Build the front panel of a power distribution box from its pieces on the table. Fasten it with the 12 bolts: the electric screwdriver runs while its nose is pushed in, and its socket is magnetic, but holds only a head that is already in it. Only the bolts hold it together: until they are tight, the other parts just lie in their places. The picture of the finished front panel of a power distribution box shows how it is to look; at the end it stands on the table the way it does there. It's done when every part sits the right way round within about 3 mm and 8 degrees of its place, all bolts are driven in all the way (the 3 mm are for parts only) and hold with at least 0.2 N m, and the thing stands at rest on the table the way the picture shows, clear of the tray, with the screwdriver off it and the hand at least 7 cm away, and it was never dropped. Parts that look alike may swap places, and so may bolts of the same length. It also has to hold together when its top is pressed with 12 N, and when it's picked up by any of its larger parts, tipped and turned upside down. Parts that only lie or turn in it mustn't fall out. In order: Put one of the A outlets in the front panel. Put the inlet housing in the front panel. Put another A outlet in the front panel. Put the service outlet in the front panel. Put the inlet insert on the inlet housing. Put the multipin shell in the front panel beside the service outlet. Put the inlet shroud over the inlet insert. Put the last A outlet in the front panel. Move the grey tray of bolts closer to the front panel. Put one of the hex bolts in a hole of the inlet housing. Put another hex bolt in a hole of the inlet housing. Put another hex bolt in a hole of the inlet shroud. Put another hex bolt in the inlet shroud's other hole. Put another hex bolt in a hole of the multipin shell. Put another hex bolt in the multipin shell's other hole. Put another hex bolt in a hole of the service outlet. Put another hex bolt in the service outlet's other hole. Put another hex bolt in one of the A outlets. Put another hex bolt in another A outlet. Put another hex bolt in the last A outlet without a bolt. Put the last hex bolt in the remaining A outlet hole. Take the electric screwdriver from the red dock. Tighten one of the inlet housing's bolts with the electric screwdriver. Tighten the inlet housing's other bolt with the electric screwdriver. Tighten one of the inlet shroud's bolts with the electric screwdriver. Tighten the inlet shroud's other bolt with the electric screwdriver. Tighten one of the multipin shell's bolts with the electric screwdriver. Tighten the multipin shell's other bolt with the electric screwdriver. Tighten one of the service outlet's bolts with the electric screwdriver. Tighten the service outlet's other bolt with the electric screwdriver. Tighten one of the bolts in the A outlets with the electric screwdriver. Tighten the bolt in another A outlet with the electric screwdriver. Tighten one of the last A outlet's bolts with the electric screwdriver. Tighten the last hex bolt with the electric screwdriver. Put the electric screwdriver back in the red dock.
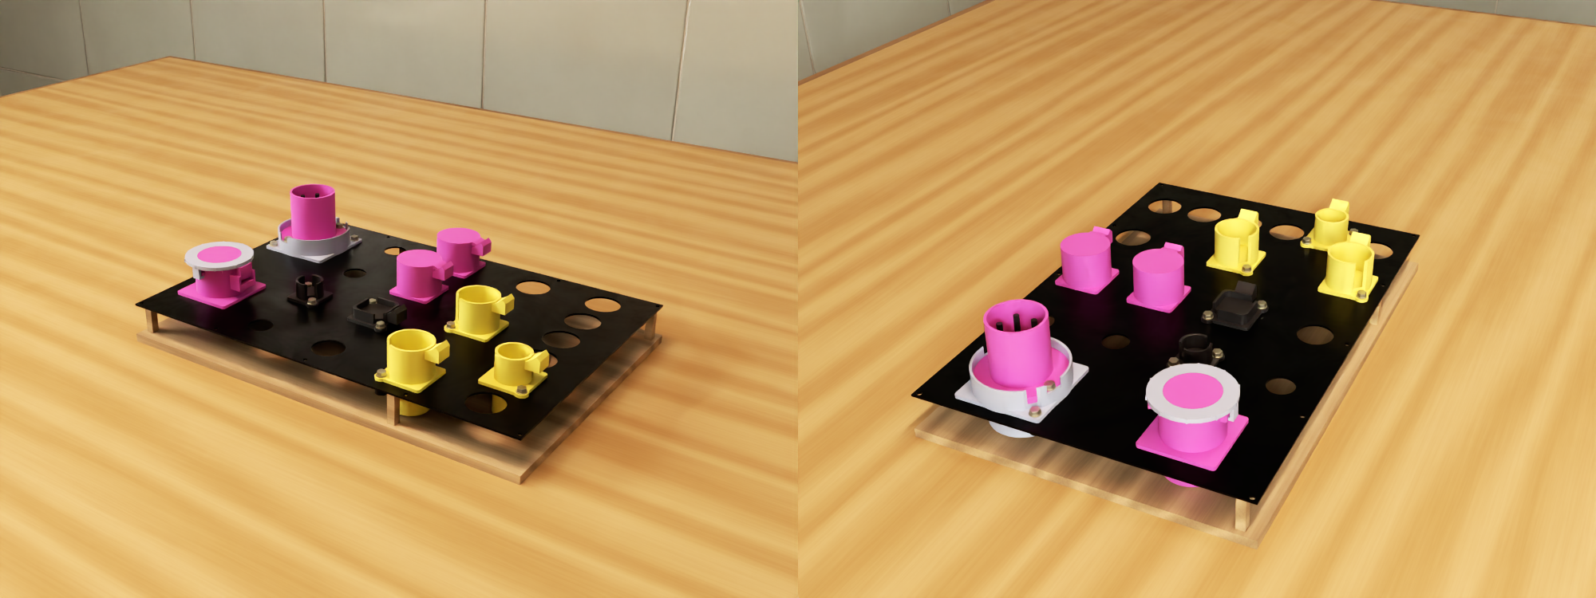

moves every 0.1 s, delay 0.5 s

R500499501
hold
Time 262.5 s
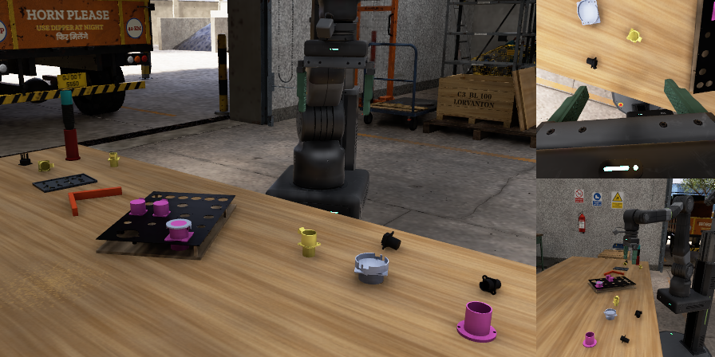C516 R532541501499600500403499526110e538460591

R500500501
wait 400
R499499501500500500460
R493501506500501500460
R485503512500503500460
R475505519501505501465
R467507524501507501500
R462509527502509502500
R459510529502510502500
R458511530502511502500
R459511532502512503500
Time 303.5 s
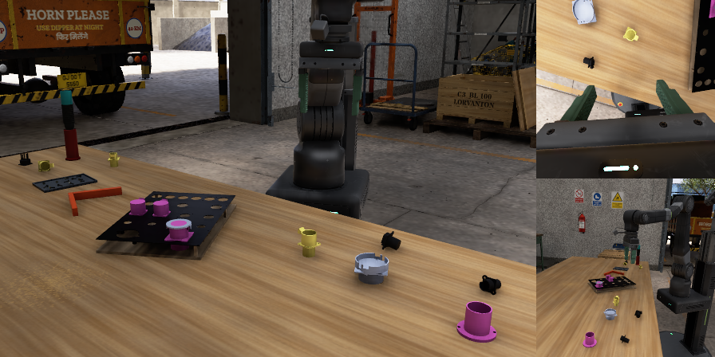C516 R529542504499600500404499528076e538459593

R459511531502513503500
R458512530503514503500
R457512529503515504500
R458511529502515504500
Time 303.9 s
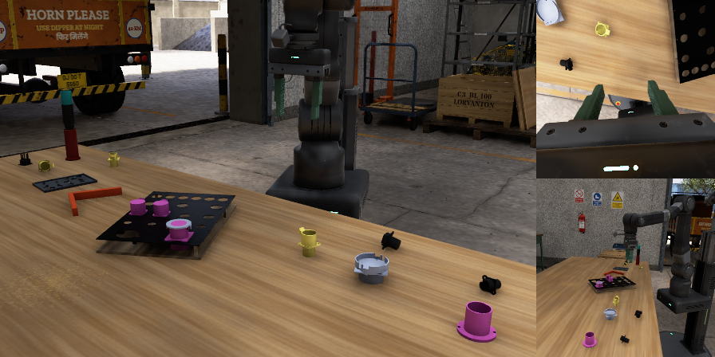C516 R513546515497600503408497540062e535458598

R458510529502515505500
R457510530503516505500
R457510530503516505500
R456509530502517505500
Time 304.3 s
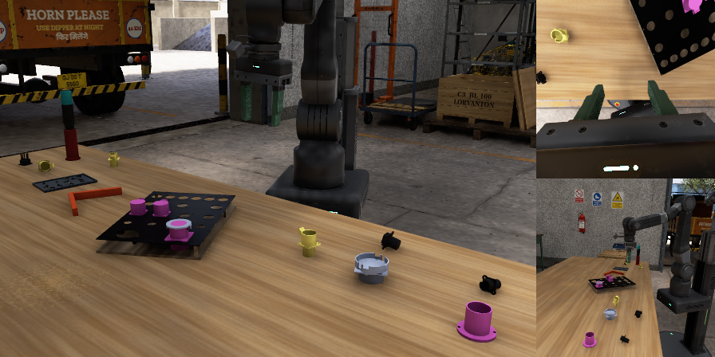C516 R495551528495600507418492557062e532458602

R457508531502517506500
R458509532502517506500
R457510531502517507500
R457509530502518507500
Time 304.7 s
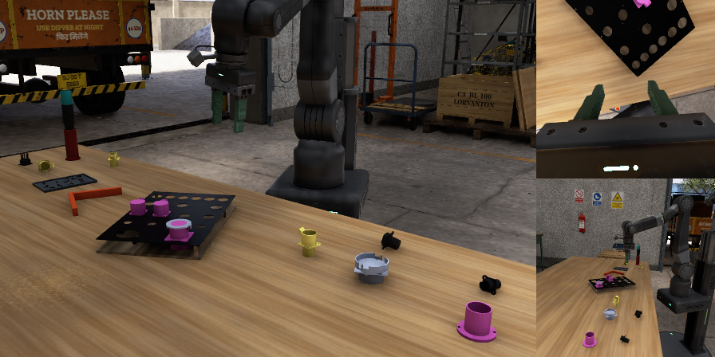C516 R476556540492599512434486574062e529458602

R457509529501518507500
R457509529501518507500
R457510529501517508500
R457510529501517508500
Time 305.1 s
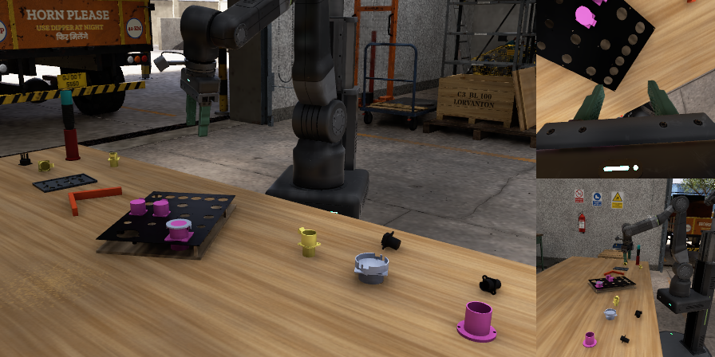C516 R457560554488598517456480587062e523459600

R457510529501518508500
R457510529501518508500
R458510529501517509500
R459509530500516509500
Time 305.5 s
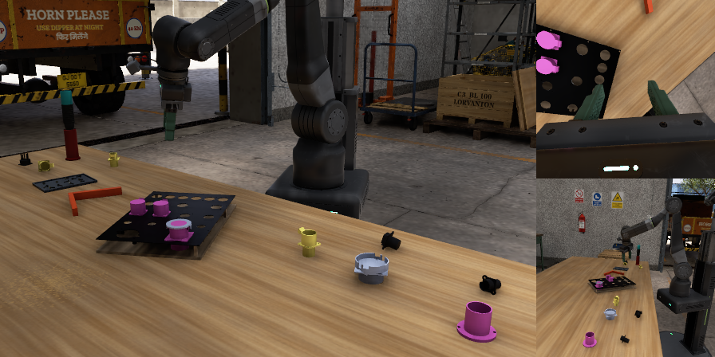C516 R439564567485596522482475595062e514461596

R458509529500516509500
R458510529500516509500
R458510529500516509500
R458510529500515509500
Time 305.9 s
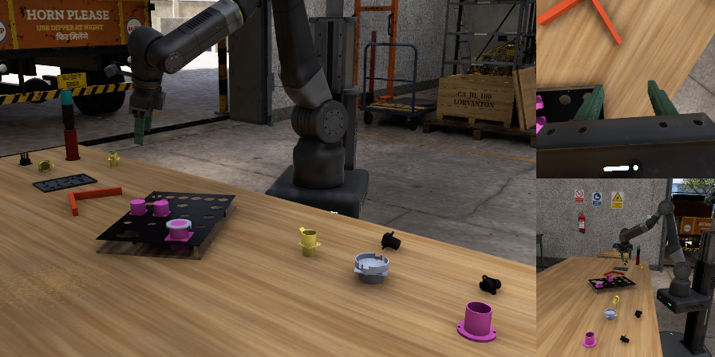C516 R420569580481594527511474596062e502464594

R458510529500514509500
R459509529499514509500
R460508530499513509500
R459508531499513508500
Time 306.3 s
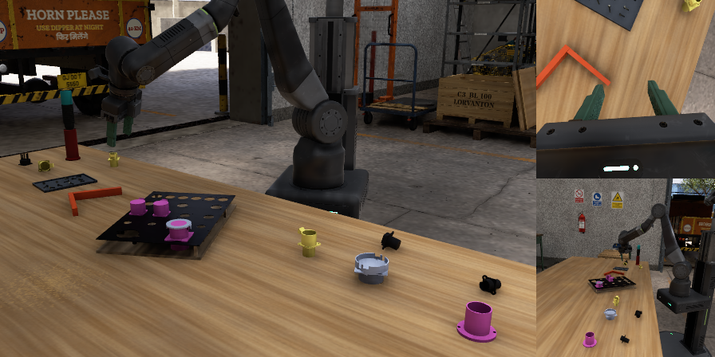C516 R404573591477592532534477591062e489470594

R458509530499512508500
R458510529499511508500
R459510529499510508500
R459510529500510507500
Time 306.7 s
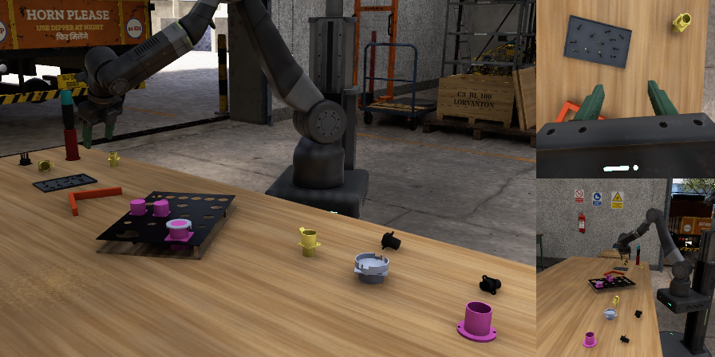C516 R384578605474589537558484580062e476477596

R460510529500509507500
R463511528499508506500
R469511524499506505500
R474511519500504504500
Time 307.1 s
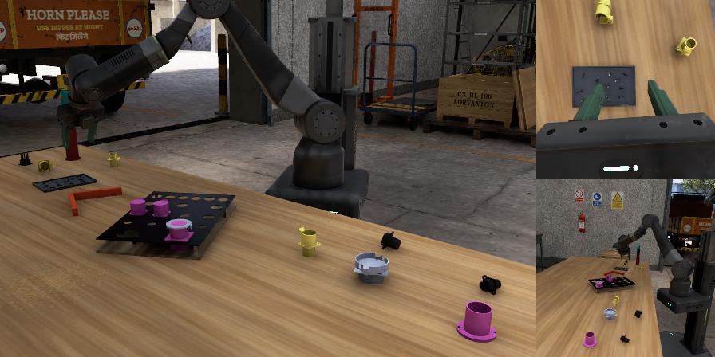C516 R365582618471587540573493568062e462487599

R482510513500502503500
R489510509500501502500
R495507505
hold
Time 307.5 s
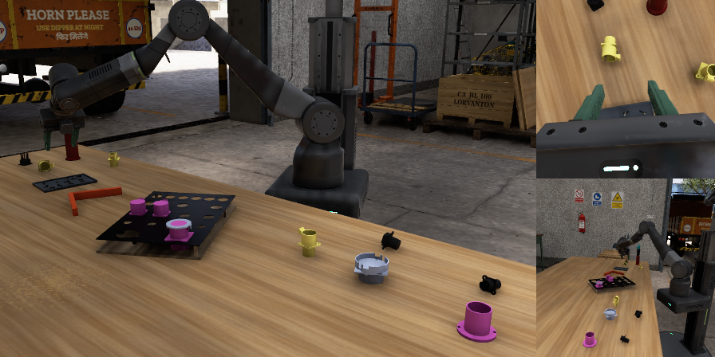C516 R348587631469585544582500557062e450500604

hold
hold
hold
hold
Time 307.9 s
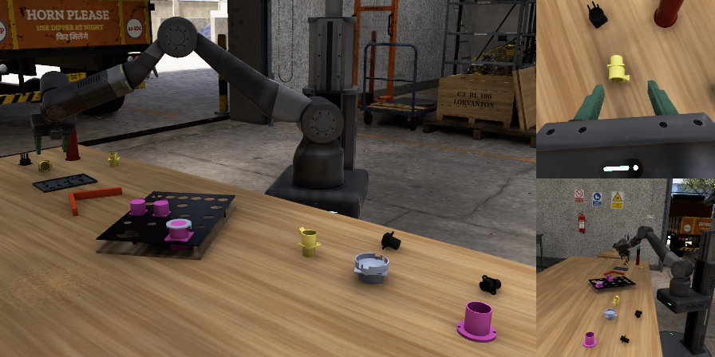C516 R339592637468584545585504553062e443509607

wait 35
R500499500500500500490
R496505501499501500500
R491513503499502501500
R489517505499503501500
R491517506
R494513506
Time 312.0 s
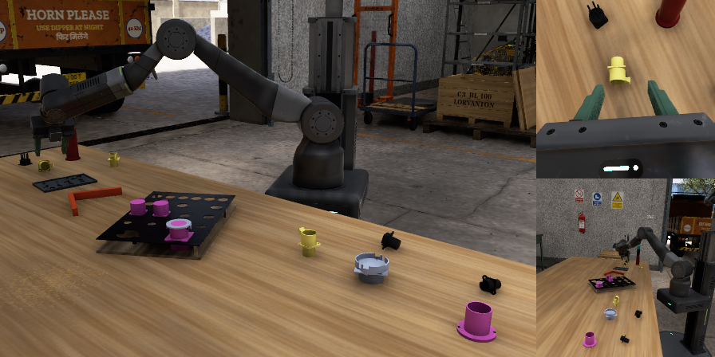C516 R339593638468583545585504553062e443510607

R496509506
R497506504
R498505503
R499503502
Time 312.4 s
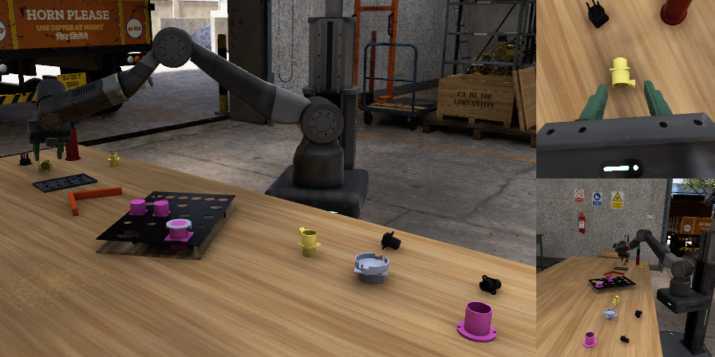C516 R335598639469584545586505551052e439516607

R500502502
hold
hold
R501499500500500500460
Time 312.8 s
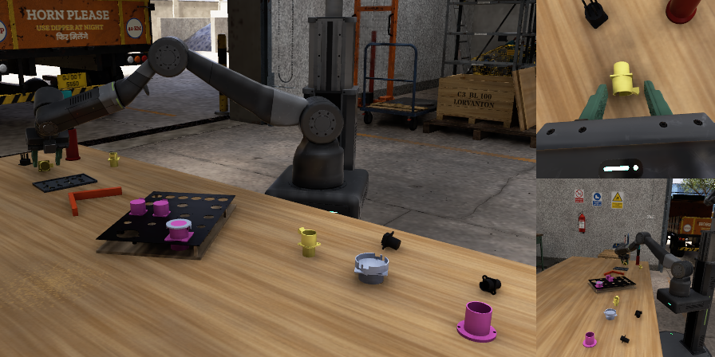C516 R333603641469584545586505550052e437521609

R501499500500500500460
R501499500500500500460
hold
hold
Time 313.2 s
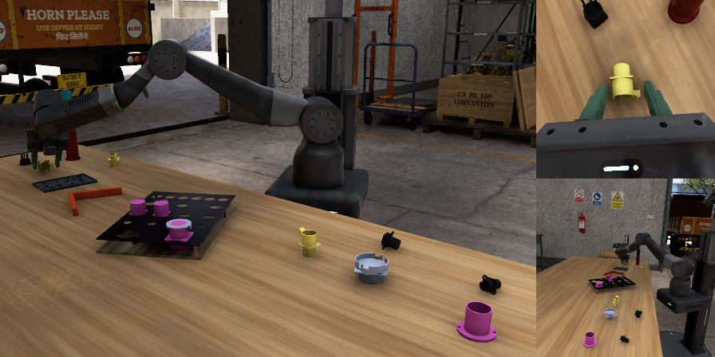C516 R332604642469584545586505550052e436523609

R501499500500500501490
R501499500500500501490
R501499500500500500490
hold
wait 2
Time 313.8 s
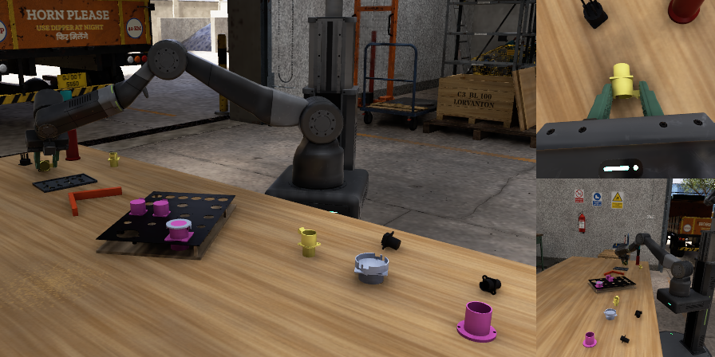C516 R332604642469584545586505550037e436523609

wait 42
R501498500
R502490499
R504481498
R512473492500499497500
R522470484500499494500
R530468478499498493500
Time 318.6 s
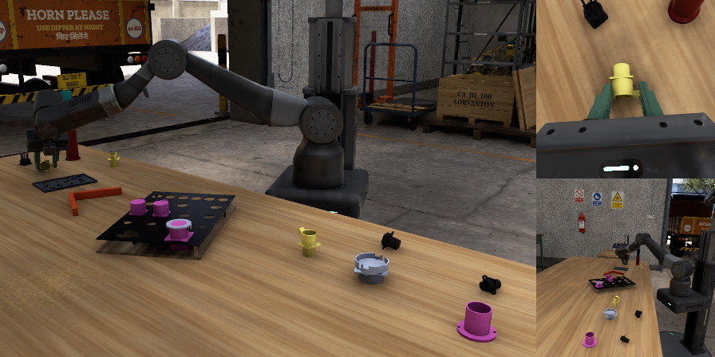C516 R332604642469584545586506550037e436523609

R534470476498497491500
R538474474498497490500
R541478472498497489500
R542481471498497488500
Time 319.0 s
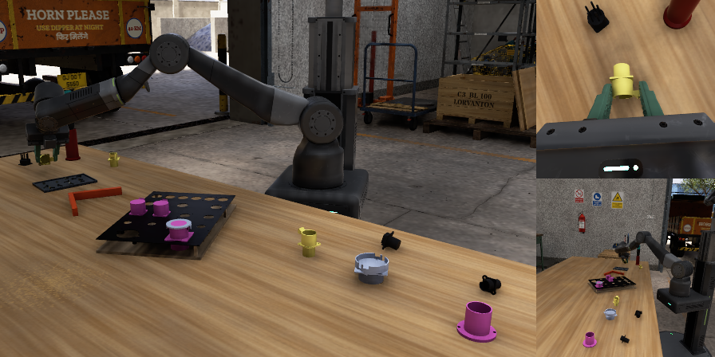C516 R334598641470584544586504551037e439518608

R543485470497496487500
R544491469497496486500
R545496468497496486500
R545499467496495485500
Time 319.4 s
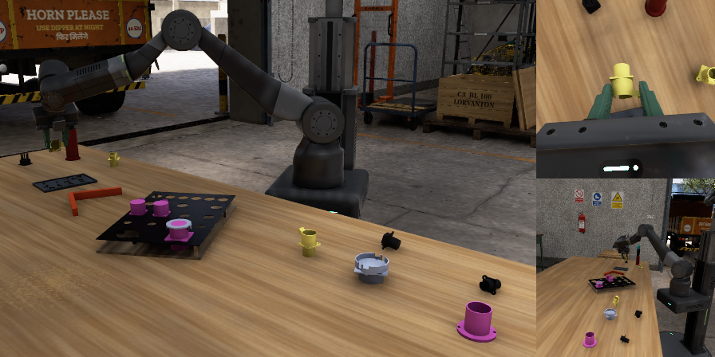C516 R348585630478588542584495554037e448503604

R544500468495495485500
R544501468495495485500
R545500466495495485500
R546499467494495485500
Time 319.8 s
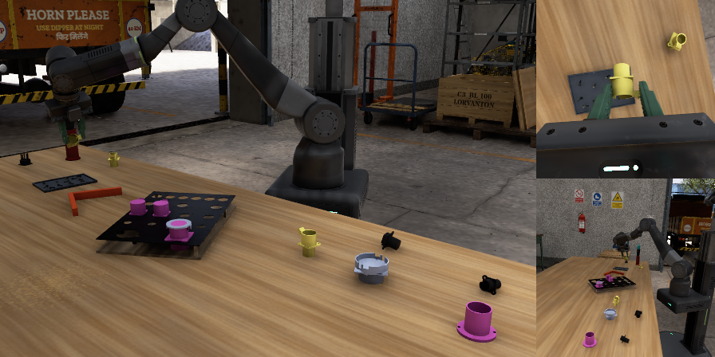C516 R367579618492592538578482560037e457492599

R547499468494495484500
R546498468493494484500
R545497467493494485500
R545497467493495486500
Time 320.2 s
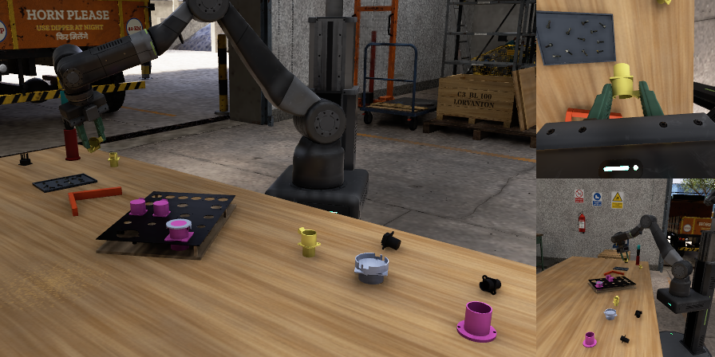C516 R386579604509594533568470567037e464487594

R544498466493496486500
R544499466492496486500
R544500467492495486500
R545500468493496487500
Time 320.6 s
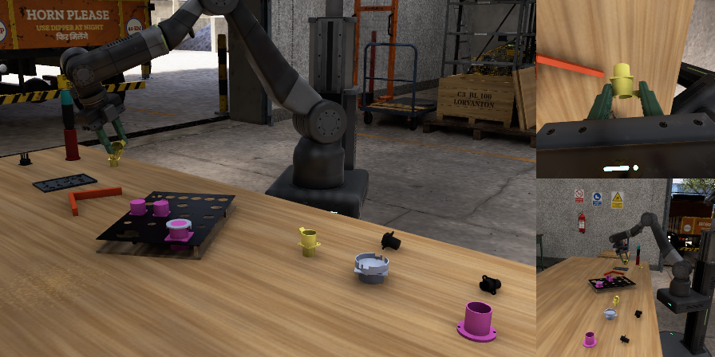C516 R405578590528592526554462575037e470483590

R545500468493496487500
R544501468492496488500
R543502468492497489500
R543504469493498490500
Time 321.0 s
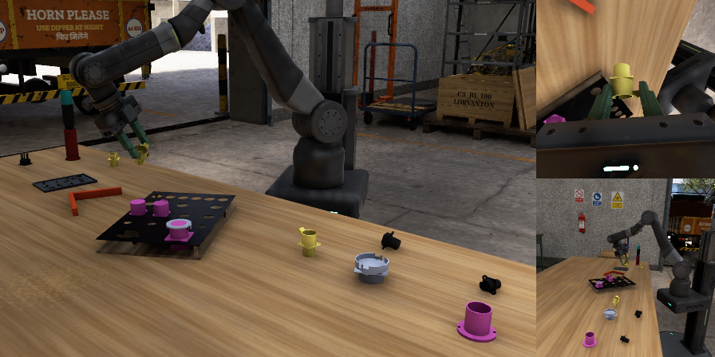C516 R424578575545587520541461582037e475480585

R542505469493498490500
R541507469494498491500
R539509470495498493500
R533513475496499494500
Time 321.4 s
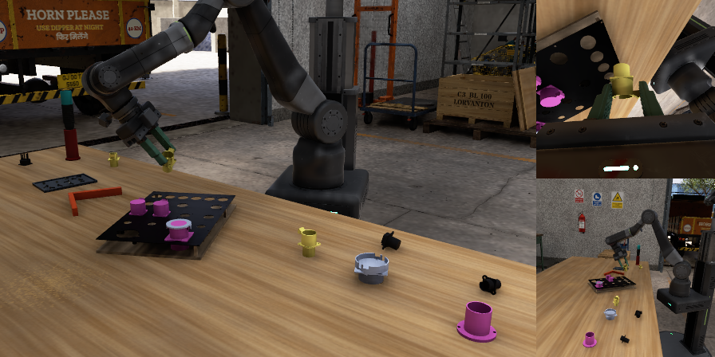C516 R443578561559579515528463589037e480479581

R525517482496499496500
R514518490498500498500
R506516496
R502511500
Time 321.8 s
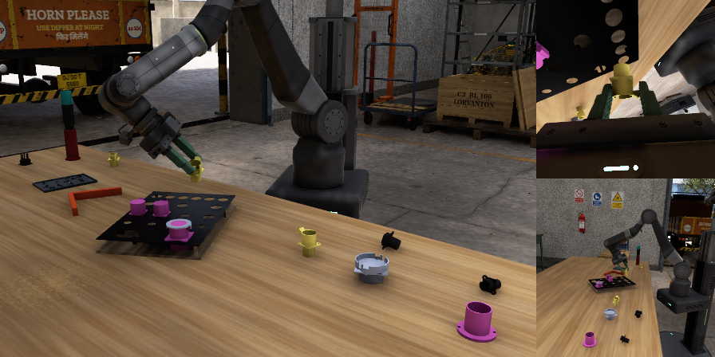C516 R461580548569572510520468593037e485479575

R501504501499500500500
hold
hold
hold
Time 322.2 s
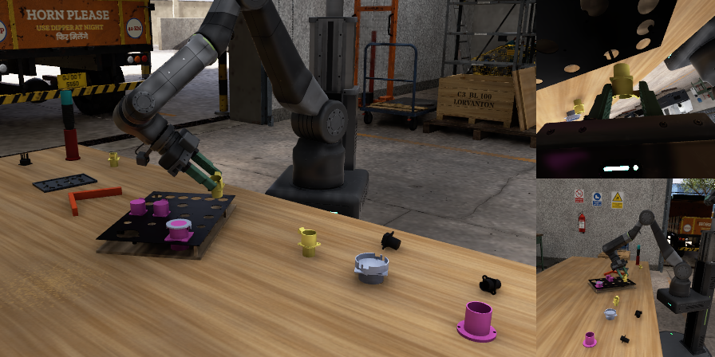C516 R472587540573567508516471594037e485481569

hold
hold
hold
hold
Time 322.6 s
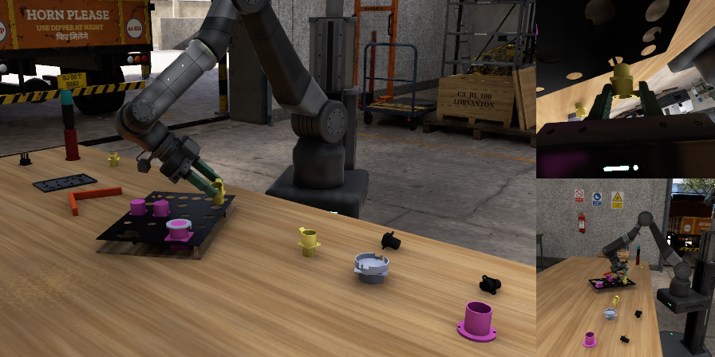C516 R472590540574567508516472595037e484483568

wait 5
R501499500
R499499499
R497499498
R498500498
hold
R501501500
R501501500
R501502501
R501502501
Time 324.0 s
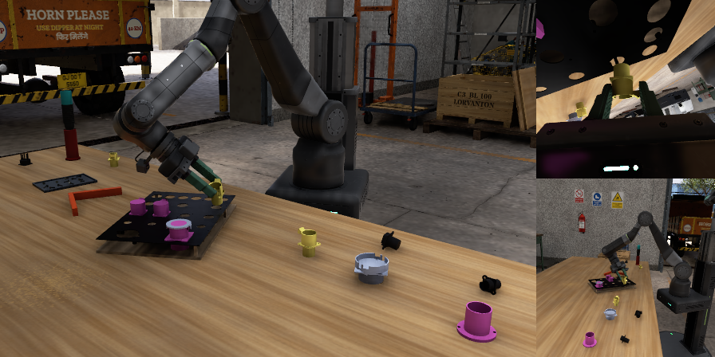C516 R471590539574567508516472595037e484483568

R501502501
R500501500
hold
R501500500
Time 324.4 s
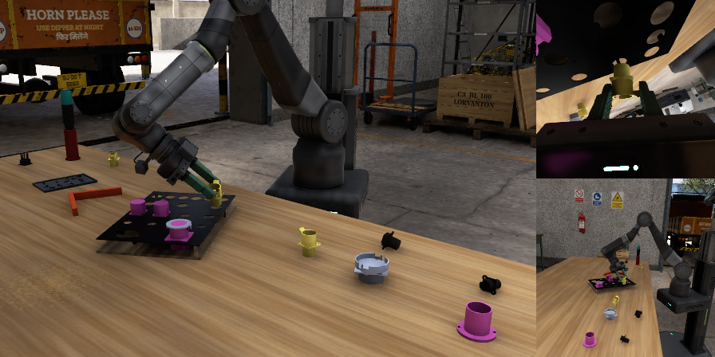C516 R471591539574567508516472595037e483484567

R501500499
hold
R501501499498500501500
R501501500497500501500
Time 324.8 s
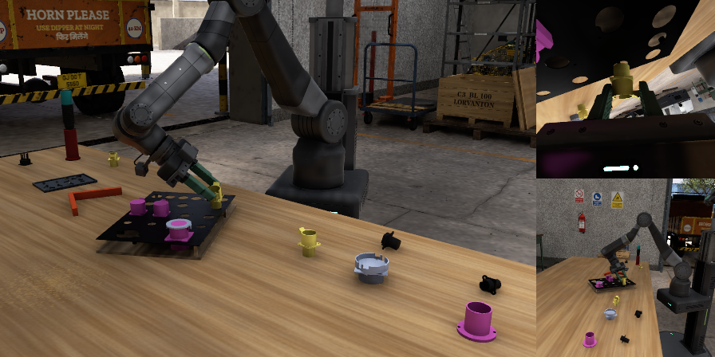C516 R471592539574567508516472595037e483484567

R501501501494500502500
R501501502490500502500
R501501503488500502500
R501501503489501502500
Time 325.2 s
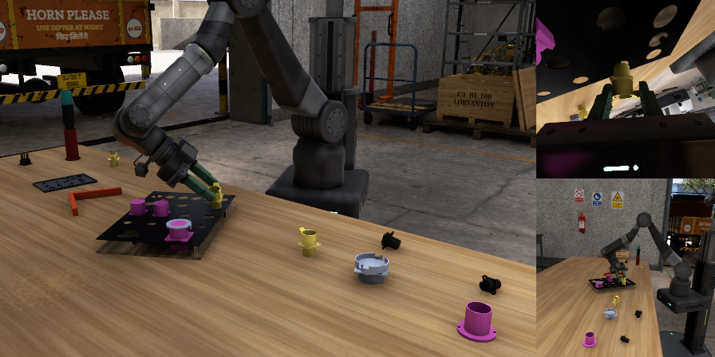C516 R471592538574567508516471594037e483485566

R501502503490500502500
R501503503491500502500
R501503502493500502500
R501504502495500502500
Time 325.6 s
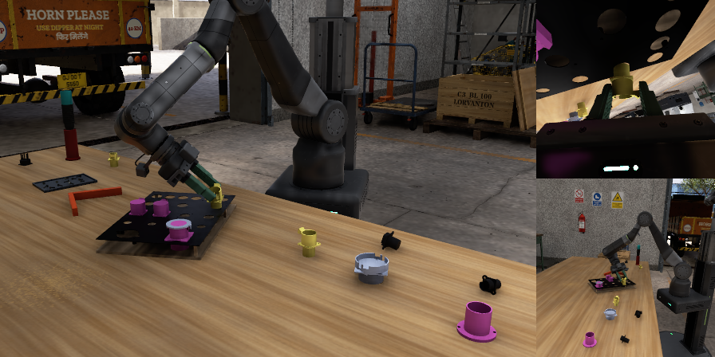C516 R471593539573569503516480597037e483483568

R501504501497500501500
R501504500
R501505500
R501504500
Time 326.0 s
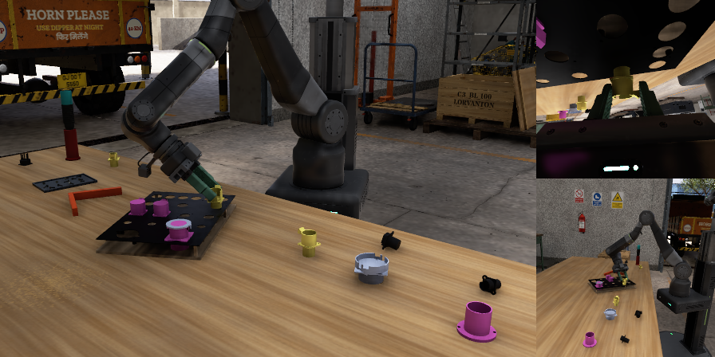C516 R471594540571570492516495599037e483481572

R502503500
R502503500
R501502500
hold
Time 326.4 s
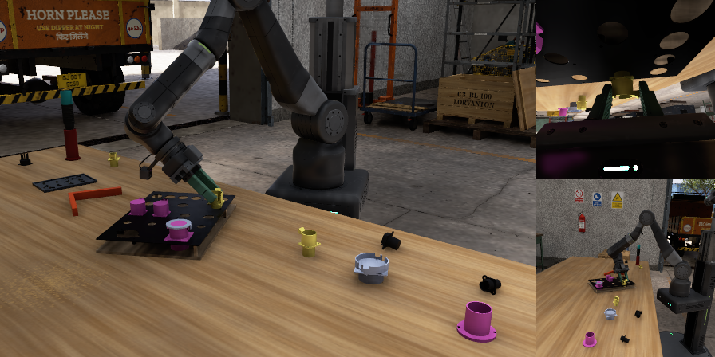C516 R471596541570570488516500599037e482481573

hold
hold
hold
hold
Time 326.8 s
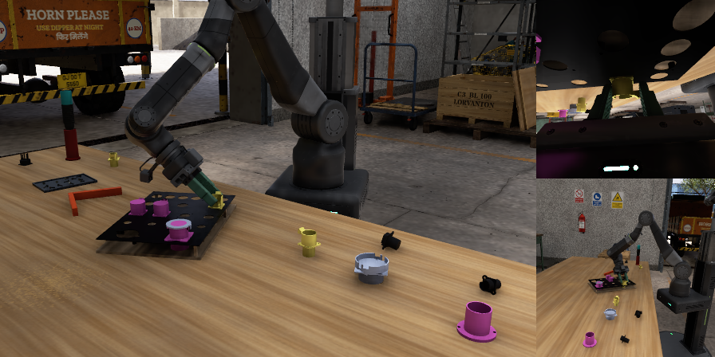C516 R472598541570570489516500599037e482482572

R501500500499500500514
R501499500499500500509
hold
hold
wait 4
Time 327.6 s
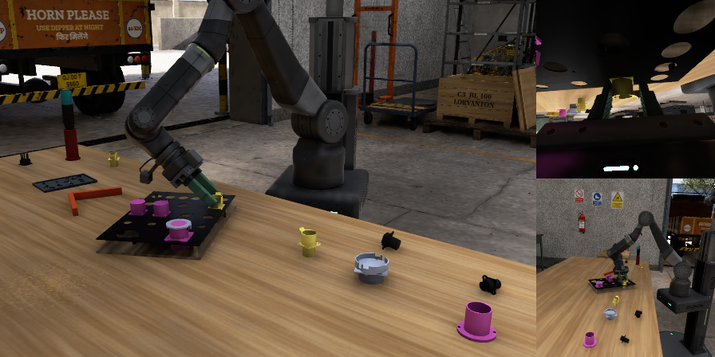C516 R471598541570570488516500599037e481482572

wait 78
R500497501
R498493501
R496489502
R494486502
R495484500500500500535
R499483496500499501500
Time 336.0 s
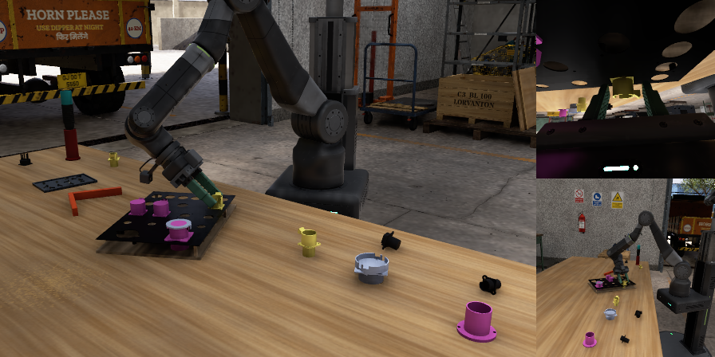C516 R471598541570570488516500599046e481482572

R507482491498498502500
R518482482496496505500
R526483476495493507500
R532485472494491509500
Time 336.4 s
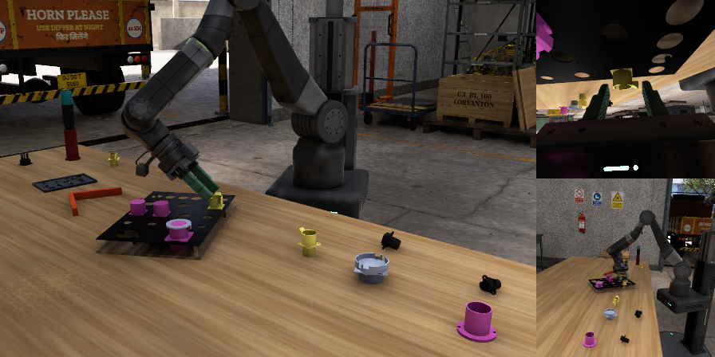C516 R469593541570570488516500599046e482481574

R534488469493490510500
R535492468492489511500
R534496468492487512500
R534499468492486513500
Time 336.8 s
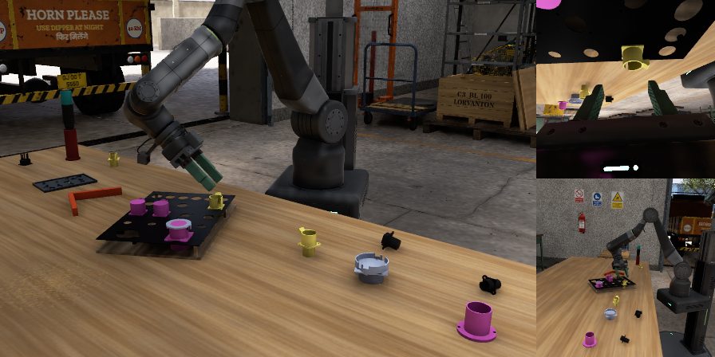C516 R473586535567573489511505599074e489476575

R535500467493485513500
R536500467493484513500
R536500467493483513500
R535500467494483513500
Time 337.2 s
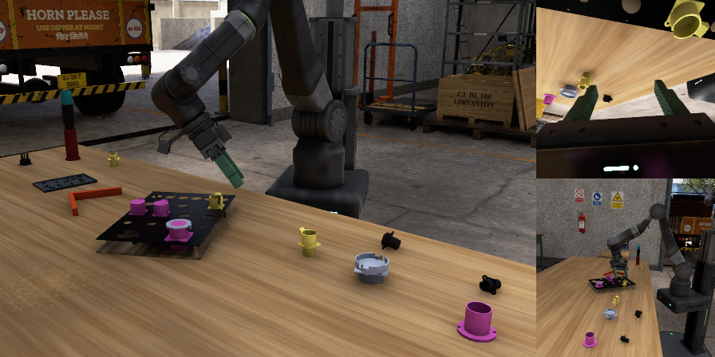C516 R488582522557582491493516599081e503471574

R533500467495483513500
R532500467496483513500
R533500468497483512500
R534500468497483512500
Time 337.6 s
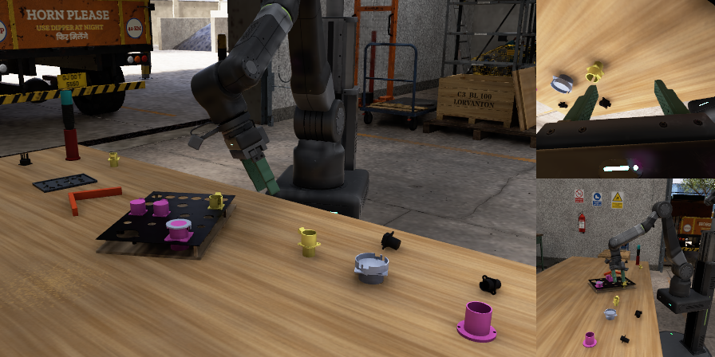C516 R503582507541591493466522592081e516468571

R535501468498483511500
R535501468499485510500
R534501468500486509500
R533502470500488508500
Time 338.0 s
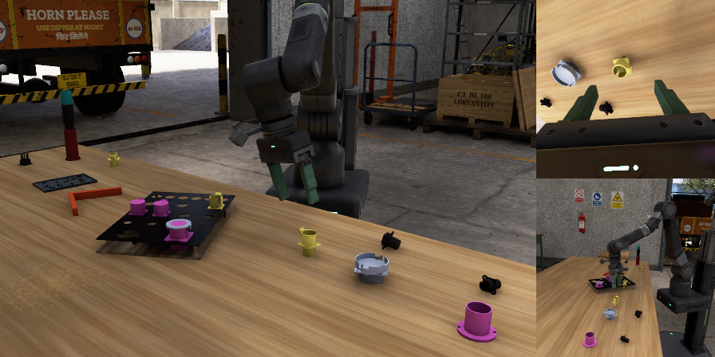C516 R517582492524597496440518578081e527469566

R531504472500490506500
R526508477500492505500
R519511484500495503500
R510512492
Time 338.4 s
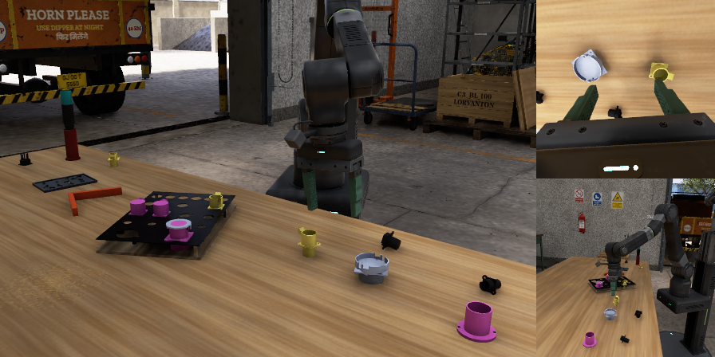C516 R533583477509600499421508560081e538474558

R503510497499499500500
R499506500
hold
hold
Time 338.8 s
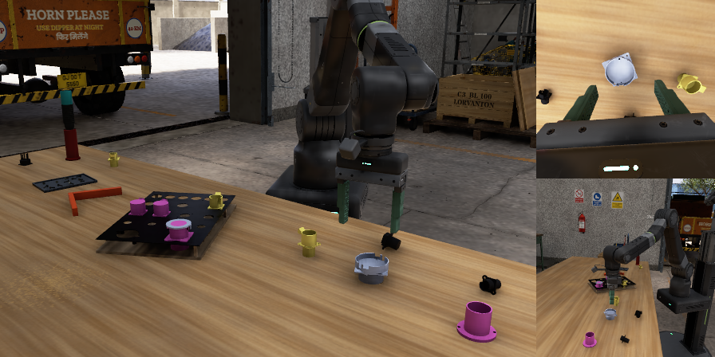C516 R545585466499600500412499548081e547481548

hold
hold
hold
hold
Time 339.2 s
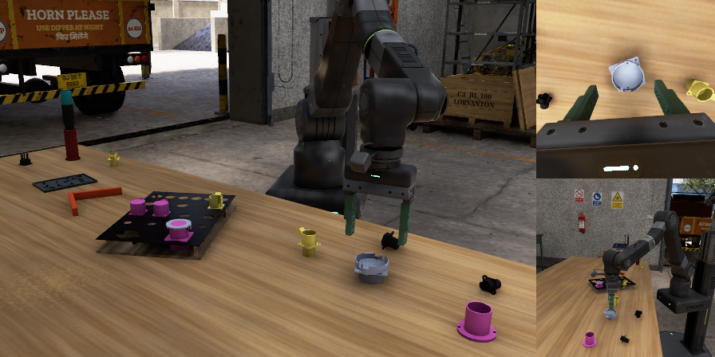C516 R547589464499600500412499547081e549484545

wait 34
R500502502500500500490
R499511502
R499518502
R498519501
R498516501
R499512502
R500509502
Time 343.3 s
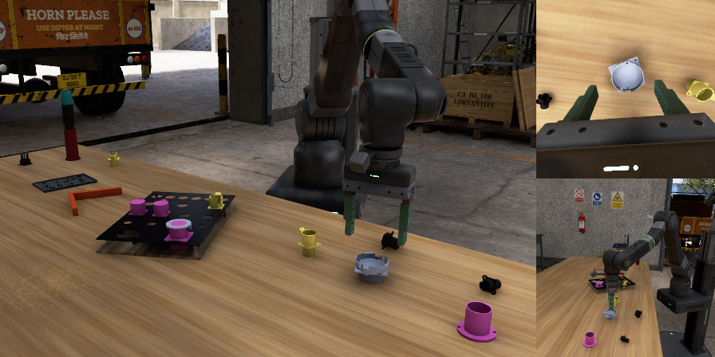C516 R547590464499600500412499547081e549484545

R500507502
R499505502
R500503501
R500501501
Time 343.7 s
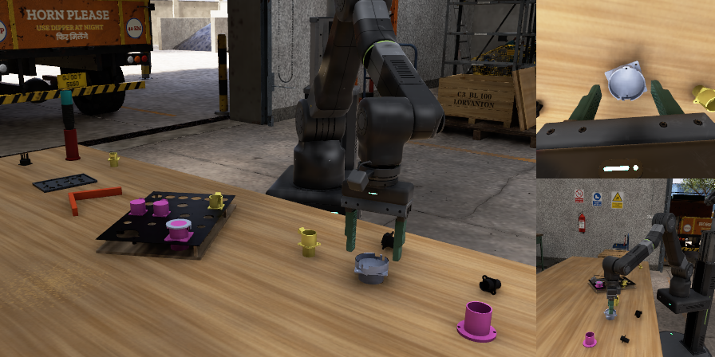C516 R546597464499600500412499547071e549487542

hold
R499499501500500500460
R499499501500500500460
R500499501500500500460
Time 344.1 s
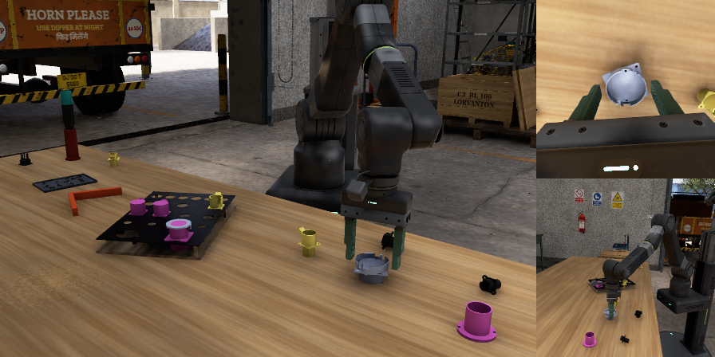C516 R546601465499600500412499547071e549489541

R500499501
R500499501500500500460
R499499501500500500490
R499499501500500500490
R499499501500500500490
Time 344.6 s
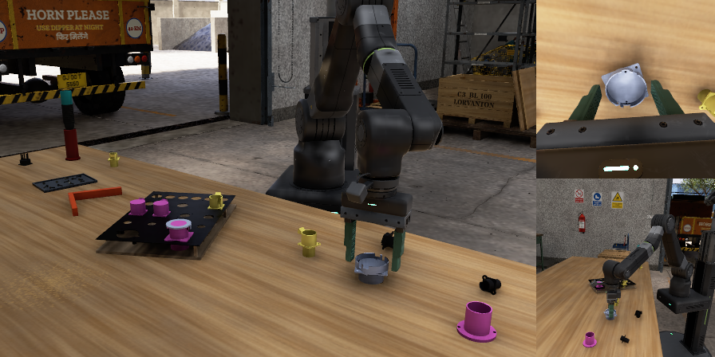C516 R546602465499600500412499547071e549489541

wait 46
R499493501
R498483502499501500500
R491473504499503500500
R481467507500507500500
R470465509499510500500
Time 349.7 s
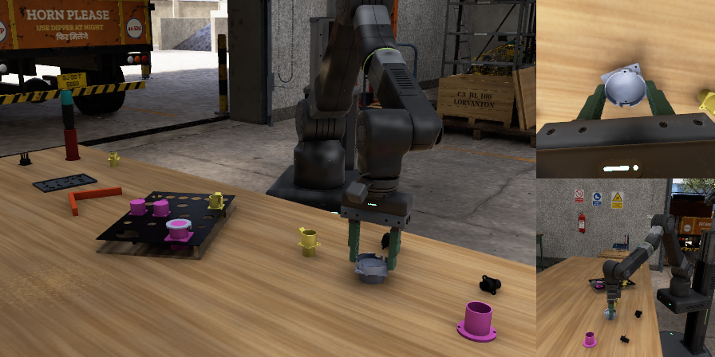C516 R546602465499600500412499547057e549489541

R462466512499513500500
R458472514499515500500
R455479514498516501500
R453486515498518501500
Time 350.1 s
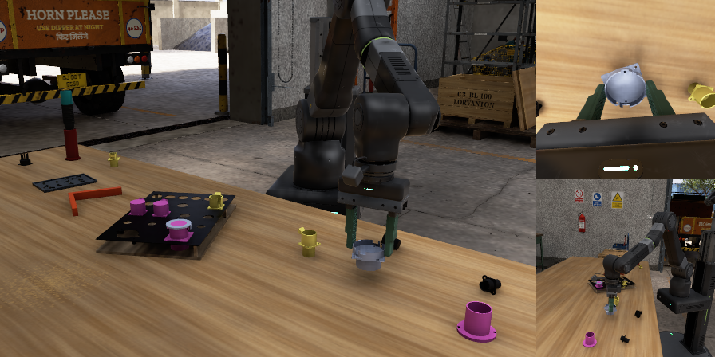C516 R544594466499600499413499550057e548486544

R451491516498519500500
R450495517498520500500
R449499518497520500500
R449499517497521500500
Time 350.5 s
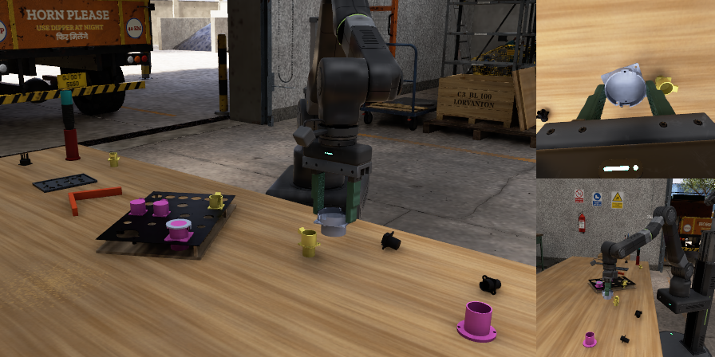C516 R527581471499600498425501567057e540478552

R449499516498521500500
R450499515498521500500
R450499516497521500500
R451498516497521499500
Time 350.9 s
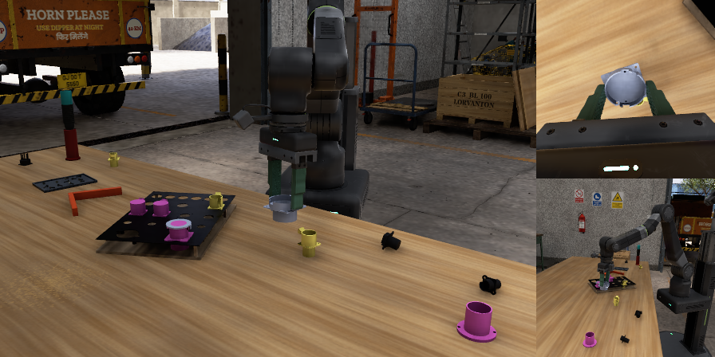C516 R506578477498600495448503585057e531474558

R452499516497521499500
R452500515497520499500
R451501515497519499500
R452502515497518499500
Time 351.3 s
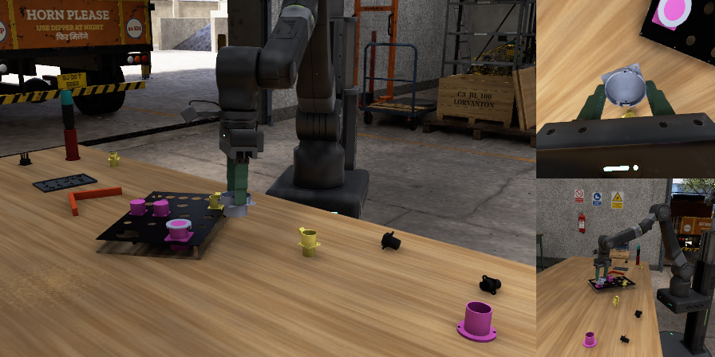C516 R484578484496600492477507597057e522473561

R453504516498517499500
R454508515498515499500
R456512514498512499500
R463515512498510500500
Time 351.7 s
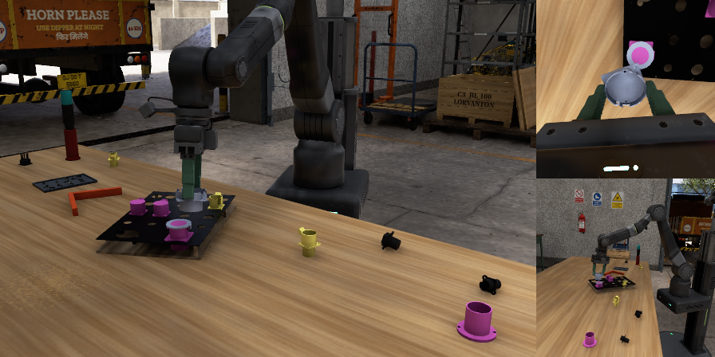C516 R462578490495599488508512599057e513473563

R472518510499508500500
R484519506
R494517503
R500510501
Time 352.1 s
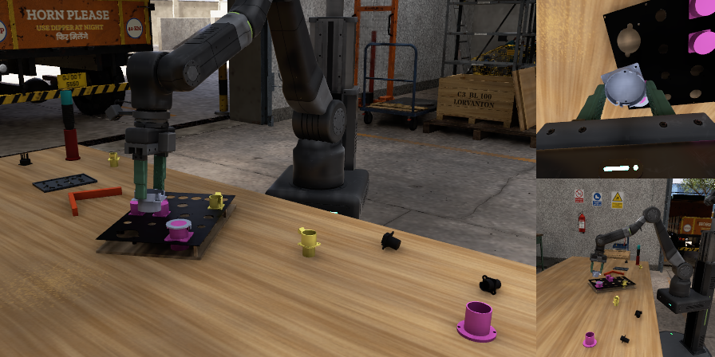C516 R441581497495599486532515594057e502477563

R501503501
hold
R501499501499501500500
hold
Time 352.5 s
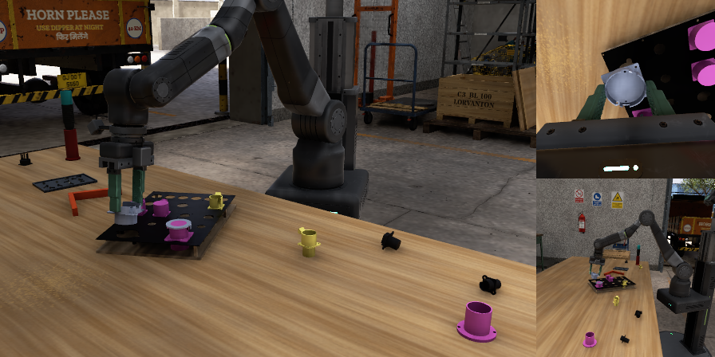C516 R431589500494599486541516590057e494482561

R501499501500500500500
hold
R501499500
hold
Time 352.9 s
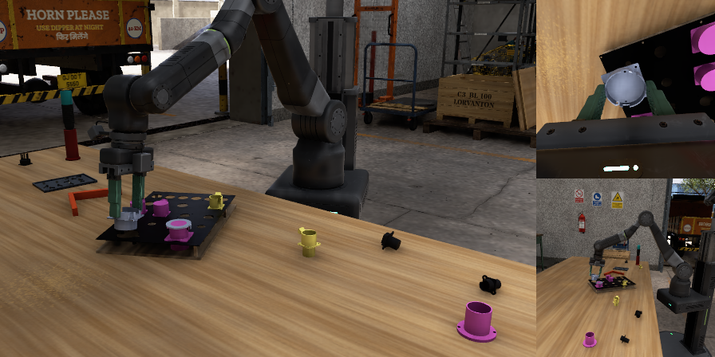C516 R430591500494599485540516590057e493483560

hold
hold
hold
hold
hold
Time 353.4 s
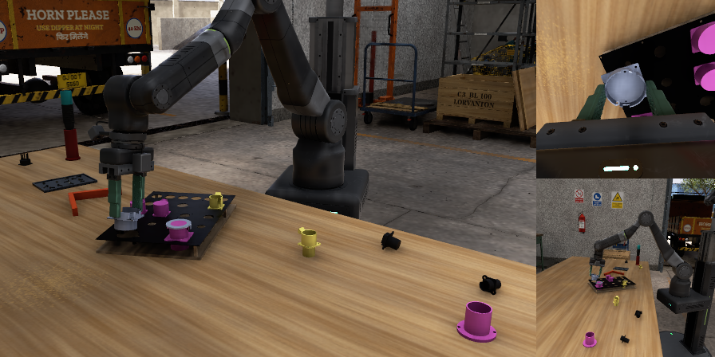C516 R430591500494599485541516590057e493483560

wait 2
R502500501
R503502501
R502502500
R501502500
R501502501
R501502501
R501502501
R501502501
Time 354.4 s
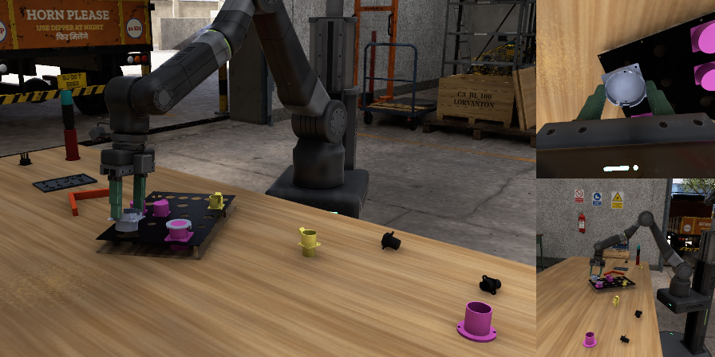C516 R431592500494599485541516590057e493483560

hold
R501499502
R501499502
R501499502
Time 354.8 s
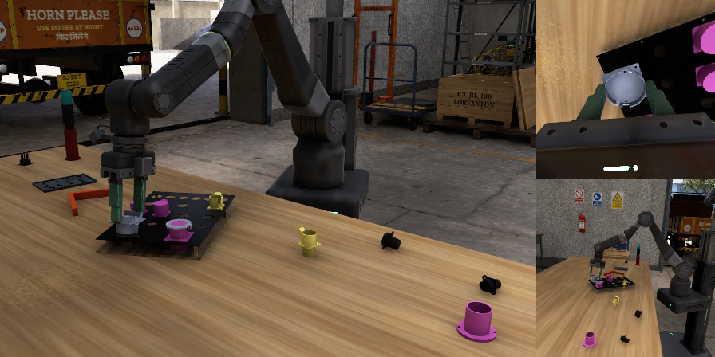C516 R431593500494599485541516590057e493483559

R501500501
R501500501501500500500
R501500500503500499500
R501500499505500498500
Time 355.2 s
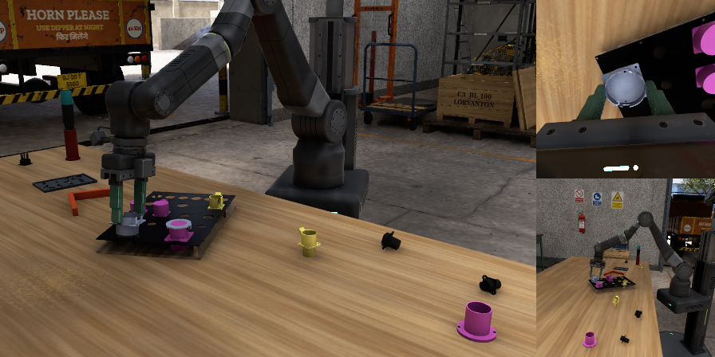C516 R431594501494599485541516590057e492484559

R500501499506500498500
R500501499506500498500
R500502499505500497500
R500502499504500498500
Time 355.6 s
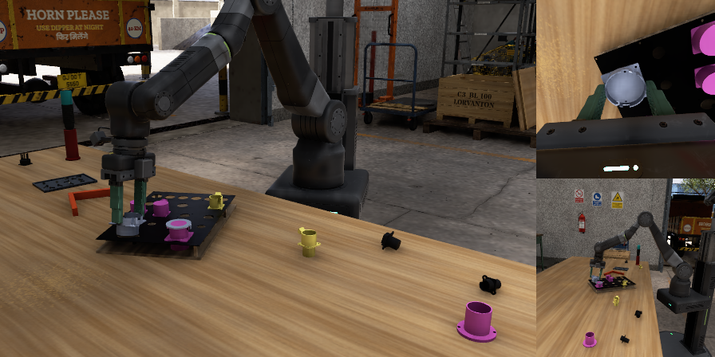C516 R431594501494599486541515590057e492484559

R500504499503500499500
R500504499502500499500
R500504500
R500504500500500500500
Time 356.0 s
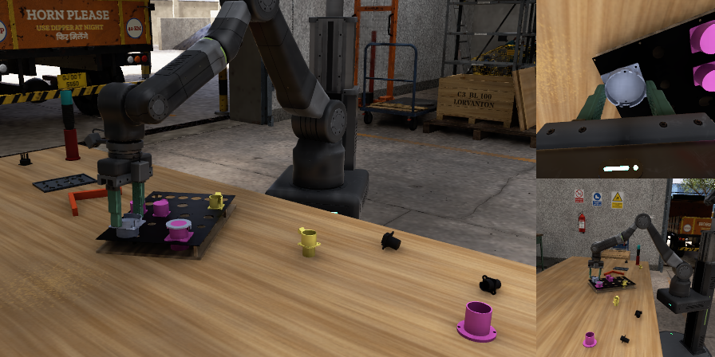C516 R431595500498600495541505591057e491487556

R500504500
R500504500
R500503500
R500502500
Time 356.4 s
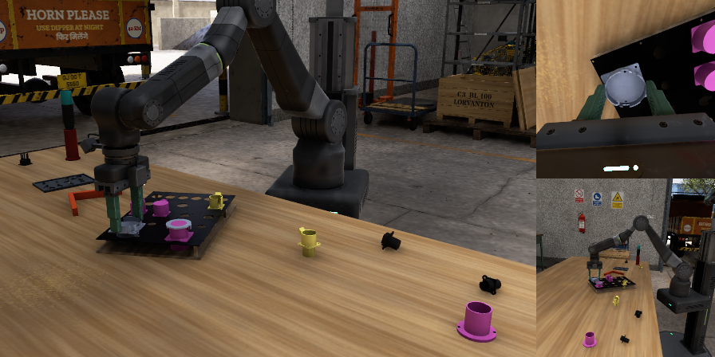C516 R431597500501600500541500591057e489490553

hold
hold
hold
hold
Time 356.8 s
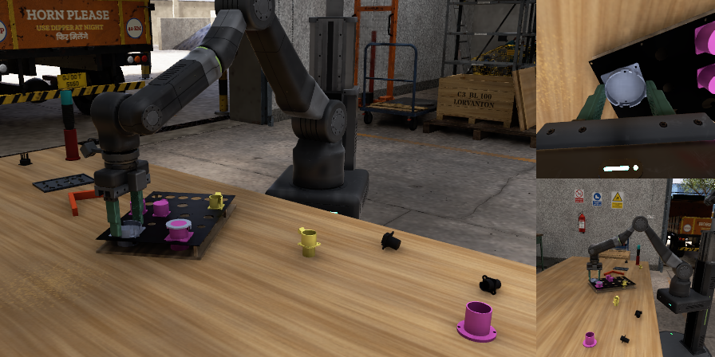C516 R431599500501600500541500591057e489491552

hold
hold
R500500500499500501517
R500499500
hold
R500499500500500500500
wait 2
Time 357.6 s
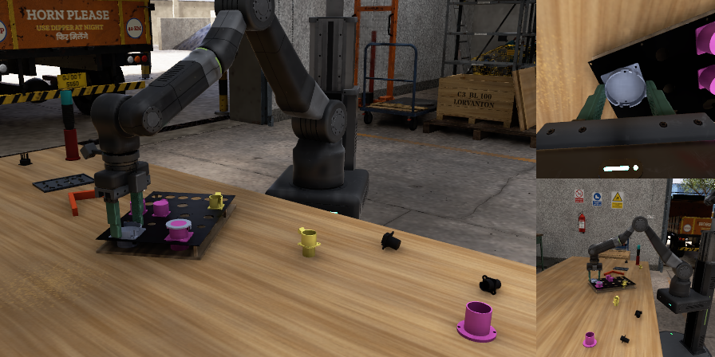C516 R431600500501600500541500591057e488492552

hold
hold
hold
hold
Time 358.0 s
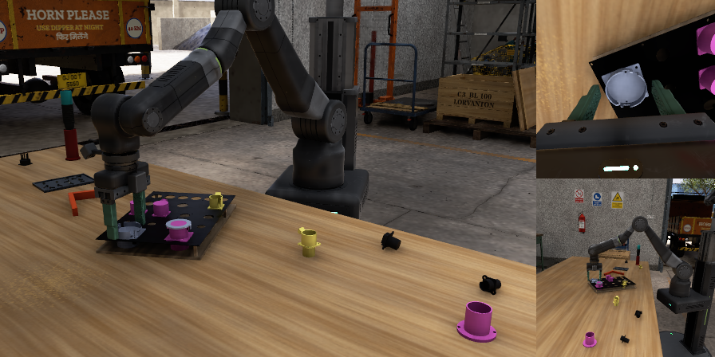C516 R430600499500600500541500591074e489492552

hold
hold
hold
hold
hold
hold
R501499501
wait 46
R501497501
R501491501
R501485502500500500474
R500481504
R498480510500501500500
R493483525500503500500
R488488539500505500500
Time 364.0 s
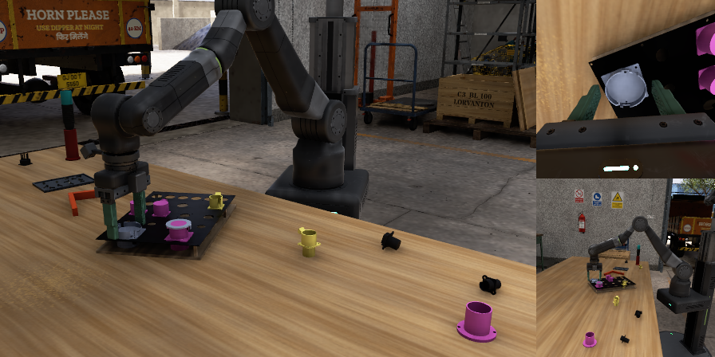C516 R430599500500600500541500591074e489491552

R485493546500506500500
R485496549500507500500
R486496551500508500500
R486496552501509500500
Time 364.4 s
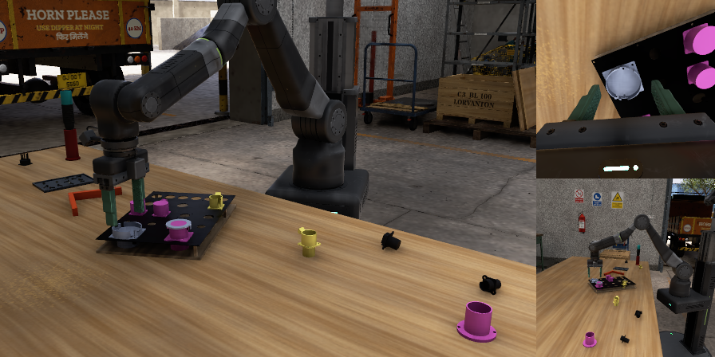C516 R430592502500600500542500591063e490488555

R486497551501509500500
R486497550500510500500
R486498550500510501500
R485498550501511501500
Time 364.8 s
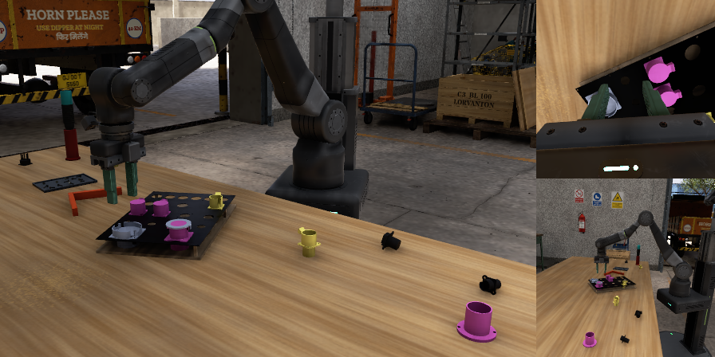C516 R423589520500600500550500587048e488482566

R486498551501511500500
R487498551501511500500
R487498551501512500500
R485498551500512500500
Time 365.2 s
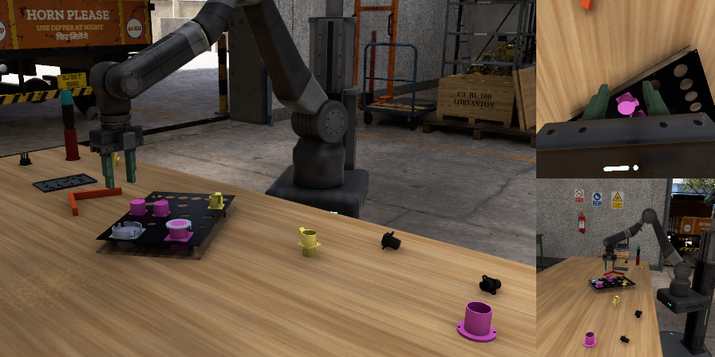C516 R418588540501600500560500580048e485478577

R485498550500512500500
R486497549501512501500
R486497549501511501500
R485497549501511500500
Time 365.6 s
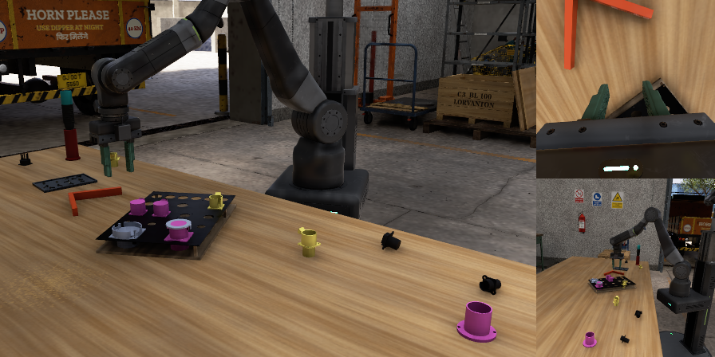C516 R410587564500600500574500568048e482475586

R485498549500512500500
R486497549500511501500
R485496550501511501500
R485496551501511500500
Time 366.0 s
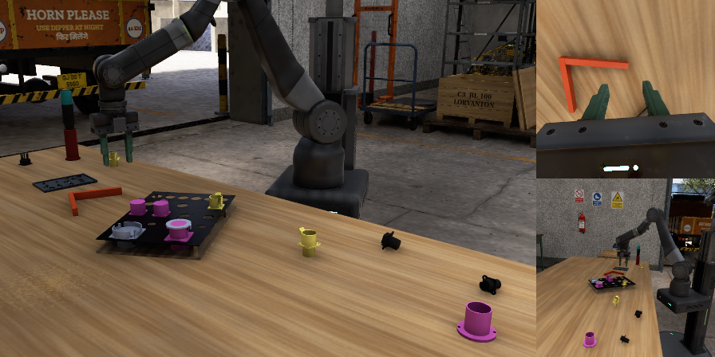C516 R403587586500600500585500553048e479475596

R484497551500510500500
R484497550500509500500
R485497549501509500500
R485498548501508500500
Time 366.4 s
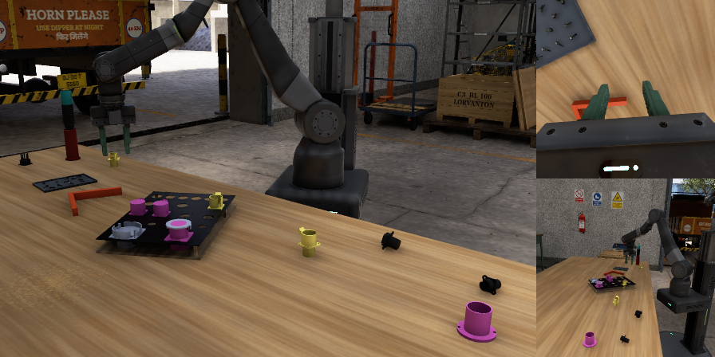C516 R397586607500600500593500538048e474476605

R486500547501507501500
R488502545500506501500
R490503538500505500500
R492504530501504500500
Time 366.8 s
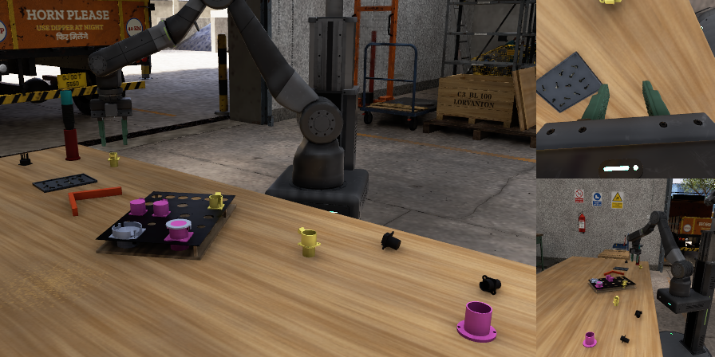C516 R389585630500600500597500523048e468480615

R495508518
R499511507
R500507502
hold
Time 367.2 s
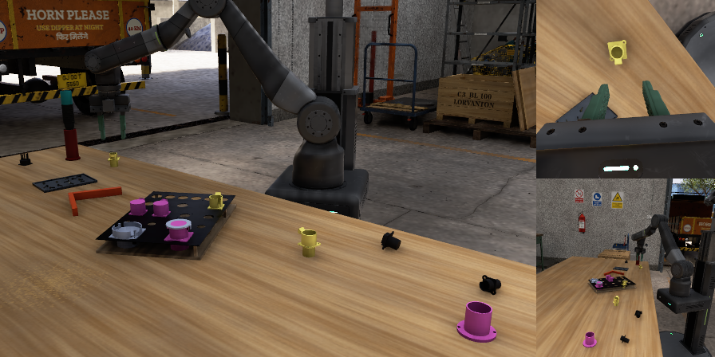C516 R383585650500600500599500512048e462486625

hold
hold
hold
hold
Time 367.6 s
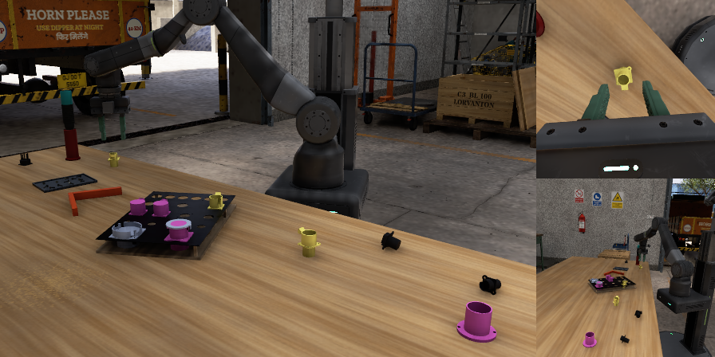C516 R380588659500600501600500509048e459490629

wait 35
R500502499500503500490
R499510497500509500500
R498518496499514500500
R498520496499512500500
R499517498500508500500
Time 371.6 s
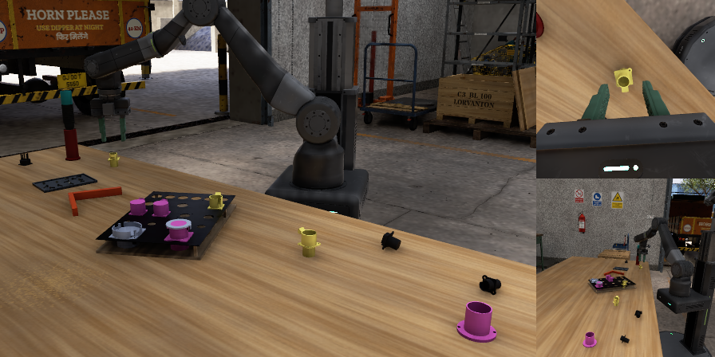C516 R380589659500600501600500509048e458490629

R501514498
R501510499
R501506499
R501505499
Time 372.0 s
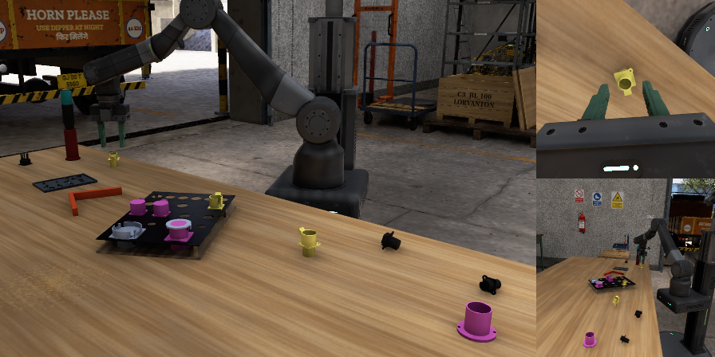C516 R379594658500600500600500494042e456492629

R501503500
R501502500
hold
hold
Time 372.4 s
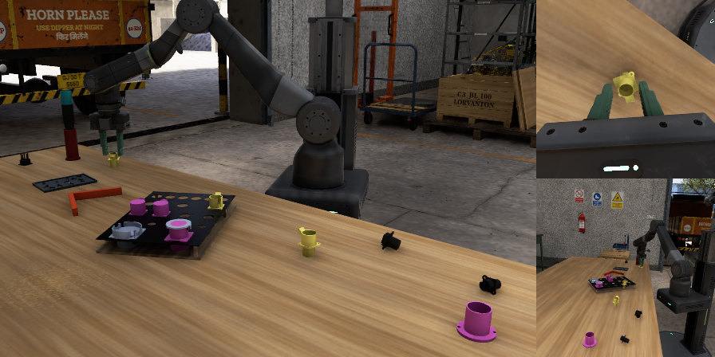C516 R379600658500600500599500490038e454495629

R501499500500500501462
hold
R501499499500500500500
hold
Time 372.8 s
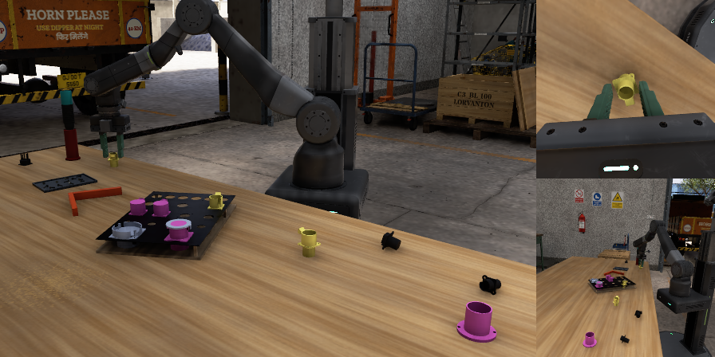C516 R379602658500600500599500490038e453495629

hold
hold
hold
hold
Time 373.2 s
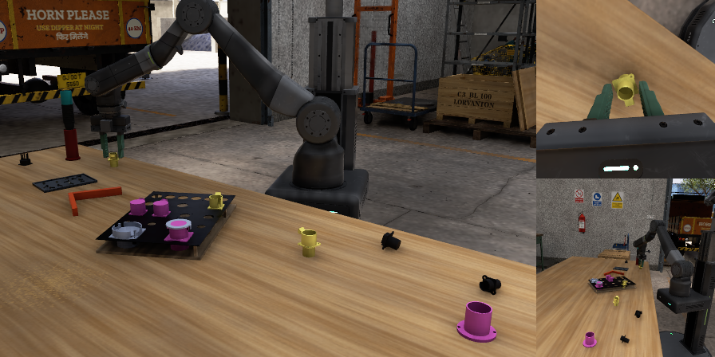C516 R379602658500600500599500490036e454495629

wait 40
R501497500
R501489500
R501478500
R501468500
R501461500
R501457501
R500455501
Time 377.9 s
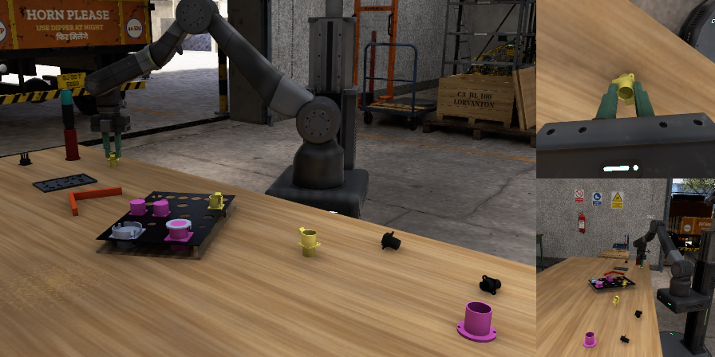C516 R379601658500600500599500490022e454495629

R500457500
R500462499
R501468499
R501476498
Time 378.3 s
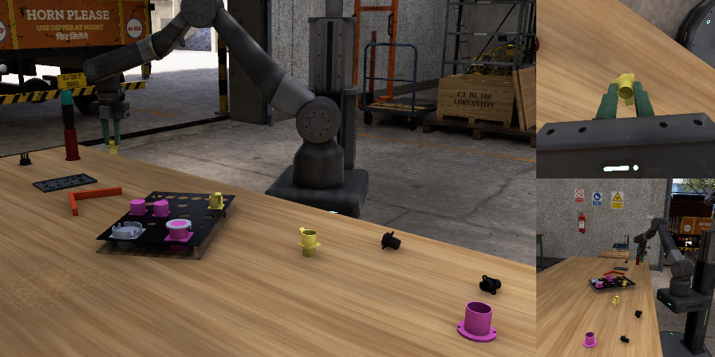C516 R379589658500600500599500490022e458490629

R501487498
R501495499
hold
hold
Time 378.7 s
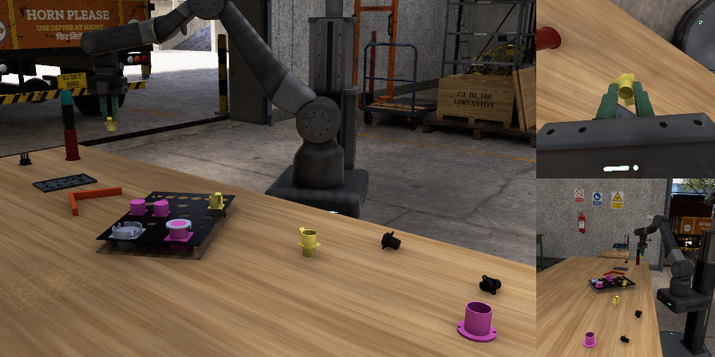C516 R379571658500600500599500490022e463486628

hold
hold
B498500500
B489498500
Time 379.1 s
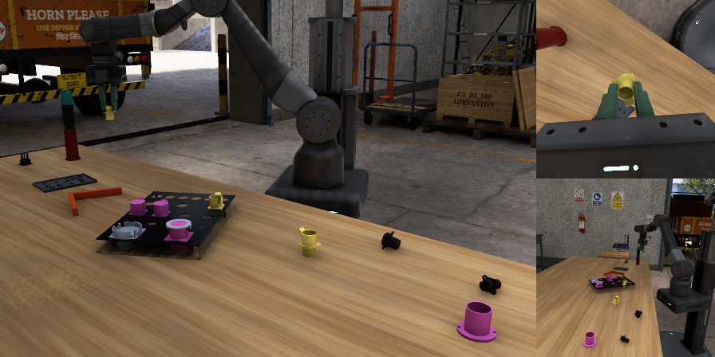C516 R379564658500600500599500490022e464484628

B475495500
B463492500
B459492500
B466493500
B482496500
B494496500
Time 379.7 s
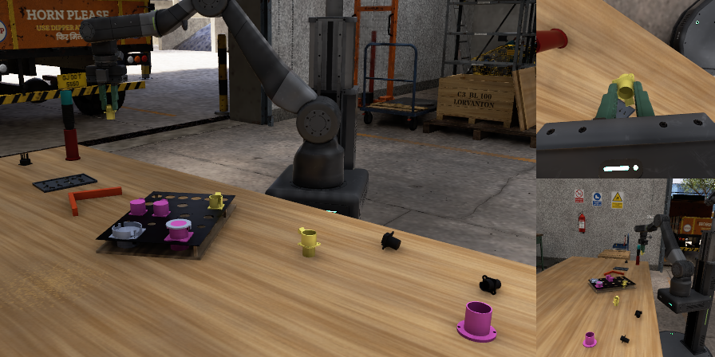C516 R380564660500600501599500490022e464484629

B496489500
B490478500
B484467500
B479458500
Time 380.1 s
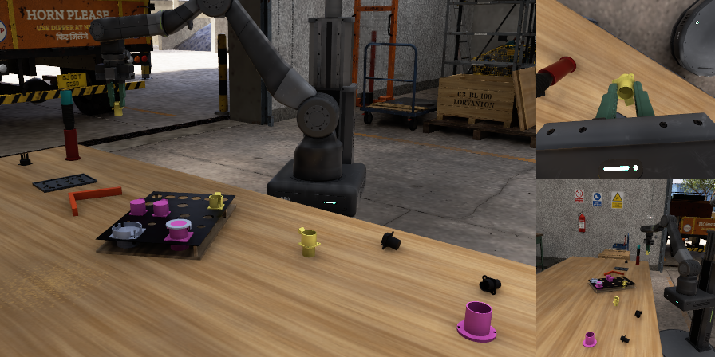C516 R381564678500600500599500490022e465484646

B475451500
B473447500
B471443500
B471442499
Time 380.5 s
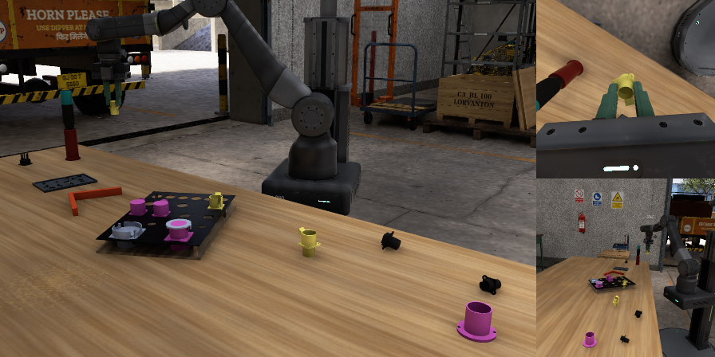C516 R375564681500600501599500490022e461484650

B471442499
B473445500
B475450500
B478457500
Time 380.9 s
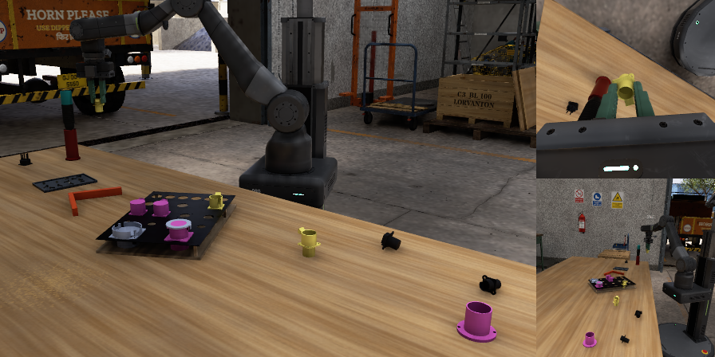C516 R357564698500600500599500490022e444484665

B482465500
B487474500
B493484500
hold
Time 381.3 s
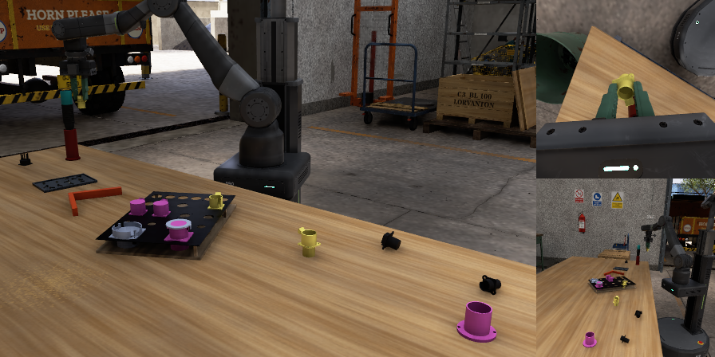C516 R336564717500600500599500489022e424484684

hold
hold
hold
hold
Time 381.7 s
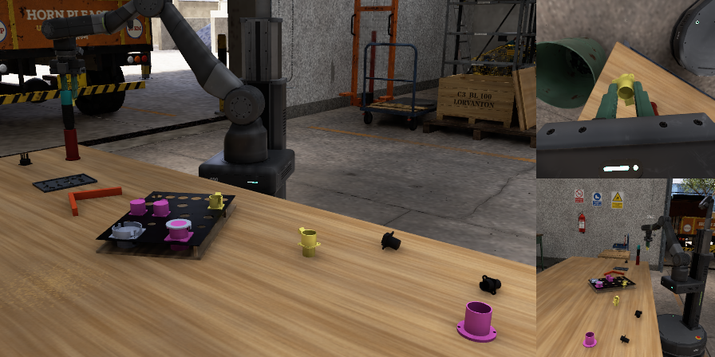C516 R325564727500600500599500489022e411484696

hold
hold
hold
hold
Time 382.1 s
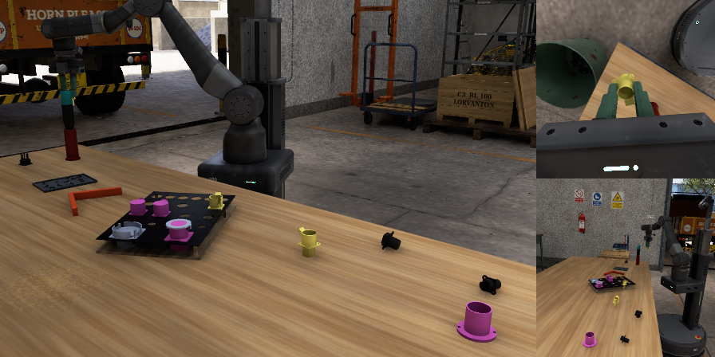C516 R324564727500600501599500489022e409484697

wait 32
R501499499
R506499493500498500500
R513498485500496500500
R521498474501494501500
R527499466501491501500
R531499462500488501500
R532499461500487501500
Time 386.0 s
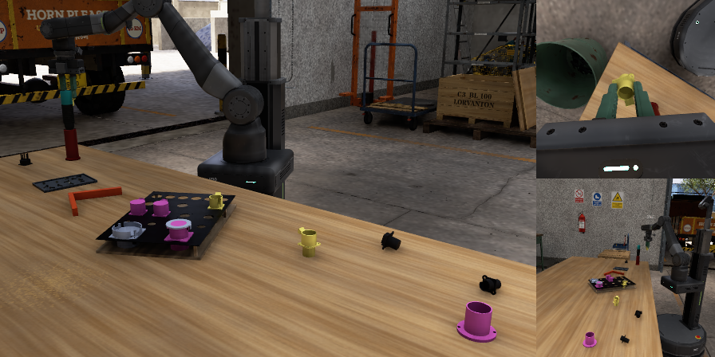C516 R324564727500600500599500489022e409484697

R533500459501486501500
R534501458501484501500
R534501458501483501500
R534501459501482501500
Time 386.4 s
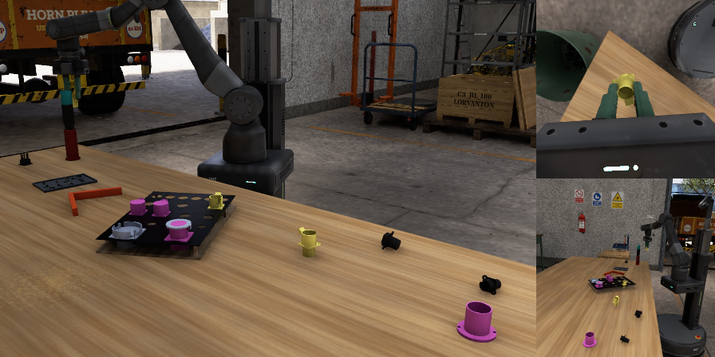C516 R332564717499600501600501499022e417477692

R534501459501482501500
R533502459501481501500
R534502460501480501500
R536502460502479501500
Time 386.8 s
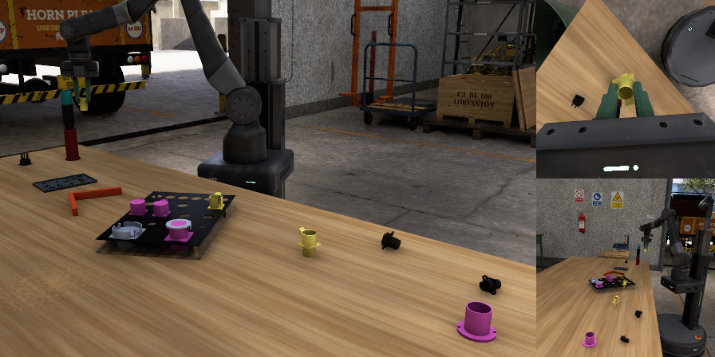C516 R346564700497600502598503521022e432468684

R536501460502479502500
R534501460502479501500
R533502461502478501500
R533502461503477501500
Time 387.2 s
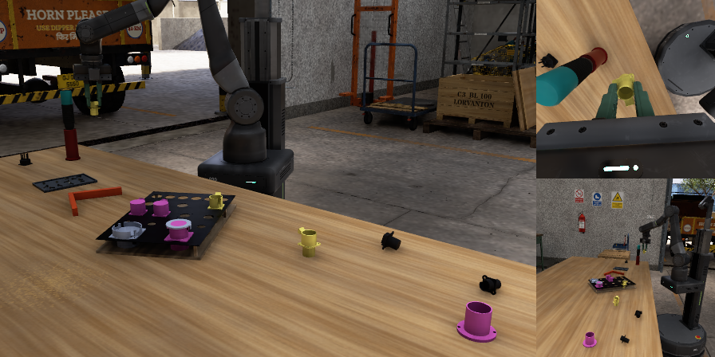C516 R361565682494600503588504547022e445463679

R535502460503477501500
R536501460503478500500
R535501459503477500500
R533501458503477501500
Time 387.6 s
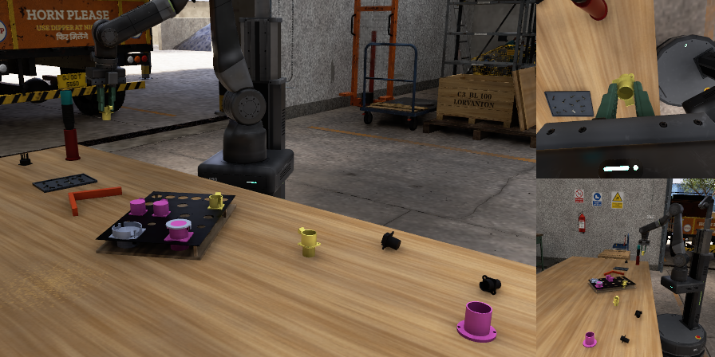C516 R374566667491599504572504570022e458459676

R532501458503477501500
R531502458504477500500
R532502459504478500500
R533501459504478500500
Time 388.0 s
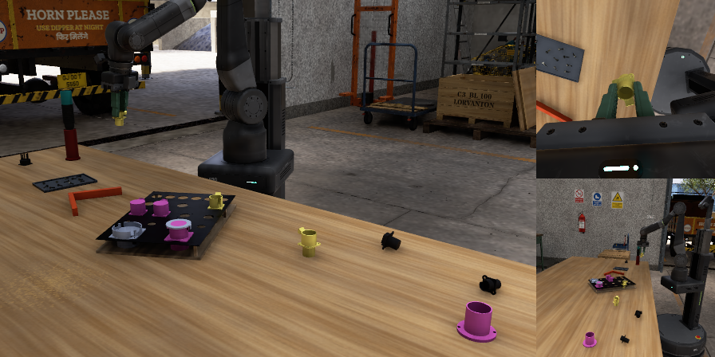C516 R391567647487599506540500592022e468458676

R534501459504478500500
R533502459504478499500
R533503459505478499500
R534503458505479500500
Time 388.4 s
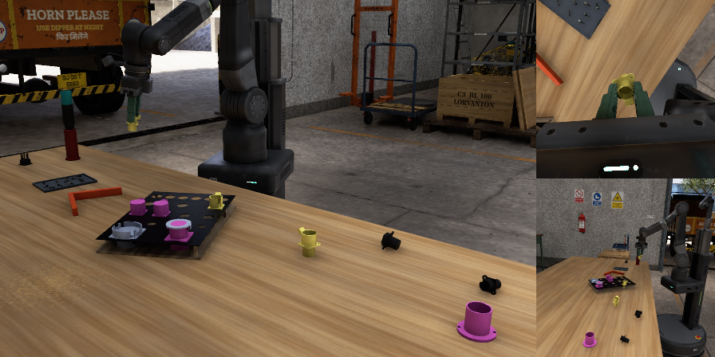C516 R405568629484598507506494600022e472457674

R534503459505480500500
R533503459504481499500
R532505460504481499500
R532508460505482499500
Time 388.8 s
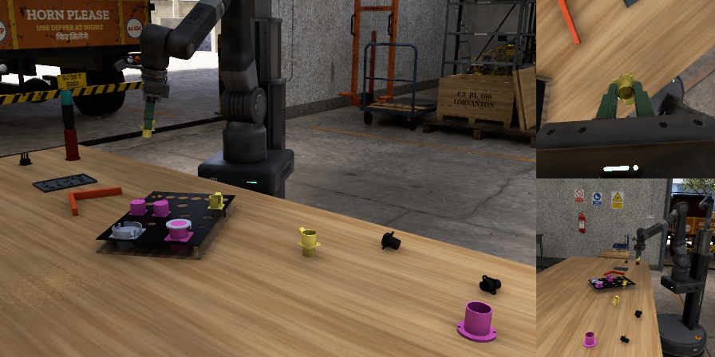C516 R419569612481598508473487595022e473458669

R533511460505483500500
R533513461504484500500
R532514461504485499500
R531515461504486499500
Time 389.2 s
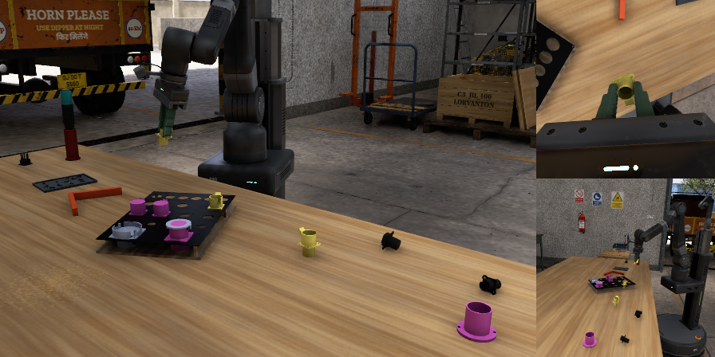C516 R434570594478597509445480581022e475460658

R530517463503487499500
R529518466503488499500
R524518471502491500500
R519519477501493500500
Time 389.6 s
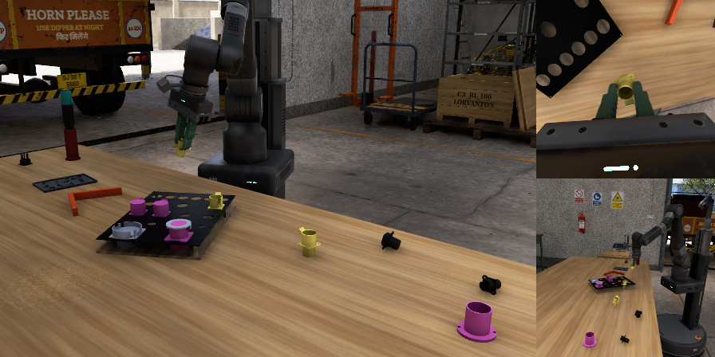C516 R448575576475596511426474563022e480465644

R511518487
R504517496
R500510500
R499504501
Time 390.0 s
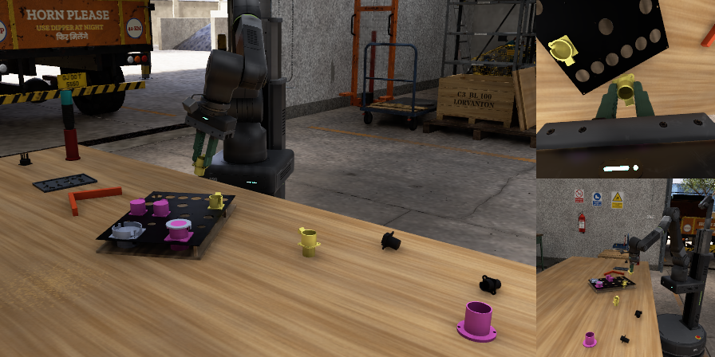C516 R462582560474596512415472545022e486473628

R499500501
hold
hold
hold
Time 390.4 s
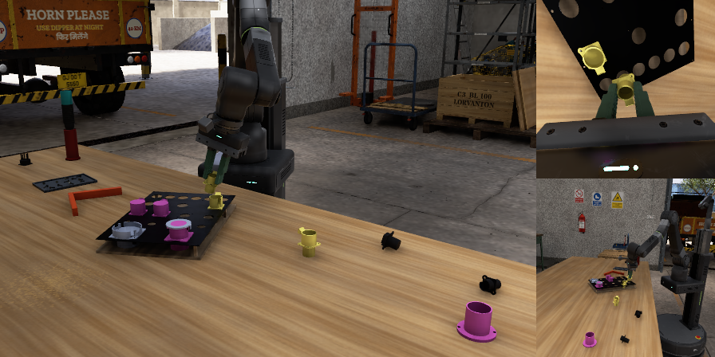C516 R467589553473596511413471539022e489479620

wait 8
R500500502501500500500
R500501503
R499502503
R499502502
R499503501
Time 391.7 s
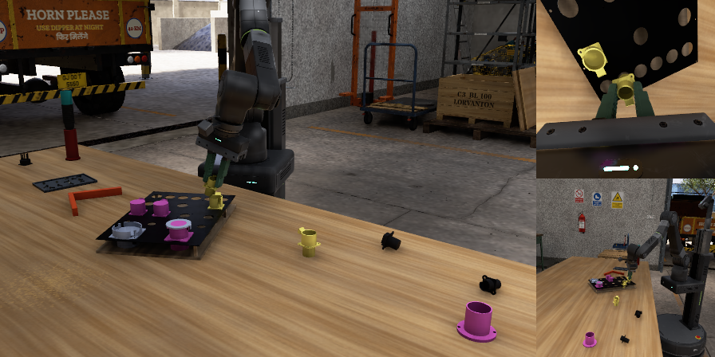C516 R467591553473596511413471539022e489479620

R500503501
R500502501
R500501501
R500501501
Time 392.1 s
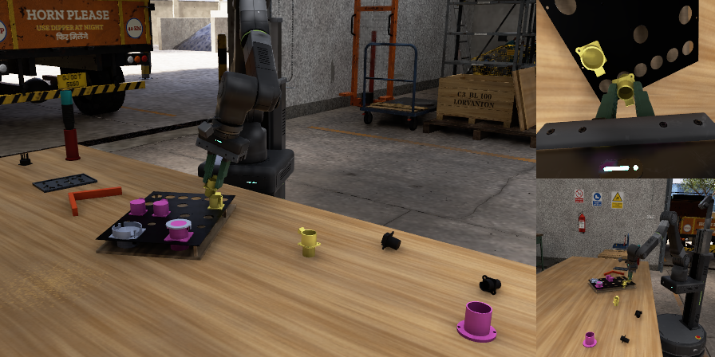C516 R467592554473596512413471539022e489479620

hold
R501500501
hold
R501500501500501499500
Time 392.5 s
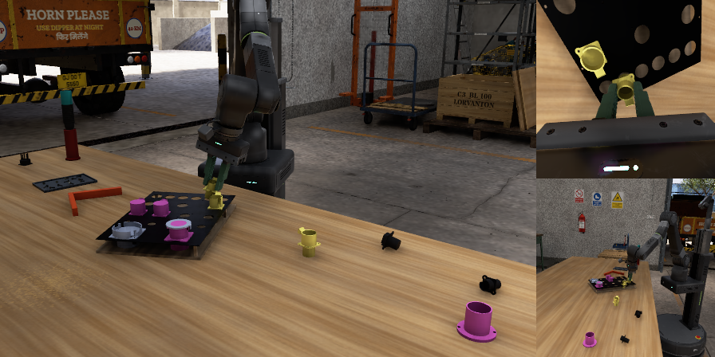C516 R467594554473596512413471539022e489480619

R501500501499501498500
R500500501498500495500
R499500502496500491500
R498501503495500490500
R497501503496500490500
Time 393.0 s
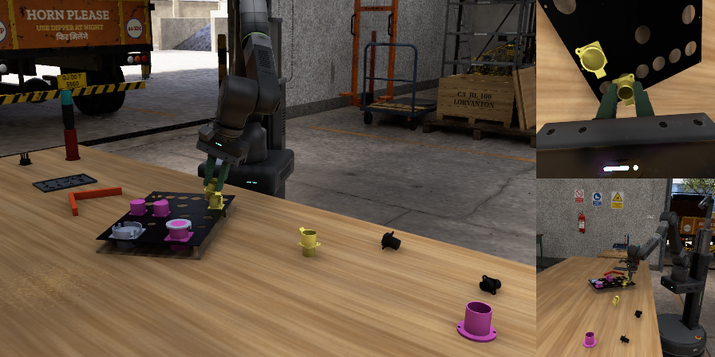C516 R467594554473596512413470539022e489480619

R497503503497500491500
R498504503497500492500
R498504503497500493500
R498504503498500494500
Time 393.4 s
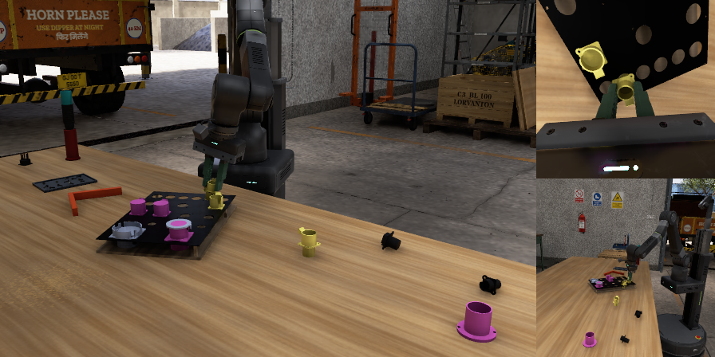C516 R467594554482598508411480541022e487479620

R499505503499500496500
R499505502
R500505502
R500505502
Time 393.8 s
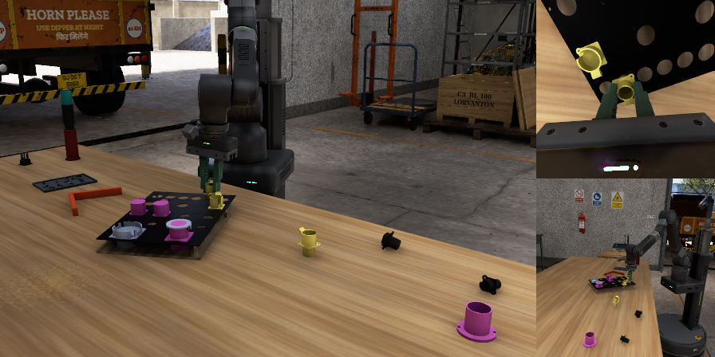C516 R466596554494600502409494541022e483477622

R500504502
R500503502
R500502502
hold
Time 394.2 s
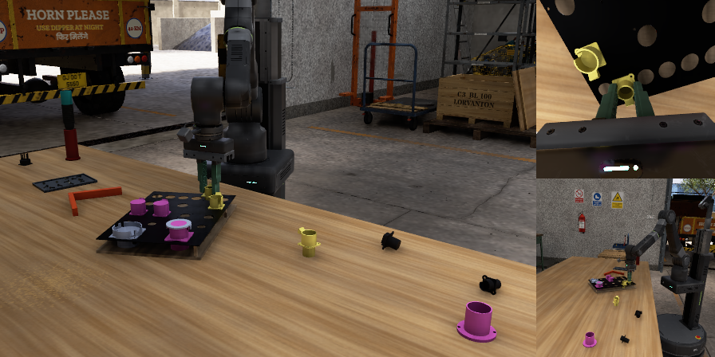C516 R466598555499600500409499541022e481477622

hold
hold
hold
hold
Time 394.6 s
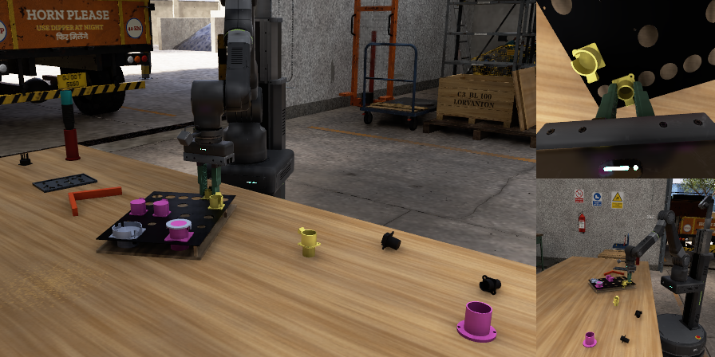C516 R466599555499600500409499541022e481478621

hold
R500500502501500500515
R500500503501500500509
R500499503
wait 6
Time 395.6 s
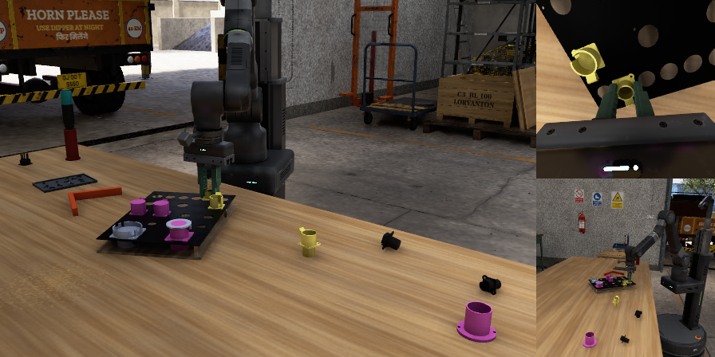C516 R466599555499600500409499541028e481478621

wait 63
R500497500
R500494500
R500491501
R500489502500500500527
R502485500
R505481497499499500500
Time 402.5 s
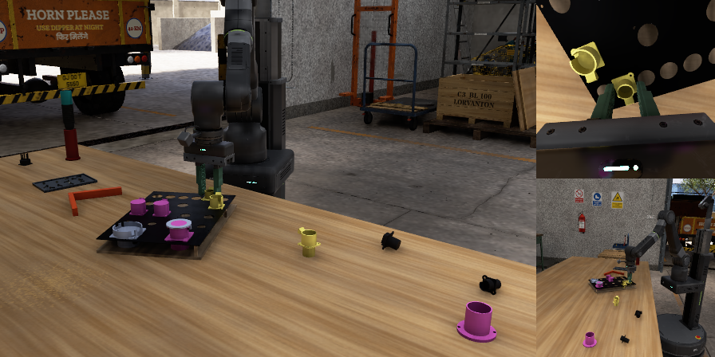C516 R466599555499600501409499541031e481478621

R517482491498494499500
R531487485497489497500
R540493479496486497500
R543495477495482496500
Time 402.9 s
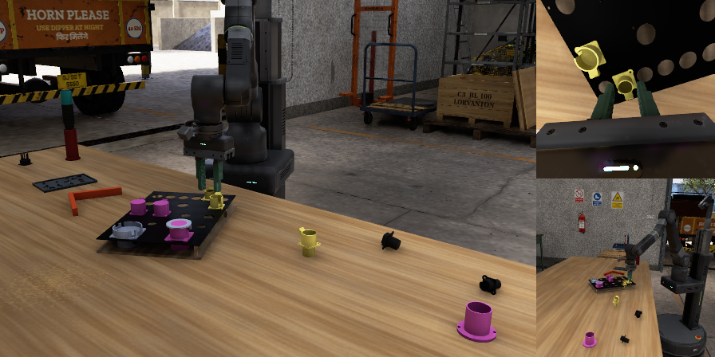C516 R466595555499600501409499541031e481476623

R546497476494479496500
R547498476493477496500
R548499477492476496500
R548500476490475496500
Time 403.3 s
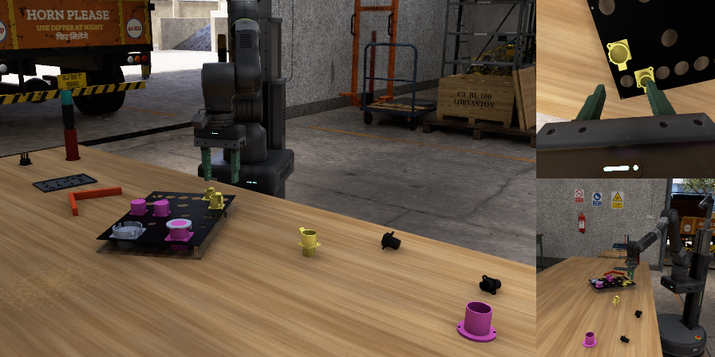C516 R475589550502600497405502531058e484475625

R547499477489474497500
R546499477489474498500
R546498476488475498500
R547498475488476498500
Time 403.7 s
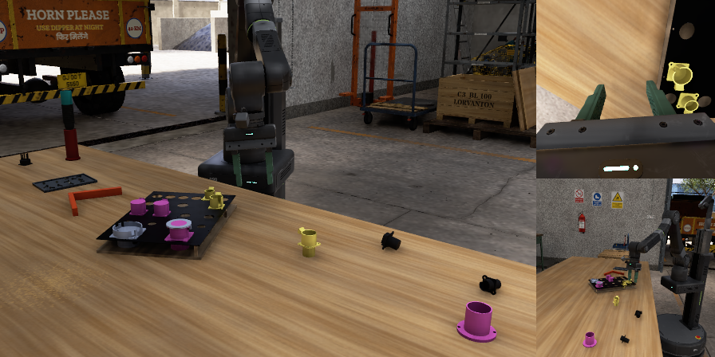C516 R496588539509599490400509498058e491477622

R547497475488477499500
R546499475488478500500
R545501475489481500500
R543503476490484500500
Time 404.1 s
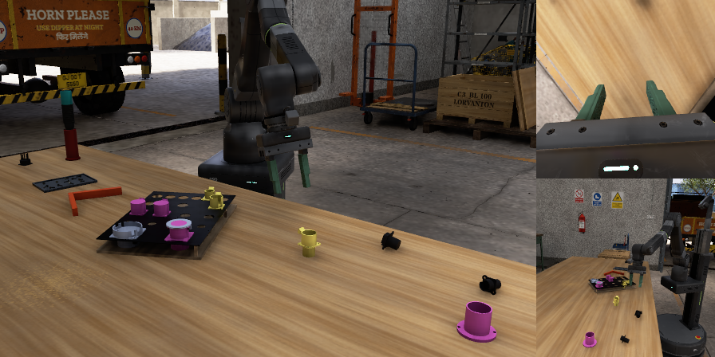C516 R516588528518596481409509459058e499481619

R538505480492487501500
R531507484494491501500
R521510489496495500500
R511512493
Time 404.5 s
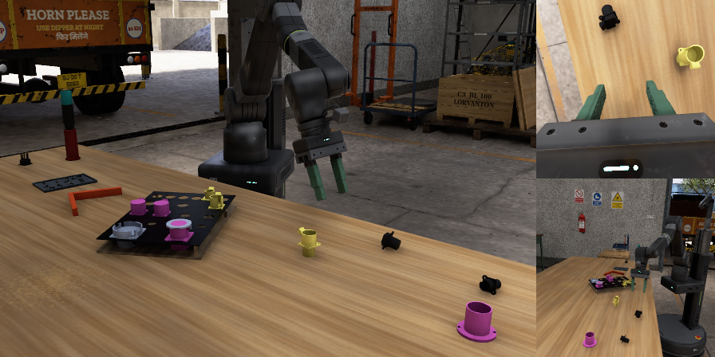C516 R535588519526593473426501433058e507487615

R504508496499499499500
R501503499
hold
hold
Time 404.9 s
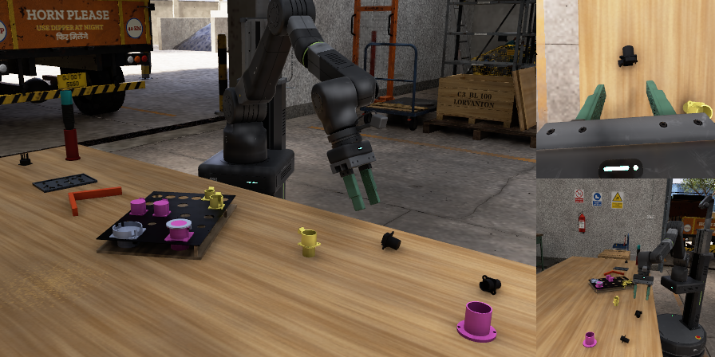C516 R553591509530590468442491419058e515496609

hold
hold
hold
hold
hold
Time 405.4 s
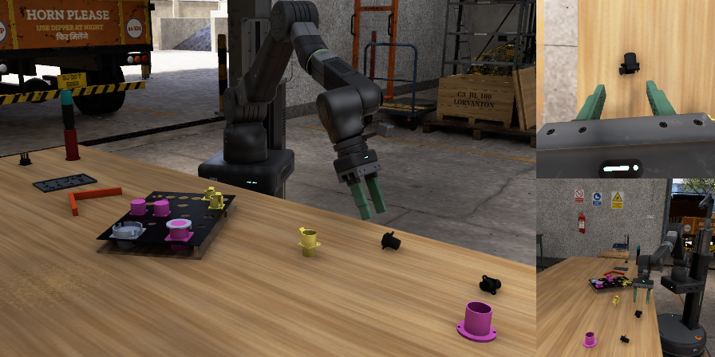C516 R555595507532589468443491418058e517499607

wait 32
R500499501500500500490
R501504498
R503512493
R504517491
R504517492499501500500
R504513495
R504509497
R502506498
R501504498
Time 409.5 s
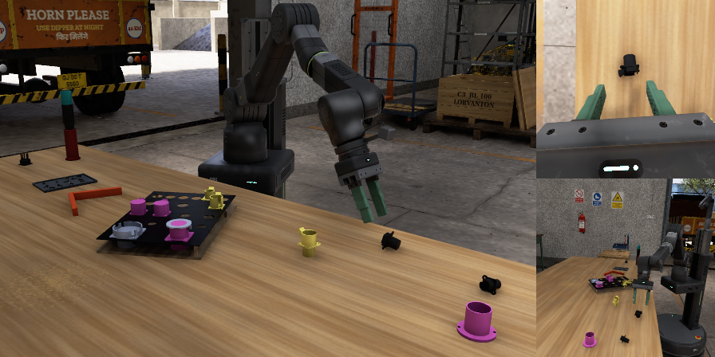C516 R556597505532589468443491418058e517502605

R501502499
R500502500
R500500500
hold
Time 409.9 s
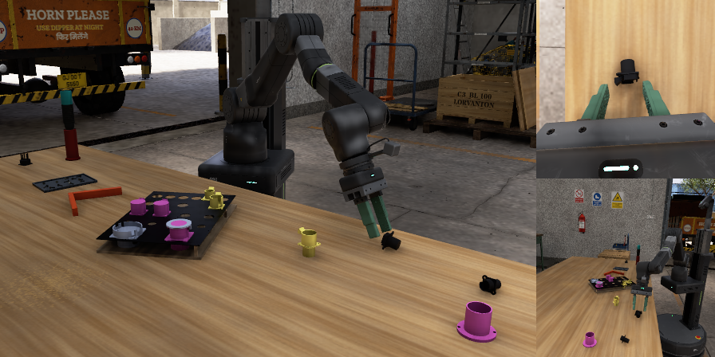C516 R558604502531589467442490419048e519507602

hold
R499499501500500500460
R499499501500500500460
R500499501500500500460
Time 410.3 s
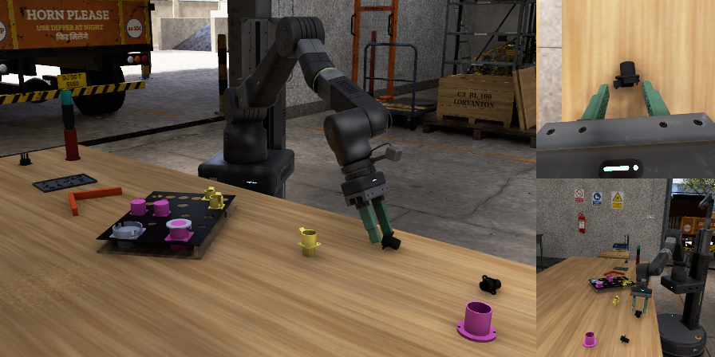C516 R559605502531589467442490419048e520509601

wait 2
R499499501500500500490
R499499501500500500490
R499499501500500500490
hold
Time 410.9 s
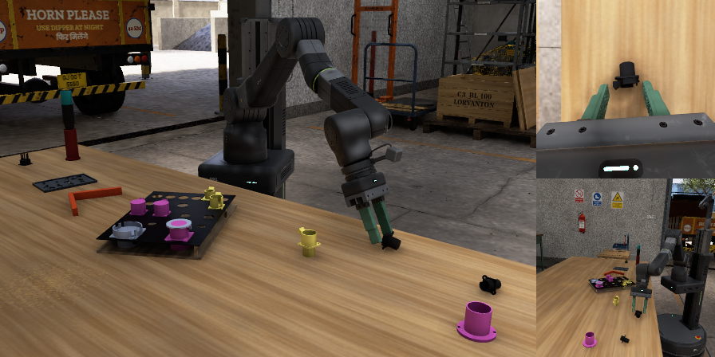C516 R559605501531589467442490419040e520509601

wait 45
R499497501
R498489501
R495478502501499501500
R487469503502498504500
R477465505503497508500
R470464508505497512500
R465465510506496514500
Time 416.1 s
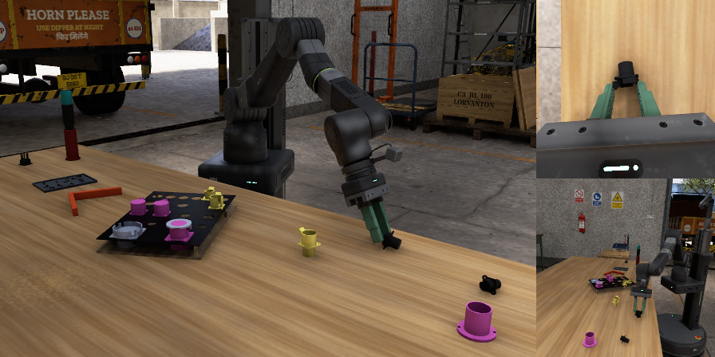C516 R559605501531589467442490419033e520509601

R460470511507495516500
R455477512508494517500
R451484514510493518500
R448490515511493519500
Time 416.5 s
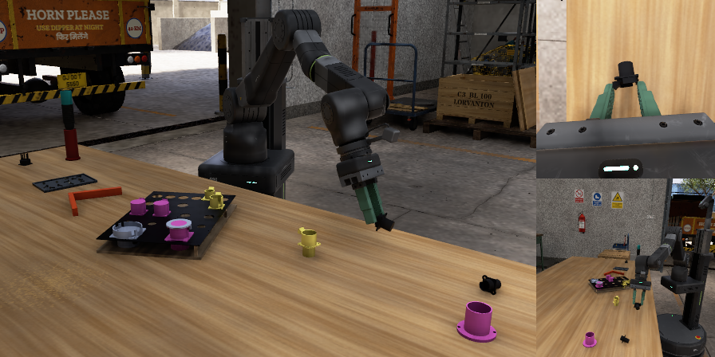C516 R553594502526592470445489417033e517504604

R447494514511493519500
R446497514512493519500
R447498515513493520500
R447499515514493520500
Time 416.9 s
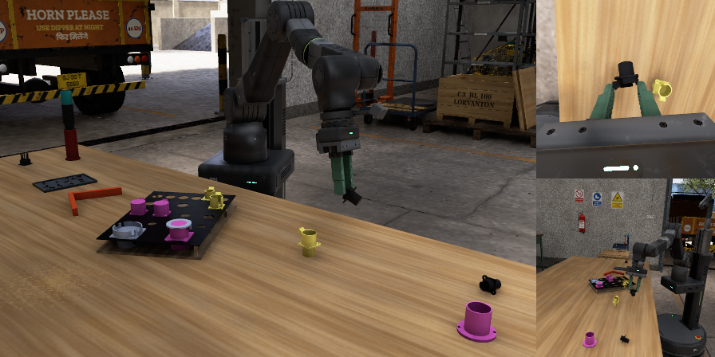C516 R536581506506598481454486412033e513499606

R447499515514493519500
R446499514514493518500
R446499513514494517500
R446500512514494516500
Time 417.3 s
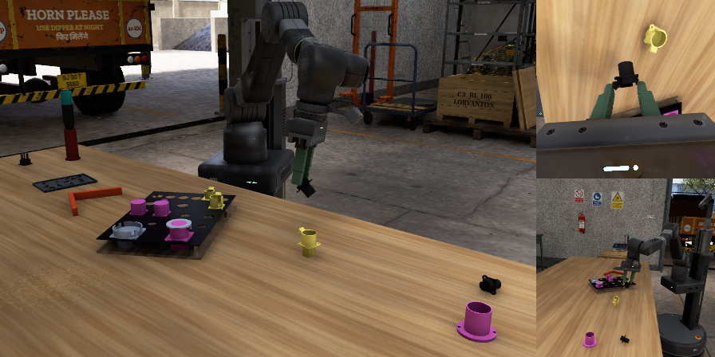C516 R514578512480598496467490406033e510500603

R447501511514495515500
R450503511513496513500
R453508511511496511500
R458512510509497509500
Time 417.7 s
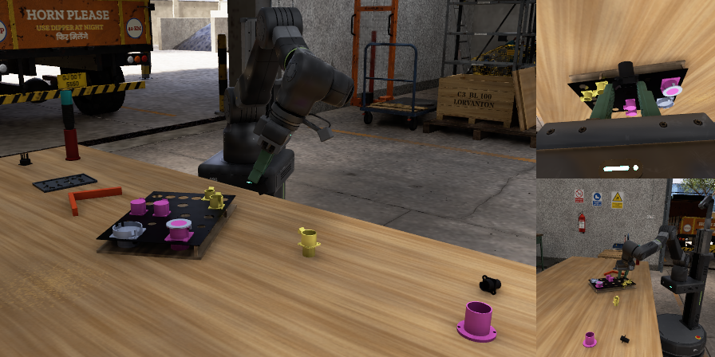C516 R491577518454588512478502402033e506504600

R469517508506498507500
R480519505504499505500
R491518503
R497515501
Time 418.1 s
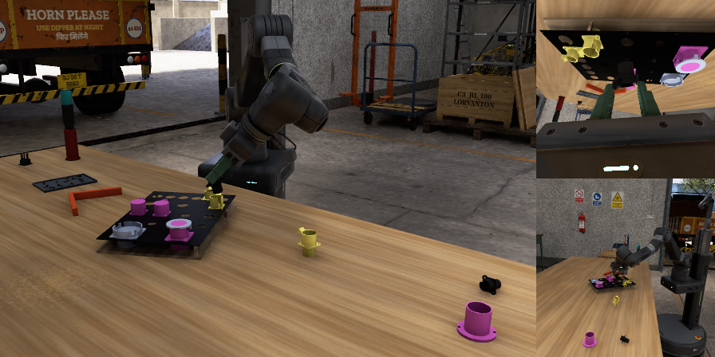C516 R468578522435572524483518403033e500508595

R499507501
hold
hold
hold
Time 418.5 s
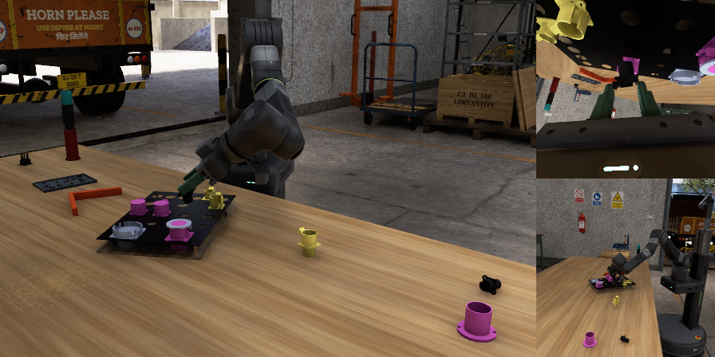C516 R455585525427562529484526405033e496512592

hold
hold
R500500501
hold
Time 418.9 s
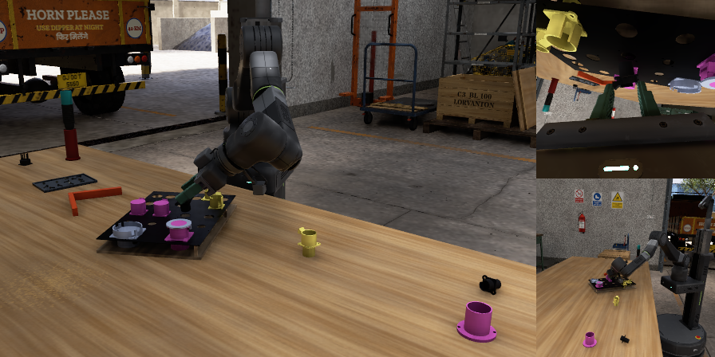C516 R454589525426561529484526405033e496514591

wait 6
R499502501
R500505502
R500505502
R500504502
R499503501
hold
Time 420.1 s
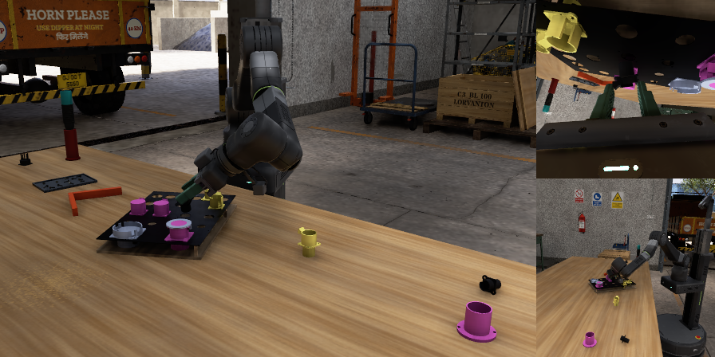C516 R454589525427561529484526405033e496514591

R499500500
R499500500
hold
R499500500
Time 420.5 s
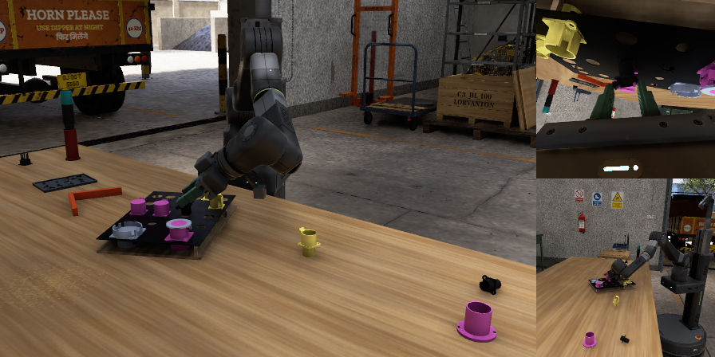C516 R454592525426561529484526405033e496515590

R499500500
R499501500499500500500
R500501502495500500500
R500500504491500501500
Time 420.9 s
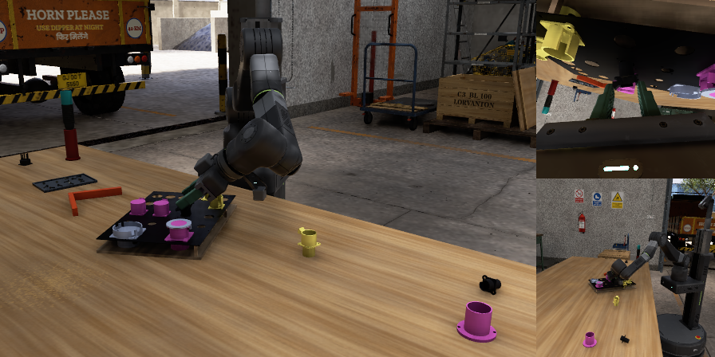C516 R454592525426561529484526405033e496516590

R501499504489500502500
R501500504490500502500
R501501505490500501500
R501502505491500501500
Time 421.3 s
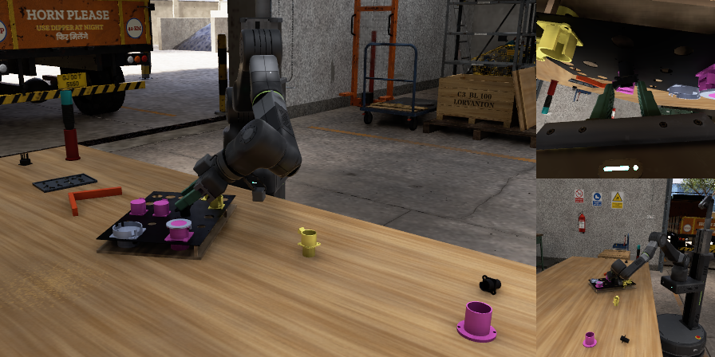C516 R454593525426561529484526405033e496516590

R501503505493500501500
R501504504495500500500
R501505503497500500500
R501505502
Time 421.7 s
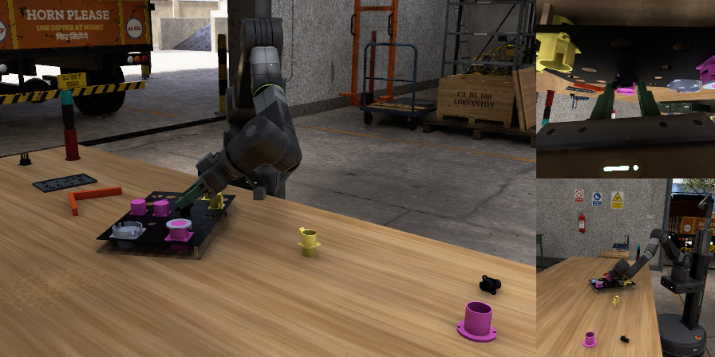C516 R454593526425563520484511402033e496510593

R501505502
R501505502
R501504502500500499500
R501503502
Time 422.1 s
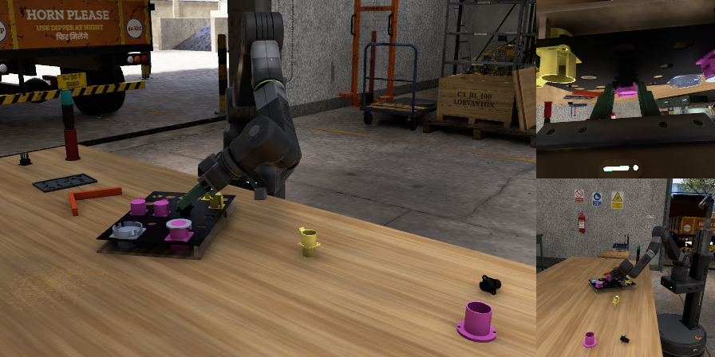C516 R454595527423563512484499401033e496506596

R501502502
hold
hold
hold
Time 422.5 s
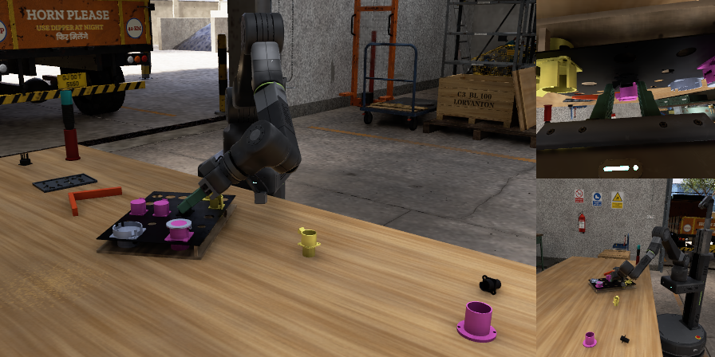C516 R454597527423563511484498401033e497507595

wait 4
R501500502
R501500502501500499514
R501500502501501499509
hold
hold
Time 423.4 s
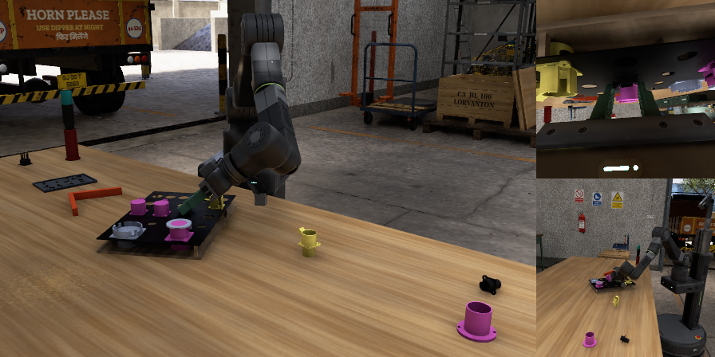C516 R454598527423563510484497401033e497507595

hold
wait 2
R500499501
hold
hold
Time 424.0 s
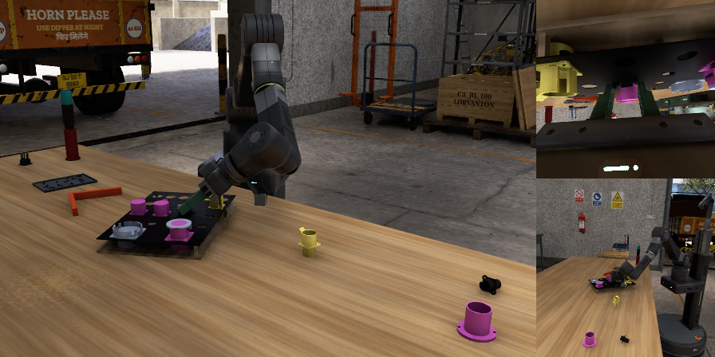C516 R454598527423563511484498401033e497507595

hold
hold
hold
hold
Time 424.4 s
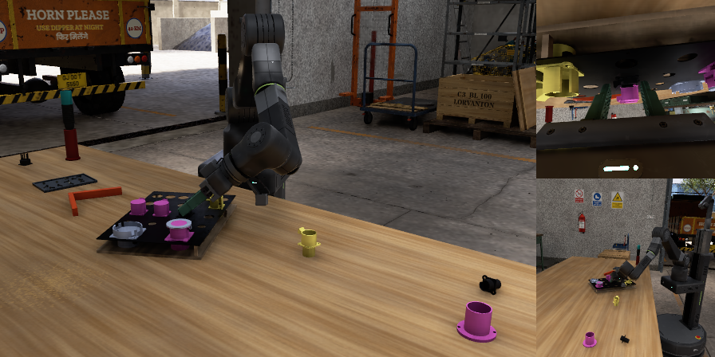C516 R454598527424564512484498401042e497507595

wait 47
R501496501
R504491500
R505485499500500500504
R503481498499500500500
R492481498498501499500
R473484499497502499500
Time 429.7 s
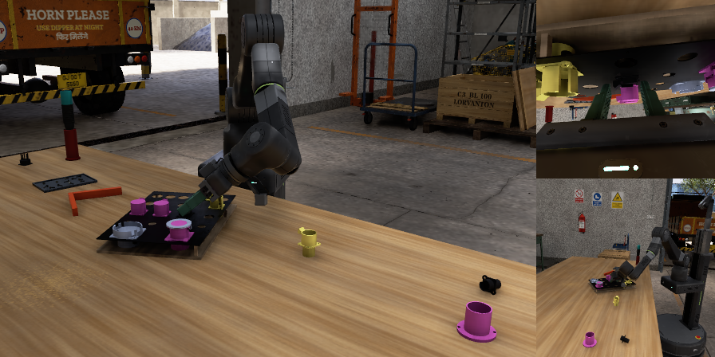C516 R454598527424564512484499401042e497507595

R457488499495504498500
R451492498494505497500
R449493497493506497500
R448492498492506497500
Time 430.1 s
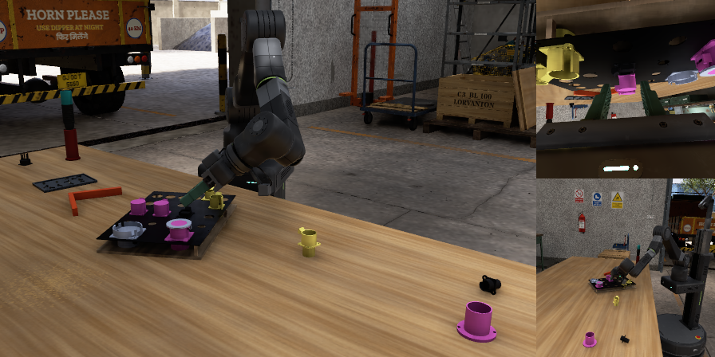C516 R456591526424564511484498401046e497505597

R448491500492506497500
R448492503492507496500
R449494506492508496500
R449495512491508496500
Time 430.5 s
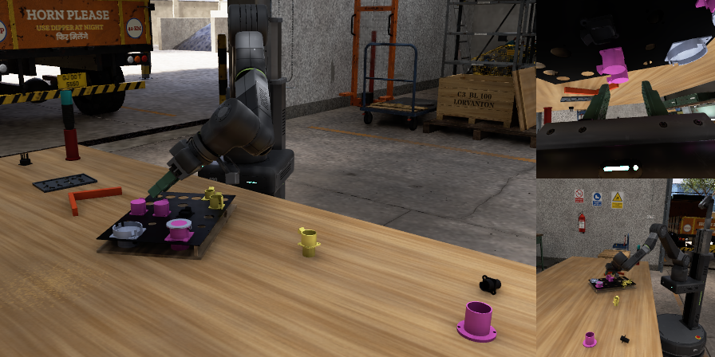C516 R438587525427567511477491403046e488502598

R452497520491509496500
R455499527491510496500
R459500531491510496500
R461500533491510495500
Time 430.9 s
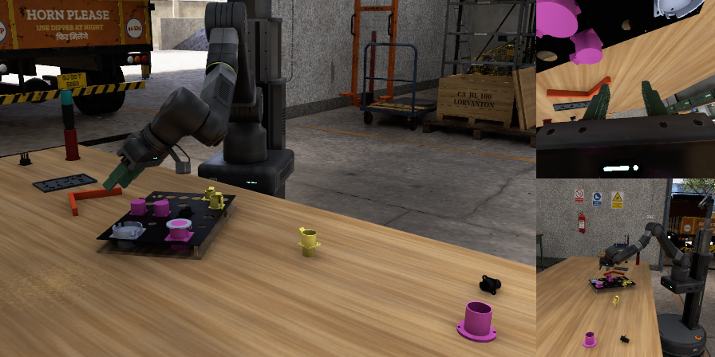C516 R415584525432573511466482408046e475500599

R462499535491511495500
R463499536491511495500
R464500536492511495500
R465500536492512495500
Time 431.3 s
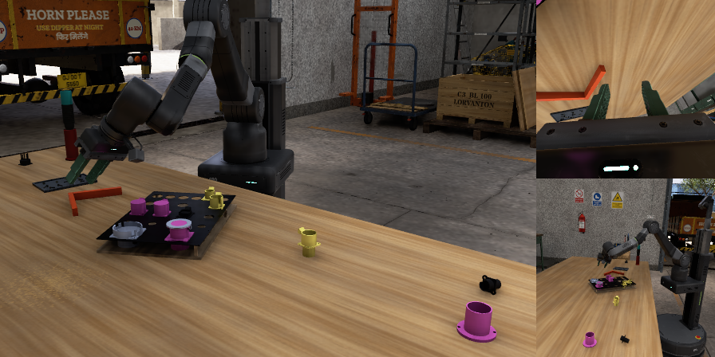C516 R394584534438578510452473416046e462497603

R465500536492513495500
R465499536492513494500
R464499536492513494500
R463499536493513494500
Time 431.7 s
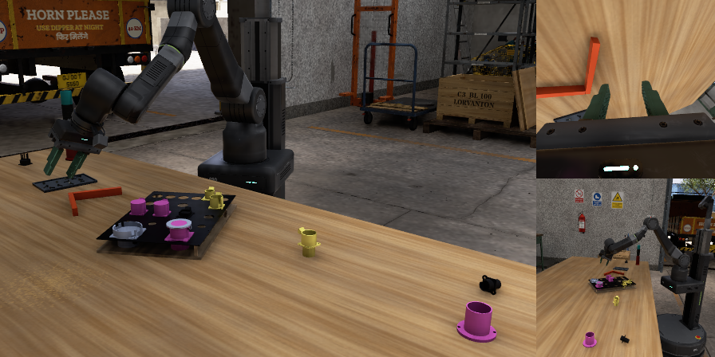C516 R377584549446584508437467430046e452491612

R463499536493513494500
R462499535494513495500
R462499535494514495500
R462500535494514494500
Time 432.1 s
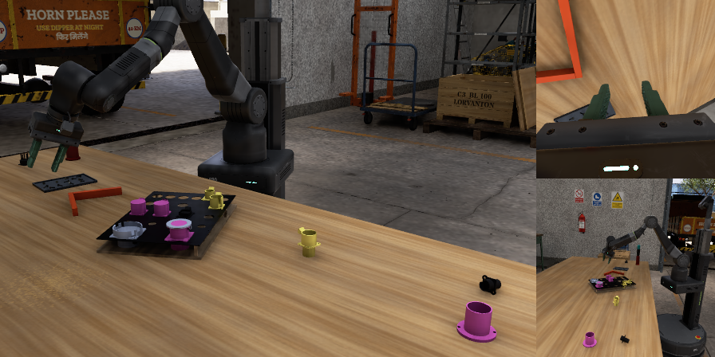C516 R362584564456589507422465447046e442488620

R462500535495513494500
R463500535496513494500
R464499535496513495500
R464499536496513495500
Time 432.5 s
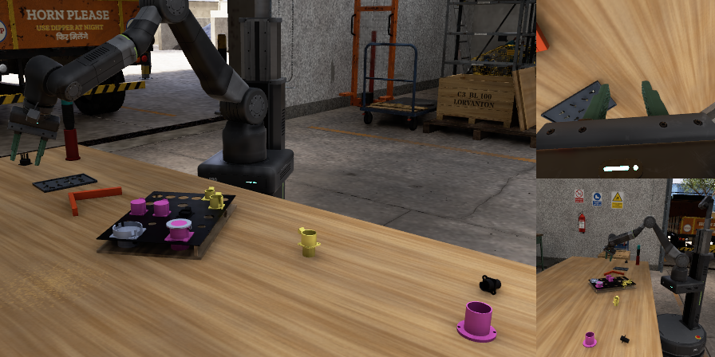C516 R345584580465593506411468468046e431488627

R465499538496513495500
R468500542496512495500
R474499545497512495500
R482499548498512495500
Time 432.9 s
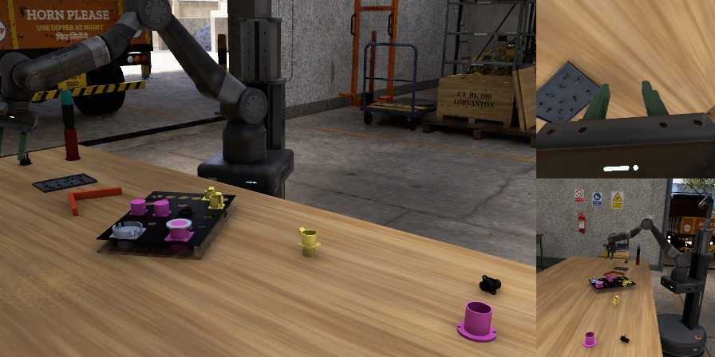C516 R328585595475597505404476489046e419493633

R488500550498511495500
R493501552498511495500
R497502553498510496500
R499501554499509496500
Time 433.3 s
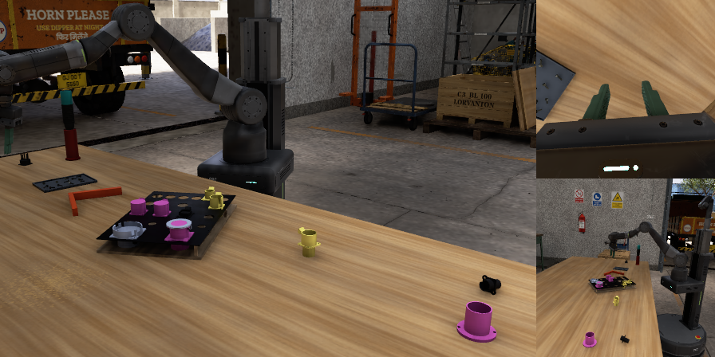C516 R313585612484599503402483509046e407500640

R499500553499509496500
R498501550499508496500
R498502545500507497500
R498505539500505498500
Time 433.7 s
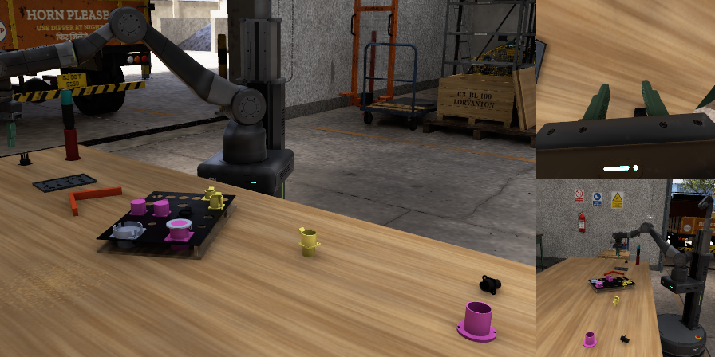C516 R307586634492600502404492526046e400502650

R499508528500503498500
R501511516500502499500
R501511507
hold
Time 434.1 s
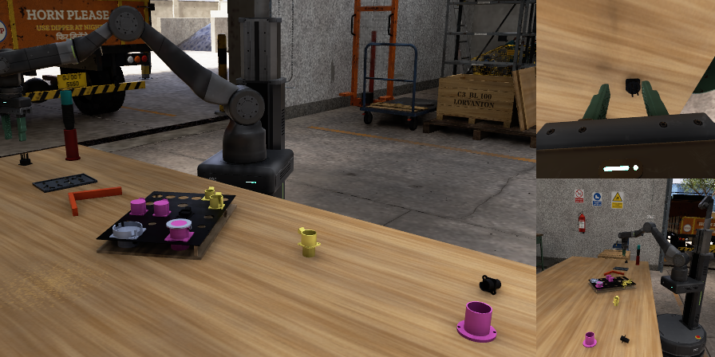C516 R306587656498600501408498538046e396501662

hold
hold
hold
hold
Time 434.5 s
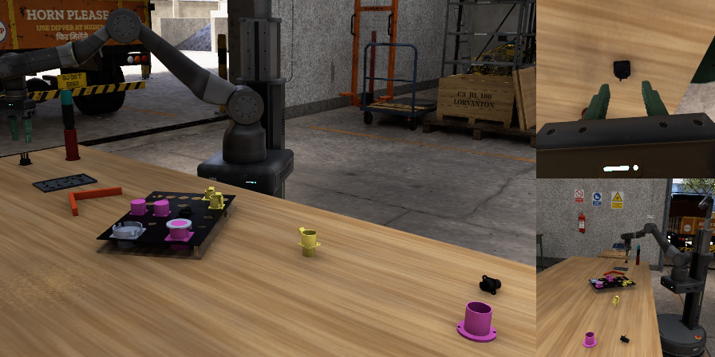C516 R306591667500600501409500542046e394502668

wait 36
R502503499500500500490
R503511496500501500500
R503518494500502500500
R502519496
R501517498
R501512500
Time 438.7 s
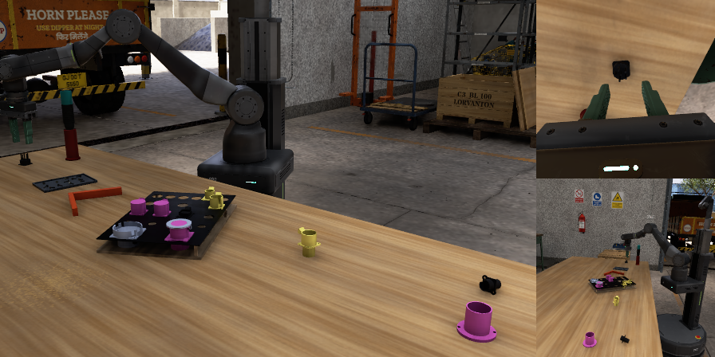C516 R306592667500600501409500542046e393503668

R501509500
R501506500
R501504500
R502502500
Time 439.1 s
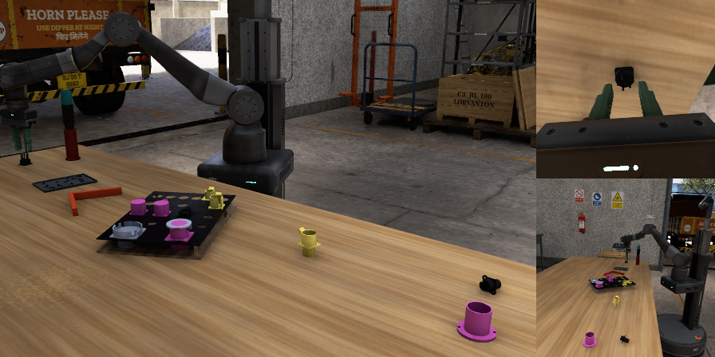C516 R306598665500600501410500544036e392505666

R502501500
hold
R501499500500501500464
hold
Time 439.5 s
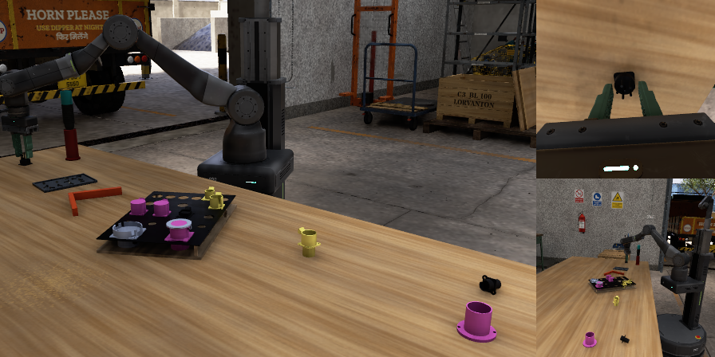C516 R306603665500600501410500544036e391507666

R501499500500500500500
hold
hold
hold
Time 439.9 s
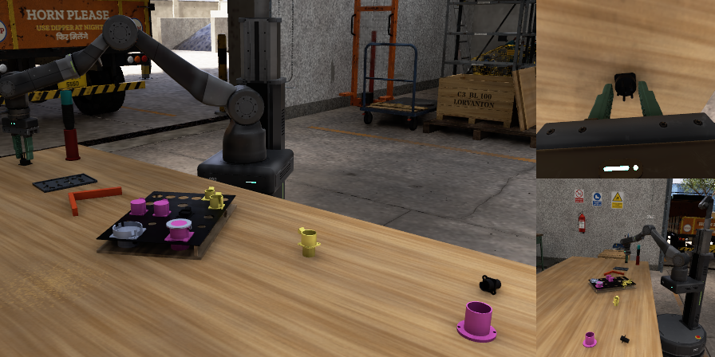C516 R306604665500600501410500544036e391507666

hold
hold
hold
hold
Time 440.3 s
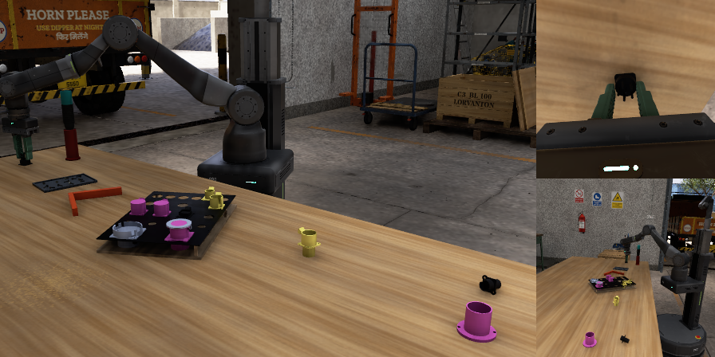C516 R307604665500600501410500544021e391507666

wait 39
R501493501
R501483500
R501470500
R501460499
R501455499
R500456500
R500461501
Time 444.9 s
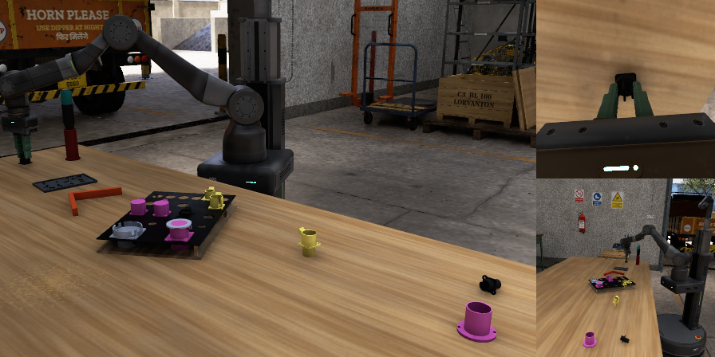C516 R306602665500600501410500544020e391507666

R501468501
R502479501
R501491500
hold
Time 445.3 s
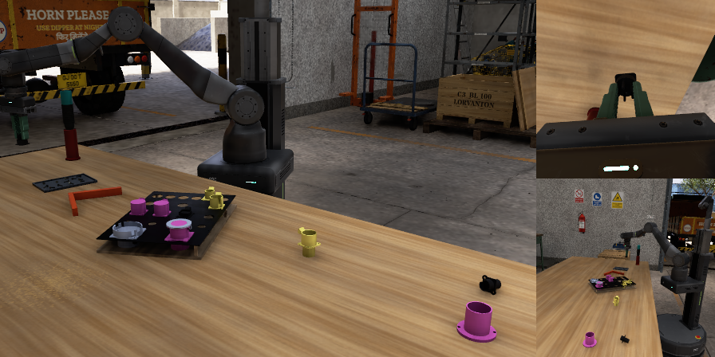C516 R306585664500600501410500545020e395501667

R501500500
hold
hold
hold
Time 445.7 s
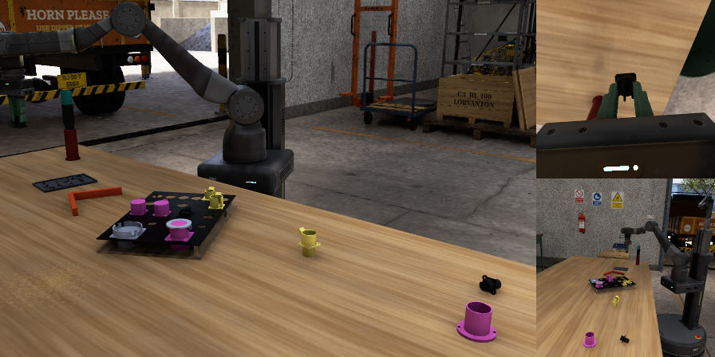C516 R306574665500600501411500545020e397498667

B501502500
B504507500
B507515500
B511523500
B515530500
B519537500
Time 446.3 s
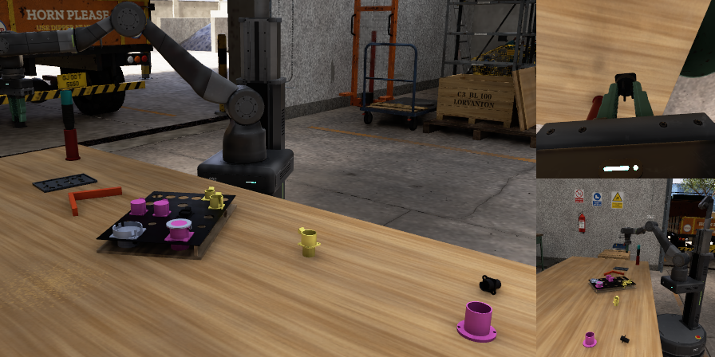C516 R306574664500600501411500545020e397498667

B521543500
B524549500
B526553500
B528557500
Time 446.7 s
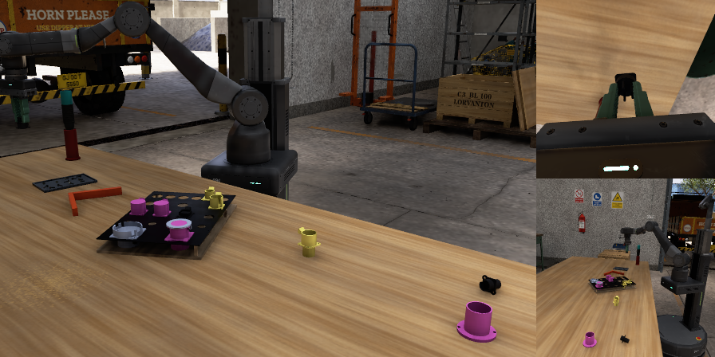C516 R311574660500600501410500545020e402498663

B530560500
B531562500
B531563500
B531563500
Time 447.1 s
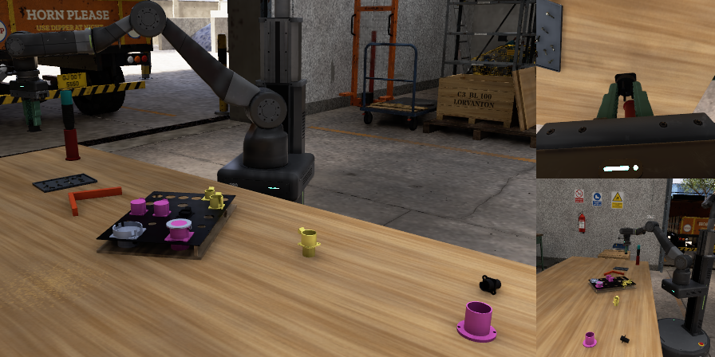C516 R324574649500600501410500545020e418498649

B531561500
B530559500
B528556500
B525553500
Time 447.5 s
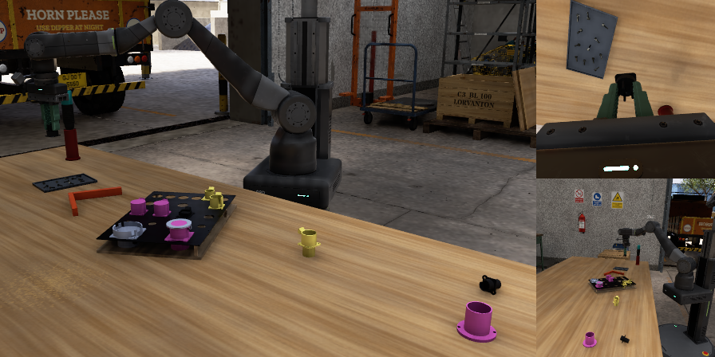C516 R348574627500600501411500545020e439498630

B523548500
B521542500
B518535500
B514528500
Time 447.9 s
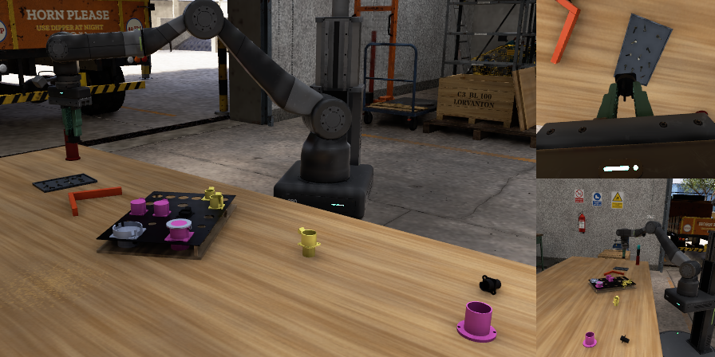C516 R370574608500600501411500545020e461498610

B510521500
B507514500
hold
hold
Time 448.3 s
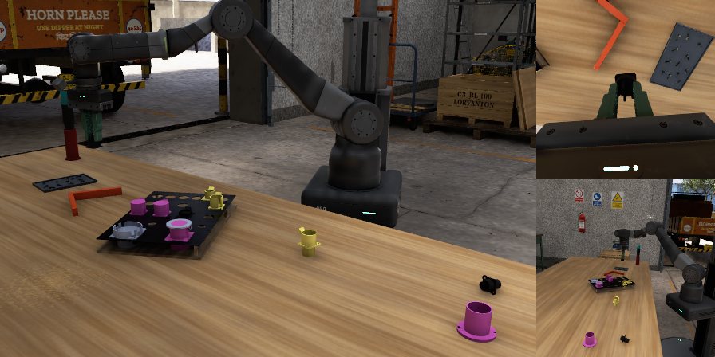C516 R388574592500600501411500545020e479498595

hold
hold
hold
hold
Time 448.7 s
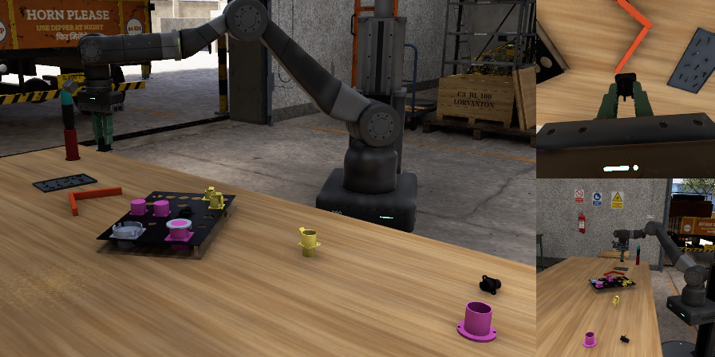C516 R396574585500600501411500545020e487498588

hold
hold
hold
hold
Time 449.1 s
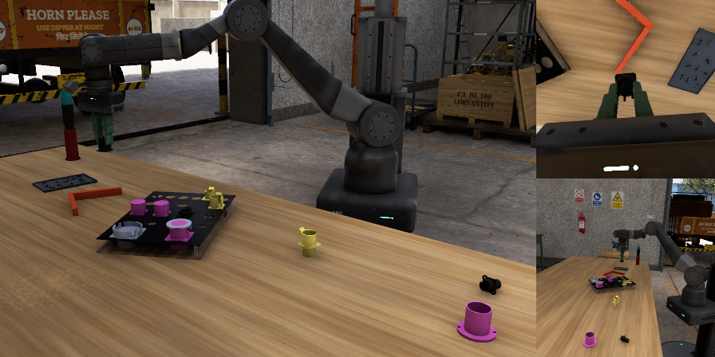C516 R396574585500600501411500545020e487498587

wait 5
R502499499
R505499492500502500500
R508500483500505500500
R512502472500508500500
R515502464500512500500
R518503459500515500500
R519504457500518500500
R520505456500521500500
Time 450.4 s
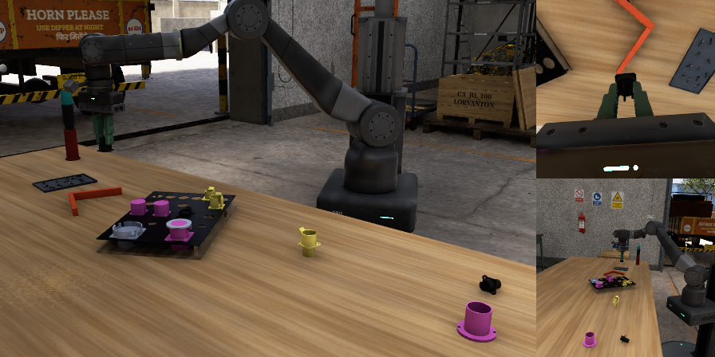C516 R397574583500600501411500546020e488497587

R519504455500522500500
R519503455499523500500
R518503456499524500500
R517504456500524500500
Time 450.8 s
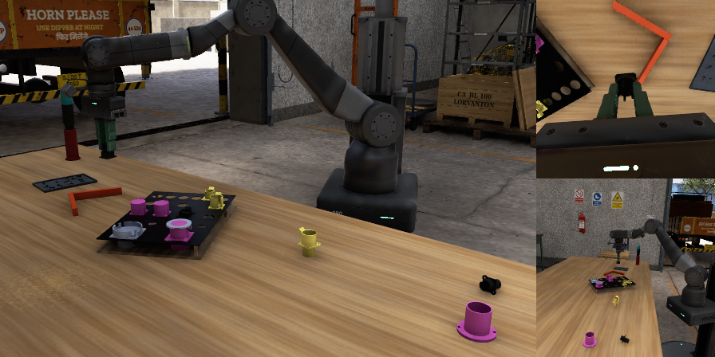C516 R403575569500600501420500560020e492495580

R517505456500524499500
R518504456500523500500
R520504456500522500500
R521504455500521500500
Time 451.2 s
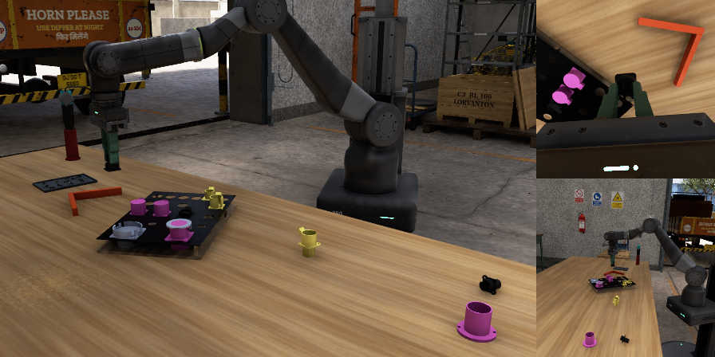C516 R410577551500600501440499580020e497493571

R521505456499520500500
R520506458499517500500
R517507462500514500500
R513511469500510500500
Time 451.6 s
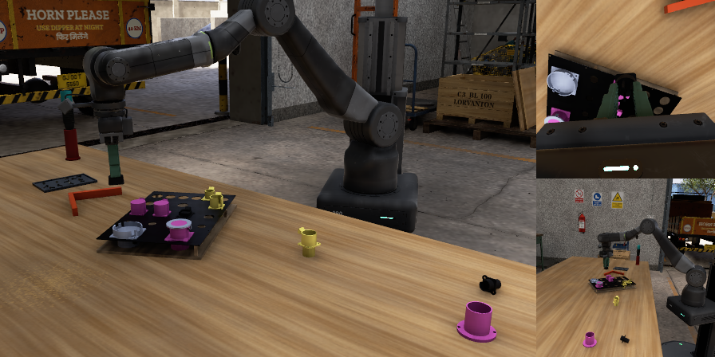C516 R418580530501600501477499597020e501495562

R509516478500507500500
R505516489
R502514496499501500500
R501507500
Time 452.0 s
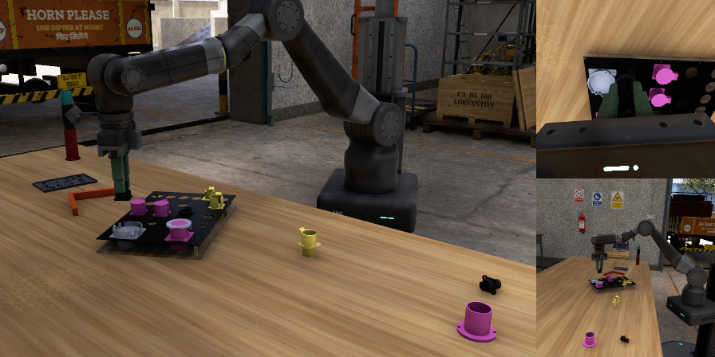C516 R427583510501600501506499600020e505497552

hold
hold
hold
hold
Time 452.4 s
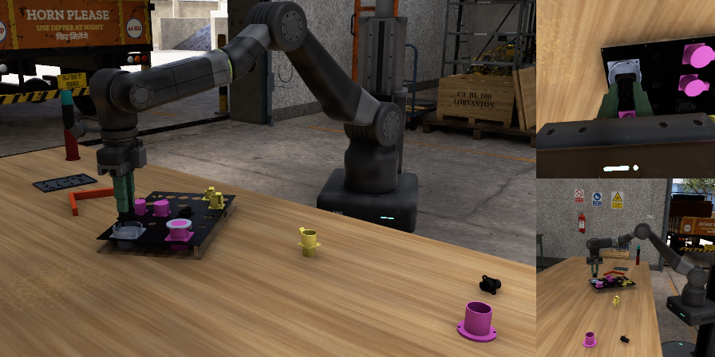C516 R431589500501600501517499598020e505502546

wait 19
R500501501
R500502501500499501500
R501503501
R502504500
R501504501
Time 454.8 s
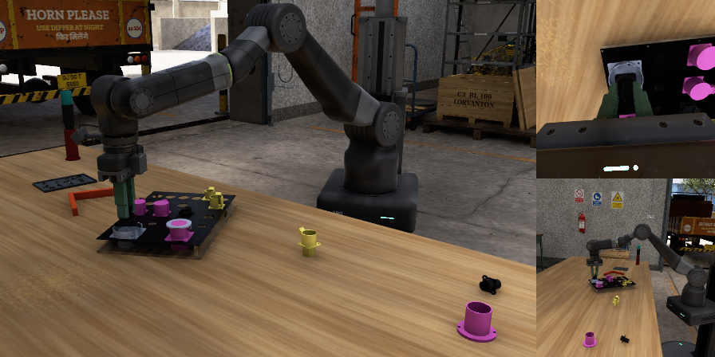C516 R431591500501600500518500598020e505503546

R501504501
R501503501
R501502500
R501501500
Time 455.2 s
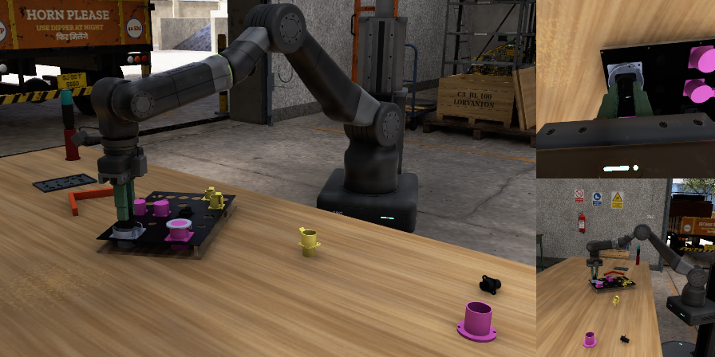C516 R430593500500600500517500599020e505503546

R501501500
hold
R501499501
hold
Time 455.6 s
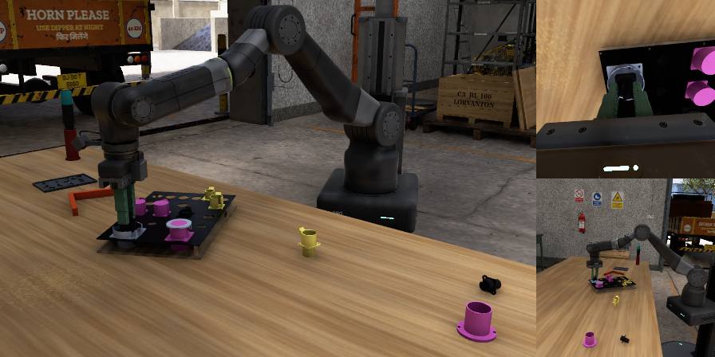C516 R430595500500600500517500599020e504504545

hold
hold
hold
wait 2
R501499500500500500515
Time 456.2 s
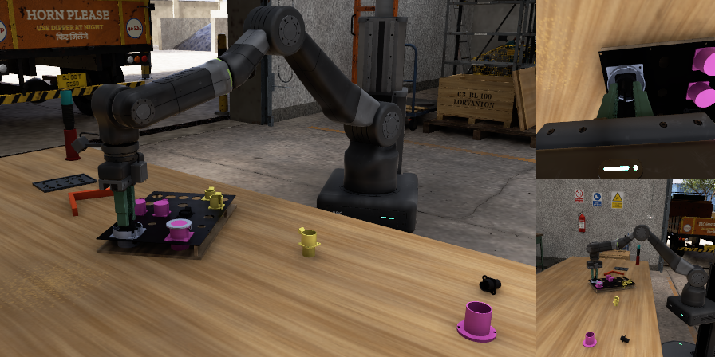C516 R430595500500600500517500599020e504504545

R501499500500500500509
hold
R501498501
hold
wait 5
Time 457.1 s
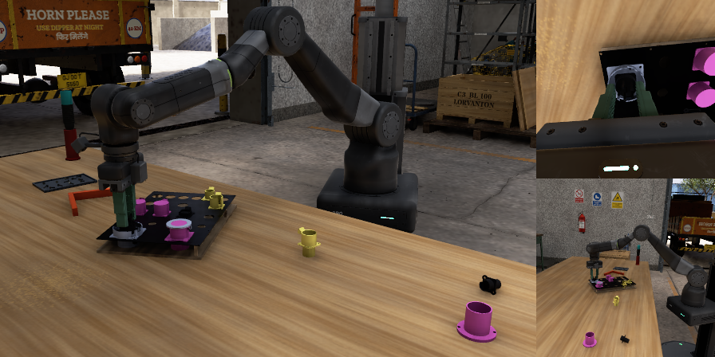C516 R430595500500600500517500599029e504504545

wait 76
R501497500
R501492501
R501488501
R501485501
R503484500500500500514
R508483497500499499500
R517484493500498499500
R530489489501497499500
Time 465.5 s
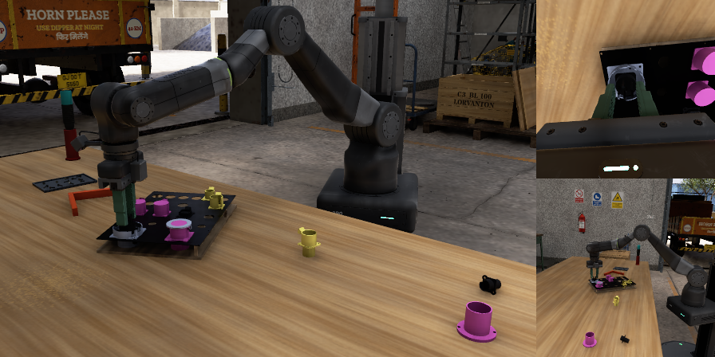C516 R430594500500600500517499599029e504504545

R541493487501496498500
R547495486502495497500
R548496486502495496500
R549497484502494496500
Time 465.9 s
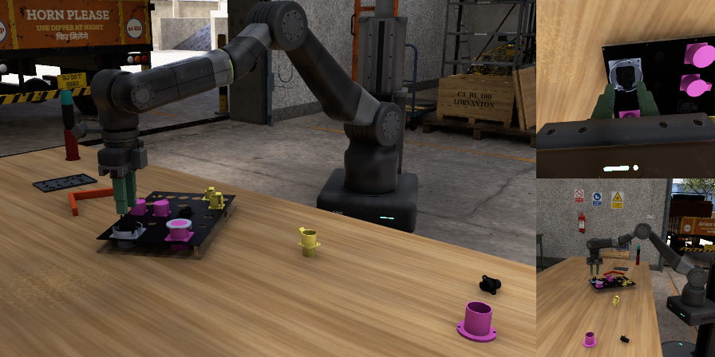C516 R432588499501600500516499599042e506501546

R550497483502494496500
R550497483503493495500
R549498484503493494500
R549500483502493494500
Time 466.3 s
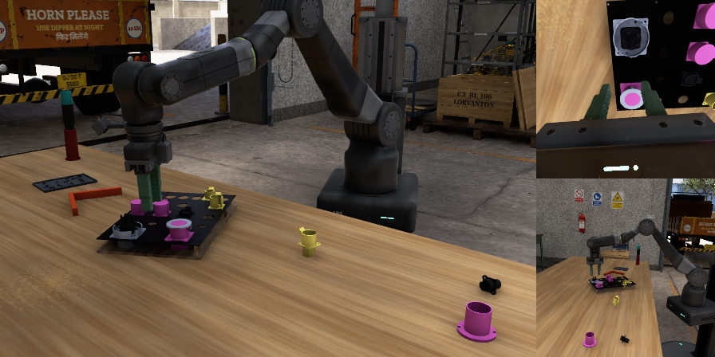C516 R447584494504600502510497599043e515494545

R550500483502492495500
R551499483502492494500
R550498484502492494500
R549498484502492494500
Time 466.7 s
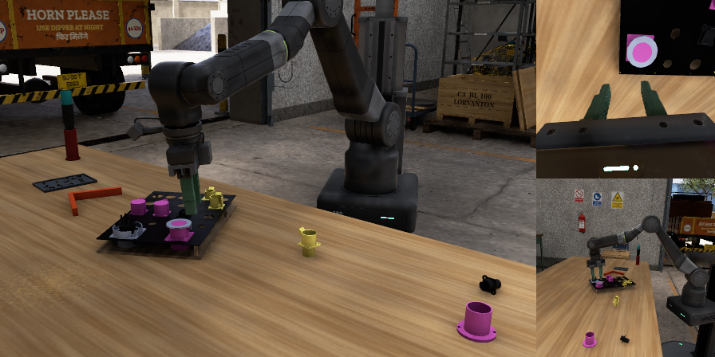C516 R469583486509599507501493600043e525490542

R549498484502491493500
R549499483501492493500
R549499483501492493500
R549499484501492493500
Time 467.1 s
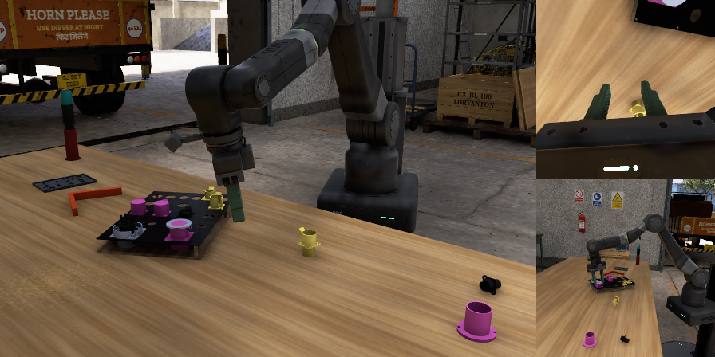C516 R490584479516598512489490599043e534488538

R549499485501492493500
R549498484501493493500
R549499483501493493500
R549500483500493493500
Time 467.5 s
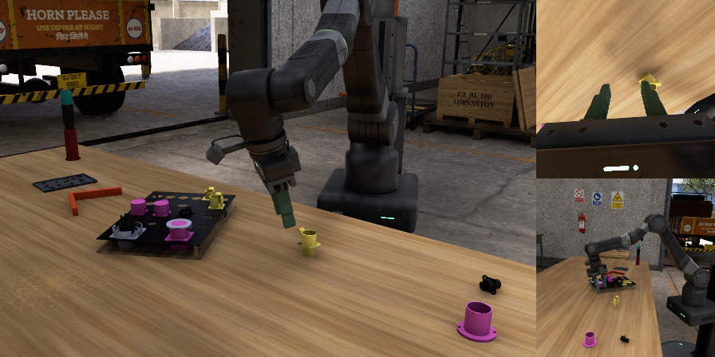C516 R509583472523596517476489597043e543489534

R548501483500493493500
R547503484500494493500
R547506484500494494500
R547508485500495494500
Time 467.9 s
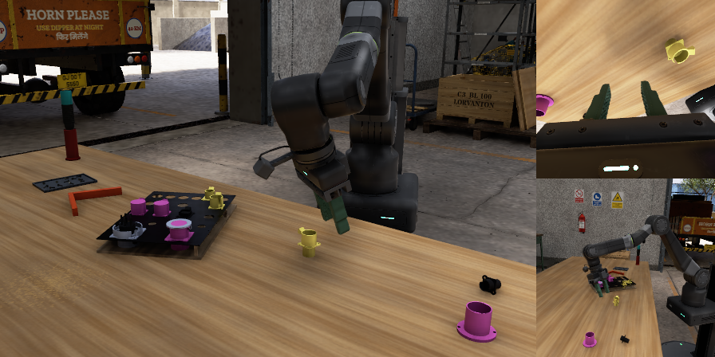C516 R533583464531593522463490592043e551491529

R546510485500495495500
R544512485500496495500
R540513487500497496500
R532513492499498497500
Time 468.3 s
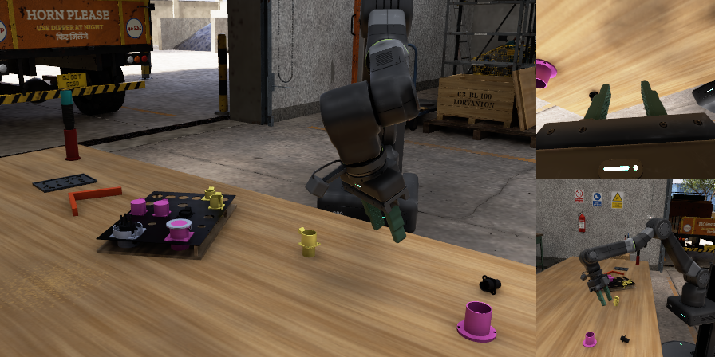C516 R554584456537589526453494588043e559495523

R524512497499498497500
R515511501
R509510503
hold
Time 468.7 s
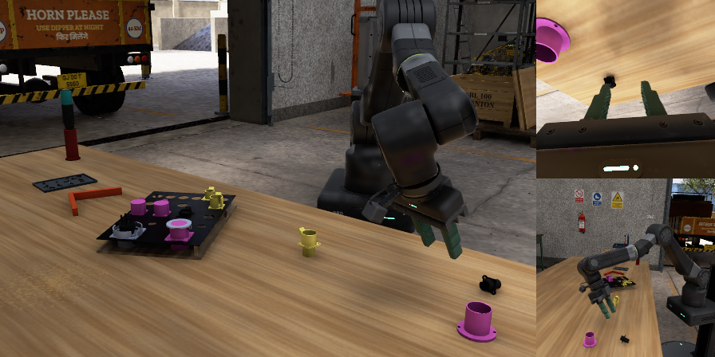C516 R574589450542586530446497584043e567502517

hold
R499499501
hold
hold
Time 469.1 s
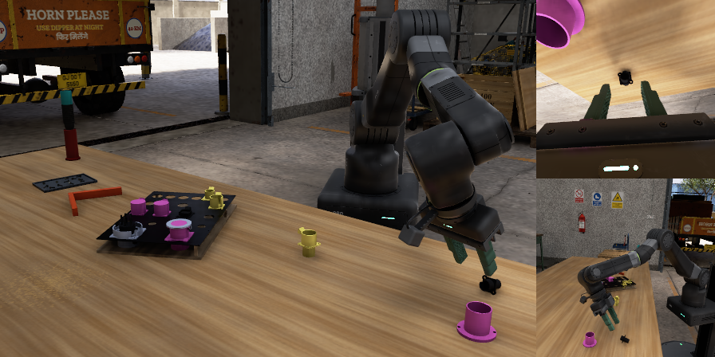C516 R585594447544585531443499582043e572507514

hold
hold
hold
hold
hold
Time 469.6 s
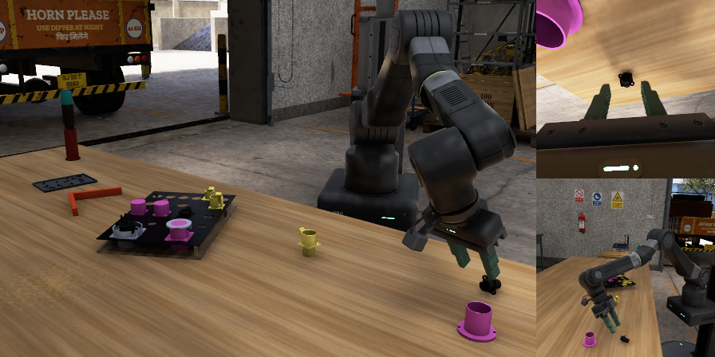C516 R586596448544584531443500582043e573507514

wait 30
R500499501500500500490
R502505503
R505513505
R507516506
R507514506
R506511505
R504509504
R503506504
R503504503
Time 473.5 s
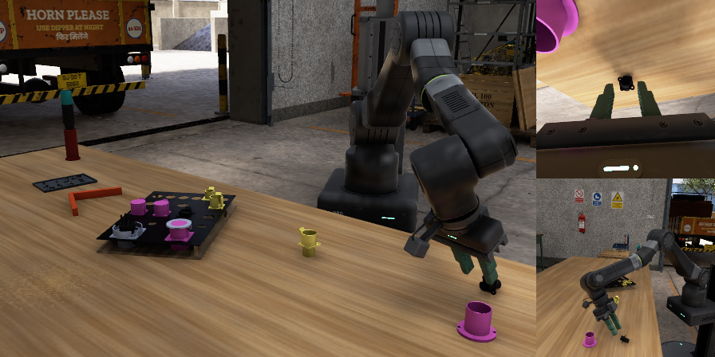C516 R587599449544584531443499582033e573507514

R502502502
R501502501
hold
hold
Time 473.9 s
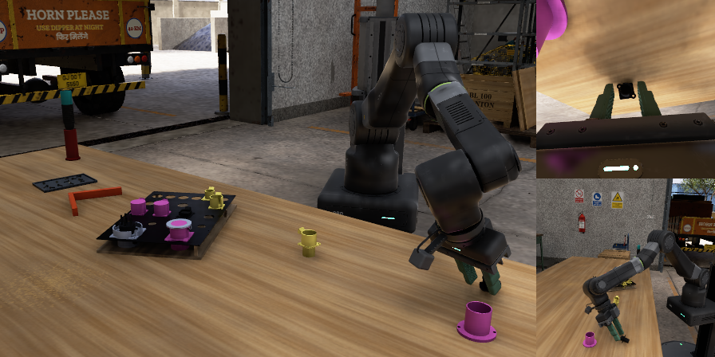C516 R590605451544584531443499582033e575508513

R499499501500501500467
hold
hold
hold
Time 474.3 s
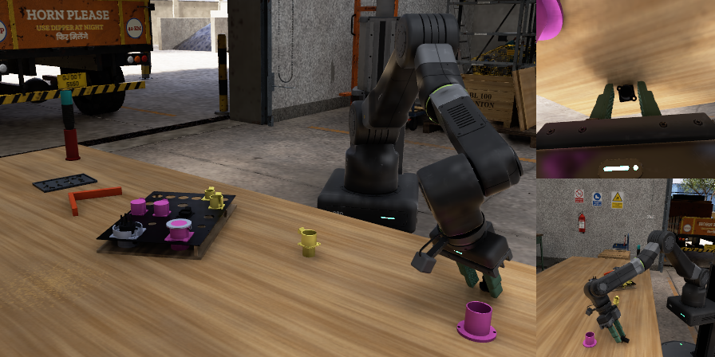C516 R591606451544584531443500582033e575508513

hold
hold
hold
hold
hold
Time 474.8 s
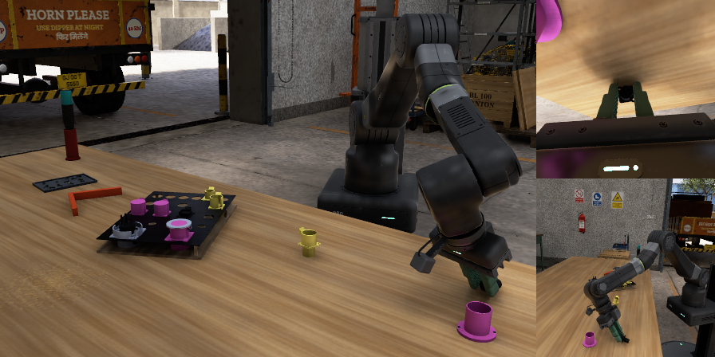C516 R591606451544584530444499583019e575508513

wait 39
R499496502
R498488502
R495478504500500501500
R485469508501501504500
R474465513502502507500
R465464516502502509500
R460467518503503510500
R456472518503504512500
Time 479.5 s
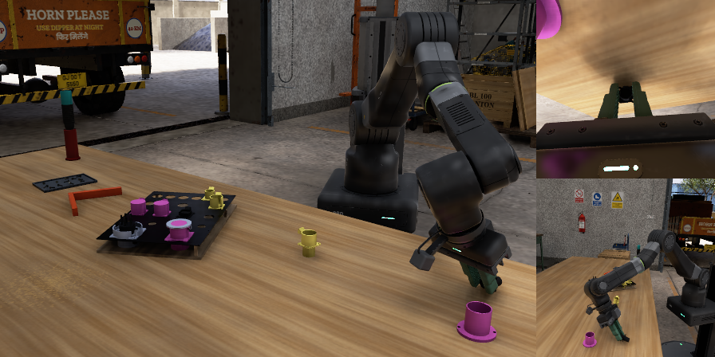C516 R591604451544584530444499583018e575507514

R454478519503503513500
R453483520503504514500
R452488521503505515500
R450494523503505516500
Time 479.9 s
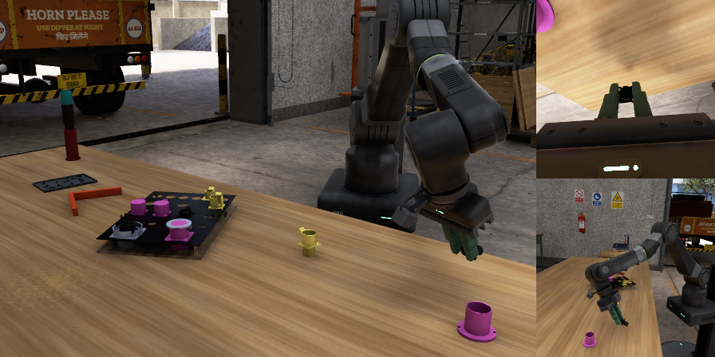C516 R583592455538587531446494584018e572497521

R449498524502504517500
R448499524502505518500
R448499523502505518500
R448499521501505518500
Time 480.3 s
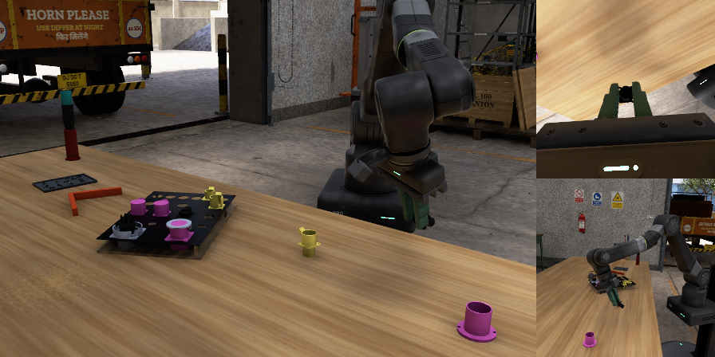C516 R561580464522592533454480587018e567489528

R448499520500505518500
R448498521500505518500
R447498522500505518500
R448499522499505518500
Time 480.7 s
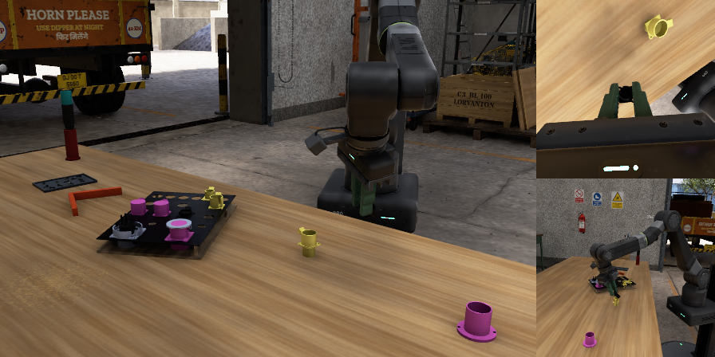C516 R539578473502594535467468589018e563484533

R449499522499505518500
R449499523499505518500
R449500523498504517500
R449501522498503516500
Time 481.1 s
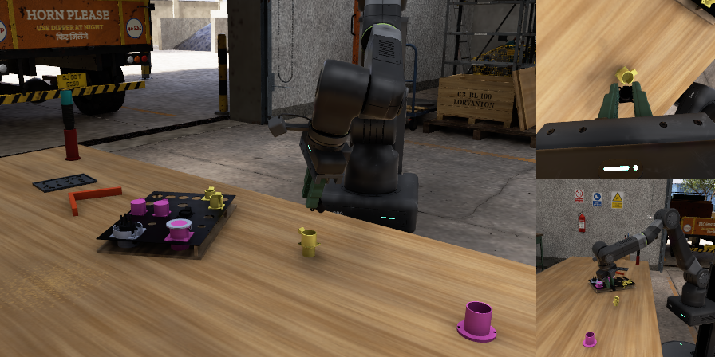C516 R516578482481591536484461591018e558482537

R448501521498503515500
R448504521498503514500
R450506521498503513500
R454509520498502512500
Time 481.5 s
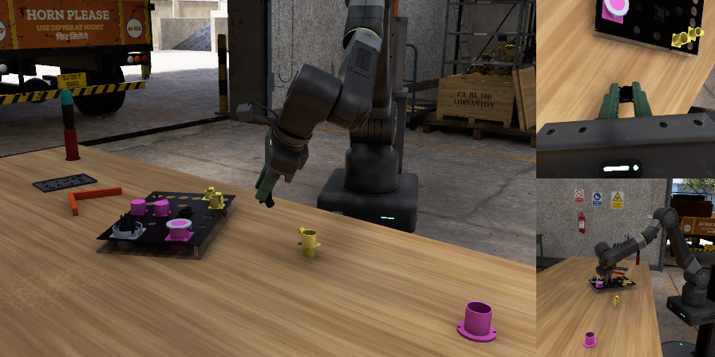C516 R494577491461584537501460592018e552481540

R459512518498501510500
R468517515498501508500
R478520511499501505500
R489519506
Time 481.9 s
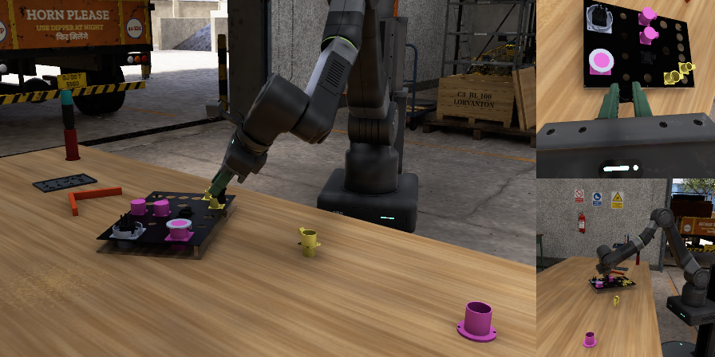C516 R472578500446575537514465592018e543481542

R496516502500500501500
R500509501
hold
hold
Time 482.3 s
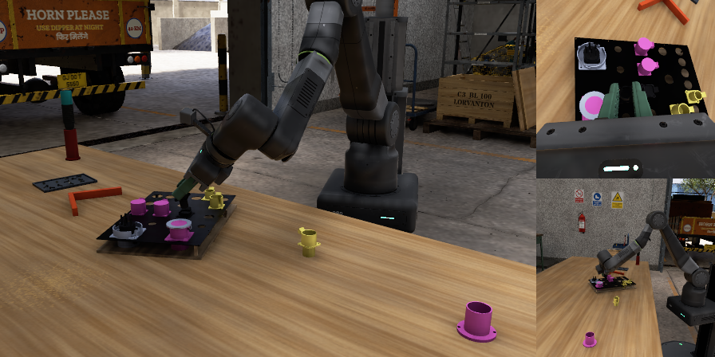C516 R454583508436568537522470593018e534485542

R501499500499500500500
hold
hold
hold
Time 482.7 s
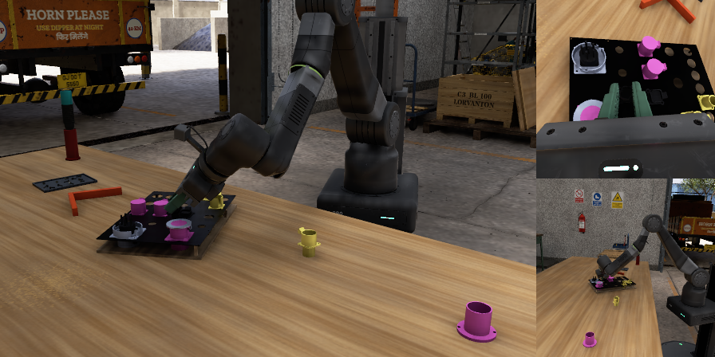C516 R451590509435566537523470593018e530489539

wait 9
R501500502
R501502503
R501503503
R501502502
R501502501
R501502501
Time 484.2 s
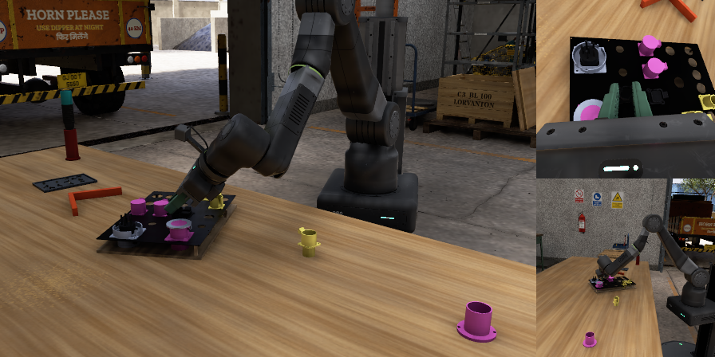C516 R451590509435567537523471593018e530489540

R501502501
R501501501
R500500500
R500500500
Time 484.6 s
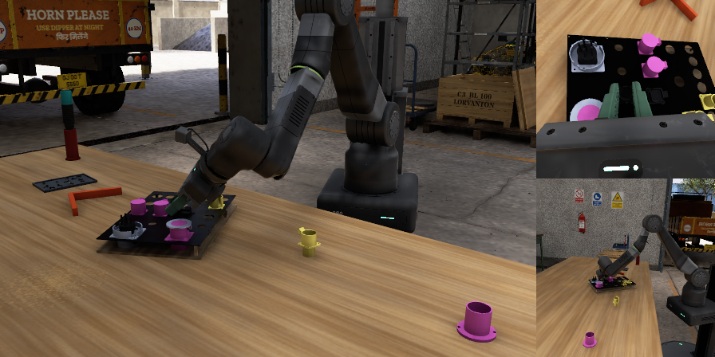C516 R451591510435567536523471593018e530489540

R500500500
R501500499
hold
R501500500499500501500
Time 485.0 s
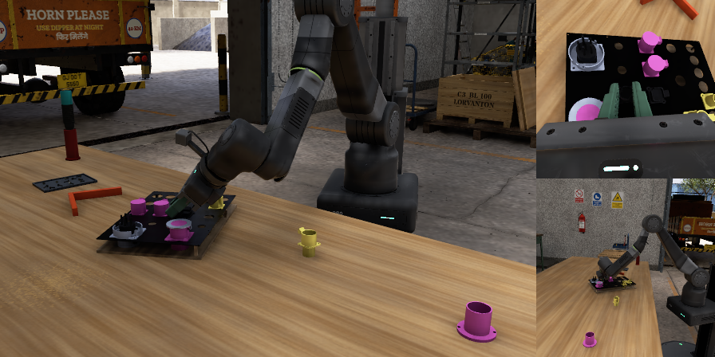C516 R451592510435567537523471593018e530490539

R501500501494500502500
R502500503490500502500
R502500503489500502500
R502501503489500503500
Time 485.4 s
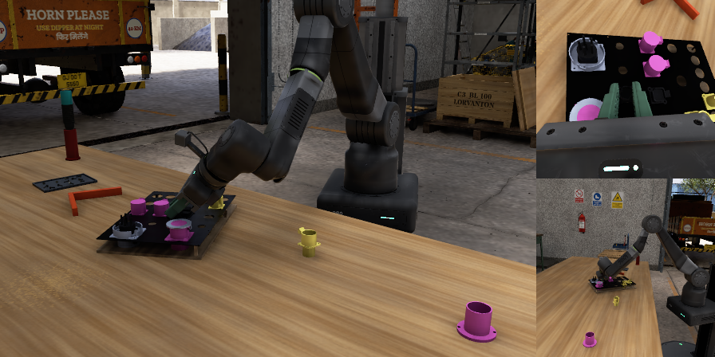C516 R451593510435567537523471593018e530490539

R503502504490500503500
R503503503491500502500
R502504503492500501500
R502504502494500500500
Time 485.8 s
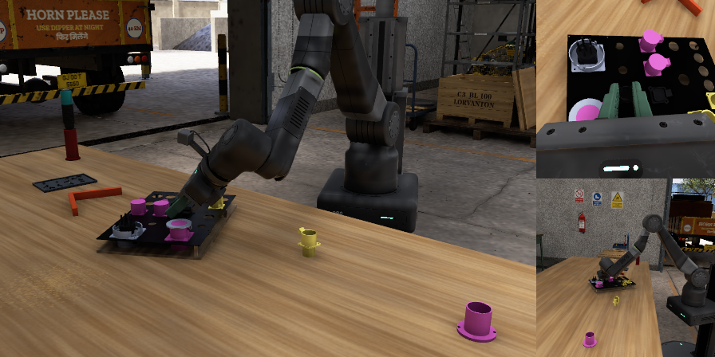C516 R451593510434568532523478595018e530488541

R502504502497500500500
R501504501
R501504501
R502504501
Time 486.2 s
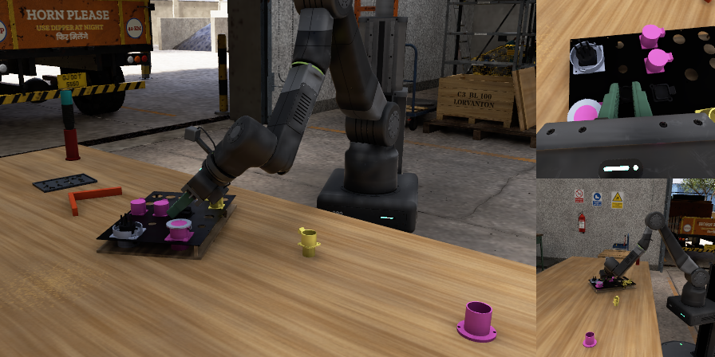C516 R451594512431569522524493597018e530485545

R502503501
R502503501500500500500
hold
hold
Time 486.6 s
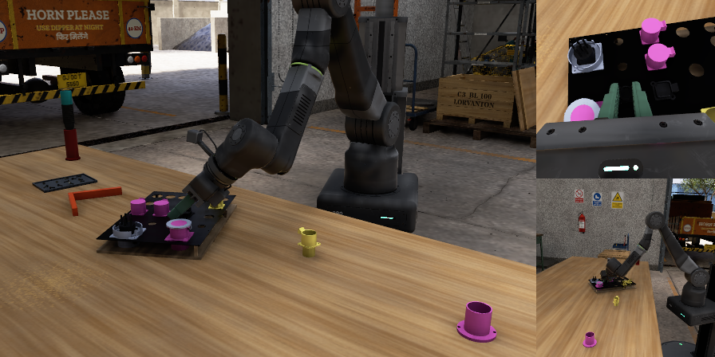C516 R451596512431570518524498597018e529485545

hold
hold
hold
hold
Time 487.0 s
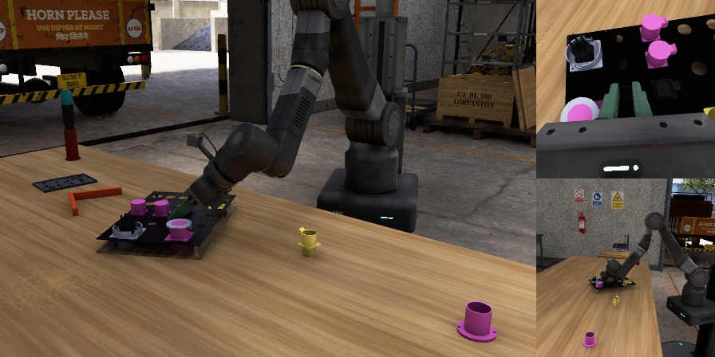C516 R451598512430570518524499597018e528486545

hold
hold
R502499501500500500515
R502499501500500500509
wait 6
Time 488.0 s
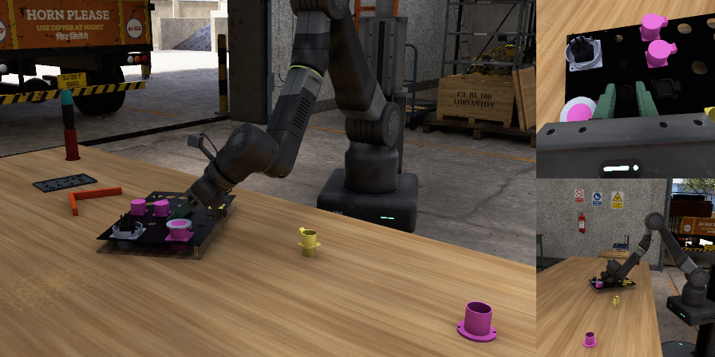C516 R452598512430570518524499597033e528486545

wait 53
R502496500
R504493500
R505491500
R505490499500500500532
R509486496
R514483494500500499500
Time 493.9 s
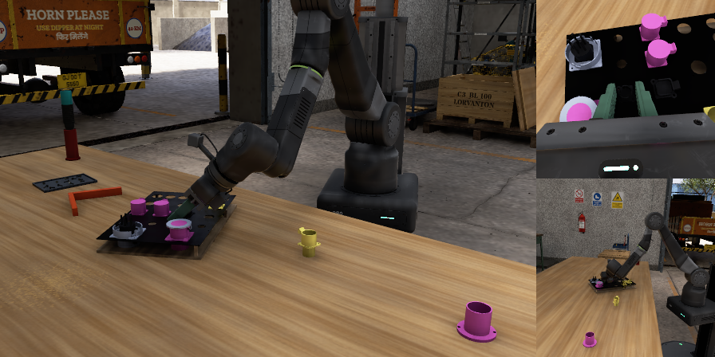C516 R452598512430570518524499597027e528486545

R522482488500500498500
R529483481500500496500
R536486475500499495500
R540488472500498494500
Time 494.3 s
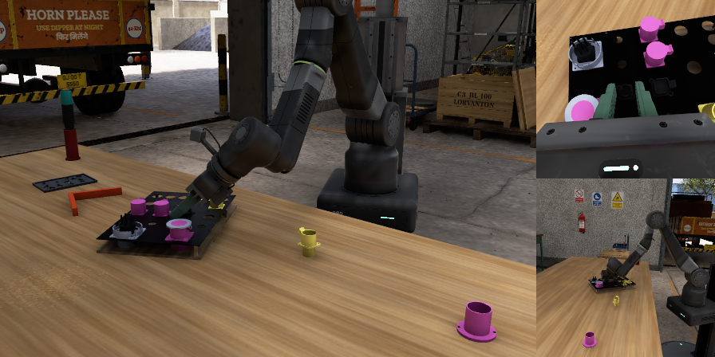C516 R453595512430570518524499597027e530484546

R542492471500498493500
R542494470499498493500
R542496470499498492500
R542497470500498491500
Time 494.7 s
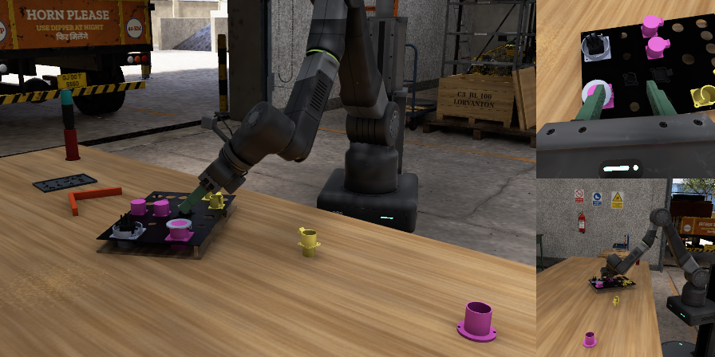C516 R462588506433572518523498597059e538480547

R542500471500498491500
R543501472499498491500
R543501473499498490500
R543501472499497490500
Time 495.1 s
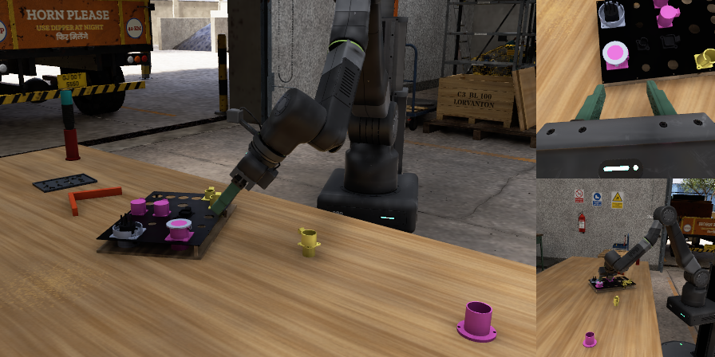C516 R480584494439578515520496598059e548478544

R543501471499497490500
R543501470498497490500
R542501470498497490500
R542500471498497490500
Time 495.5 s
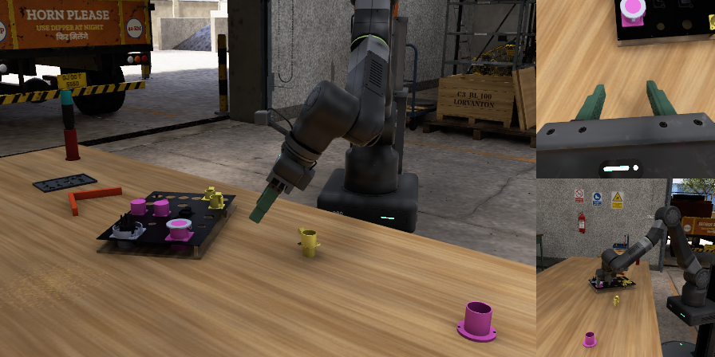C516 R498584481449585513517494598059e556479541

R541499471498497490500
R541499471498497490500
R542499471498497491500
R542499470498497491500
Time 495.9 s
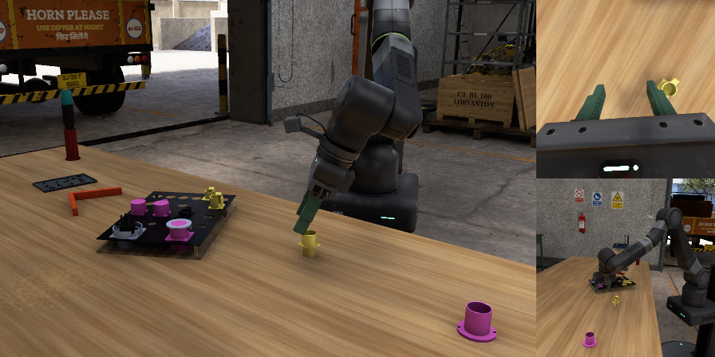C516 R517584468462592510512494599059e563482536

R542499470498497491500
R541500470498497492500
R542501471498497492500
R542502471498497493500
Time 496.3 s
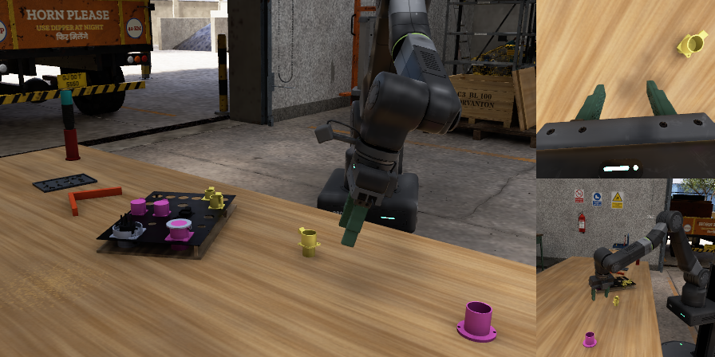C516 R535584455475597506506495600059e568486531

R539502472498498494500
R536503474498498494500
R530505478499499495500
R524509483499499497500
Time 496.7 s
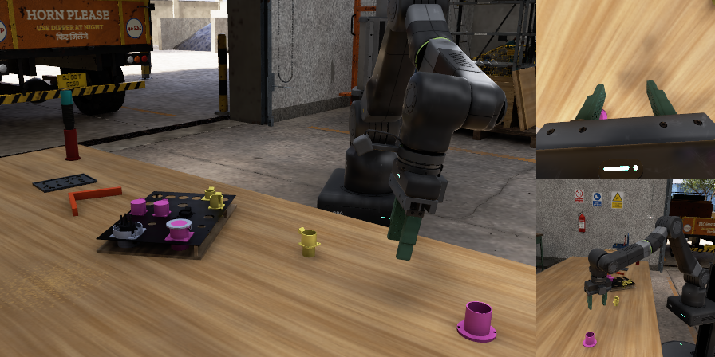C516 R554585441487599503501497600059e574493525

R514512490499499498500
R506512496
R501507500
R500503501
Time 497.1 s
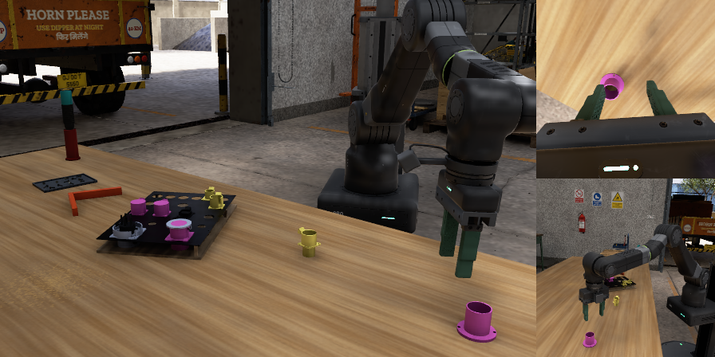C516 R571586429496600501498499600059e580502518

hold
hold
hold
hold
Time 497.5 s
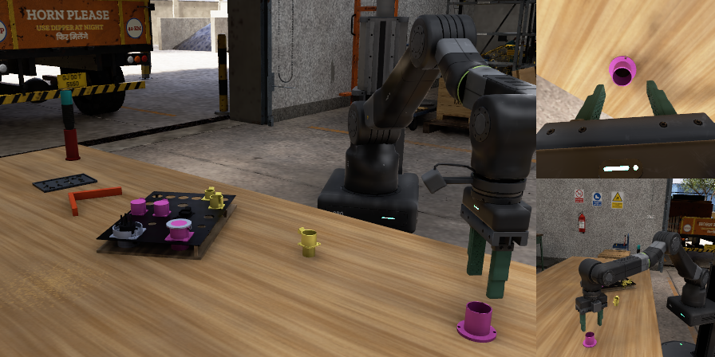C516 R578591423499600500497500600059e583509513

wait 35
R499500501500500500490
R498507500
R496516498
R496520499499501500500
R498518500
R499514501
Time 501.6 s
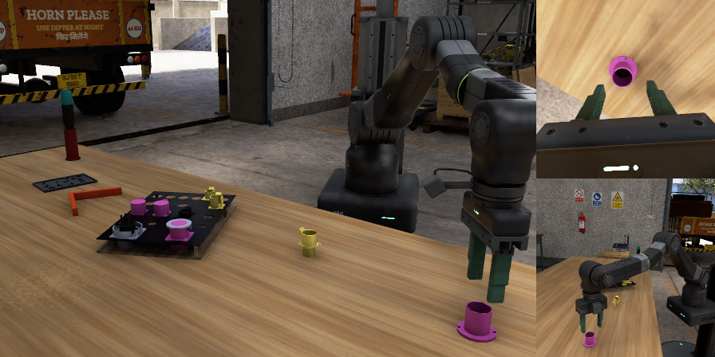C516 R578592423499600500497500600059e583509513

R499510501
R499506501
R500505501
R500504501
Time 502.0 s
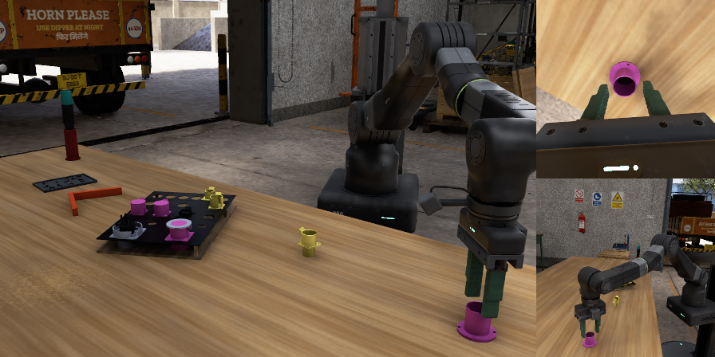C516 R577599423499600500497500600049e583512512

R499502501
hold
R499499501500500500460
R500499501500500500460
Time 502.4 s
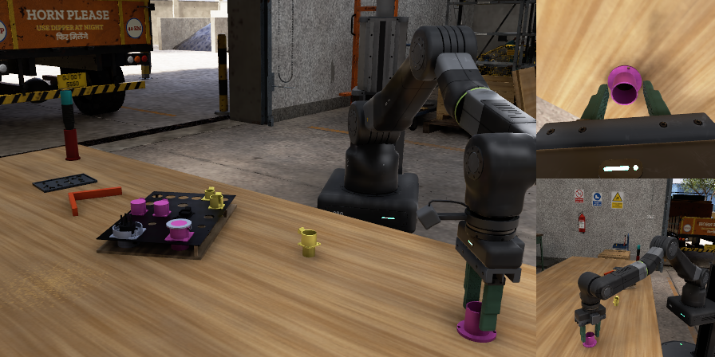C516 R577603423499600500497500600049e583514511

R500499501500500500460
R499499501500500500460
R499499501500500500490
R499499501500500500490
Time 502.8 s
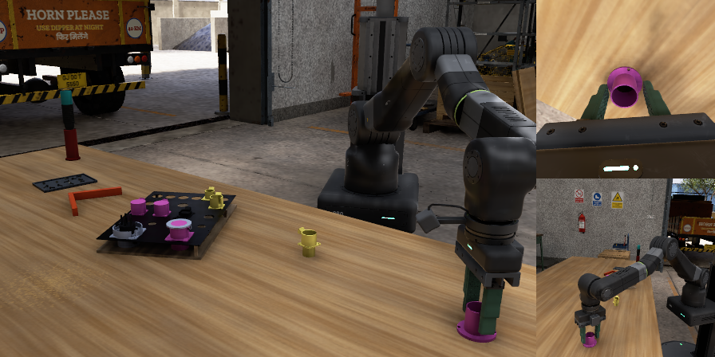C516 R577605423499600500497500600049e583514510

R500499501500500499490
hold
hold
hold
hold
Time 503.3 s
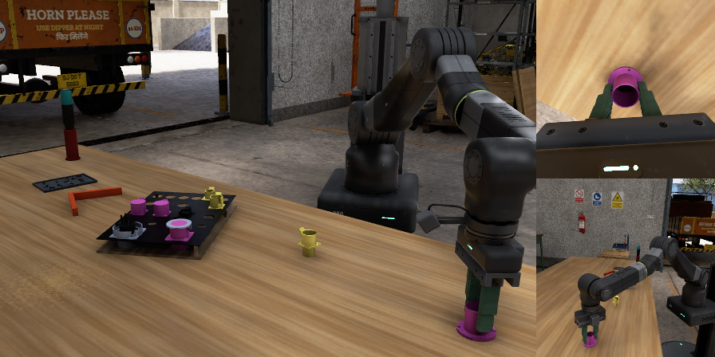C516 R577605423499600500497500600034e583515510

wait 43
R499498501
R499492501
R499485501
R500482501
R500482501
R500488500
hold
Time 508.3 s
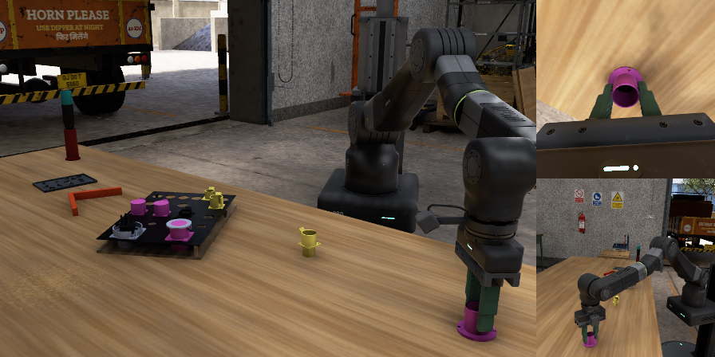C516 R577604423500600500497500600034e583515510

hold
hold
hold
hold
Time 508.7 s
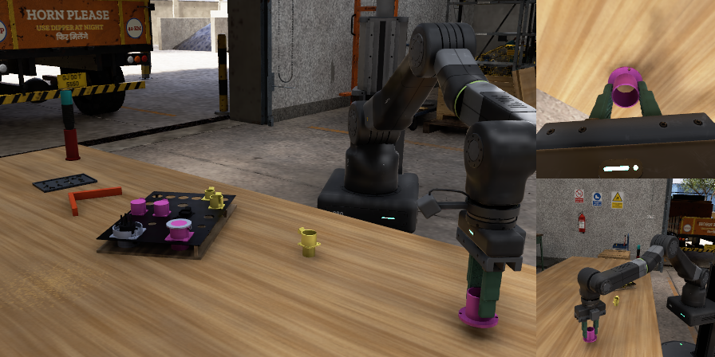C516 R577598423500600500497500600034e582512512

B500499500
B496492500
B489479500
R498498503499500500500 B483467500
B481461500
B482465500
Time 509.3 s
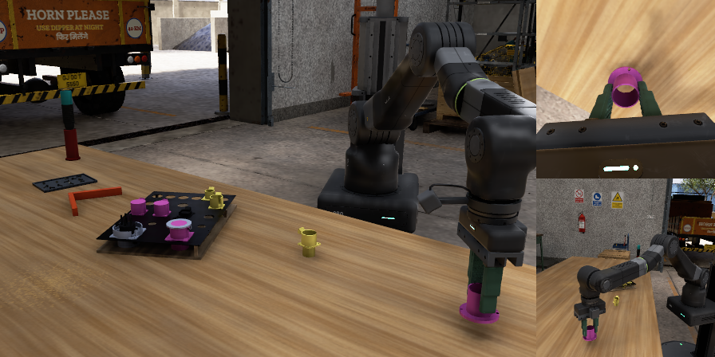C516 R577597422500600500497500600034e582512512

B488476501
R502500500 B495489500
B500488500
B502474500
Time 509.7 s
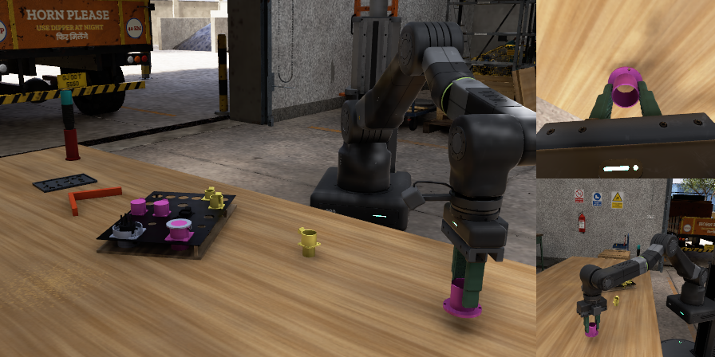C516 R571597428500600500497500600034e576512518

B502459501
B502453500
B502456500
B502466501
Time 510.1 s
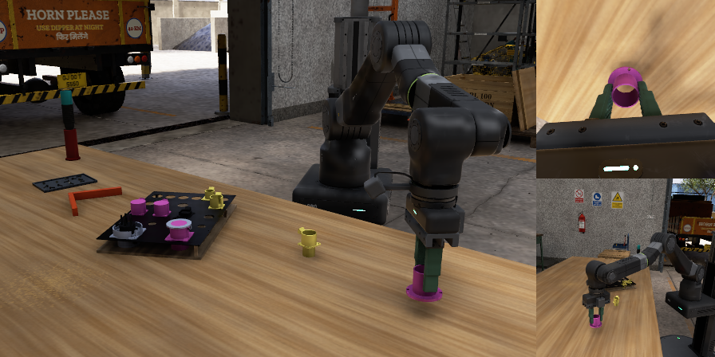C516 R561597437500600499497501600034e567512526

B501482501
hold
hold
hold
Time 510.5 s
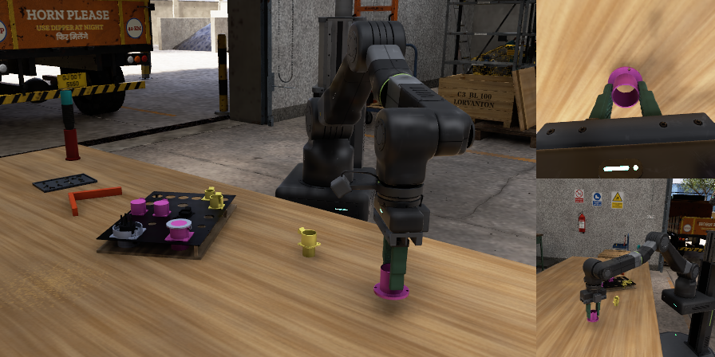C516 R546597440500600499497501600034e552512529

hold
hold
hold
hold
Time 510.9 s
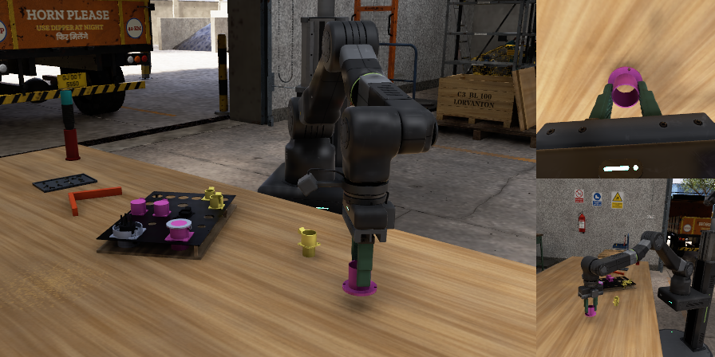C516 R538597442500600499497501600034e543512531

hold
hold
hold
hold
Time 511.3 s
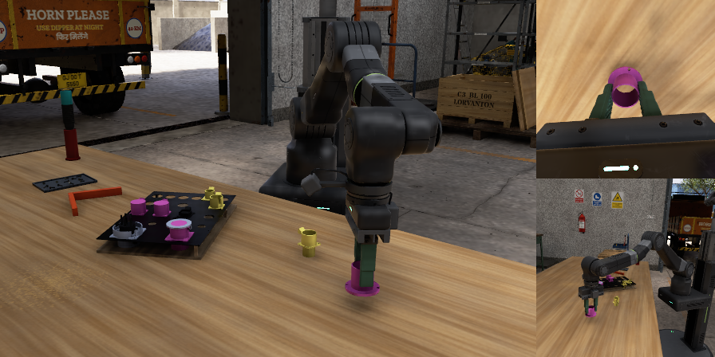C516 R538597442500600499497501600034e543512531

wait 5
R493497505
R484495510
R473492517499501500500
R465491523499502500500
R459491526498502500500
R456491525498502500500
R455491525498502501500
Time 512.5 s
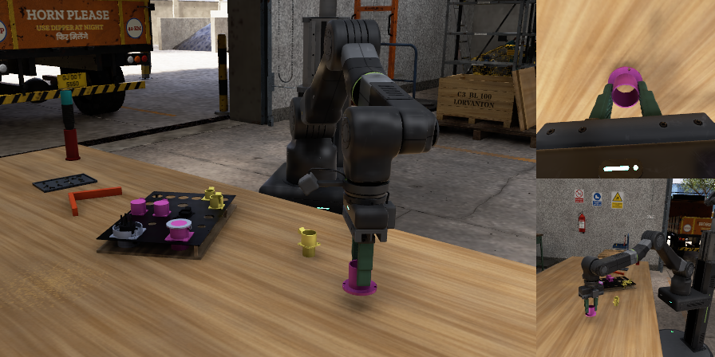C516 R536597443499600499497501600034e543511532

R455491525498503501500
R455490526498503501500
R454490525498503500500
R453490525498503500500
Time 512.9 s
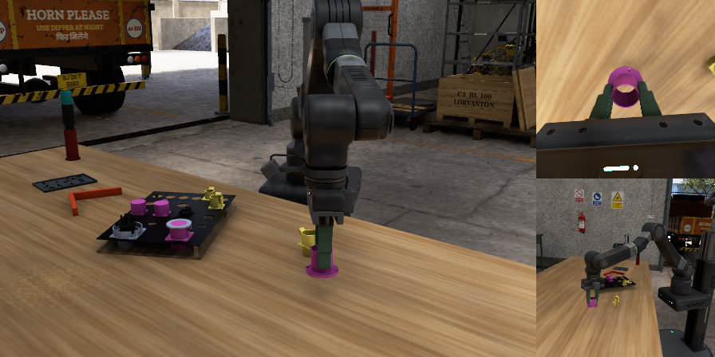C516 R521594452500600497499503600034e535500538

R453491526498503501500
R454491527498503501500
R454491526498503501500
R454492526498503500500
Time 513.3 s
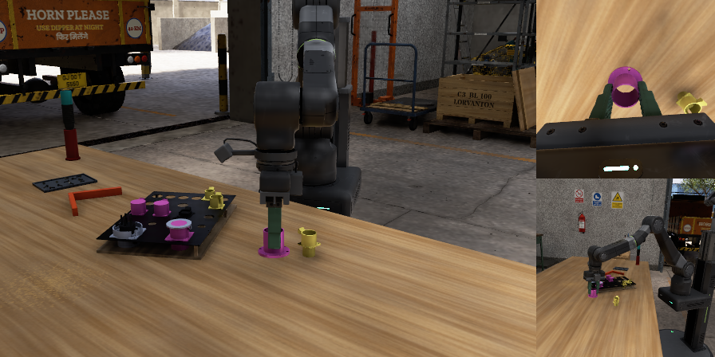C516 R501590463499600494503506600034e526491546

R454493526498503500500
R455492526498503501500
R456491527498503501500
R457490527498503500500
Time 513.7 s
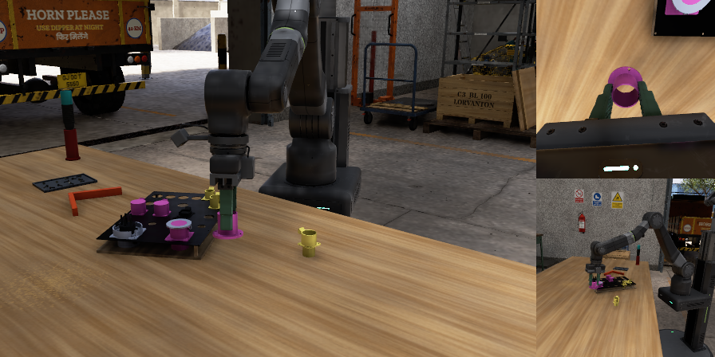C516 R481586474498600491508510599034e516485553

R456492525498503500500
R456493524498502501500
R458495524499502501500
R464499522499502500500
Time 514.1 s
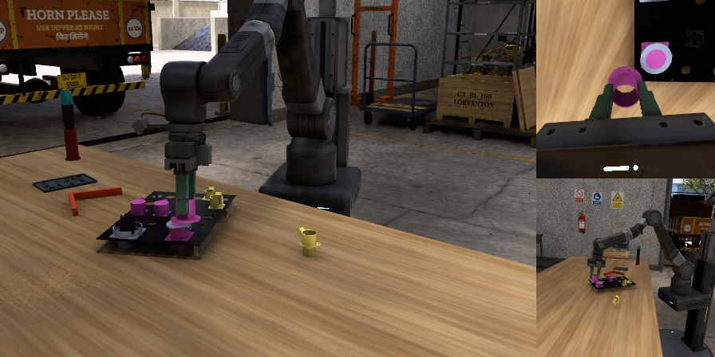C516 R461583485497599488512513598034e507481560

R472505518
R482511511
R493514504
R499511501
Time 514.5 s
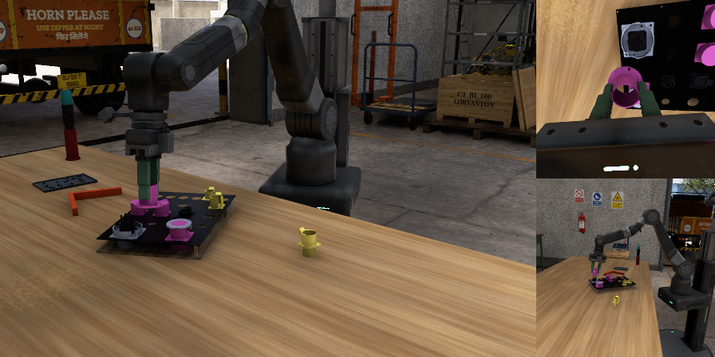C516 R441580496497599485516516598034e498480566

hold
hold
hold
hold
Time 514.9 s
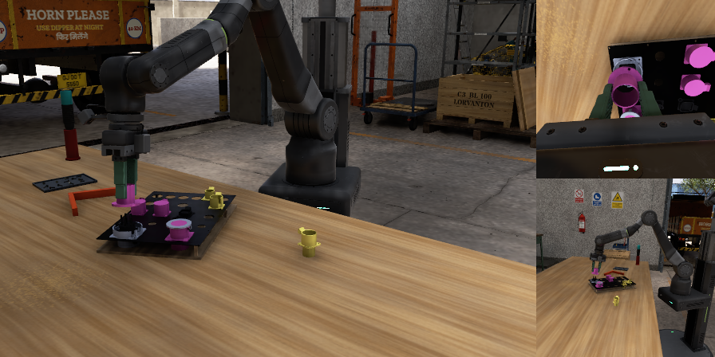C516 R430583502497599484517516597034e492481568

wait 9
R501499500
R502500499
R504500498499499500500
R503501499
R502501500
R501501501
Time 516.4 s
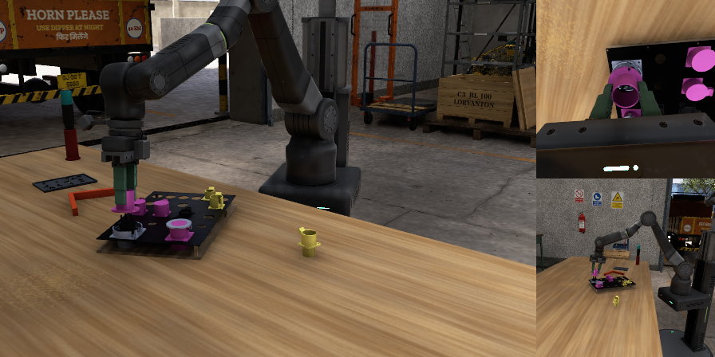C516 R430585502497599484517516597034e491482567

R501501501
R500503501
R501504501
R501505501
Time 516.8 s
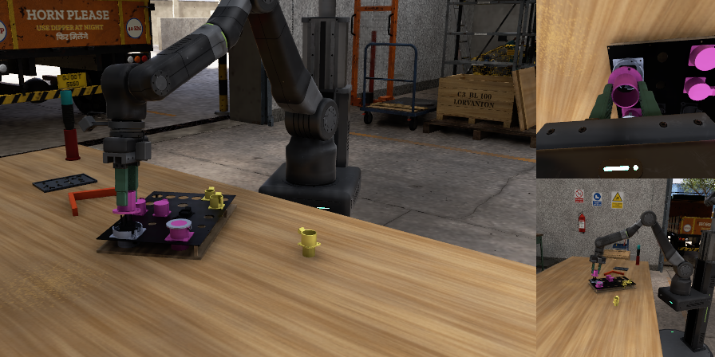C516 R431586501497599484516517597034e491482567

R501504501
R501504501
R501504501
R501505500
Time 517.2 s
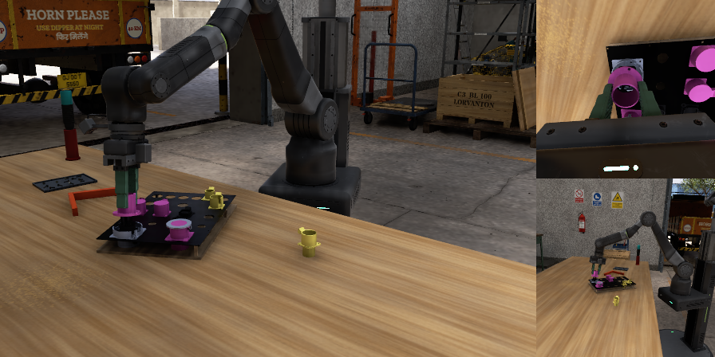C516 R431587501497599484516517597034e491483567

R501505500
R501504501
hold
R501501501
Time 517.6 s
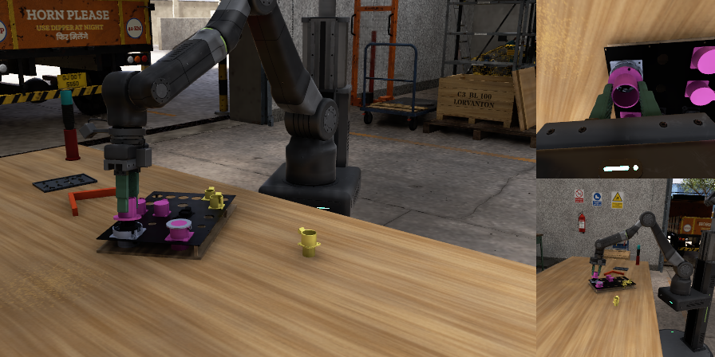C516 R431590501497599483516517597034e490484566

hold
R501500500
R500499500
R501499499
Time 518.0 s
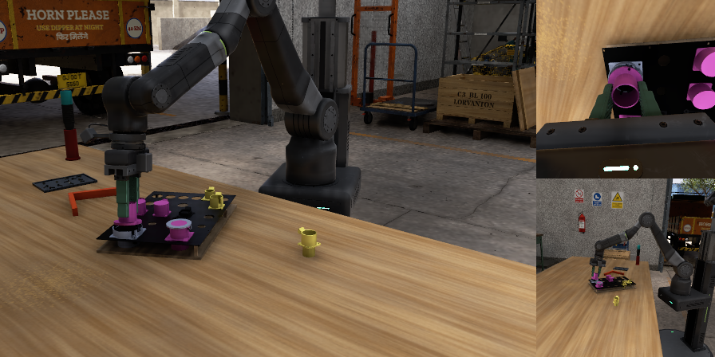C516 R431592501497599483516517597034e490484565

hold
R501499499501500500500
R500500499502500499500
R501500499503500499500
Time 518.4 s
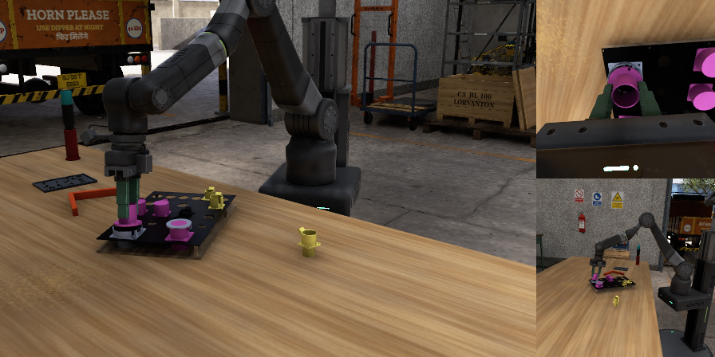C516 R431592501497599483516517597034e489485565

R501499499503500500500
R501499499504500500500
R500499499504500500500
R500500499504500499500
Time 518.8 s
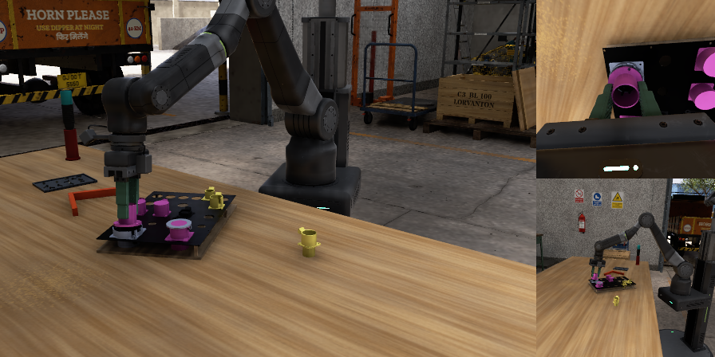C516 R431592501497599484516516597034e489485564

R500500500505500499500
R500500500505500499500
R502500500504500500500
R502501501503500500500
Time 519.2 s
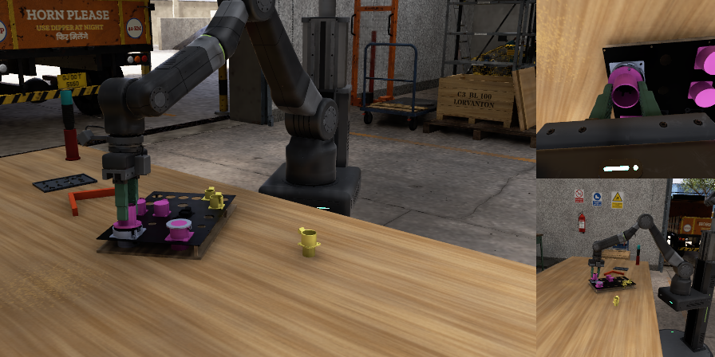C516 R431593500498599490516510598034e489487562

R501501501
hold
hold
hold
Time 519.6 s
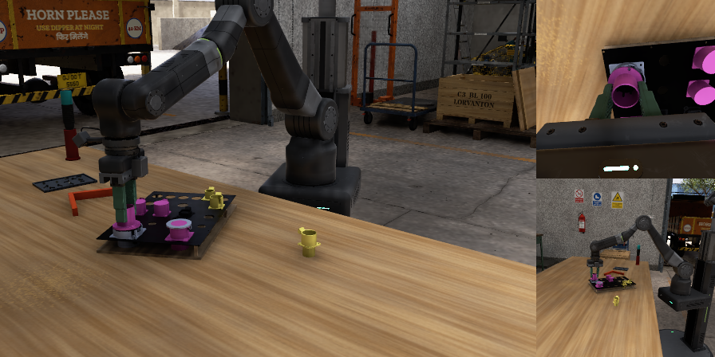C516 R431593499500600497517503599034e488490560

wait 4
R501499501498500500500
R501499502496500501500
R501499503495500501500
R501499502495500501500
R501499502
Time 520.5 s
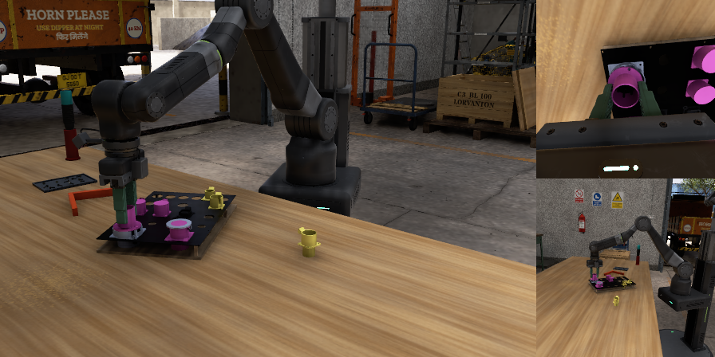C516 R431593499500600499517501599034e488491559

R501500502499500500500
hold
R502500502
R502500502
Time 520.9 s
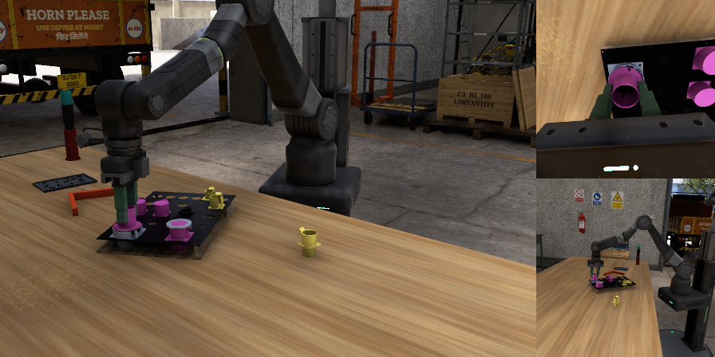C516 R431593500499600493517507598034e488489560

R501500502502500500500
R501500501503500499500
R501500500504500499500
R501500500503500500500
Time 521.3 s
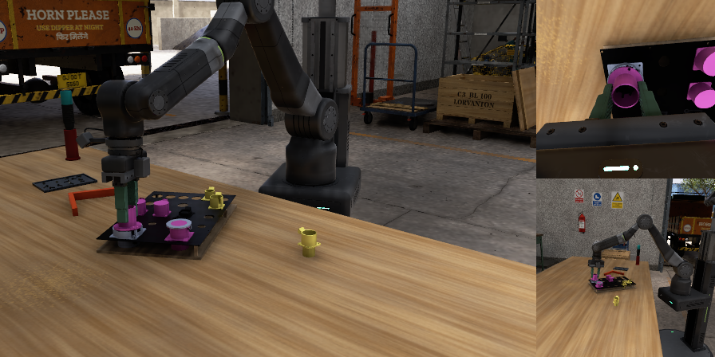C516 R431594500499600492517509598034e488488561

R501501500503500500500
R501501500503500499500
R501502500503500499500
R501501500502499500500
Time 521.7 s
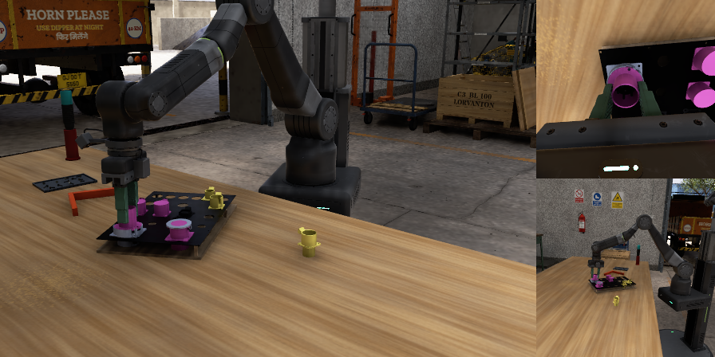C516 R431594500499600494517506598034e488488561

R501501501500498500500
R501500501500500500500
R501499501500503500500
R501499501500501500500
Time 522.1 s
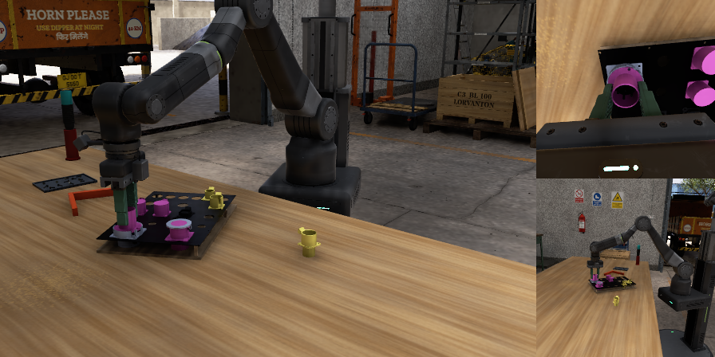C516 R431595500500600499517501599034e488491559

R501499501500498500500
R501499501500499500500
R501499501500502500500
R501499501500501500500
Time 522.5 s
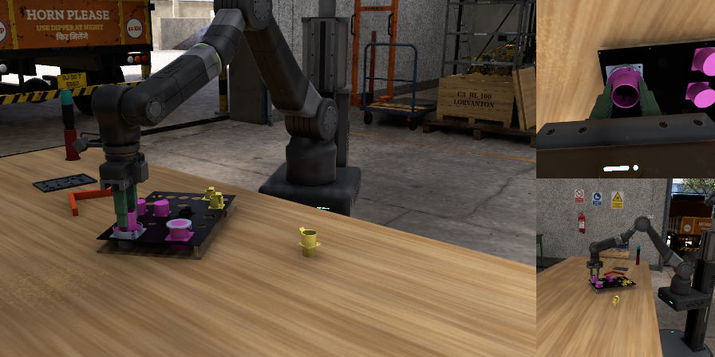C516 R431595500500600500516500599034e487491558

R501499501500498500500
R501499501500499500500
R501499501500502500500
R501499501500501500500
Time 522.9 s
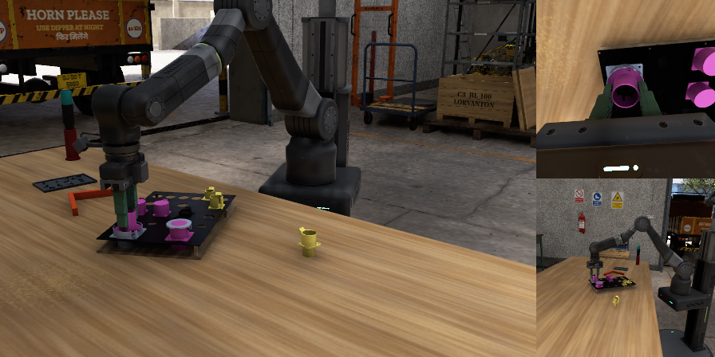C516 R431595500500600500516500599034e487491558

R501499501500498500500
R501499501500499500500
R501499501500502500500
hold
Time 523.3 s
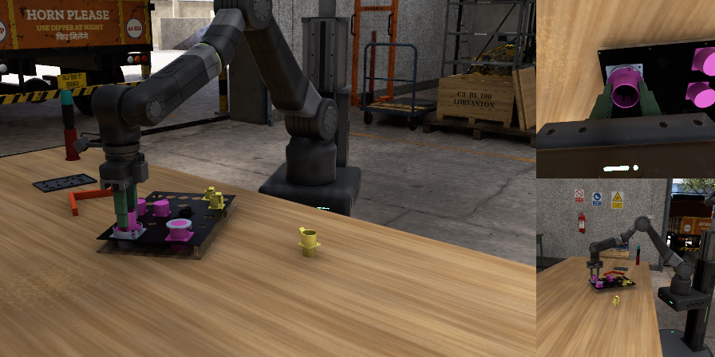C516 R431595500500600500517500599034e487491558

R501500501500500500500
R501501501
R501501500501499500500
hold
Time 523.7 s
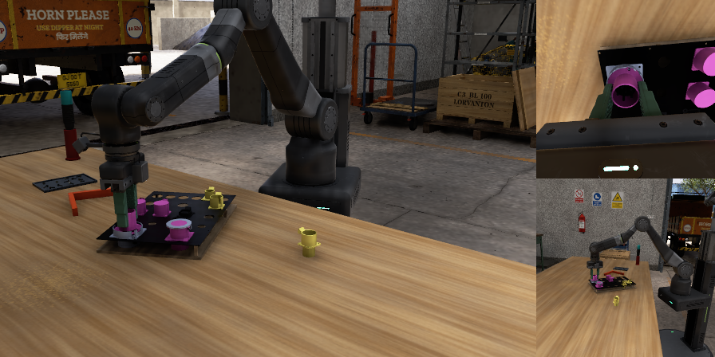C516 R431595500500600499516500599034e487491558

hold
R501500501499500500500
hold
hold
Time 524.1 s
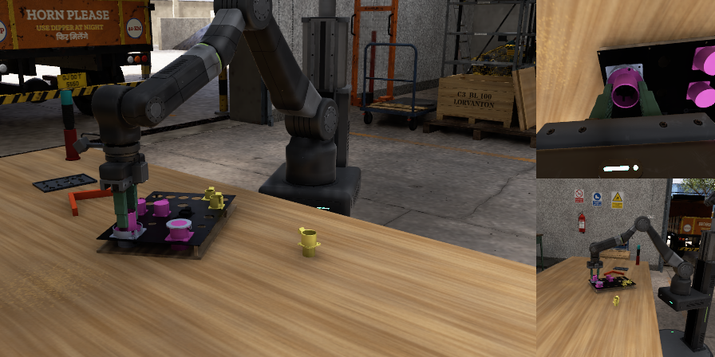C516 R431596500500600499517500599034e487491558

hold
hold
hold
hold
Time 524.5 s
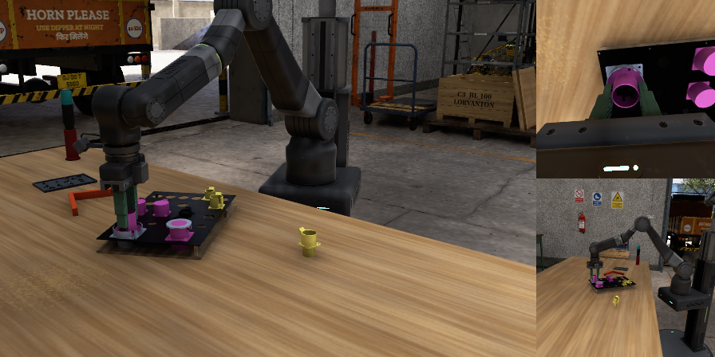C516 R431596500500600500517500599034e487492558

R501499501500500500517
hold
hold
hold
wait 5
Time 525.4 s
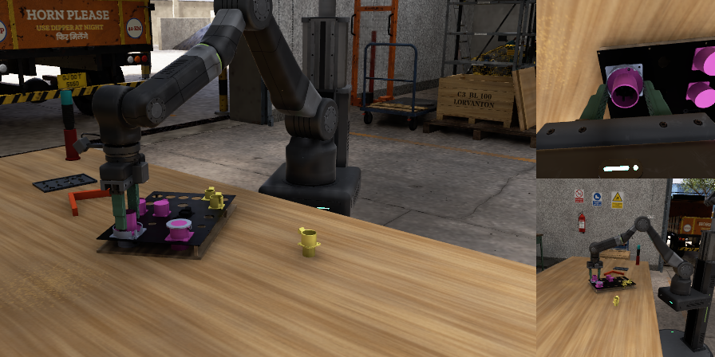C516 R431596500500600500517500599051e487491558

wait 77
R501498500
R501493500
R501487500
R501482500
R504482500
R511485500
R520488498
R533491497500501500500
R544494496500502500500
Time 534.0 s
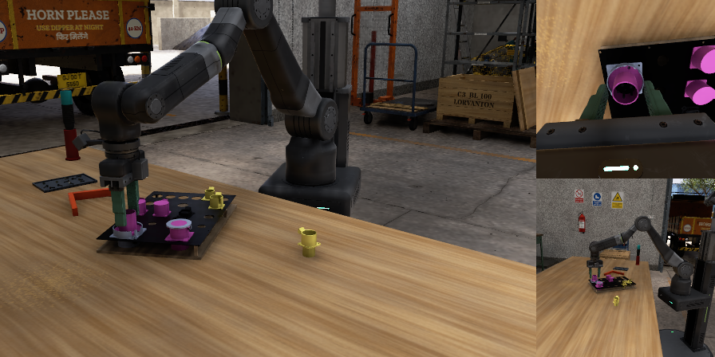C516 R431593500500600500517500599051e488491559

R550496495500502500500
R553497495500502500500
R554498495500502500500
R554498495500502500500
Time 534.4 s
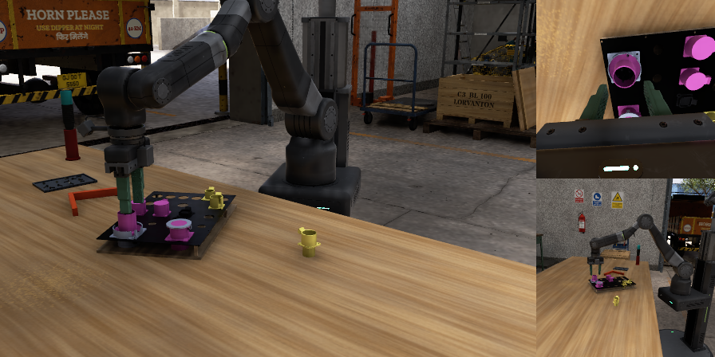C516 R435587499500600500517500599051e492487561

R554498495500502500500
R553498494500502500500
R552498494500503500500
R552499495500503499500
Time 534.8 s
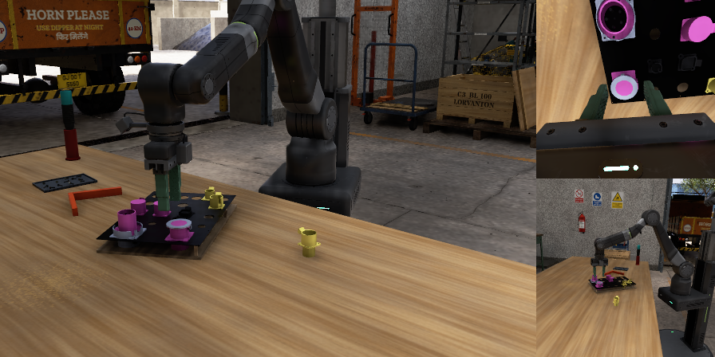C516 R453585498500600500519500598051e503480563

R553498496500502499500
R554497497500502500500
R552498497
R546499496500501499500
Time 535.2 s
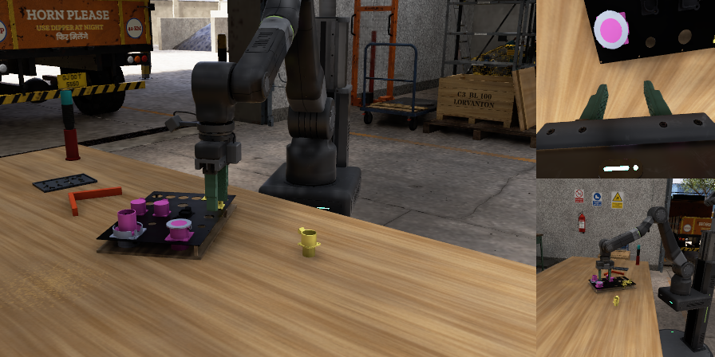C516 R479585495499600500522501597051e515476565

R538503496500501499500
R529507497
R517511499
R507512500
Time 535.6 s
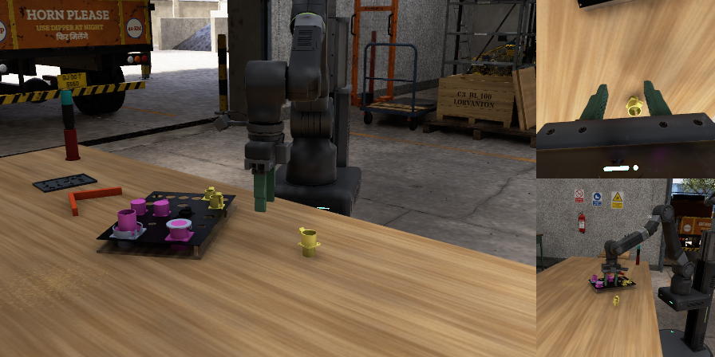C516 R502584493499600500526500596051e526474566

R502507501
hold
R500499501
hold
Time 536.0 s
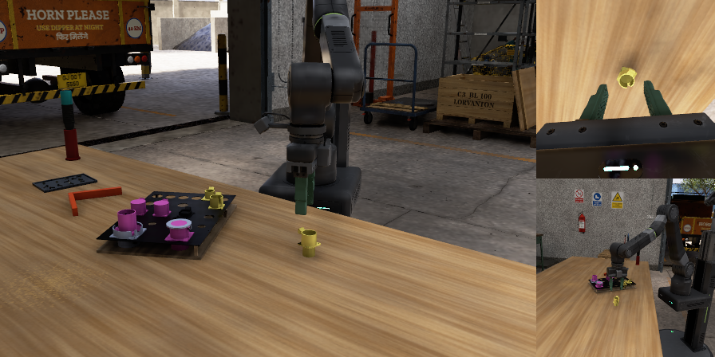C516 R519586491499600500527501596051e533474566

hold
hold
hold
hold
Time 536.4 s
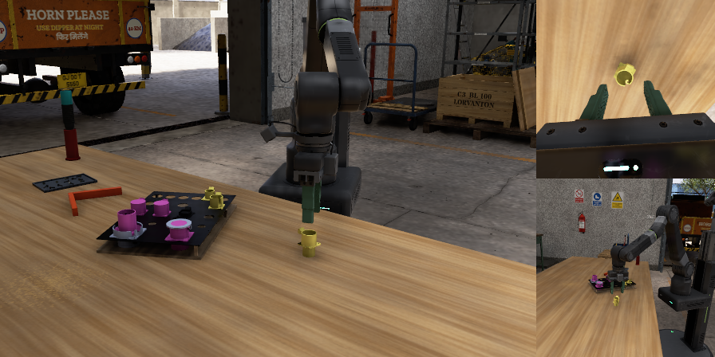C516 R521589491499600500527500596051e534475564

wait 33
R500501501500501500493
R499508501
R498516501
R498520501
R499518501
R500514501
R500510501
R500507501
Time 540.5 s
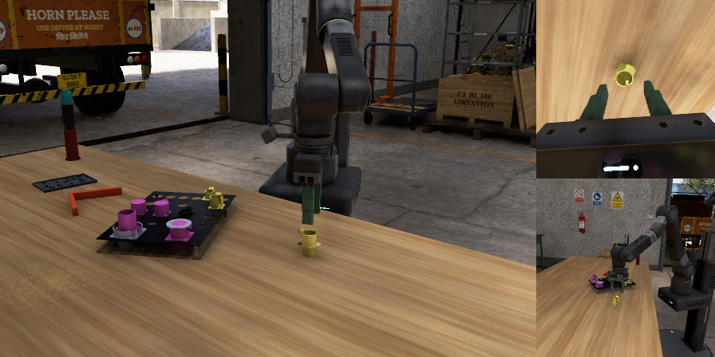C516 R521591491499600500528500596051e534476563

R500505501
R499504501
hold
R500500500
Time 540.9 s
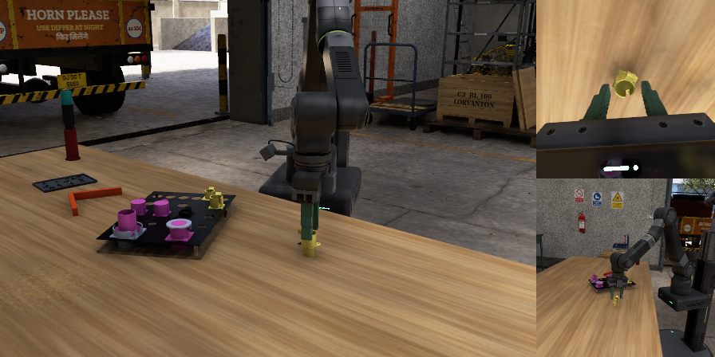C516 R521598491499600500528500596044e534479559

R500499500499500500460
R500500501500500500460
R500499501500500500460
R500499501
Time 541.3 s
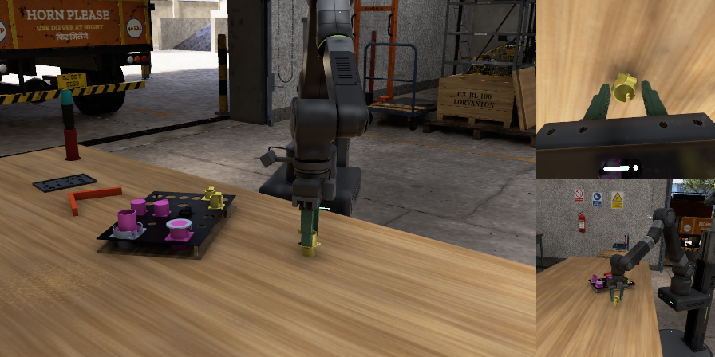C516 R521601491499600500528500596044e534480558

R500499501500500500466
hold
hold
hold
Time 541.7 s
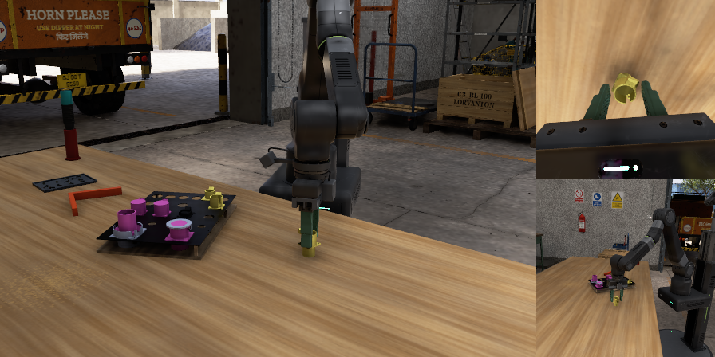C516 R521602491499600500528501596044e534480558

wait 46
R499492501
R497482502
R490473507500503499500
R481469514501507498500
R472470520501510497500
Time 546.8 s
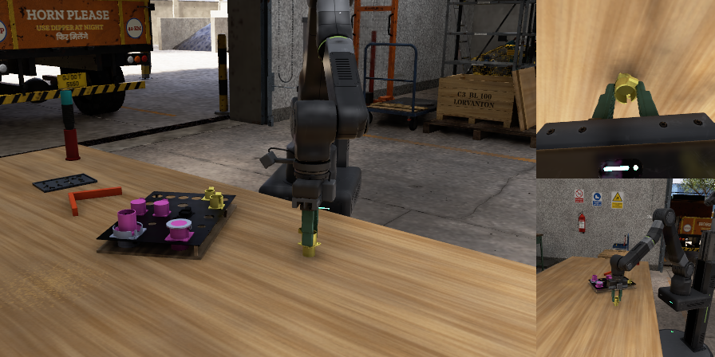C516 R521602490499600500528500596029e534480558

R467474525502512497500
R464481529502514496500
R462488531503515496500
R460494532504516496500
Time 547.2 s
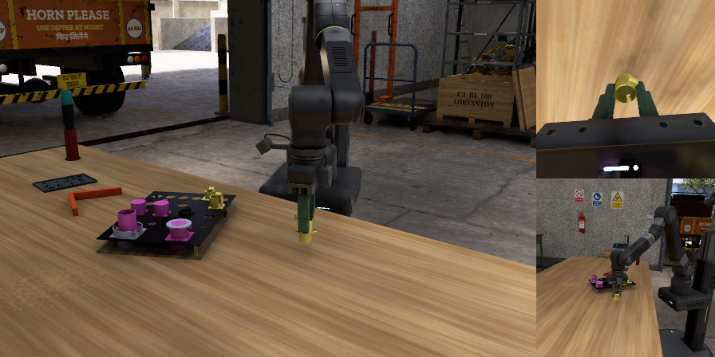C516 R518593492500600500531500595029e533477562

R460497532504517496500
R460499532504518496500
R460499532504518496500
R459499532505518496500
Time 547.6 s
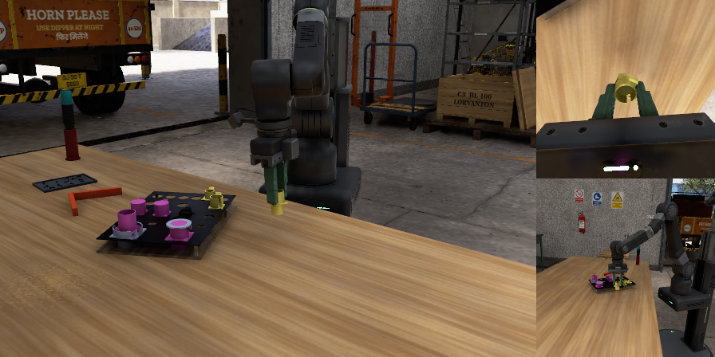C516 R503584503506600501549496587029e525470572

R459499532505517496500
R459500531505516496500
R459500530505515497500
R461502529505513498500
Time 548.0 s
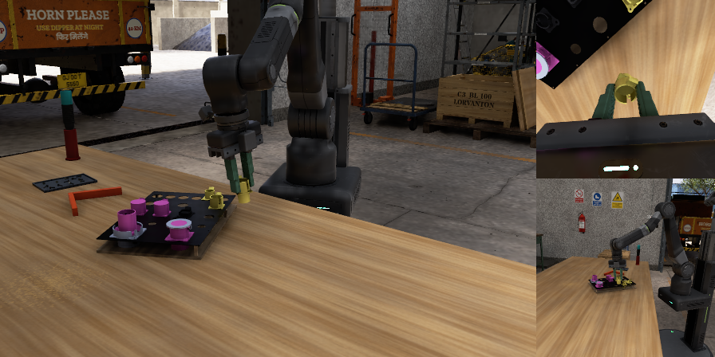C516 R485583517514599505569487571029e516469577

R464504528505511498500
R470508523504509498500
R478514518502506499500
R488517511501503500500
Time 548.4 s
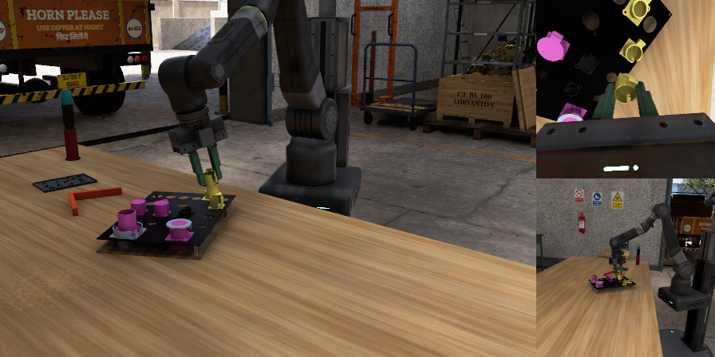C516 R467583530522597507584478550029e506469580

R496516505
R500510501
hold
R501500501
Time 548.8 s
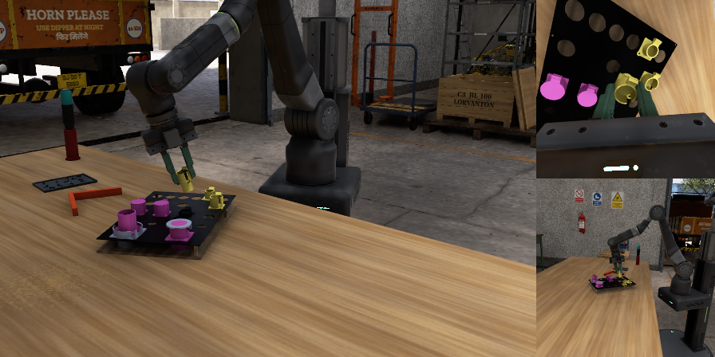C516 R453586541527596509590472534029e496472581

hold
hold
hold
hold
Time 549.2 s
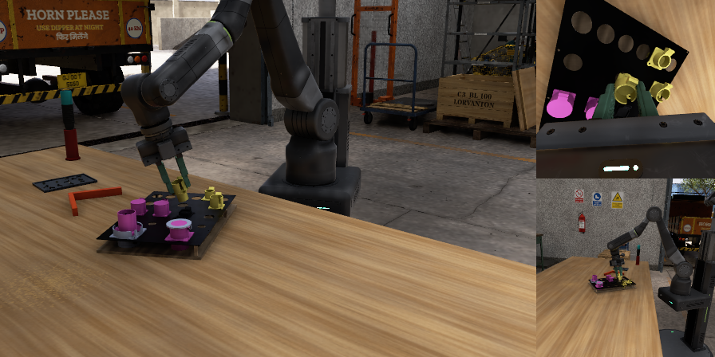C516 R450591543527596510590472533029e492475579

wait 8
R500500500
R500501499
R500502500
R500502500
R500502500
R501502500
R501502500
hold
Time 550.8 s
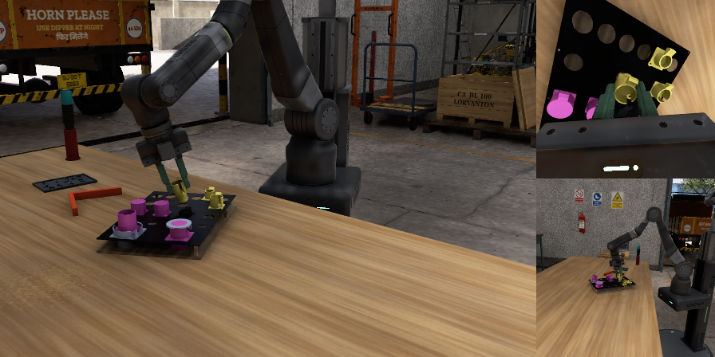C516 R450592543527596510590472533029e491475579

R501501500
hold
R500500500
R499499500
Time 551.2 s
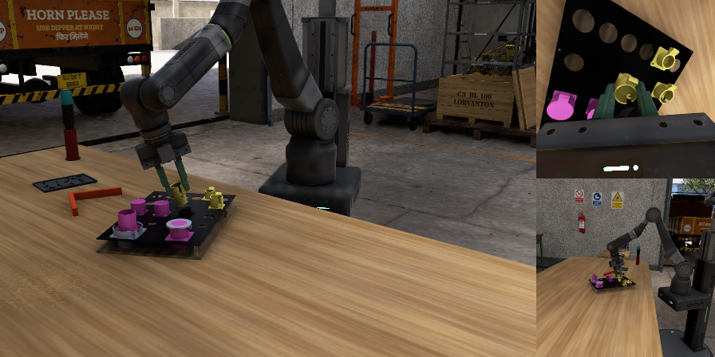C516 R450593542527596510590472533029e491476578

R499500500
R499500500499500502500
R500501500498500505500
R501501501497500509500
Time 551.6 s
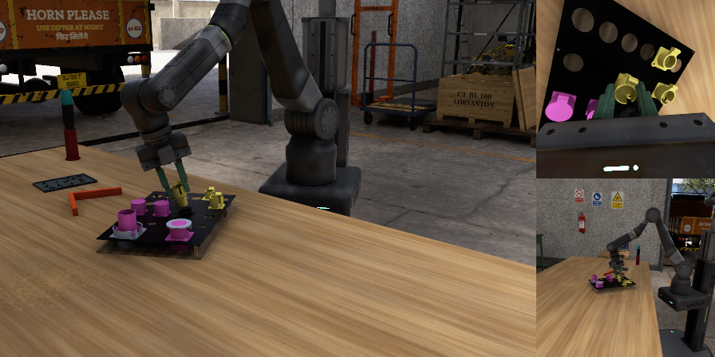C516 R450594542527596510590472533029e490476578

R502501500496500511500
R503500500496500511500
R502501500496500510500
R502502501496500509500
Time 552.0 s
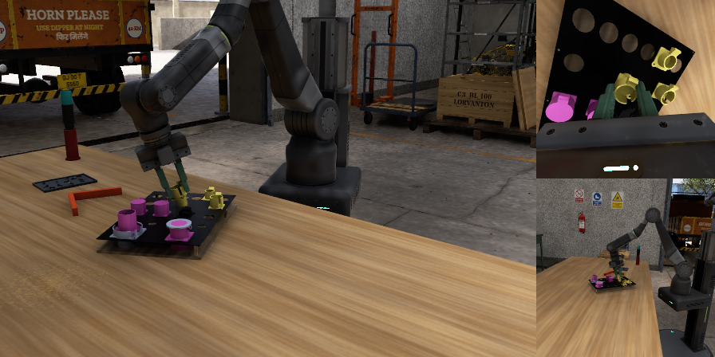C516 R450594542527596510590472533029e490476577

R502503501497500508500
R502504500498500506500
R501504500498500504500
R500504501
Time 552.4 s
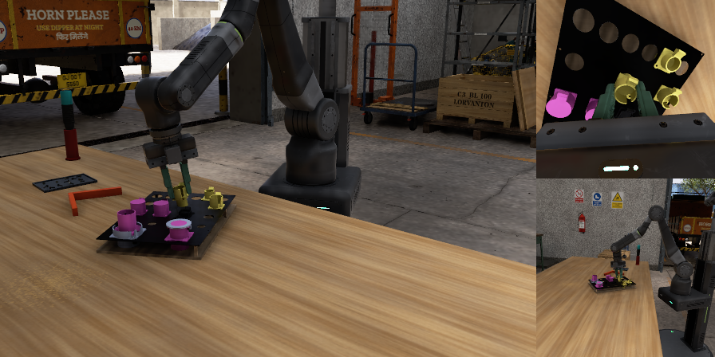C516 R450595542513599505593486534029e496473580

R500504501
R501504501
R501504500
R501503500
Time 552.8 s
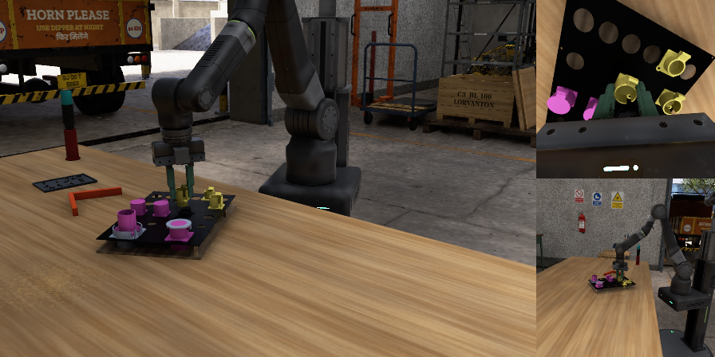C516 R451596543502600501594498535029e499470582

R501502501
hold
hold
hold
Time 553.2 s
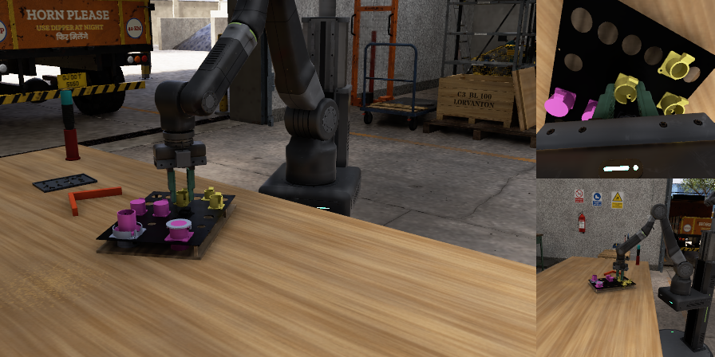C516 R451598543500600499594500535029e499471582

hold
hold
hold
R501499500500500500514
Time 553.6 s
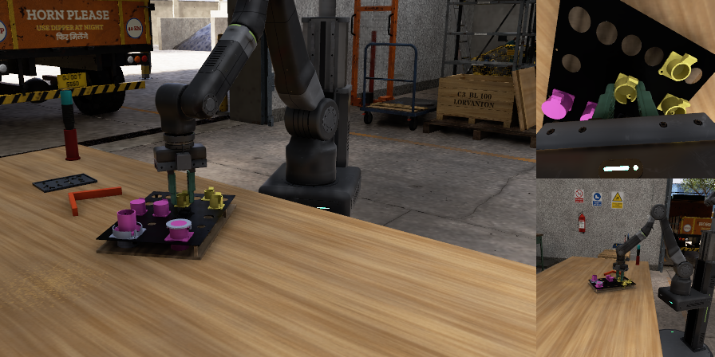C516 R451600543500600499594500535029e499471581

R501499500500500500509
hold
hold
hold
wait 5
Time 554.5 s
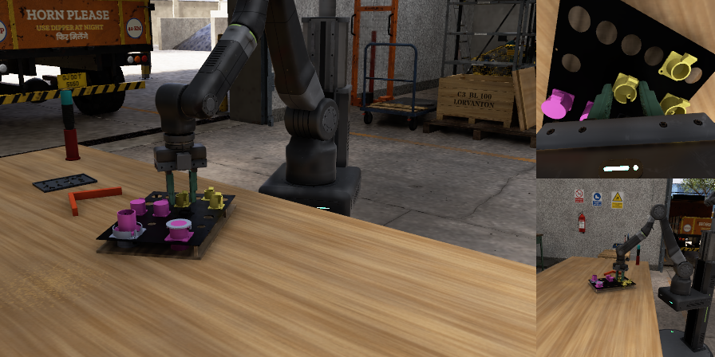C516 R451600543500600499594500535038e499471581

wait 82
R501496501
R501492501
R501488501
R500485501500500500540
R497483503500501500540
R493483507500502500540
R484485514500504500540
R473489520500506500540
R465494525501509500532
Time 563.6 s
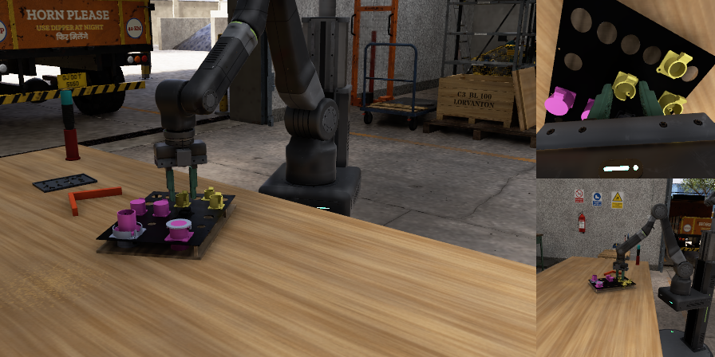C516 R451597543500600500594500535038e500470583

R461497527501512500500
R461499528500514501500
R462499529500515501500
R462499529501516501500
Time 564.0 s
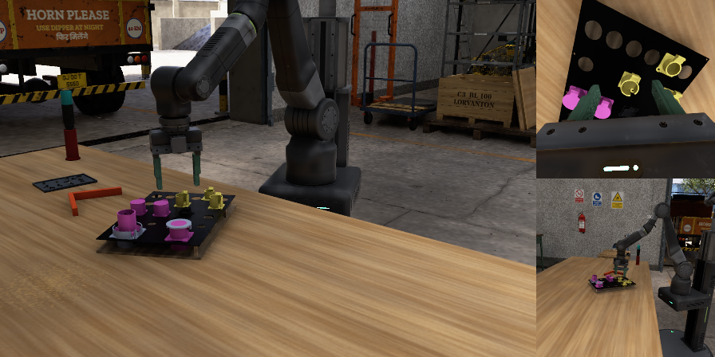C516 R448590546500600499595500532078e501468587

R460499529501516501500
R459499529500517501500
R459499530500518500500
R460499530500518500500
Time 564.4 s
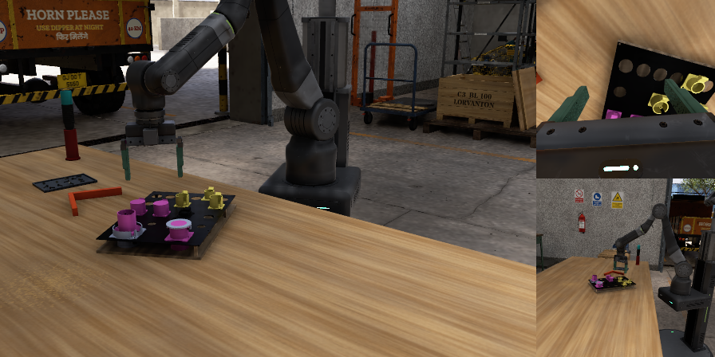C516 R431588557500600500599500515110e493469591

R462500529501518501500
R462500529501518501500
R460499528500518501500
R459499529500517501500
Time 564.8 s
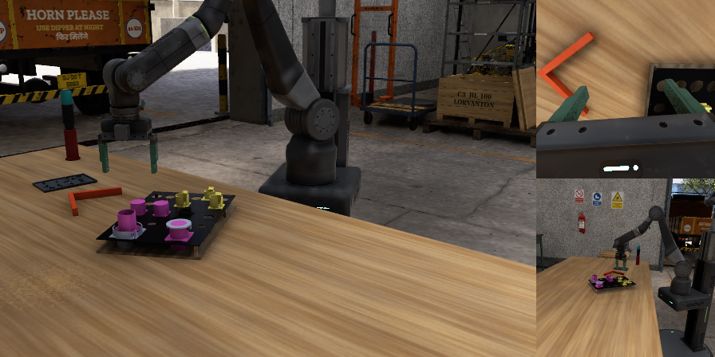C516 R413588570500600500600500490110e482473594

R461499529500516501500
R462500529500515501500
R461500529500514500500
R462501528501513500500
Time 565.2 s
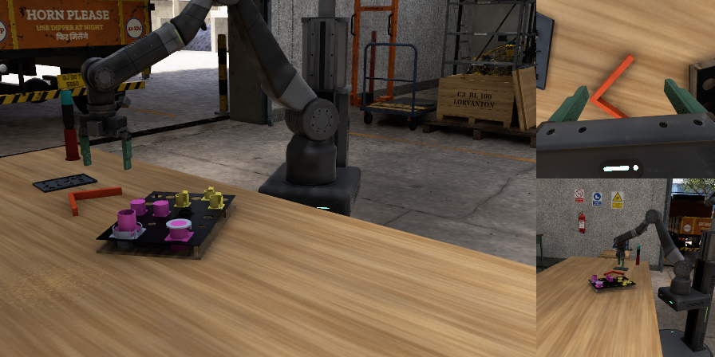C516 R396588582500600501593500463110e471479598

R464502527501511501500
R470504524500509501500
R476507520500507501500
R484511513500504501500
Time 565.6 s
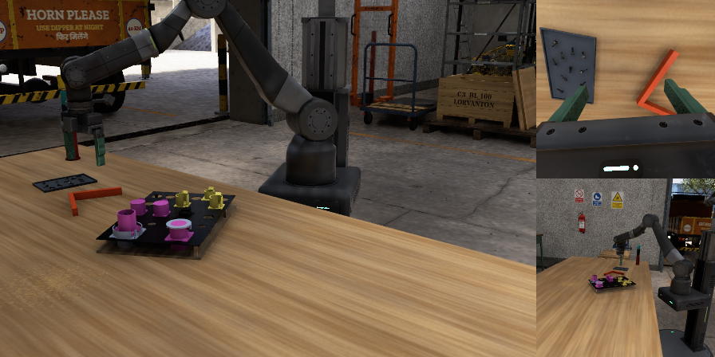C516 R378588595500600500581501441110e460486603

R493512505
R498509501
hold
hold
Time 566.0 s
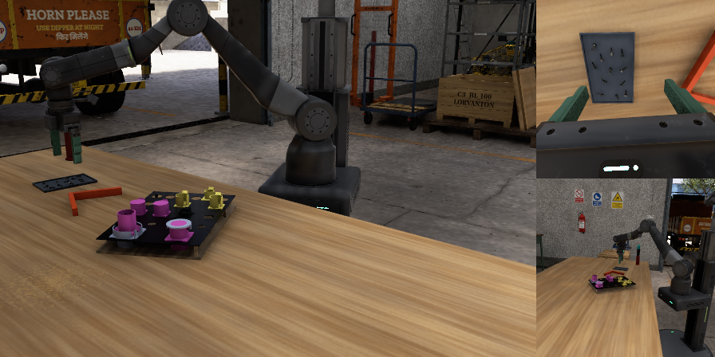C516 R362590606500600501570501428110e448497607

hold
hold
hold
hold
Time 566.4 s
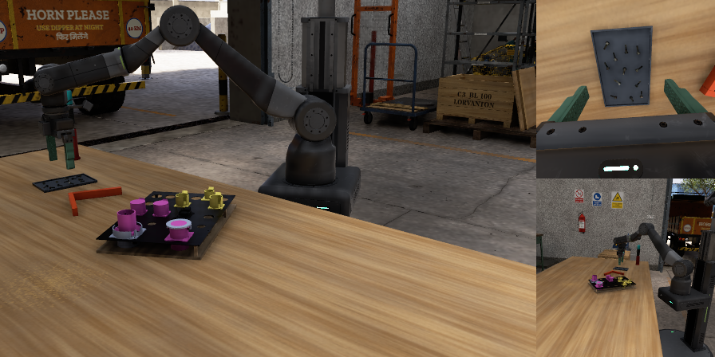C516 R357595609499600501567501426110e444502609

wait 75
R501500501
R502508502500501500500
R502517503500502500500
R501520502
R501519501500501500500
R501515500
R501511500
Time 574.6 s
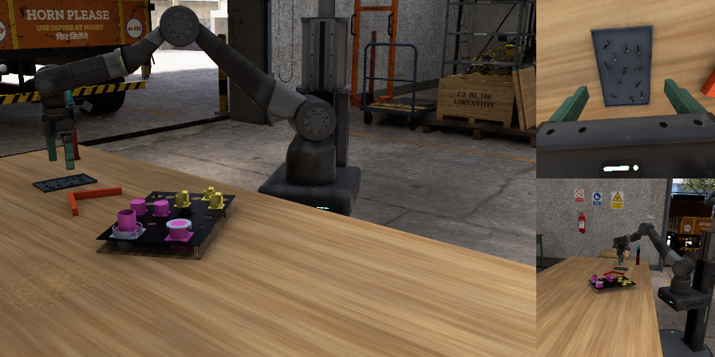C516 R357595610499600501567501426110e444502609

R501508500
R501506500
R501503500
R502502500
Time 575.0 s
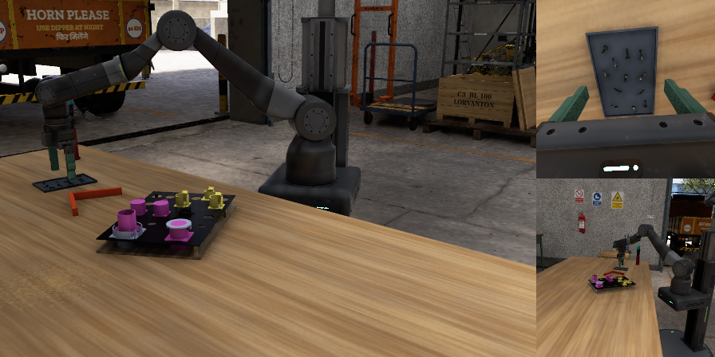C516 R358603610499600501566501425110e442505609

hold
hold
R501499500499500500460
R501499501499500500460
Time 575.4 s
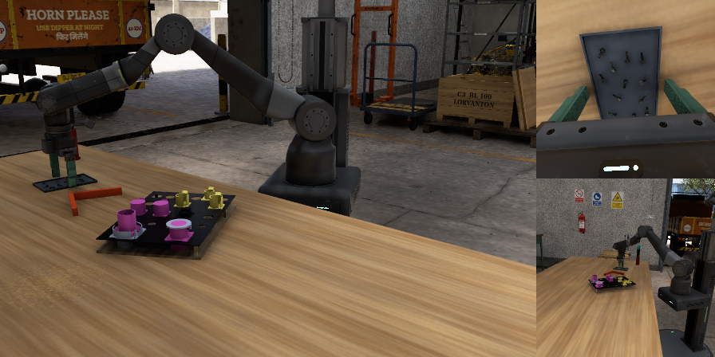C516 R357607610499600501565501424110e441507608

R501499501500500500460
R501499500500500500460
R501499500500500500490
R501499500500500500490
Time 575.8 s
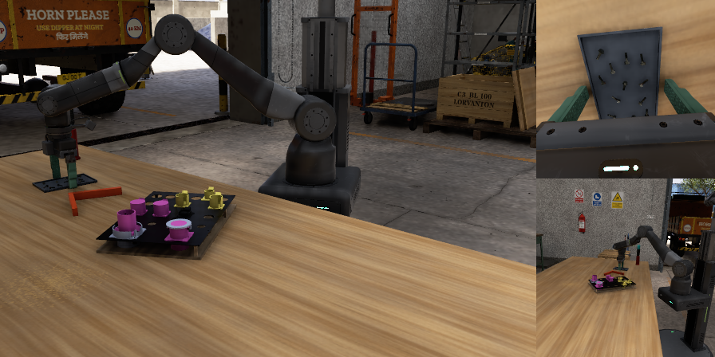C516 R358608610499600501566501424110e441507608

R501499500500500500490
hold
hold
hold
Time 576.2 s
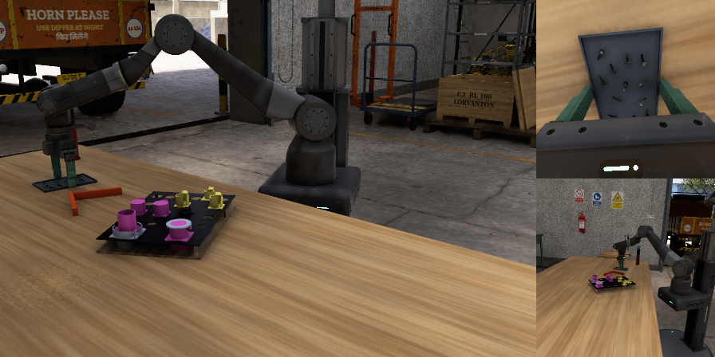C516 R358608610500600500566500424096e441507609

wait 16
R501497499
R503490499
R507481497500499500500
R516470493500497501500
R524469489500495501500
R528471487500493500500
R530476487500492500500
R531477486500492500500
R532477486500492500500
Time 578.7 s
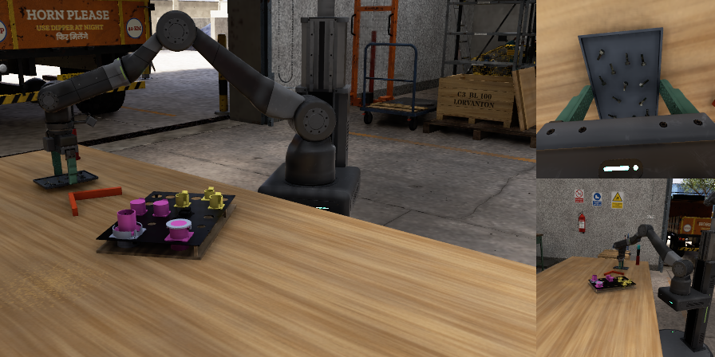C516 R360604609500600500566500425096e442505609

R532478486500491500500
R532480486500490500500
R532483484500490500500
R533485484500490500500
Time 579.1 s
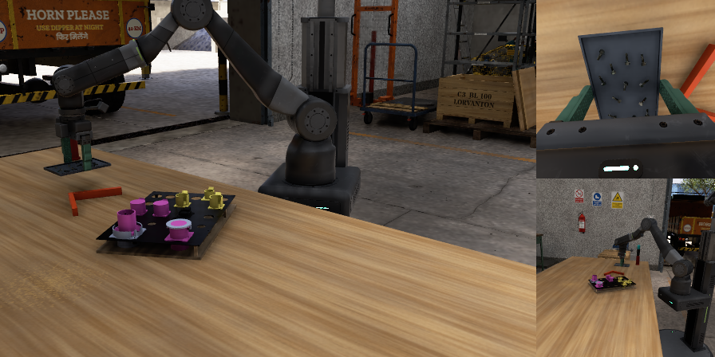C516 R372594604499600500574501433096e453492607

R534487483500489500500
R535489483500489500500
R535492484500488499500
R536494485500488499500
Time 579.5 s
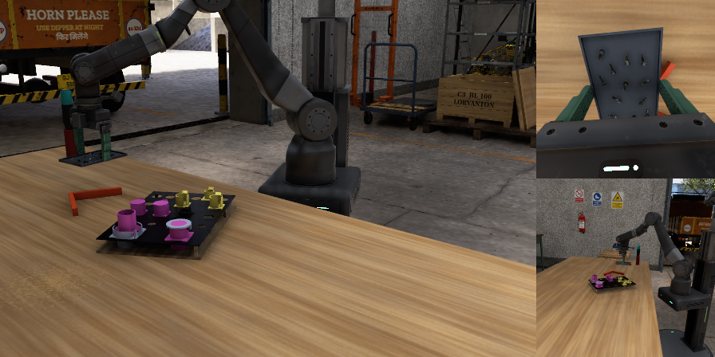C516 R386586597499600500583501444096e465482605

R536496485500488500500
R536497484500488500500
R535498485500487500500
R535498485500487500500
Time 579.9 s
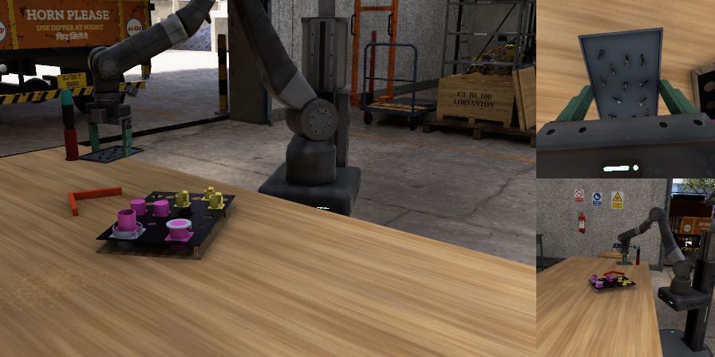C516 R400582590499600500591501459096e476474603

R535497485500487500500
R535496484500487500500
R536496484500487500500
R536497484500487500500
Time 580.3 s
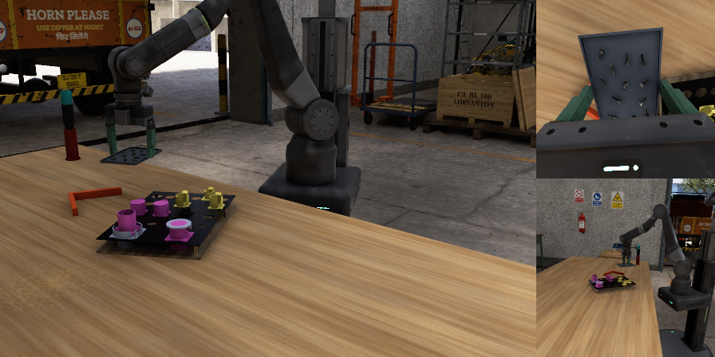C516 R415582583499600500597501477096e487469602

R536497484500486500500
R536498484500486499500
R536498484500486499500
R536497484499487500500
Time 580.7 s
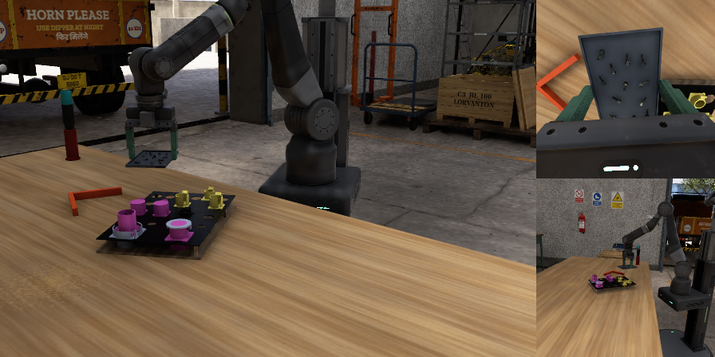C516 R430582576499600500600501497096e496465602

R536496484499487500500
R536496484500487500500
R536496483500486500500
R537496483500486500500
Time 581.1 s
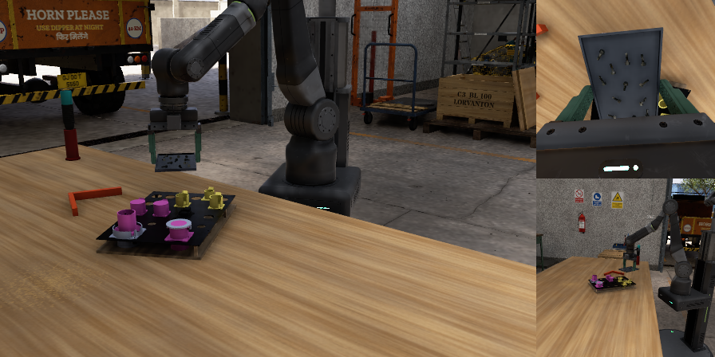C516 R446583569499600501598501518096e505462602

R537496484500487500500
R536496484500488499500
R535496483500488499500
R535497483500487500500
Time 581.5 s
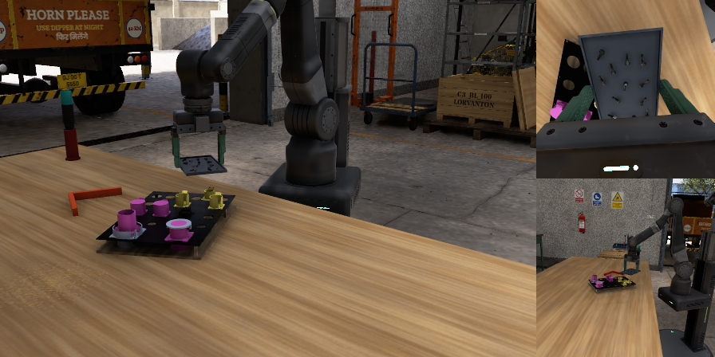C516 R461582561499600500593501538096e513460603

R535497483499487500500
R534497483499488500500
R534499483500489500500
R535502483500489499500
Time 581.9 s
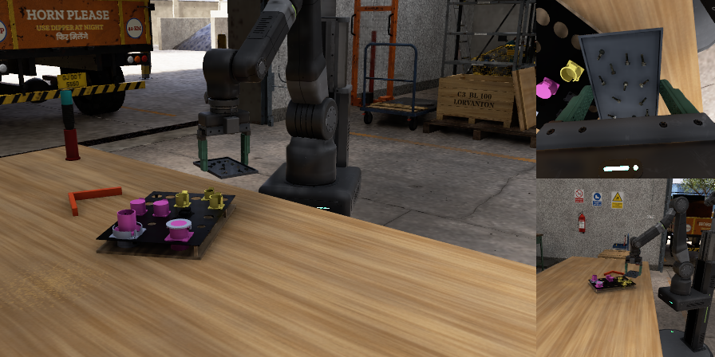C516 R477582554499600500583501555096e520459604

R535505484500489499500
R534507485500490500500
R533511485500490500500
R531514485500490500500
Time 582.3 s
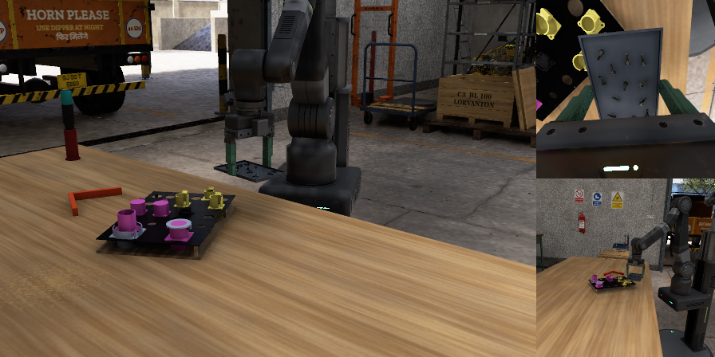C516 R492582547499600499571501570096e525459605

R530516486500491500500
R530516487500492499500
R530517488500492499500
R528517488500493500500
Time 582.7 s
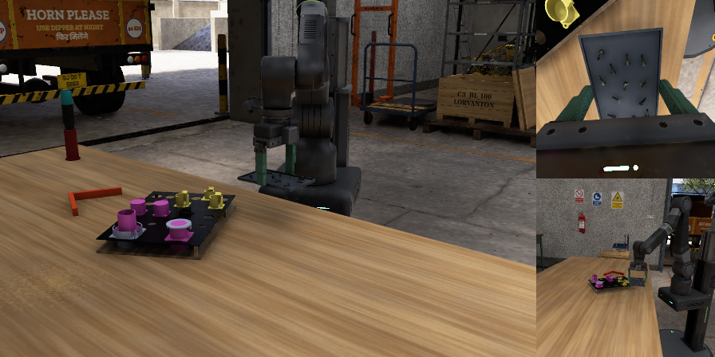C516 R507586540499600500559501581096e528459600

R526517488500494500500
R522516489499495500500
R516513492499496500500
R509509495
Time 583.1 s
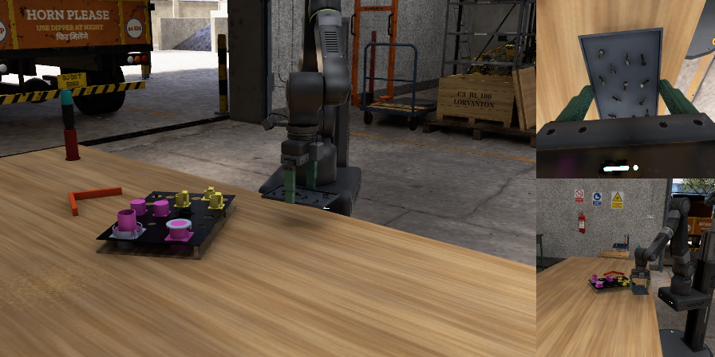C516 R520594534499600500547501588096e533462591

R504506498
R501505499500500499500
R500503501
R500500501500500500500
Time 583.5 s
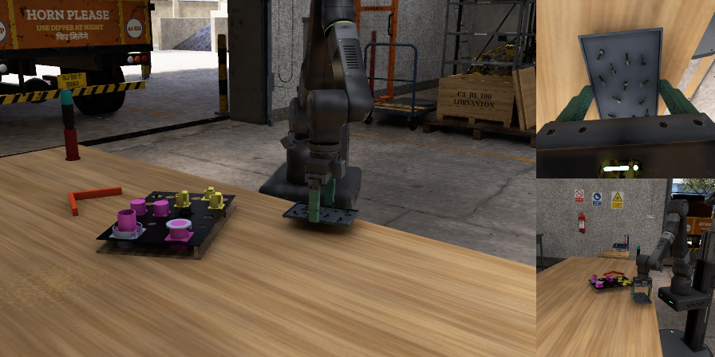C516 R531603529499600499539501592096e538466581

R500498501
hold
hold
hold
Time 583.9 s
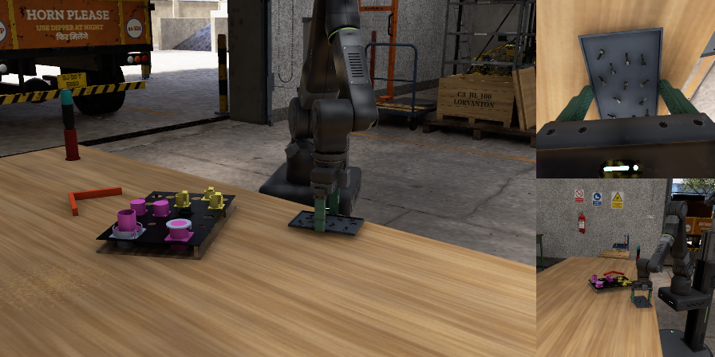C516 R533607527500600499537501593096e540469576

hold
hold
R500497501
R500499501
R500500501
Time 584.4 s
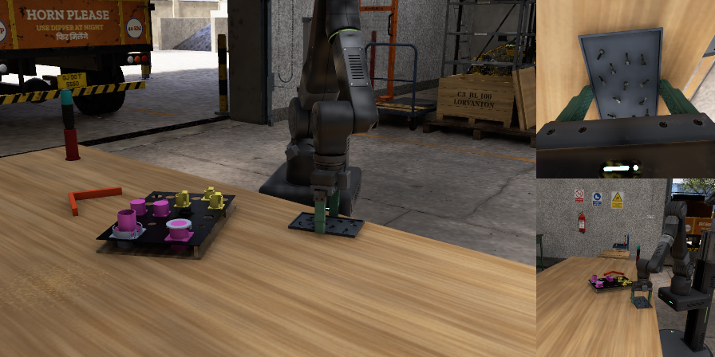C516 R533607527500600499537501593096e541469575

hold
hold
hold
hold
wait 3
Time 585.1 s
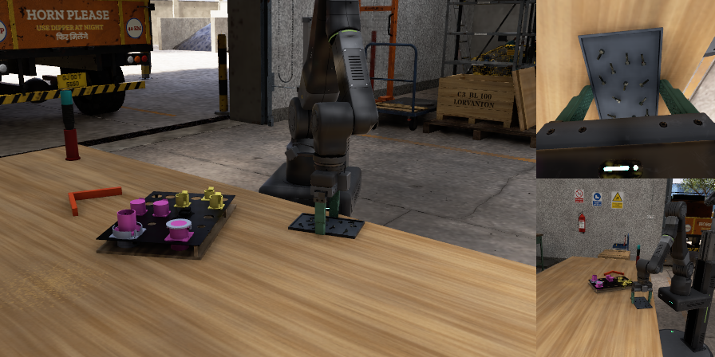C516 R533608527500600500537500593096e541470574

R500497501
R500499501500500500514
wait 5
R499500501
hold
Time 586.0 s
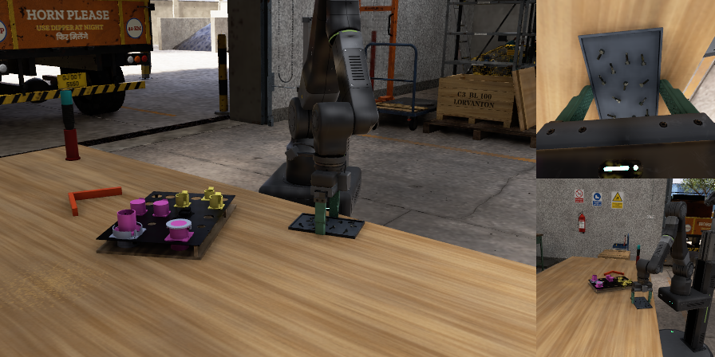C516 R533608527499600500537500593096e541470574

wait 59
R500499501
R500497501
R500493501
R501486501
R502480501500500499460
R503482500499498493460
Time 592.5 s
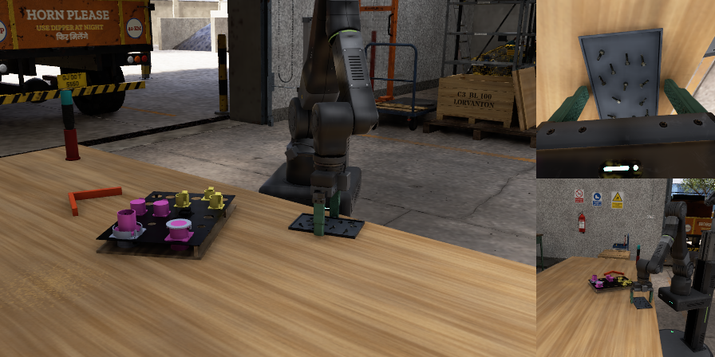C516 R533608528499600500537500593110e541470574

R505488499499495485460
R507493499499493480500
R509494499498492477460
R510495498497492475460
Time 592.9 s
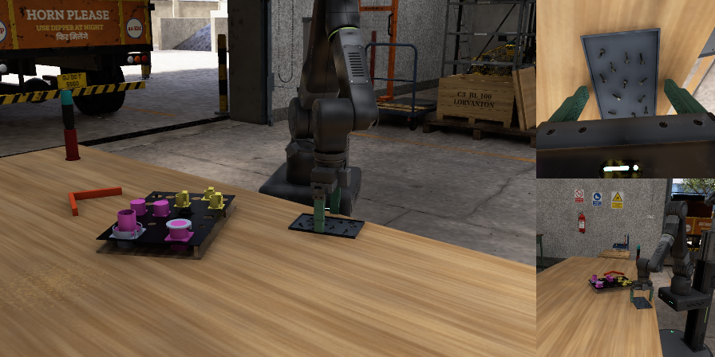C516 R533605528499600500537500593110e540468577

R511496497496492473460
R513497498494492471460
R513497498493492469474
R511498498493492470500
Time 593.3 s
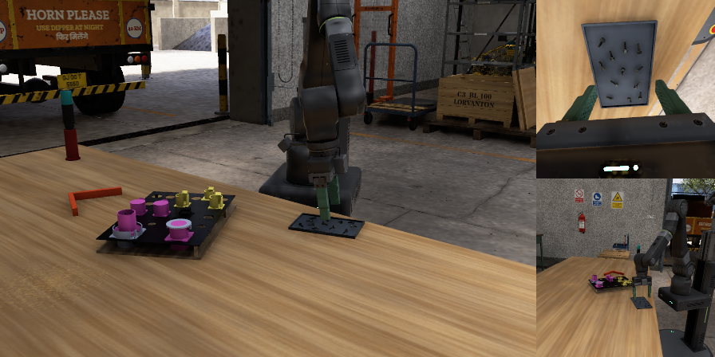C516 R535599527518598499531495595073e535466581

R509500498493493472500
R507501499493496477500
R505502499495497483500
R503504500497498490500
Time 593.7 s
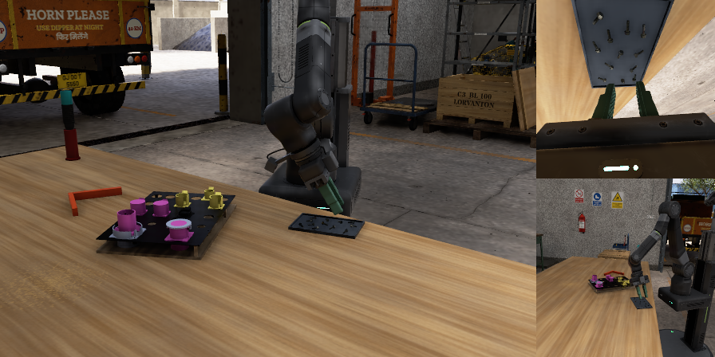C516 R540598527550587499518491598029e525469574

R501509501
R501509501500500499500
R501507501
R500503501
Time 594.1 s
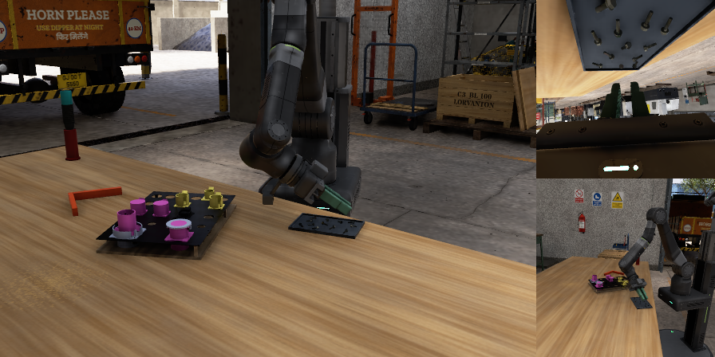C516 R545598525583556498504497600014e514479561

hold
hold
hold
hold
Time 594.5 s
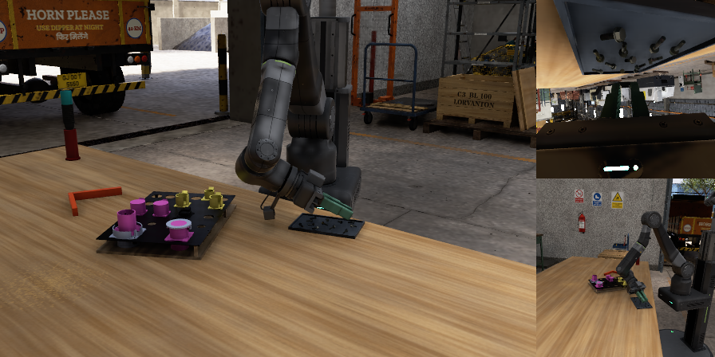C516 R545601525588548498503499600014e510485555

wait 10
R501500500
R505503499500502500500
R507505498
R504505499
R501504500
R500503501
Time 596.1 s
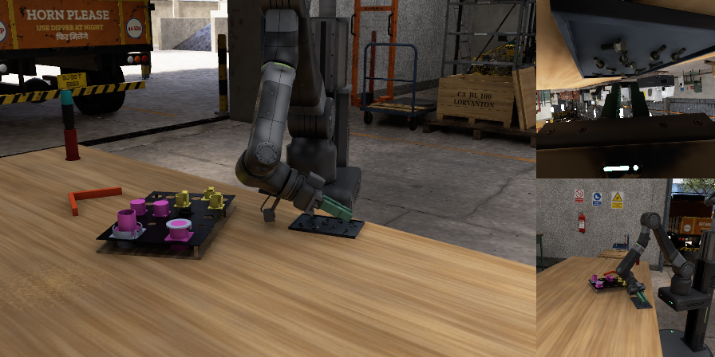C516 R545602525588548498502499600014e510485554

R500502501
R500502500
hold
R501501501
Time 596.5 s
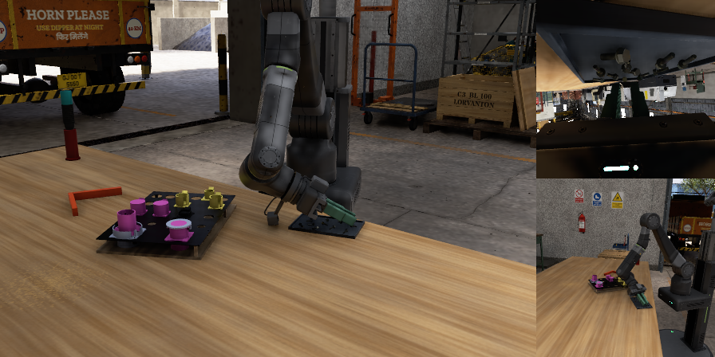C516 R547604525588548497504499600014e511486553

R501501501500500500486
hold
hold
R500499501
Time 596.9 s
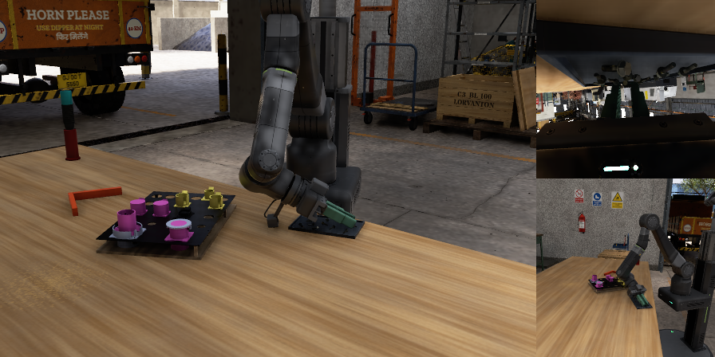C516 R547605525588548497504499600014e510487552

hold
hold
hold
hold
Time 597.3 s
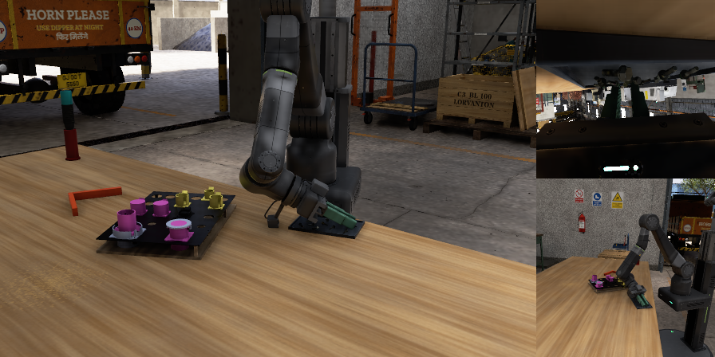C516 R547606525588547497504499600014e510488552

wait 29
R500498501
R498491500500501501500
R495483499501501502500
R486475496504501504500
R476471492506502507500
R467471490509503511500
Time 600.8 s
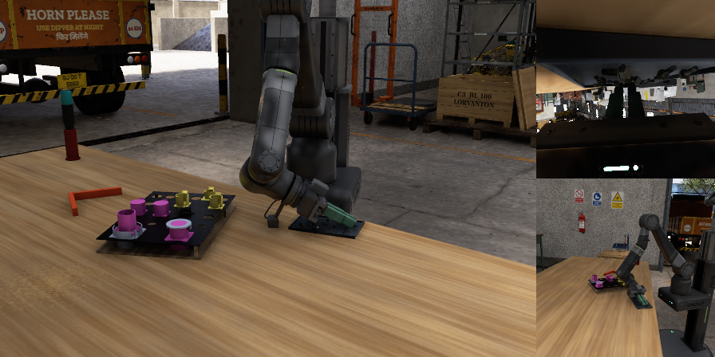C516 R547605525588547497504499600006e510488552

R462474489511503514500
R458479487512504515500
R454485486513506517500
R452492485513507518500
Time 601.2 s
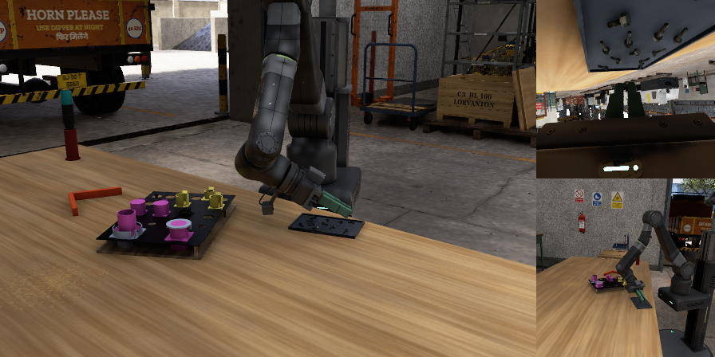C516 R543597523585552497506495600006e511482558

R451497485513508519500
R450501485513508521500
R449502485512509522500
R449502486512510522500
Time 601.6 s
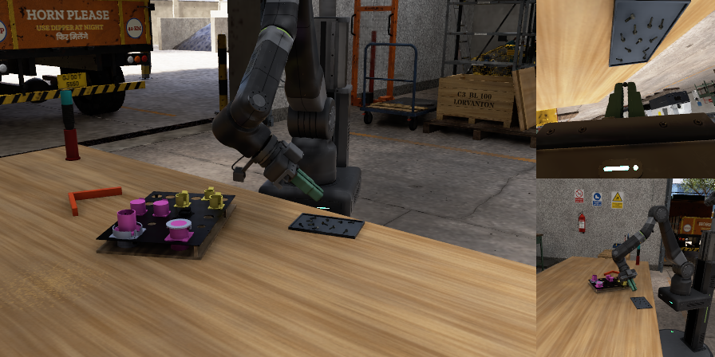C516 R525587517573568502515481597006e512475568

R449503487511510523500
R449503486510510523500
R448501484509510523500
R448501484508510522500
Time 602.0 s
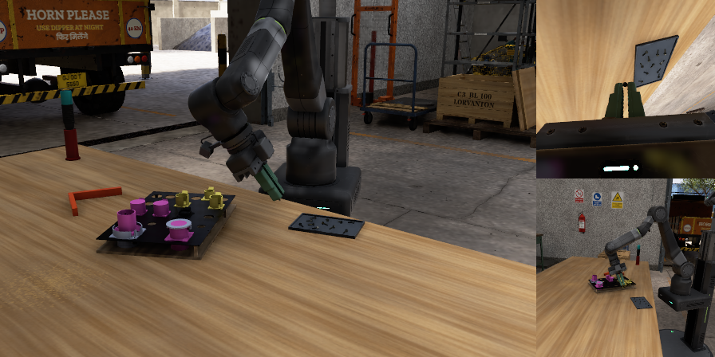C516 R504586510551586510533470589006e511475567

R448502484506510522500
R447503485505509521500
R447503486505508519500
R450503487504508517500
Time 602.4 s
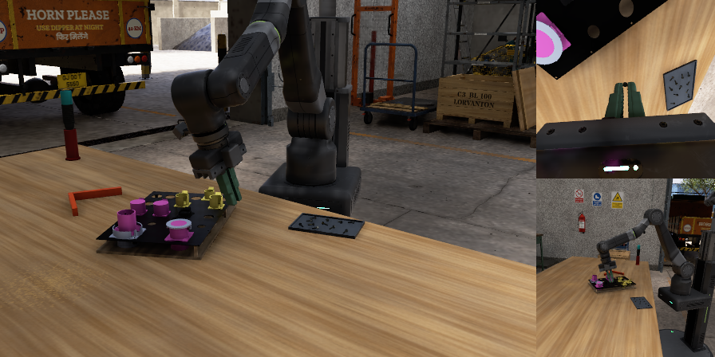C516 R481586504523596518556472578006e509480562

R454504487502506515500
R462507490501504512500
R470511494501503508500
R482514499501502505500
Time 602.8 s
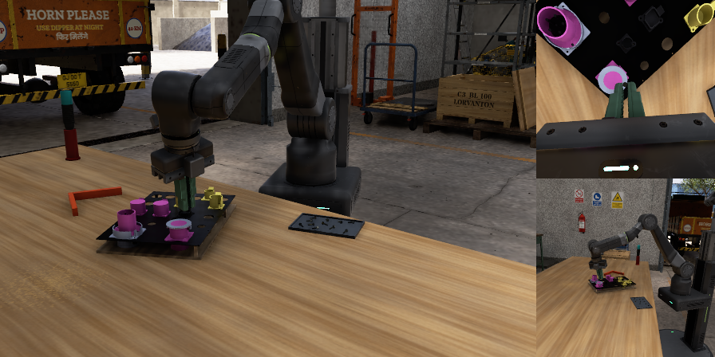C516 R458586496496597525574486566006e505488553

R492515502
R498510503
hold
hold
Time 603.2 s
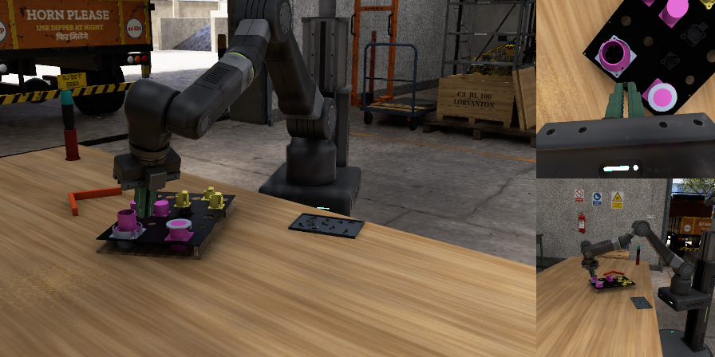C516 R440588491480593529581499559006e499498546

hold
hold
hold
hold
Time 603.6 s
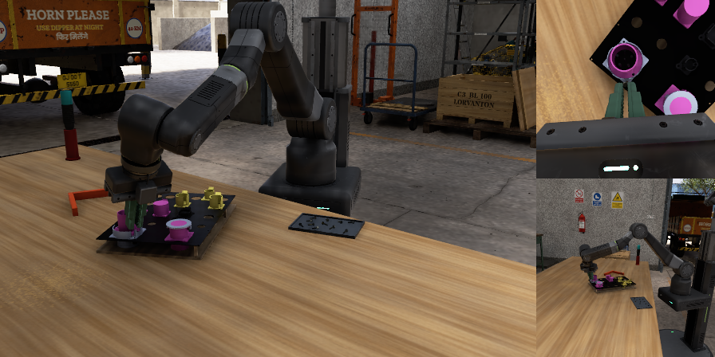C516 R436593491477593530582501558006e496502544

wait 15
R501500501501500500500
R502503501502500502500
R502506501504499503500
R502507501506499504500
R501507501506500504500
R501506501504500503500
R500505502502500502500
R501504501
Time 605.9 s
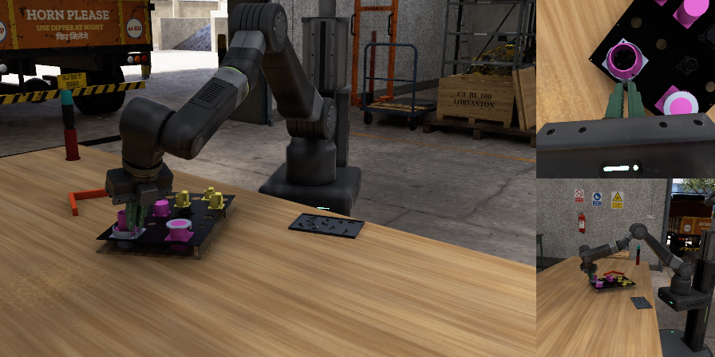C516 R436595491476591532581501558006e496503543

R501503501
hold
R500500501
R500500500
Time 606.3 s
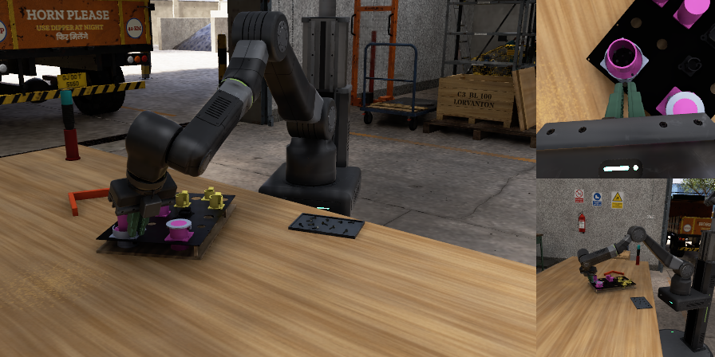C516 R437598492471588539581501559006e497507540

R501500500
R501500500
R501500500498500499500
R501500500493500495500
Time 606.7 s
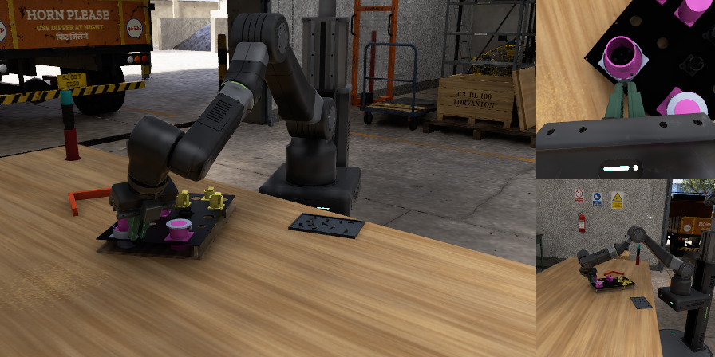C516 R437599492471587539581501559006e497508539

R500500501490500493500
R500500501489500492500
R500500501491500493500
R500500501495500496500
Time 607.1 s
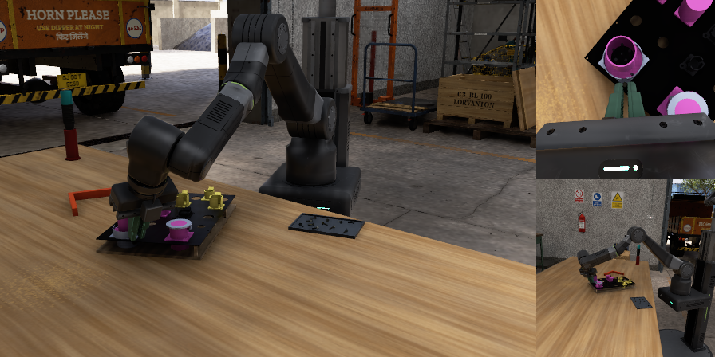C516 R437599491471587539581501558006e497508539

hold
R501501501
hold
hold
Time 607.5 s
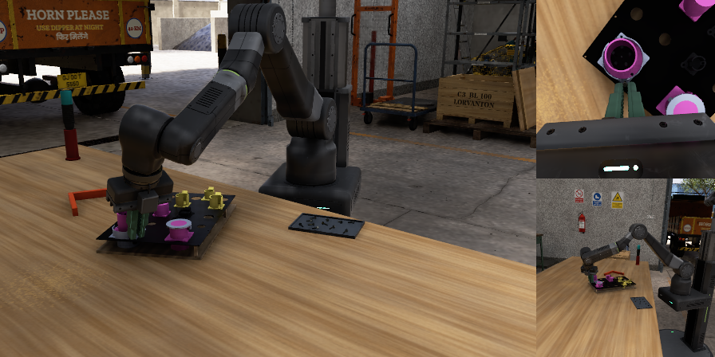C516 R436599491480595526581501558006e495503543

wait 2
R500500502
hold
R500500503
R500500503
R499500502
R499500500
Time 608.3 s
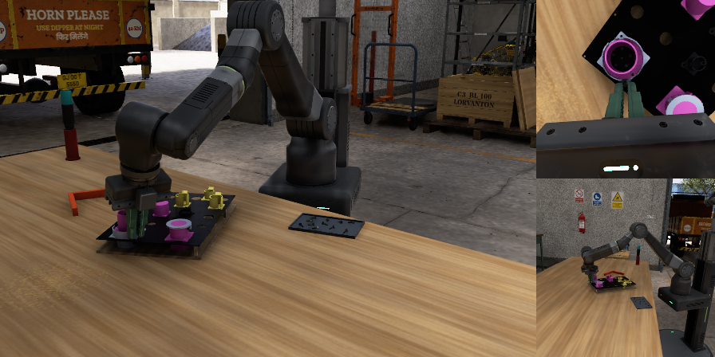C516 R436599492482595524581501558006e495501545

R500500499
R501500499
R502499500
hold
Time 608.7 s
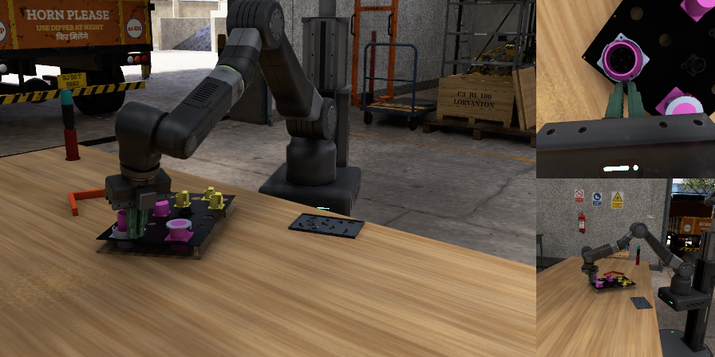C516 R436599492482596524581501558006e494501545

R503499500
R503499501
R502499502
R501499502
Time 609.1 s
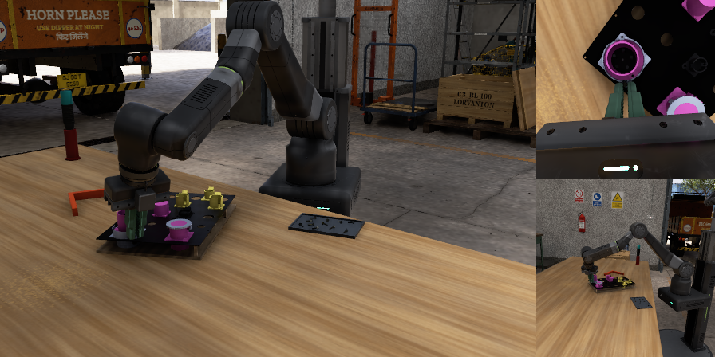C516 R436599492482595524581500558006e494502545

R500499502
hold
R500500501
R500500500
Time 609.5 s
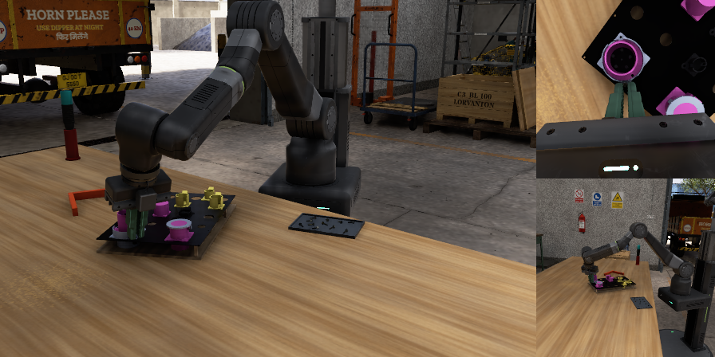C516 R436599492482595524581501558006e495501545

hold
hold
hold
hold
hold
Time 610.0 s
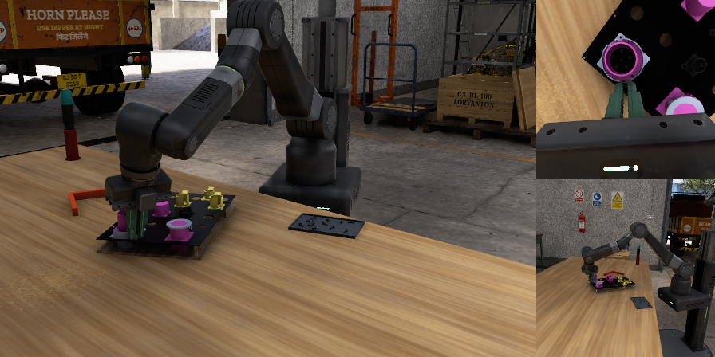C516 R436599492482596524581501558006e494501545

hold
R501500501
hold
R501501500
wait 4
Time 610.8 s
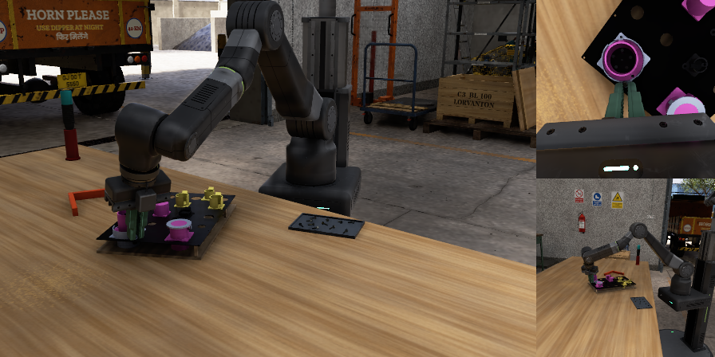C516 R436600492482595524581501558006e494502545

hold
hold
hold
R501499500500500500514
R501499500500500500504
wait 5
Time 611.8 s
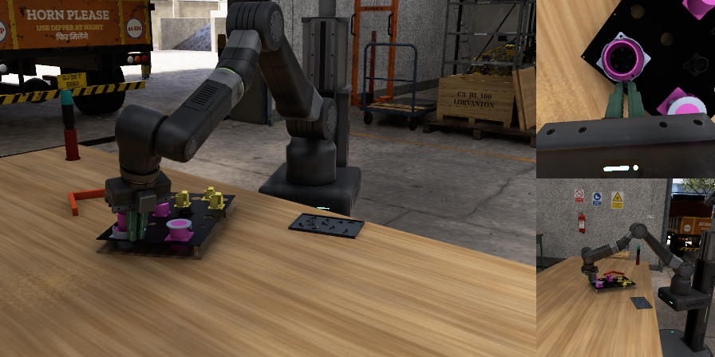C516 R436600492482595524581500558006e494502545

hold
hold
hold
hold
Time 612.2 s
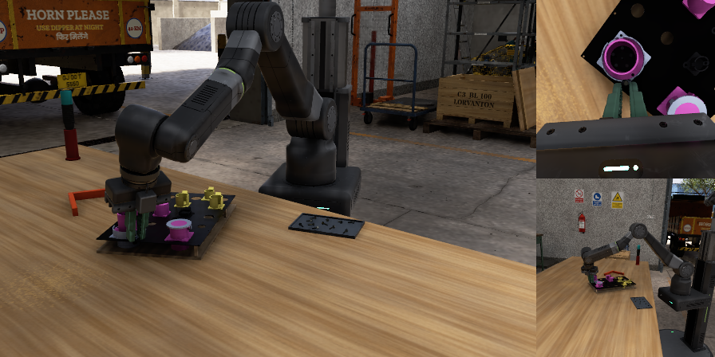C516 R436600491482595524581500558010e494502545

hold
hold
hold
hold
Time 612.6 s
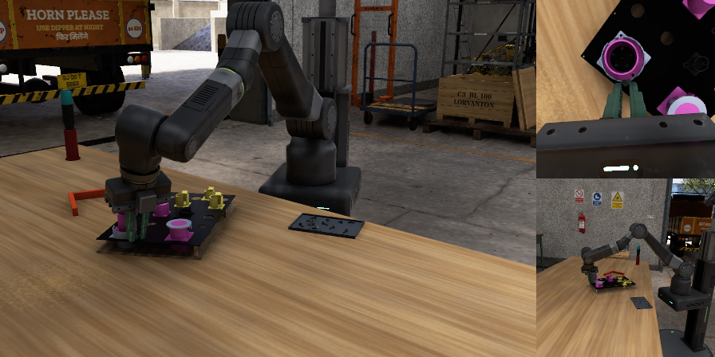C516 R436600492482595524581500558010e494502545

hold
hold
hold
hold
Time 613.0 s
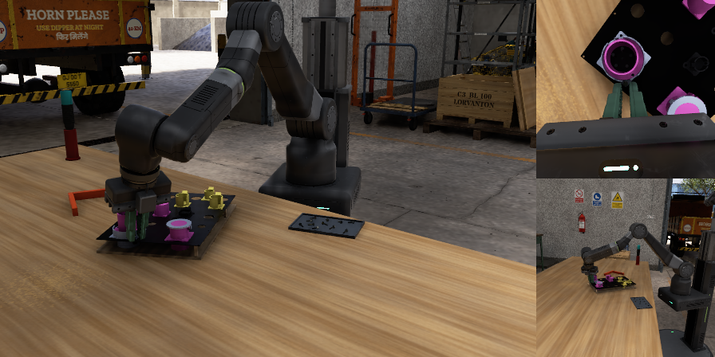C516 R436600492482595524581500558010e494502545

hold
hold
hold
hold
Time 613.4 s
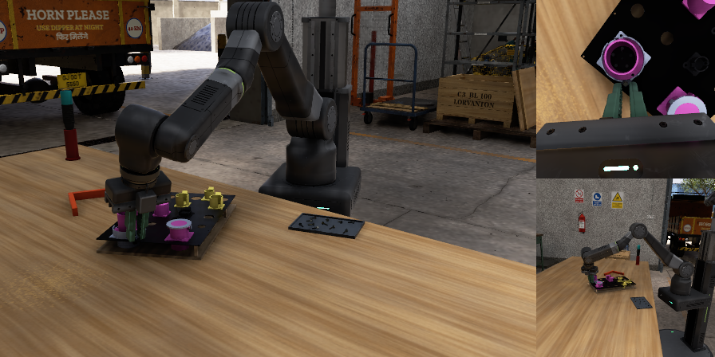C516 R436600492482595524581500558010e494502545

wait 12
R501495500
R502491499
R503488498
R504487498499500500504
R508486500498500499500
R515485504496500498500
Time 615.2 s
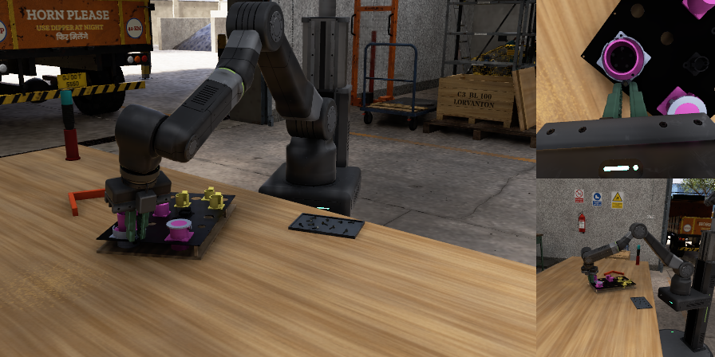C516 R436600492482595524581500558010e494502545

R527484511492501496500
R536484517489501494500
R542487520485501492500
R545492521482502490500
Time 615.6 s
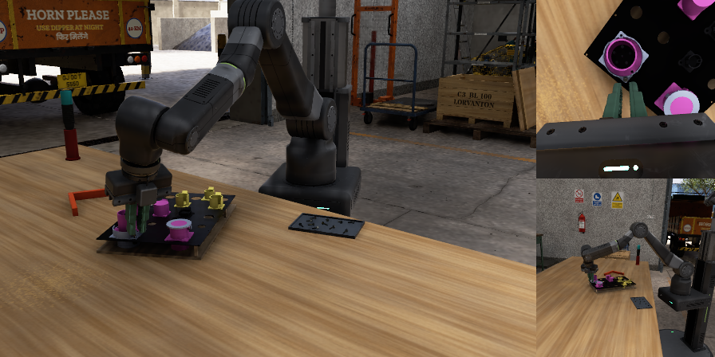C516 R437596491482596523581501558010e495500546

R547495521481502488500
R548496521480502487500
R547498520478502487500
R546498520477502486500
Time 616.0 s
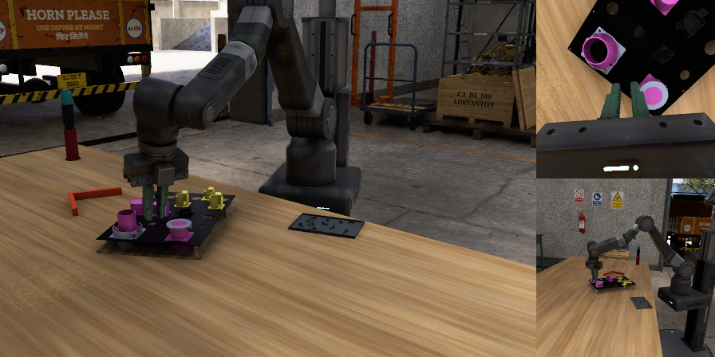C516 R446590494487598515582502558014e501488555

R544497520478502486500
R543496519479501487500
R541497518481501487500
R540499517482501488500
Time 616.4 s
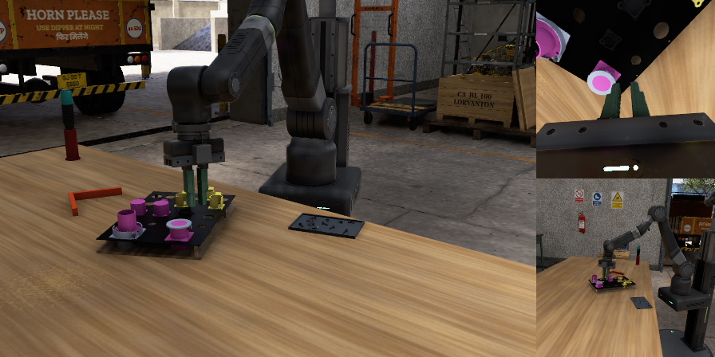C516 R468587504504599485584504555014e508473572

R538502516483500489500
R536505516484500489500
R533509517486500490500
R530512516487500491500
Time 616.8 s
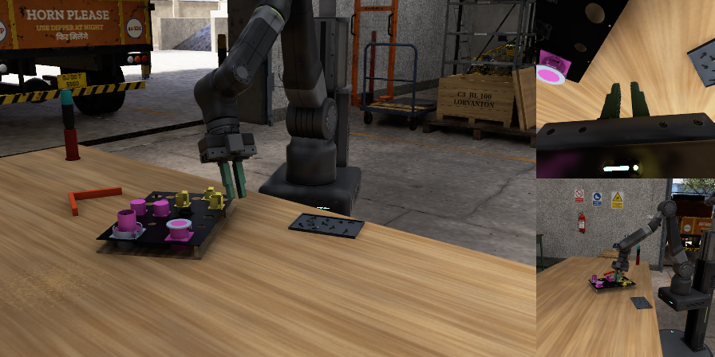C516 R487586513522586454586505551014e512465588

R526516513489500492500
R521518510491500493500
R515517508493500495500
R509515506495500497500
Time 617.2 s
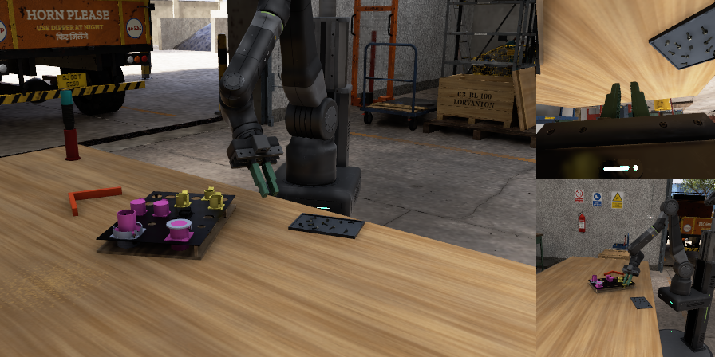C516 R504588520534568435587503548014e510464592

R505513504
R503511502
R501509501499499500500
R500506500
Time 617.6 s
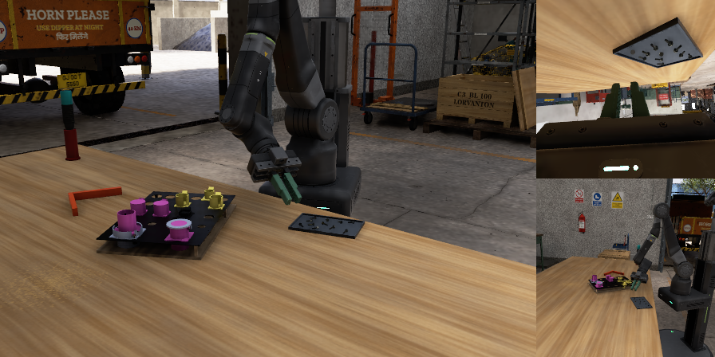C516 R516594526540552425588500548014e499470583

R500503500
hold
R501499501
hold
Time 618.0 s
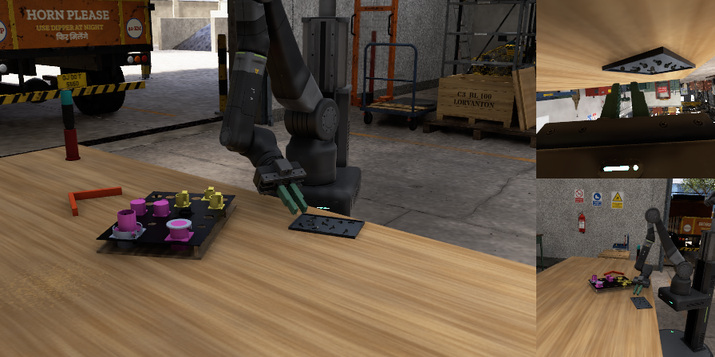C516 R518599528542548423588500548014e490477575

hold
hold
hold
hold
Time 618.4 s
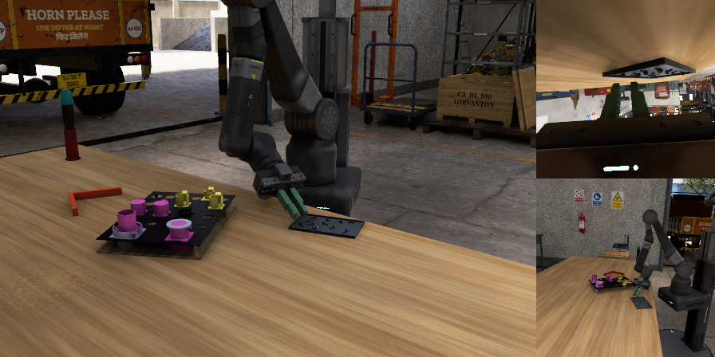C516 R518602528542547423588500548014e488480573

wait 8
R501502498
R502505494500501500500
R502506494
R501505497
R501503500
R501502500
R501502500
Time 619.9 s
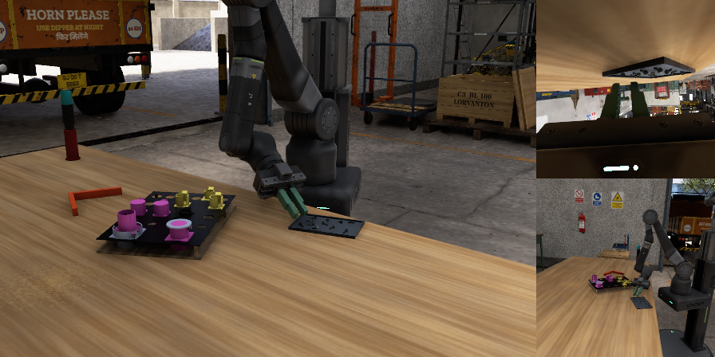C516 R519602528542547423588500548014e488480573

hold
R501501501
R501501501500500500486
hold
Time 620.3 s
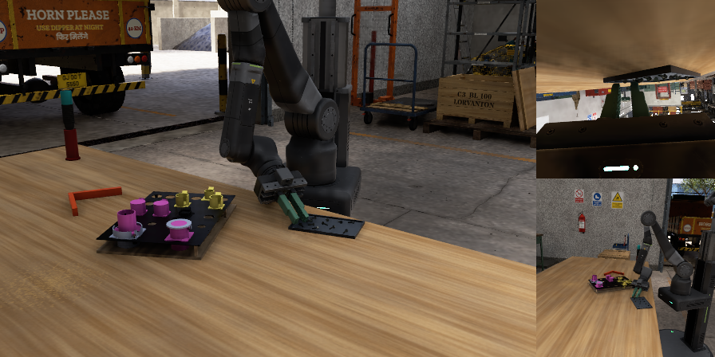C516 R519604526542547423588500547014e487482570

hold
hold
hold
hold
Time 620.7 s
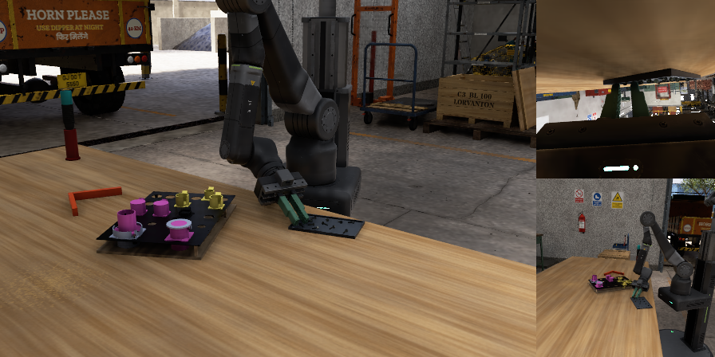C516 R519605526542547423588500548014e487483569

hold
hold
hold
hold
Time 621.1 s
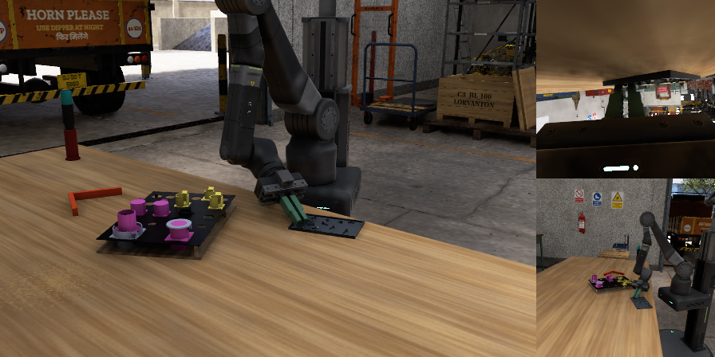C516 R519605526542547423588500547006e486483569

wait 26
R499493500500499501500
R496483500499498503500
R490474499498495509500
R482469498496490517500
R476468496494486523500
R474469496493484526500
R473473496494483527500
R472478496494482527500
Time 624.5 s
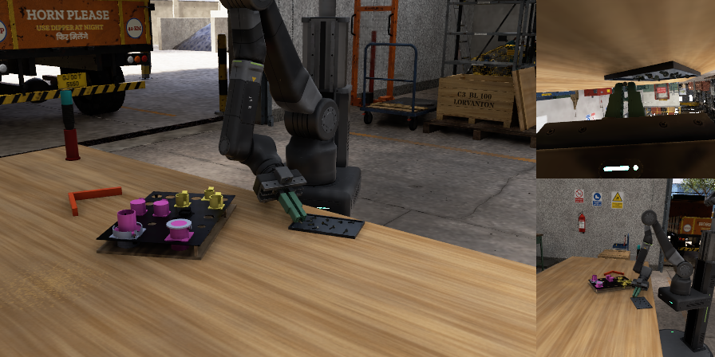C516 R518602526542548423587502549006e489480572

R471484495494481526500
R470489495494480526500
R470493496494479525500
R470496497494479525500
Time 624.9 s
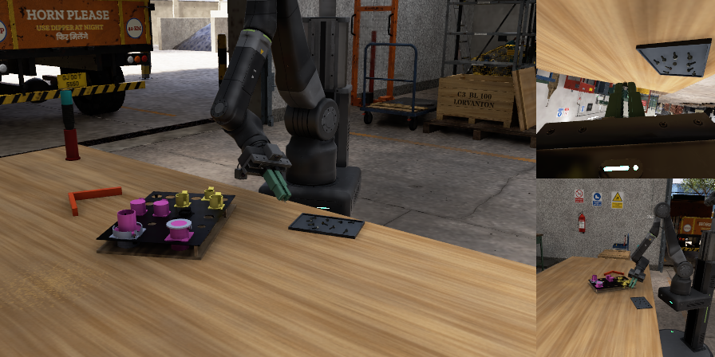C516 R508589524541554427571531563006e502467589

R470499496495479524500
R471500496495478523500
R471500495495477523500
R471500495495477523500
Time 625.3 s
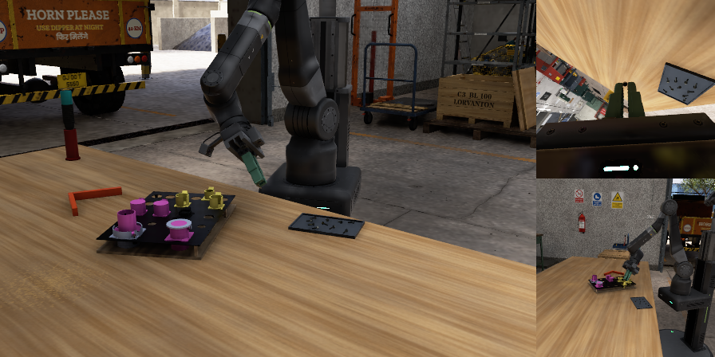C516 R495582522538563432533559574006e507463596

R471501495496476522500
R471501495496475521500
R471500494496475520500
R472501495496475520500
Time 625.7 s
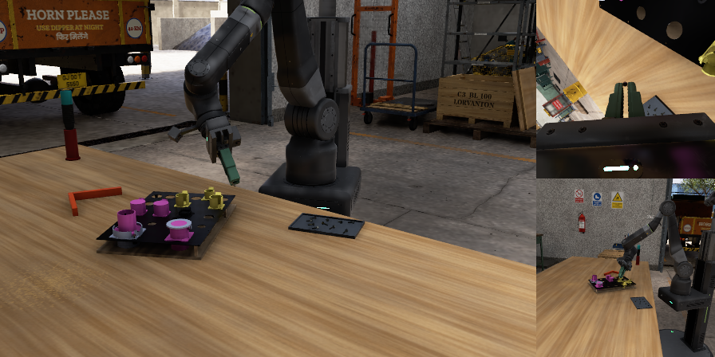C516 R482581520535571439484569571006e505464594

R471500496497474520500
R470500498497473519500
R469500497497473518500
R468501496497473517500
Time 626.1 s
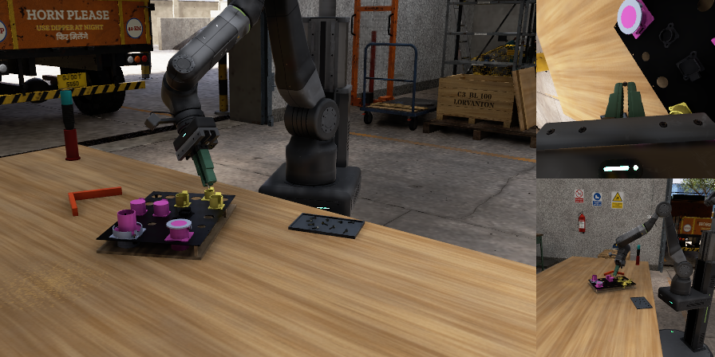C516 R470581518533577446444562555006e500467590

R466503495498472516500
R463505494498472516500
R462509493498472515500
R462511493498473514500
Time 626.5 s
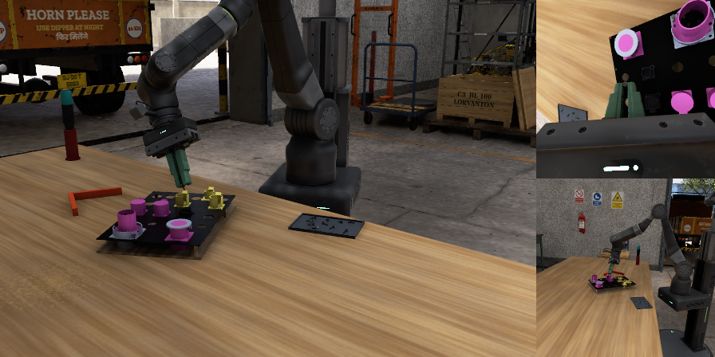C516 R455581516529584455410540518006e495470586

R467515493499478511500
R474517494499483508500
R486517495499490505500
R497515496500496503500
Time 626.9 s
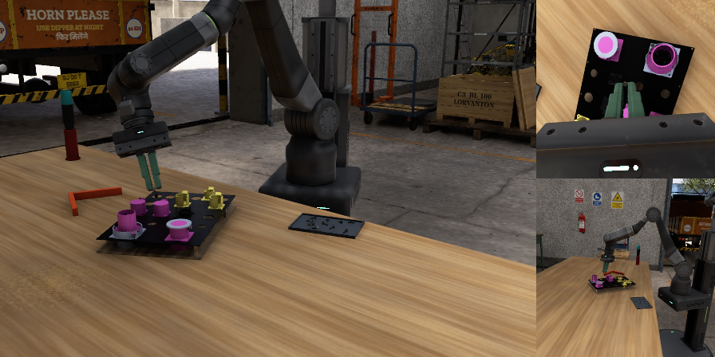C516 R440583513525590463404517476006e488476580

R502509497
R502504499
hold
hold
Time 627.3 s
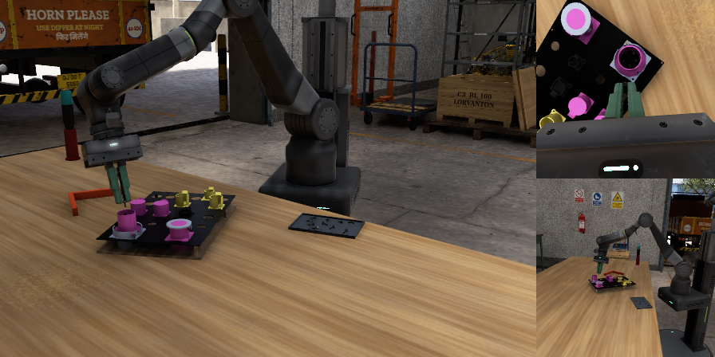C516 R425589510522593470417502445006e478486573

hold
hold
hold
hold
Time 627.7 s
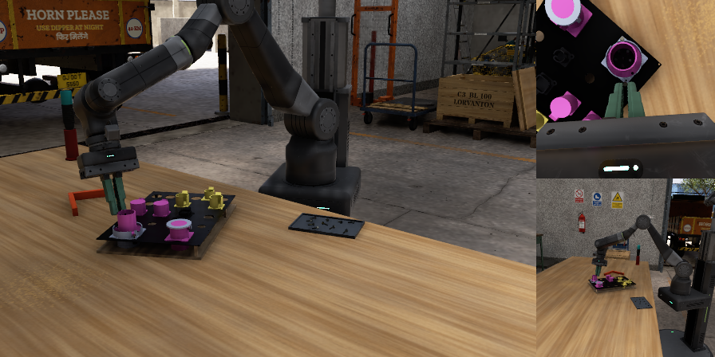C516 R424594508521593471419500442006e477489570

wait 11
R501499501499500500500
R500500500498500499500
R500503500496500497500
R500506499494500496500
R501507499494500496500
R502506500495500497500
R501505500497500498500
R501504500
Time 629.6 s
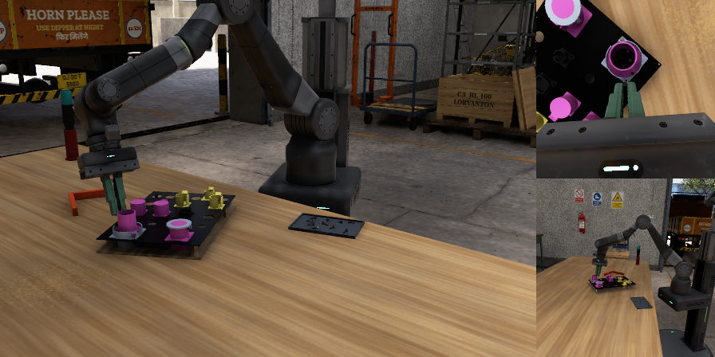C516 R424594508522593470419500442006e476489570

R502503500
R502501500
R502501501
hold
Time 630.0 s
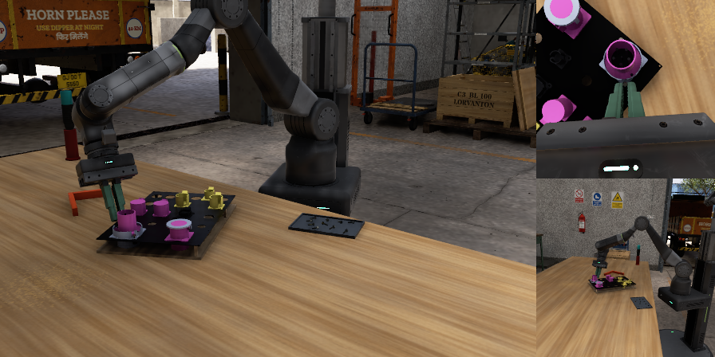C516 R424597508527589462419500442006e473491571

R501501502
R500500502
R500499502
R500498502504500503500
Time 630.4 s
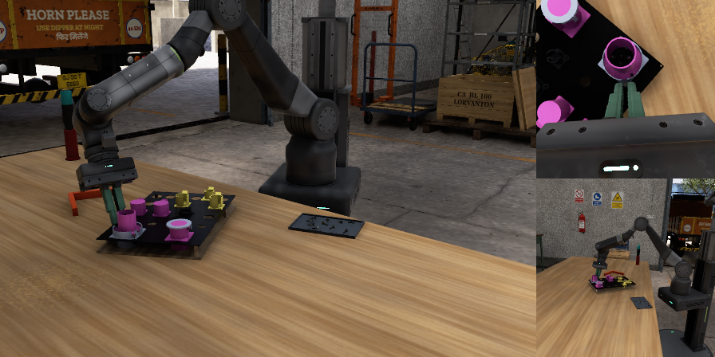C516 R424599508528588462419500442006e472492571

R501498501509500507500
R502499500512500509500
R502499499511500508500
R501499499506500505500
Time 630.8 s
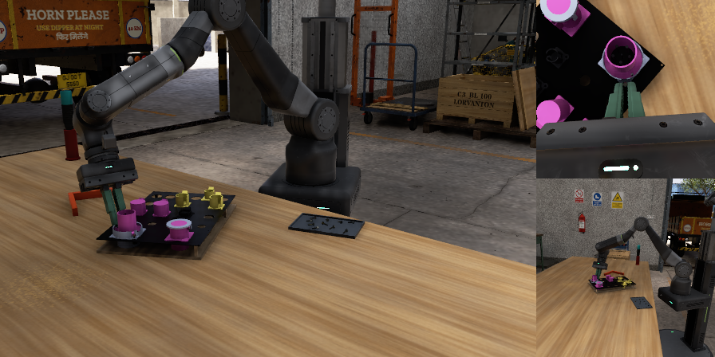C516 R424600508528588462419500442006e472492571

R501499500502500502500
hold
R501499500
hold
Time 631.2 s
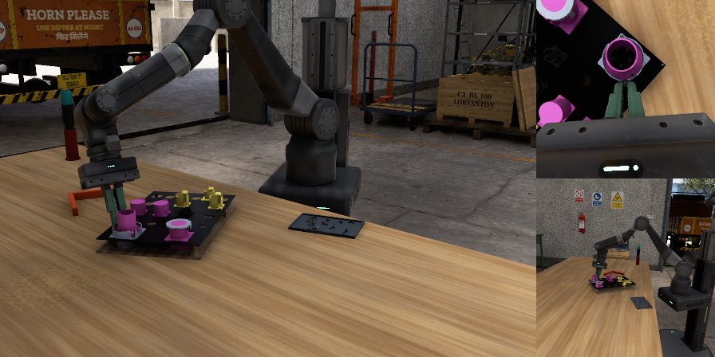C516 R424599508521594472419500442006e476491568

hold
hold
hold
R501500500
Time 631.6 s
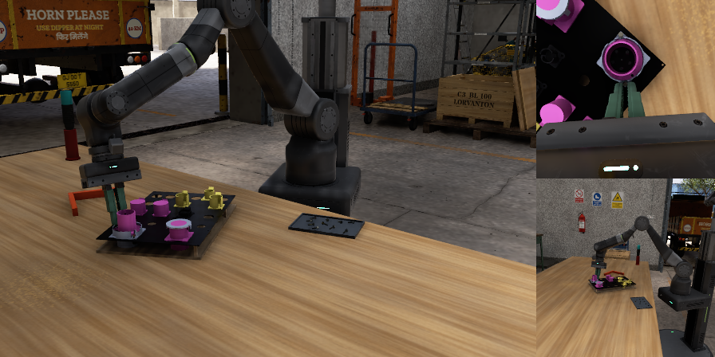C516 R424599508516596477419500442006e477491567

R501501500
hold
hold
hold
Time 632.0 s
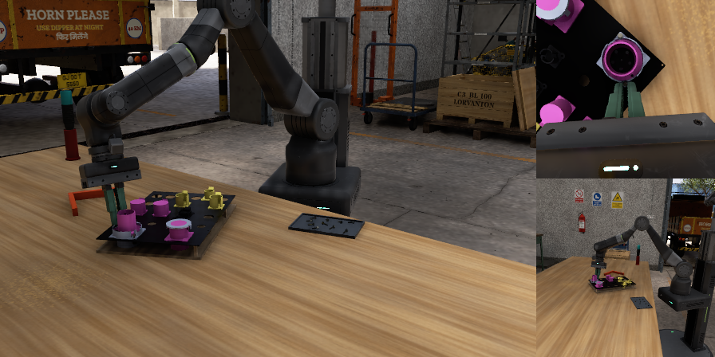C516 R424599508516596477419500442006e477491567

hold
hold
hold
hold
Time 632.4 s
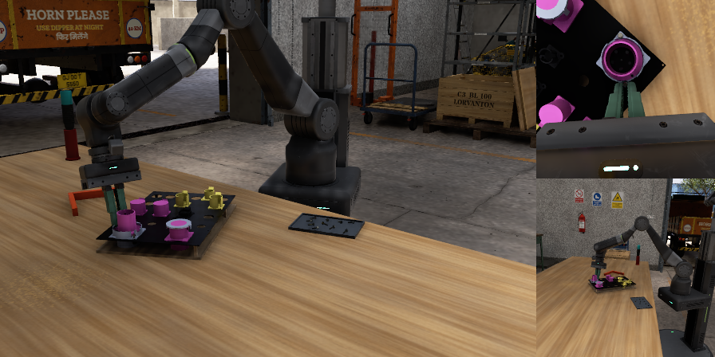C516 R424600508517596477419500442006e477491567

R501499500500500500514
R501499500500500500504
hold
hold
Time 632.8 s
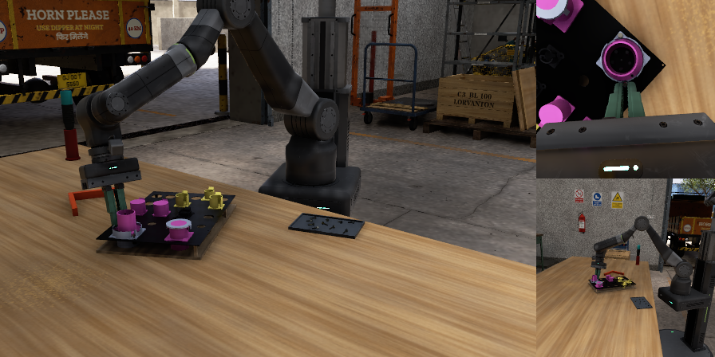C516 R424600508516596477419500442006e477491567

hold
hold
hold
hold
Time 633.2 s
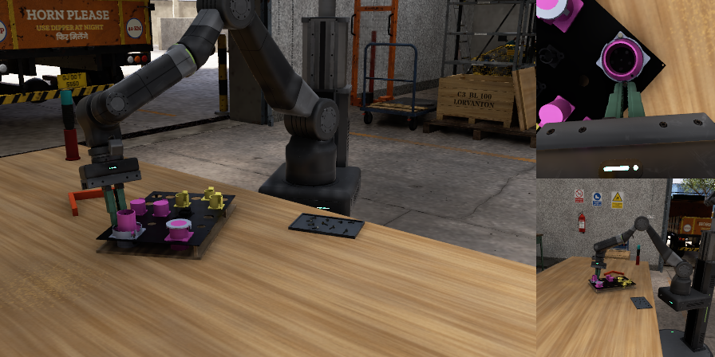C516 R424600508517596477419500442006e477491567

hold
hold
hold
hold
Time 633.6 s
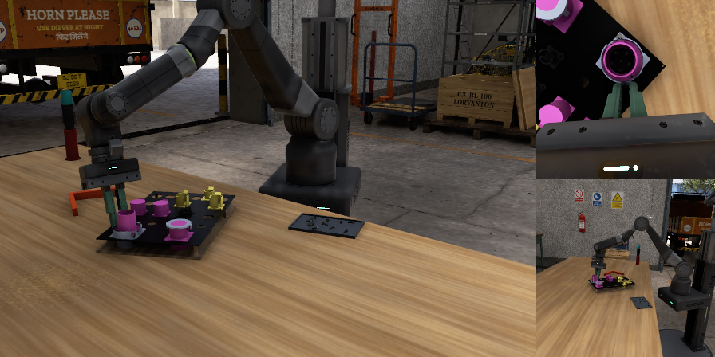C516 R424600507517596477419500442010e477491566

hold
hold
hold
hold
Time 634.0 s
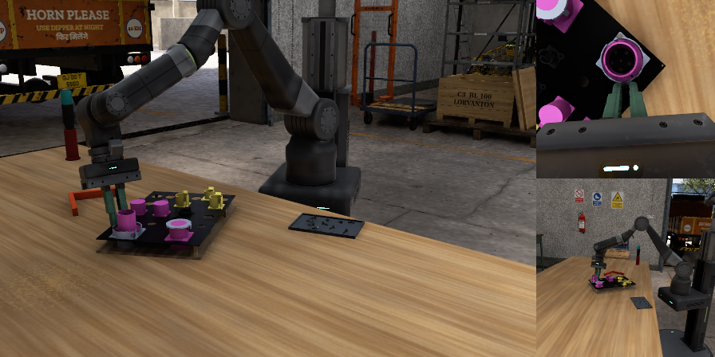C516 R424600508517596477419500442010e477491567

hold
hold
hold
hold
hold
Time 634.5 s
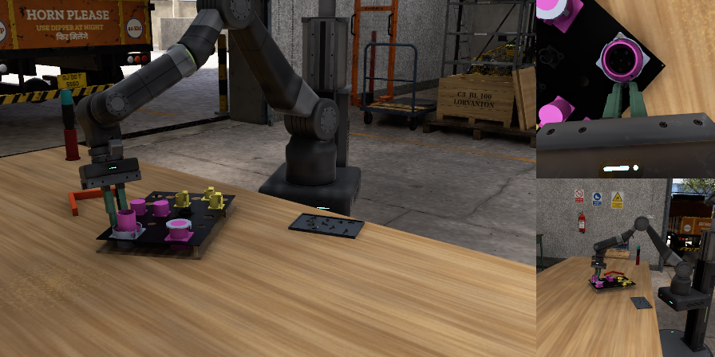C516 R424600508517596477419500442010e477491567

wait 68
R501496501
R500493502
R499490503
R498487504500500500504
R501485508500499500500
R507484513501498501500
R516483520503495503500
R523483526506492505500
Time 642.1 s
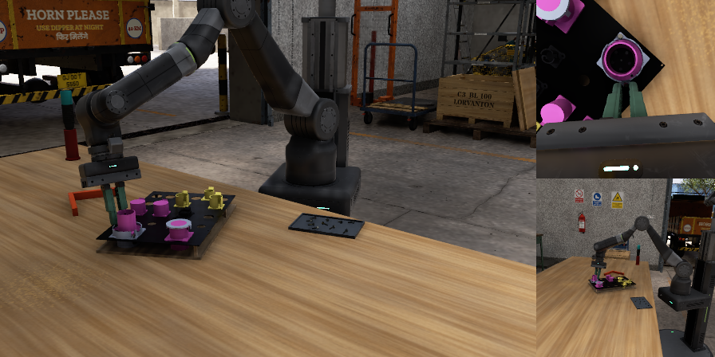C516 R424598508517596477419500442010e478490567

R529484532508489506500
R534484534509487508500
R539486532509486510500
R543489527509484511500
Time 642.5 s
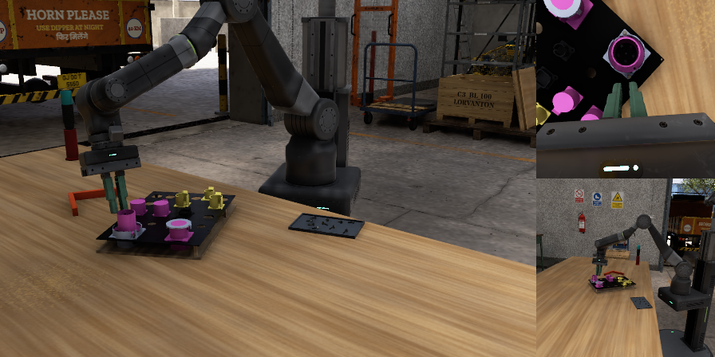C516 R425593511516596478420500440010e479487570

R545492520510483512500
R546495515510482513500
R546497512509481514500
R546498511507481515500
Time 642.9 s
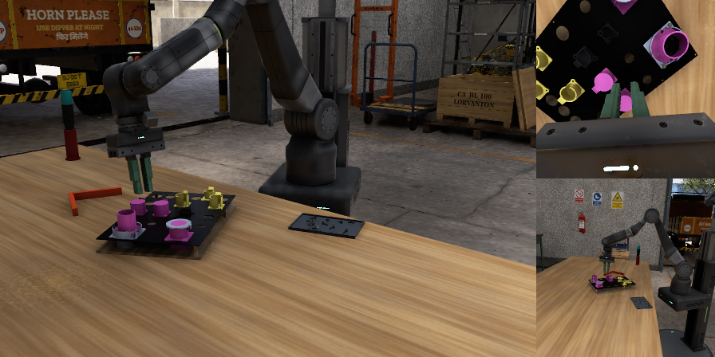C516 R436586524510599490430500429014e491476578

R546498509506481517500
R546499507505480517500
R545499505504480517500
R544499504503480518500
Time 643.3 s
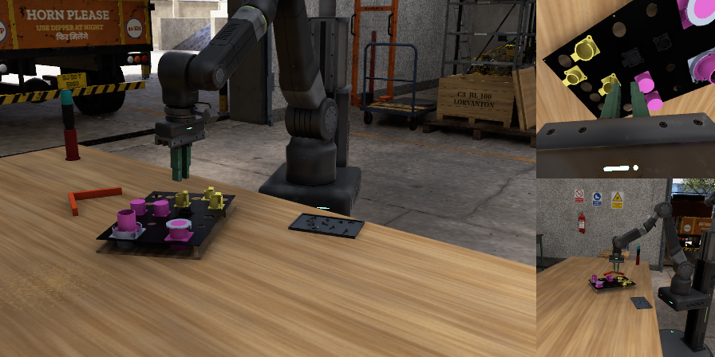C516 R455582533492600504450500413014e508467585

R545499504501480518500
R545499503499480517500
R546500501498481516500
R547502497498482516500
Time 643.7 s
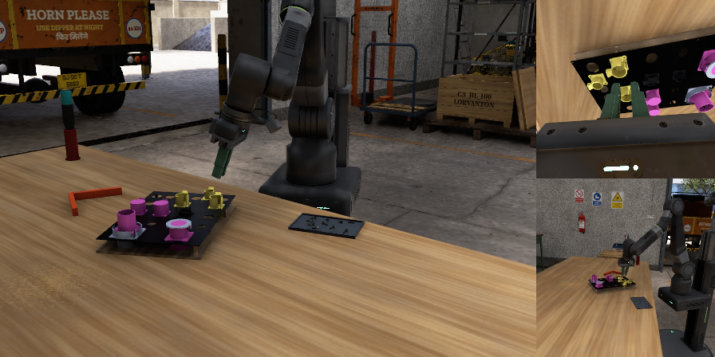C516 R475582537466594507478500402014e523462591

R546506492497482515500
R544511487496483514500
R541517482495485513500
R539522478495486511500
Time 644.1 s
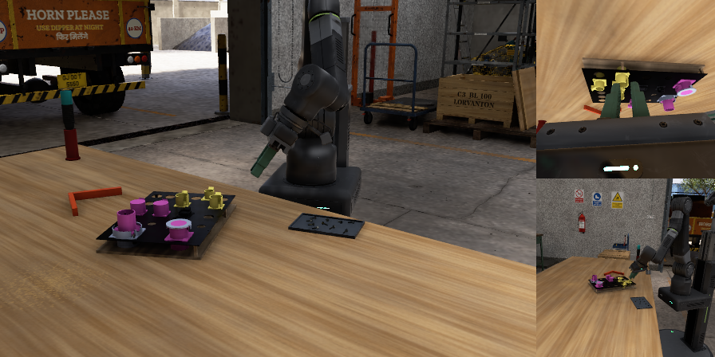C516 R495581538441581495509500400014e534461595

R535523477495487509500
R530522479495490508500
R522520483496493506500
R515517488498495503500
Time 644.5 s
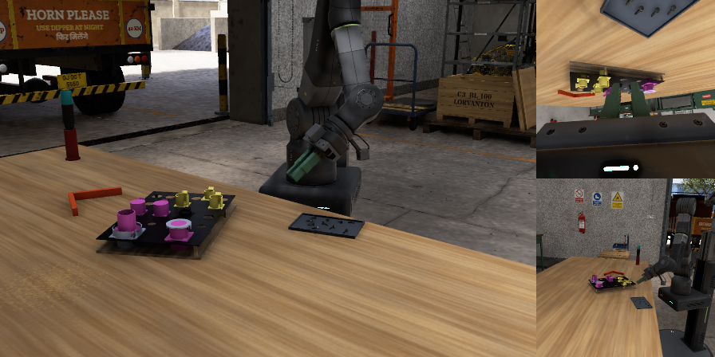C516 R516583535428564473535500407014e547464589

R508513493499497501500
R503511498
R500509500
R499506501
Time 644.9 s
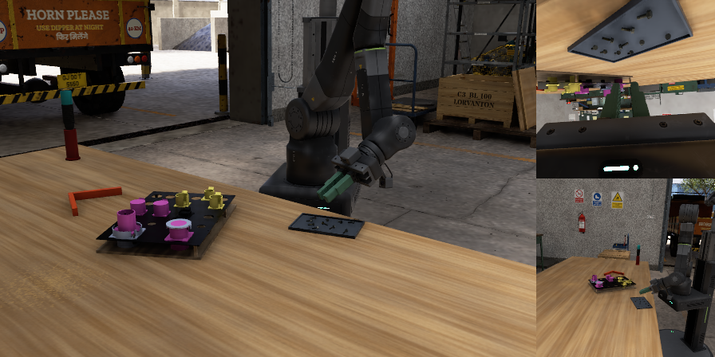C516 R532593526427551455553500415014e564476573

R499504501500500500500
hold
hold
hold
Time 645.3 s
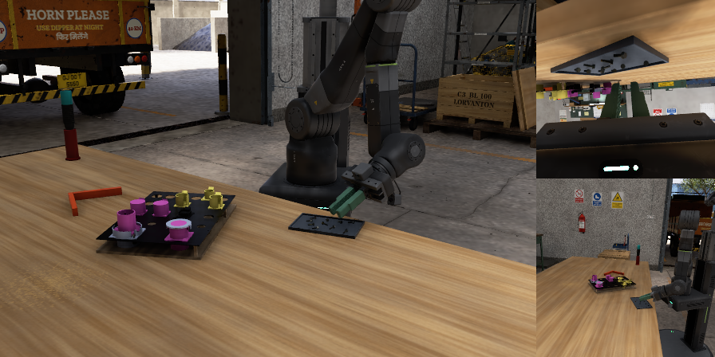C516 R536599523427547450557500418014e571483566

hold
hold
hold
hold
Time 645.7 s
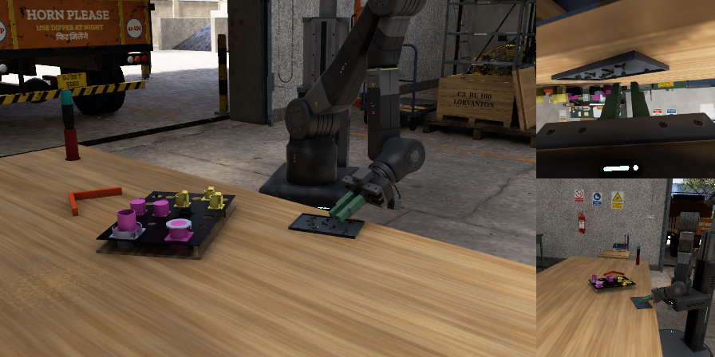C516 R537602523427547450557500418014e572485564

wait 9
R498500500
R496500499500502500500
R496502499
R497504500
R498505501500501500500
R498505501
R499504500
R499503500
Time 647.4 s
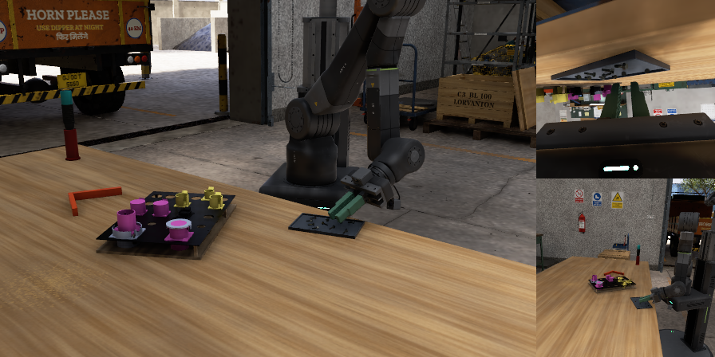C516 R536602522427547451556500417014e571485564

R500502501
R500502501
hold
hold
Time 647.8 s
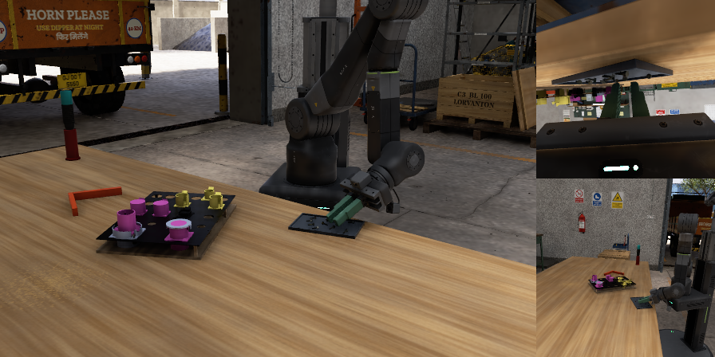C516 R535604522426547452555500416014e572487562

R499500501500500500486
hold
hold
hold
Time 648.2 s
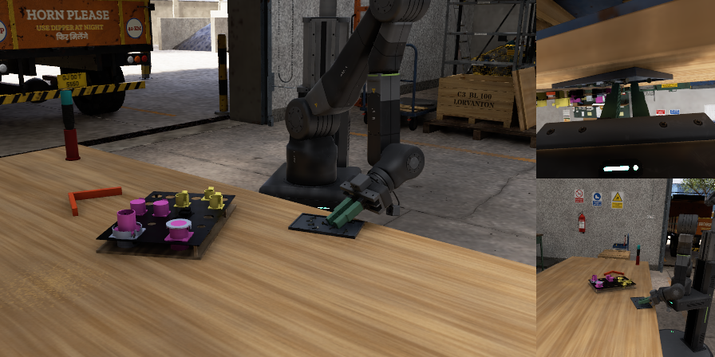C516 R535605522426547452555500416014e573488561

hold
hold
hold
hold
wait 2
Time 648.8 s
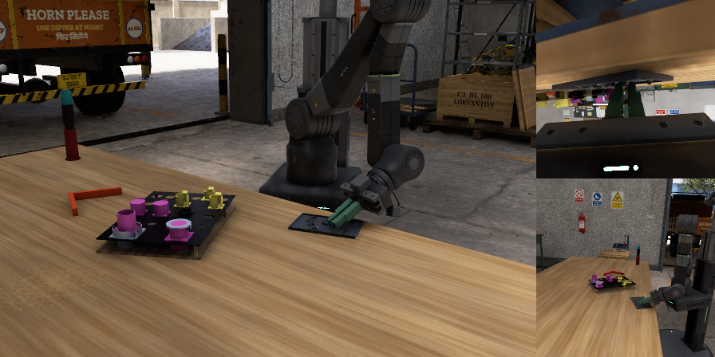C516 R535605522426547452555501416006e573488561

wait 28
R498494500499501499500
R495485499497502497500
R485482497493506492500
R474484494487511487500
R468487491484516483500
R467489491482518481500
R469491492481519481500
R472493493482520482500
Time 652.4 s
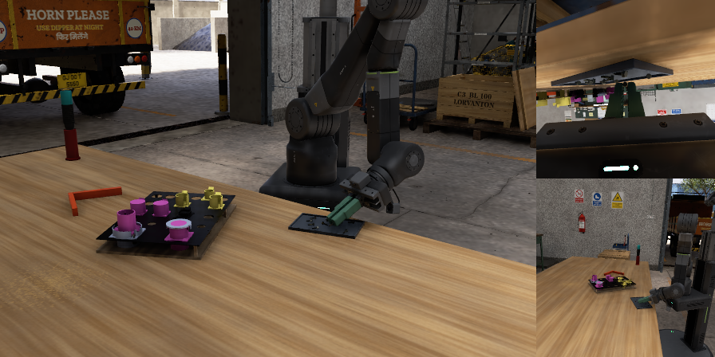C516 R534602522426548452553498415006e570485563

R474494493482521483500
R474495493482522483500
R474495494483522483500
R475495494483523484500
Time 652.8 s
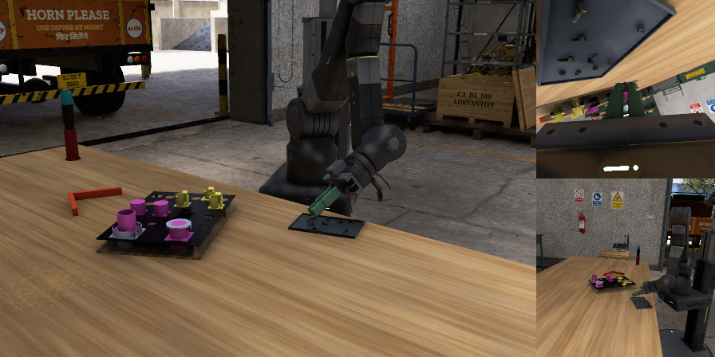C516 R522597518429555457530468410006e555477566

R477495494483524485500
R478496495484524485500
R478497495485524485500
R478497495485525486500
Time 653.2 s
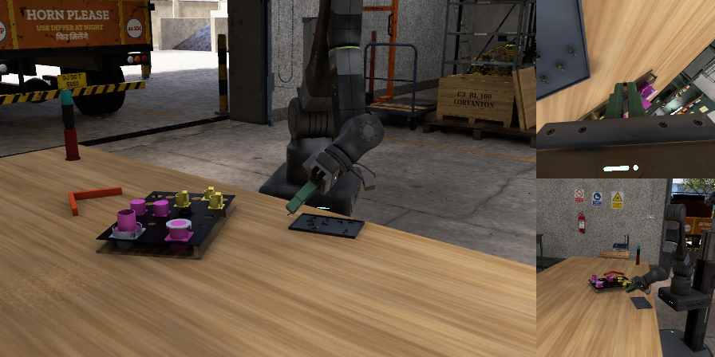C516 R510594515432563463489442419006e543473569

R478496495485526487500
R478495495485527488500
R479495495486527489500
R479496494487528489500
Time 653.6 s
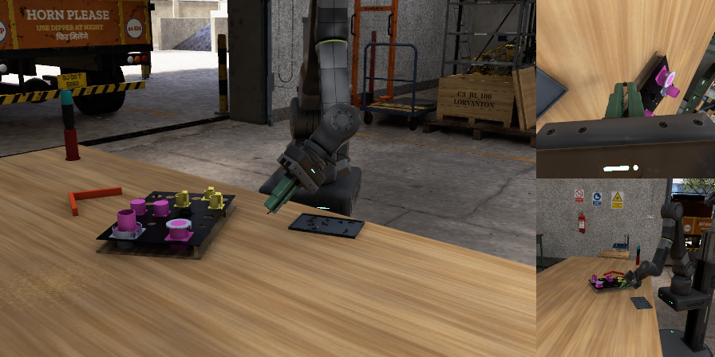C516 R500593512436571470449432447006e535471571

R479496494487529489500
R479495494487529490500
R479495495488529492500
R479496495489529492500
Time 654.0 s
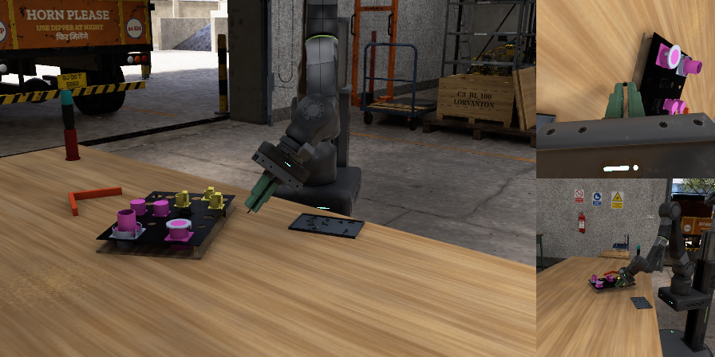C516 R490591509442578477422438488006e530470572

R478496495489529492500
R478496495489530493500
R478495495490531494500
R477495494491531495500
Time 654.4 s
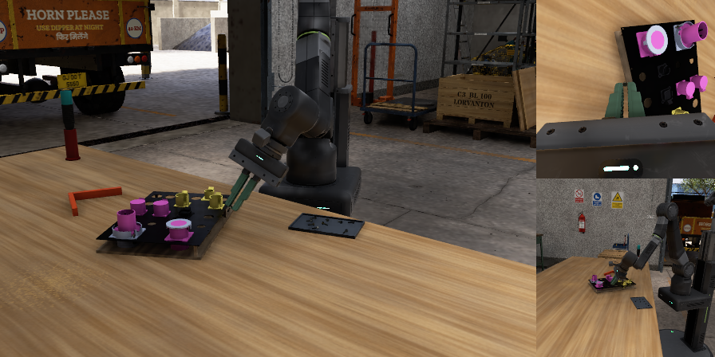C516 R482590507446583485417452528006e526471571

R476495494491531496500
R475495494492531496500
R473496494492531497500
R471497493493532498500
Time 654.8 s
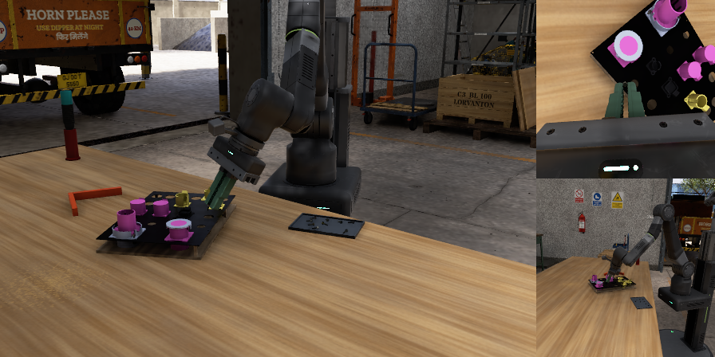C516 R471588504453588494438472574006e521473569

R470498492494531498500
R469500491494530499500
R471503493495526500500
R474507496496521501500
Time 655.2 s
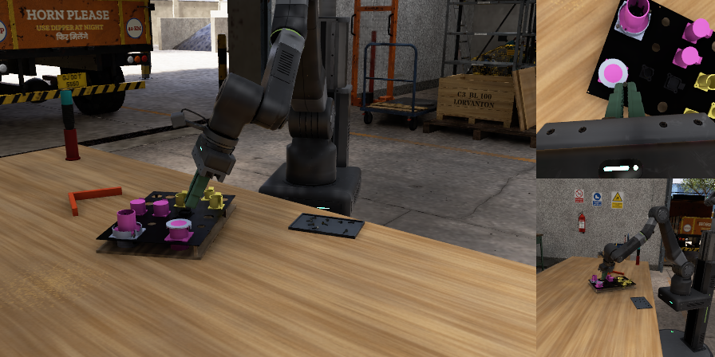C516 R460586501459591503478487597006e515476564

R481510499497514501500
R489513501
R495510501500501500500
R499504501
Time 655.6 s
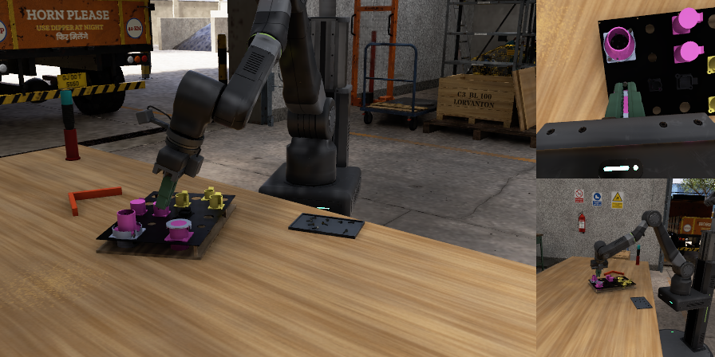C516 R447586497465593512525497597006e507483558

hold
hold
hold
hold
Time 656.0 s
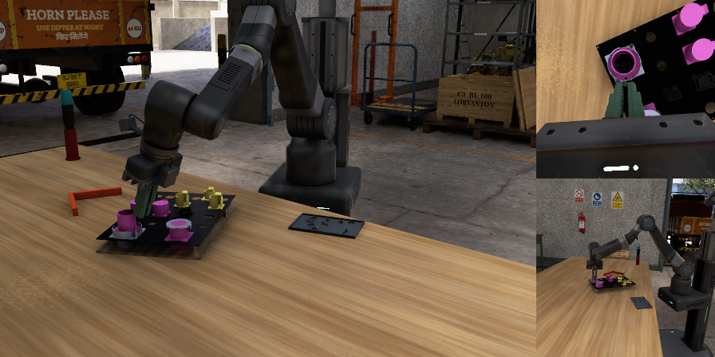C516 R438590496468593516546501589006e501489553

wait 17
R500502502500500501500
R500505503501501503500
R500507502502501504500
R500507501503500505500
R500506501502500505500
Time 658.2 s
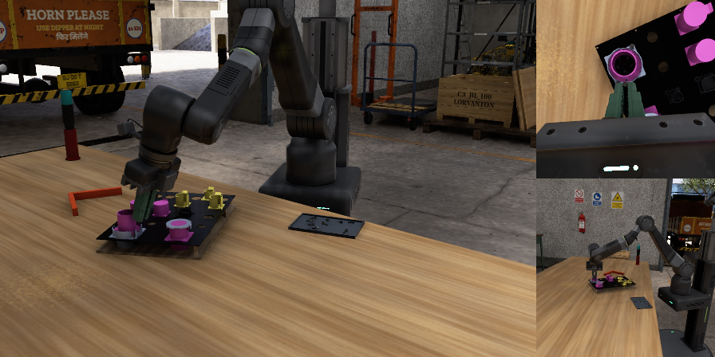C516 R438592496468593516546500589006e501490552

R500505501501500503500
R500504501
R500503501
R500502501
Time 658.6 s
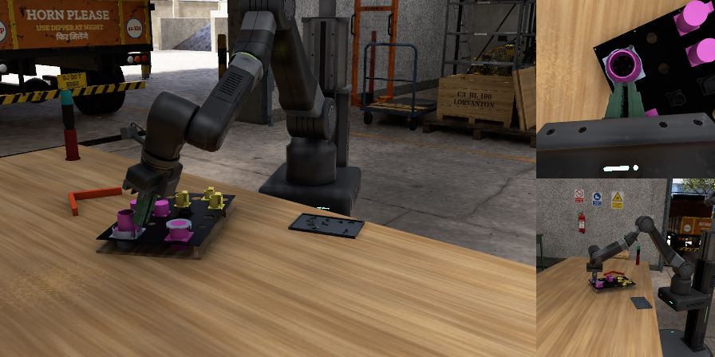C516 R438594496464592518546500589006e501491551

R500501501
hold
R501500500
R502500500
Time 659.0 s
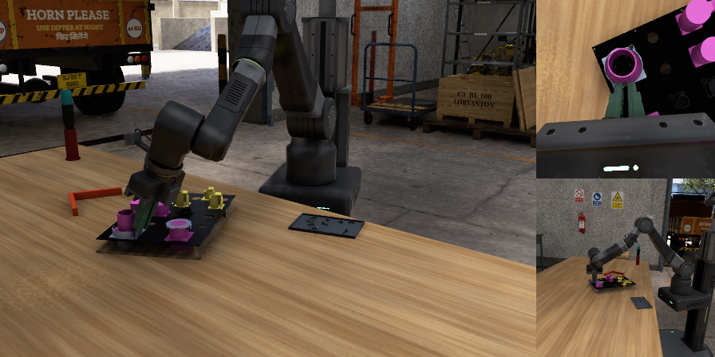C516 R438597496461590520546501589006e501493550

R502500500
R502499500498500497500
R501499501496500494500
R500499501495500492500
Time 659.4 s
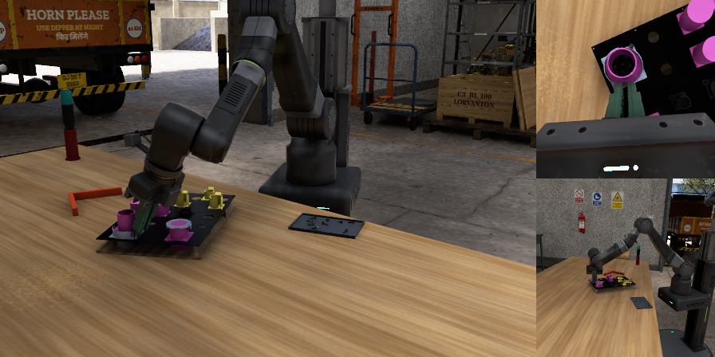C516 R437597496461590520546501589006e501493549

R499499501495500491500
R499499501497500493500
hold
hold
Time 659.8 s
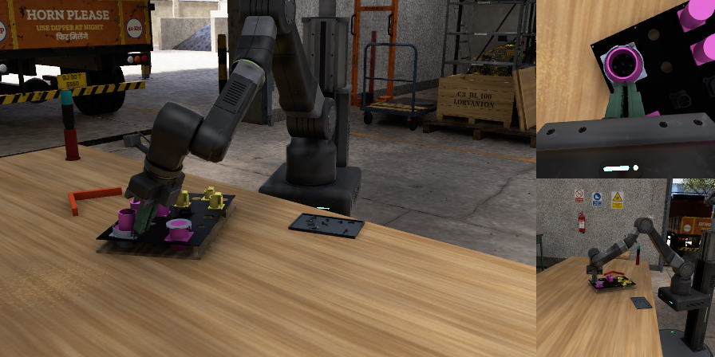C516 R438598496464591518546501589006e501493549

hold
hold
hold
R501499501500500500514
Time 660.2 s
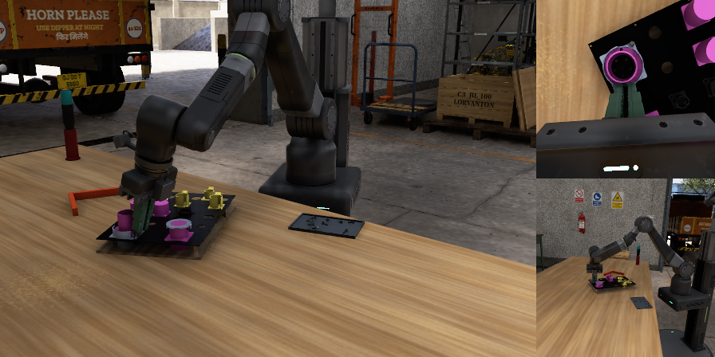C516 R437598497474596513546500589006e498492552

R501499501500500500504
hold
hold
hold
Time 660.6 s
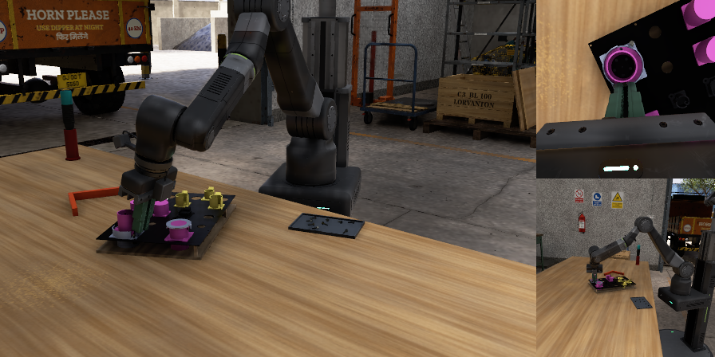C516 R437598496474596513546500589006e498492552

hold
hold
hold
hold
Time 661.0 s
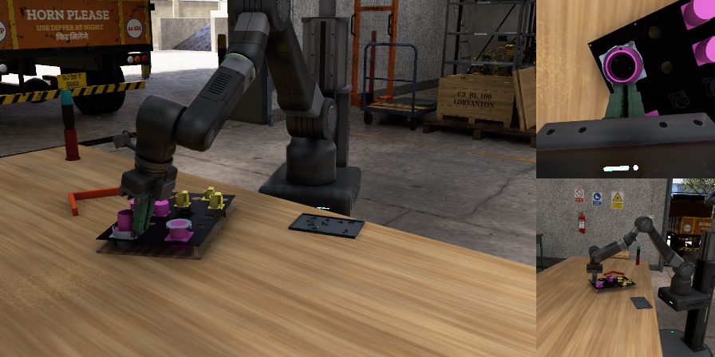C516 R438598497474596513546500589006e498492552

hold
hold
hold
hold
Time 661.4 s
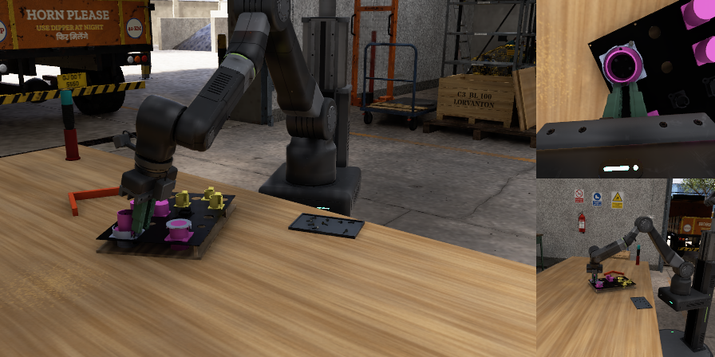C516 R438598497474596513546500589010e498492552

hold
hold
hold
hold
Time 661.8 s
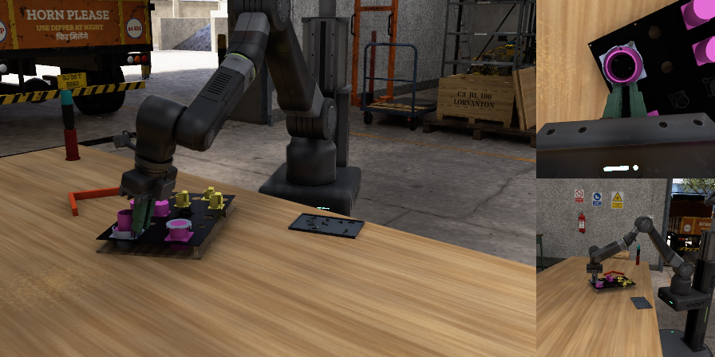C516 R437598497474596513546500589010e498492552

hold
hold
hold
hold
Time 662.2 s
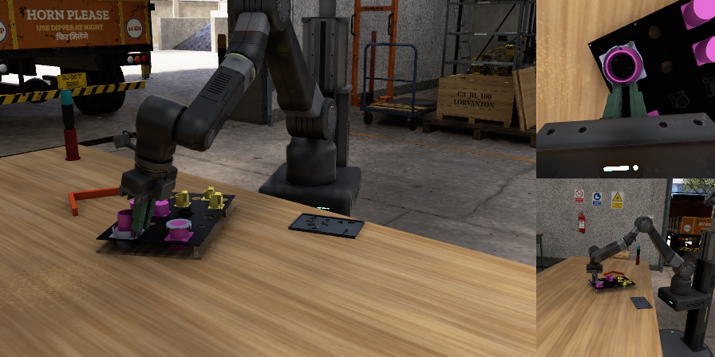C516 R437598497474596513546500589010e498492552

hold
hold
hold
hold
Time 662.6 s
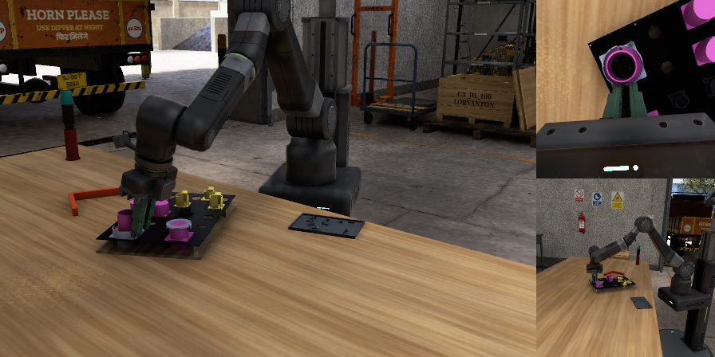C516 R438598497474596513546500589010e498492552

hold
hold
hold
hold
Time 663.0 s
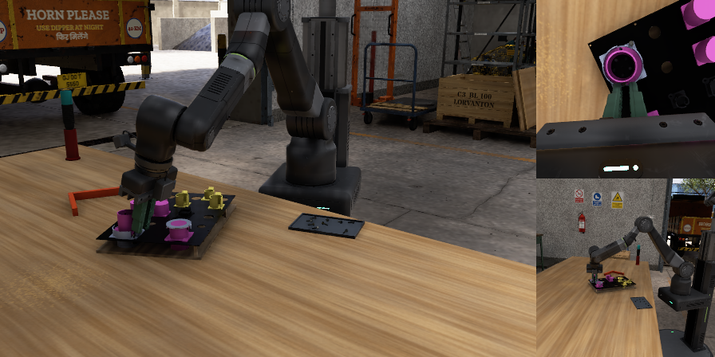C516 R437598497474596513546500589010e498492552

hold
hold
hold
hold
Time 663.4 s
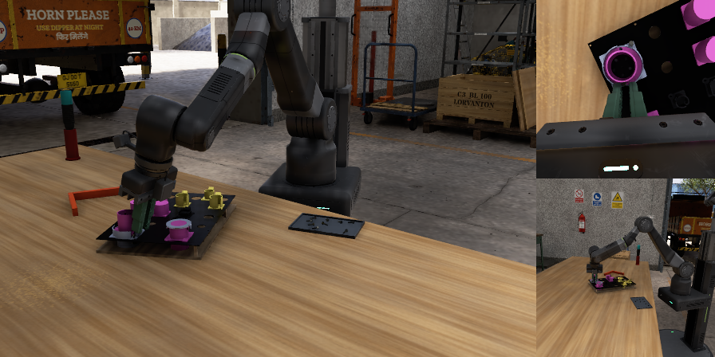C516 R438598497474596513546500589010e498492552

hold
hold
hold
hold
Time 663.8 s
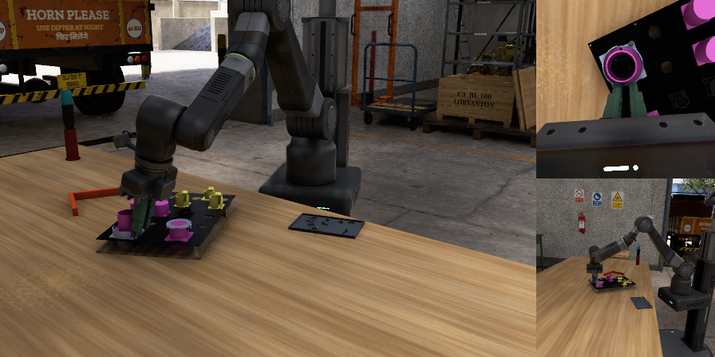C516 R437598497474596513546500589010e498492552

hold
hold
hold
hold
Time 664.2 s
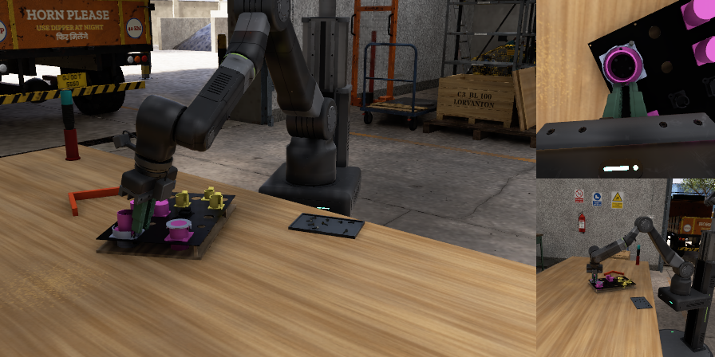C516 R438598497474596513546500589010e498492552

hold
hold
hold
hold
hold
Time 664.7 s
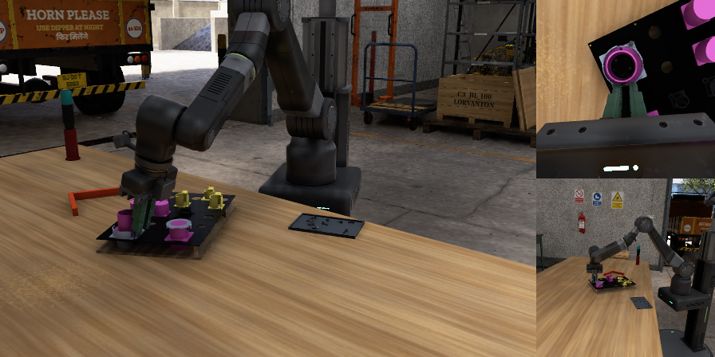C516 R438598497474596513546500589010e498492552

hold
hold
hold
hold
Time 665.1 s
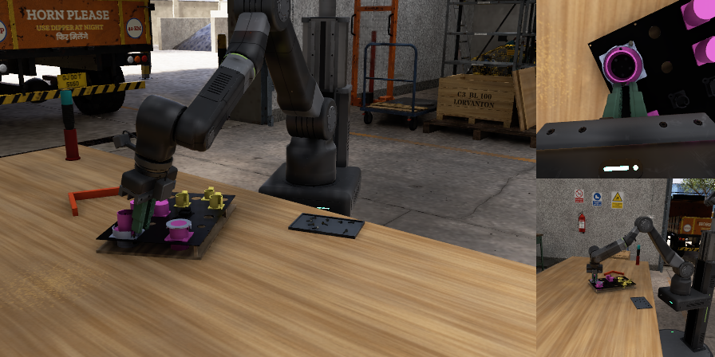C516 R437598497474596513546500589010e498492552

hold
hold
hold
hold
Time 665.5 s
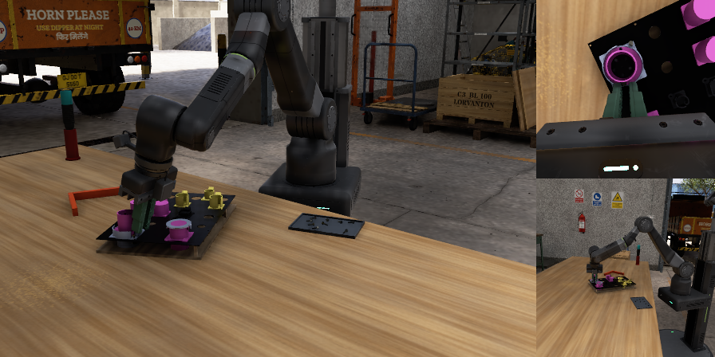C516 R438598497474596513546500589010e498492552

hold
hold
hold
hold
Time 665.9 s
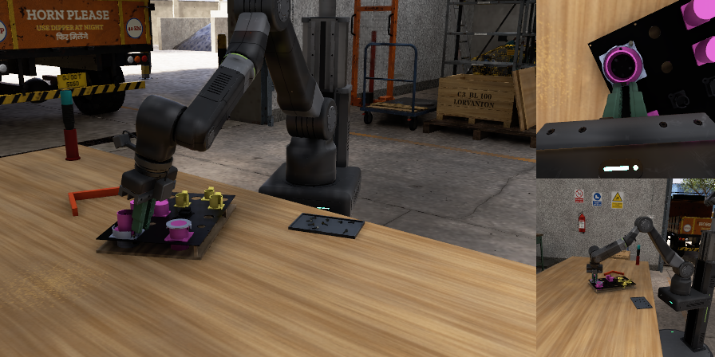C516 R437598497474596513546500589010e498492552

hold
R501496500
R502492500
R504489499
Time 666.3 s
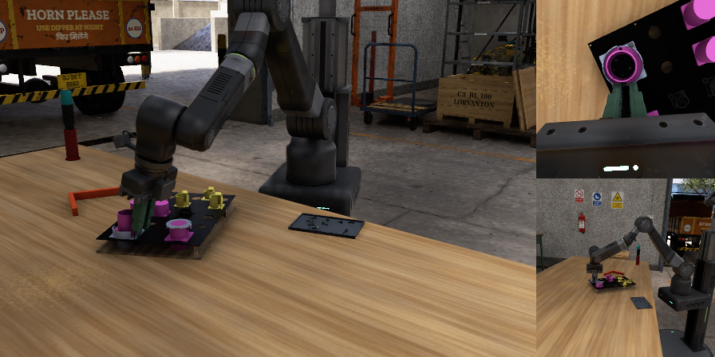C516 R438598497474596513546500589010e498492552

R505487499500500500504
R508486500500497500500
R514486502500492500500
R523486505501483500500
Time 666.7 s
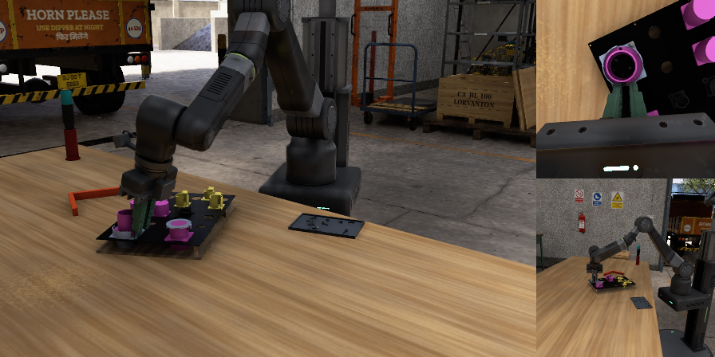C516 R438597496474596514546500589010e498492552

R531486507502475501500
R534487508503470501500
R534490508503468502500
R532492508504468503500
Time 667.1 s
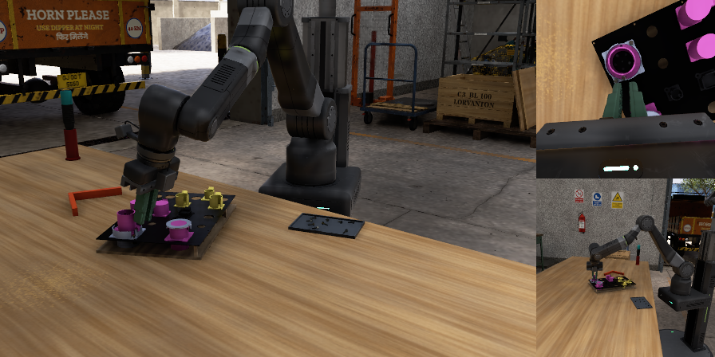C516 R440592496474596513545500589014e500489554

R531494507504468503500
R529496506505467504500
R528497507505467505500
R527498507506468505500
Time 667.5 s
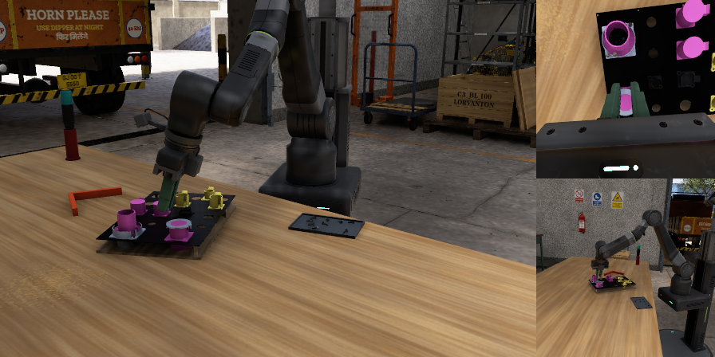C516 R452586498469595506512498599014e509480561

R526498507506469506500
R526499506506469508500
R525499506506469509500
R524499506507469509500
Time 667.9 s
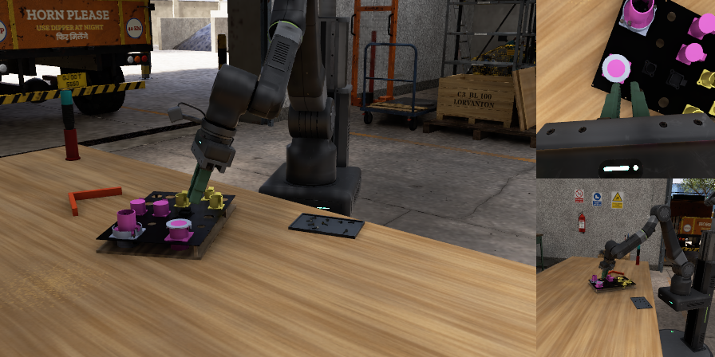C516 R465584501464593495464490593014e517473569

R523499506508469510500
R522499505508470511500
R522499505508471511500
R523499505509471512500
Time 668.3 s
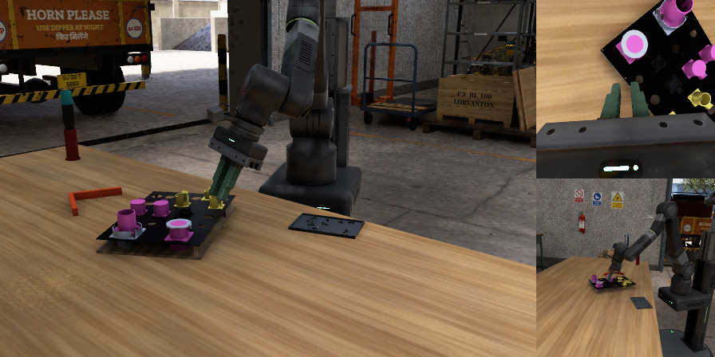C516 R477583504459590485426477564014e523469576

R523499505509471513500
R523499505509472514500
R523498505510472515500
R523498506510473516500
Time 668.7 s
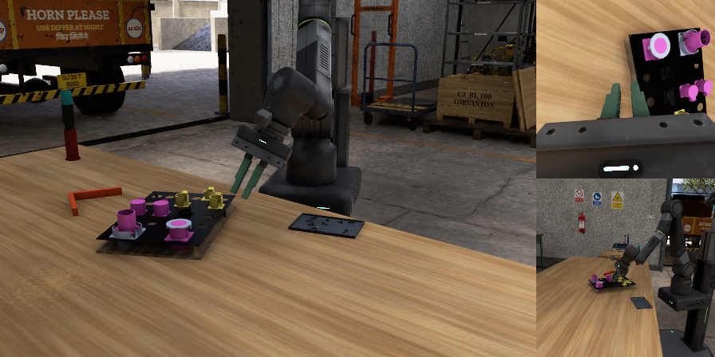C516 R487583506455586475411459521014e528466580

R523499506510473516500
R524499505511474517500
R524499505511475517500
R524499505512475518500
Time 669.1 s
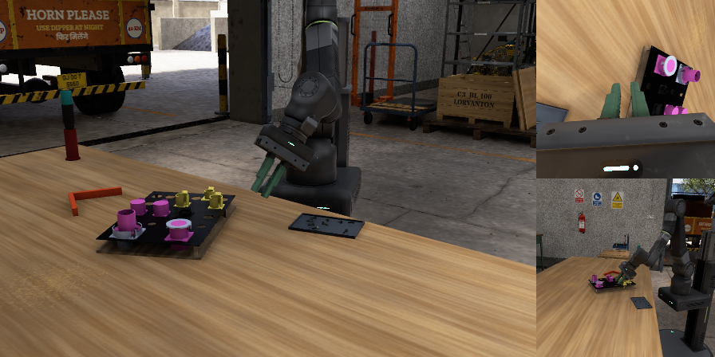C516 R497583508451580466422442477014e531465583

R524500506512476519500
R524502506512477520500
R524504506512477520500
R525506506512478521500
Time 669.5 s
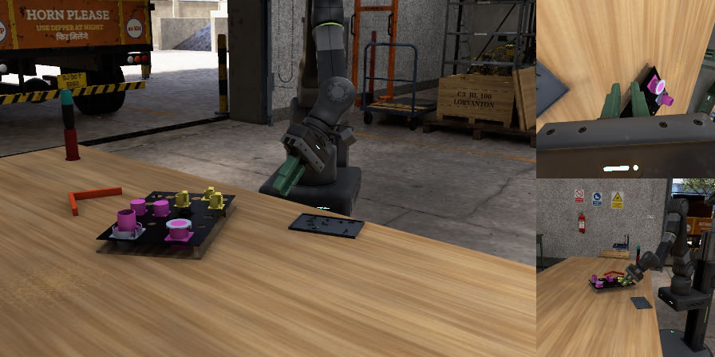C516 R508582510447573458455433441014e535464585

R526508506513479522500
R527511507513479522500
R528514508513480522500
R527517507512482522500
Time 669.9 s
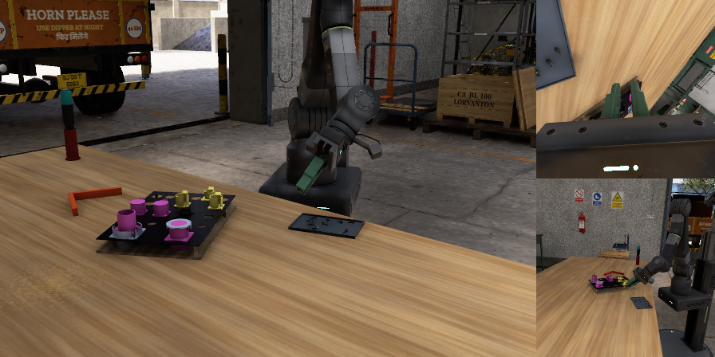C516 R517583512444567451494438422014e541465584

R526520506511485520500
R521520504509488516500
R515518503507491512500
R507515502504495507500
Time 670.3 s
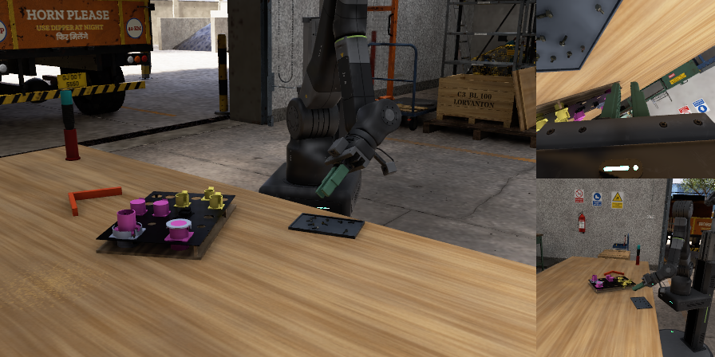C516 R530586515441557442544463418014e550469578

R502513501
R500510501
R499507501
R499503501
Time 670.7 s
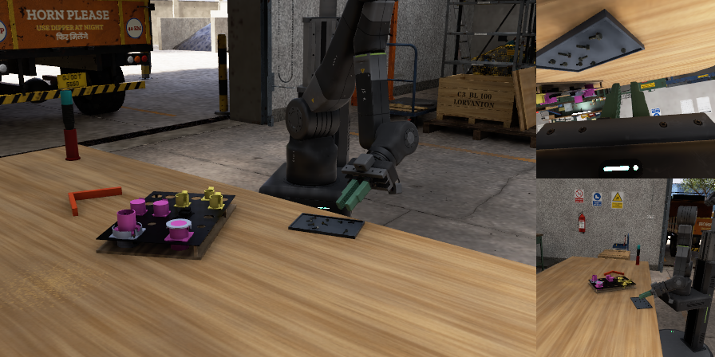C516 R541595518440549437569493428014e564478570

hold
hold
hold
hold
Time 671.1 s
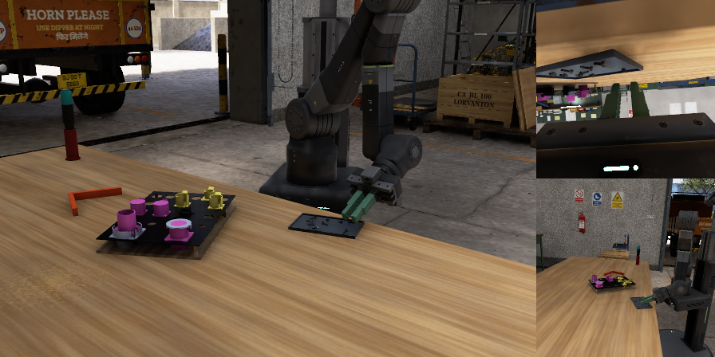C516 R543600518439547436573500431014e570484564

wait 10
R497502499
R494505496500501500500
R494506495
R497505498
R499503501
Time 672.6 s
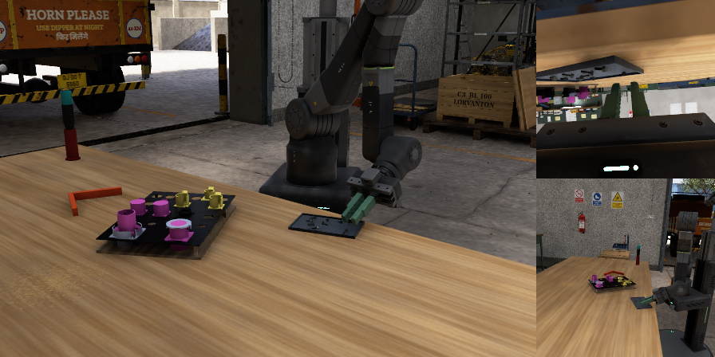C516 R543601518439547436573500431014e570484564

R500502501
R500502501
R500502501
hold
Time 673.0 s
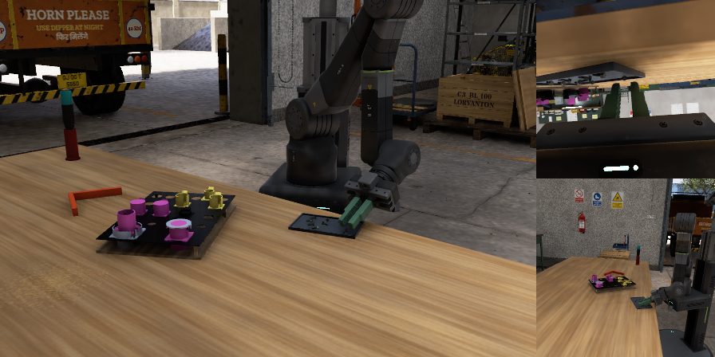C516 R542604516439547436572500431014e569486561

R499501500
R499501500500500500486
hold
hold
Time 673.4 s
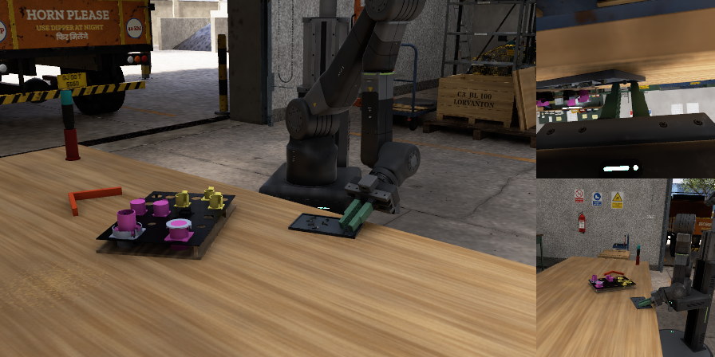C516 R542605517439547436572500431014e570487560

hold
hold
hold
hold
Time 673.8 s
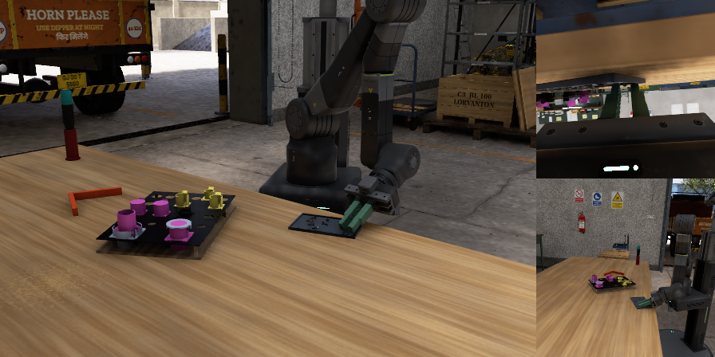C516 R542605516439547436572500431014e570488559

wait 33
R498496501
R496488501501500499500
R491479502502502498500
R481472502503505496500
R472469501505508494500
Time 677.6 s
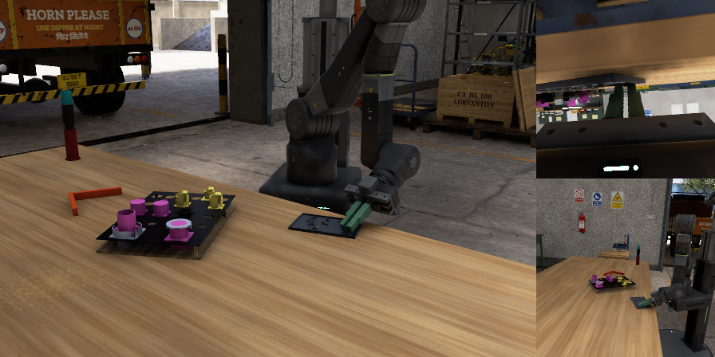C516 R542605517439547436572500431006e570488559

R465468500507510492500
R462469499508511491500
R460473499508512489500
R458480498508513488500
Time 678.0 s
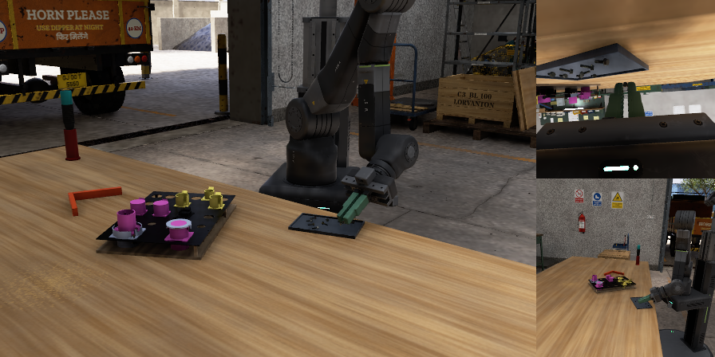C516 R539599517439550439571500429006e566483563

R456487497507515487500
R455493497507516486500
R453497498507516485500
R453500498507516484500
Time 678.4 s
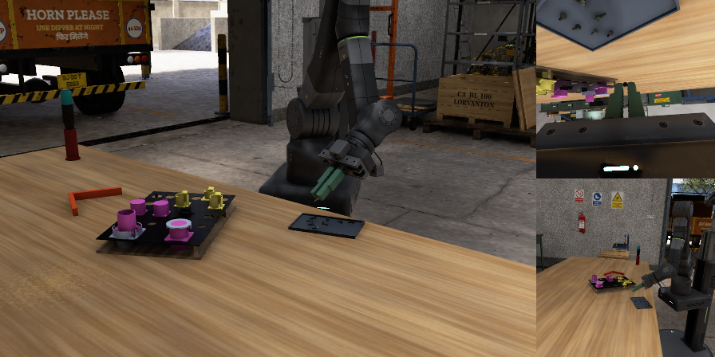C516 R524586516438563454559500419006e549469578

R454502498506517483500
R455504498505517482500
R455503498504517482500
R455502498502517482500
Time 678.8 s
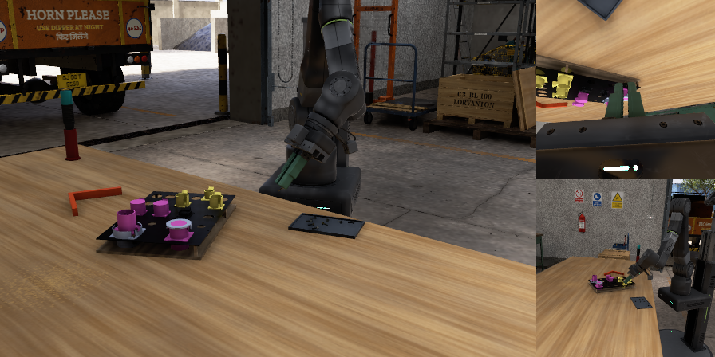C516 R504581515445580475540499408006e538464586

R455501498501517482500
R455501497500516482500
R456500496499515483500
R457499496498515484500
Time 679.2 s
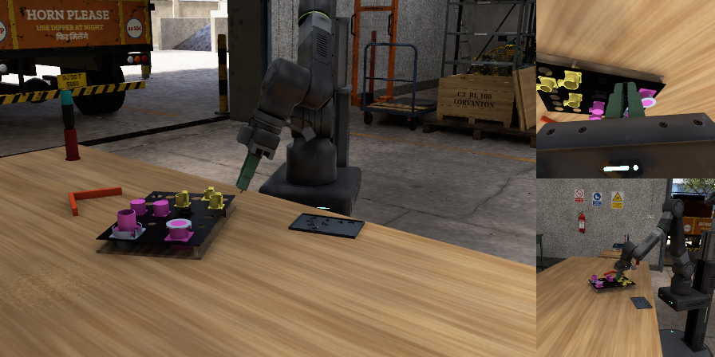C516 R487582513461592492519499402006e528465582

R456500495497515485500
R454501494496514485500
R455502494496513486500
R456503494496512488500
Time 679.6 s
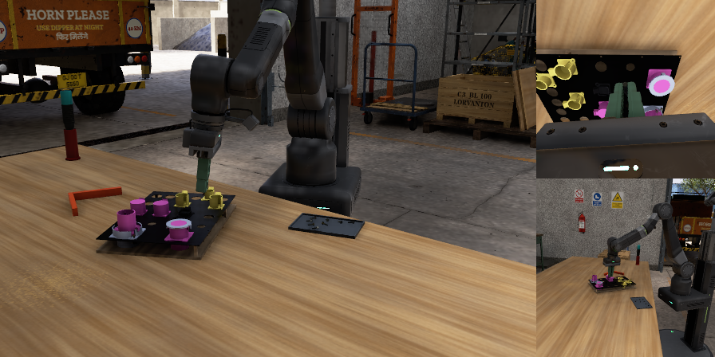C516 R464583512490600501491500400006e513470575

R457506493496510490500
R460509493496508492500
R469511493496506494500
R480512494497505496500
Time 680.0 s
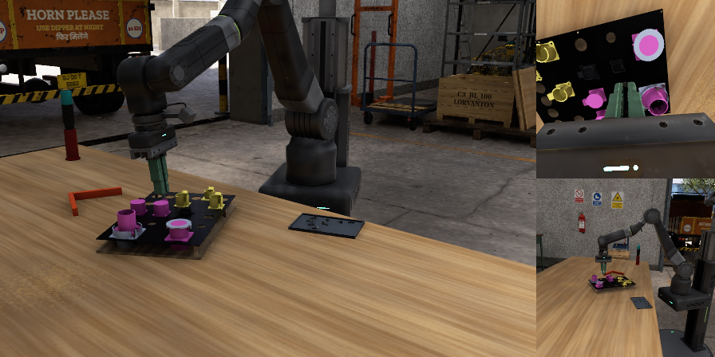C516 R444583509514599496469500405006e496478570

R493513496
R501511498
R503506499
hold
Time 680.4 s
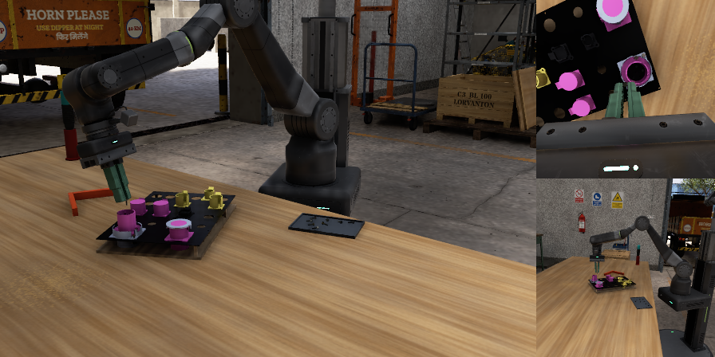C516 R426587506527596488456501410006e479490566

hold
hold
hold
hold
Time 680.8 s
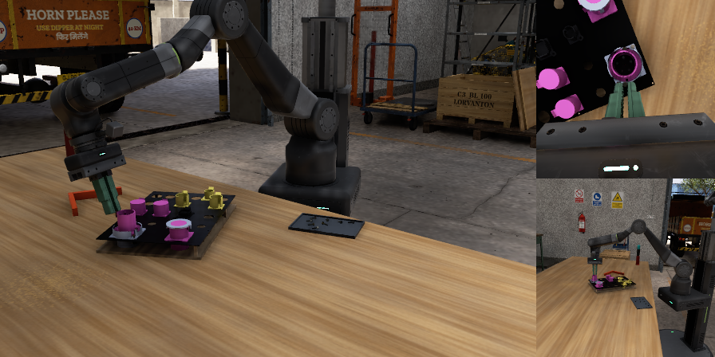C516 R423592504529595485453501412006e474496563

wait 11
R500500500500500499500
R500502499499499498500
R500504499498499497500
R502506500498500497500
R503506500498500497500
R503506500
R502504500
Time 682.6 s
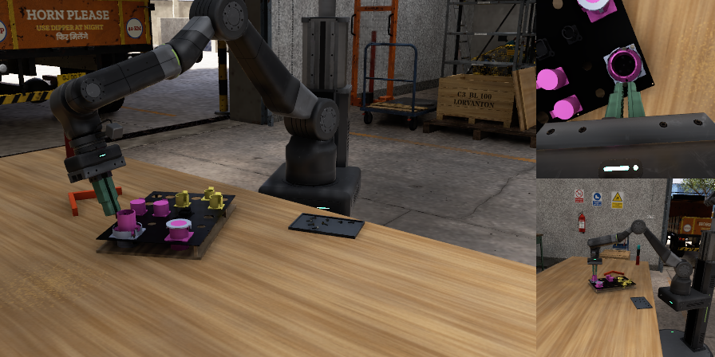C516 R423592504530594485453501411006e473497563

R502503500
hold
R501501501
hold
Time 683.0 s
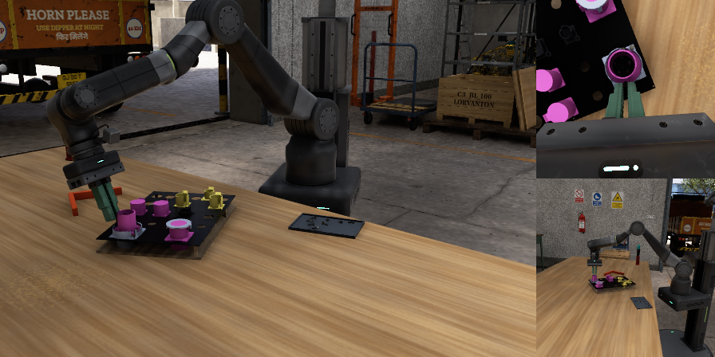C516 R423595503534593483454501411006e471499563

R500500501
R500499501
R500499501
R500499501501500502500
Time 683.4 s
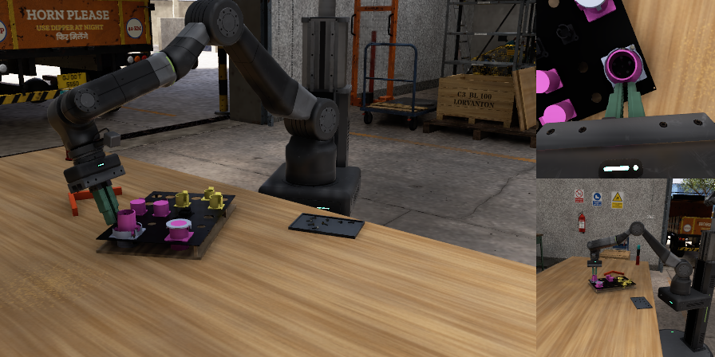C516 R423597503534592483454500411006e471500562

R501500501502500504500
R502500500503500506500
R502499500503500506500
R501498500502500505500
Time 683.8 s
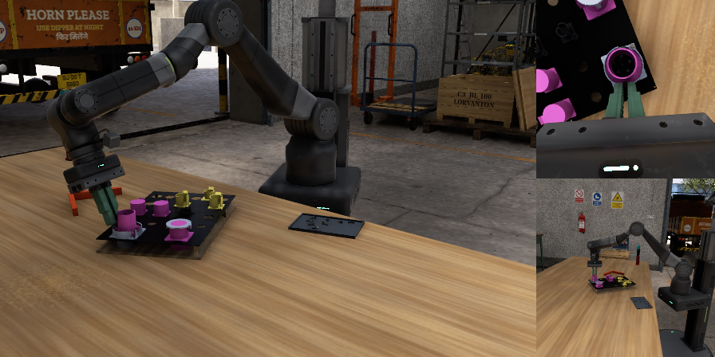C516 R423597503534592483454500411006e471500562

hold
hold
hold
hold
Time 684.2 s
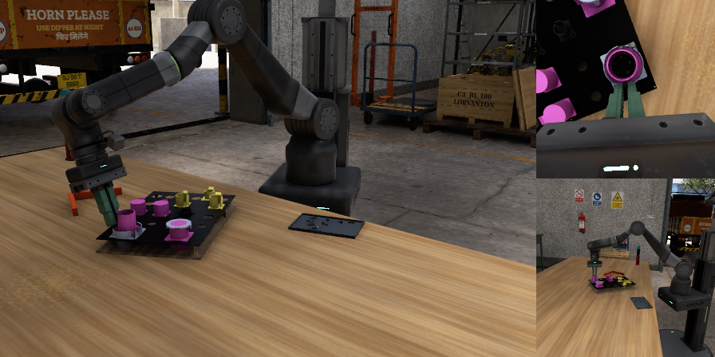C516 R423597503528595486454500411006e473499562

hold
hold
R501499501500500500515
R501499501500500500504
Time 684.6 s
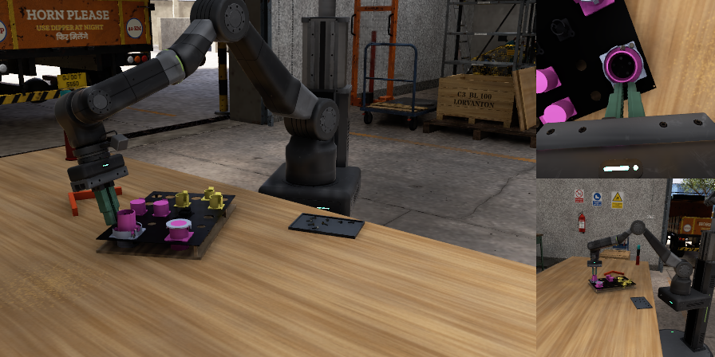C516 R423597503525596487454500411006e474498561

R501500500
hold
hold
hold
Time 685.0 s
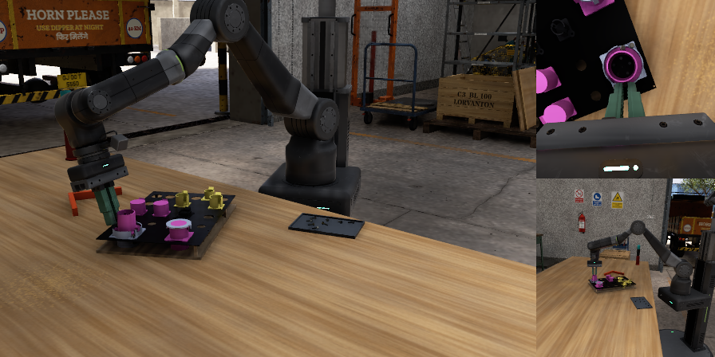C516 R423597503525596487454500411006e474498561

hold
hold
hold
hold
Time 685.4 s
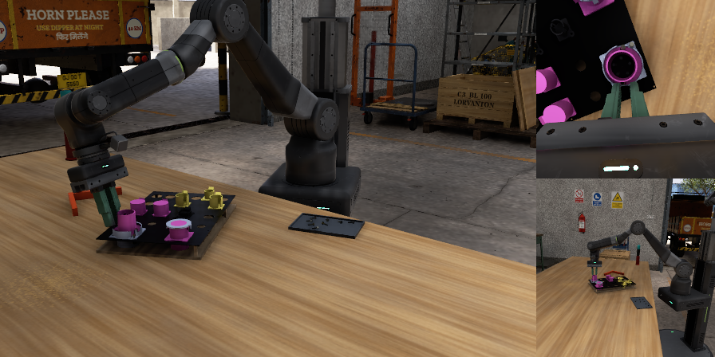C516 R423597503525596487454500411010e474498561

hold
hold
hold
hold
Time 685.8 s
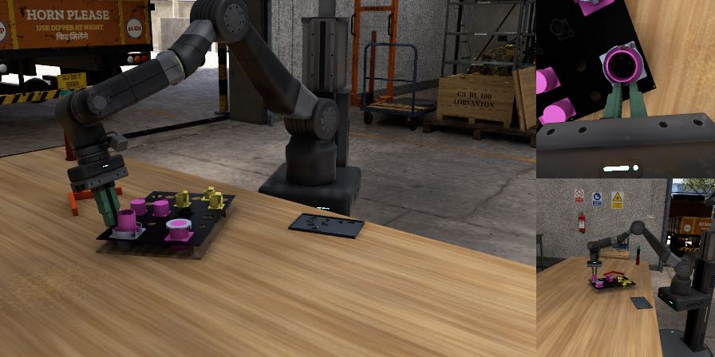C516 R423597503525596487454500411010e474498561

hold
hold
hold
hold
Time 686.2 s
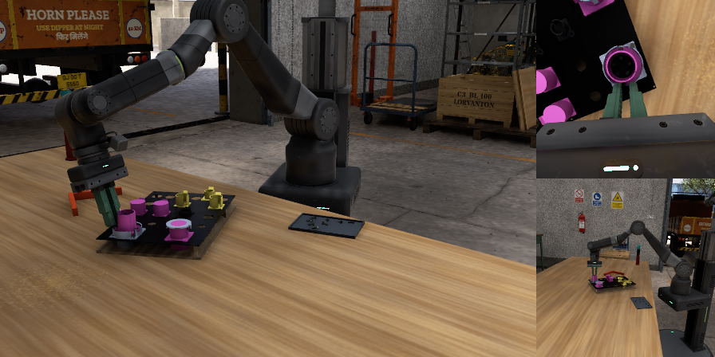C516 R423597503525596487454500411010e474498561

hold
hold
hold
hold
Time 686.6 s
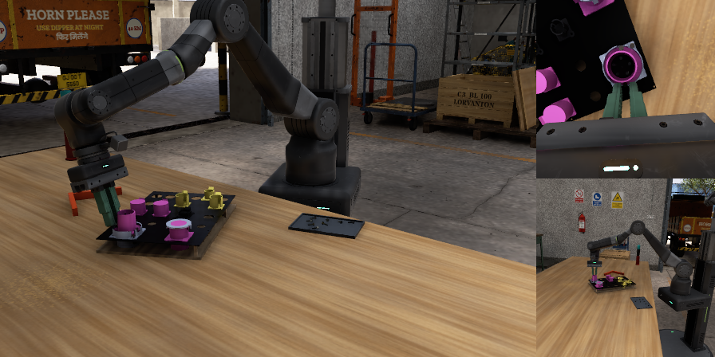C516 R423597503525596487454500411010e474498561

hold
hold
hold
hold
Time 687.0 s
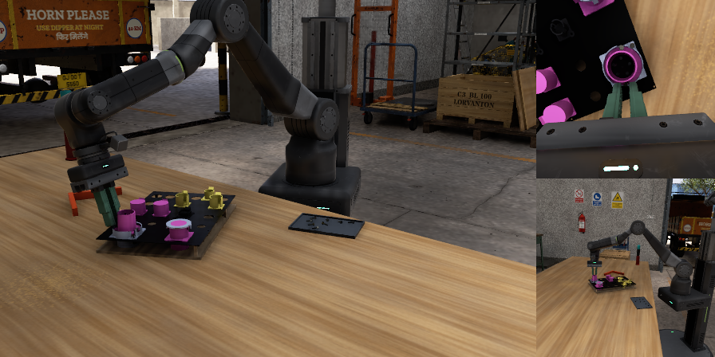C516 R423597503525596487454500411010e474498561

hold
hold
hold
hold
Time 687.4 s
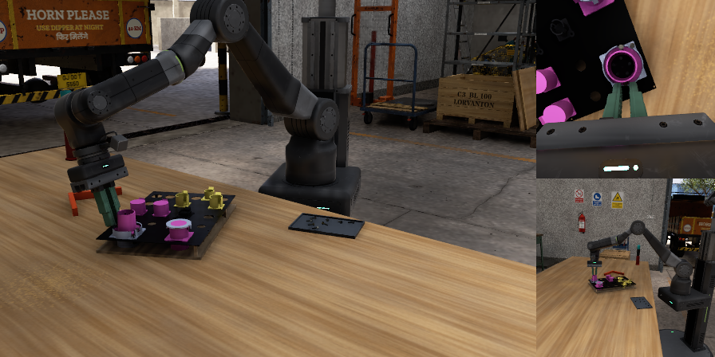C516 R423597503525596487454500411010e474498561

hold
hold
hold
hold
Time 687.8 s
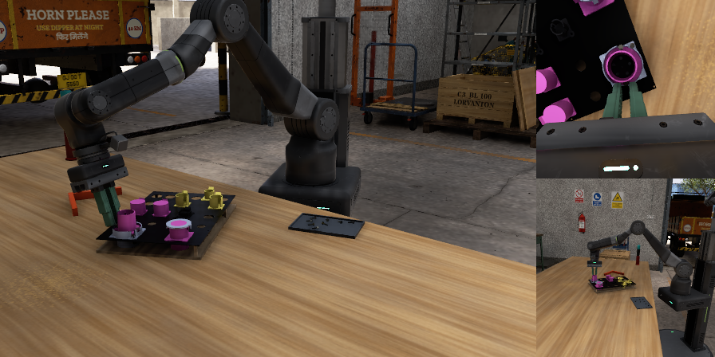C516 R423597503525596487454500411010e474498561

hold
hold
hold
hold
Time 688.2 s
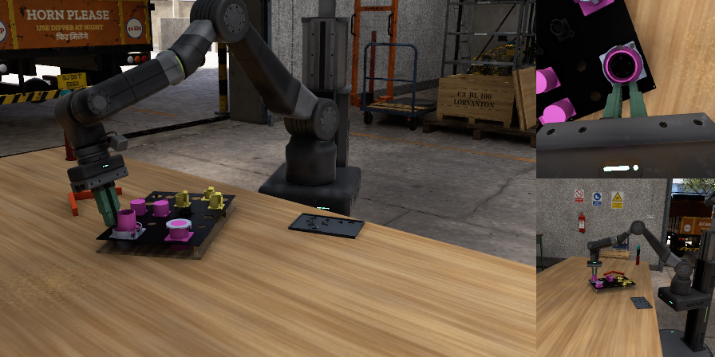C516 R423597503525596487454500411010e474498561

hold
hold
hold
hold
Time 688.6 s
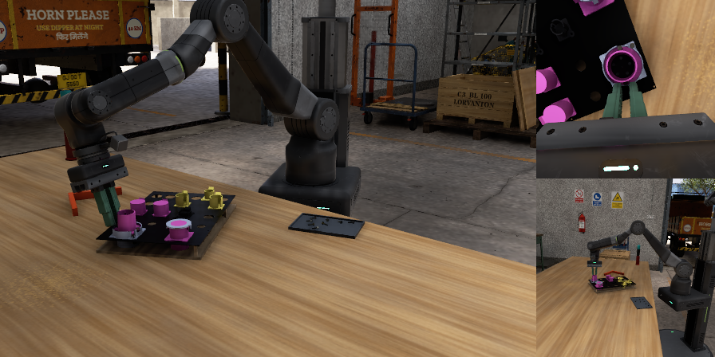C516 R423597503525596487454500411010e474498561

hold
hold
hold
hold
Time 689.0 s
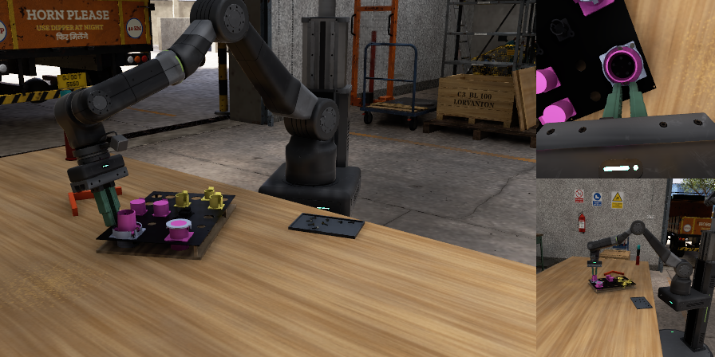C516 R423597503525596487454500411010e474498561

hold
hold
hold
R501498501
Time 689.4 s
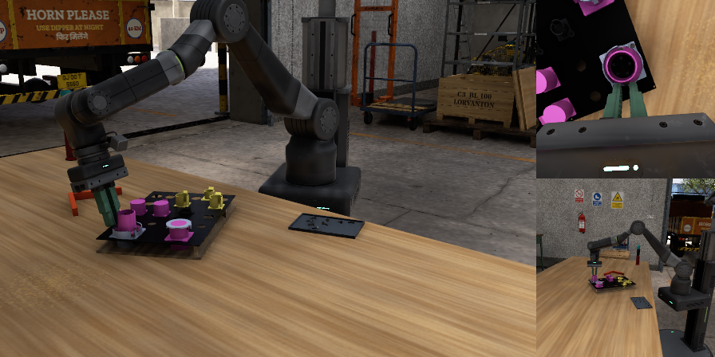C516 R423597503525596487454500411010e474498561

R500494502
R499490502
R498488502
R499486503
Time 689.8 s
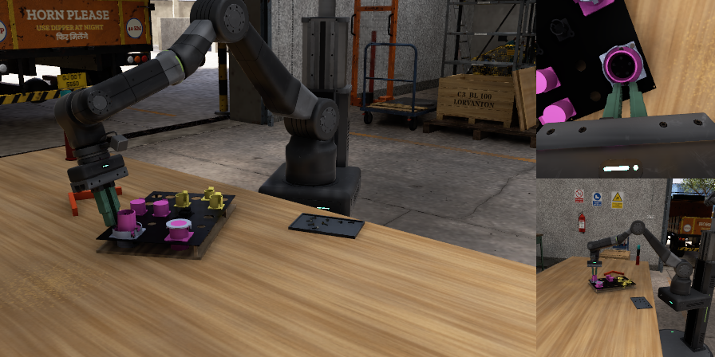C516 R423597503525596487454500411010e474498561

R504483503500500501500
R510479504500499503500
R519474505500498506500
R527470506500498509500
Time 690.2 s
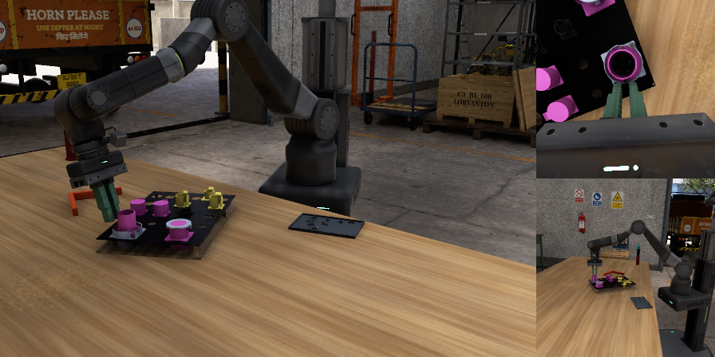C516 R423595504525596487454500411010e474497562

R535469507501497511500
R539471507501496512500
R542477507501496514500
R543484509501496515500
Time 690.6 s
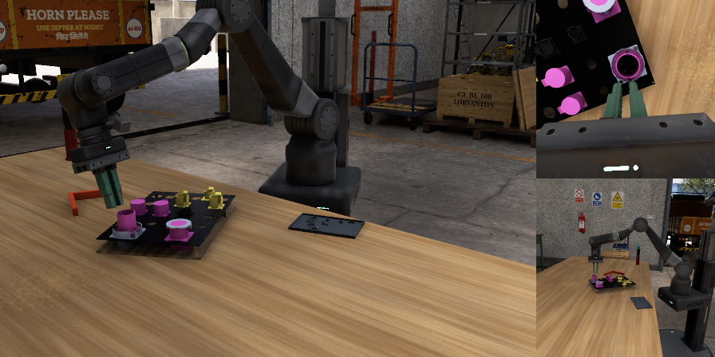C516 R424589505524596487455499411010e477493564

R545490509501495516500
R546494508502495517500
R547497508503495517500
R546498508503495517500
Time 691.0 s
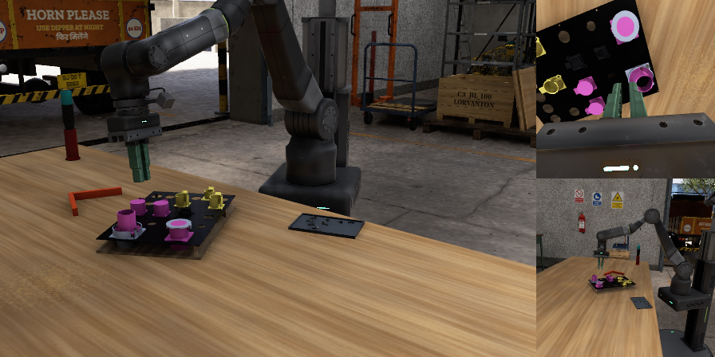C516 R440575508506599488460492409010e493478572

R545499507503494518500
R546499507503494518500
R546499508504495518500
R546498508504496518500
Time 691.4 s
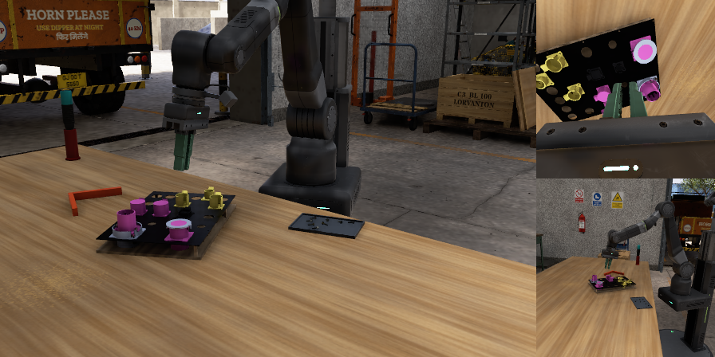C516 R459571511482598490470485406010e512467582

R545500508505496518500
R544502507505496517500
R543507507505496516500
R542513507505496516500
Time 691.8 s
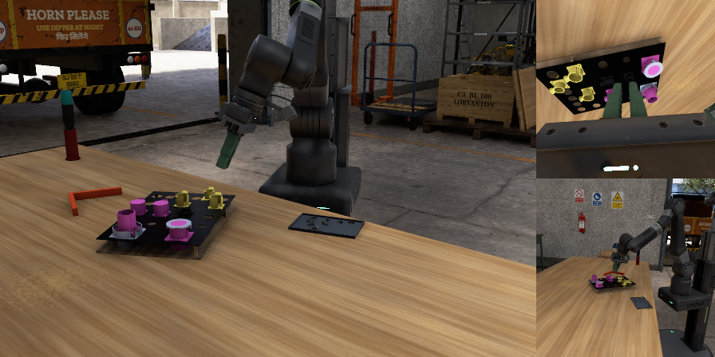C516 R480570514458590492483483403010e525463588

R539519507506497515500
R535525507506498514500
R531533506505498513500
R528537505504498511500
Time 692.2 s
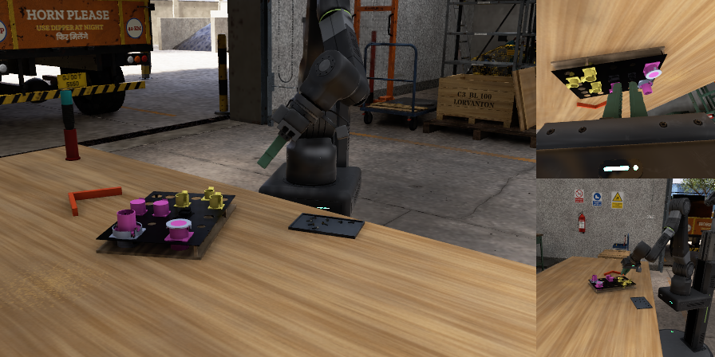C516 R499571517435576494494486401010e536463588

R524535506504499509500
R519531506503500507500
R513525504502500505500
R508518503501499503500
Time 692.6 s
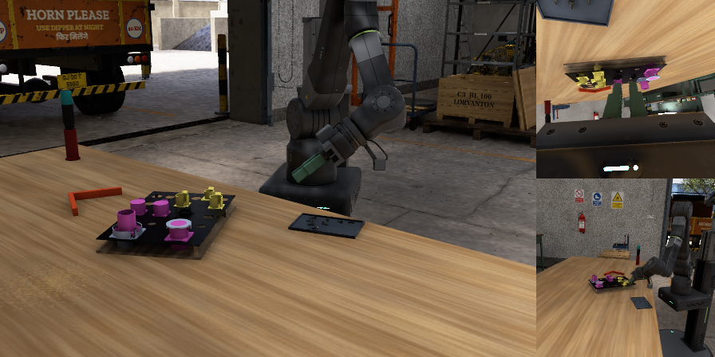C516 R516580520420560495501493400010e550470576

R504514502
R501510501500500500500
R499507500
R499505501
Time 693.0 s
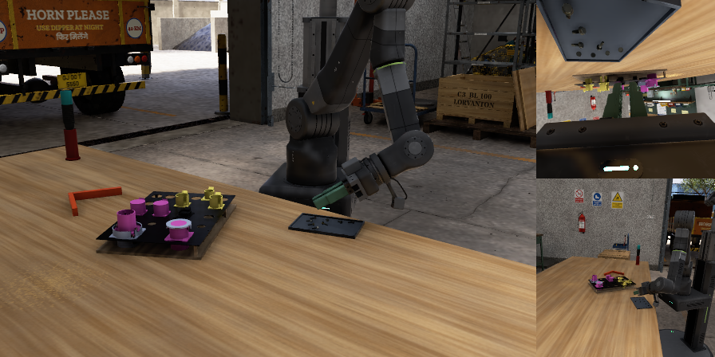C516 R526595522413548497503499400010e565483563

hold
R500500501
hold
hold
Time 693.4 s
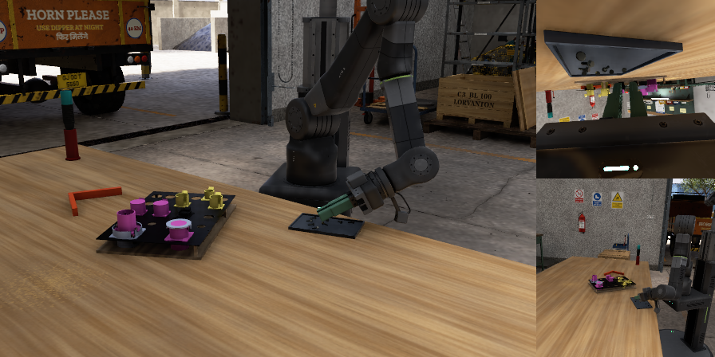C516 R528600522412546496504499400010e570489558

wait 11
R498501501
R495504501500501500500
R493505501500502500500
R495505500
R498504500
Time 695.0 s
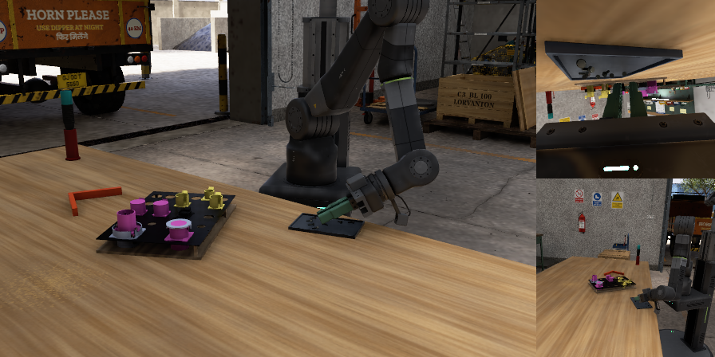C516 R528601522412547496504499400010e571490557

R499503500
R499502501
R499501501
R499501501
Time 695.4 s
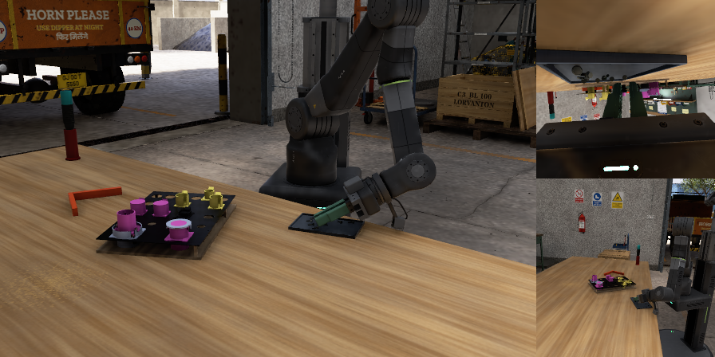C516 R526603522412547498502500400010e570491556

R500501501
R500501501500500500490
hold
hold
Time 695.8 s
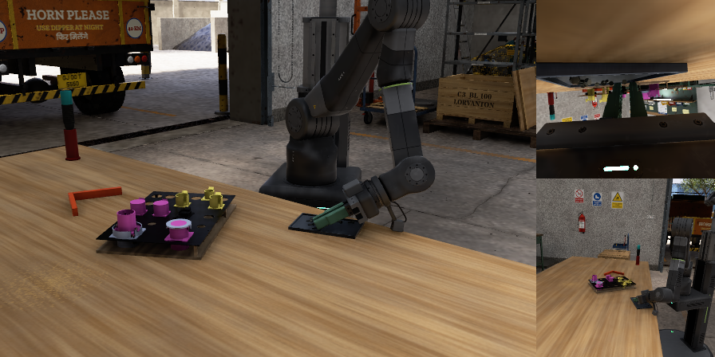C516 R526605522412547498502500400010e571492555

hold
hold
hold
hold
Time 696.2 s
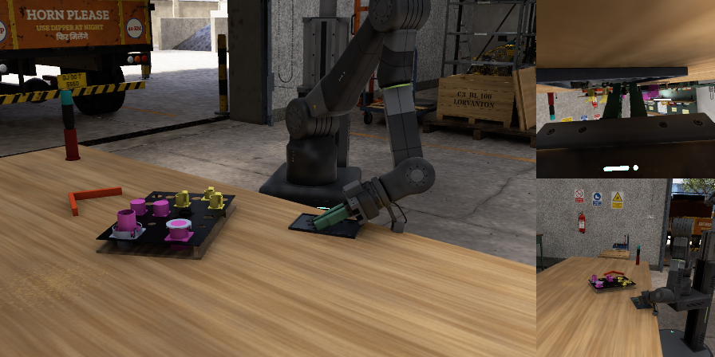C516 R526605522412547498502500400010e571493554

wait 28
R498495500500500499500
R496486500501501499500
R490478501502503497500
R480474500505506495500
R471474499509509492500
R465478498513511488500
R462482497515511484500
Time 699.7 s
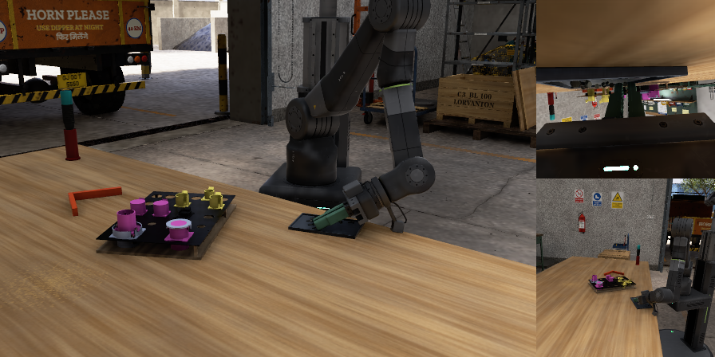C516 R526605522412547498502500400006e570492555

R461487496516510481500
R462491496516507479500
R463495496515505476500
R463498496513502473500
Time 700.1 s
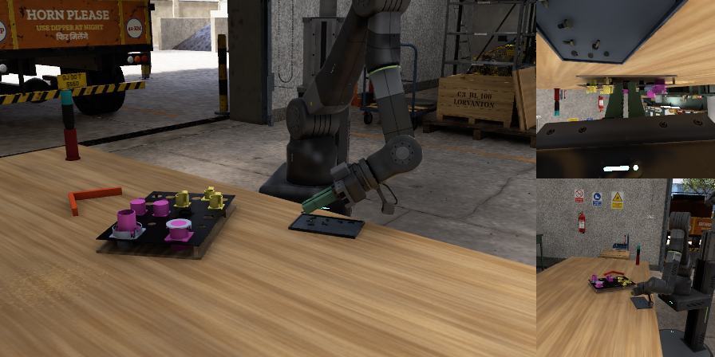C516 R518595521416553510494508401006e560484559

R463500496510500472500
R464499495507498471500
R464499493503495470500
R464498491499493470500
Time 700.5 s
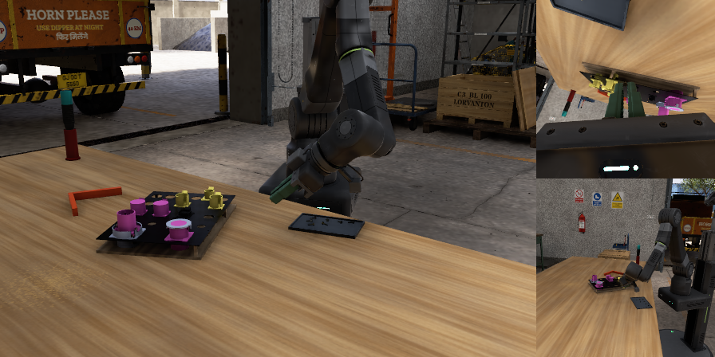C516 R501589519436568536485535407006e542480558

R464497491495492470500
R462498491491490471500
R459499491488489473500
R458499491486489477500
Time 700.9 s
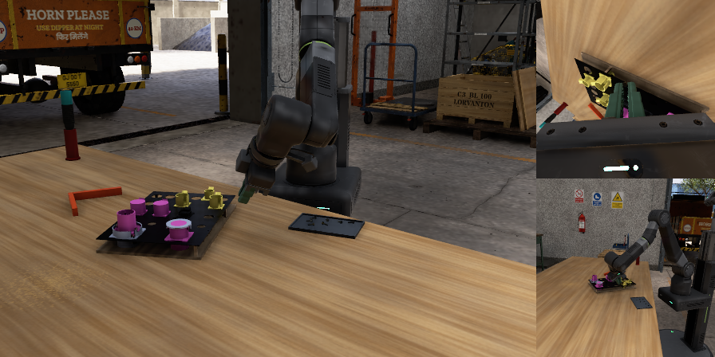C516 R485589517469581549503553415006e525482556

R460500490485490482500
R465502491487491486500
R472506494490493490500
R482510497494496494500
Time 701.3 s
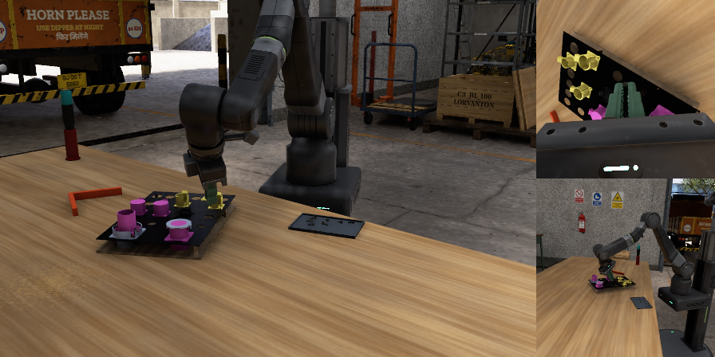C516 R469588513502591542535539415006e507485555

R495512500497499498500
R502510502
R503505502
R501501501500500500500
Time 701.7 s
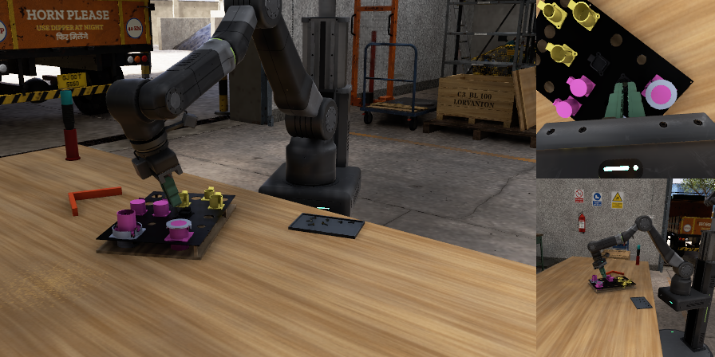C516 R452588508525593526555509417006e491491556

hold
hold
hold
hold
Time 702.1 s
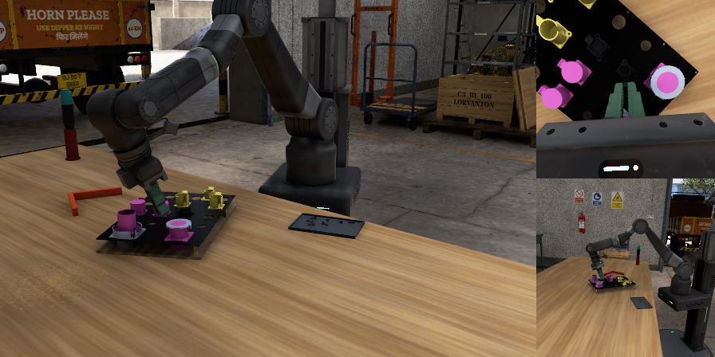C516 R447593508529593522558501419006e487495555

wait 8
R502500501501500499500
R503502502502500498500
R503505502503500496500
R502506502504500494500
R502506501504500494500
R502506501503500495500
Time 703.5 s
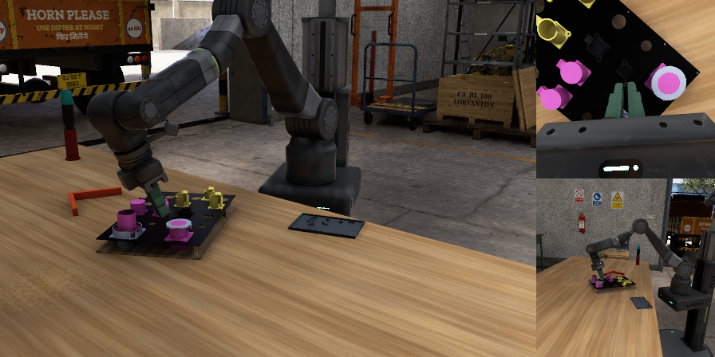C516 R447594508529593522558501419006e487495555

R502505501
R501504501
R501502500500500500500
R501501500
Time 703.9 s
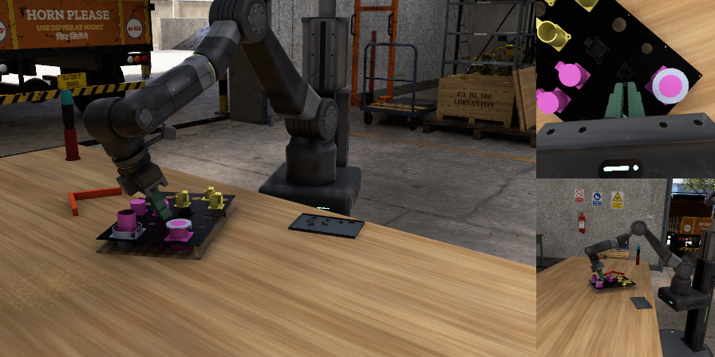C516 R448596508535590526558501419006e485499552

R501501501
R501500501
R500500500
hold
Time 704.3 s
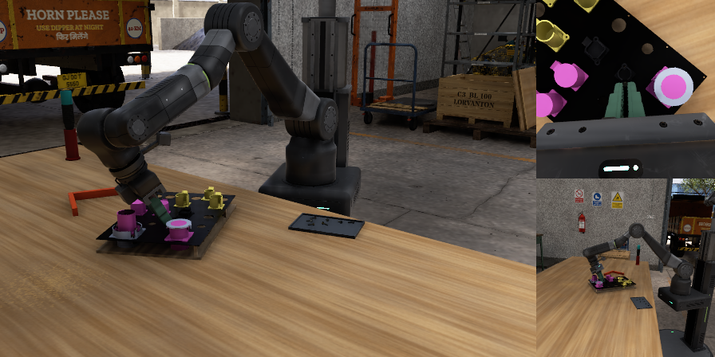C516 R449598509539588529558501419006e483502551

R500500500499500502500
R501499501496500506500
R501498501493500510500
R502498501492500511500
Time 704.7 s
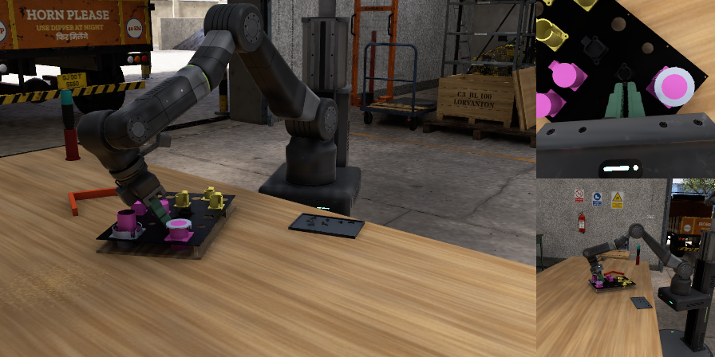C516 R448599509539588529558501419006e483503550

R502499501493500510500
R501499501496500506500
R501499501
hold
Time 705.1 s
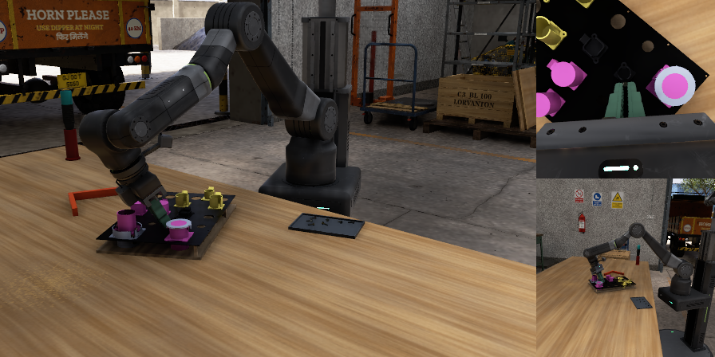C516 R448600508535590526558501419006e484501551

hold
hold
hold
hold
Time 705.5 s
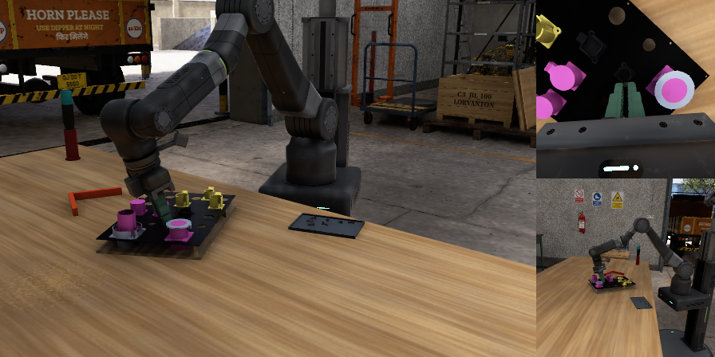C516 R449599509523596518558501419006e489493556

R501500501
R501501501
R501501500
R501501500
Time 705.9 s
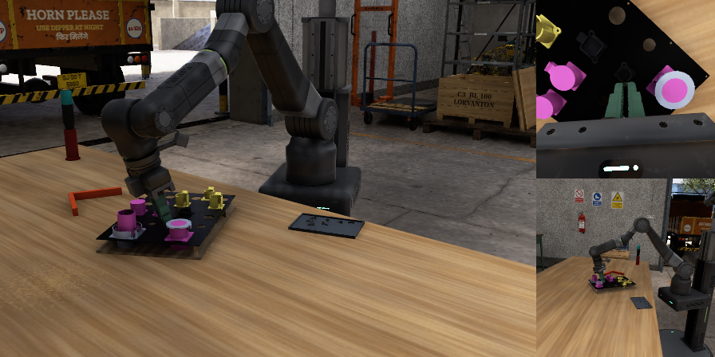C516 R449599509523596518558501419006e489493556

hold
hold
hold
hold
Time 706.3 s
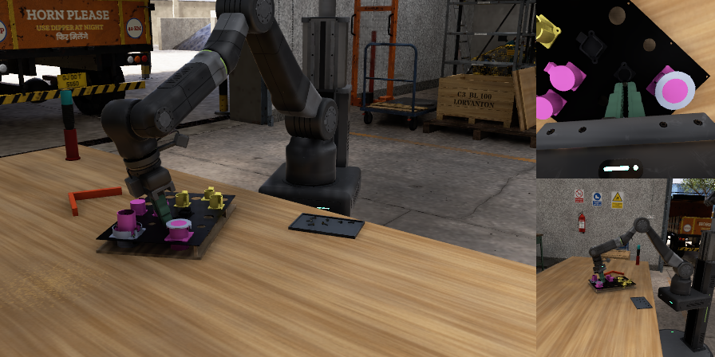C516 R449600509523596518558501419006e489493556

hold
hold
R501499501500500500514
R501499501500500500504
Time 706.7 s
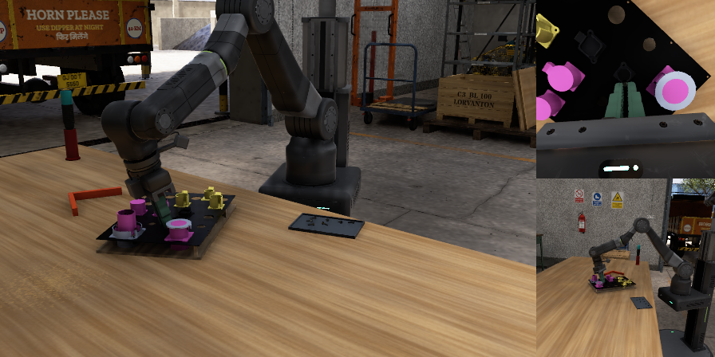C516 R449600509523596518558501419006e489493555

hold
hold
hold
hold
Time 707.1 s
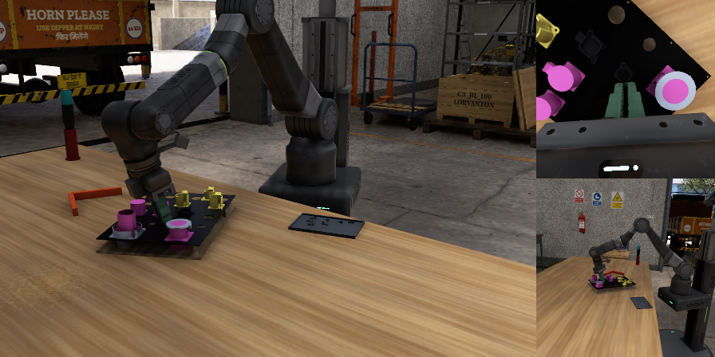C516 R449600509523596518558501419006e489493555

hold
hold
hold
hold
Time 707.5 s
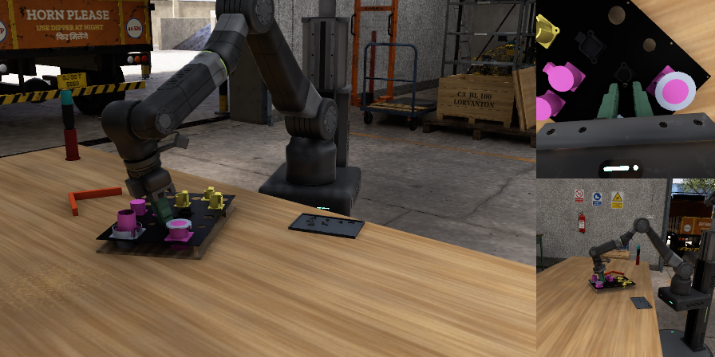C516 R449600509523596518558501419012e489493555

hold
hold
hold
hold
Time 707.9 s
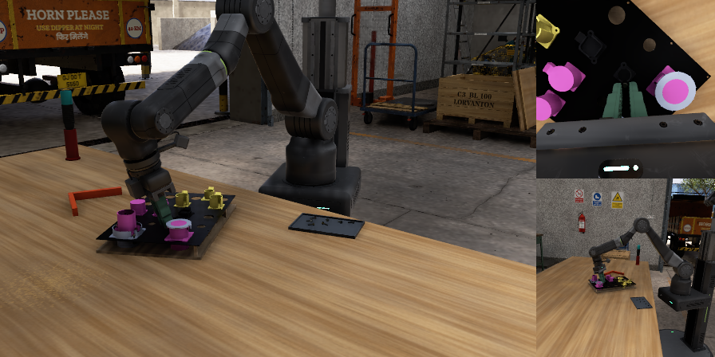C516 R449600509523596518558501419010e489493555

hold
hold
hold
hold
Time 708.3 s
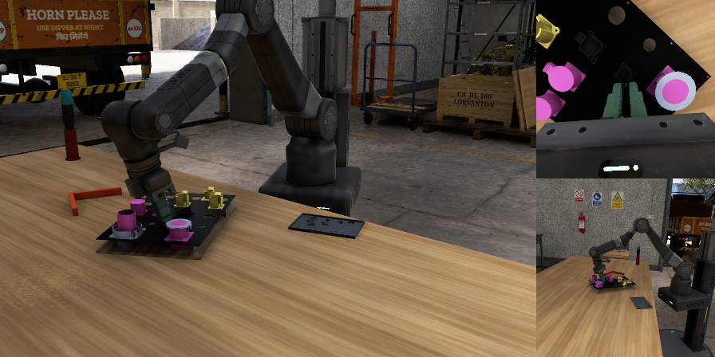C516 R449600509523596518558501419010e489493555

hold
hold
hold
hold
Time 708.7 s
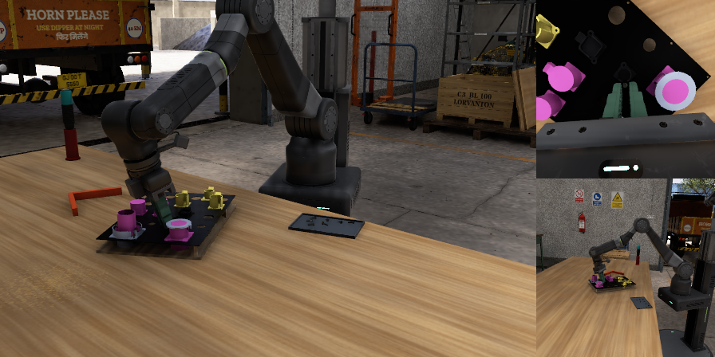C516 R449600509523596518558501419010e489493555

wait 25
R500496500
R499492499
R498489499
R499487499500500500504
R504485500500501502500
R511483501500502504500
R523483505501503508500
R533485508502505512500
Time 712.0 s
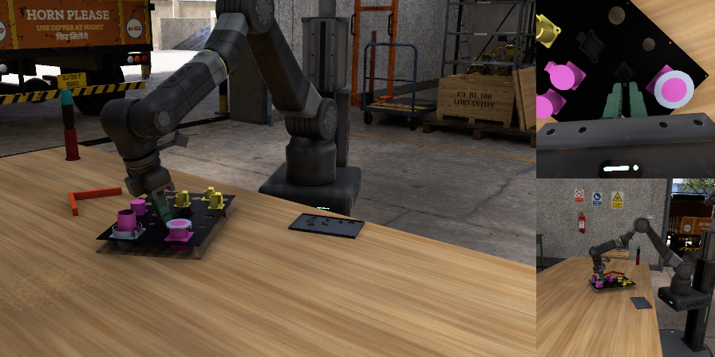C516 R448599508523596518558501419010e489493556

R541487510501508517500
R543489511501509520500
R542493511500510522500
R539497509500510522500
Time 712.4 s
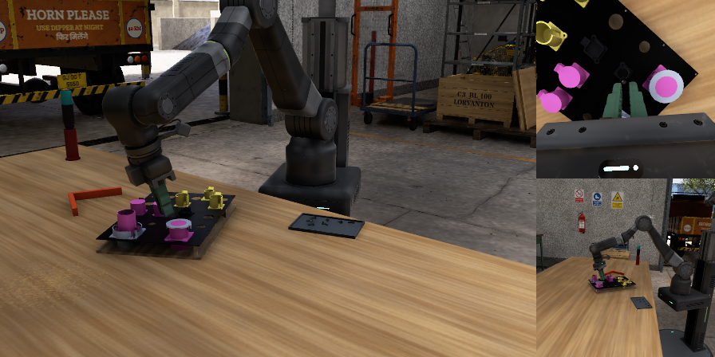C516 R450592508521596517557503418014e492489558

R536499509499510522500
R534499509498510521500
R533498511497510521500
R533497511496510521500
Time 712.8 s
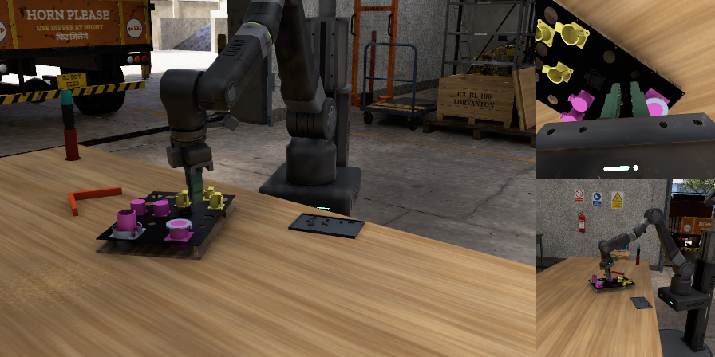C516 R466587512499598518546516412014e508477566

R534497511495509521500
R535497510494509522500
R538499510493509523500
R541502510493509523500
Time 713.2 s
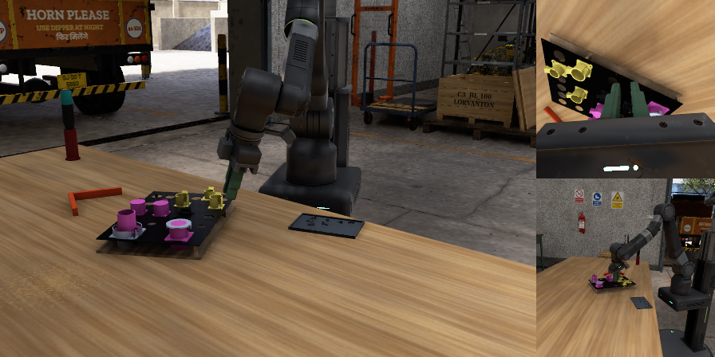C516 R482586516470594518525526407014e524471571

R541507511493508522500
R540512511492506521500
R536518510493505518500
R530522508494504514500
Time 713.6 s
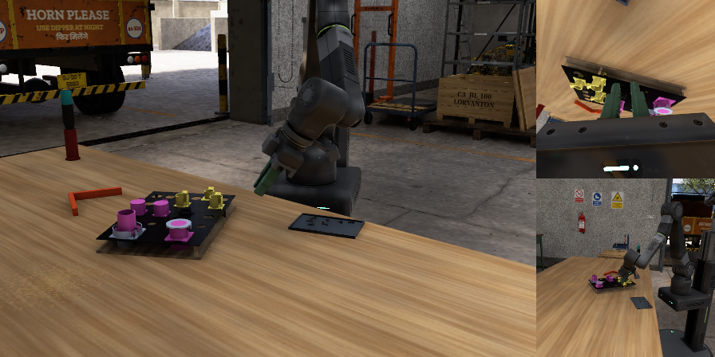C516 R497585520444581517504523403014e536471572

R521521506496503510500
R513518505497502506500
R506515503
R502512502
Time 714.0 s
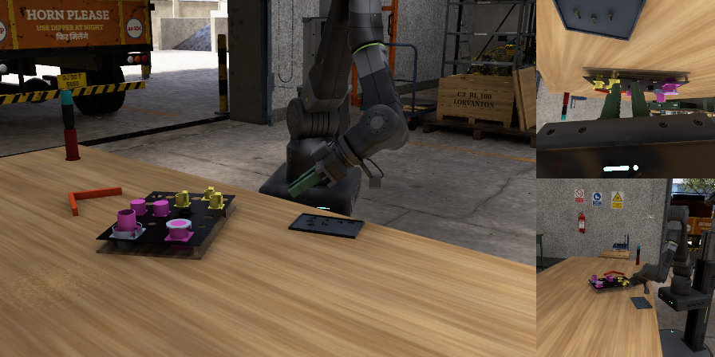C516 R515588524421560516488510401014e554477565

R500509501
R500507501500500500500
hold
hold
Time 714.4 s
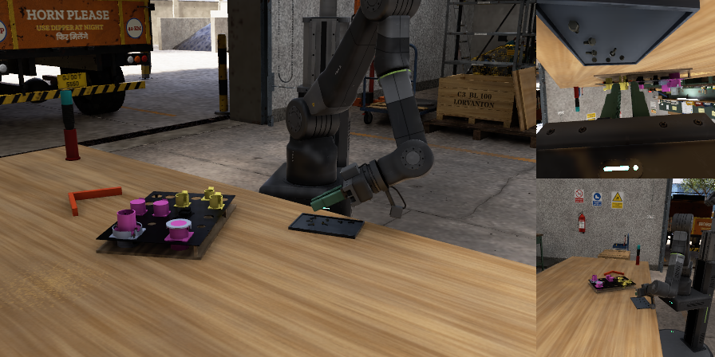C516 R525597526413547515483500402014e567488558

R499499501
hold
hold
hold
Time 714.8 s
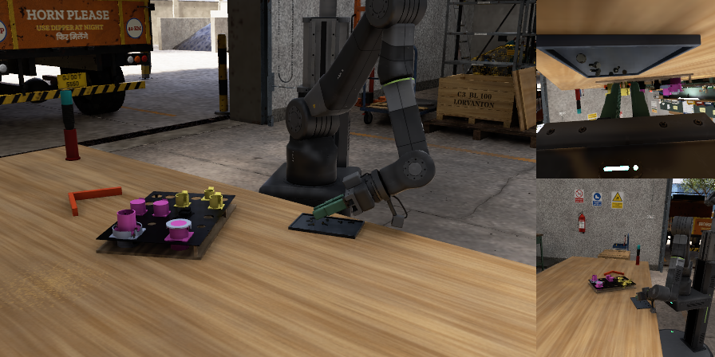C516 R526601527413547515482500402014e569491555

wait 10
R498501501
R495503502500501500500
R493505502
R495505501500501500500
R498504501
R499503501
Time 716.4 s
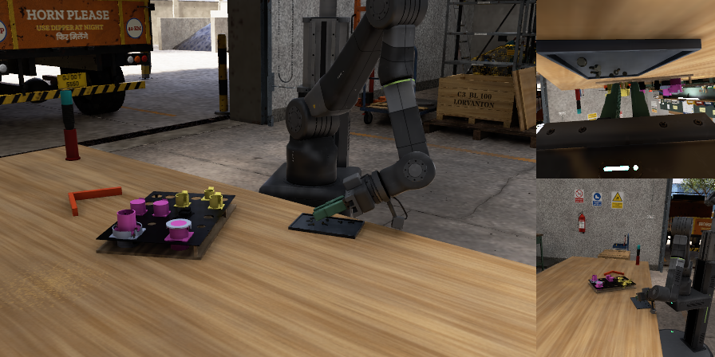C516 R526601527413547515482500402014e570491555

R499503501
R499502501
R500501501
hold
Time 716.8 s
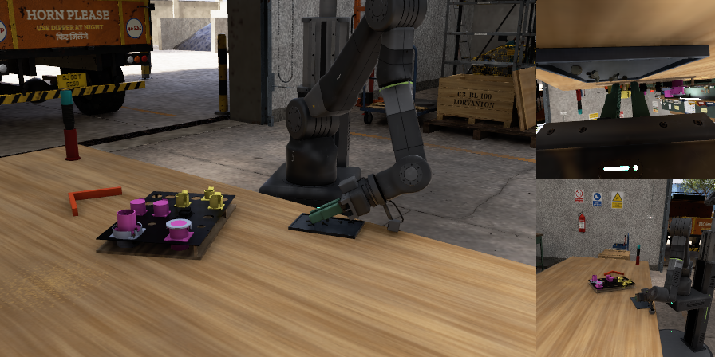C516 R524603527413547517481500402014e569493554

R499500501500500500486
hold
hold
hold
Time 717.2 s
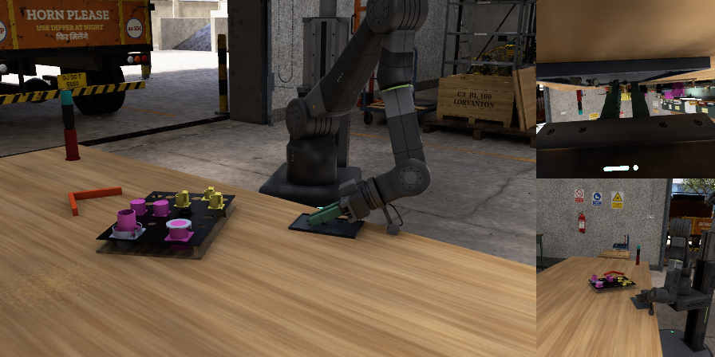C516 R524605527413547517481500402014e569494553

hold
hold
hold
hold
hold
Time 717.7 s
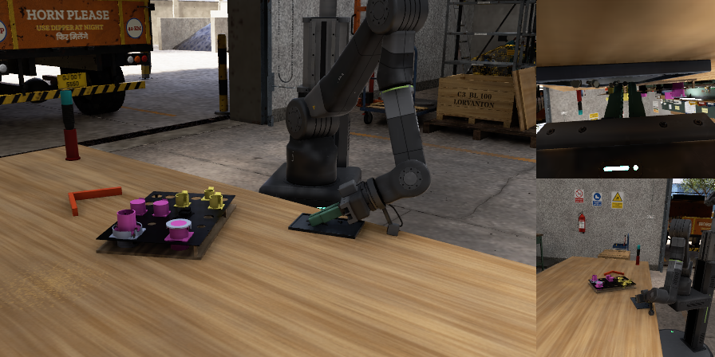C516 R524605527413547517481500402006e569494552

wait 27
R500499500
R498492500498501499500
R496483501495502499500
R488476500488505498500
R479473498480509497500
R473475497474512496500
R472479497472514495500
R472485496472515494500
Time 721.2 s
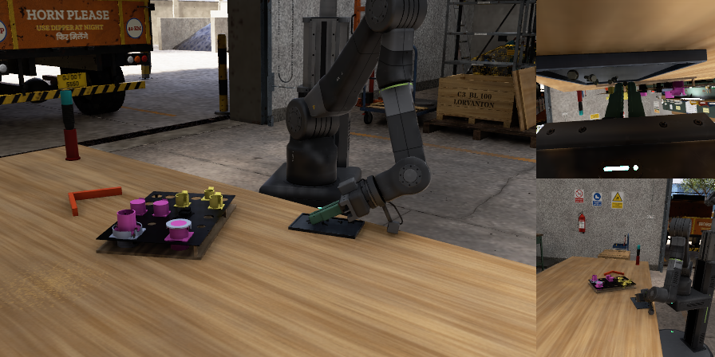C516 R524603527414548517480498402006e569493553

R473490495472516494500
R474493496473517493500
R474495496474518493500
R474496496474519492500
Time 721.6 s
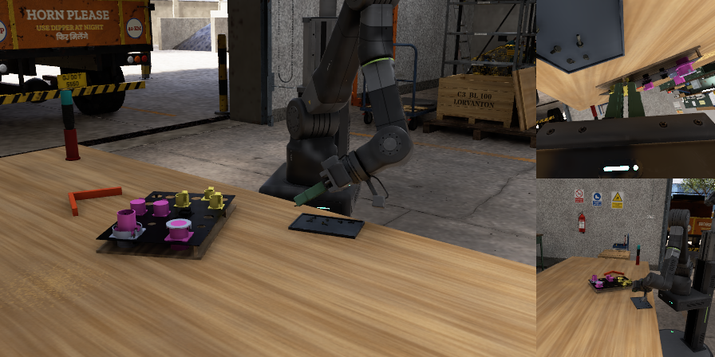C516 R515592526419557512465470411006e558481561

R474498496475519492500
R474498497476520491500
R475499496476521491500
R476499496477521490500
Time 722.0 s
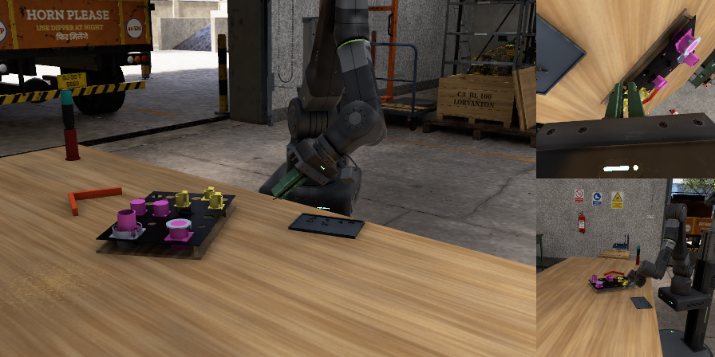C516 R503588523428569506442444441006e545473569

R476500496478522490500
R475500496479523489500
R474499497480523488500
R472498496481523488500
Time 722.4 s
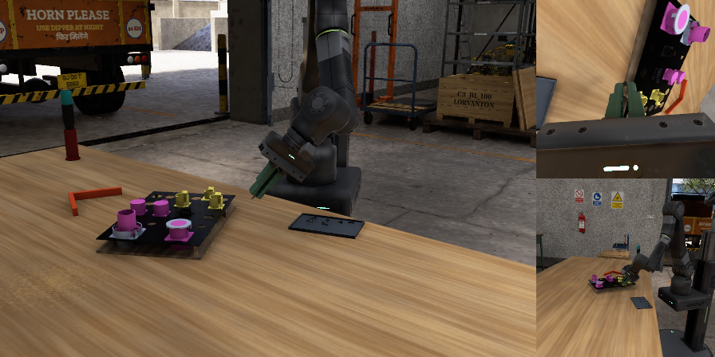C516 R492588521439579499422439485006e535469575

R471498496482523488500
R469499495483523488500
R468499496485523488500
R470503495488519489500
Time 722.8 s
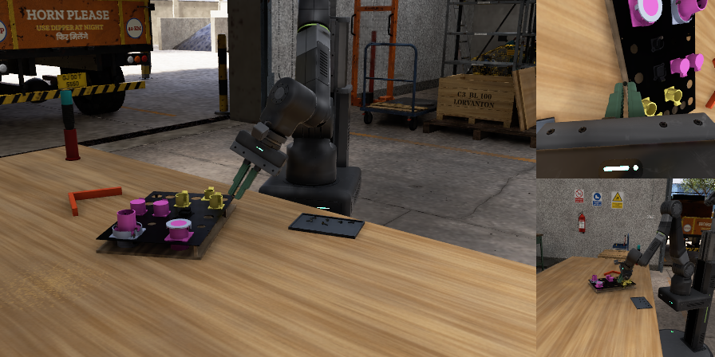C516 R481588519451586491416455531006e527467579

R474509495490515491500
R483513495494509495500
R492513496498503498500
R498509499
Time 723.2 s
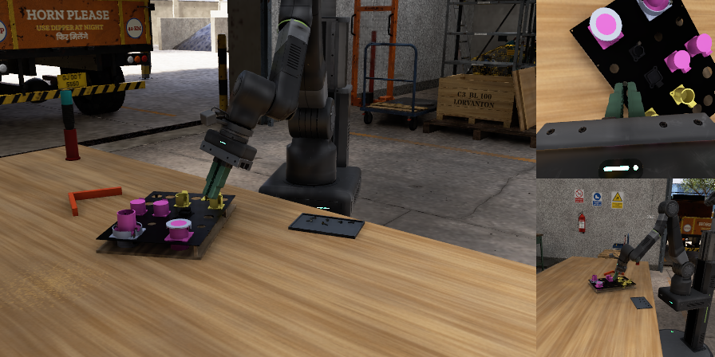C516 R468588517463591482428484567006e519466581

R500503500
hold
hold
hold
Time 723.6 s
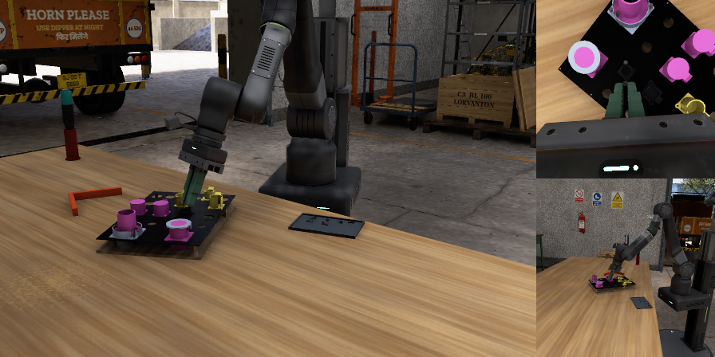C516 R458592515470593478441500581006e512469578

R500499501
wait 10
R499501502499501502500
R499504502498501504500
R497506502497501506500
R499507501495500506500
R502507501495499505500
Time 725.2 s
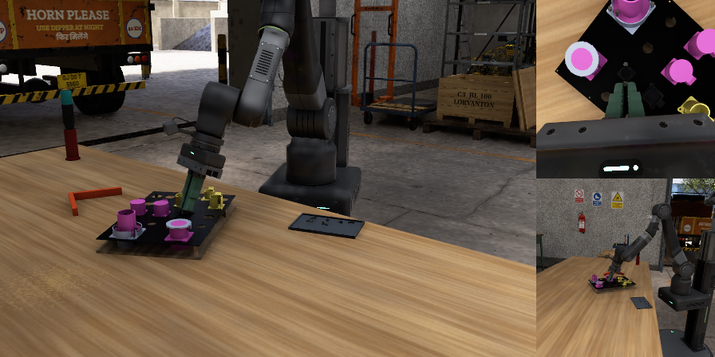C516 R458594515470593478441500581006e511470576

R502506500497500503500
R501505500498500501500
R501504500
R501502501
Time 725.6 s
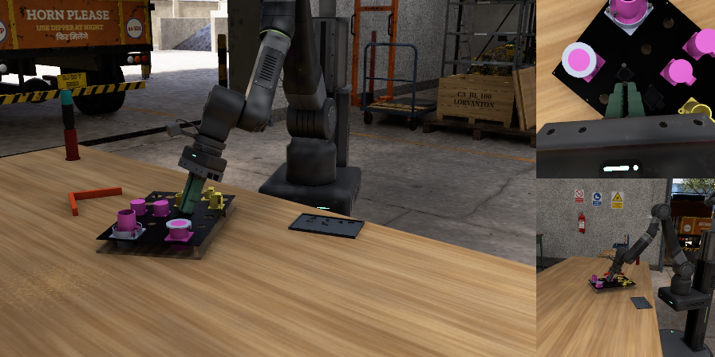C516 R457595515465591476442499582006e510471575

R500501501
hold
R501501502
hold
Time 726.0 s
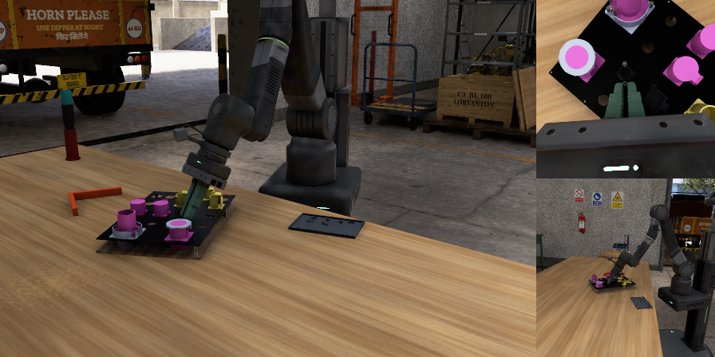C516 R457599515461588472442500581006e507472574

R501502502
R499501502502500498500
R499501501504500495500
R501500500505500494500
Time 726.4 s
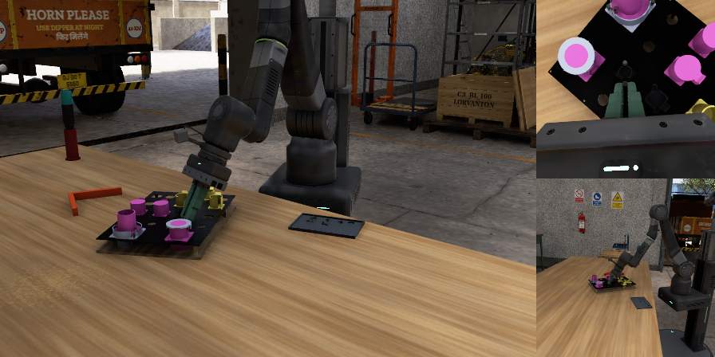C516 R458599515461587471442501581006e507472574

R502499500506500493500
R501500500507500491500
R501500500507500491500
R501500500504500494500
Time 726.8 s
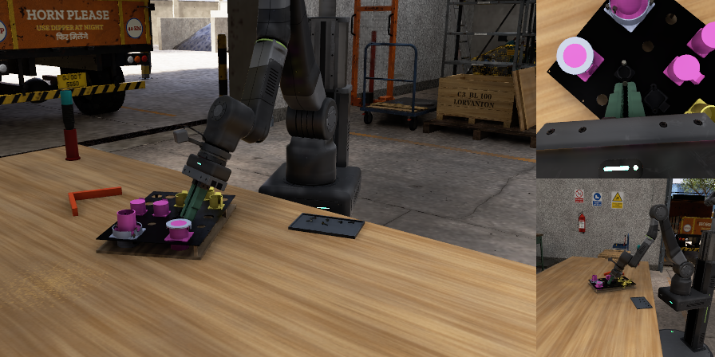C516 R457599515462588472442501581006e507472574

hold
hold
hold
hold
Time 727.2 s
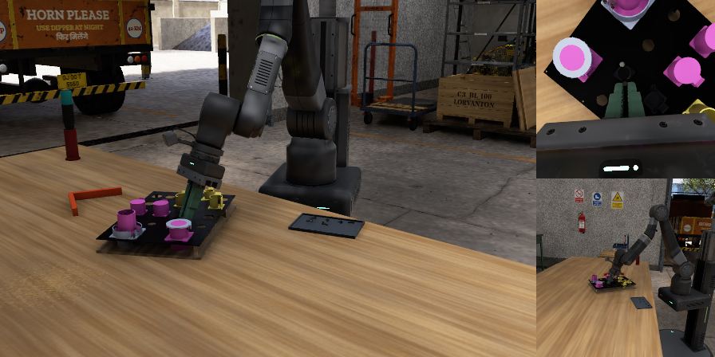C516 R457600515471594479442500581006e509473572

hold
hold
hold
R500500501
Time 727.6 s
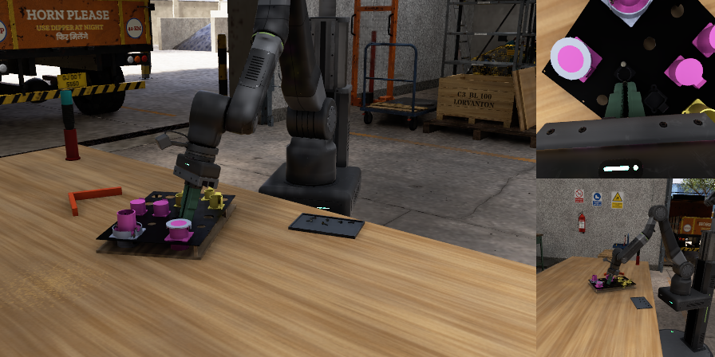C516 R457600515476596483442500581006e508473571

hold
R500500501
hold
hold
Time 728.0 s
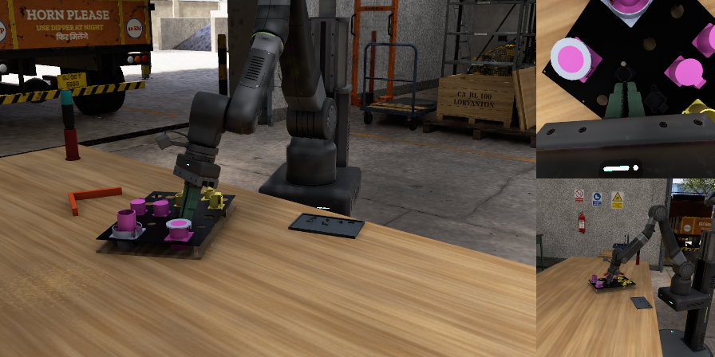C516 R457600515476596483442500581006e508473571

hold
hold
hold
R500500501500500500514
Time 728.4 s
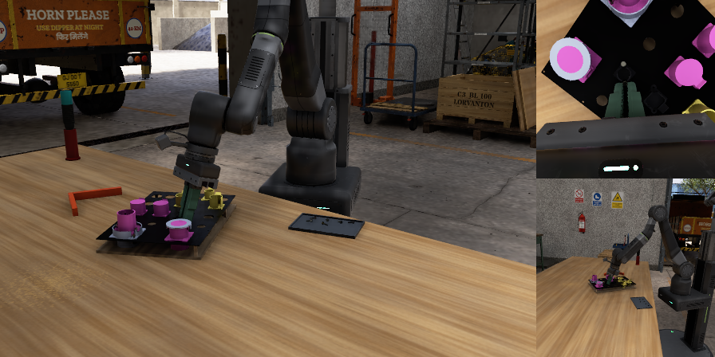C516 R457600515476596483442500581006e508474571

R500500500500500500504
R500499500
hold
hold
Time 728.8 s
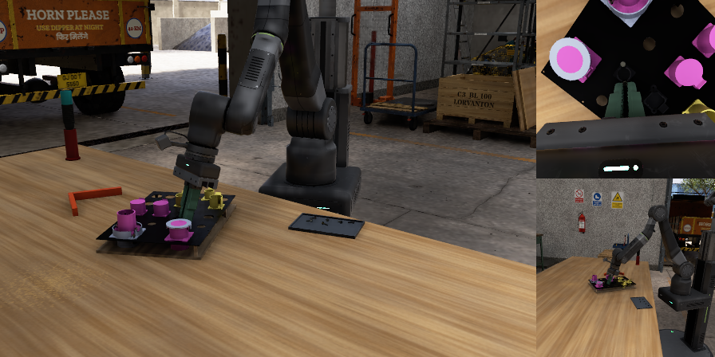C516 R457600515476596483442500581006e508474571

hold
hold
hold
hold
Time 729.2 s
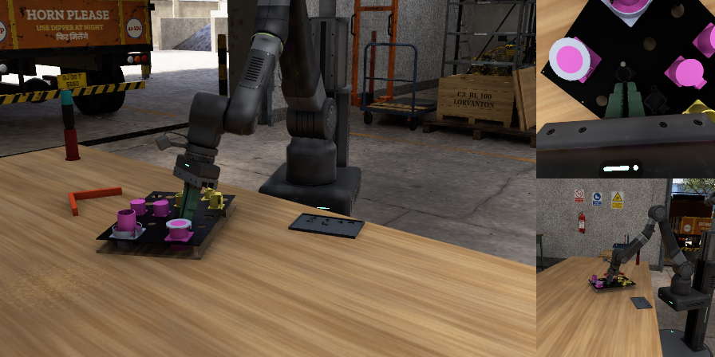C516 R457600515476596483442500581006e508474571

hold
hold
hold
hold
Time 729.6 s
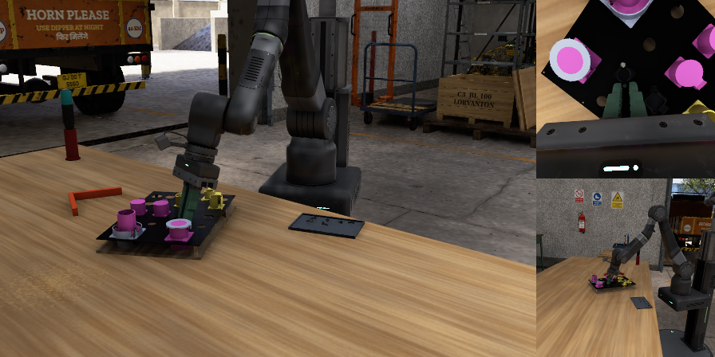C516 R457600515476596483442500581010e507474571

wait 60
R502496502
R503492503
R503489503
R504487503
R508485504501498502500
R513484505503495503500
R522484507506488506500
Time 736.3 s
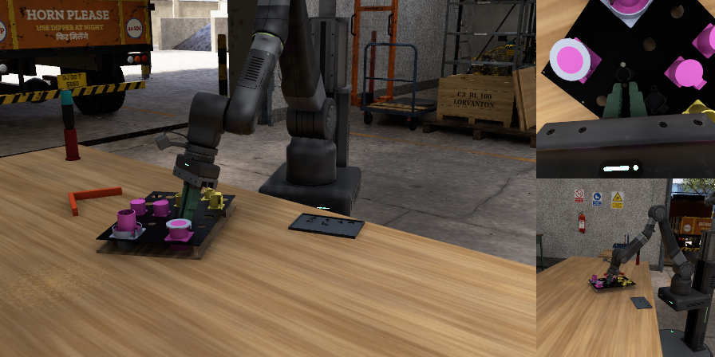C516 R457600515476596483442500581010e508473572

R531484510510482510500
R536486511513478512500
R535490511515475513500
R532494510517475512500
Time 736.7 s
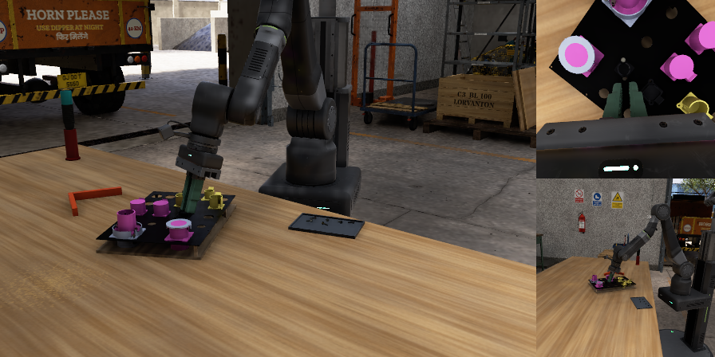C516 R459594516475595483441499581010e511470576

R530496510518476512500
R529497510519476511500
R527497510520476510500
R526498510521477509500
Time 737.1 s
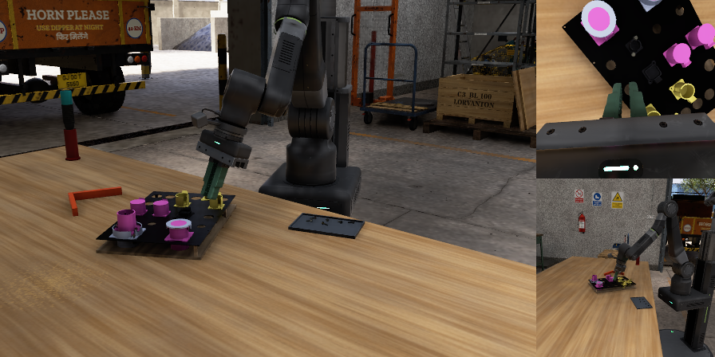C516 R471588520466593489425480563010e520466581

R526499511522478509500
R527499510523478508500
R527499509524479508500
R528499508524480507500
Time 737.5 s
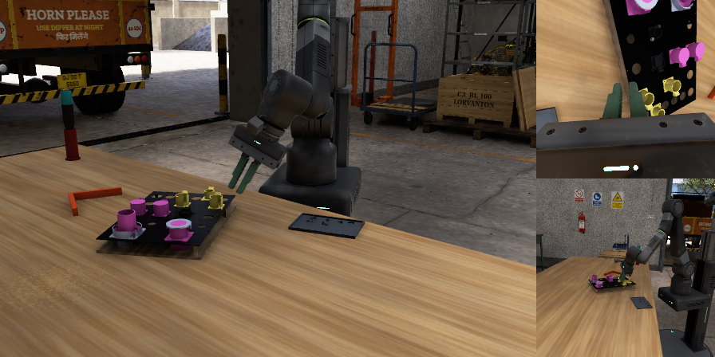C516 R484586524451587498415453522010e528465582

R528499508525481506500
R529501509526482506500
R531504509527482506500
R532508510528483505500
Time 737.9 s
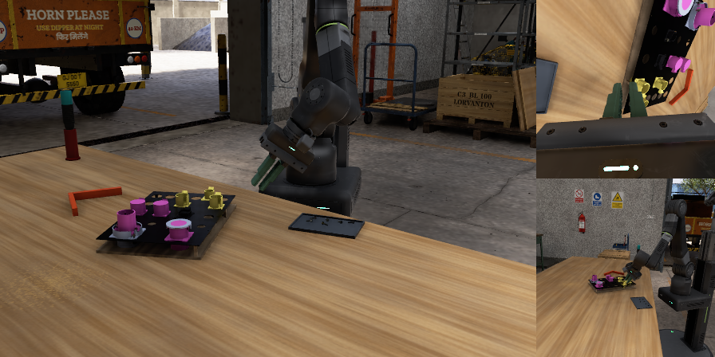C516 R496585528439579506423442476010e536467580

R531512510528485505500
R527518509526487504500
R524521508523489503500
R518520506518492502500
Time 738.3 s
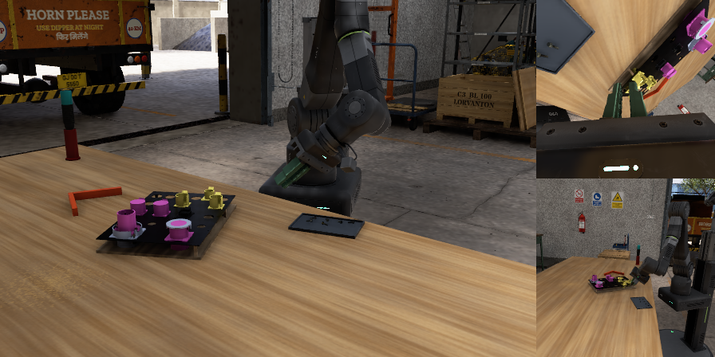C516 R508585531427567514442452434010e547470574

R511518504513495501500
R505515503507497500500
R501513502
R500509502
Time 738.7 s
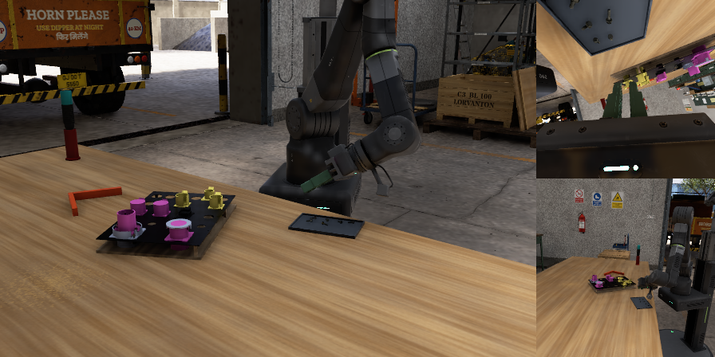C516 R522590535418553521464481409010e561479566

R500507501
hold
hold
hold
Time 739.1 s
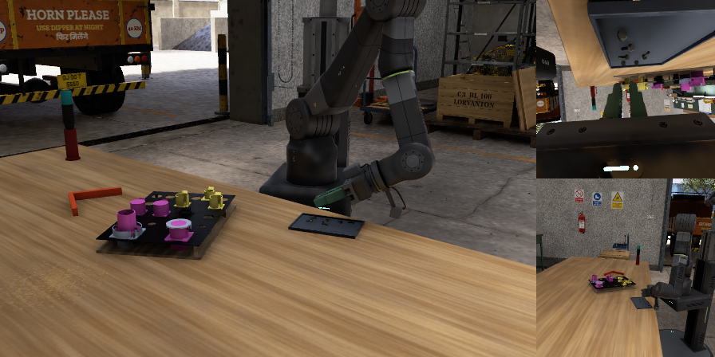C516 R528598537415547524473500404010e570488560

hold
hold
hold
hold
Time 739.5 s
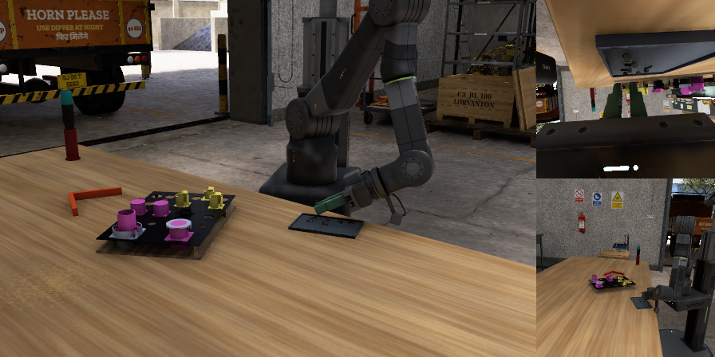C516 R528602537415547524473500404010e572490558

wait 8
R498501501
R494503502
R492505503
R495505502
R499504501
R500503500
R500503500
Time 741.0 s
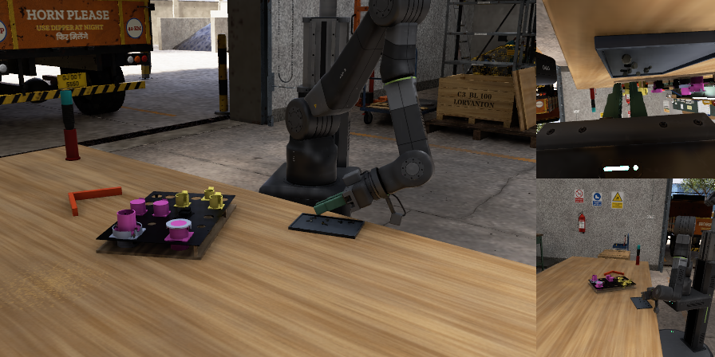C516 R527602537415547523473500404010e572490558

R499502501
R499501501
R499501501
R499501500500499500490
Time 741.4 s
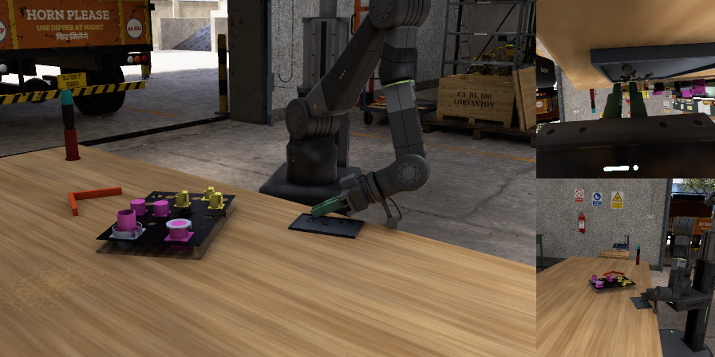C516 R526604537415547524473500404010e571491556

hold
R499499501500500500500
hold
hold
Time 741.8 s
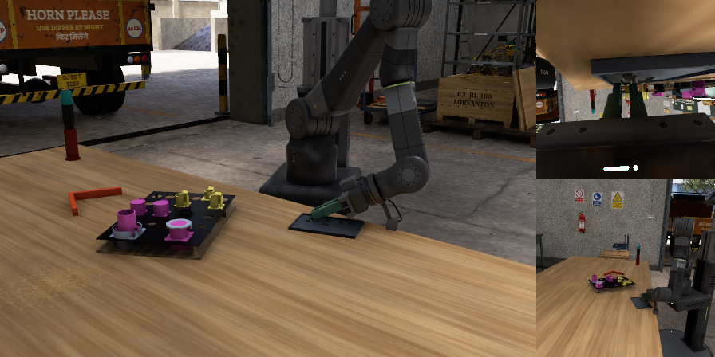C516 R526605537415547524473500404010e572492555

hold
hold
hold
hold
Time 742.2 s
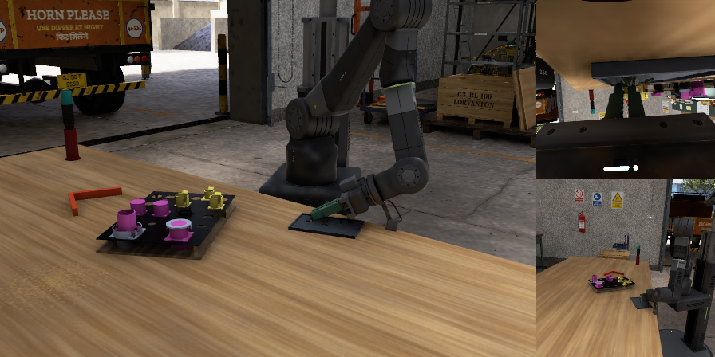C516 R526605537415547523474500404006e572493555

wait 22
R499499501
R497491501500501499500
R494482501501501497500
R485476500503504492500
R477473499505507488500
R470475498508508483500
R466478498511508479500
R464484496512507476500
R464489496511505474500
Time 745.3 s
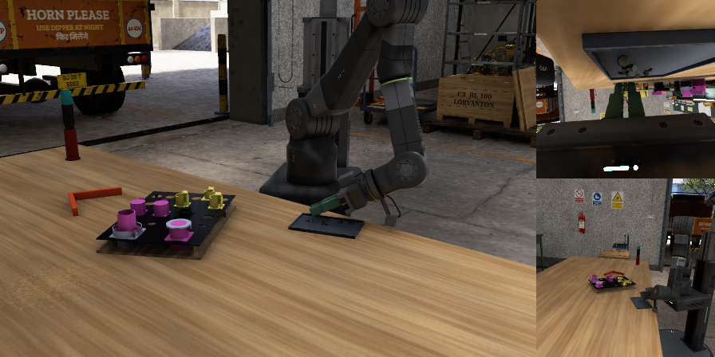C516 R525602537416548524473501404006e569489557

R464493495509502472500
R464495495507499471500
R465497494505496471500
R466499493502494472500
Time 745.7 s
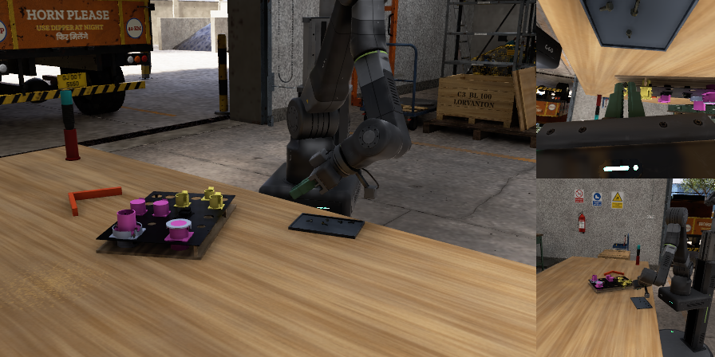C516 R513591536433563540465520409006e550478563

R465499493498493472500
R464499494495492472500
R463499494491490473500
R462500493488488475500
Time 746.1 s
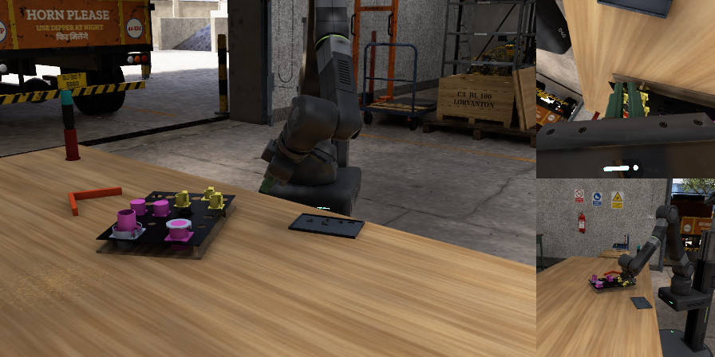C516 R499588534461576552472544415006e532475564

R460499491486487477500
R458499489484486479500
R458499489483487484500
R461500490484489488500
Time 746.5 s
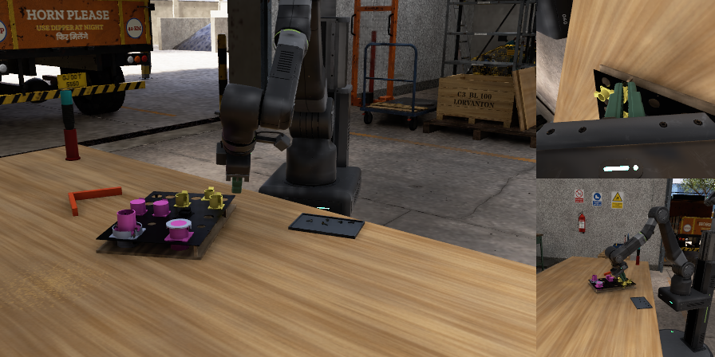C516 R481588531496586550505551414006e516477563

R468504493487492491500
R476509496491495494500
R489512499496497497500
R500513501
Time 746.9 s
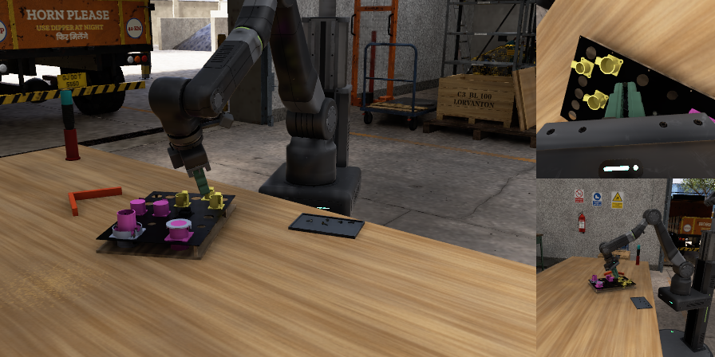C516 R464588526520592534536526410006e500480565

R504508501
hold
hold
hold
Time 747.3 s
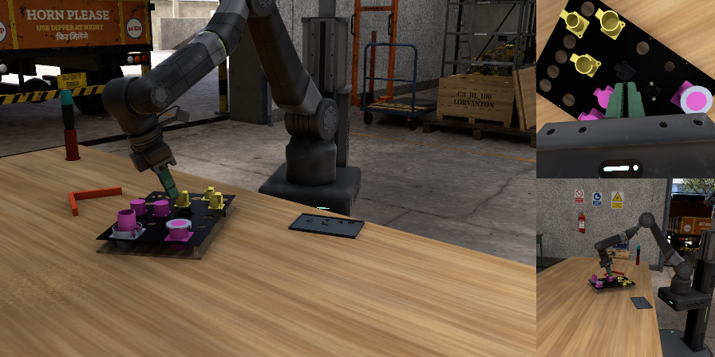C516 R449590523531593520549502413006e489485565

hold
hold
hold
hold
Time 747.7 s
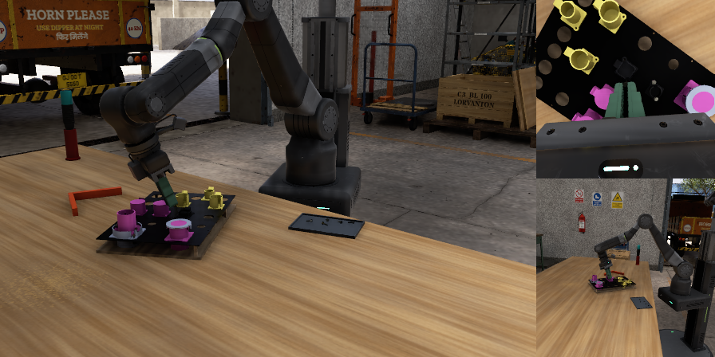C516 R449594523531593520551501414006e487487564

R501500501
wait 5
R501500500500500499500
R501501499501500497500
R502504498502500495500
R502507499504500494500
R502507501504500494500
R502506501502500495500
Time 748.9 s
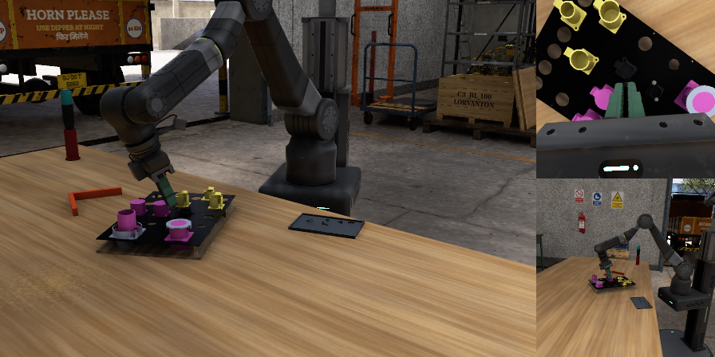C516 R449594523531593520551501414006e487487564

R501504501
R501504501501500499500
R501503500
R501502500
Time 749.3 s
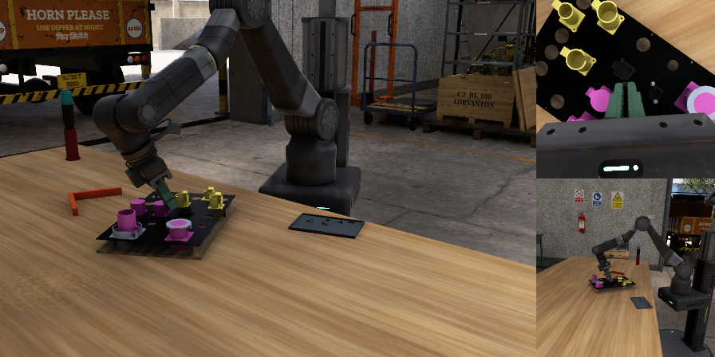C516 R450596522538589524551501414006e485491561

hold
hold
R500500500
hold
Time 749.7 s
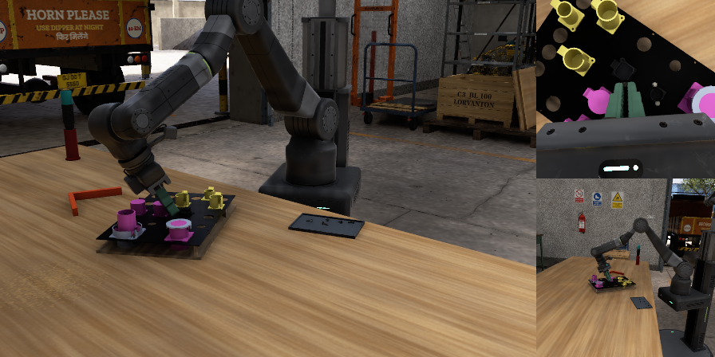C516 R450598523542587525551501414006e482494559

R500500500498500503500
R500500500495500508500
R501500501494500511500
R502500501493500512500
R502500501494500510500
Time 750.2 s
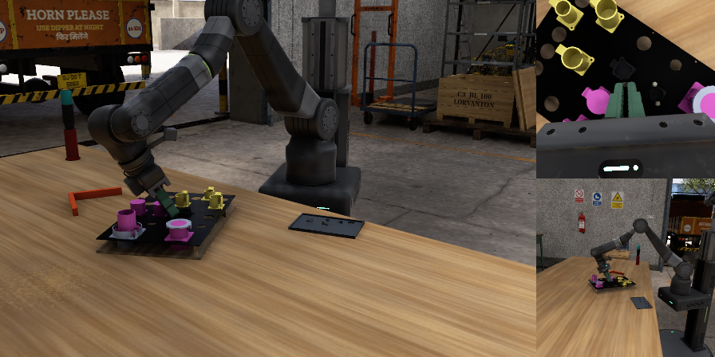C516 R450599522541587525551501414006e482494558

hold
hold
R500499500
hold
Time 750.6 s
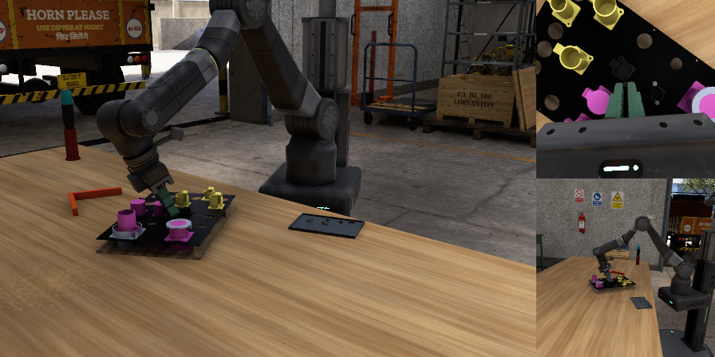C516 R450599522533592520551501414006e486490561

hold
hold
R501500500
R501501501
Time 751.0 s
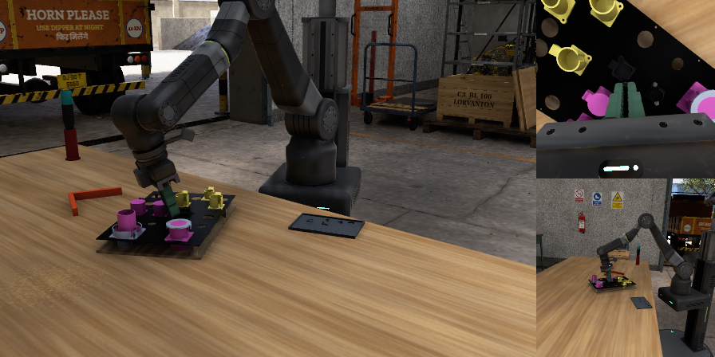C516 R450599522525596515551501414006e489486564

R501501501
R501501501
hold
hold
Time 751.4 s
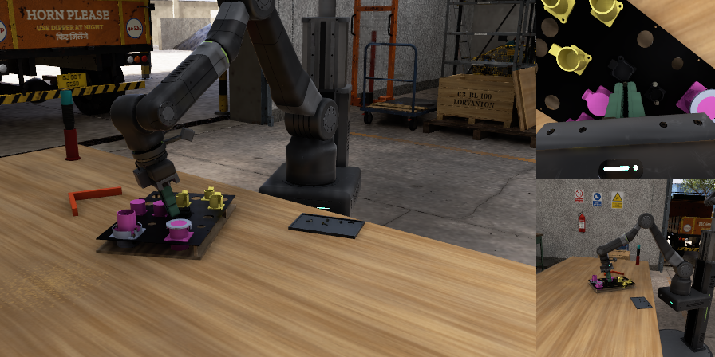C516 R450599522525596516551501414006e489486564

hold
hold
hold
hold
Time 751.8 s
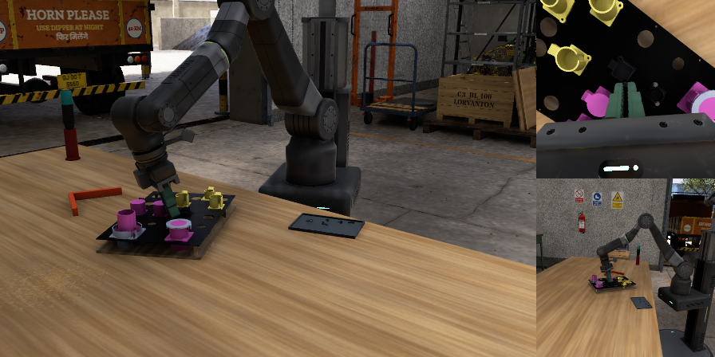C516 R450600522525596515551501414006e489486563

R501499500500500501514
R501499500500500501504
hold
hold
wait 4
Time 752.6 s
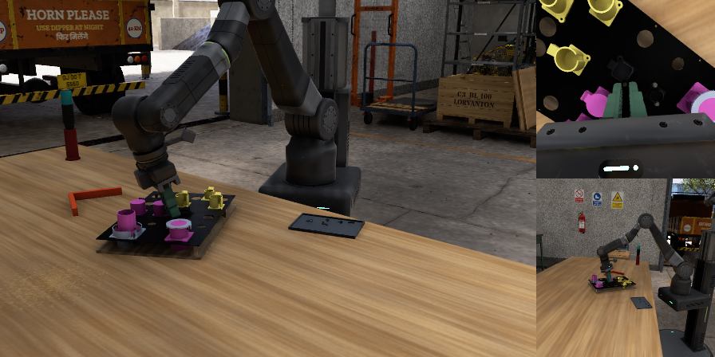C516 R450600522524596516551501414019e489486563

hold
hold
hold
hold
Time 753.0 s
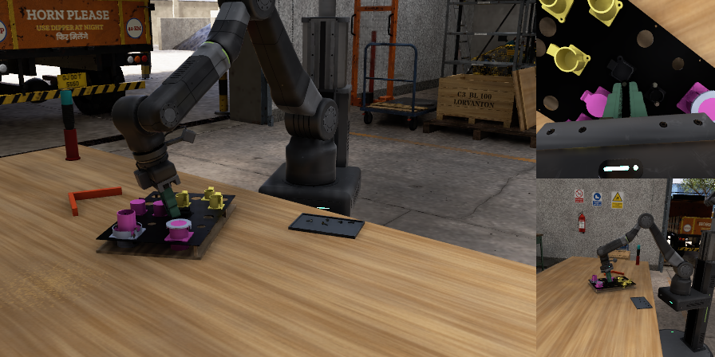C516 R450600522524596516551501414010e489486563

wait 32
R500498500
R499494500
R498490500
R497487499
R500486500500500500504
R506485500501501502500
R516483501502503506500
R527483504503505510500
R536486506504508514500
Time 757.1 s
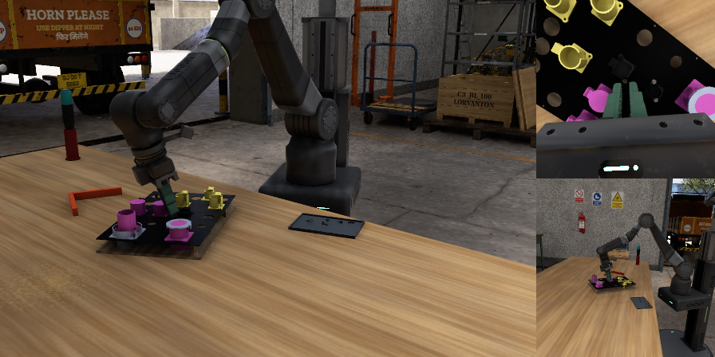C516 R449597522524596515551501414010e489485564

R541490507505510518500
R542493506504511521500
R540495506503511521500
R537497505503512521500
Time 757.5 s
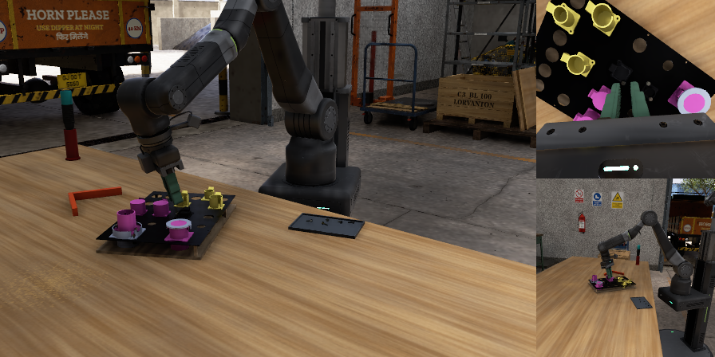C516 R452591522521596516549504413014e493482566

R534498505502512521500
R533498506501511521500
R533498507500510521500
R534498506499511522500
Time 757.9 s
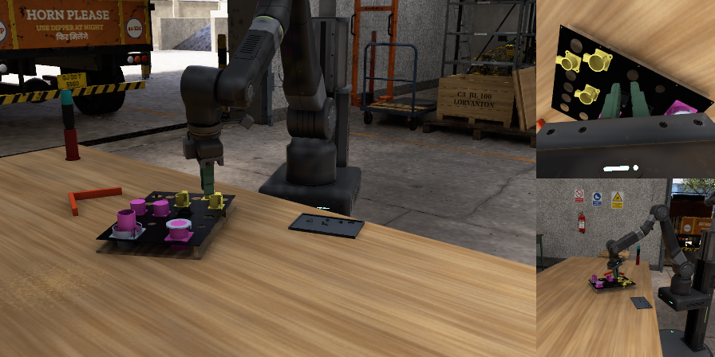C516 R470587525494598521530522407014e510472572

R536498506499511523500
R539499507498511524500
R541500508496510525500
R541504508495509525500
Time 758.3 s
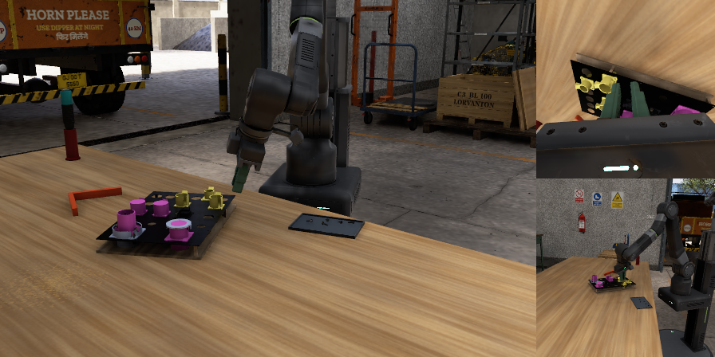C516 R485586527468591526506530405014e524469575

R540512508495509524500
R536519505495507521500
R530522503496505517500
R523521503497504513500
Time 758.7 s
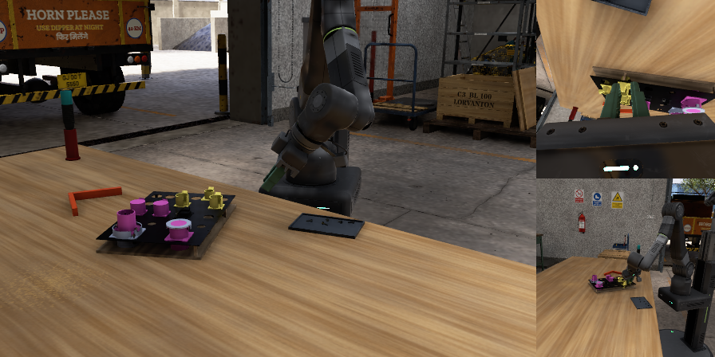C516 R502585529442576530481524405014e538471572

R515519503498503509500
R508516503498502505500
R503513502
R501510501
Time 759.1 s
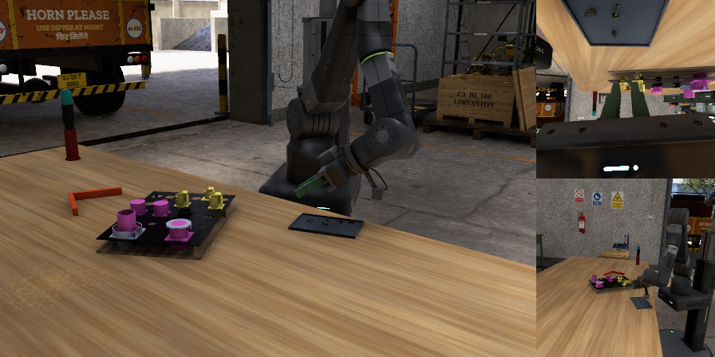C516 R518591531423555532466507406014e555480562

R500507501
R500504501
hold
hold
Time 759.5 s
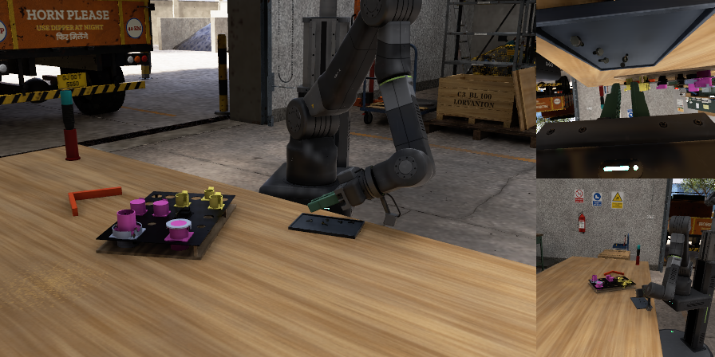C516 R525599532418546533462499407014e566490555

hold
hold
hold
hold
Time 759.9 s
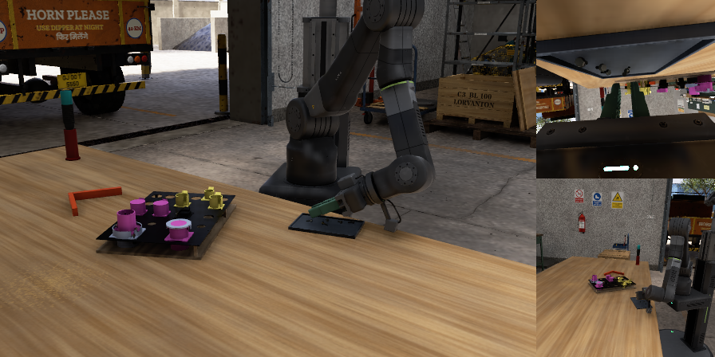C516 R525602532418547533462499407014e567492553

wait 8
R498500501
R496500502500499500500
R496501503
R497502502500499500500
R498504502
R498504502
R499504501
R499503501
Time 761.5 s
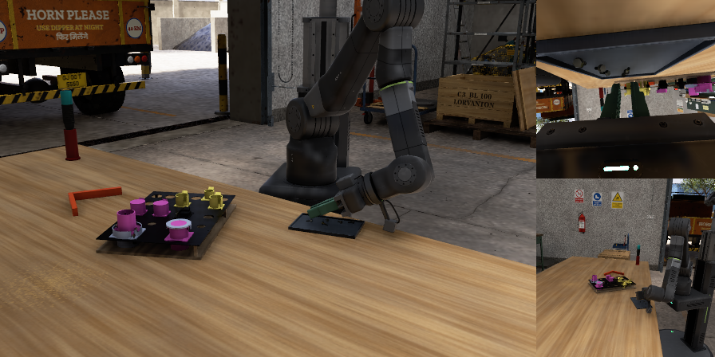C516 R524602532418547533463499407014e567492553

R499502501
R499502501
hold
hold
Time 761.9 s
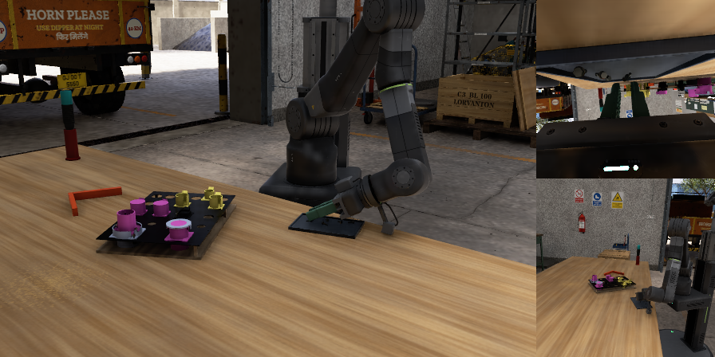C516 R523604533418547532463500407014e567493552

R500500501500500499486
hold
R499500501500500500500
hold
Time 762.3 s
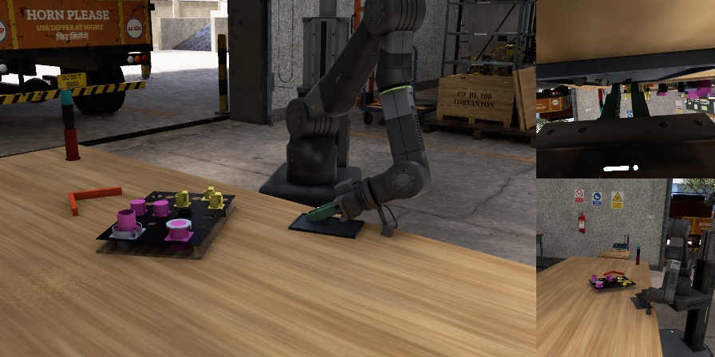C516 R523605533418547532463500407014e568494551

hold
hold
hold
hold
hold
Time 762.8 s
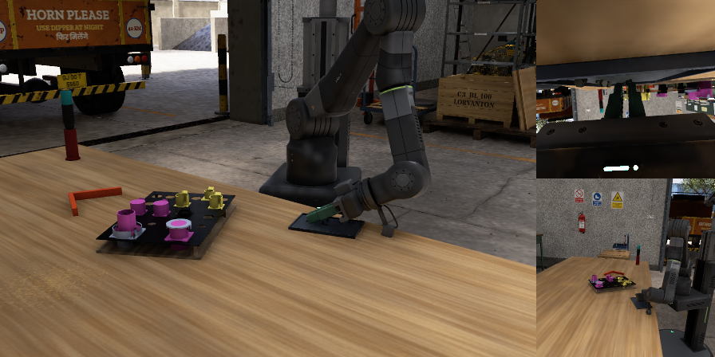C516 R523605533418547532463500407006e568495551

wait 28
R499499501
R497492501498501500500
R494482501495502500500
R486479501487506501500
R478482500479510502500
R473486499475513502500
R473489498473515502500
R474492499472516502500
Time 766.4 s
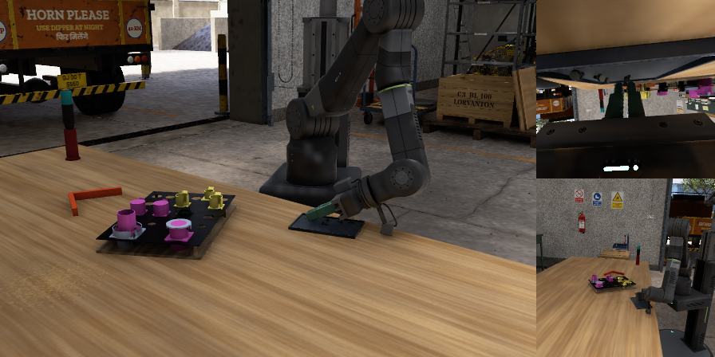C516 R523603533418547532463498407006e567494552

R476493500472517501500
R477494500472518501500
R478494500473519501500
R479495499474519500500
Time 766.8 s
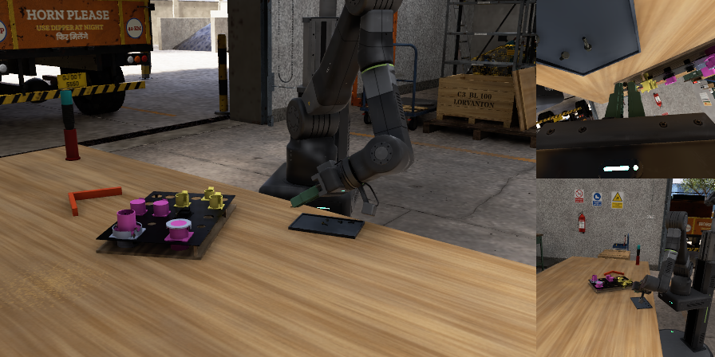C516 R513596532422556529449470420006e557484558

R480495499475520499500
R480495499475520499500
R481495498475521499500
R481495499476522498500
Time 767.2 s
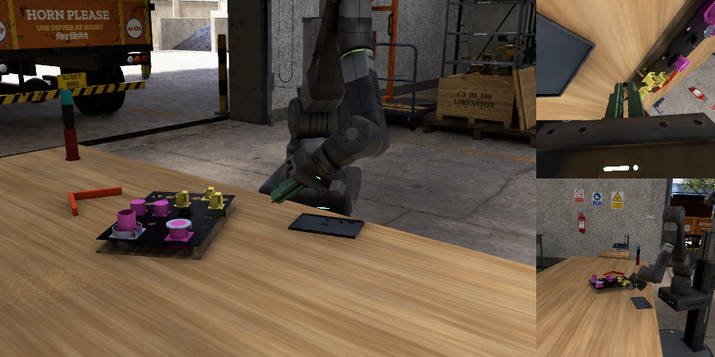C516 R503593532428565523432441455006e547477563

R480496499477522497500
R479495500477523497500
R480494500478524497500
R480494499479524496500
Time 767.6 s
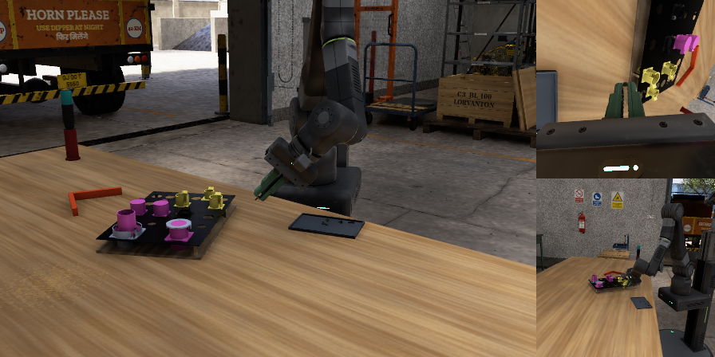C516 R495592531435573518425434496006e538472569

R480495498479524496500
R478496499480525495500
R475496500481525495500
R474496500482525495500
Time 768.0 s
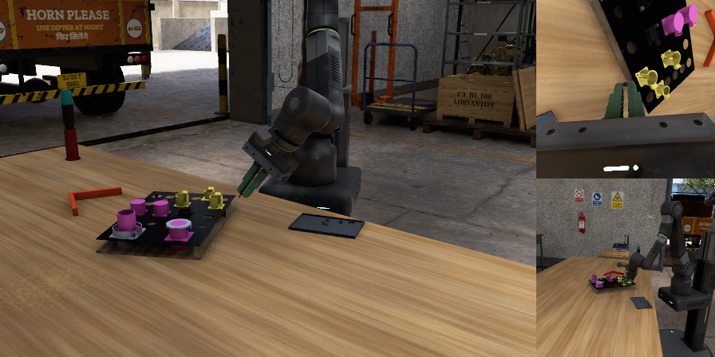C516 R485590530444582511431447549006e531468576

R474497499483524494500
R476503499486521494500
R477509499489517496500
R484513499494510498500
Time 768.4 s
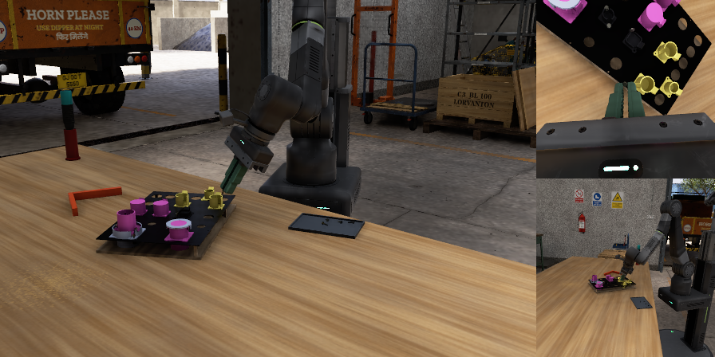C516 R476588529453588504454472584006e525466581

R491514500498504499500
R496509500
R499503500
hold
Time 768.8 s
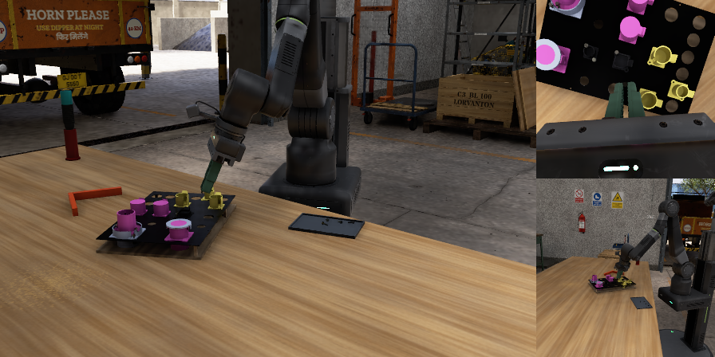C516 R466588529461592498481494598006e519466583

hold
hold
hold
hold
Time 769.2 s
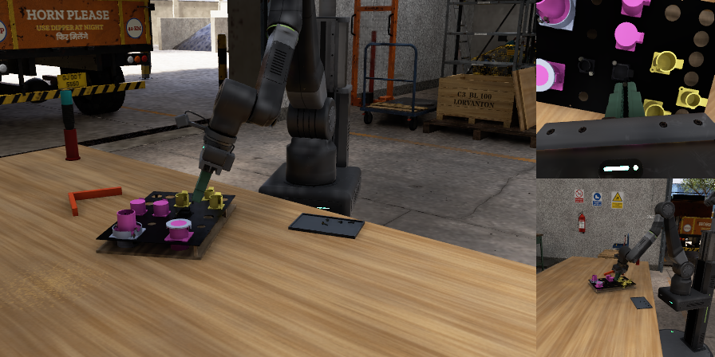C516 R461593528463593496490500600006e514468579

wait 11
R500501502499500501500
R499503503499500503500
R498506504500501506500
R499507502499500508500
R500507500499500507500
R500507500499500505500
R500506500
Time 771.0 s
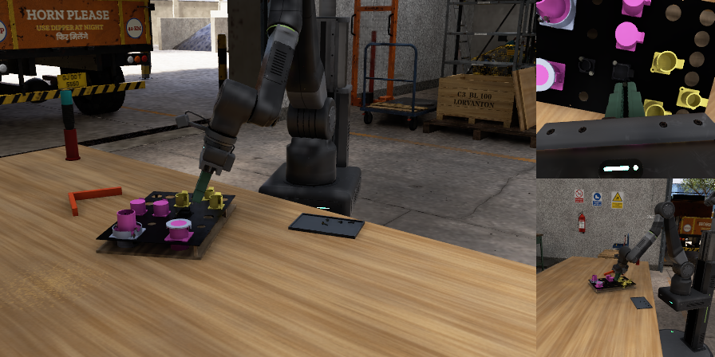C516 R461594528462593496490500599006e514468579

R500503501
R500502501
R500502501
R501501500
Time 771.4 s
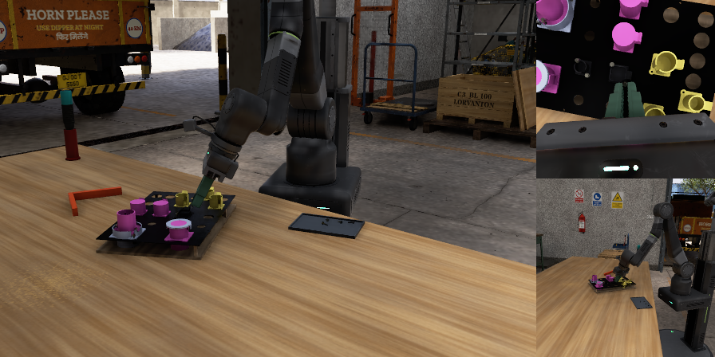C516 R461597529454589495490500600006e514470576

hold
R502500501
R502500501
R501500501500500498500
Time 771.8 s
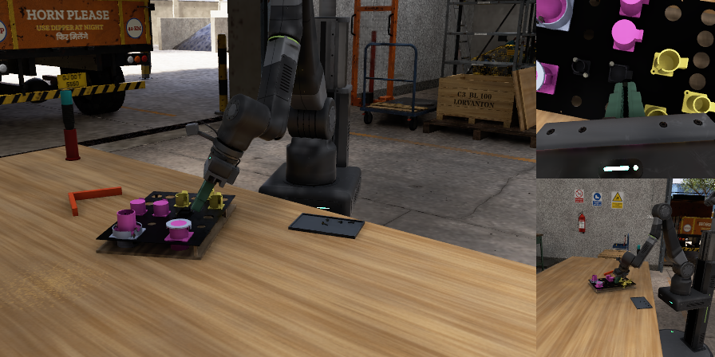C516 R460599529452588495490500600006e513471574

R500499501501500492500
R499499501501500488500
R499499501501500487500
R499499500501500489500
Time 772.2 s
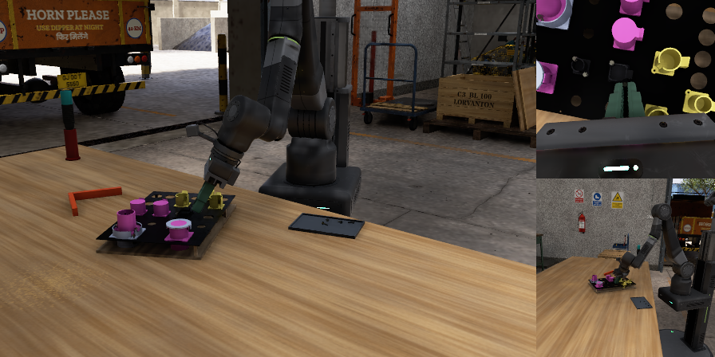C516 R461599529452588495490500600006e513471574

R500498500501500494500
hold
hold
hold
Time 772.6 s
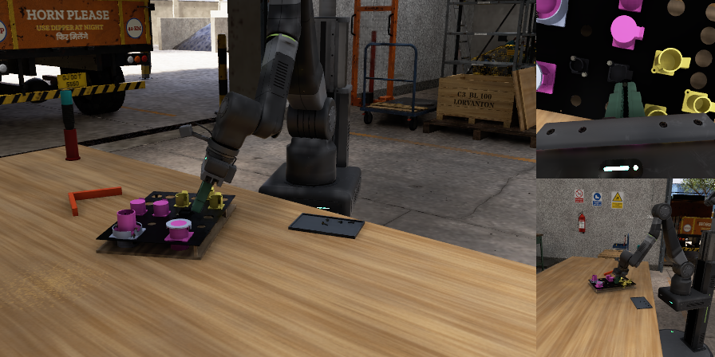C516 R460599529461592496490500600006e512471575

R501500500
R501500500499500500514
R500499500499500500504
R500499501500500500500
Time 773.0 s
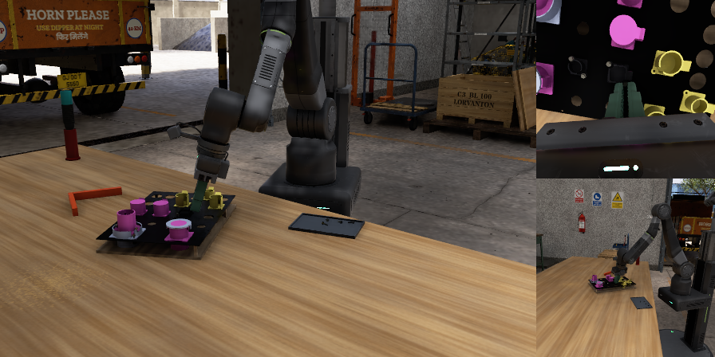C516 R460599529471596497490500600006e511470575

hold
hold
hold
hold
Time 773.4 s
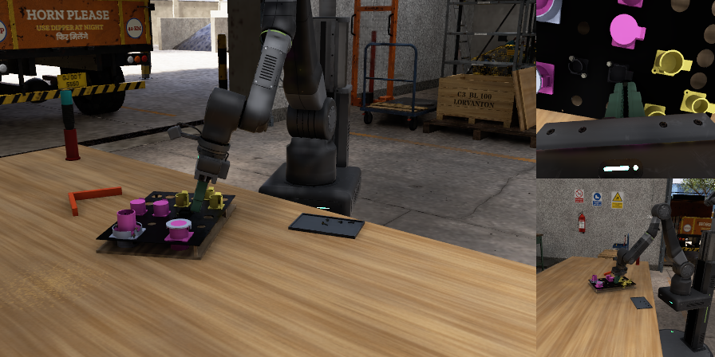C516 R460599529470595497490500600006e511471575

hold
hold
hold
hold
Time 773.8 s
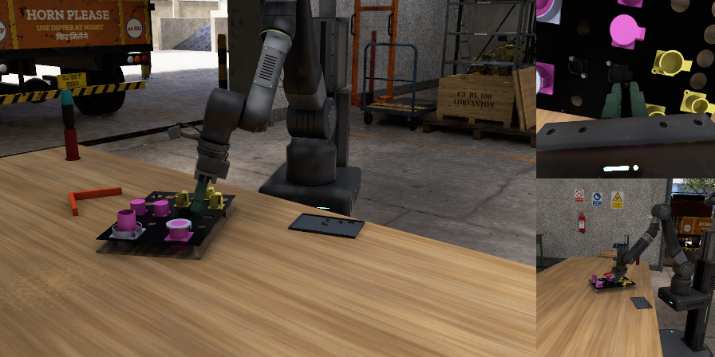C516 R460599529471596497490500600010e511471575

hold
hold
hold
hold
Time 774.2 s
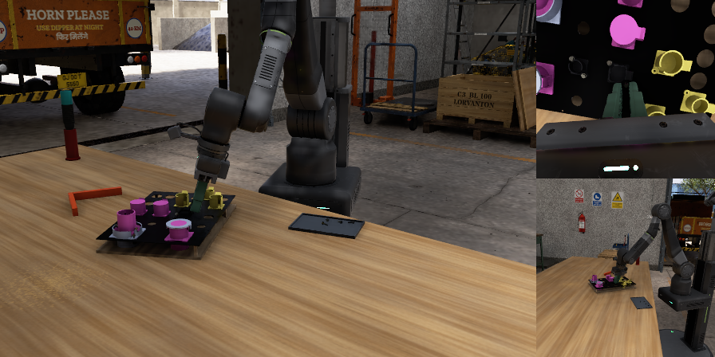C516 R460599529471596497490500600010e511471575

hold
hold
hold
hold
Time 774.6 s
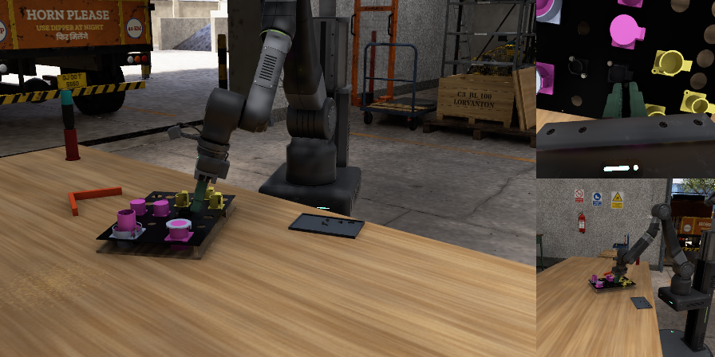C516 R460599529471596497490500600010e511471575

hold
hold
hold
hold
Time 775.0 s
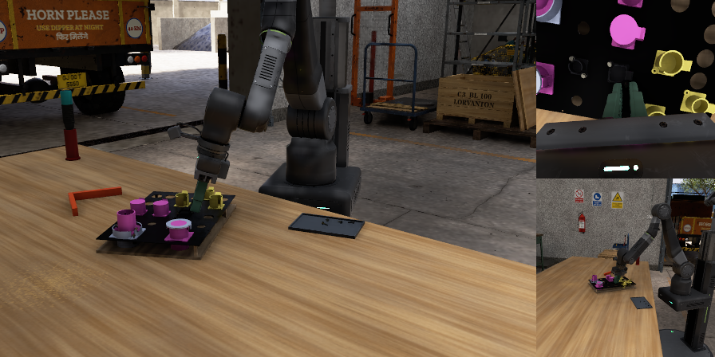C516 R460599529471596497490500600010e511471575

hold
hold
hold
hold
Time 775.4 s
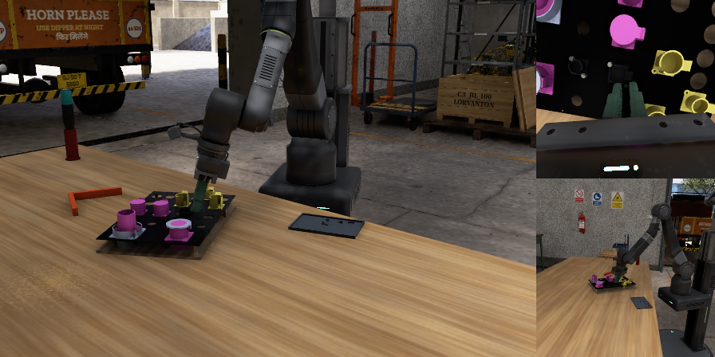C516 R460599529471596497490500600010e511471575

hold
hold
hold
hold
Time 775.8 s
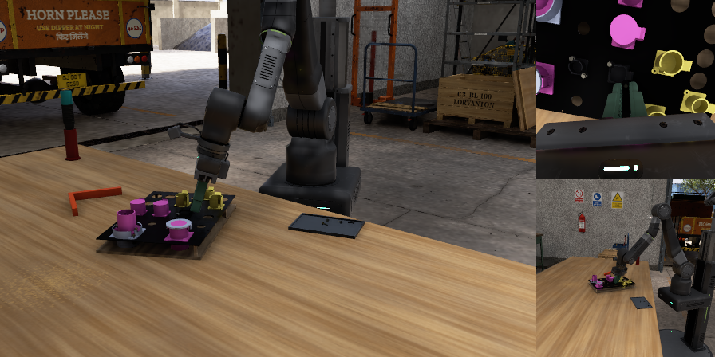C516 R460599529471596497490500600010e511471575

hold
hold
hold
hold
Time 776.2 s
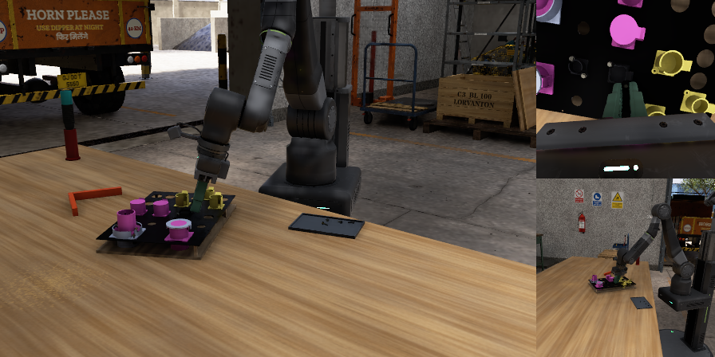C516 R460599529471596497490500600010e511471575

hold
hold
hold
hold
hold
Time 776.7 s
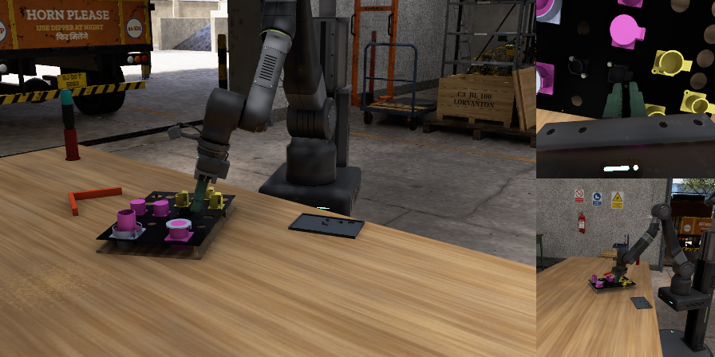C516 R460599529471596497490500600010e511471575

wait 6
R501495501
R503491501
R504489501
R506488501500500500504
R510485501499500498500
R516483502497500496500
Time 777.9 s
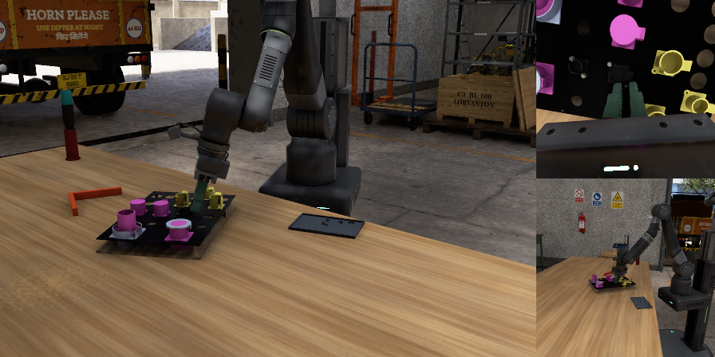C516 R460599529471596497490500600010e511471575

R527483502495501492500
R538484501494503487500
R546489501493505480500
R551493502493506475500
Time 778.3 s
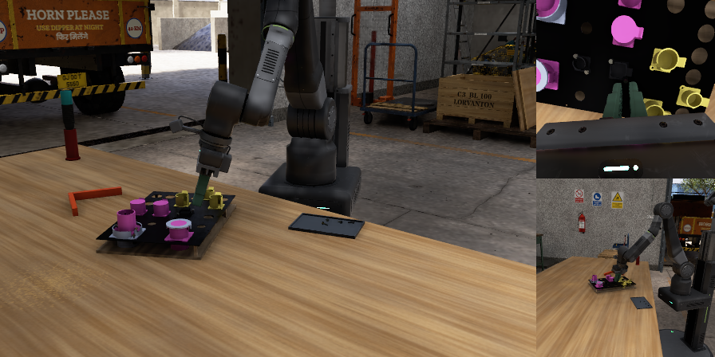C516 R462595529471596497490500600010e513469579

R551496501492506473500
R549498500491507471500
R547498500490509470500
R546498500490509469500
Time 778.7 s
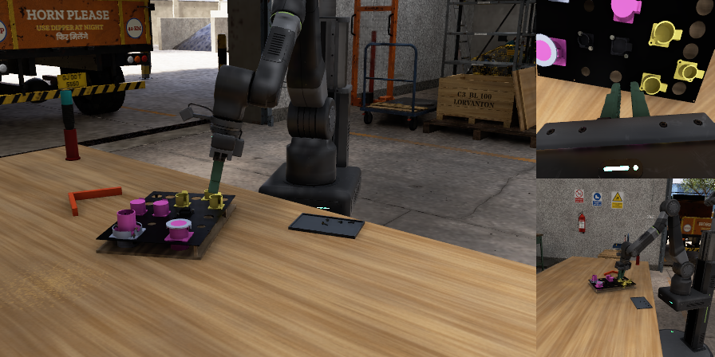C516 R473588530482598491493508599014e518464588

R545499500491510469500
R543502499492511470500
R542506499493513470500
R540510499495514471500
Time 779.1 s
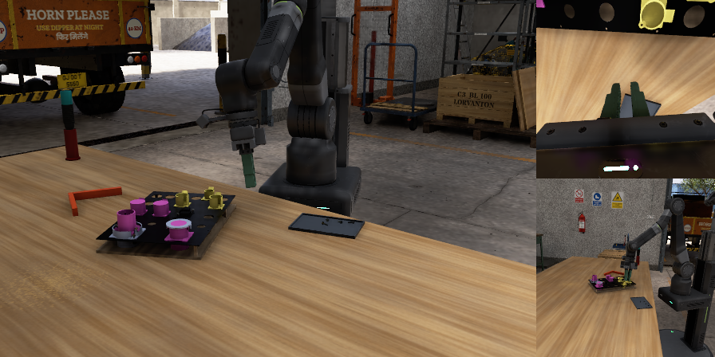C516 R494586530518596480508519598014e519462594

R532517500499514474500
R524523501502513478500
R516523501503510484500
R510520501503507490500
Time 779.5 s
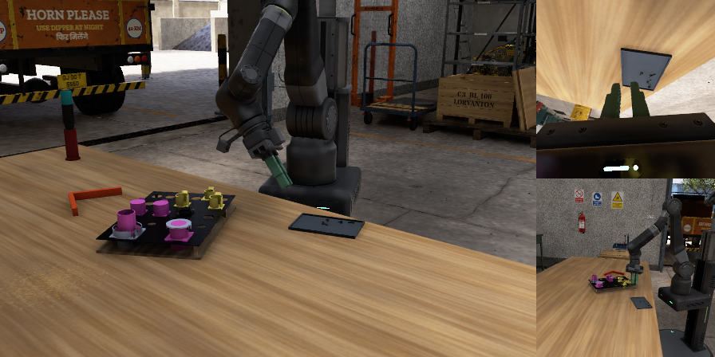C516 R514586530552577463532523592014e515463593

R505515502502503494500
R502512501
R501509501500500500500
R501506501
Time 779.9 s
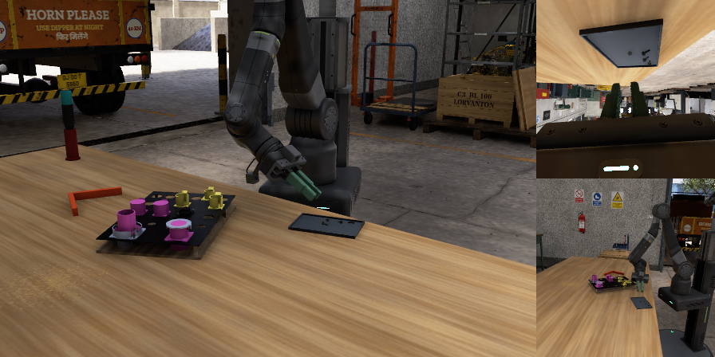C516 R528593530568553449557508582014e503471579

hold
hold
hold
R500500501
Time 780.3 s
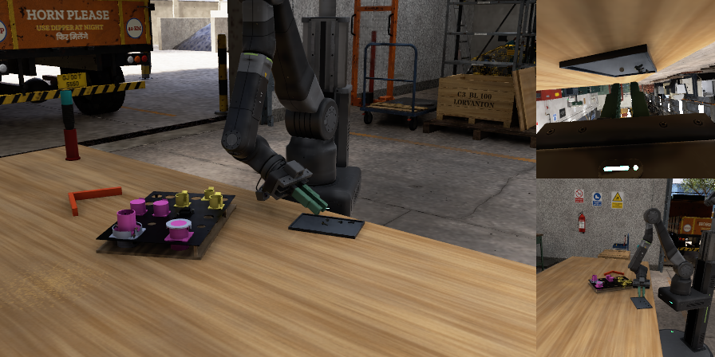C516 R531600530569547446562499579014e496479569

hold
hold
hold
hold
hold
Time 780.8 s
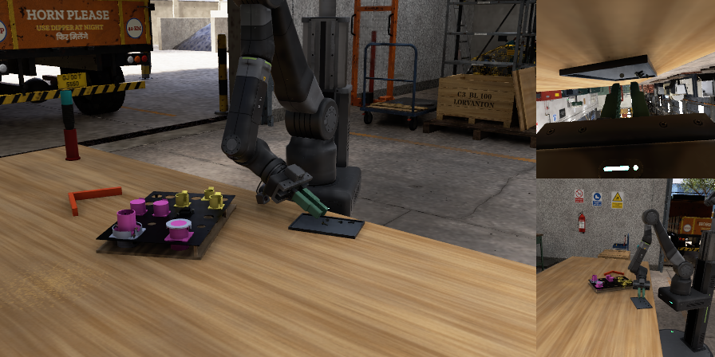C516 R531602530569548446562500579014e495480568

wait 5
R501499500
R502500497
R503501494500499500500
R503503495
R503504498
R501504500
R500504500
R500503501
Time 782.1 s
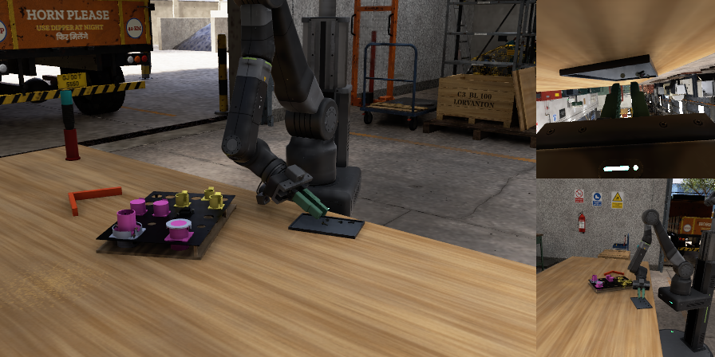C516 R531602529569548446562500579014e496480567

R501502501
R501502501
hold
hold
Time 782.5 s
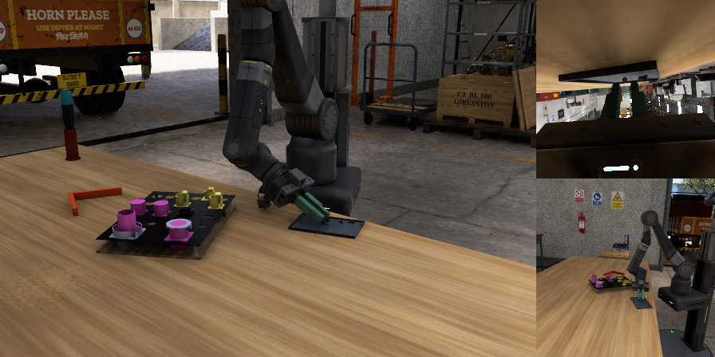C516 R532604528570548446561499579014e496482565

R500500501500500500486
hold
hold
hold
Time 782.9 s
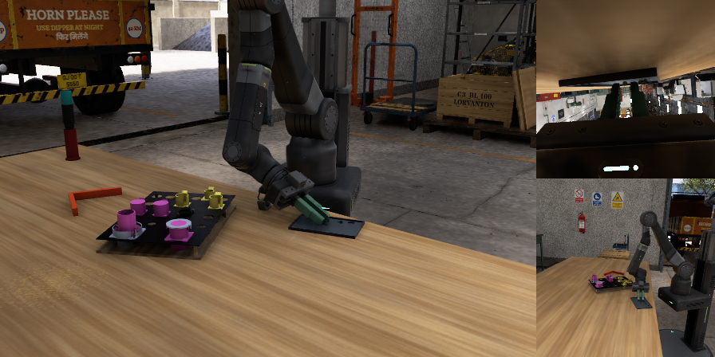C516 R532605528570548446561499579014e495483564

hold
hold
hold
hold
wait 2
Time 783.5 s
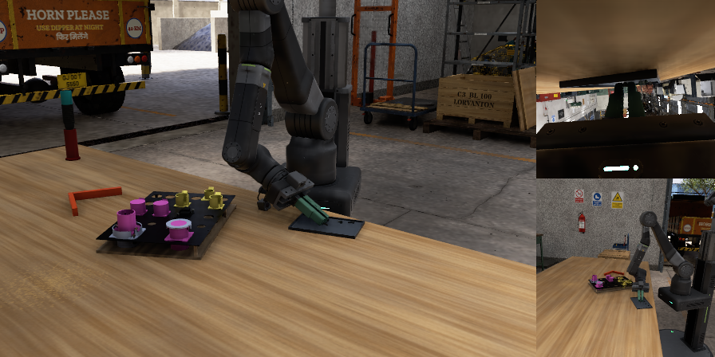C516 R532605528570548446561499579006e495483564

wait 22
R499492501500500501500
R497482501502500502500
R491474501506501505500
R485470501510501508500
R478471503513501510500
R473475505515501512500
R466480505517502515500
R461485505519503517500
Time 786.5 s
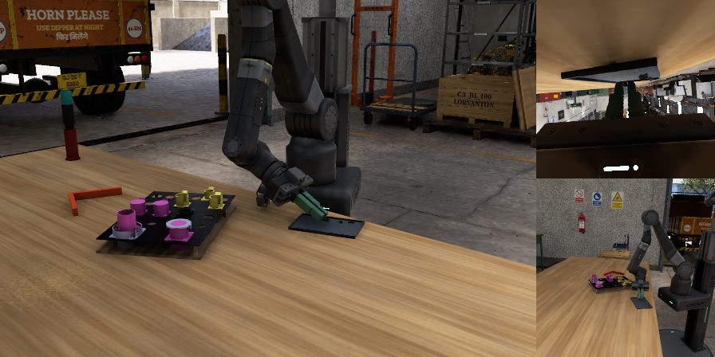C516 R531602528569549447561499579006e497479568

R455493505521504519500
R451499505523504521500
R447502505524505523500
R444502506524505524500
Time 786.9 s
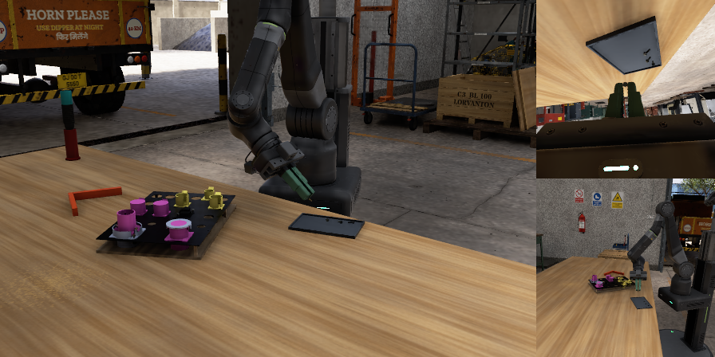C516 R522590529560567456563494577006e511465587

R443502507523505525500
R442502507522505525500
R443503508520504523500
R446503509517504520500
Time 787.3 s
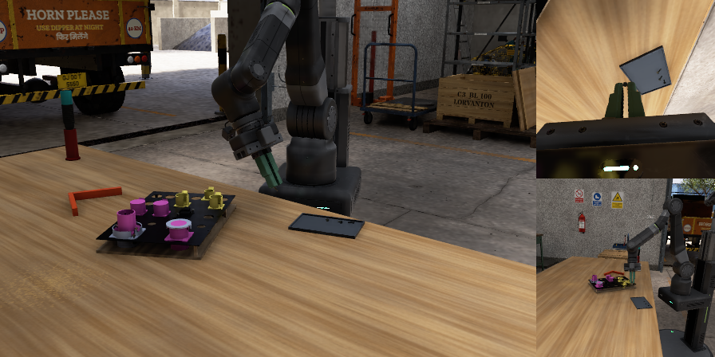C516 R502586531537590478569489571006e517462593

R454506509513503515500
R464511508509502511500
R478515507506501507500
R491515507
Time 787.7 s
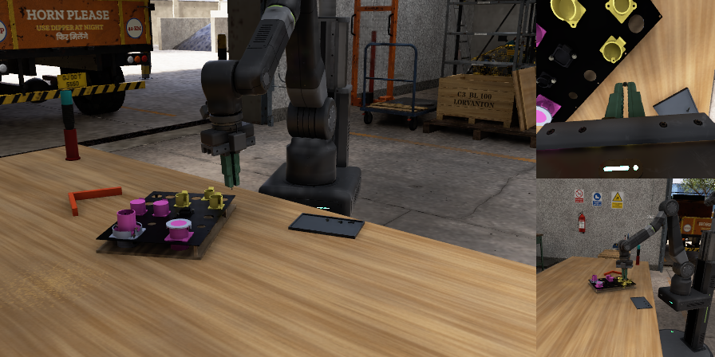C516 R478586533502600509578493562006e515466584

R498510505
R500504503
hold
hold
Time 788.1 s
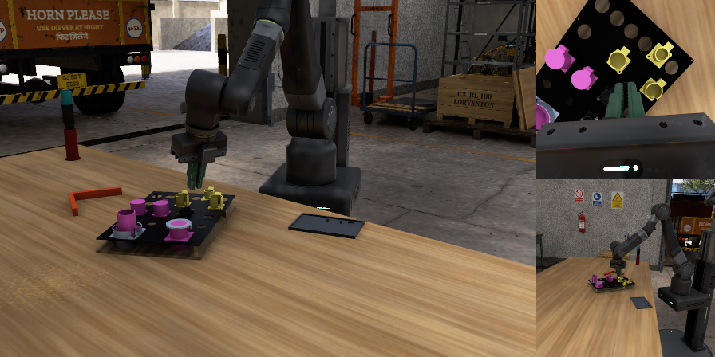C516 R458589536480594528582500558006e509471574

hold
hold
hold
hold
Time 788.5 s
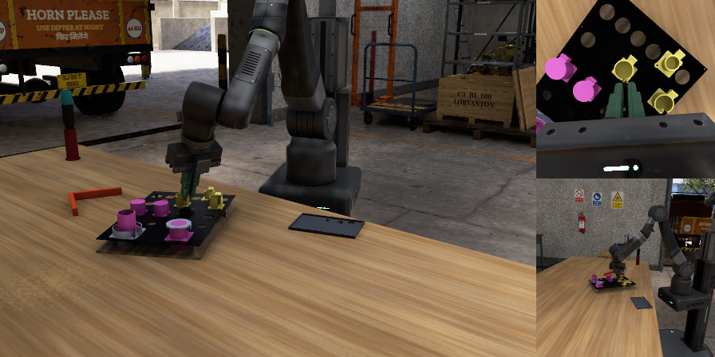C516 R455593538478593530582501558006e507474571

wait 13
R501501500501500501500
R501504500503500502500
R501507500505499504500
R500508501506499505500
R500507502505500504500
R500505502503500502500
R500504502502500501500
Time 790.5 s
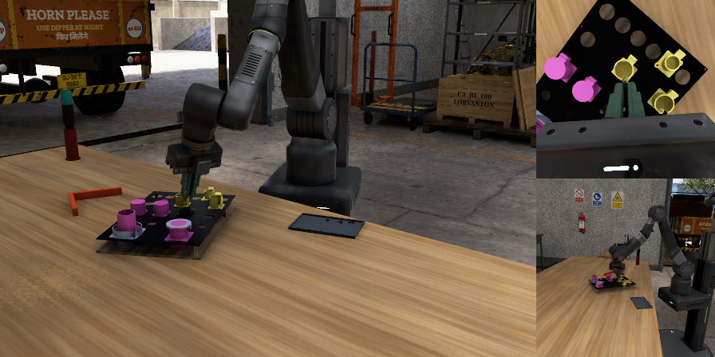C516 R455594538477592532582500558006e507474571

R500503501
R501502500
R501501501
R501501501
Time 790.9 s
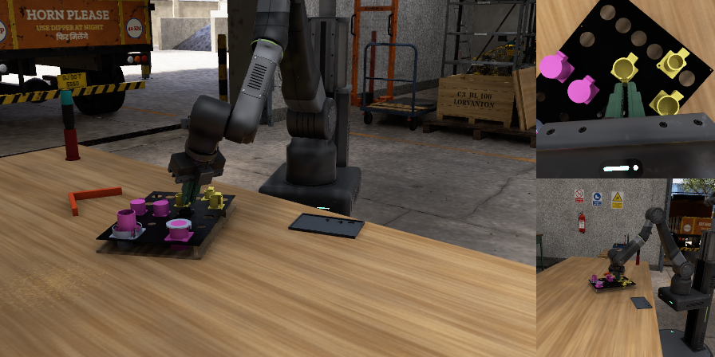C516 R455597538472588538581501558006e507477566

hold
R501500499
hold
R500500499496500498500
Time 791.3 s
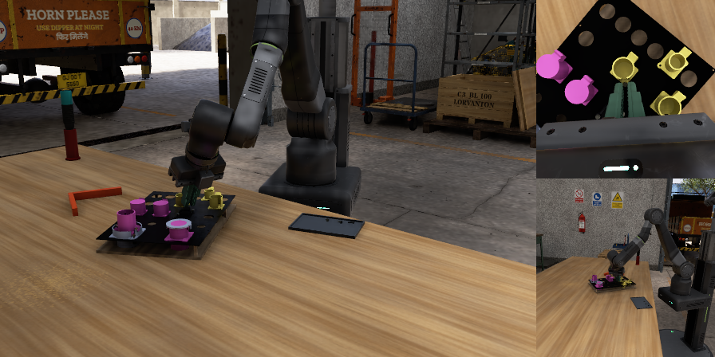C516 R455599538471587539581500558006e507478564

R500500501491500495500
R499501502489500492500
R499501502489500492500
R500501502492500494500
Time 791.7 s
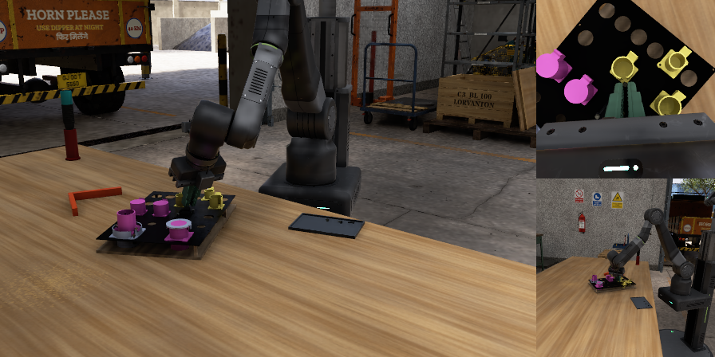C516 R455599537471587540581500558006e507479564

R500501501496500498500
hold
hold
hold
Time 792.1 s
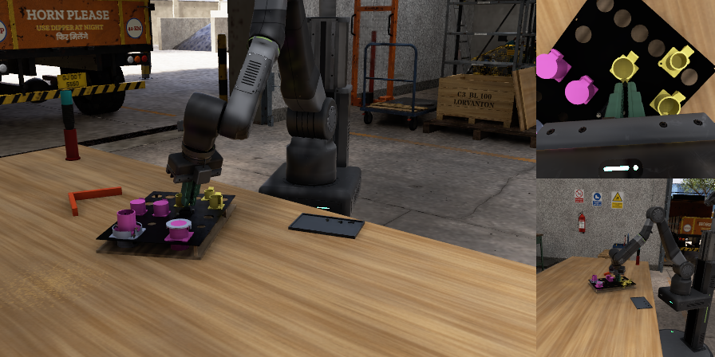C516 R455598538479593529581500558006e506476568

hold
hold
hold
R500500501
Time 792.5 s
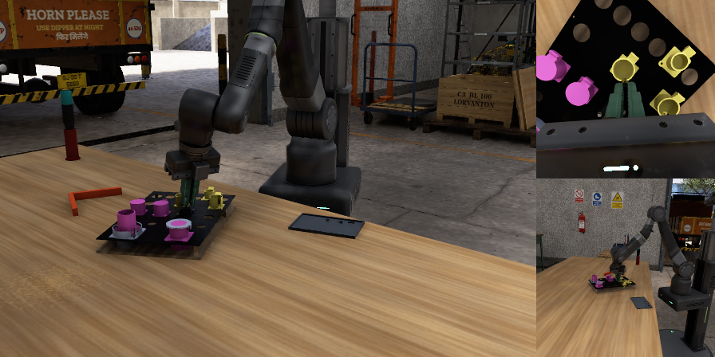C516 R455598538482595524581501558006e505474571

R500500502
R501500503
R501500503
R500500502
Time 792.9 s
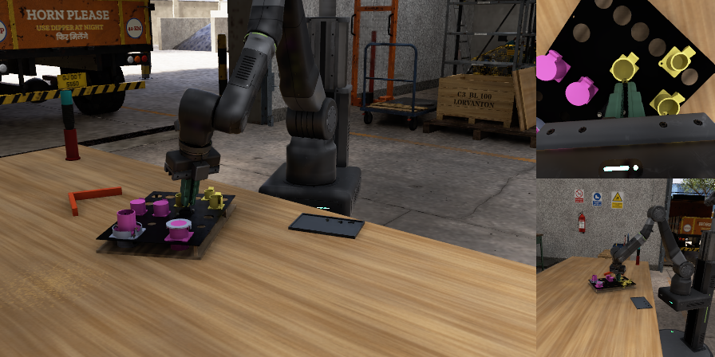C516 R455598538482595524581501558006e505474571

R499500501
R499500499
hold
R502499499
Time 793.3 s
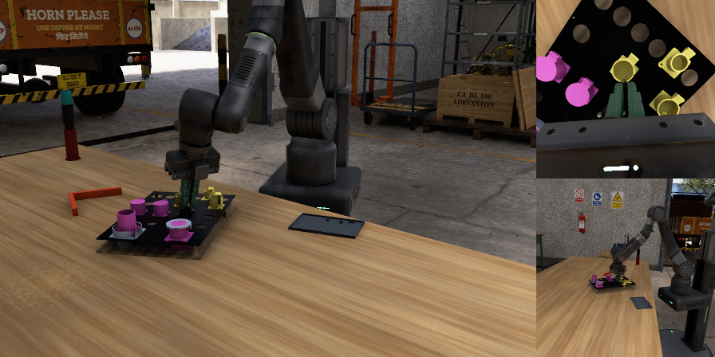C516 R455598538482595524581501558006e505474571

R503499499
R504499500
hold
R502500502
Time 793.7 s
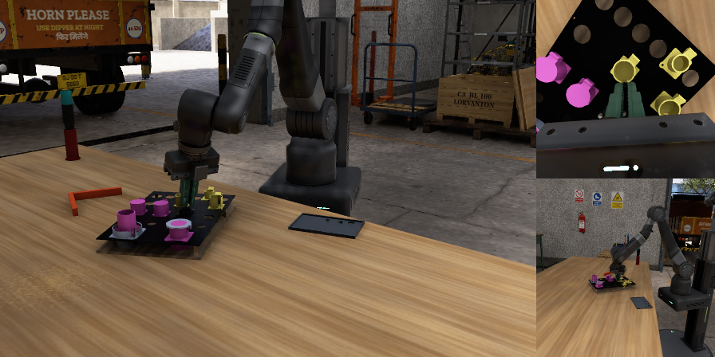C516 R455599538482595524581501558006e505474571

R500500503
R499500504
R499500502
R499500500
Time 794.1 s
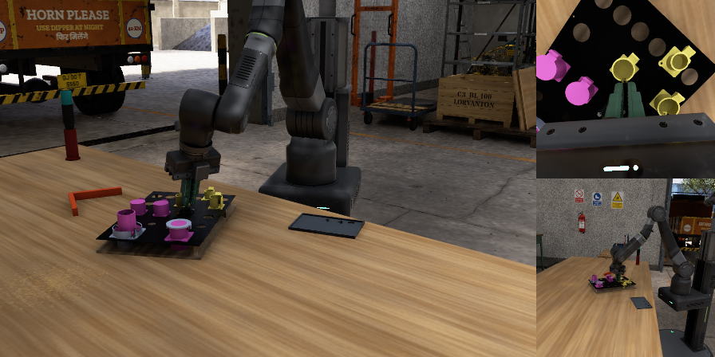C516 R455598538482595524581501558006e505474571

hold
hold
hold
hold
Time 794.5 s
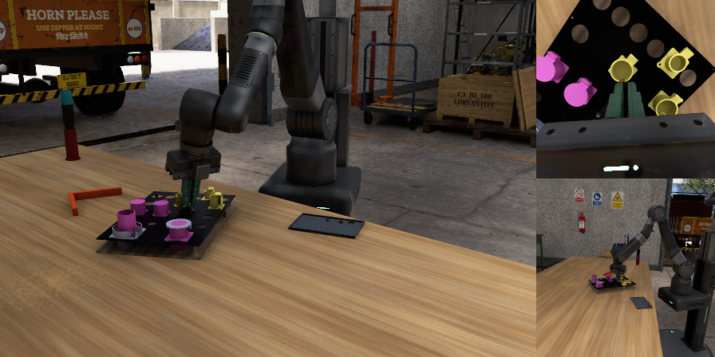C516 R455598538482595524581501558006e505474571

hold
hold
hold
hold
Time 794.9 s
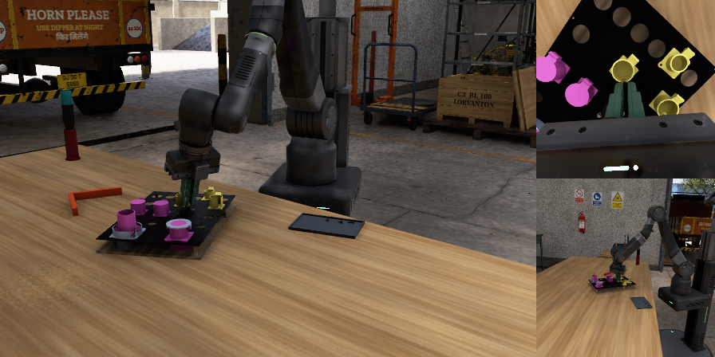C516 R455598538482595524581501558006e505474571

R500500500
R501500500
R503500499
R503501500
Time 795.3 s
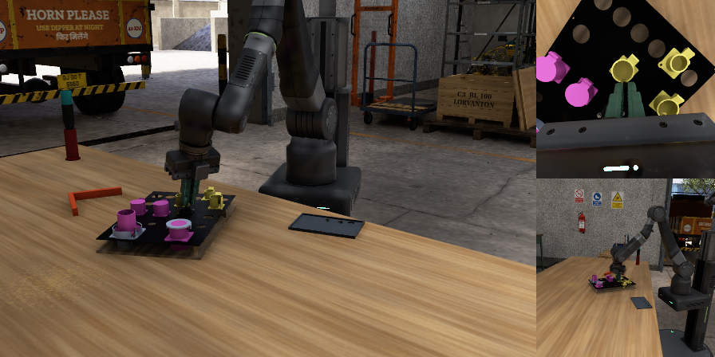C516 R455598538482595524581501558006e505474571

R502501502
R500500504
R499500504
R498500503
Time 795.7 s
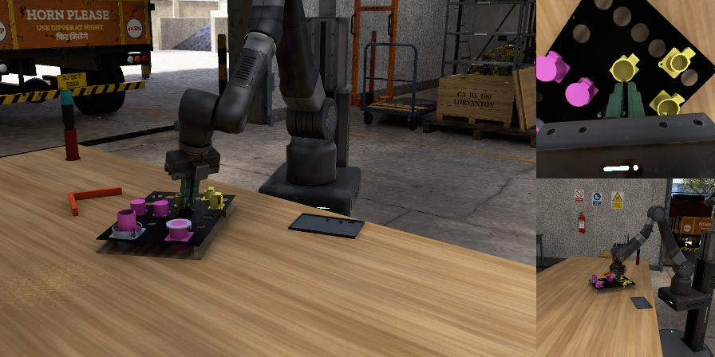C516 R455598538482595524581501558006e505474571

R497500501
R497501499
R499501498
R501500498
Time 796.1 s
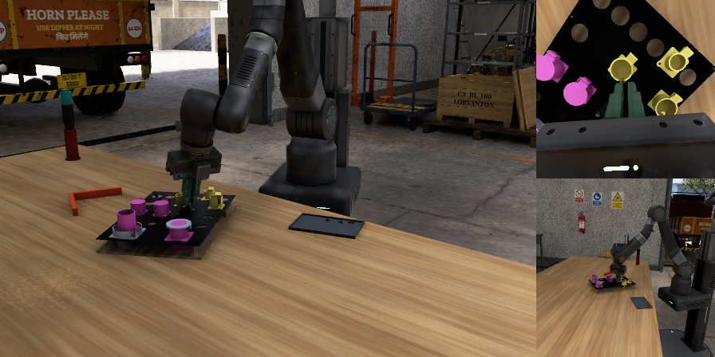C516 R456598538482595524581501558006e505474571

R502500498
R503499499
R504499500
R503500501
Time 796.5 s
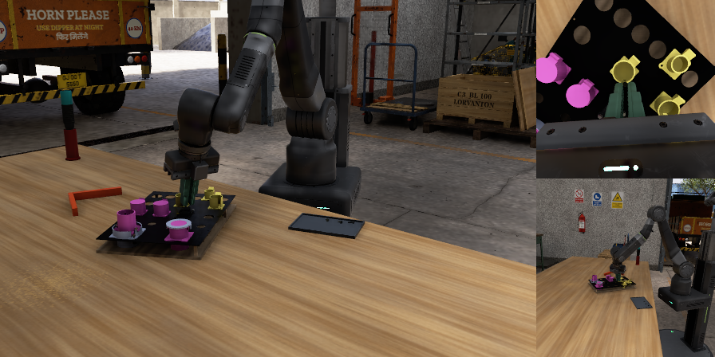C516 R455598538482595524581501558006e505474571

R501500501
R500500501
hold
hold
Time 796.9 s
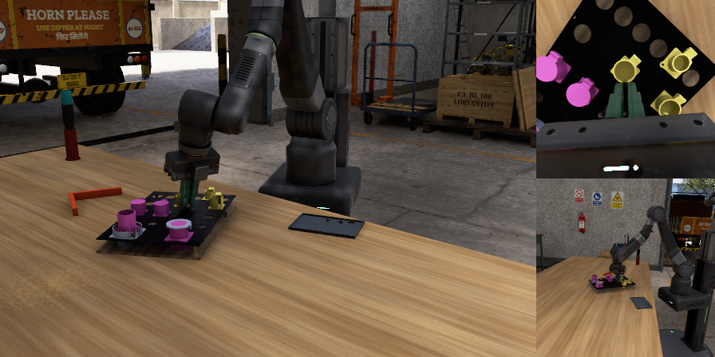C516 R455599538482595524581501558006e505475571

hold
hold
hold
hold
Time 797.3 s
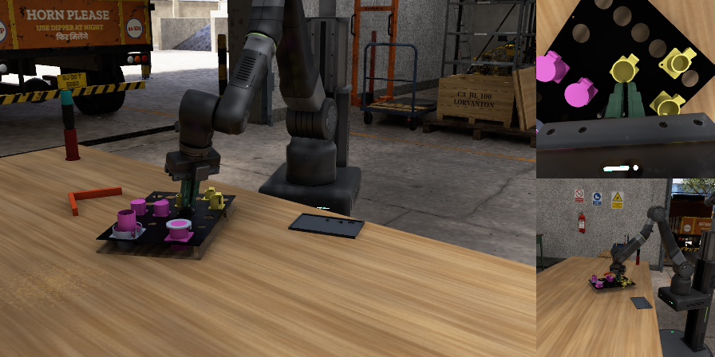C516 R455599538482595524581501558006e505475571

R500500501
R500501501
hold
R500500501
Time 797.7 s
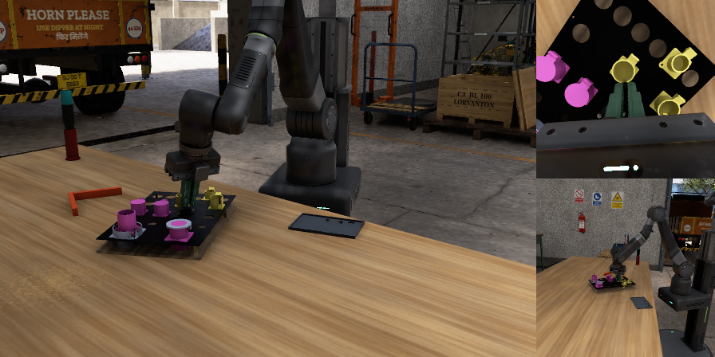C516 R455599538482595524581501558006e505475571

R500500501
hold
hold
hold
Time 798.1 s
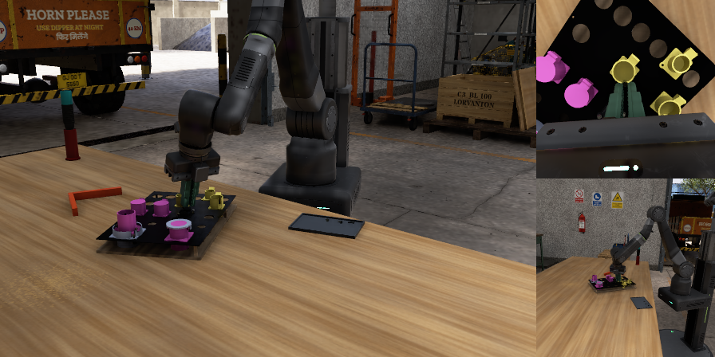C516 R455599538482595524581501558006e505475571

hold
hold
R501499501500500500515
R501499501500500500504
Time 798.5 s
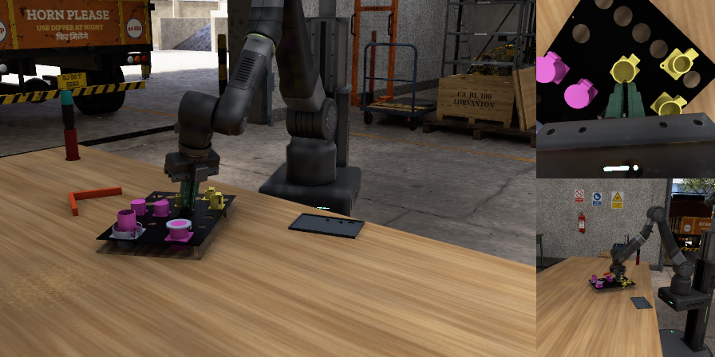C516 R455600538482595524581501558006e505475571

hold
hold
hold
hold
hold
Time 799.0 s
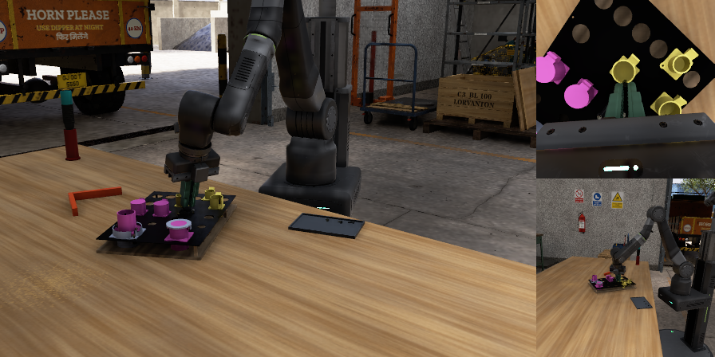C516 R455600538482595524581501558007e505475571

hold
hold
hold
hold
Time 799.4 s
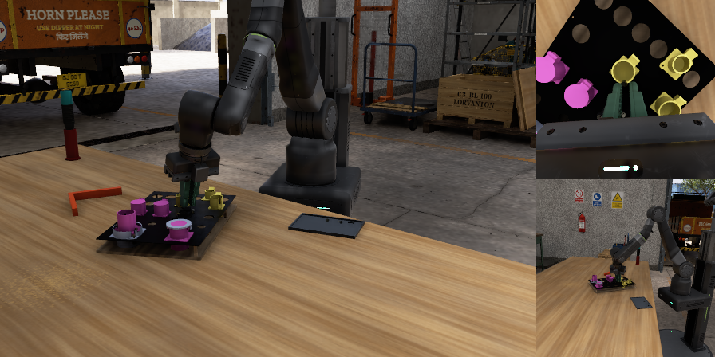C516 R455599538482595524581501558010e505475571

hold
hold
hold
hold
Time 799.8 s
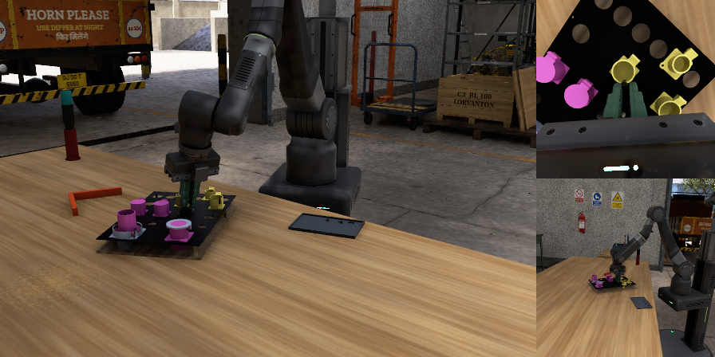C516 R455599538482595524581501558010e505475571

hold
hold
hold
hold
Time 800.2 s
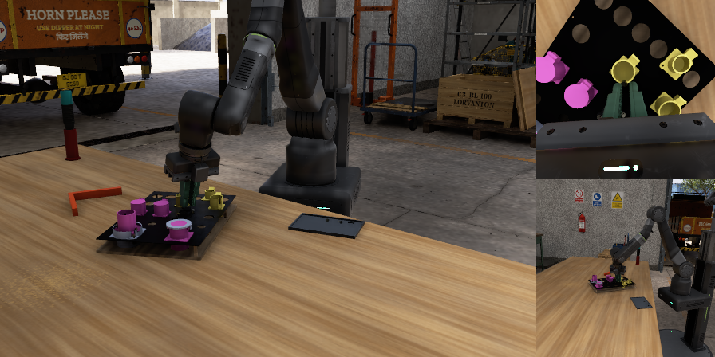C516 R455599538482595524581501558010e505475571

hold
hold
hold
hold
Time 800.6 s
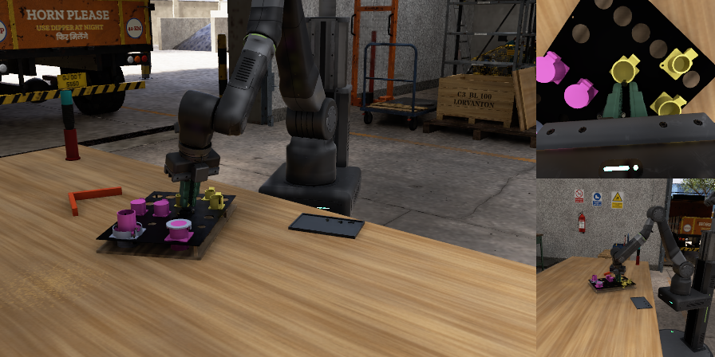C516 R455599538482595524581501558010e505475571

hold
hold
hold
hold
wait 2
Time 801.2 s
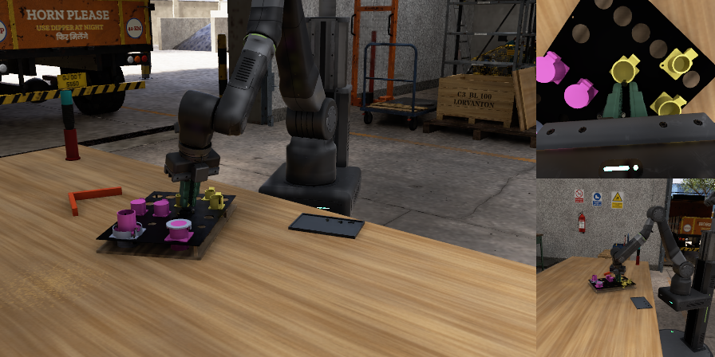C516 R455599538482595524581501558010e505475571

hold
hold
hold
hold
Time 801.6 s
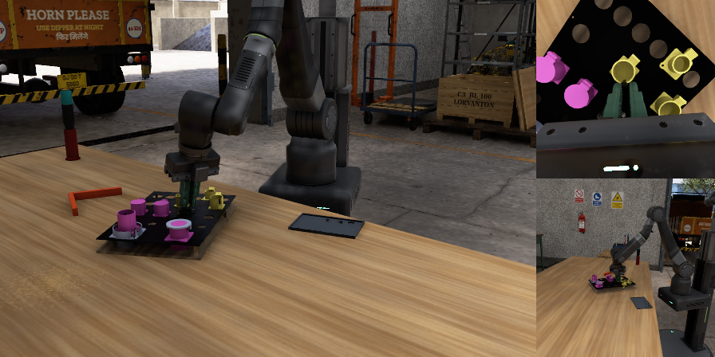C516 R455599538482595524581501558010e505475571

hold
hold
hold
hold
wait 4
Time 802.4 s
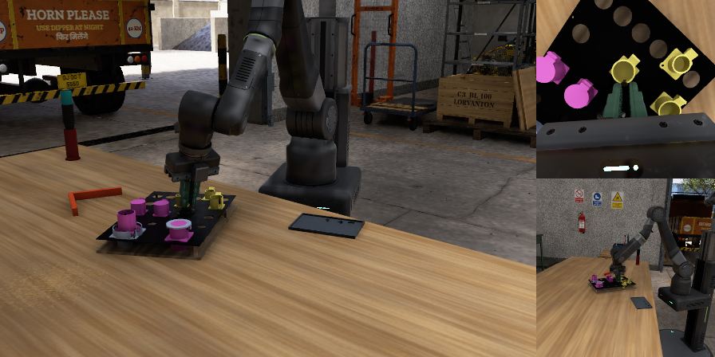C516 R455599538482595524581501558010e505475571

hold
hold
hold
hold
hold
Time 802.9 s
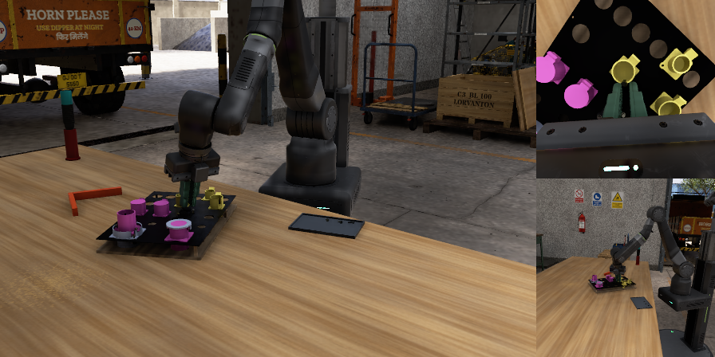C516 R455599538482595524581501558010e505475571

hold
hold
hold
hold
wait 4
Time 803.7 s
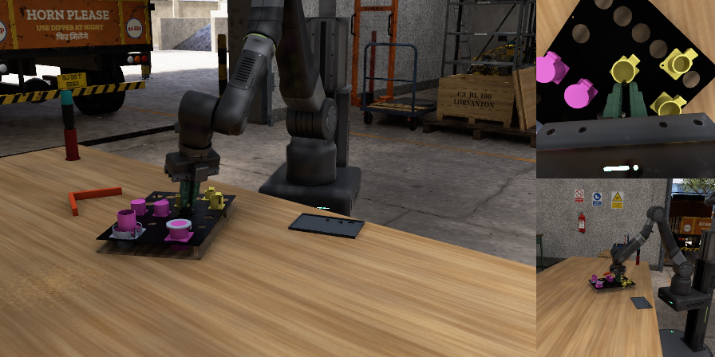C516 R455599538482595524581501558010e505475571

hold
hold
hold
hold
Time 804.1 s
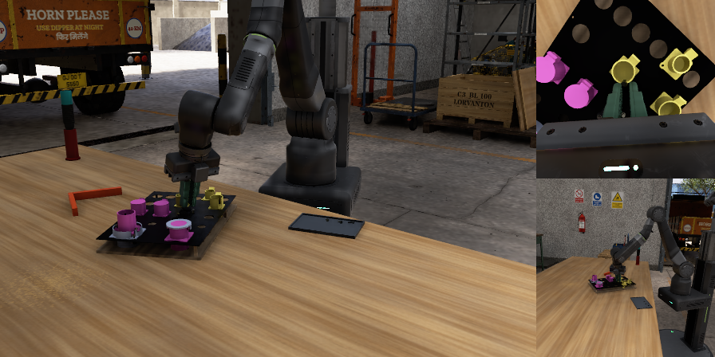C516 R455599538482595524581501558010e505475571

hold
hold
hold
hold
hold
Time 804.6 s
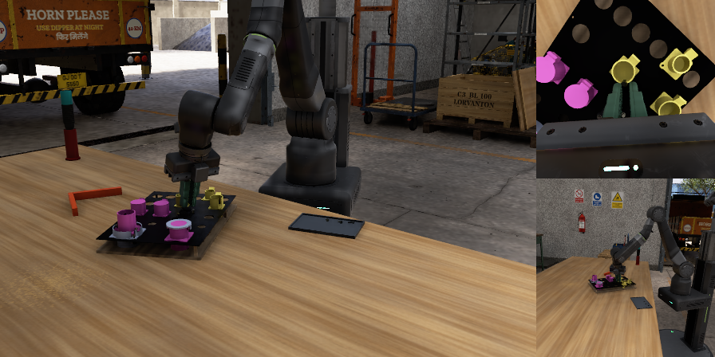C516 R455599538482595524581501558010e505475571

hold
hold
hold
hold
hold
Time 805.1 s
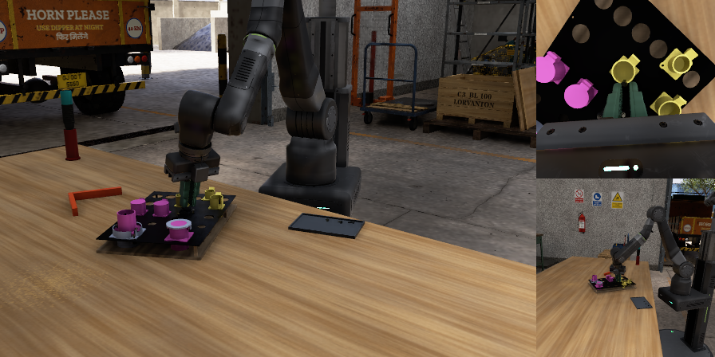C516 R455599538482595524581501558010e505475571

hold
hold
hold
hold
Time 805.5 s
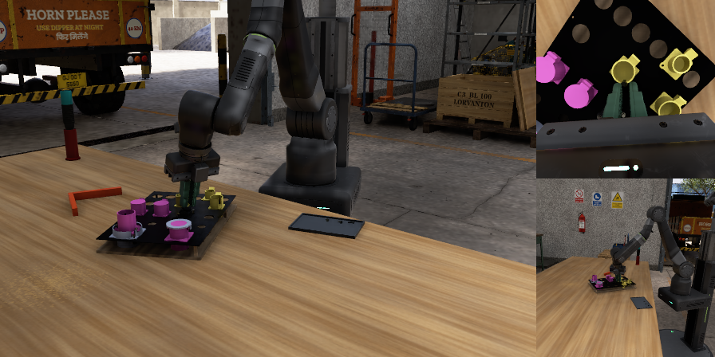C516 R455599538482595524581501558010e505475571

hold
hold
hold
hold
hold
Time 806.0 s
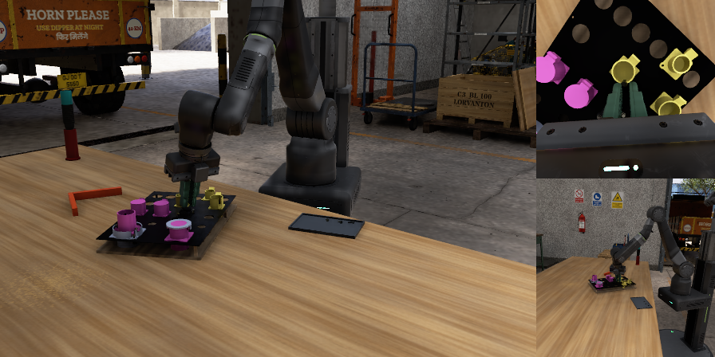C516 R455599538482595524581501558010e505475571

hold
hold
hold
R501498500
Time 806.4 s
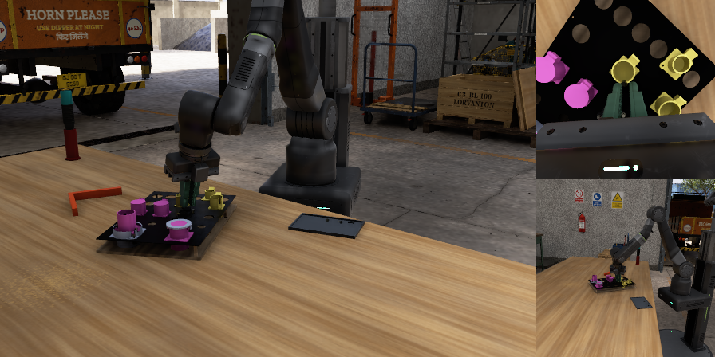C516 R455599538482595524581501558010e505475571

R502494499
R502491498
R503488498
R505487497501499499504
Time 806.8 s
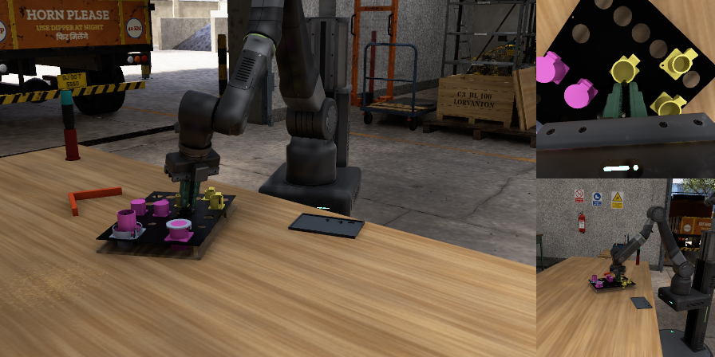C516 R455599538482595524581501558010e505475571

R510484497502495498500
R518484497505489497500
R528484498509482495500
R534486498512476492500
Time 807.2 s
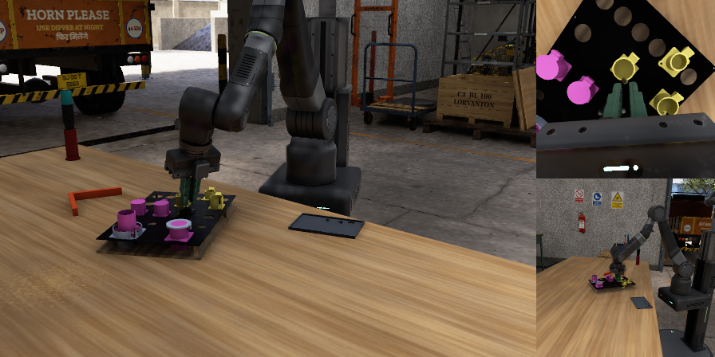C516 R455597537482595524581501558010e505474571

R536489499514473490500
R535493500515472489500
R534496500515473488500
R533497500515474487500
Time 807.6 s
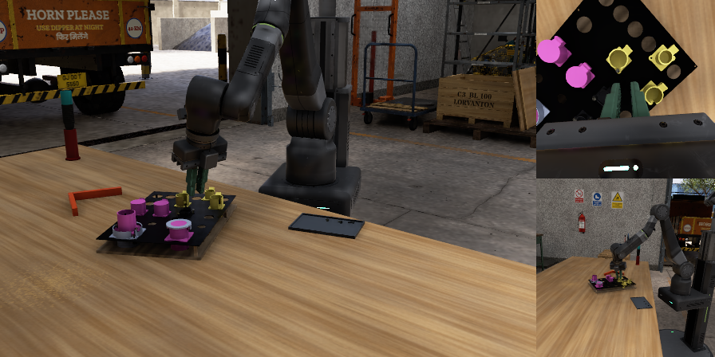C516 R461591536482595527574494567014e509472574

R531497499515474486500
R528497499514474484500
R527498499514475483500
R527498499515475483500
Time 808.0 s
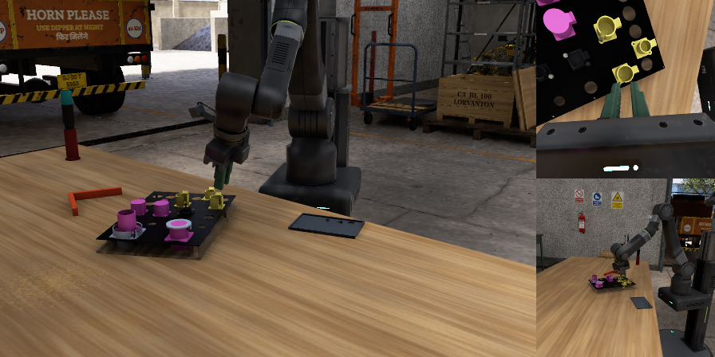C516 R476586535482590540539469587014e517471572

R527498500515476482500
R526498500514477481500
R526498500514478480500
R527499500515478479500
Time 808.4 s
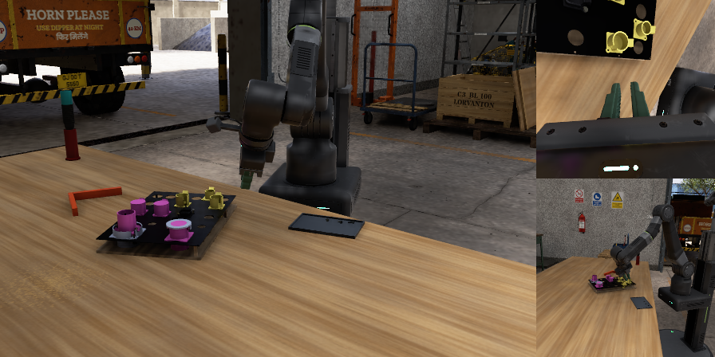C516 R489585534483583552495446584014e523473567

R528500500515479479500
R529502500514480478500
R530503500514480477500
R531505499514481476500
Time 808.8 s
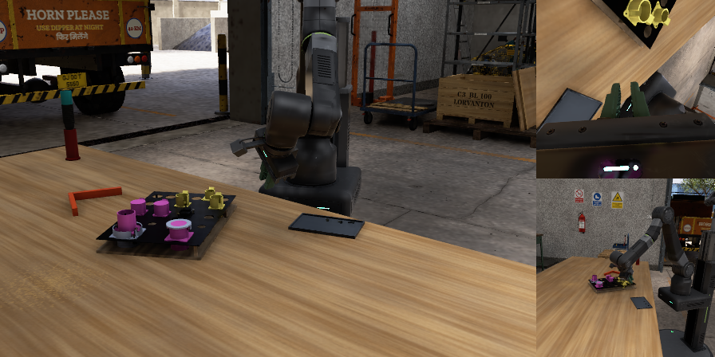C516 R501585534483575564452437561014e528477562

R531510499514483476500
R530515499514484476500
R528519500513486477500
R523520500510489480500
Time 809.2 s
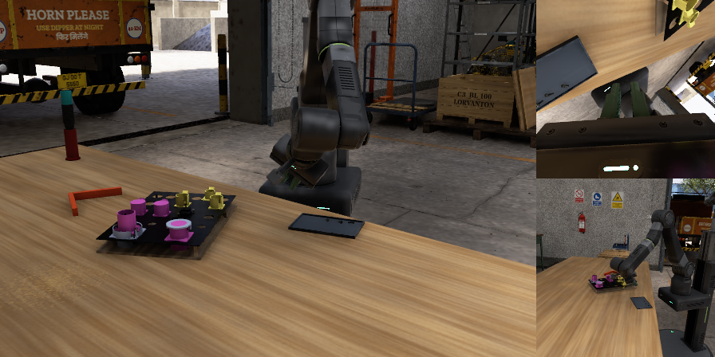C516 R513585533483564575419448526014e534482555

R515519500507492485500
R509516500505495491500
R504513500502498496500
R501510500
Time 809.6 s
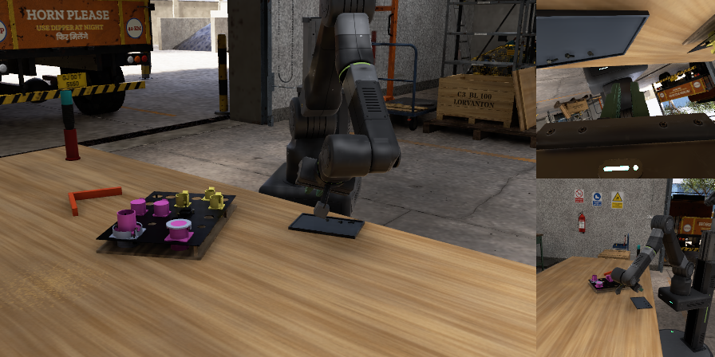C516 R527590533483553583402479494014e542490547

R499507501
R499505501
hold
hold
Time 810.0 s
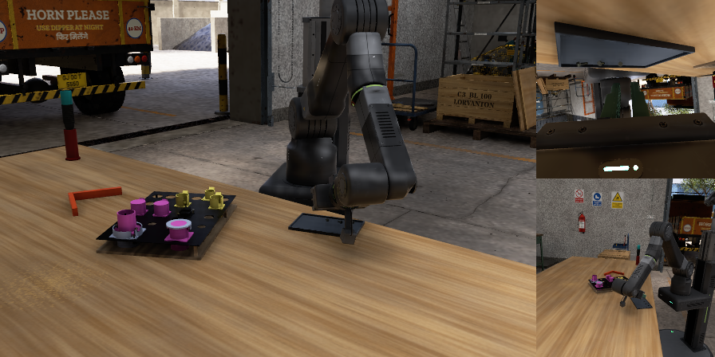C516 R533598532484547587402499482014e547499541

hold
hold
hold
hold
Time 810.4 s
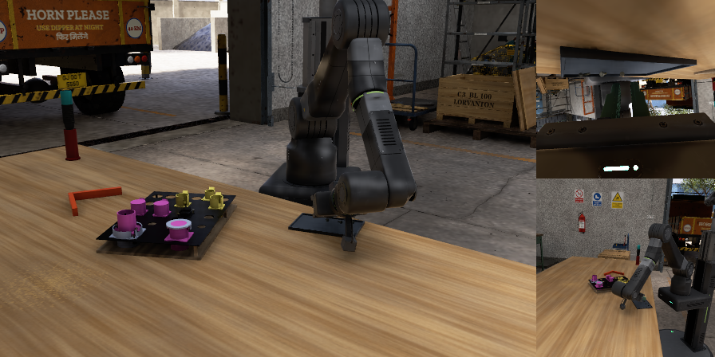C516 R533602532484547587402499482014e548501539

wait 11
R500501505
R501502508
R501503507
R500504504
R500505502
R500504501
R500503501
R499502501
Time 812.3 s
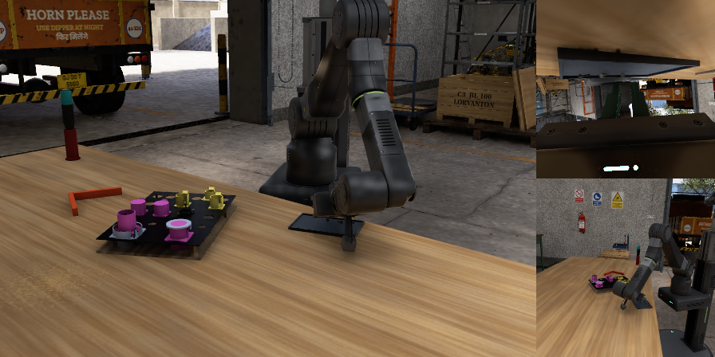C516 R533602534484547587402499482014e548501539

R499502501
hold
R500501501
R500501501500501500486
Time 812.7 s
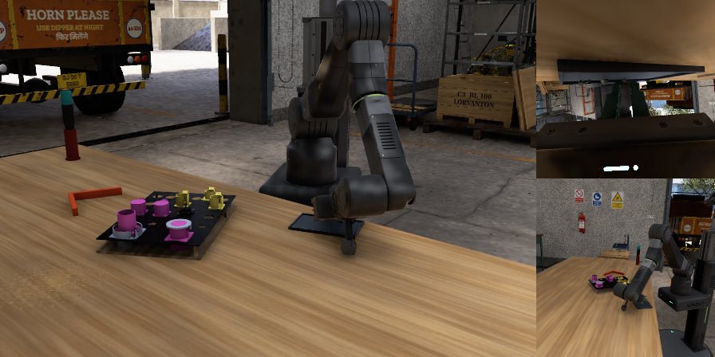C516 R534604535484547587402499482014e548502538

hold
R499500501500500500500
hold
hold
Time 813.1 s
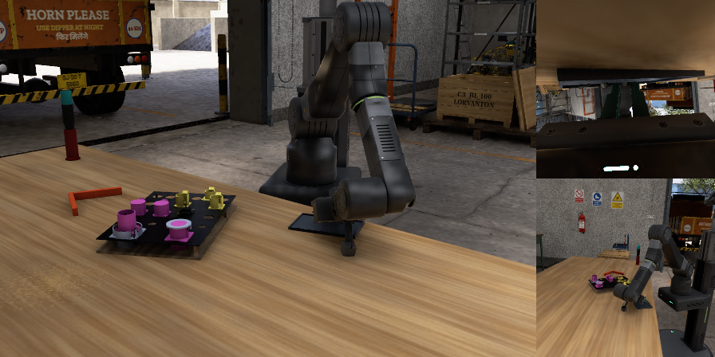C516 R533605535484547587402499482014e548502538

hold
hold
hold
hold
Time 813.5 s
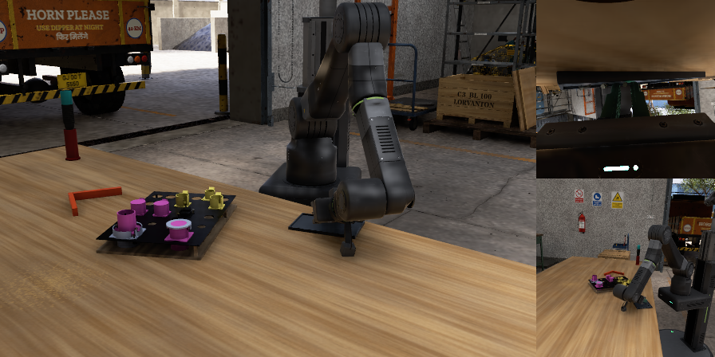C516 R534606535485547587401499483006e548503538

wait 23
R498496501499500501500
R495489501498502503500
R489484501496505508500
R481486501492508515500
R477489501489512521500
R476491501488515524500
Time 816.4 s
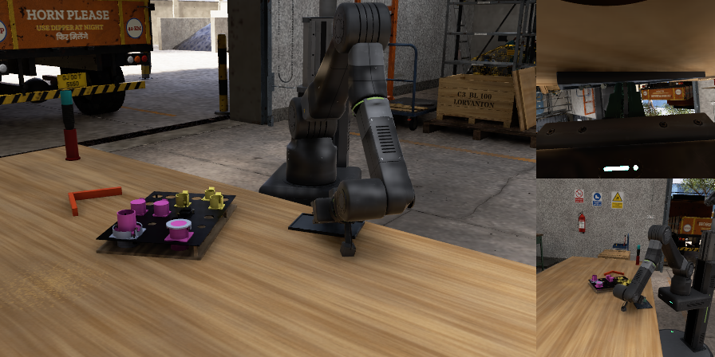C516 R533605535484547587402499483006e548503538

R476493500487516525500
R477494499487517525500
R479494499486518524500
R480495500486518523500
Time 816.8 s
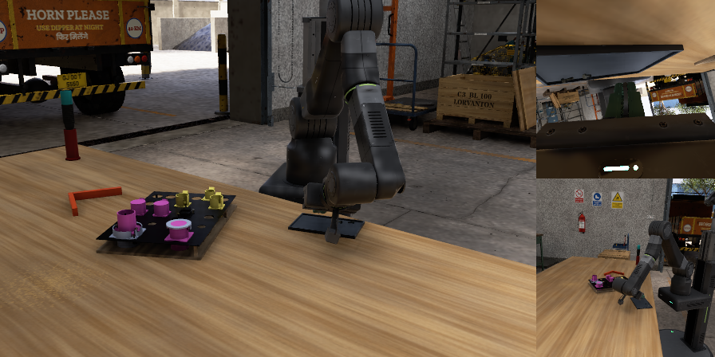C516 R528600535484552584402481493006e545497541

R481495501486519523500
R481495500487520522500
R481495500486520521500
R481495500486521521500
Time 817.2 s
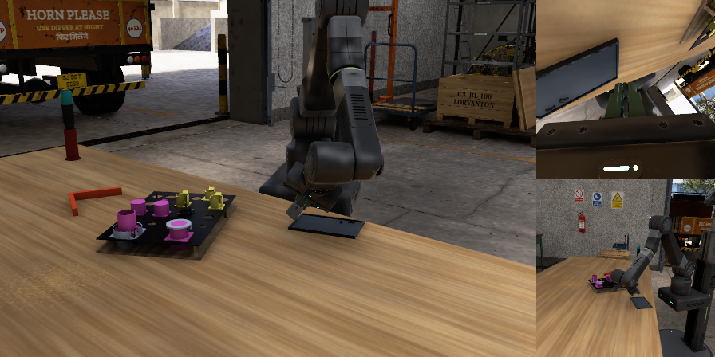C516 R518597534483562577418449524006e539490547

R481495501486522520500
R481495501486523519500
R481496500486523518500
R481496499486523518500
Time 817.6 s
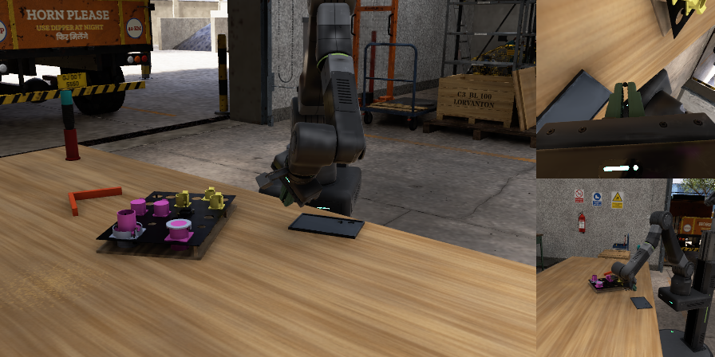C516 R510595534482570569445435552006e534484552

R480495499485524517500
R480495500485525516500
R479495500486525515500
R478495500486526514500
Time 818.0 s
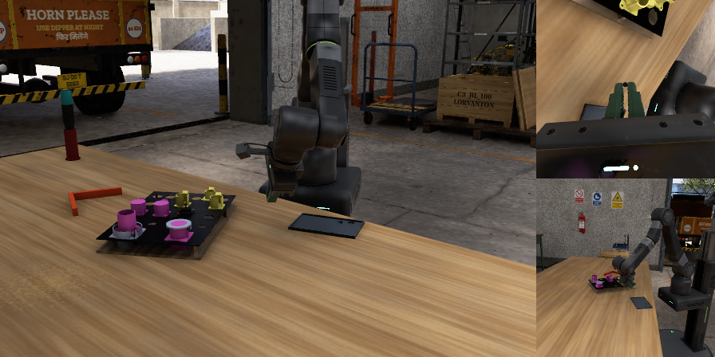C516 R501593534481580557492440580006e530479559

R478495500485526513500
R477495500486524512500
R477497501488522510500
R477501502489519508500
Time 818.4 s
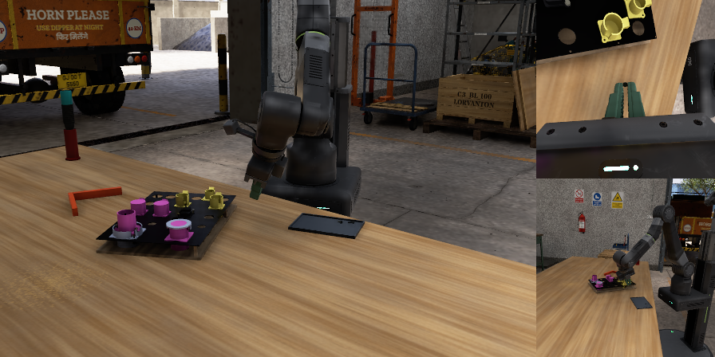C516 R492592533479586546536463586006e526475565

R481504503492514506500
R488509504
R495510504499501501500
R499505503
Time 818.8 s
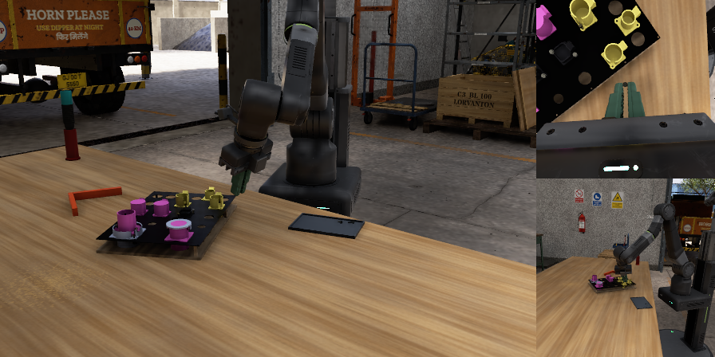C516 R482590532479591535570489570006e522471571

R500500502
hold
hold
hold
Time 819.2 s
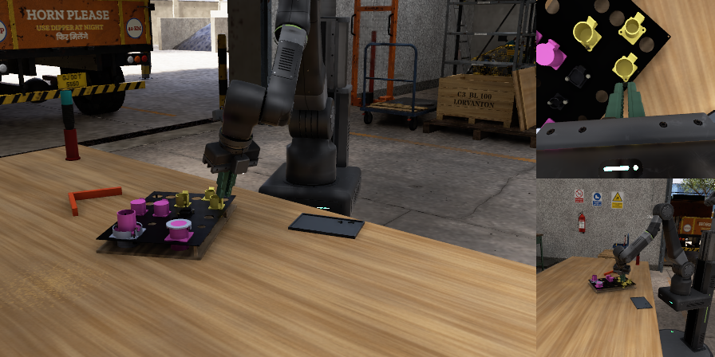C516 R475593534478593530581500558006e518471572

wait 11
R500501501501501501500
R501504501503501502500
R501506501505500503500
R500507502506500504500
R499508502505500504500
R499506501504500503500
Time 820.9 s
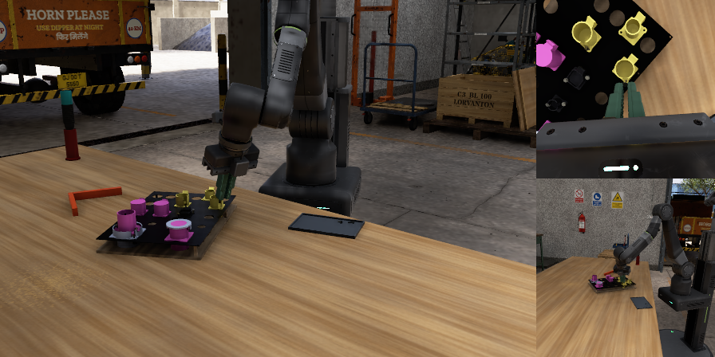C516 R475593534478593530581501558006e518472571

R500505501
R500503501
R500502502
R500502501
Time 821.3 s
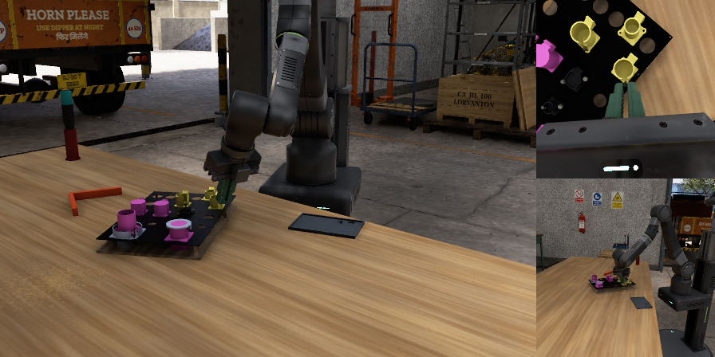C516 R475596534474590536582500558006e518474567

hold
R501501500
hold
R501500500
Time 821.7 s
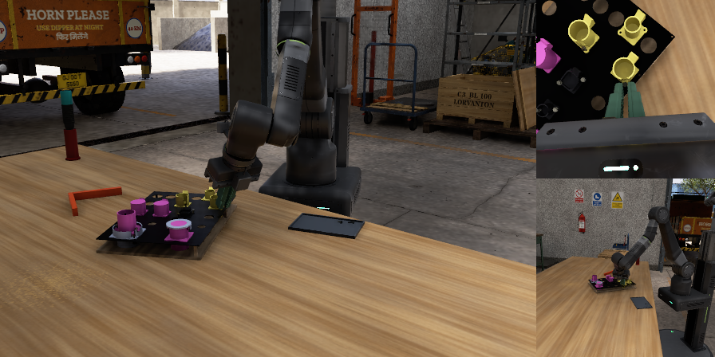C516 R475598534472587539582500558006e518477563

R501499500497500499500
R501499500493500495500
R500499501489500493500
R500499502488500492500
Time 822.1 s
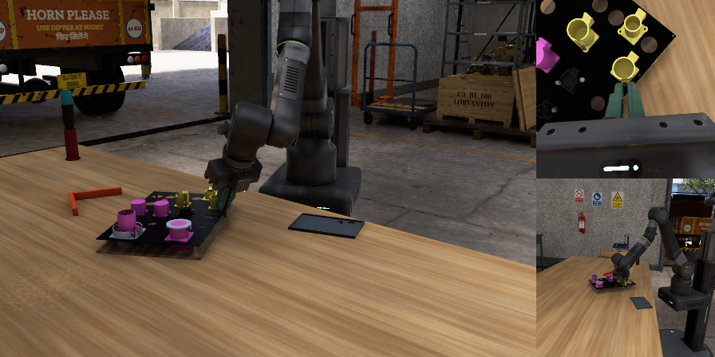C516 R475599534472588539582500558006e518477563

R500499502491500494500
R500499501496500497500
R500499500
hold
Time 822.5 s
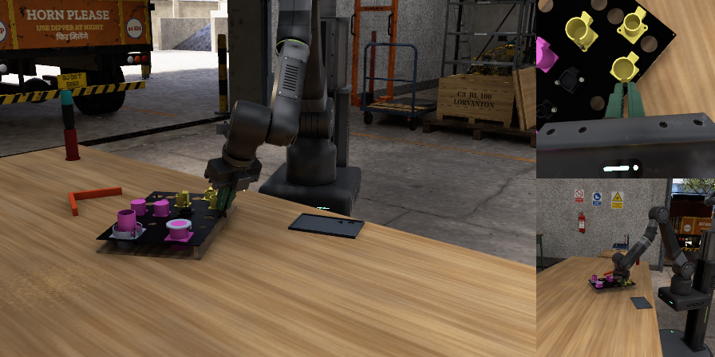C516 R475599534474590536582501558006e517476565

hold
hold
hold
R500500501
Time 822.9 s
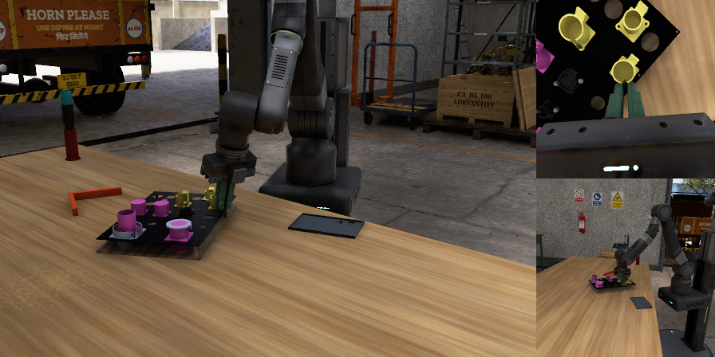C516 R475599535482596524582501558006e515472571

R500501501
hold
R500501501
hold
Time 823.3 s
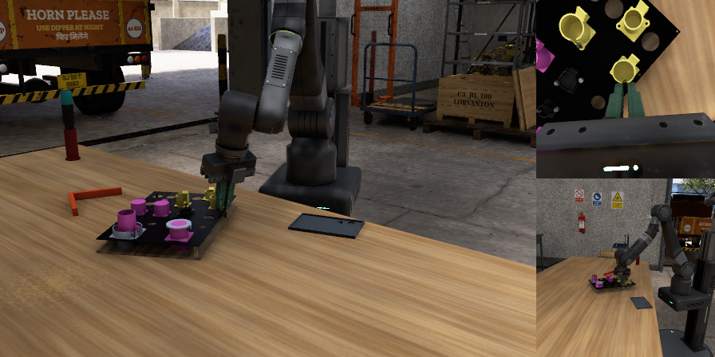C516 R475599534482595524582501558006e515472571

hold
hold
R501499501
hold
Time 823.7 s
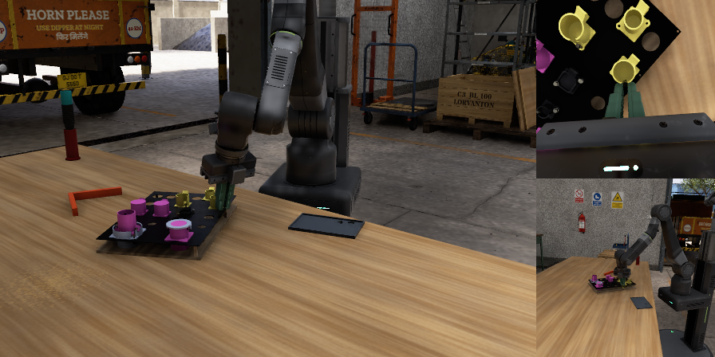C516 R475600534482595524582501558006e515473570

hold
R500499501500500500514
R500499501500500500504
hold
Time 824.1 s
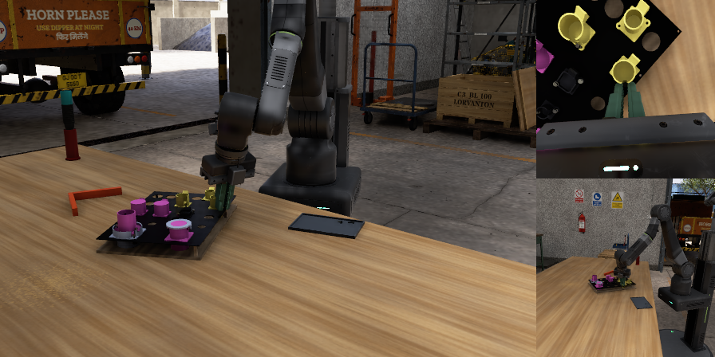C516 R475600534482595524582501558006e515473570

hold
hold
hold
hold
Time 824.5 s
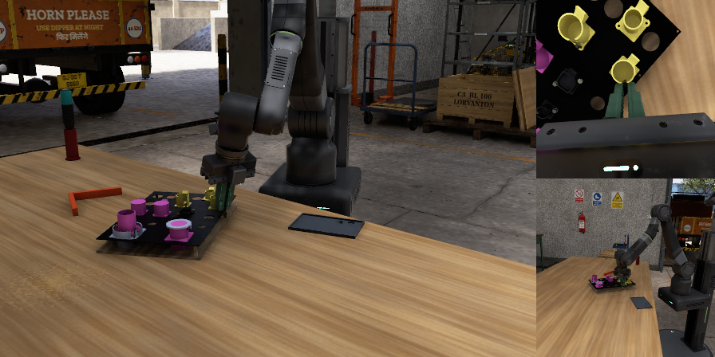C516 R475600535482595524582500558006e515473570

hold
hold
hold
hold
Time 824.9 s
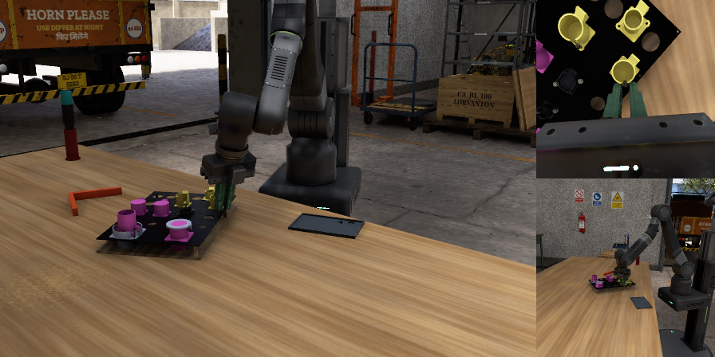C516 R475600535482595524582500558010e515473570

hold
hold
hold
hold
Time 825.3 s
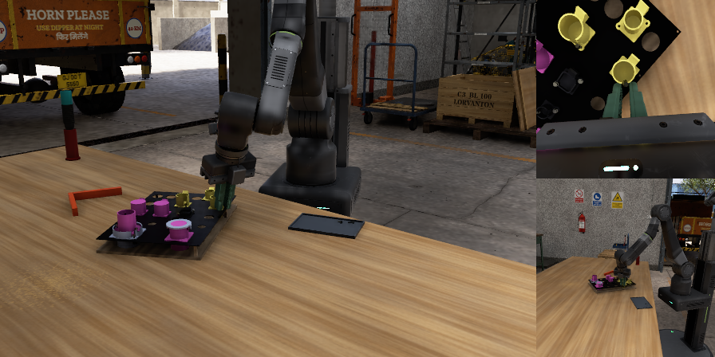C516 R475600535482595524582500558010e515473570

hold
hold
hold
hold
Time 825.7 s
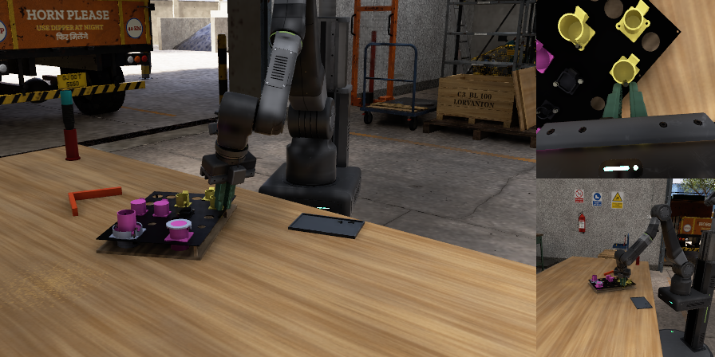C516 R475600535482595524582500558010e515473570

hold
hold
hold
hold
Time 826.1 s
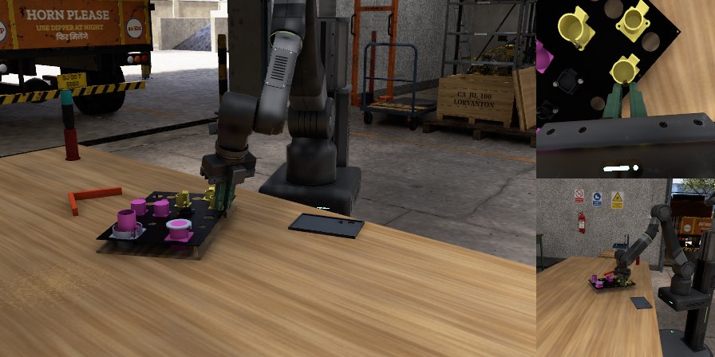C516 R475600535482595524582500558010e515473570

hold
hold
hold
hold
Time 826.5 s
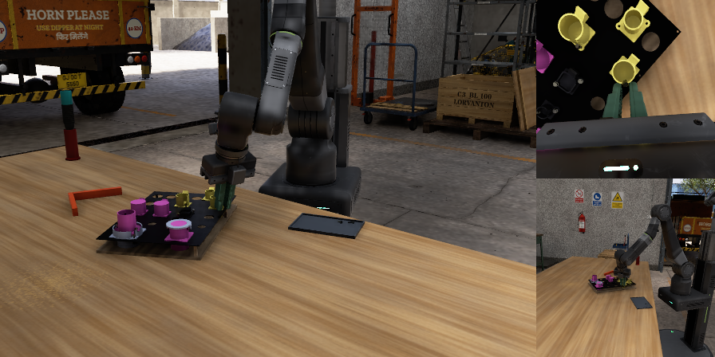C516 R475600535482595524582500558010e515473570

hold
hold
hold
hold
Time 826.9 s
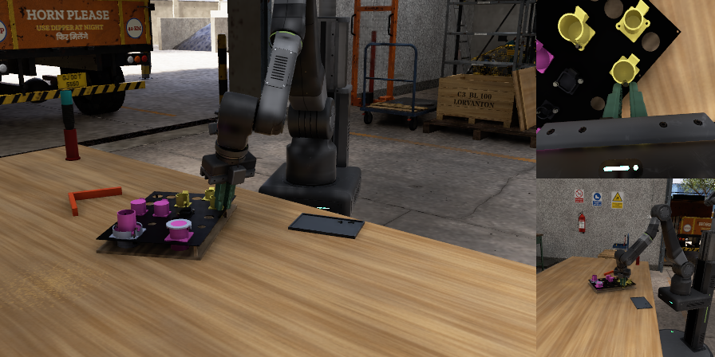C516 R475600535482595524582500558010e515473570

hold
hold
hold
R501497500
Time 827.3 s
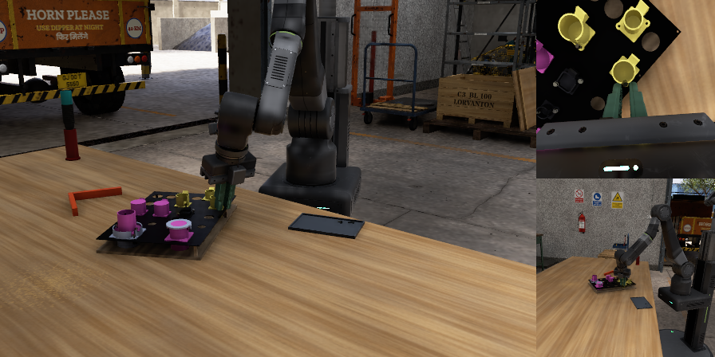C516 R475600535482595524582500558010e515473570

R501494499
R502490498
R503488498
R508489498501497499500
R513491497503493499500
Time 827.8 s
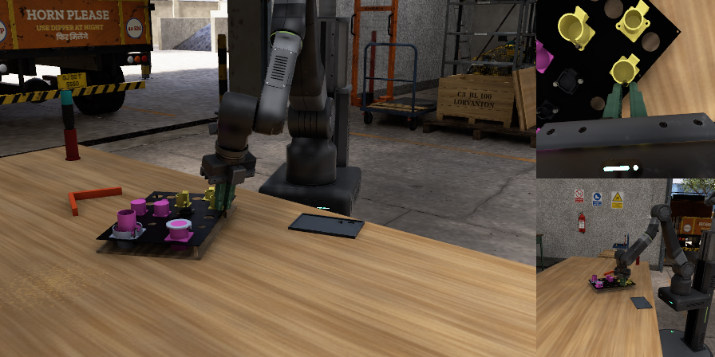C516 R475600535482595524582500558010e515473570

R520494497506487498500
R525498498509480496500
R527501499512475494500
R526501500513473493500
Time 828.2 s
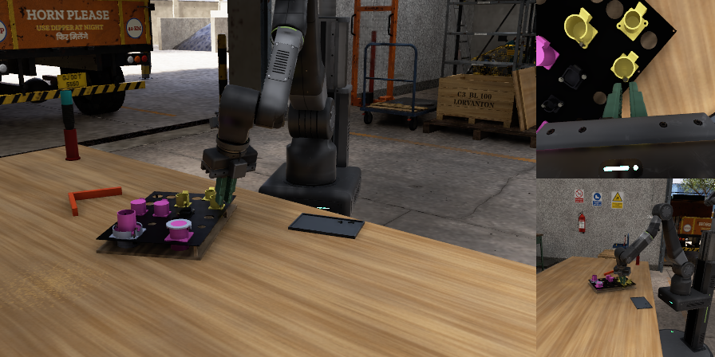C516 R476596533483595524582500558010e516471572

R525501499514472491500
R524500499514472490500
R522500500515473490500
R521499500515473489500
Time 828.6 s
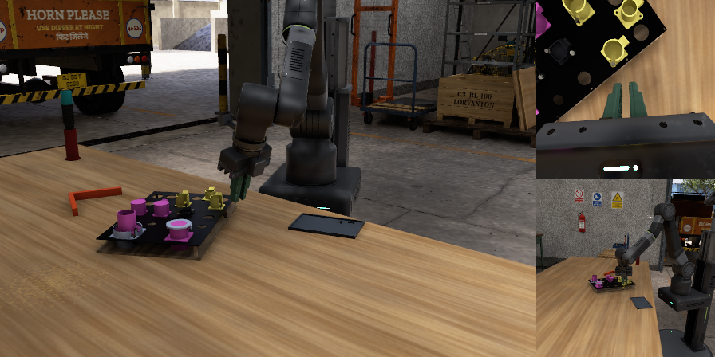C516 R485594532480593530565490575010e521471572

R520499501515474488500
R520500502515474488500
R520501501516475487500
R519501500516476486500
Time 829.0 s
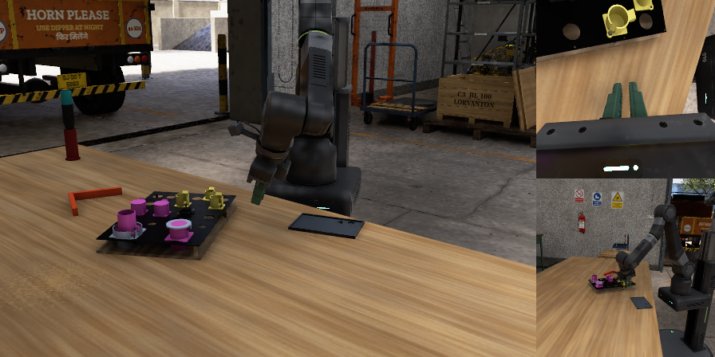C516 R496594532477588541527466590010e527473567

R518501500516476485500
R518500500517476484500
R519499500517477484500
R519500501517478483500
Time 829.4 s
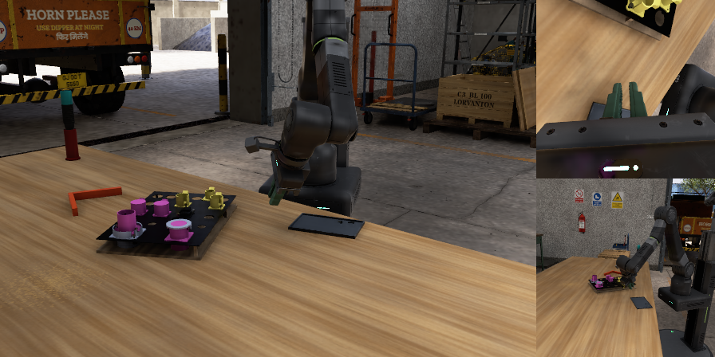C516 R504594532473582551484444581010e533477562

R520499501517479482500
R520499500517480482500
R520499499517480481500
R521500499518481481500
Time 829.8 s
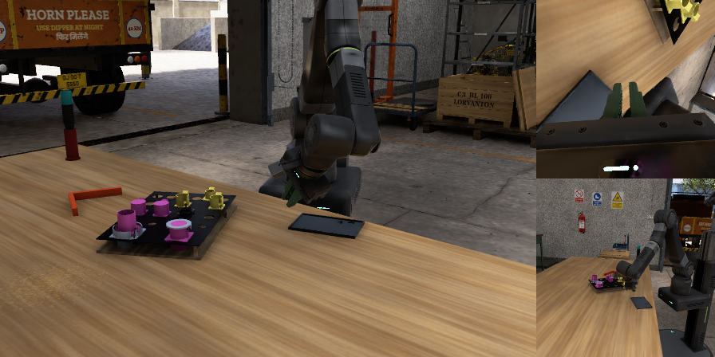C516 R513595531470574561445435552010e538481556

R523501499518482480500
R524501499518482479500
R524501499517484480500
R524502499515487482500
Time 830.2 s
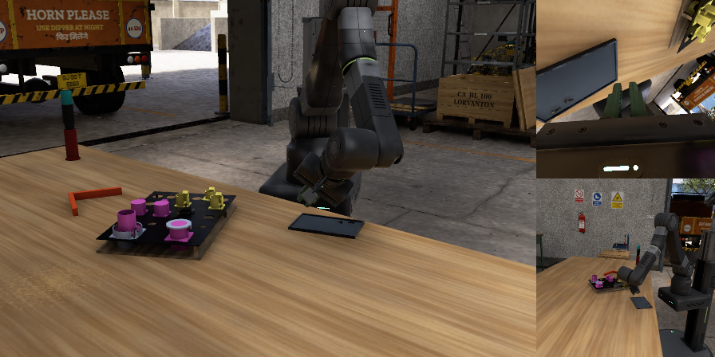C516 R521595531468565569418445514010e544486551

R522505500513490485500
R517507501510492488500
R511508501506495493500
R505509501
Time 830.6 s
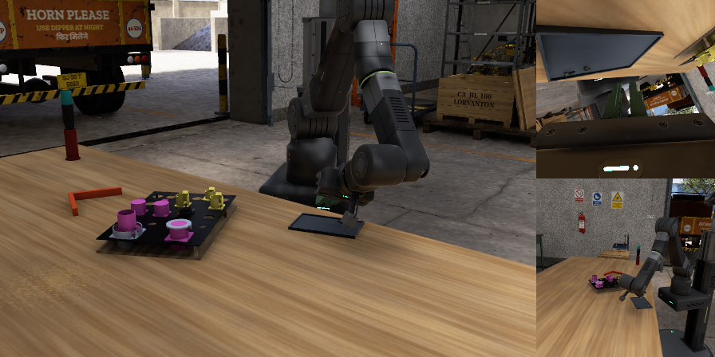C516 R532595530465554576407473477010e551493547

R501509500500500499500
R499507499
R499504500
hold
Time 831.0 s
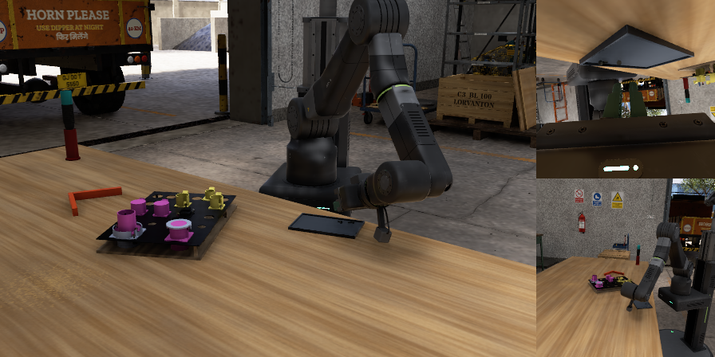C516 R540598530464547581408498461010e558499543

hold
hold
hold
hold
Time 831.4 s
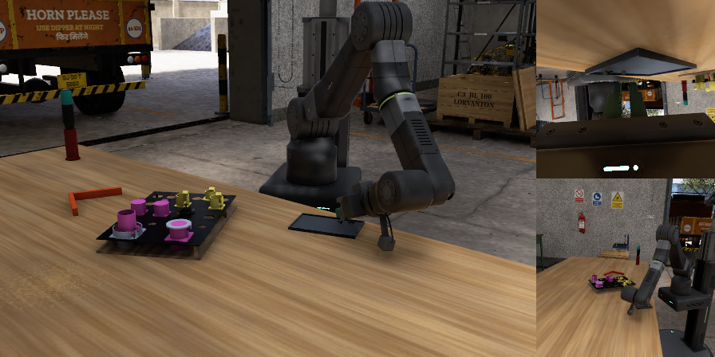C516 R541601529464547581408500460010e559502541

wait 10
R499500501
R497503505500501500500
R496506508500502500500
R498506506
R499504502
R500503501
R500503502
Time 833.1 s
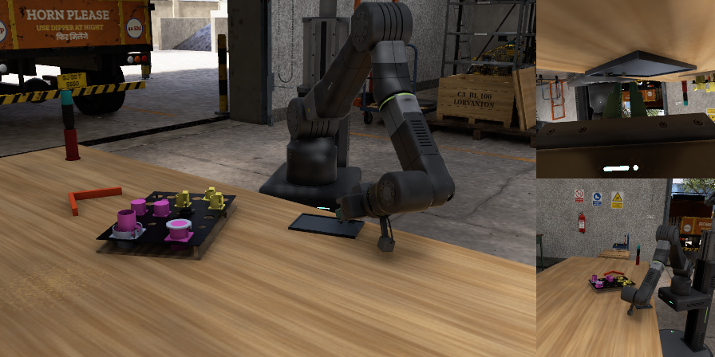C516 R541602529465547581408499460010e559502541

R500502502
R499501501
R499501501
R499501501500500500490
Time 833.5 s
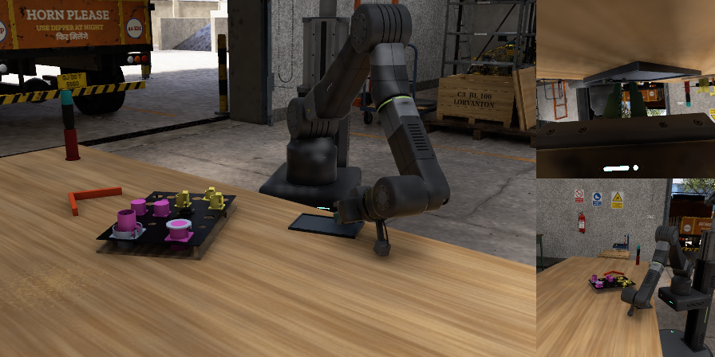C516 R540604531466547581408499462010e559503540

R500500501
hold
hold
hold
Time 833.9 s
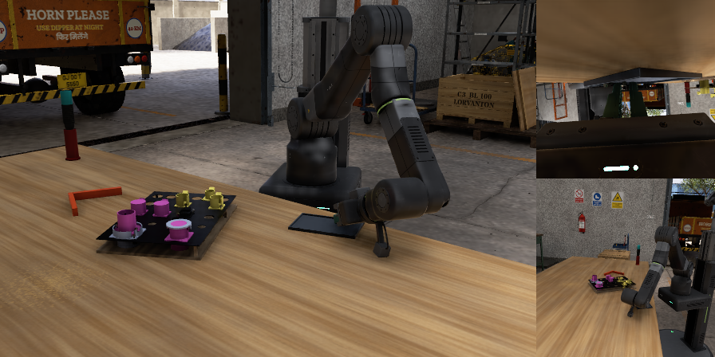C516 R540605531466547581408499462010e559504540

hold
hold
hold
hold
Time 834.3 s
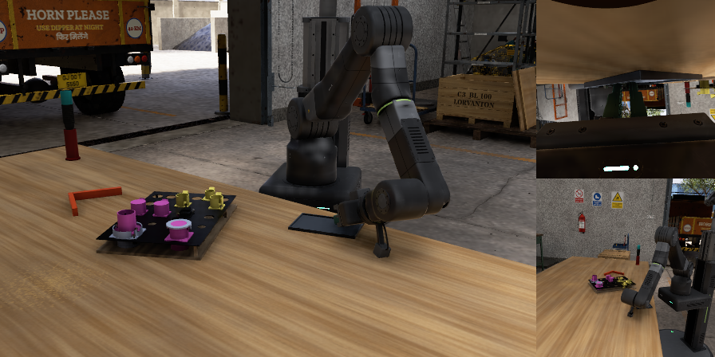C516 R540606531466547582408499462006e559504539

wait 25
R497493502499500499500
R495483502499499498500
R486475504498498493500
R476472506497496486500
R467474508495494480500
R461478510493491477500
R458484511491489475500
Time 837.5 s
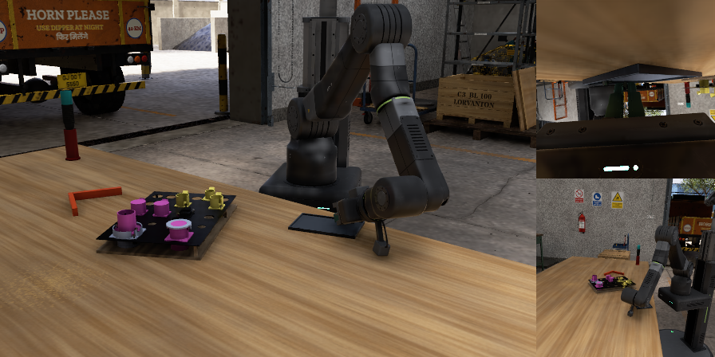C516 R540604531466548581408500461006e559503540

R458489511490487473500
R458494511489486472500
R459497511488485473500
R460498511487484475500
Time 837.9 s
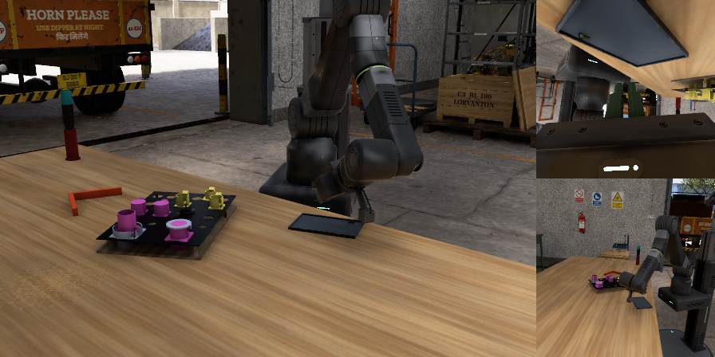C516 R529593534473559576413519454006e549490549

R462498511486483477500
R464499511485483478500
R465499510485484479500
R465499509485484482500
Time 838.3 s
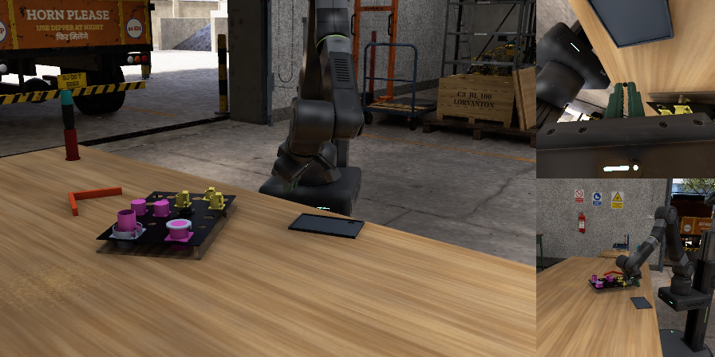C516 R510589538489578562437542435006e534477562

R465499508485484483500
R464498508485484484500
R463498508484484485500
R462498509484485487500
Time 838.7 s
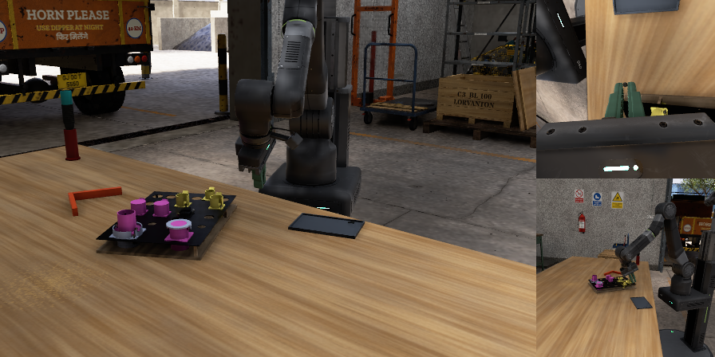C516 R494589543506590544471543414006e521470574

R461499509485486489500
R465503509488489491500
R472508509491492494500
R485512507494495497500
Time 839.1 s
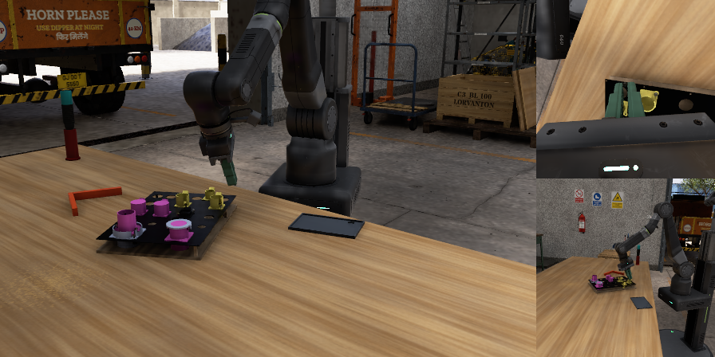C516 R478588546522594526503526404006e510468580

R497514504
R503510502
R503504501500500500500
R501500501
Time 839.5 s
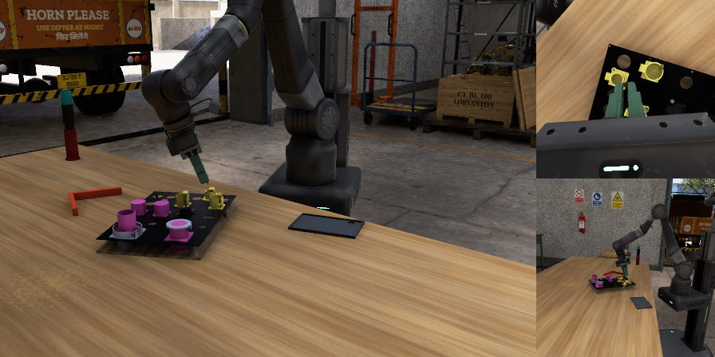C516 R462589550534593512523505403006e498470584

hold
hold
hold
hold
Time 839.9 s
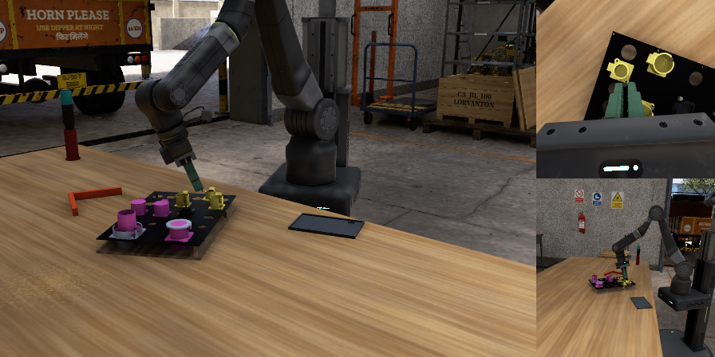C516 R460594551535593510526501403006e493473582

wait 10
R501501500501500498500
R500504499501500496500
R500506499501500494500
R501506500502500493500
R501507501502500494500
R501506501501500496500
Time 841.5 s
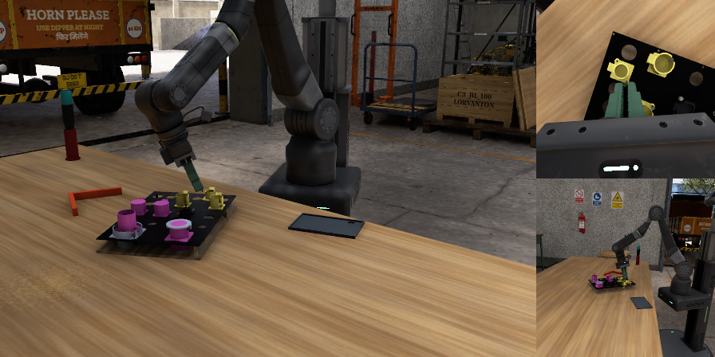C516 R460594551535593510526501403006e493473582

R502504501
R502502501
R501502501
hold
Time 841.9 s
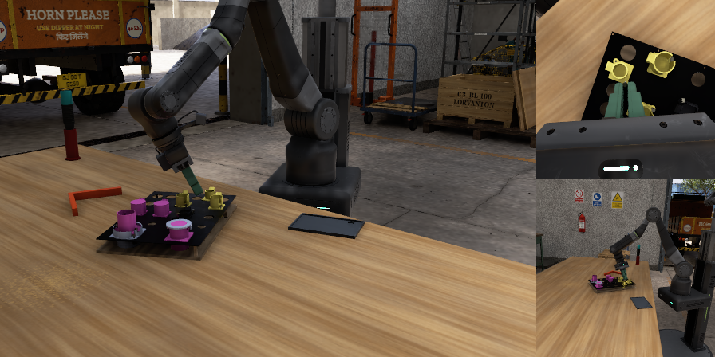C516 R460597551543589512526501403006e488476579

R500500501
R500500501
hold
R500500500
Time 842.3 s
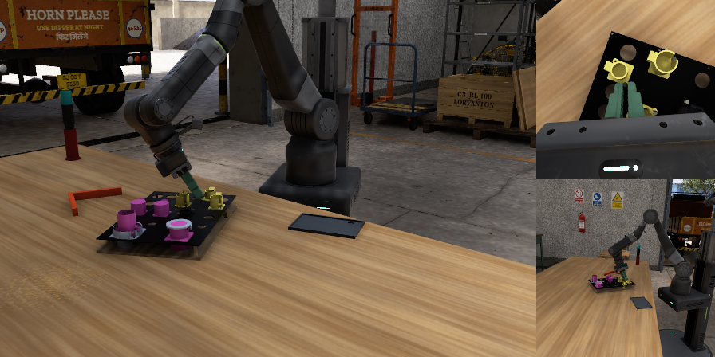C516 R460599551546588513526501403006e486479577

R500500500499500505500
R501499501497500511500
R501499501496500514500
R502499501496500513500
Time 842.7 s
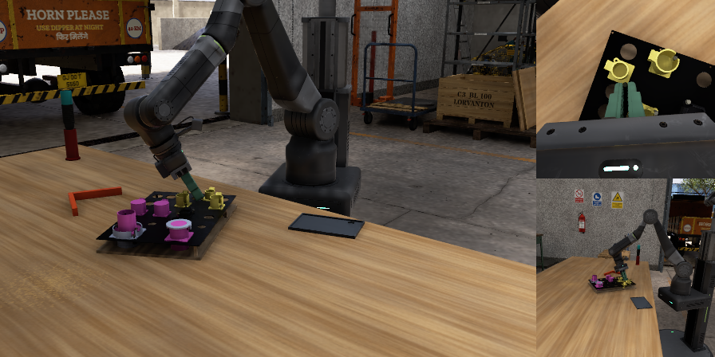C516 R460599551546588513526501403006e486479577

R502499500498500509500
hold
hold
hold
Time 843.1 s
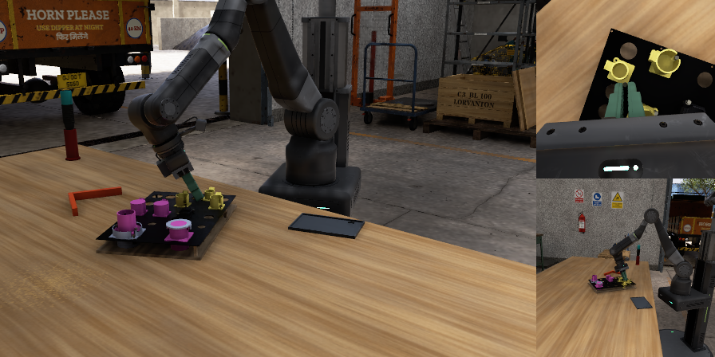C516 R460600551540591512526501403006e489477578

hold
hold
hold
R501500501
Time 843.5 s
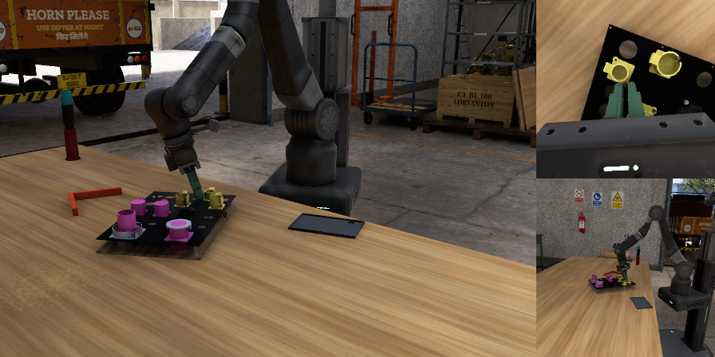C516 R460599551527596508526501403006e494473581

hold
R502501501
R502501500
hold
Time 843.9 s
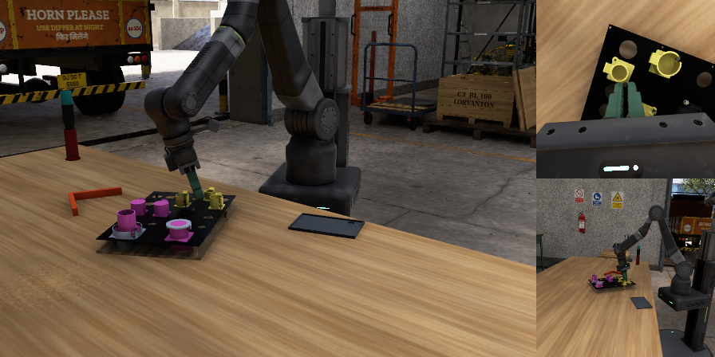C516 R460599551527596508526501403006e494473581

hold
hold
hold
hold
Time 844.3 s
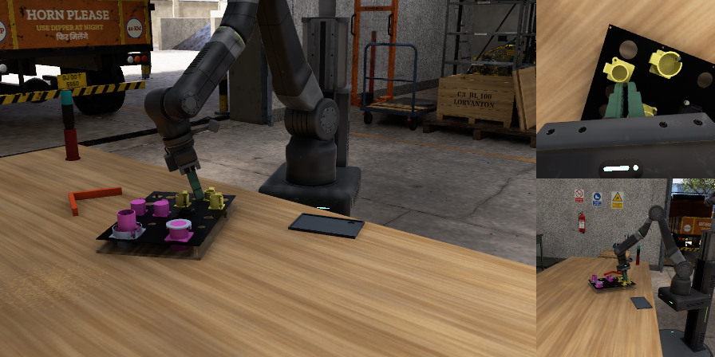C516 R460600551528596508526501403006e494473581

hold
R501500501499500500514
R501500501499500500504
R501499501500500500500
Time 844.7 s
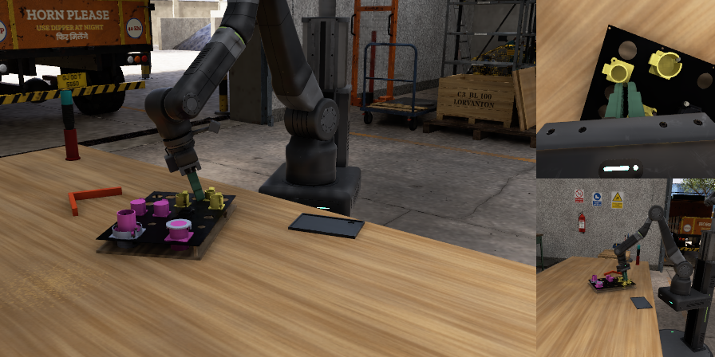C516 R461600551528596509526501403006e494473581

hold
hold
hold
hold
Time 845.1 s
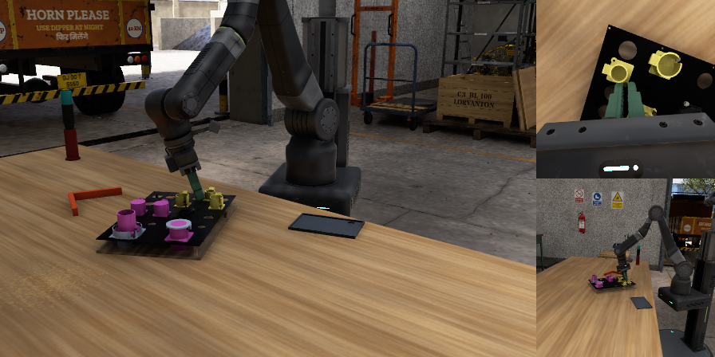C516 R461600551528596508526501403006e494473581

hold
hold
hold
hold
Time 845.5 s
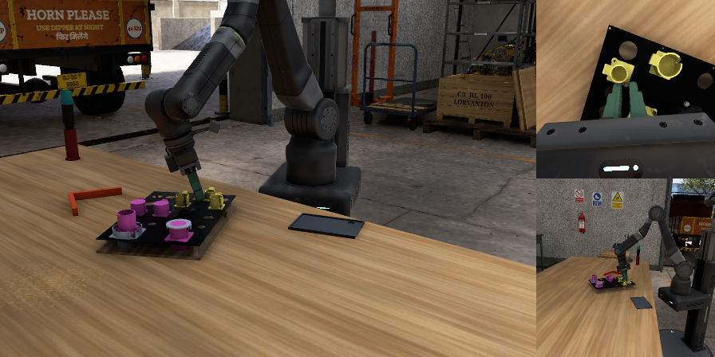C516 R461600551528596508526501403010e494473581

hold
hold
hold
hold
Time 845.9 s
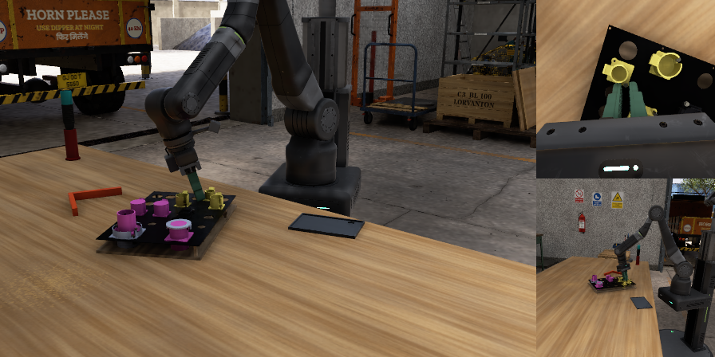C516 R461600551528596508526501403010e494473581

hold
hold
hold
hold
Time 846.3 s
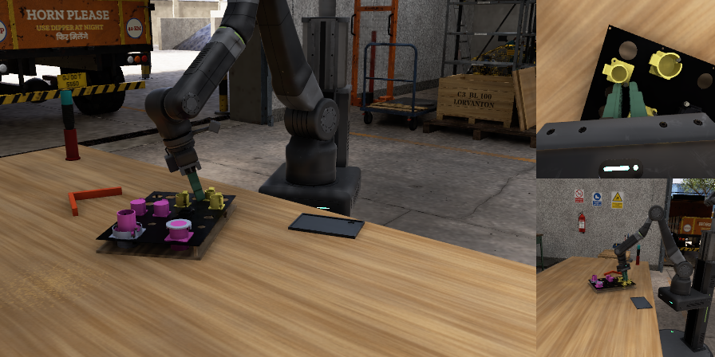C516 R461600551528596508526501403010e494473581

hold
hold
hold
hold
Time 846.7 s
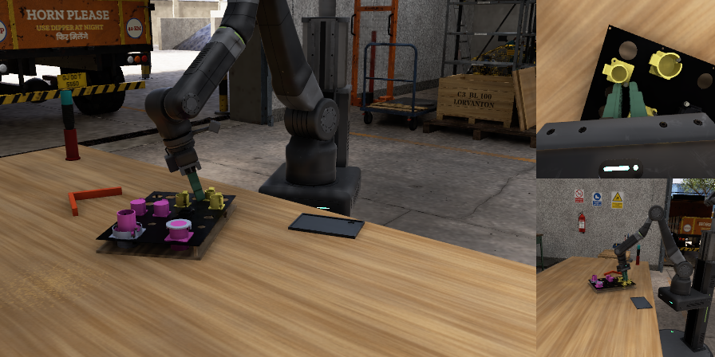C516 R461600551528596508526501403010e494473581

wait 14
R500497500
R499493500
R497489500
R497487500
R501486499500500501500
R508485497501501502500
R520485494503503505500
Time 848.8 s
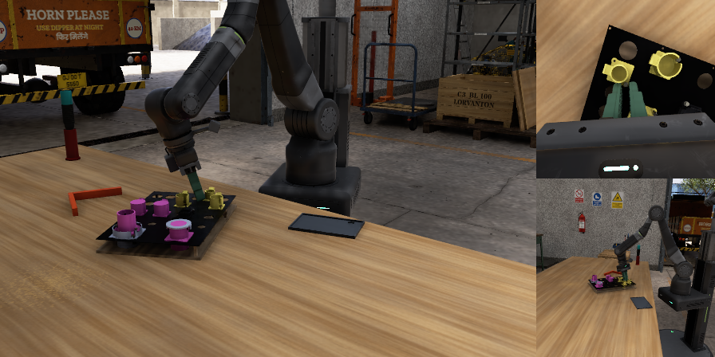C516 R461600551528596508526501403010e494473581

R531485492504504509500
R539487492505505512500
R541490492506507515500
R542494491506508516500
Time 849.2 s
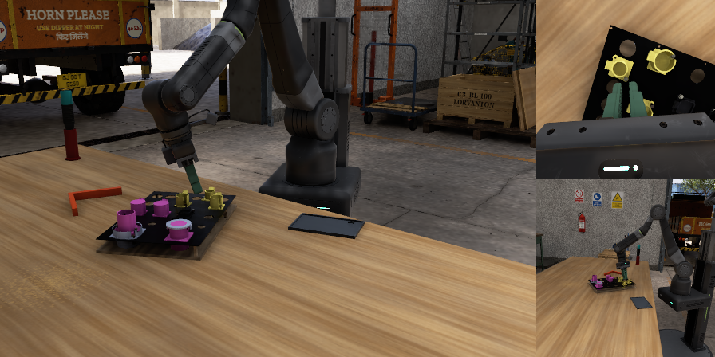C516 R460595551527596508526501403010e496471583

R541496491505508517500
R538497492505508517500
R536498493504508518500
R536498493504508519500
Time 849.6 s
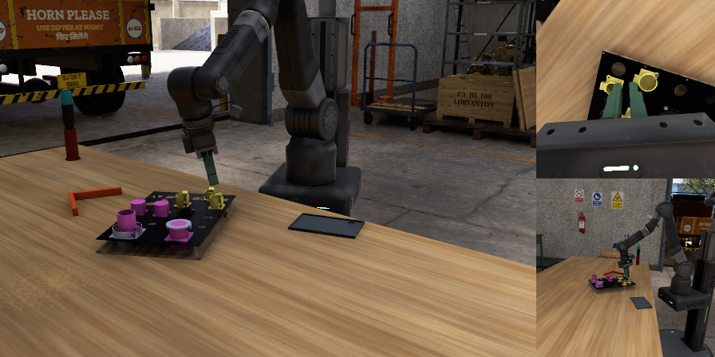C516 R471589547516598512520509402010e508466587

R536498492504508519500
R538498492503509520500
R541498492502510522500
R543498491502509523500
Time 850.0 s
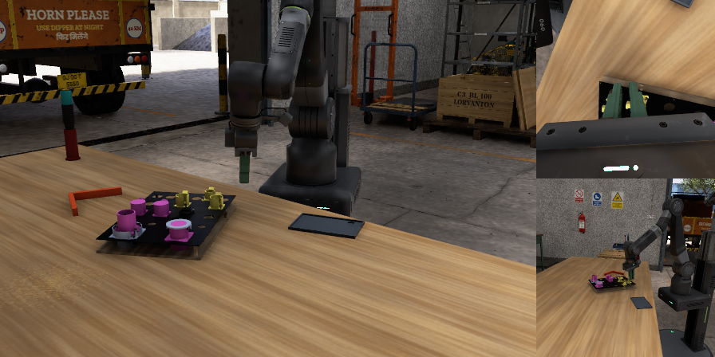C516 R489587543492598520505520402010e523463589

R544498490502508523500
R543500491501508523500
R542503491500507522500
R541509491500506520500
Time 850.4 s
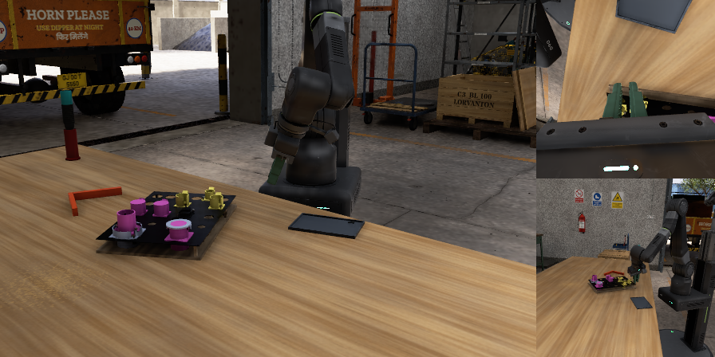C516 R505586540466590527486524404010e534464585

R540515491499505518500
R535519492499504516500
R529520494500503513500
R520519495500502509500
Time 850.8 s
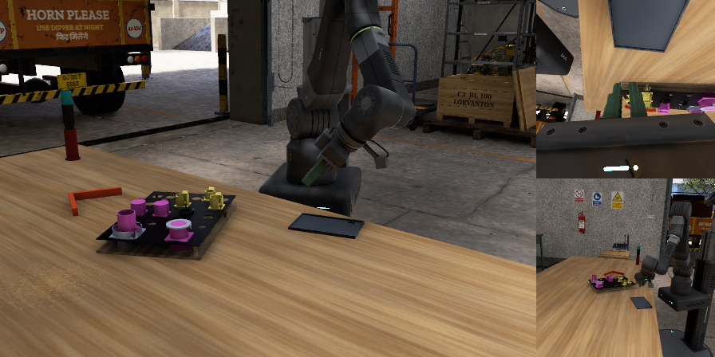C516 R524585535441573534467517407010e551472574

R513517497499501505500
R507514499499501502500
R502511500
R500509500500500500500
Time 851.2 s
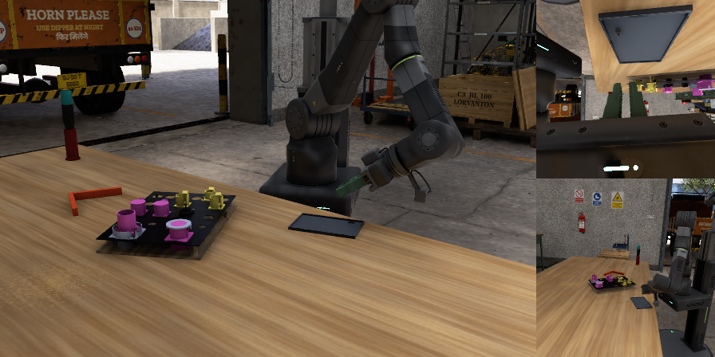C516 R540590531426556537458506409010e570486562

R499506501
R499503501
R499501501
hold
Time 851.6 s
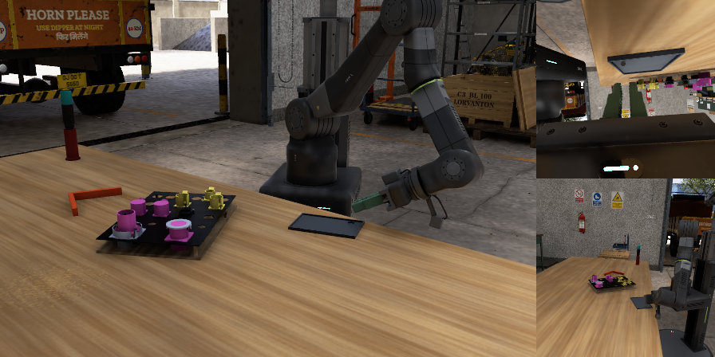C516 R548598529421547539455499411010e578495556

hold
hold
hold
hold
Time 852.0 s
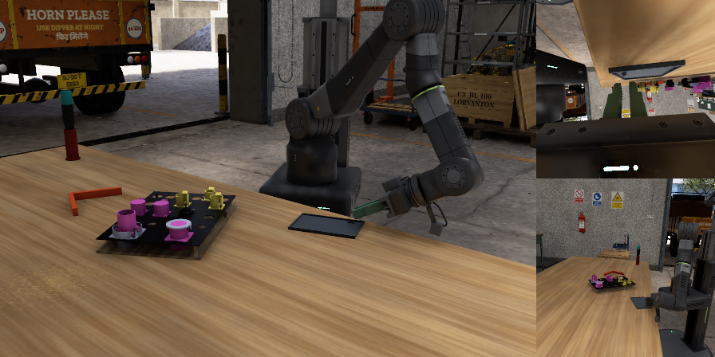C516 R548601529421547539455499411010e579498555

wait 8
R496502503500501500500
R492505505500502500500
R493506504
R497505502
R499504501
R499503500
hold
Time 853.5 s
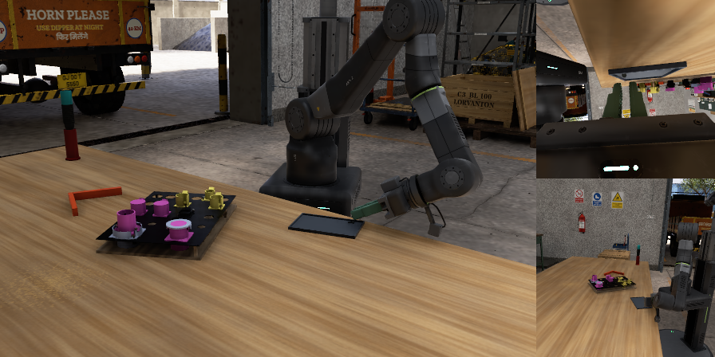C516 R548602529421547540455499411010e579498555

R500501501
R500501501
hold
R499500500500500500490
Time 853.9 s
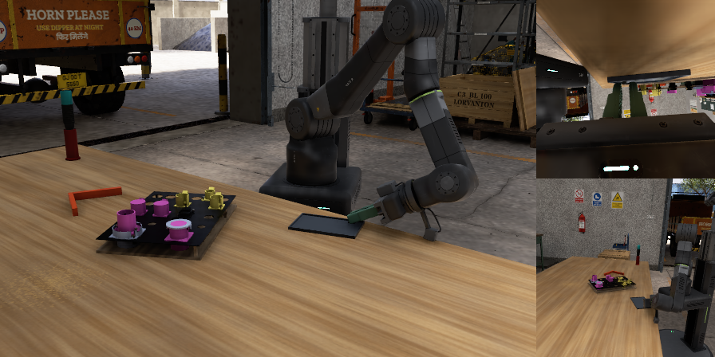C516 R546605530422547541454500411010e579499553

hold
hold
hold
hold
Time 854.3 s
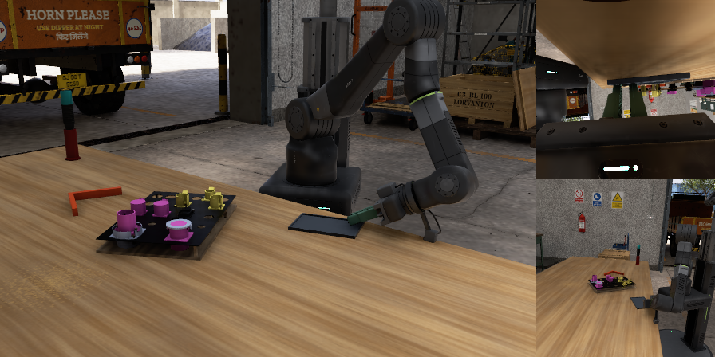C516 R546605530422547541454500411010e579500553

hold
hold
hold
hold
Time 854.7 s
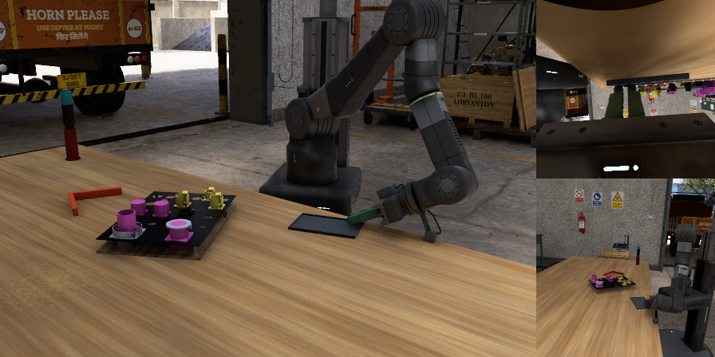C516 R546606530422547541454500411006e579500552

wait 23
R499496502499501500500
R496488502497501500500
R490481504493503501500
R480480509485507503500
R472483512478511504500
R468487513474514504500
R468490513473515504500
R469492512473516504500
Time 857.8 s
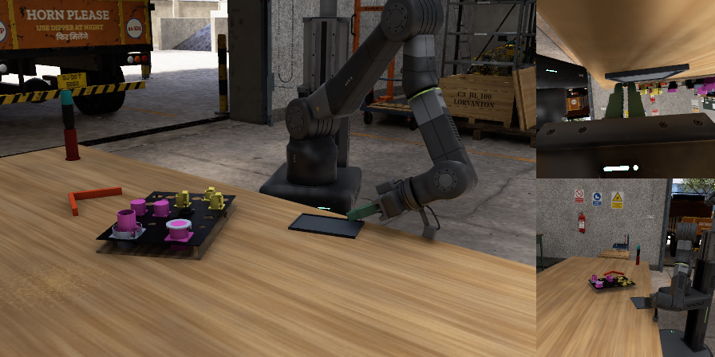C516 R545602530422548540453497412006e578498554

R471494511473517504500
R473496511473518503500
R474496510473518502500
R475496510474519502500
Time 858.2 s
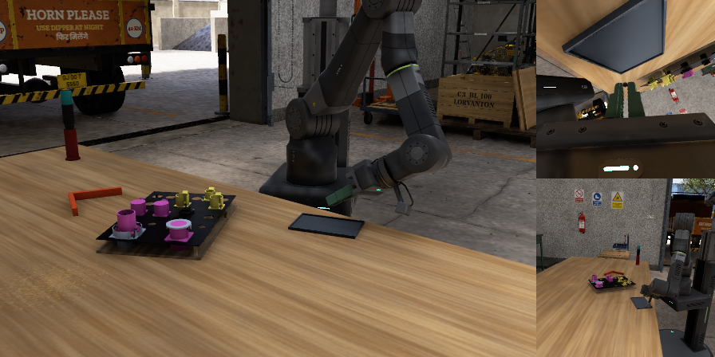C516 R533596535426557536439467428006e568486560

R476496510475520502500
R476495510475520501500
R475494509475521500500
R475495510476522499500
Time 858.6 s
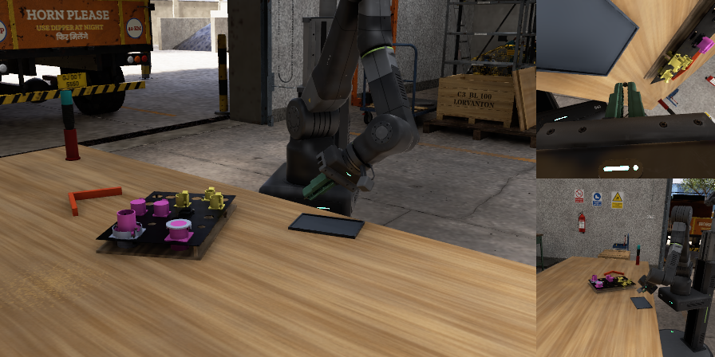C516 R521594540432567529427441465006e557477567

R475496510477522499500
R475495509477522499500
R475494509478523498500
R475494510479524497500
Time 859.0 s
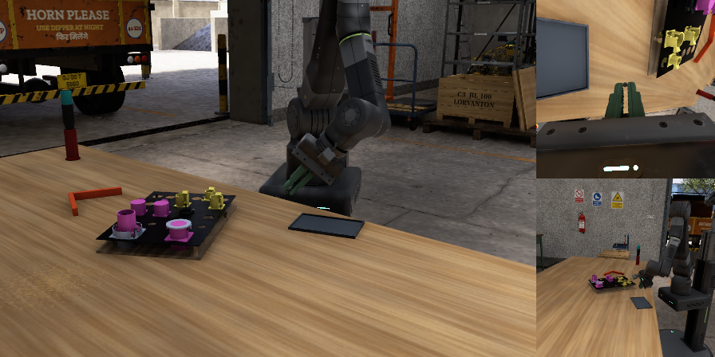C516 R510592544439576521424436512006e547470576

R474495510479524497500
R472495511480524496500
R470495512481524495500
R468497513482524495500
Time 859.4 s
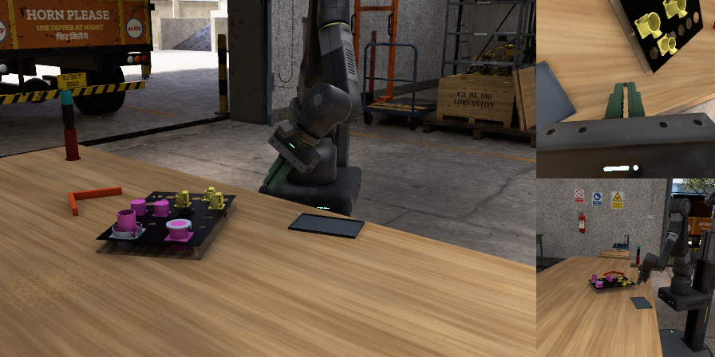C516 R499590547447584513435450557006e537464586

R469501512485522496500
R472506510488517497500
R478511507492512498500
R486513503496506499500
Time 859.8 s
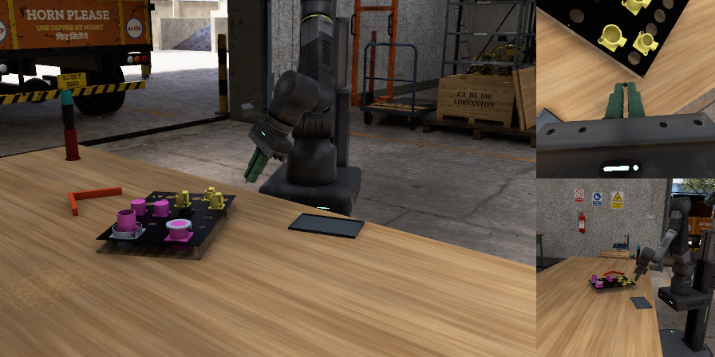C516 R489588551455589505456473586006e530460596

R493511500
R498506500
hold
hold
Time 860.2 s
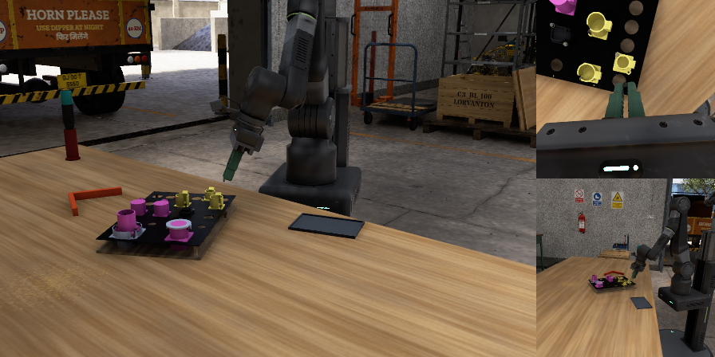C516 R475590557462593497487498599006e524459601

hold
hold
hold
hold
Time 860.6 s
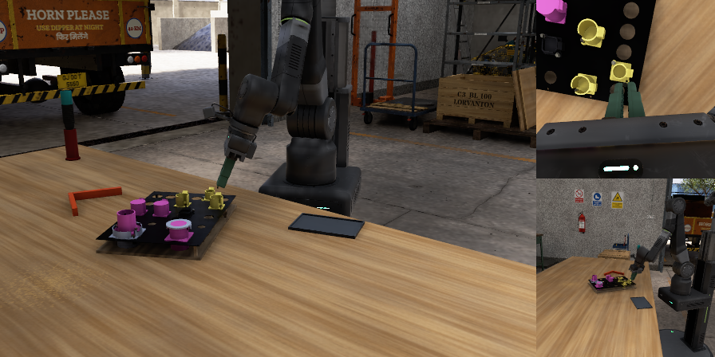C516 R472594557463593496491500600006e520461597

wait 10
R499502502500500502500
R499505503500501505500
R498507502500501507500
R499508500499500507500
R500508500499499505500
R500506500499499503500
R500505500
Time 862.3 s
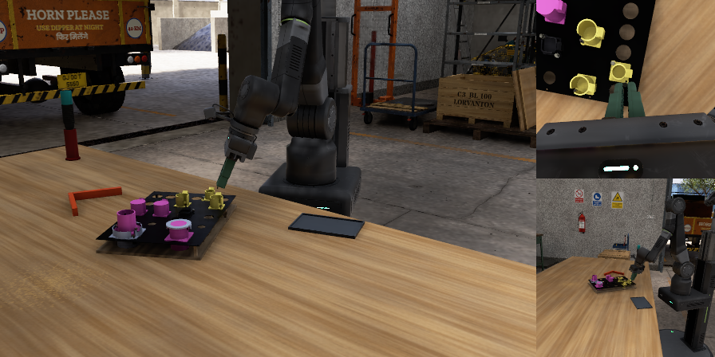C516 R472594557461592496491500600006e520461596

R500503500
R501502501
R501501501
hold
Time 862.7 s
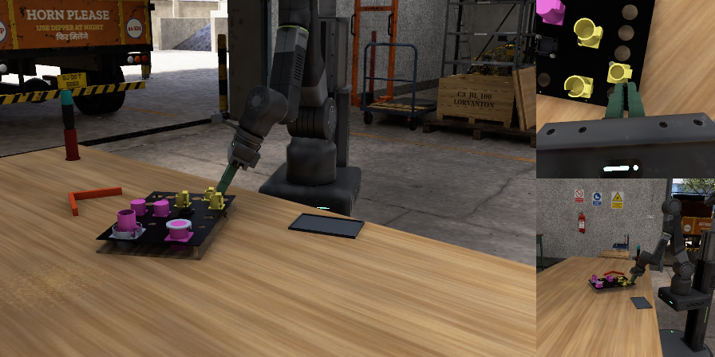C516 R472598557453588496491500600006e517463591

R501501501
R502501501
hold
R501501501501500494500
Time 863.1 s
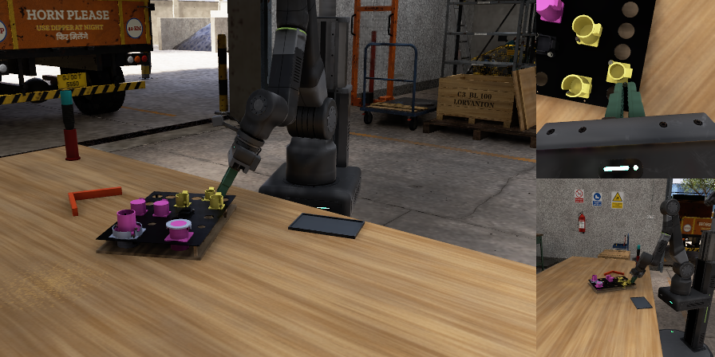C516 R472599557452588495491500600006e515464589

R500501501501500488500
R499501501501500486500
R499501500501500487500
R499501500501500492500
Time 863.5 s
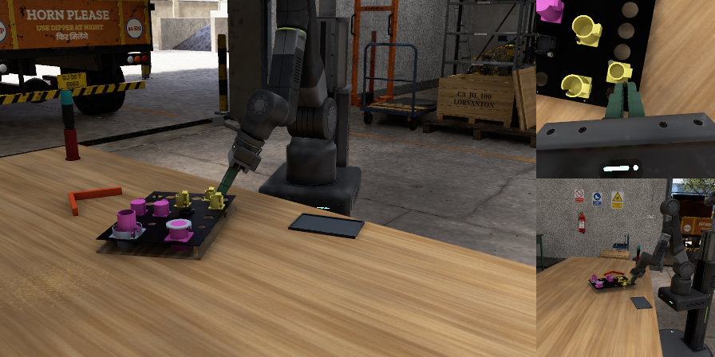C516 R472599557452588495491501600006e515464589

hold
hold
hold
hold
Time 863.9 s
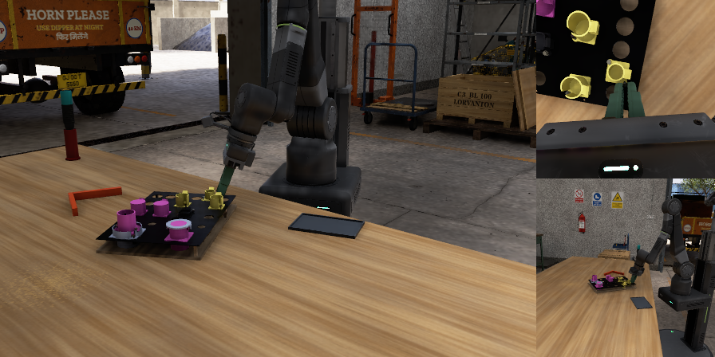C516 R472599558464593496491501600006e516463591

hold
R499501500500500501500
R499499500500500504500
R500496500499500506500
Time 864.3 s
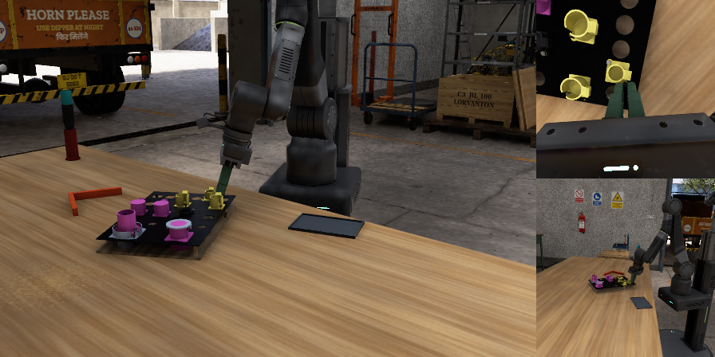C516 R471599558471596497491500600006e517463592

R502493500499500506500
R502493501
hold
hold
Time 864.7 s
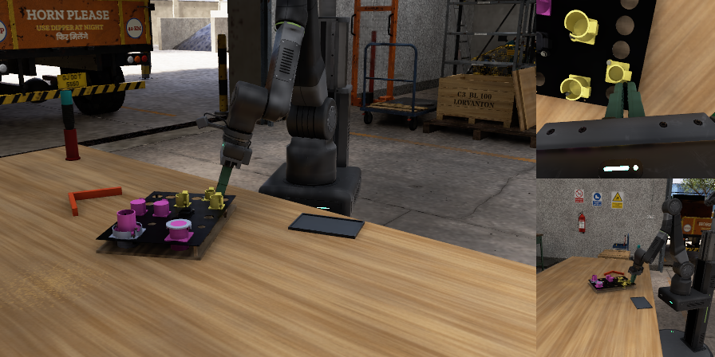C516 R471599558470595497491500600006e517463592

R500500500500500501500
hold
hold
hold
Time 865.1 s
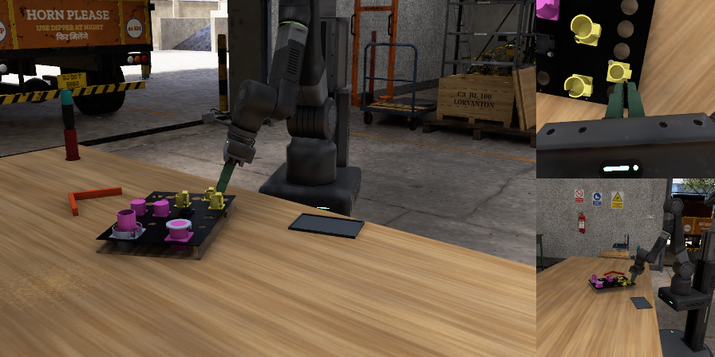C516 R472597558464593496491500600006e518462594

hold
R500497500
R502492500
R503490500
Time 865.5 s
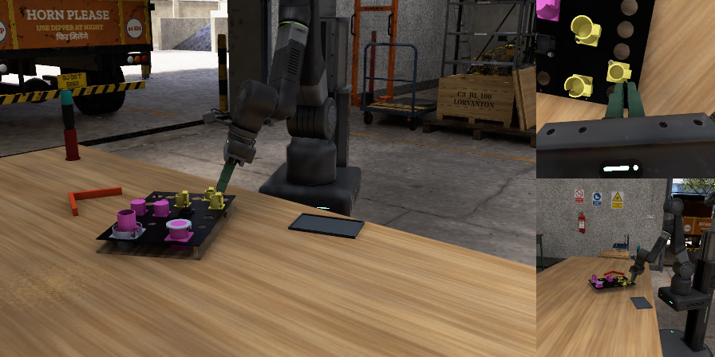C516 R472597558463593496491500600006e518462594

R502494500
hold
hold
hold
hold
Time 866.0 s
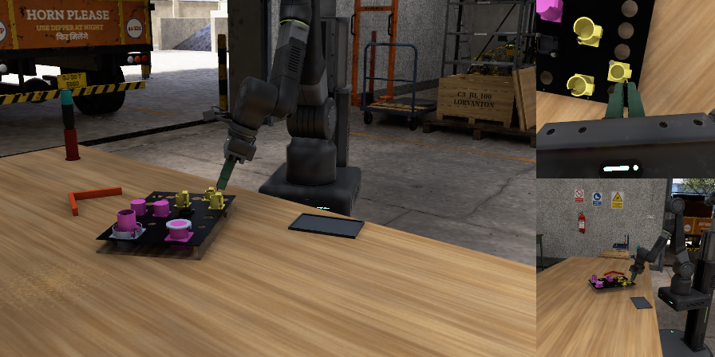C516 R472595557463593496491500600006e519461595

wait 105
R499501501500500502500
R499504501500500504500
R498506501500500506500
R498508500499500507500
R500508500499500506500
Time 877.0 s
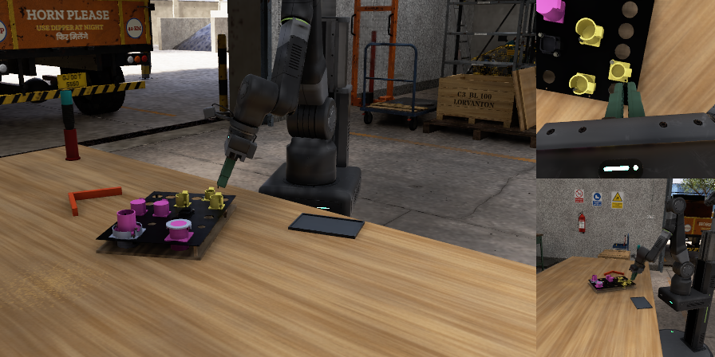C516 R472594557463593496491500600006e520461597

R501507499499500504500
R500505500499500502500
R499503500
R500502501
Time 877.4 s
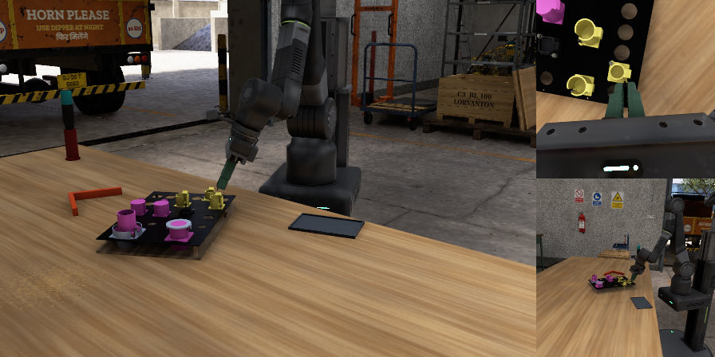C516 R472595558458591496491500600006e519462594

hold
R500501500
R501501500
R502500501
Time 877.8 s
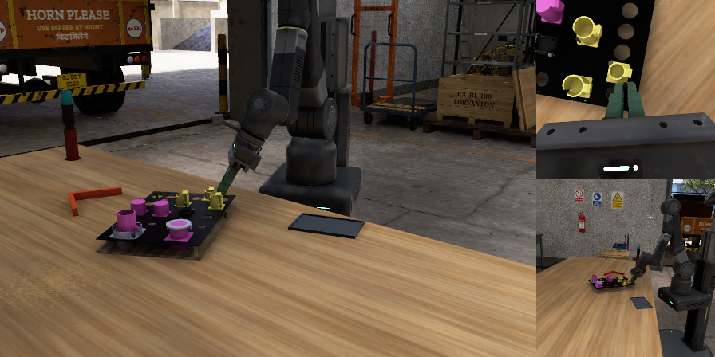C516 R472599557452588495491500600006e516464590

hold
R501500502501500496500
R500500502501500490500
R500500502501500487500
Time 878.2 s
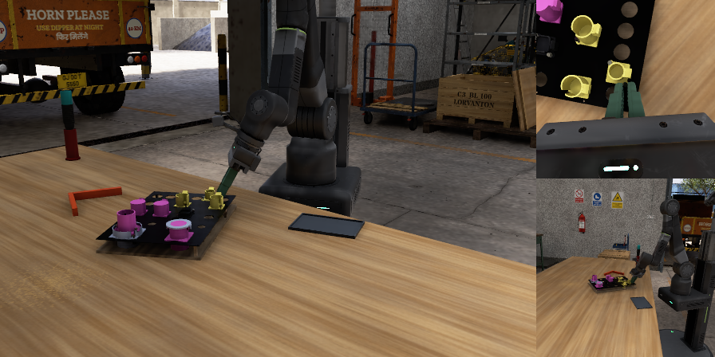C516 R472599557452588495491501600006e515464589

R499500501501500487500
R500500500501500490500
hold
R501499500
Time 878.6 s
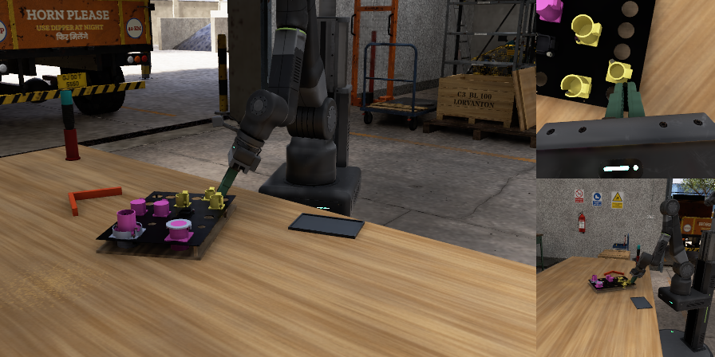C516 R472599557454589496491500600006e515464589

hold
hold
hold
hold
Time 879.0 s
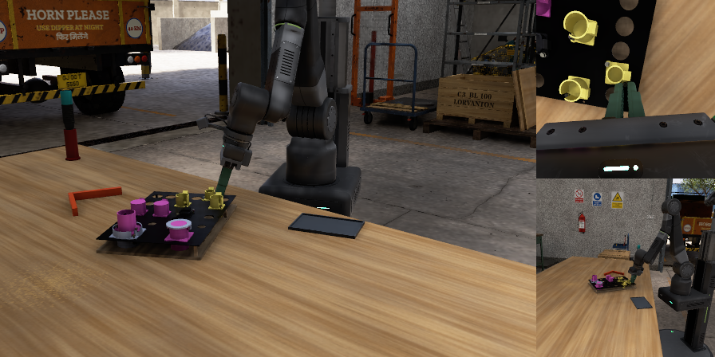C516 R471600558469595497491501600006e516463591

hold
hold
hold
hold
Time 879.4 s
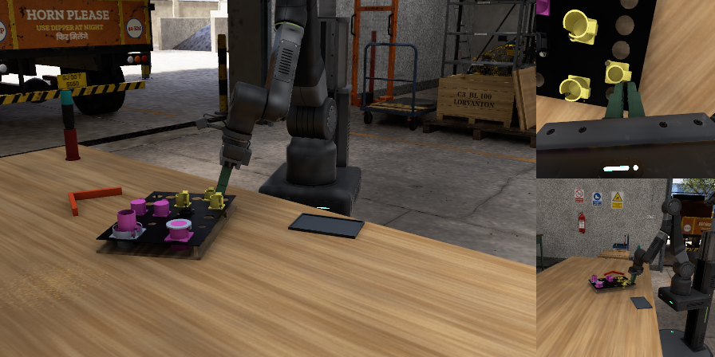C516 R471599558471596497491500600006e516463591

hold
hold
hold
hold
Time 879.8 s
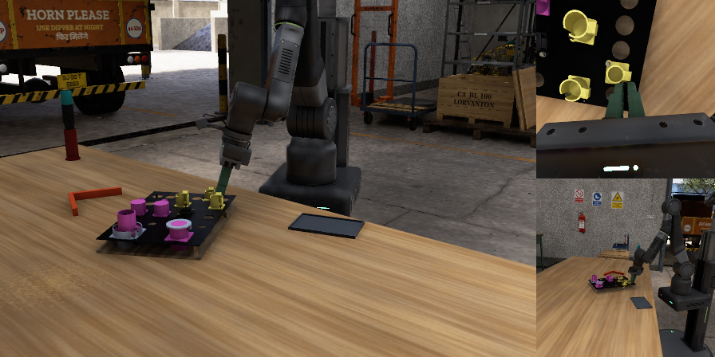C516 R471599558471596497491500600006e516463591

hold
hold
hold
hold
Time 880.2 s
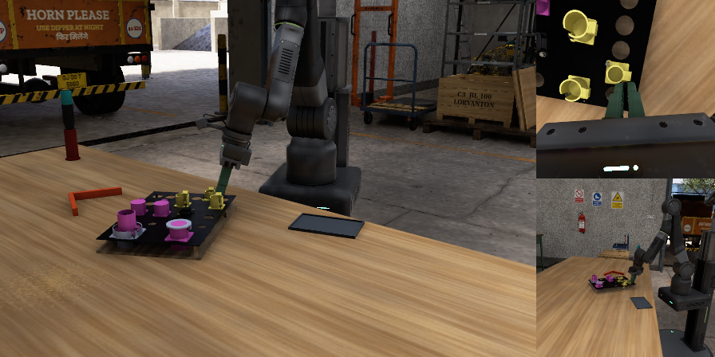C516 R471599558471596497491500600006e516463591

hold
hold
hold
hold
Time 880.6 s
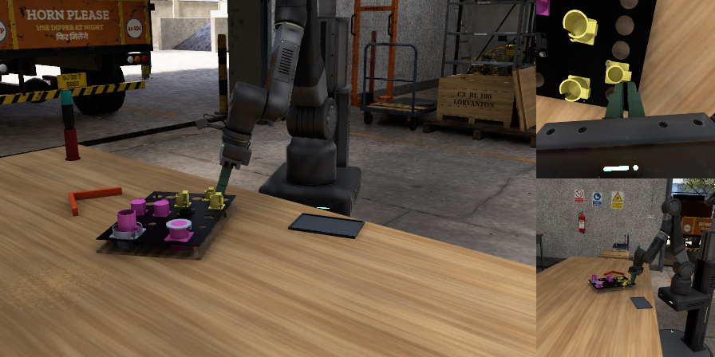C516 R471599558471596497491500600006e516463591

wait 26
R501501500
hold
R500501501
R500501501
hold
hold
hold
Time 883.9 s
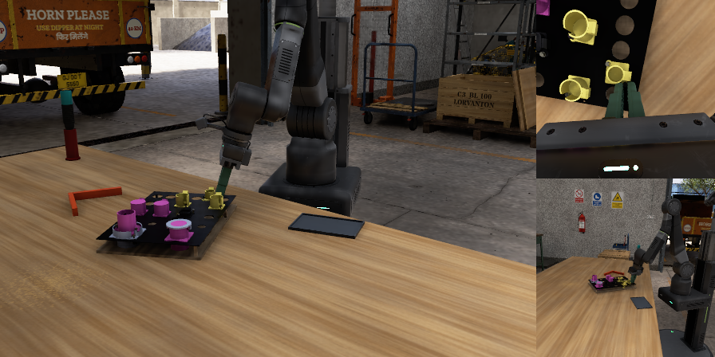C516 R471599558471596497491500600006e516463591

hold
hold
hold
hold
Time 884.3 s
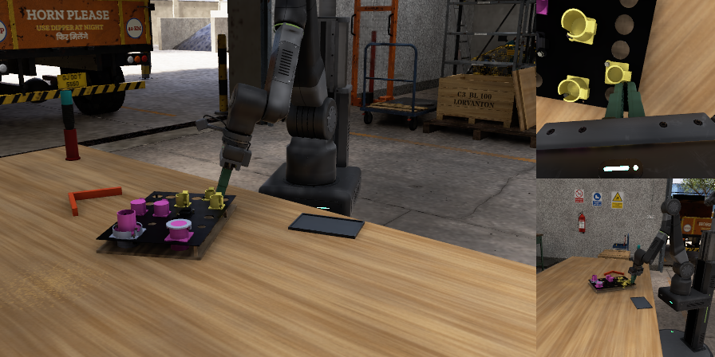C516 R471600558471596497491500600006e516463591

hold
hold
hold
hold
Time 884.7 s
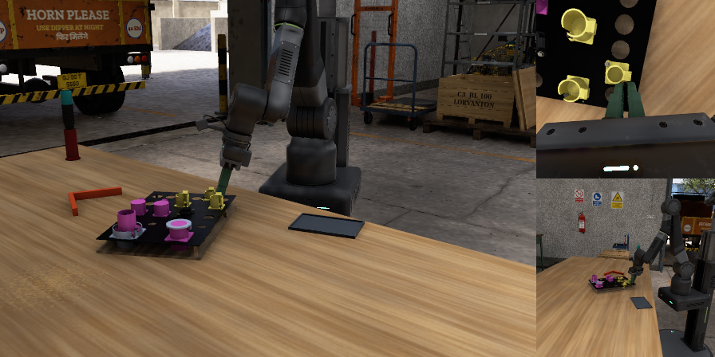C516 R471600558471596497491500600006e516463591

hold
hold
hold
hold
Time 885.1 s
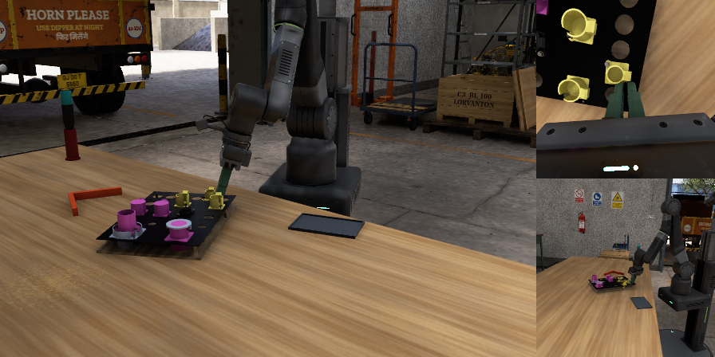C516 R471600558471596497491500600006e516463591

hold
hold
hold
hold
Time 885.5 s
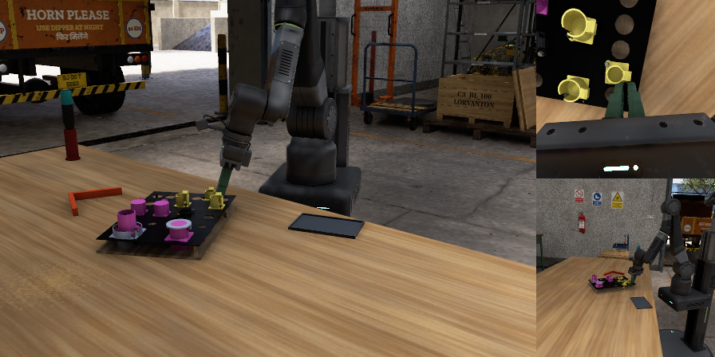C516 R471600558471596497491500600006e516463591

hold
hold
hold
hold
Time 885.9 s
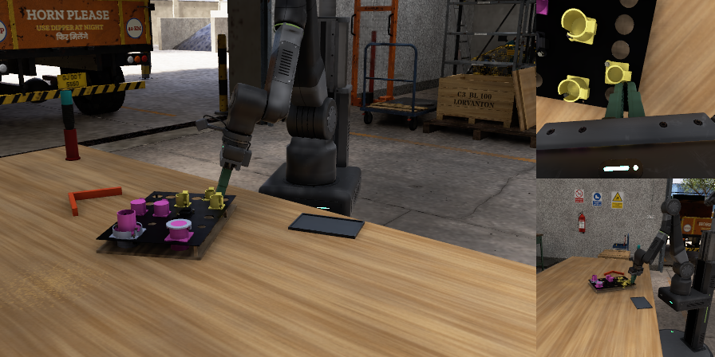C516 R471600558471596497491500600006e516463591

hold
hold
hold
hold
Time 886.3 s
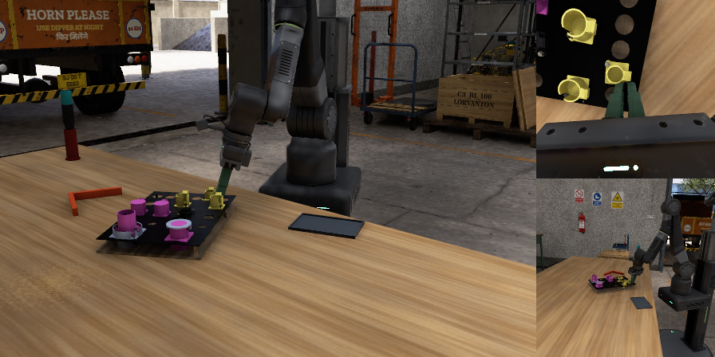C516 R471600558471596497491500600006e516463591

hold
hold
hold
hold
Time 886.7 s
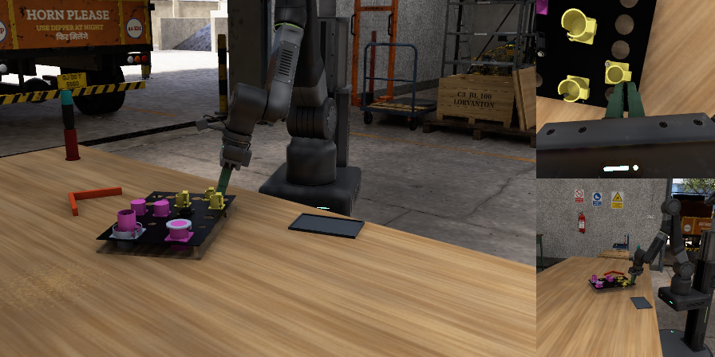C516 R471600558471596497491500600006e516463591

hold
hold
hold
hold
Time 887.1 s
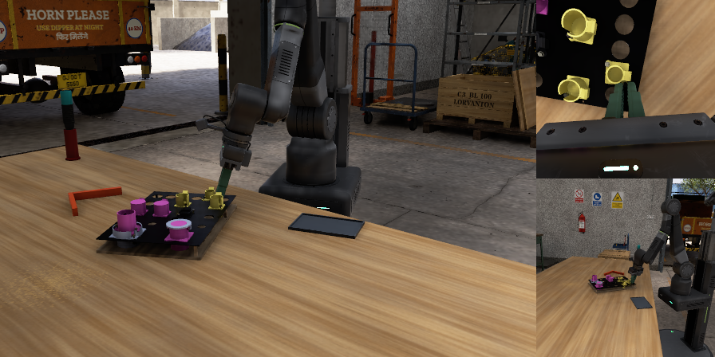C516 R471600558471596497491500600006e516463591

hold
hold
hold
hold
hold
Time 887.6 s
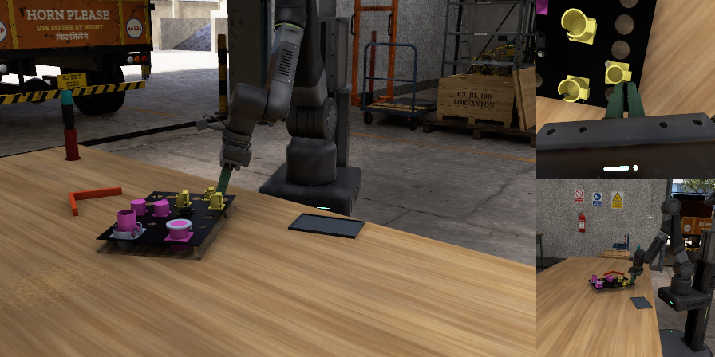C516 R471600558471596497491500600006e516463591

hold
hold
hold
hold
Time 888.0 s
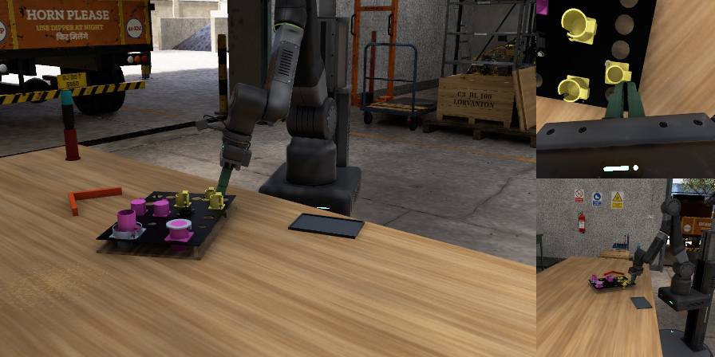C516 R471600558471596497491500600006e516463591

hold
hold
hold
R501500500500500500514
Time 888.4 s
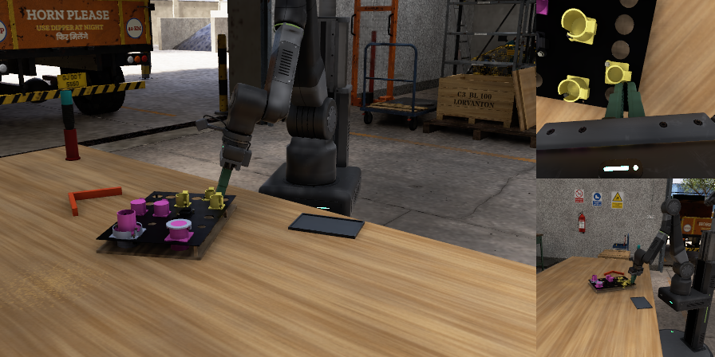C516 R471600558471596497491500600006e516463591

R501500500500500500505
hold
hold
hold
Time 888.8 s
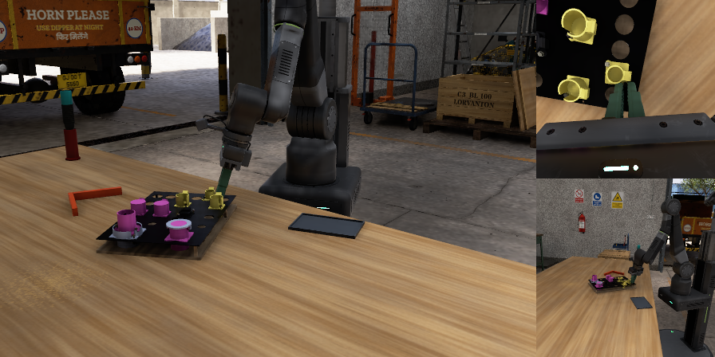C516 R471600558471596497491500600006e516463591

hold
hold
hold
hold
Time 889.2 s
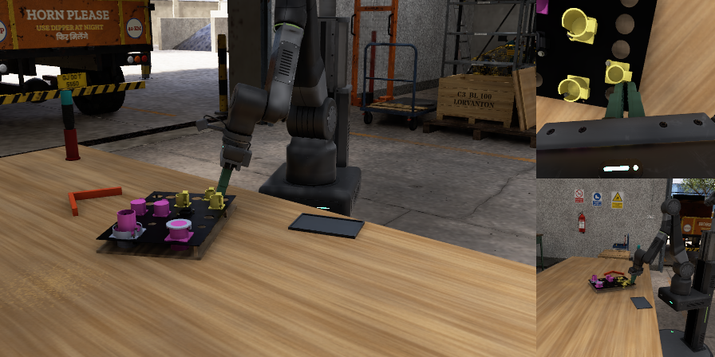C516 R471600558471596497491500600006e516463591

hold
hold
hold
hold
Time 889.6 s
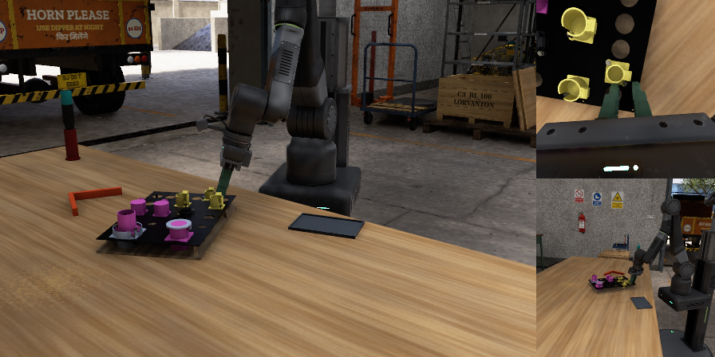C516 R471600558471596497491500600011e516463591

hold
hold
hold
hold
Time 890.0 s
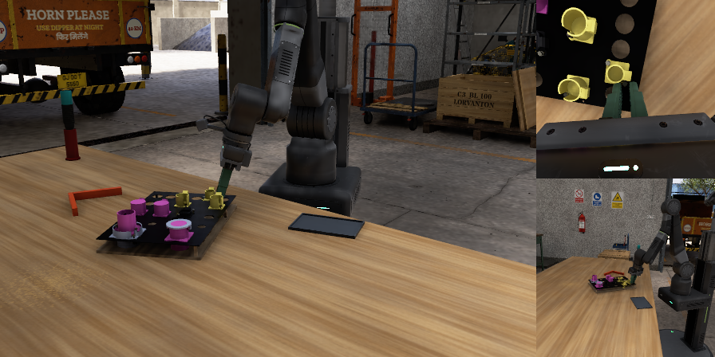C516 R471600558471596497491500600011e516463591

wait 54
R501497501
R503494501
R503490500
R503487500
R504483500
R505480501
R503478501
R501477500
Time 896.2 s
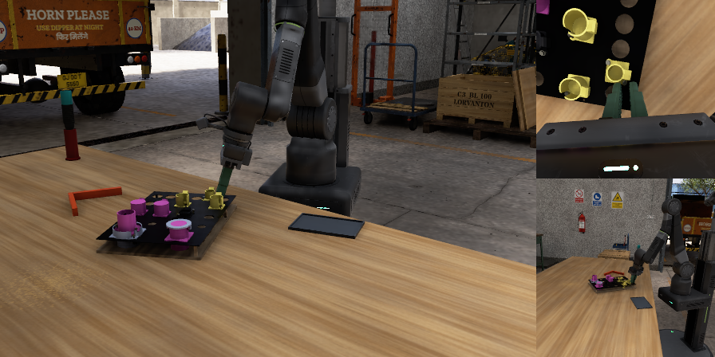C516 R472599558471596497491500600011e517463592

R500483500
hold
hold
hold
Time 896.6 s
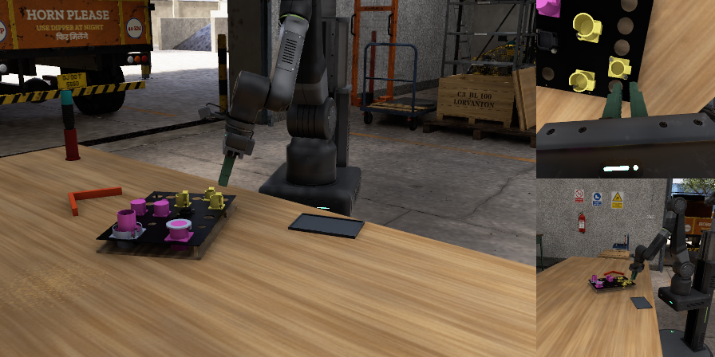C516 R473592558471596497491500600011e521460600

hold
hold
hold
B493501500
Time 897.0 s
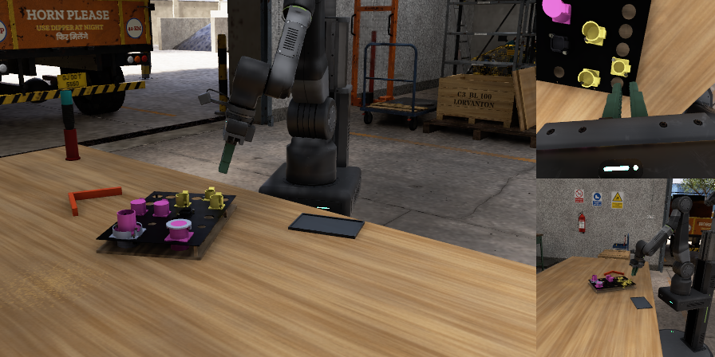C516 R473585558471596497491500600011e524458607

B481503500
B471505500
B472505500
B483502500
B493495500
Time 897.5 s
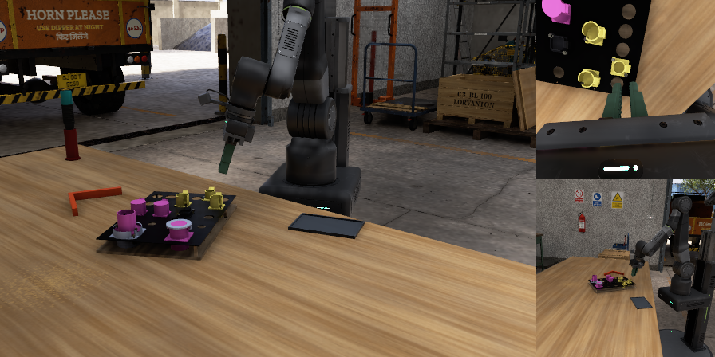C516 R473585558471596497491500600011e524458606

B494484500
B488471500
B481460500
B477452499
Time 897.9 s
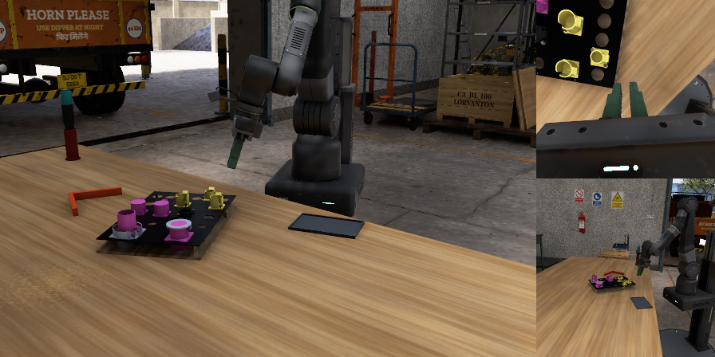C516 R478585569471596497491500600011e528458616

B475447499
B474446500
B475449501
B479456500
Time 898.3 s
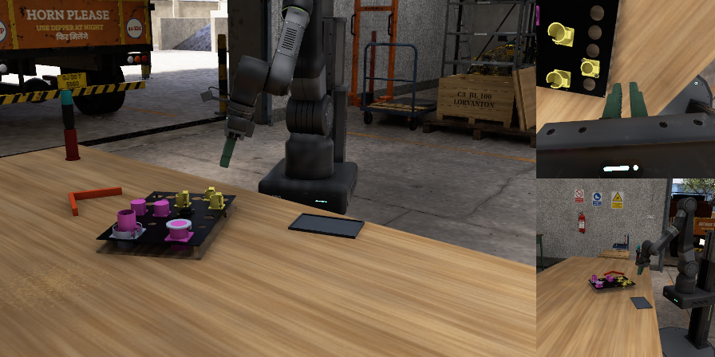C516 R471585574470596497491500600011e523458621

B484466500
B489477500
B495490500
hold
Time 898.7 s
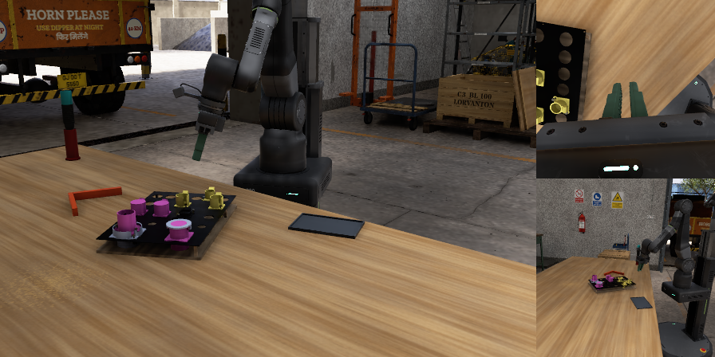C516 R451585591471596497491500600011e504458637

hold
hold
hold
hold
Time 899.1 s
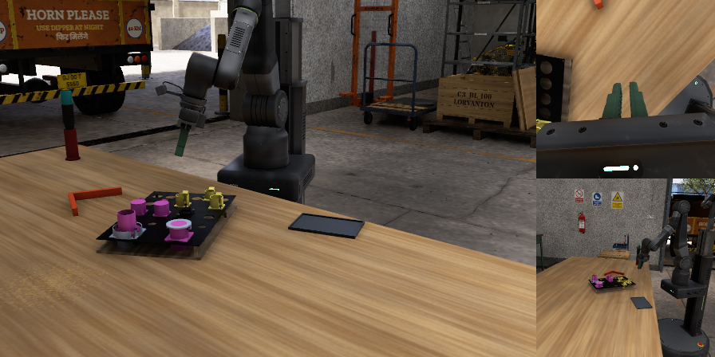C516 R440585601471596497491500600011e491458648

hold
hold
hold
hold
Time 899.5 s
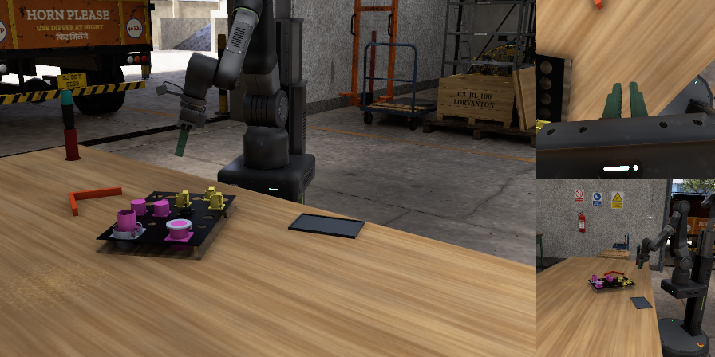C516 R440585600471596497491500600011e491458649

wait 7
R497499503500500500540
R489497510500500500540
R479495518500501499540
R471493524500501498539
R466491528500501498500
R462488530500502498500
R461485531500502498500
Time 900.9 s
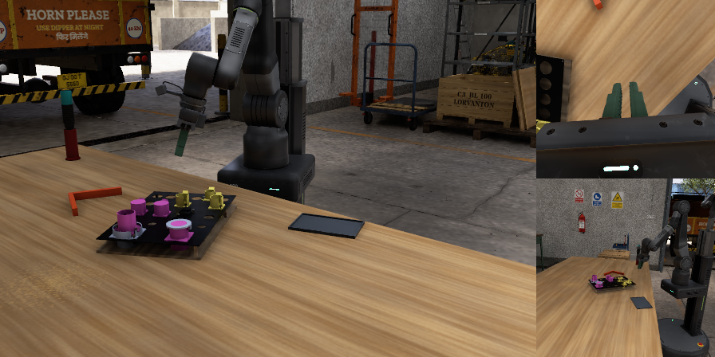C516 R440585601471596497491500600011e491458649

R461483530500502497500
R462482530500502497500
R463481531501502497500
R463480531501502497500
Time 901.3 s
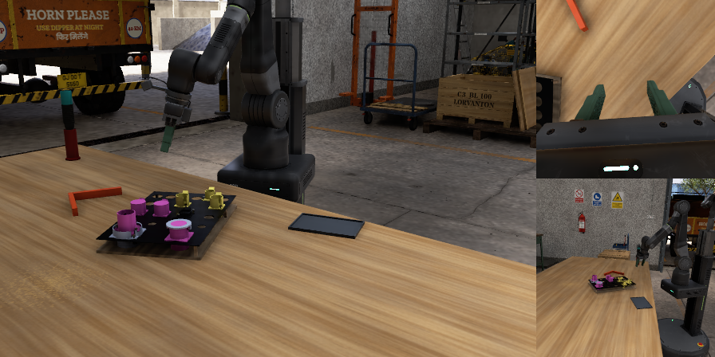C516 R428583610473596497492501600060e489458653

R462479531501502496500
R462478531501502496500
R464478530500503497500
R465479529500503497500
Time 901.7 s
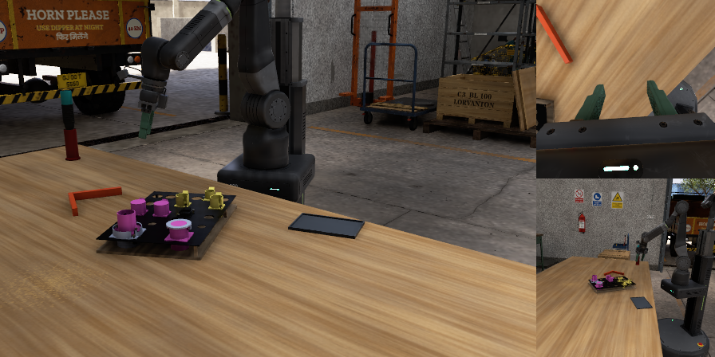C516 R411576623478597497495502600060e485458656

R464480529501502496500
R463480530501502496500
R463480531501503496500
R464480531501502497500
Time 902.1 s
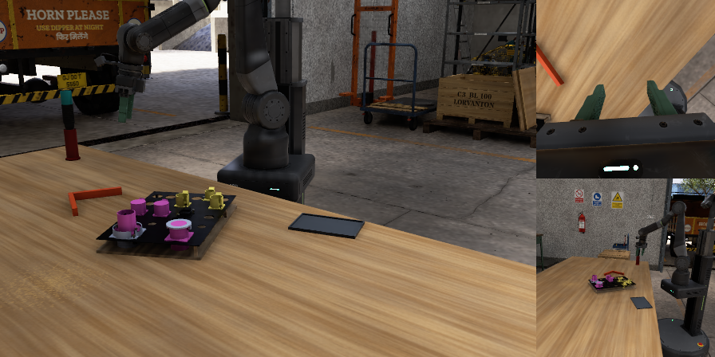C516 R397568635483599498498501600060e479459657

R464481530500502497500
R463481530500502497500
R462484530501502497500
R462487530501502497500
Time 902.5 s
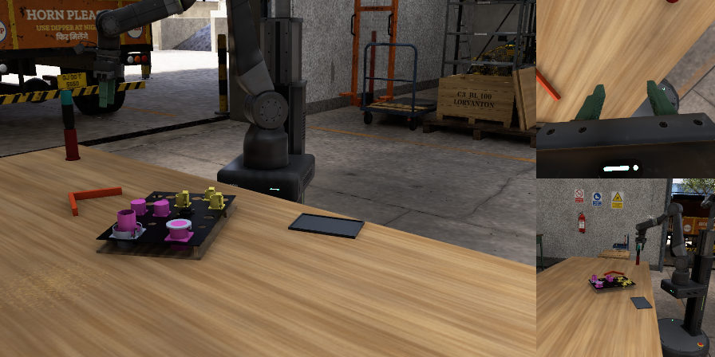C516 R381559648489599499502501600060e468461658

R462492530
R464497528500501499500
R470500524500501499500
R478503519501501499500
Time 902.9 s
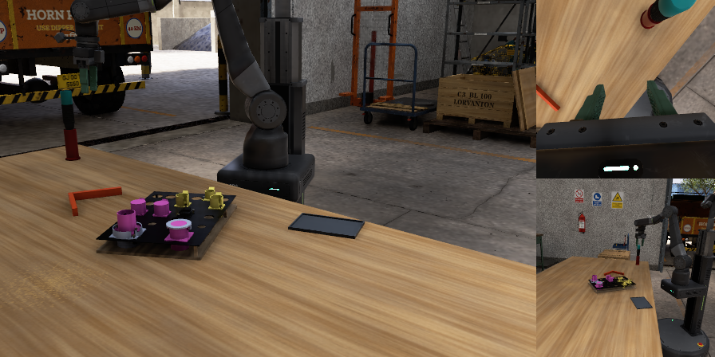C516 R362550663495600500506501600060e454466660

R487506512
R493507506
R498504502500500500500
hold
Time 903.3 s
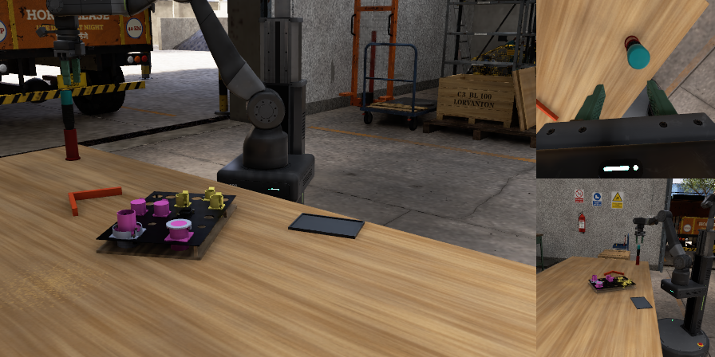C516 R345546676499600500508500600060e437475664

hold
hold
R501499499
hold
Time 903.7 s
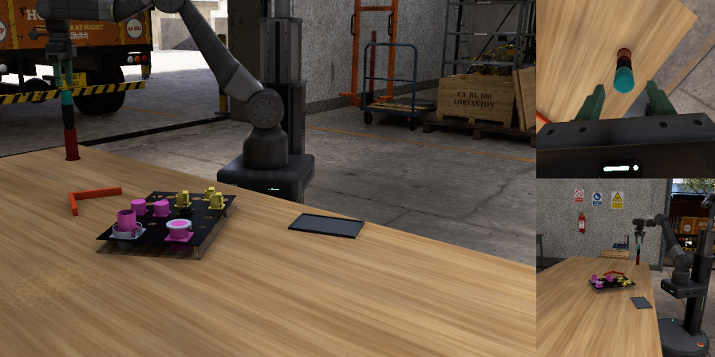C516 R338548682500600501509499600060e429481666

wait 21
R501502499
R502511498
R503521498
R503528498
R502530499
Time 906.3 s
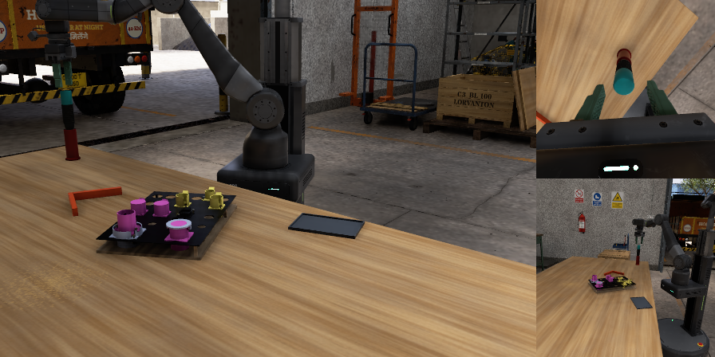C516 R338549682500600501509499600060e429482666

R501531500
R501528500
R501522500
R501514500
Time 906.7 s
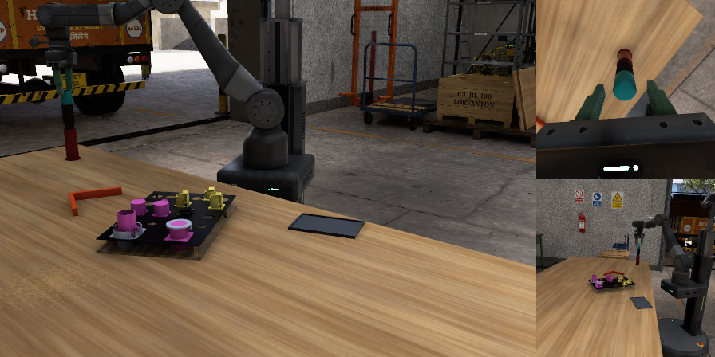C516 R338554681500600501509499600060e428482666

R501506500
hold
hold
R501499500500500500460
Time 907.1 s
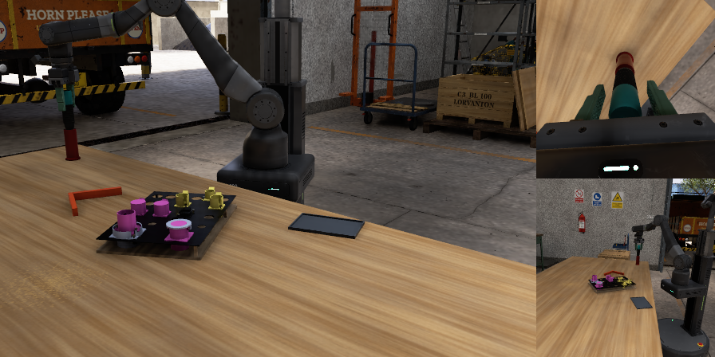C516 R338568681501600501509499600060e426484666

R501499500500500500460
R501499500500500500460
R501499500500500500460
R501499501500500500490
R501499501500500500490
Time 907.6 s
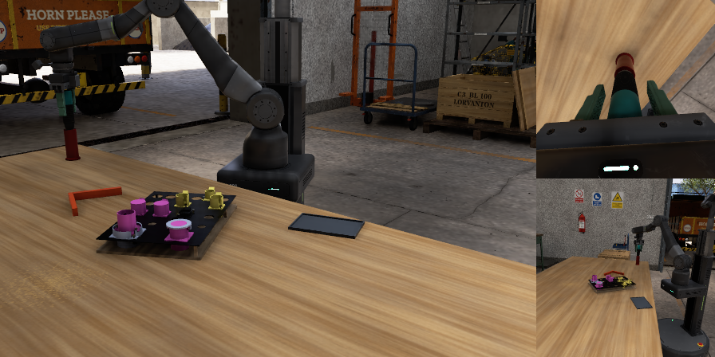C516 R339571681500600501509499600060e425484666

R501499501501500500490
hold
hold
hold
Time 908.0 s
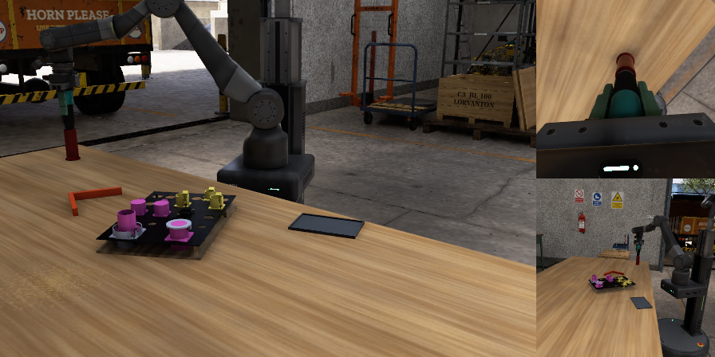C516 R338571681500600500509500600035e425484666

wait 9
R502492501
R502482501
R501470501
R500462500
R500461500
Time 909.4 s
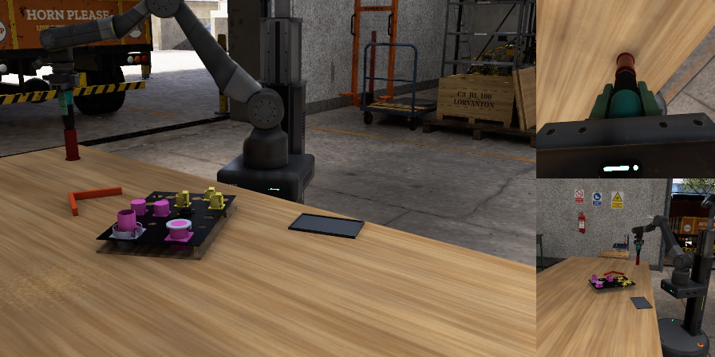C516 R338571681501600500509500600035e425485666

R501463500
R501463498
R501463496
R500473486
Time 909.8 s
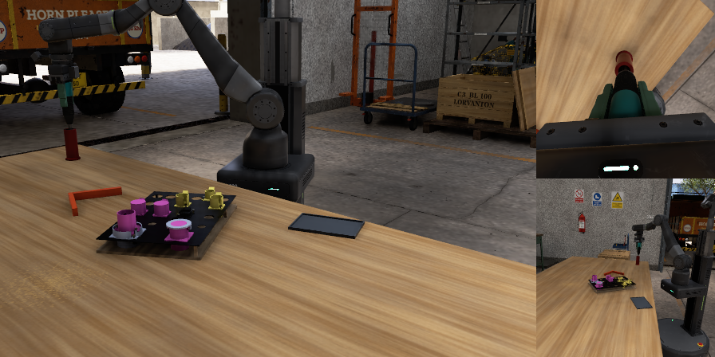C516 R339562681501600501509499600035e427483666

R498486475
R497494469
R498497470
R499499476
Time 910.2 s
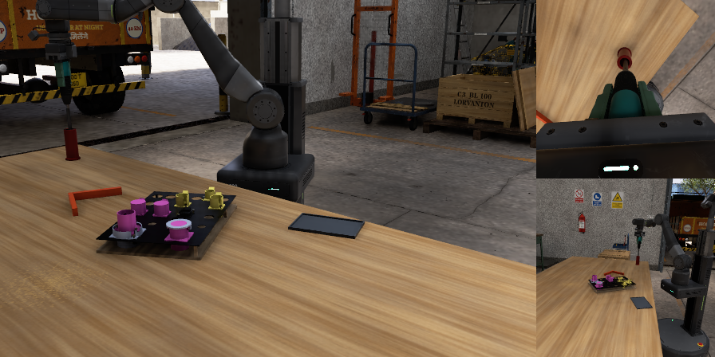C516 R338546681501600501509499600035e429481666

R500499482
R500499490
R501498496
hold
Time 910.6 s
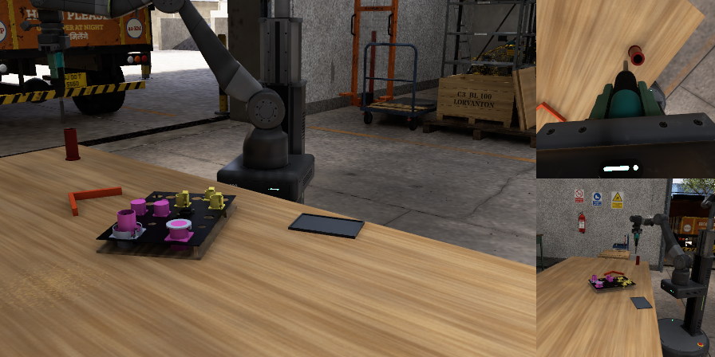C516 R337541670501600501509499600035e429481662

hold
hold
hold
hold
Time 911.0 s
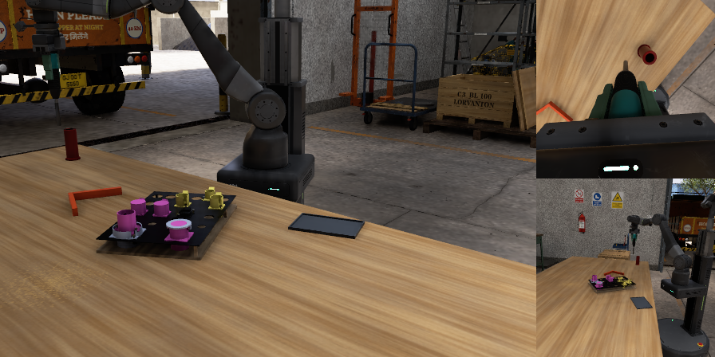C516 R337541664501600501509499600035e429482658

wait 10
B502505500
B507516500
B514530500
R503497498500500501500 B519541500
B523549500
R501499500 B525553500
B525554499
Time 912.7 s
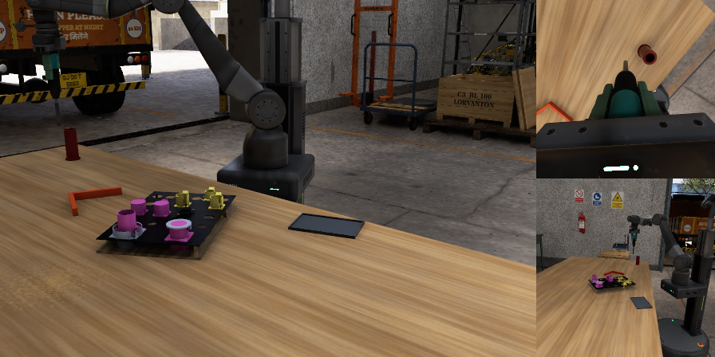C516 R337541664501600501509499600035e430482658

B523551499
B521544500
B517535500
B511523500
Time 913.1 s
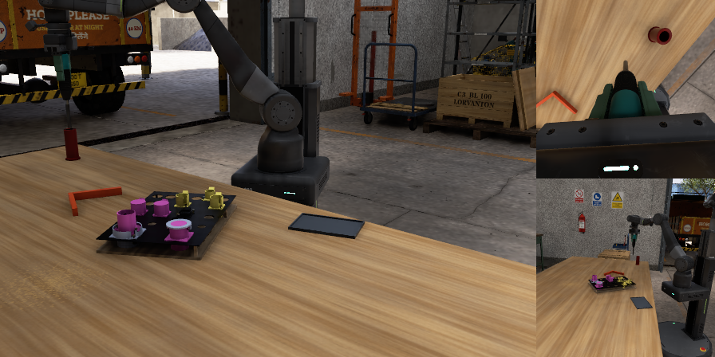C516 R351541652500600501509500600035e444481647

B505510500
B509501500
B520496500
B529495500
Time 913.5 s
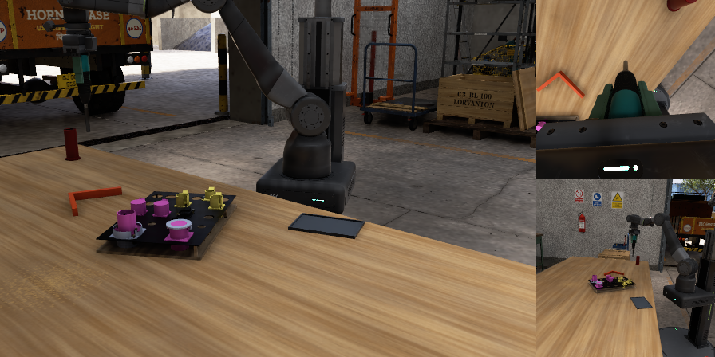C516 R370541636500600501509499600035e462482631

B528496500
B516498500
hold
hold
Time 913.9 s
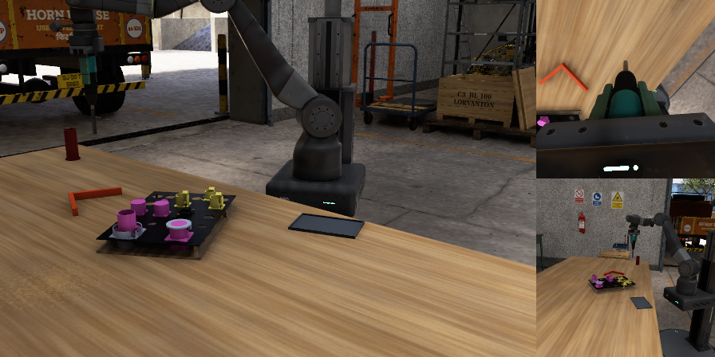C516 R375541632500600500509500600035e467482626

hold
hold
hold
hold
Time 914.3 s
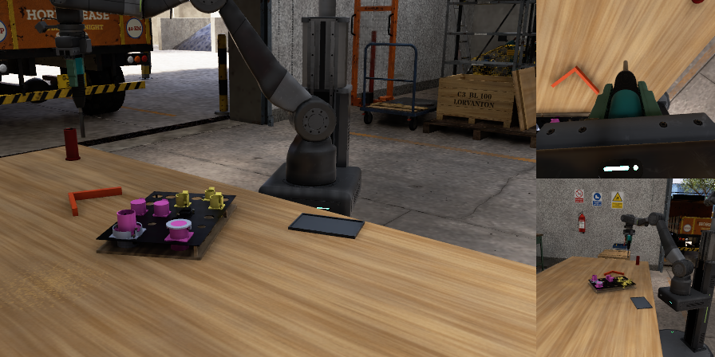C516 R370541620500600501509499600035e463481616

hold
hold
hold
hold
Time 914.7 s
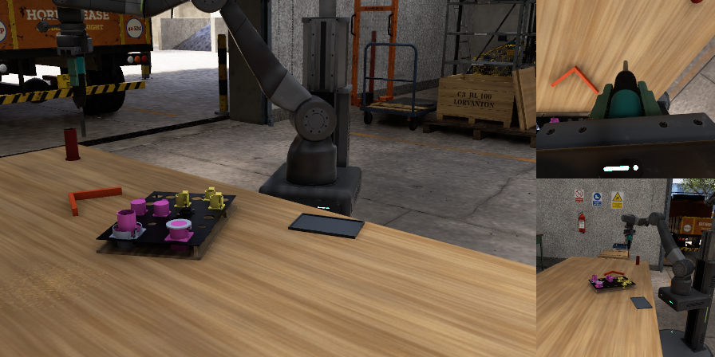C516 R370541622500600501509499600035e463481616

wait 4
R505498493500498500500
R509499483500495500500
R515499473500491500500
R519499465500488500500
R521499460500485500500
R523501457500481500500
R524502456500479500500
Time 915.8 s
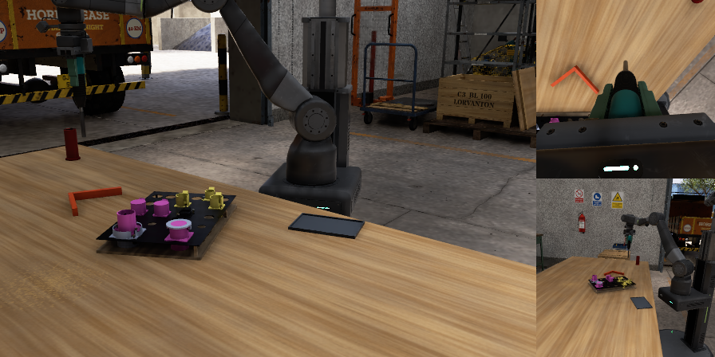C516 R371541621500600500508499600035e463481616

R525501455500477500500
R524501455499476500500
R524500456499475500500
R524500456500474500500
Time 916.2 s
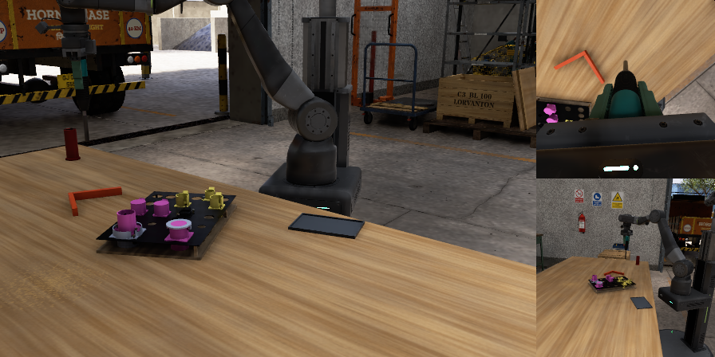C516 R378542606500600501491499600035e470477611

R524500456500472500500
R524501456499472500500
R523501457499472500500
R523501456500471500500
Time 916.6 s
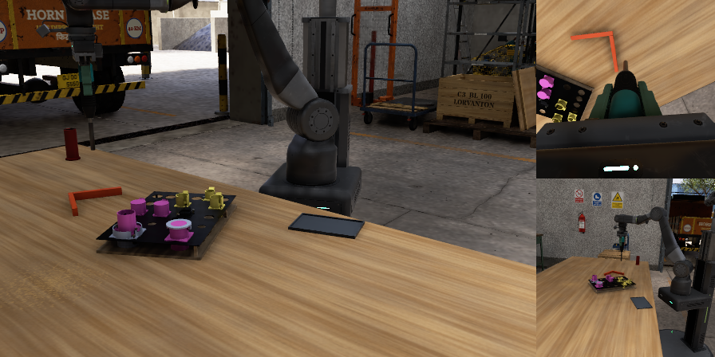C516 R388543587500600501458499591035e478473604

R523501455500471500500
R523501456500471500500
R523501457499472500500
R524501457499472500500
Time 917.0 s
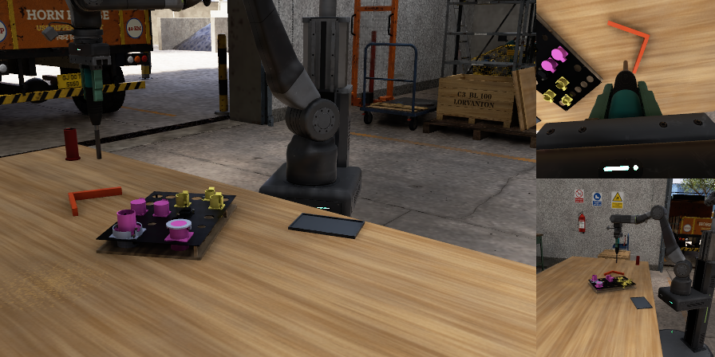C516 R398544567500600500425499566035e484471598

R524501456500473500500
R524501455500474500500
R524501455499475500500
R524501456499477500500
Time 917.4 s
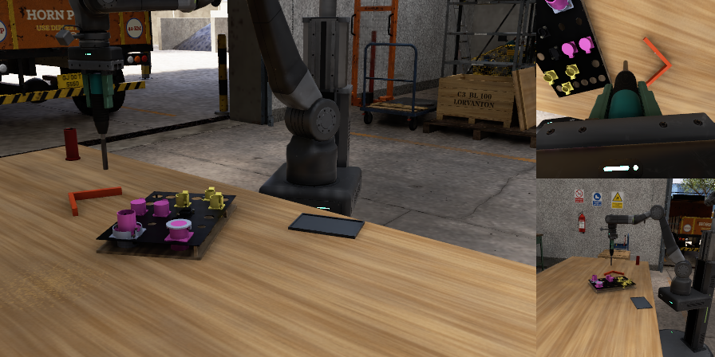C516 R408546548500600501404499527035e488472591

R524501457500478500500
R523502458500480500500
R522501460499483500500
R519501465499487500500
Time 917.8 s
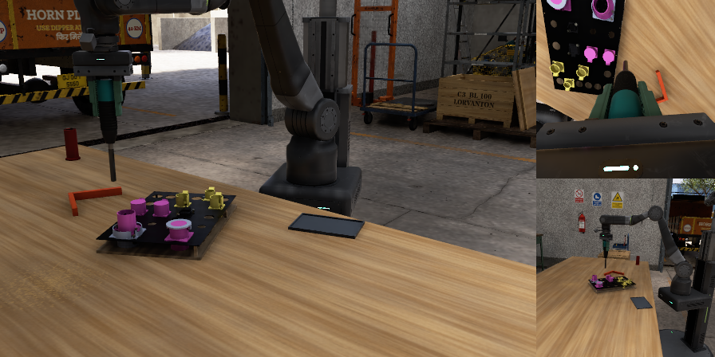C516 R418547528500600501401500486035e491474582

R517501470499490500500
R513502478500493500500
R508503485500495500500
R504501492
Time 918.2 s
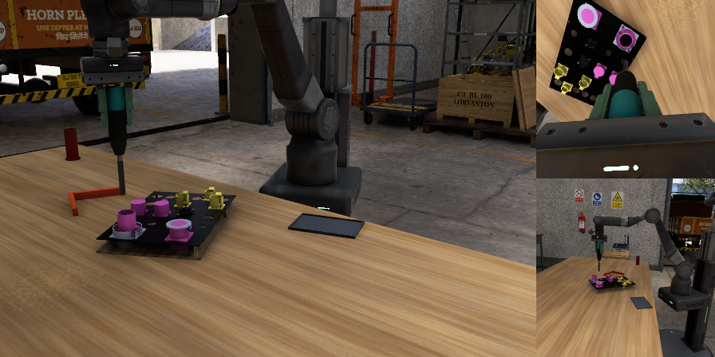C516 R427548509500600501411500454035e494478572

hold
hold
hold
hold
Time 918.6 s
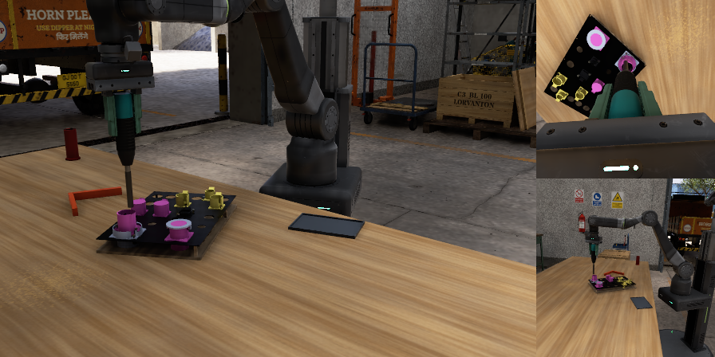C516 R434550495500600501420500440035e495482565

hold
hold
hold
hold
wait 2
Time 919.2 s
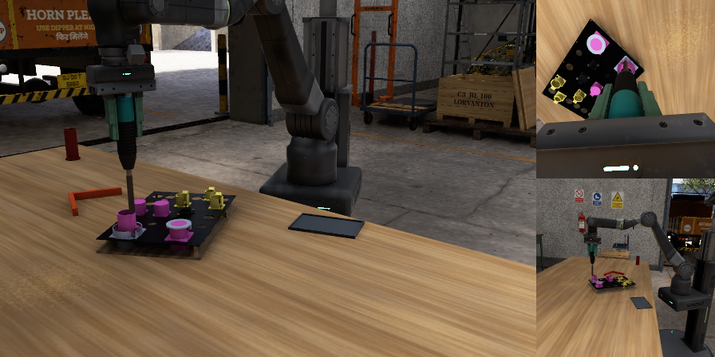C516 R435551493500600500421500439035e495483563

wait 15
R501499501
R502502500
R502505499
R502507499
R501509500
R501510501
R501509502
R502508502
R501508501
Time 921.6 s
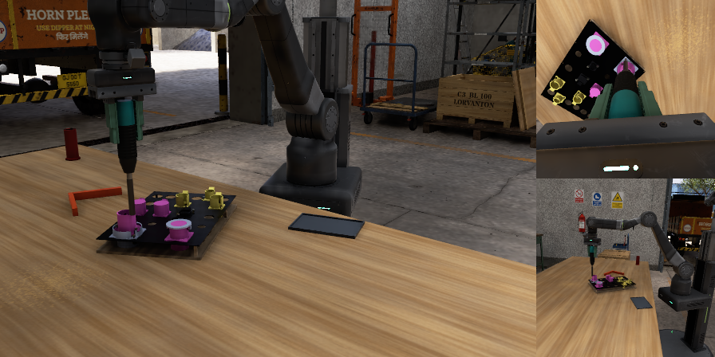C516 R435553492500600500421500439035e495484563

R501507501
R501505502
R500502502
R500501502
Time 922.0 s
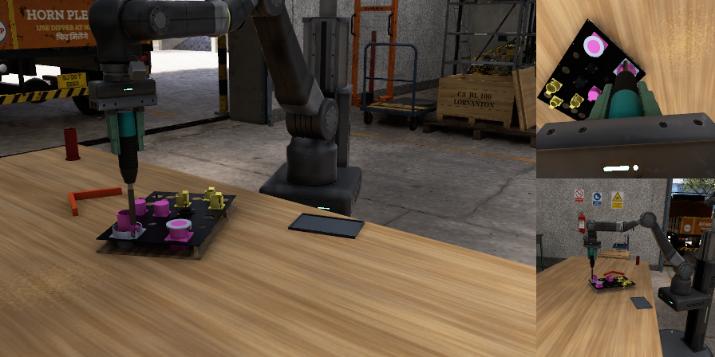C516 R436558493500600500421500439035e495484562

R500501502
R500501501
hold
R501500501
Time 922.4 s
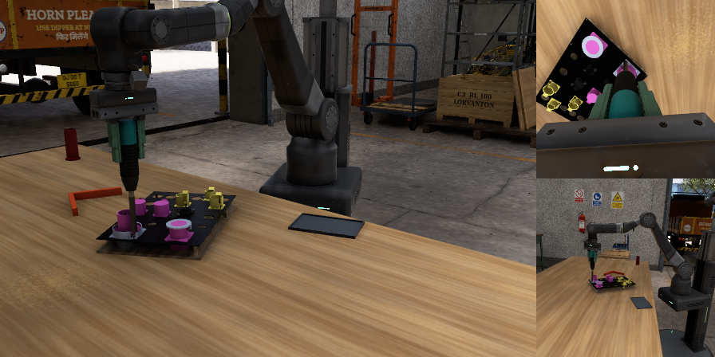C516 R436561493500600500421500439035e495484562

hold
R501500501
hold
hold
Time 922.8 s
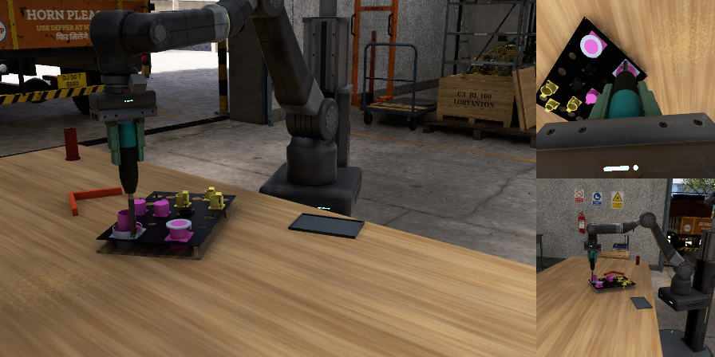C516 R435563493500600500421500439035e494485562

hold
hold
hold
hold
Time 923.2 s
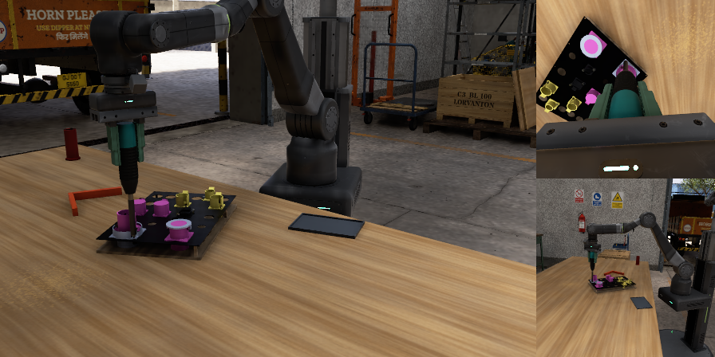C516 R435563493500600500421500439035e494485562

R501500501500506500500
R501500501500522500500
R501499502500535500500
R500499502500540500500
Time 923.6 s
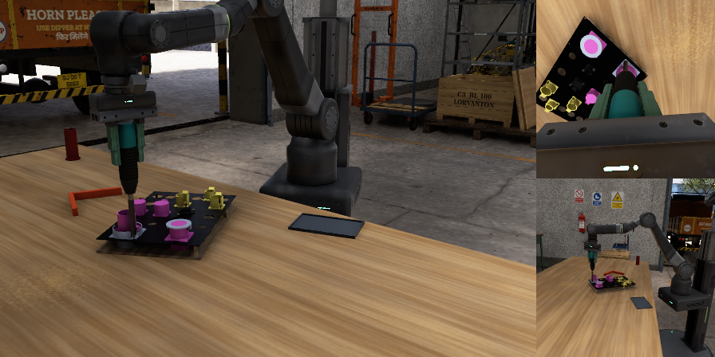C516 R435563493500600500421500439035e494485562

R500500502500541500500
R500500501500541500500
R500500501501540501500
R500499500501540501500
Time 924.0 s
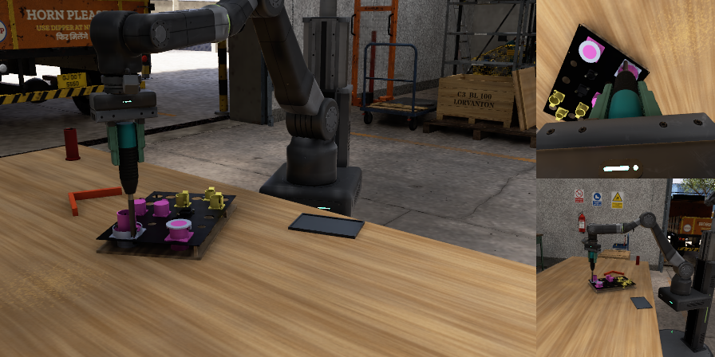C516 R435563493500600500410500457035e494485562

R500500499500540500500
R500500500500541500500
R501499501500541500500
R502499501500540500500
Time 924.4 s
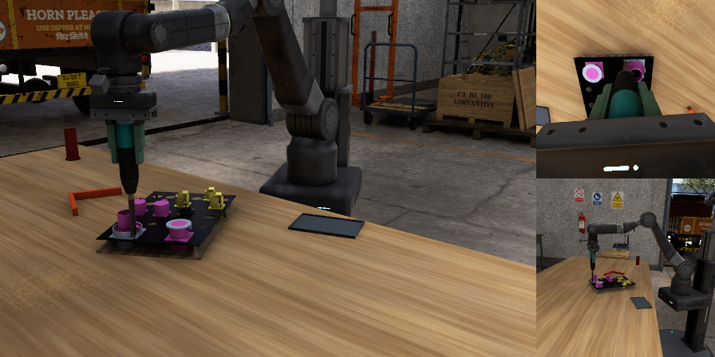C516 R435563493500600499401500517035e495484563

R502499501500540500500
R501497501500540501500
R500497502500541501500
R500498501500541500500
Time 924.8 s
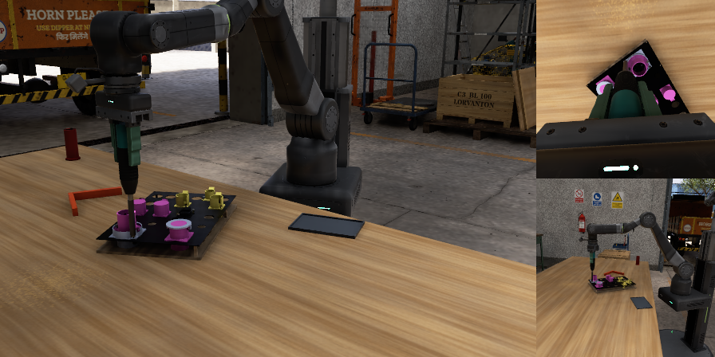C516 R435563493500600499429500571035e494485562

R500498501500537500500
R501498501500528501500
R501498501500519501500
R501498500500511501500
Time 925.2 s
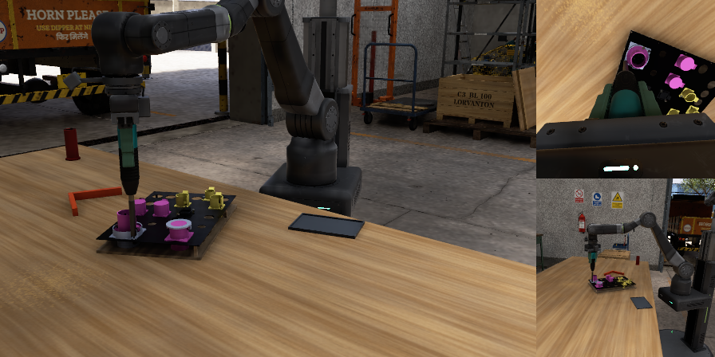C516 R435563493499600500482500598035e495484562

R501498500501507500500
R502498500501506500500
R502498500500506501500
R501499501500506501500
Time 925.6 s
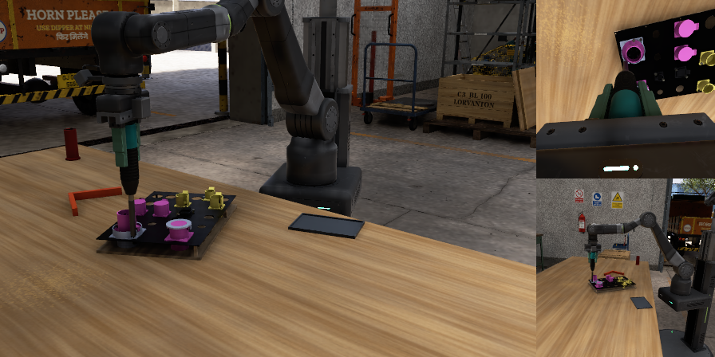C516 R435563493499600500528501596035e495484562

R501499501500505500500
hold
hold
R501499501
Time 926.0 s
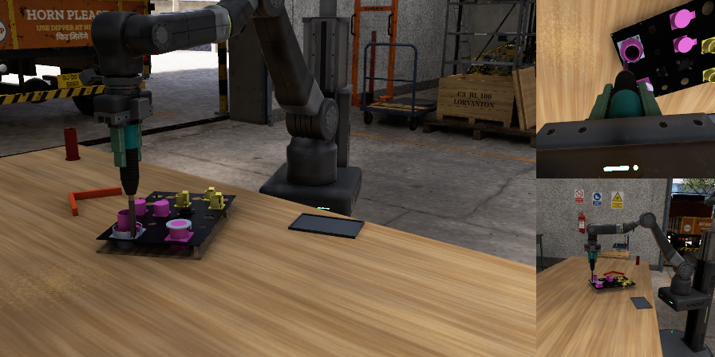C516 R435563493499600501542500591035e495485562

hold
hold
hold
hold
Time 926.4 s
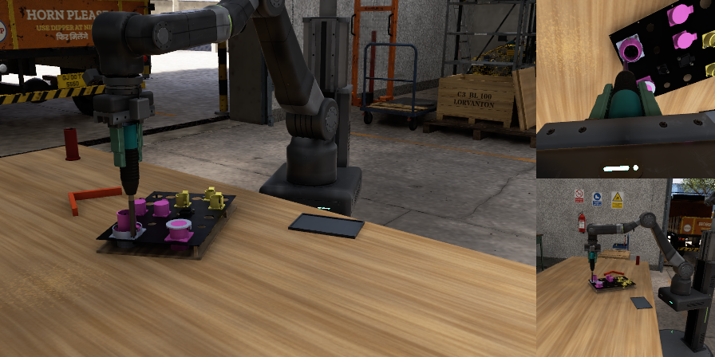C516 R435563493499600500547500588035e495484562

R501500501
R501501501
R501503501
R501504501
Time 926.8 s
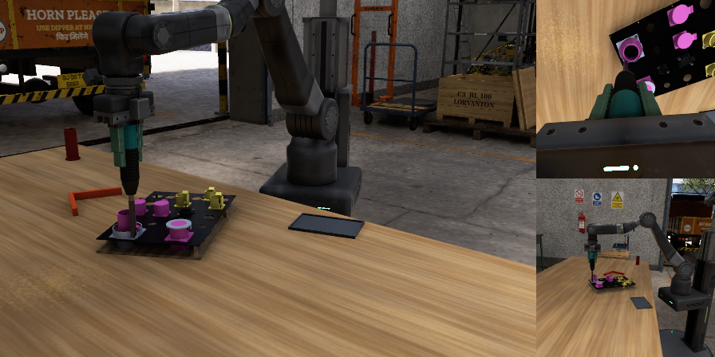C516 R435563493499600500547500588035e495484562

R500504502500500500500
R500504502
R499504501
R499504500
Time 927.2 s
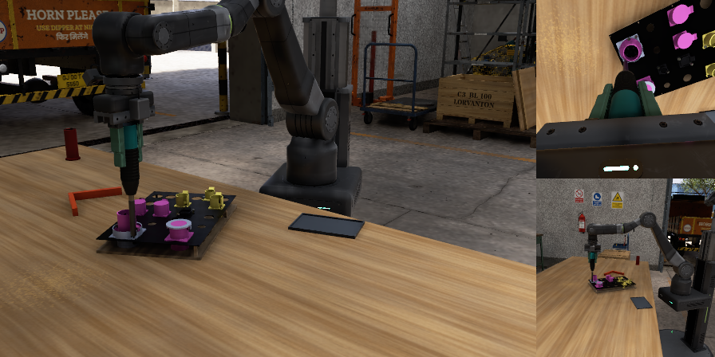C516 R436563493498600500547500588035e495484562

R500504500
R500504500
R501504500
hold
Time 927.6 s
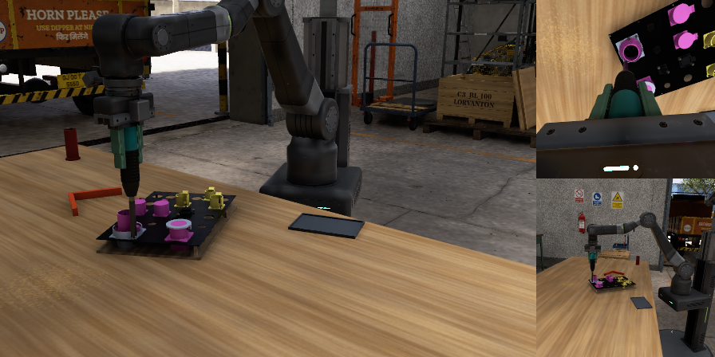C516 R436564493499600500547501588035e495484562

R501504501
R500504502
hold
R500504501
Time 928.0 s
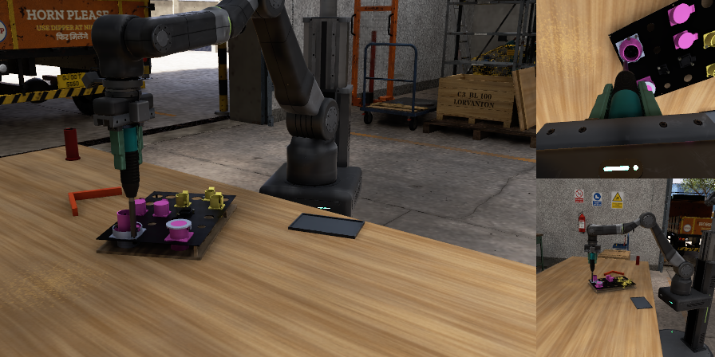C516 R435564493499600500547500588035e494485561

hold
R500504501
hold
R500504501
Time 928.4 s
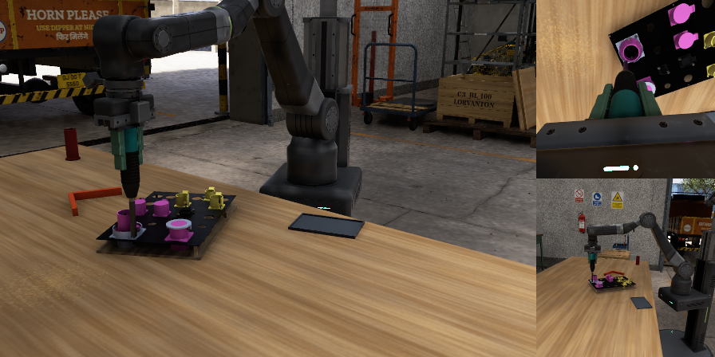C516 R436565493499600500547500588035e495485562

R501504501
hold
hold
R500504501
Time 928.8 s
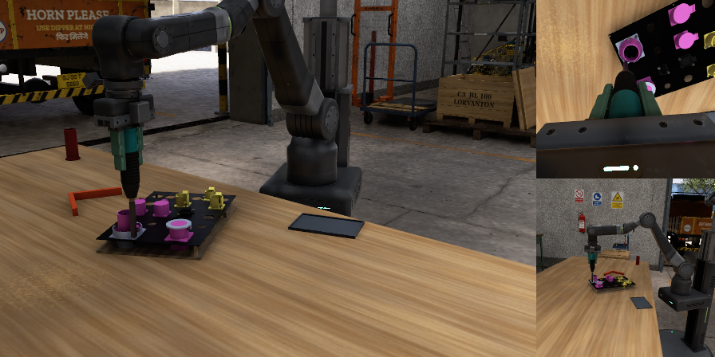C516 R436565493499600500547500588035e495485561

hold
R500504501
hold
R500504501
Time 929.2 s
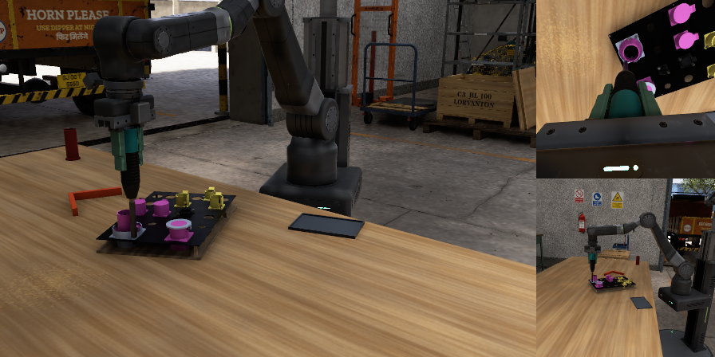C516 R436565493499600500547500588035e495485562

hold
R500504501
hold
hold
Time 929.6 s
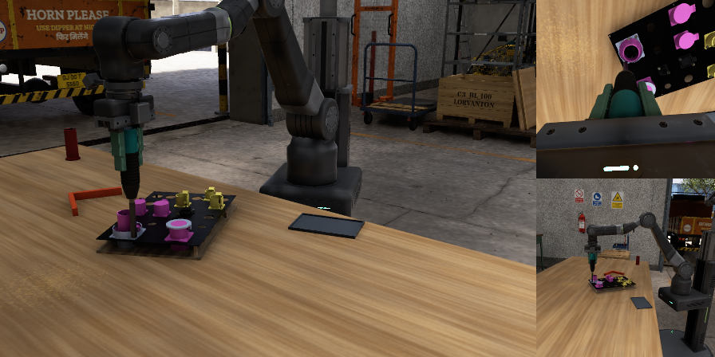C516 R436565493499600500547500588035e495485561

hold
hold
hold
hold
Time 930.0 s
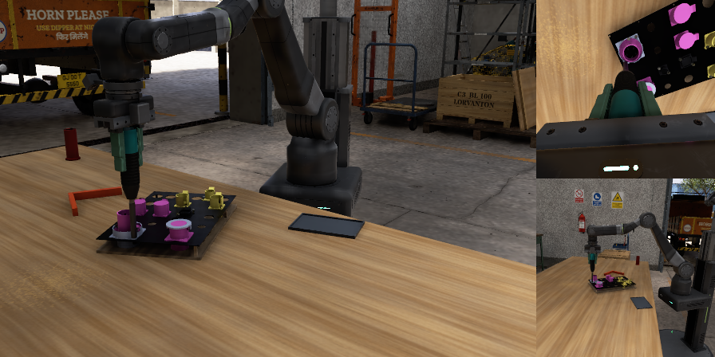C516 R436565493499600500547500588035e495485561

hold
R500504501
hold
R500505501
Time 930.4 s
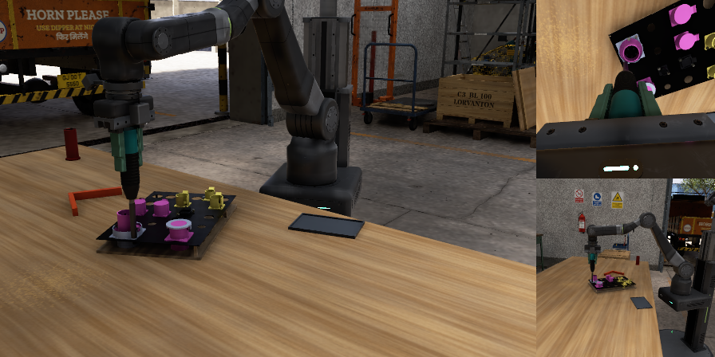C516 R435565493499600500546500589034e494485561

R500506501
hold
hold
hold
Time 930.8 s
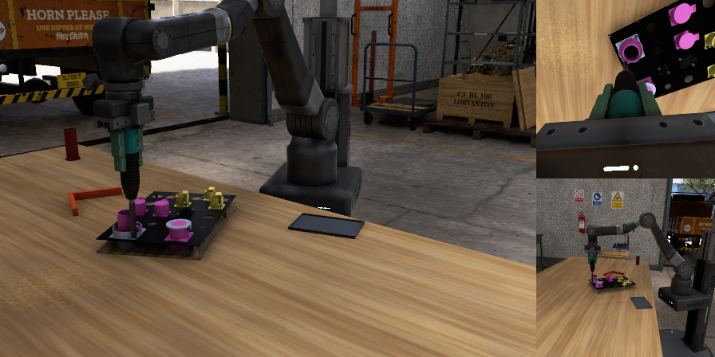C516 R435565493499600500547500588034e494485561

hold
hold
hold
hold
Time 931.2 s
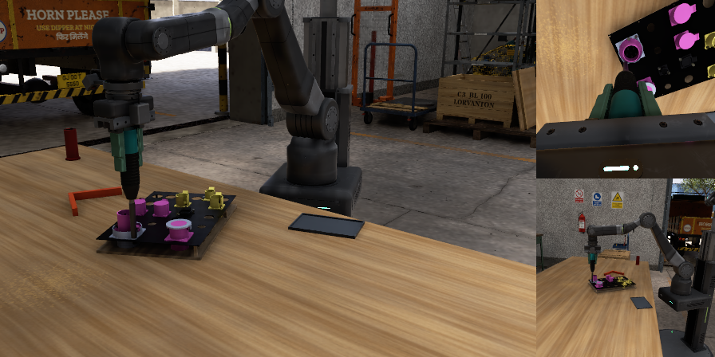C516 R435565493499600500547500588034e494485561

hold
hold
hold
hold
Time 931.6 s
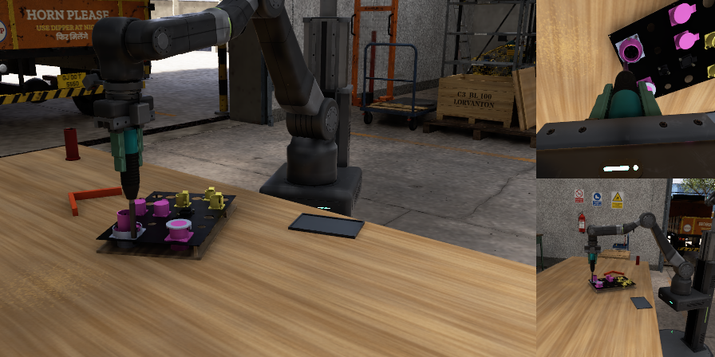C516 R435565493499600500547500588034e494485561

hold
hold
hold
hold
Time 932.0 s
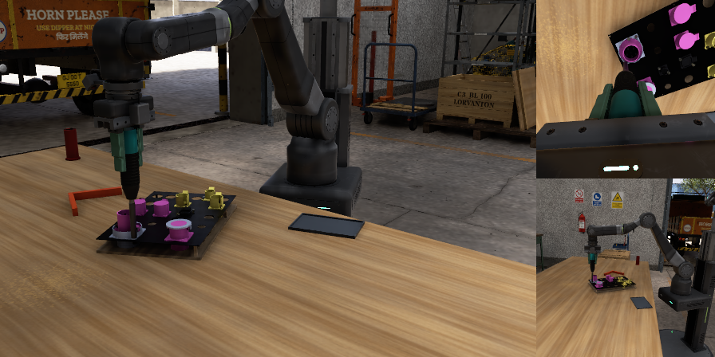C516 R435565493499600500547500588034e494485561

hold
hold
hold
hold
hold
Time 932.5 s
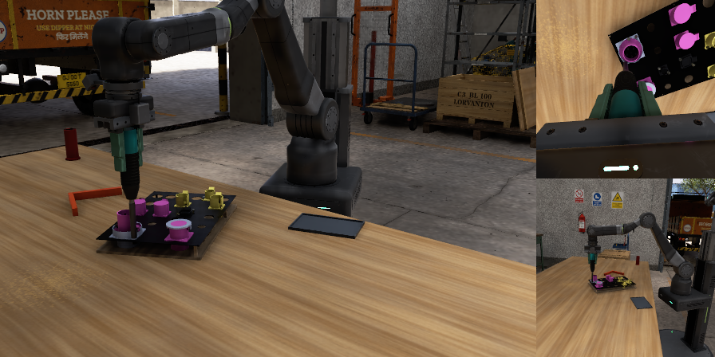C516 R435565493499600500547500588034e494485561

hold
hold
hold
hold
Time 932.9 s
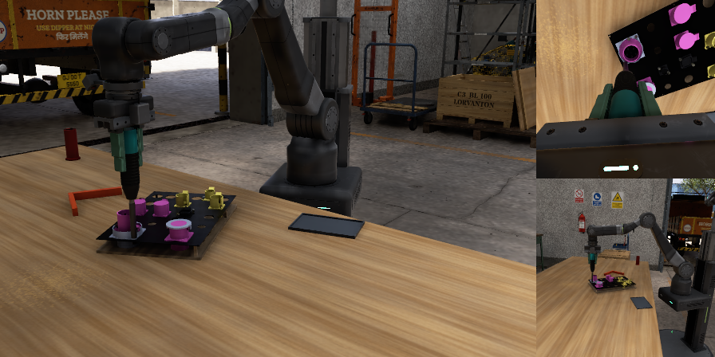C516 R435565493499600500547500588034e494485561

hold
hold
hold
hold
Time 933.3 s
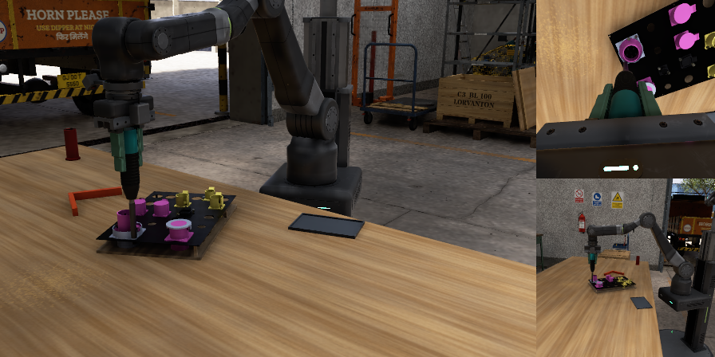C516 R435565493499600500547500588034e494485561

hold
hold
hold
hold
hold
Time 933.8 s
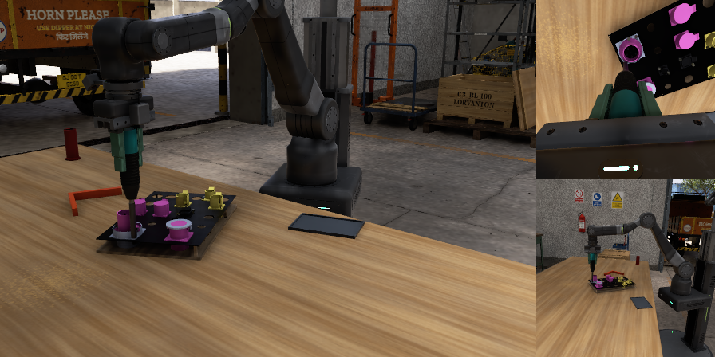C516 R435565493499600500547500588034e494485561

hold
hold
hold
hold
hold
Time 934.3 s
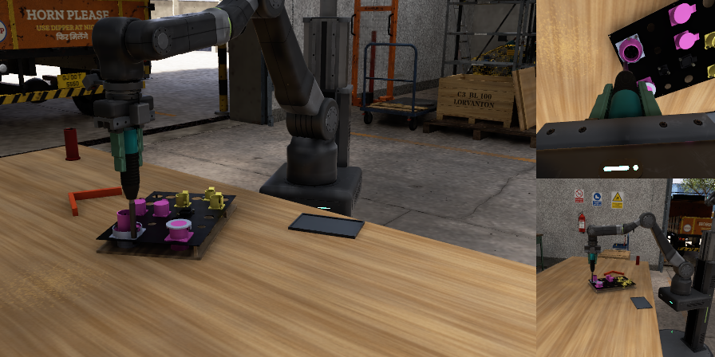C516 R435565493499600500547500588034e494485561

hold
hold
hold
hold
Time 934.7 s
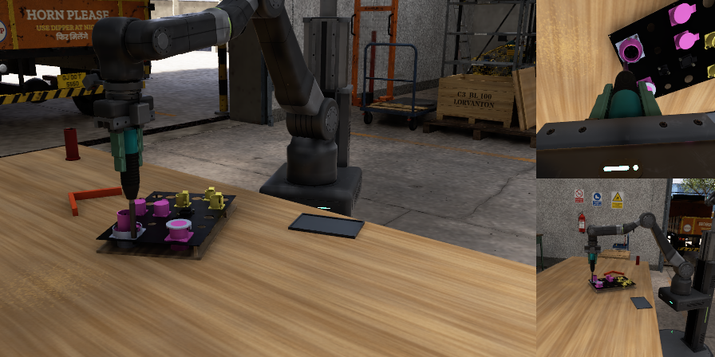C516 R435565493499600500547500588034e494485561

hold
hold
hold
hold
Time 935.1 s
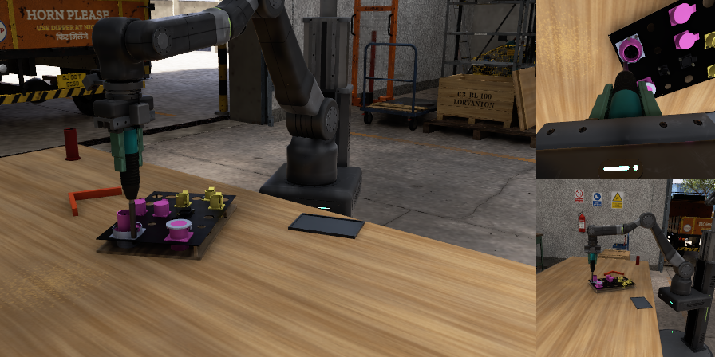C516 R435565493499600500547500588034e494485561

hold
R500506501500499501500
R500507501500496501500
R500498501500495501500
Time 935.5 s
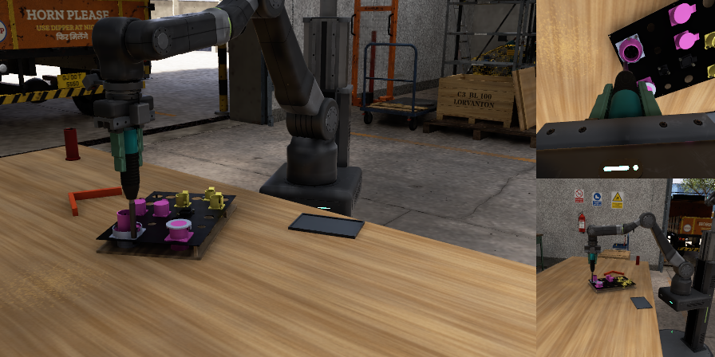C516 R435565493499600500547500588034e494485561

R501476500
R499462500
R494466498
R484481494
R471491488500501499500
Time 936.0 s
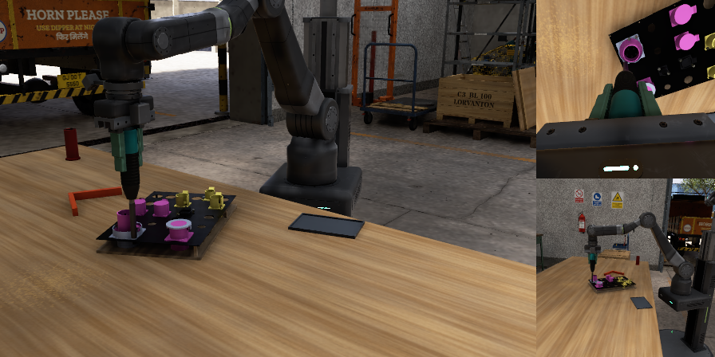C516 R436565493499600500545501590034e494485561

R462494491500502500500
R461496504500502500500
R471497519500502500500
R493500531
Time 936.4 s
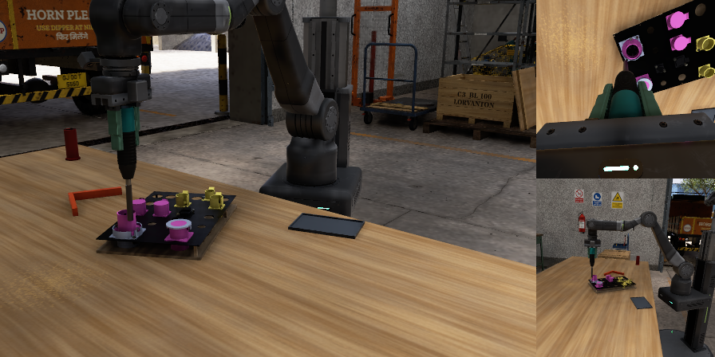C516 R435555493498600500543501590034e495484563

R513503534500501501500
R522503531500502501500
R521504523
R515505515
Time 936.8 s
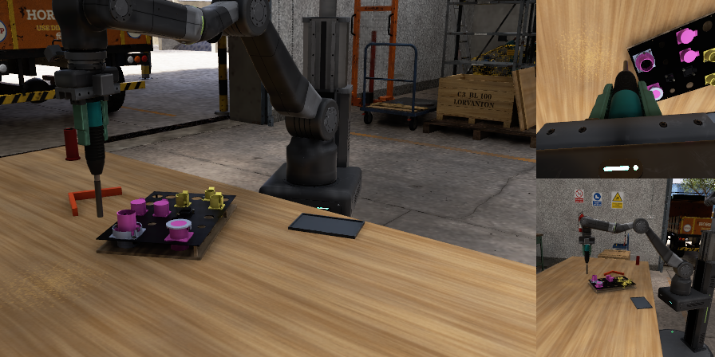C516 R419552490499600501545500590034e485495556

R509505509
R504502505
R502499502
hold
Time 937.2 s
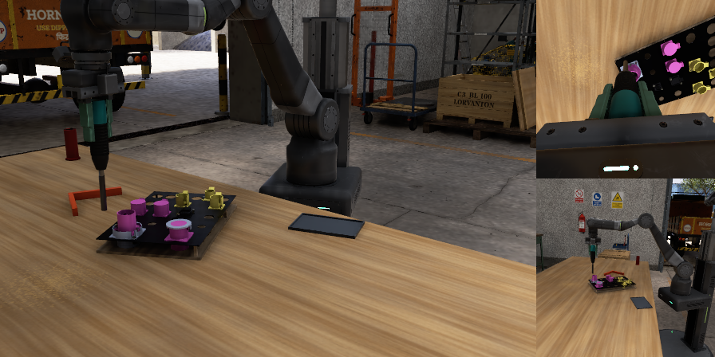C516 R421553503498600500547501588034e488484566

hold
hold
hold
hold
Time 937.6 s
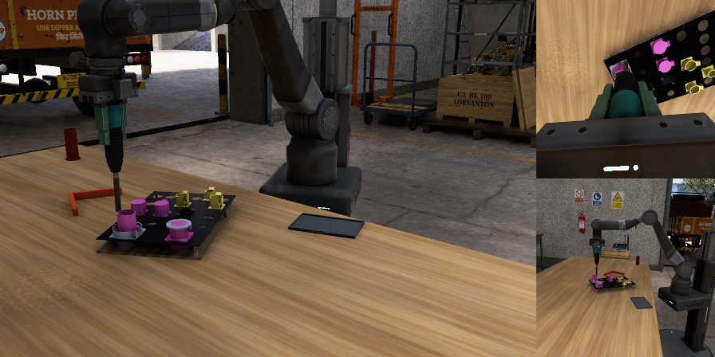C516 R425556507499600501547500588034e491480570

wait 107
R503501501
R504504500
R503506500
R502507500
R502506500
R502505500
R502504500
R502503500
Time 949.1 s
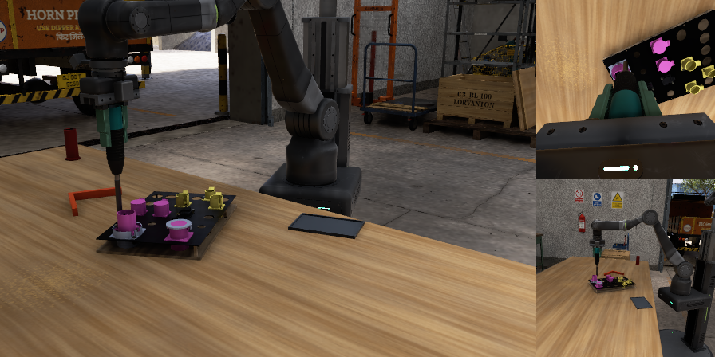C516 R425557507499600501547500588034e492480570

R502501499
R501500499
R501500500
R501500501499497500500
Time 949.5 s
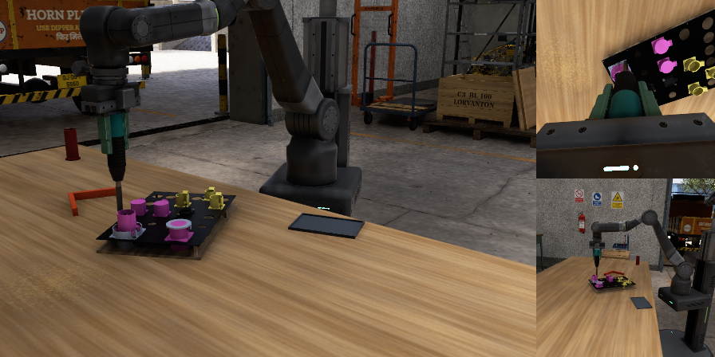C516 R426561507499600501547500588034e492481569

R501499501499483500500
R501499500500468500500
R501499499500461500500
R502499500500460500500
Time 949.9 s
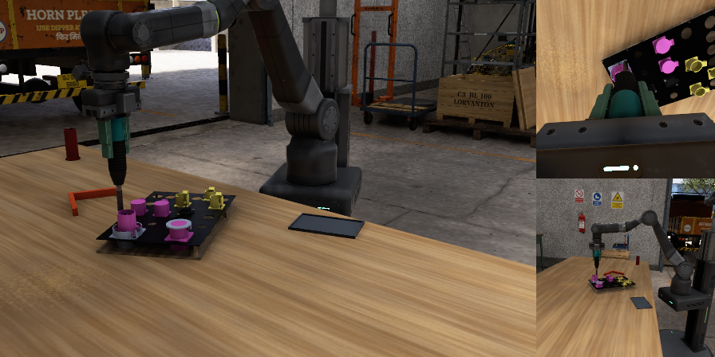C516 R426562506499600501547500588034e491481569

R502499500499460500500
R502499501499460500500
R502499501499459500500
R502499502500459500500
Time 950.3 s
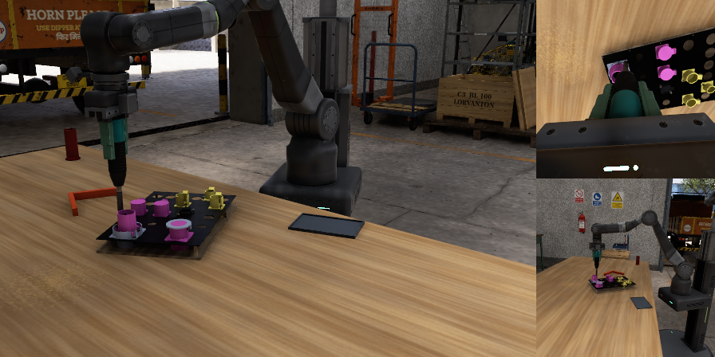C516 R426563506499600500524500597034e491481569

R501499501500460500500
R500498501500460500500
R500497501500460500500
R501497500500460500500
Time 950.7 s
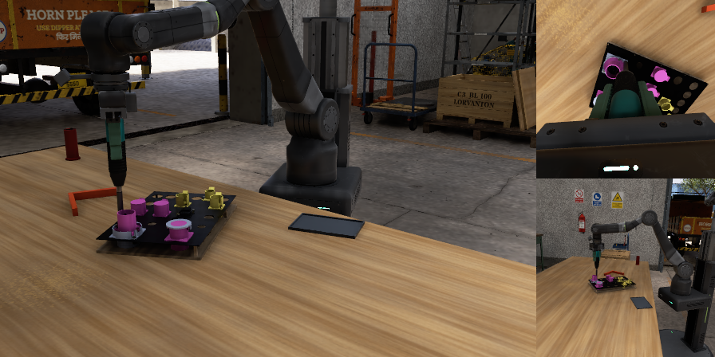C516 R426563506499600500464499593034e491481569

R501498500500459500500
R502498500500459500500
R502497501500460500500
R502497501500461500500
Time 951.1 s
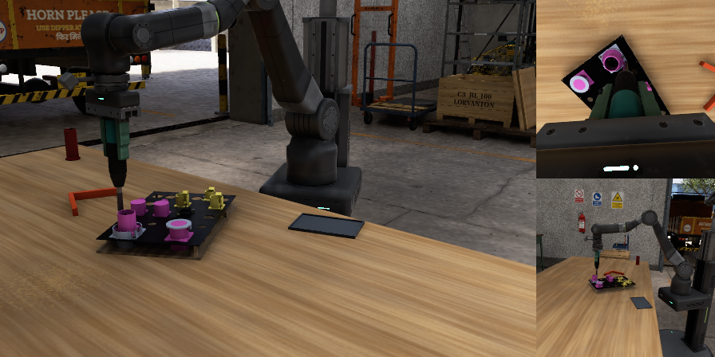C516 R426563506499600500417499555034e491481569

R502498501499469500500
R502498502500478500500
R501498501500482500500
R501499501500483500500
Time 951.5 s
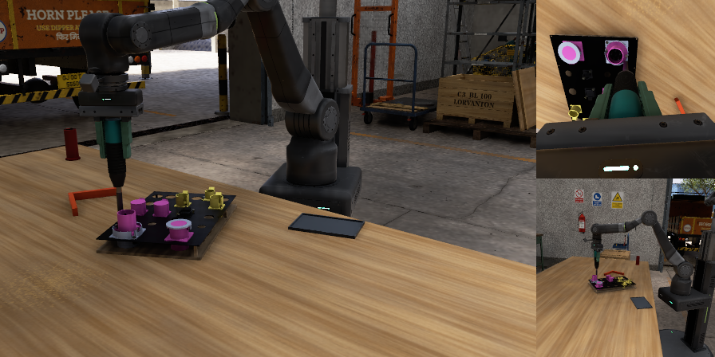C516 R426563506500600500400500497034e491482569

R501499501500489500500
hold
hold
hold
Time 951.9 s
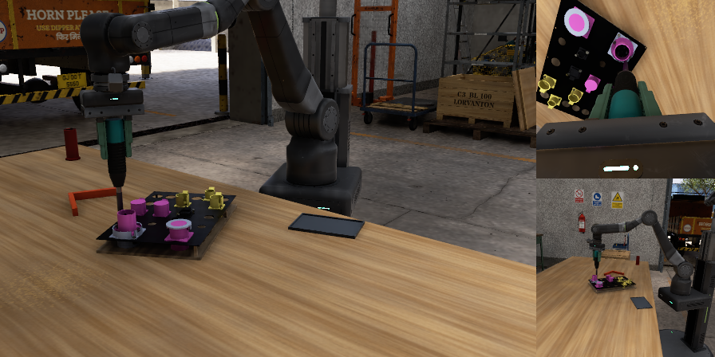C516 R426563506499600500412499452034e491481569

hold
hold
hold
hold
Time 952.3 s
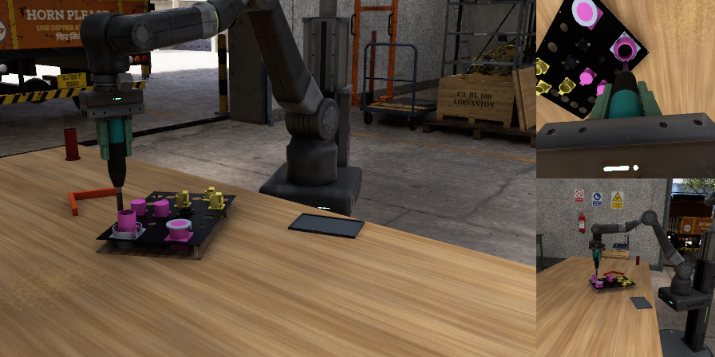C516 R426563506499600500421499438034e491481569

R501500501
R501501501
R501502501
hold
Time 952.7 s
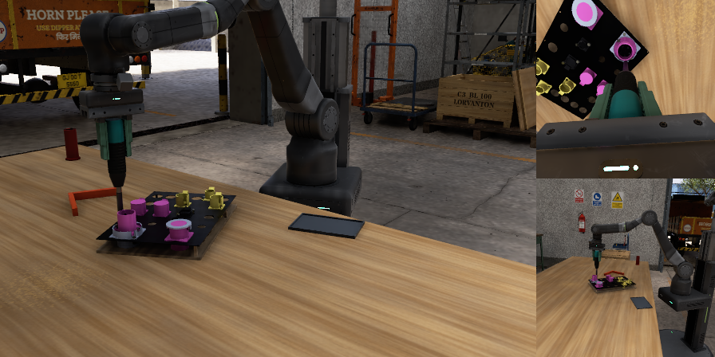C516 R426563506499600500421499438034e491481569

hold
hold
hold
hold
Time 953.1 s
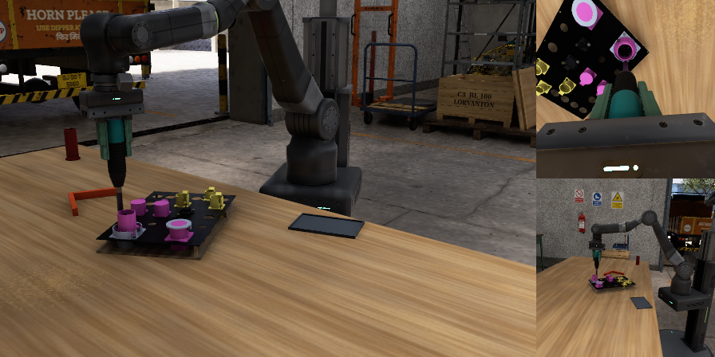C516 R426563506499600500421499439034e491481569

hold
hold
R501500501
R501500500
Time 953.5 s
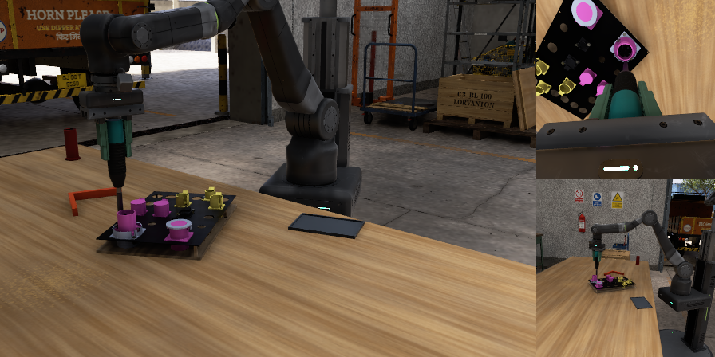C516 R426564506499600500421499439034e491481569

R501501500
R500503500
R501503500
R502503500
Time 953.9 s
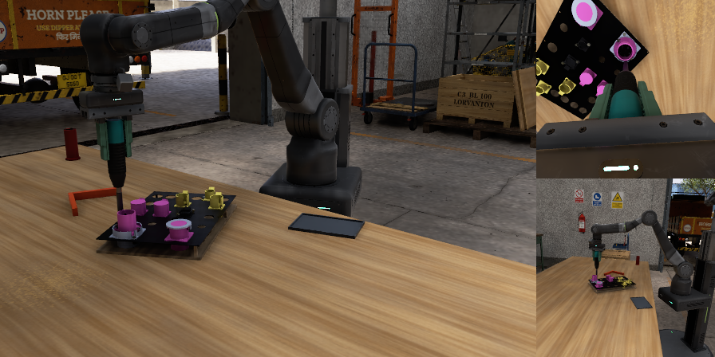C516 R426564506499600500421499439034e491481569

R502503501
R502504502
hold
R501503502
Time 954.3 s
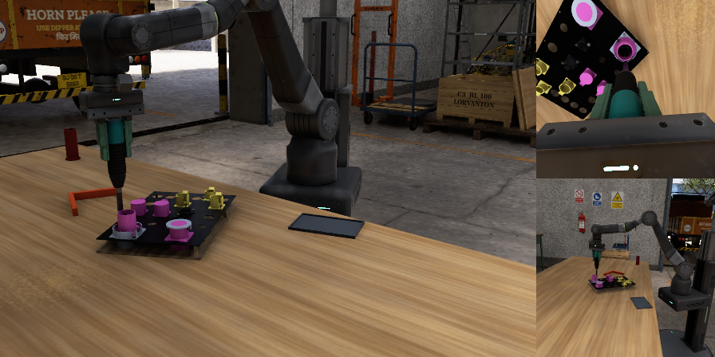C516 R426564506500600500421500439034e491482568

R500504501
hold
hold
hold
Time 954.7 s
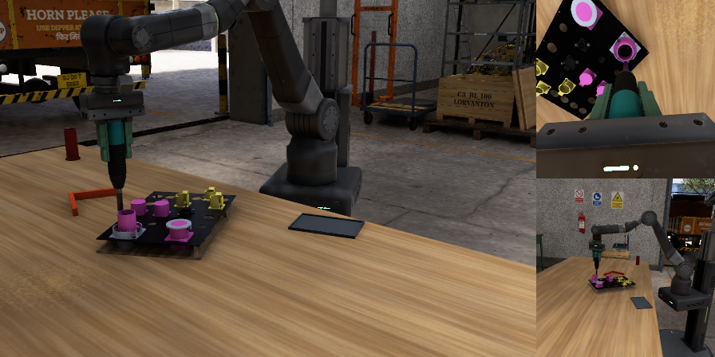C516 R426564506499600500421499438034e491482569

hold
R502504501
hold
hold
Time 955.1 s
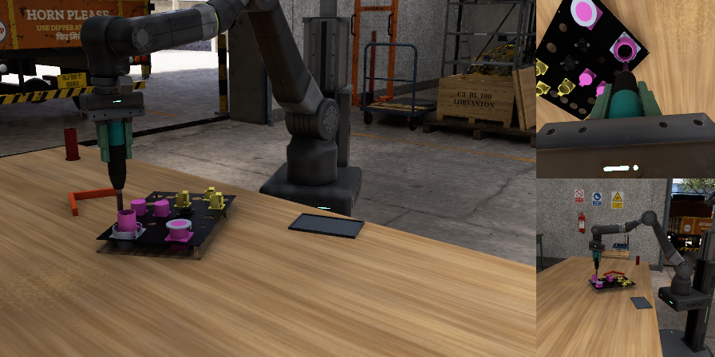C516 R426565506500600500421500438034e491482568

hold
R501504500
R501504501
hold
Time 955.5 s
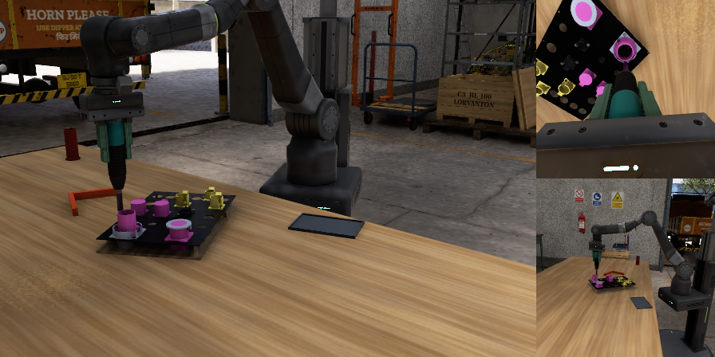C516 R426565506499600500421499438034e491482568

R501504501
hold
hold
R501504501
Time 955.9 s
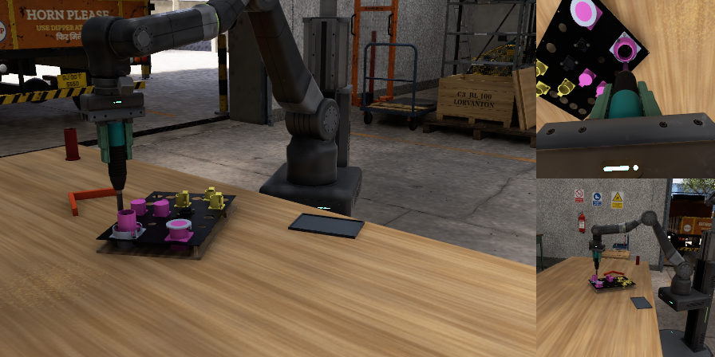C516 R426565506499600500421499438034e491482568

hold
hold
hold
hold
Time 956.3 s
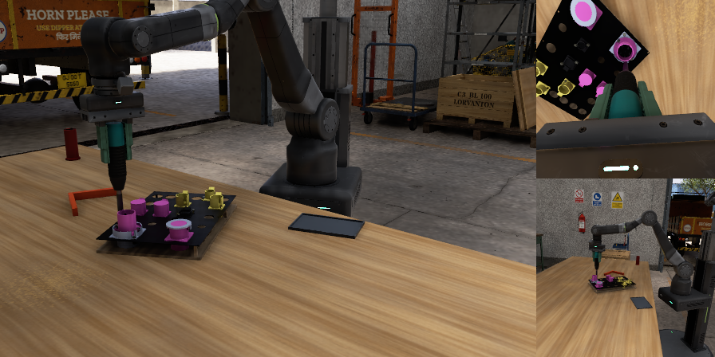C516 R426565506499600500421499438034e491482568

hold
hold
hold
hold
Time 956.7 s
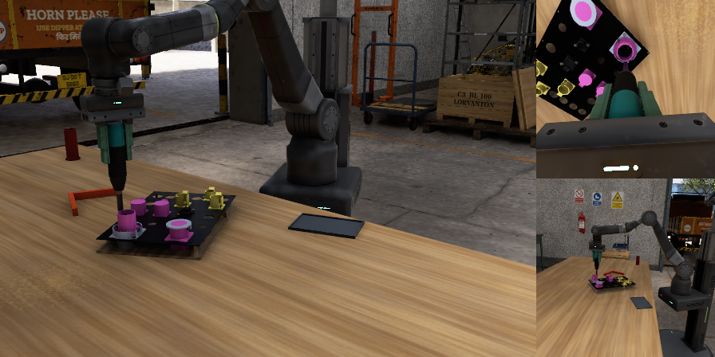C516 R426565506499600500421499438034e491482568

hold
hold
R501504501
hold
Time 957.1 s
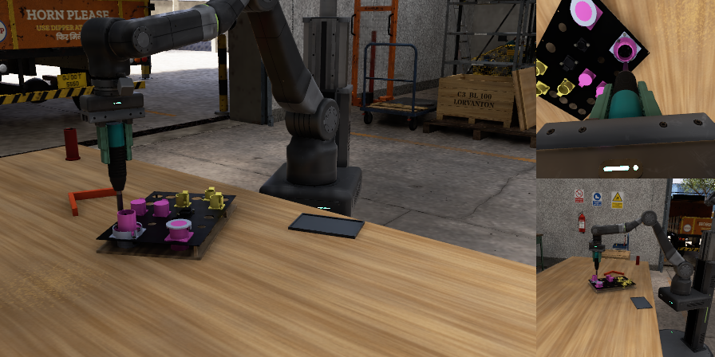C516 R426565506499600500421499438034e491482568

R501505501
R500506501
hold
R501507501
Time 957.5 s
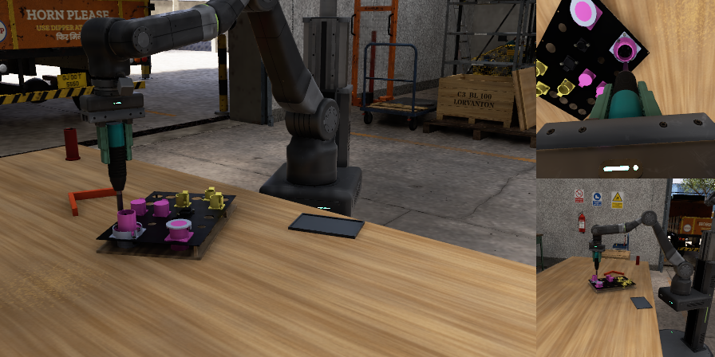C516 R426565506499600500421499438034e491482568

hold
hold
hold
hold
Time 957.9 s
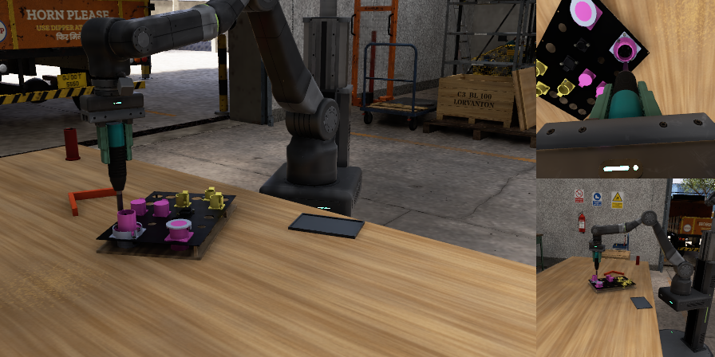C516 R426565506499600500421499438034e491482568

hold
hold
hold
hold
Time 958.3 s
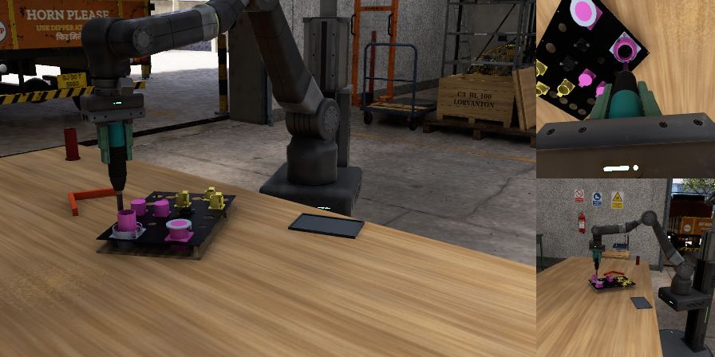C516 R426565506499600500421499438034e491482568

hold
hold
hold
hold
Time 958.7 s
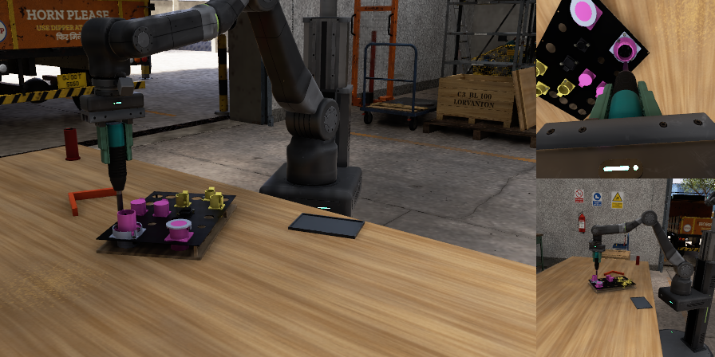C516 R426565506499600500421499438034e491482568

hold
hold
hold
hold
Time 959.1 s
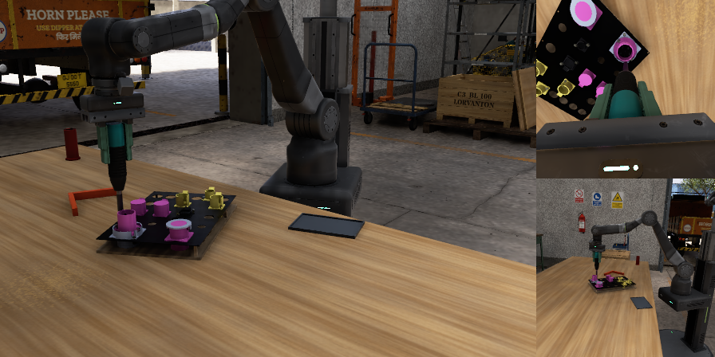C516 R426565506499600500421499438034e491482568

R501507501501498500500
R501504501501495500500
R500486501
R500466501
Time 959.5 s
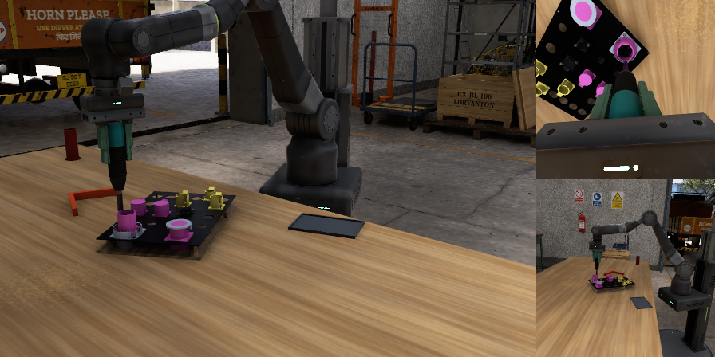C516 R426565506499600500421499438034e491482568

R500462499500501500500
R500471495499502500500
R499486491500503500500
R499495490500503500500
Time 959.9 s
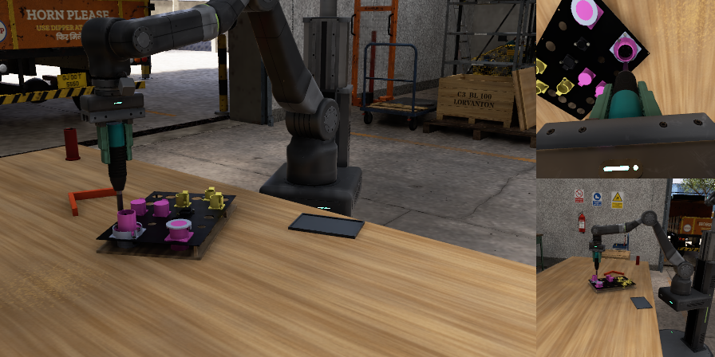C516 R426565506499600500423499436034e491482568

R500499493
hold
hold
hold
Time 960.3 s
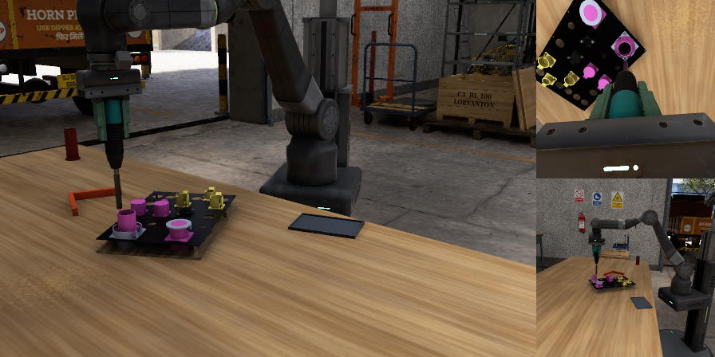C516 R425553505500600500423500436034e492481569

hold
hold
hold
hold
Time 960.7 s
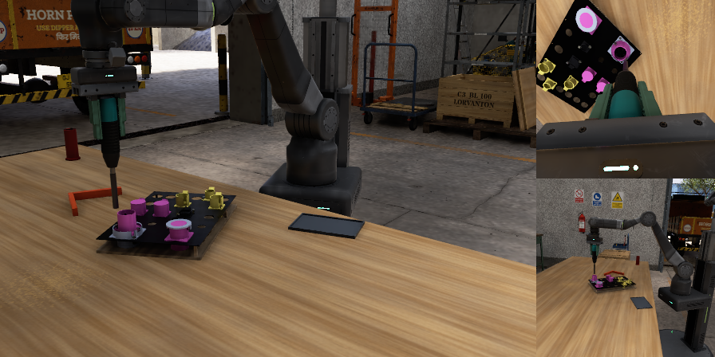C516 R425552502500600500421500438034e491483567

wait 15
R500500502
R498502503
R498505502
R500508501
R501509501
R502509501
R502507500
R502505500
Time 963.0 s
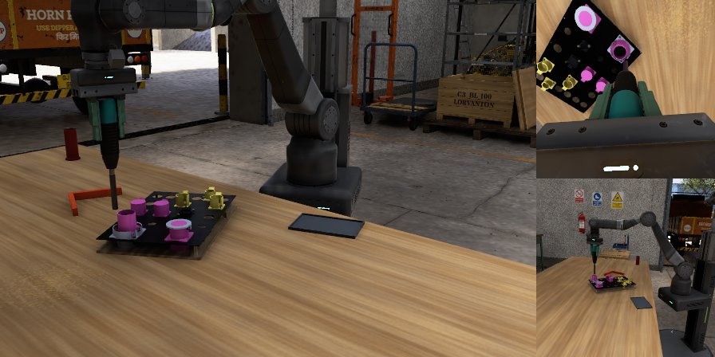C516 R424553503500600500421500438034e490483567

R502503500
R503502500
R503501500
R502500500
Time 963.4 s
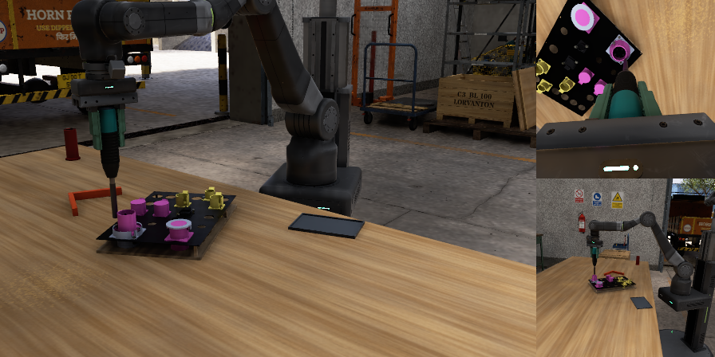C516 R424558503500600500421500438034e490483567

hold
R501499500500502500500
R501499500500516500500
R501499500500531500500
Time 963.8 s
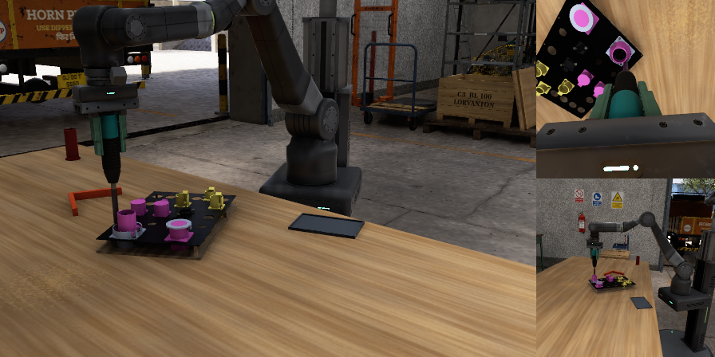C516 R425560502500600500421500438034e490484566

R502498501500539500500
R503498501500540500500
R503499501500540500500
R502499501500540500500
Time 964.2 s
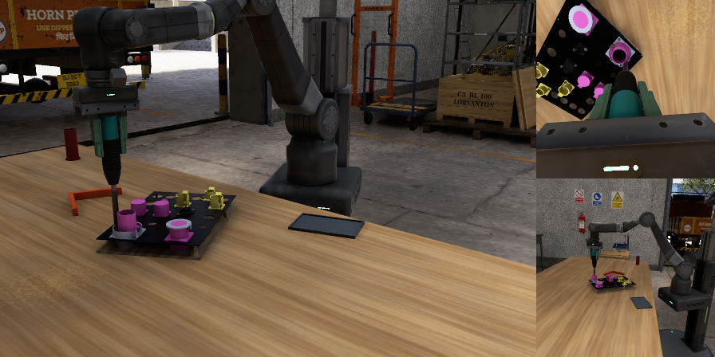C516 R425561502500600500419500442034e490484566

R501499501500541499500
R501498501500541499500
R501498501500540500500
R501499501500540500500
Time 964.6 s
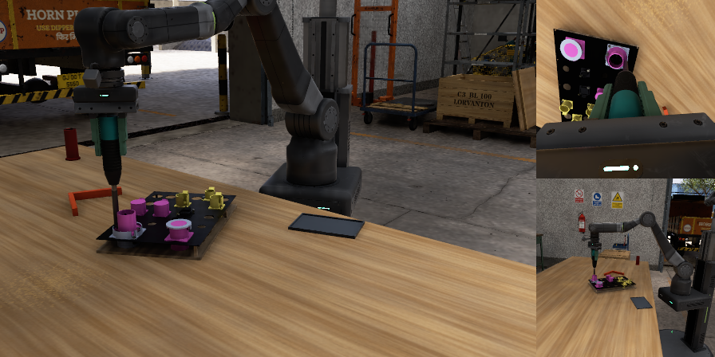C516 R425561502499600500400499495034e490484566

R500499501500541500500
R500498500500541500500
R501498500500540500500
R502498500500540500500
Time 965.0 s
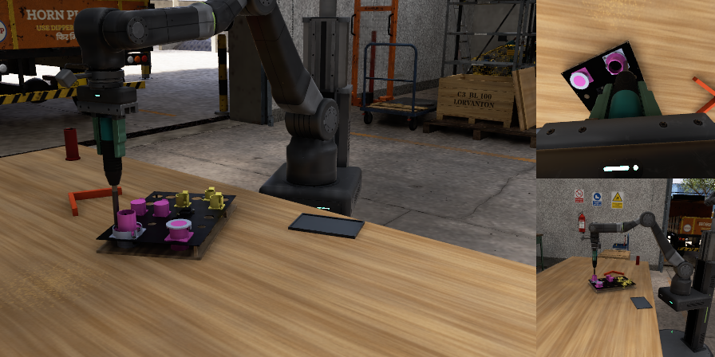C516 R425561502499600500416499554034e490484566

R502498501499540500500
R501498501499540500500
R501498501499532500500
R502498501500523500500
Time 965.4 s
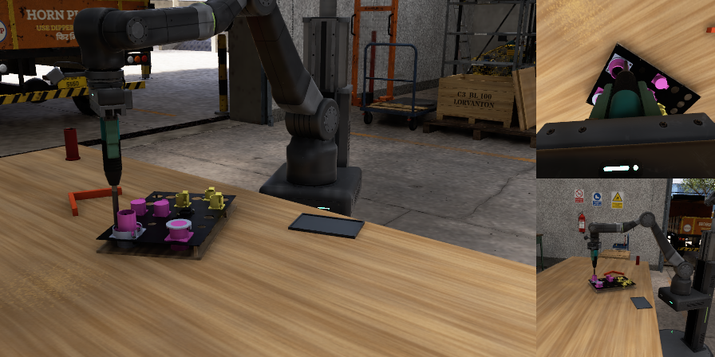C516 R425561502499600501462499593034e490484566

R503498502500514500500
R503498502500508500500
R503498502500506500500
R502498501500506499500
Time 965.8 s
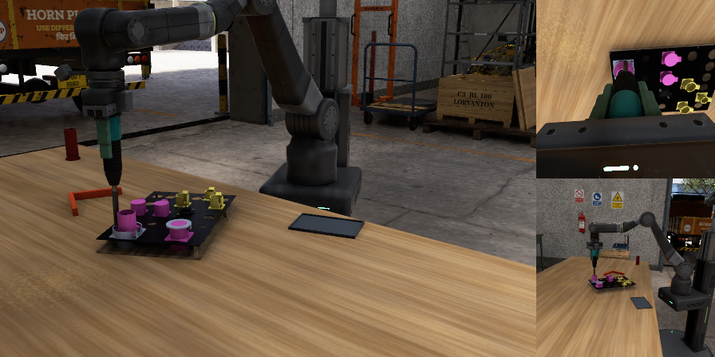C516 R425561502499600500520500598034e490484566

R502499501500506499500
R502499501500506499500
hold
hold
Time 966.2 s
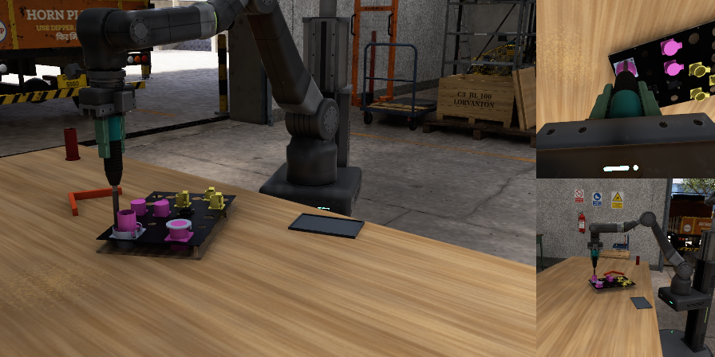C516 R425561502498600500539501592034e491483567

hold
hold
hold
hold
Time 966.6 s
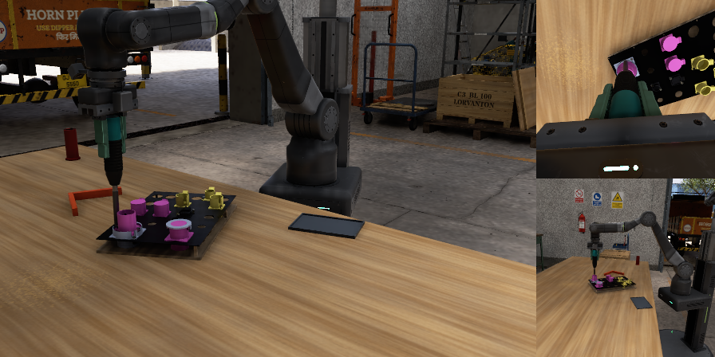C516 R425561503498600500546501589034e491483567

hold
R501499501
R500498500
R500496500500490499500
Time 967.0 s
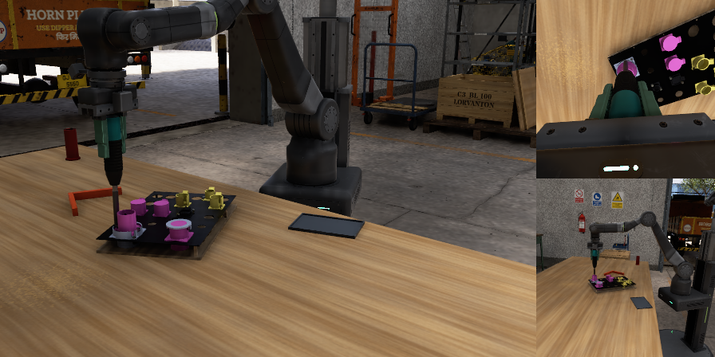C516 R425561503498600500546501589034e491483567

R501495501500477500500
R501495501500467500500
R501497501500463500500
R501499501500474500500
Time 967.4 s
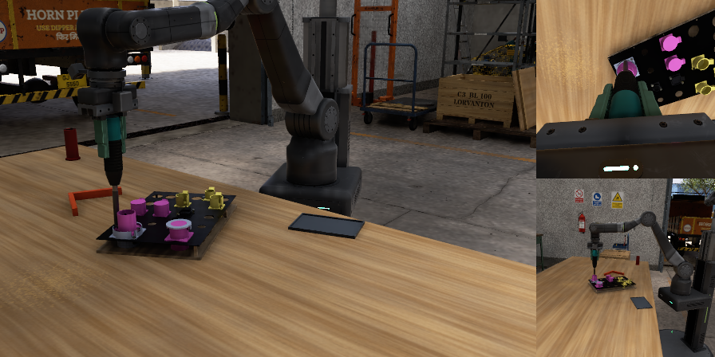C516 R425561503498600500546501589034e491483567

R501500501500488500500
R501499500500486501500
R501499500500476501500
R502499500500471500500
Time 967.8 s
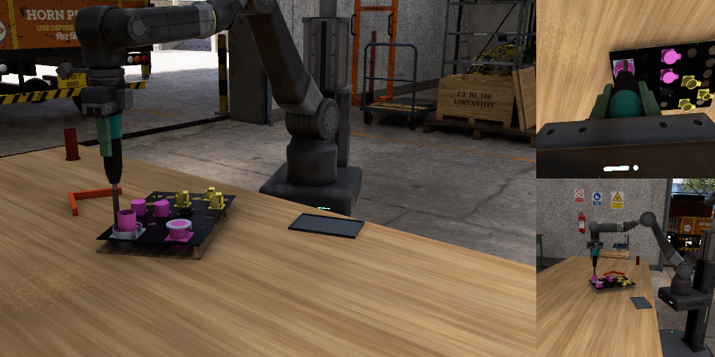C516 R425560502499600500511500599034e490483567

R502499500500469500500
R502499501500468500500
R502499502500469500500
R501498502500469500500
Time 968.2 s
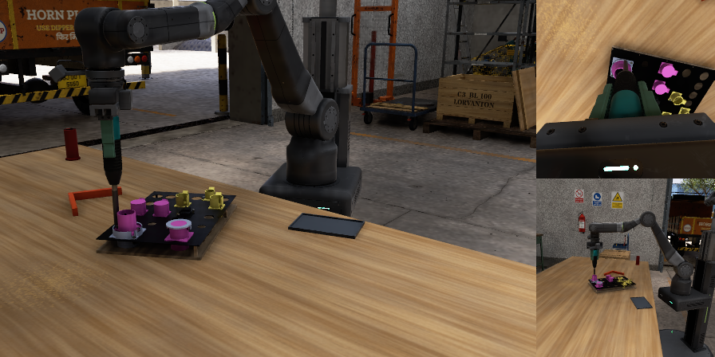C516 R425561502499600500482500598034e490483566

R501498502500469500500
R500498501501469500500
R500498500501469500500
R500498500501468500500
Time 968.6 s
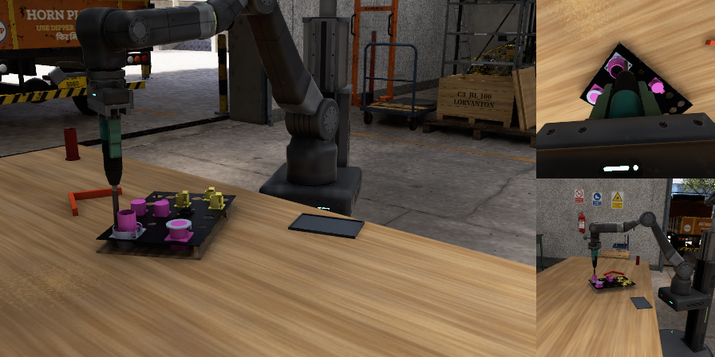C516 R425561502499600500439499579034e490483566

R501498501500468500500
R501498501500469501500
R502498500500469501500
R502498500500469501500
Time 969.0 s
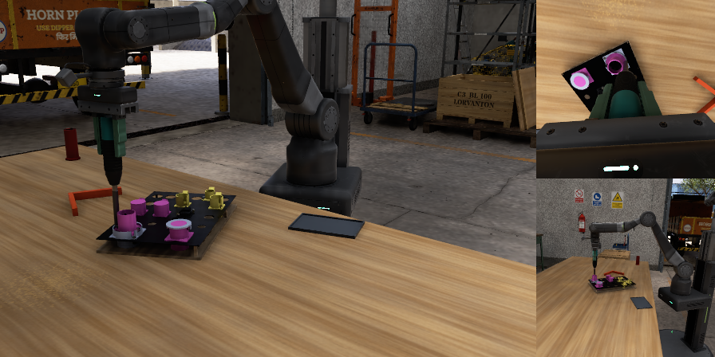C516 R425561502499600500410500543034e490483567

R502498501500469500500
R502498502500474500500
R501498501500480500500
R501498501500486500500
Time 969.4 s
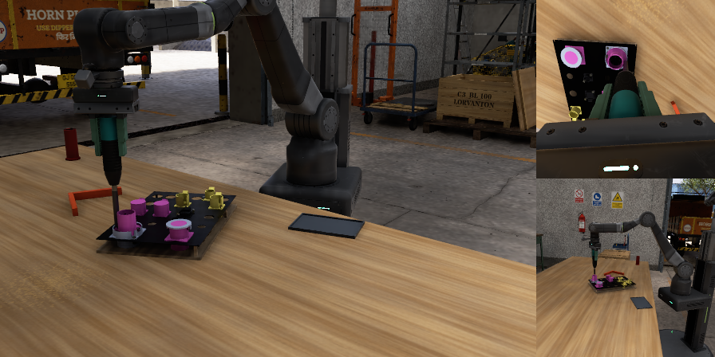C516 R425561502500600500400500497034e490484566

R502498501500491500500
R502498501500494500500
R502498501500494500500
R501499501500494500500
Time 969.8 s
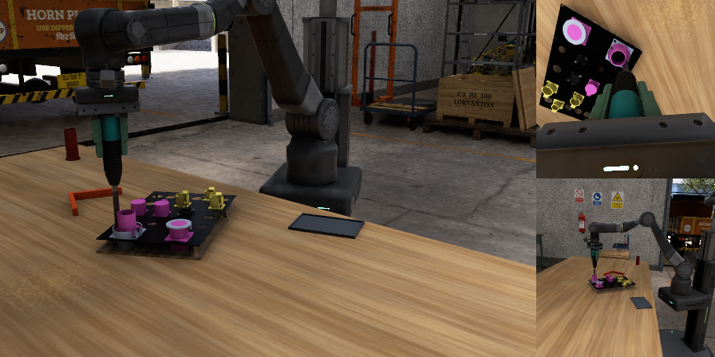C516 R425561502500600500410500456034e490484566

R501499501500495500500
R501499501500497500500
hold
hold
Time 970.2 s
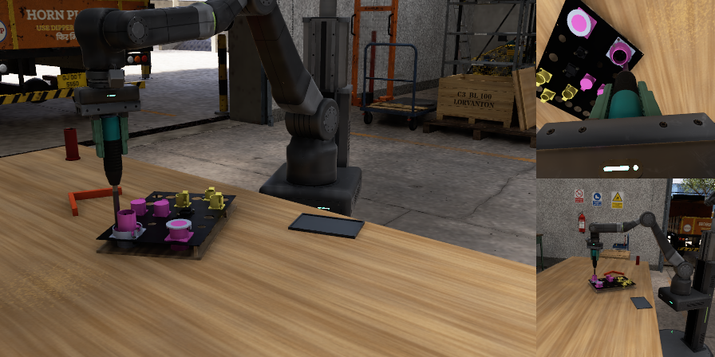C516 R425561502500600500417500444034e490484566

hold
hold
hold
hold
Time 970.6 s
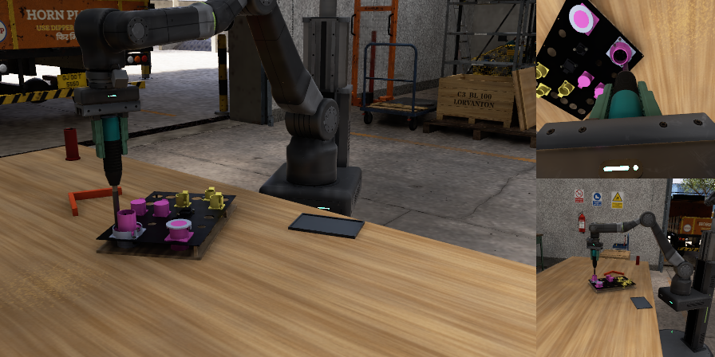C516 R425562502500600500421500439034e490483566

hold
R501500500
R501502500
R502503500
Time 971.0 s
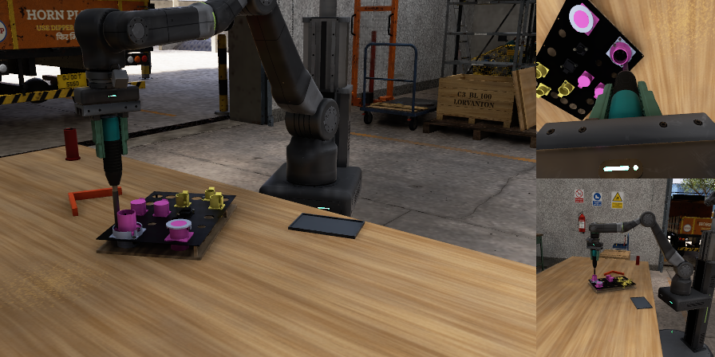C516 R425562502500600500421500439034e490483566

R502503500
R502503500
R502504501
R502504502
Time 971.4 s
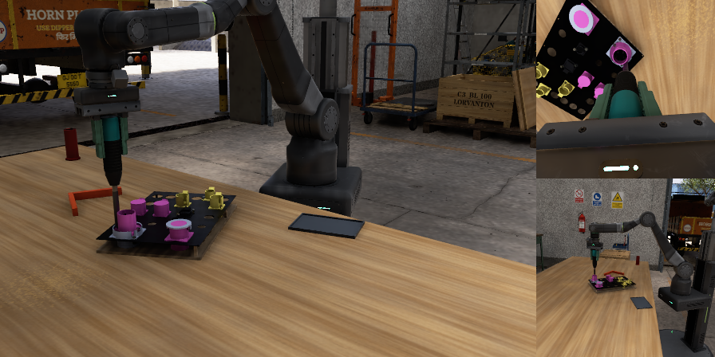C516 R425562502500600500421500439034e490484566

R501503502
R500504502
hold
R500504501
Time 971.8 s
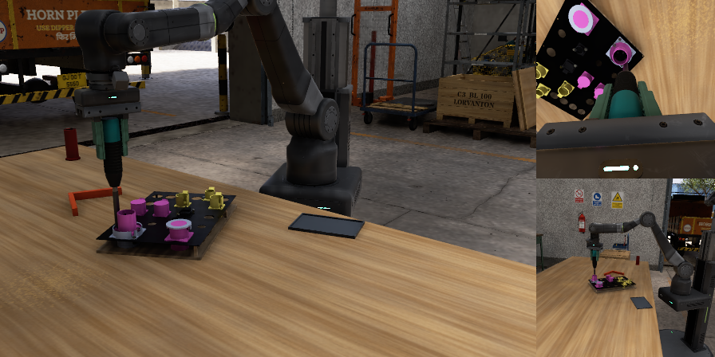C516 R425562502499600500421500439034e490484566

hold
hold
R501503501
hold
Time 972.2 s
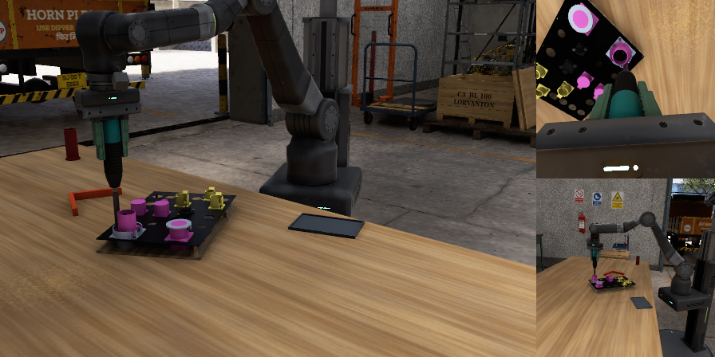C516 R425563503500600500421499439034e490484566

R502504501
hold
R501504501
R501504501
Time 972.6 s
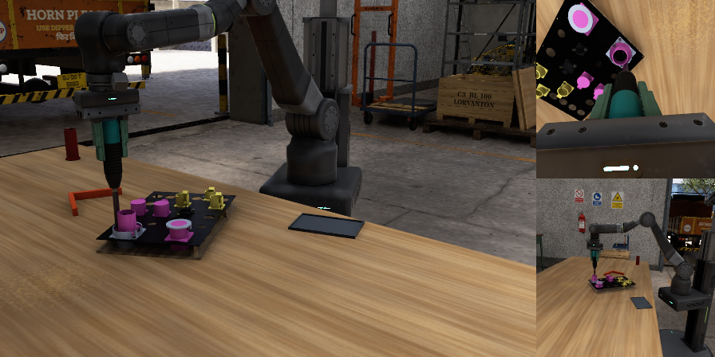C516 R425563503500600500421500439034e490484566

hold
hold
R501504501
hold
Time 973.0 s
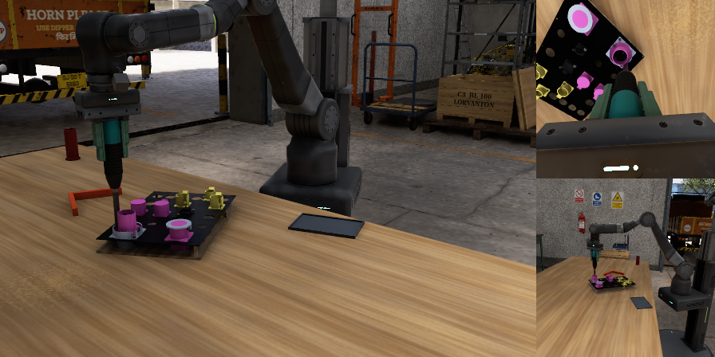C516 R425563502499600500421499439034e490484566

R501504501
hold
R501504501
R501504500
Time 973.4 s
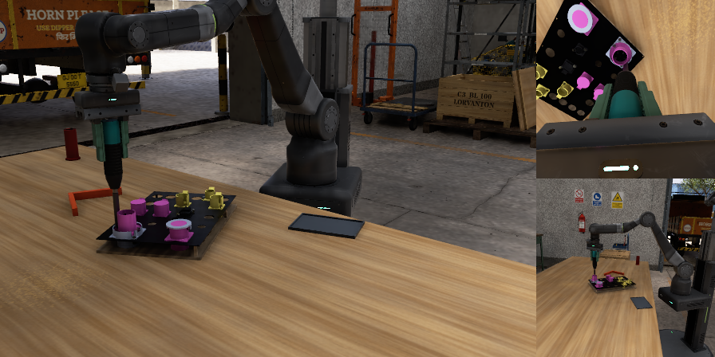C516 R425563502500600500421500439034e490484566

hold
R501504501
R501504501
hold
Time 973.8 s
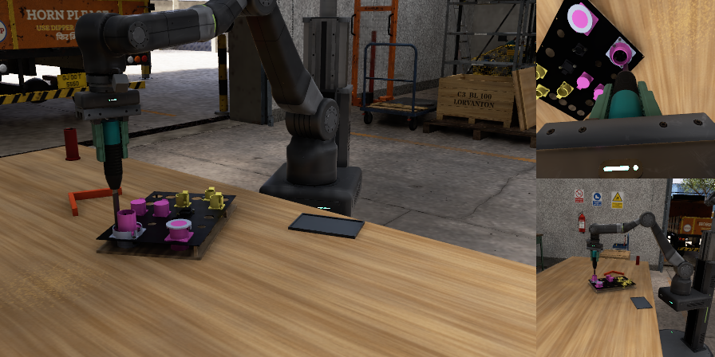C516 R425563502500600500421500439034e490484566

hold
hold
hold
hold
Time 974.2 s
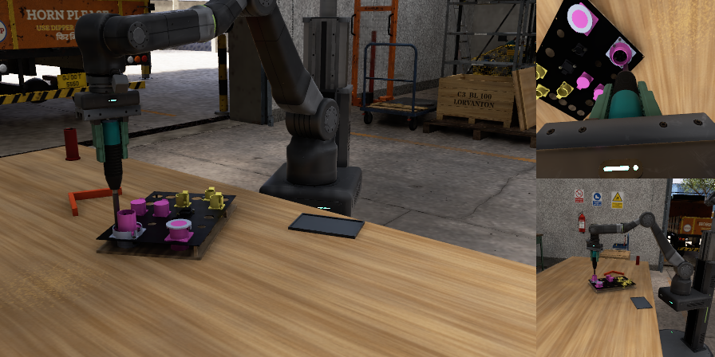C516 R425564502500600500421500439034e490484566

hold
R501505501
hold
R501506501
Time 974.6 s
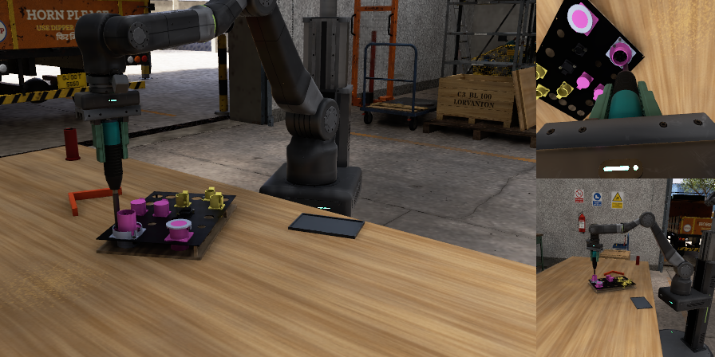C516 R425564502500600500421500439034e490484566

R501507501
hold
hold
hold
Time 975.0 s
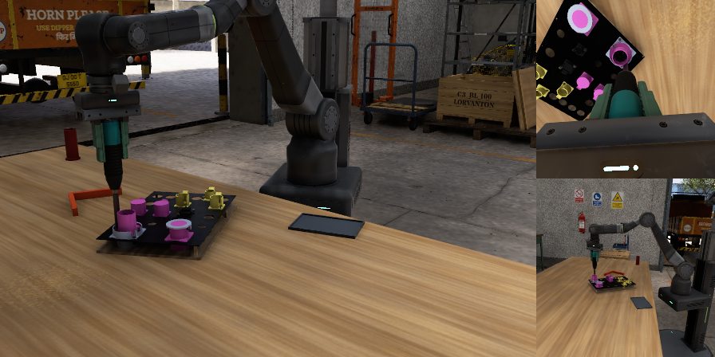C516 R425564502500600500421500439034e490484566

hold
hold
hold
hold
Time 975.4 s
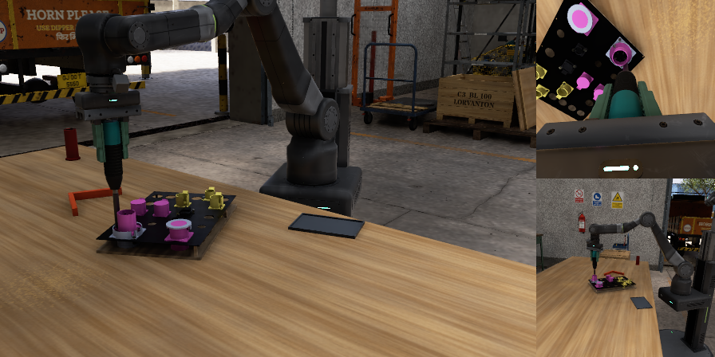C516 R425564502499600500421500439034e490484566

hold
hold
hold
hold
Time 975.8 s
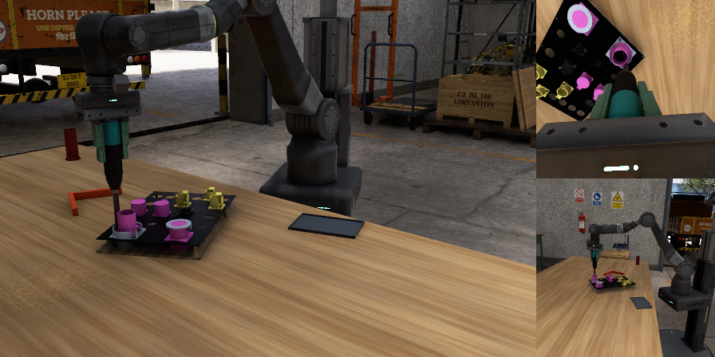C516 R425564502499600500421500439034e490484566

hold
hold
hold
hold
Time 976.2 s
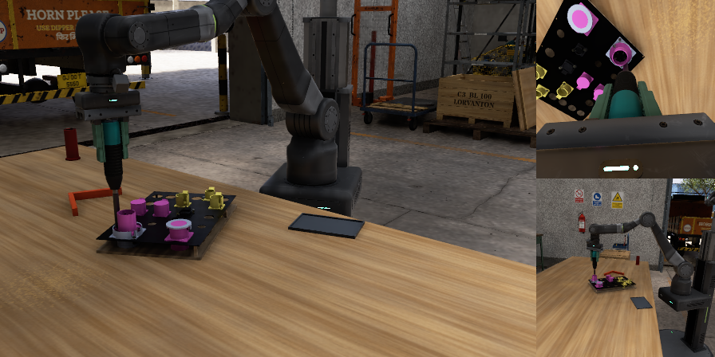C516 R425564502499600500421500439034e490484566

hold
hold
hold
R501507501500498500500
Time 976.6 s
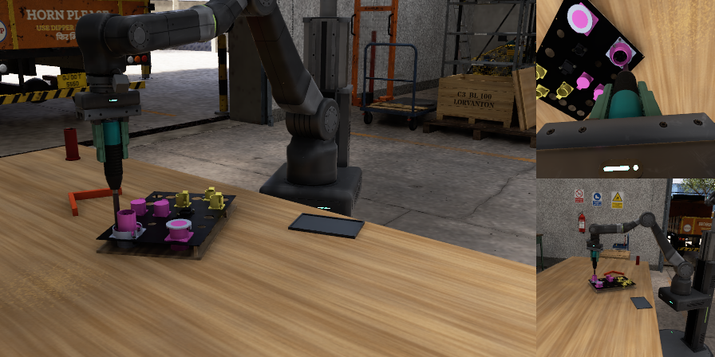C516 R425564502499600500421500439034e490484566

R501507501500496500500
R500497500500495500500
R500475500
R501463501500501500500
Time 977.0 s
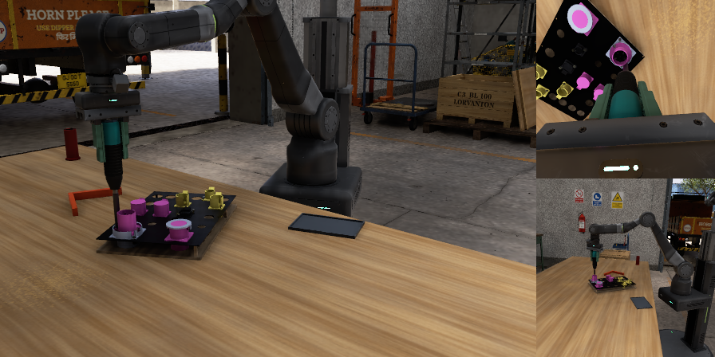C516 R425564502499600500421500439034e490484566

R503469502500507500500
R504485500500514500500
R504494498500521500500
R506495499500527500500
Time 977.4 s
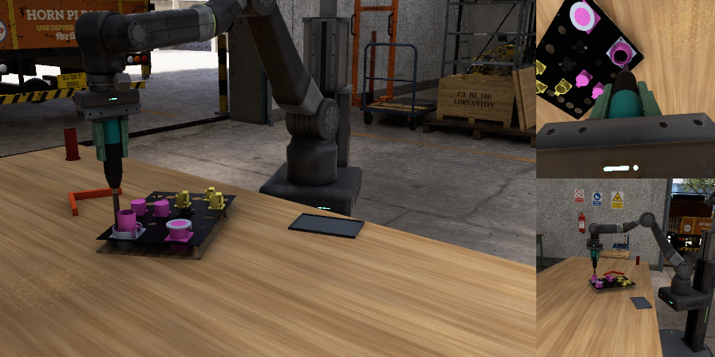C516 R425562502500600500424500435034e490484566

R506496499500531500500
R506497499500533500500
R505497499500533500500
R505497499500533500500
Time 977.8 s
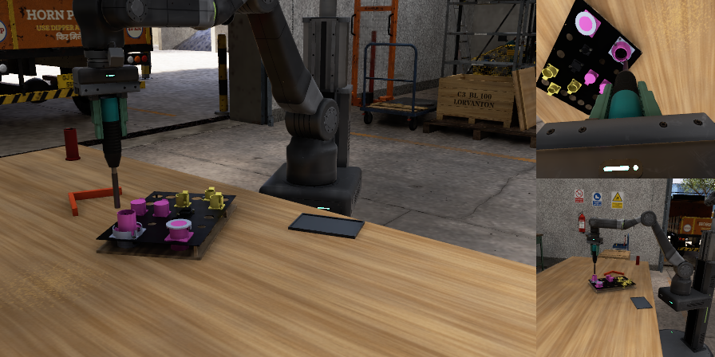C516 R426552502500600500415500447034e491482567

R505497498500534500500
R505498498500534500500
R504498499500533500500
R504499499500533500500
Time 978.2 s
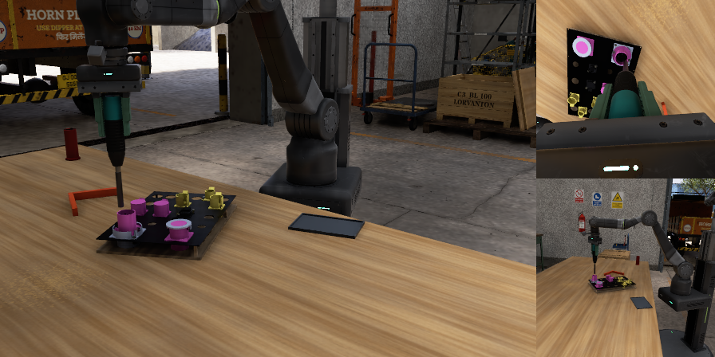C516 R428551501500600500400500491034e492482567

R505498499500533500500
R505498499500533500500
R505498499500533500500
R505498499500533500500
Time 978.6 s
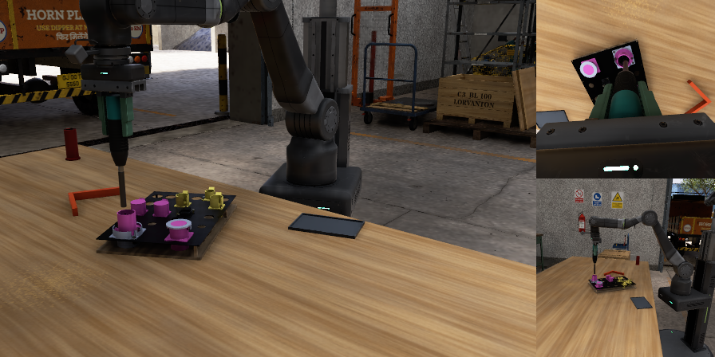C516 R430551500500600500409500541034e493481567

R505497499500533500500
R505497499500534500500
R505498499500534500500
R505498499500532501500
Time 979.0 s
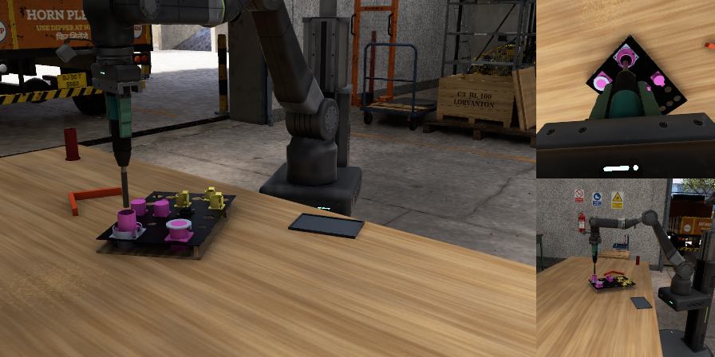C516 R431551500500600500440500580034e494481567

R505498498500531501500
R505499498500529500500
R505499499500525500500
R504499499499519500500
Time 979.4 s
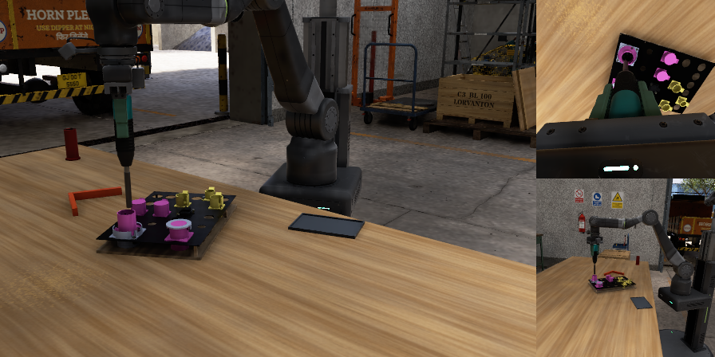C516 R433551499499600500486500599034e495481567

R504500500499513500500
R503501500500508500500
R503500500
hold
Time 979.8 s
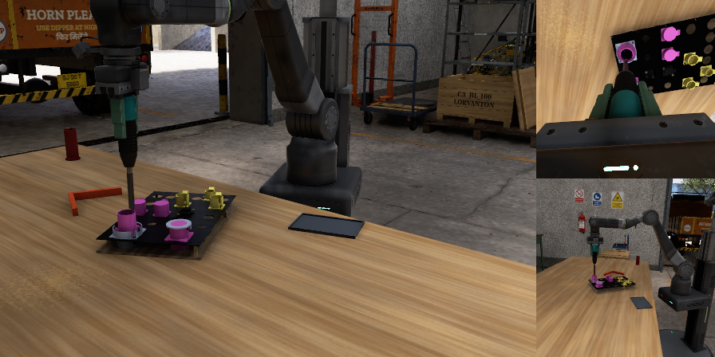C516 R434551498499600501531500595034e496481567

hold
hold
hold
hold
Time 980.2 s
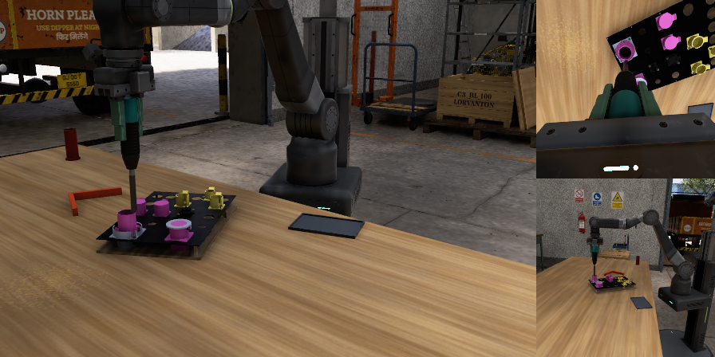C516 R436552497499600500547500588034e497480567

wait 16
R504500501
R507503501
R506506501
R503509501
R501509501
R501508501
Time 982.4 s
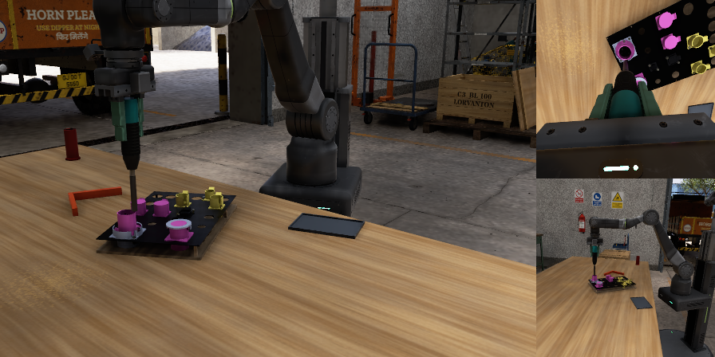C516 R436552497499600500547500588034e497480567

R500507501
R500506501
R499504501
R499502501
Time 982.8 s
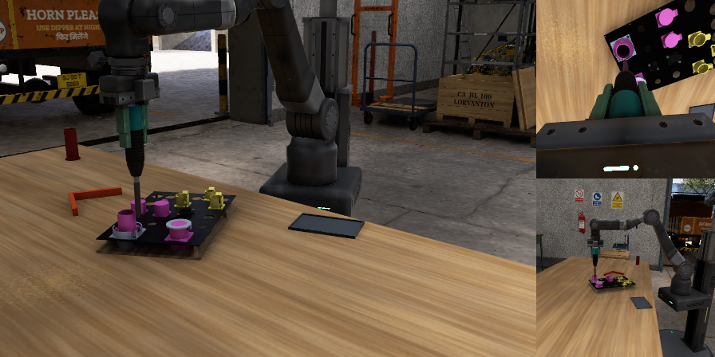C516 R438556497499600500547500588034e497480567

R500501502
R500501502
R500500501
R500499501500498500500
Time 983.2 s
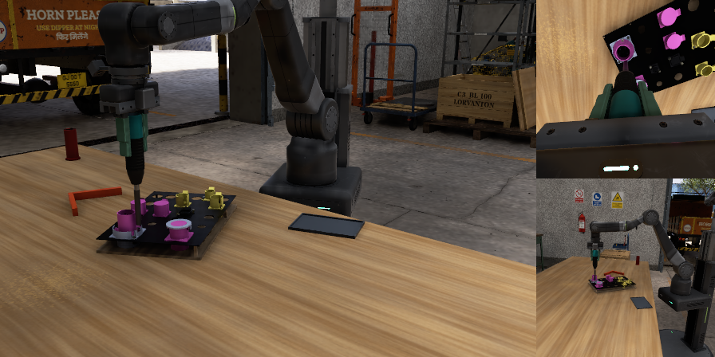C516 R437560497499600500547500588034e497481566

R501499501500485500500
R501499501500469500500
R501499501500461500500
R500499501500460500500
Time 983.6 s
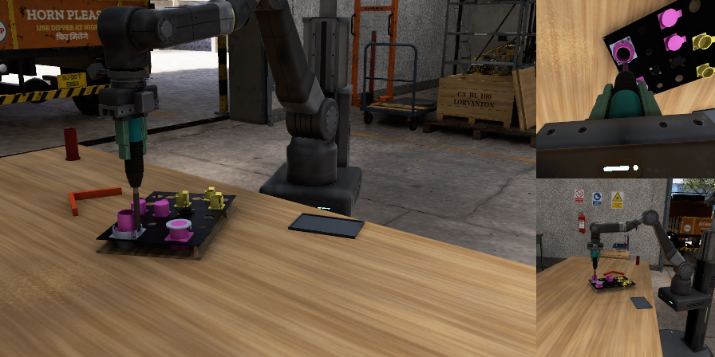C516 R437561498499600500547500588034e496481566

R500499500500460500500
R500499500500460501500
R501499499500459501500
R501499499499459501500
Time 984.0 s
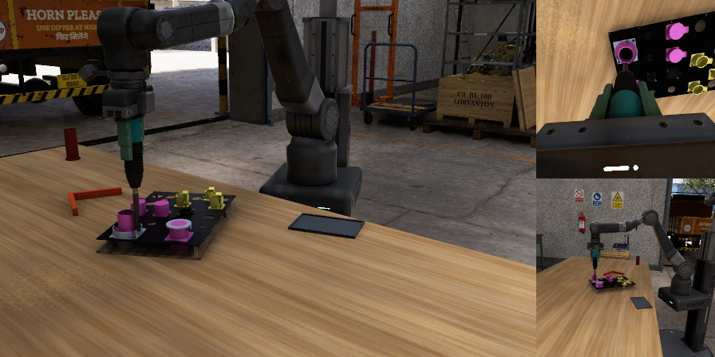C516 R436561498499600500518500598034e496481566

R502498500499460500500
R503498502500460500500
R502498502500460500500
R502498502501460500500
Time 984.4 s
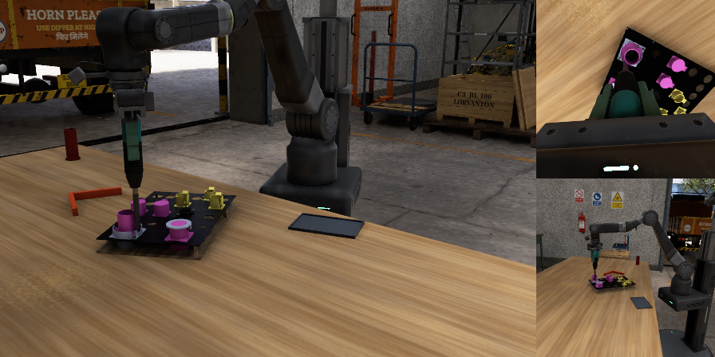C516 R436561498499600500465500594034e496481565

R501498502501459500500
R501498501500459500500
R501498501500460500500
R501498500501461500500
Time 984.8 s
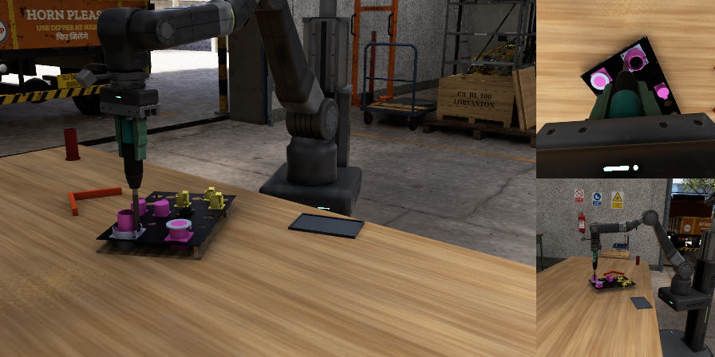C516 R436561497499600499414499550034e496481566

R500498500501468500500
R500498500500477500500
R500498500500486500500
R501498500500492500500
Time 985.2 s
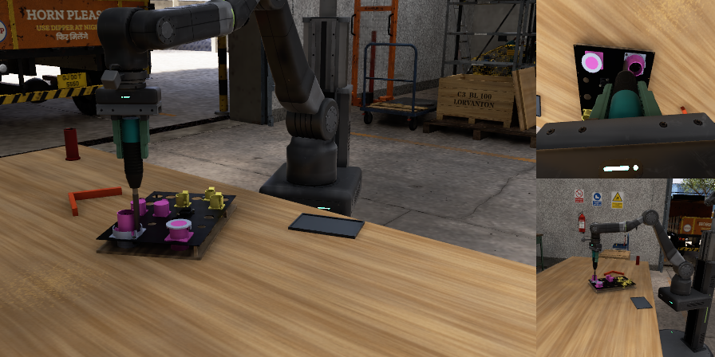C516 R436561497499600499400499491034e496481566

R501499500500494500500
R501498500499494500500
R501499501500494500500
R501499501500494500500
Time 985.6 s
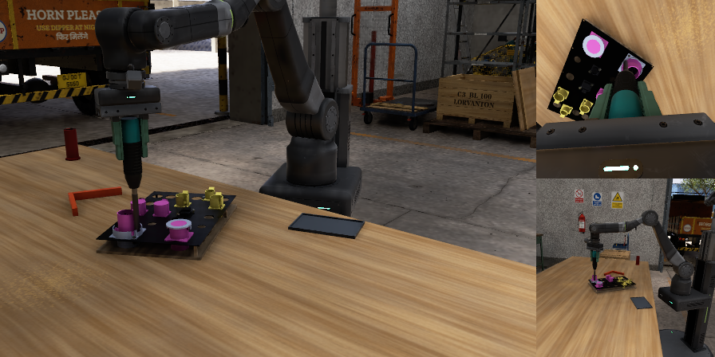C516 R436561497500600500413500451034e496481565

R501499501
hold
R502499501500500500500
hold
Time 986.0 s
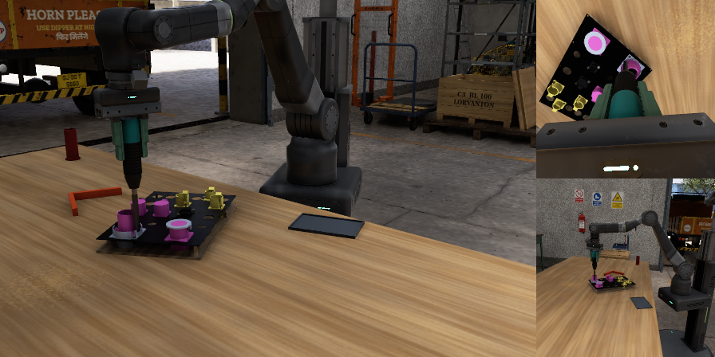C516 R436561497500600500418500442034e496482565

hold
R501499501
hold
hold
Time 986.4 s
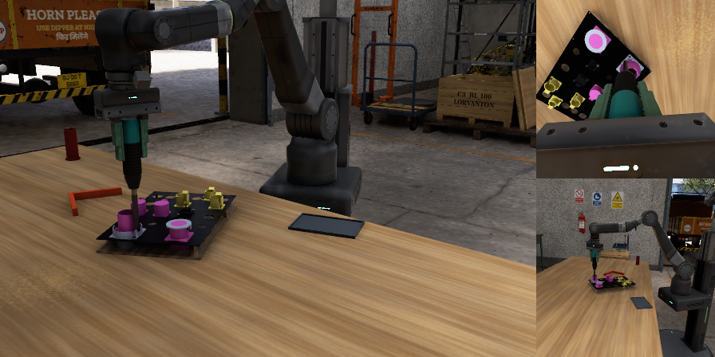C516 R436562497500600500421500439034e496482565

R501500501
R501501501
R502503502
R501504502
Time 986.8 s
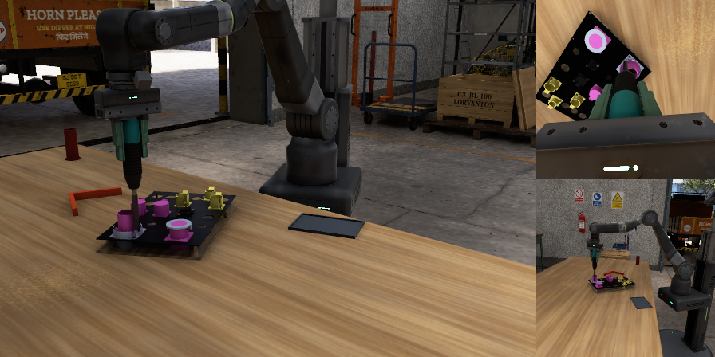C516 R436562497499600500421499439034e496482565

hold
R500504500
hold
R501504500
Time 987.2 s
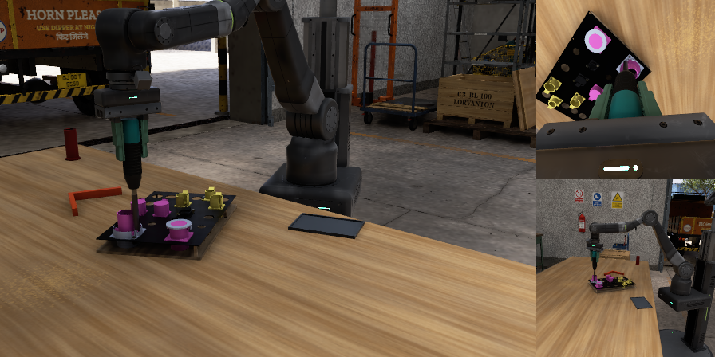C516 R436562497499600500421499439034e496482565

R502504500
hold
R502503501
R502504502
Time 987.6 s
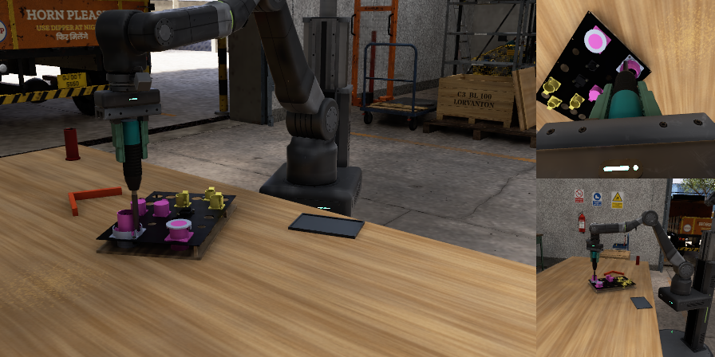C516 R436562497500600500421500439034e496482565

hold
hold
R501504501
hold
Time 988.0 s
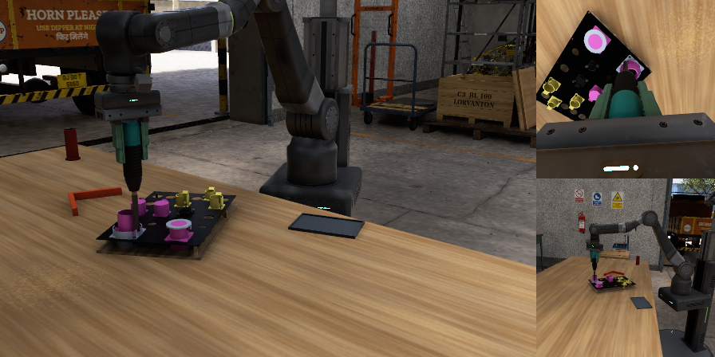C516 R436563497499600500421500439034e496482565

R501504501
hold
R501505501
hold
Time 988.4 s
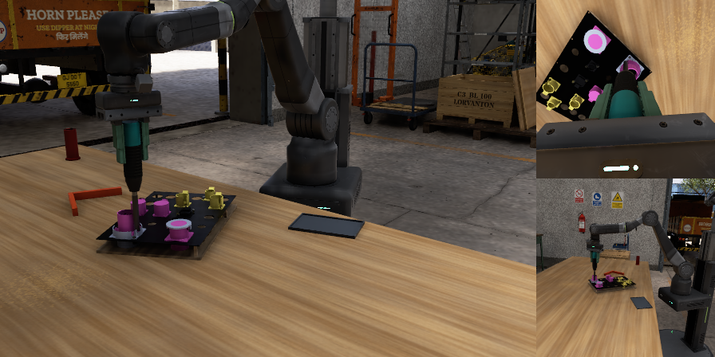C516 R436563497499600500421499439034e496482565

hold
hold
hold
hold
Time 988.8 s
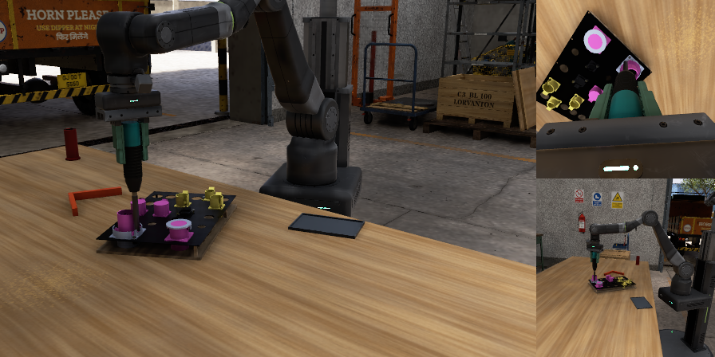C516 R436563497499600500421499439034e496482565

hold
hold
hold
R501504501
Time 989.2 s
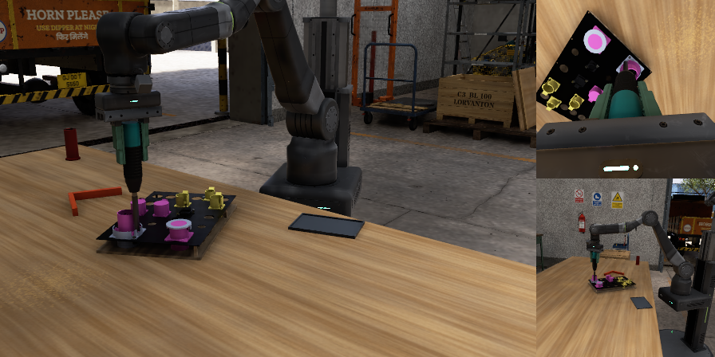C516 R436563497499600500421499439034e496482565

hold
hold
hold
hold
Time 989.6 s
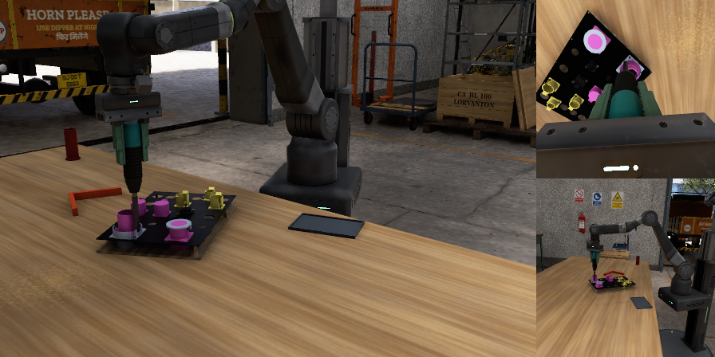C516 R436563497499600500421499439034e496482565

hold
hold
hold
hold
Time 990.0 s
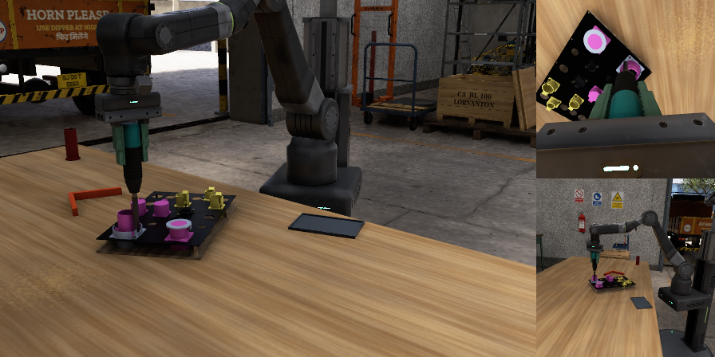C516 R436564497499600500421499439034e496482565

R502504501
R502505501
hold
R501506500
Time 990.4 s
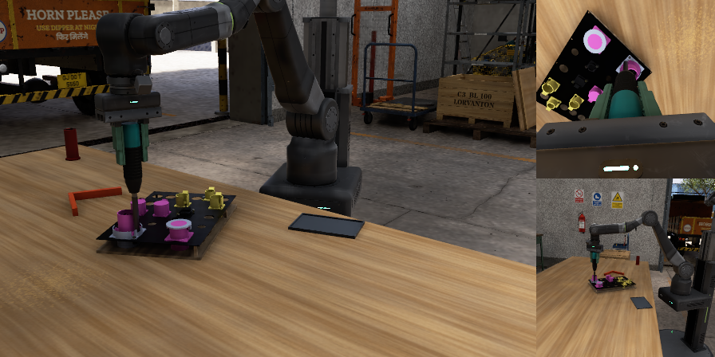C516 R436564497499600500421499439034e496482565

R501507500
hold
hold
hold
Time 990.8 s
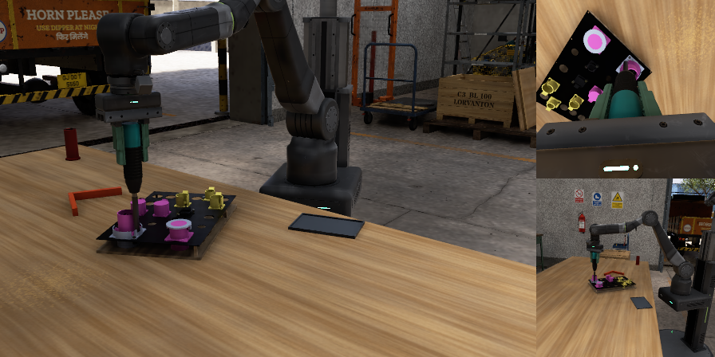C516 R436564497499600500421499439034e496482565

hold
hold
hold
hold
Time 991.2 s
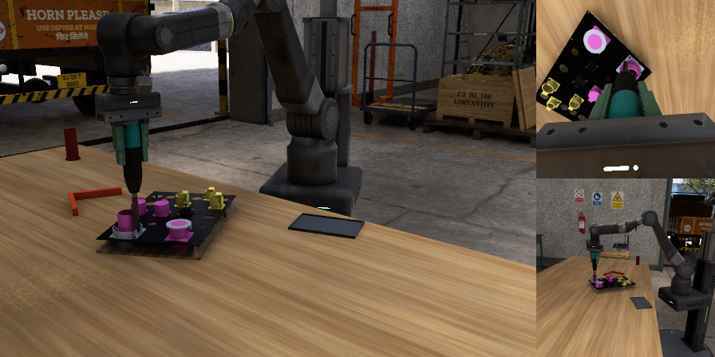C516 R436564497499600500421499439034e496482565

hold
hold
hold
hold
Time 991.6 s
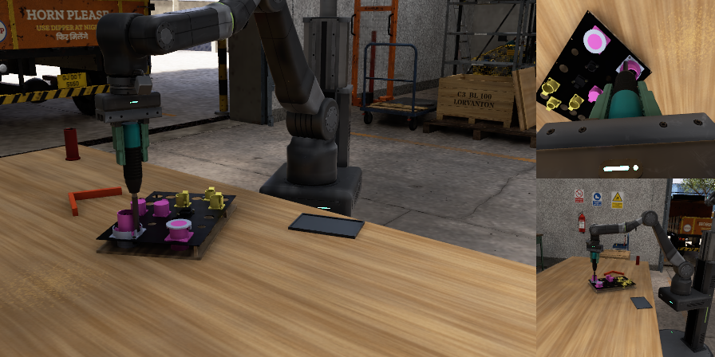C516 R436564497499600500421499439034e496482565

hold
hold
hold
hold
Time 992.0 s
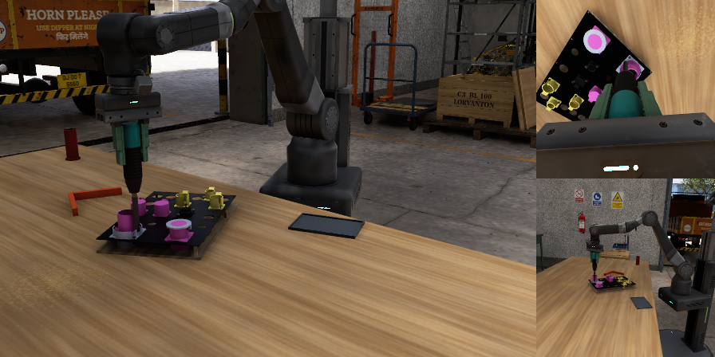C516 R436564497499600500421499439034e496482565

hold
hold
hold
hold
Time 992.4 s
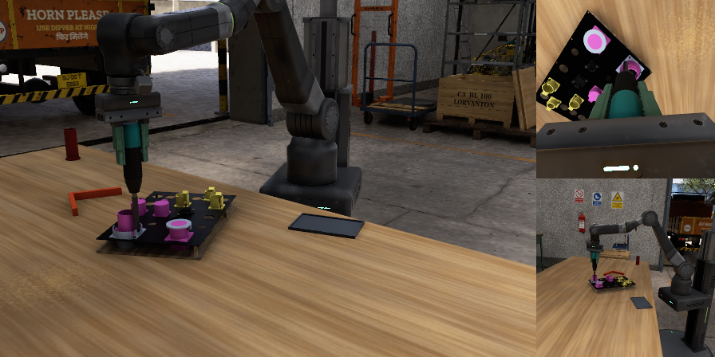C516 R436564497499600500421499439034e496482565

hold
hold
hold
hold
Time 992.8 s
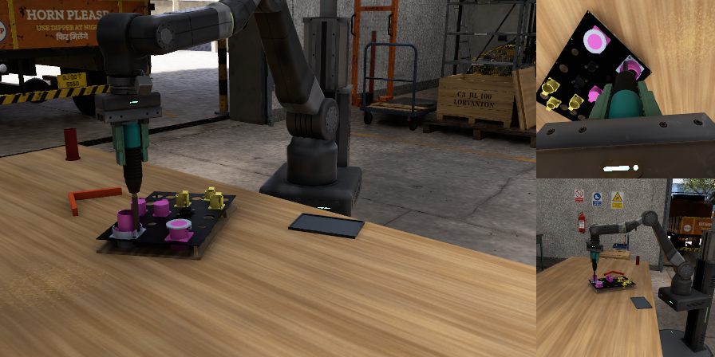C516 R436564497499600500421499439034e496482565

hold
hold
hold
hold
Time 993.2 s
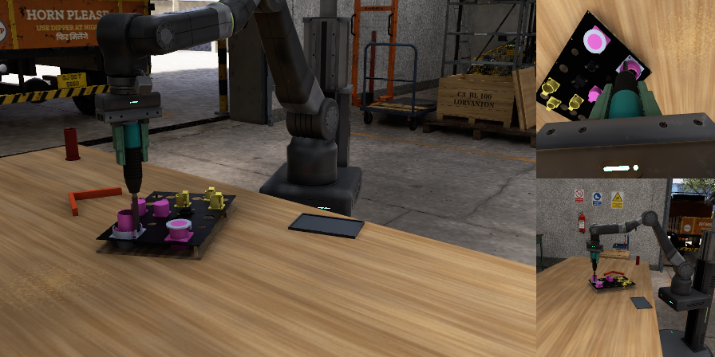C516 R436564497499600500421499439034e496482565

hold
hold
hold
hold
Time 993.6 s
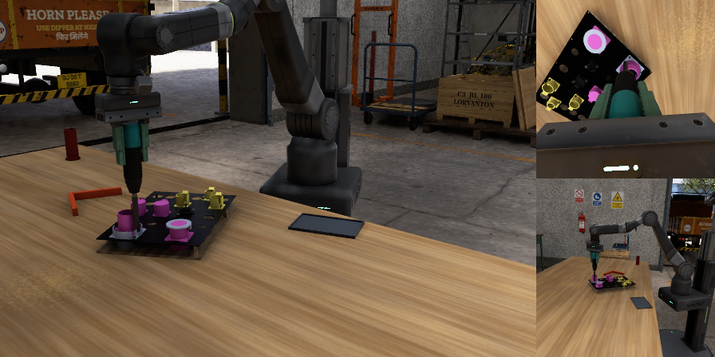C516 R436564497499600500421499439034e496482565

hold
hold
hold
hold
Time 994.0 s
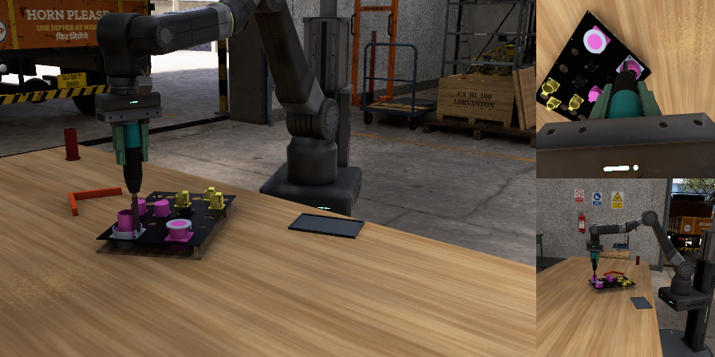C516 R436564497499600500421499439034e496482565

hold
hold
hold
hold
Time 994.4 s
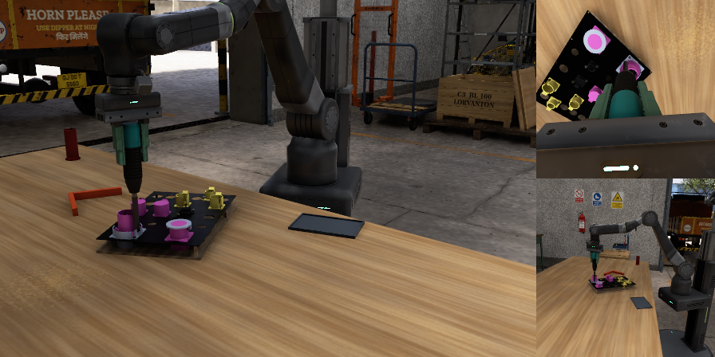C516 R436564497499600500421499439034e496482565

hold
hold
hold
hold
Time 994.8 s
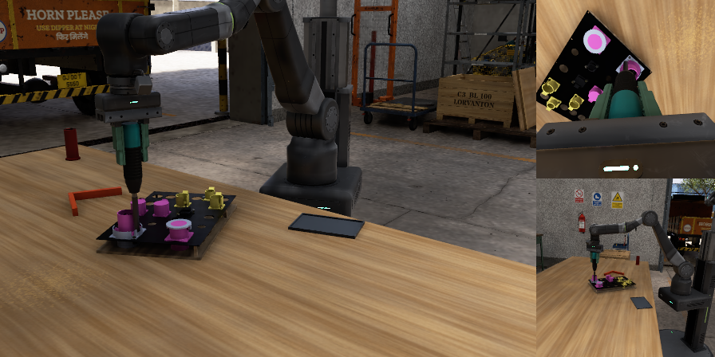C516 R436564497499600500421499439034e496482565

hold
hold
hold
hold
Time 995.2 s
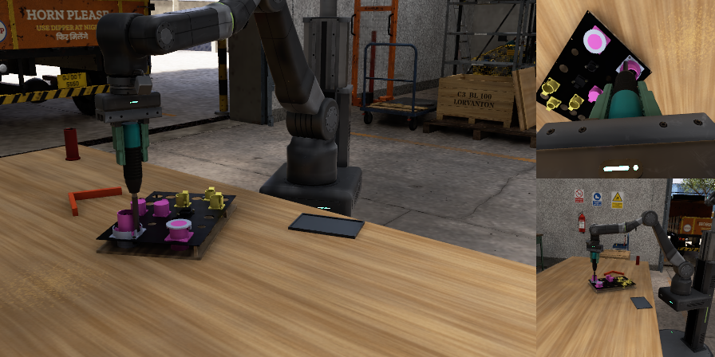C516 R436564497499600500421499439034e496482565

R501507500500497499500
R501504501500495499500
R501486501500496500500
R502465502
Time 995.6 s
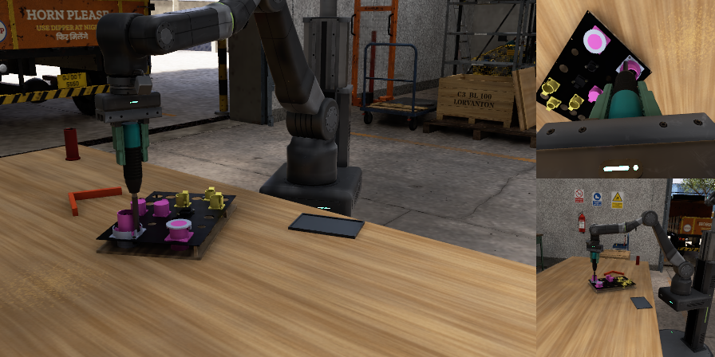C516 R436564497499600500421499439034e496482565

R506465505
R511478509499501500500
R518493514500502500500
R524500518500502500500
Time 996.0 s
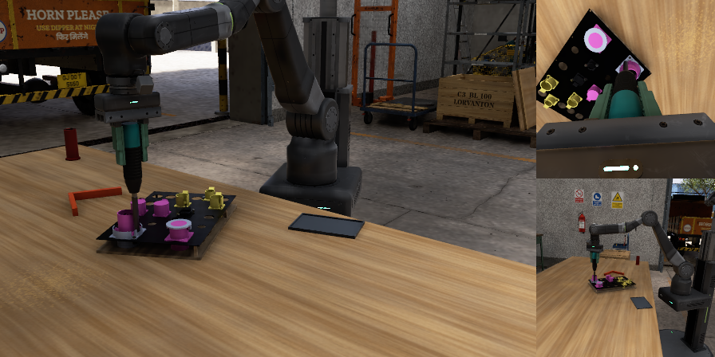C516 R436563497499600500424500435034e496482565

R526503518500502500500
R523503516500503500500
R516504513
R510505509
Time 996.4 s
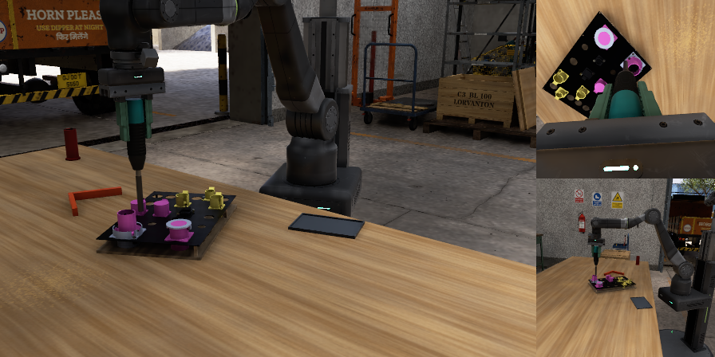C516 R439552499500600500424499436034e498478568

R505503505
hold
R501498501
hold
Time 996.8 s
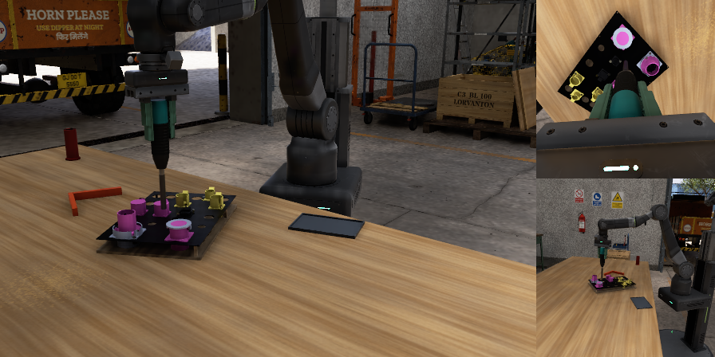C516 R449554506499600500421499438034e505472576

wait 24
R500499502
R498502502
R497505502
R499507502
R501508502
R501507502
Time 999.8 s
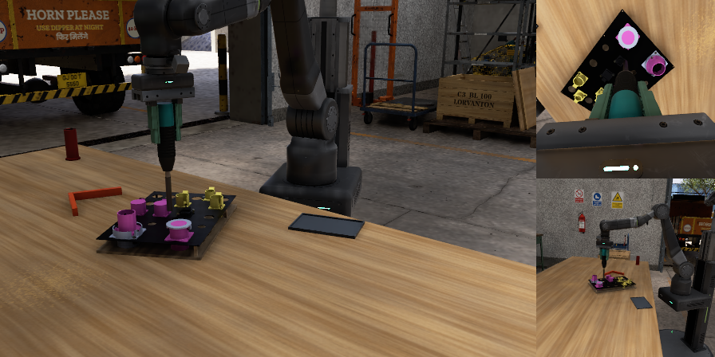C516 R451556508500600500421500438034e506470578

R501505501
R502503502
R502502502
R502501502
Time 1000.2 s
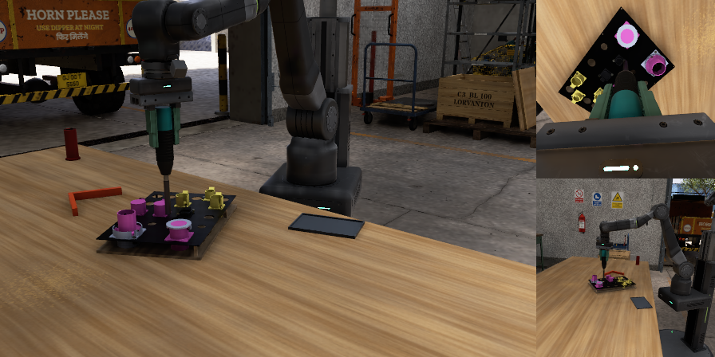C516 R450558509500600500421500438034e506471577

R501501501
hold
R501499501500508500500
R501499501500524500500
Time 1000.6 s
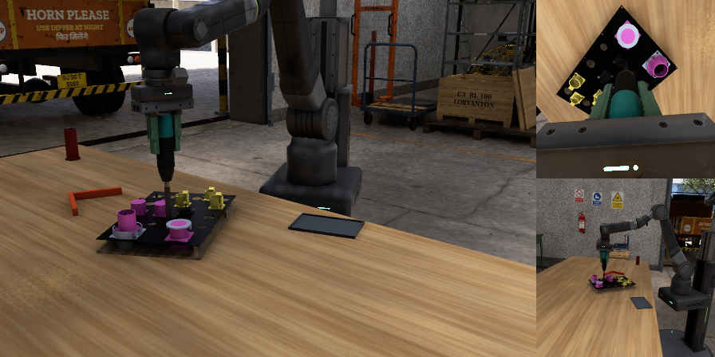C516 R450562509500600500421500438034e505471577

R502499500500536500500
R502500501500540500500
R502500501500540500500
R501499502500540500500
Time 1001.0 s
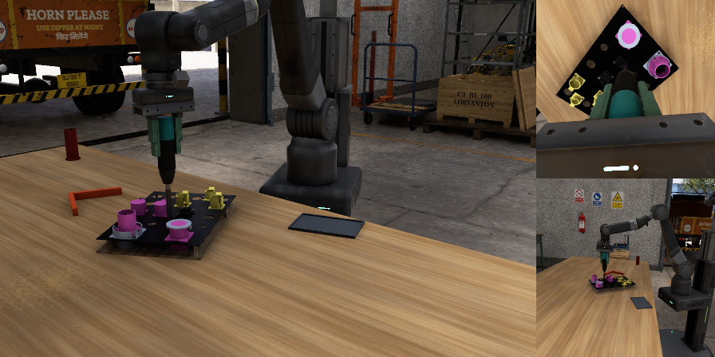C516 R450563509500600500421500438034e505471577

R500498502500540500500
R500497502500541499500
R500497501500541499500
R500497500500540500500
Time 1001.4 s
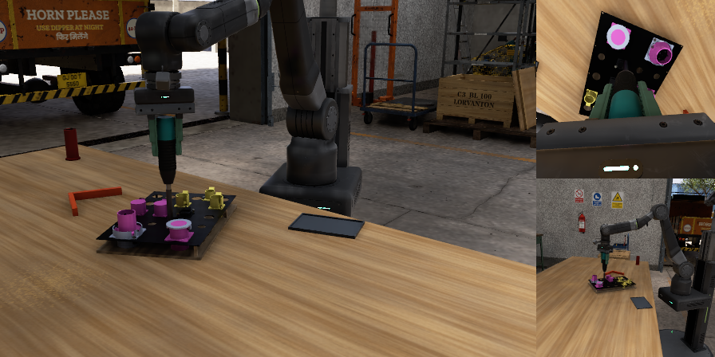C516 R450563509499600500402499480034e506471577

R500498500500540500500
R501498500500540500500
R502498501500541500500
R502498501500541501500
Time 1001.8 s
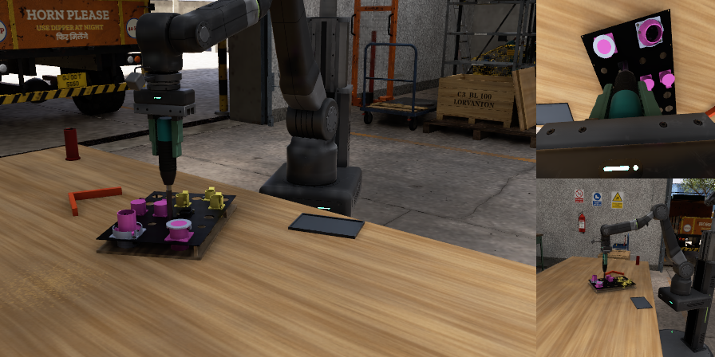C516 R450563510499600500408500540034e505471577

R501498501500540500500
R501498501500540500500
R500498501500536500500
R501498501500527500500
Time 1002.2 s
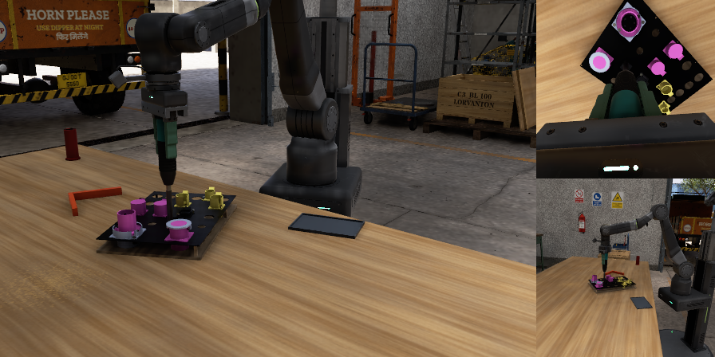C516 R450563509500600500448500585034e505471577

R501498501500521500500
R501498501500518500500
R501498501500514500500
R501498501500507500500
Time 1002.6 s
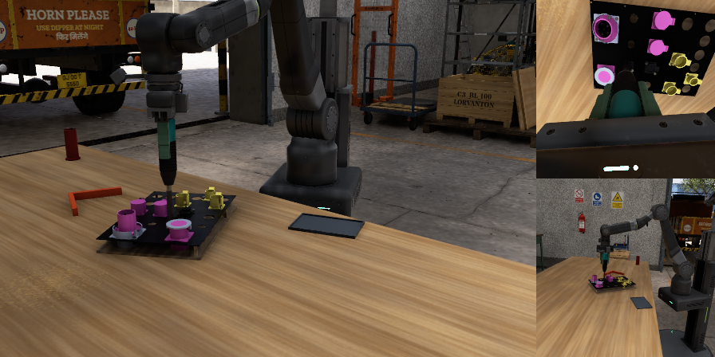C516 R450563509499600500507500600034e506471577

hold
hold
hold
hold
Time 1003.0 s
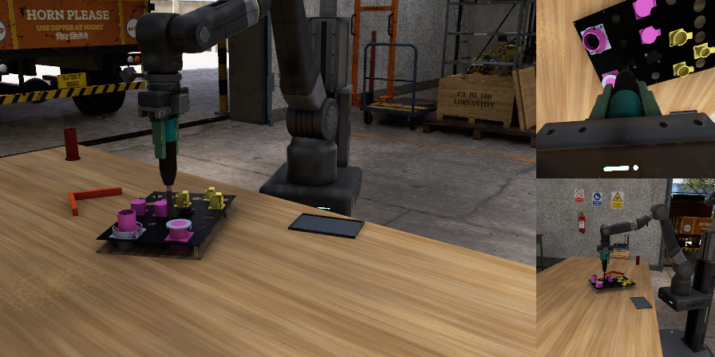C516 R450563509499600500541500591034e505471577

hold
R501499501
R501500501
R501501500
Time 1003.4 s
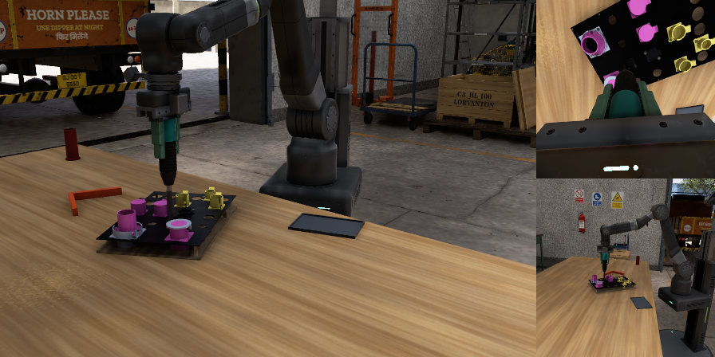C516 R450563509499600500547500588034e506471577

R501502500
R501503500
R501504501
R501504502
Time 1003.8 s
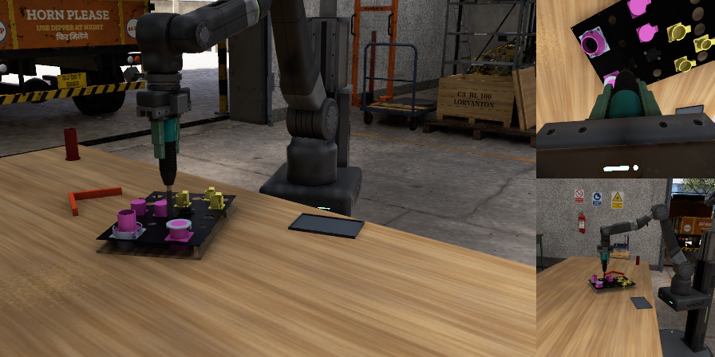C516 R450563509499600500547500588034e506471577

R501504502
R500504502
R499504501
R499504500
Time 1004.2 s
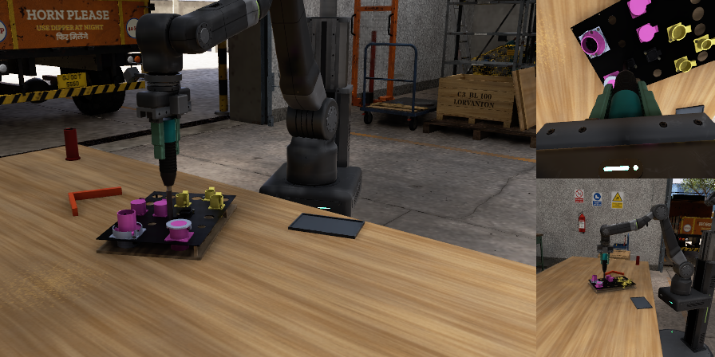C516 R450564509499600500547500588034e505472576

R500504499
hold
R502504500
R502504501
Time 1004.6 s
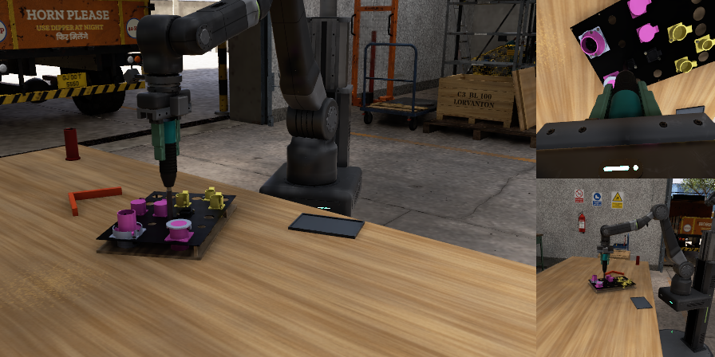C516 R450564510499600500547501588034e505471576

hold
hold
R501504501
hold
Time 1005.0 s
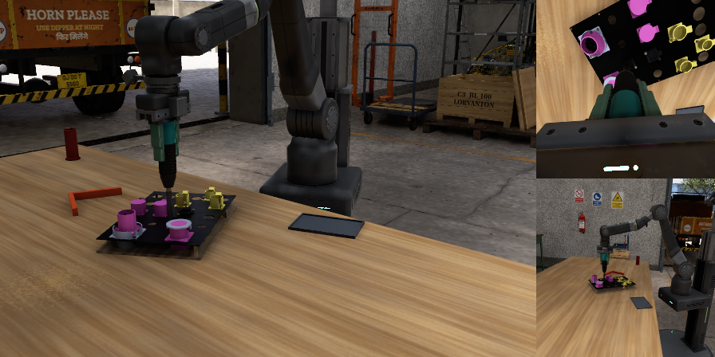C516 R450565509499600501547500588034e505472576

hold
R501504501
hold
hold
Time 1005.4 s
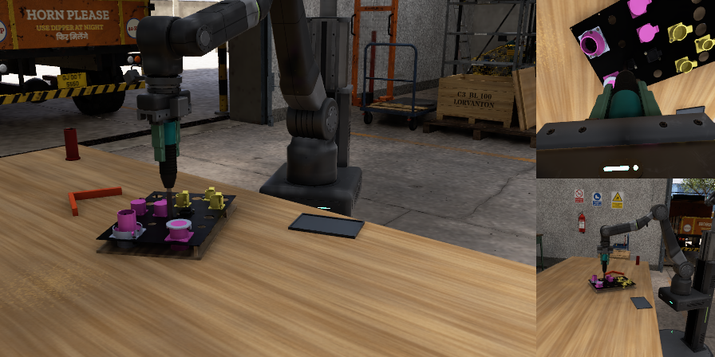C516 R450565509499600500547500588034e505472576

R501504501
hold
hold
hold
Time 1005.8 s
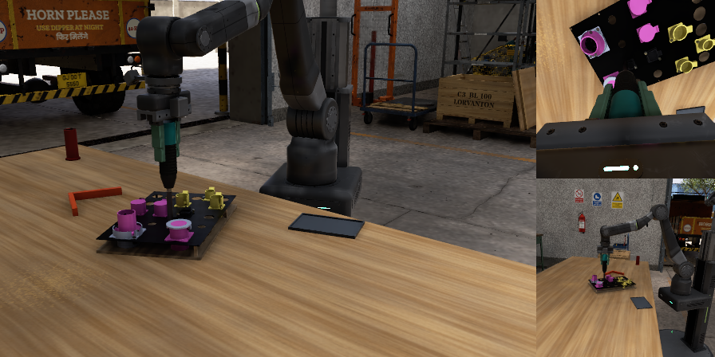C516 R450565509499600500547500588034e505472576

R501504501
hold
hold
hold
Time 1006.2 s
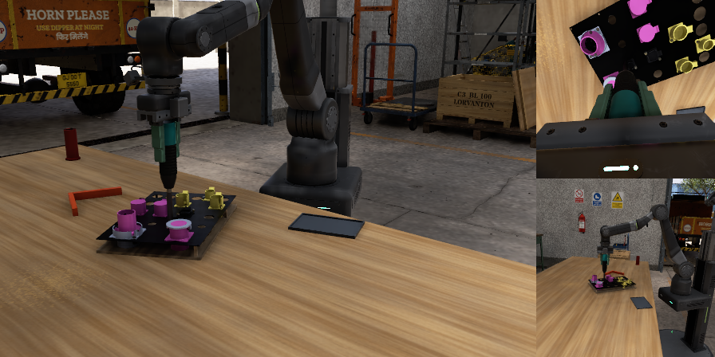C516 R450565509499600500547500588034e505472576

hold
hold
R502504501500501500500
hold
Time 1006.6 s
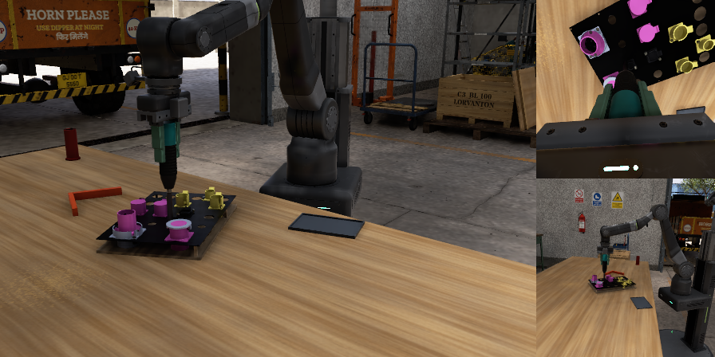C516 R450565509499600500547500588034e505472576

hold
R501504501
hold
hold
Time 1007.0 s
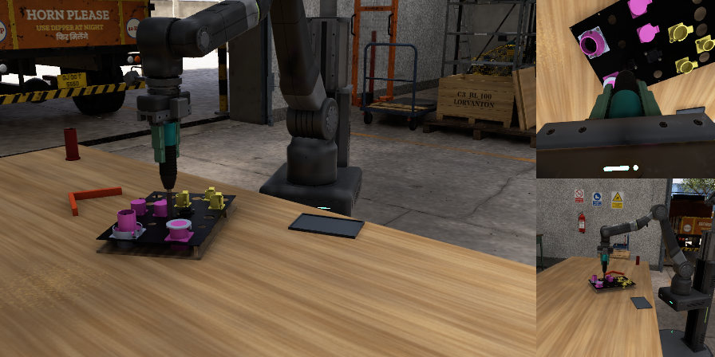C516 R450565509499600500546500589034e505472576

R501505501
R501506501
hold
R501507500
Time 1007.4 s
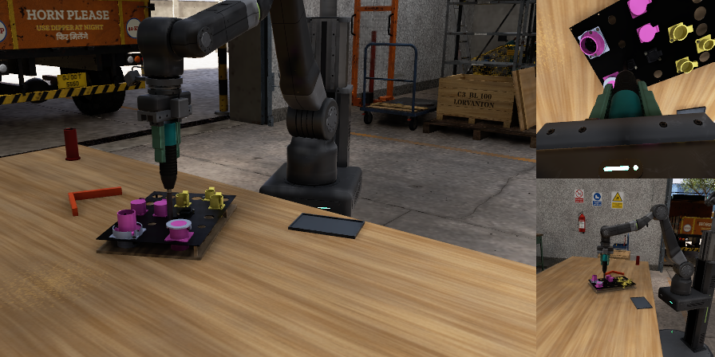C516 R451565509498600500547501588034e505472576

hold
hold
R501507501
hold
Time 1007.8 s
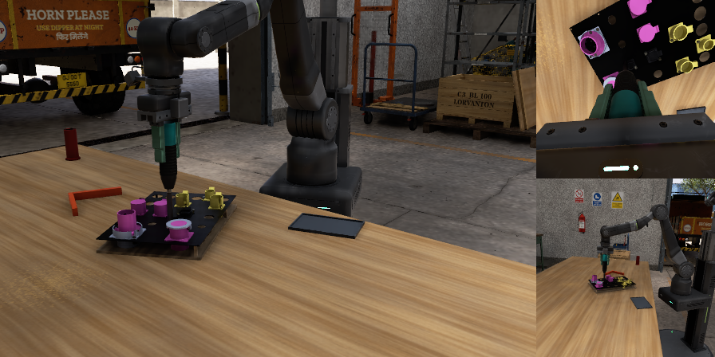C516 R451565509498600500547501588034e505472576

hold
hold
hold
hold
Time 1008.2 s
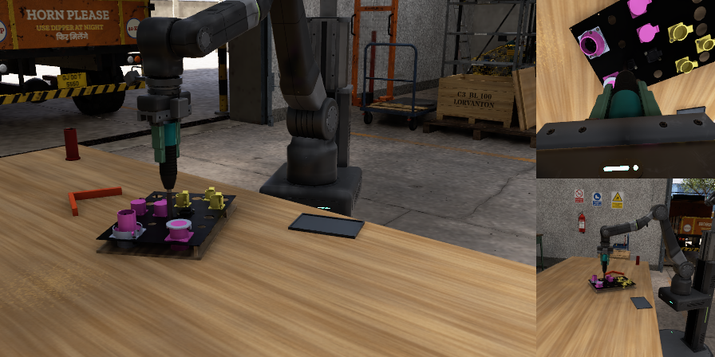C516 R451565509499600500547500588034e505472576

hold
hold
hold
hold
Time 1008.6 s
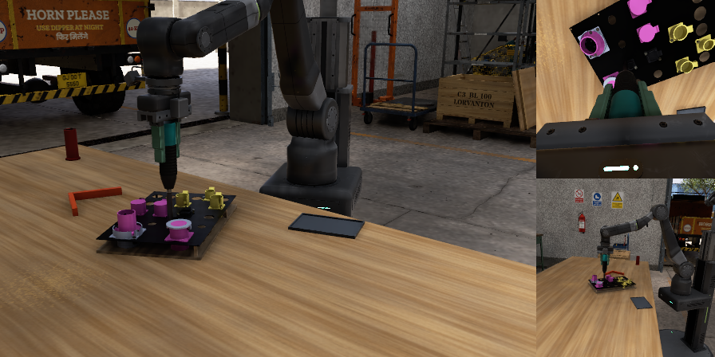C516 R451565509499600500547501588034e505472576

hold
hold
hold
hold
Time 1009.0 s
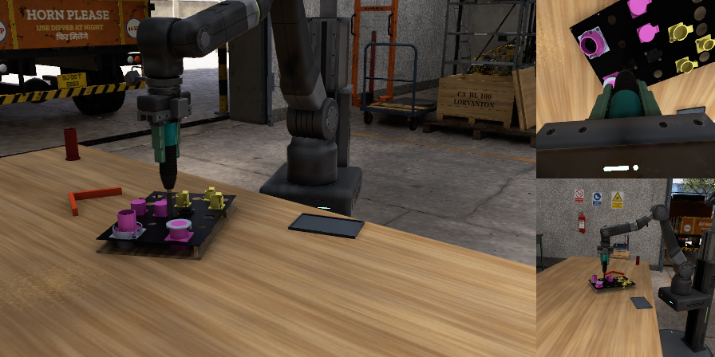C516 R451565509499600500547501588034e505472576

R501507501500498500500
R500505501500495500500
R501488500
R502466500
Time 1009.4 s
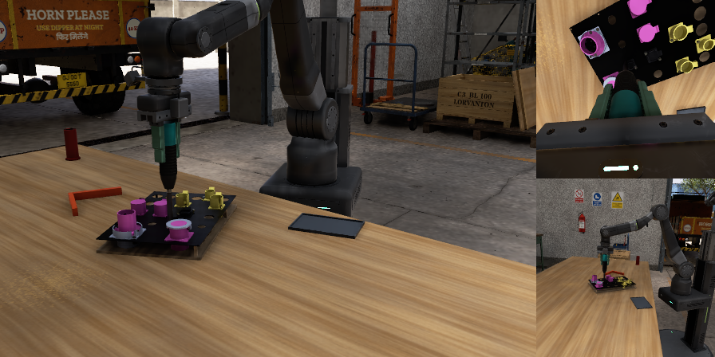C516 R451565509499600500547501588034e505472576

R507464504
R511479510499502500500
R511495512500504500500
R510503511500503500500
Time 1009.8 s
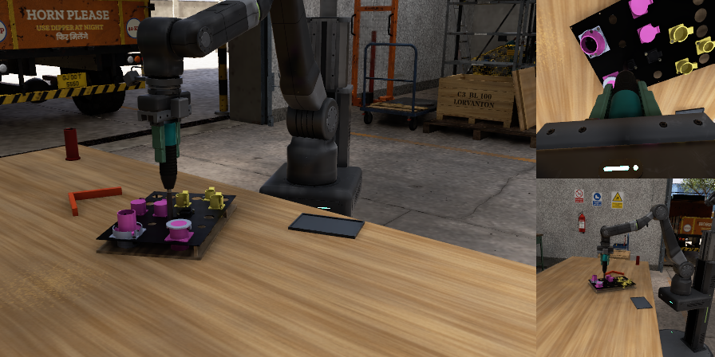C516 R451565509499600500544501590034e505472576

R507503507500502500500
R503500503
hold
hold
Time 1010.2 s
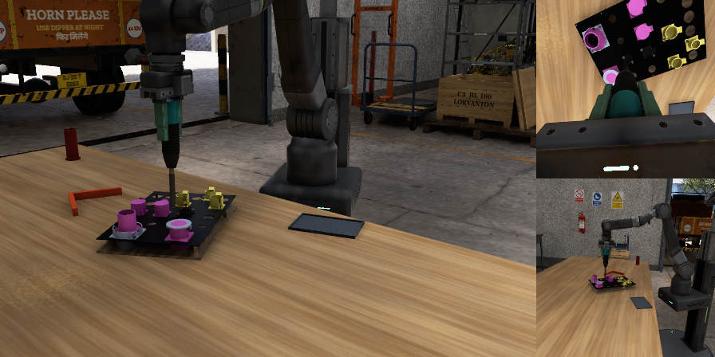C516 R453555511499600500544501590034e508469581

hold
hold
hold
hold
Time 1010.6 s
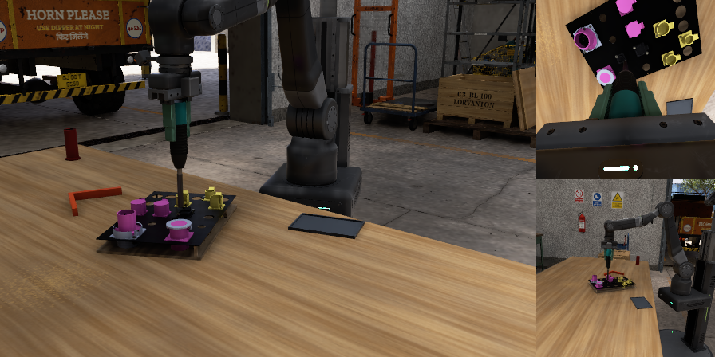C516 R456556514499600500547500588034e510467583

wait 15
R501499501
R504501501
R507503501
R506505501
R502507500
R500507500
R499506500
R499504500
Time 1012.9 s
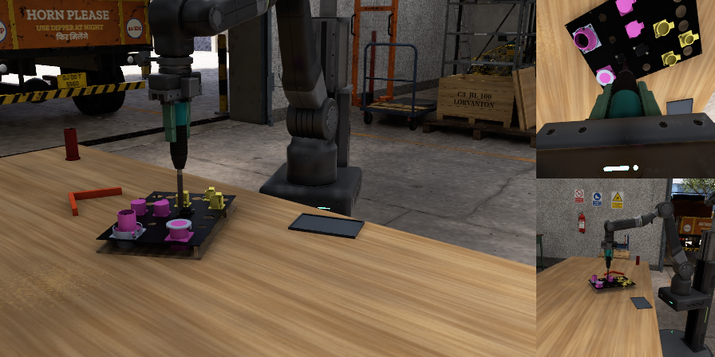C516 R456557514499600500547500588034e510467583

R500503500
R500502501
R500501501
R500500501
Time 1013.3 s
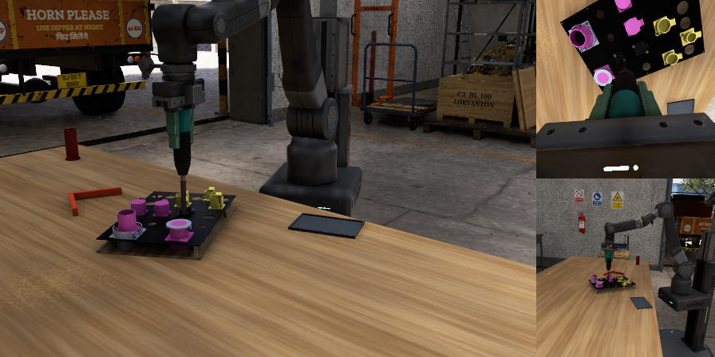C516 R457560514499600500547500588034e510468582

R500500501500498500500
R500500501500485500500
R501499501500469500500
R501499501500461500500
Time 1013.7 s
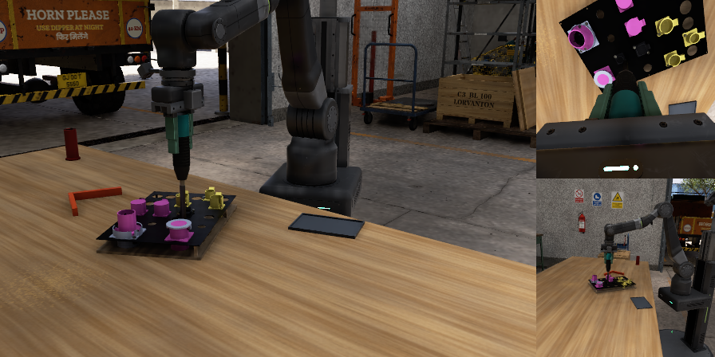C516 R457562513499600500547500588034e510468581

R500499500500460500500
R500499500500460500500
R501499500499459500500
R502499500499459500500
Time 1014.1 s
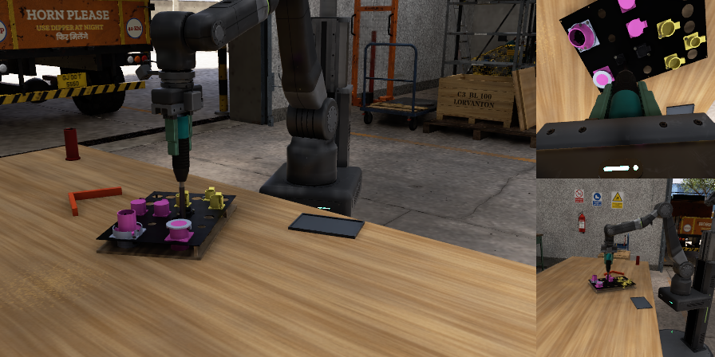C516 R456563514499600500539500592034e509468581

R502498501500460500500
R502498501500460500500
R502498502500460499500
R501499502500460499500
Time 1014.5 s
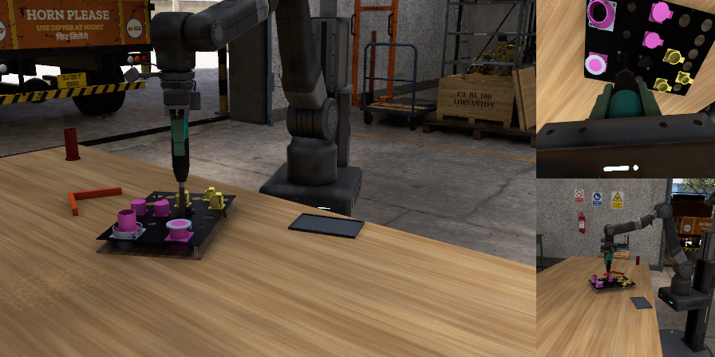C516 R456563513499600500480499598034e509468581

R500499502500459499500
R501499502500459500500
R501498501501460500500
R501498500501460500500
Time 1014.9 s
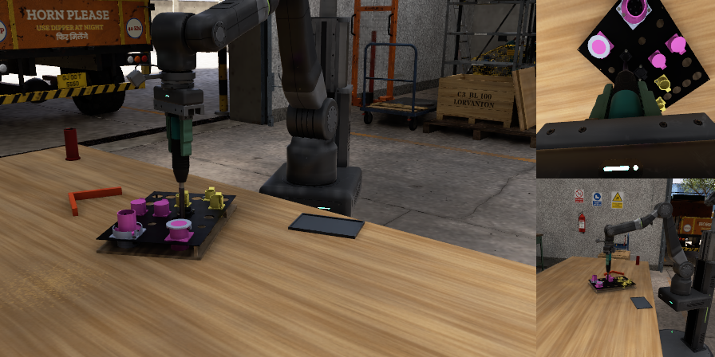C516 R456563513498600500427499569034e509468581

R501499500501461499500
R501498501500468500500
R501498501500477500500
R500498501500486499500
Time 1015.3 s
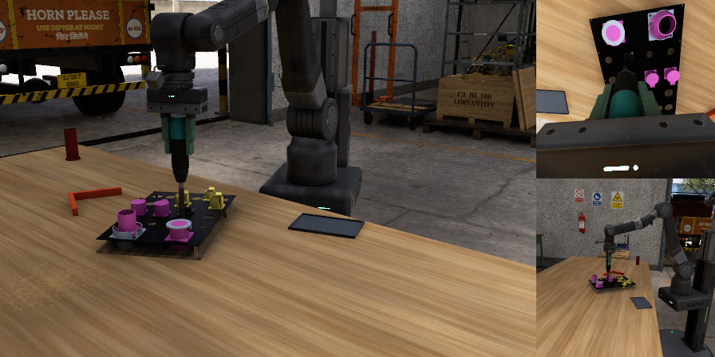C516 R456563514499600499401499514034e509468582

R500498501500491499500
R500498501500494500500
R501498500500494500500
R501499500501494500500
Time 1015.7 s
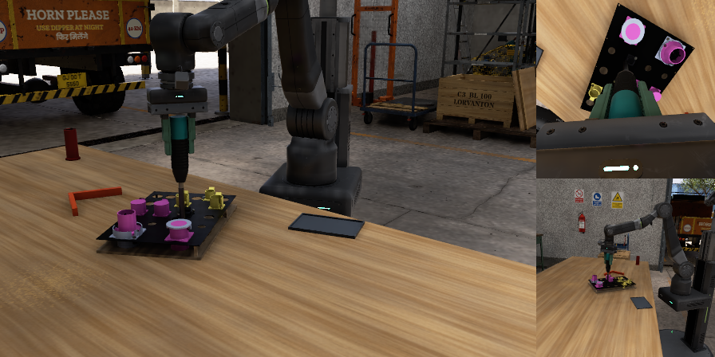C516 R456563513499600500408499460034e509468581

R501499500500495500500
R501499501500497500500
hold
hold
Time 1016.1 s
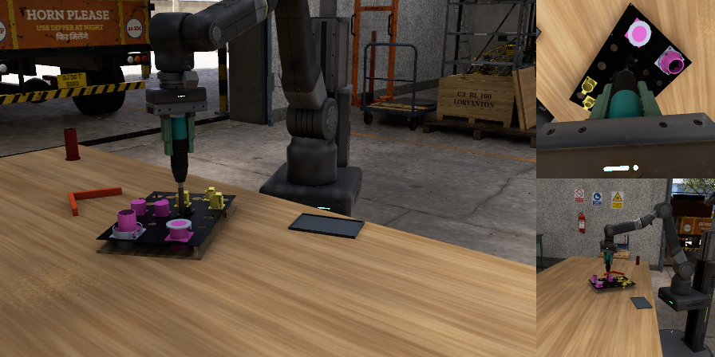C516 R456563513500600500416500446034e509468581

hold
hold
hold
hold
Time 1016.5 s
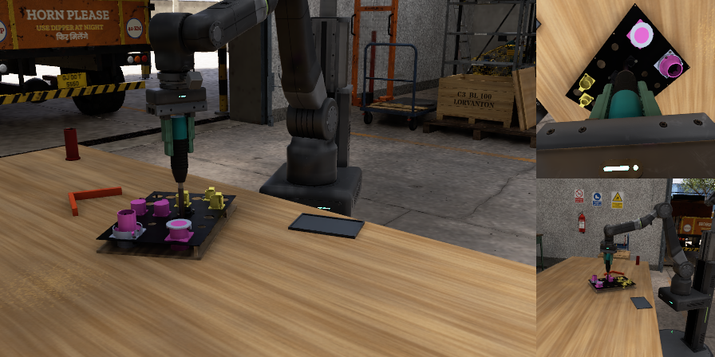C516 R456563513500600500421500439034e509469581

R501500501
R501501501
R501502501
R500503501
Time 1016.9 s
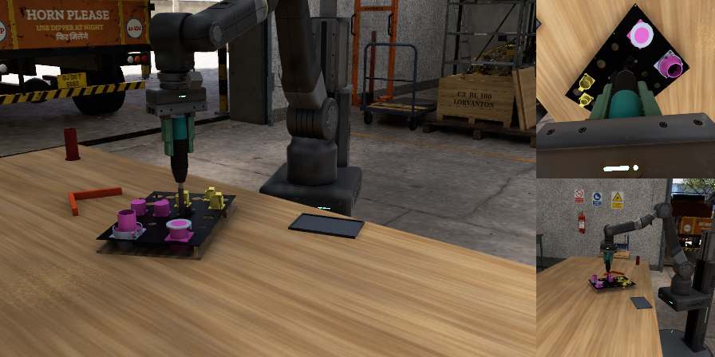C516 R456563513500600500421500439034e509469581

R500504501
R500504501
R501504500
R502504500
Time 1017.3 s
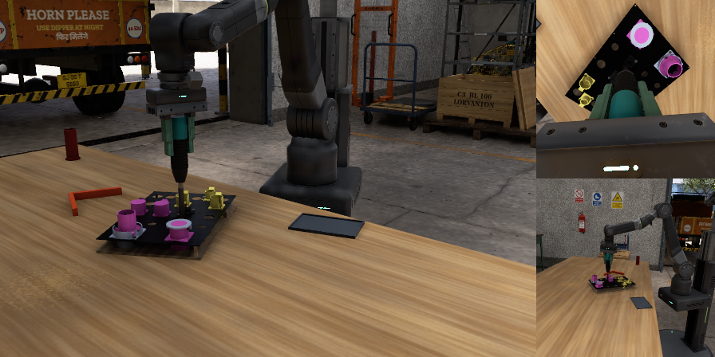C516 R456563513500600500421500439034e509469581

R502504500
R502504501
hold
R501504502
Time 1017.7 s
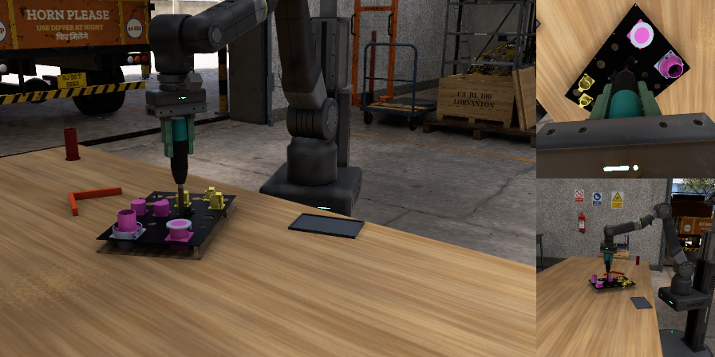C516 R456564513500600500421500439034e508469580

hold
R500504502
R500504501
hold
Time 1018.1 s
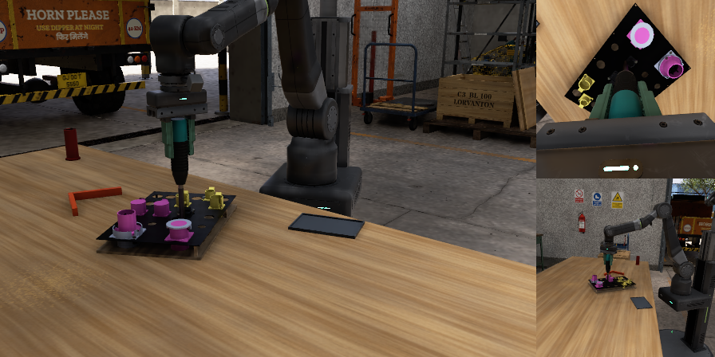C516 R456564513499600500421500439034e509469580

R501504501
hold
R501504501
hold
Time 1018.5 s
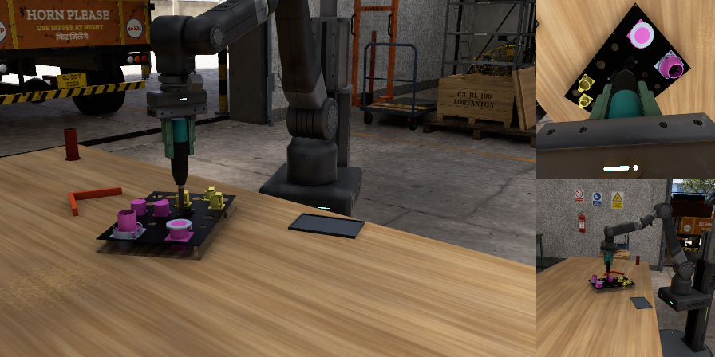C516 R456565513499600500421499439034e509469580

R501504501
hold
R501504501
hold
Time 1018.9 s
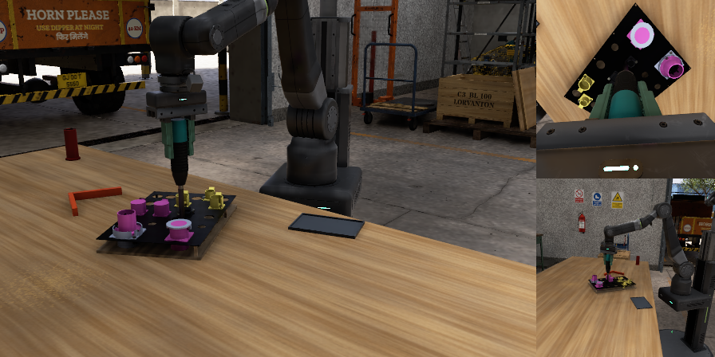C516 R456565513500600500421500439034e508469580

R501504501
hold
R502504501
hold
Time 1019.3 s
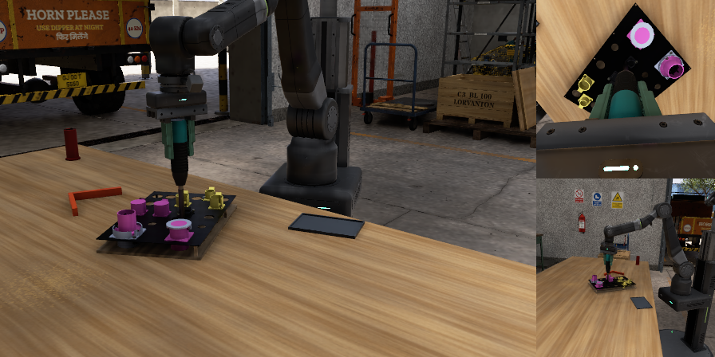C516 R456565513499600500421500439034e508469580

R501504501
hold
R501504501
R501504501
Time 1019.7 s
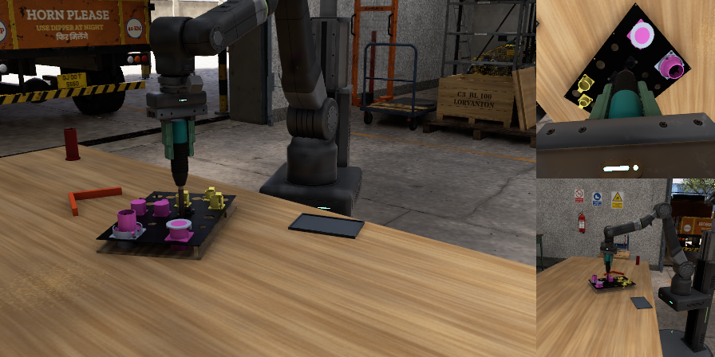C516 R456565513499600500421500439034e508469580

hold
hold
hold
hold
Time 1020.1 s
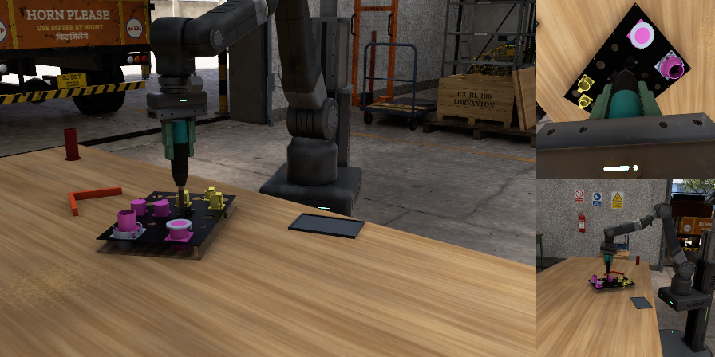C516 R456565513499600500421500439034e508469580

hold
hold
R501505501
hold
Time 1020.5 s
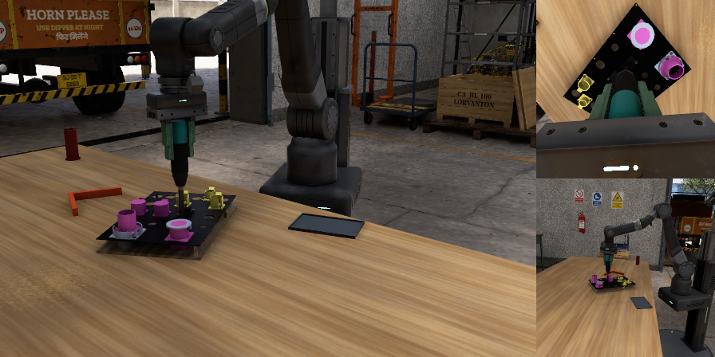C516 R456565513499600500422500438034e508469580

R501506501
R501507501
hold
hold
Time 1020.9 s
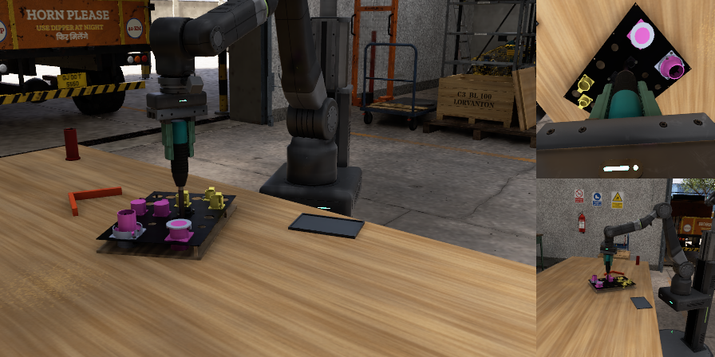C516 R456565513499600500421500439034e508469580

hold
hold
hold
hold
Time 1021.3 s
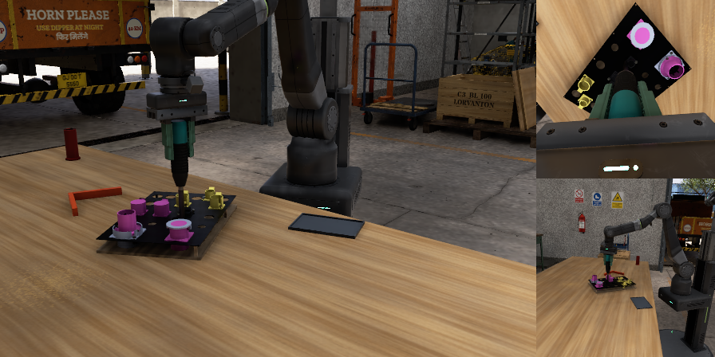C516 R456565513499600500421500439034e508469580

hold
hold
hold
hold
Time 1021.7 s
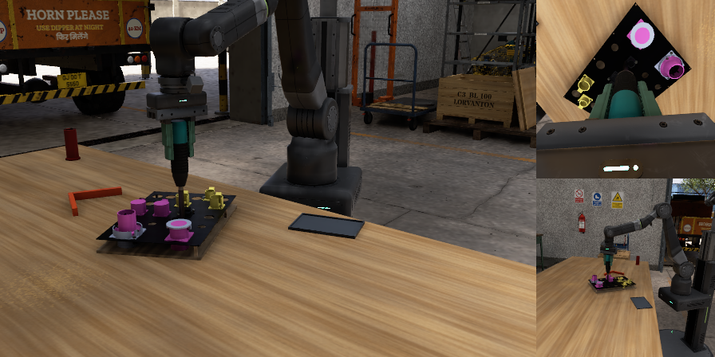C516 R456565513499600500421500439034e508469580

hold
hold
hold
hold
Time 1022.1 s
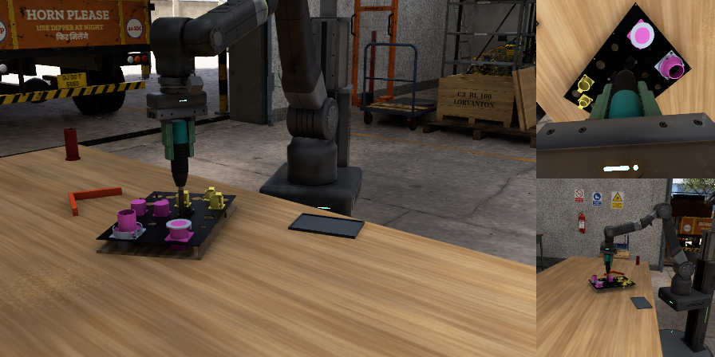C516 R456565513499600500421500439034e508469580

hold
hold
R501507501500498500500
R501506501500495500500
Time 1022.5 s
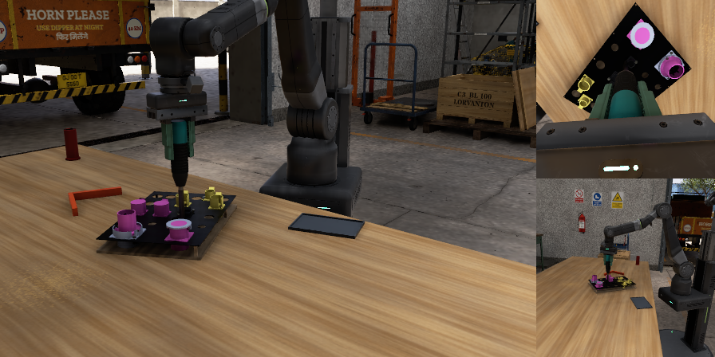C516 R456565513499600500421500439034e508469580

R500491501500495499500
R499469502
R498464506500500500500
R497475510500501501500
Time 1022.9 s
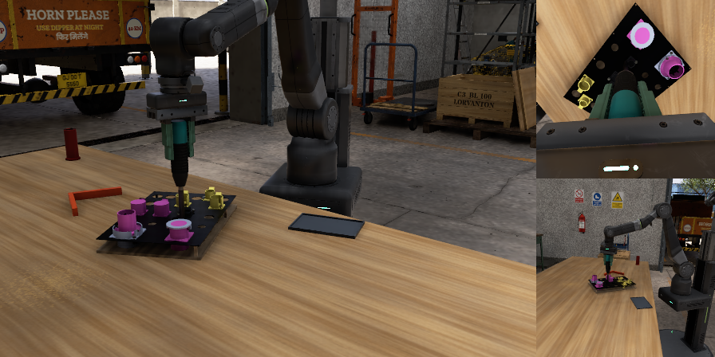C516 R456565513499600500421500439034e508469580

R496491515500502500500
R494499519500503500500
R494502517500503500500
R496504512500502500500
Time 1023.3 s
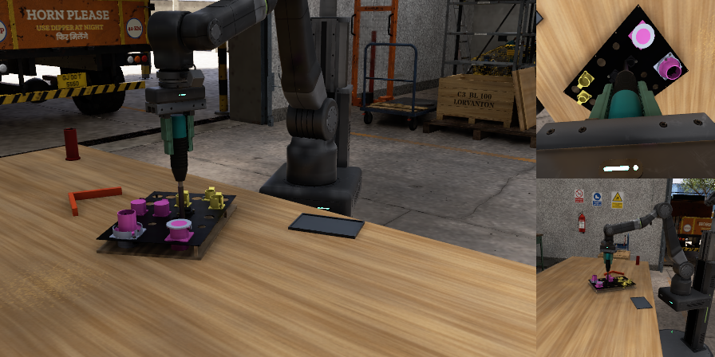C516 R456560513500600500424501435034e509468582

R499504506
hold
hold
hold
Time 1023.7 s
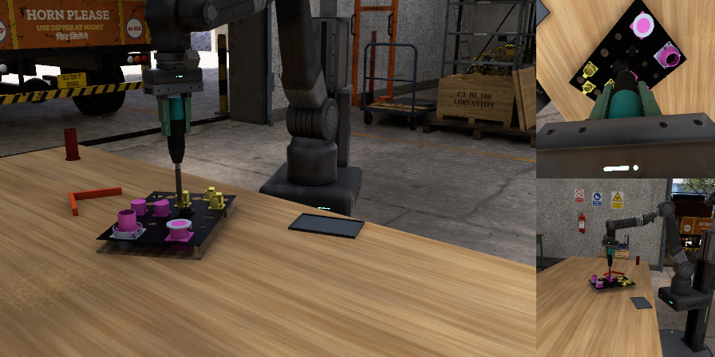C516 R453555519500600500422500437034e510466586

hold
hold
hold
hold
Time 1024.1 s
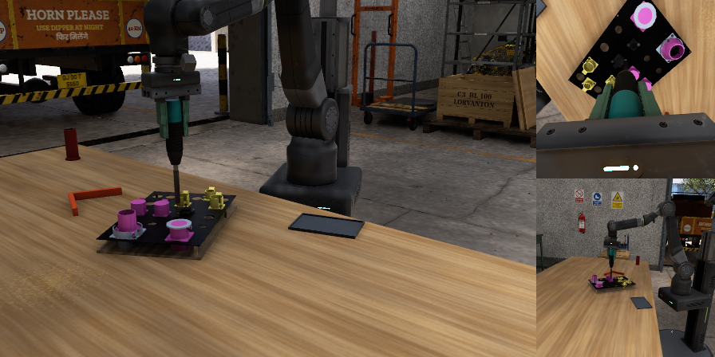C516 R452556522500600500421500438034e509465588

hold
hold
hold
hold
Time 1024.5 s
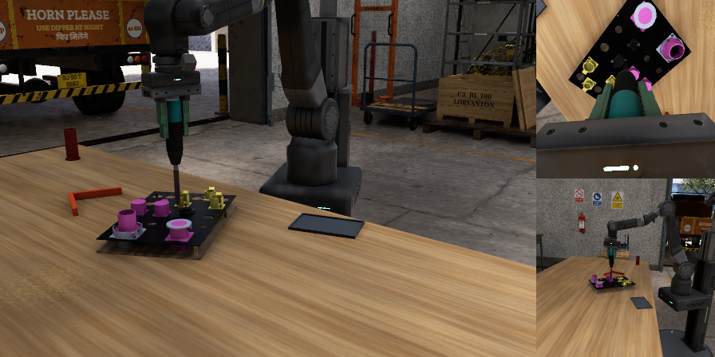C516 R452556522500600500421500438034e510465588

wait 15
R499500501
R498502501
R498505501
R500507501
R501507501
R502506501
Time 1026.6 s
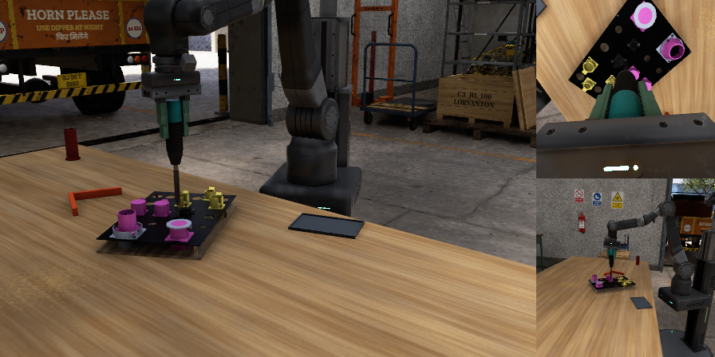C516 R452556522500600500421500438034e509465588

R502504501
R502503502
R502502502
R502501501
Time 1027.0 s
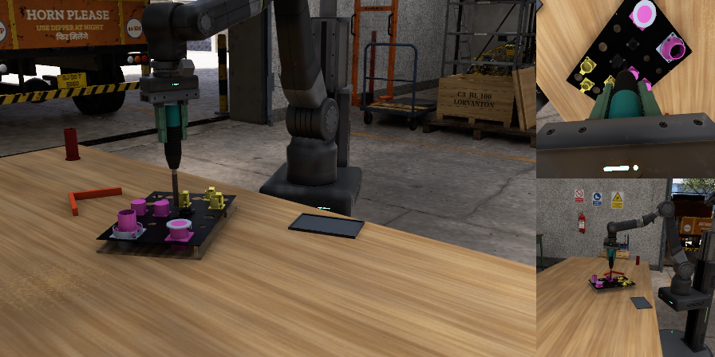C516 R451559522500600500421500438034e509466587

R501500501
R501500501500502501500
R501500501500514501500
R501499500500530500500
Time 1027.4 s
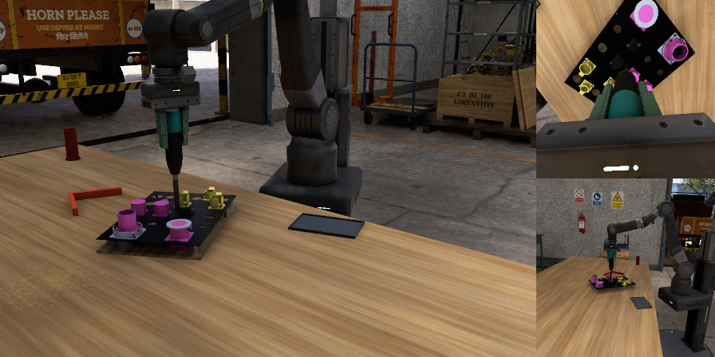C516 R452562522500600500421500438034e508466586

R502498500499538500500
R502498501499540500500
R502498502499540500500
R501499502500540499500
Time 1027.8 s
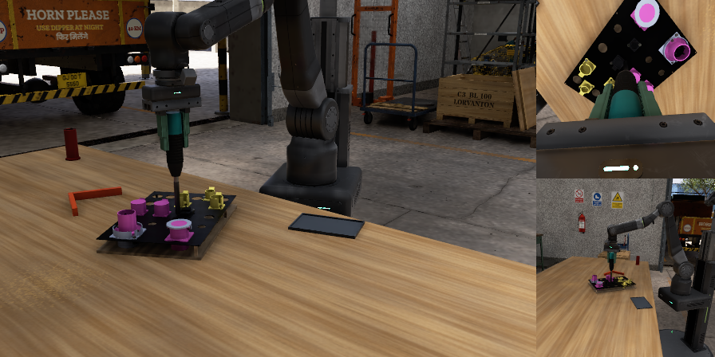C516 R452563523500600500421500439034e508466586

R500498501500541499500
R499498501500541500500
R499498501500540500500
R500498500500540500500
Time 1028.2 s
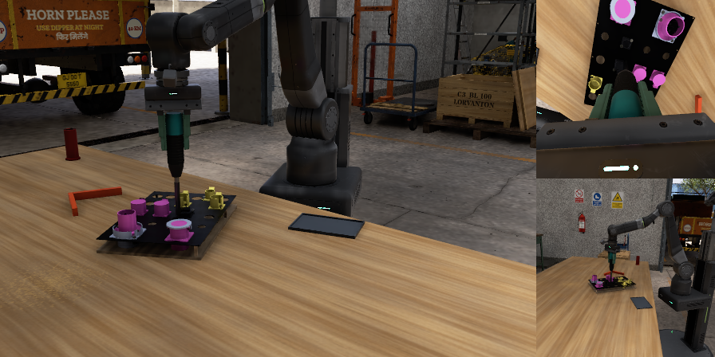C516 R452563523499600500401499486034e509466586

R501499499500540500500
R502499499500540500500
R502498500500541500500
R502499501499541500500
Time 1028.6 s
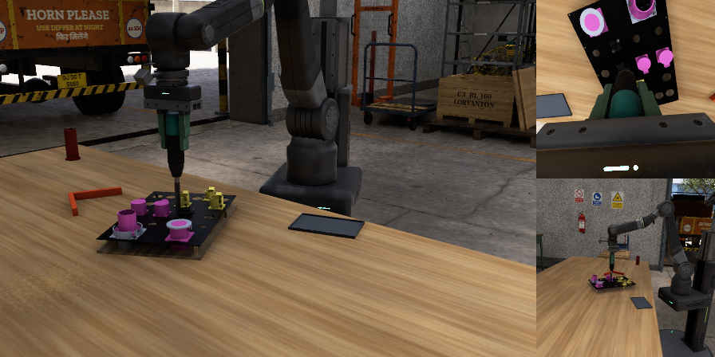C516 R452563523499600500411500546034e509466586

R501499502499540501500
R501499502500540500500
R500499501500533500500
R499499502500523500500
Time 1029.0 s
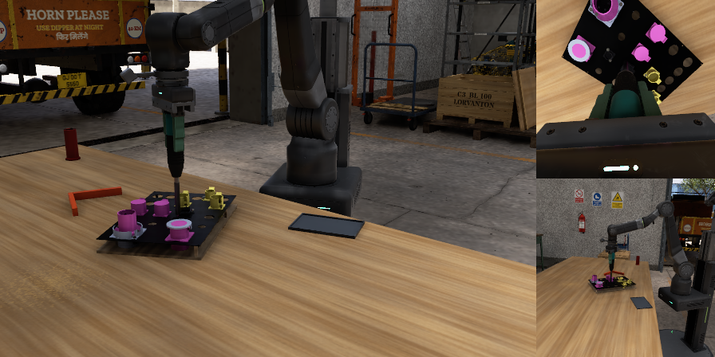C516 R452563522499600500453499588034e508466586

R499499502500515500500
R500499502500509500500
R501499502500506500500
R501499502500506501500
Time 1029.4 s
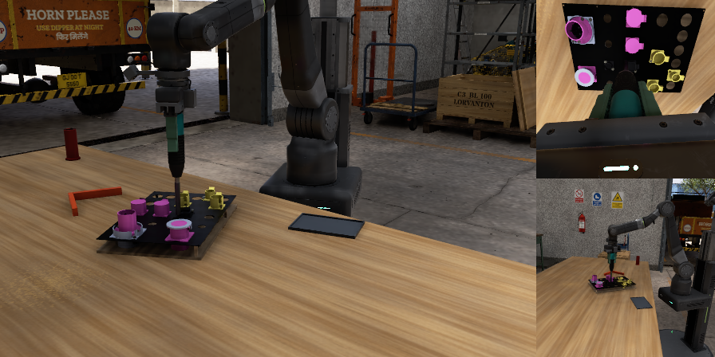C516 R452563523499600500512500599034e509466586

R500499501500506501500
R500499501500506500500
hold
R501499500
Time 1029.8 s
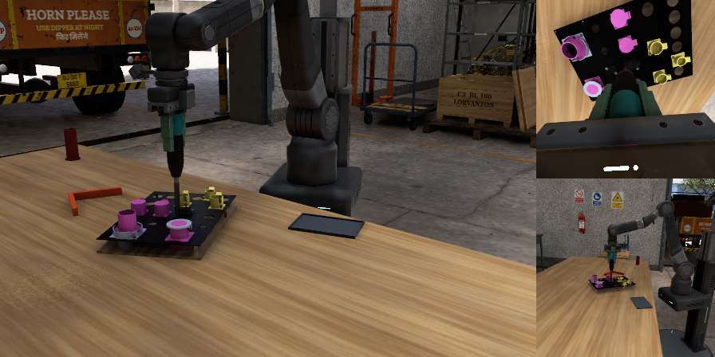C516 R452563523499600500538500593034e508466586

hold
hold
hold
hold
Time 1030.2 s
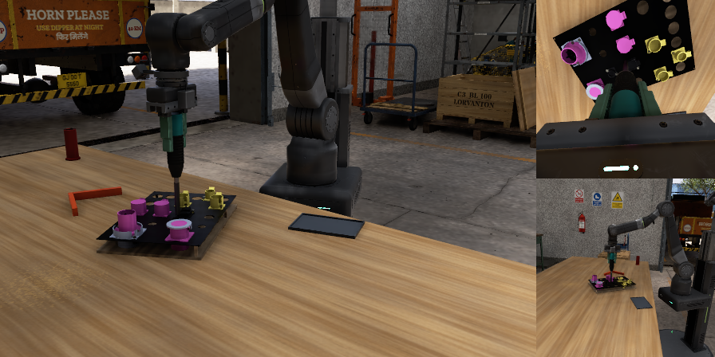C516 R452563523499600500546500589034e508466586

hold
R501500501
hold
R501502501
R501504500
R502504501
R502504501
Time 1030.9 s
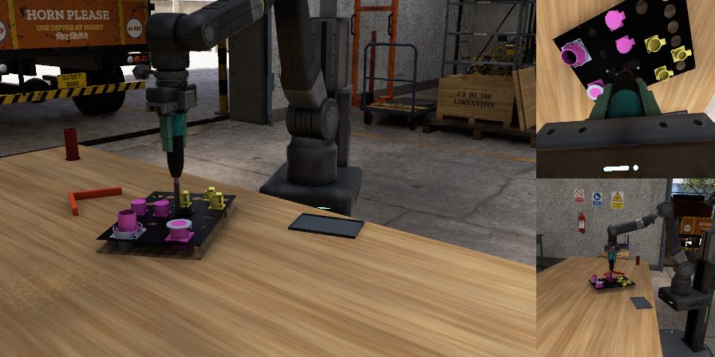C516 R452563523499600501547500589034e508466586

R501504501
R500504501
R499504501
R499504501
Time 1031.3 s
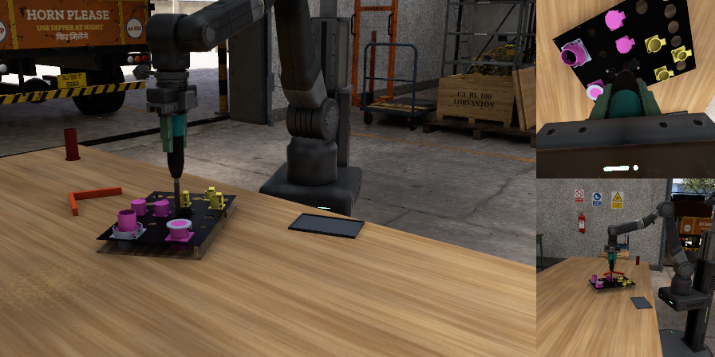C516 R452564523499600500546500589034e508466586

R499504500
R500504499
R501504499
R502504500
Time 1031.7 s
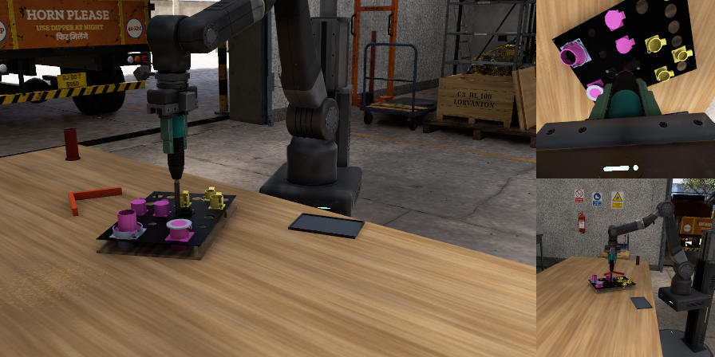C516 R452564523499600500546501589034e508466586

hold
R501504501
hold
R500504501
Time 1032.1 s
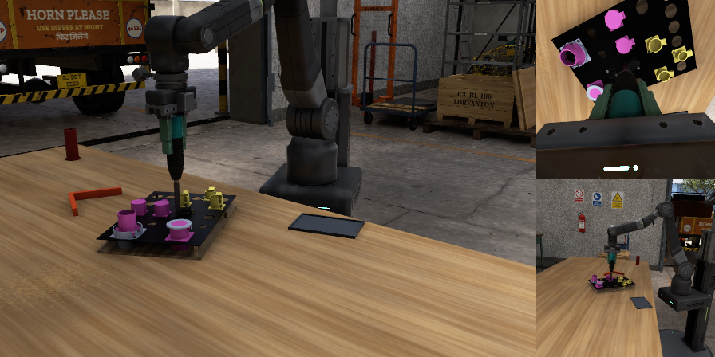C516 R452565523500600501546500589034e508467585

hold
hold
R501505501
hold
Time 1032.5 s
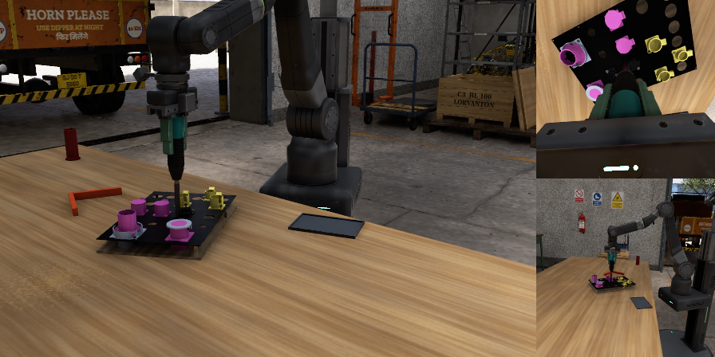C516 R452565523499600500546500589034e508467585

hold
R500505500
hold
hold
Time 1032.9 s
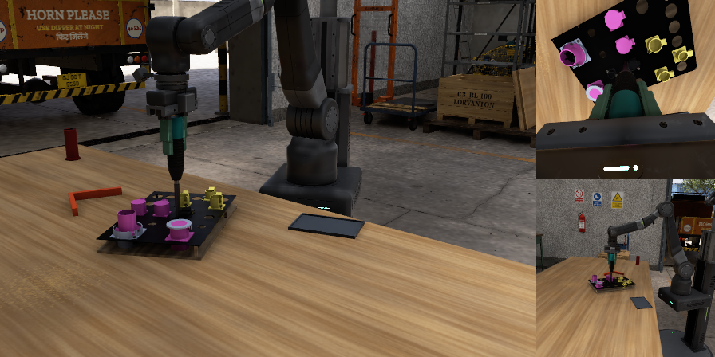C516 R452565523499600500546500589034e508467585

hold
hold
hold
R501505500
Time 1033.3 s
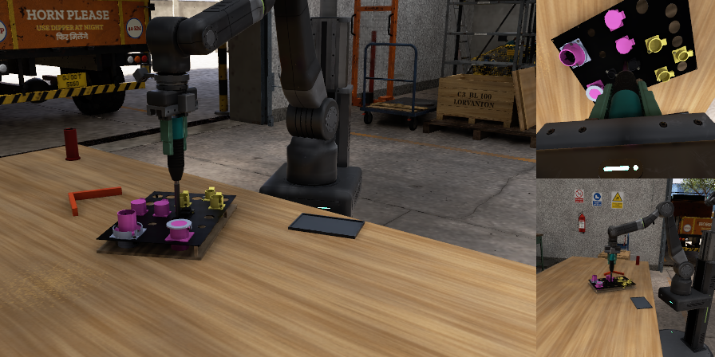C516 R452565523499600500546500589034e508467585

hold
hold
hold
hold
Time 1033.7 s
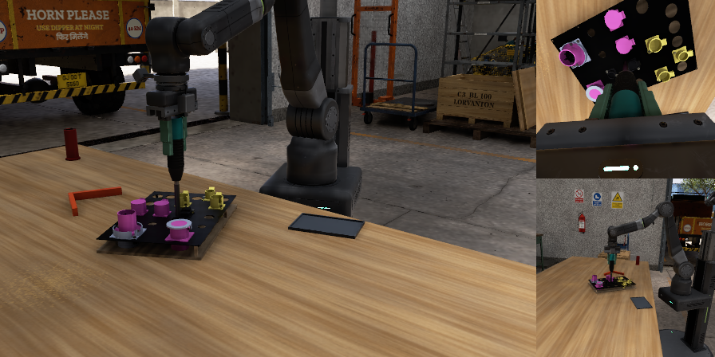C516 R452565523499600500546500589034e508467585

hold
hold
hold
R500505501
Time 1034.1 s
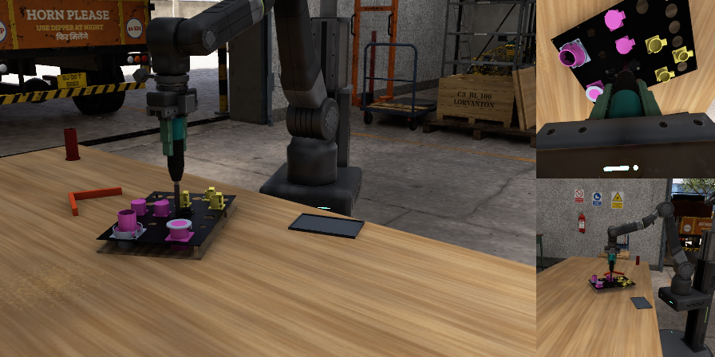C516 R452565523499600501546500589034e508467585

hold
R501506501
hold
R501507500
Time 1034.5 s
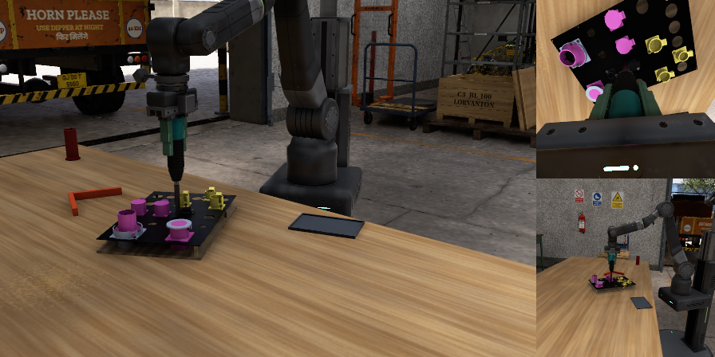C516 R452565523499600501546500589034e508467585

hold
hold
hold
R501507501
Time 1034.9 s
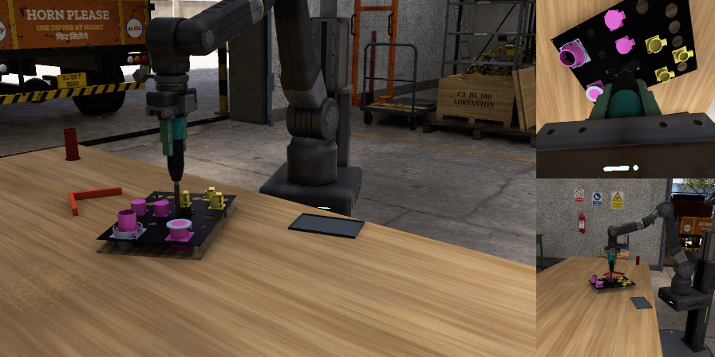C516 R452565523499600500546500589034e508467585

hold
hold
hold
hold
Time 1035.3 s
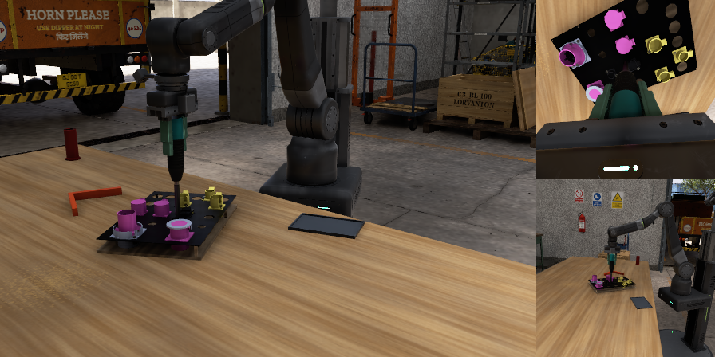C516 R452565523499600500546500589034e508467585

hold
hold
hold
hold
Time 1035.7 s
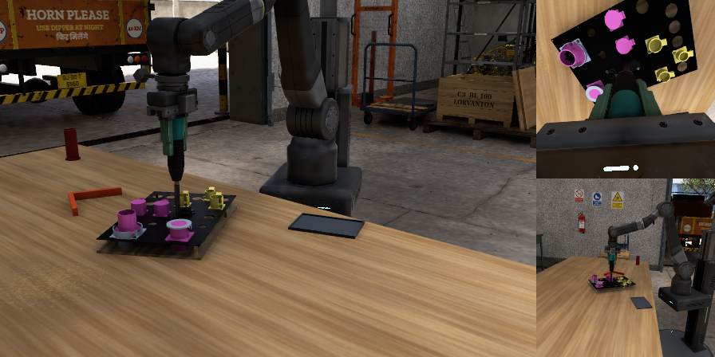C516 R452565523499600500546501589034e508467585

hold
hold
hold
hold
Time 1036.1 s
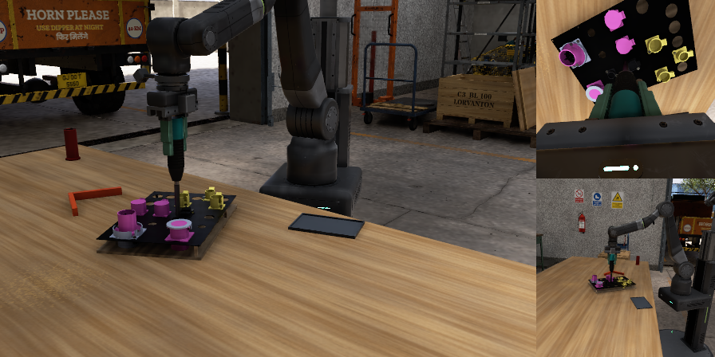C516 R452565523499600500546501589034e508467585

hold
R501507500500497500500
R500498501500495500500
R499477501
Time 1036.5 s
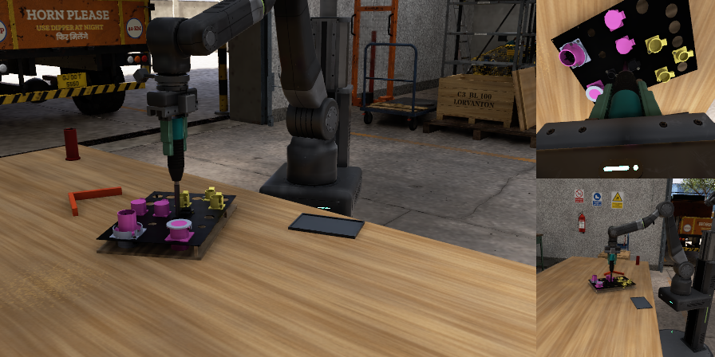C516 R452565523499600500546501589034e508467585

R501463502
R506468505
R511485509500501500500
R514497512500503500500
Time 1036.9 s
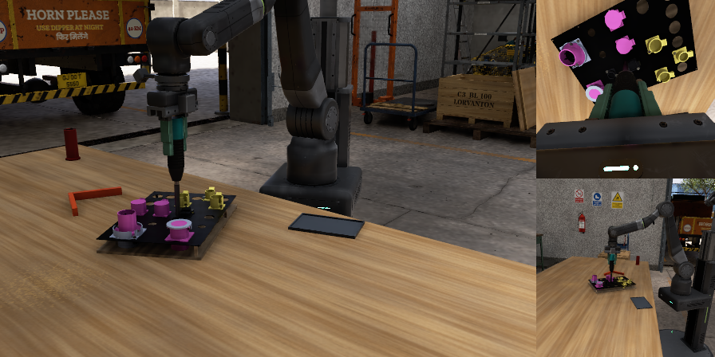C516 R452565523499600500545501589034e508467585

R515502513500504500500
R512504510500503500500
R508504506
hold
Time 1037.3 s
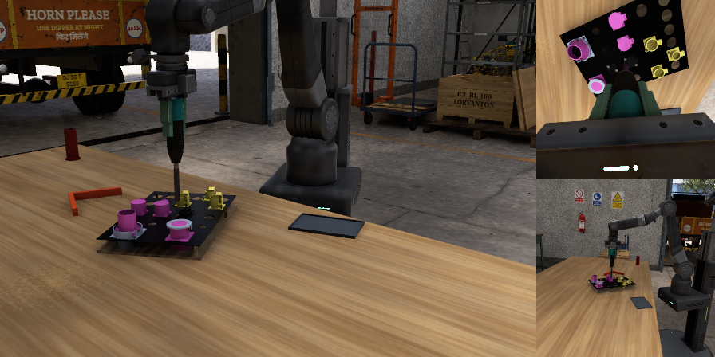C516 R453555524499600500543501590034e511465590

hold
hold
hold
hold
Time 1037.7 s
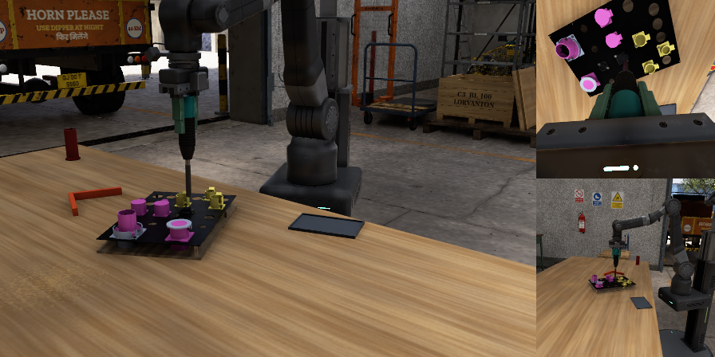C516 R458555529499600500547501588034e514462594

R501499501
hold
hold
hold
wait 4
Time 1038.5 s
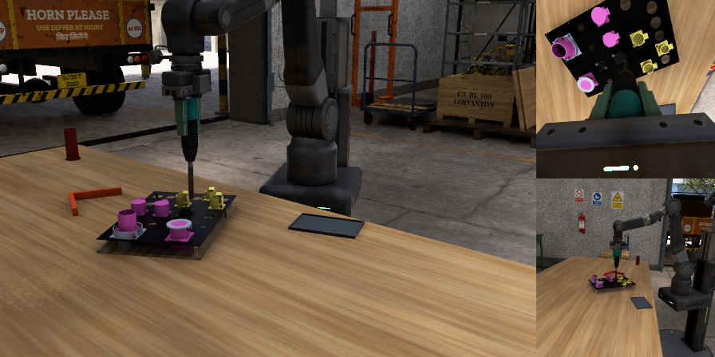C516 R459556529499600500547500588034e515462595

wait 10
R501499501
R503501501
R505503500
R504506500
R501507500
R500507500
R500506500
R500504500
R500503500
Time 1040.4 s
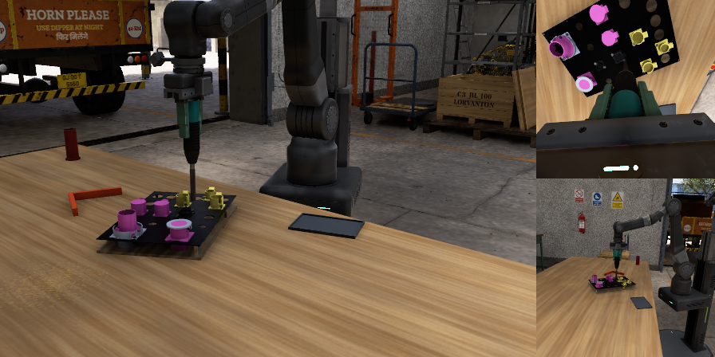C516 R460558529499600500547500588034e515462594

R500502501
R500501501
hold
R501500500500497500500
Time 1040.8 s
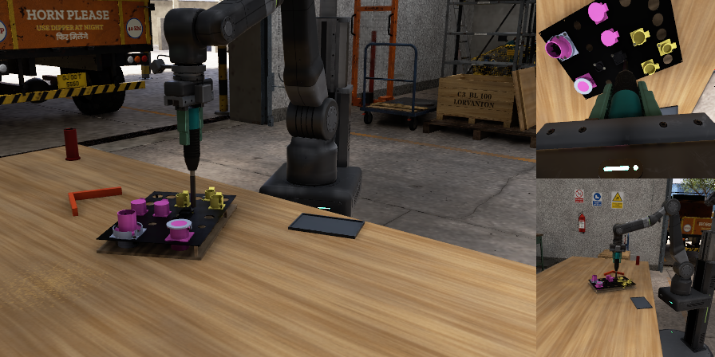C516 R460561529499600500547500588034e514463593

R501500500500482500500
R500500501500467500500
R500500501500460500500
R500500500500459500500
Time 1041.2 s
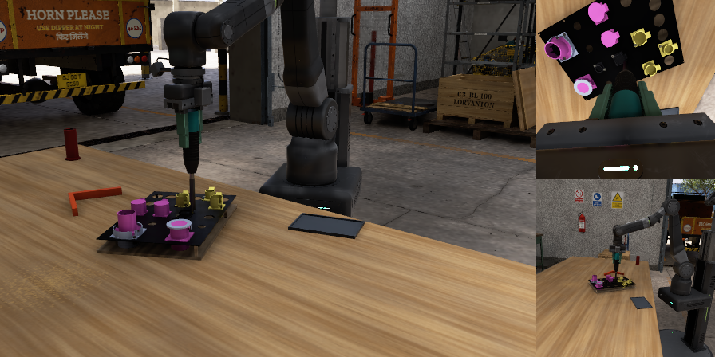C516 R459563528499600500547501588034e514463592

R501500500500460500500
R501500500500460500500
R501500500500459500500
R501500500500459500500
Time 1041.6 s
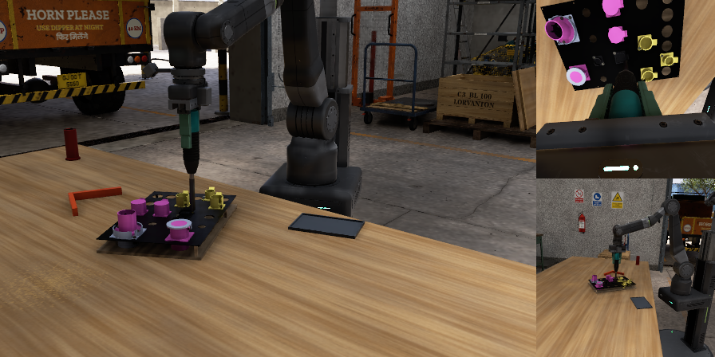C516 R459563528499600500515500599034e514463592

R502500501500460500500
R502500502500460500500
R501500502500460500500
R500500502500459499500
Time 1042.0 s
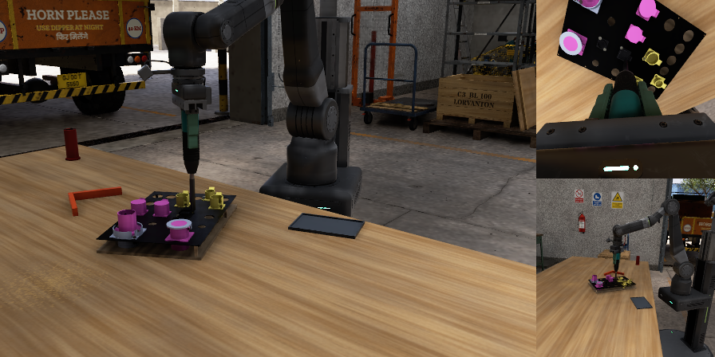C516 R459563528499600500455500589034e513463592

R500499501500459500500
R500498500500460500500
R501499500500460500500
R501499500500462500500
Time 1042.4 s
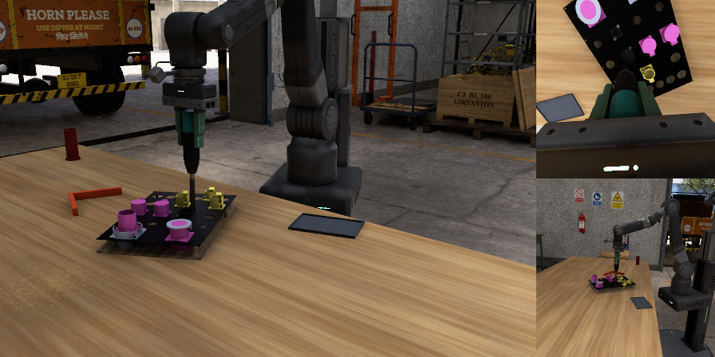C516 R460563528499600500412499547034e514463592

R501499501500470500500
R501499501500478500500
R501500501499482500500
R502500501500484500500
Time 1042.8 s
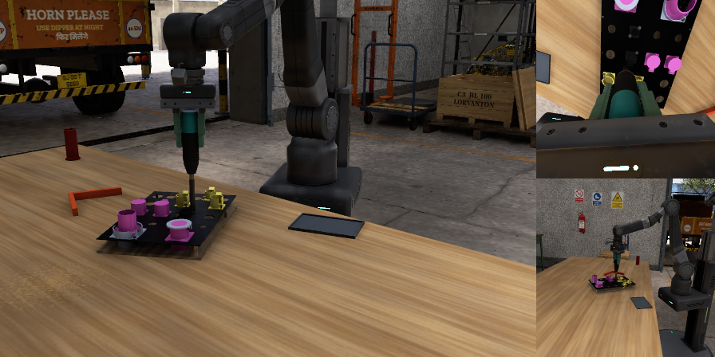C516 R459563528499600500401499488034e513463592

R501500501500490500500
hold
R501500501500500499500
hold
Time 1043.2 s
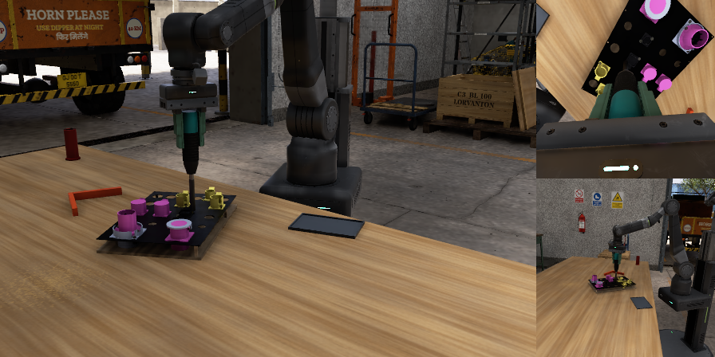C516 R459563528499600500414499448034e513463592

hold
hold
hold
R501501501
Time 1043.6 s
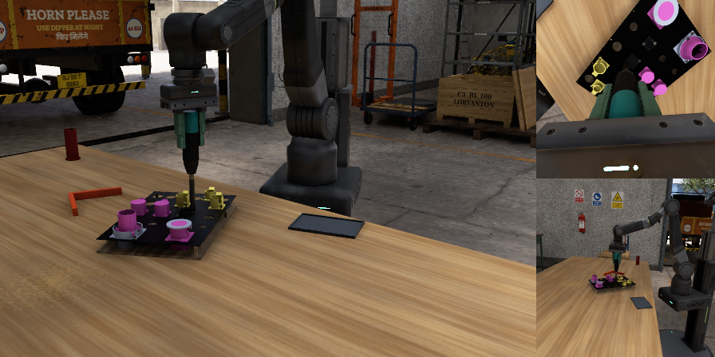C516 R459563528499600500421499438034e513463592

hold
R501503501
R500504501
R500504500
R500504500
R501504499
R502504499
R502504500
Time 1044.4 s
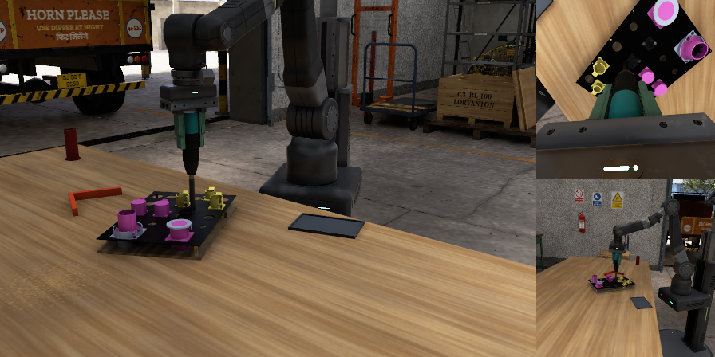C516 R459564529499600500421499439034e513463592

R502504501
hold
R501504502
hold
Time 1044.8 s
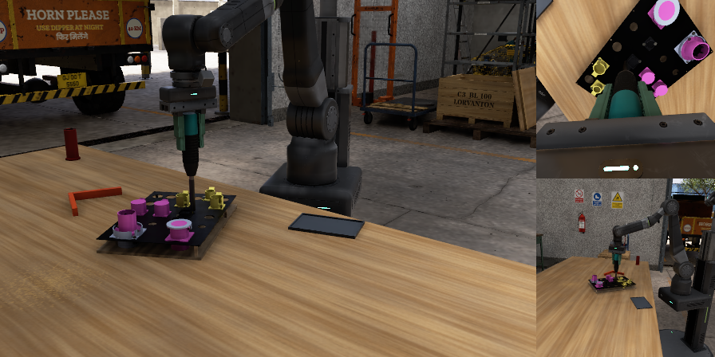C516 R459564528500600500421500438034e513464591

R500504501
hold
R501505501
hold
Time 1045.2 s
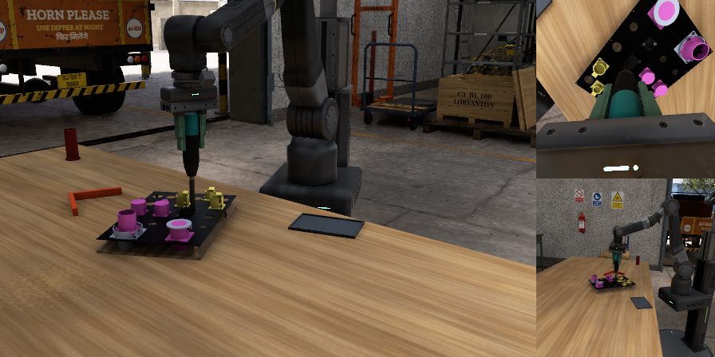C516 R460564528499600500421499439034e513463591

hold
hold
R501505501
hold
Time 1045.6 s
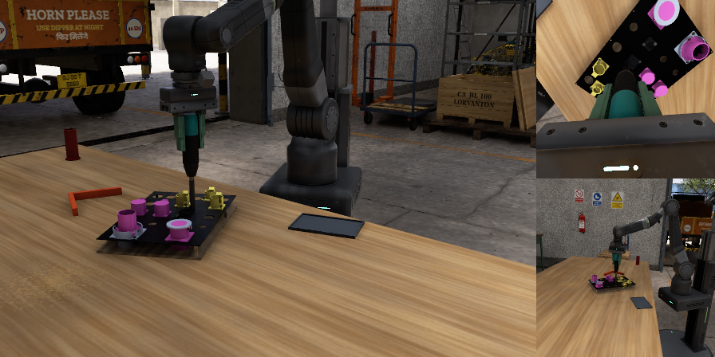C516 R459565528499600500421499438034e513463591

R501505501
hold
hold
R501505501
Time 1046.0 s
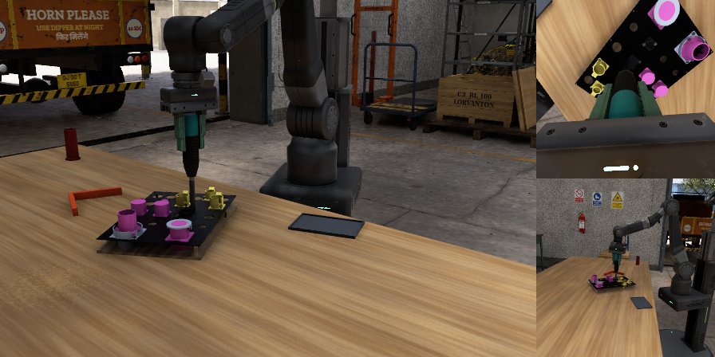C516 R459565528499600500421499438034e513463591

hold
hold
hold
hold
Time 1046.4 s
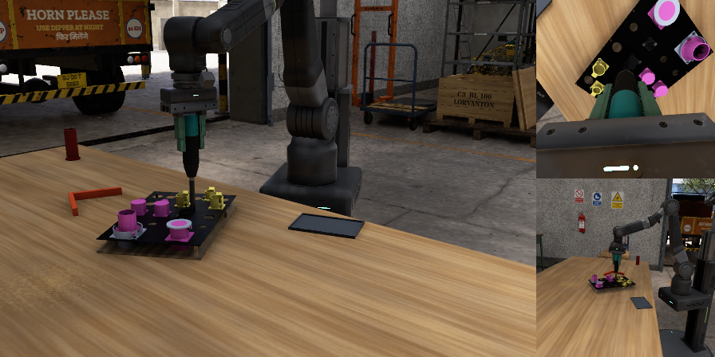C516 R459565528499600500421499439034e513463591

R501505501
hold
hold
hold
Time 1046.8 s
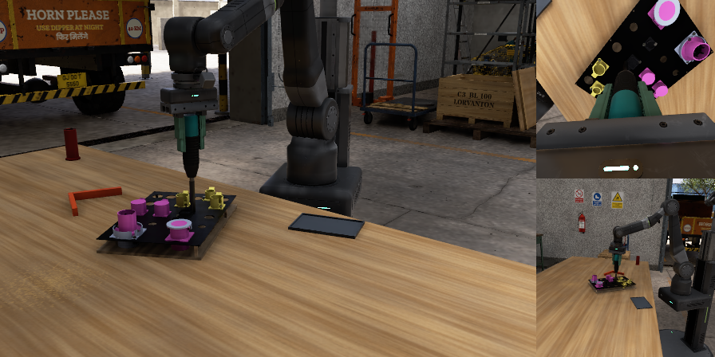C516 R460565528499600500421499438034e513463591

hold
hold
hold
hold
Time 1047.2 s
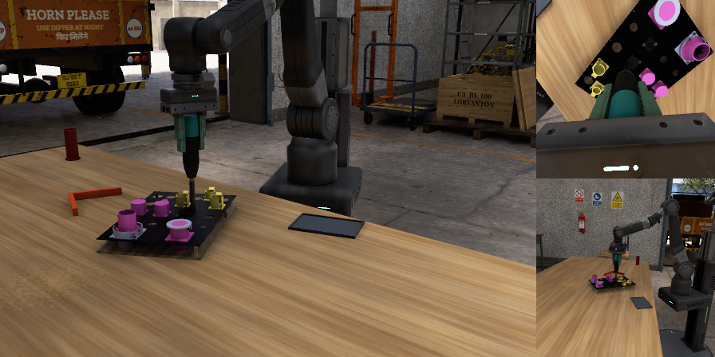C516 R460565528499600500421499438034e513463591

hold
R500505501
R500506501
R501507501
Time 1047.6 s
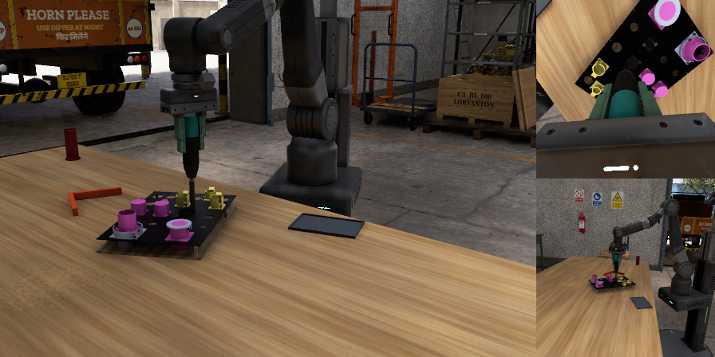C516 R459565528499600500422499438034e513464591

R501508501
hold
hold
hold
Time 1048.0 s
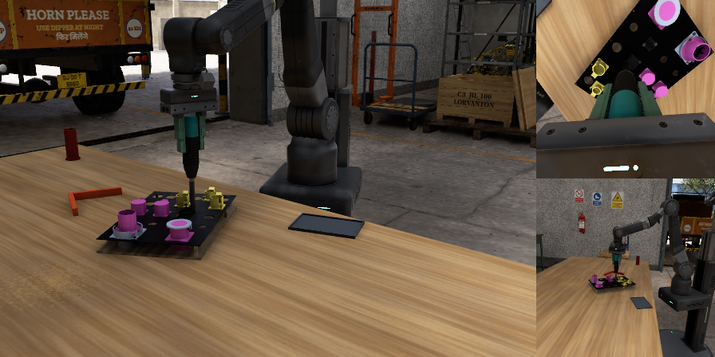C516 R459565528499600500421499438034e513464591

hold
hold
hold
hold
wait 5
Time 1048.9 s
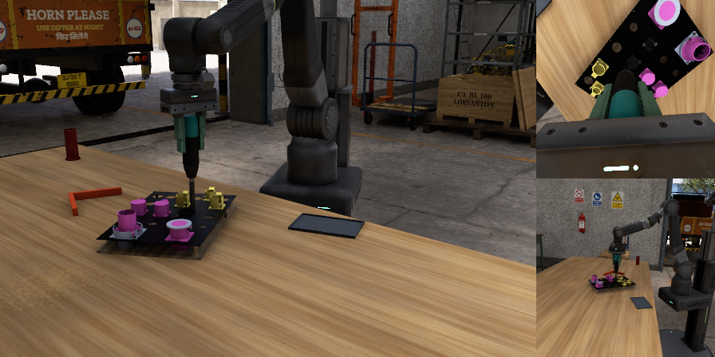C516 R459565528499600500421499438034e513464591

hold
hold
hold
hold
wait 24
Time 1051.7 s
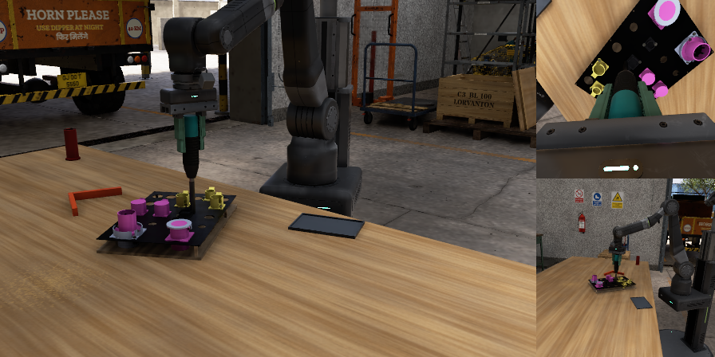C516 R459565528499600500421499438034e513464591

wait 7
R501508501500498500500
R501505501500495500500
R501486500
R501464500
R500464501500503500500
R499479504500509500500
R497492505500518500500
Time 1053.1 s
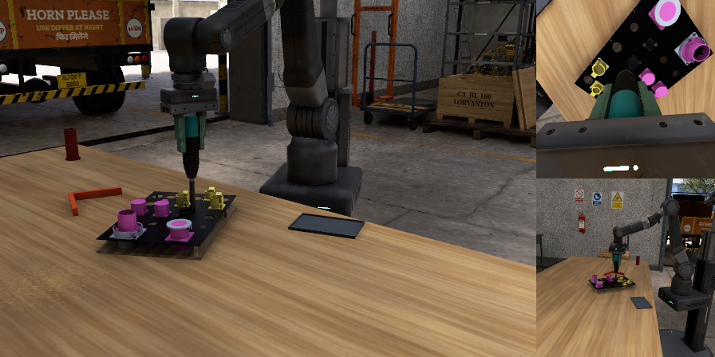C516 R460565528499600499423499437034e513464591

R497496505500525500500
R498498505500530500500
R499499505500532500500
R499499505500533500500
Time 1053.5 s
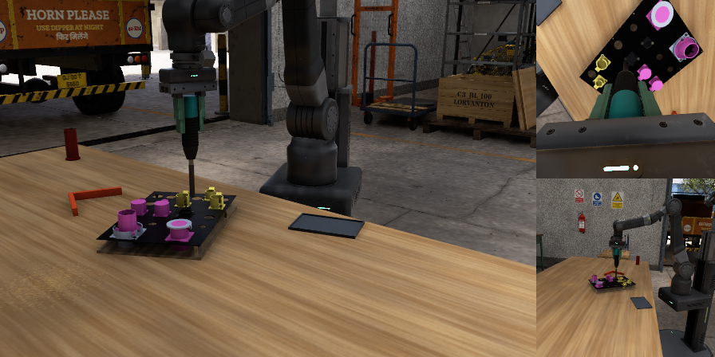C516 R459554529499600500422500438034e515462595

R499499505500533500500
R499499505500533500500
R499499505500533500500
R499499505500533500500
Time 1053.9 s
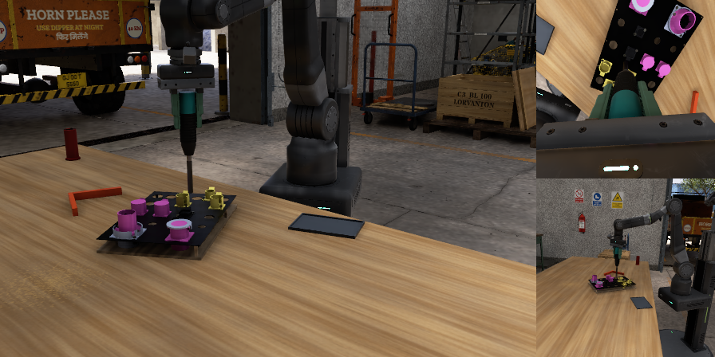C516 R458553531499600500404499473034e515462596

R499499504500534500500
R498499504500534500500
R498499504500533500500
R499499505500533500500
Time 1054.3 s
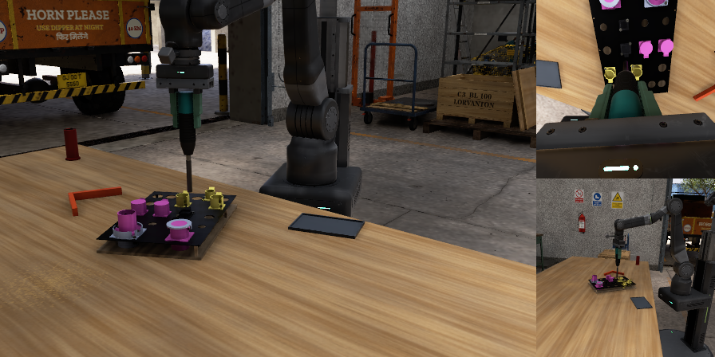C516 R457554532499600500403499522034e515461597

R499499505500533500500
R499500504500533500500
R499500504500533500500
R499499505500533500500
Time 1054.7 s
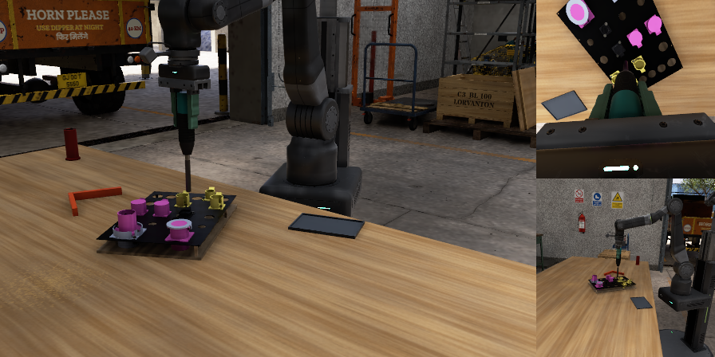C516 R457554534499600500422499562034e515461598

R499499506500533500500
R499499506500532500500
R499499505500531500500
R499500504500527500500
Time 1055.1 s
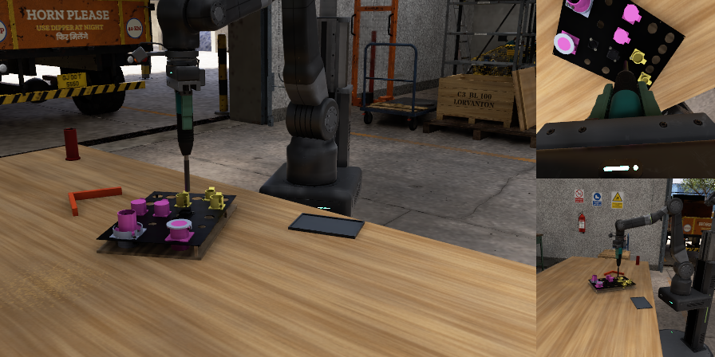C516 R456554535499600500467499595034e515461598

R499500504500522501500
R499501504500516501500
R499502503499510500500
R500502502500505500500
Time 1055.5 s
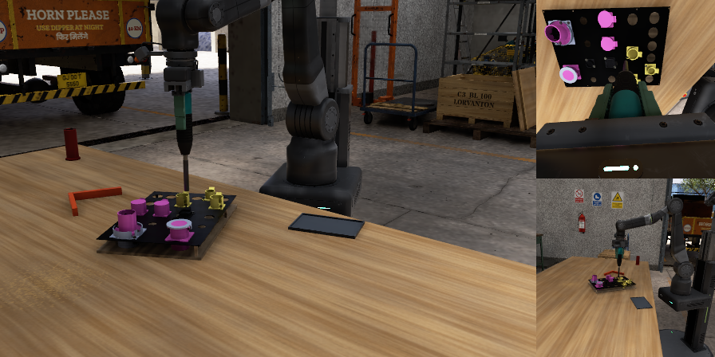C516 R455555538499600500516500599034e515461599

hold
R501498500500500500500
hold
hold
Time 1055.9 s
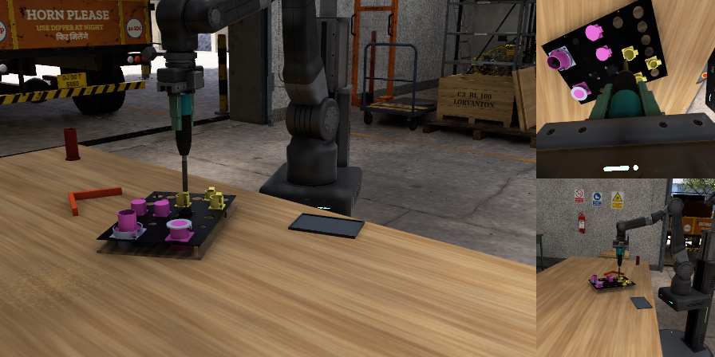C516 R454556539499600500545500590034e515461599

R501499501
hold
hold
hold
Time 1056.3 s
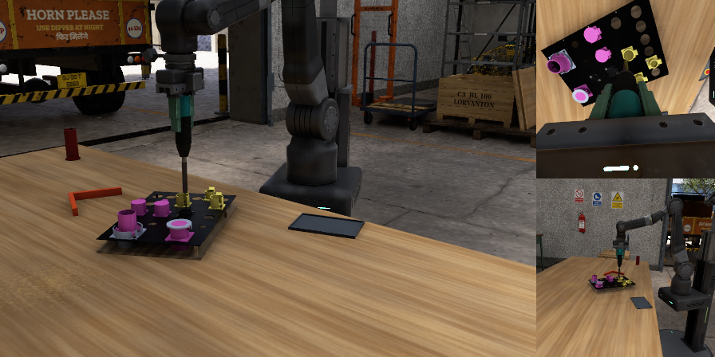C516 R454556539499600500547500588034e514461599

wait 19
R502500499
R503503498
R503506499
R502508500
R500507501
R499506501
R500504502
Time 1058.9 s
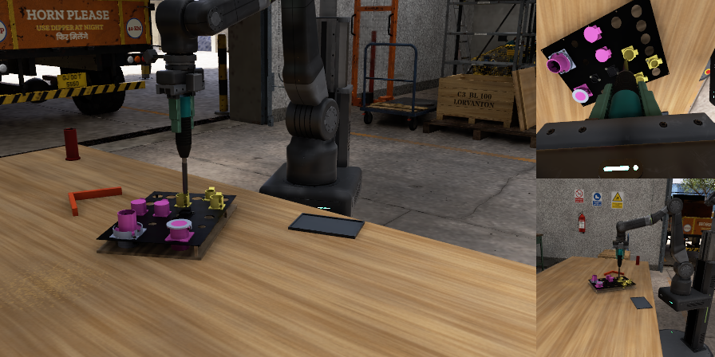C516 R454557539499600500547500588034e514461599

R500503502
R500501502
R501501501
hold
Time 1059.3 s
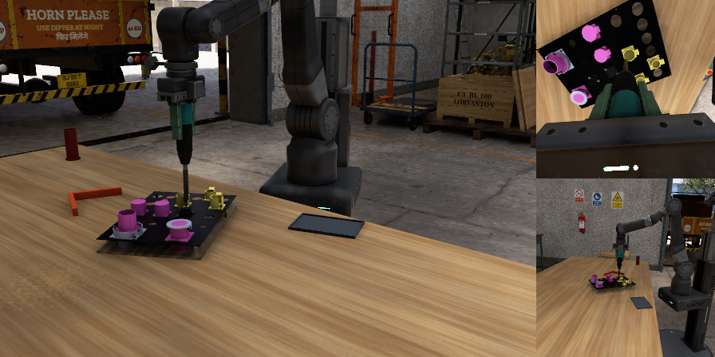C516 R454561538499600500547500588034e514461598

R501500501500497500500
R501499501500483500500
R501499502500468500500
R501500502500461500500
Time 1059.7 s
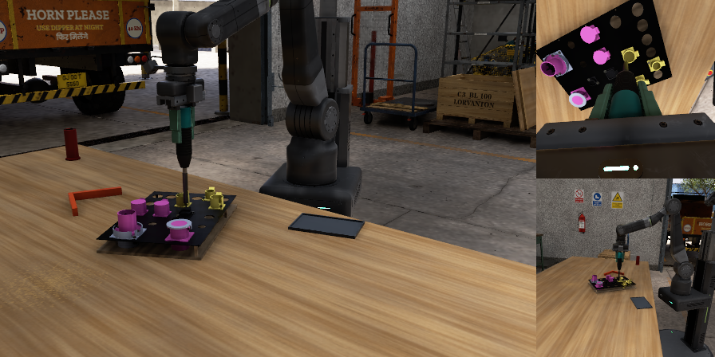C516 R454562539499600500547500588034e513462597

R500500501500460500500
R500500501500460500500
R500499500500460500500
R500499500500460500500
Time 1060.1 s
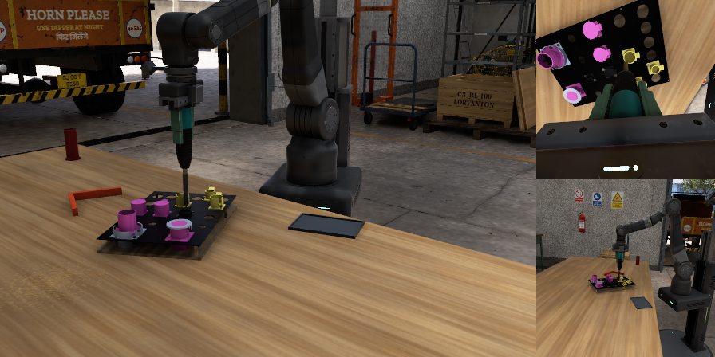C516 R454563539499600500531500595034e513462597

R501499499500459500500
R502498500500459500500
R502498500500460500500
R502498501500460500500
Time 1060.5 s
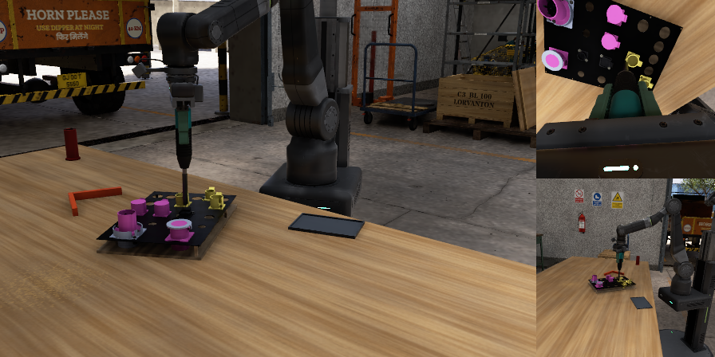C516 R454563539498600500471500596034e513462597

R502498501500460500500
R501498502500460500500
R500499502500459500500
R500499501500459500500
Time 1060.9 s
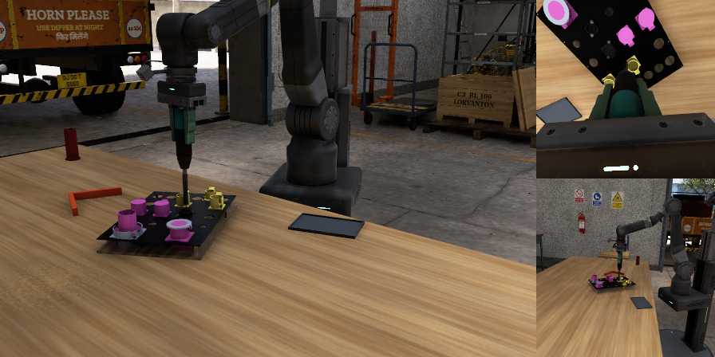C516 R454563539499600500421499561034e513462597

R500498500500461501500
R501498501500469501500
R501499501500479501500
R502499501500487500500
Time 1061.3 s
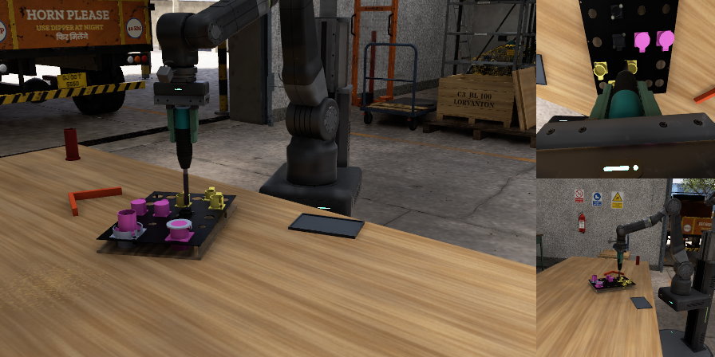C516 R454563539500600500400500505034e513462597

R502499501500492500500
R502499501500494500500
R502499501500494500500
R501499501500494500500
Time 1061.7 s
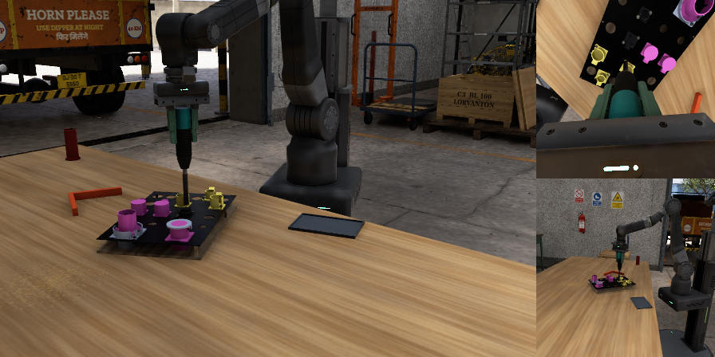C516 R454563539500600500409500459034e513462597

R501499501500494500500
hold
hold
hold
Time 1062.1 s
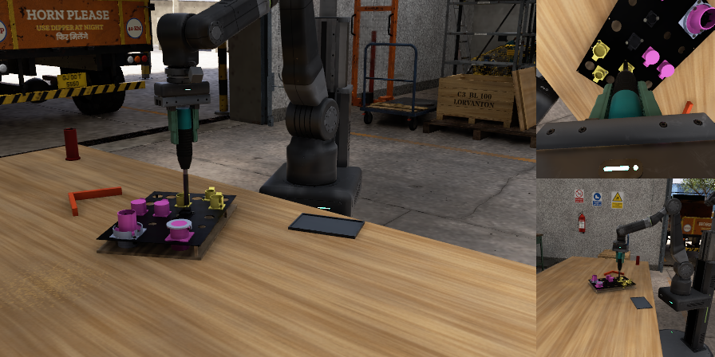C516 R455563539499600500417499444034e513462597

hold
hold
hold
hold
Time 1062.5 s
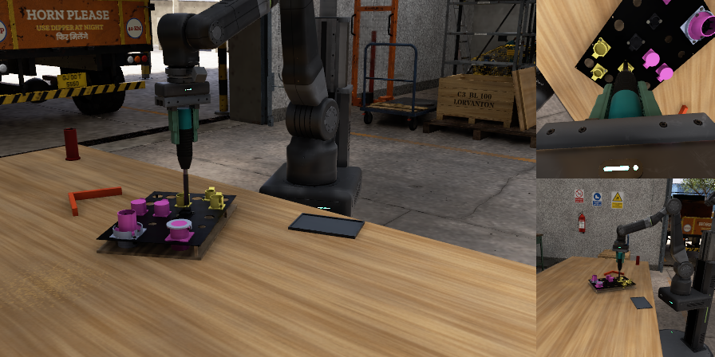C516 R455563539499600500421499439034e513462597

R500500501
R500501501
R501502501
R502504501
R501504501
R500504501
R499504501
R499504500
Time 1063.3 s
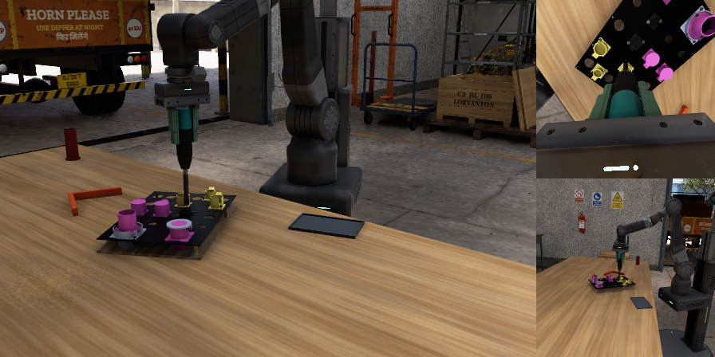C516 R454563539499600500421499439034e513462597

R500504500501500500500
R501504499
R502504500
R502505501
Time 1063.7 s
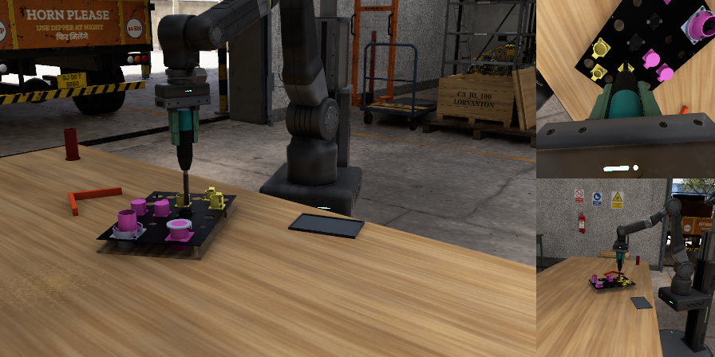C516 R455564539499600499421499439034e513462597

hold
R501505502
hold
R501504501
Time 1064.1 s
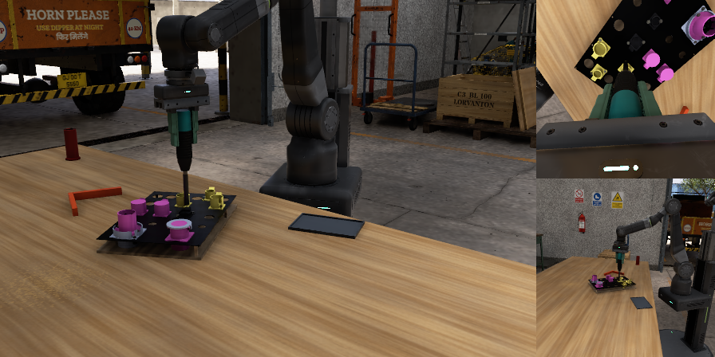C516 R454564539500600500421500439034e512462596

hold
R501504501
R501505501
hold
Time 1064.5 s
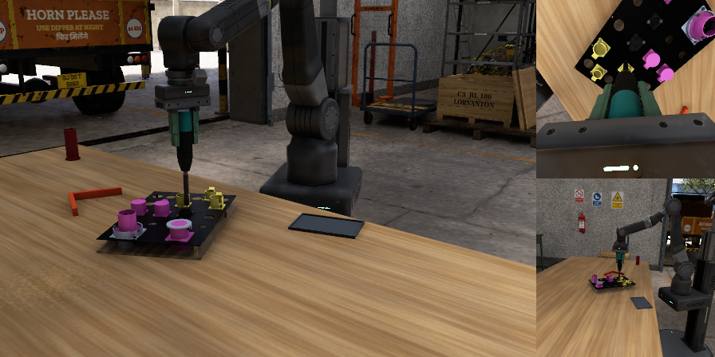C516 R455565539499600500421499439034e513462597

hold
hold
R500505501
hold
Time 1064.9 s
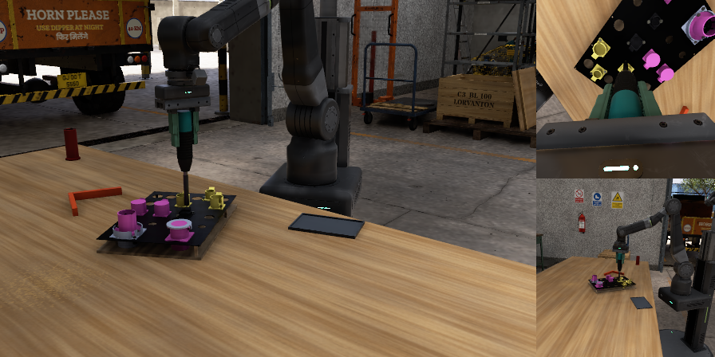C516 R455565539499600500421499439034e513462597

hold
hold
R501505501
hold
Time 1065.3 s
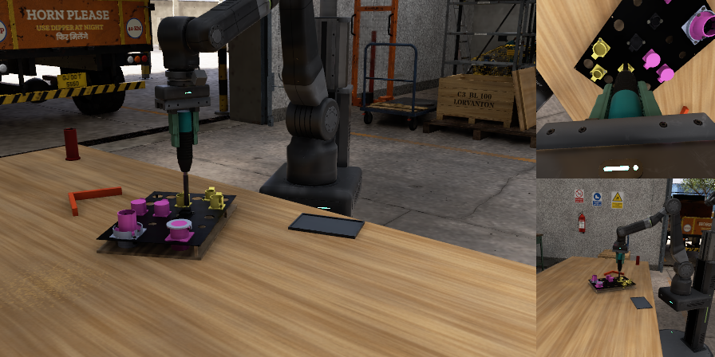C516 R455565539499600500421499439034e513462597

hold
R501505501
hold
hold
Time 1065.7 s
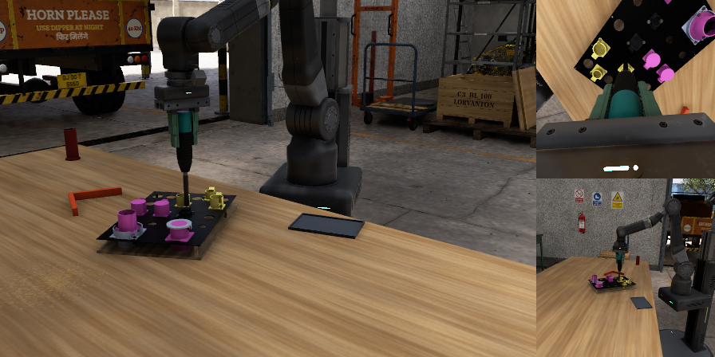C516 R454565539500600500421499439034e512462596

hold
hold
hold
hold
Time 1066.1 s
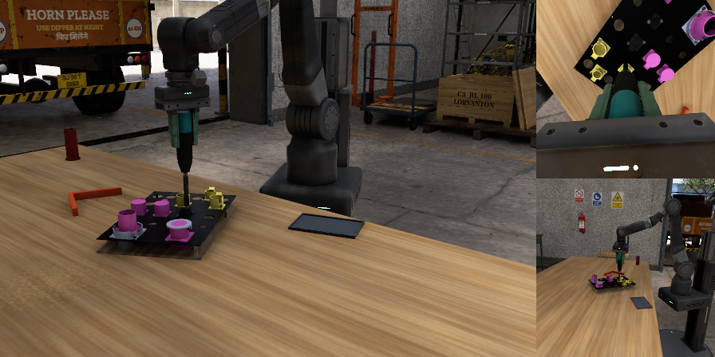C516 R454565539499600500421499439034e512462596

hold
R501505501
hold
R501506501
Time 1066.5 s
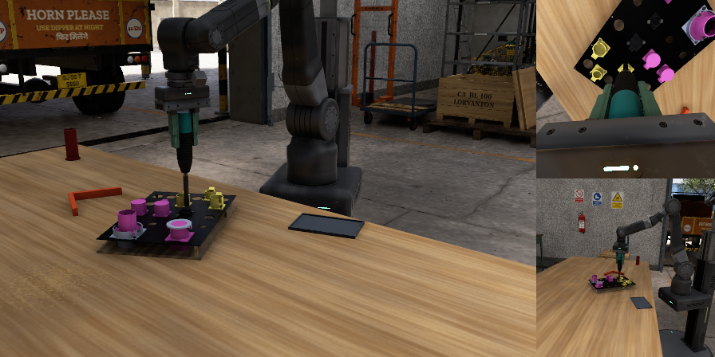C516 R455565539499600500421499439034e512462596

R501507501
R501508502
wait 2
R501508501
hold
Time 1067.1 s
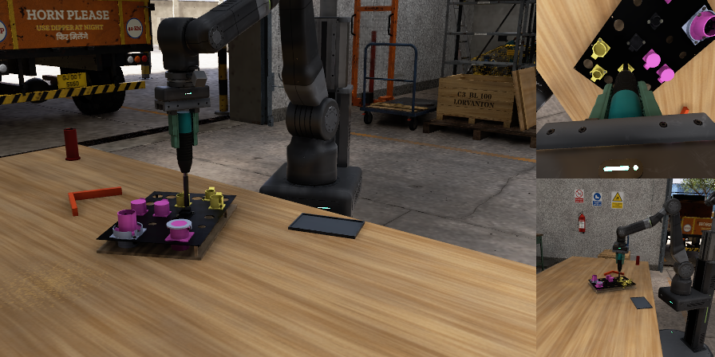C516 R455565539499600500421499439034e512462596

hold
hold
hold
hold
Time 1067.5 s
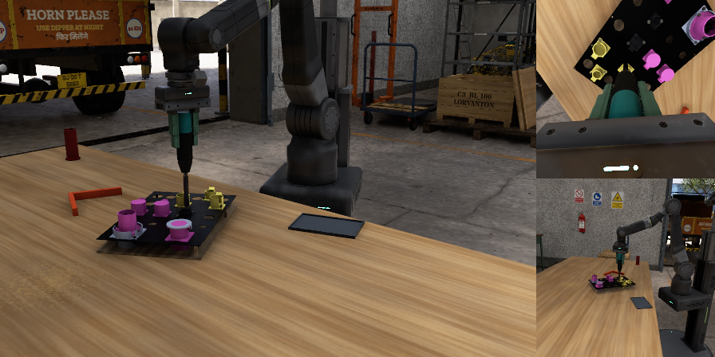C516 R455565539499600499421499439034e512462596

hold
hold
hold
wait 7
R501508501501499500500
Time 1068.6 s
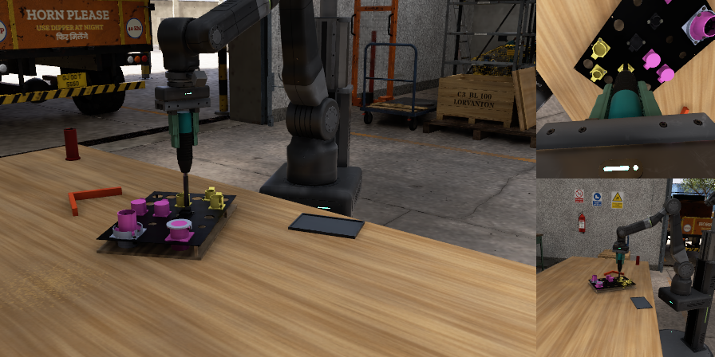C516 R455565539499600500421499439034e512462596

R501508501501496500500
R501499502501495500500
R500479502
R501465502500501500500
R504470501500506500500
R507484499500512500500
R508494498500521500500
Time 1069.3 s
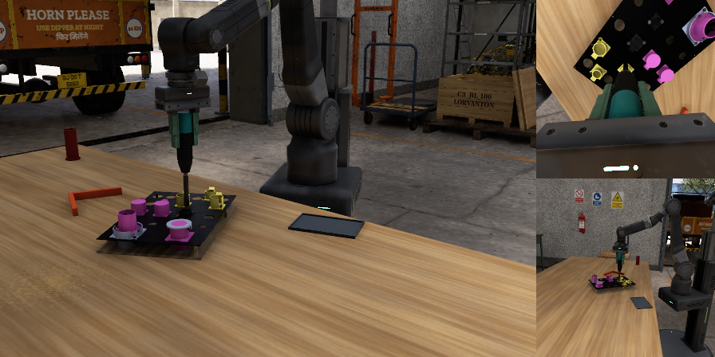C516 R455565539499600500423499437034e512462596

R509497498500528500500
R509498499500531500500
R509499499500532500500
R508498499500533500500
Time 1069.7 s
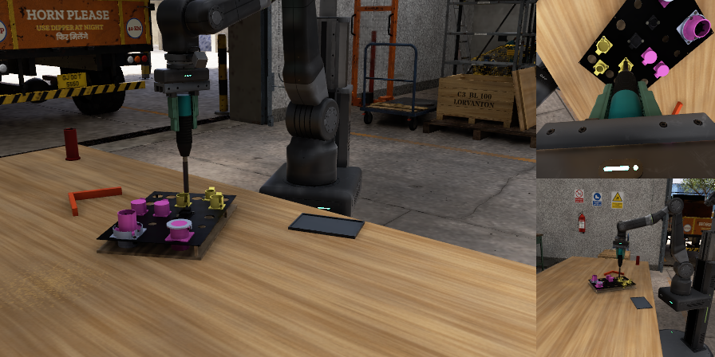C516 R455555539499600500422499438034e515461600

R507498500500533500500
R507499500500533500500
R508499499500533500500
R508499499500533500500
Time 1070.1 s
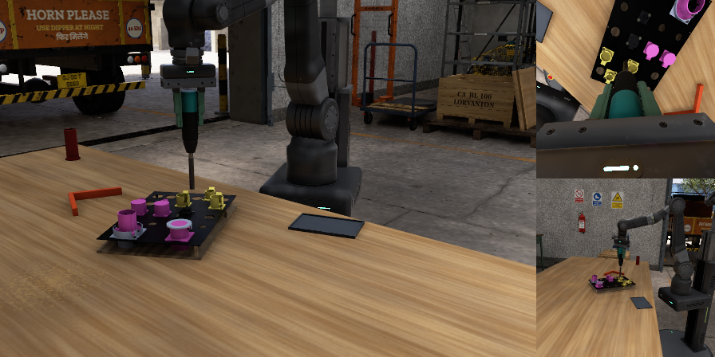C516 R458554538499600500404499472034e517460601

R507499500500534500500
R506499500499534500500
R506499499499533500500
R507499499500533500500
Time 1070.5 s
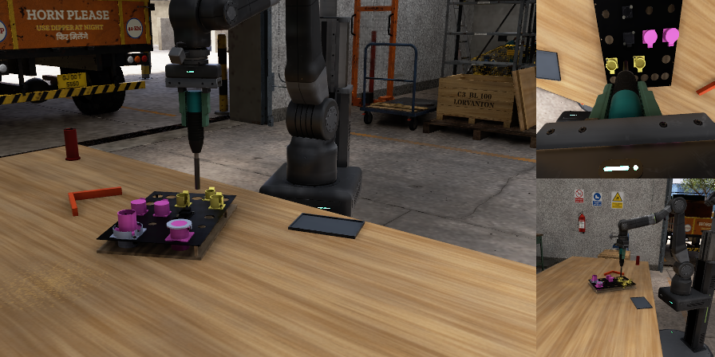C516 R461554538499600500402499521034e518460602

R507499499500533500500
R507499500500533500500
R507499500500533500500
R508499500500533500500
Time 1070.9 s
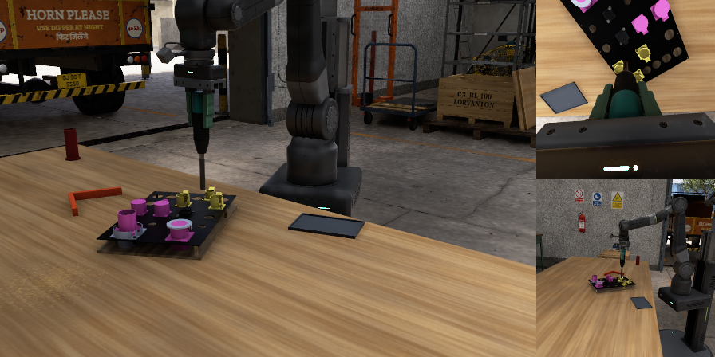C516 R464554537499600500425499566034e519459603

R508500499499533500500
R508500499499532500500
R508500499500529500500
R508499499500525500500
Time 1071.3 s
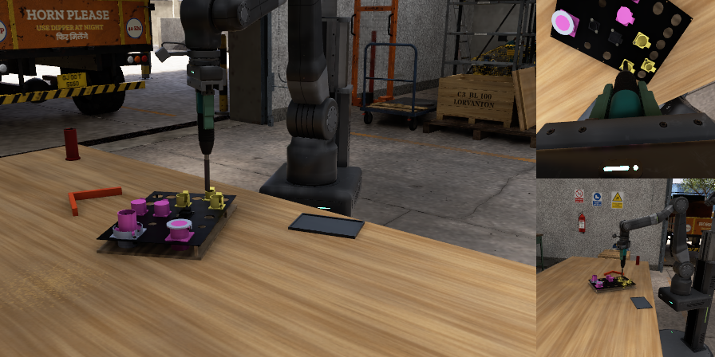C516 R467554537499600500466499594034e520459604

R507500500500520500500
R506501500500514500500
R504502500500508500500
hold
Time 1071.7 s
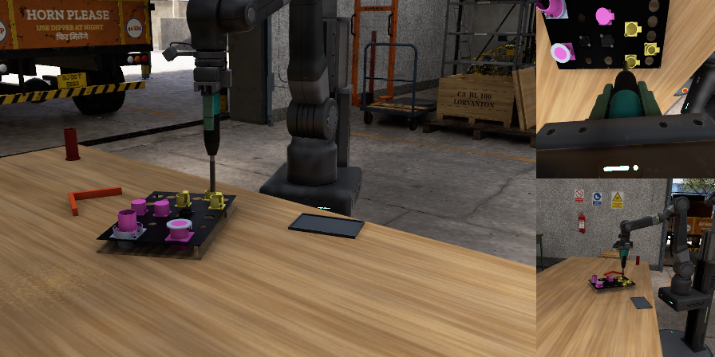C516 R470555536499600500515500599034e522459604

R501499501500501500500
hold
hold
hold
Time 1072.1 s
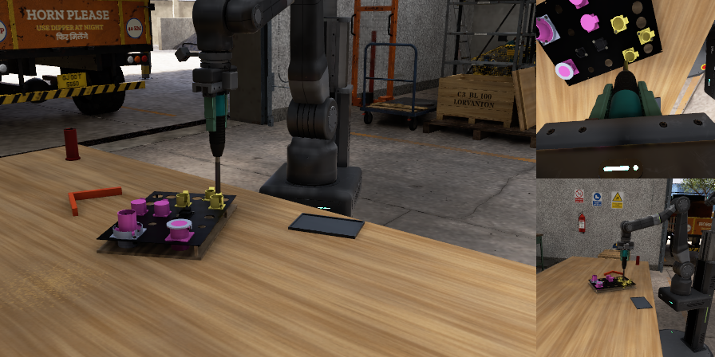C516 R473556536499600500544500590034e522459605

hold
hold
hold
hold
hold
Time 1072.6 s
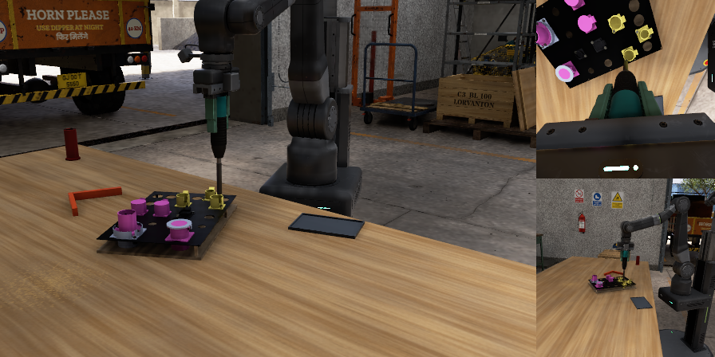C516 R474556536499600500547500588034e522459605

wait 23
R501499500
R503501500
R505503500
R504506500
R502508500
R500507501
R500505501
R500504502
R499503502
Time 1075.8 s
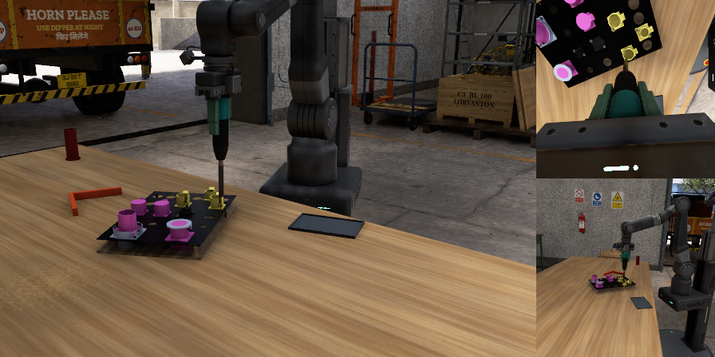C516 R475557535499600500547500588034e523459604

R499502502
R500501501
R500500501
R500500501499499500500
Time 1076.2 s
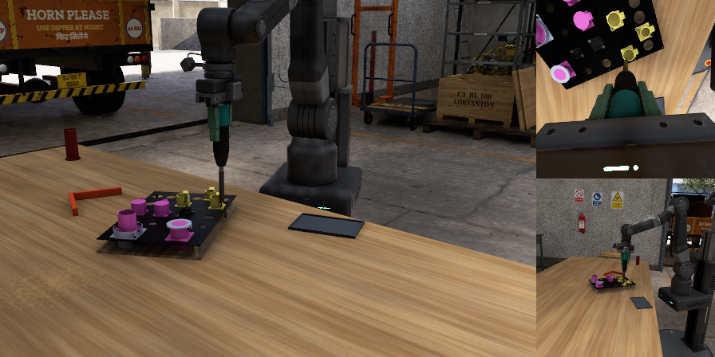C516 R475561535499600500547500588034e522459603

R500500501499486500500
R501499502500470500500
R501499502501462500500
R500499501500460500500
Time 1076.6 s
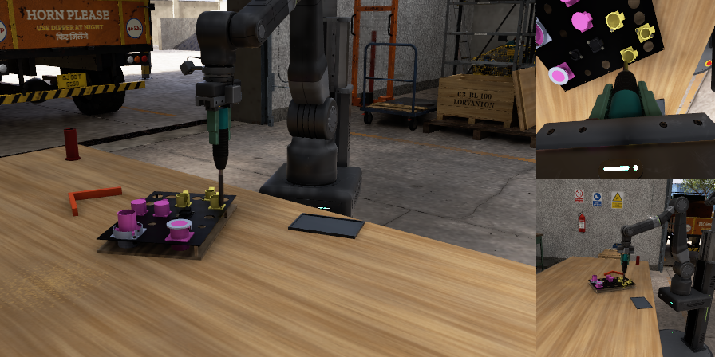C516 R474563536499600500547500588034e522459602

R499499501500460500500
R499498500501460500500
R500498499501459501500
R501499499500459501500
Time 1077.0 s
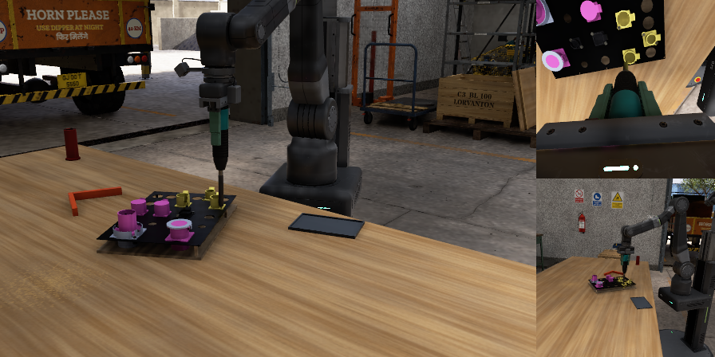C516 R474563536499600500526501596034e522459602

R501498500500460500500
R501498501500460500500
R501498501500460500500
R502498501500460500500
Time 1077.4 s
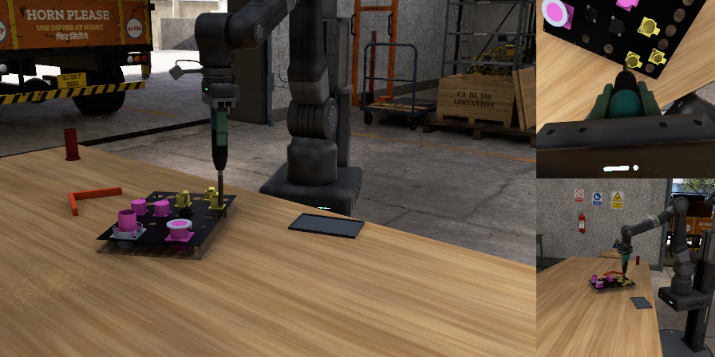C516 R474563536499600500460500592034e521459602

R501499501500459500500
R501499502500459500500
R500499502500460500500
R500498501500460500500
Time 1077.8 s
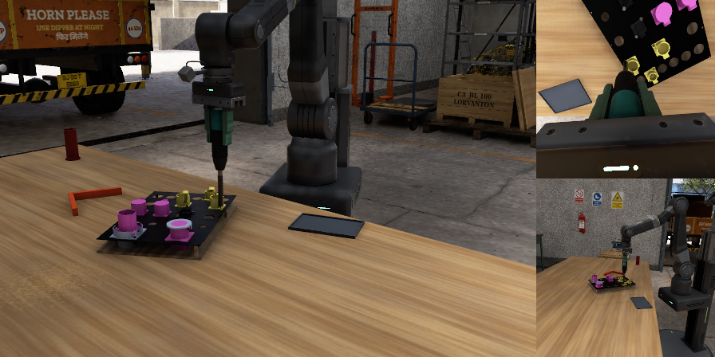C516 R474563536499600500414499552034e521459602

R501499501500467500500
R501499500500476500500
R501500500500481500500
R501500500500483500500
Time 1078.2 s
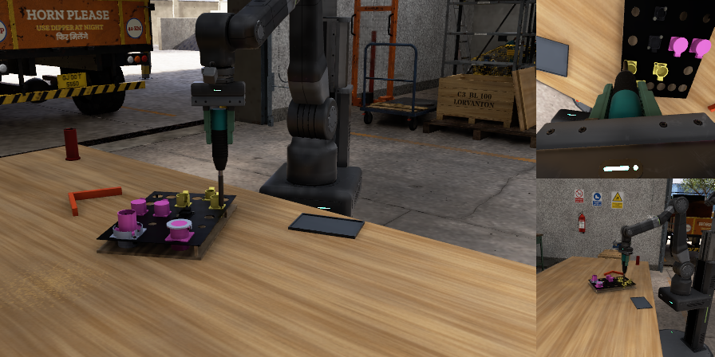C516 R474563536499600500400499493034e521459602

R501500500500489500500
R501500501500496500500
hold
R500500501500500500500
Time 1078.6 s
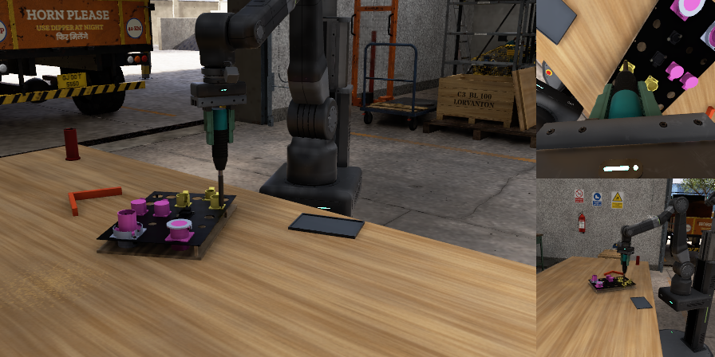C516 R474563536500600500413500450034e521459602

hold
hold
hold
R501501500
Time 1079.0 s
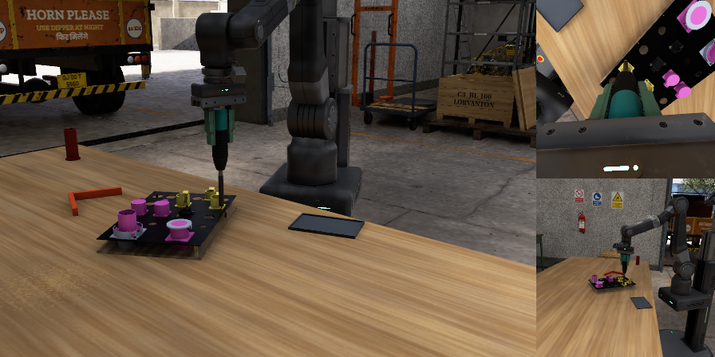C516 R474563536500600500421500439034e521459602

R501502500
R501503501
R501503501
R500504501
R500504501
R499504501
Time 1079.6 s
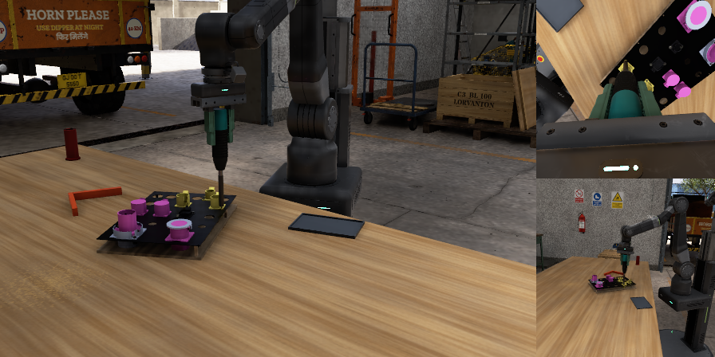C516 R474563536500600500421500439034e521459602

R499504500
R500505500
R501504500
R502504500
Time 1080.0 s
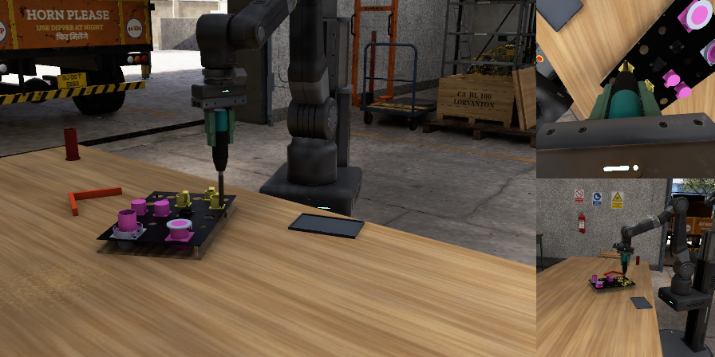C516 R475564536500600500421500439034e521460601

R502505500
hold
R501505502
hold
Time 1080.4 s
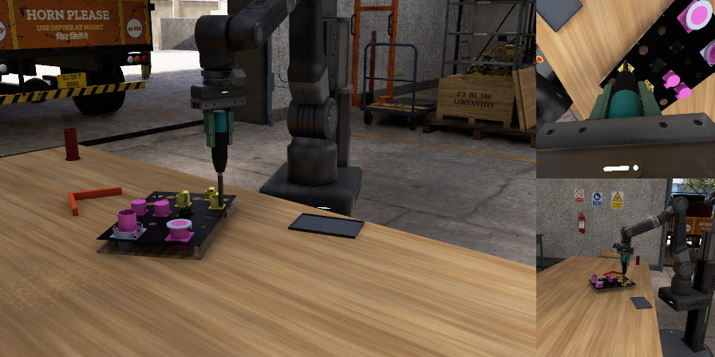C516 R474564536500600500421500439034e521460601

R500505501
hold
hold
R501505501
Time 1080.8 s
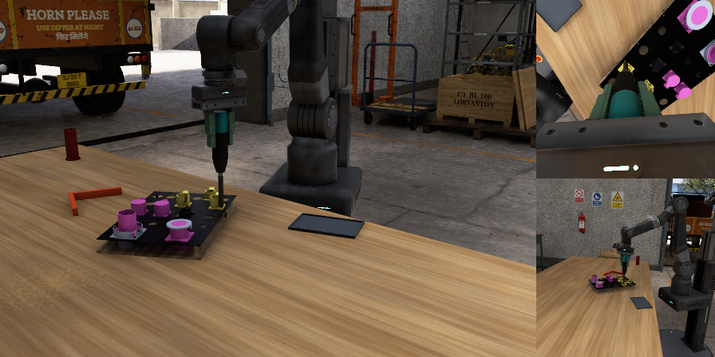C516 R475564536499600500421499439034e521460601

hold
R501505501
hold
hold
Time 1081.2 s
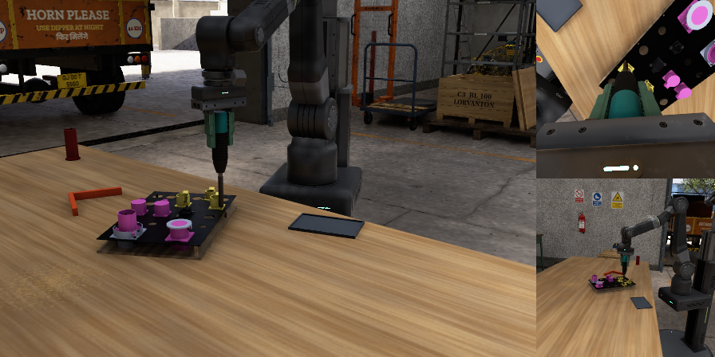C516 R474565536499600500421499439034e521460601

R501506501
hold
hold
hold
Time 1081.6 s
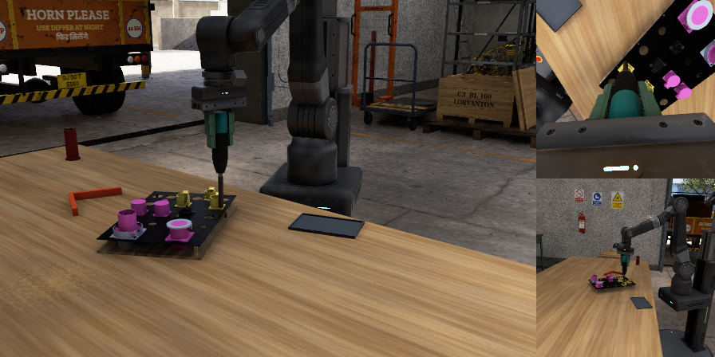C516 R474565536499600500421499439034e521460601

hold
hold
hold
hold
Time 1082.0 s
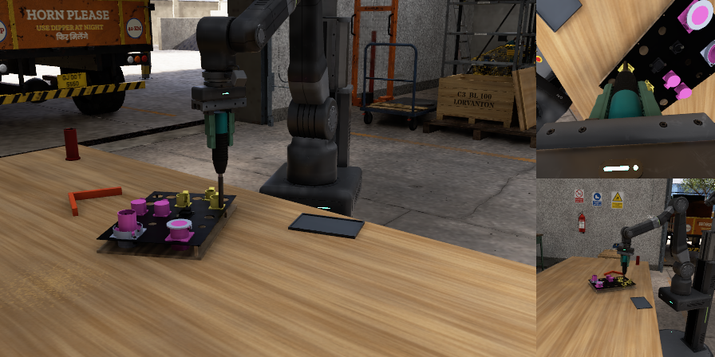C516 R474565536499600500421499439034e521460601

hold
hold
hold
hold
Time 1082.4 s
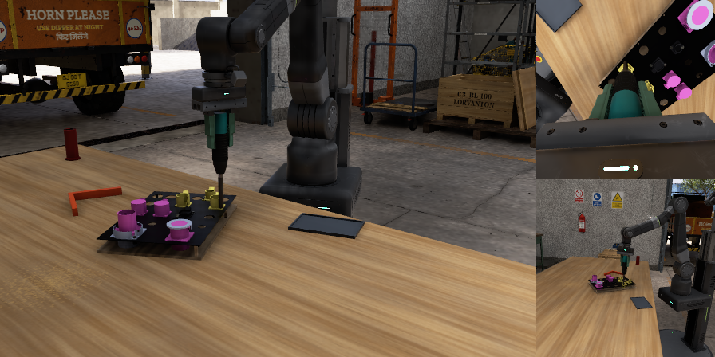C516 R474565536499600500421499439034e521460601

hold
hold
R501505501
hold
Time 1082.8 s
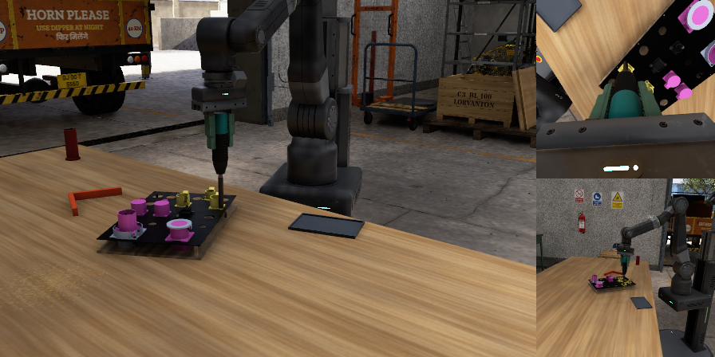C516 R474565536499600500421499439034e521460601

R501506501
hold
R501507501
hold
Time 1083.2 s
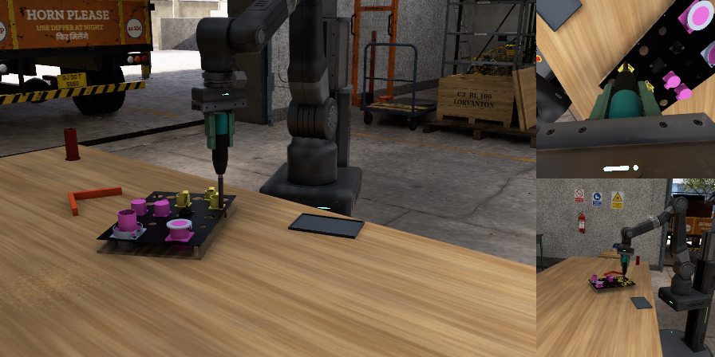C516 R474565536499600500421499438034e521460601

hold
hold
hold
hold
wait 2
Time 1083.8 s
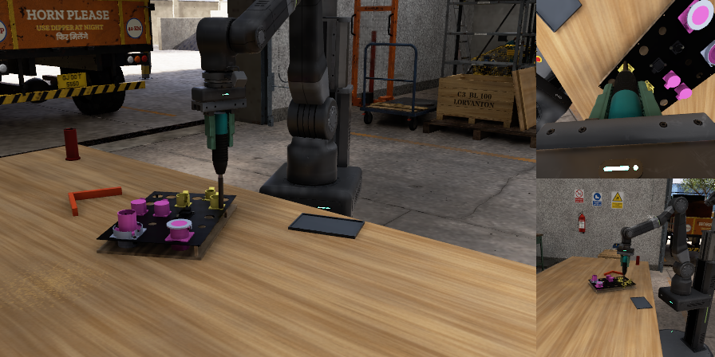C516 R474565536499600500421499439034e521460601

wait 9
R501507501500498500500
R501507501500495500500
R501492500501496499500
R501470500501498499500
R499463504
R494474509
R488490515500502500500
R483498521500503500500
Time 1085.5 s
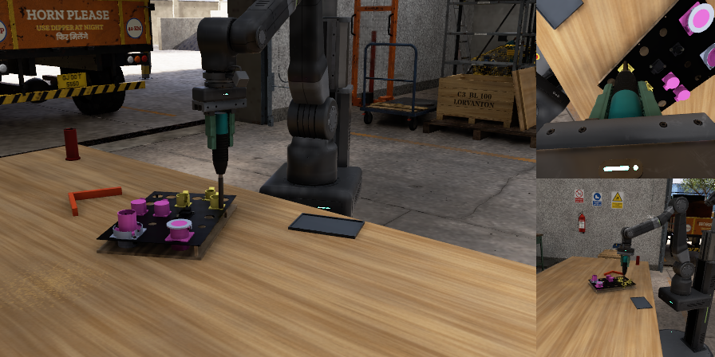C516 R475565536499600499424499435034e521460601

R482501524500503500500
R483502524500503501500
R487503519
R492504513
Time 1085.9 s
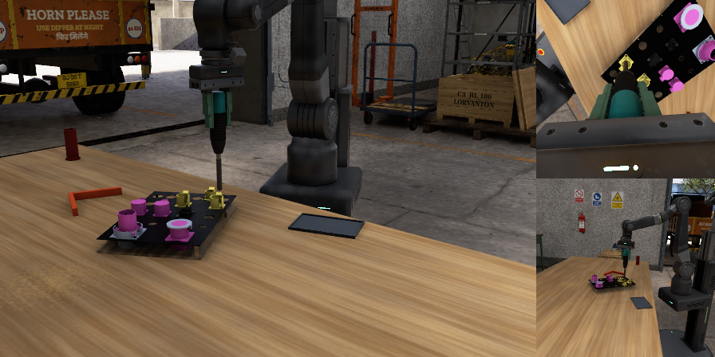C516 R473554538500600500424500435034e523458606

R496503507
hold
hold
hold
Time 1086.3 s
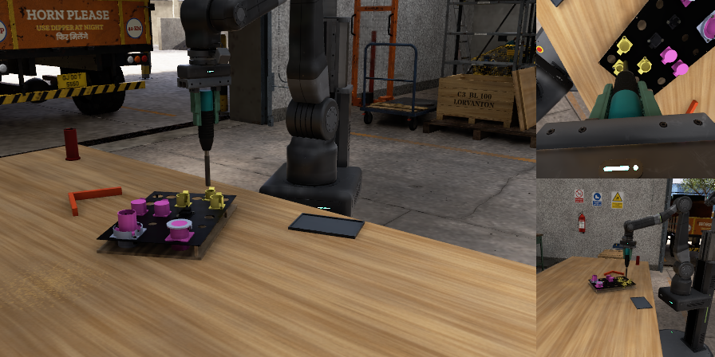C516 R465555548500600500421500438034e522458610

hold
hold
hold
hold
hold
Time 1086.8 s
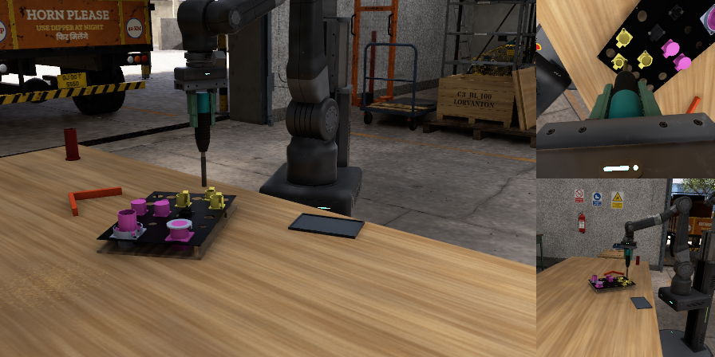C516 R463556551499600500421500438034e522458610

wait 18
R500499501
R498501501
R496504501
R497507501
R500508501
R501507501
R501505501
R502504502
R502503502
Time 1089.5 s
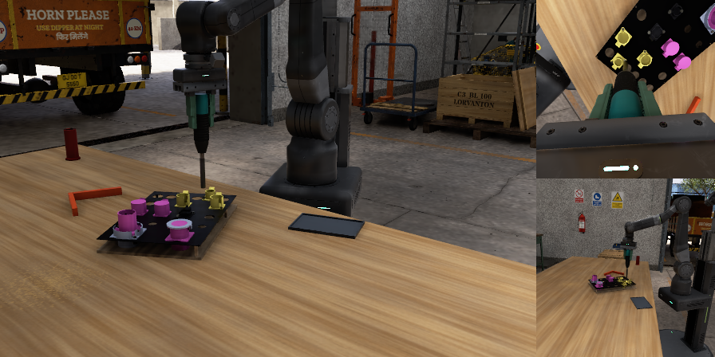C516 R462557551499600500421500438034e521458610

R502501501
R501501501
hold
R501500501500504500500
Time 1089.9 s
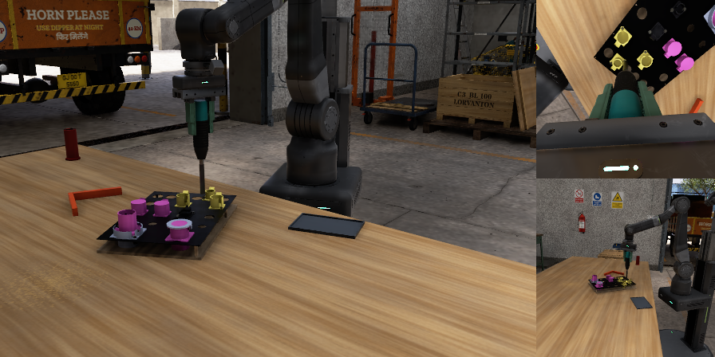C516 R462561551499600500421500438034e520458608

R501500501500519500500
R501500500500533499500
R501500501500539499500
R501500501501541500500
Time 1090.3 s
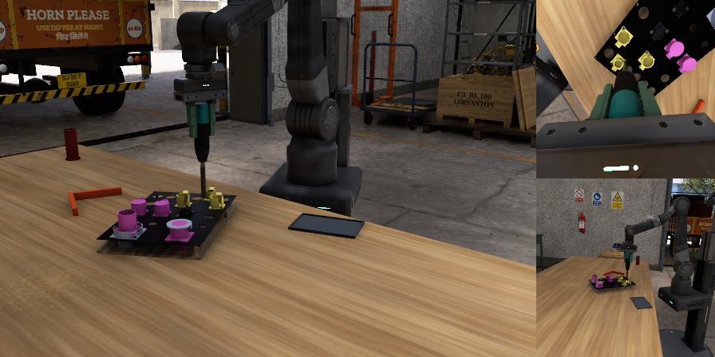C516 R463562551499600500421500438034e520458608

R501500502501541500500
R500500501500540500500
R500498501500540499500
R500498501500541499500
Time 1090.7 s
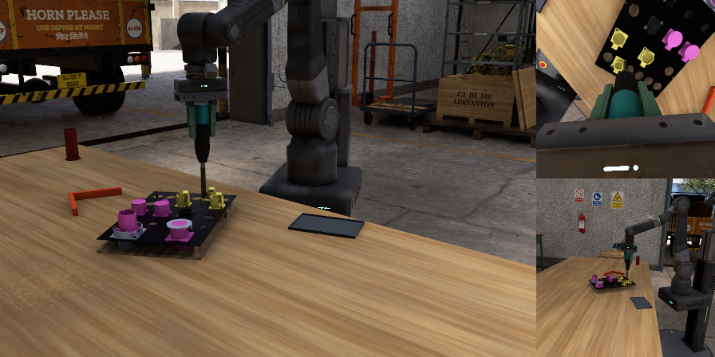C516 R463563551499600499408499461034e520458608

R499499500500541500500
R500499499500540500500
R501499499500540500500
R501499500500540500500
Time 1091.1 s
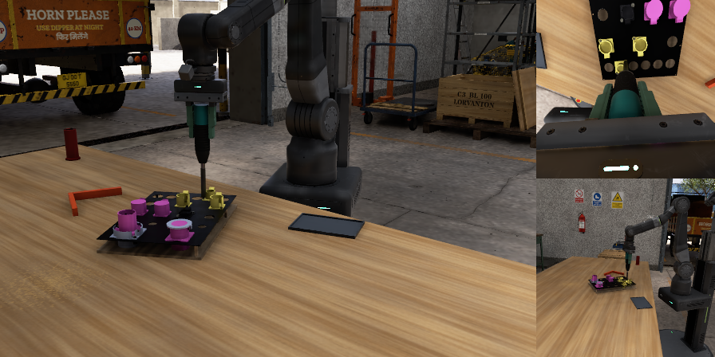C516 R463563552499600500402499521034e520458608

R501499501499540500500
R501499501499540500500
R501498501499541500500
R501498500500539500500
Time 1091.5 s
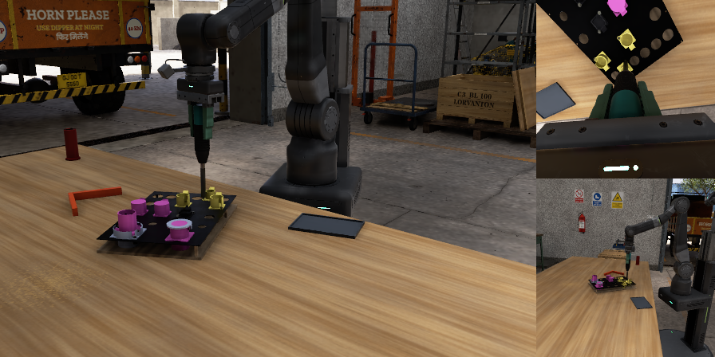C516 R462563552499600500432499574034e520458608

R500499501500530500500
R500499501499520500500
R500498501499513500500
R500498501500508500500
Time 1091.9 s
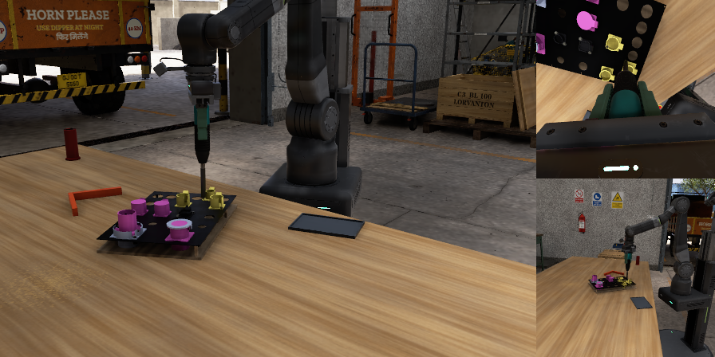C516 R463563552499600500487500599034e520458608

R500499501500506500500
R500499501500506500500
R500499500500506500500
R501499500500505501500
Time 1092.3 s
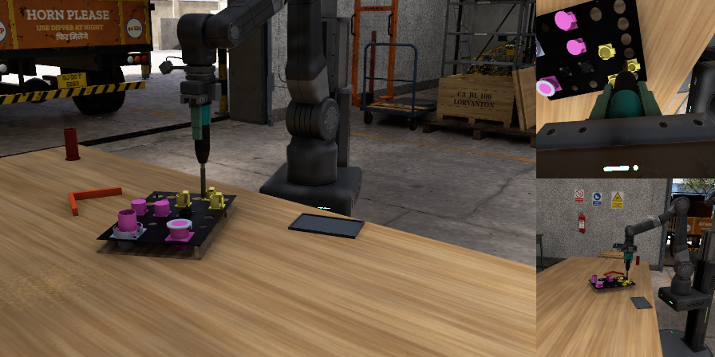C516 R462563552499600500532500595034e520458608

R501499500500503501500
hold
hold
hold
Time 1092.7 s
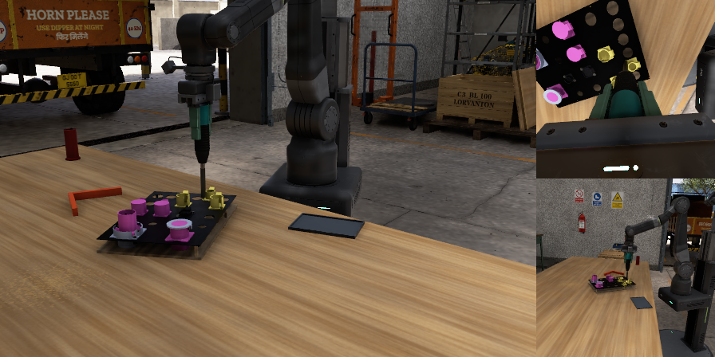C516 R462563552499600500542501591034e520458608

hold
hold
R500500500
hold
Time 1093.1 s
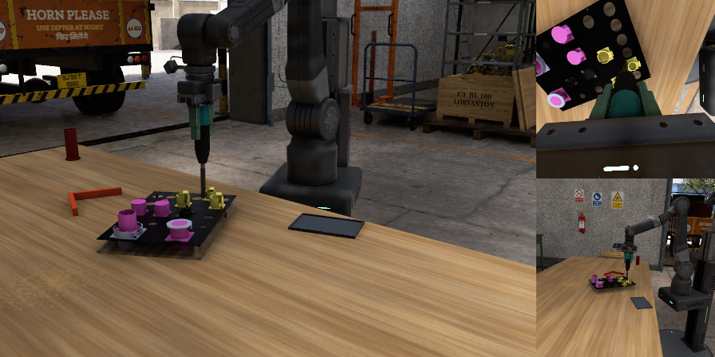C516 R462563552499600500547500588034e520458608

R500501500
R500503500
R500504500
R501504501
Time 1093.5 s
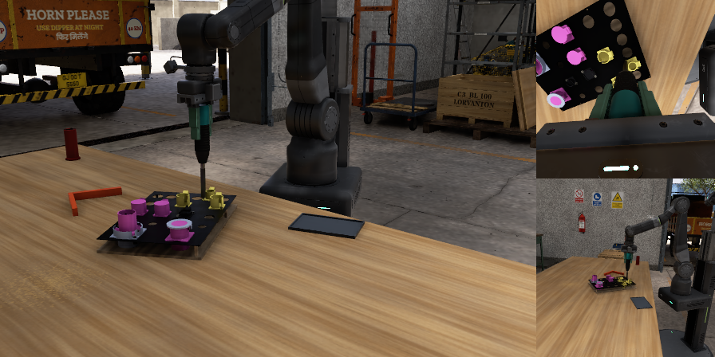C516 R462563552499600500547500588034e520458608

R501504501
R500504501
R499505501
hold
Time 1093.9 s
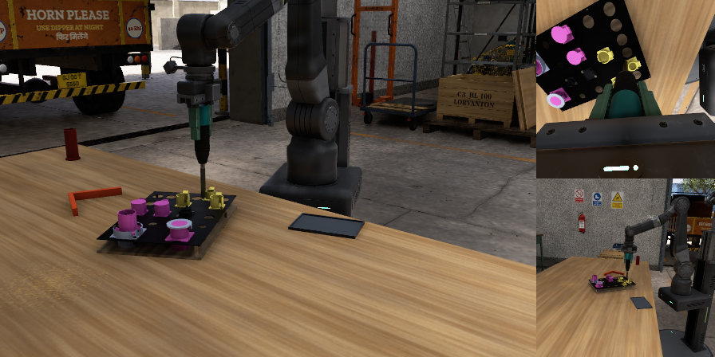C516 R462564552499600500547500588034e520458608

hold
R500504500
R500504499
R501504500
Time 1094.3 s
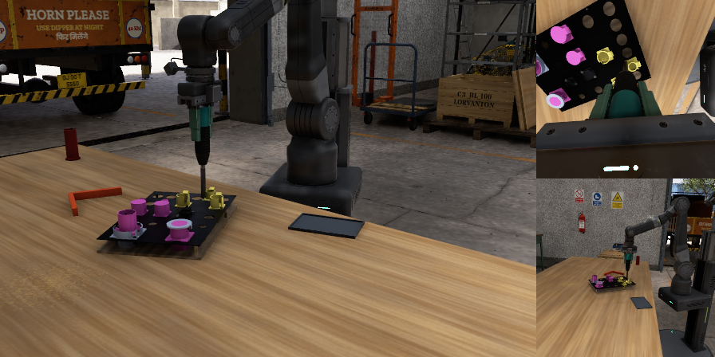C516 R463564552499600500547501588034e520459607

hold
R501504501
hold
R500505501
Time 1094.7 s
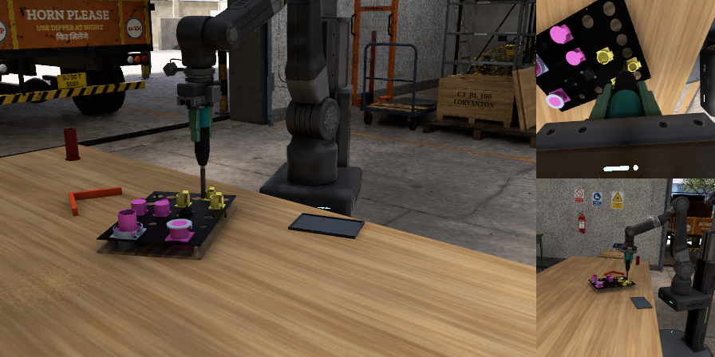C516 R462565552499600500547501588034e520459607

hold
hold
hold
hold
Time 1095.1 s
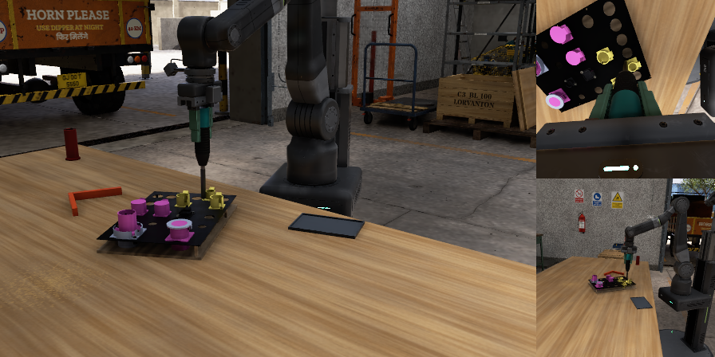C516 R463565552499600500547501588034e520459607

hold
R500505500
hold
hold
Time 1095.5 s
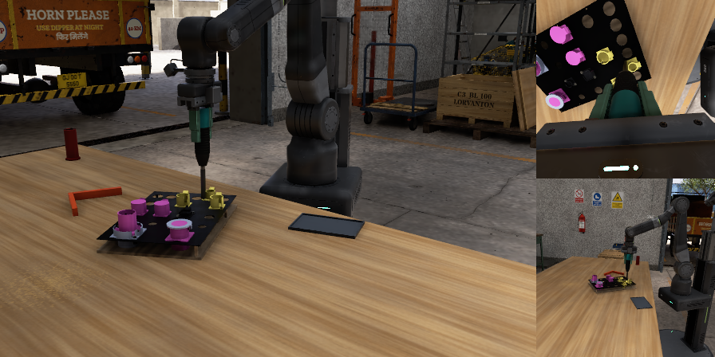C516 R462565552499600500547501588034e520459607

hold
R500505500
hold
hold
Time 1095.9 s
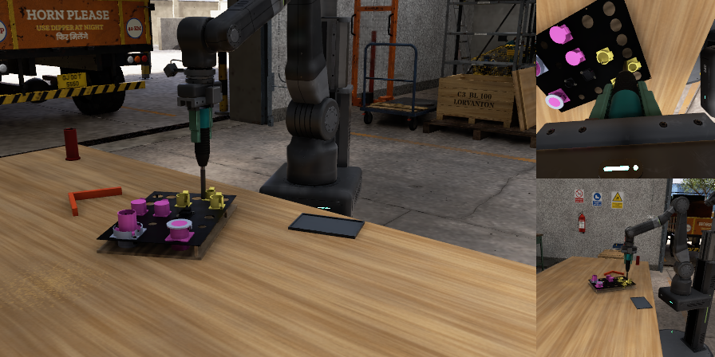C516 R462565552499600500547501588034e520459607

hold
hold
hold
hold
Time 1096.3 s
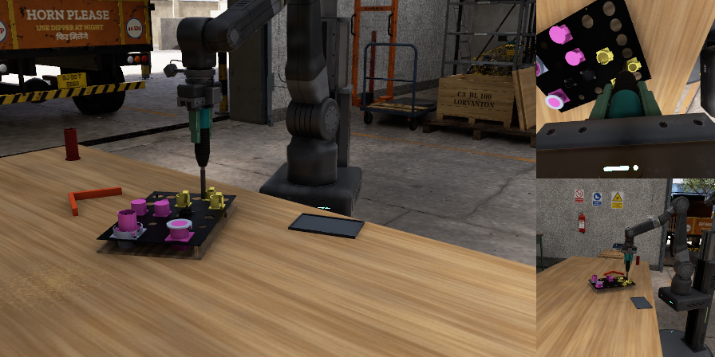C516 R462565552499600500547500588034e519459607

hold
hold
hold
hold
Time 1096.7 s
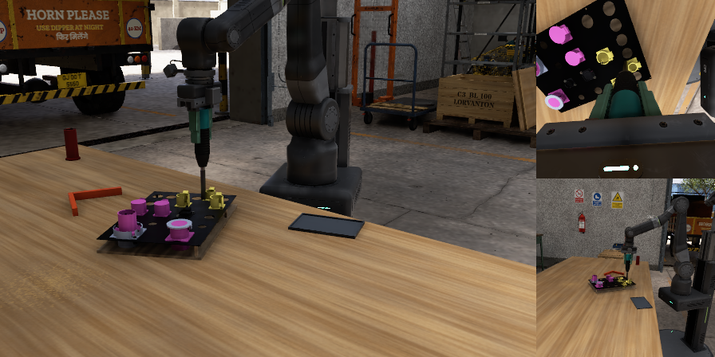C516 R462565552499600500547500588034e519459607

R501505500
R501506500
hold
R500508501500500500500
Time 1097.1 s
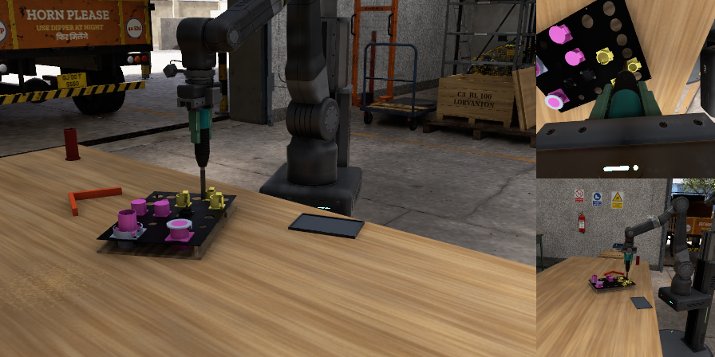C516 R462565552499600500547500588034e519459607

hold
hold
hold
hold
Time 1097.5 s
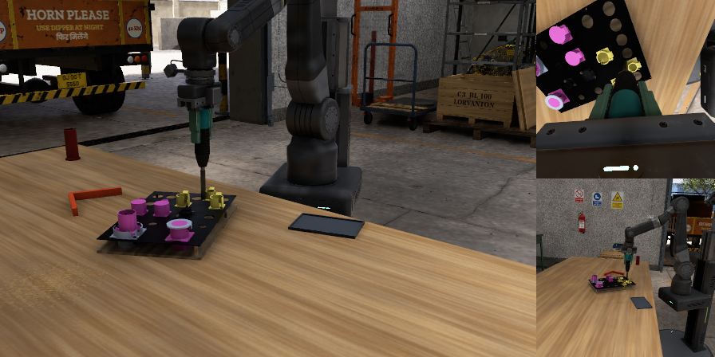C516 R462565552499600500547500588034e519459607

hold
hold
hold
hold
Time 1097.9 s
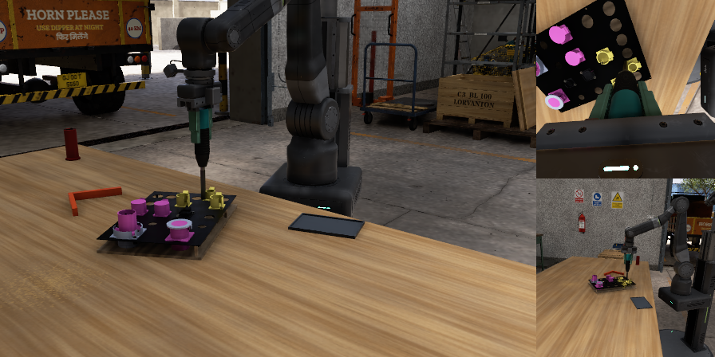C516 R462565552499600500547501588034e519459607

hold
hold
hold
hold
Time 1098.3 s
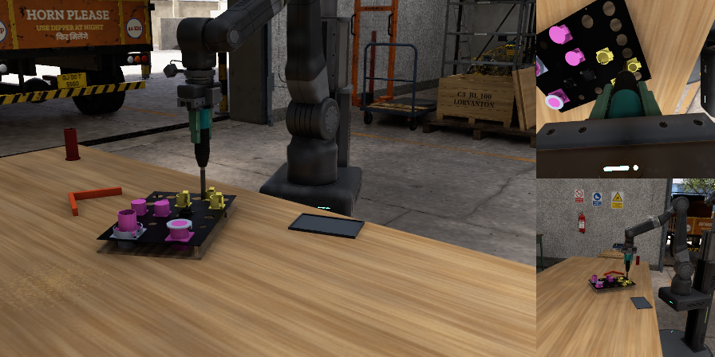C516 R462565552499600500547501588034e519459607

hold
hold
hold
hold
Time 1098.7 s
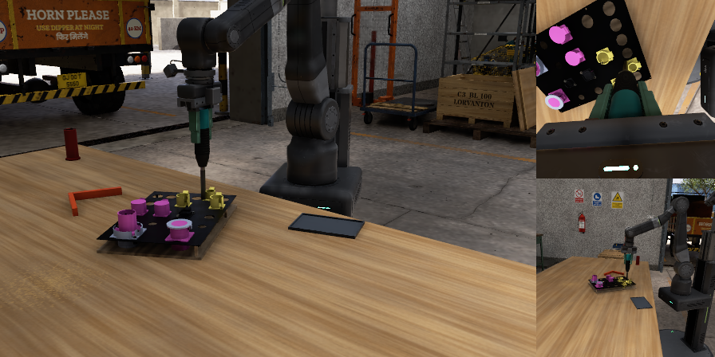C516 R462565552499600500547501588034e519459607

hold
R501508500500497500500
R500503500500495500500
R500483500500496500500
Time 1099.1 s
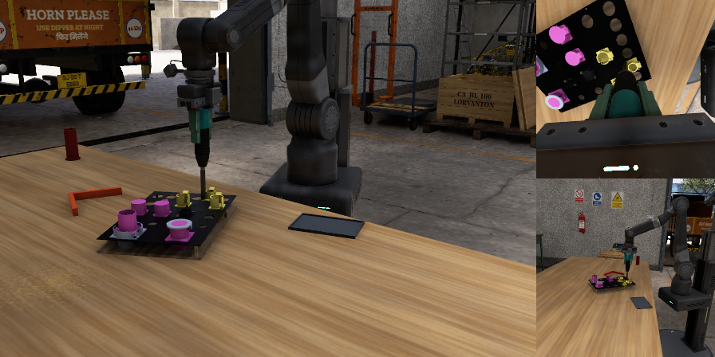C516 R462565552499600500547501588034e519459607

R502465501
R505468504500500501500
R509482508500502501500
R513495511500503500500
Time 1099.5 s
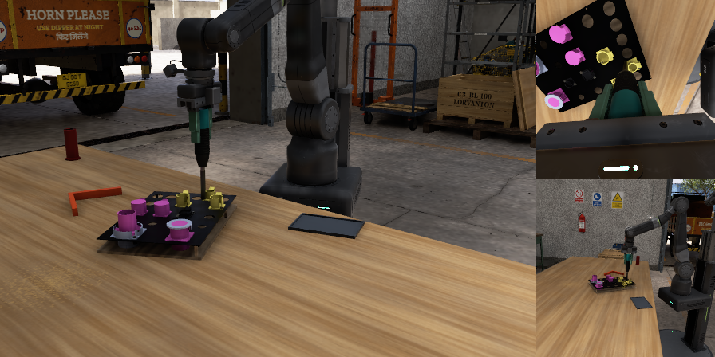C516 R462565552499600500545500589034e519459607

R515501512500503500500
R513504510500503500500
R508505507
R504503504
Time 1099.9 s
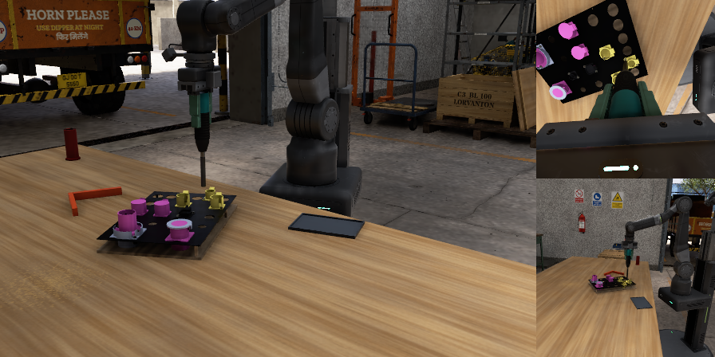C516 R463555552499600500543500590034e523458612

hold
hold
hold
hold
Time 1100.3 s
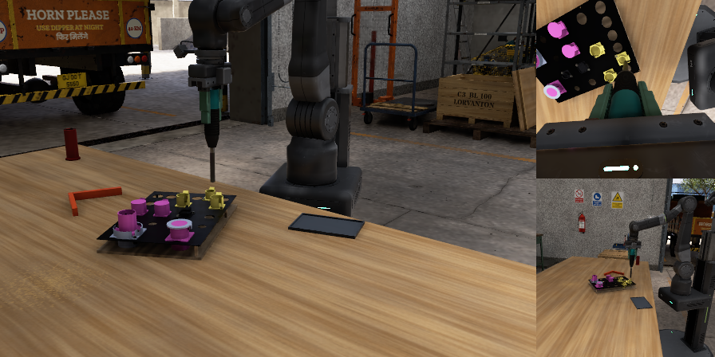C516 R469555557498600500547501588034e527457617

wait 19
R502500500
R505502501
R505505501
R502507501
R500507500
R500506500
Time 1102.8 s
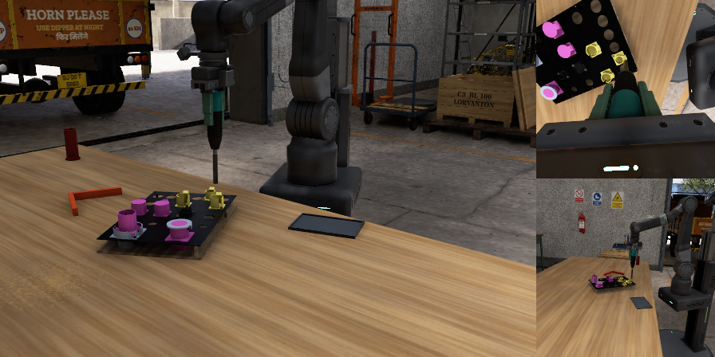C516 R469556558498600500547501588034e527457618

R500505500
R499504500
R499502500
R499501499
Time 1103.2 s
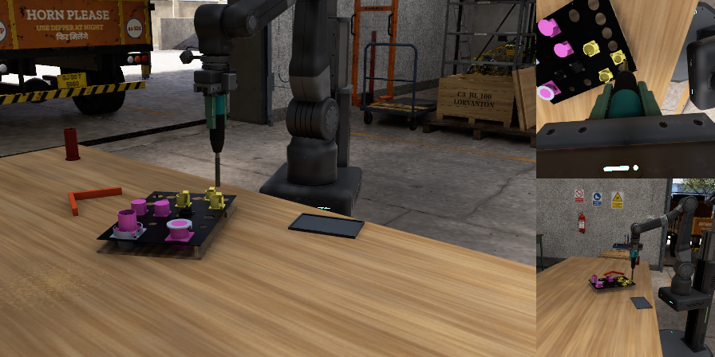C516 R471559558498600500547501588034e527457618

R500501499
hold
R501500501500489500500
R500500501500473500500
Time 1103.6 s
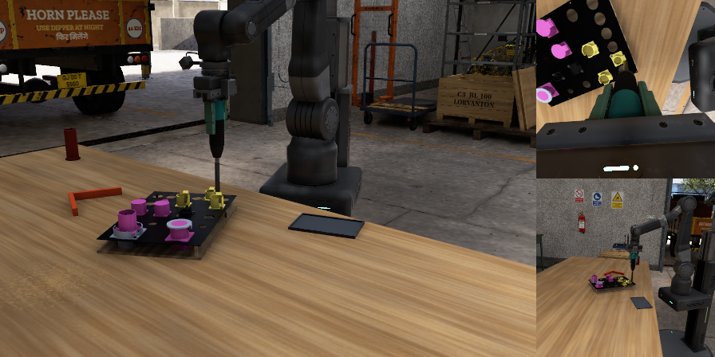C516 R470562558499600500547501588034e526457616

R500500500500463500500
R500500500500460500500
R500500500500460500500
R501500499500460500500
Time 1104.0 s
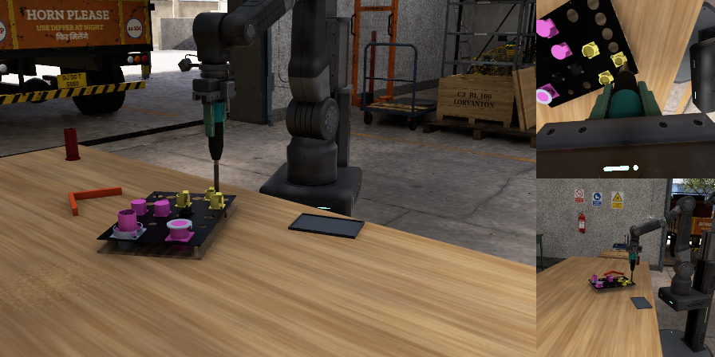C516 R470563557498600500547501588034e526457615

R501500499500459500500
R501500500500459500500
R501498501500460500500
R501498502500460500500
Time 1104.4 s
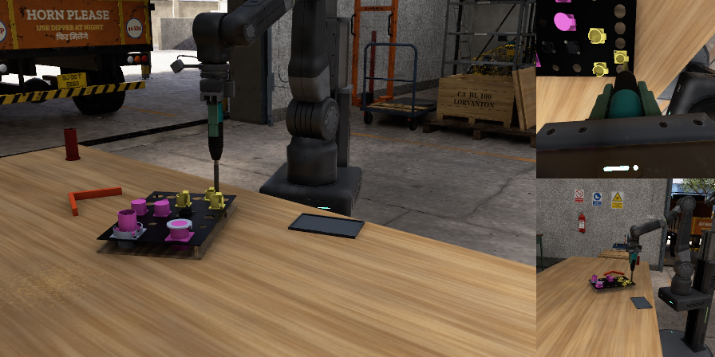C516 R470563557499600500499500600034e526457615

R501498501500460500500
R500498501501460500500
R500498501501459500500
R500499501501459500500
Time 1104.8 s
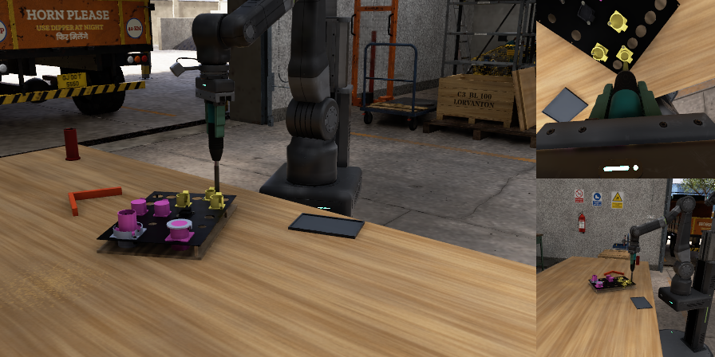C516 R470563557499600500442500581034e525457615

R500499500501460500500
R500499500501460500500
R501499500500466500500
R502499500500475500500
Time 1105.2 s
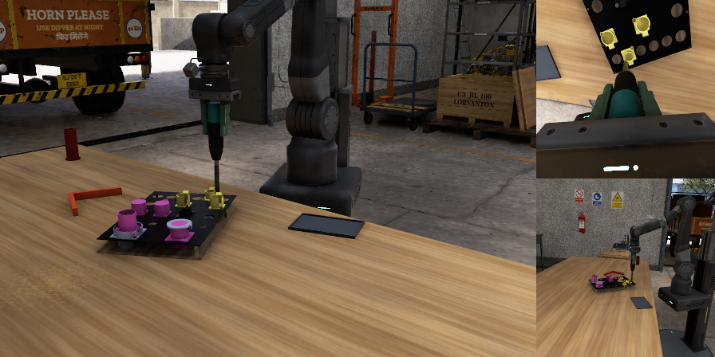C516 R470563557499600499406500534034e525457615

R502499501500480501500
R501500501500482500500
R501500501500487500500
R501499500501494500500
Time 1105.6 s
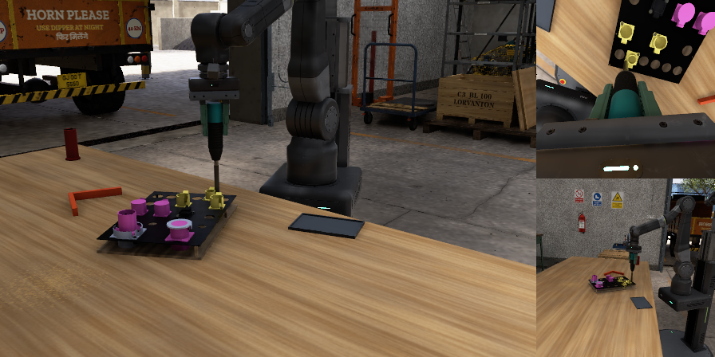C516 R470563557500600500404500473034e525457615

hold
hold
hold
hold
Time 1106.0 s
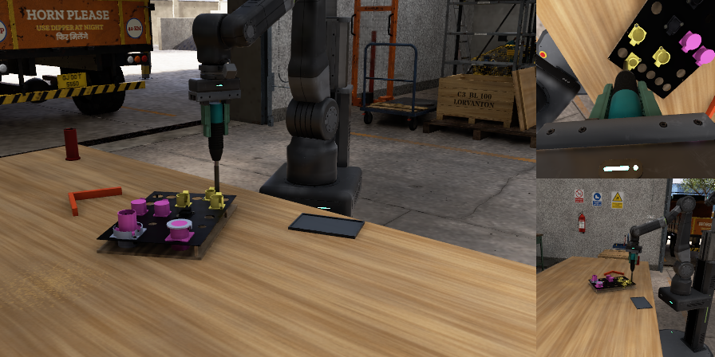C516 R470563557499600500418499443034e525457615

hold
R501500501
hold
R501501501
R500503502
R500504501
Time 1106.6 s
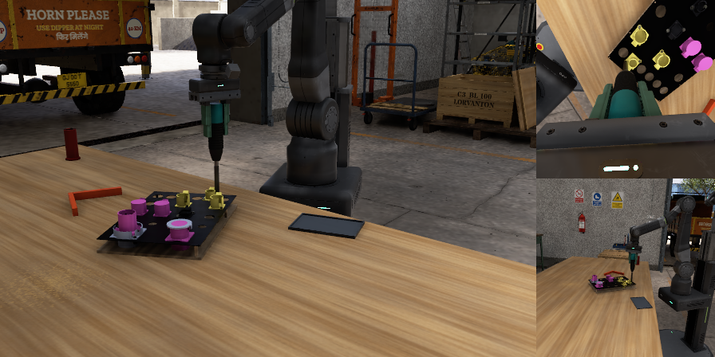C516 R470563557499600500421499439034e525457615

R500504500
R500504500
R500505500
R501505500
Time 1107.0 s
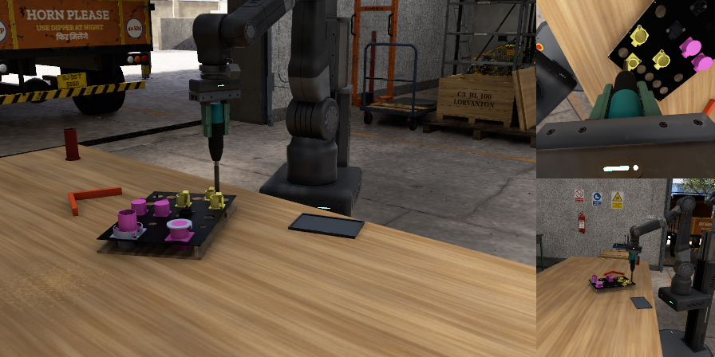C516 R470563557499600500421499439034e525457615

R502504501
hold
R501505502
hold
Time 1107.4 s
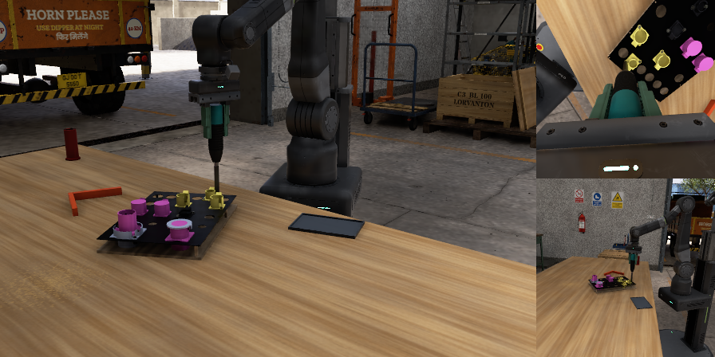C516 R470564557499600500421500439034e525457614

R500505501
R499505501501500499500
R500505501
hold
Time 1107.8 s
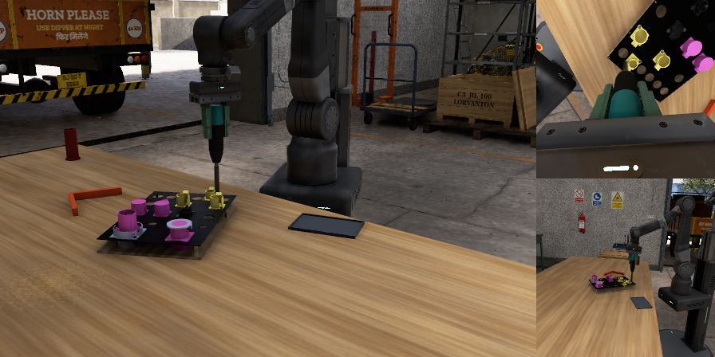C516 R470564557499600500421499439034e525457614

hold
hold
R501505500
hold
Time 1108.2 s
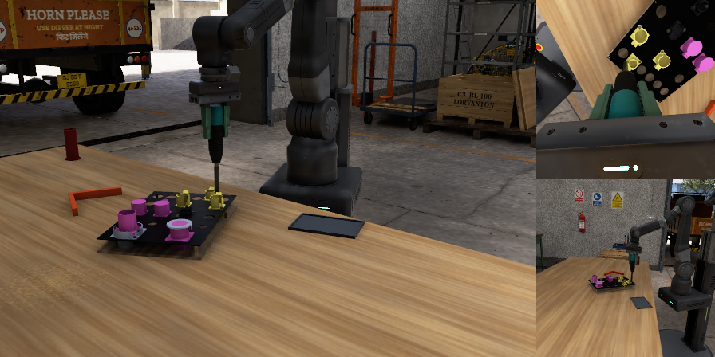C516 R470565557500600500421499438034e525457614

R500505501
R500505501
hold
hold
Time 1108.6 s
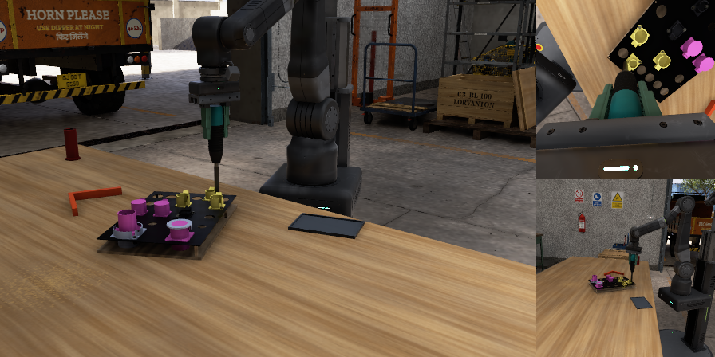C516 R470565557499600499421499438034e525457614

R501505501
hold
hold
hold
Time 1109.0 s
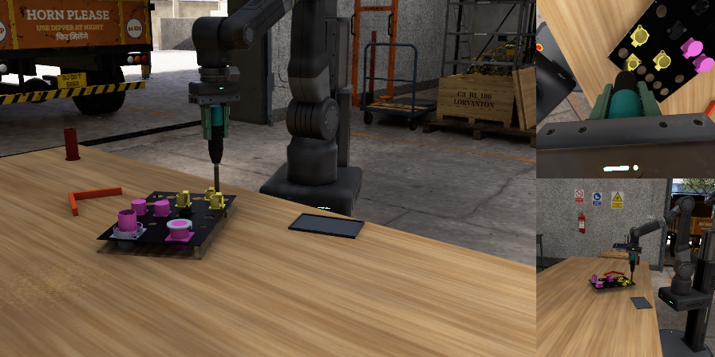C516 R470565557500600500421499438034e525457614

hold
R501505501
hold
hold
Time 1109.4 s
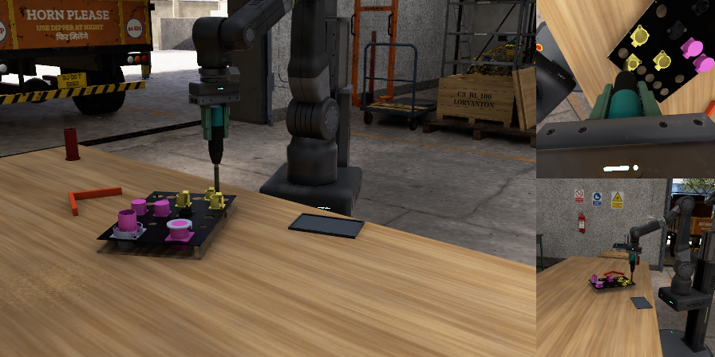C516 R470565557499600500421499438034e525457614

hold
hold
hold
hold
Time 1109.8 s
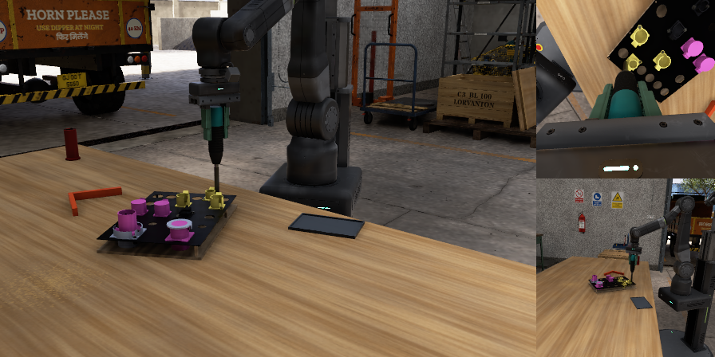C516 R470565557499600500421499438034e525457614

hold
R501505501
hold
R501506500
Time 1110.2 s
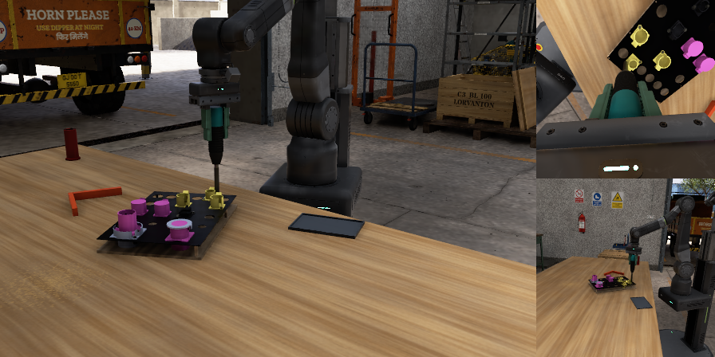C516 R470565557499600500422499438034e525457614

R501507500
hold
hold
hold
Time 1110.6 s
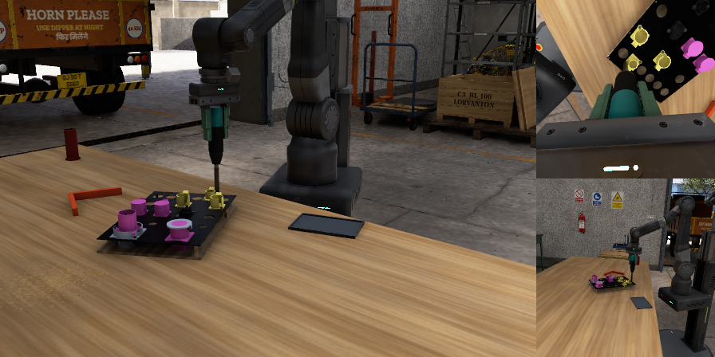C516 R470565557499600500421499438034e525457614

hold
hold
hold
hold
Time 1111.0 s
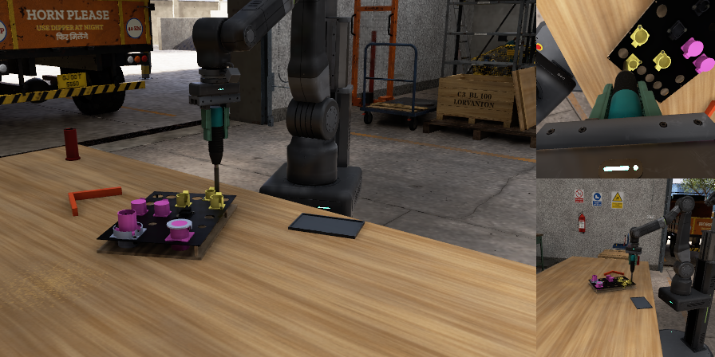C516 R470565557499600500421499438034e524457613

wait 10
R501508501500498499500
R501507501500495499500
R501490501
R501468501
R501463501501499500500
R500474501
R500489500500500500500
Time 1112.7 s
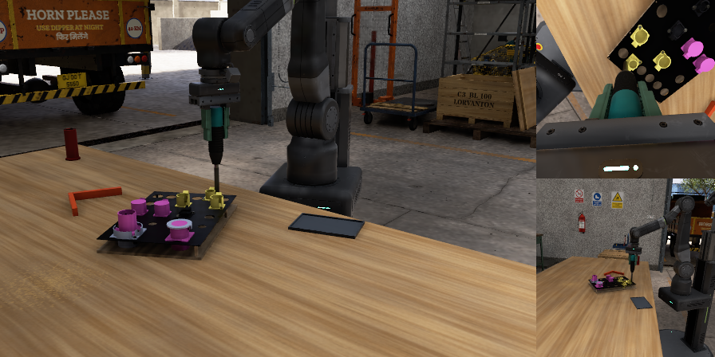C516 R470565557499600500422499437034e524457613

hold
R500498500
hold
hold
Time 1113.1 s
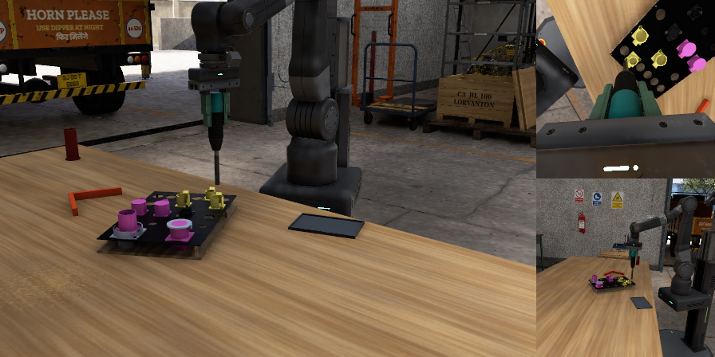C516 R470555557500600500424500435034e527457618

hold
hold
hold
hold
hold
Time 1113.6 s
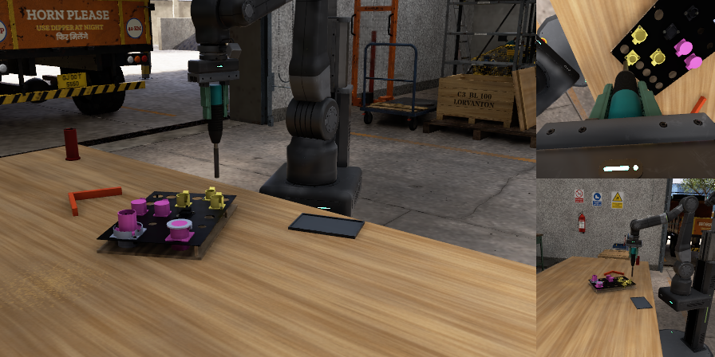C516 R470553557500600500424500435034e528457619

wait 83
B496501500
B484502500
B472503500
B470503500
B480502500
B491498500
R500500497500500500500 B495488500
R499500499 B490475500
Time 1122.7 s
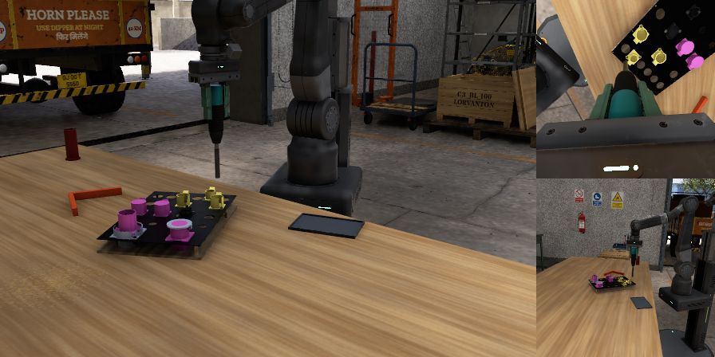C516 R471553559500600501424501435034e529457621

R498499502 B483462500
B478453500
B476448499
B475447499
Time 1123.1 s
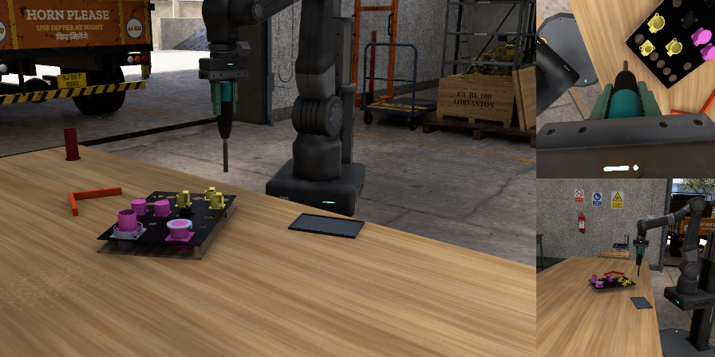C516 R474553569500600500424500435034e532457630

B476448500
B479453500
B482462499
B487474499
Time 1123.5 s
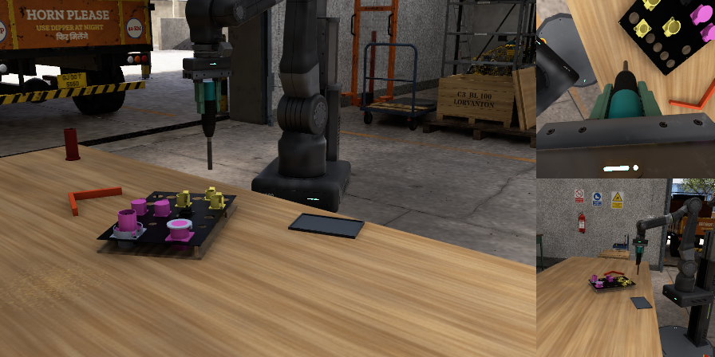C516 R462553579500600500424500435034e519457641

B494486500
hold
hold
hold
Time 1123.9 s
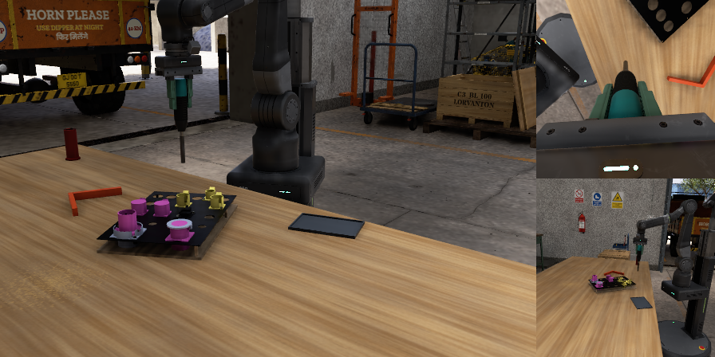C516 R442553595500600500424500435034e500457656

hold
hold
hold
hold
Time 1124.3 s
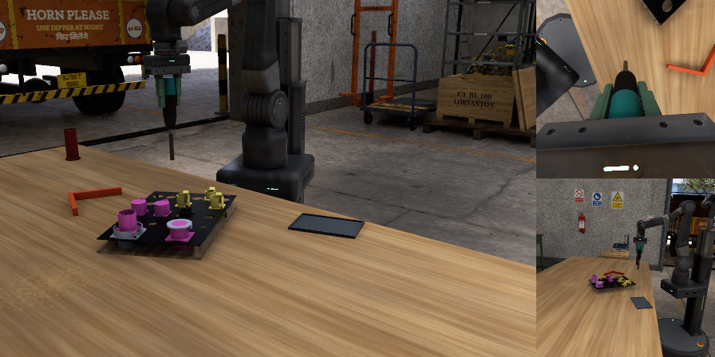C516 R436553600500600500424500435034e494457662

hold
hold
hold
hold
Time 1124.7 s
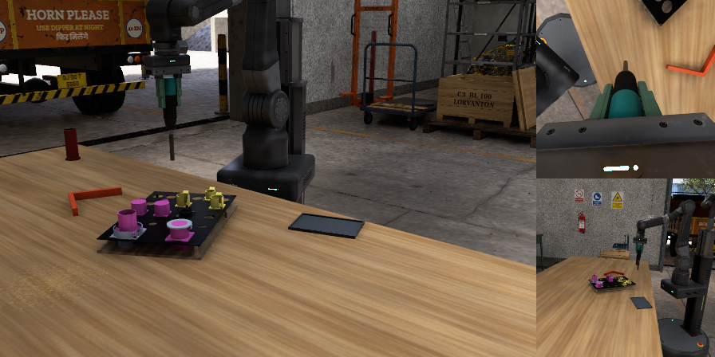C516 R436553600500600500424500435034e494457661

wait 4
R496498504500502500500
R488497511500505500500
R478495519500510500500
R470494525500515500500
R465494529500519500500
R462494532501523501500
R461494533501526501500
R460494533501529500500
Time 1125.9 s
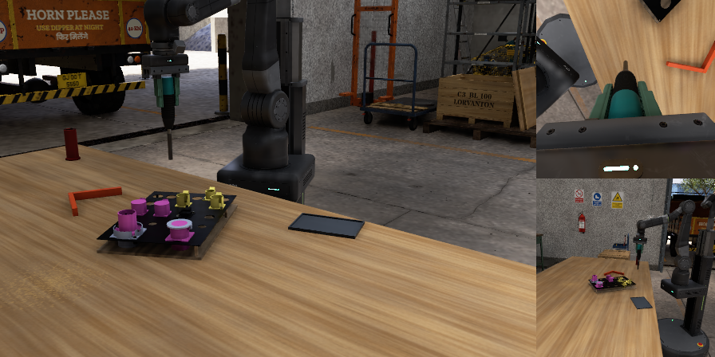C516 R434553602500600500422500438034e494457662

R460494534500531500500
R459494535500532501500
R460493534501533501500
R460493533501534500500
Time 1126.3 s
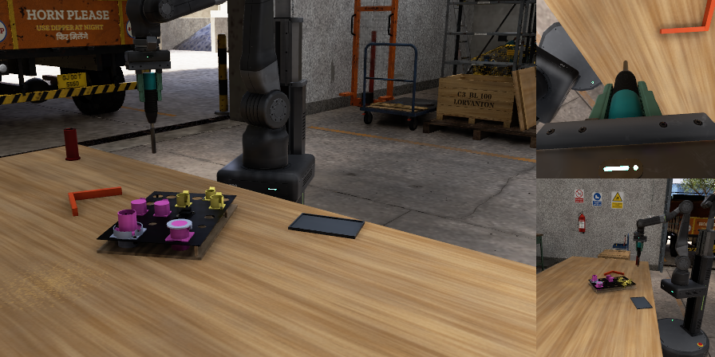C516 R419551614500600500408500461034e491457660

R460493532501535500500
R460493532500535501500
R460493532500534501500
R462493533500534500500
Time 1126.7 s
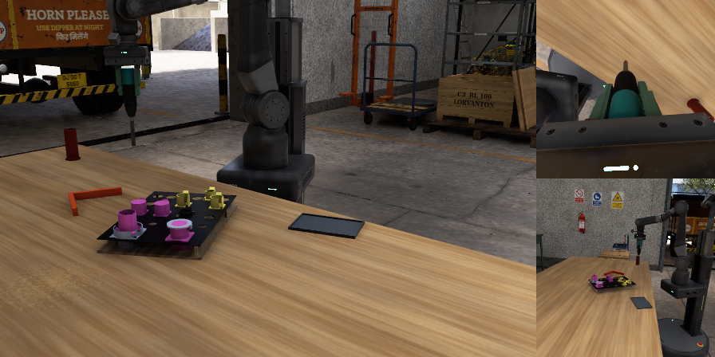C516 R401549628500600499400500506034e483458658

R462494533501533500500
R461493534501532501500
R460494534500531501500
R462494534500529501500
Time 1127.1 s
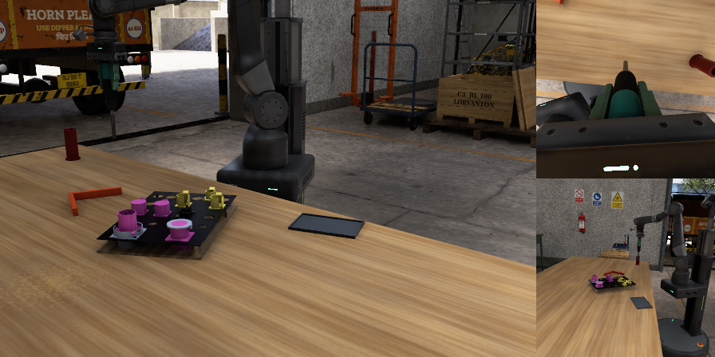C516 R384546643500600500416500555034e471460657

R463495533500526500500
R464495531500523500500
R467496528500518501500
R473495523500514501500
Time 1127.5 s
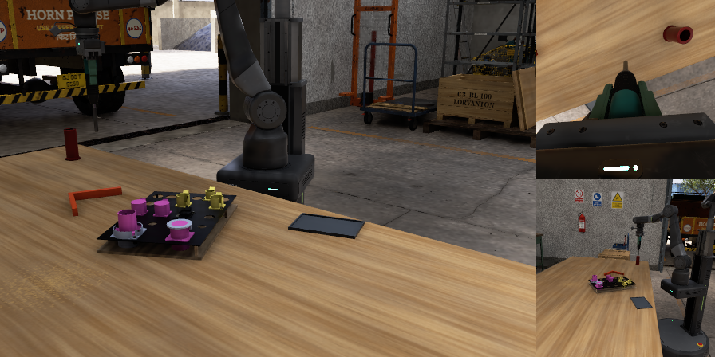C516 R366544657500600501453499588034e457465659

R480497517500509501500
R487502511501505500500
R494503506501503500500
R499501502
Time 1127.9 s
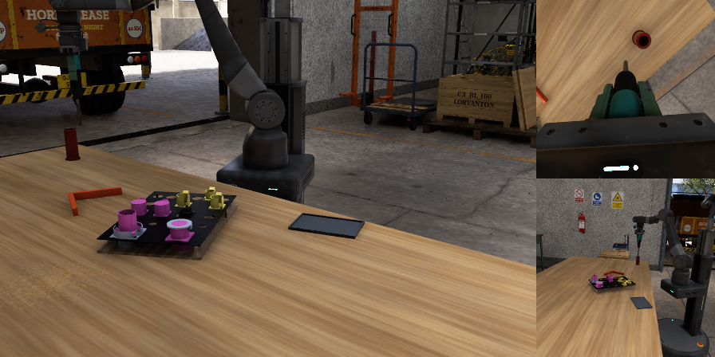C516 R349542671500600500492500600034e441473662

hold
hold
hold
hold
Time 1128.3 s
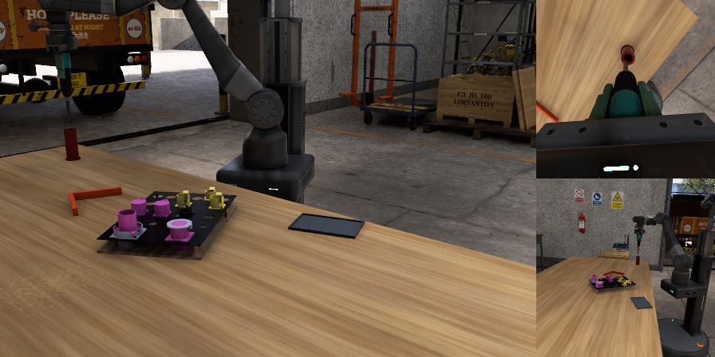C516 R339542679499600501507500600034e431479665

hold
hold
hold
hold
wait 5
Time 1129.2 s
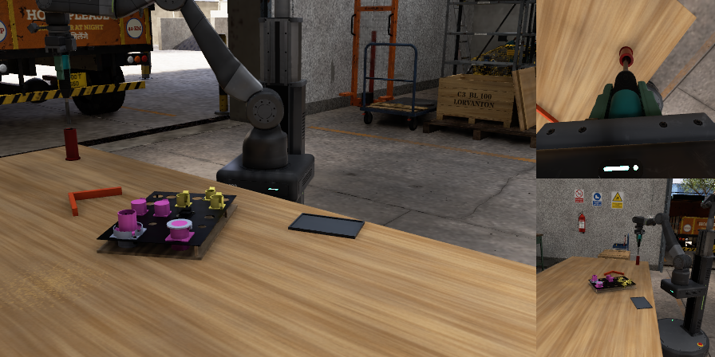C516 R339543680499600501508499600034e431480665

R501503501
R501510503
R501517504
R501520502
R501521500
R501521499
R501521499
R501521499
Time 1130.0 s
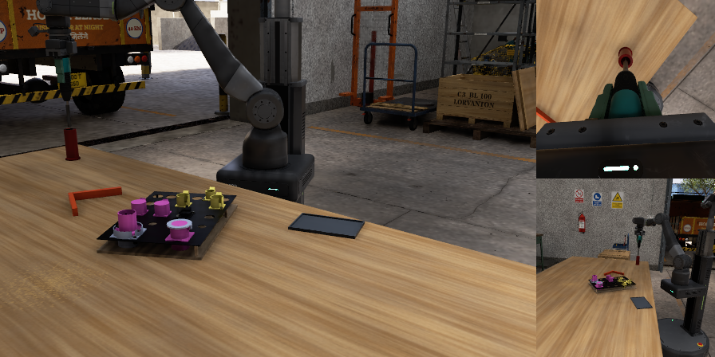C516 R339546681499600501508499600034e431480666

R501521499
R501520499
R502518500
R502514500
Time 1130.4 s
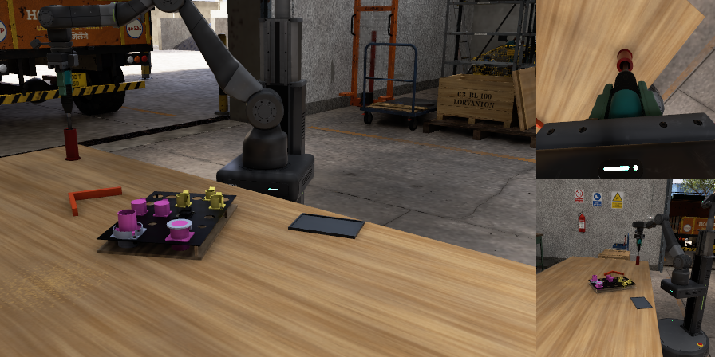C516 R339556681499600501508499600034e429481666

R501508500
R501502500
R501499500
hold
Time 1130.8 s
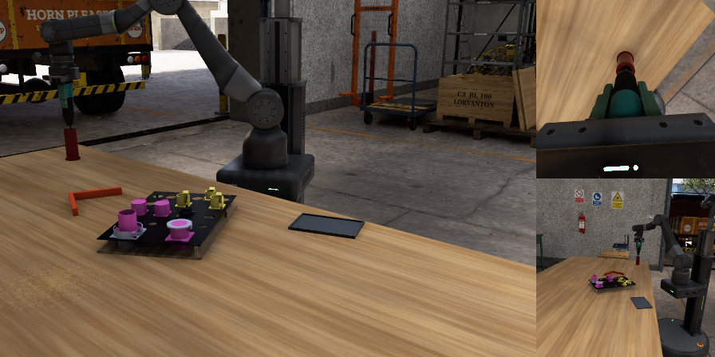C516 R339566681499600501508499600034e427482666

hold
hold
hold
R501499500
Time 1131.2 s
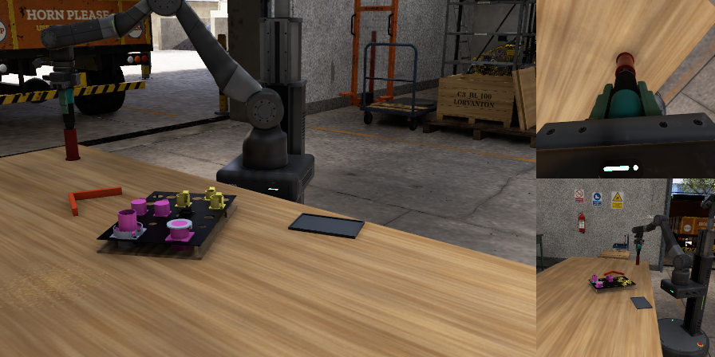C516 R339570681499600501508499600034e427483666

R501501500
R501502500
R501502500
R502501500
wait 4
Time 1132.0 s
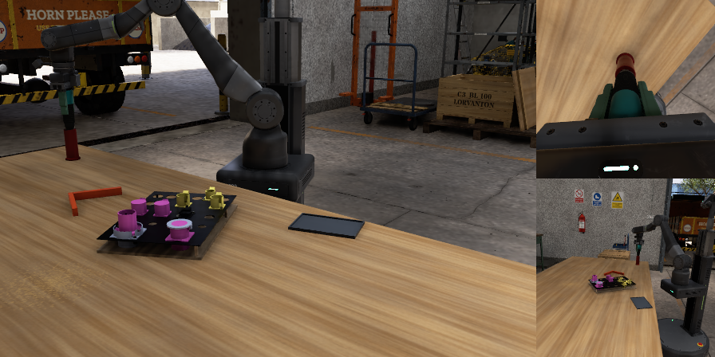C516 R339571681499600501508499600034e426483666

hold
hold
hold
R502500500
R502500500500500499522
hold
hold
hold
R501499500
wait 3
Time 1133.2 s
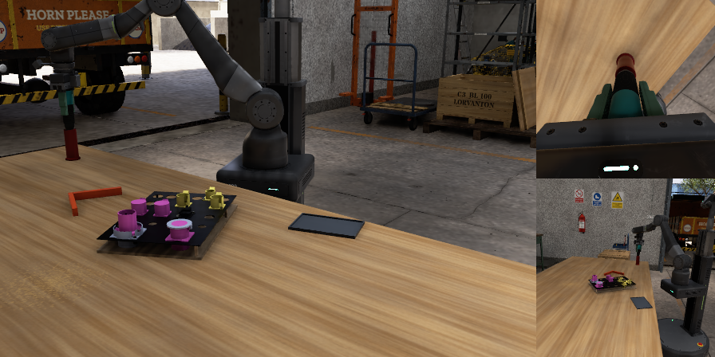C516 R339571681499600501508500600049e426484666

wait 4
R501494500
R501485500
R501474500
R501467500
R501464500
R501466500
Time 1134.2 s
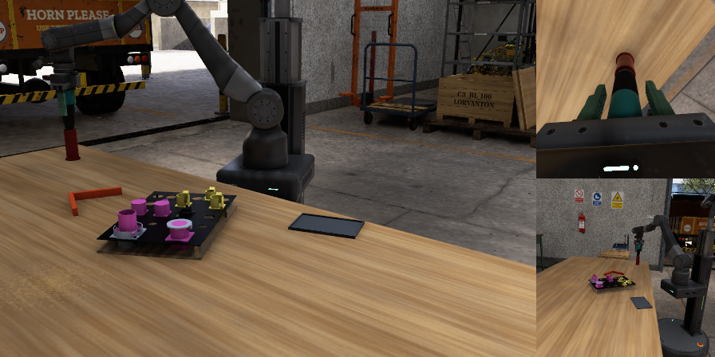C516 R339571681500600501508499600056e426484666

R501471500
R500478500
R500485500
R501493500
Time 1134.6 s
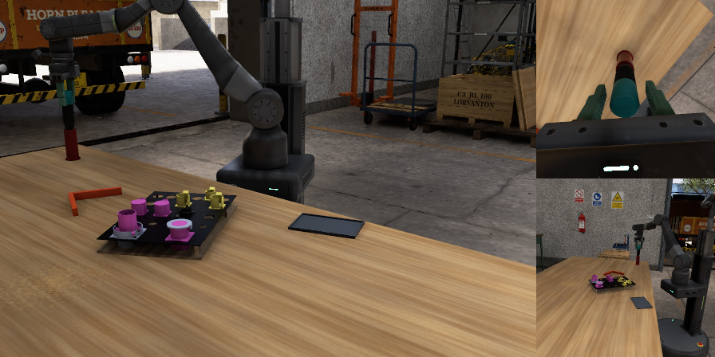C516 R339561681499600501508499600056e428482666

hold
hold
hold
hold
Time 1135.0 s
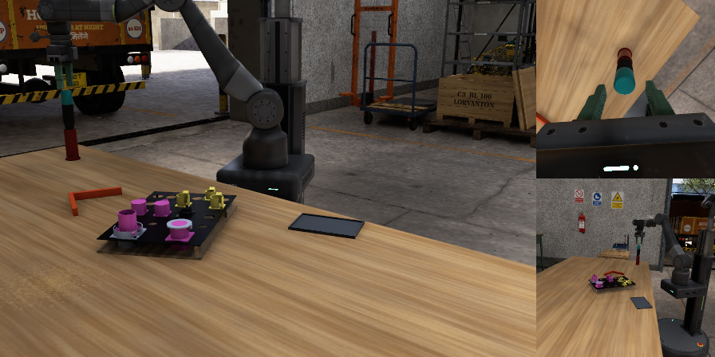C516 R339549681499600501508499600056e430480666

hold
hold
hold
hold
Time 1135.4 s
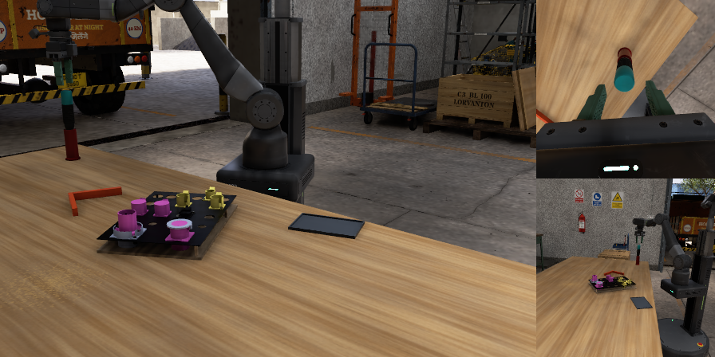C516 R339547681500600501508499600056e430480666

hold
hold
hold
hold
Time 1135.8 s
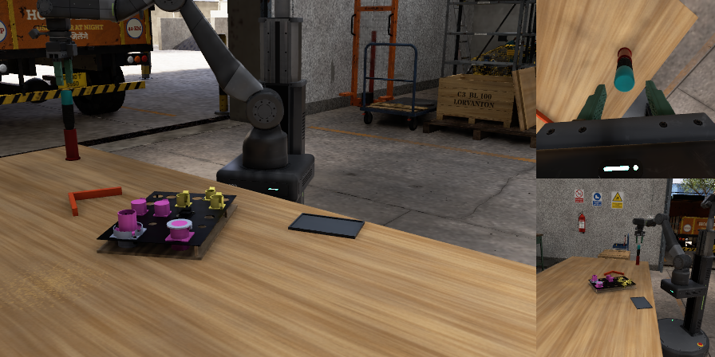C516 R339547681500600501508499600056e430480666

hold
hold
hold
hold
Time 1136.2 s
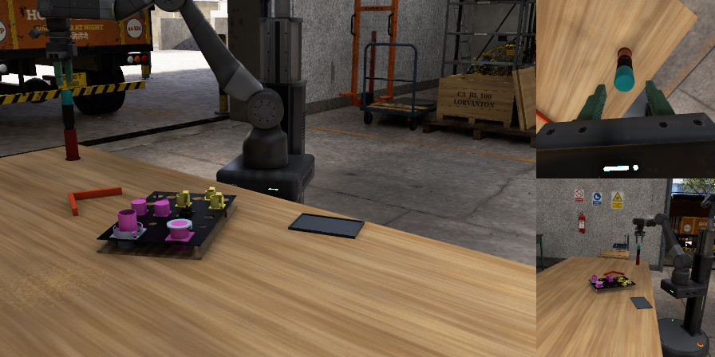C516 R339547681500600501508499600056e430480666

done
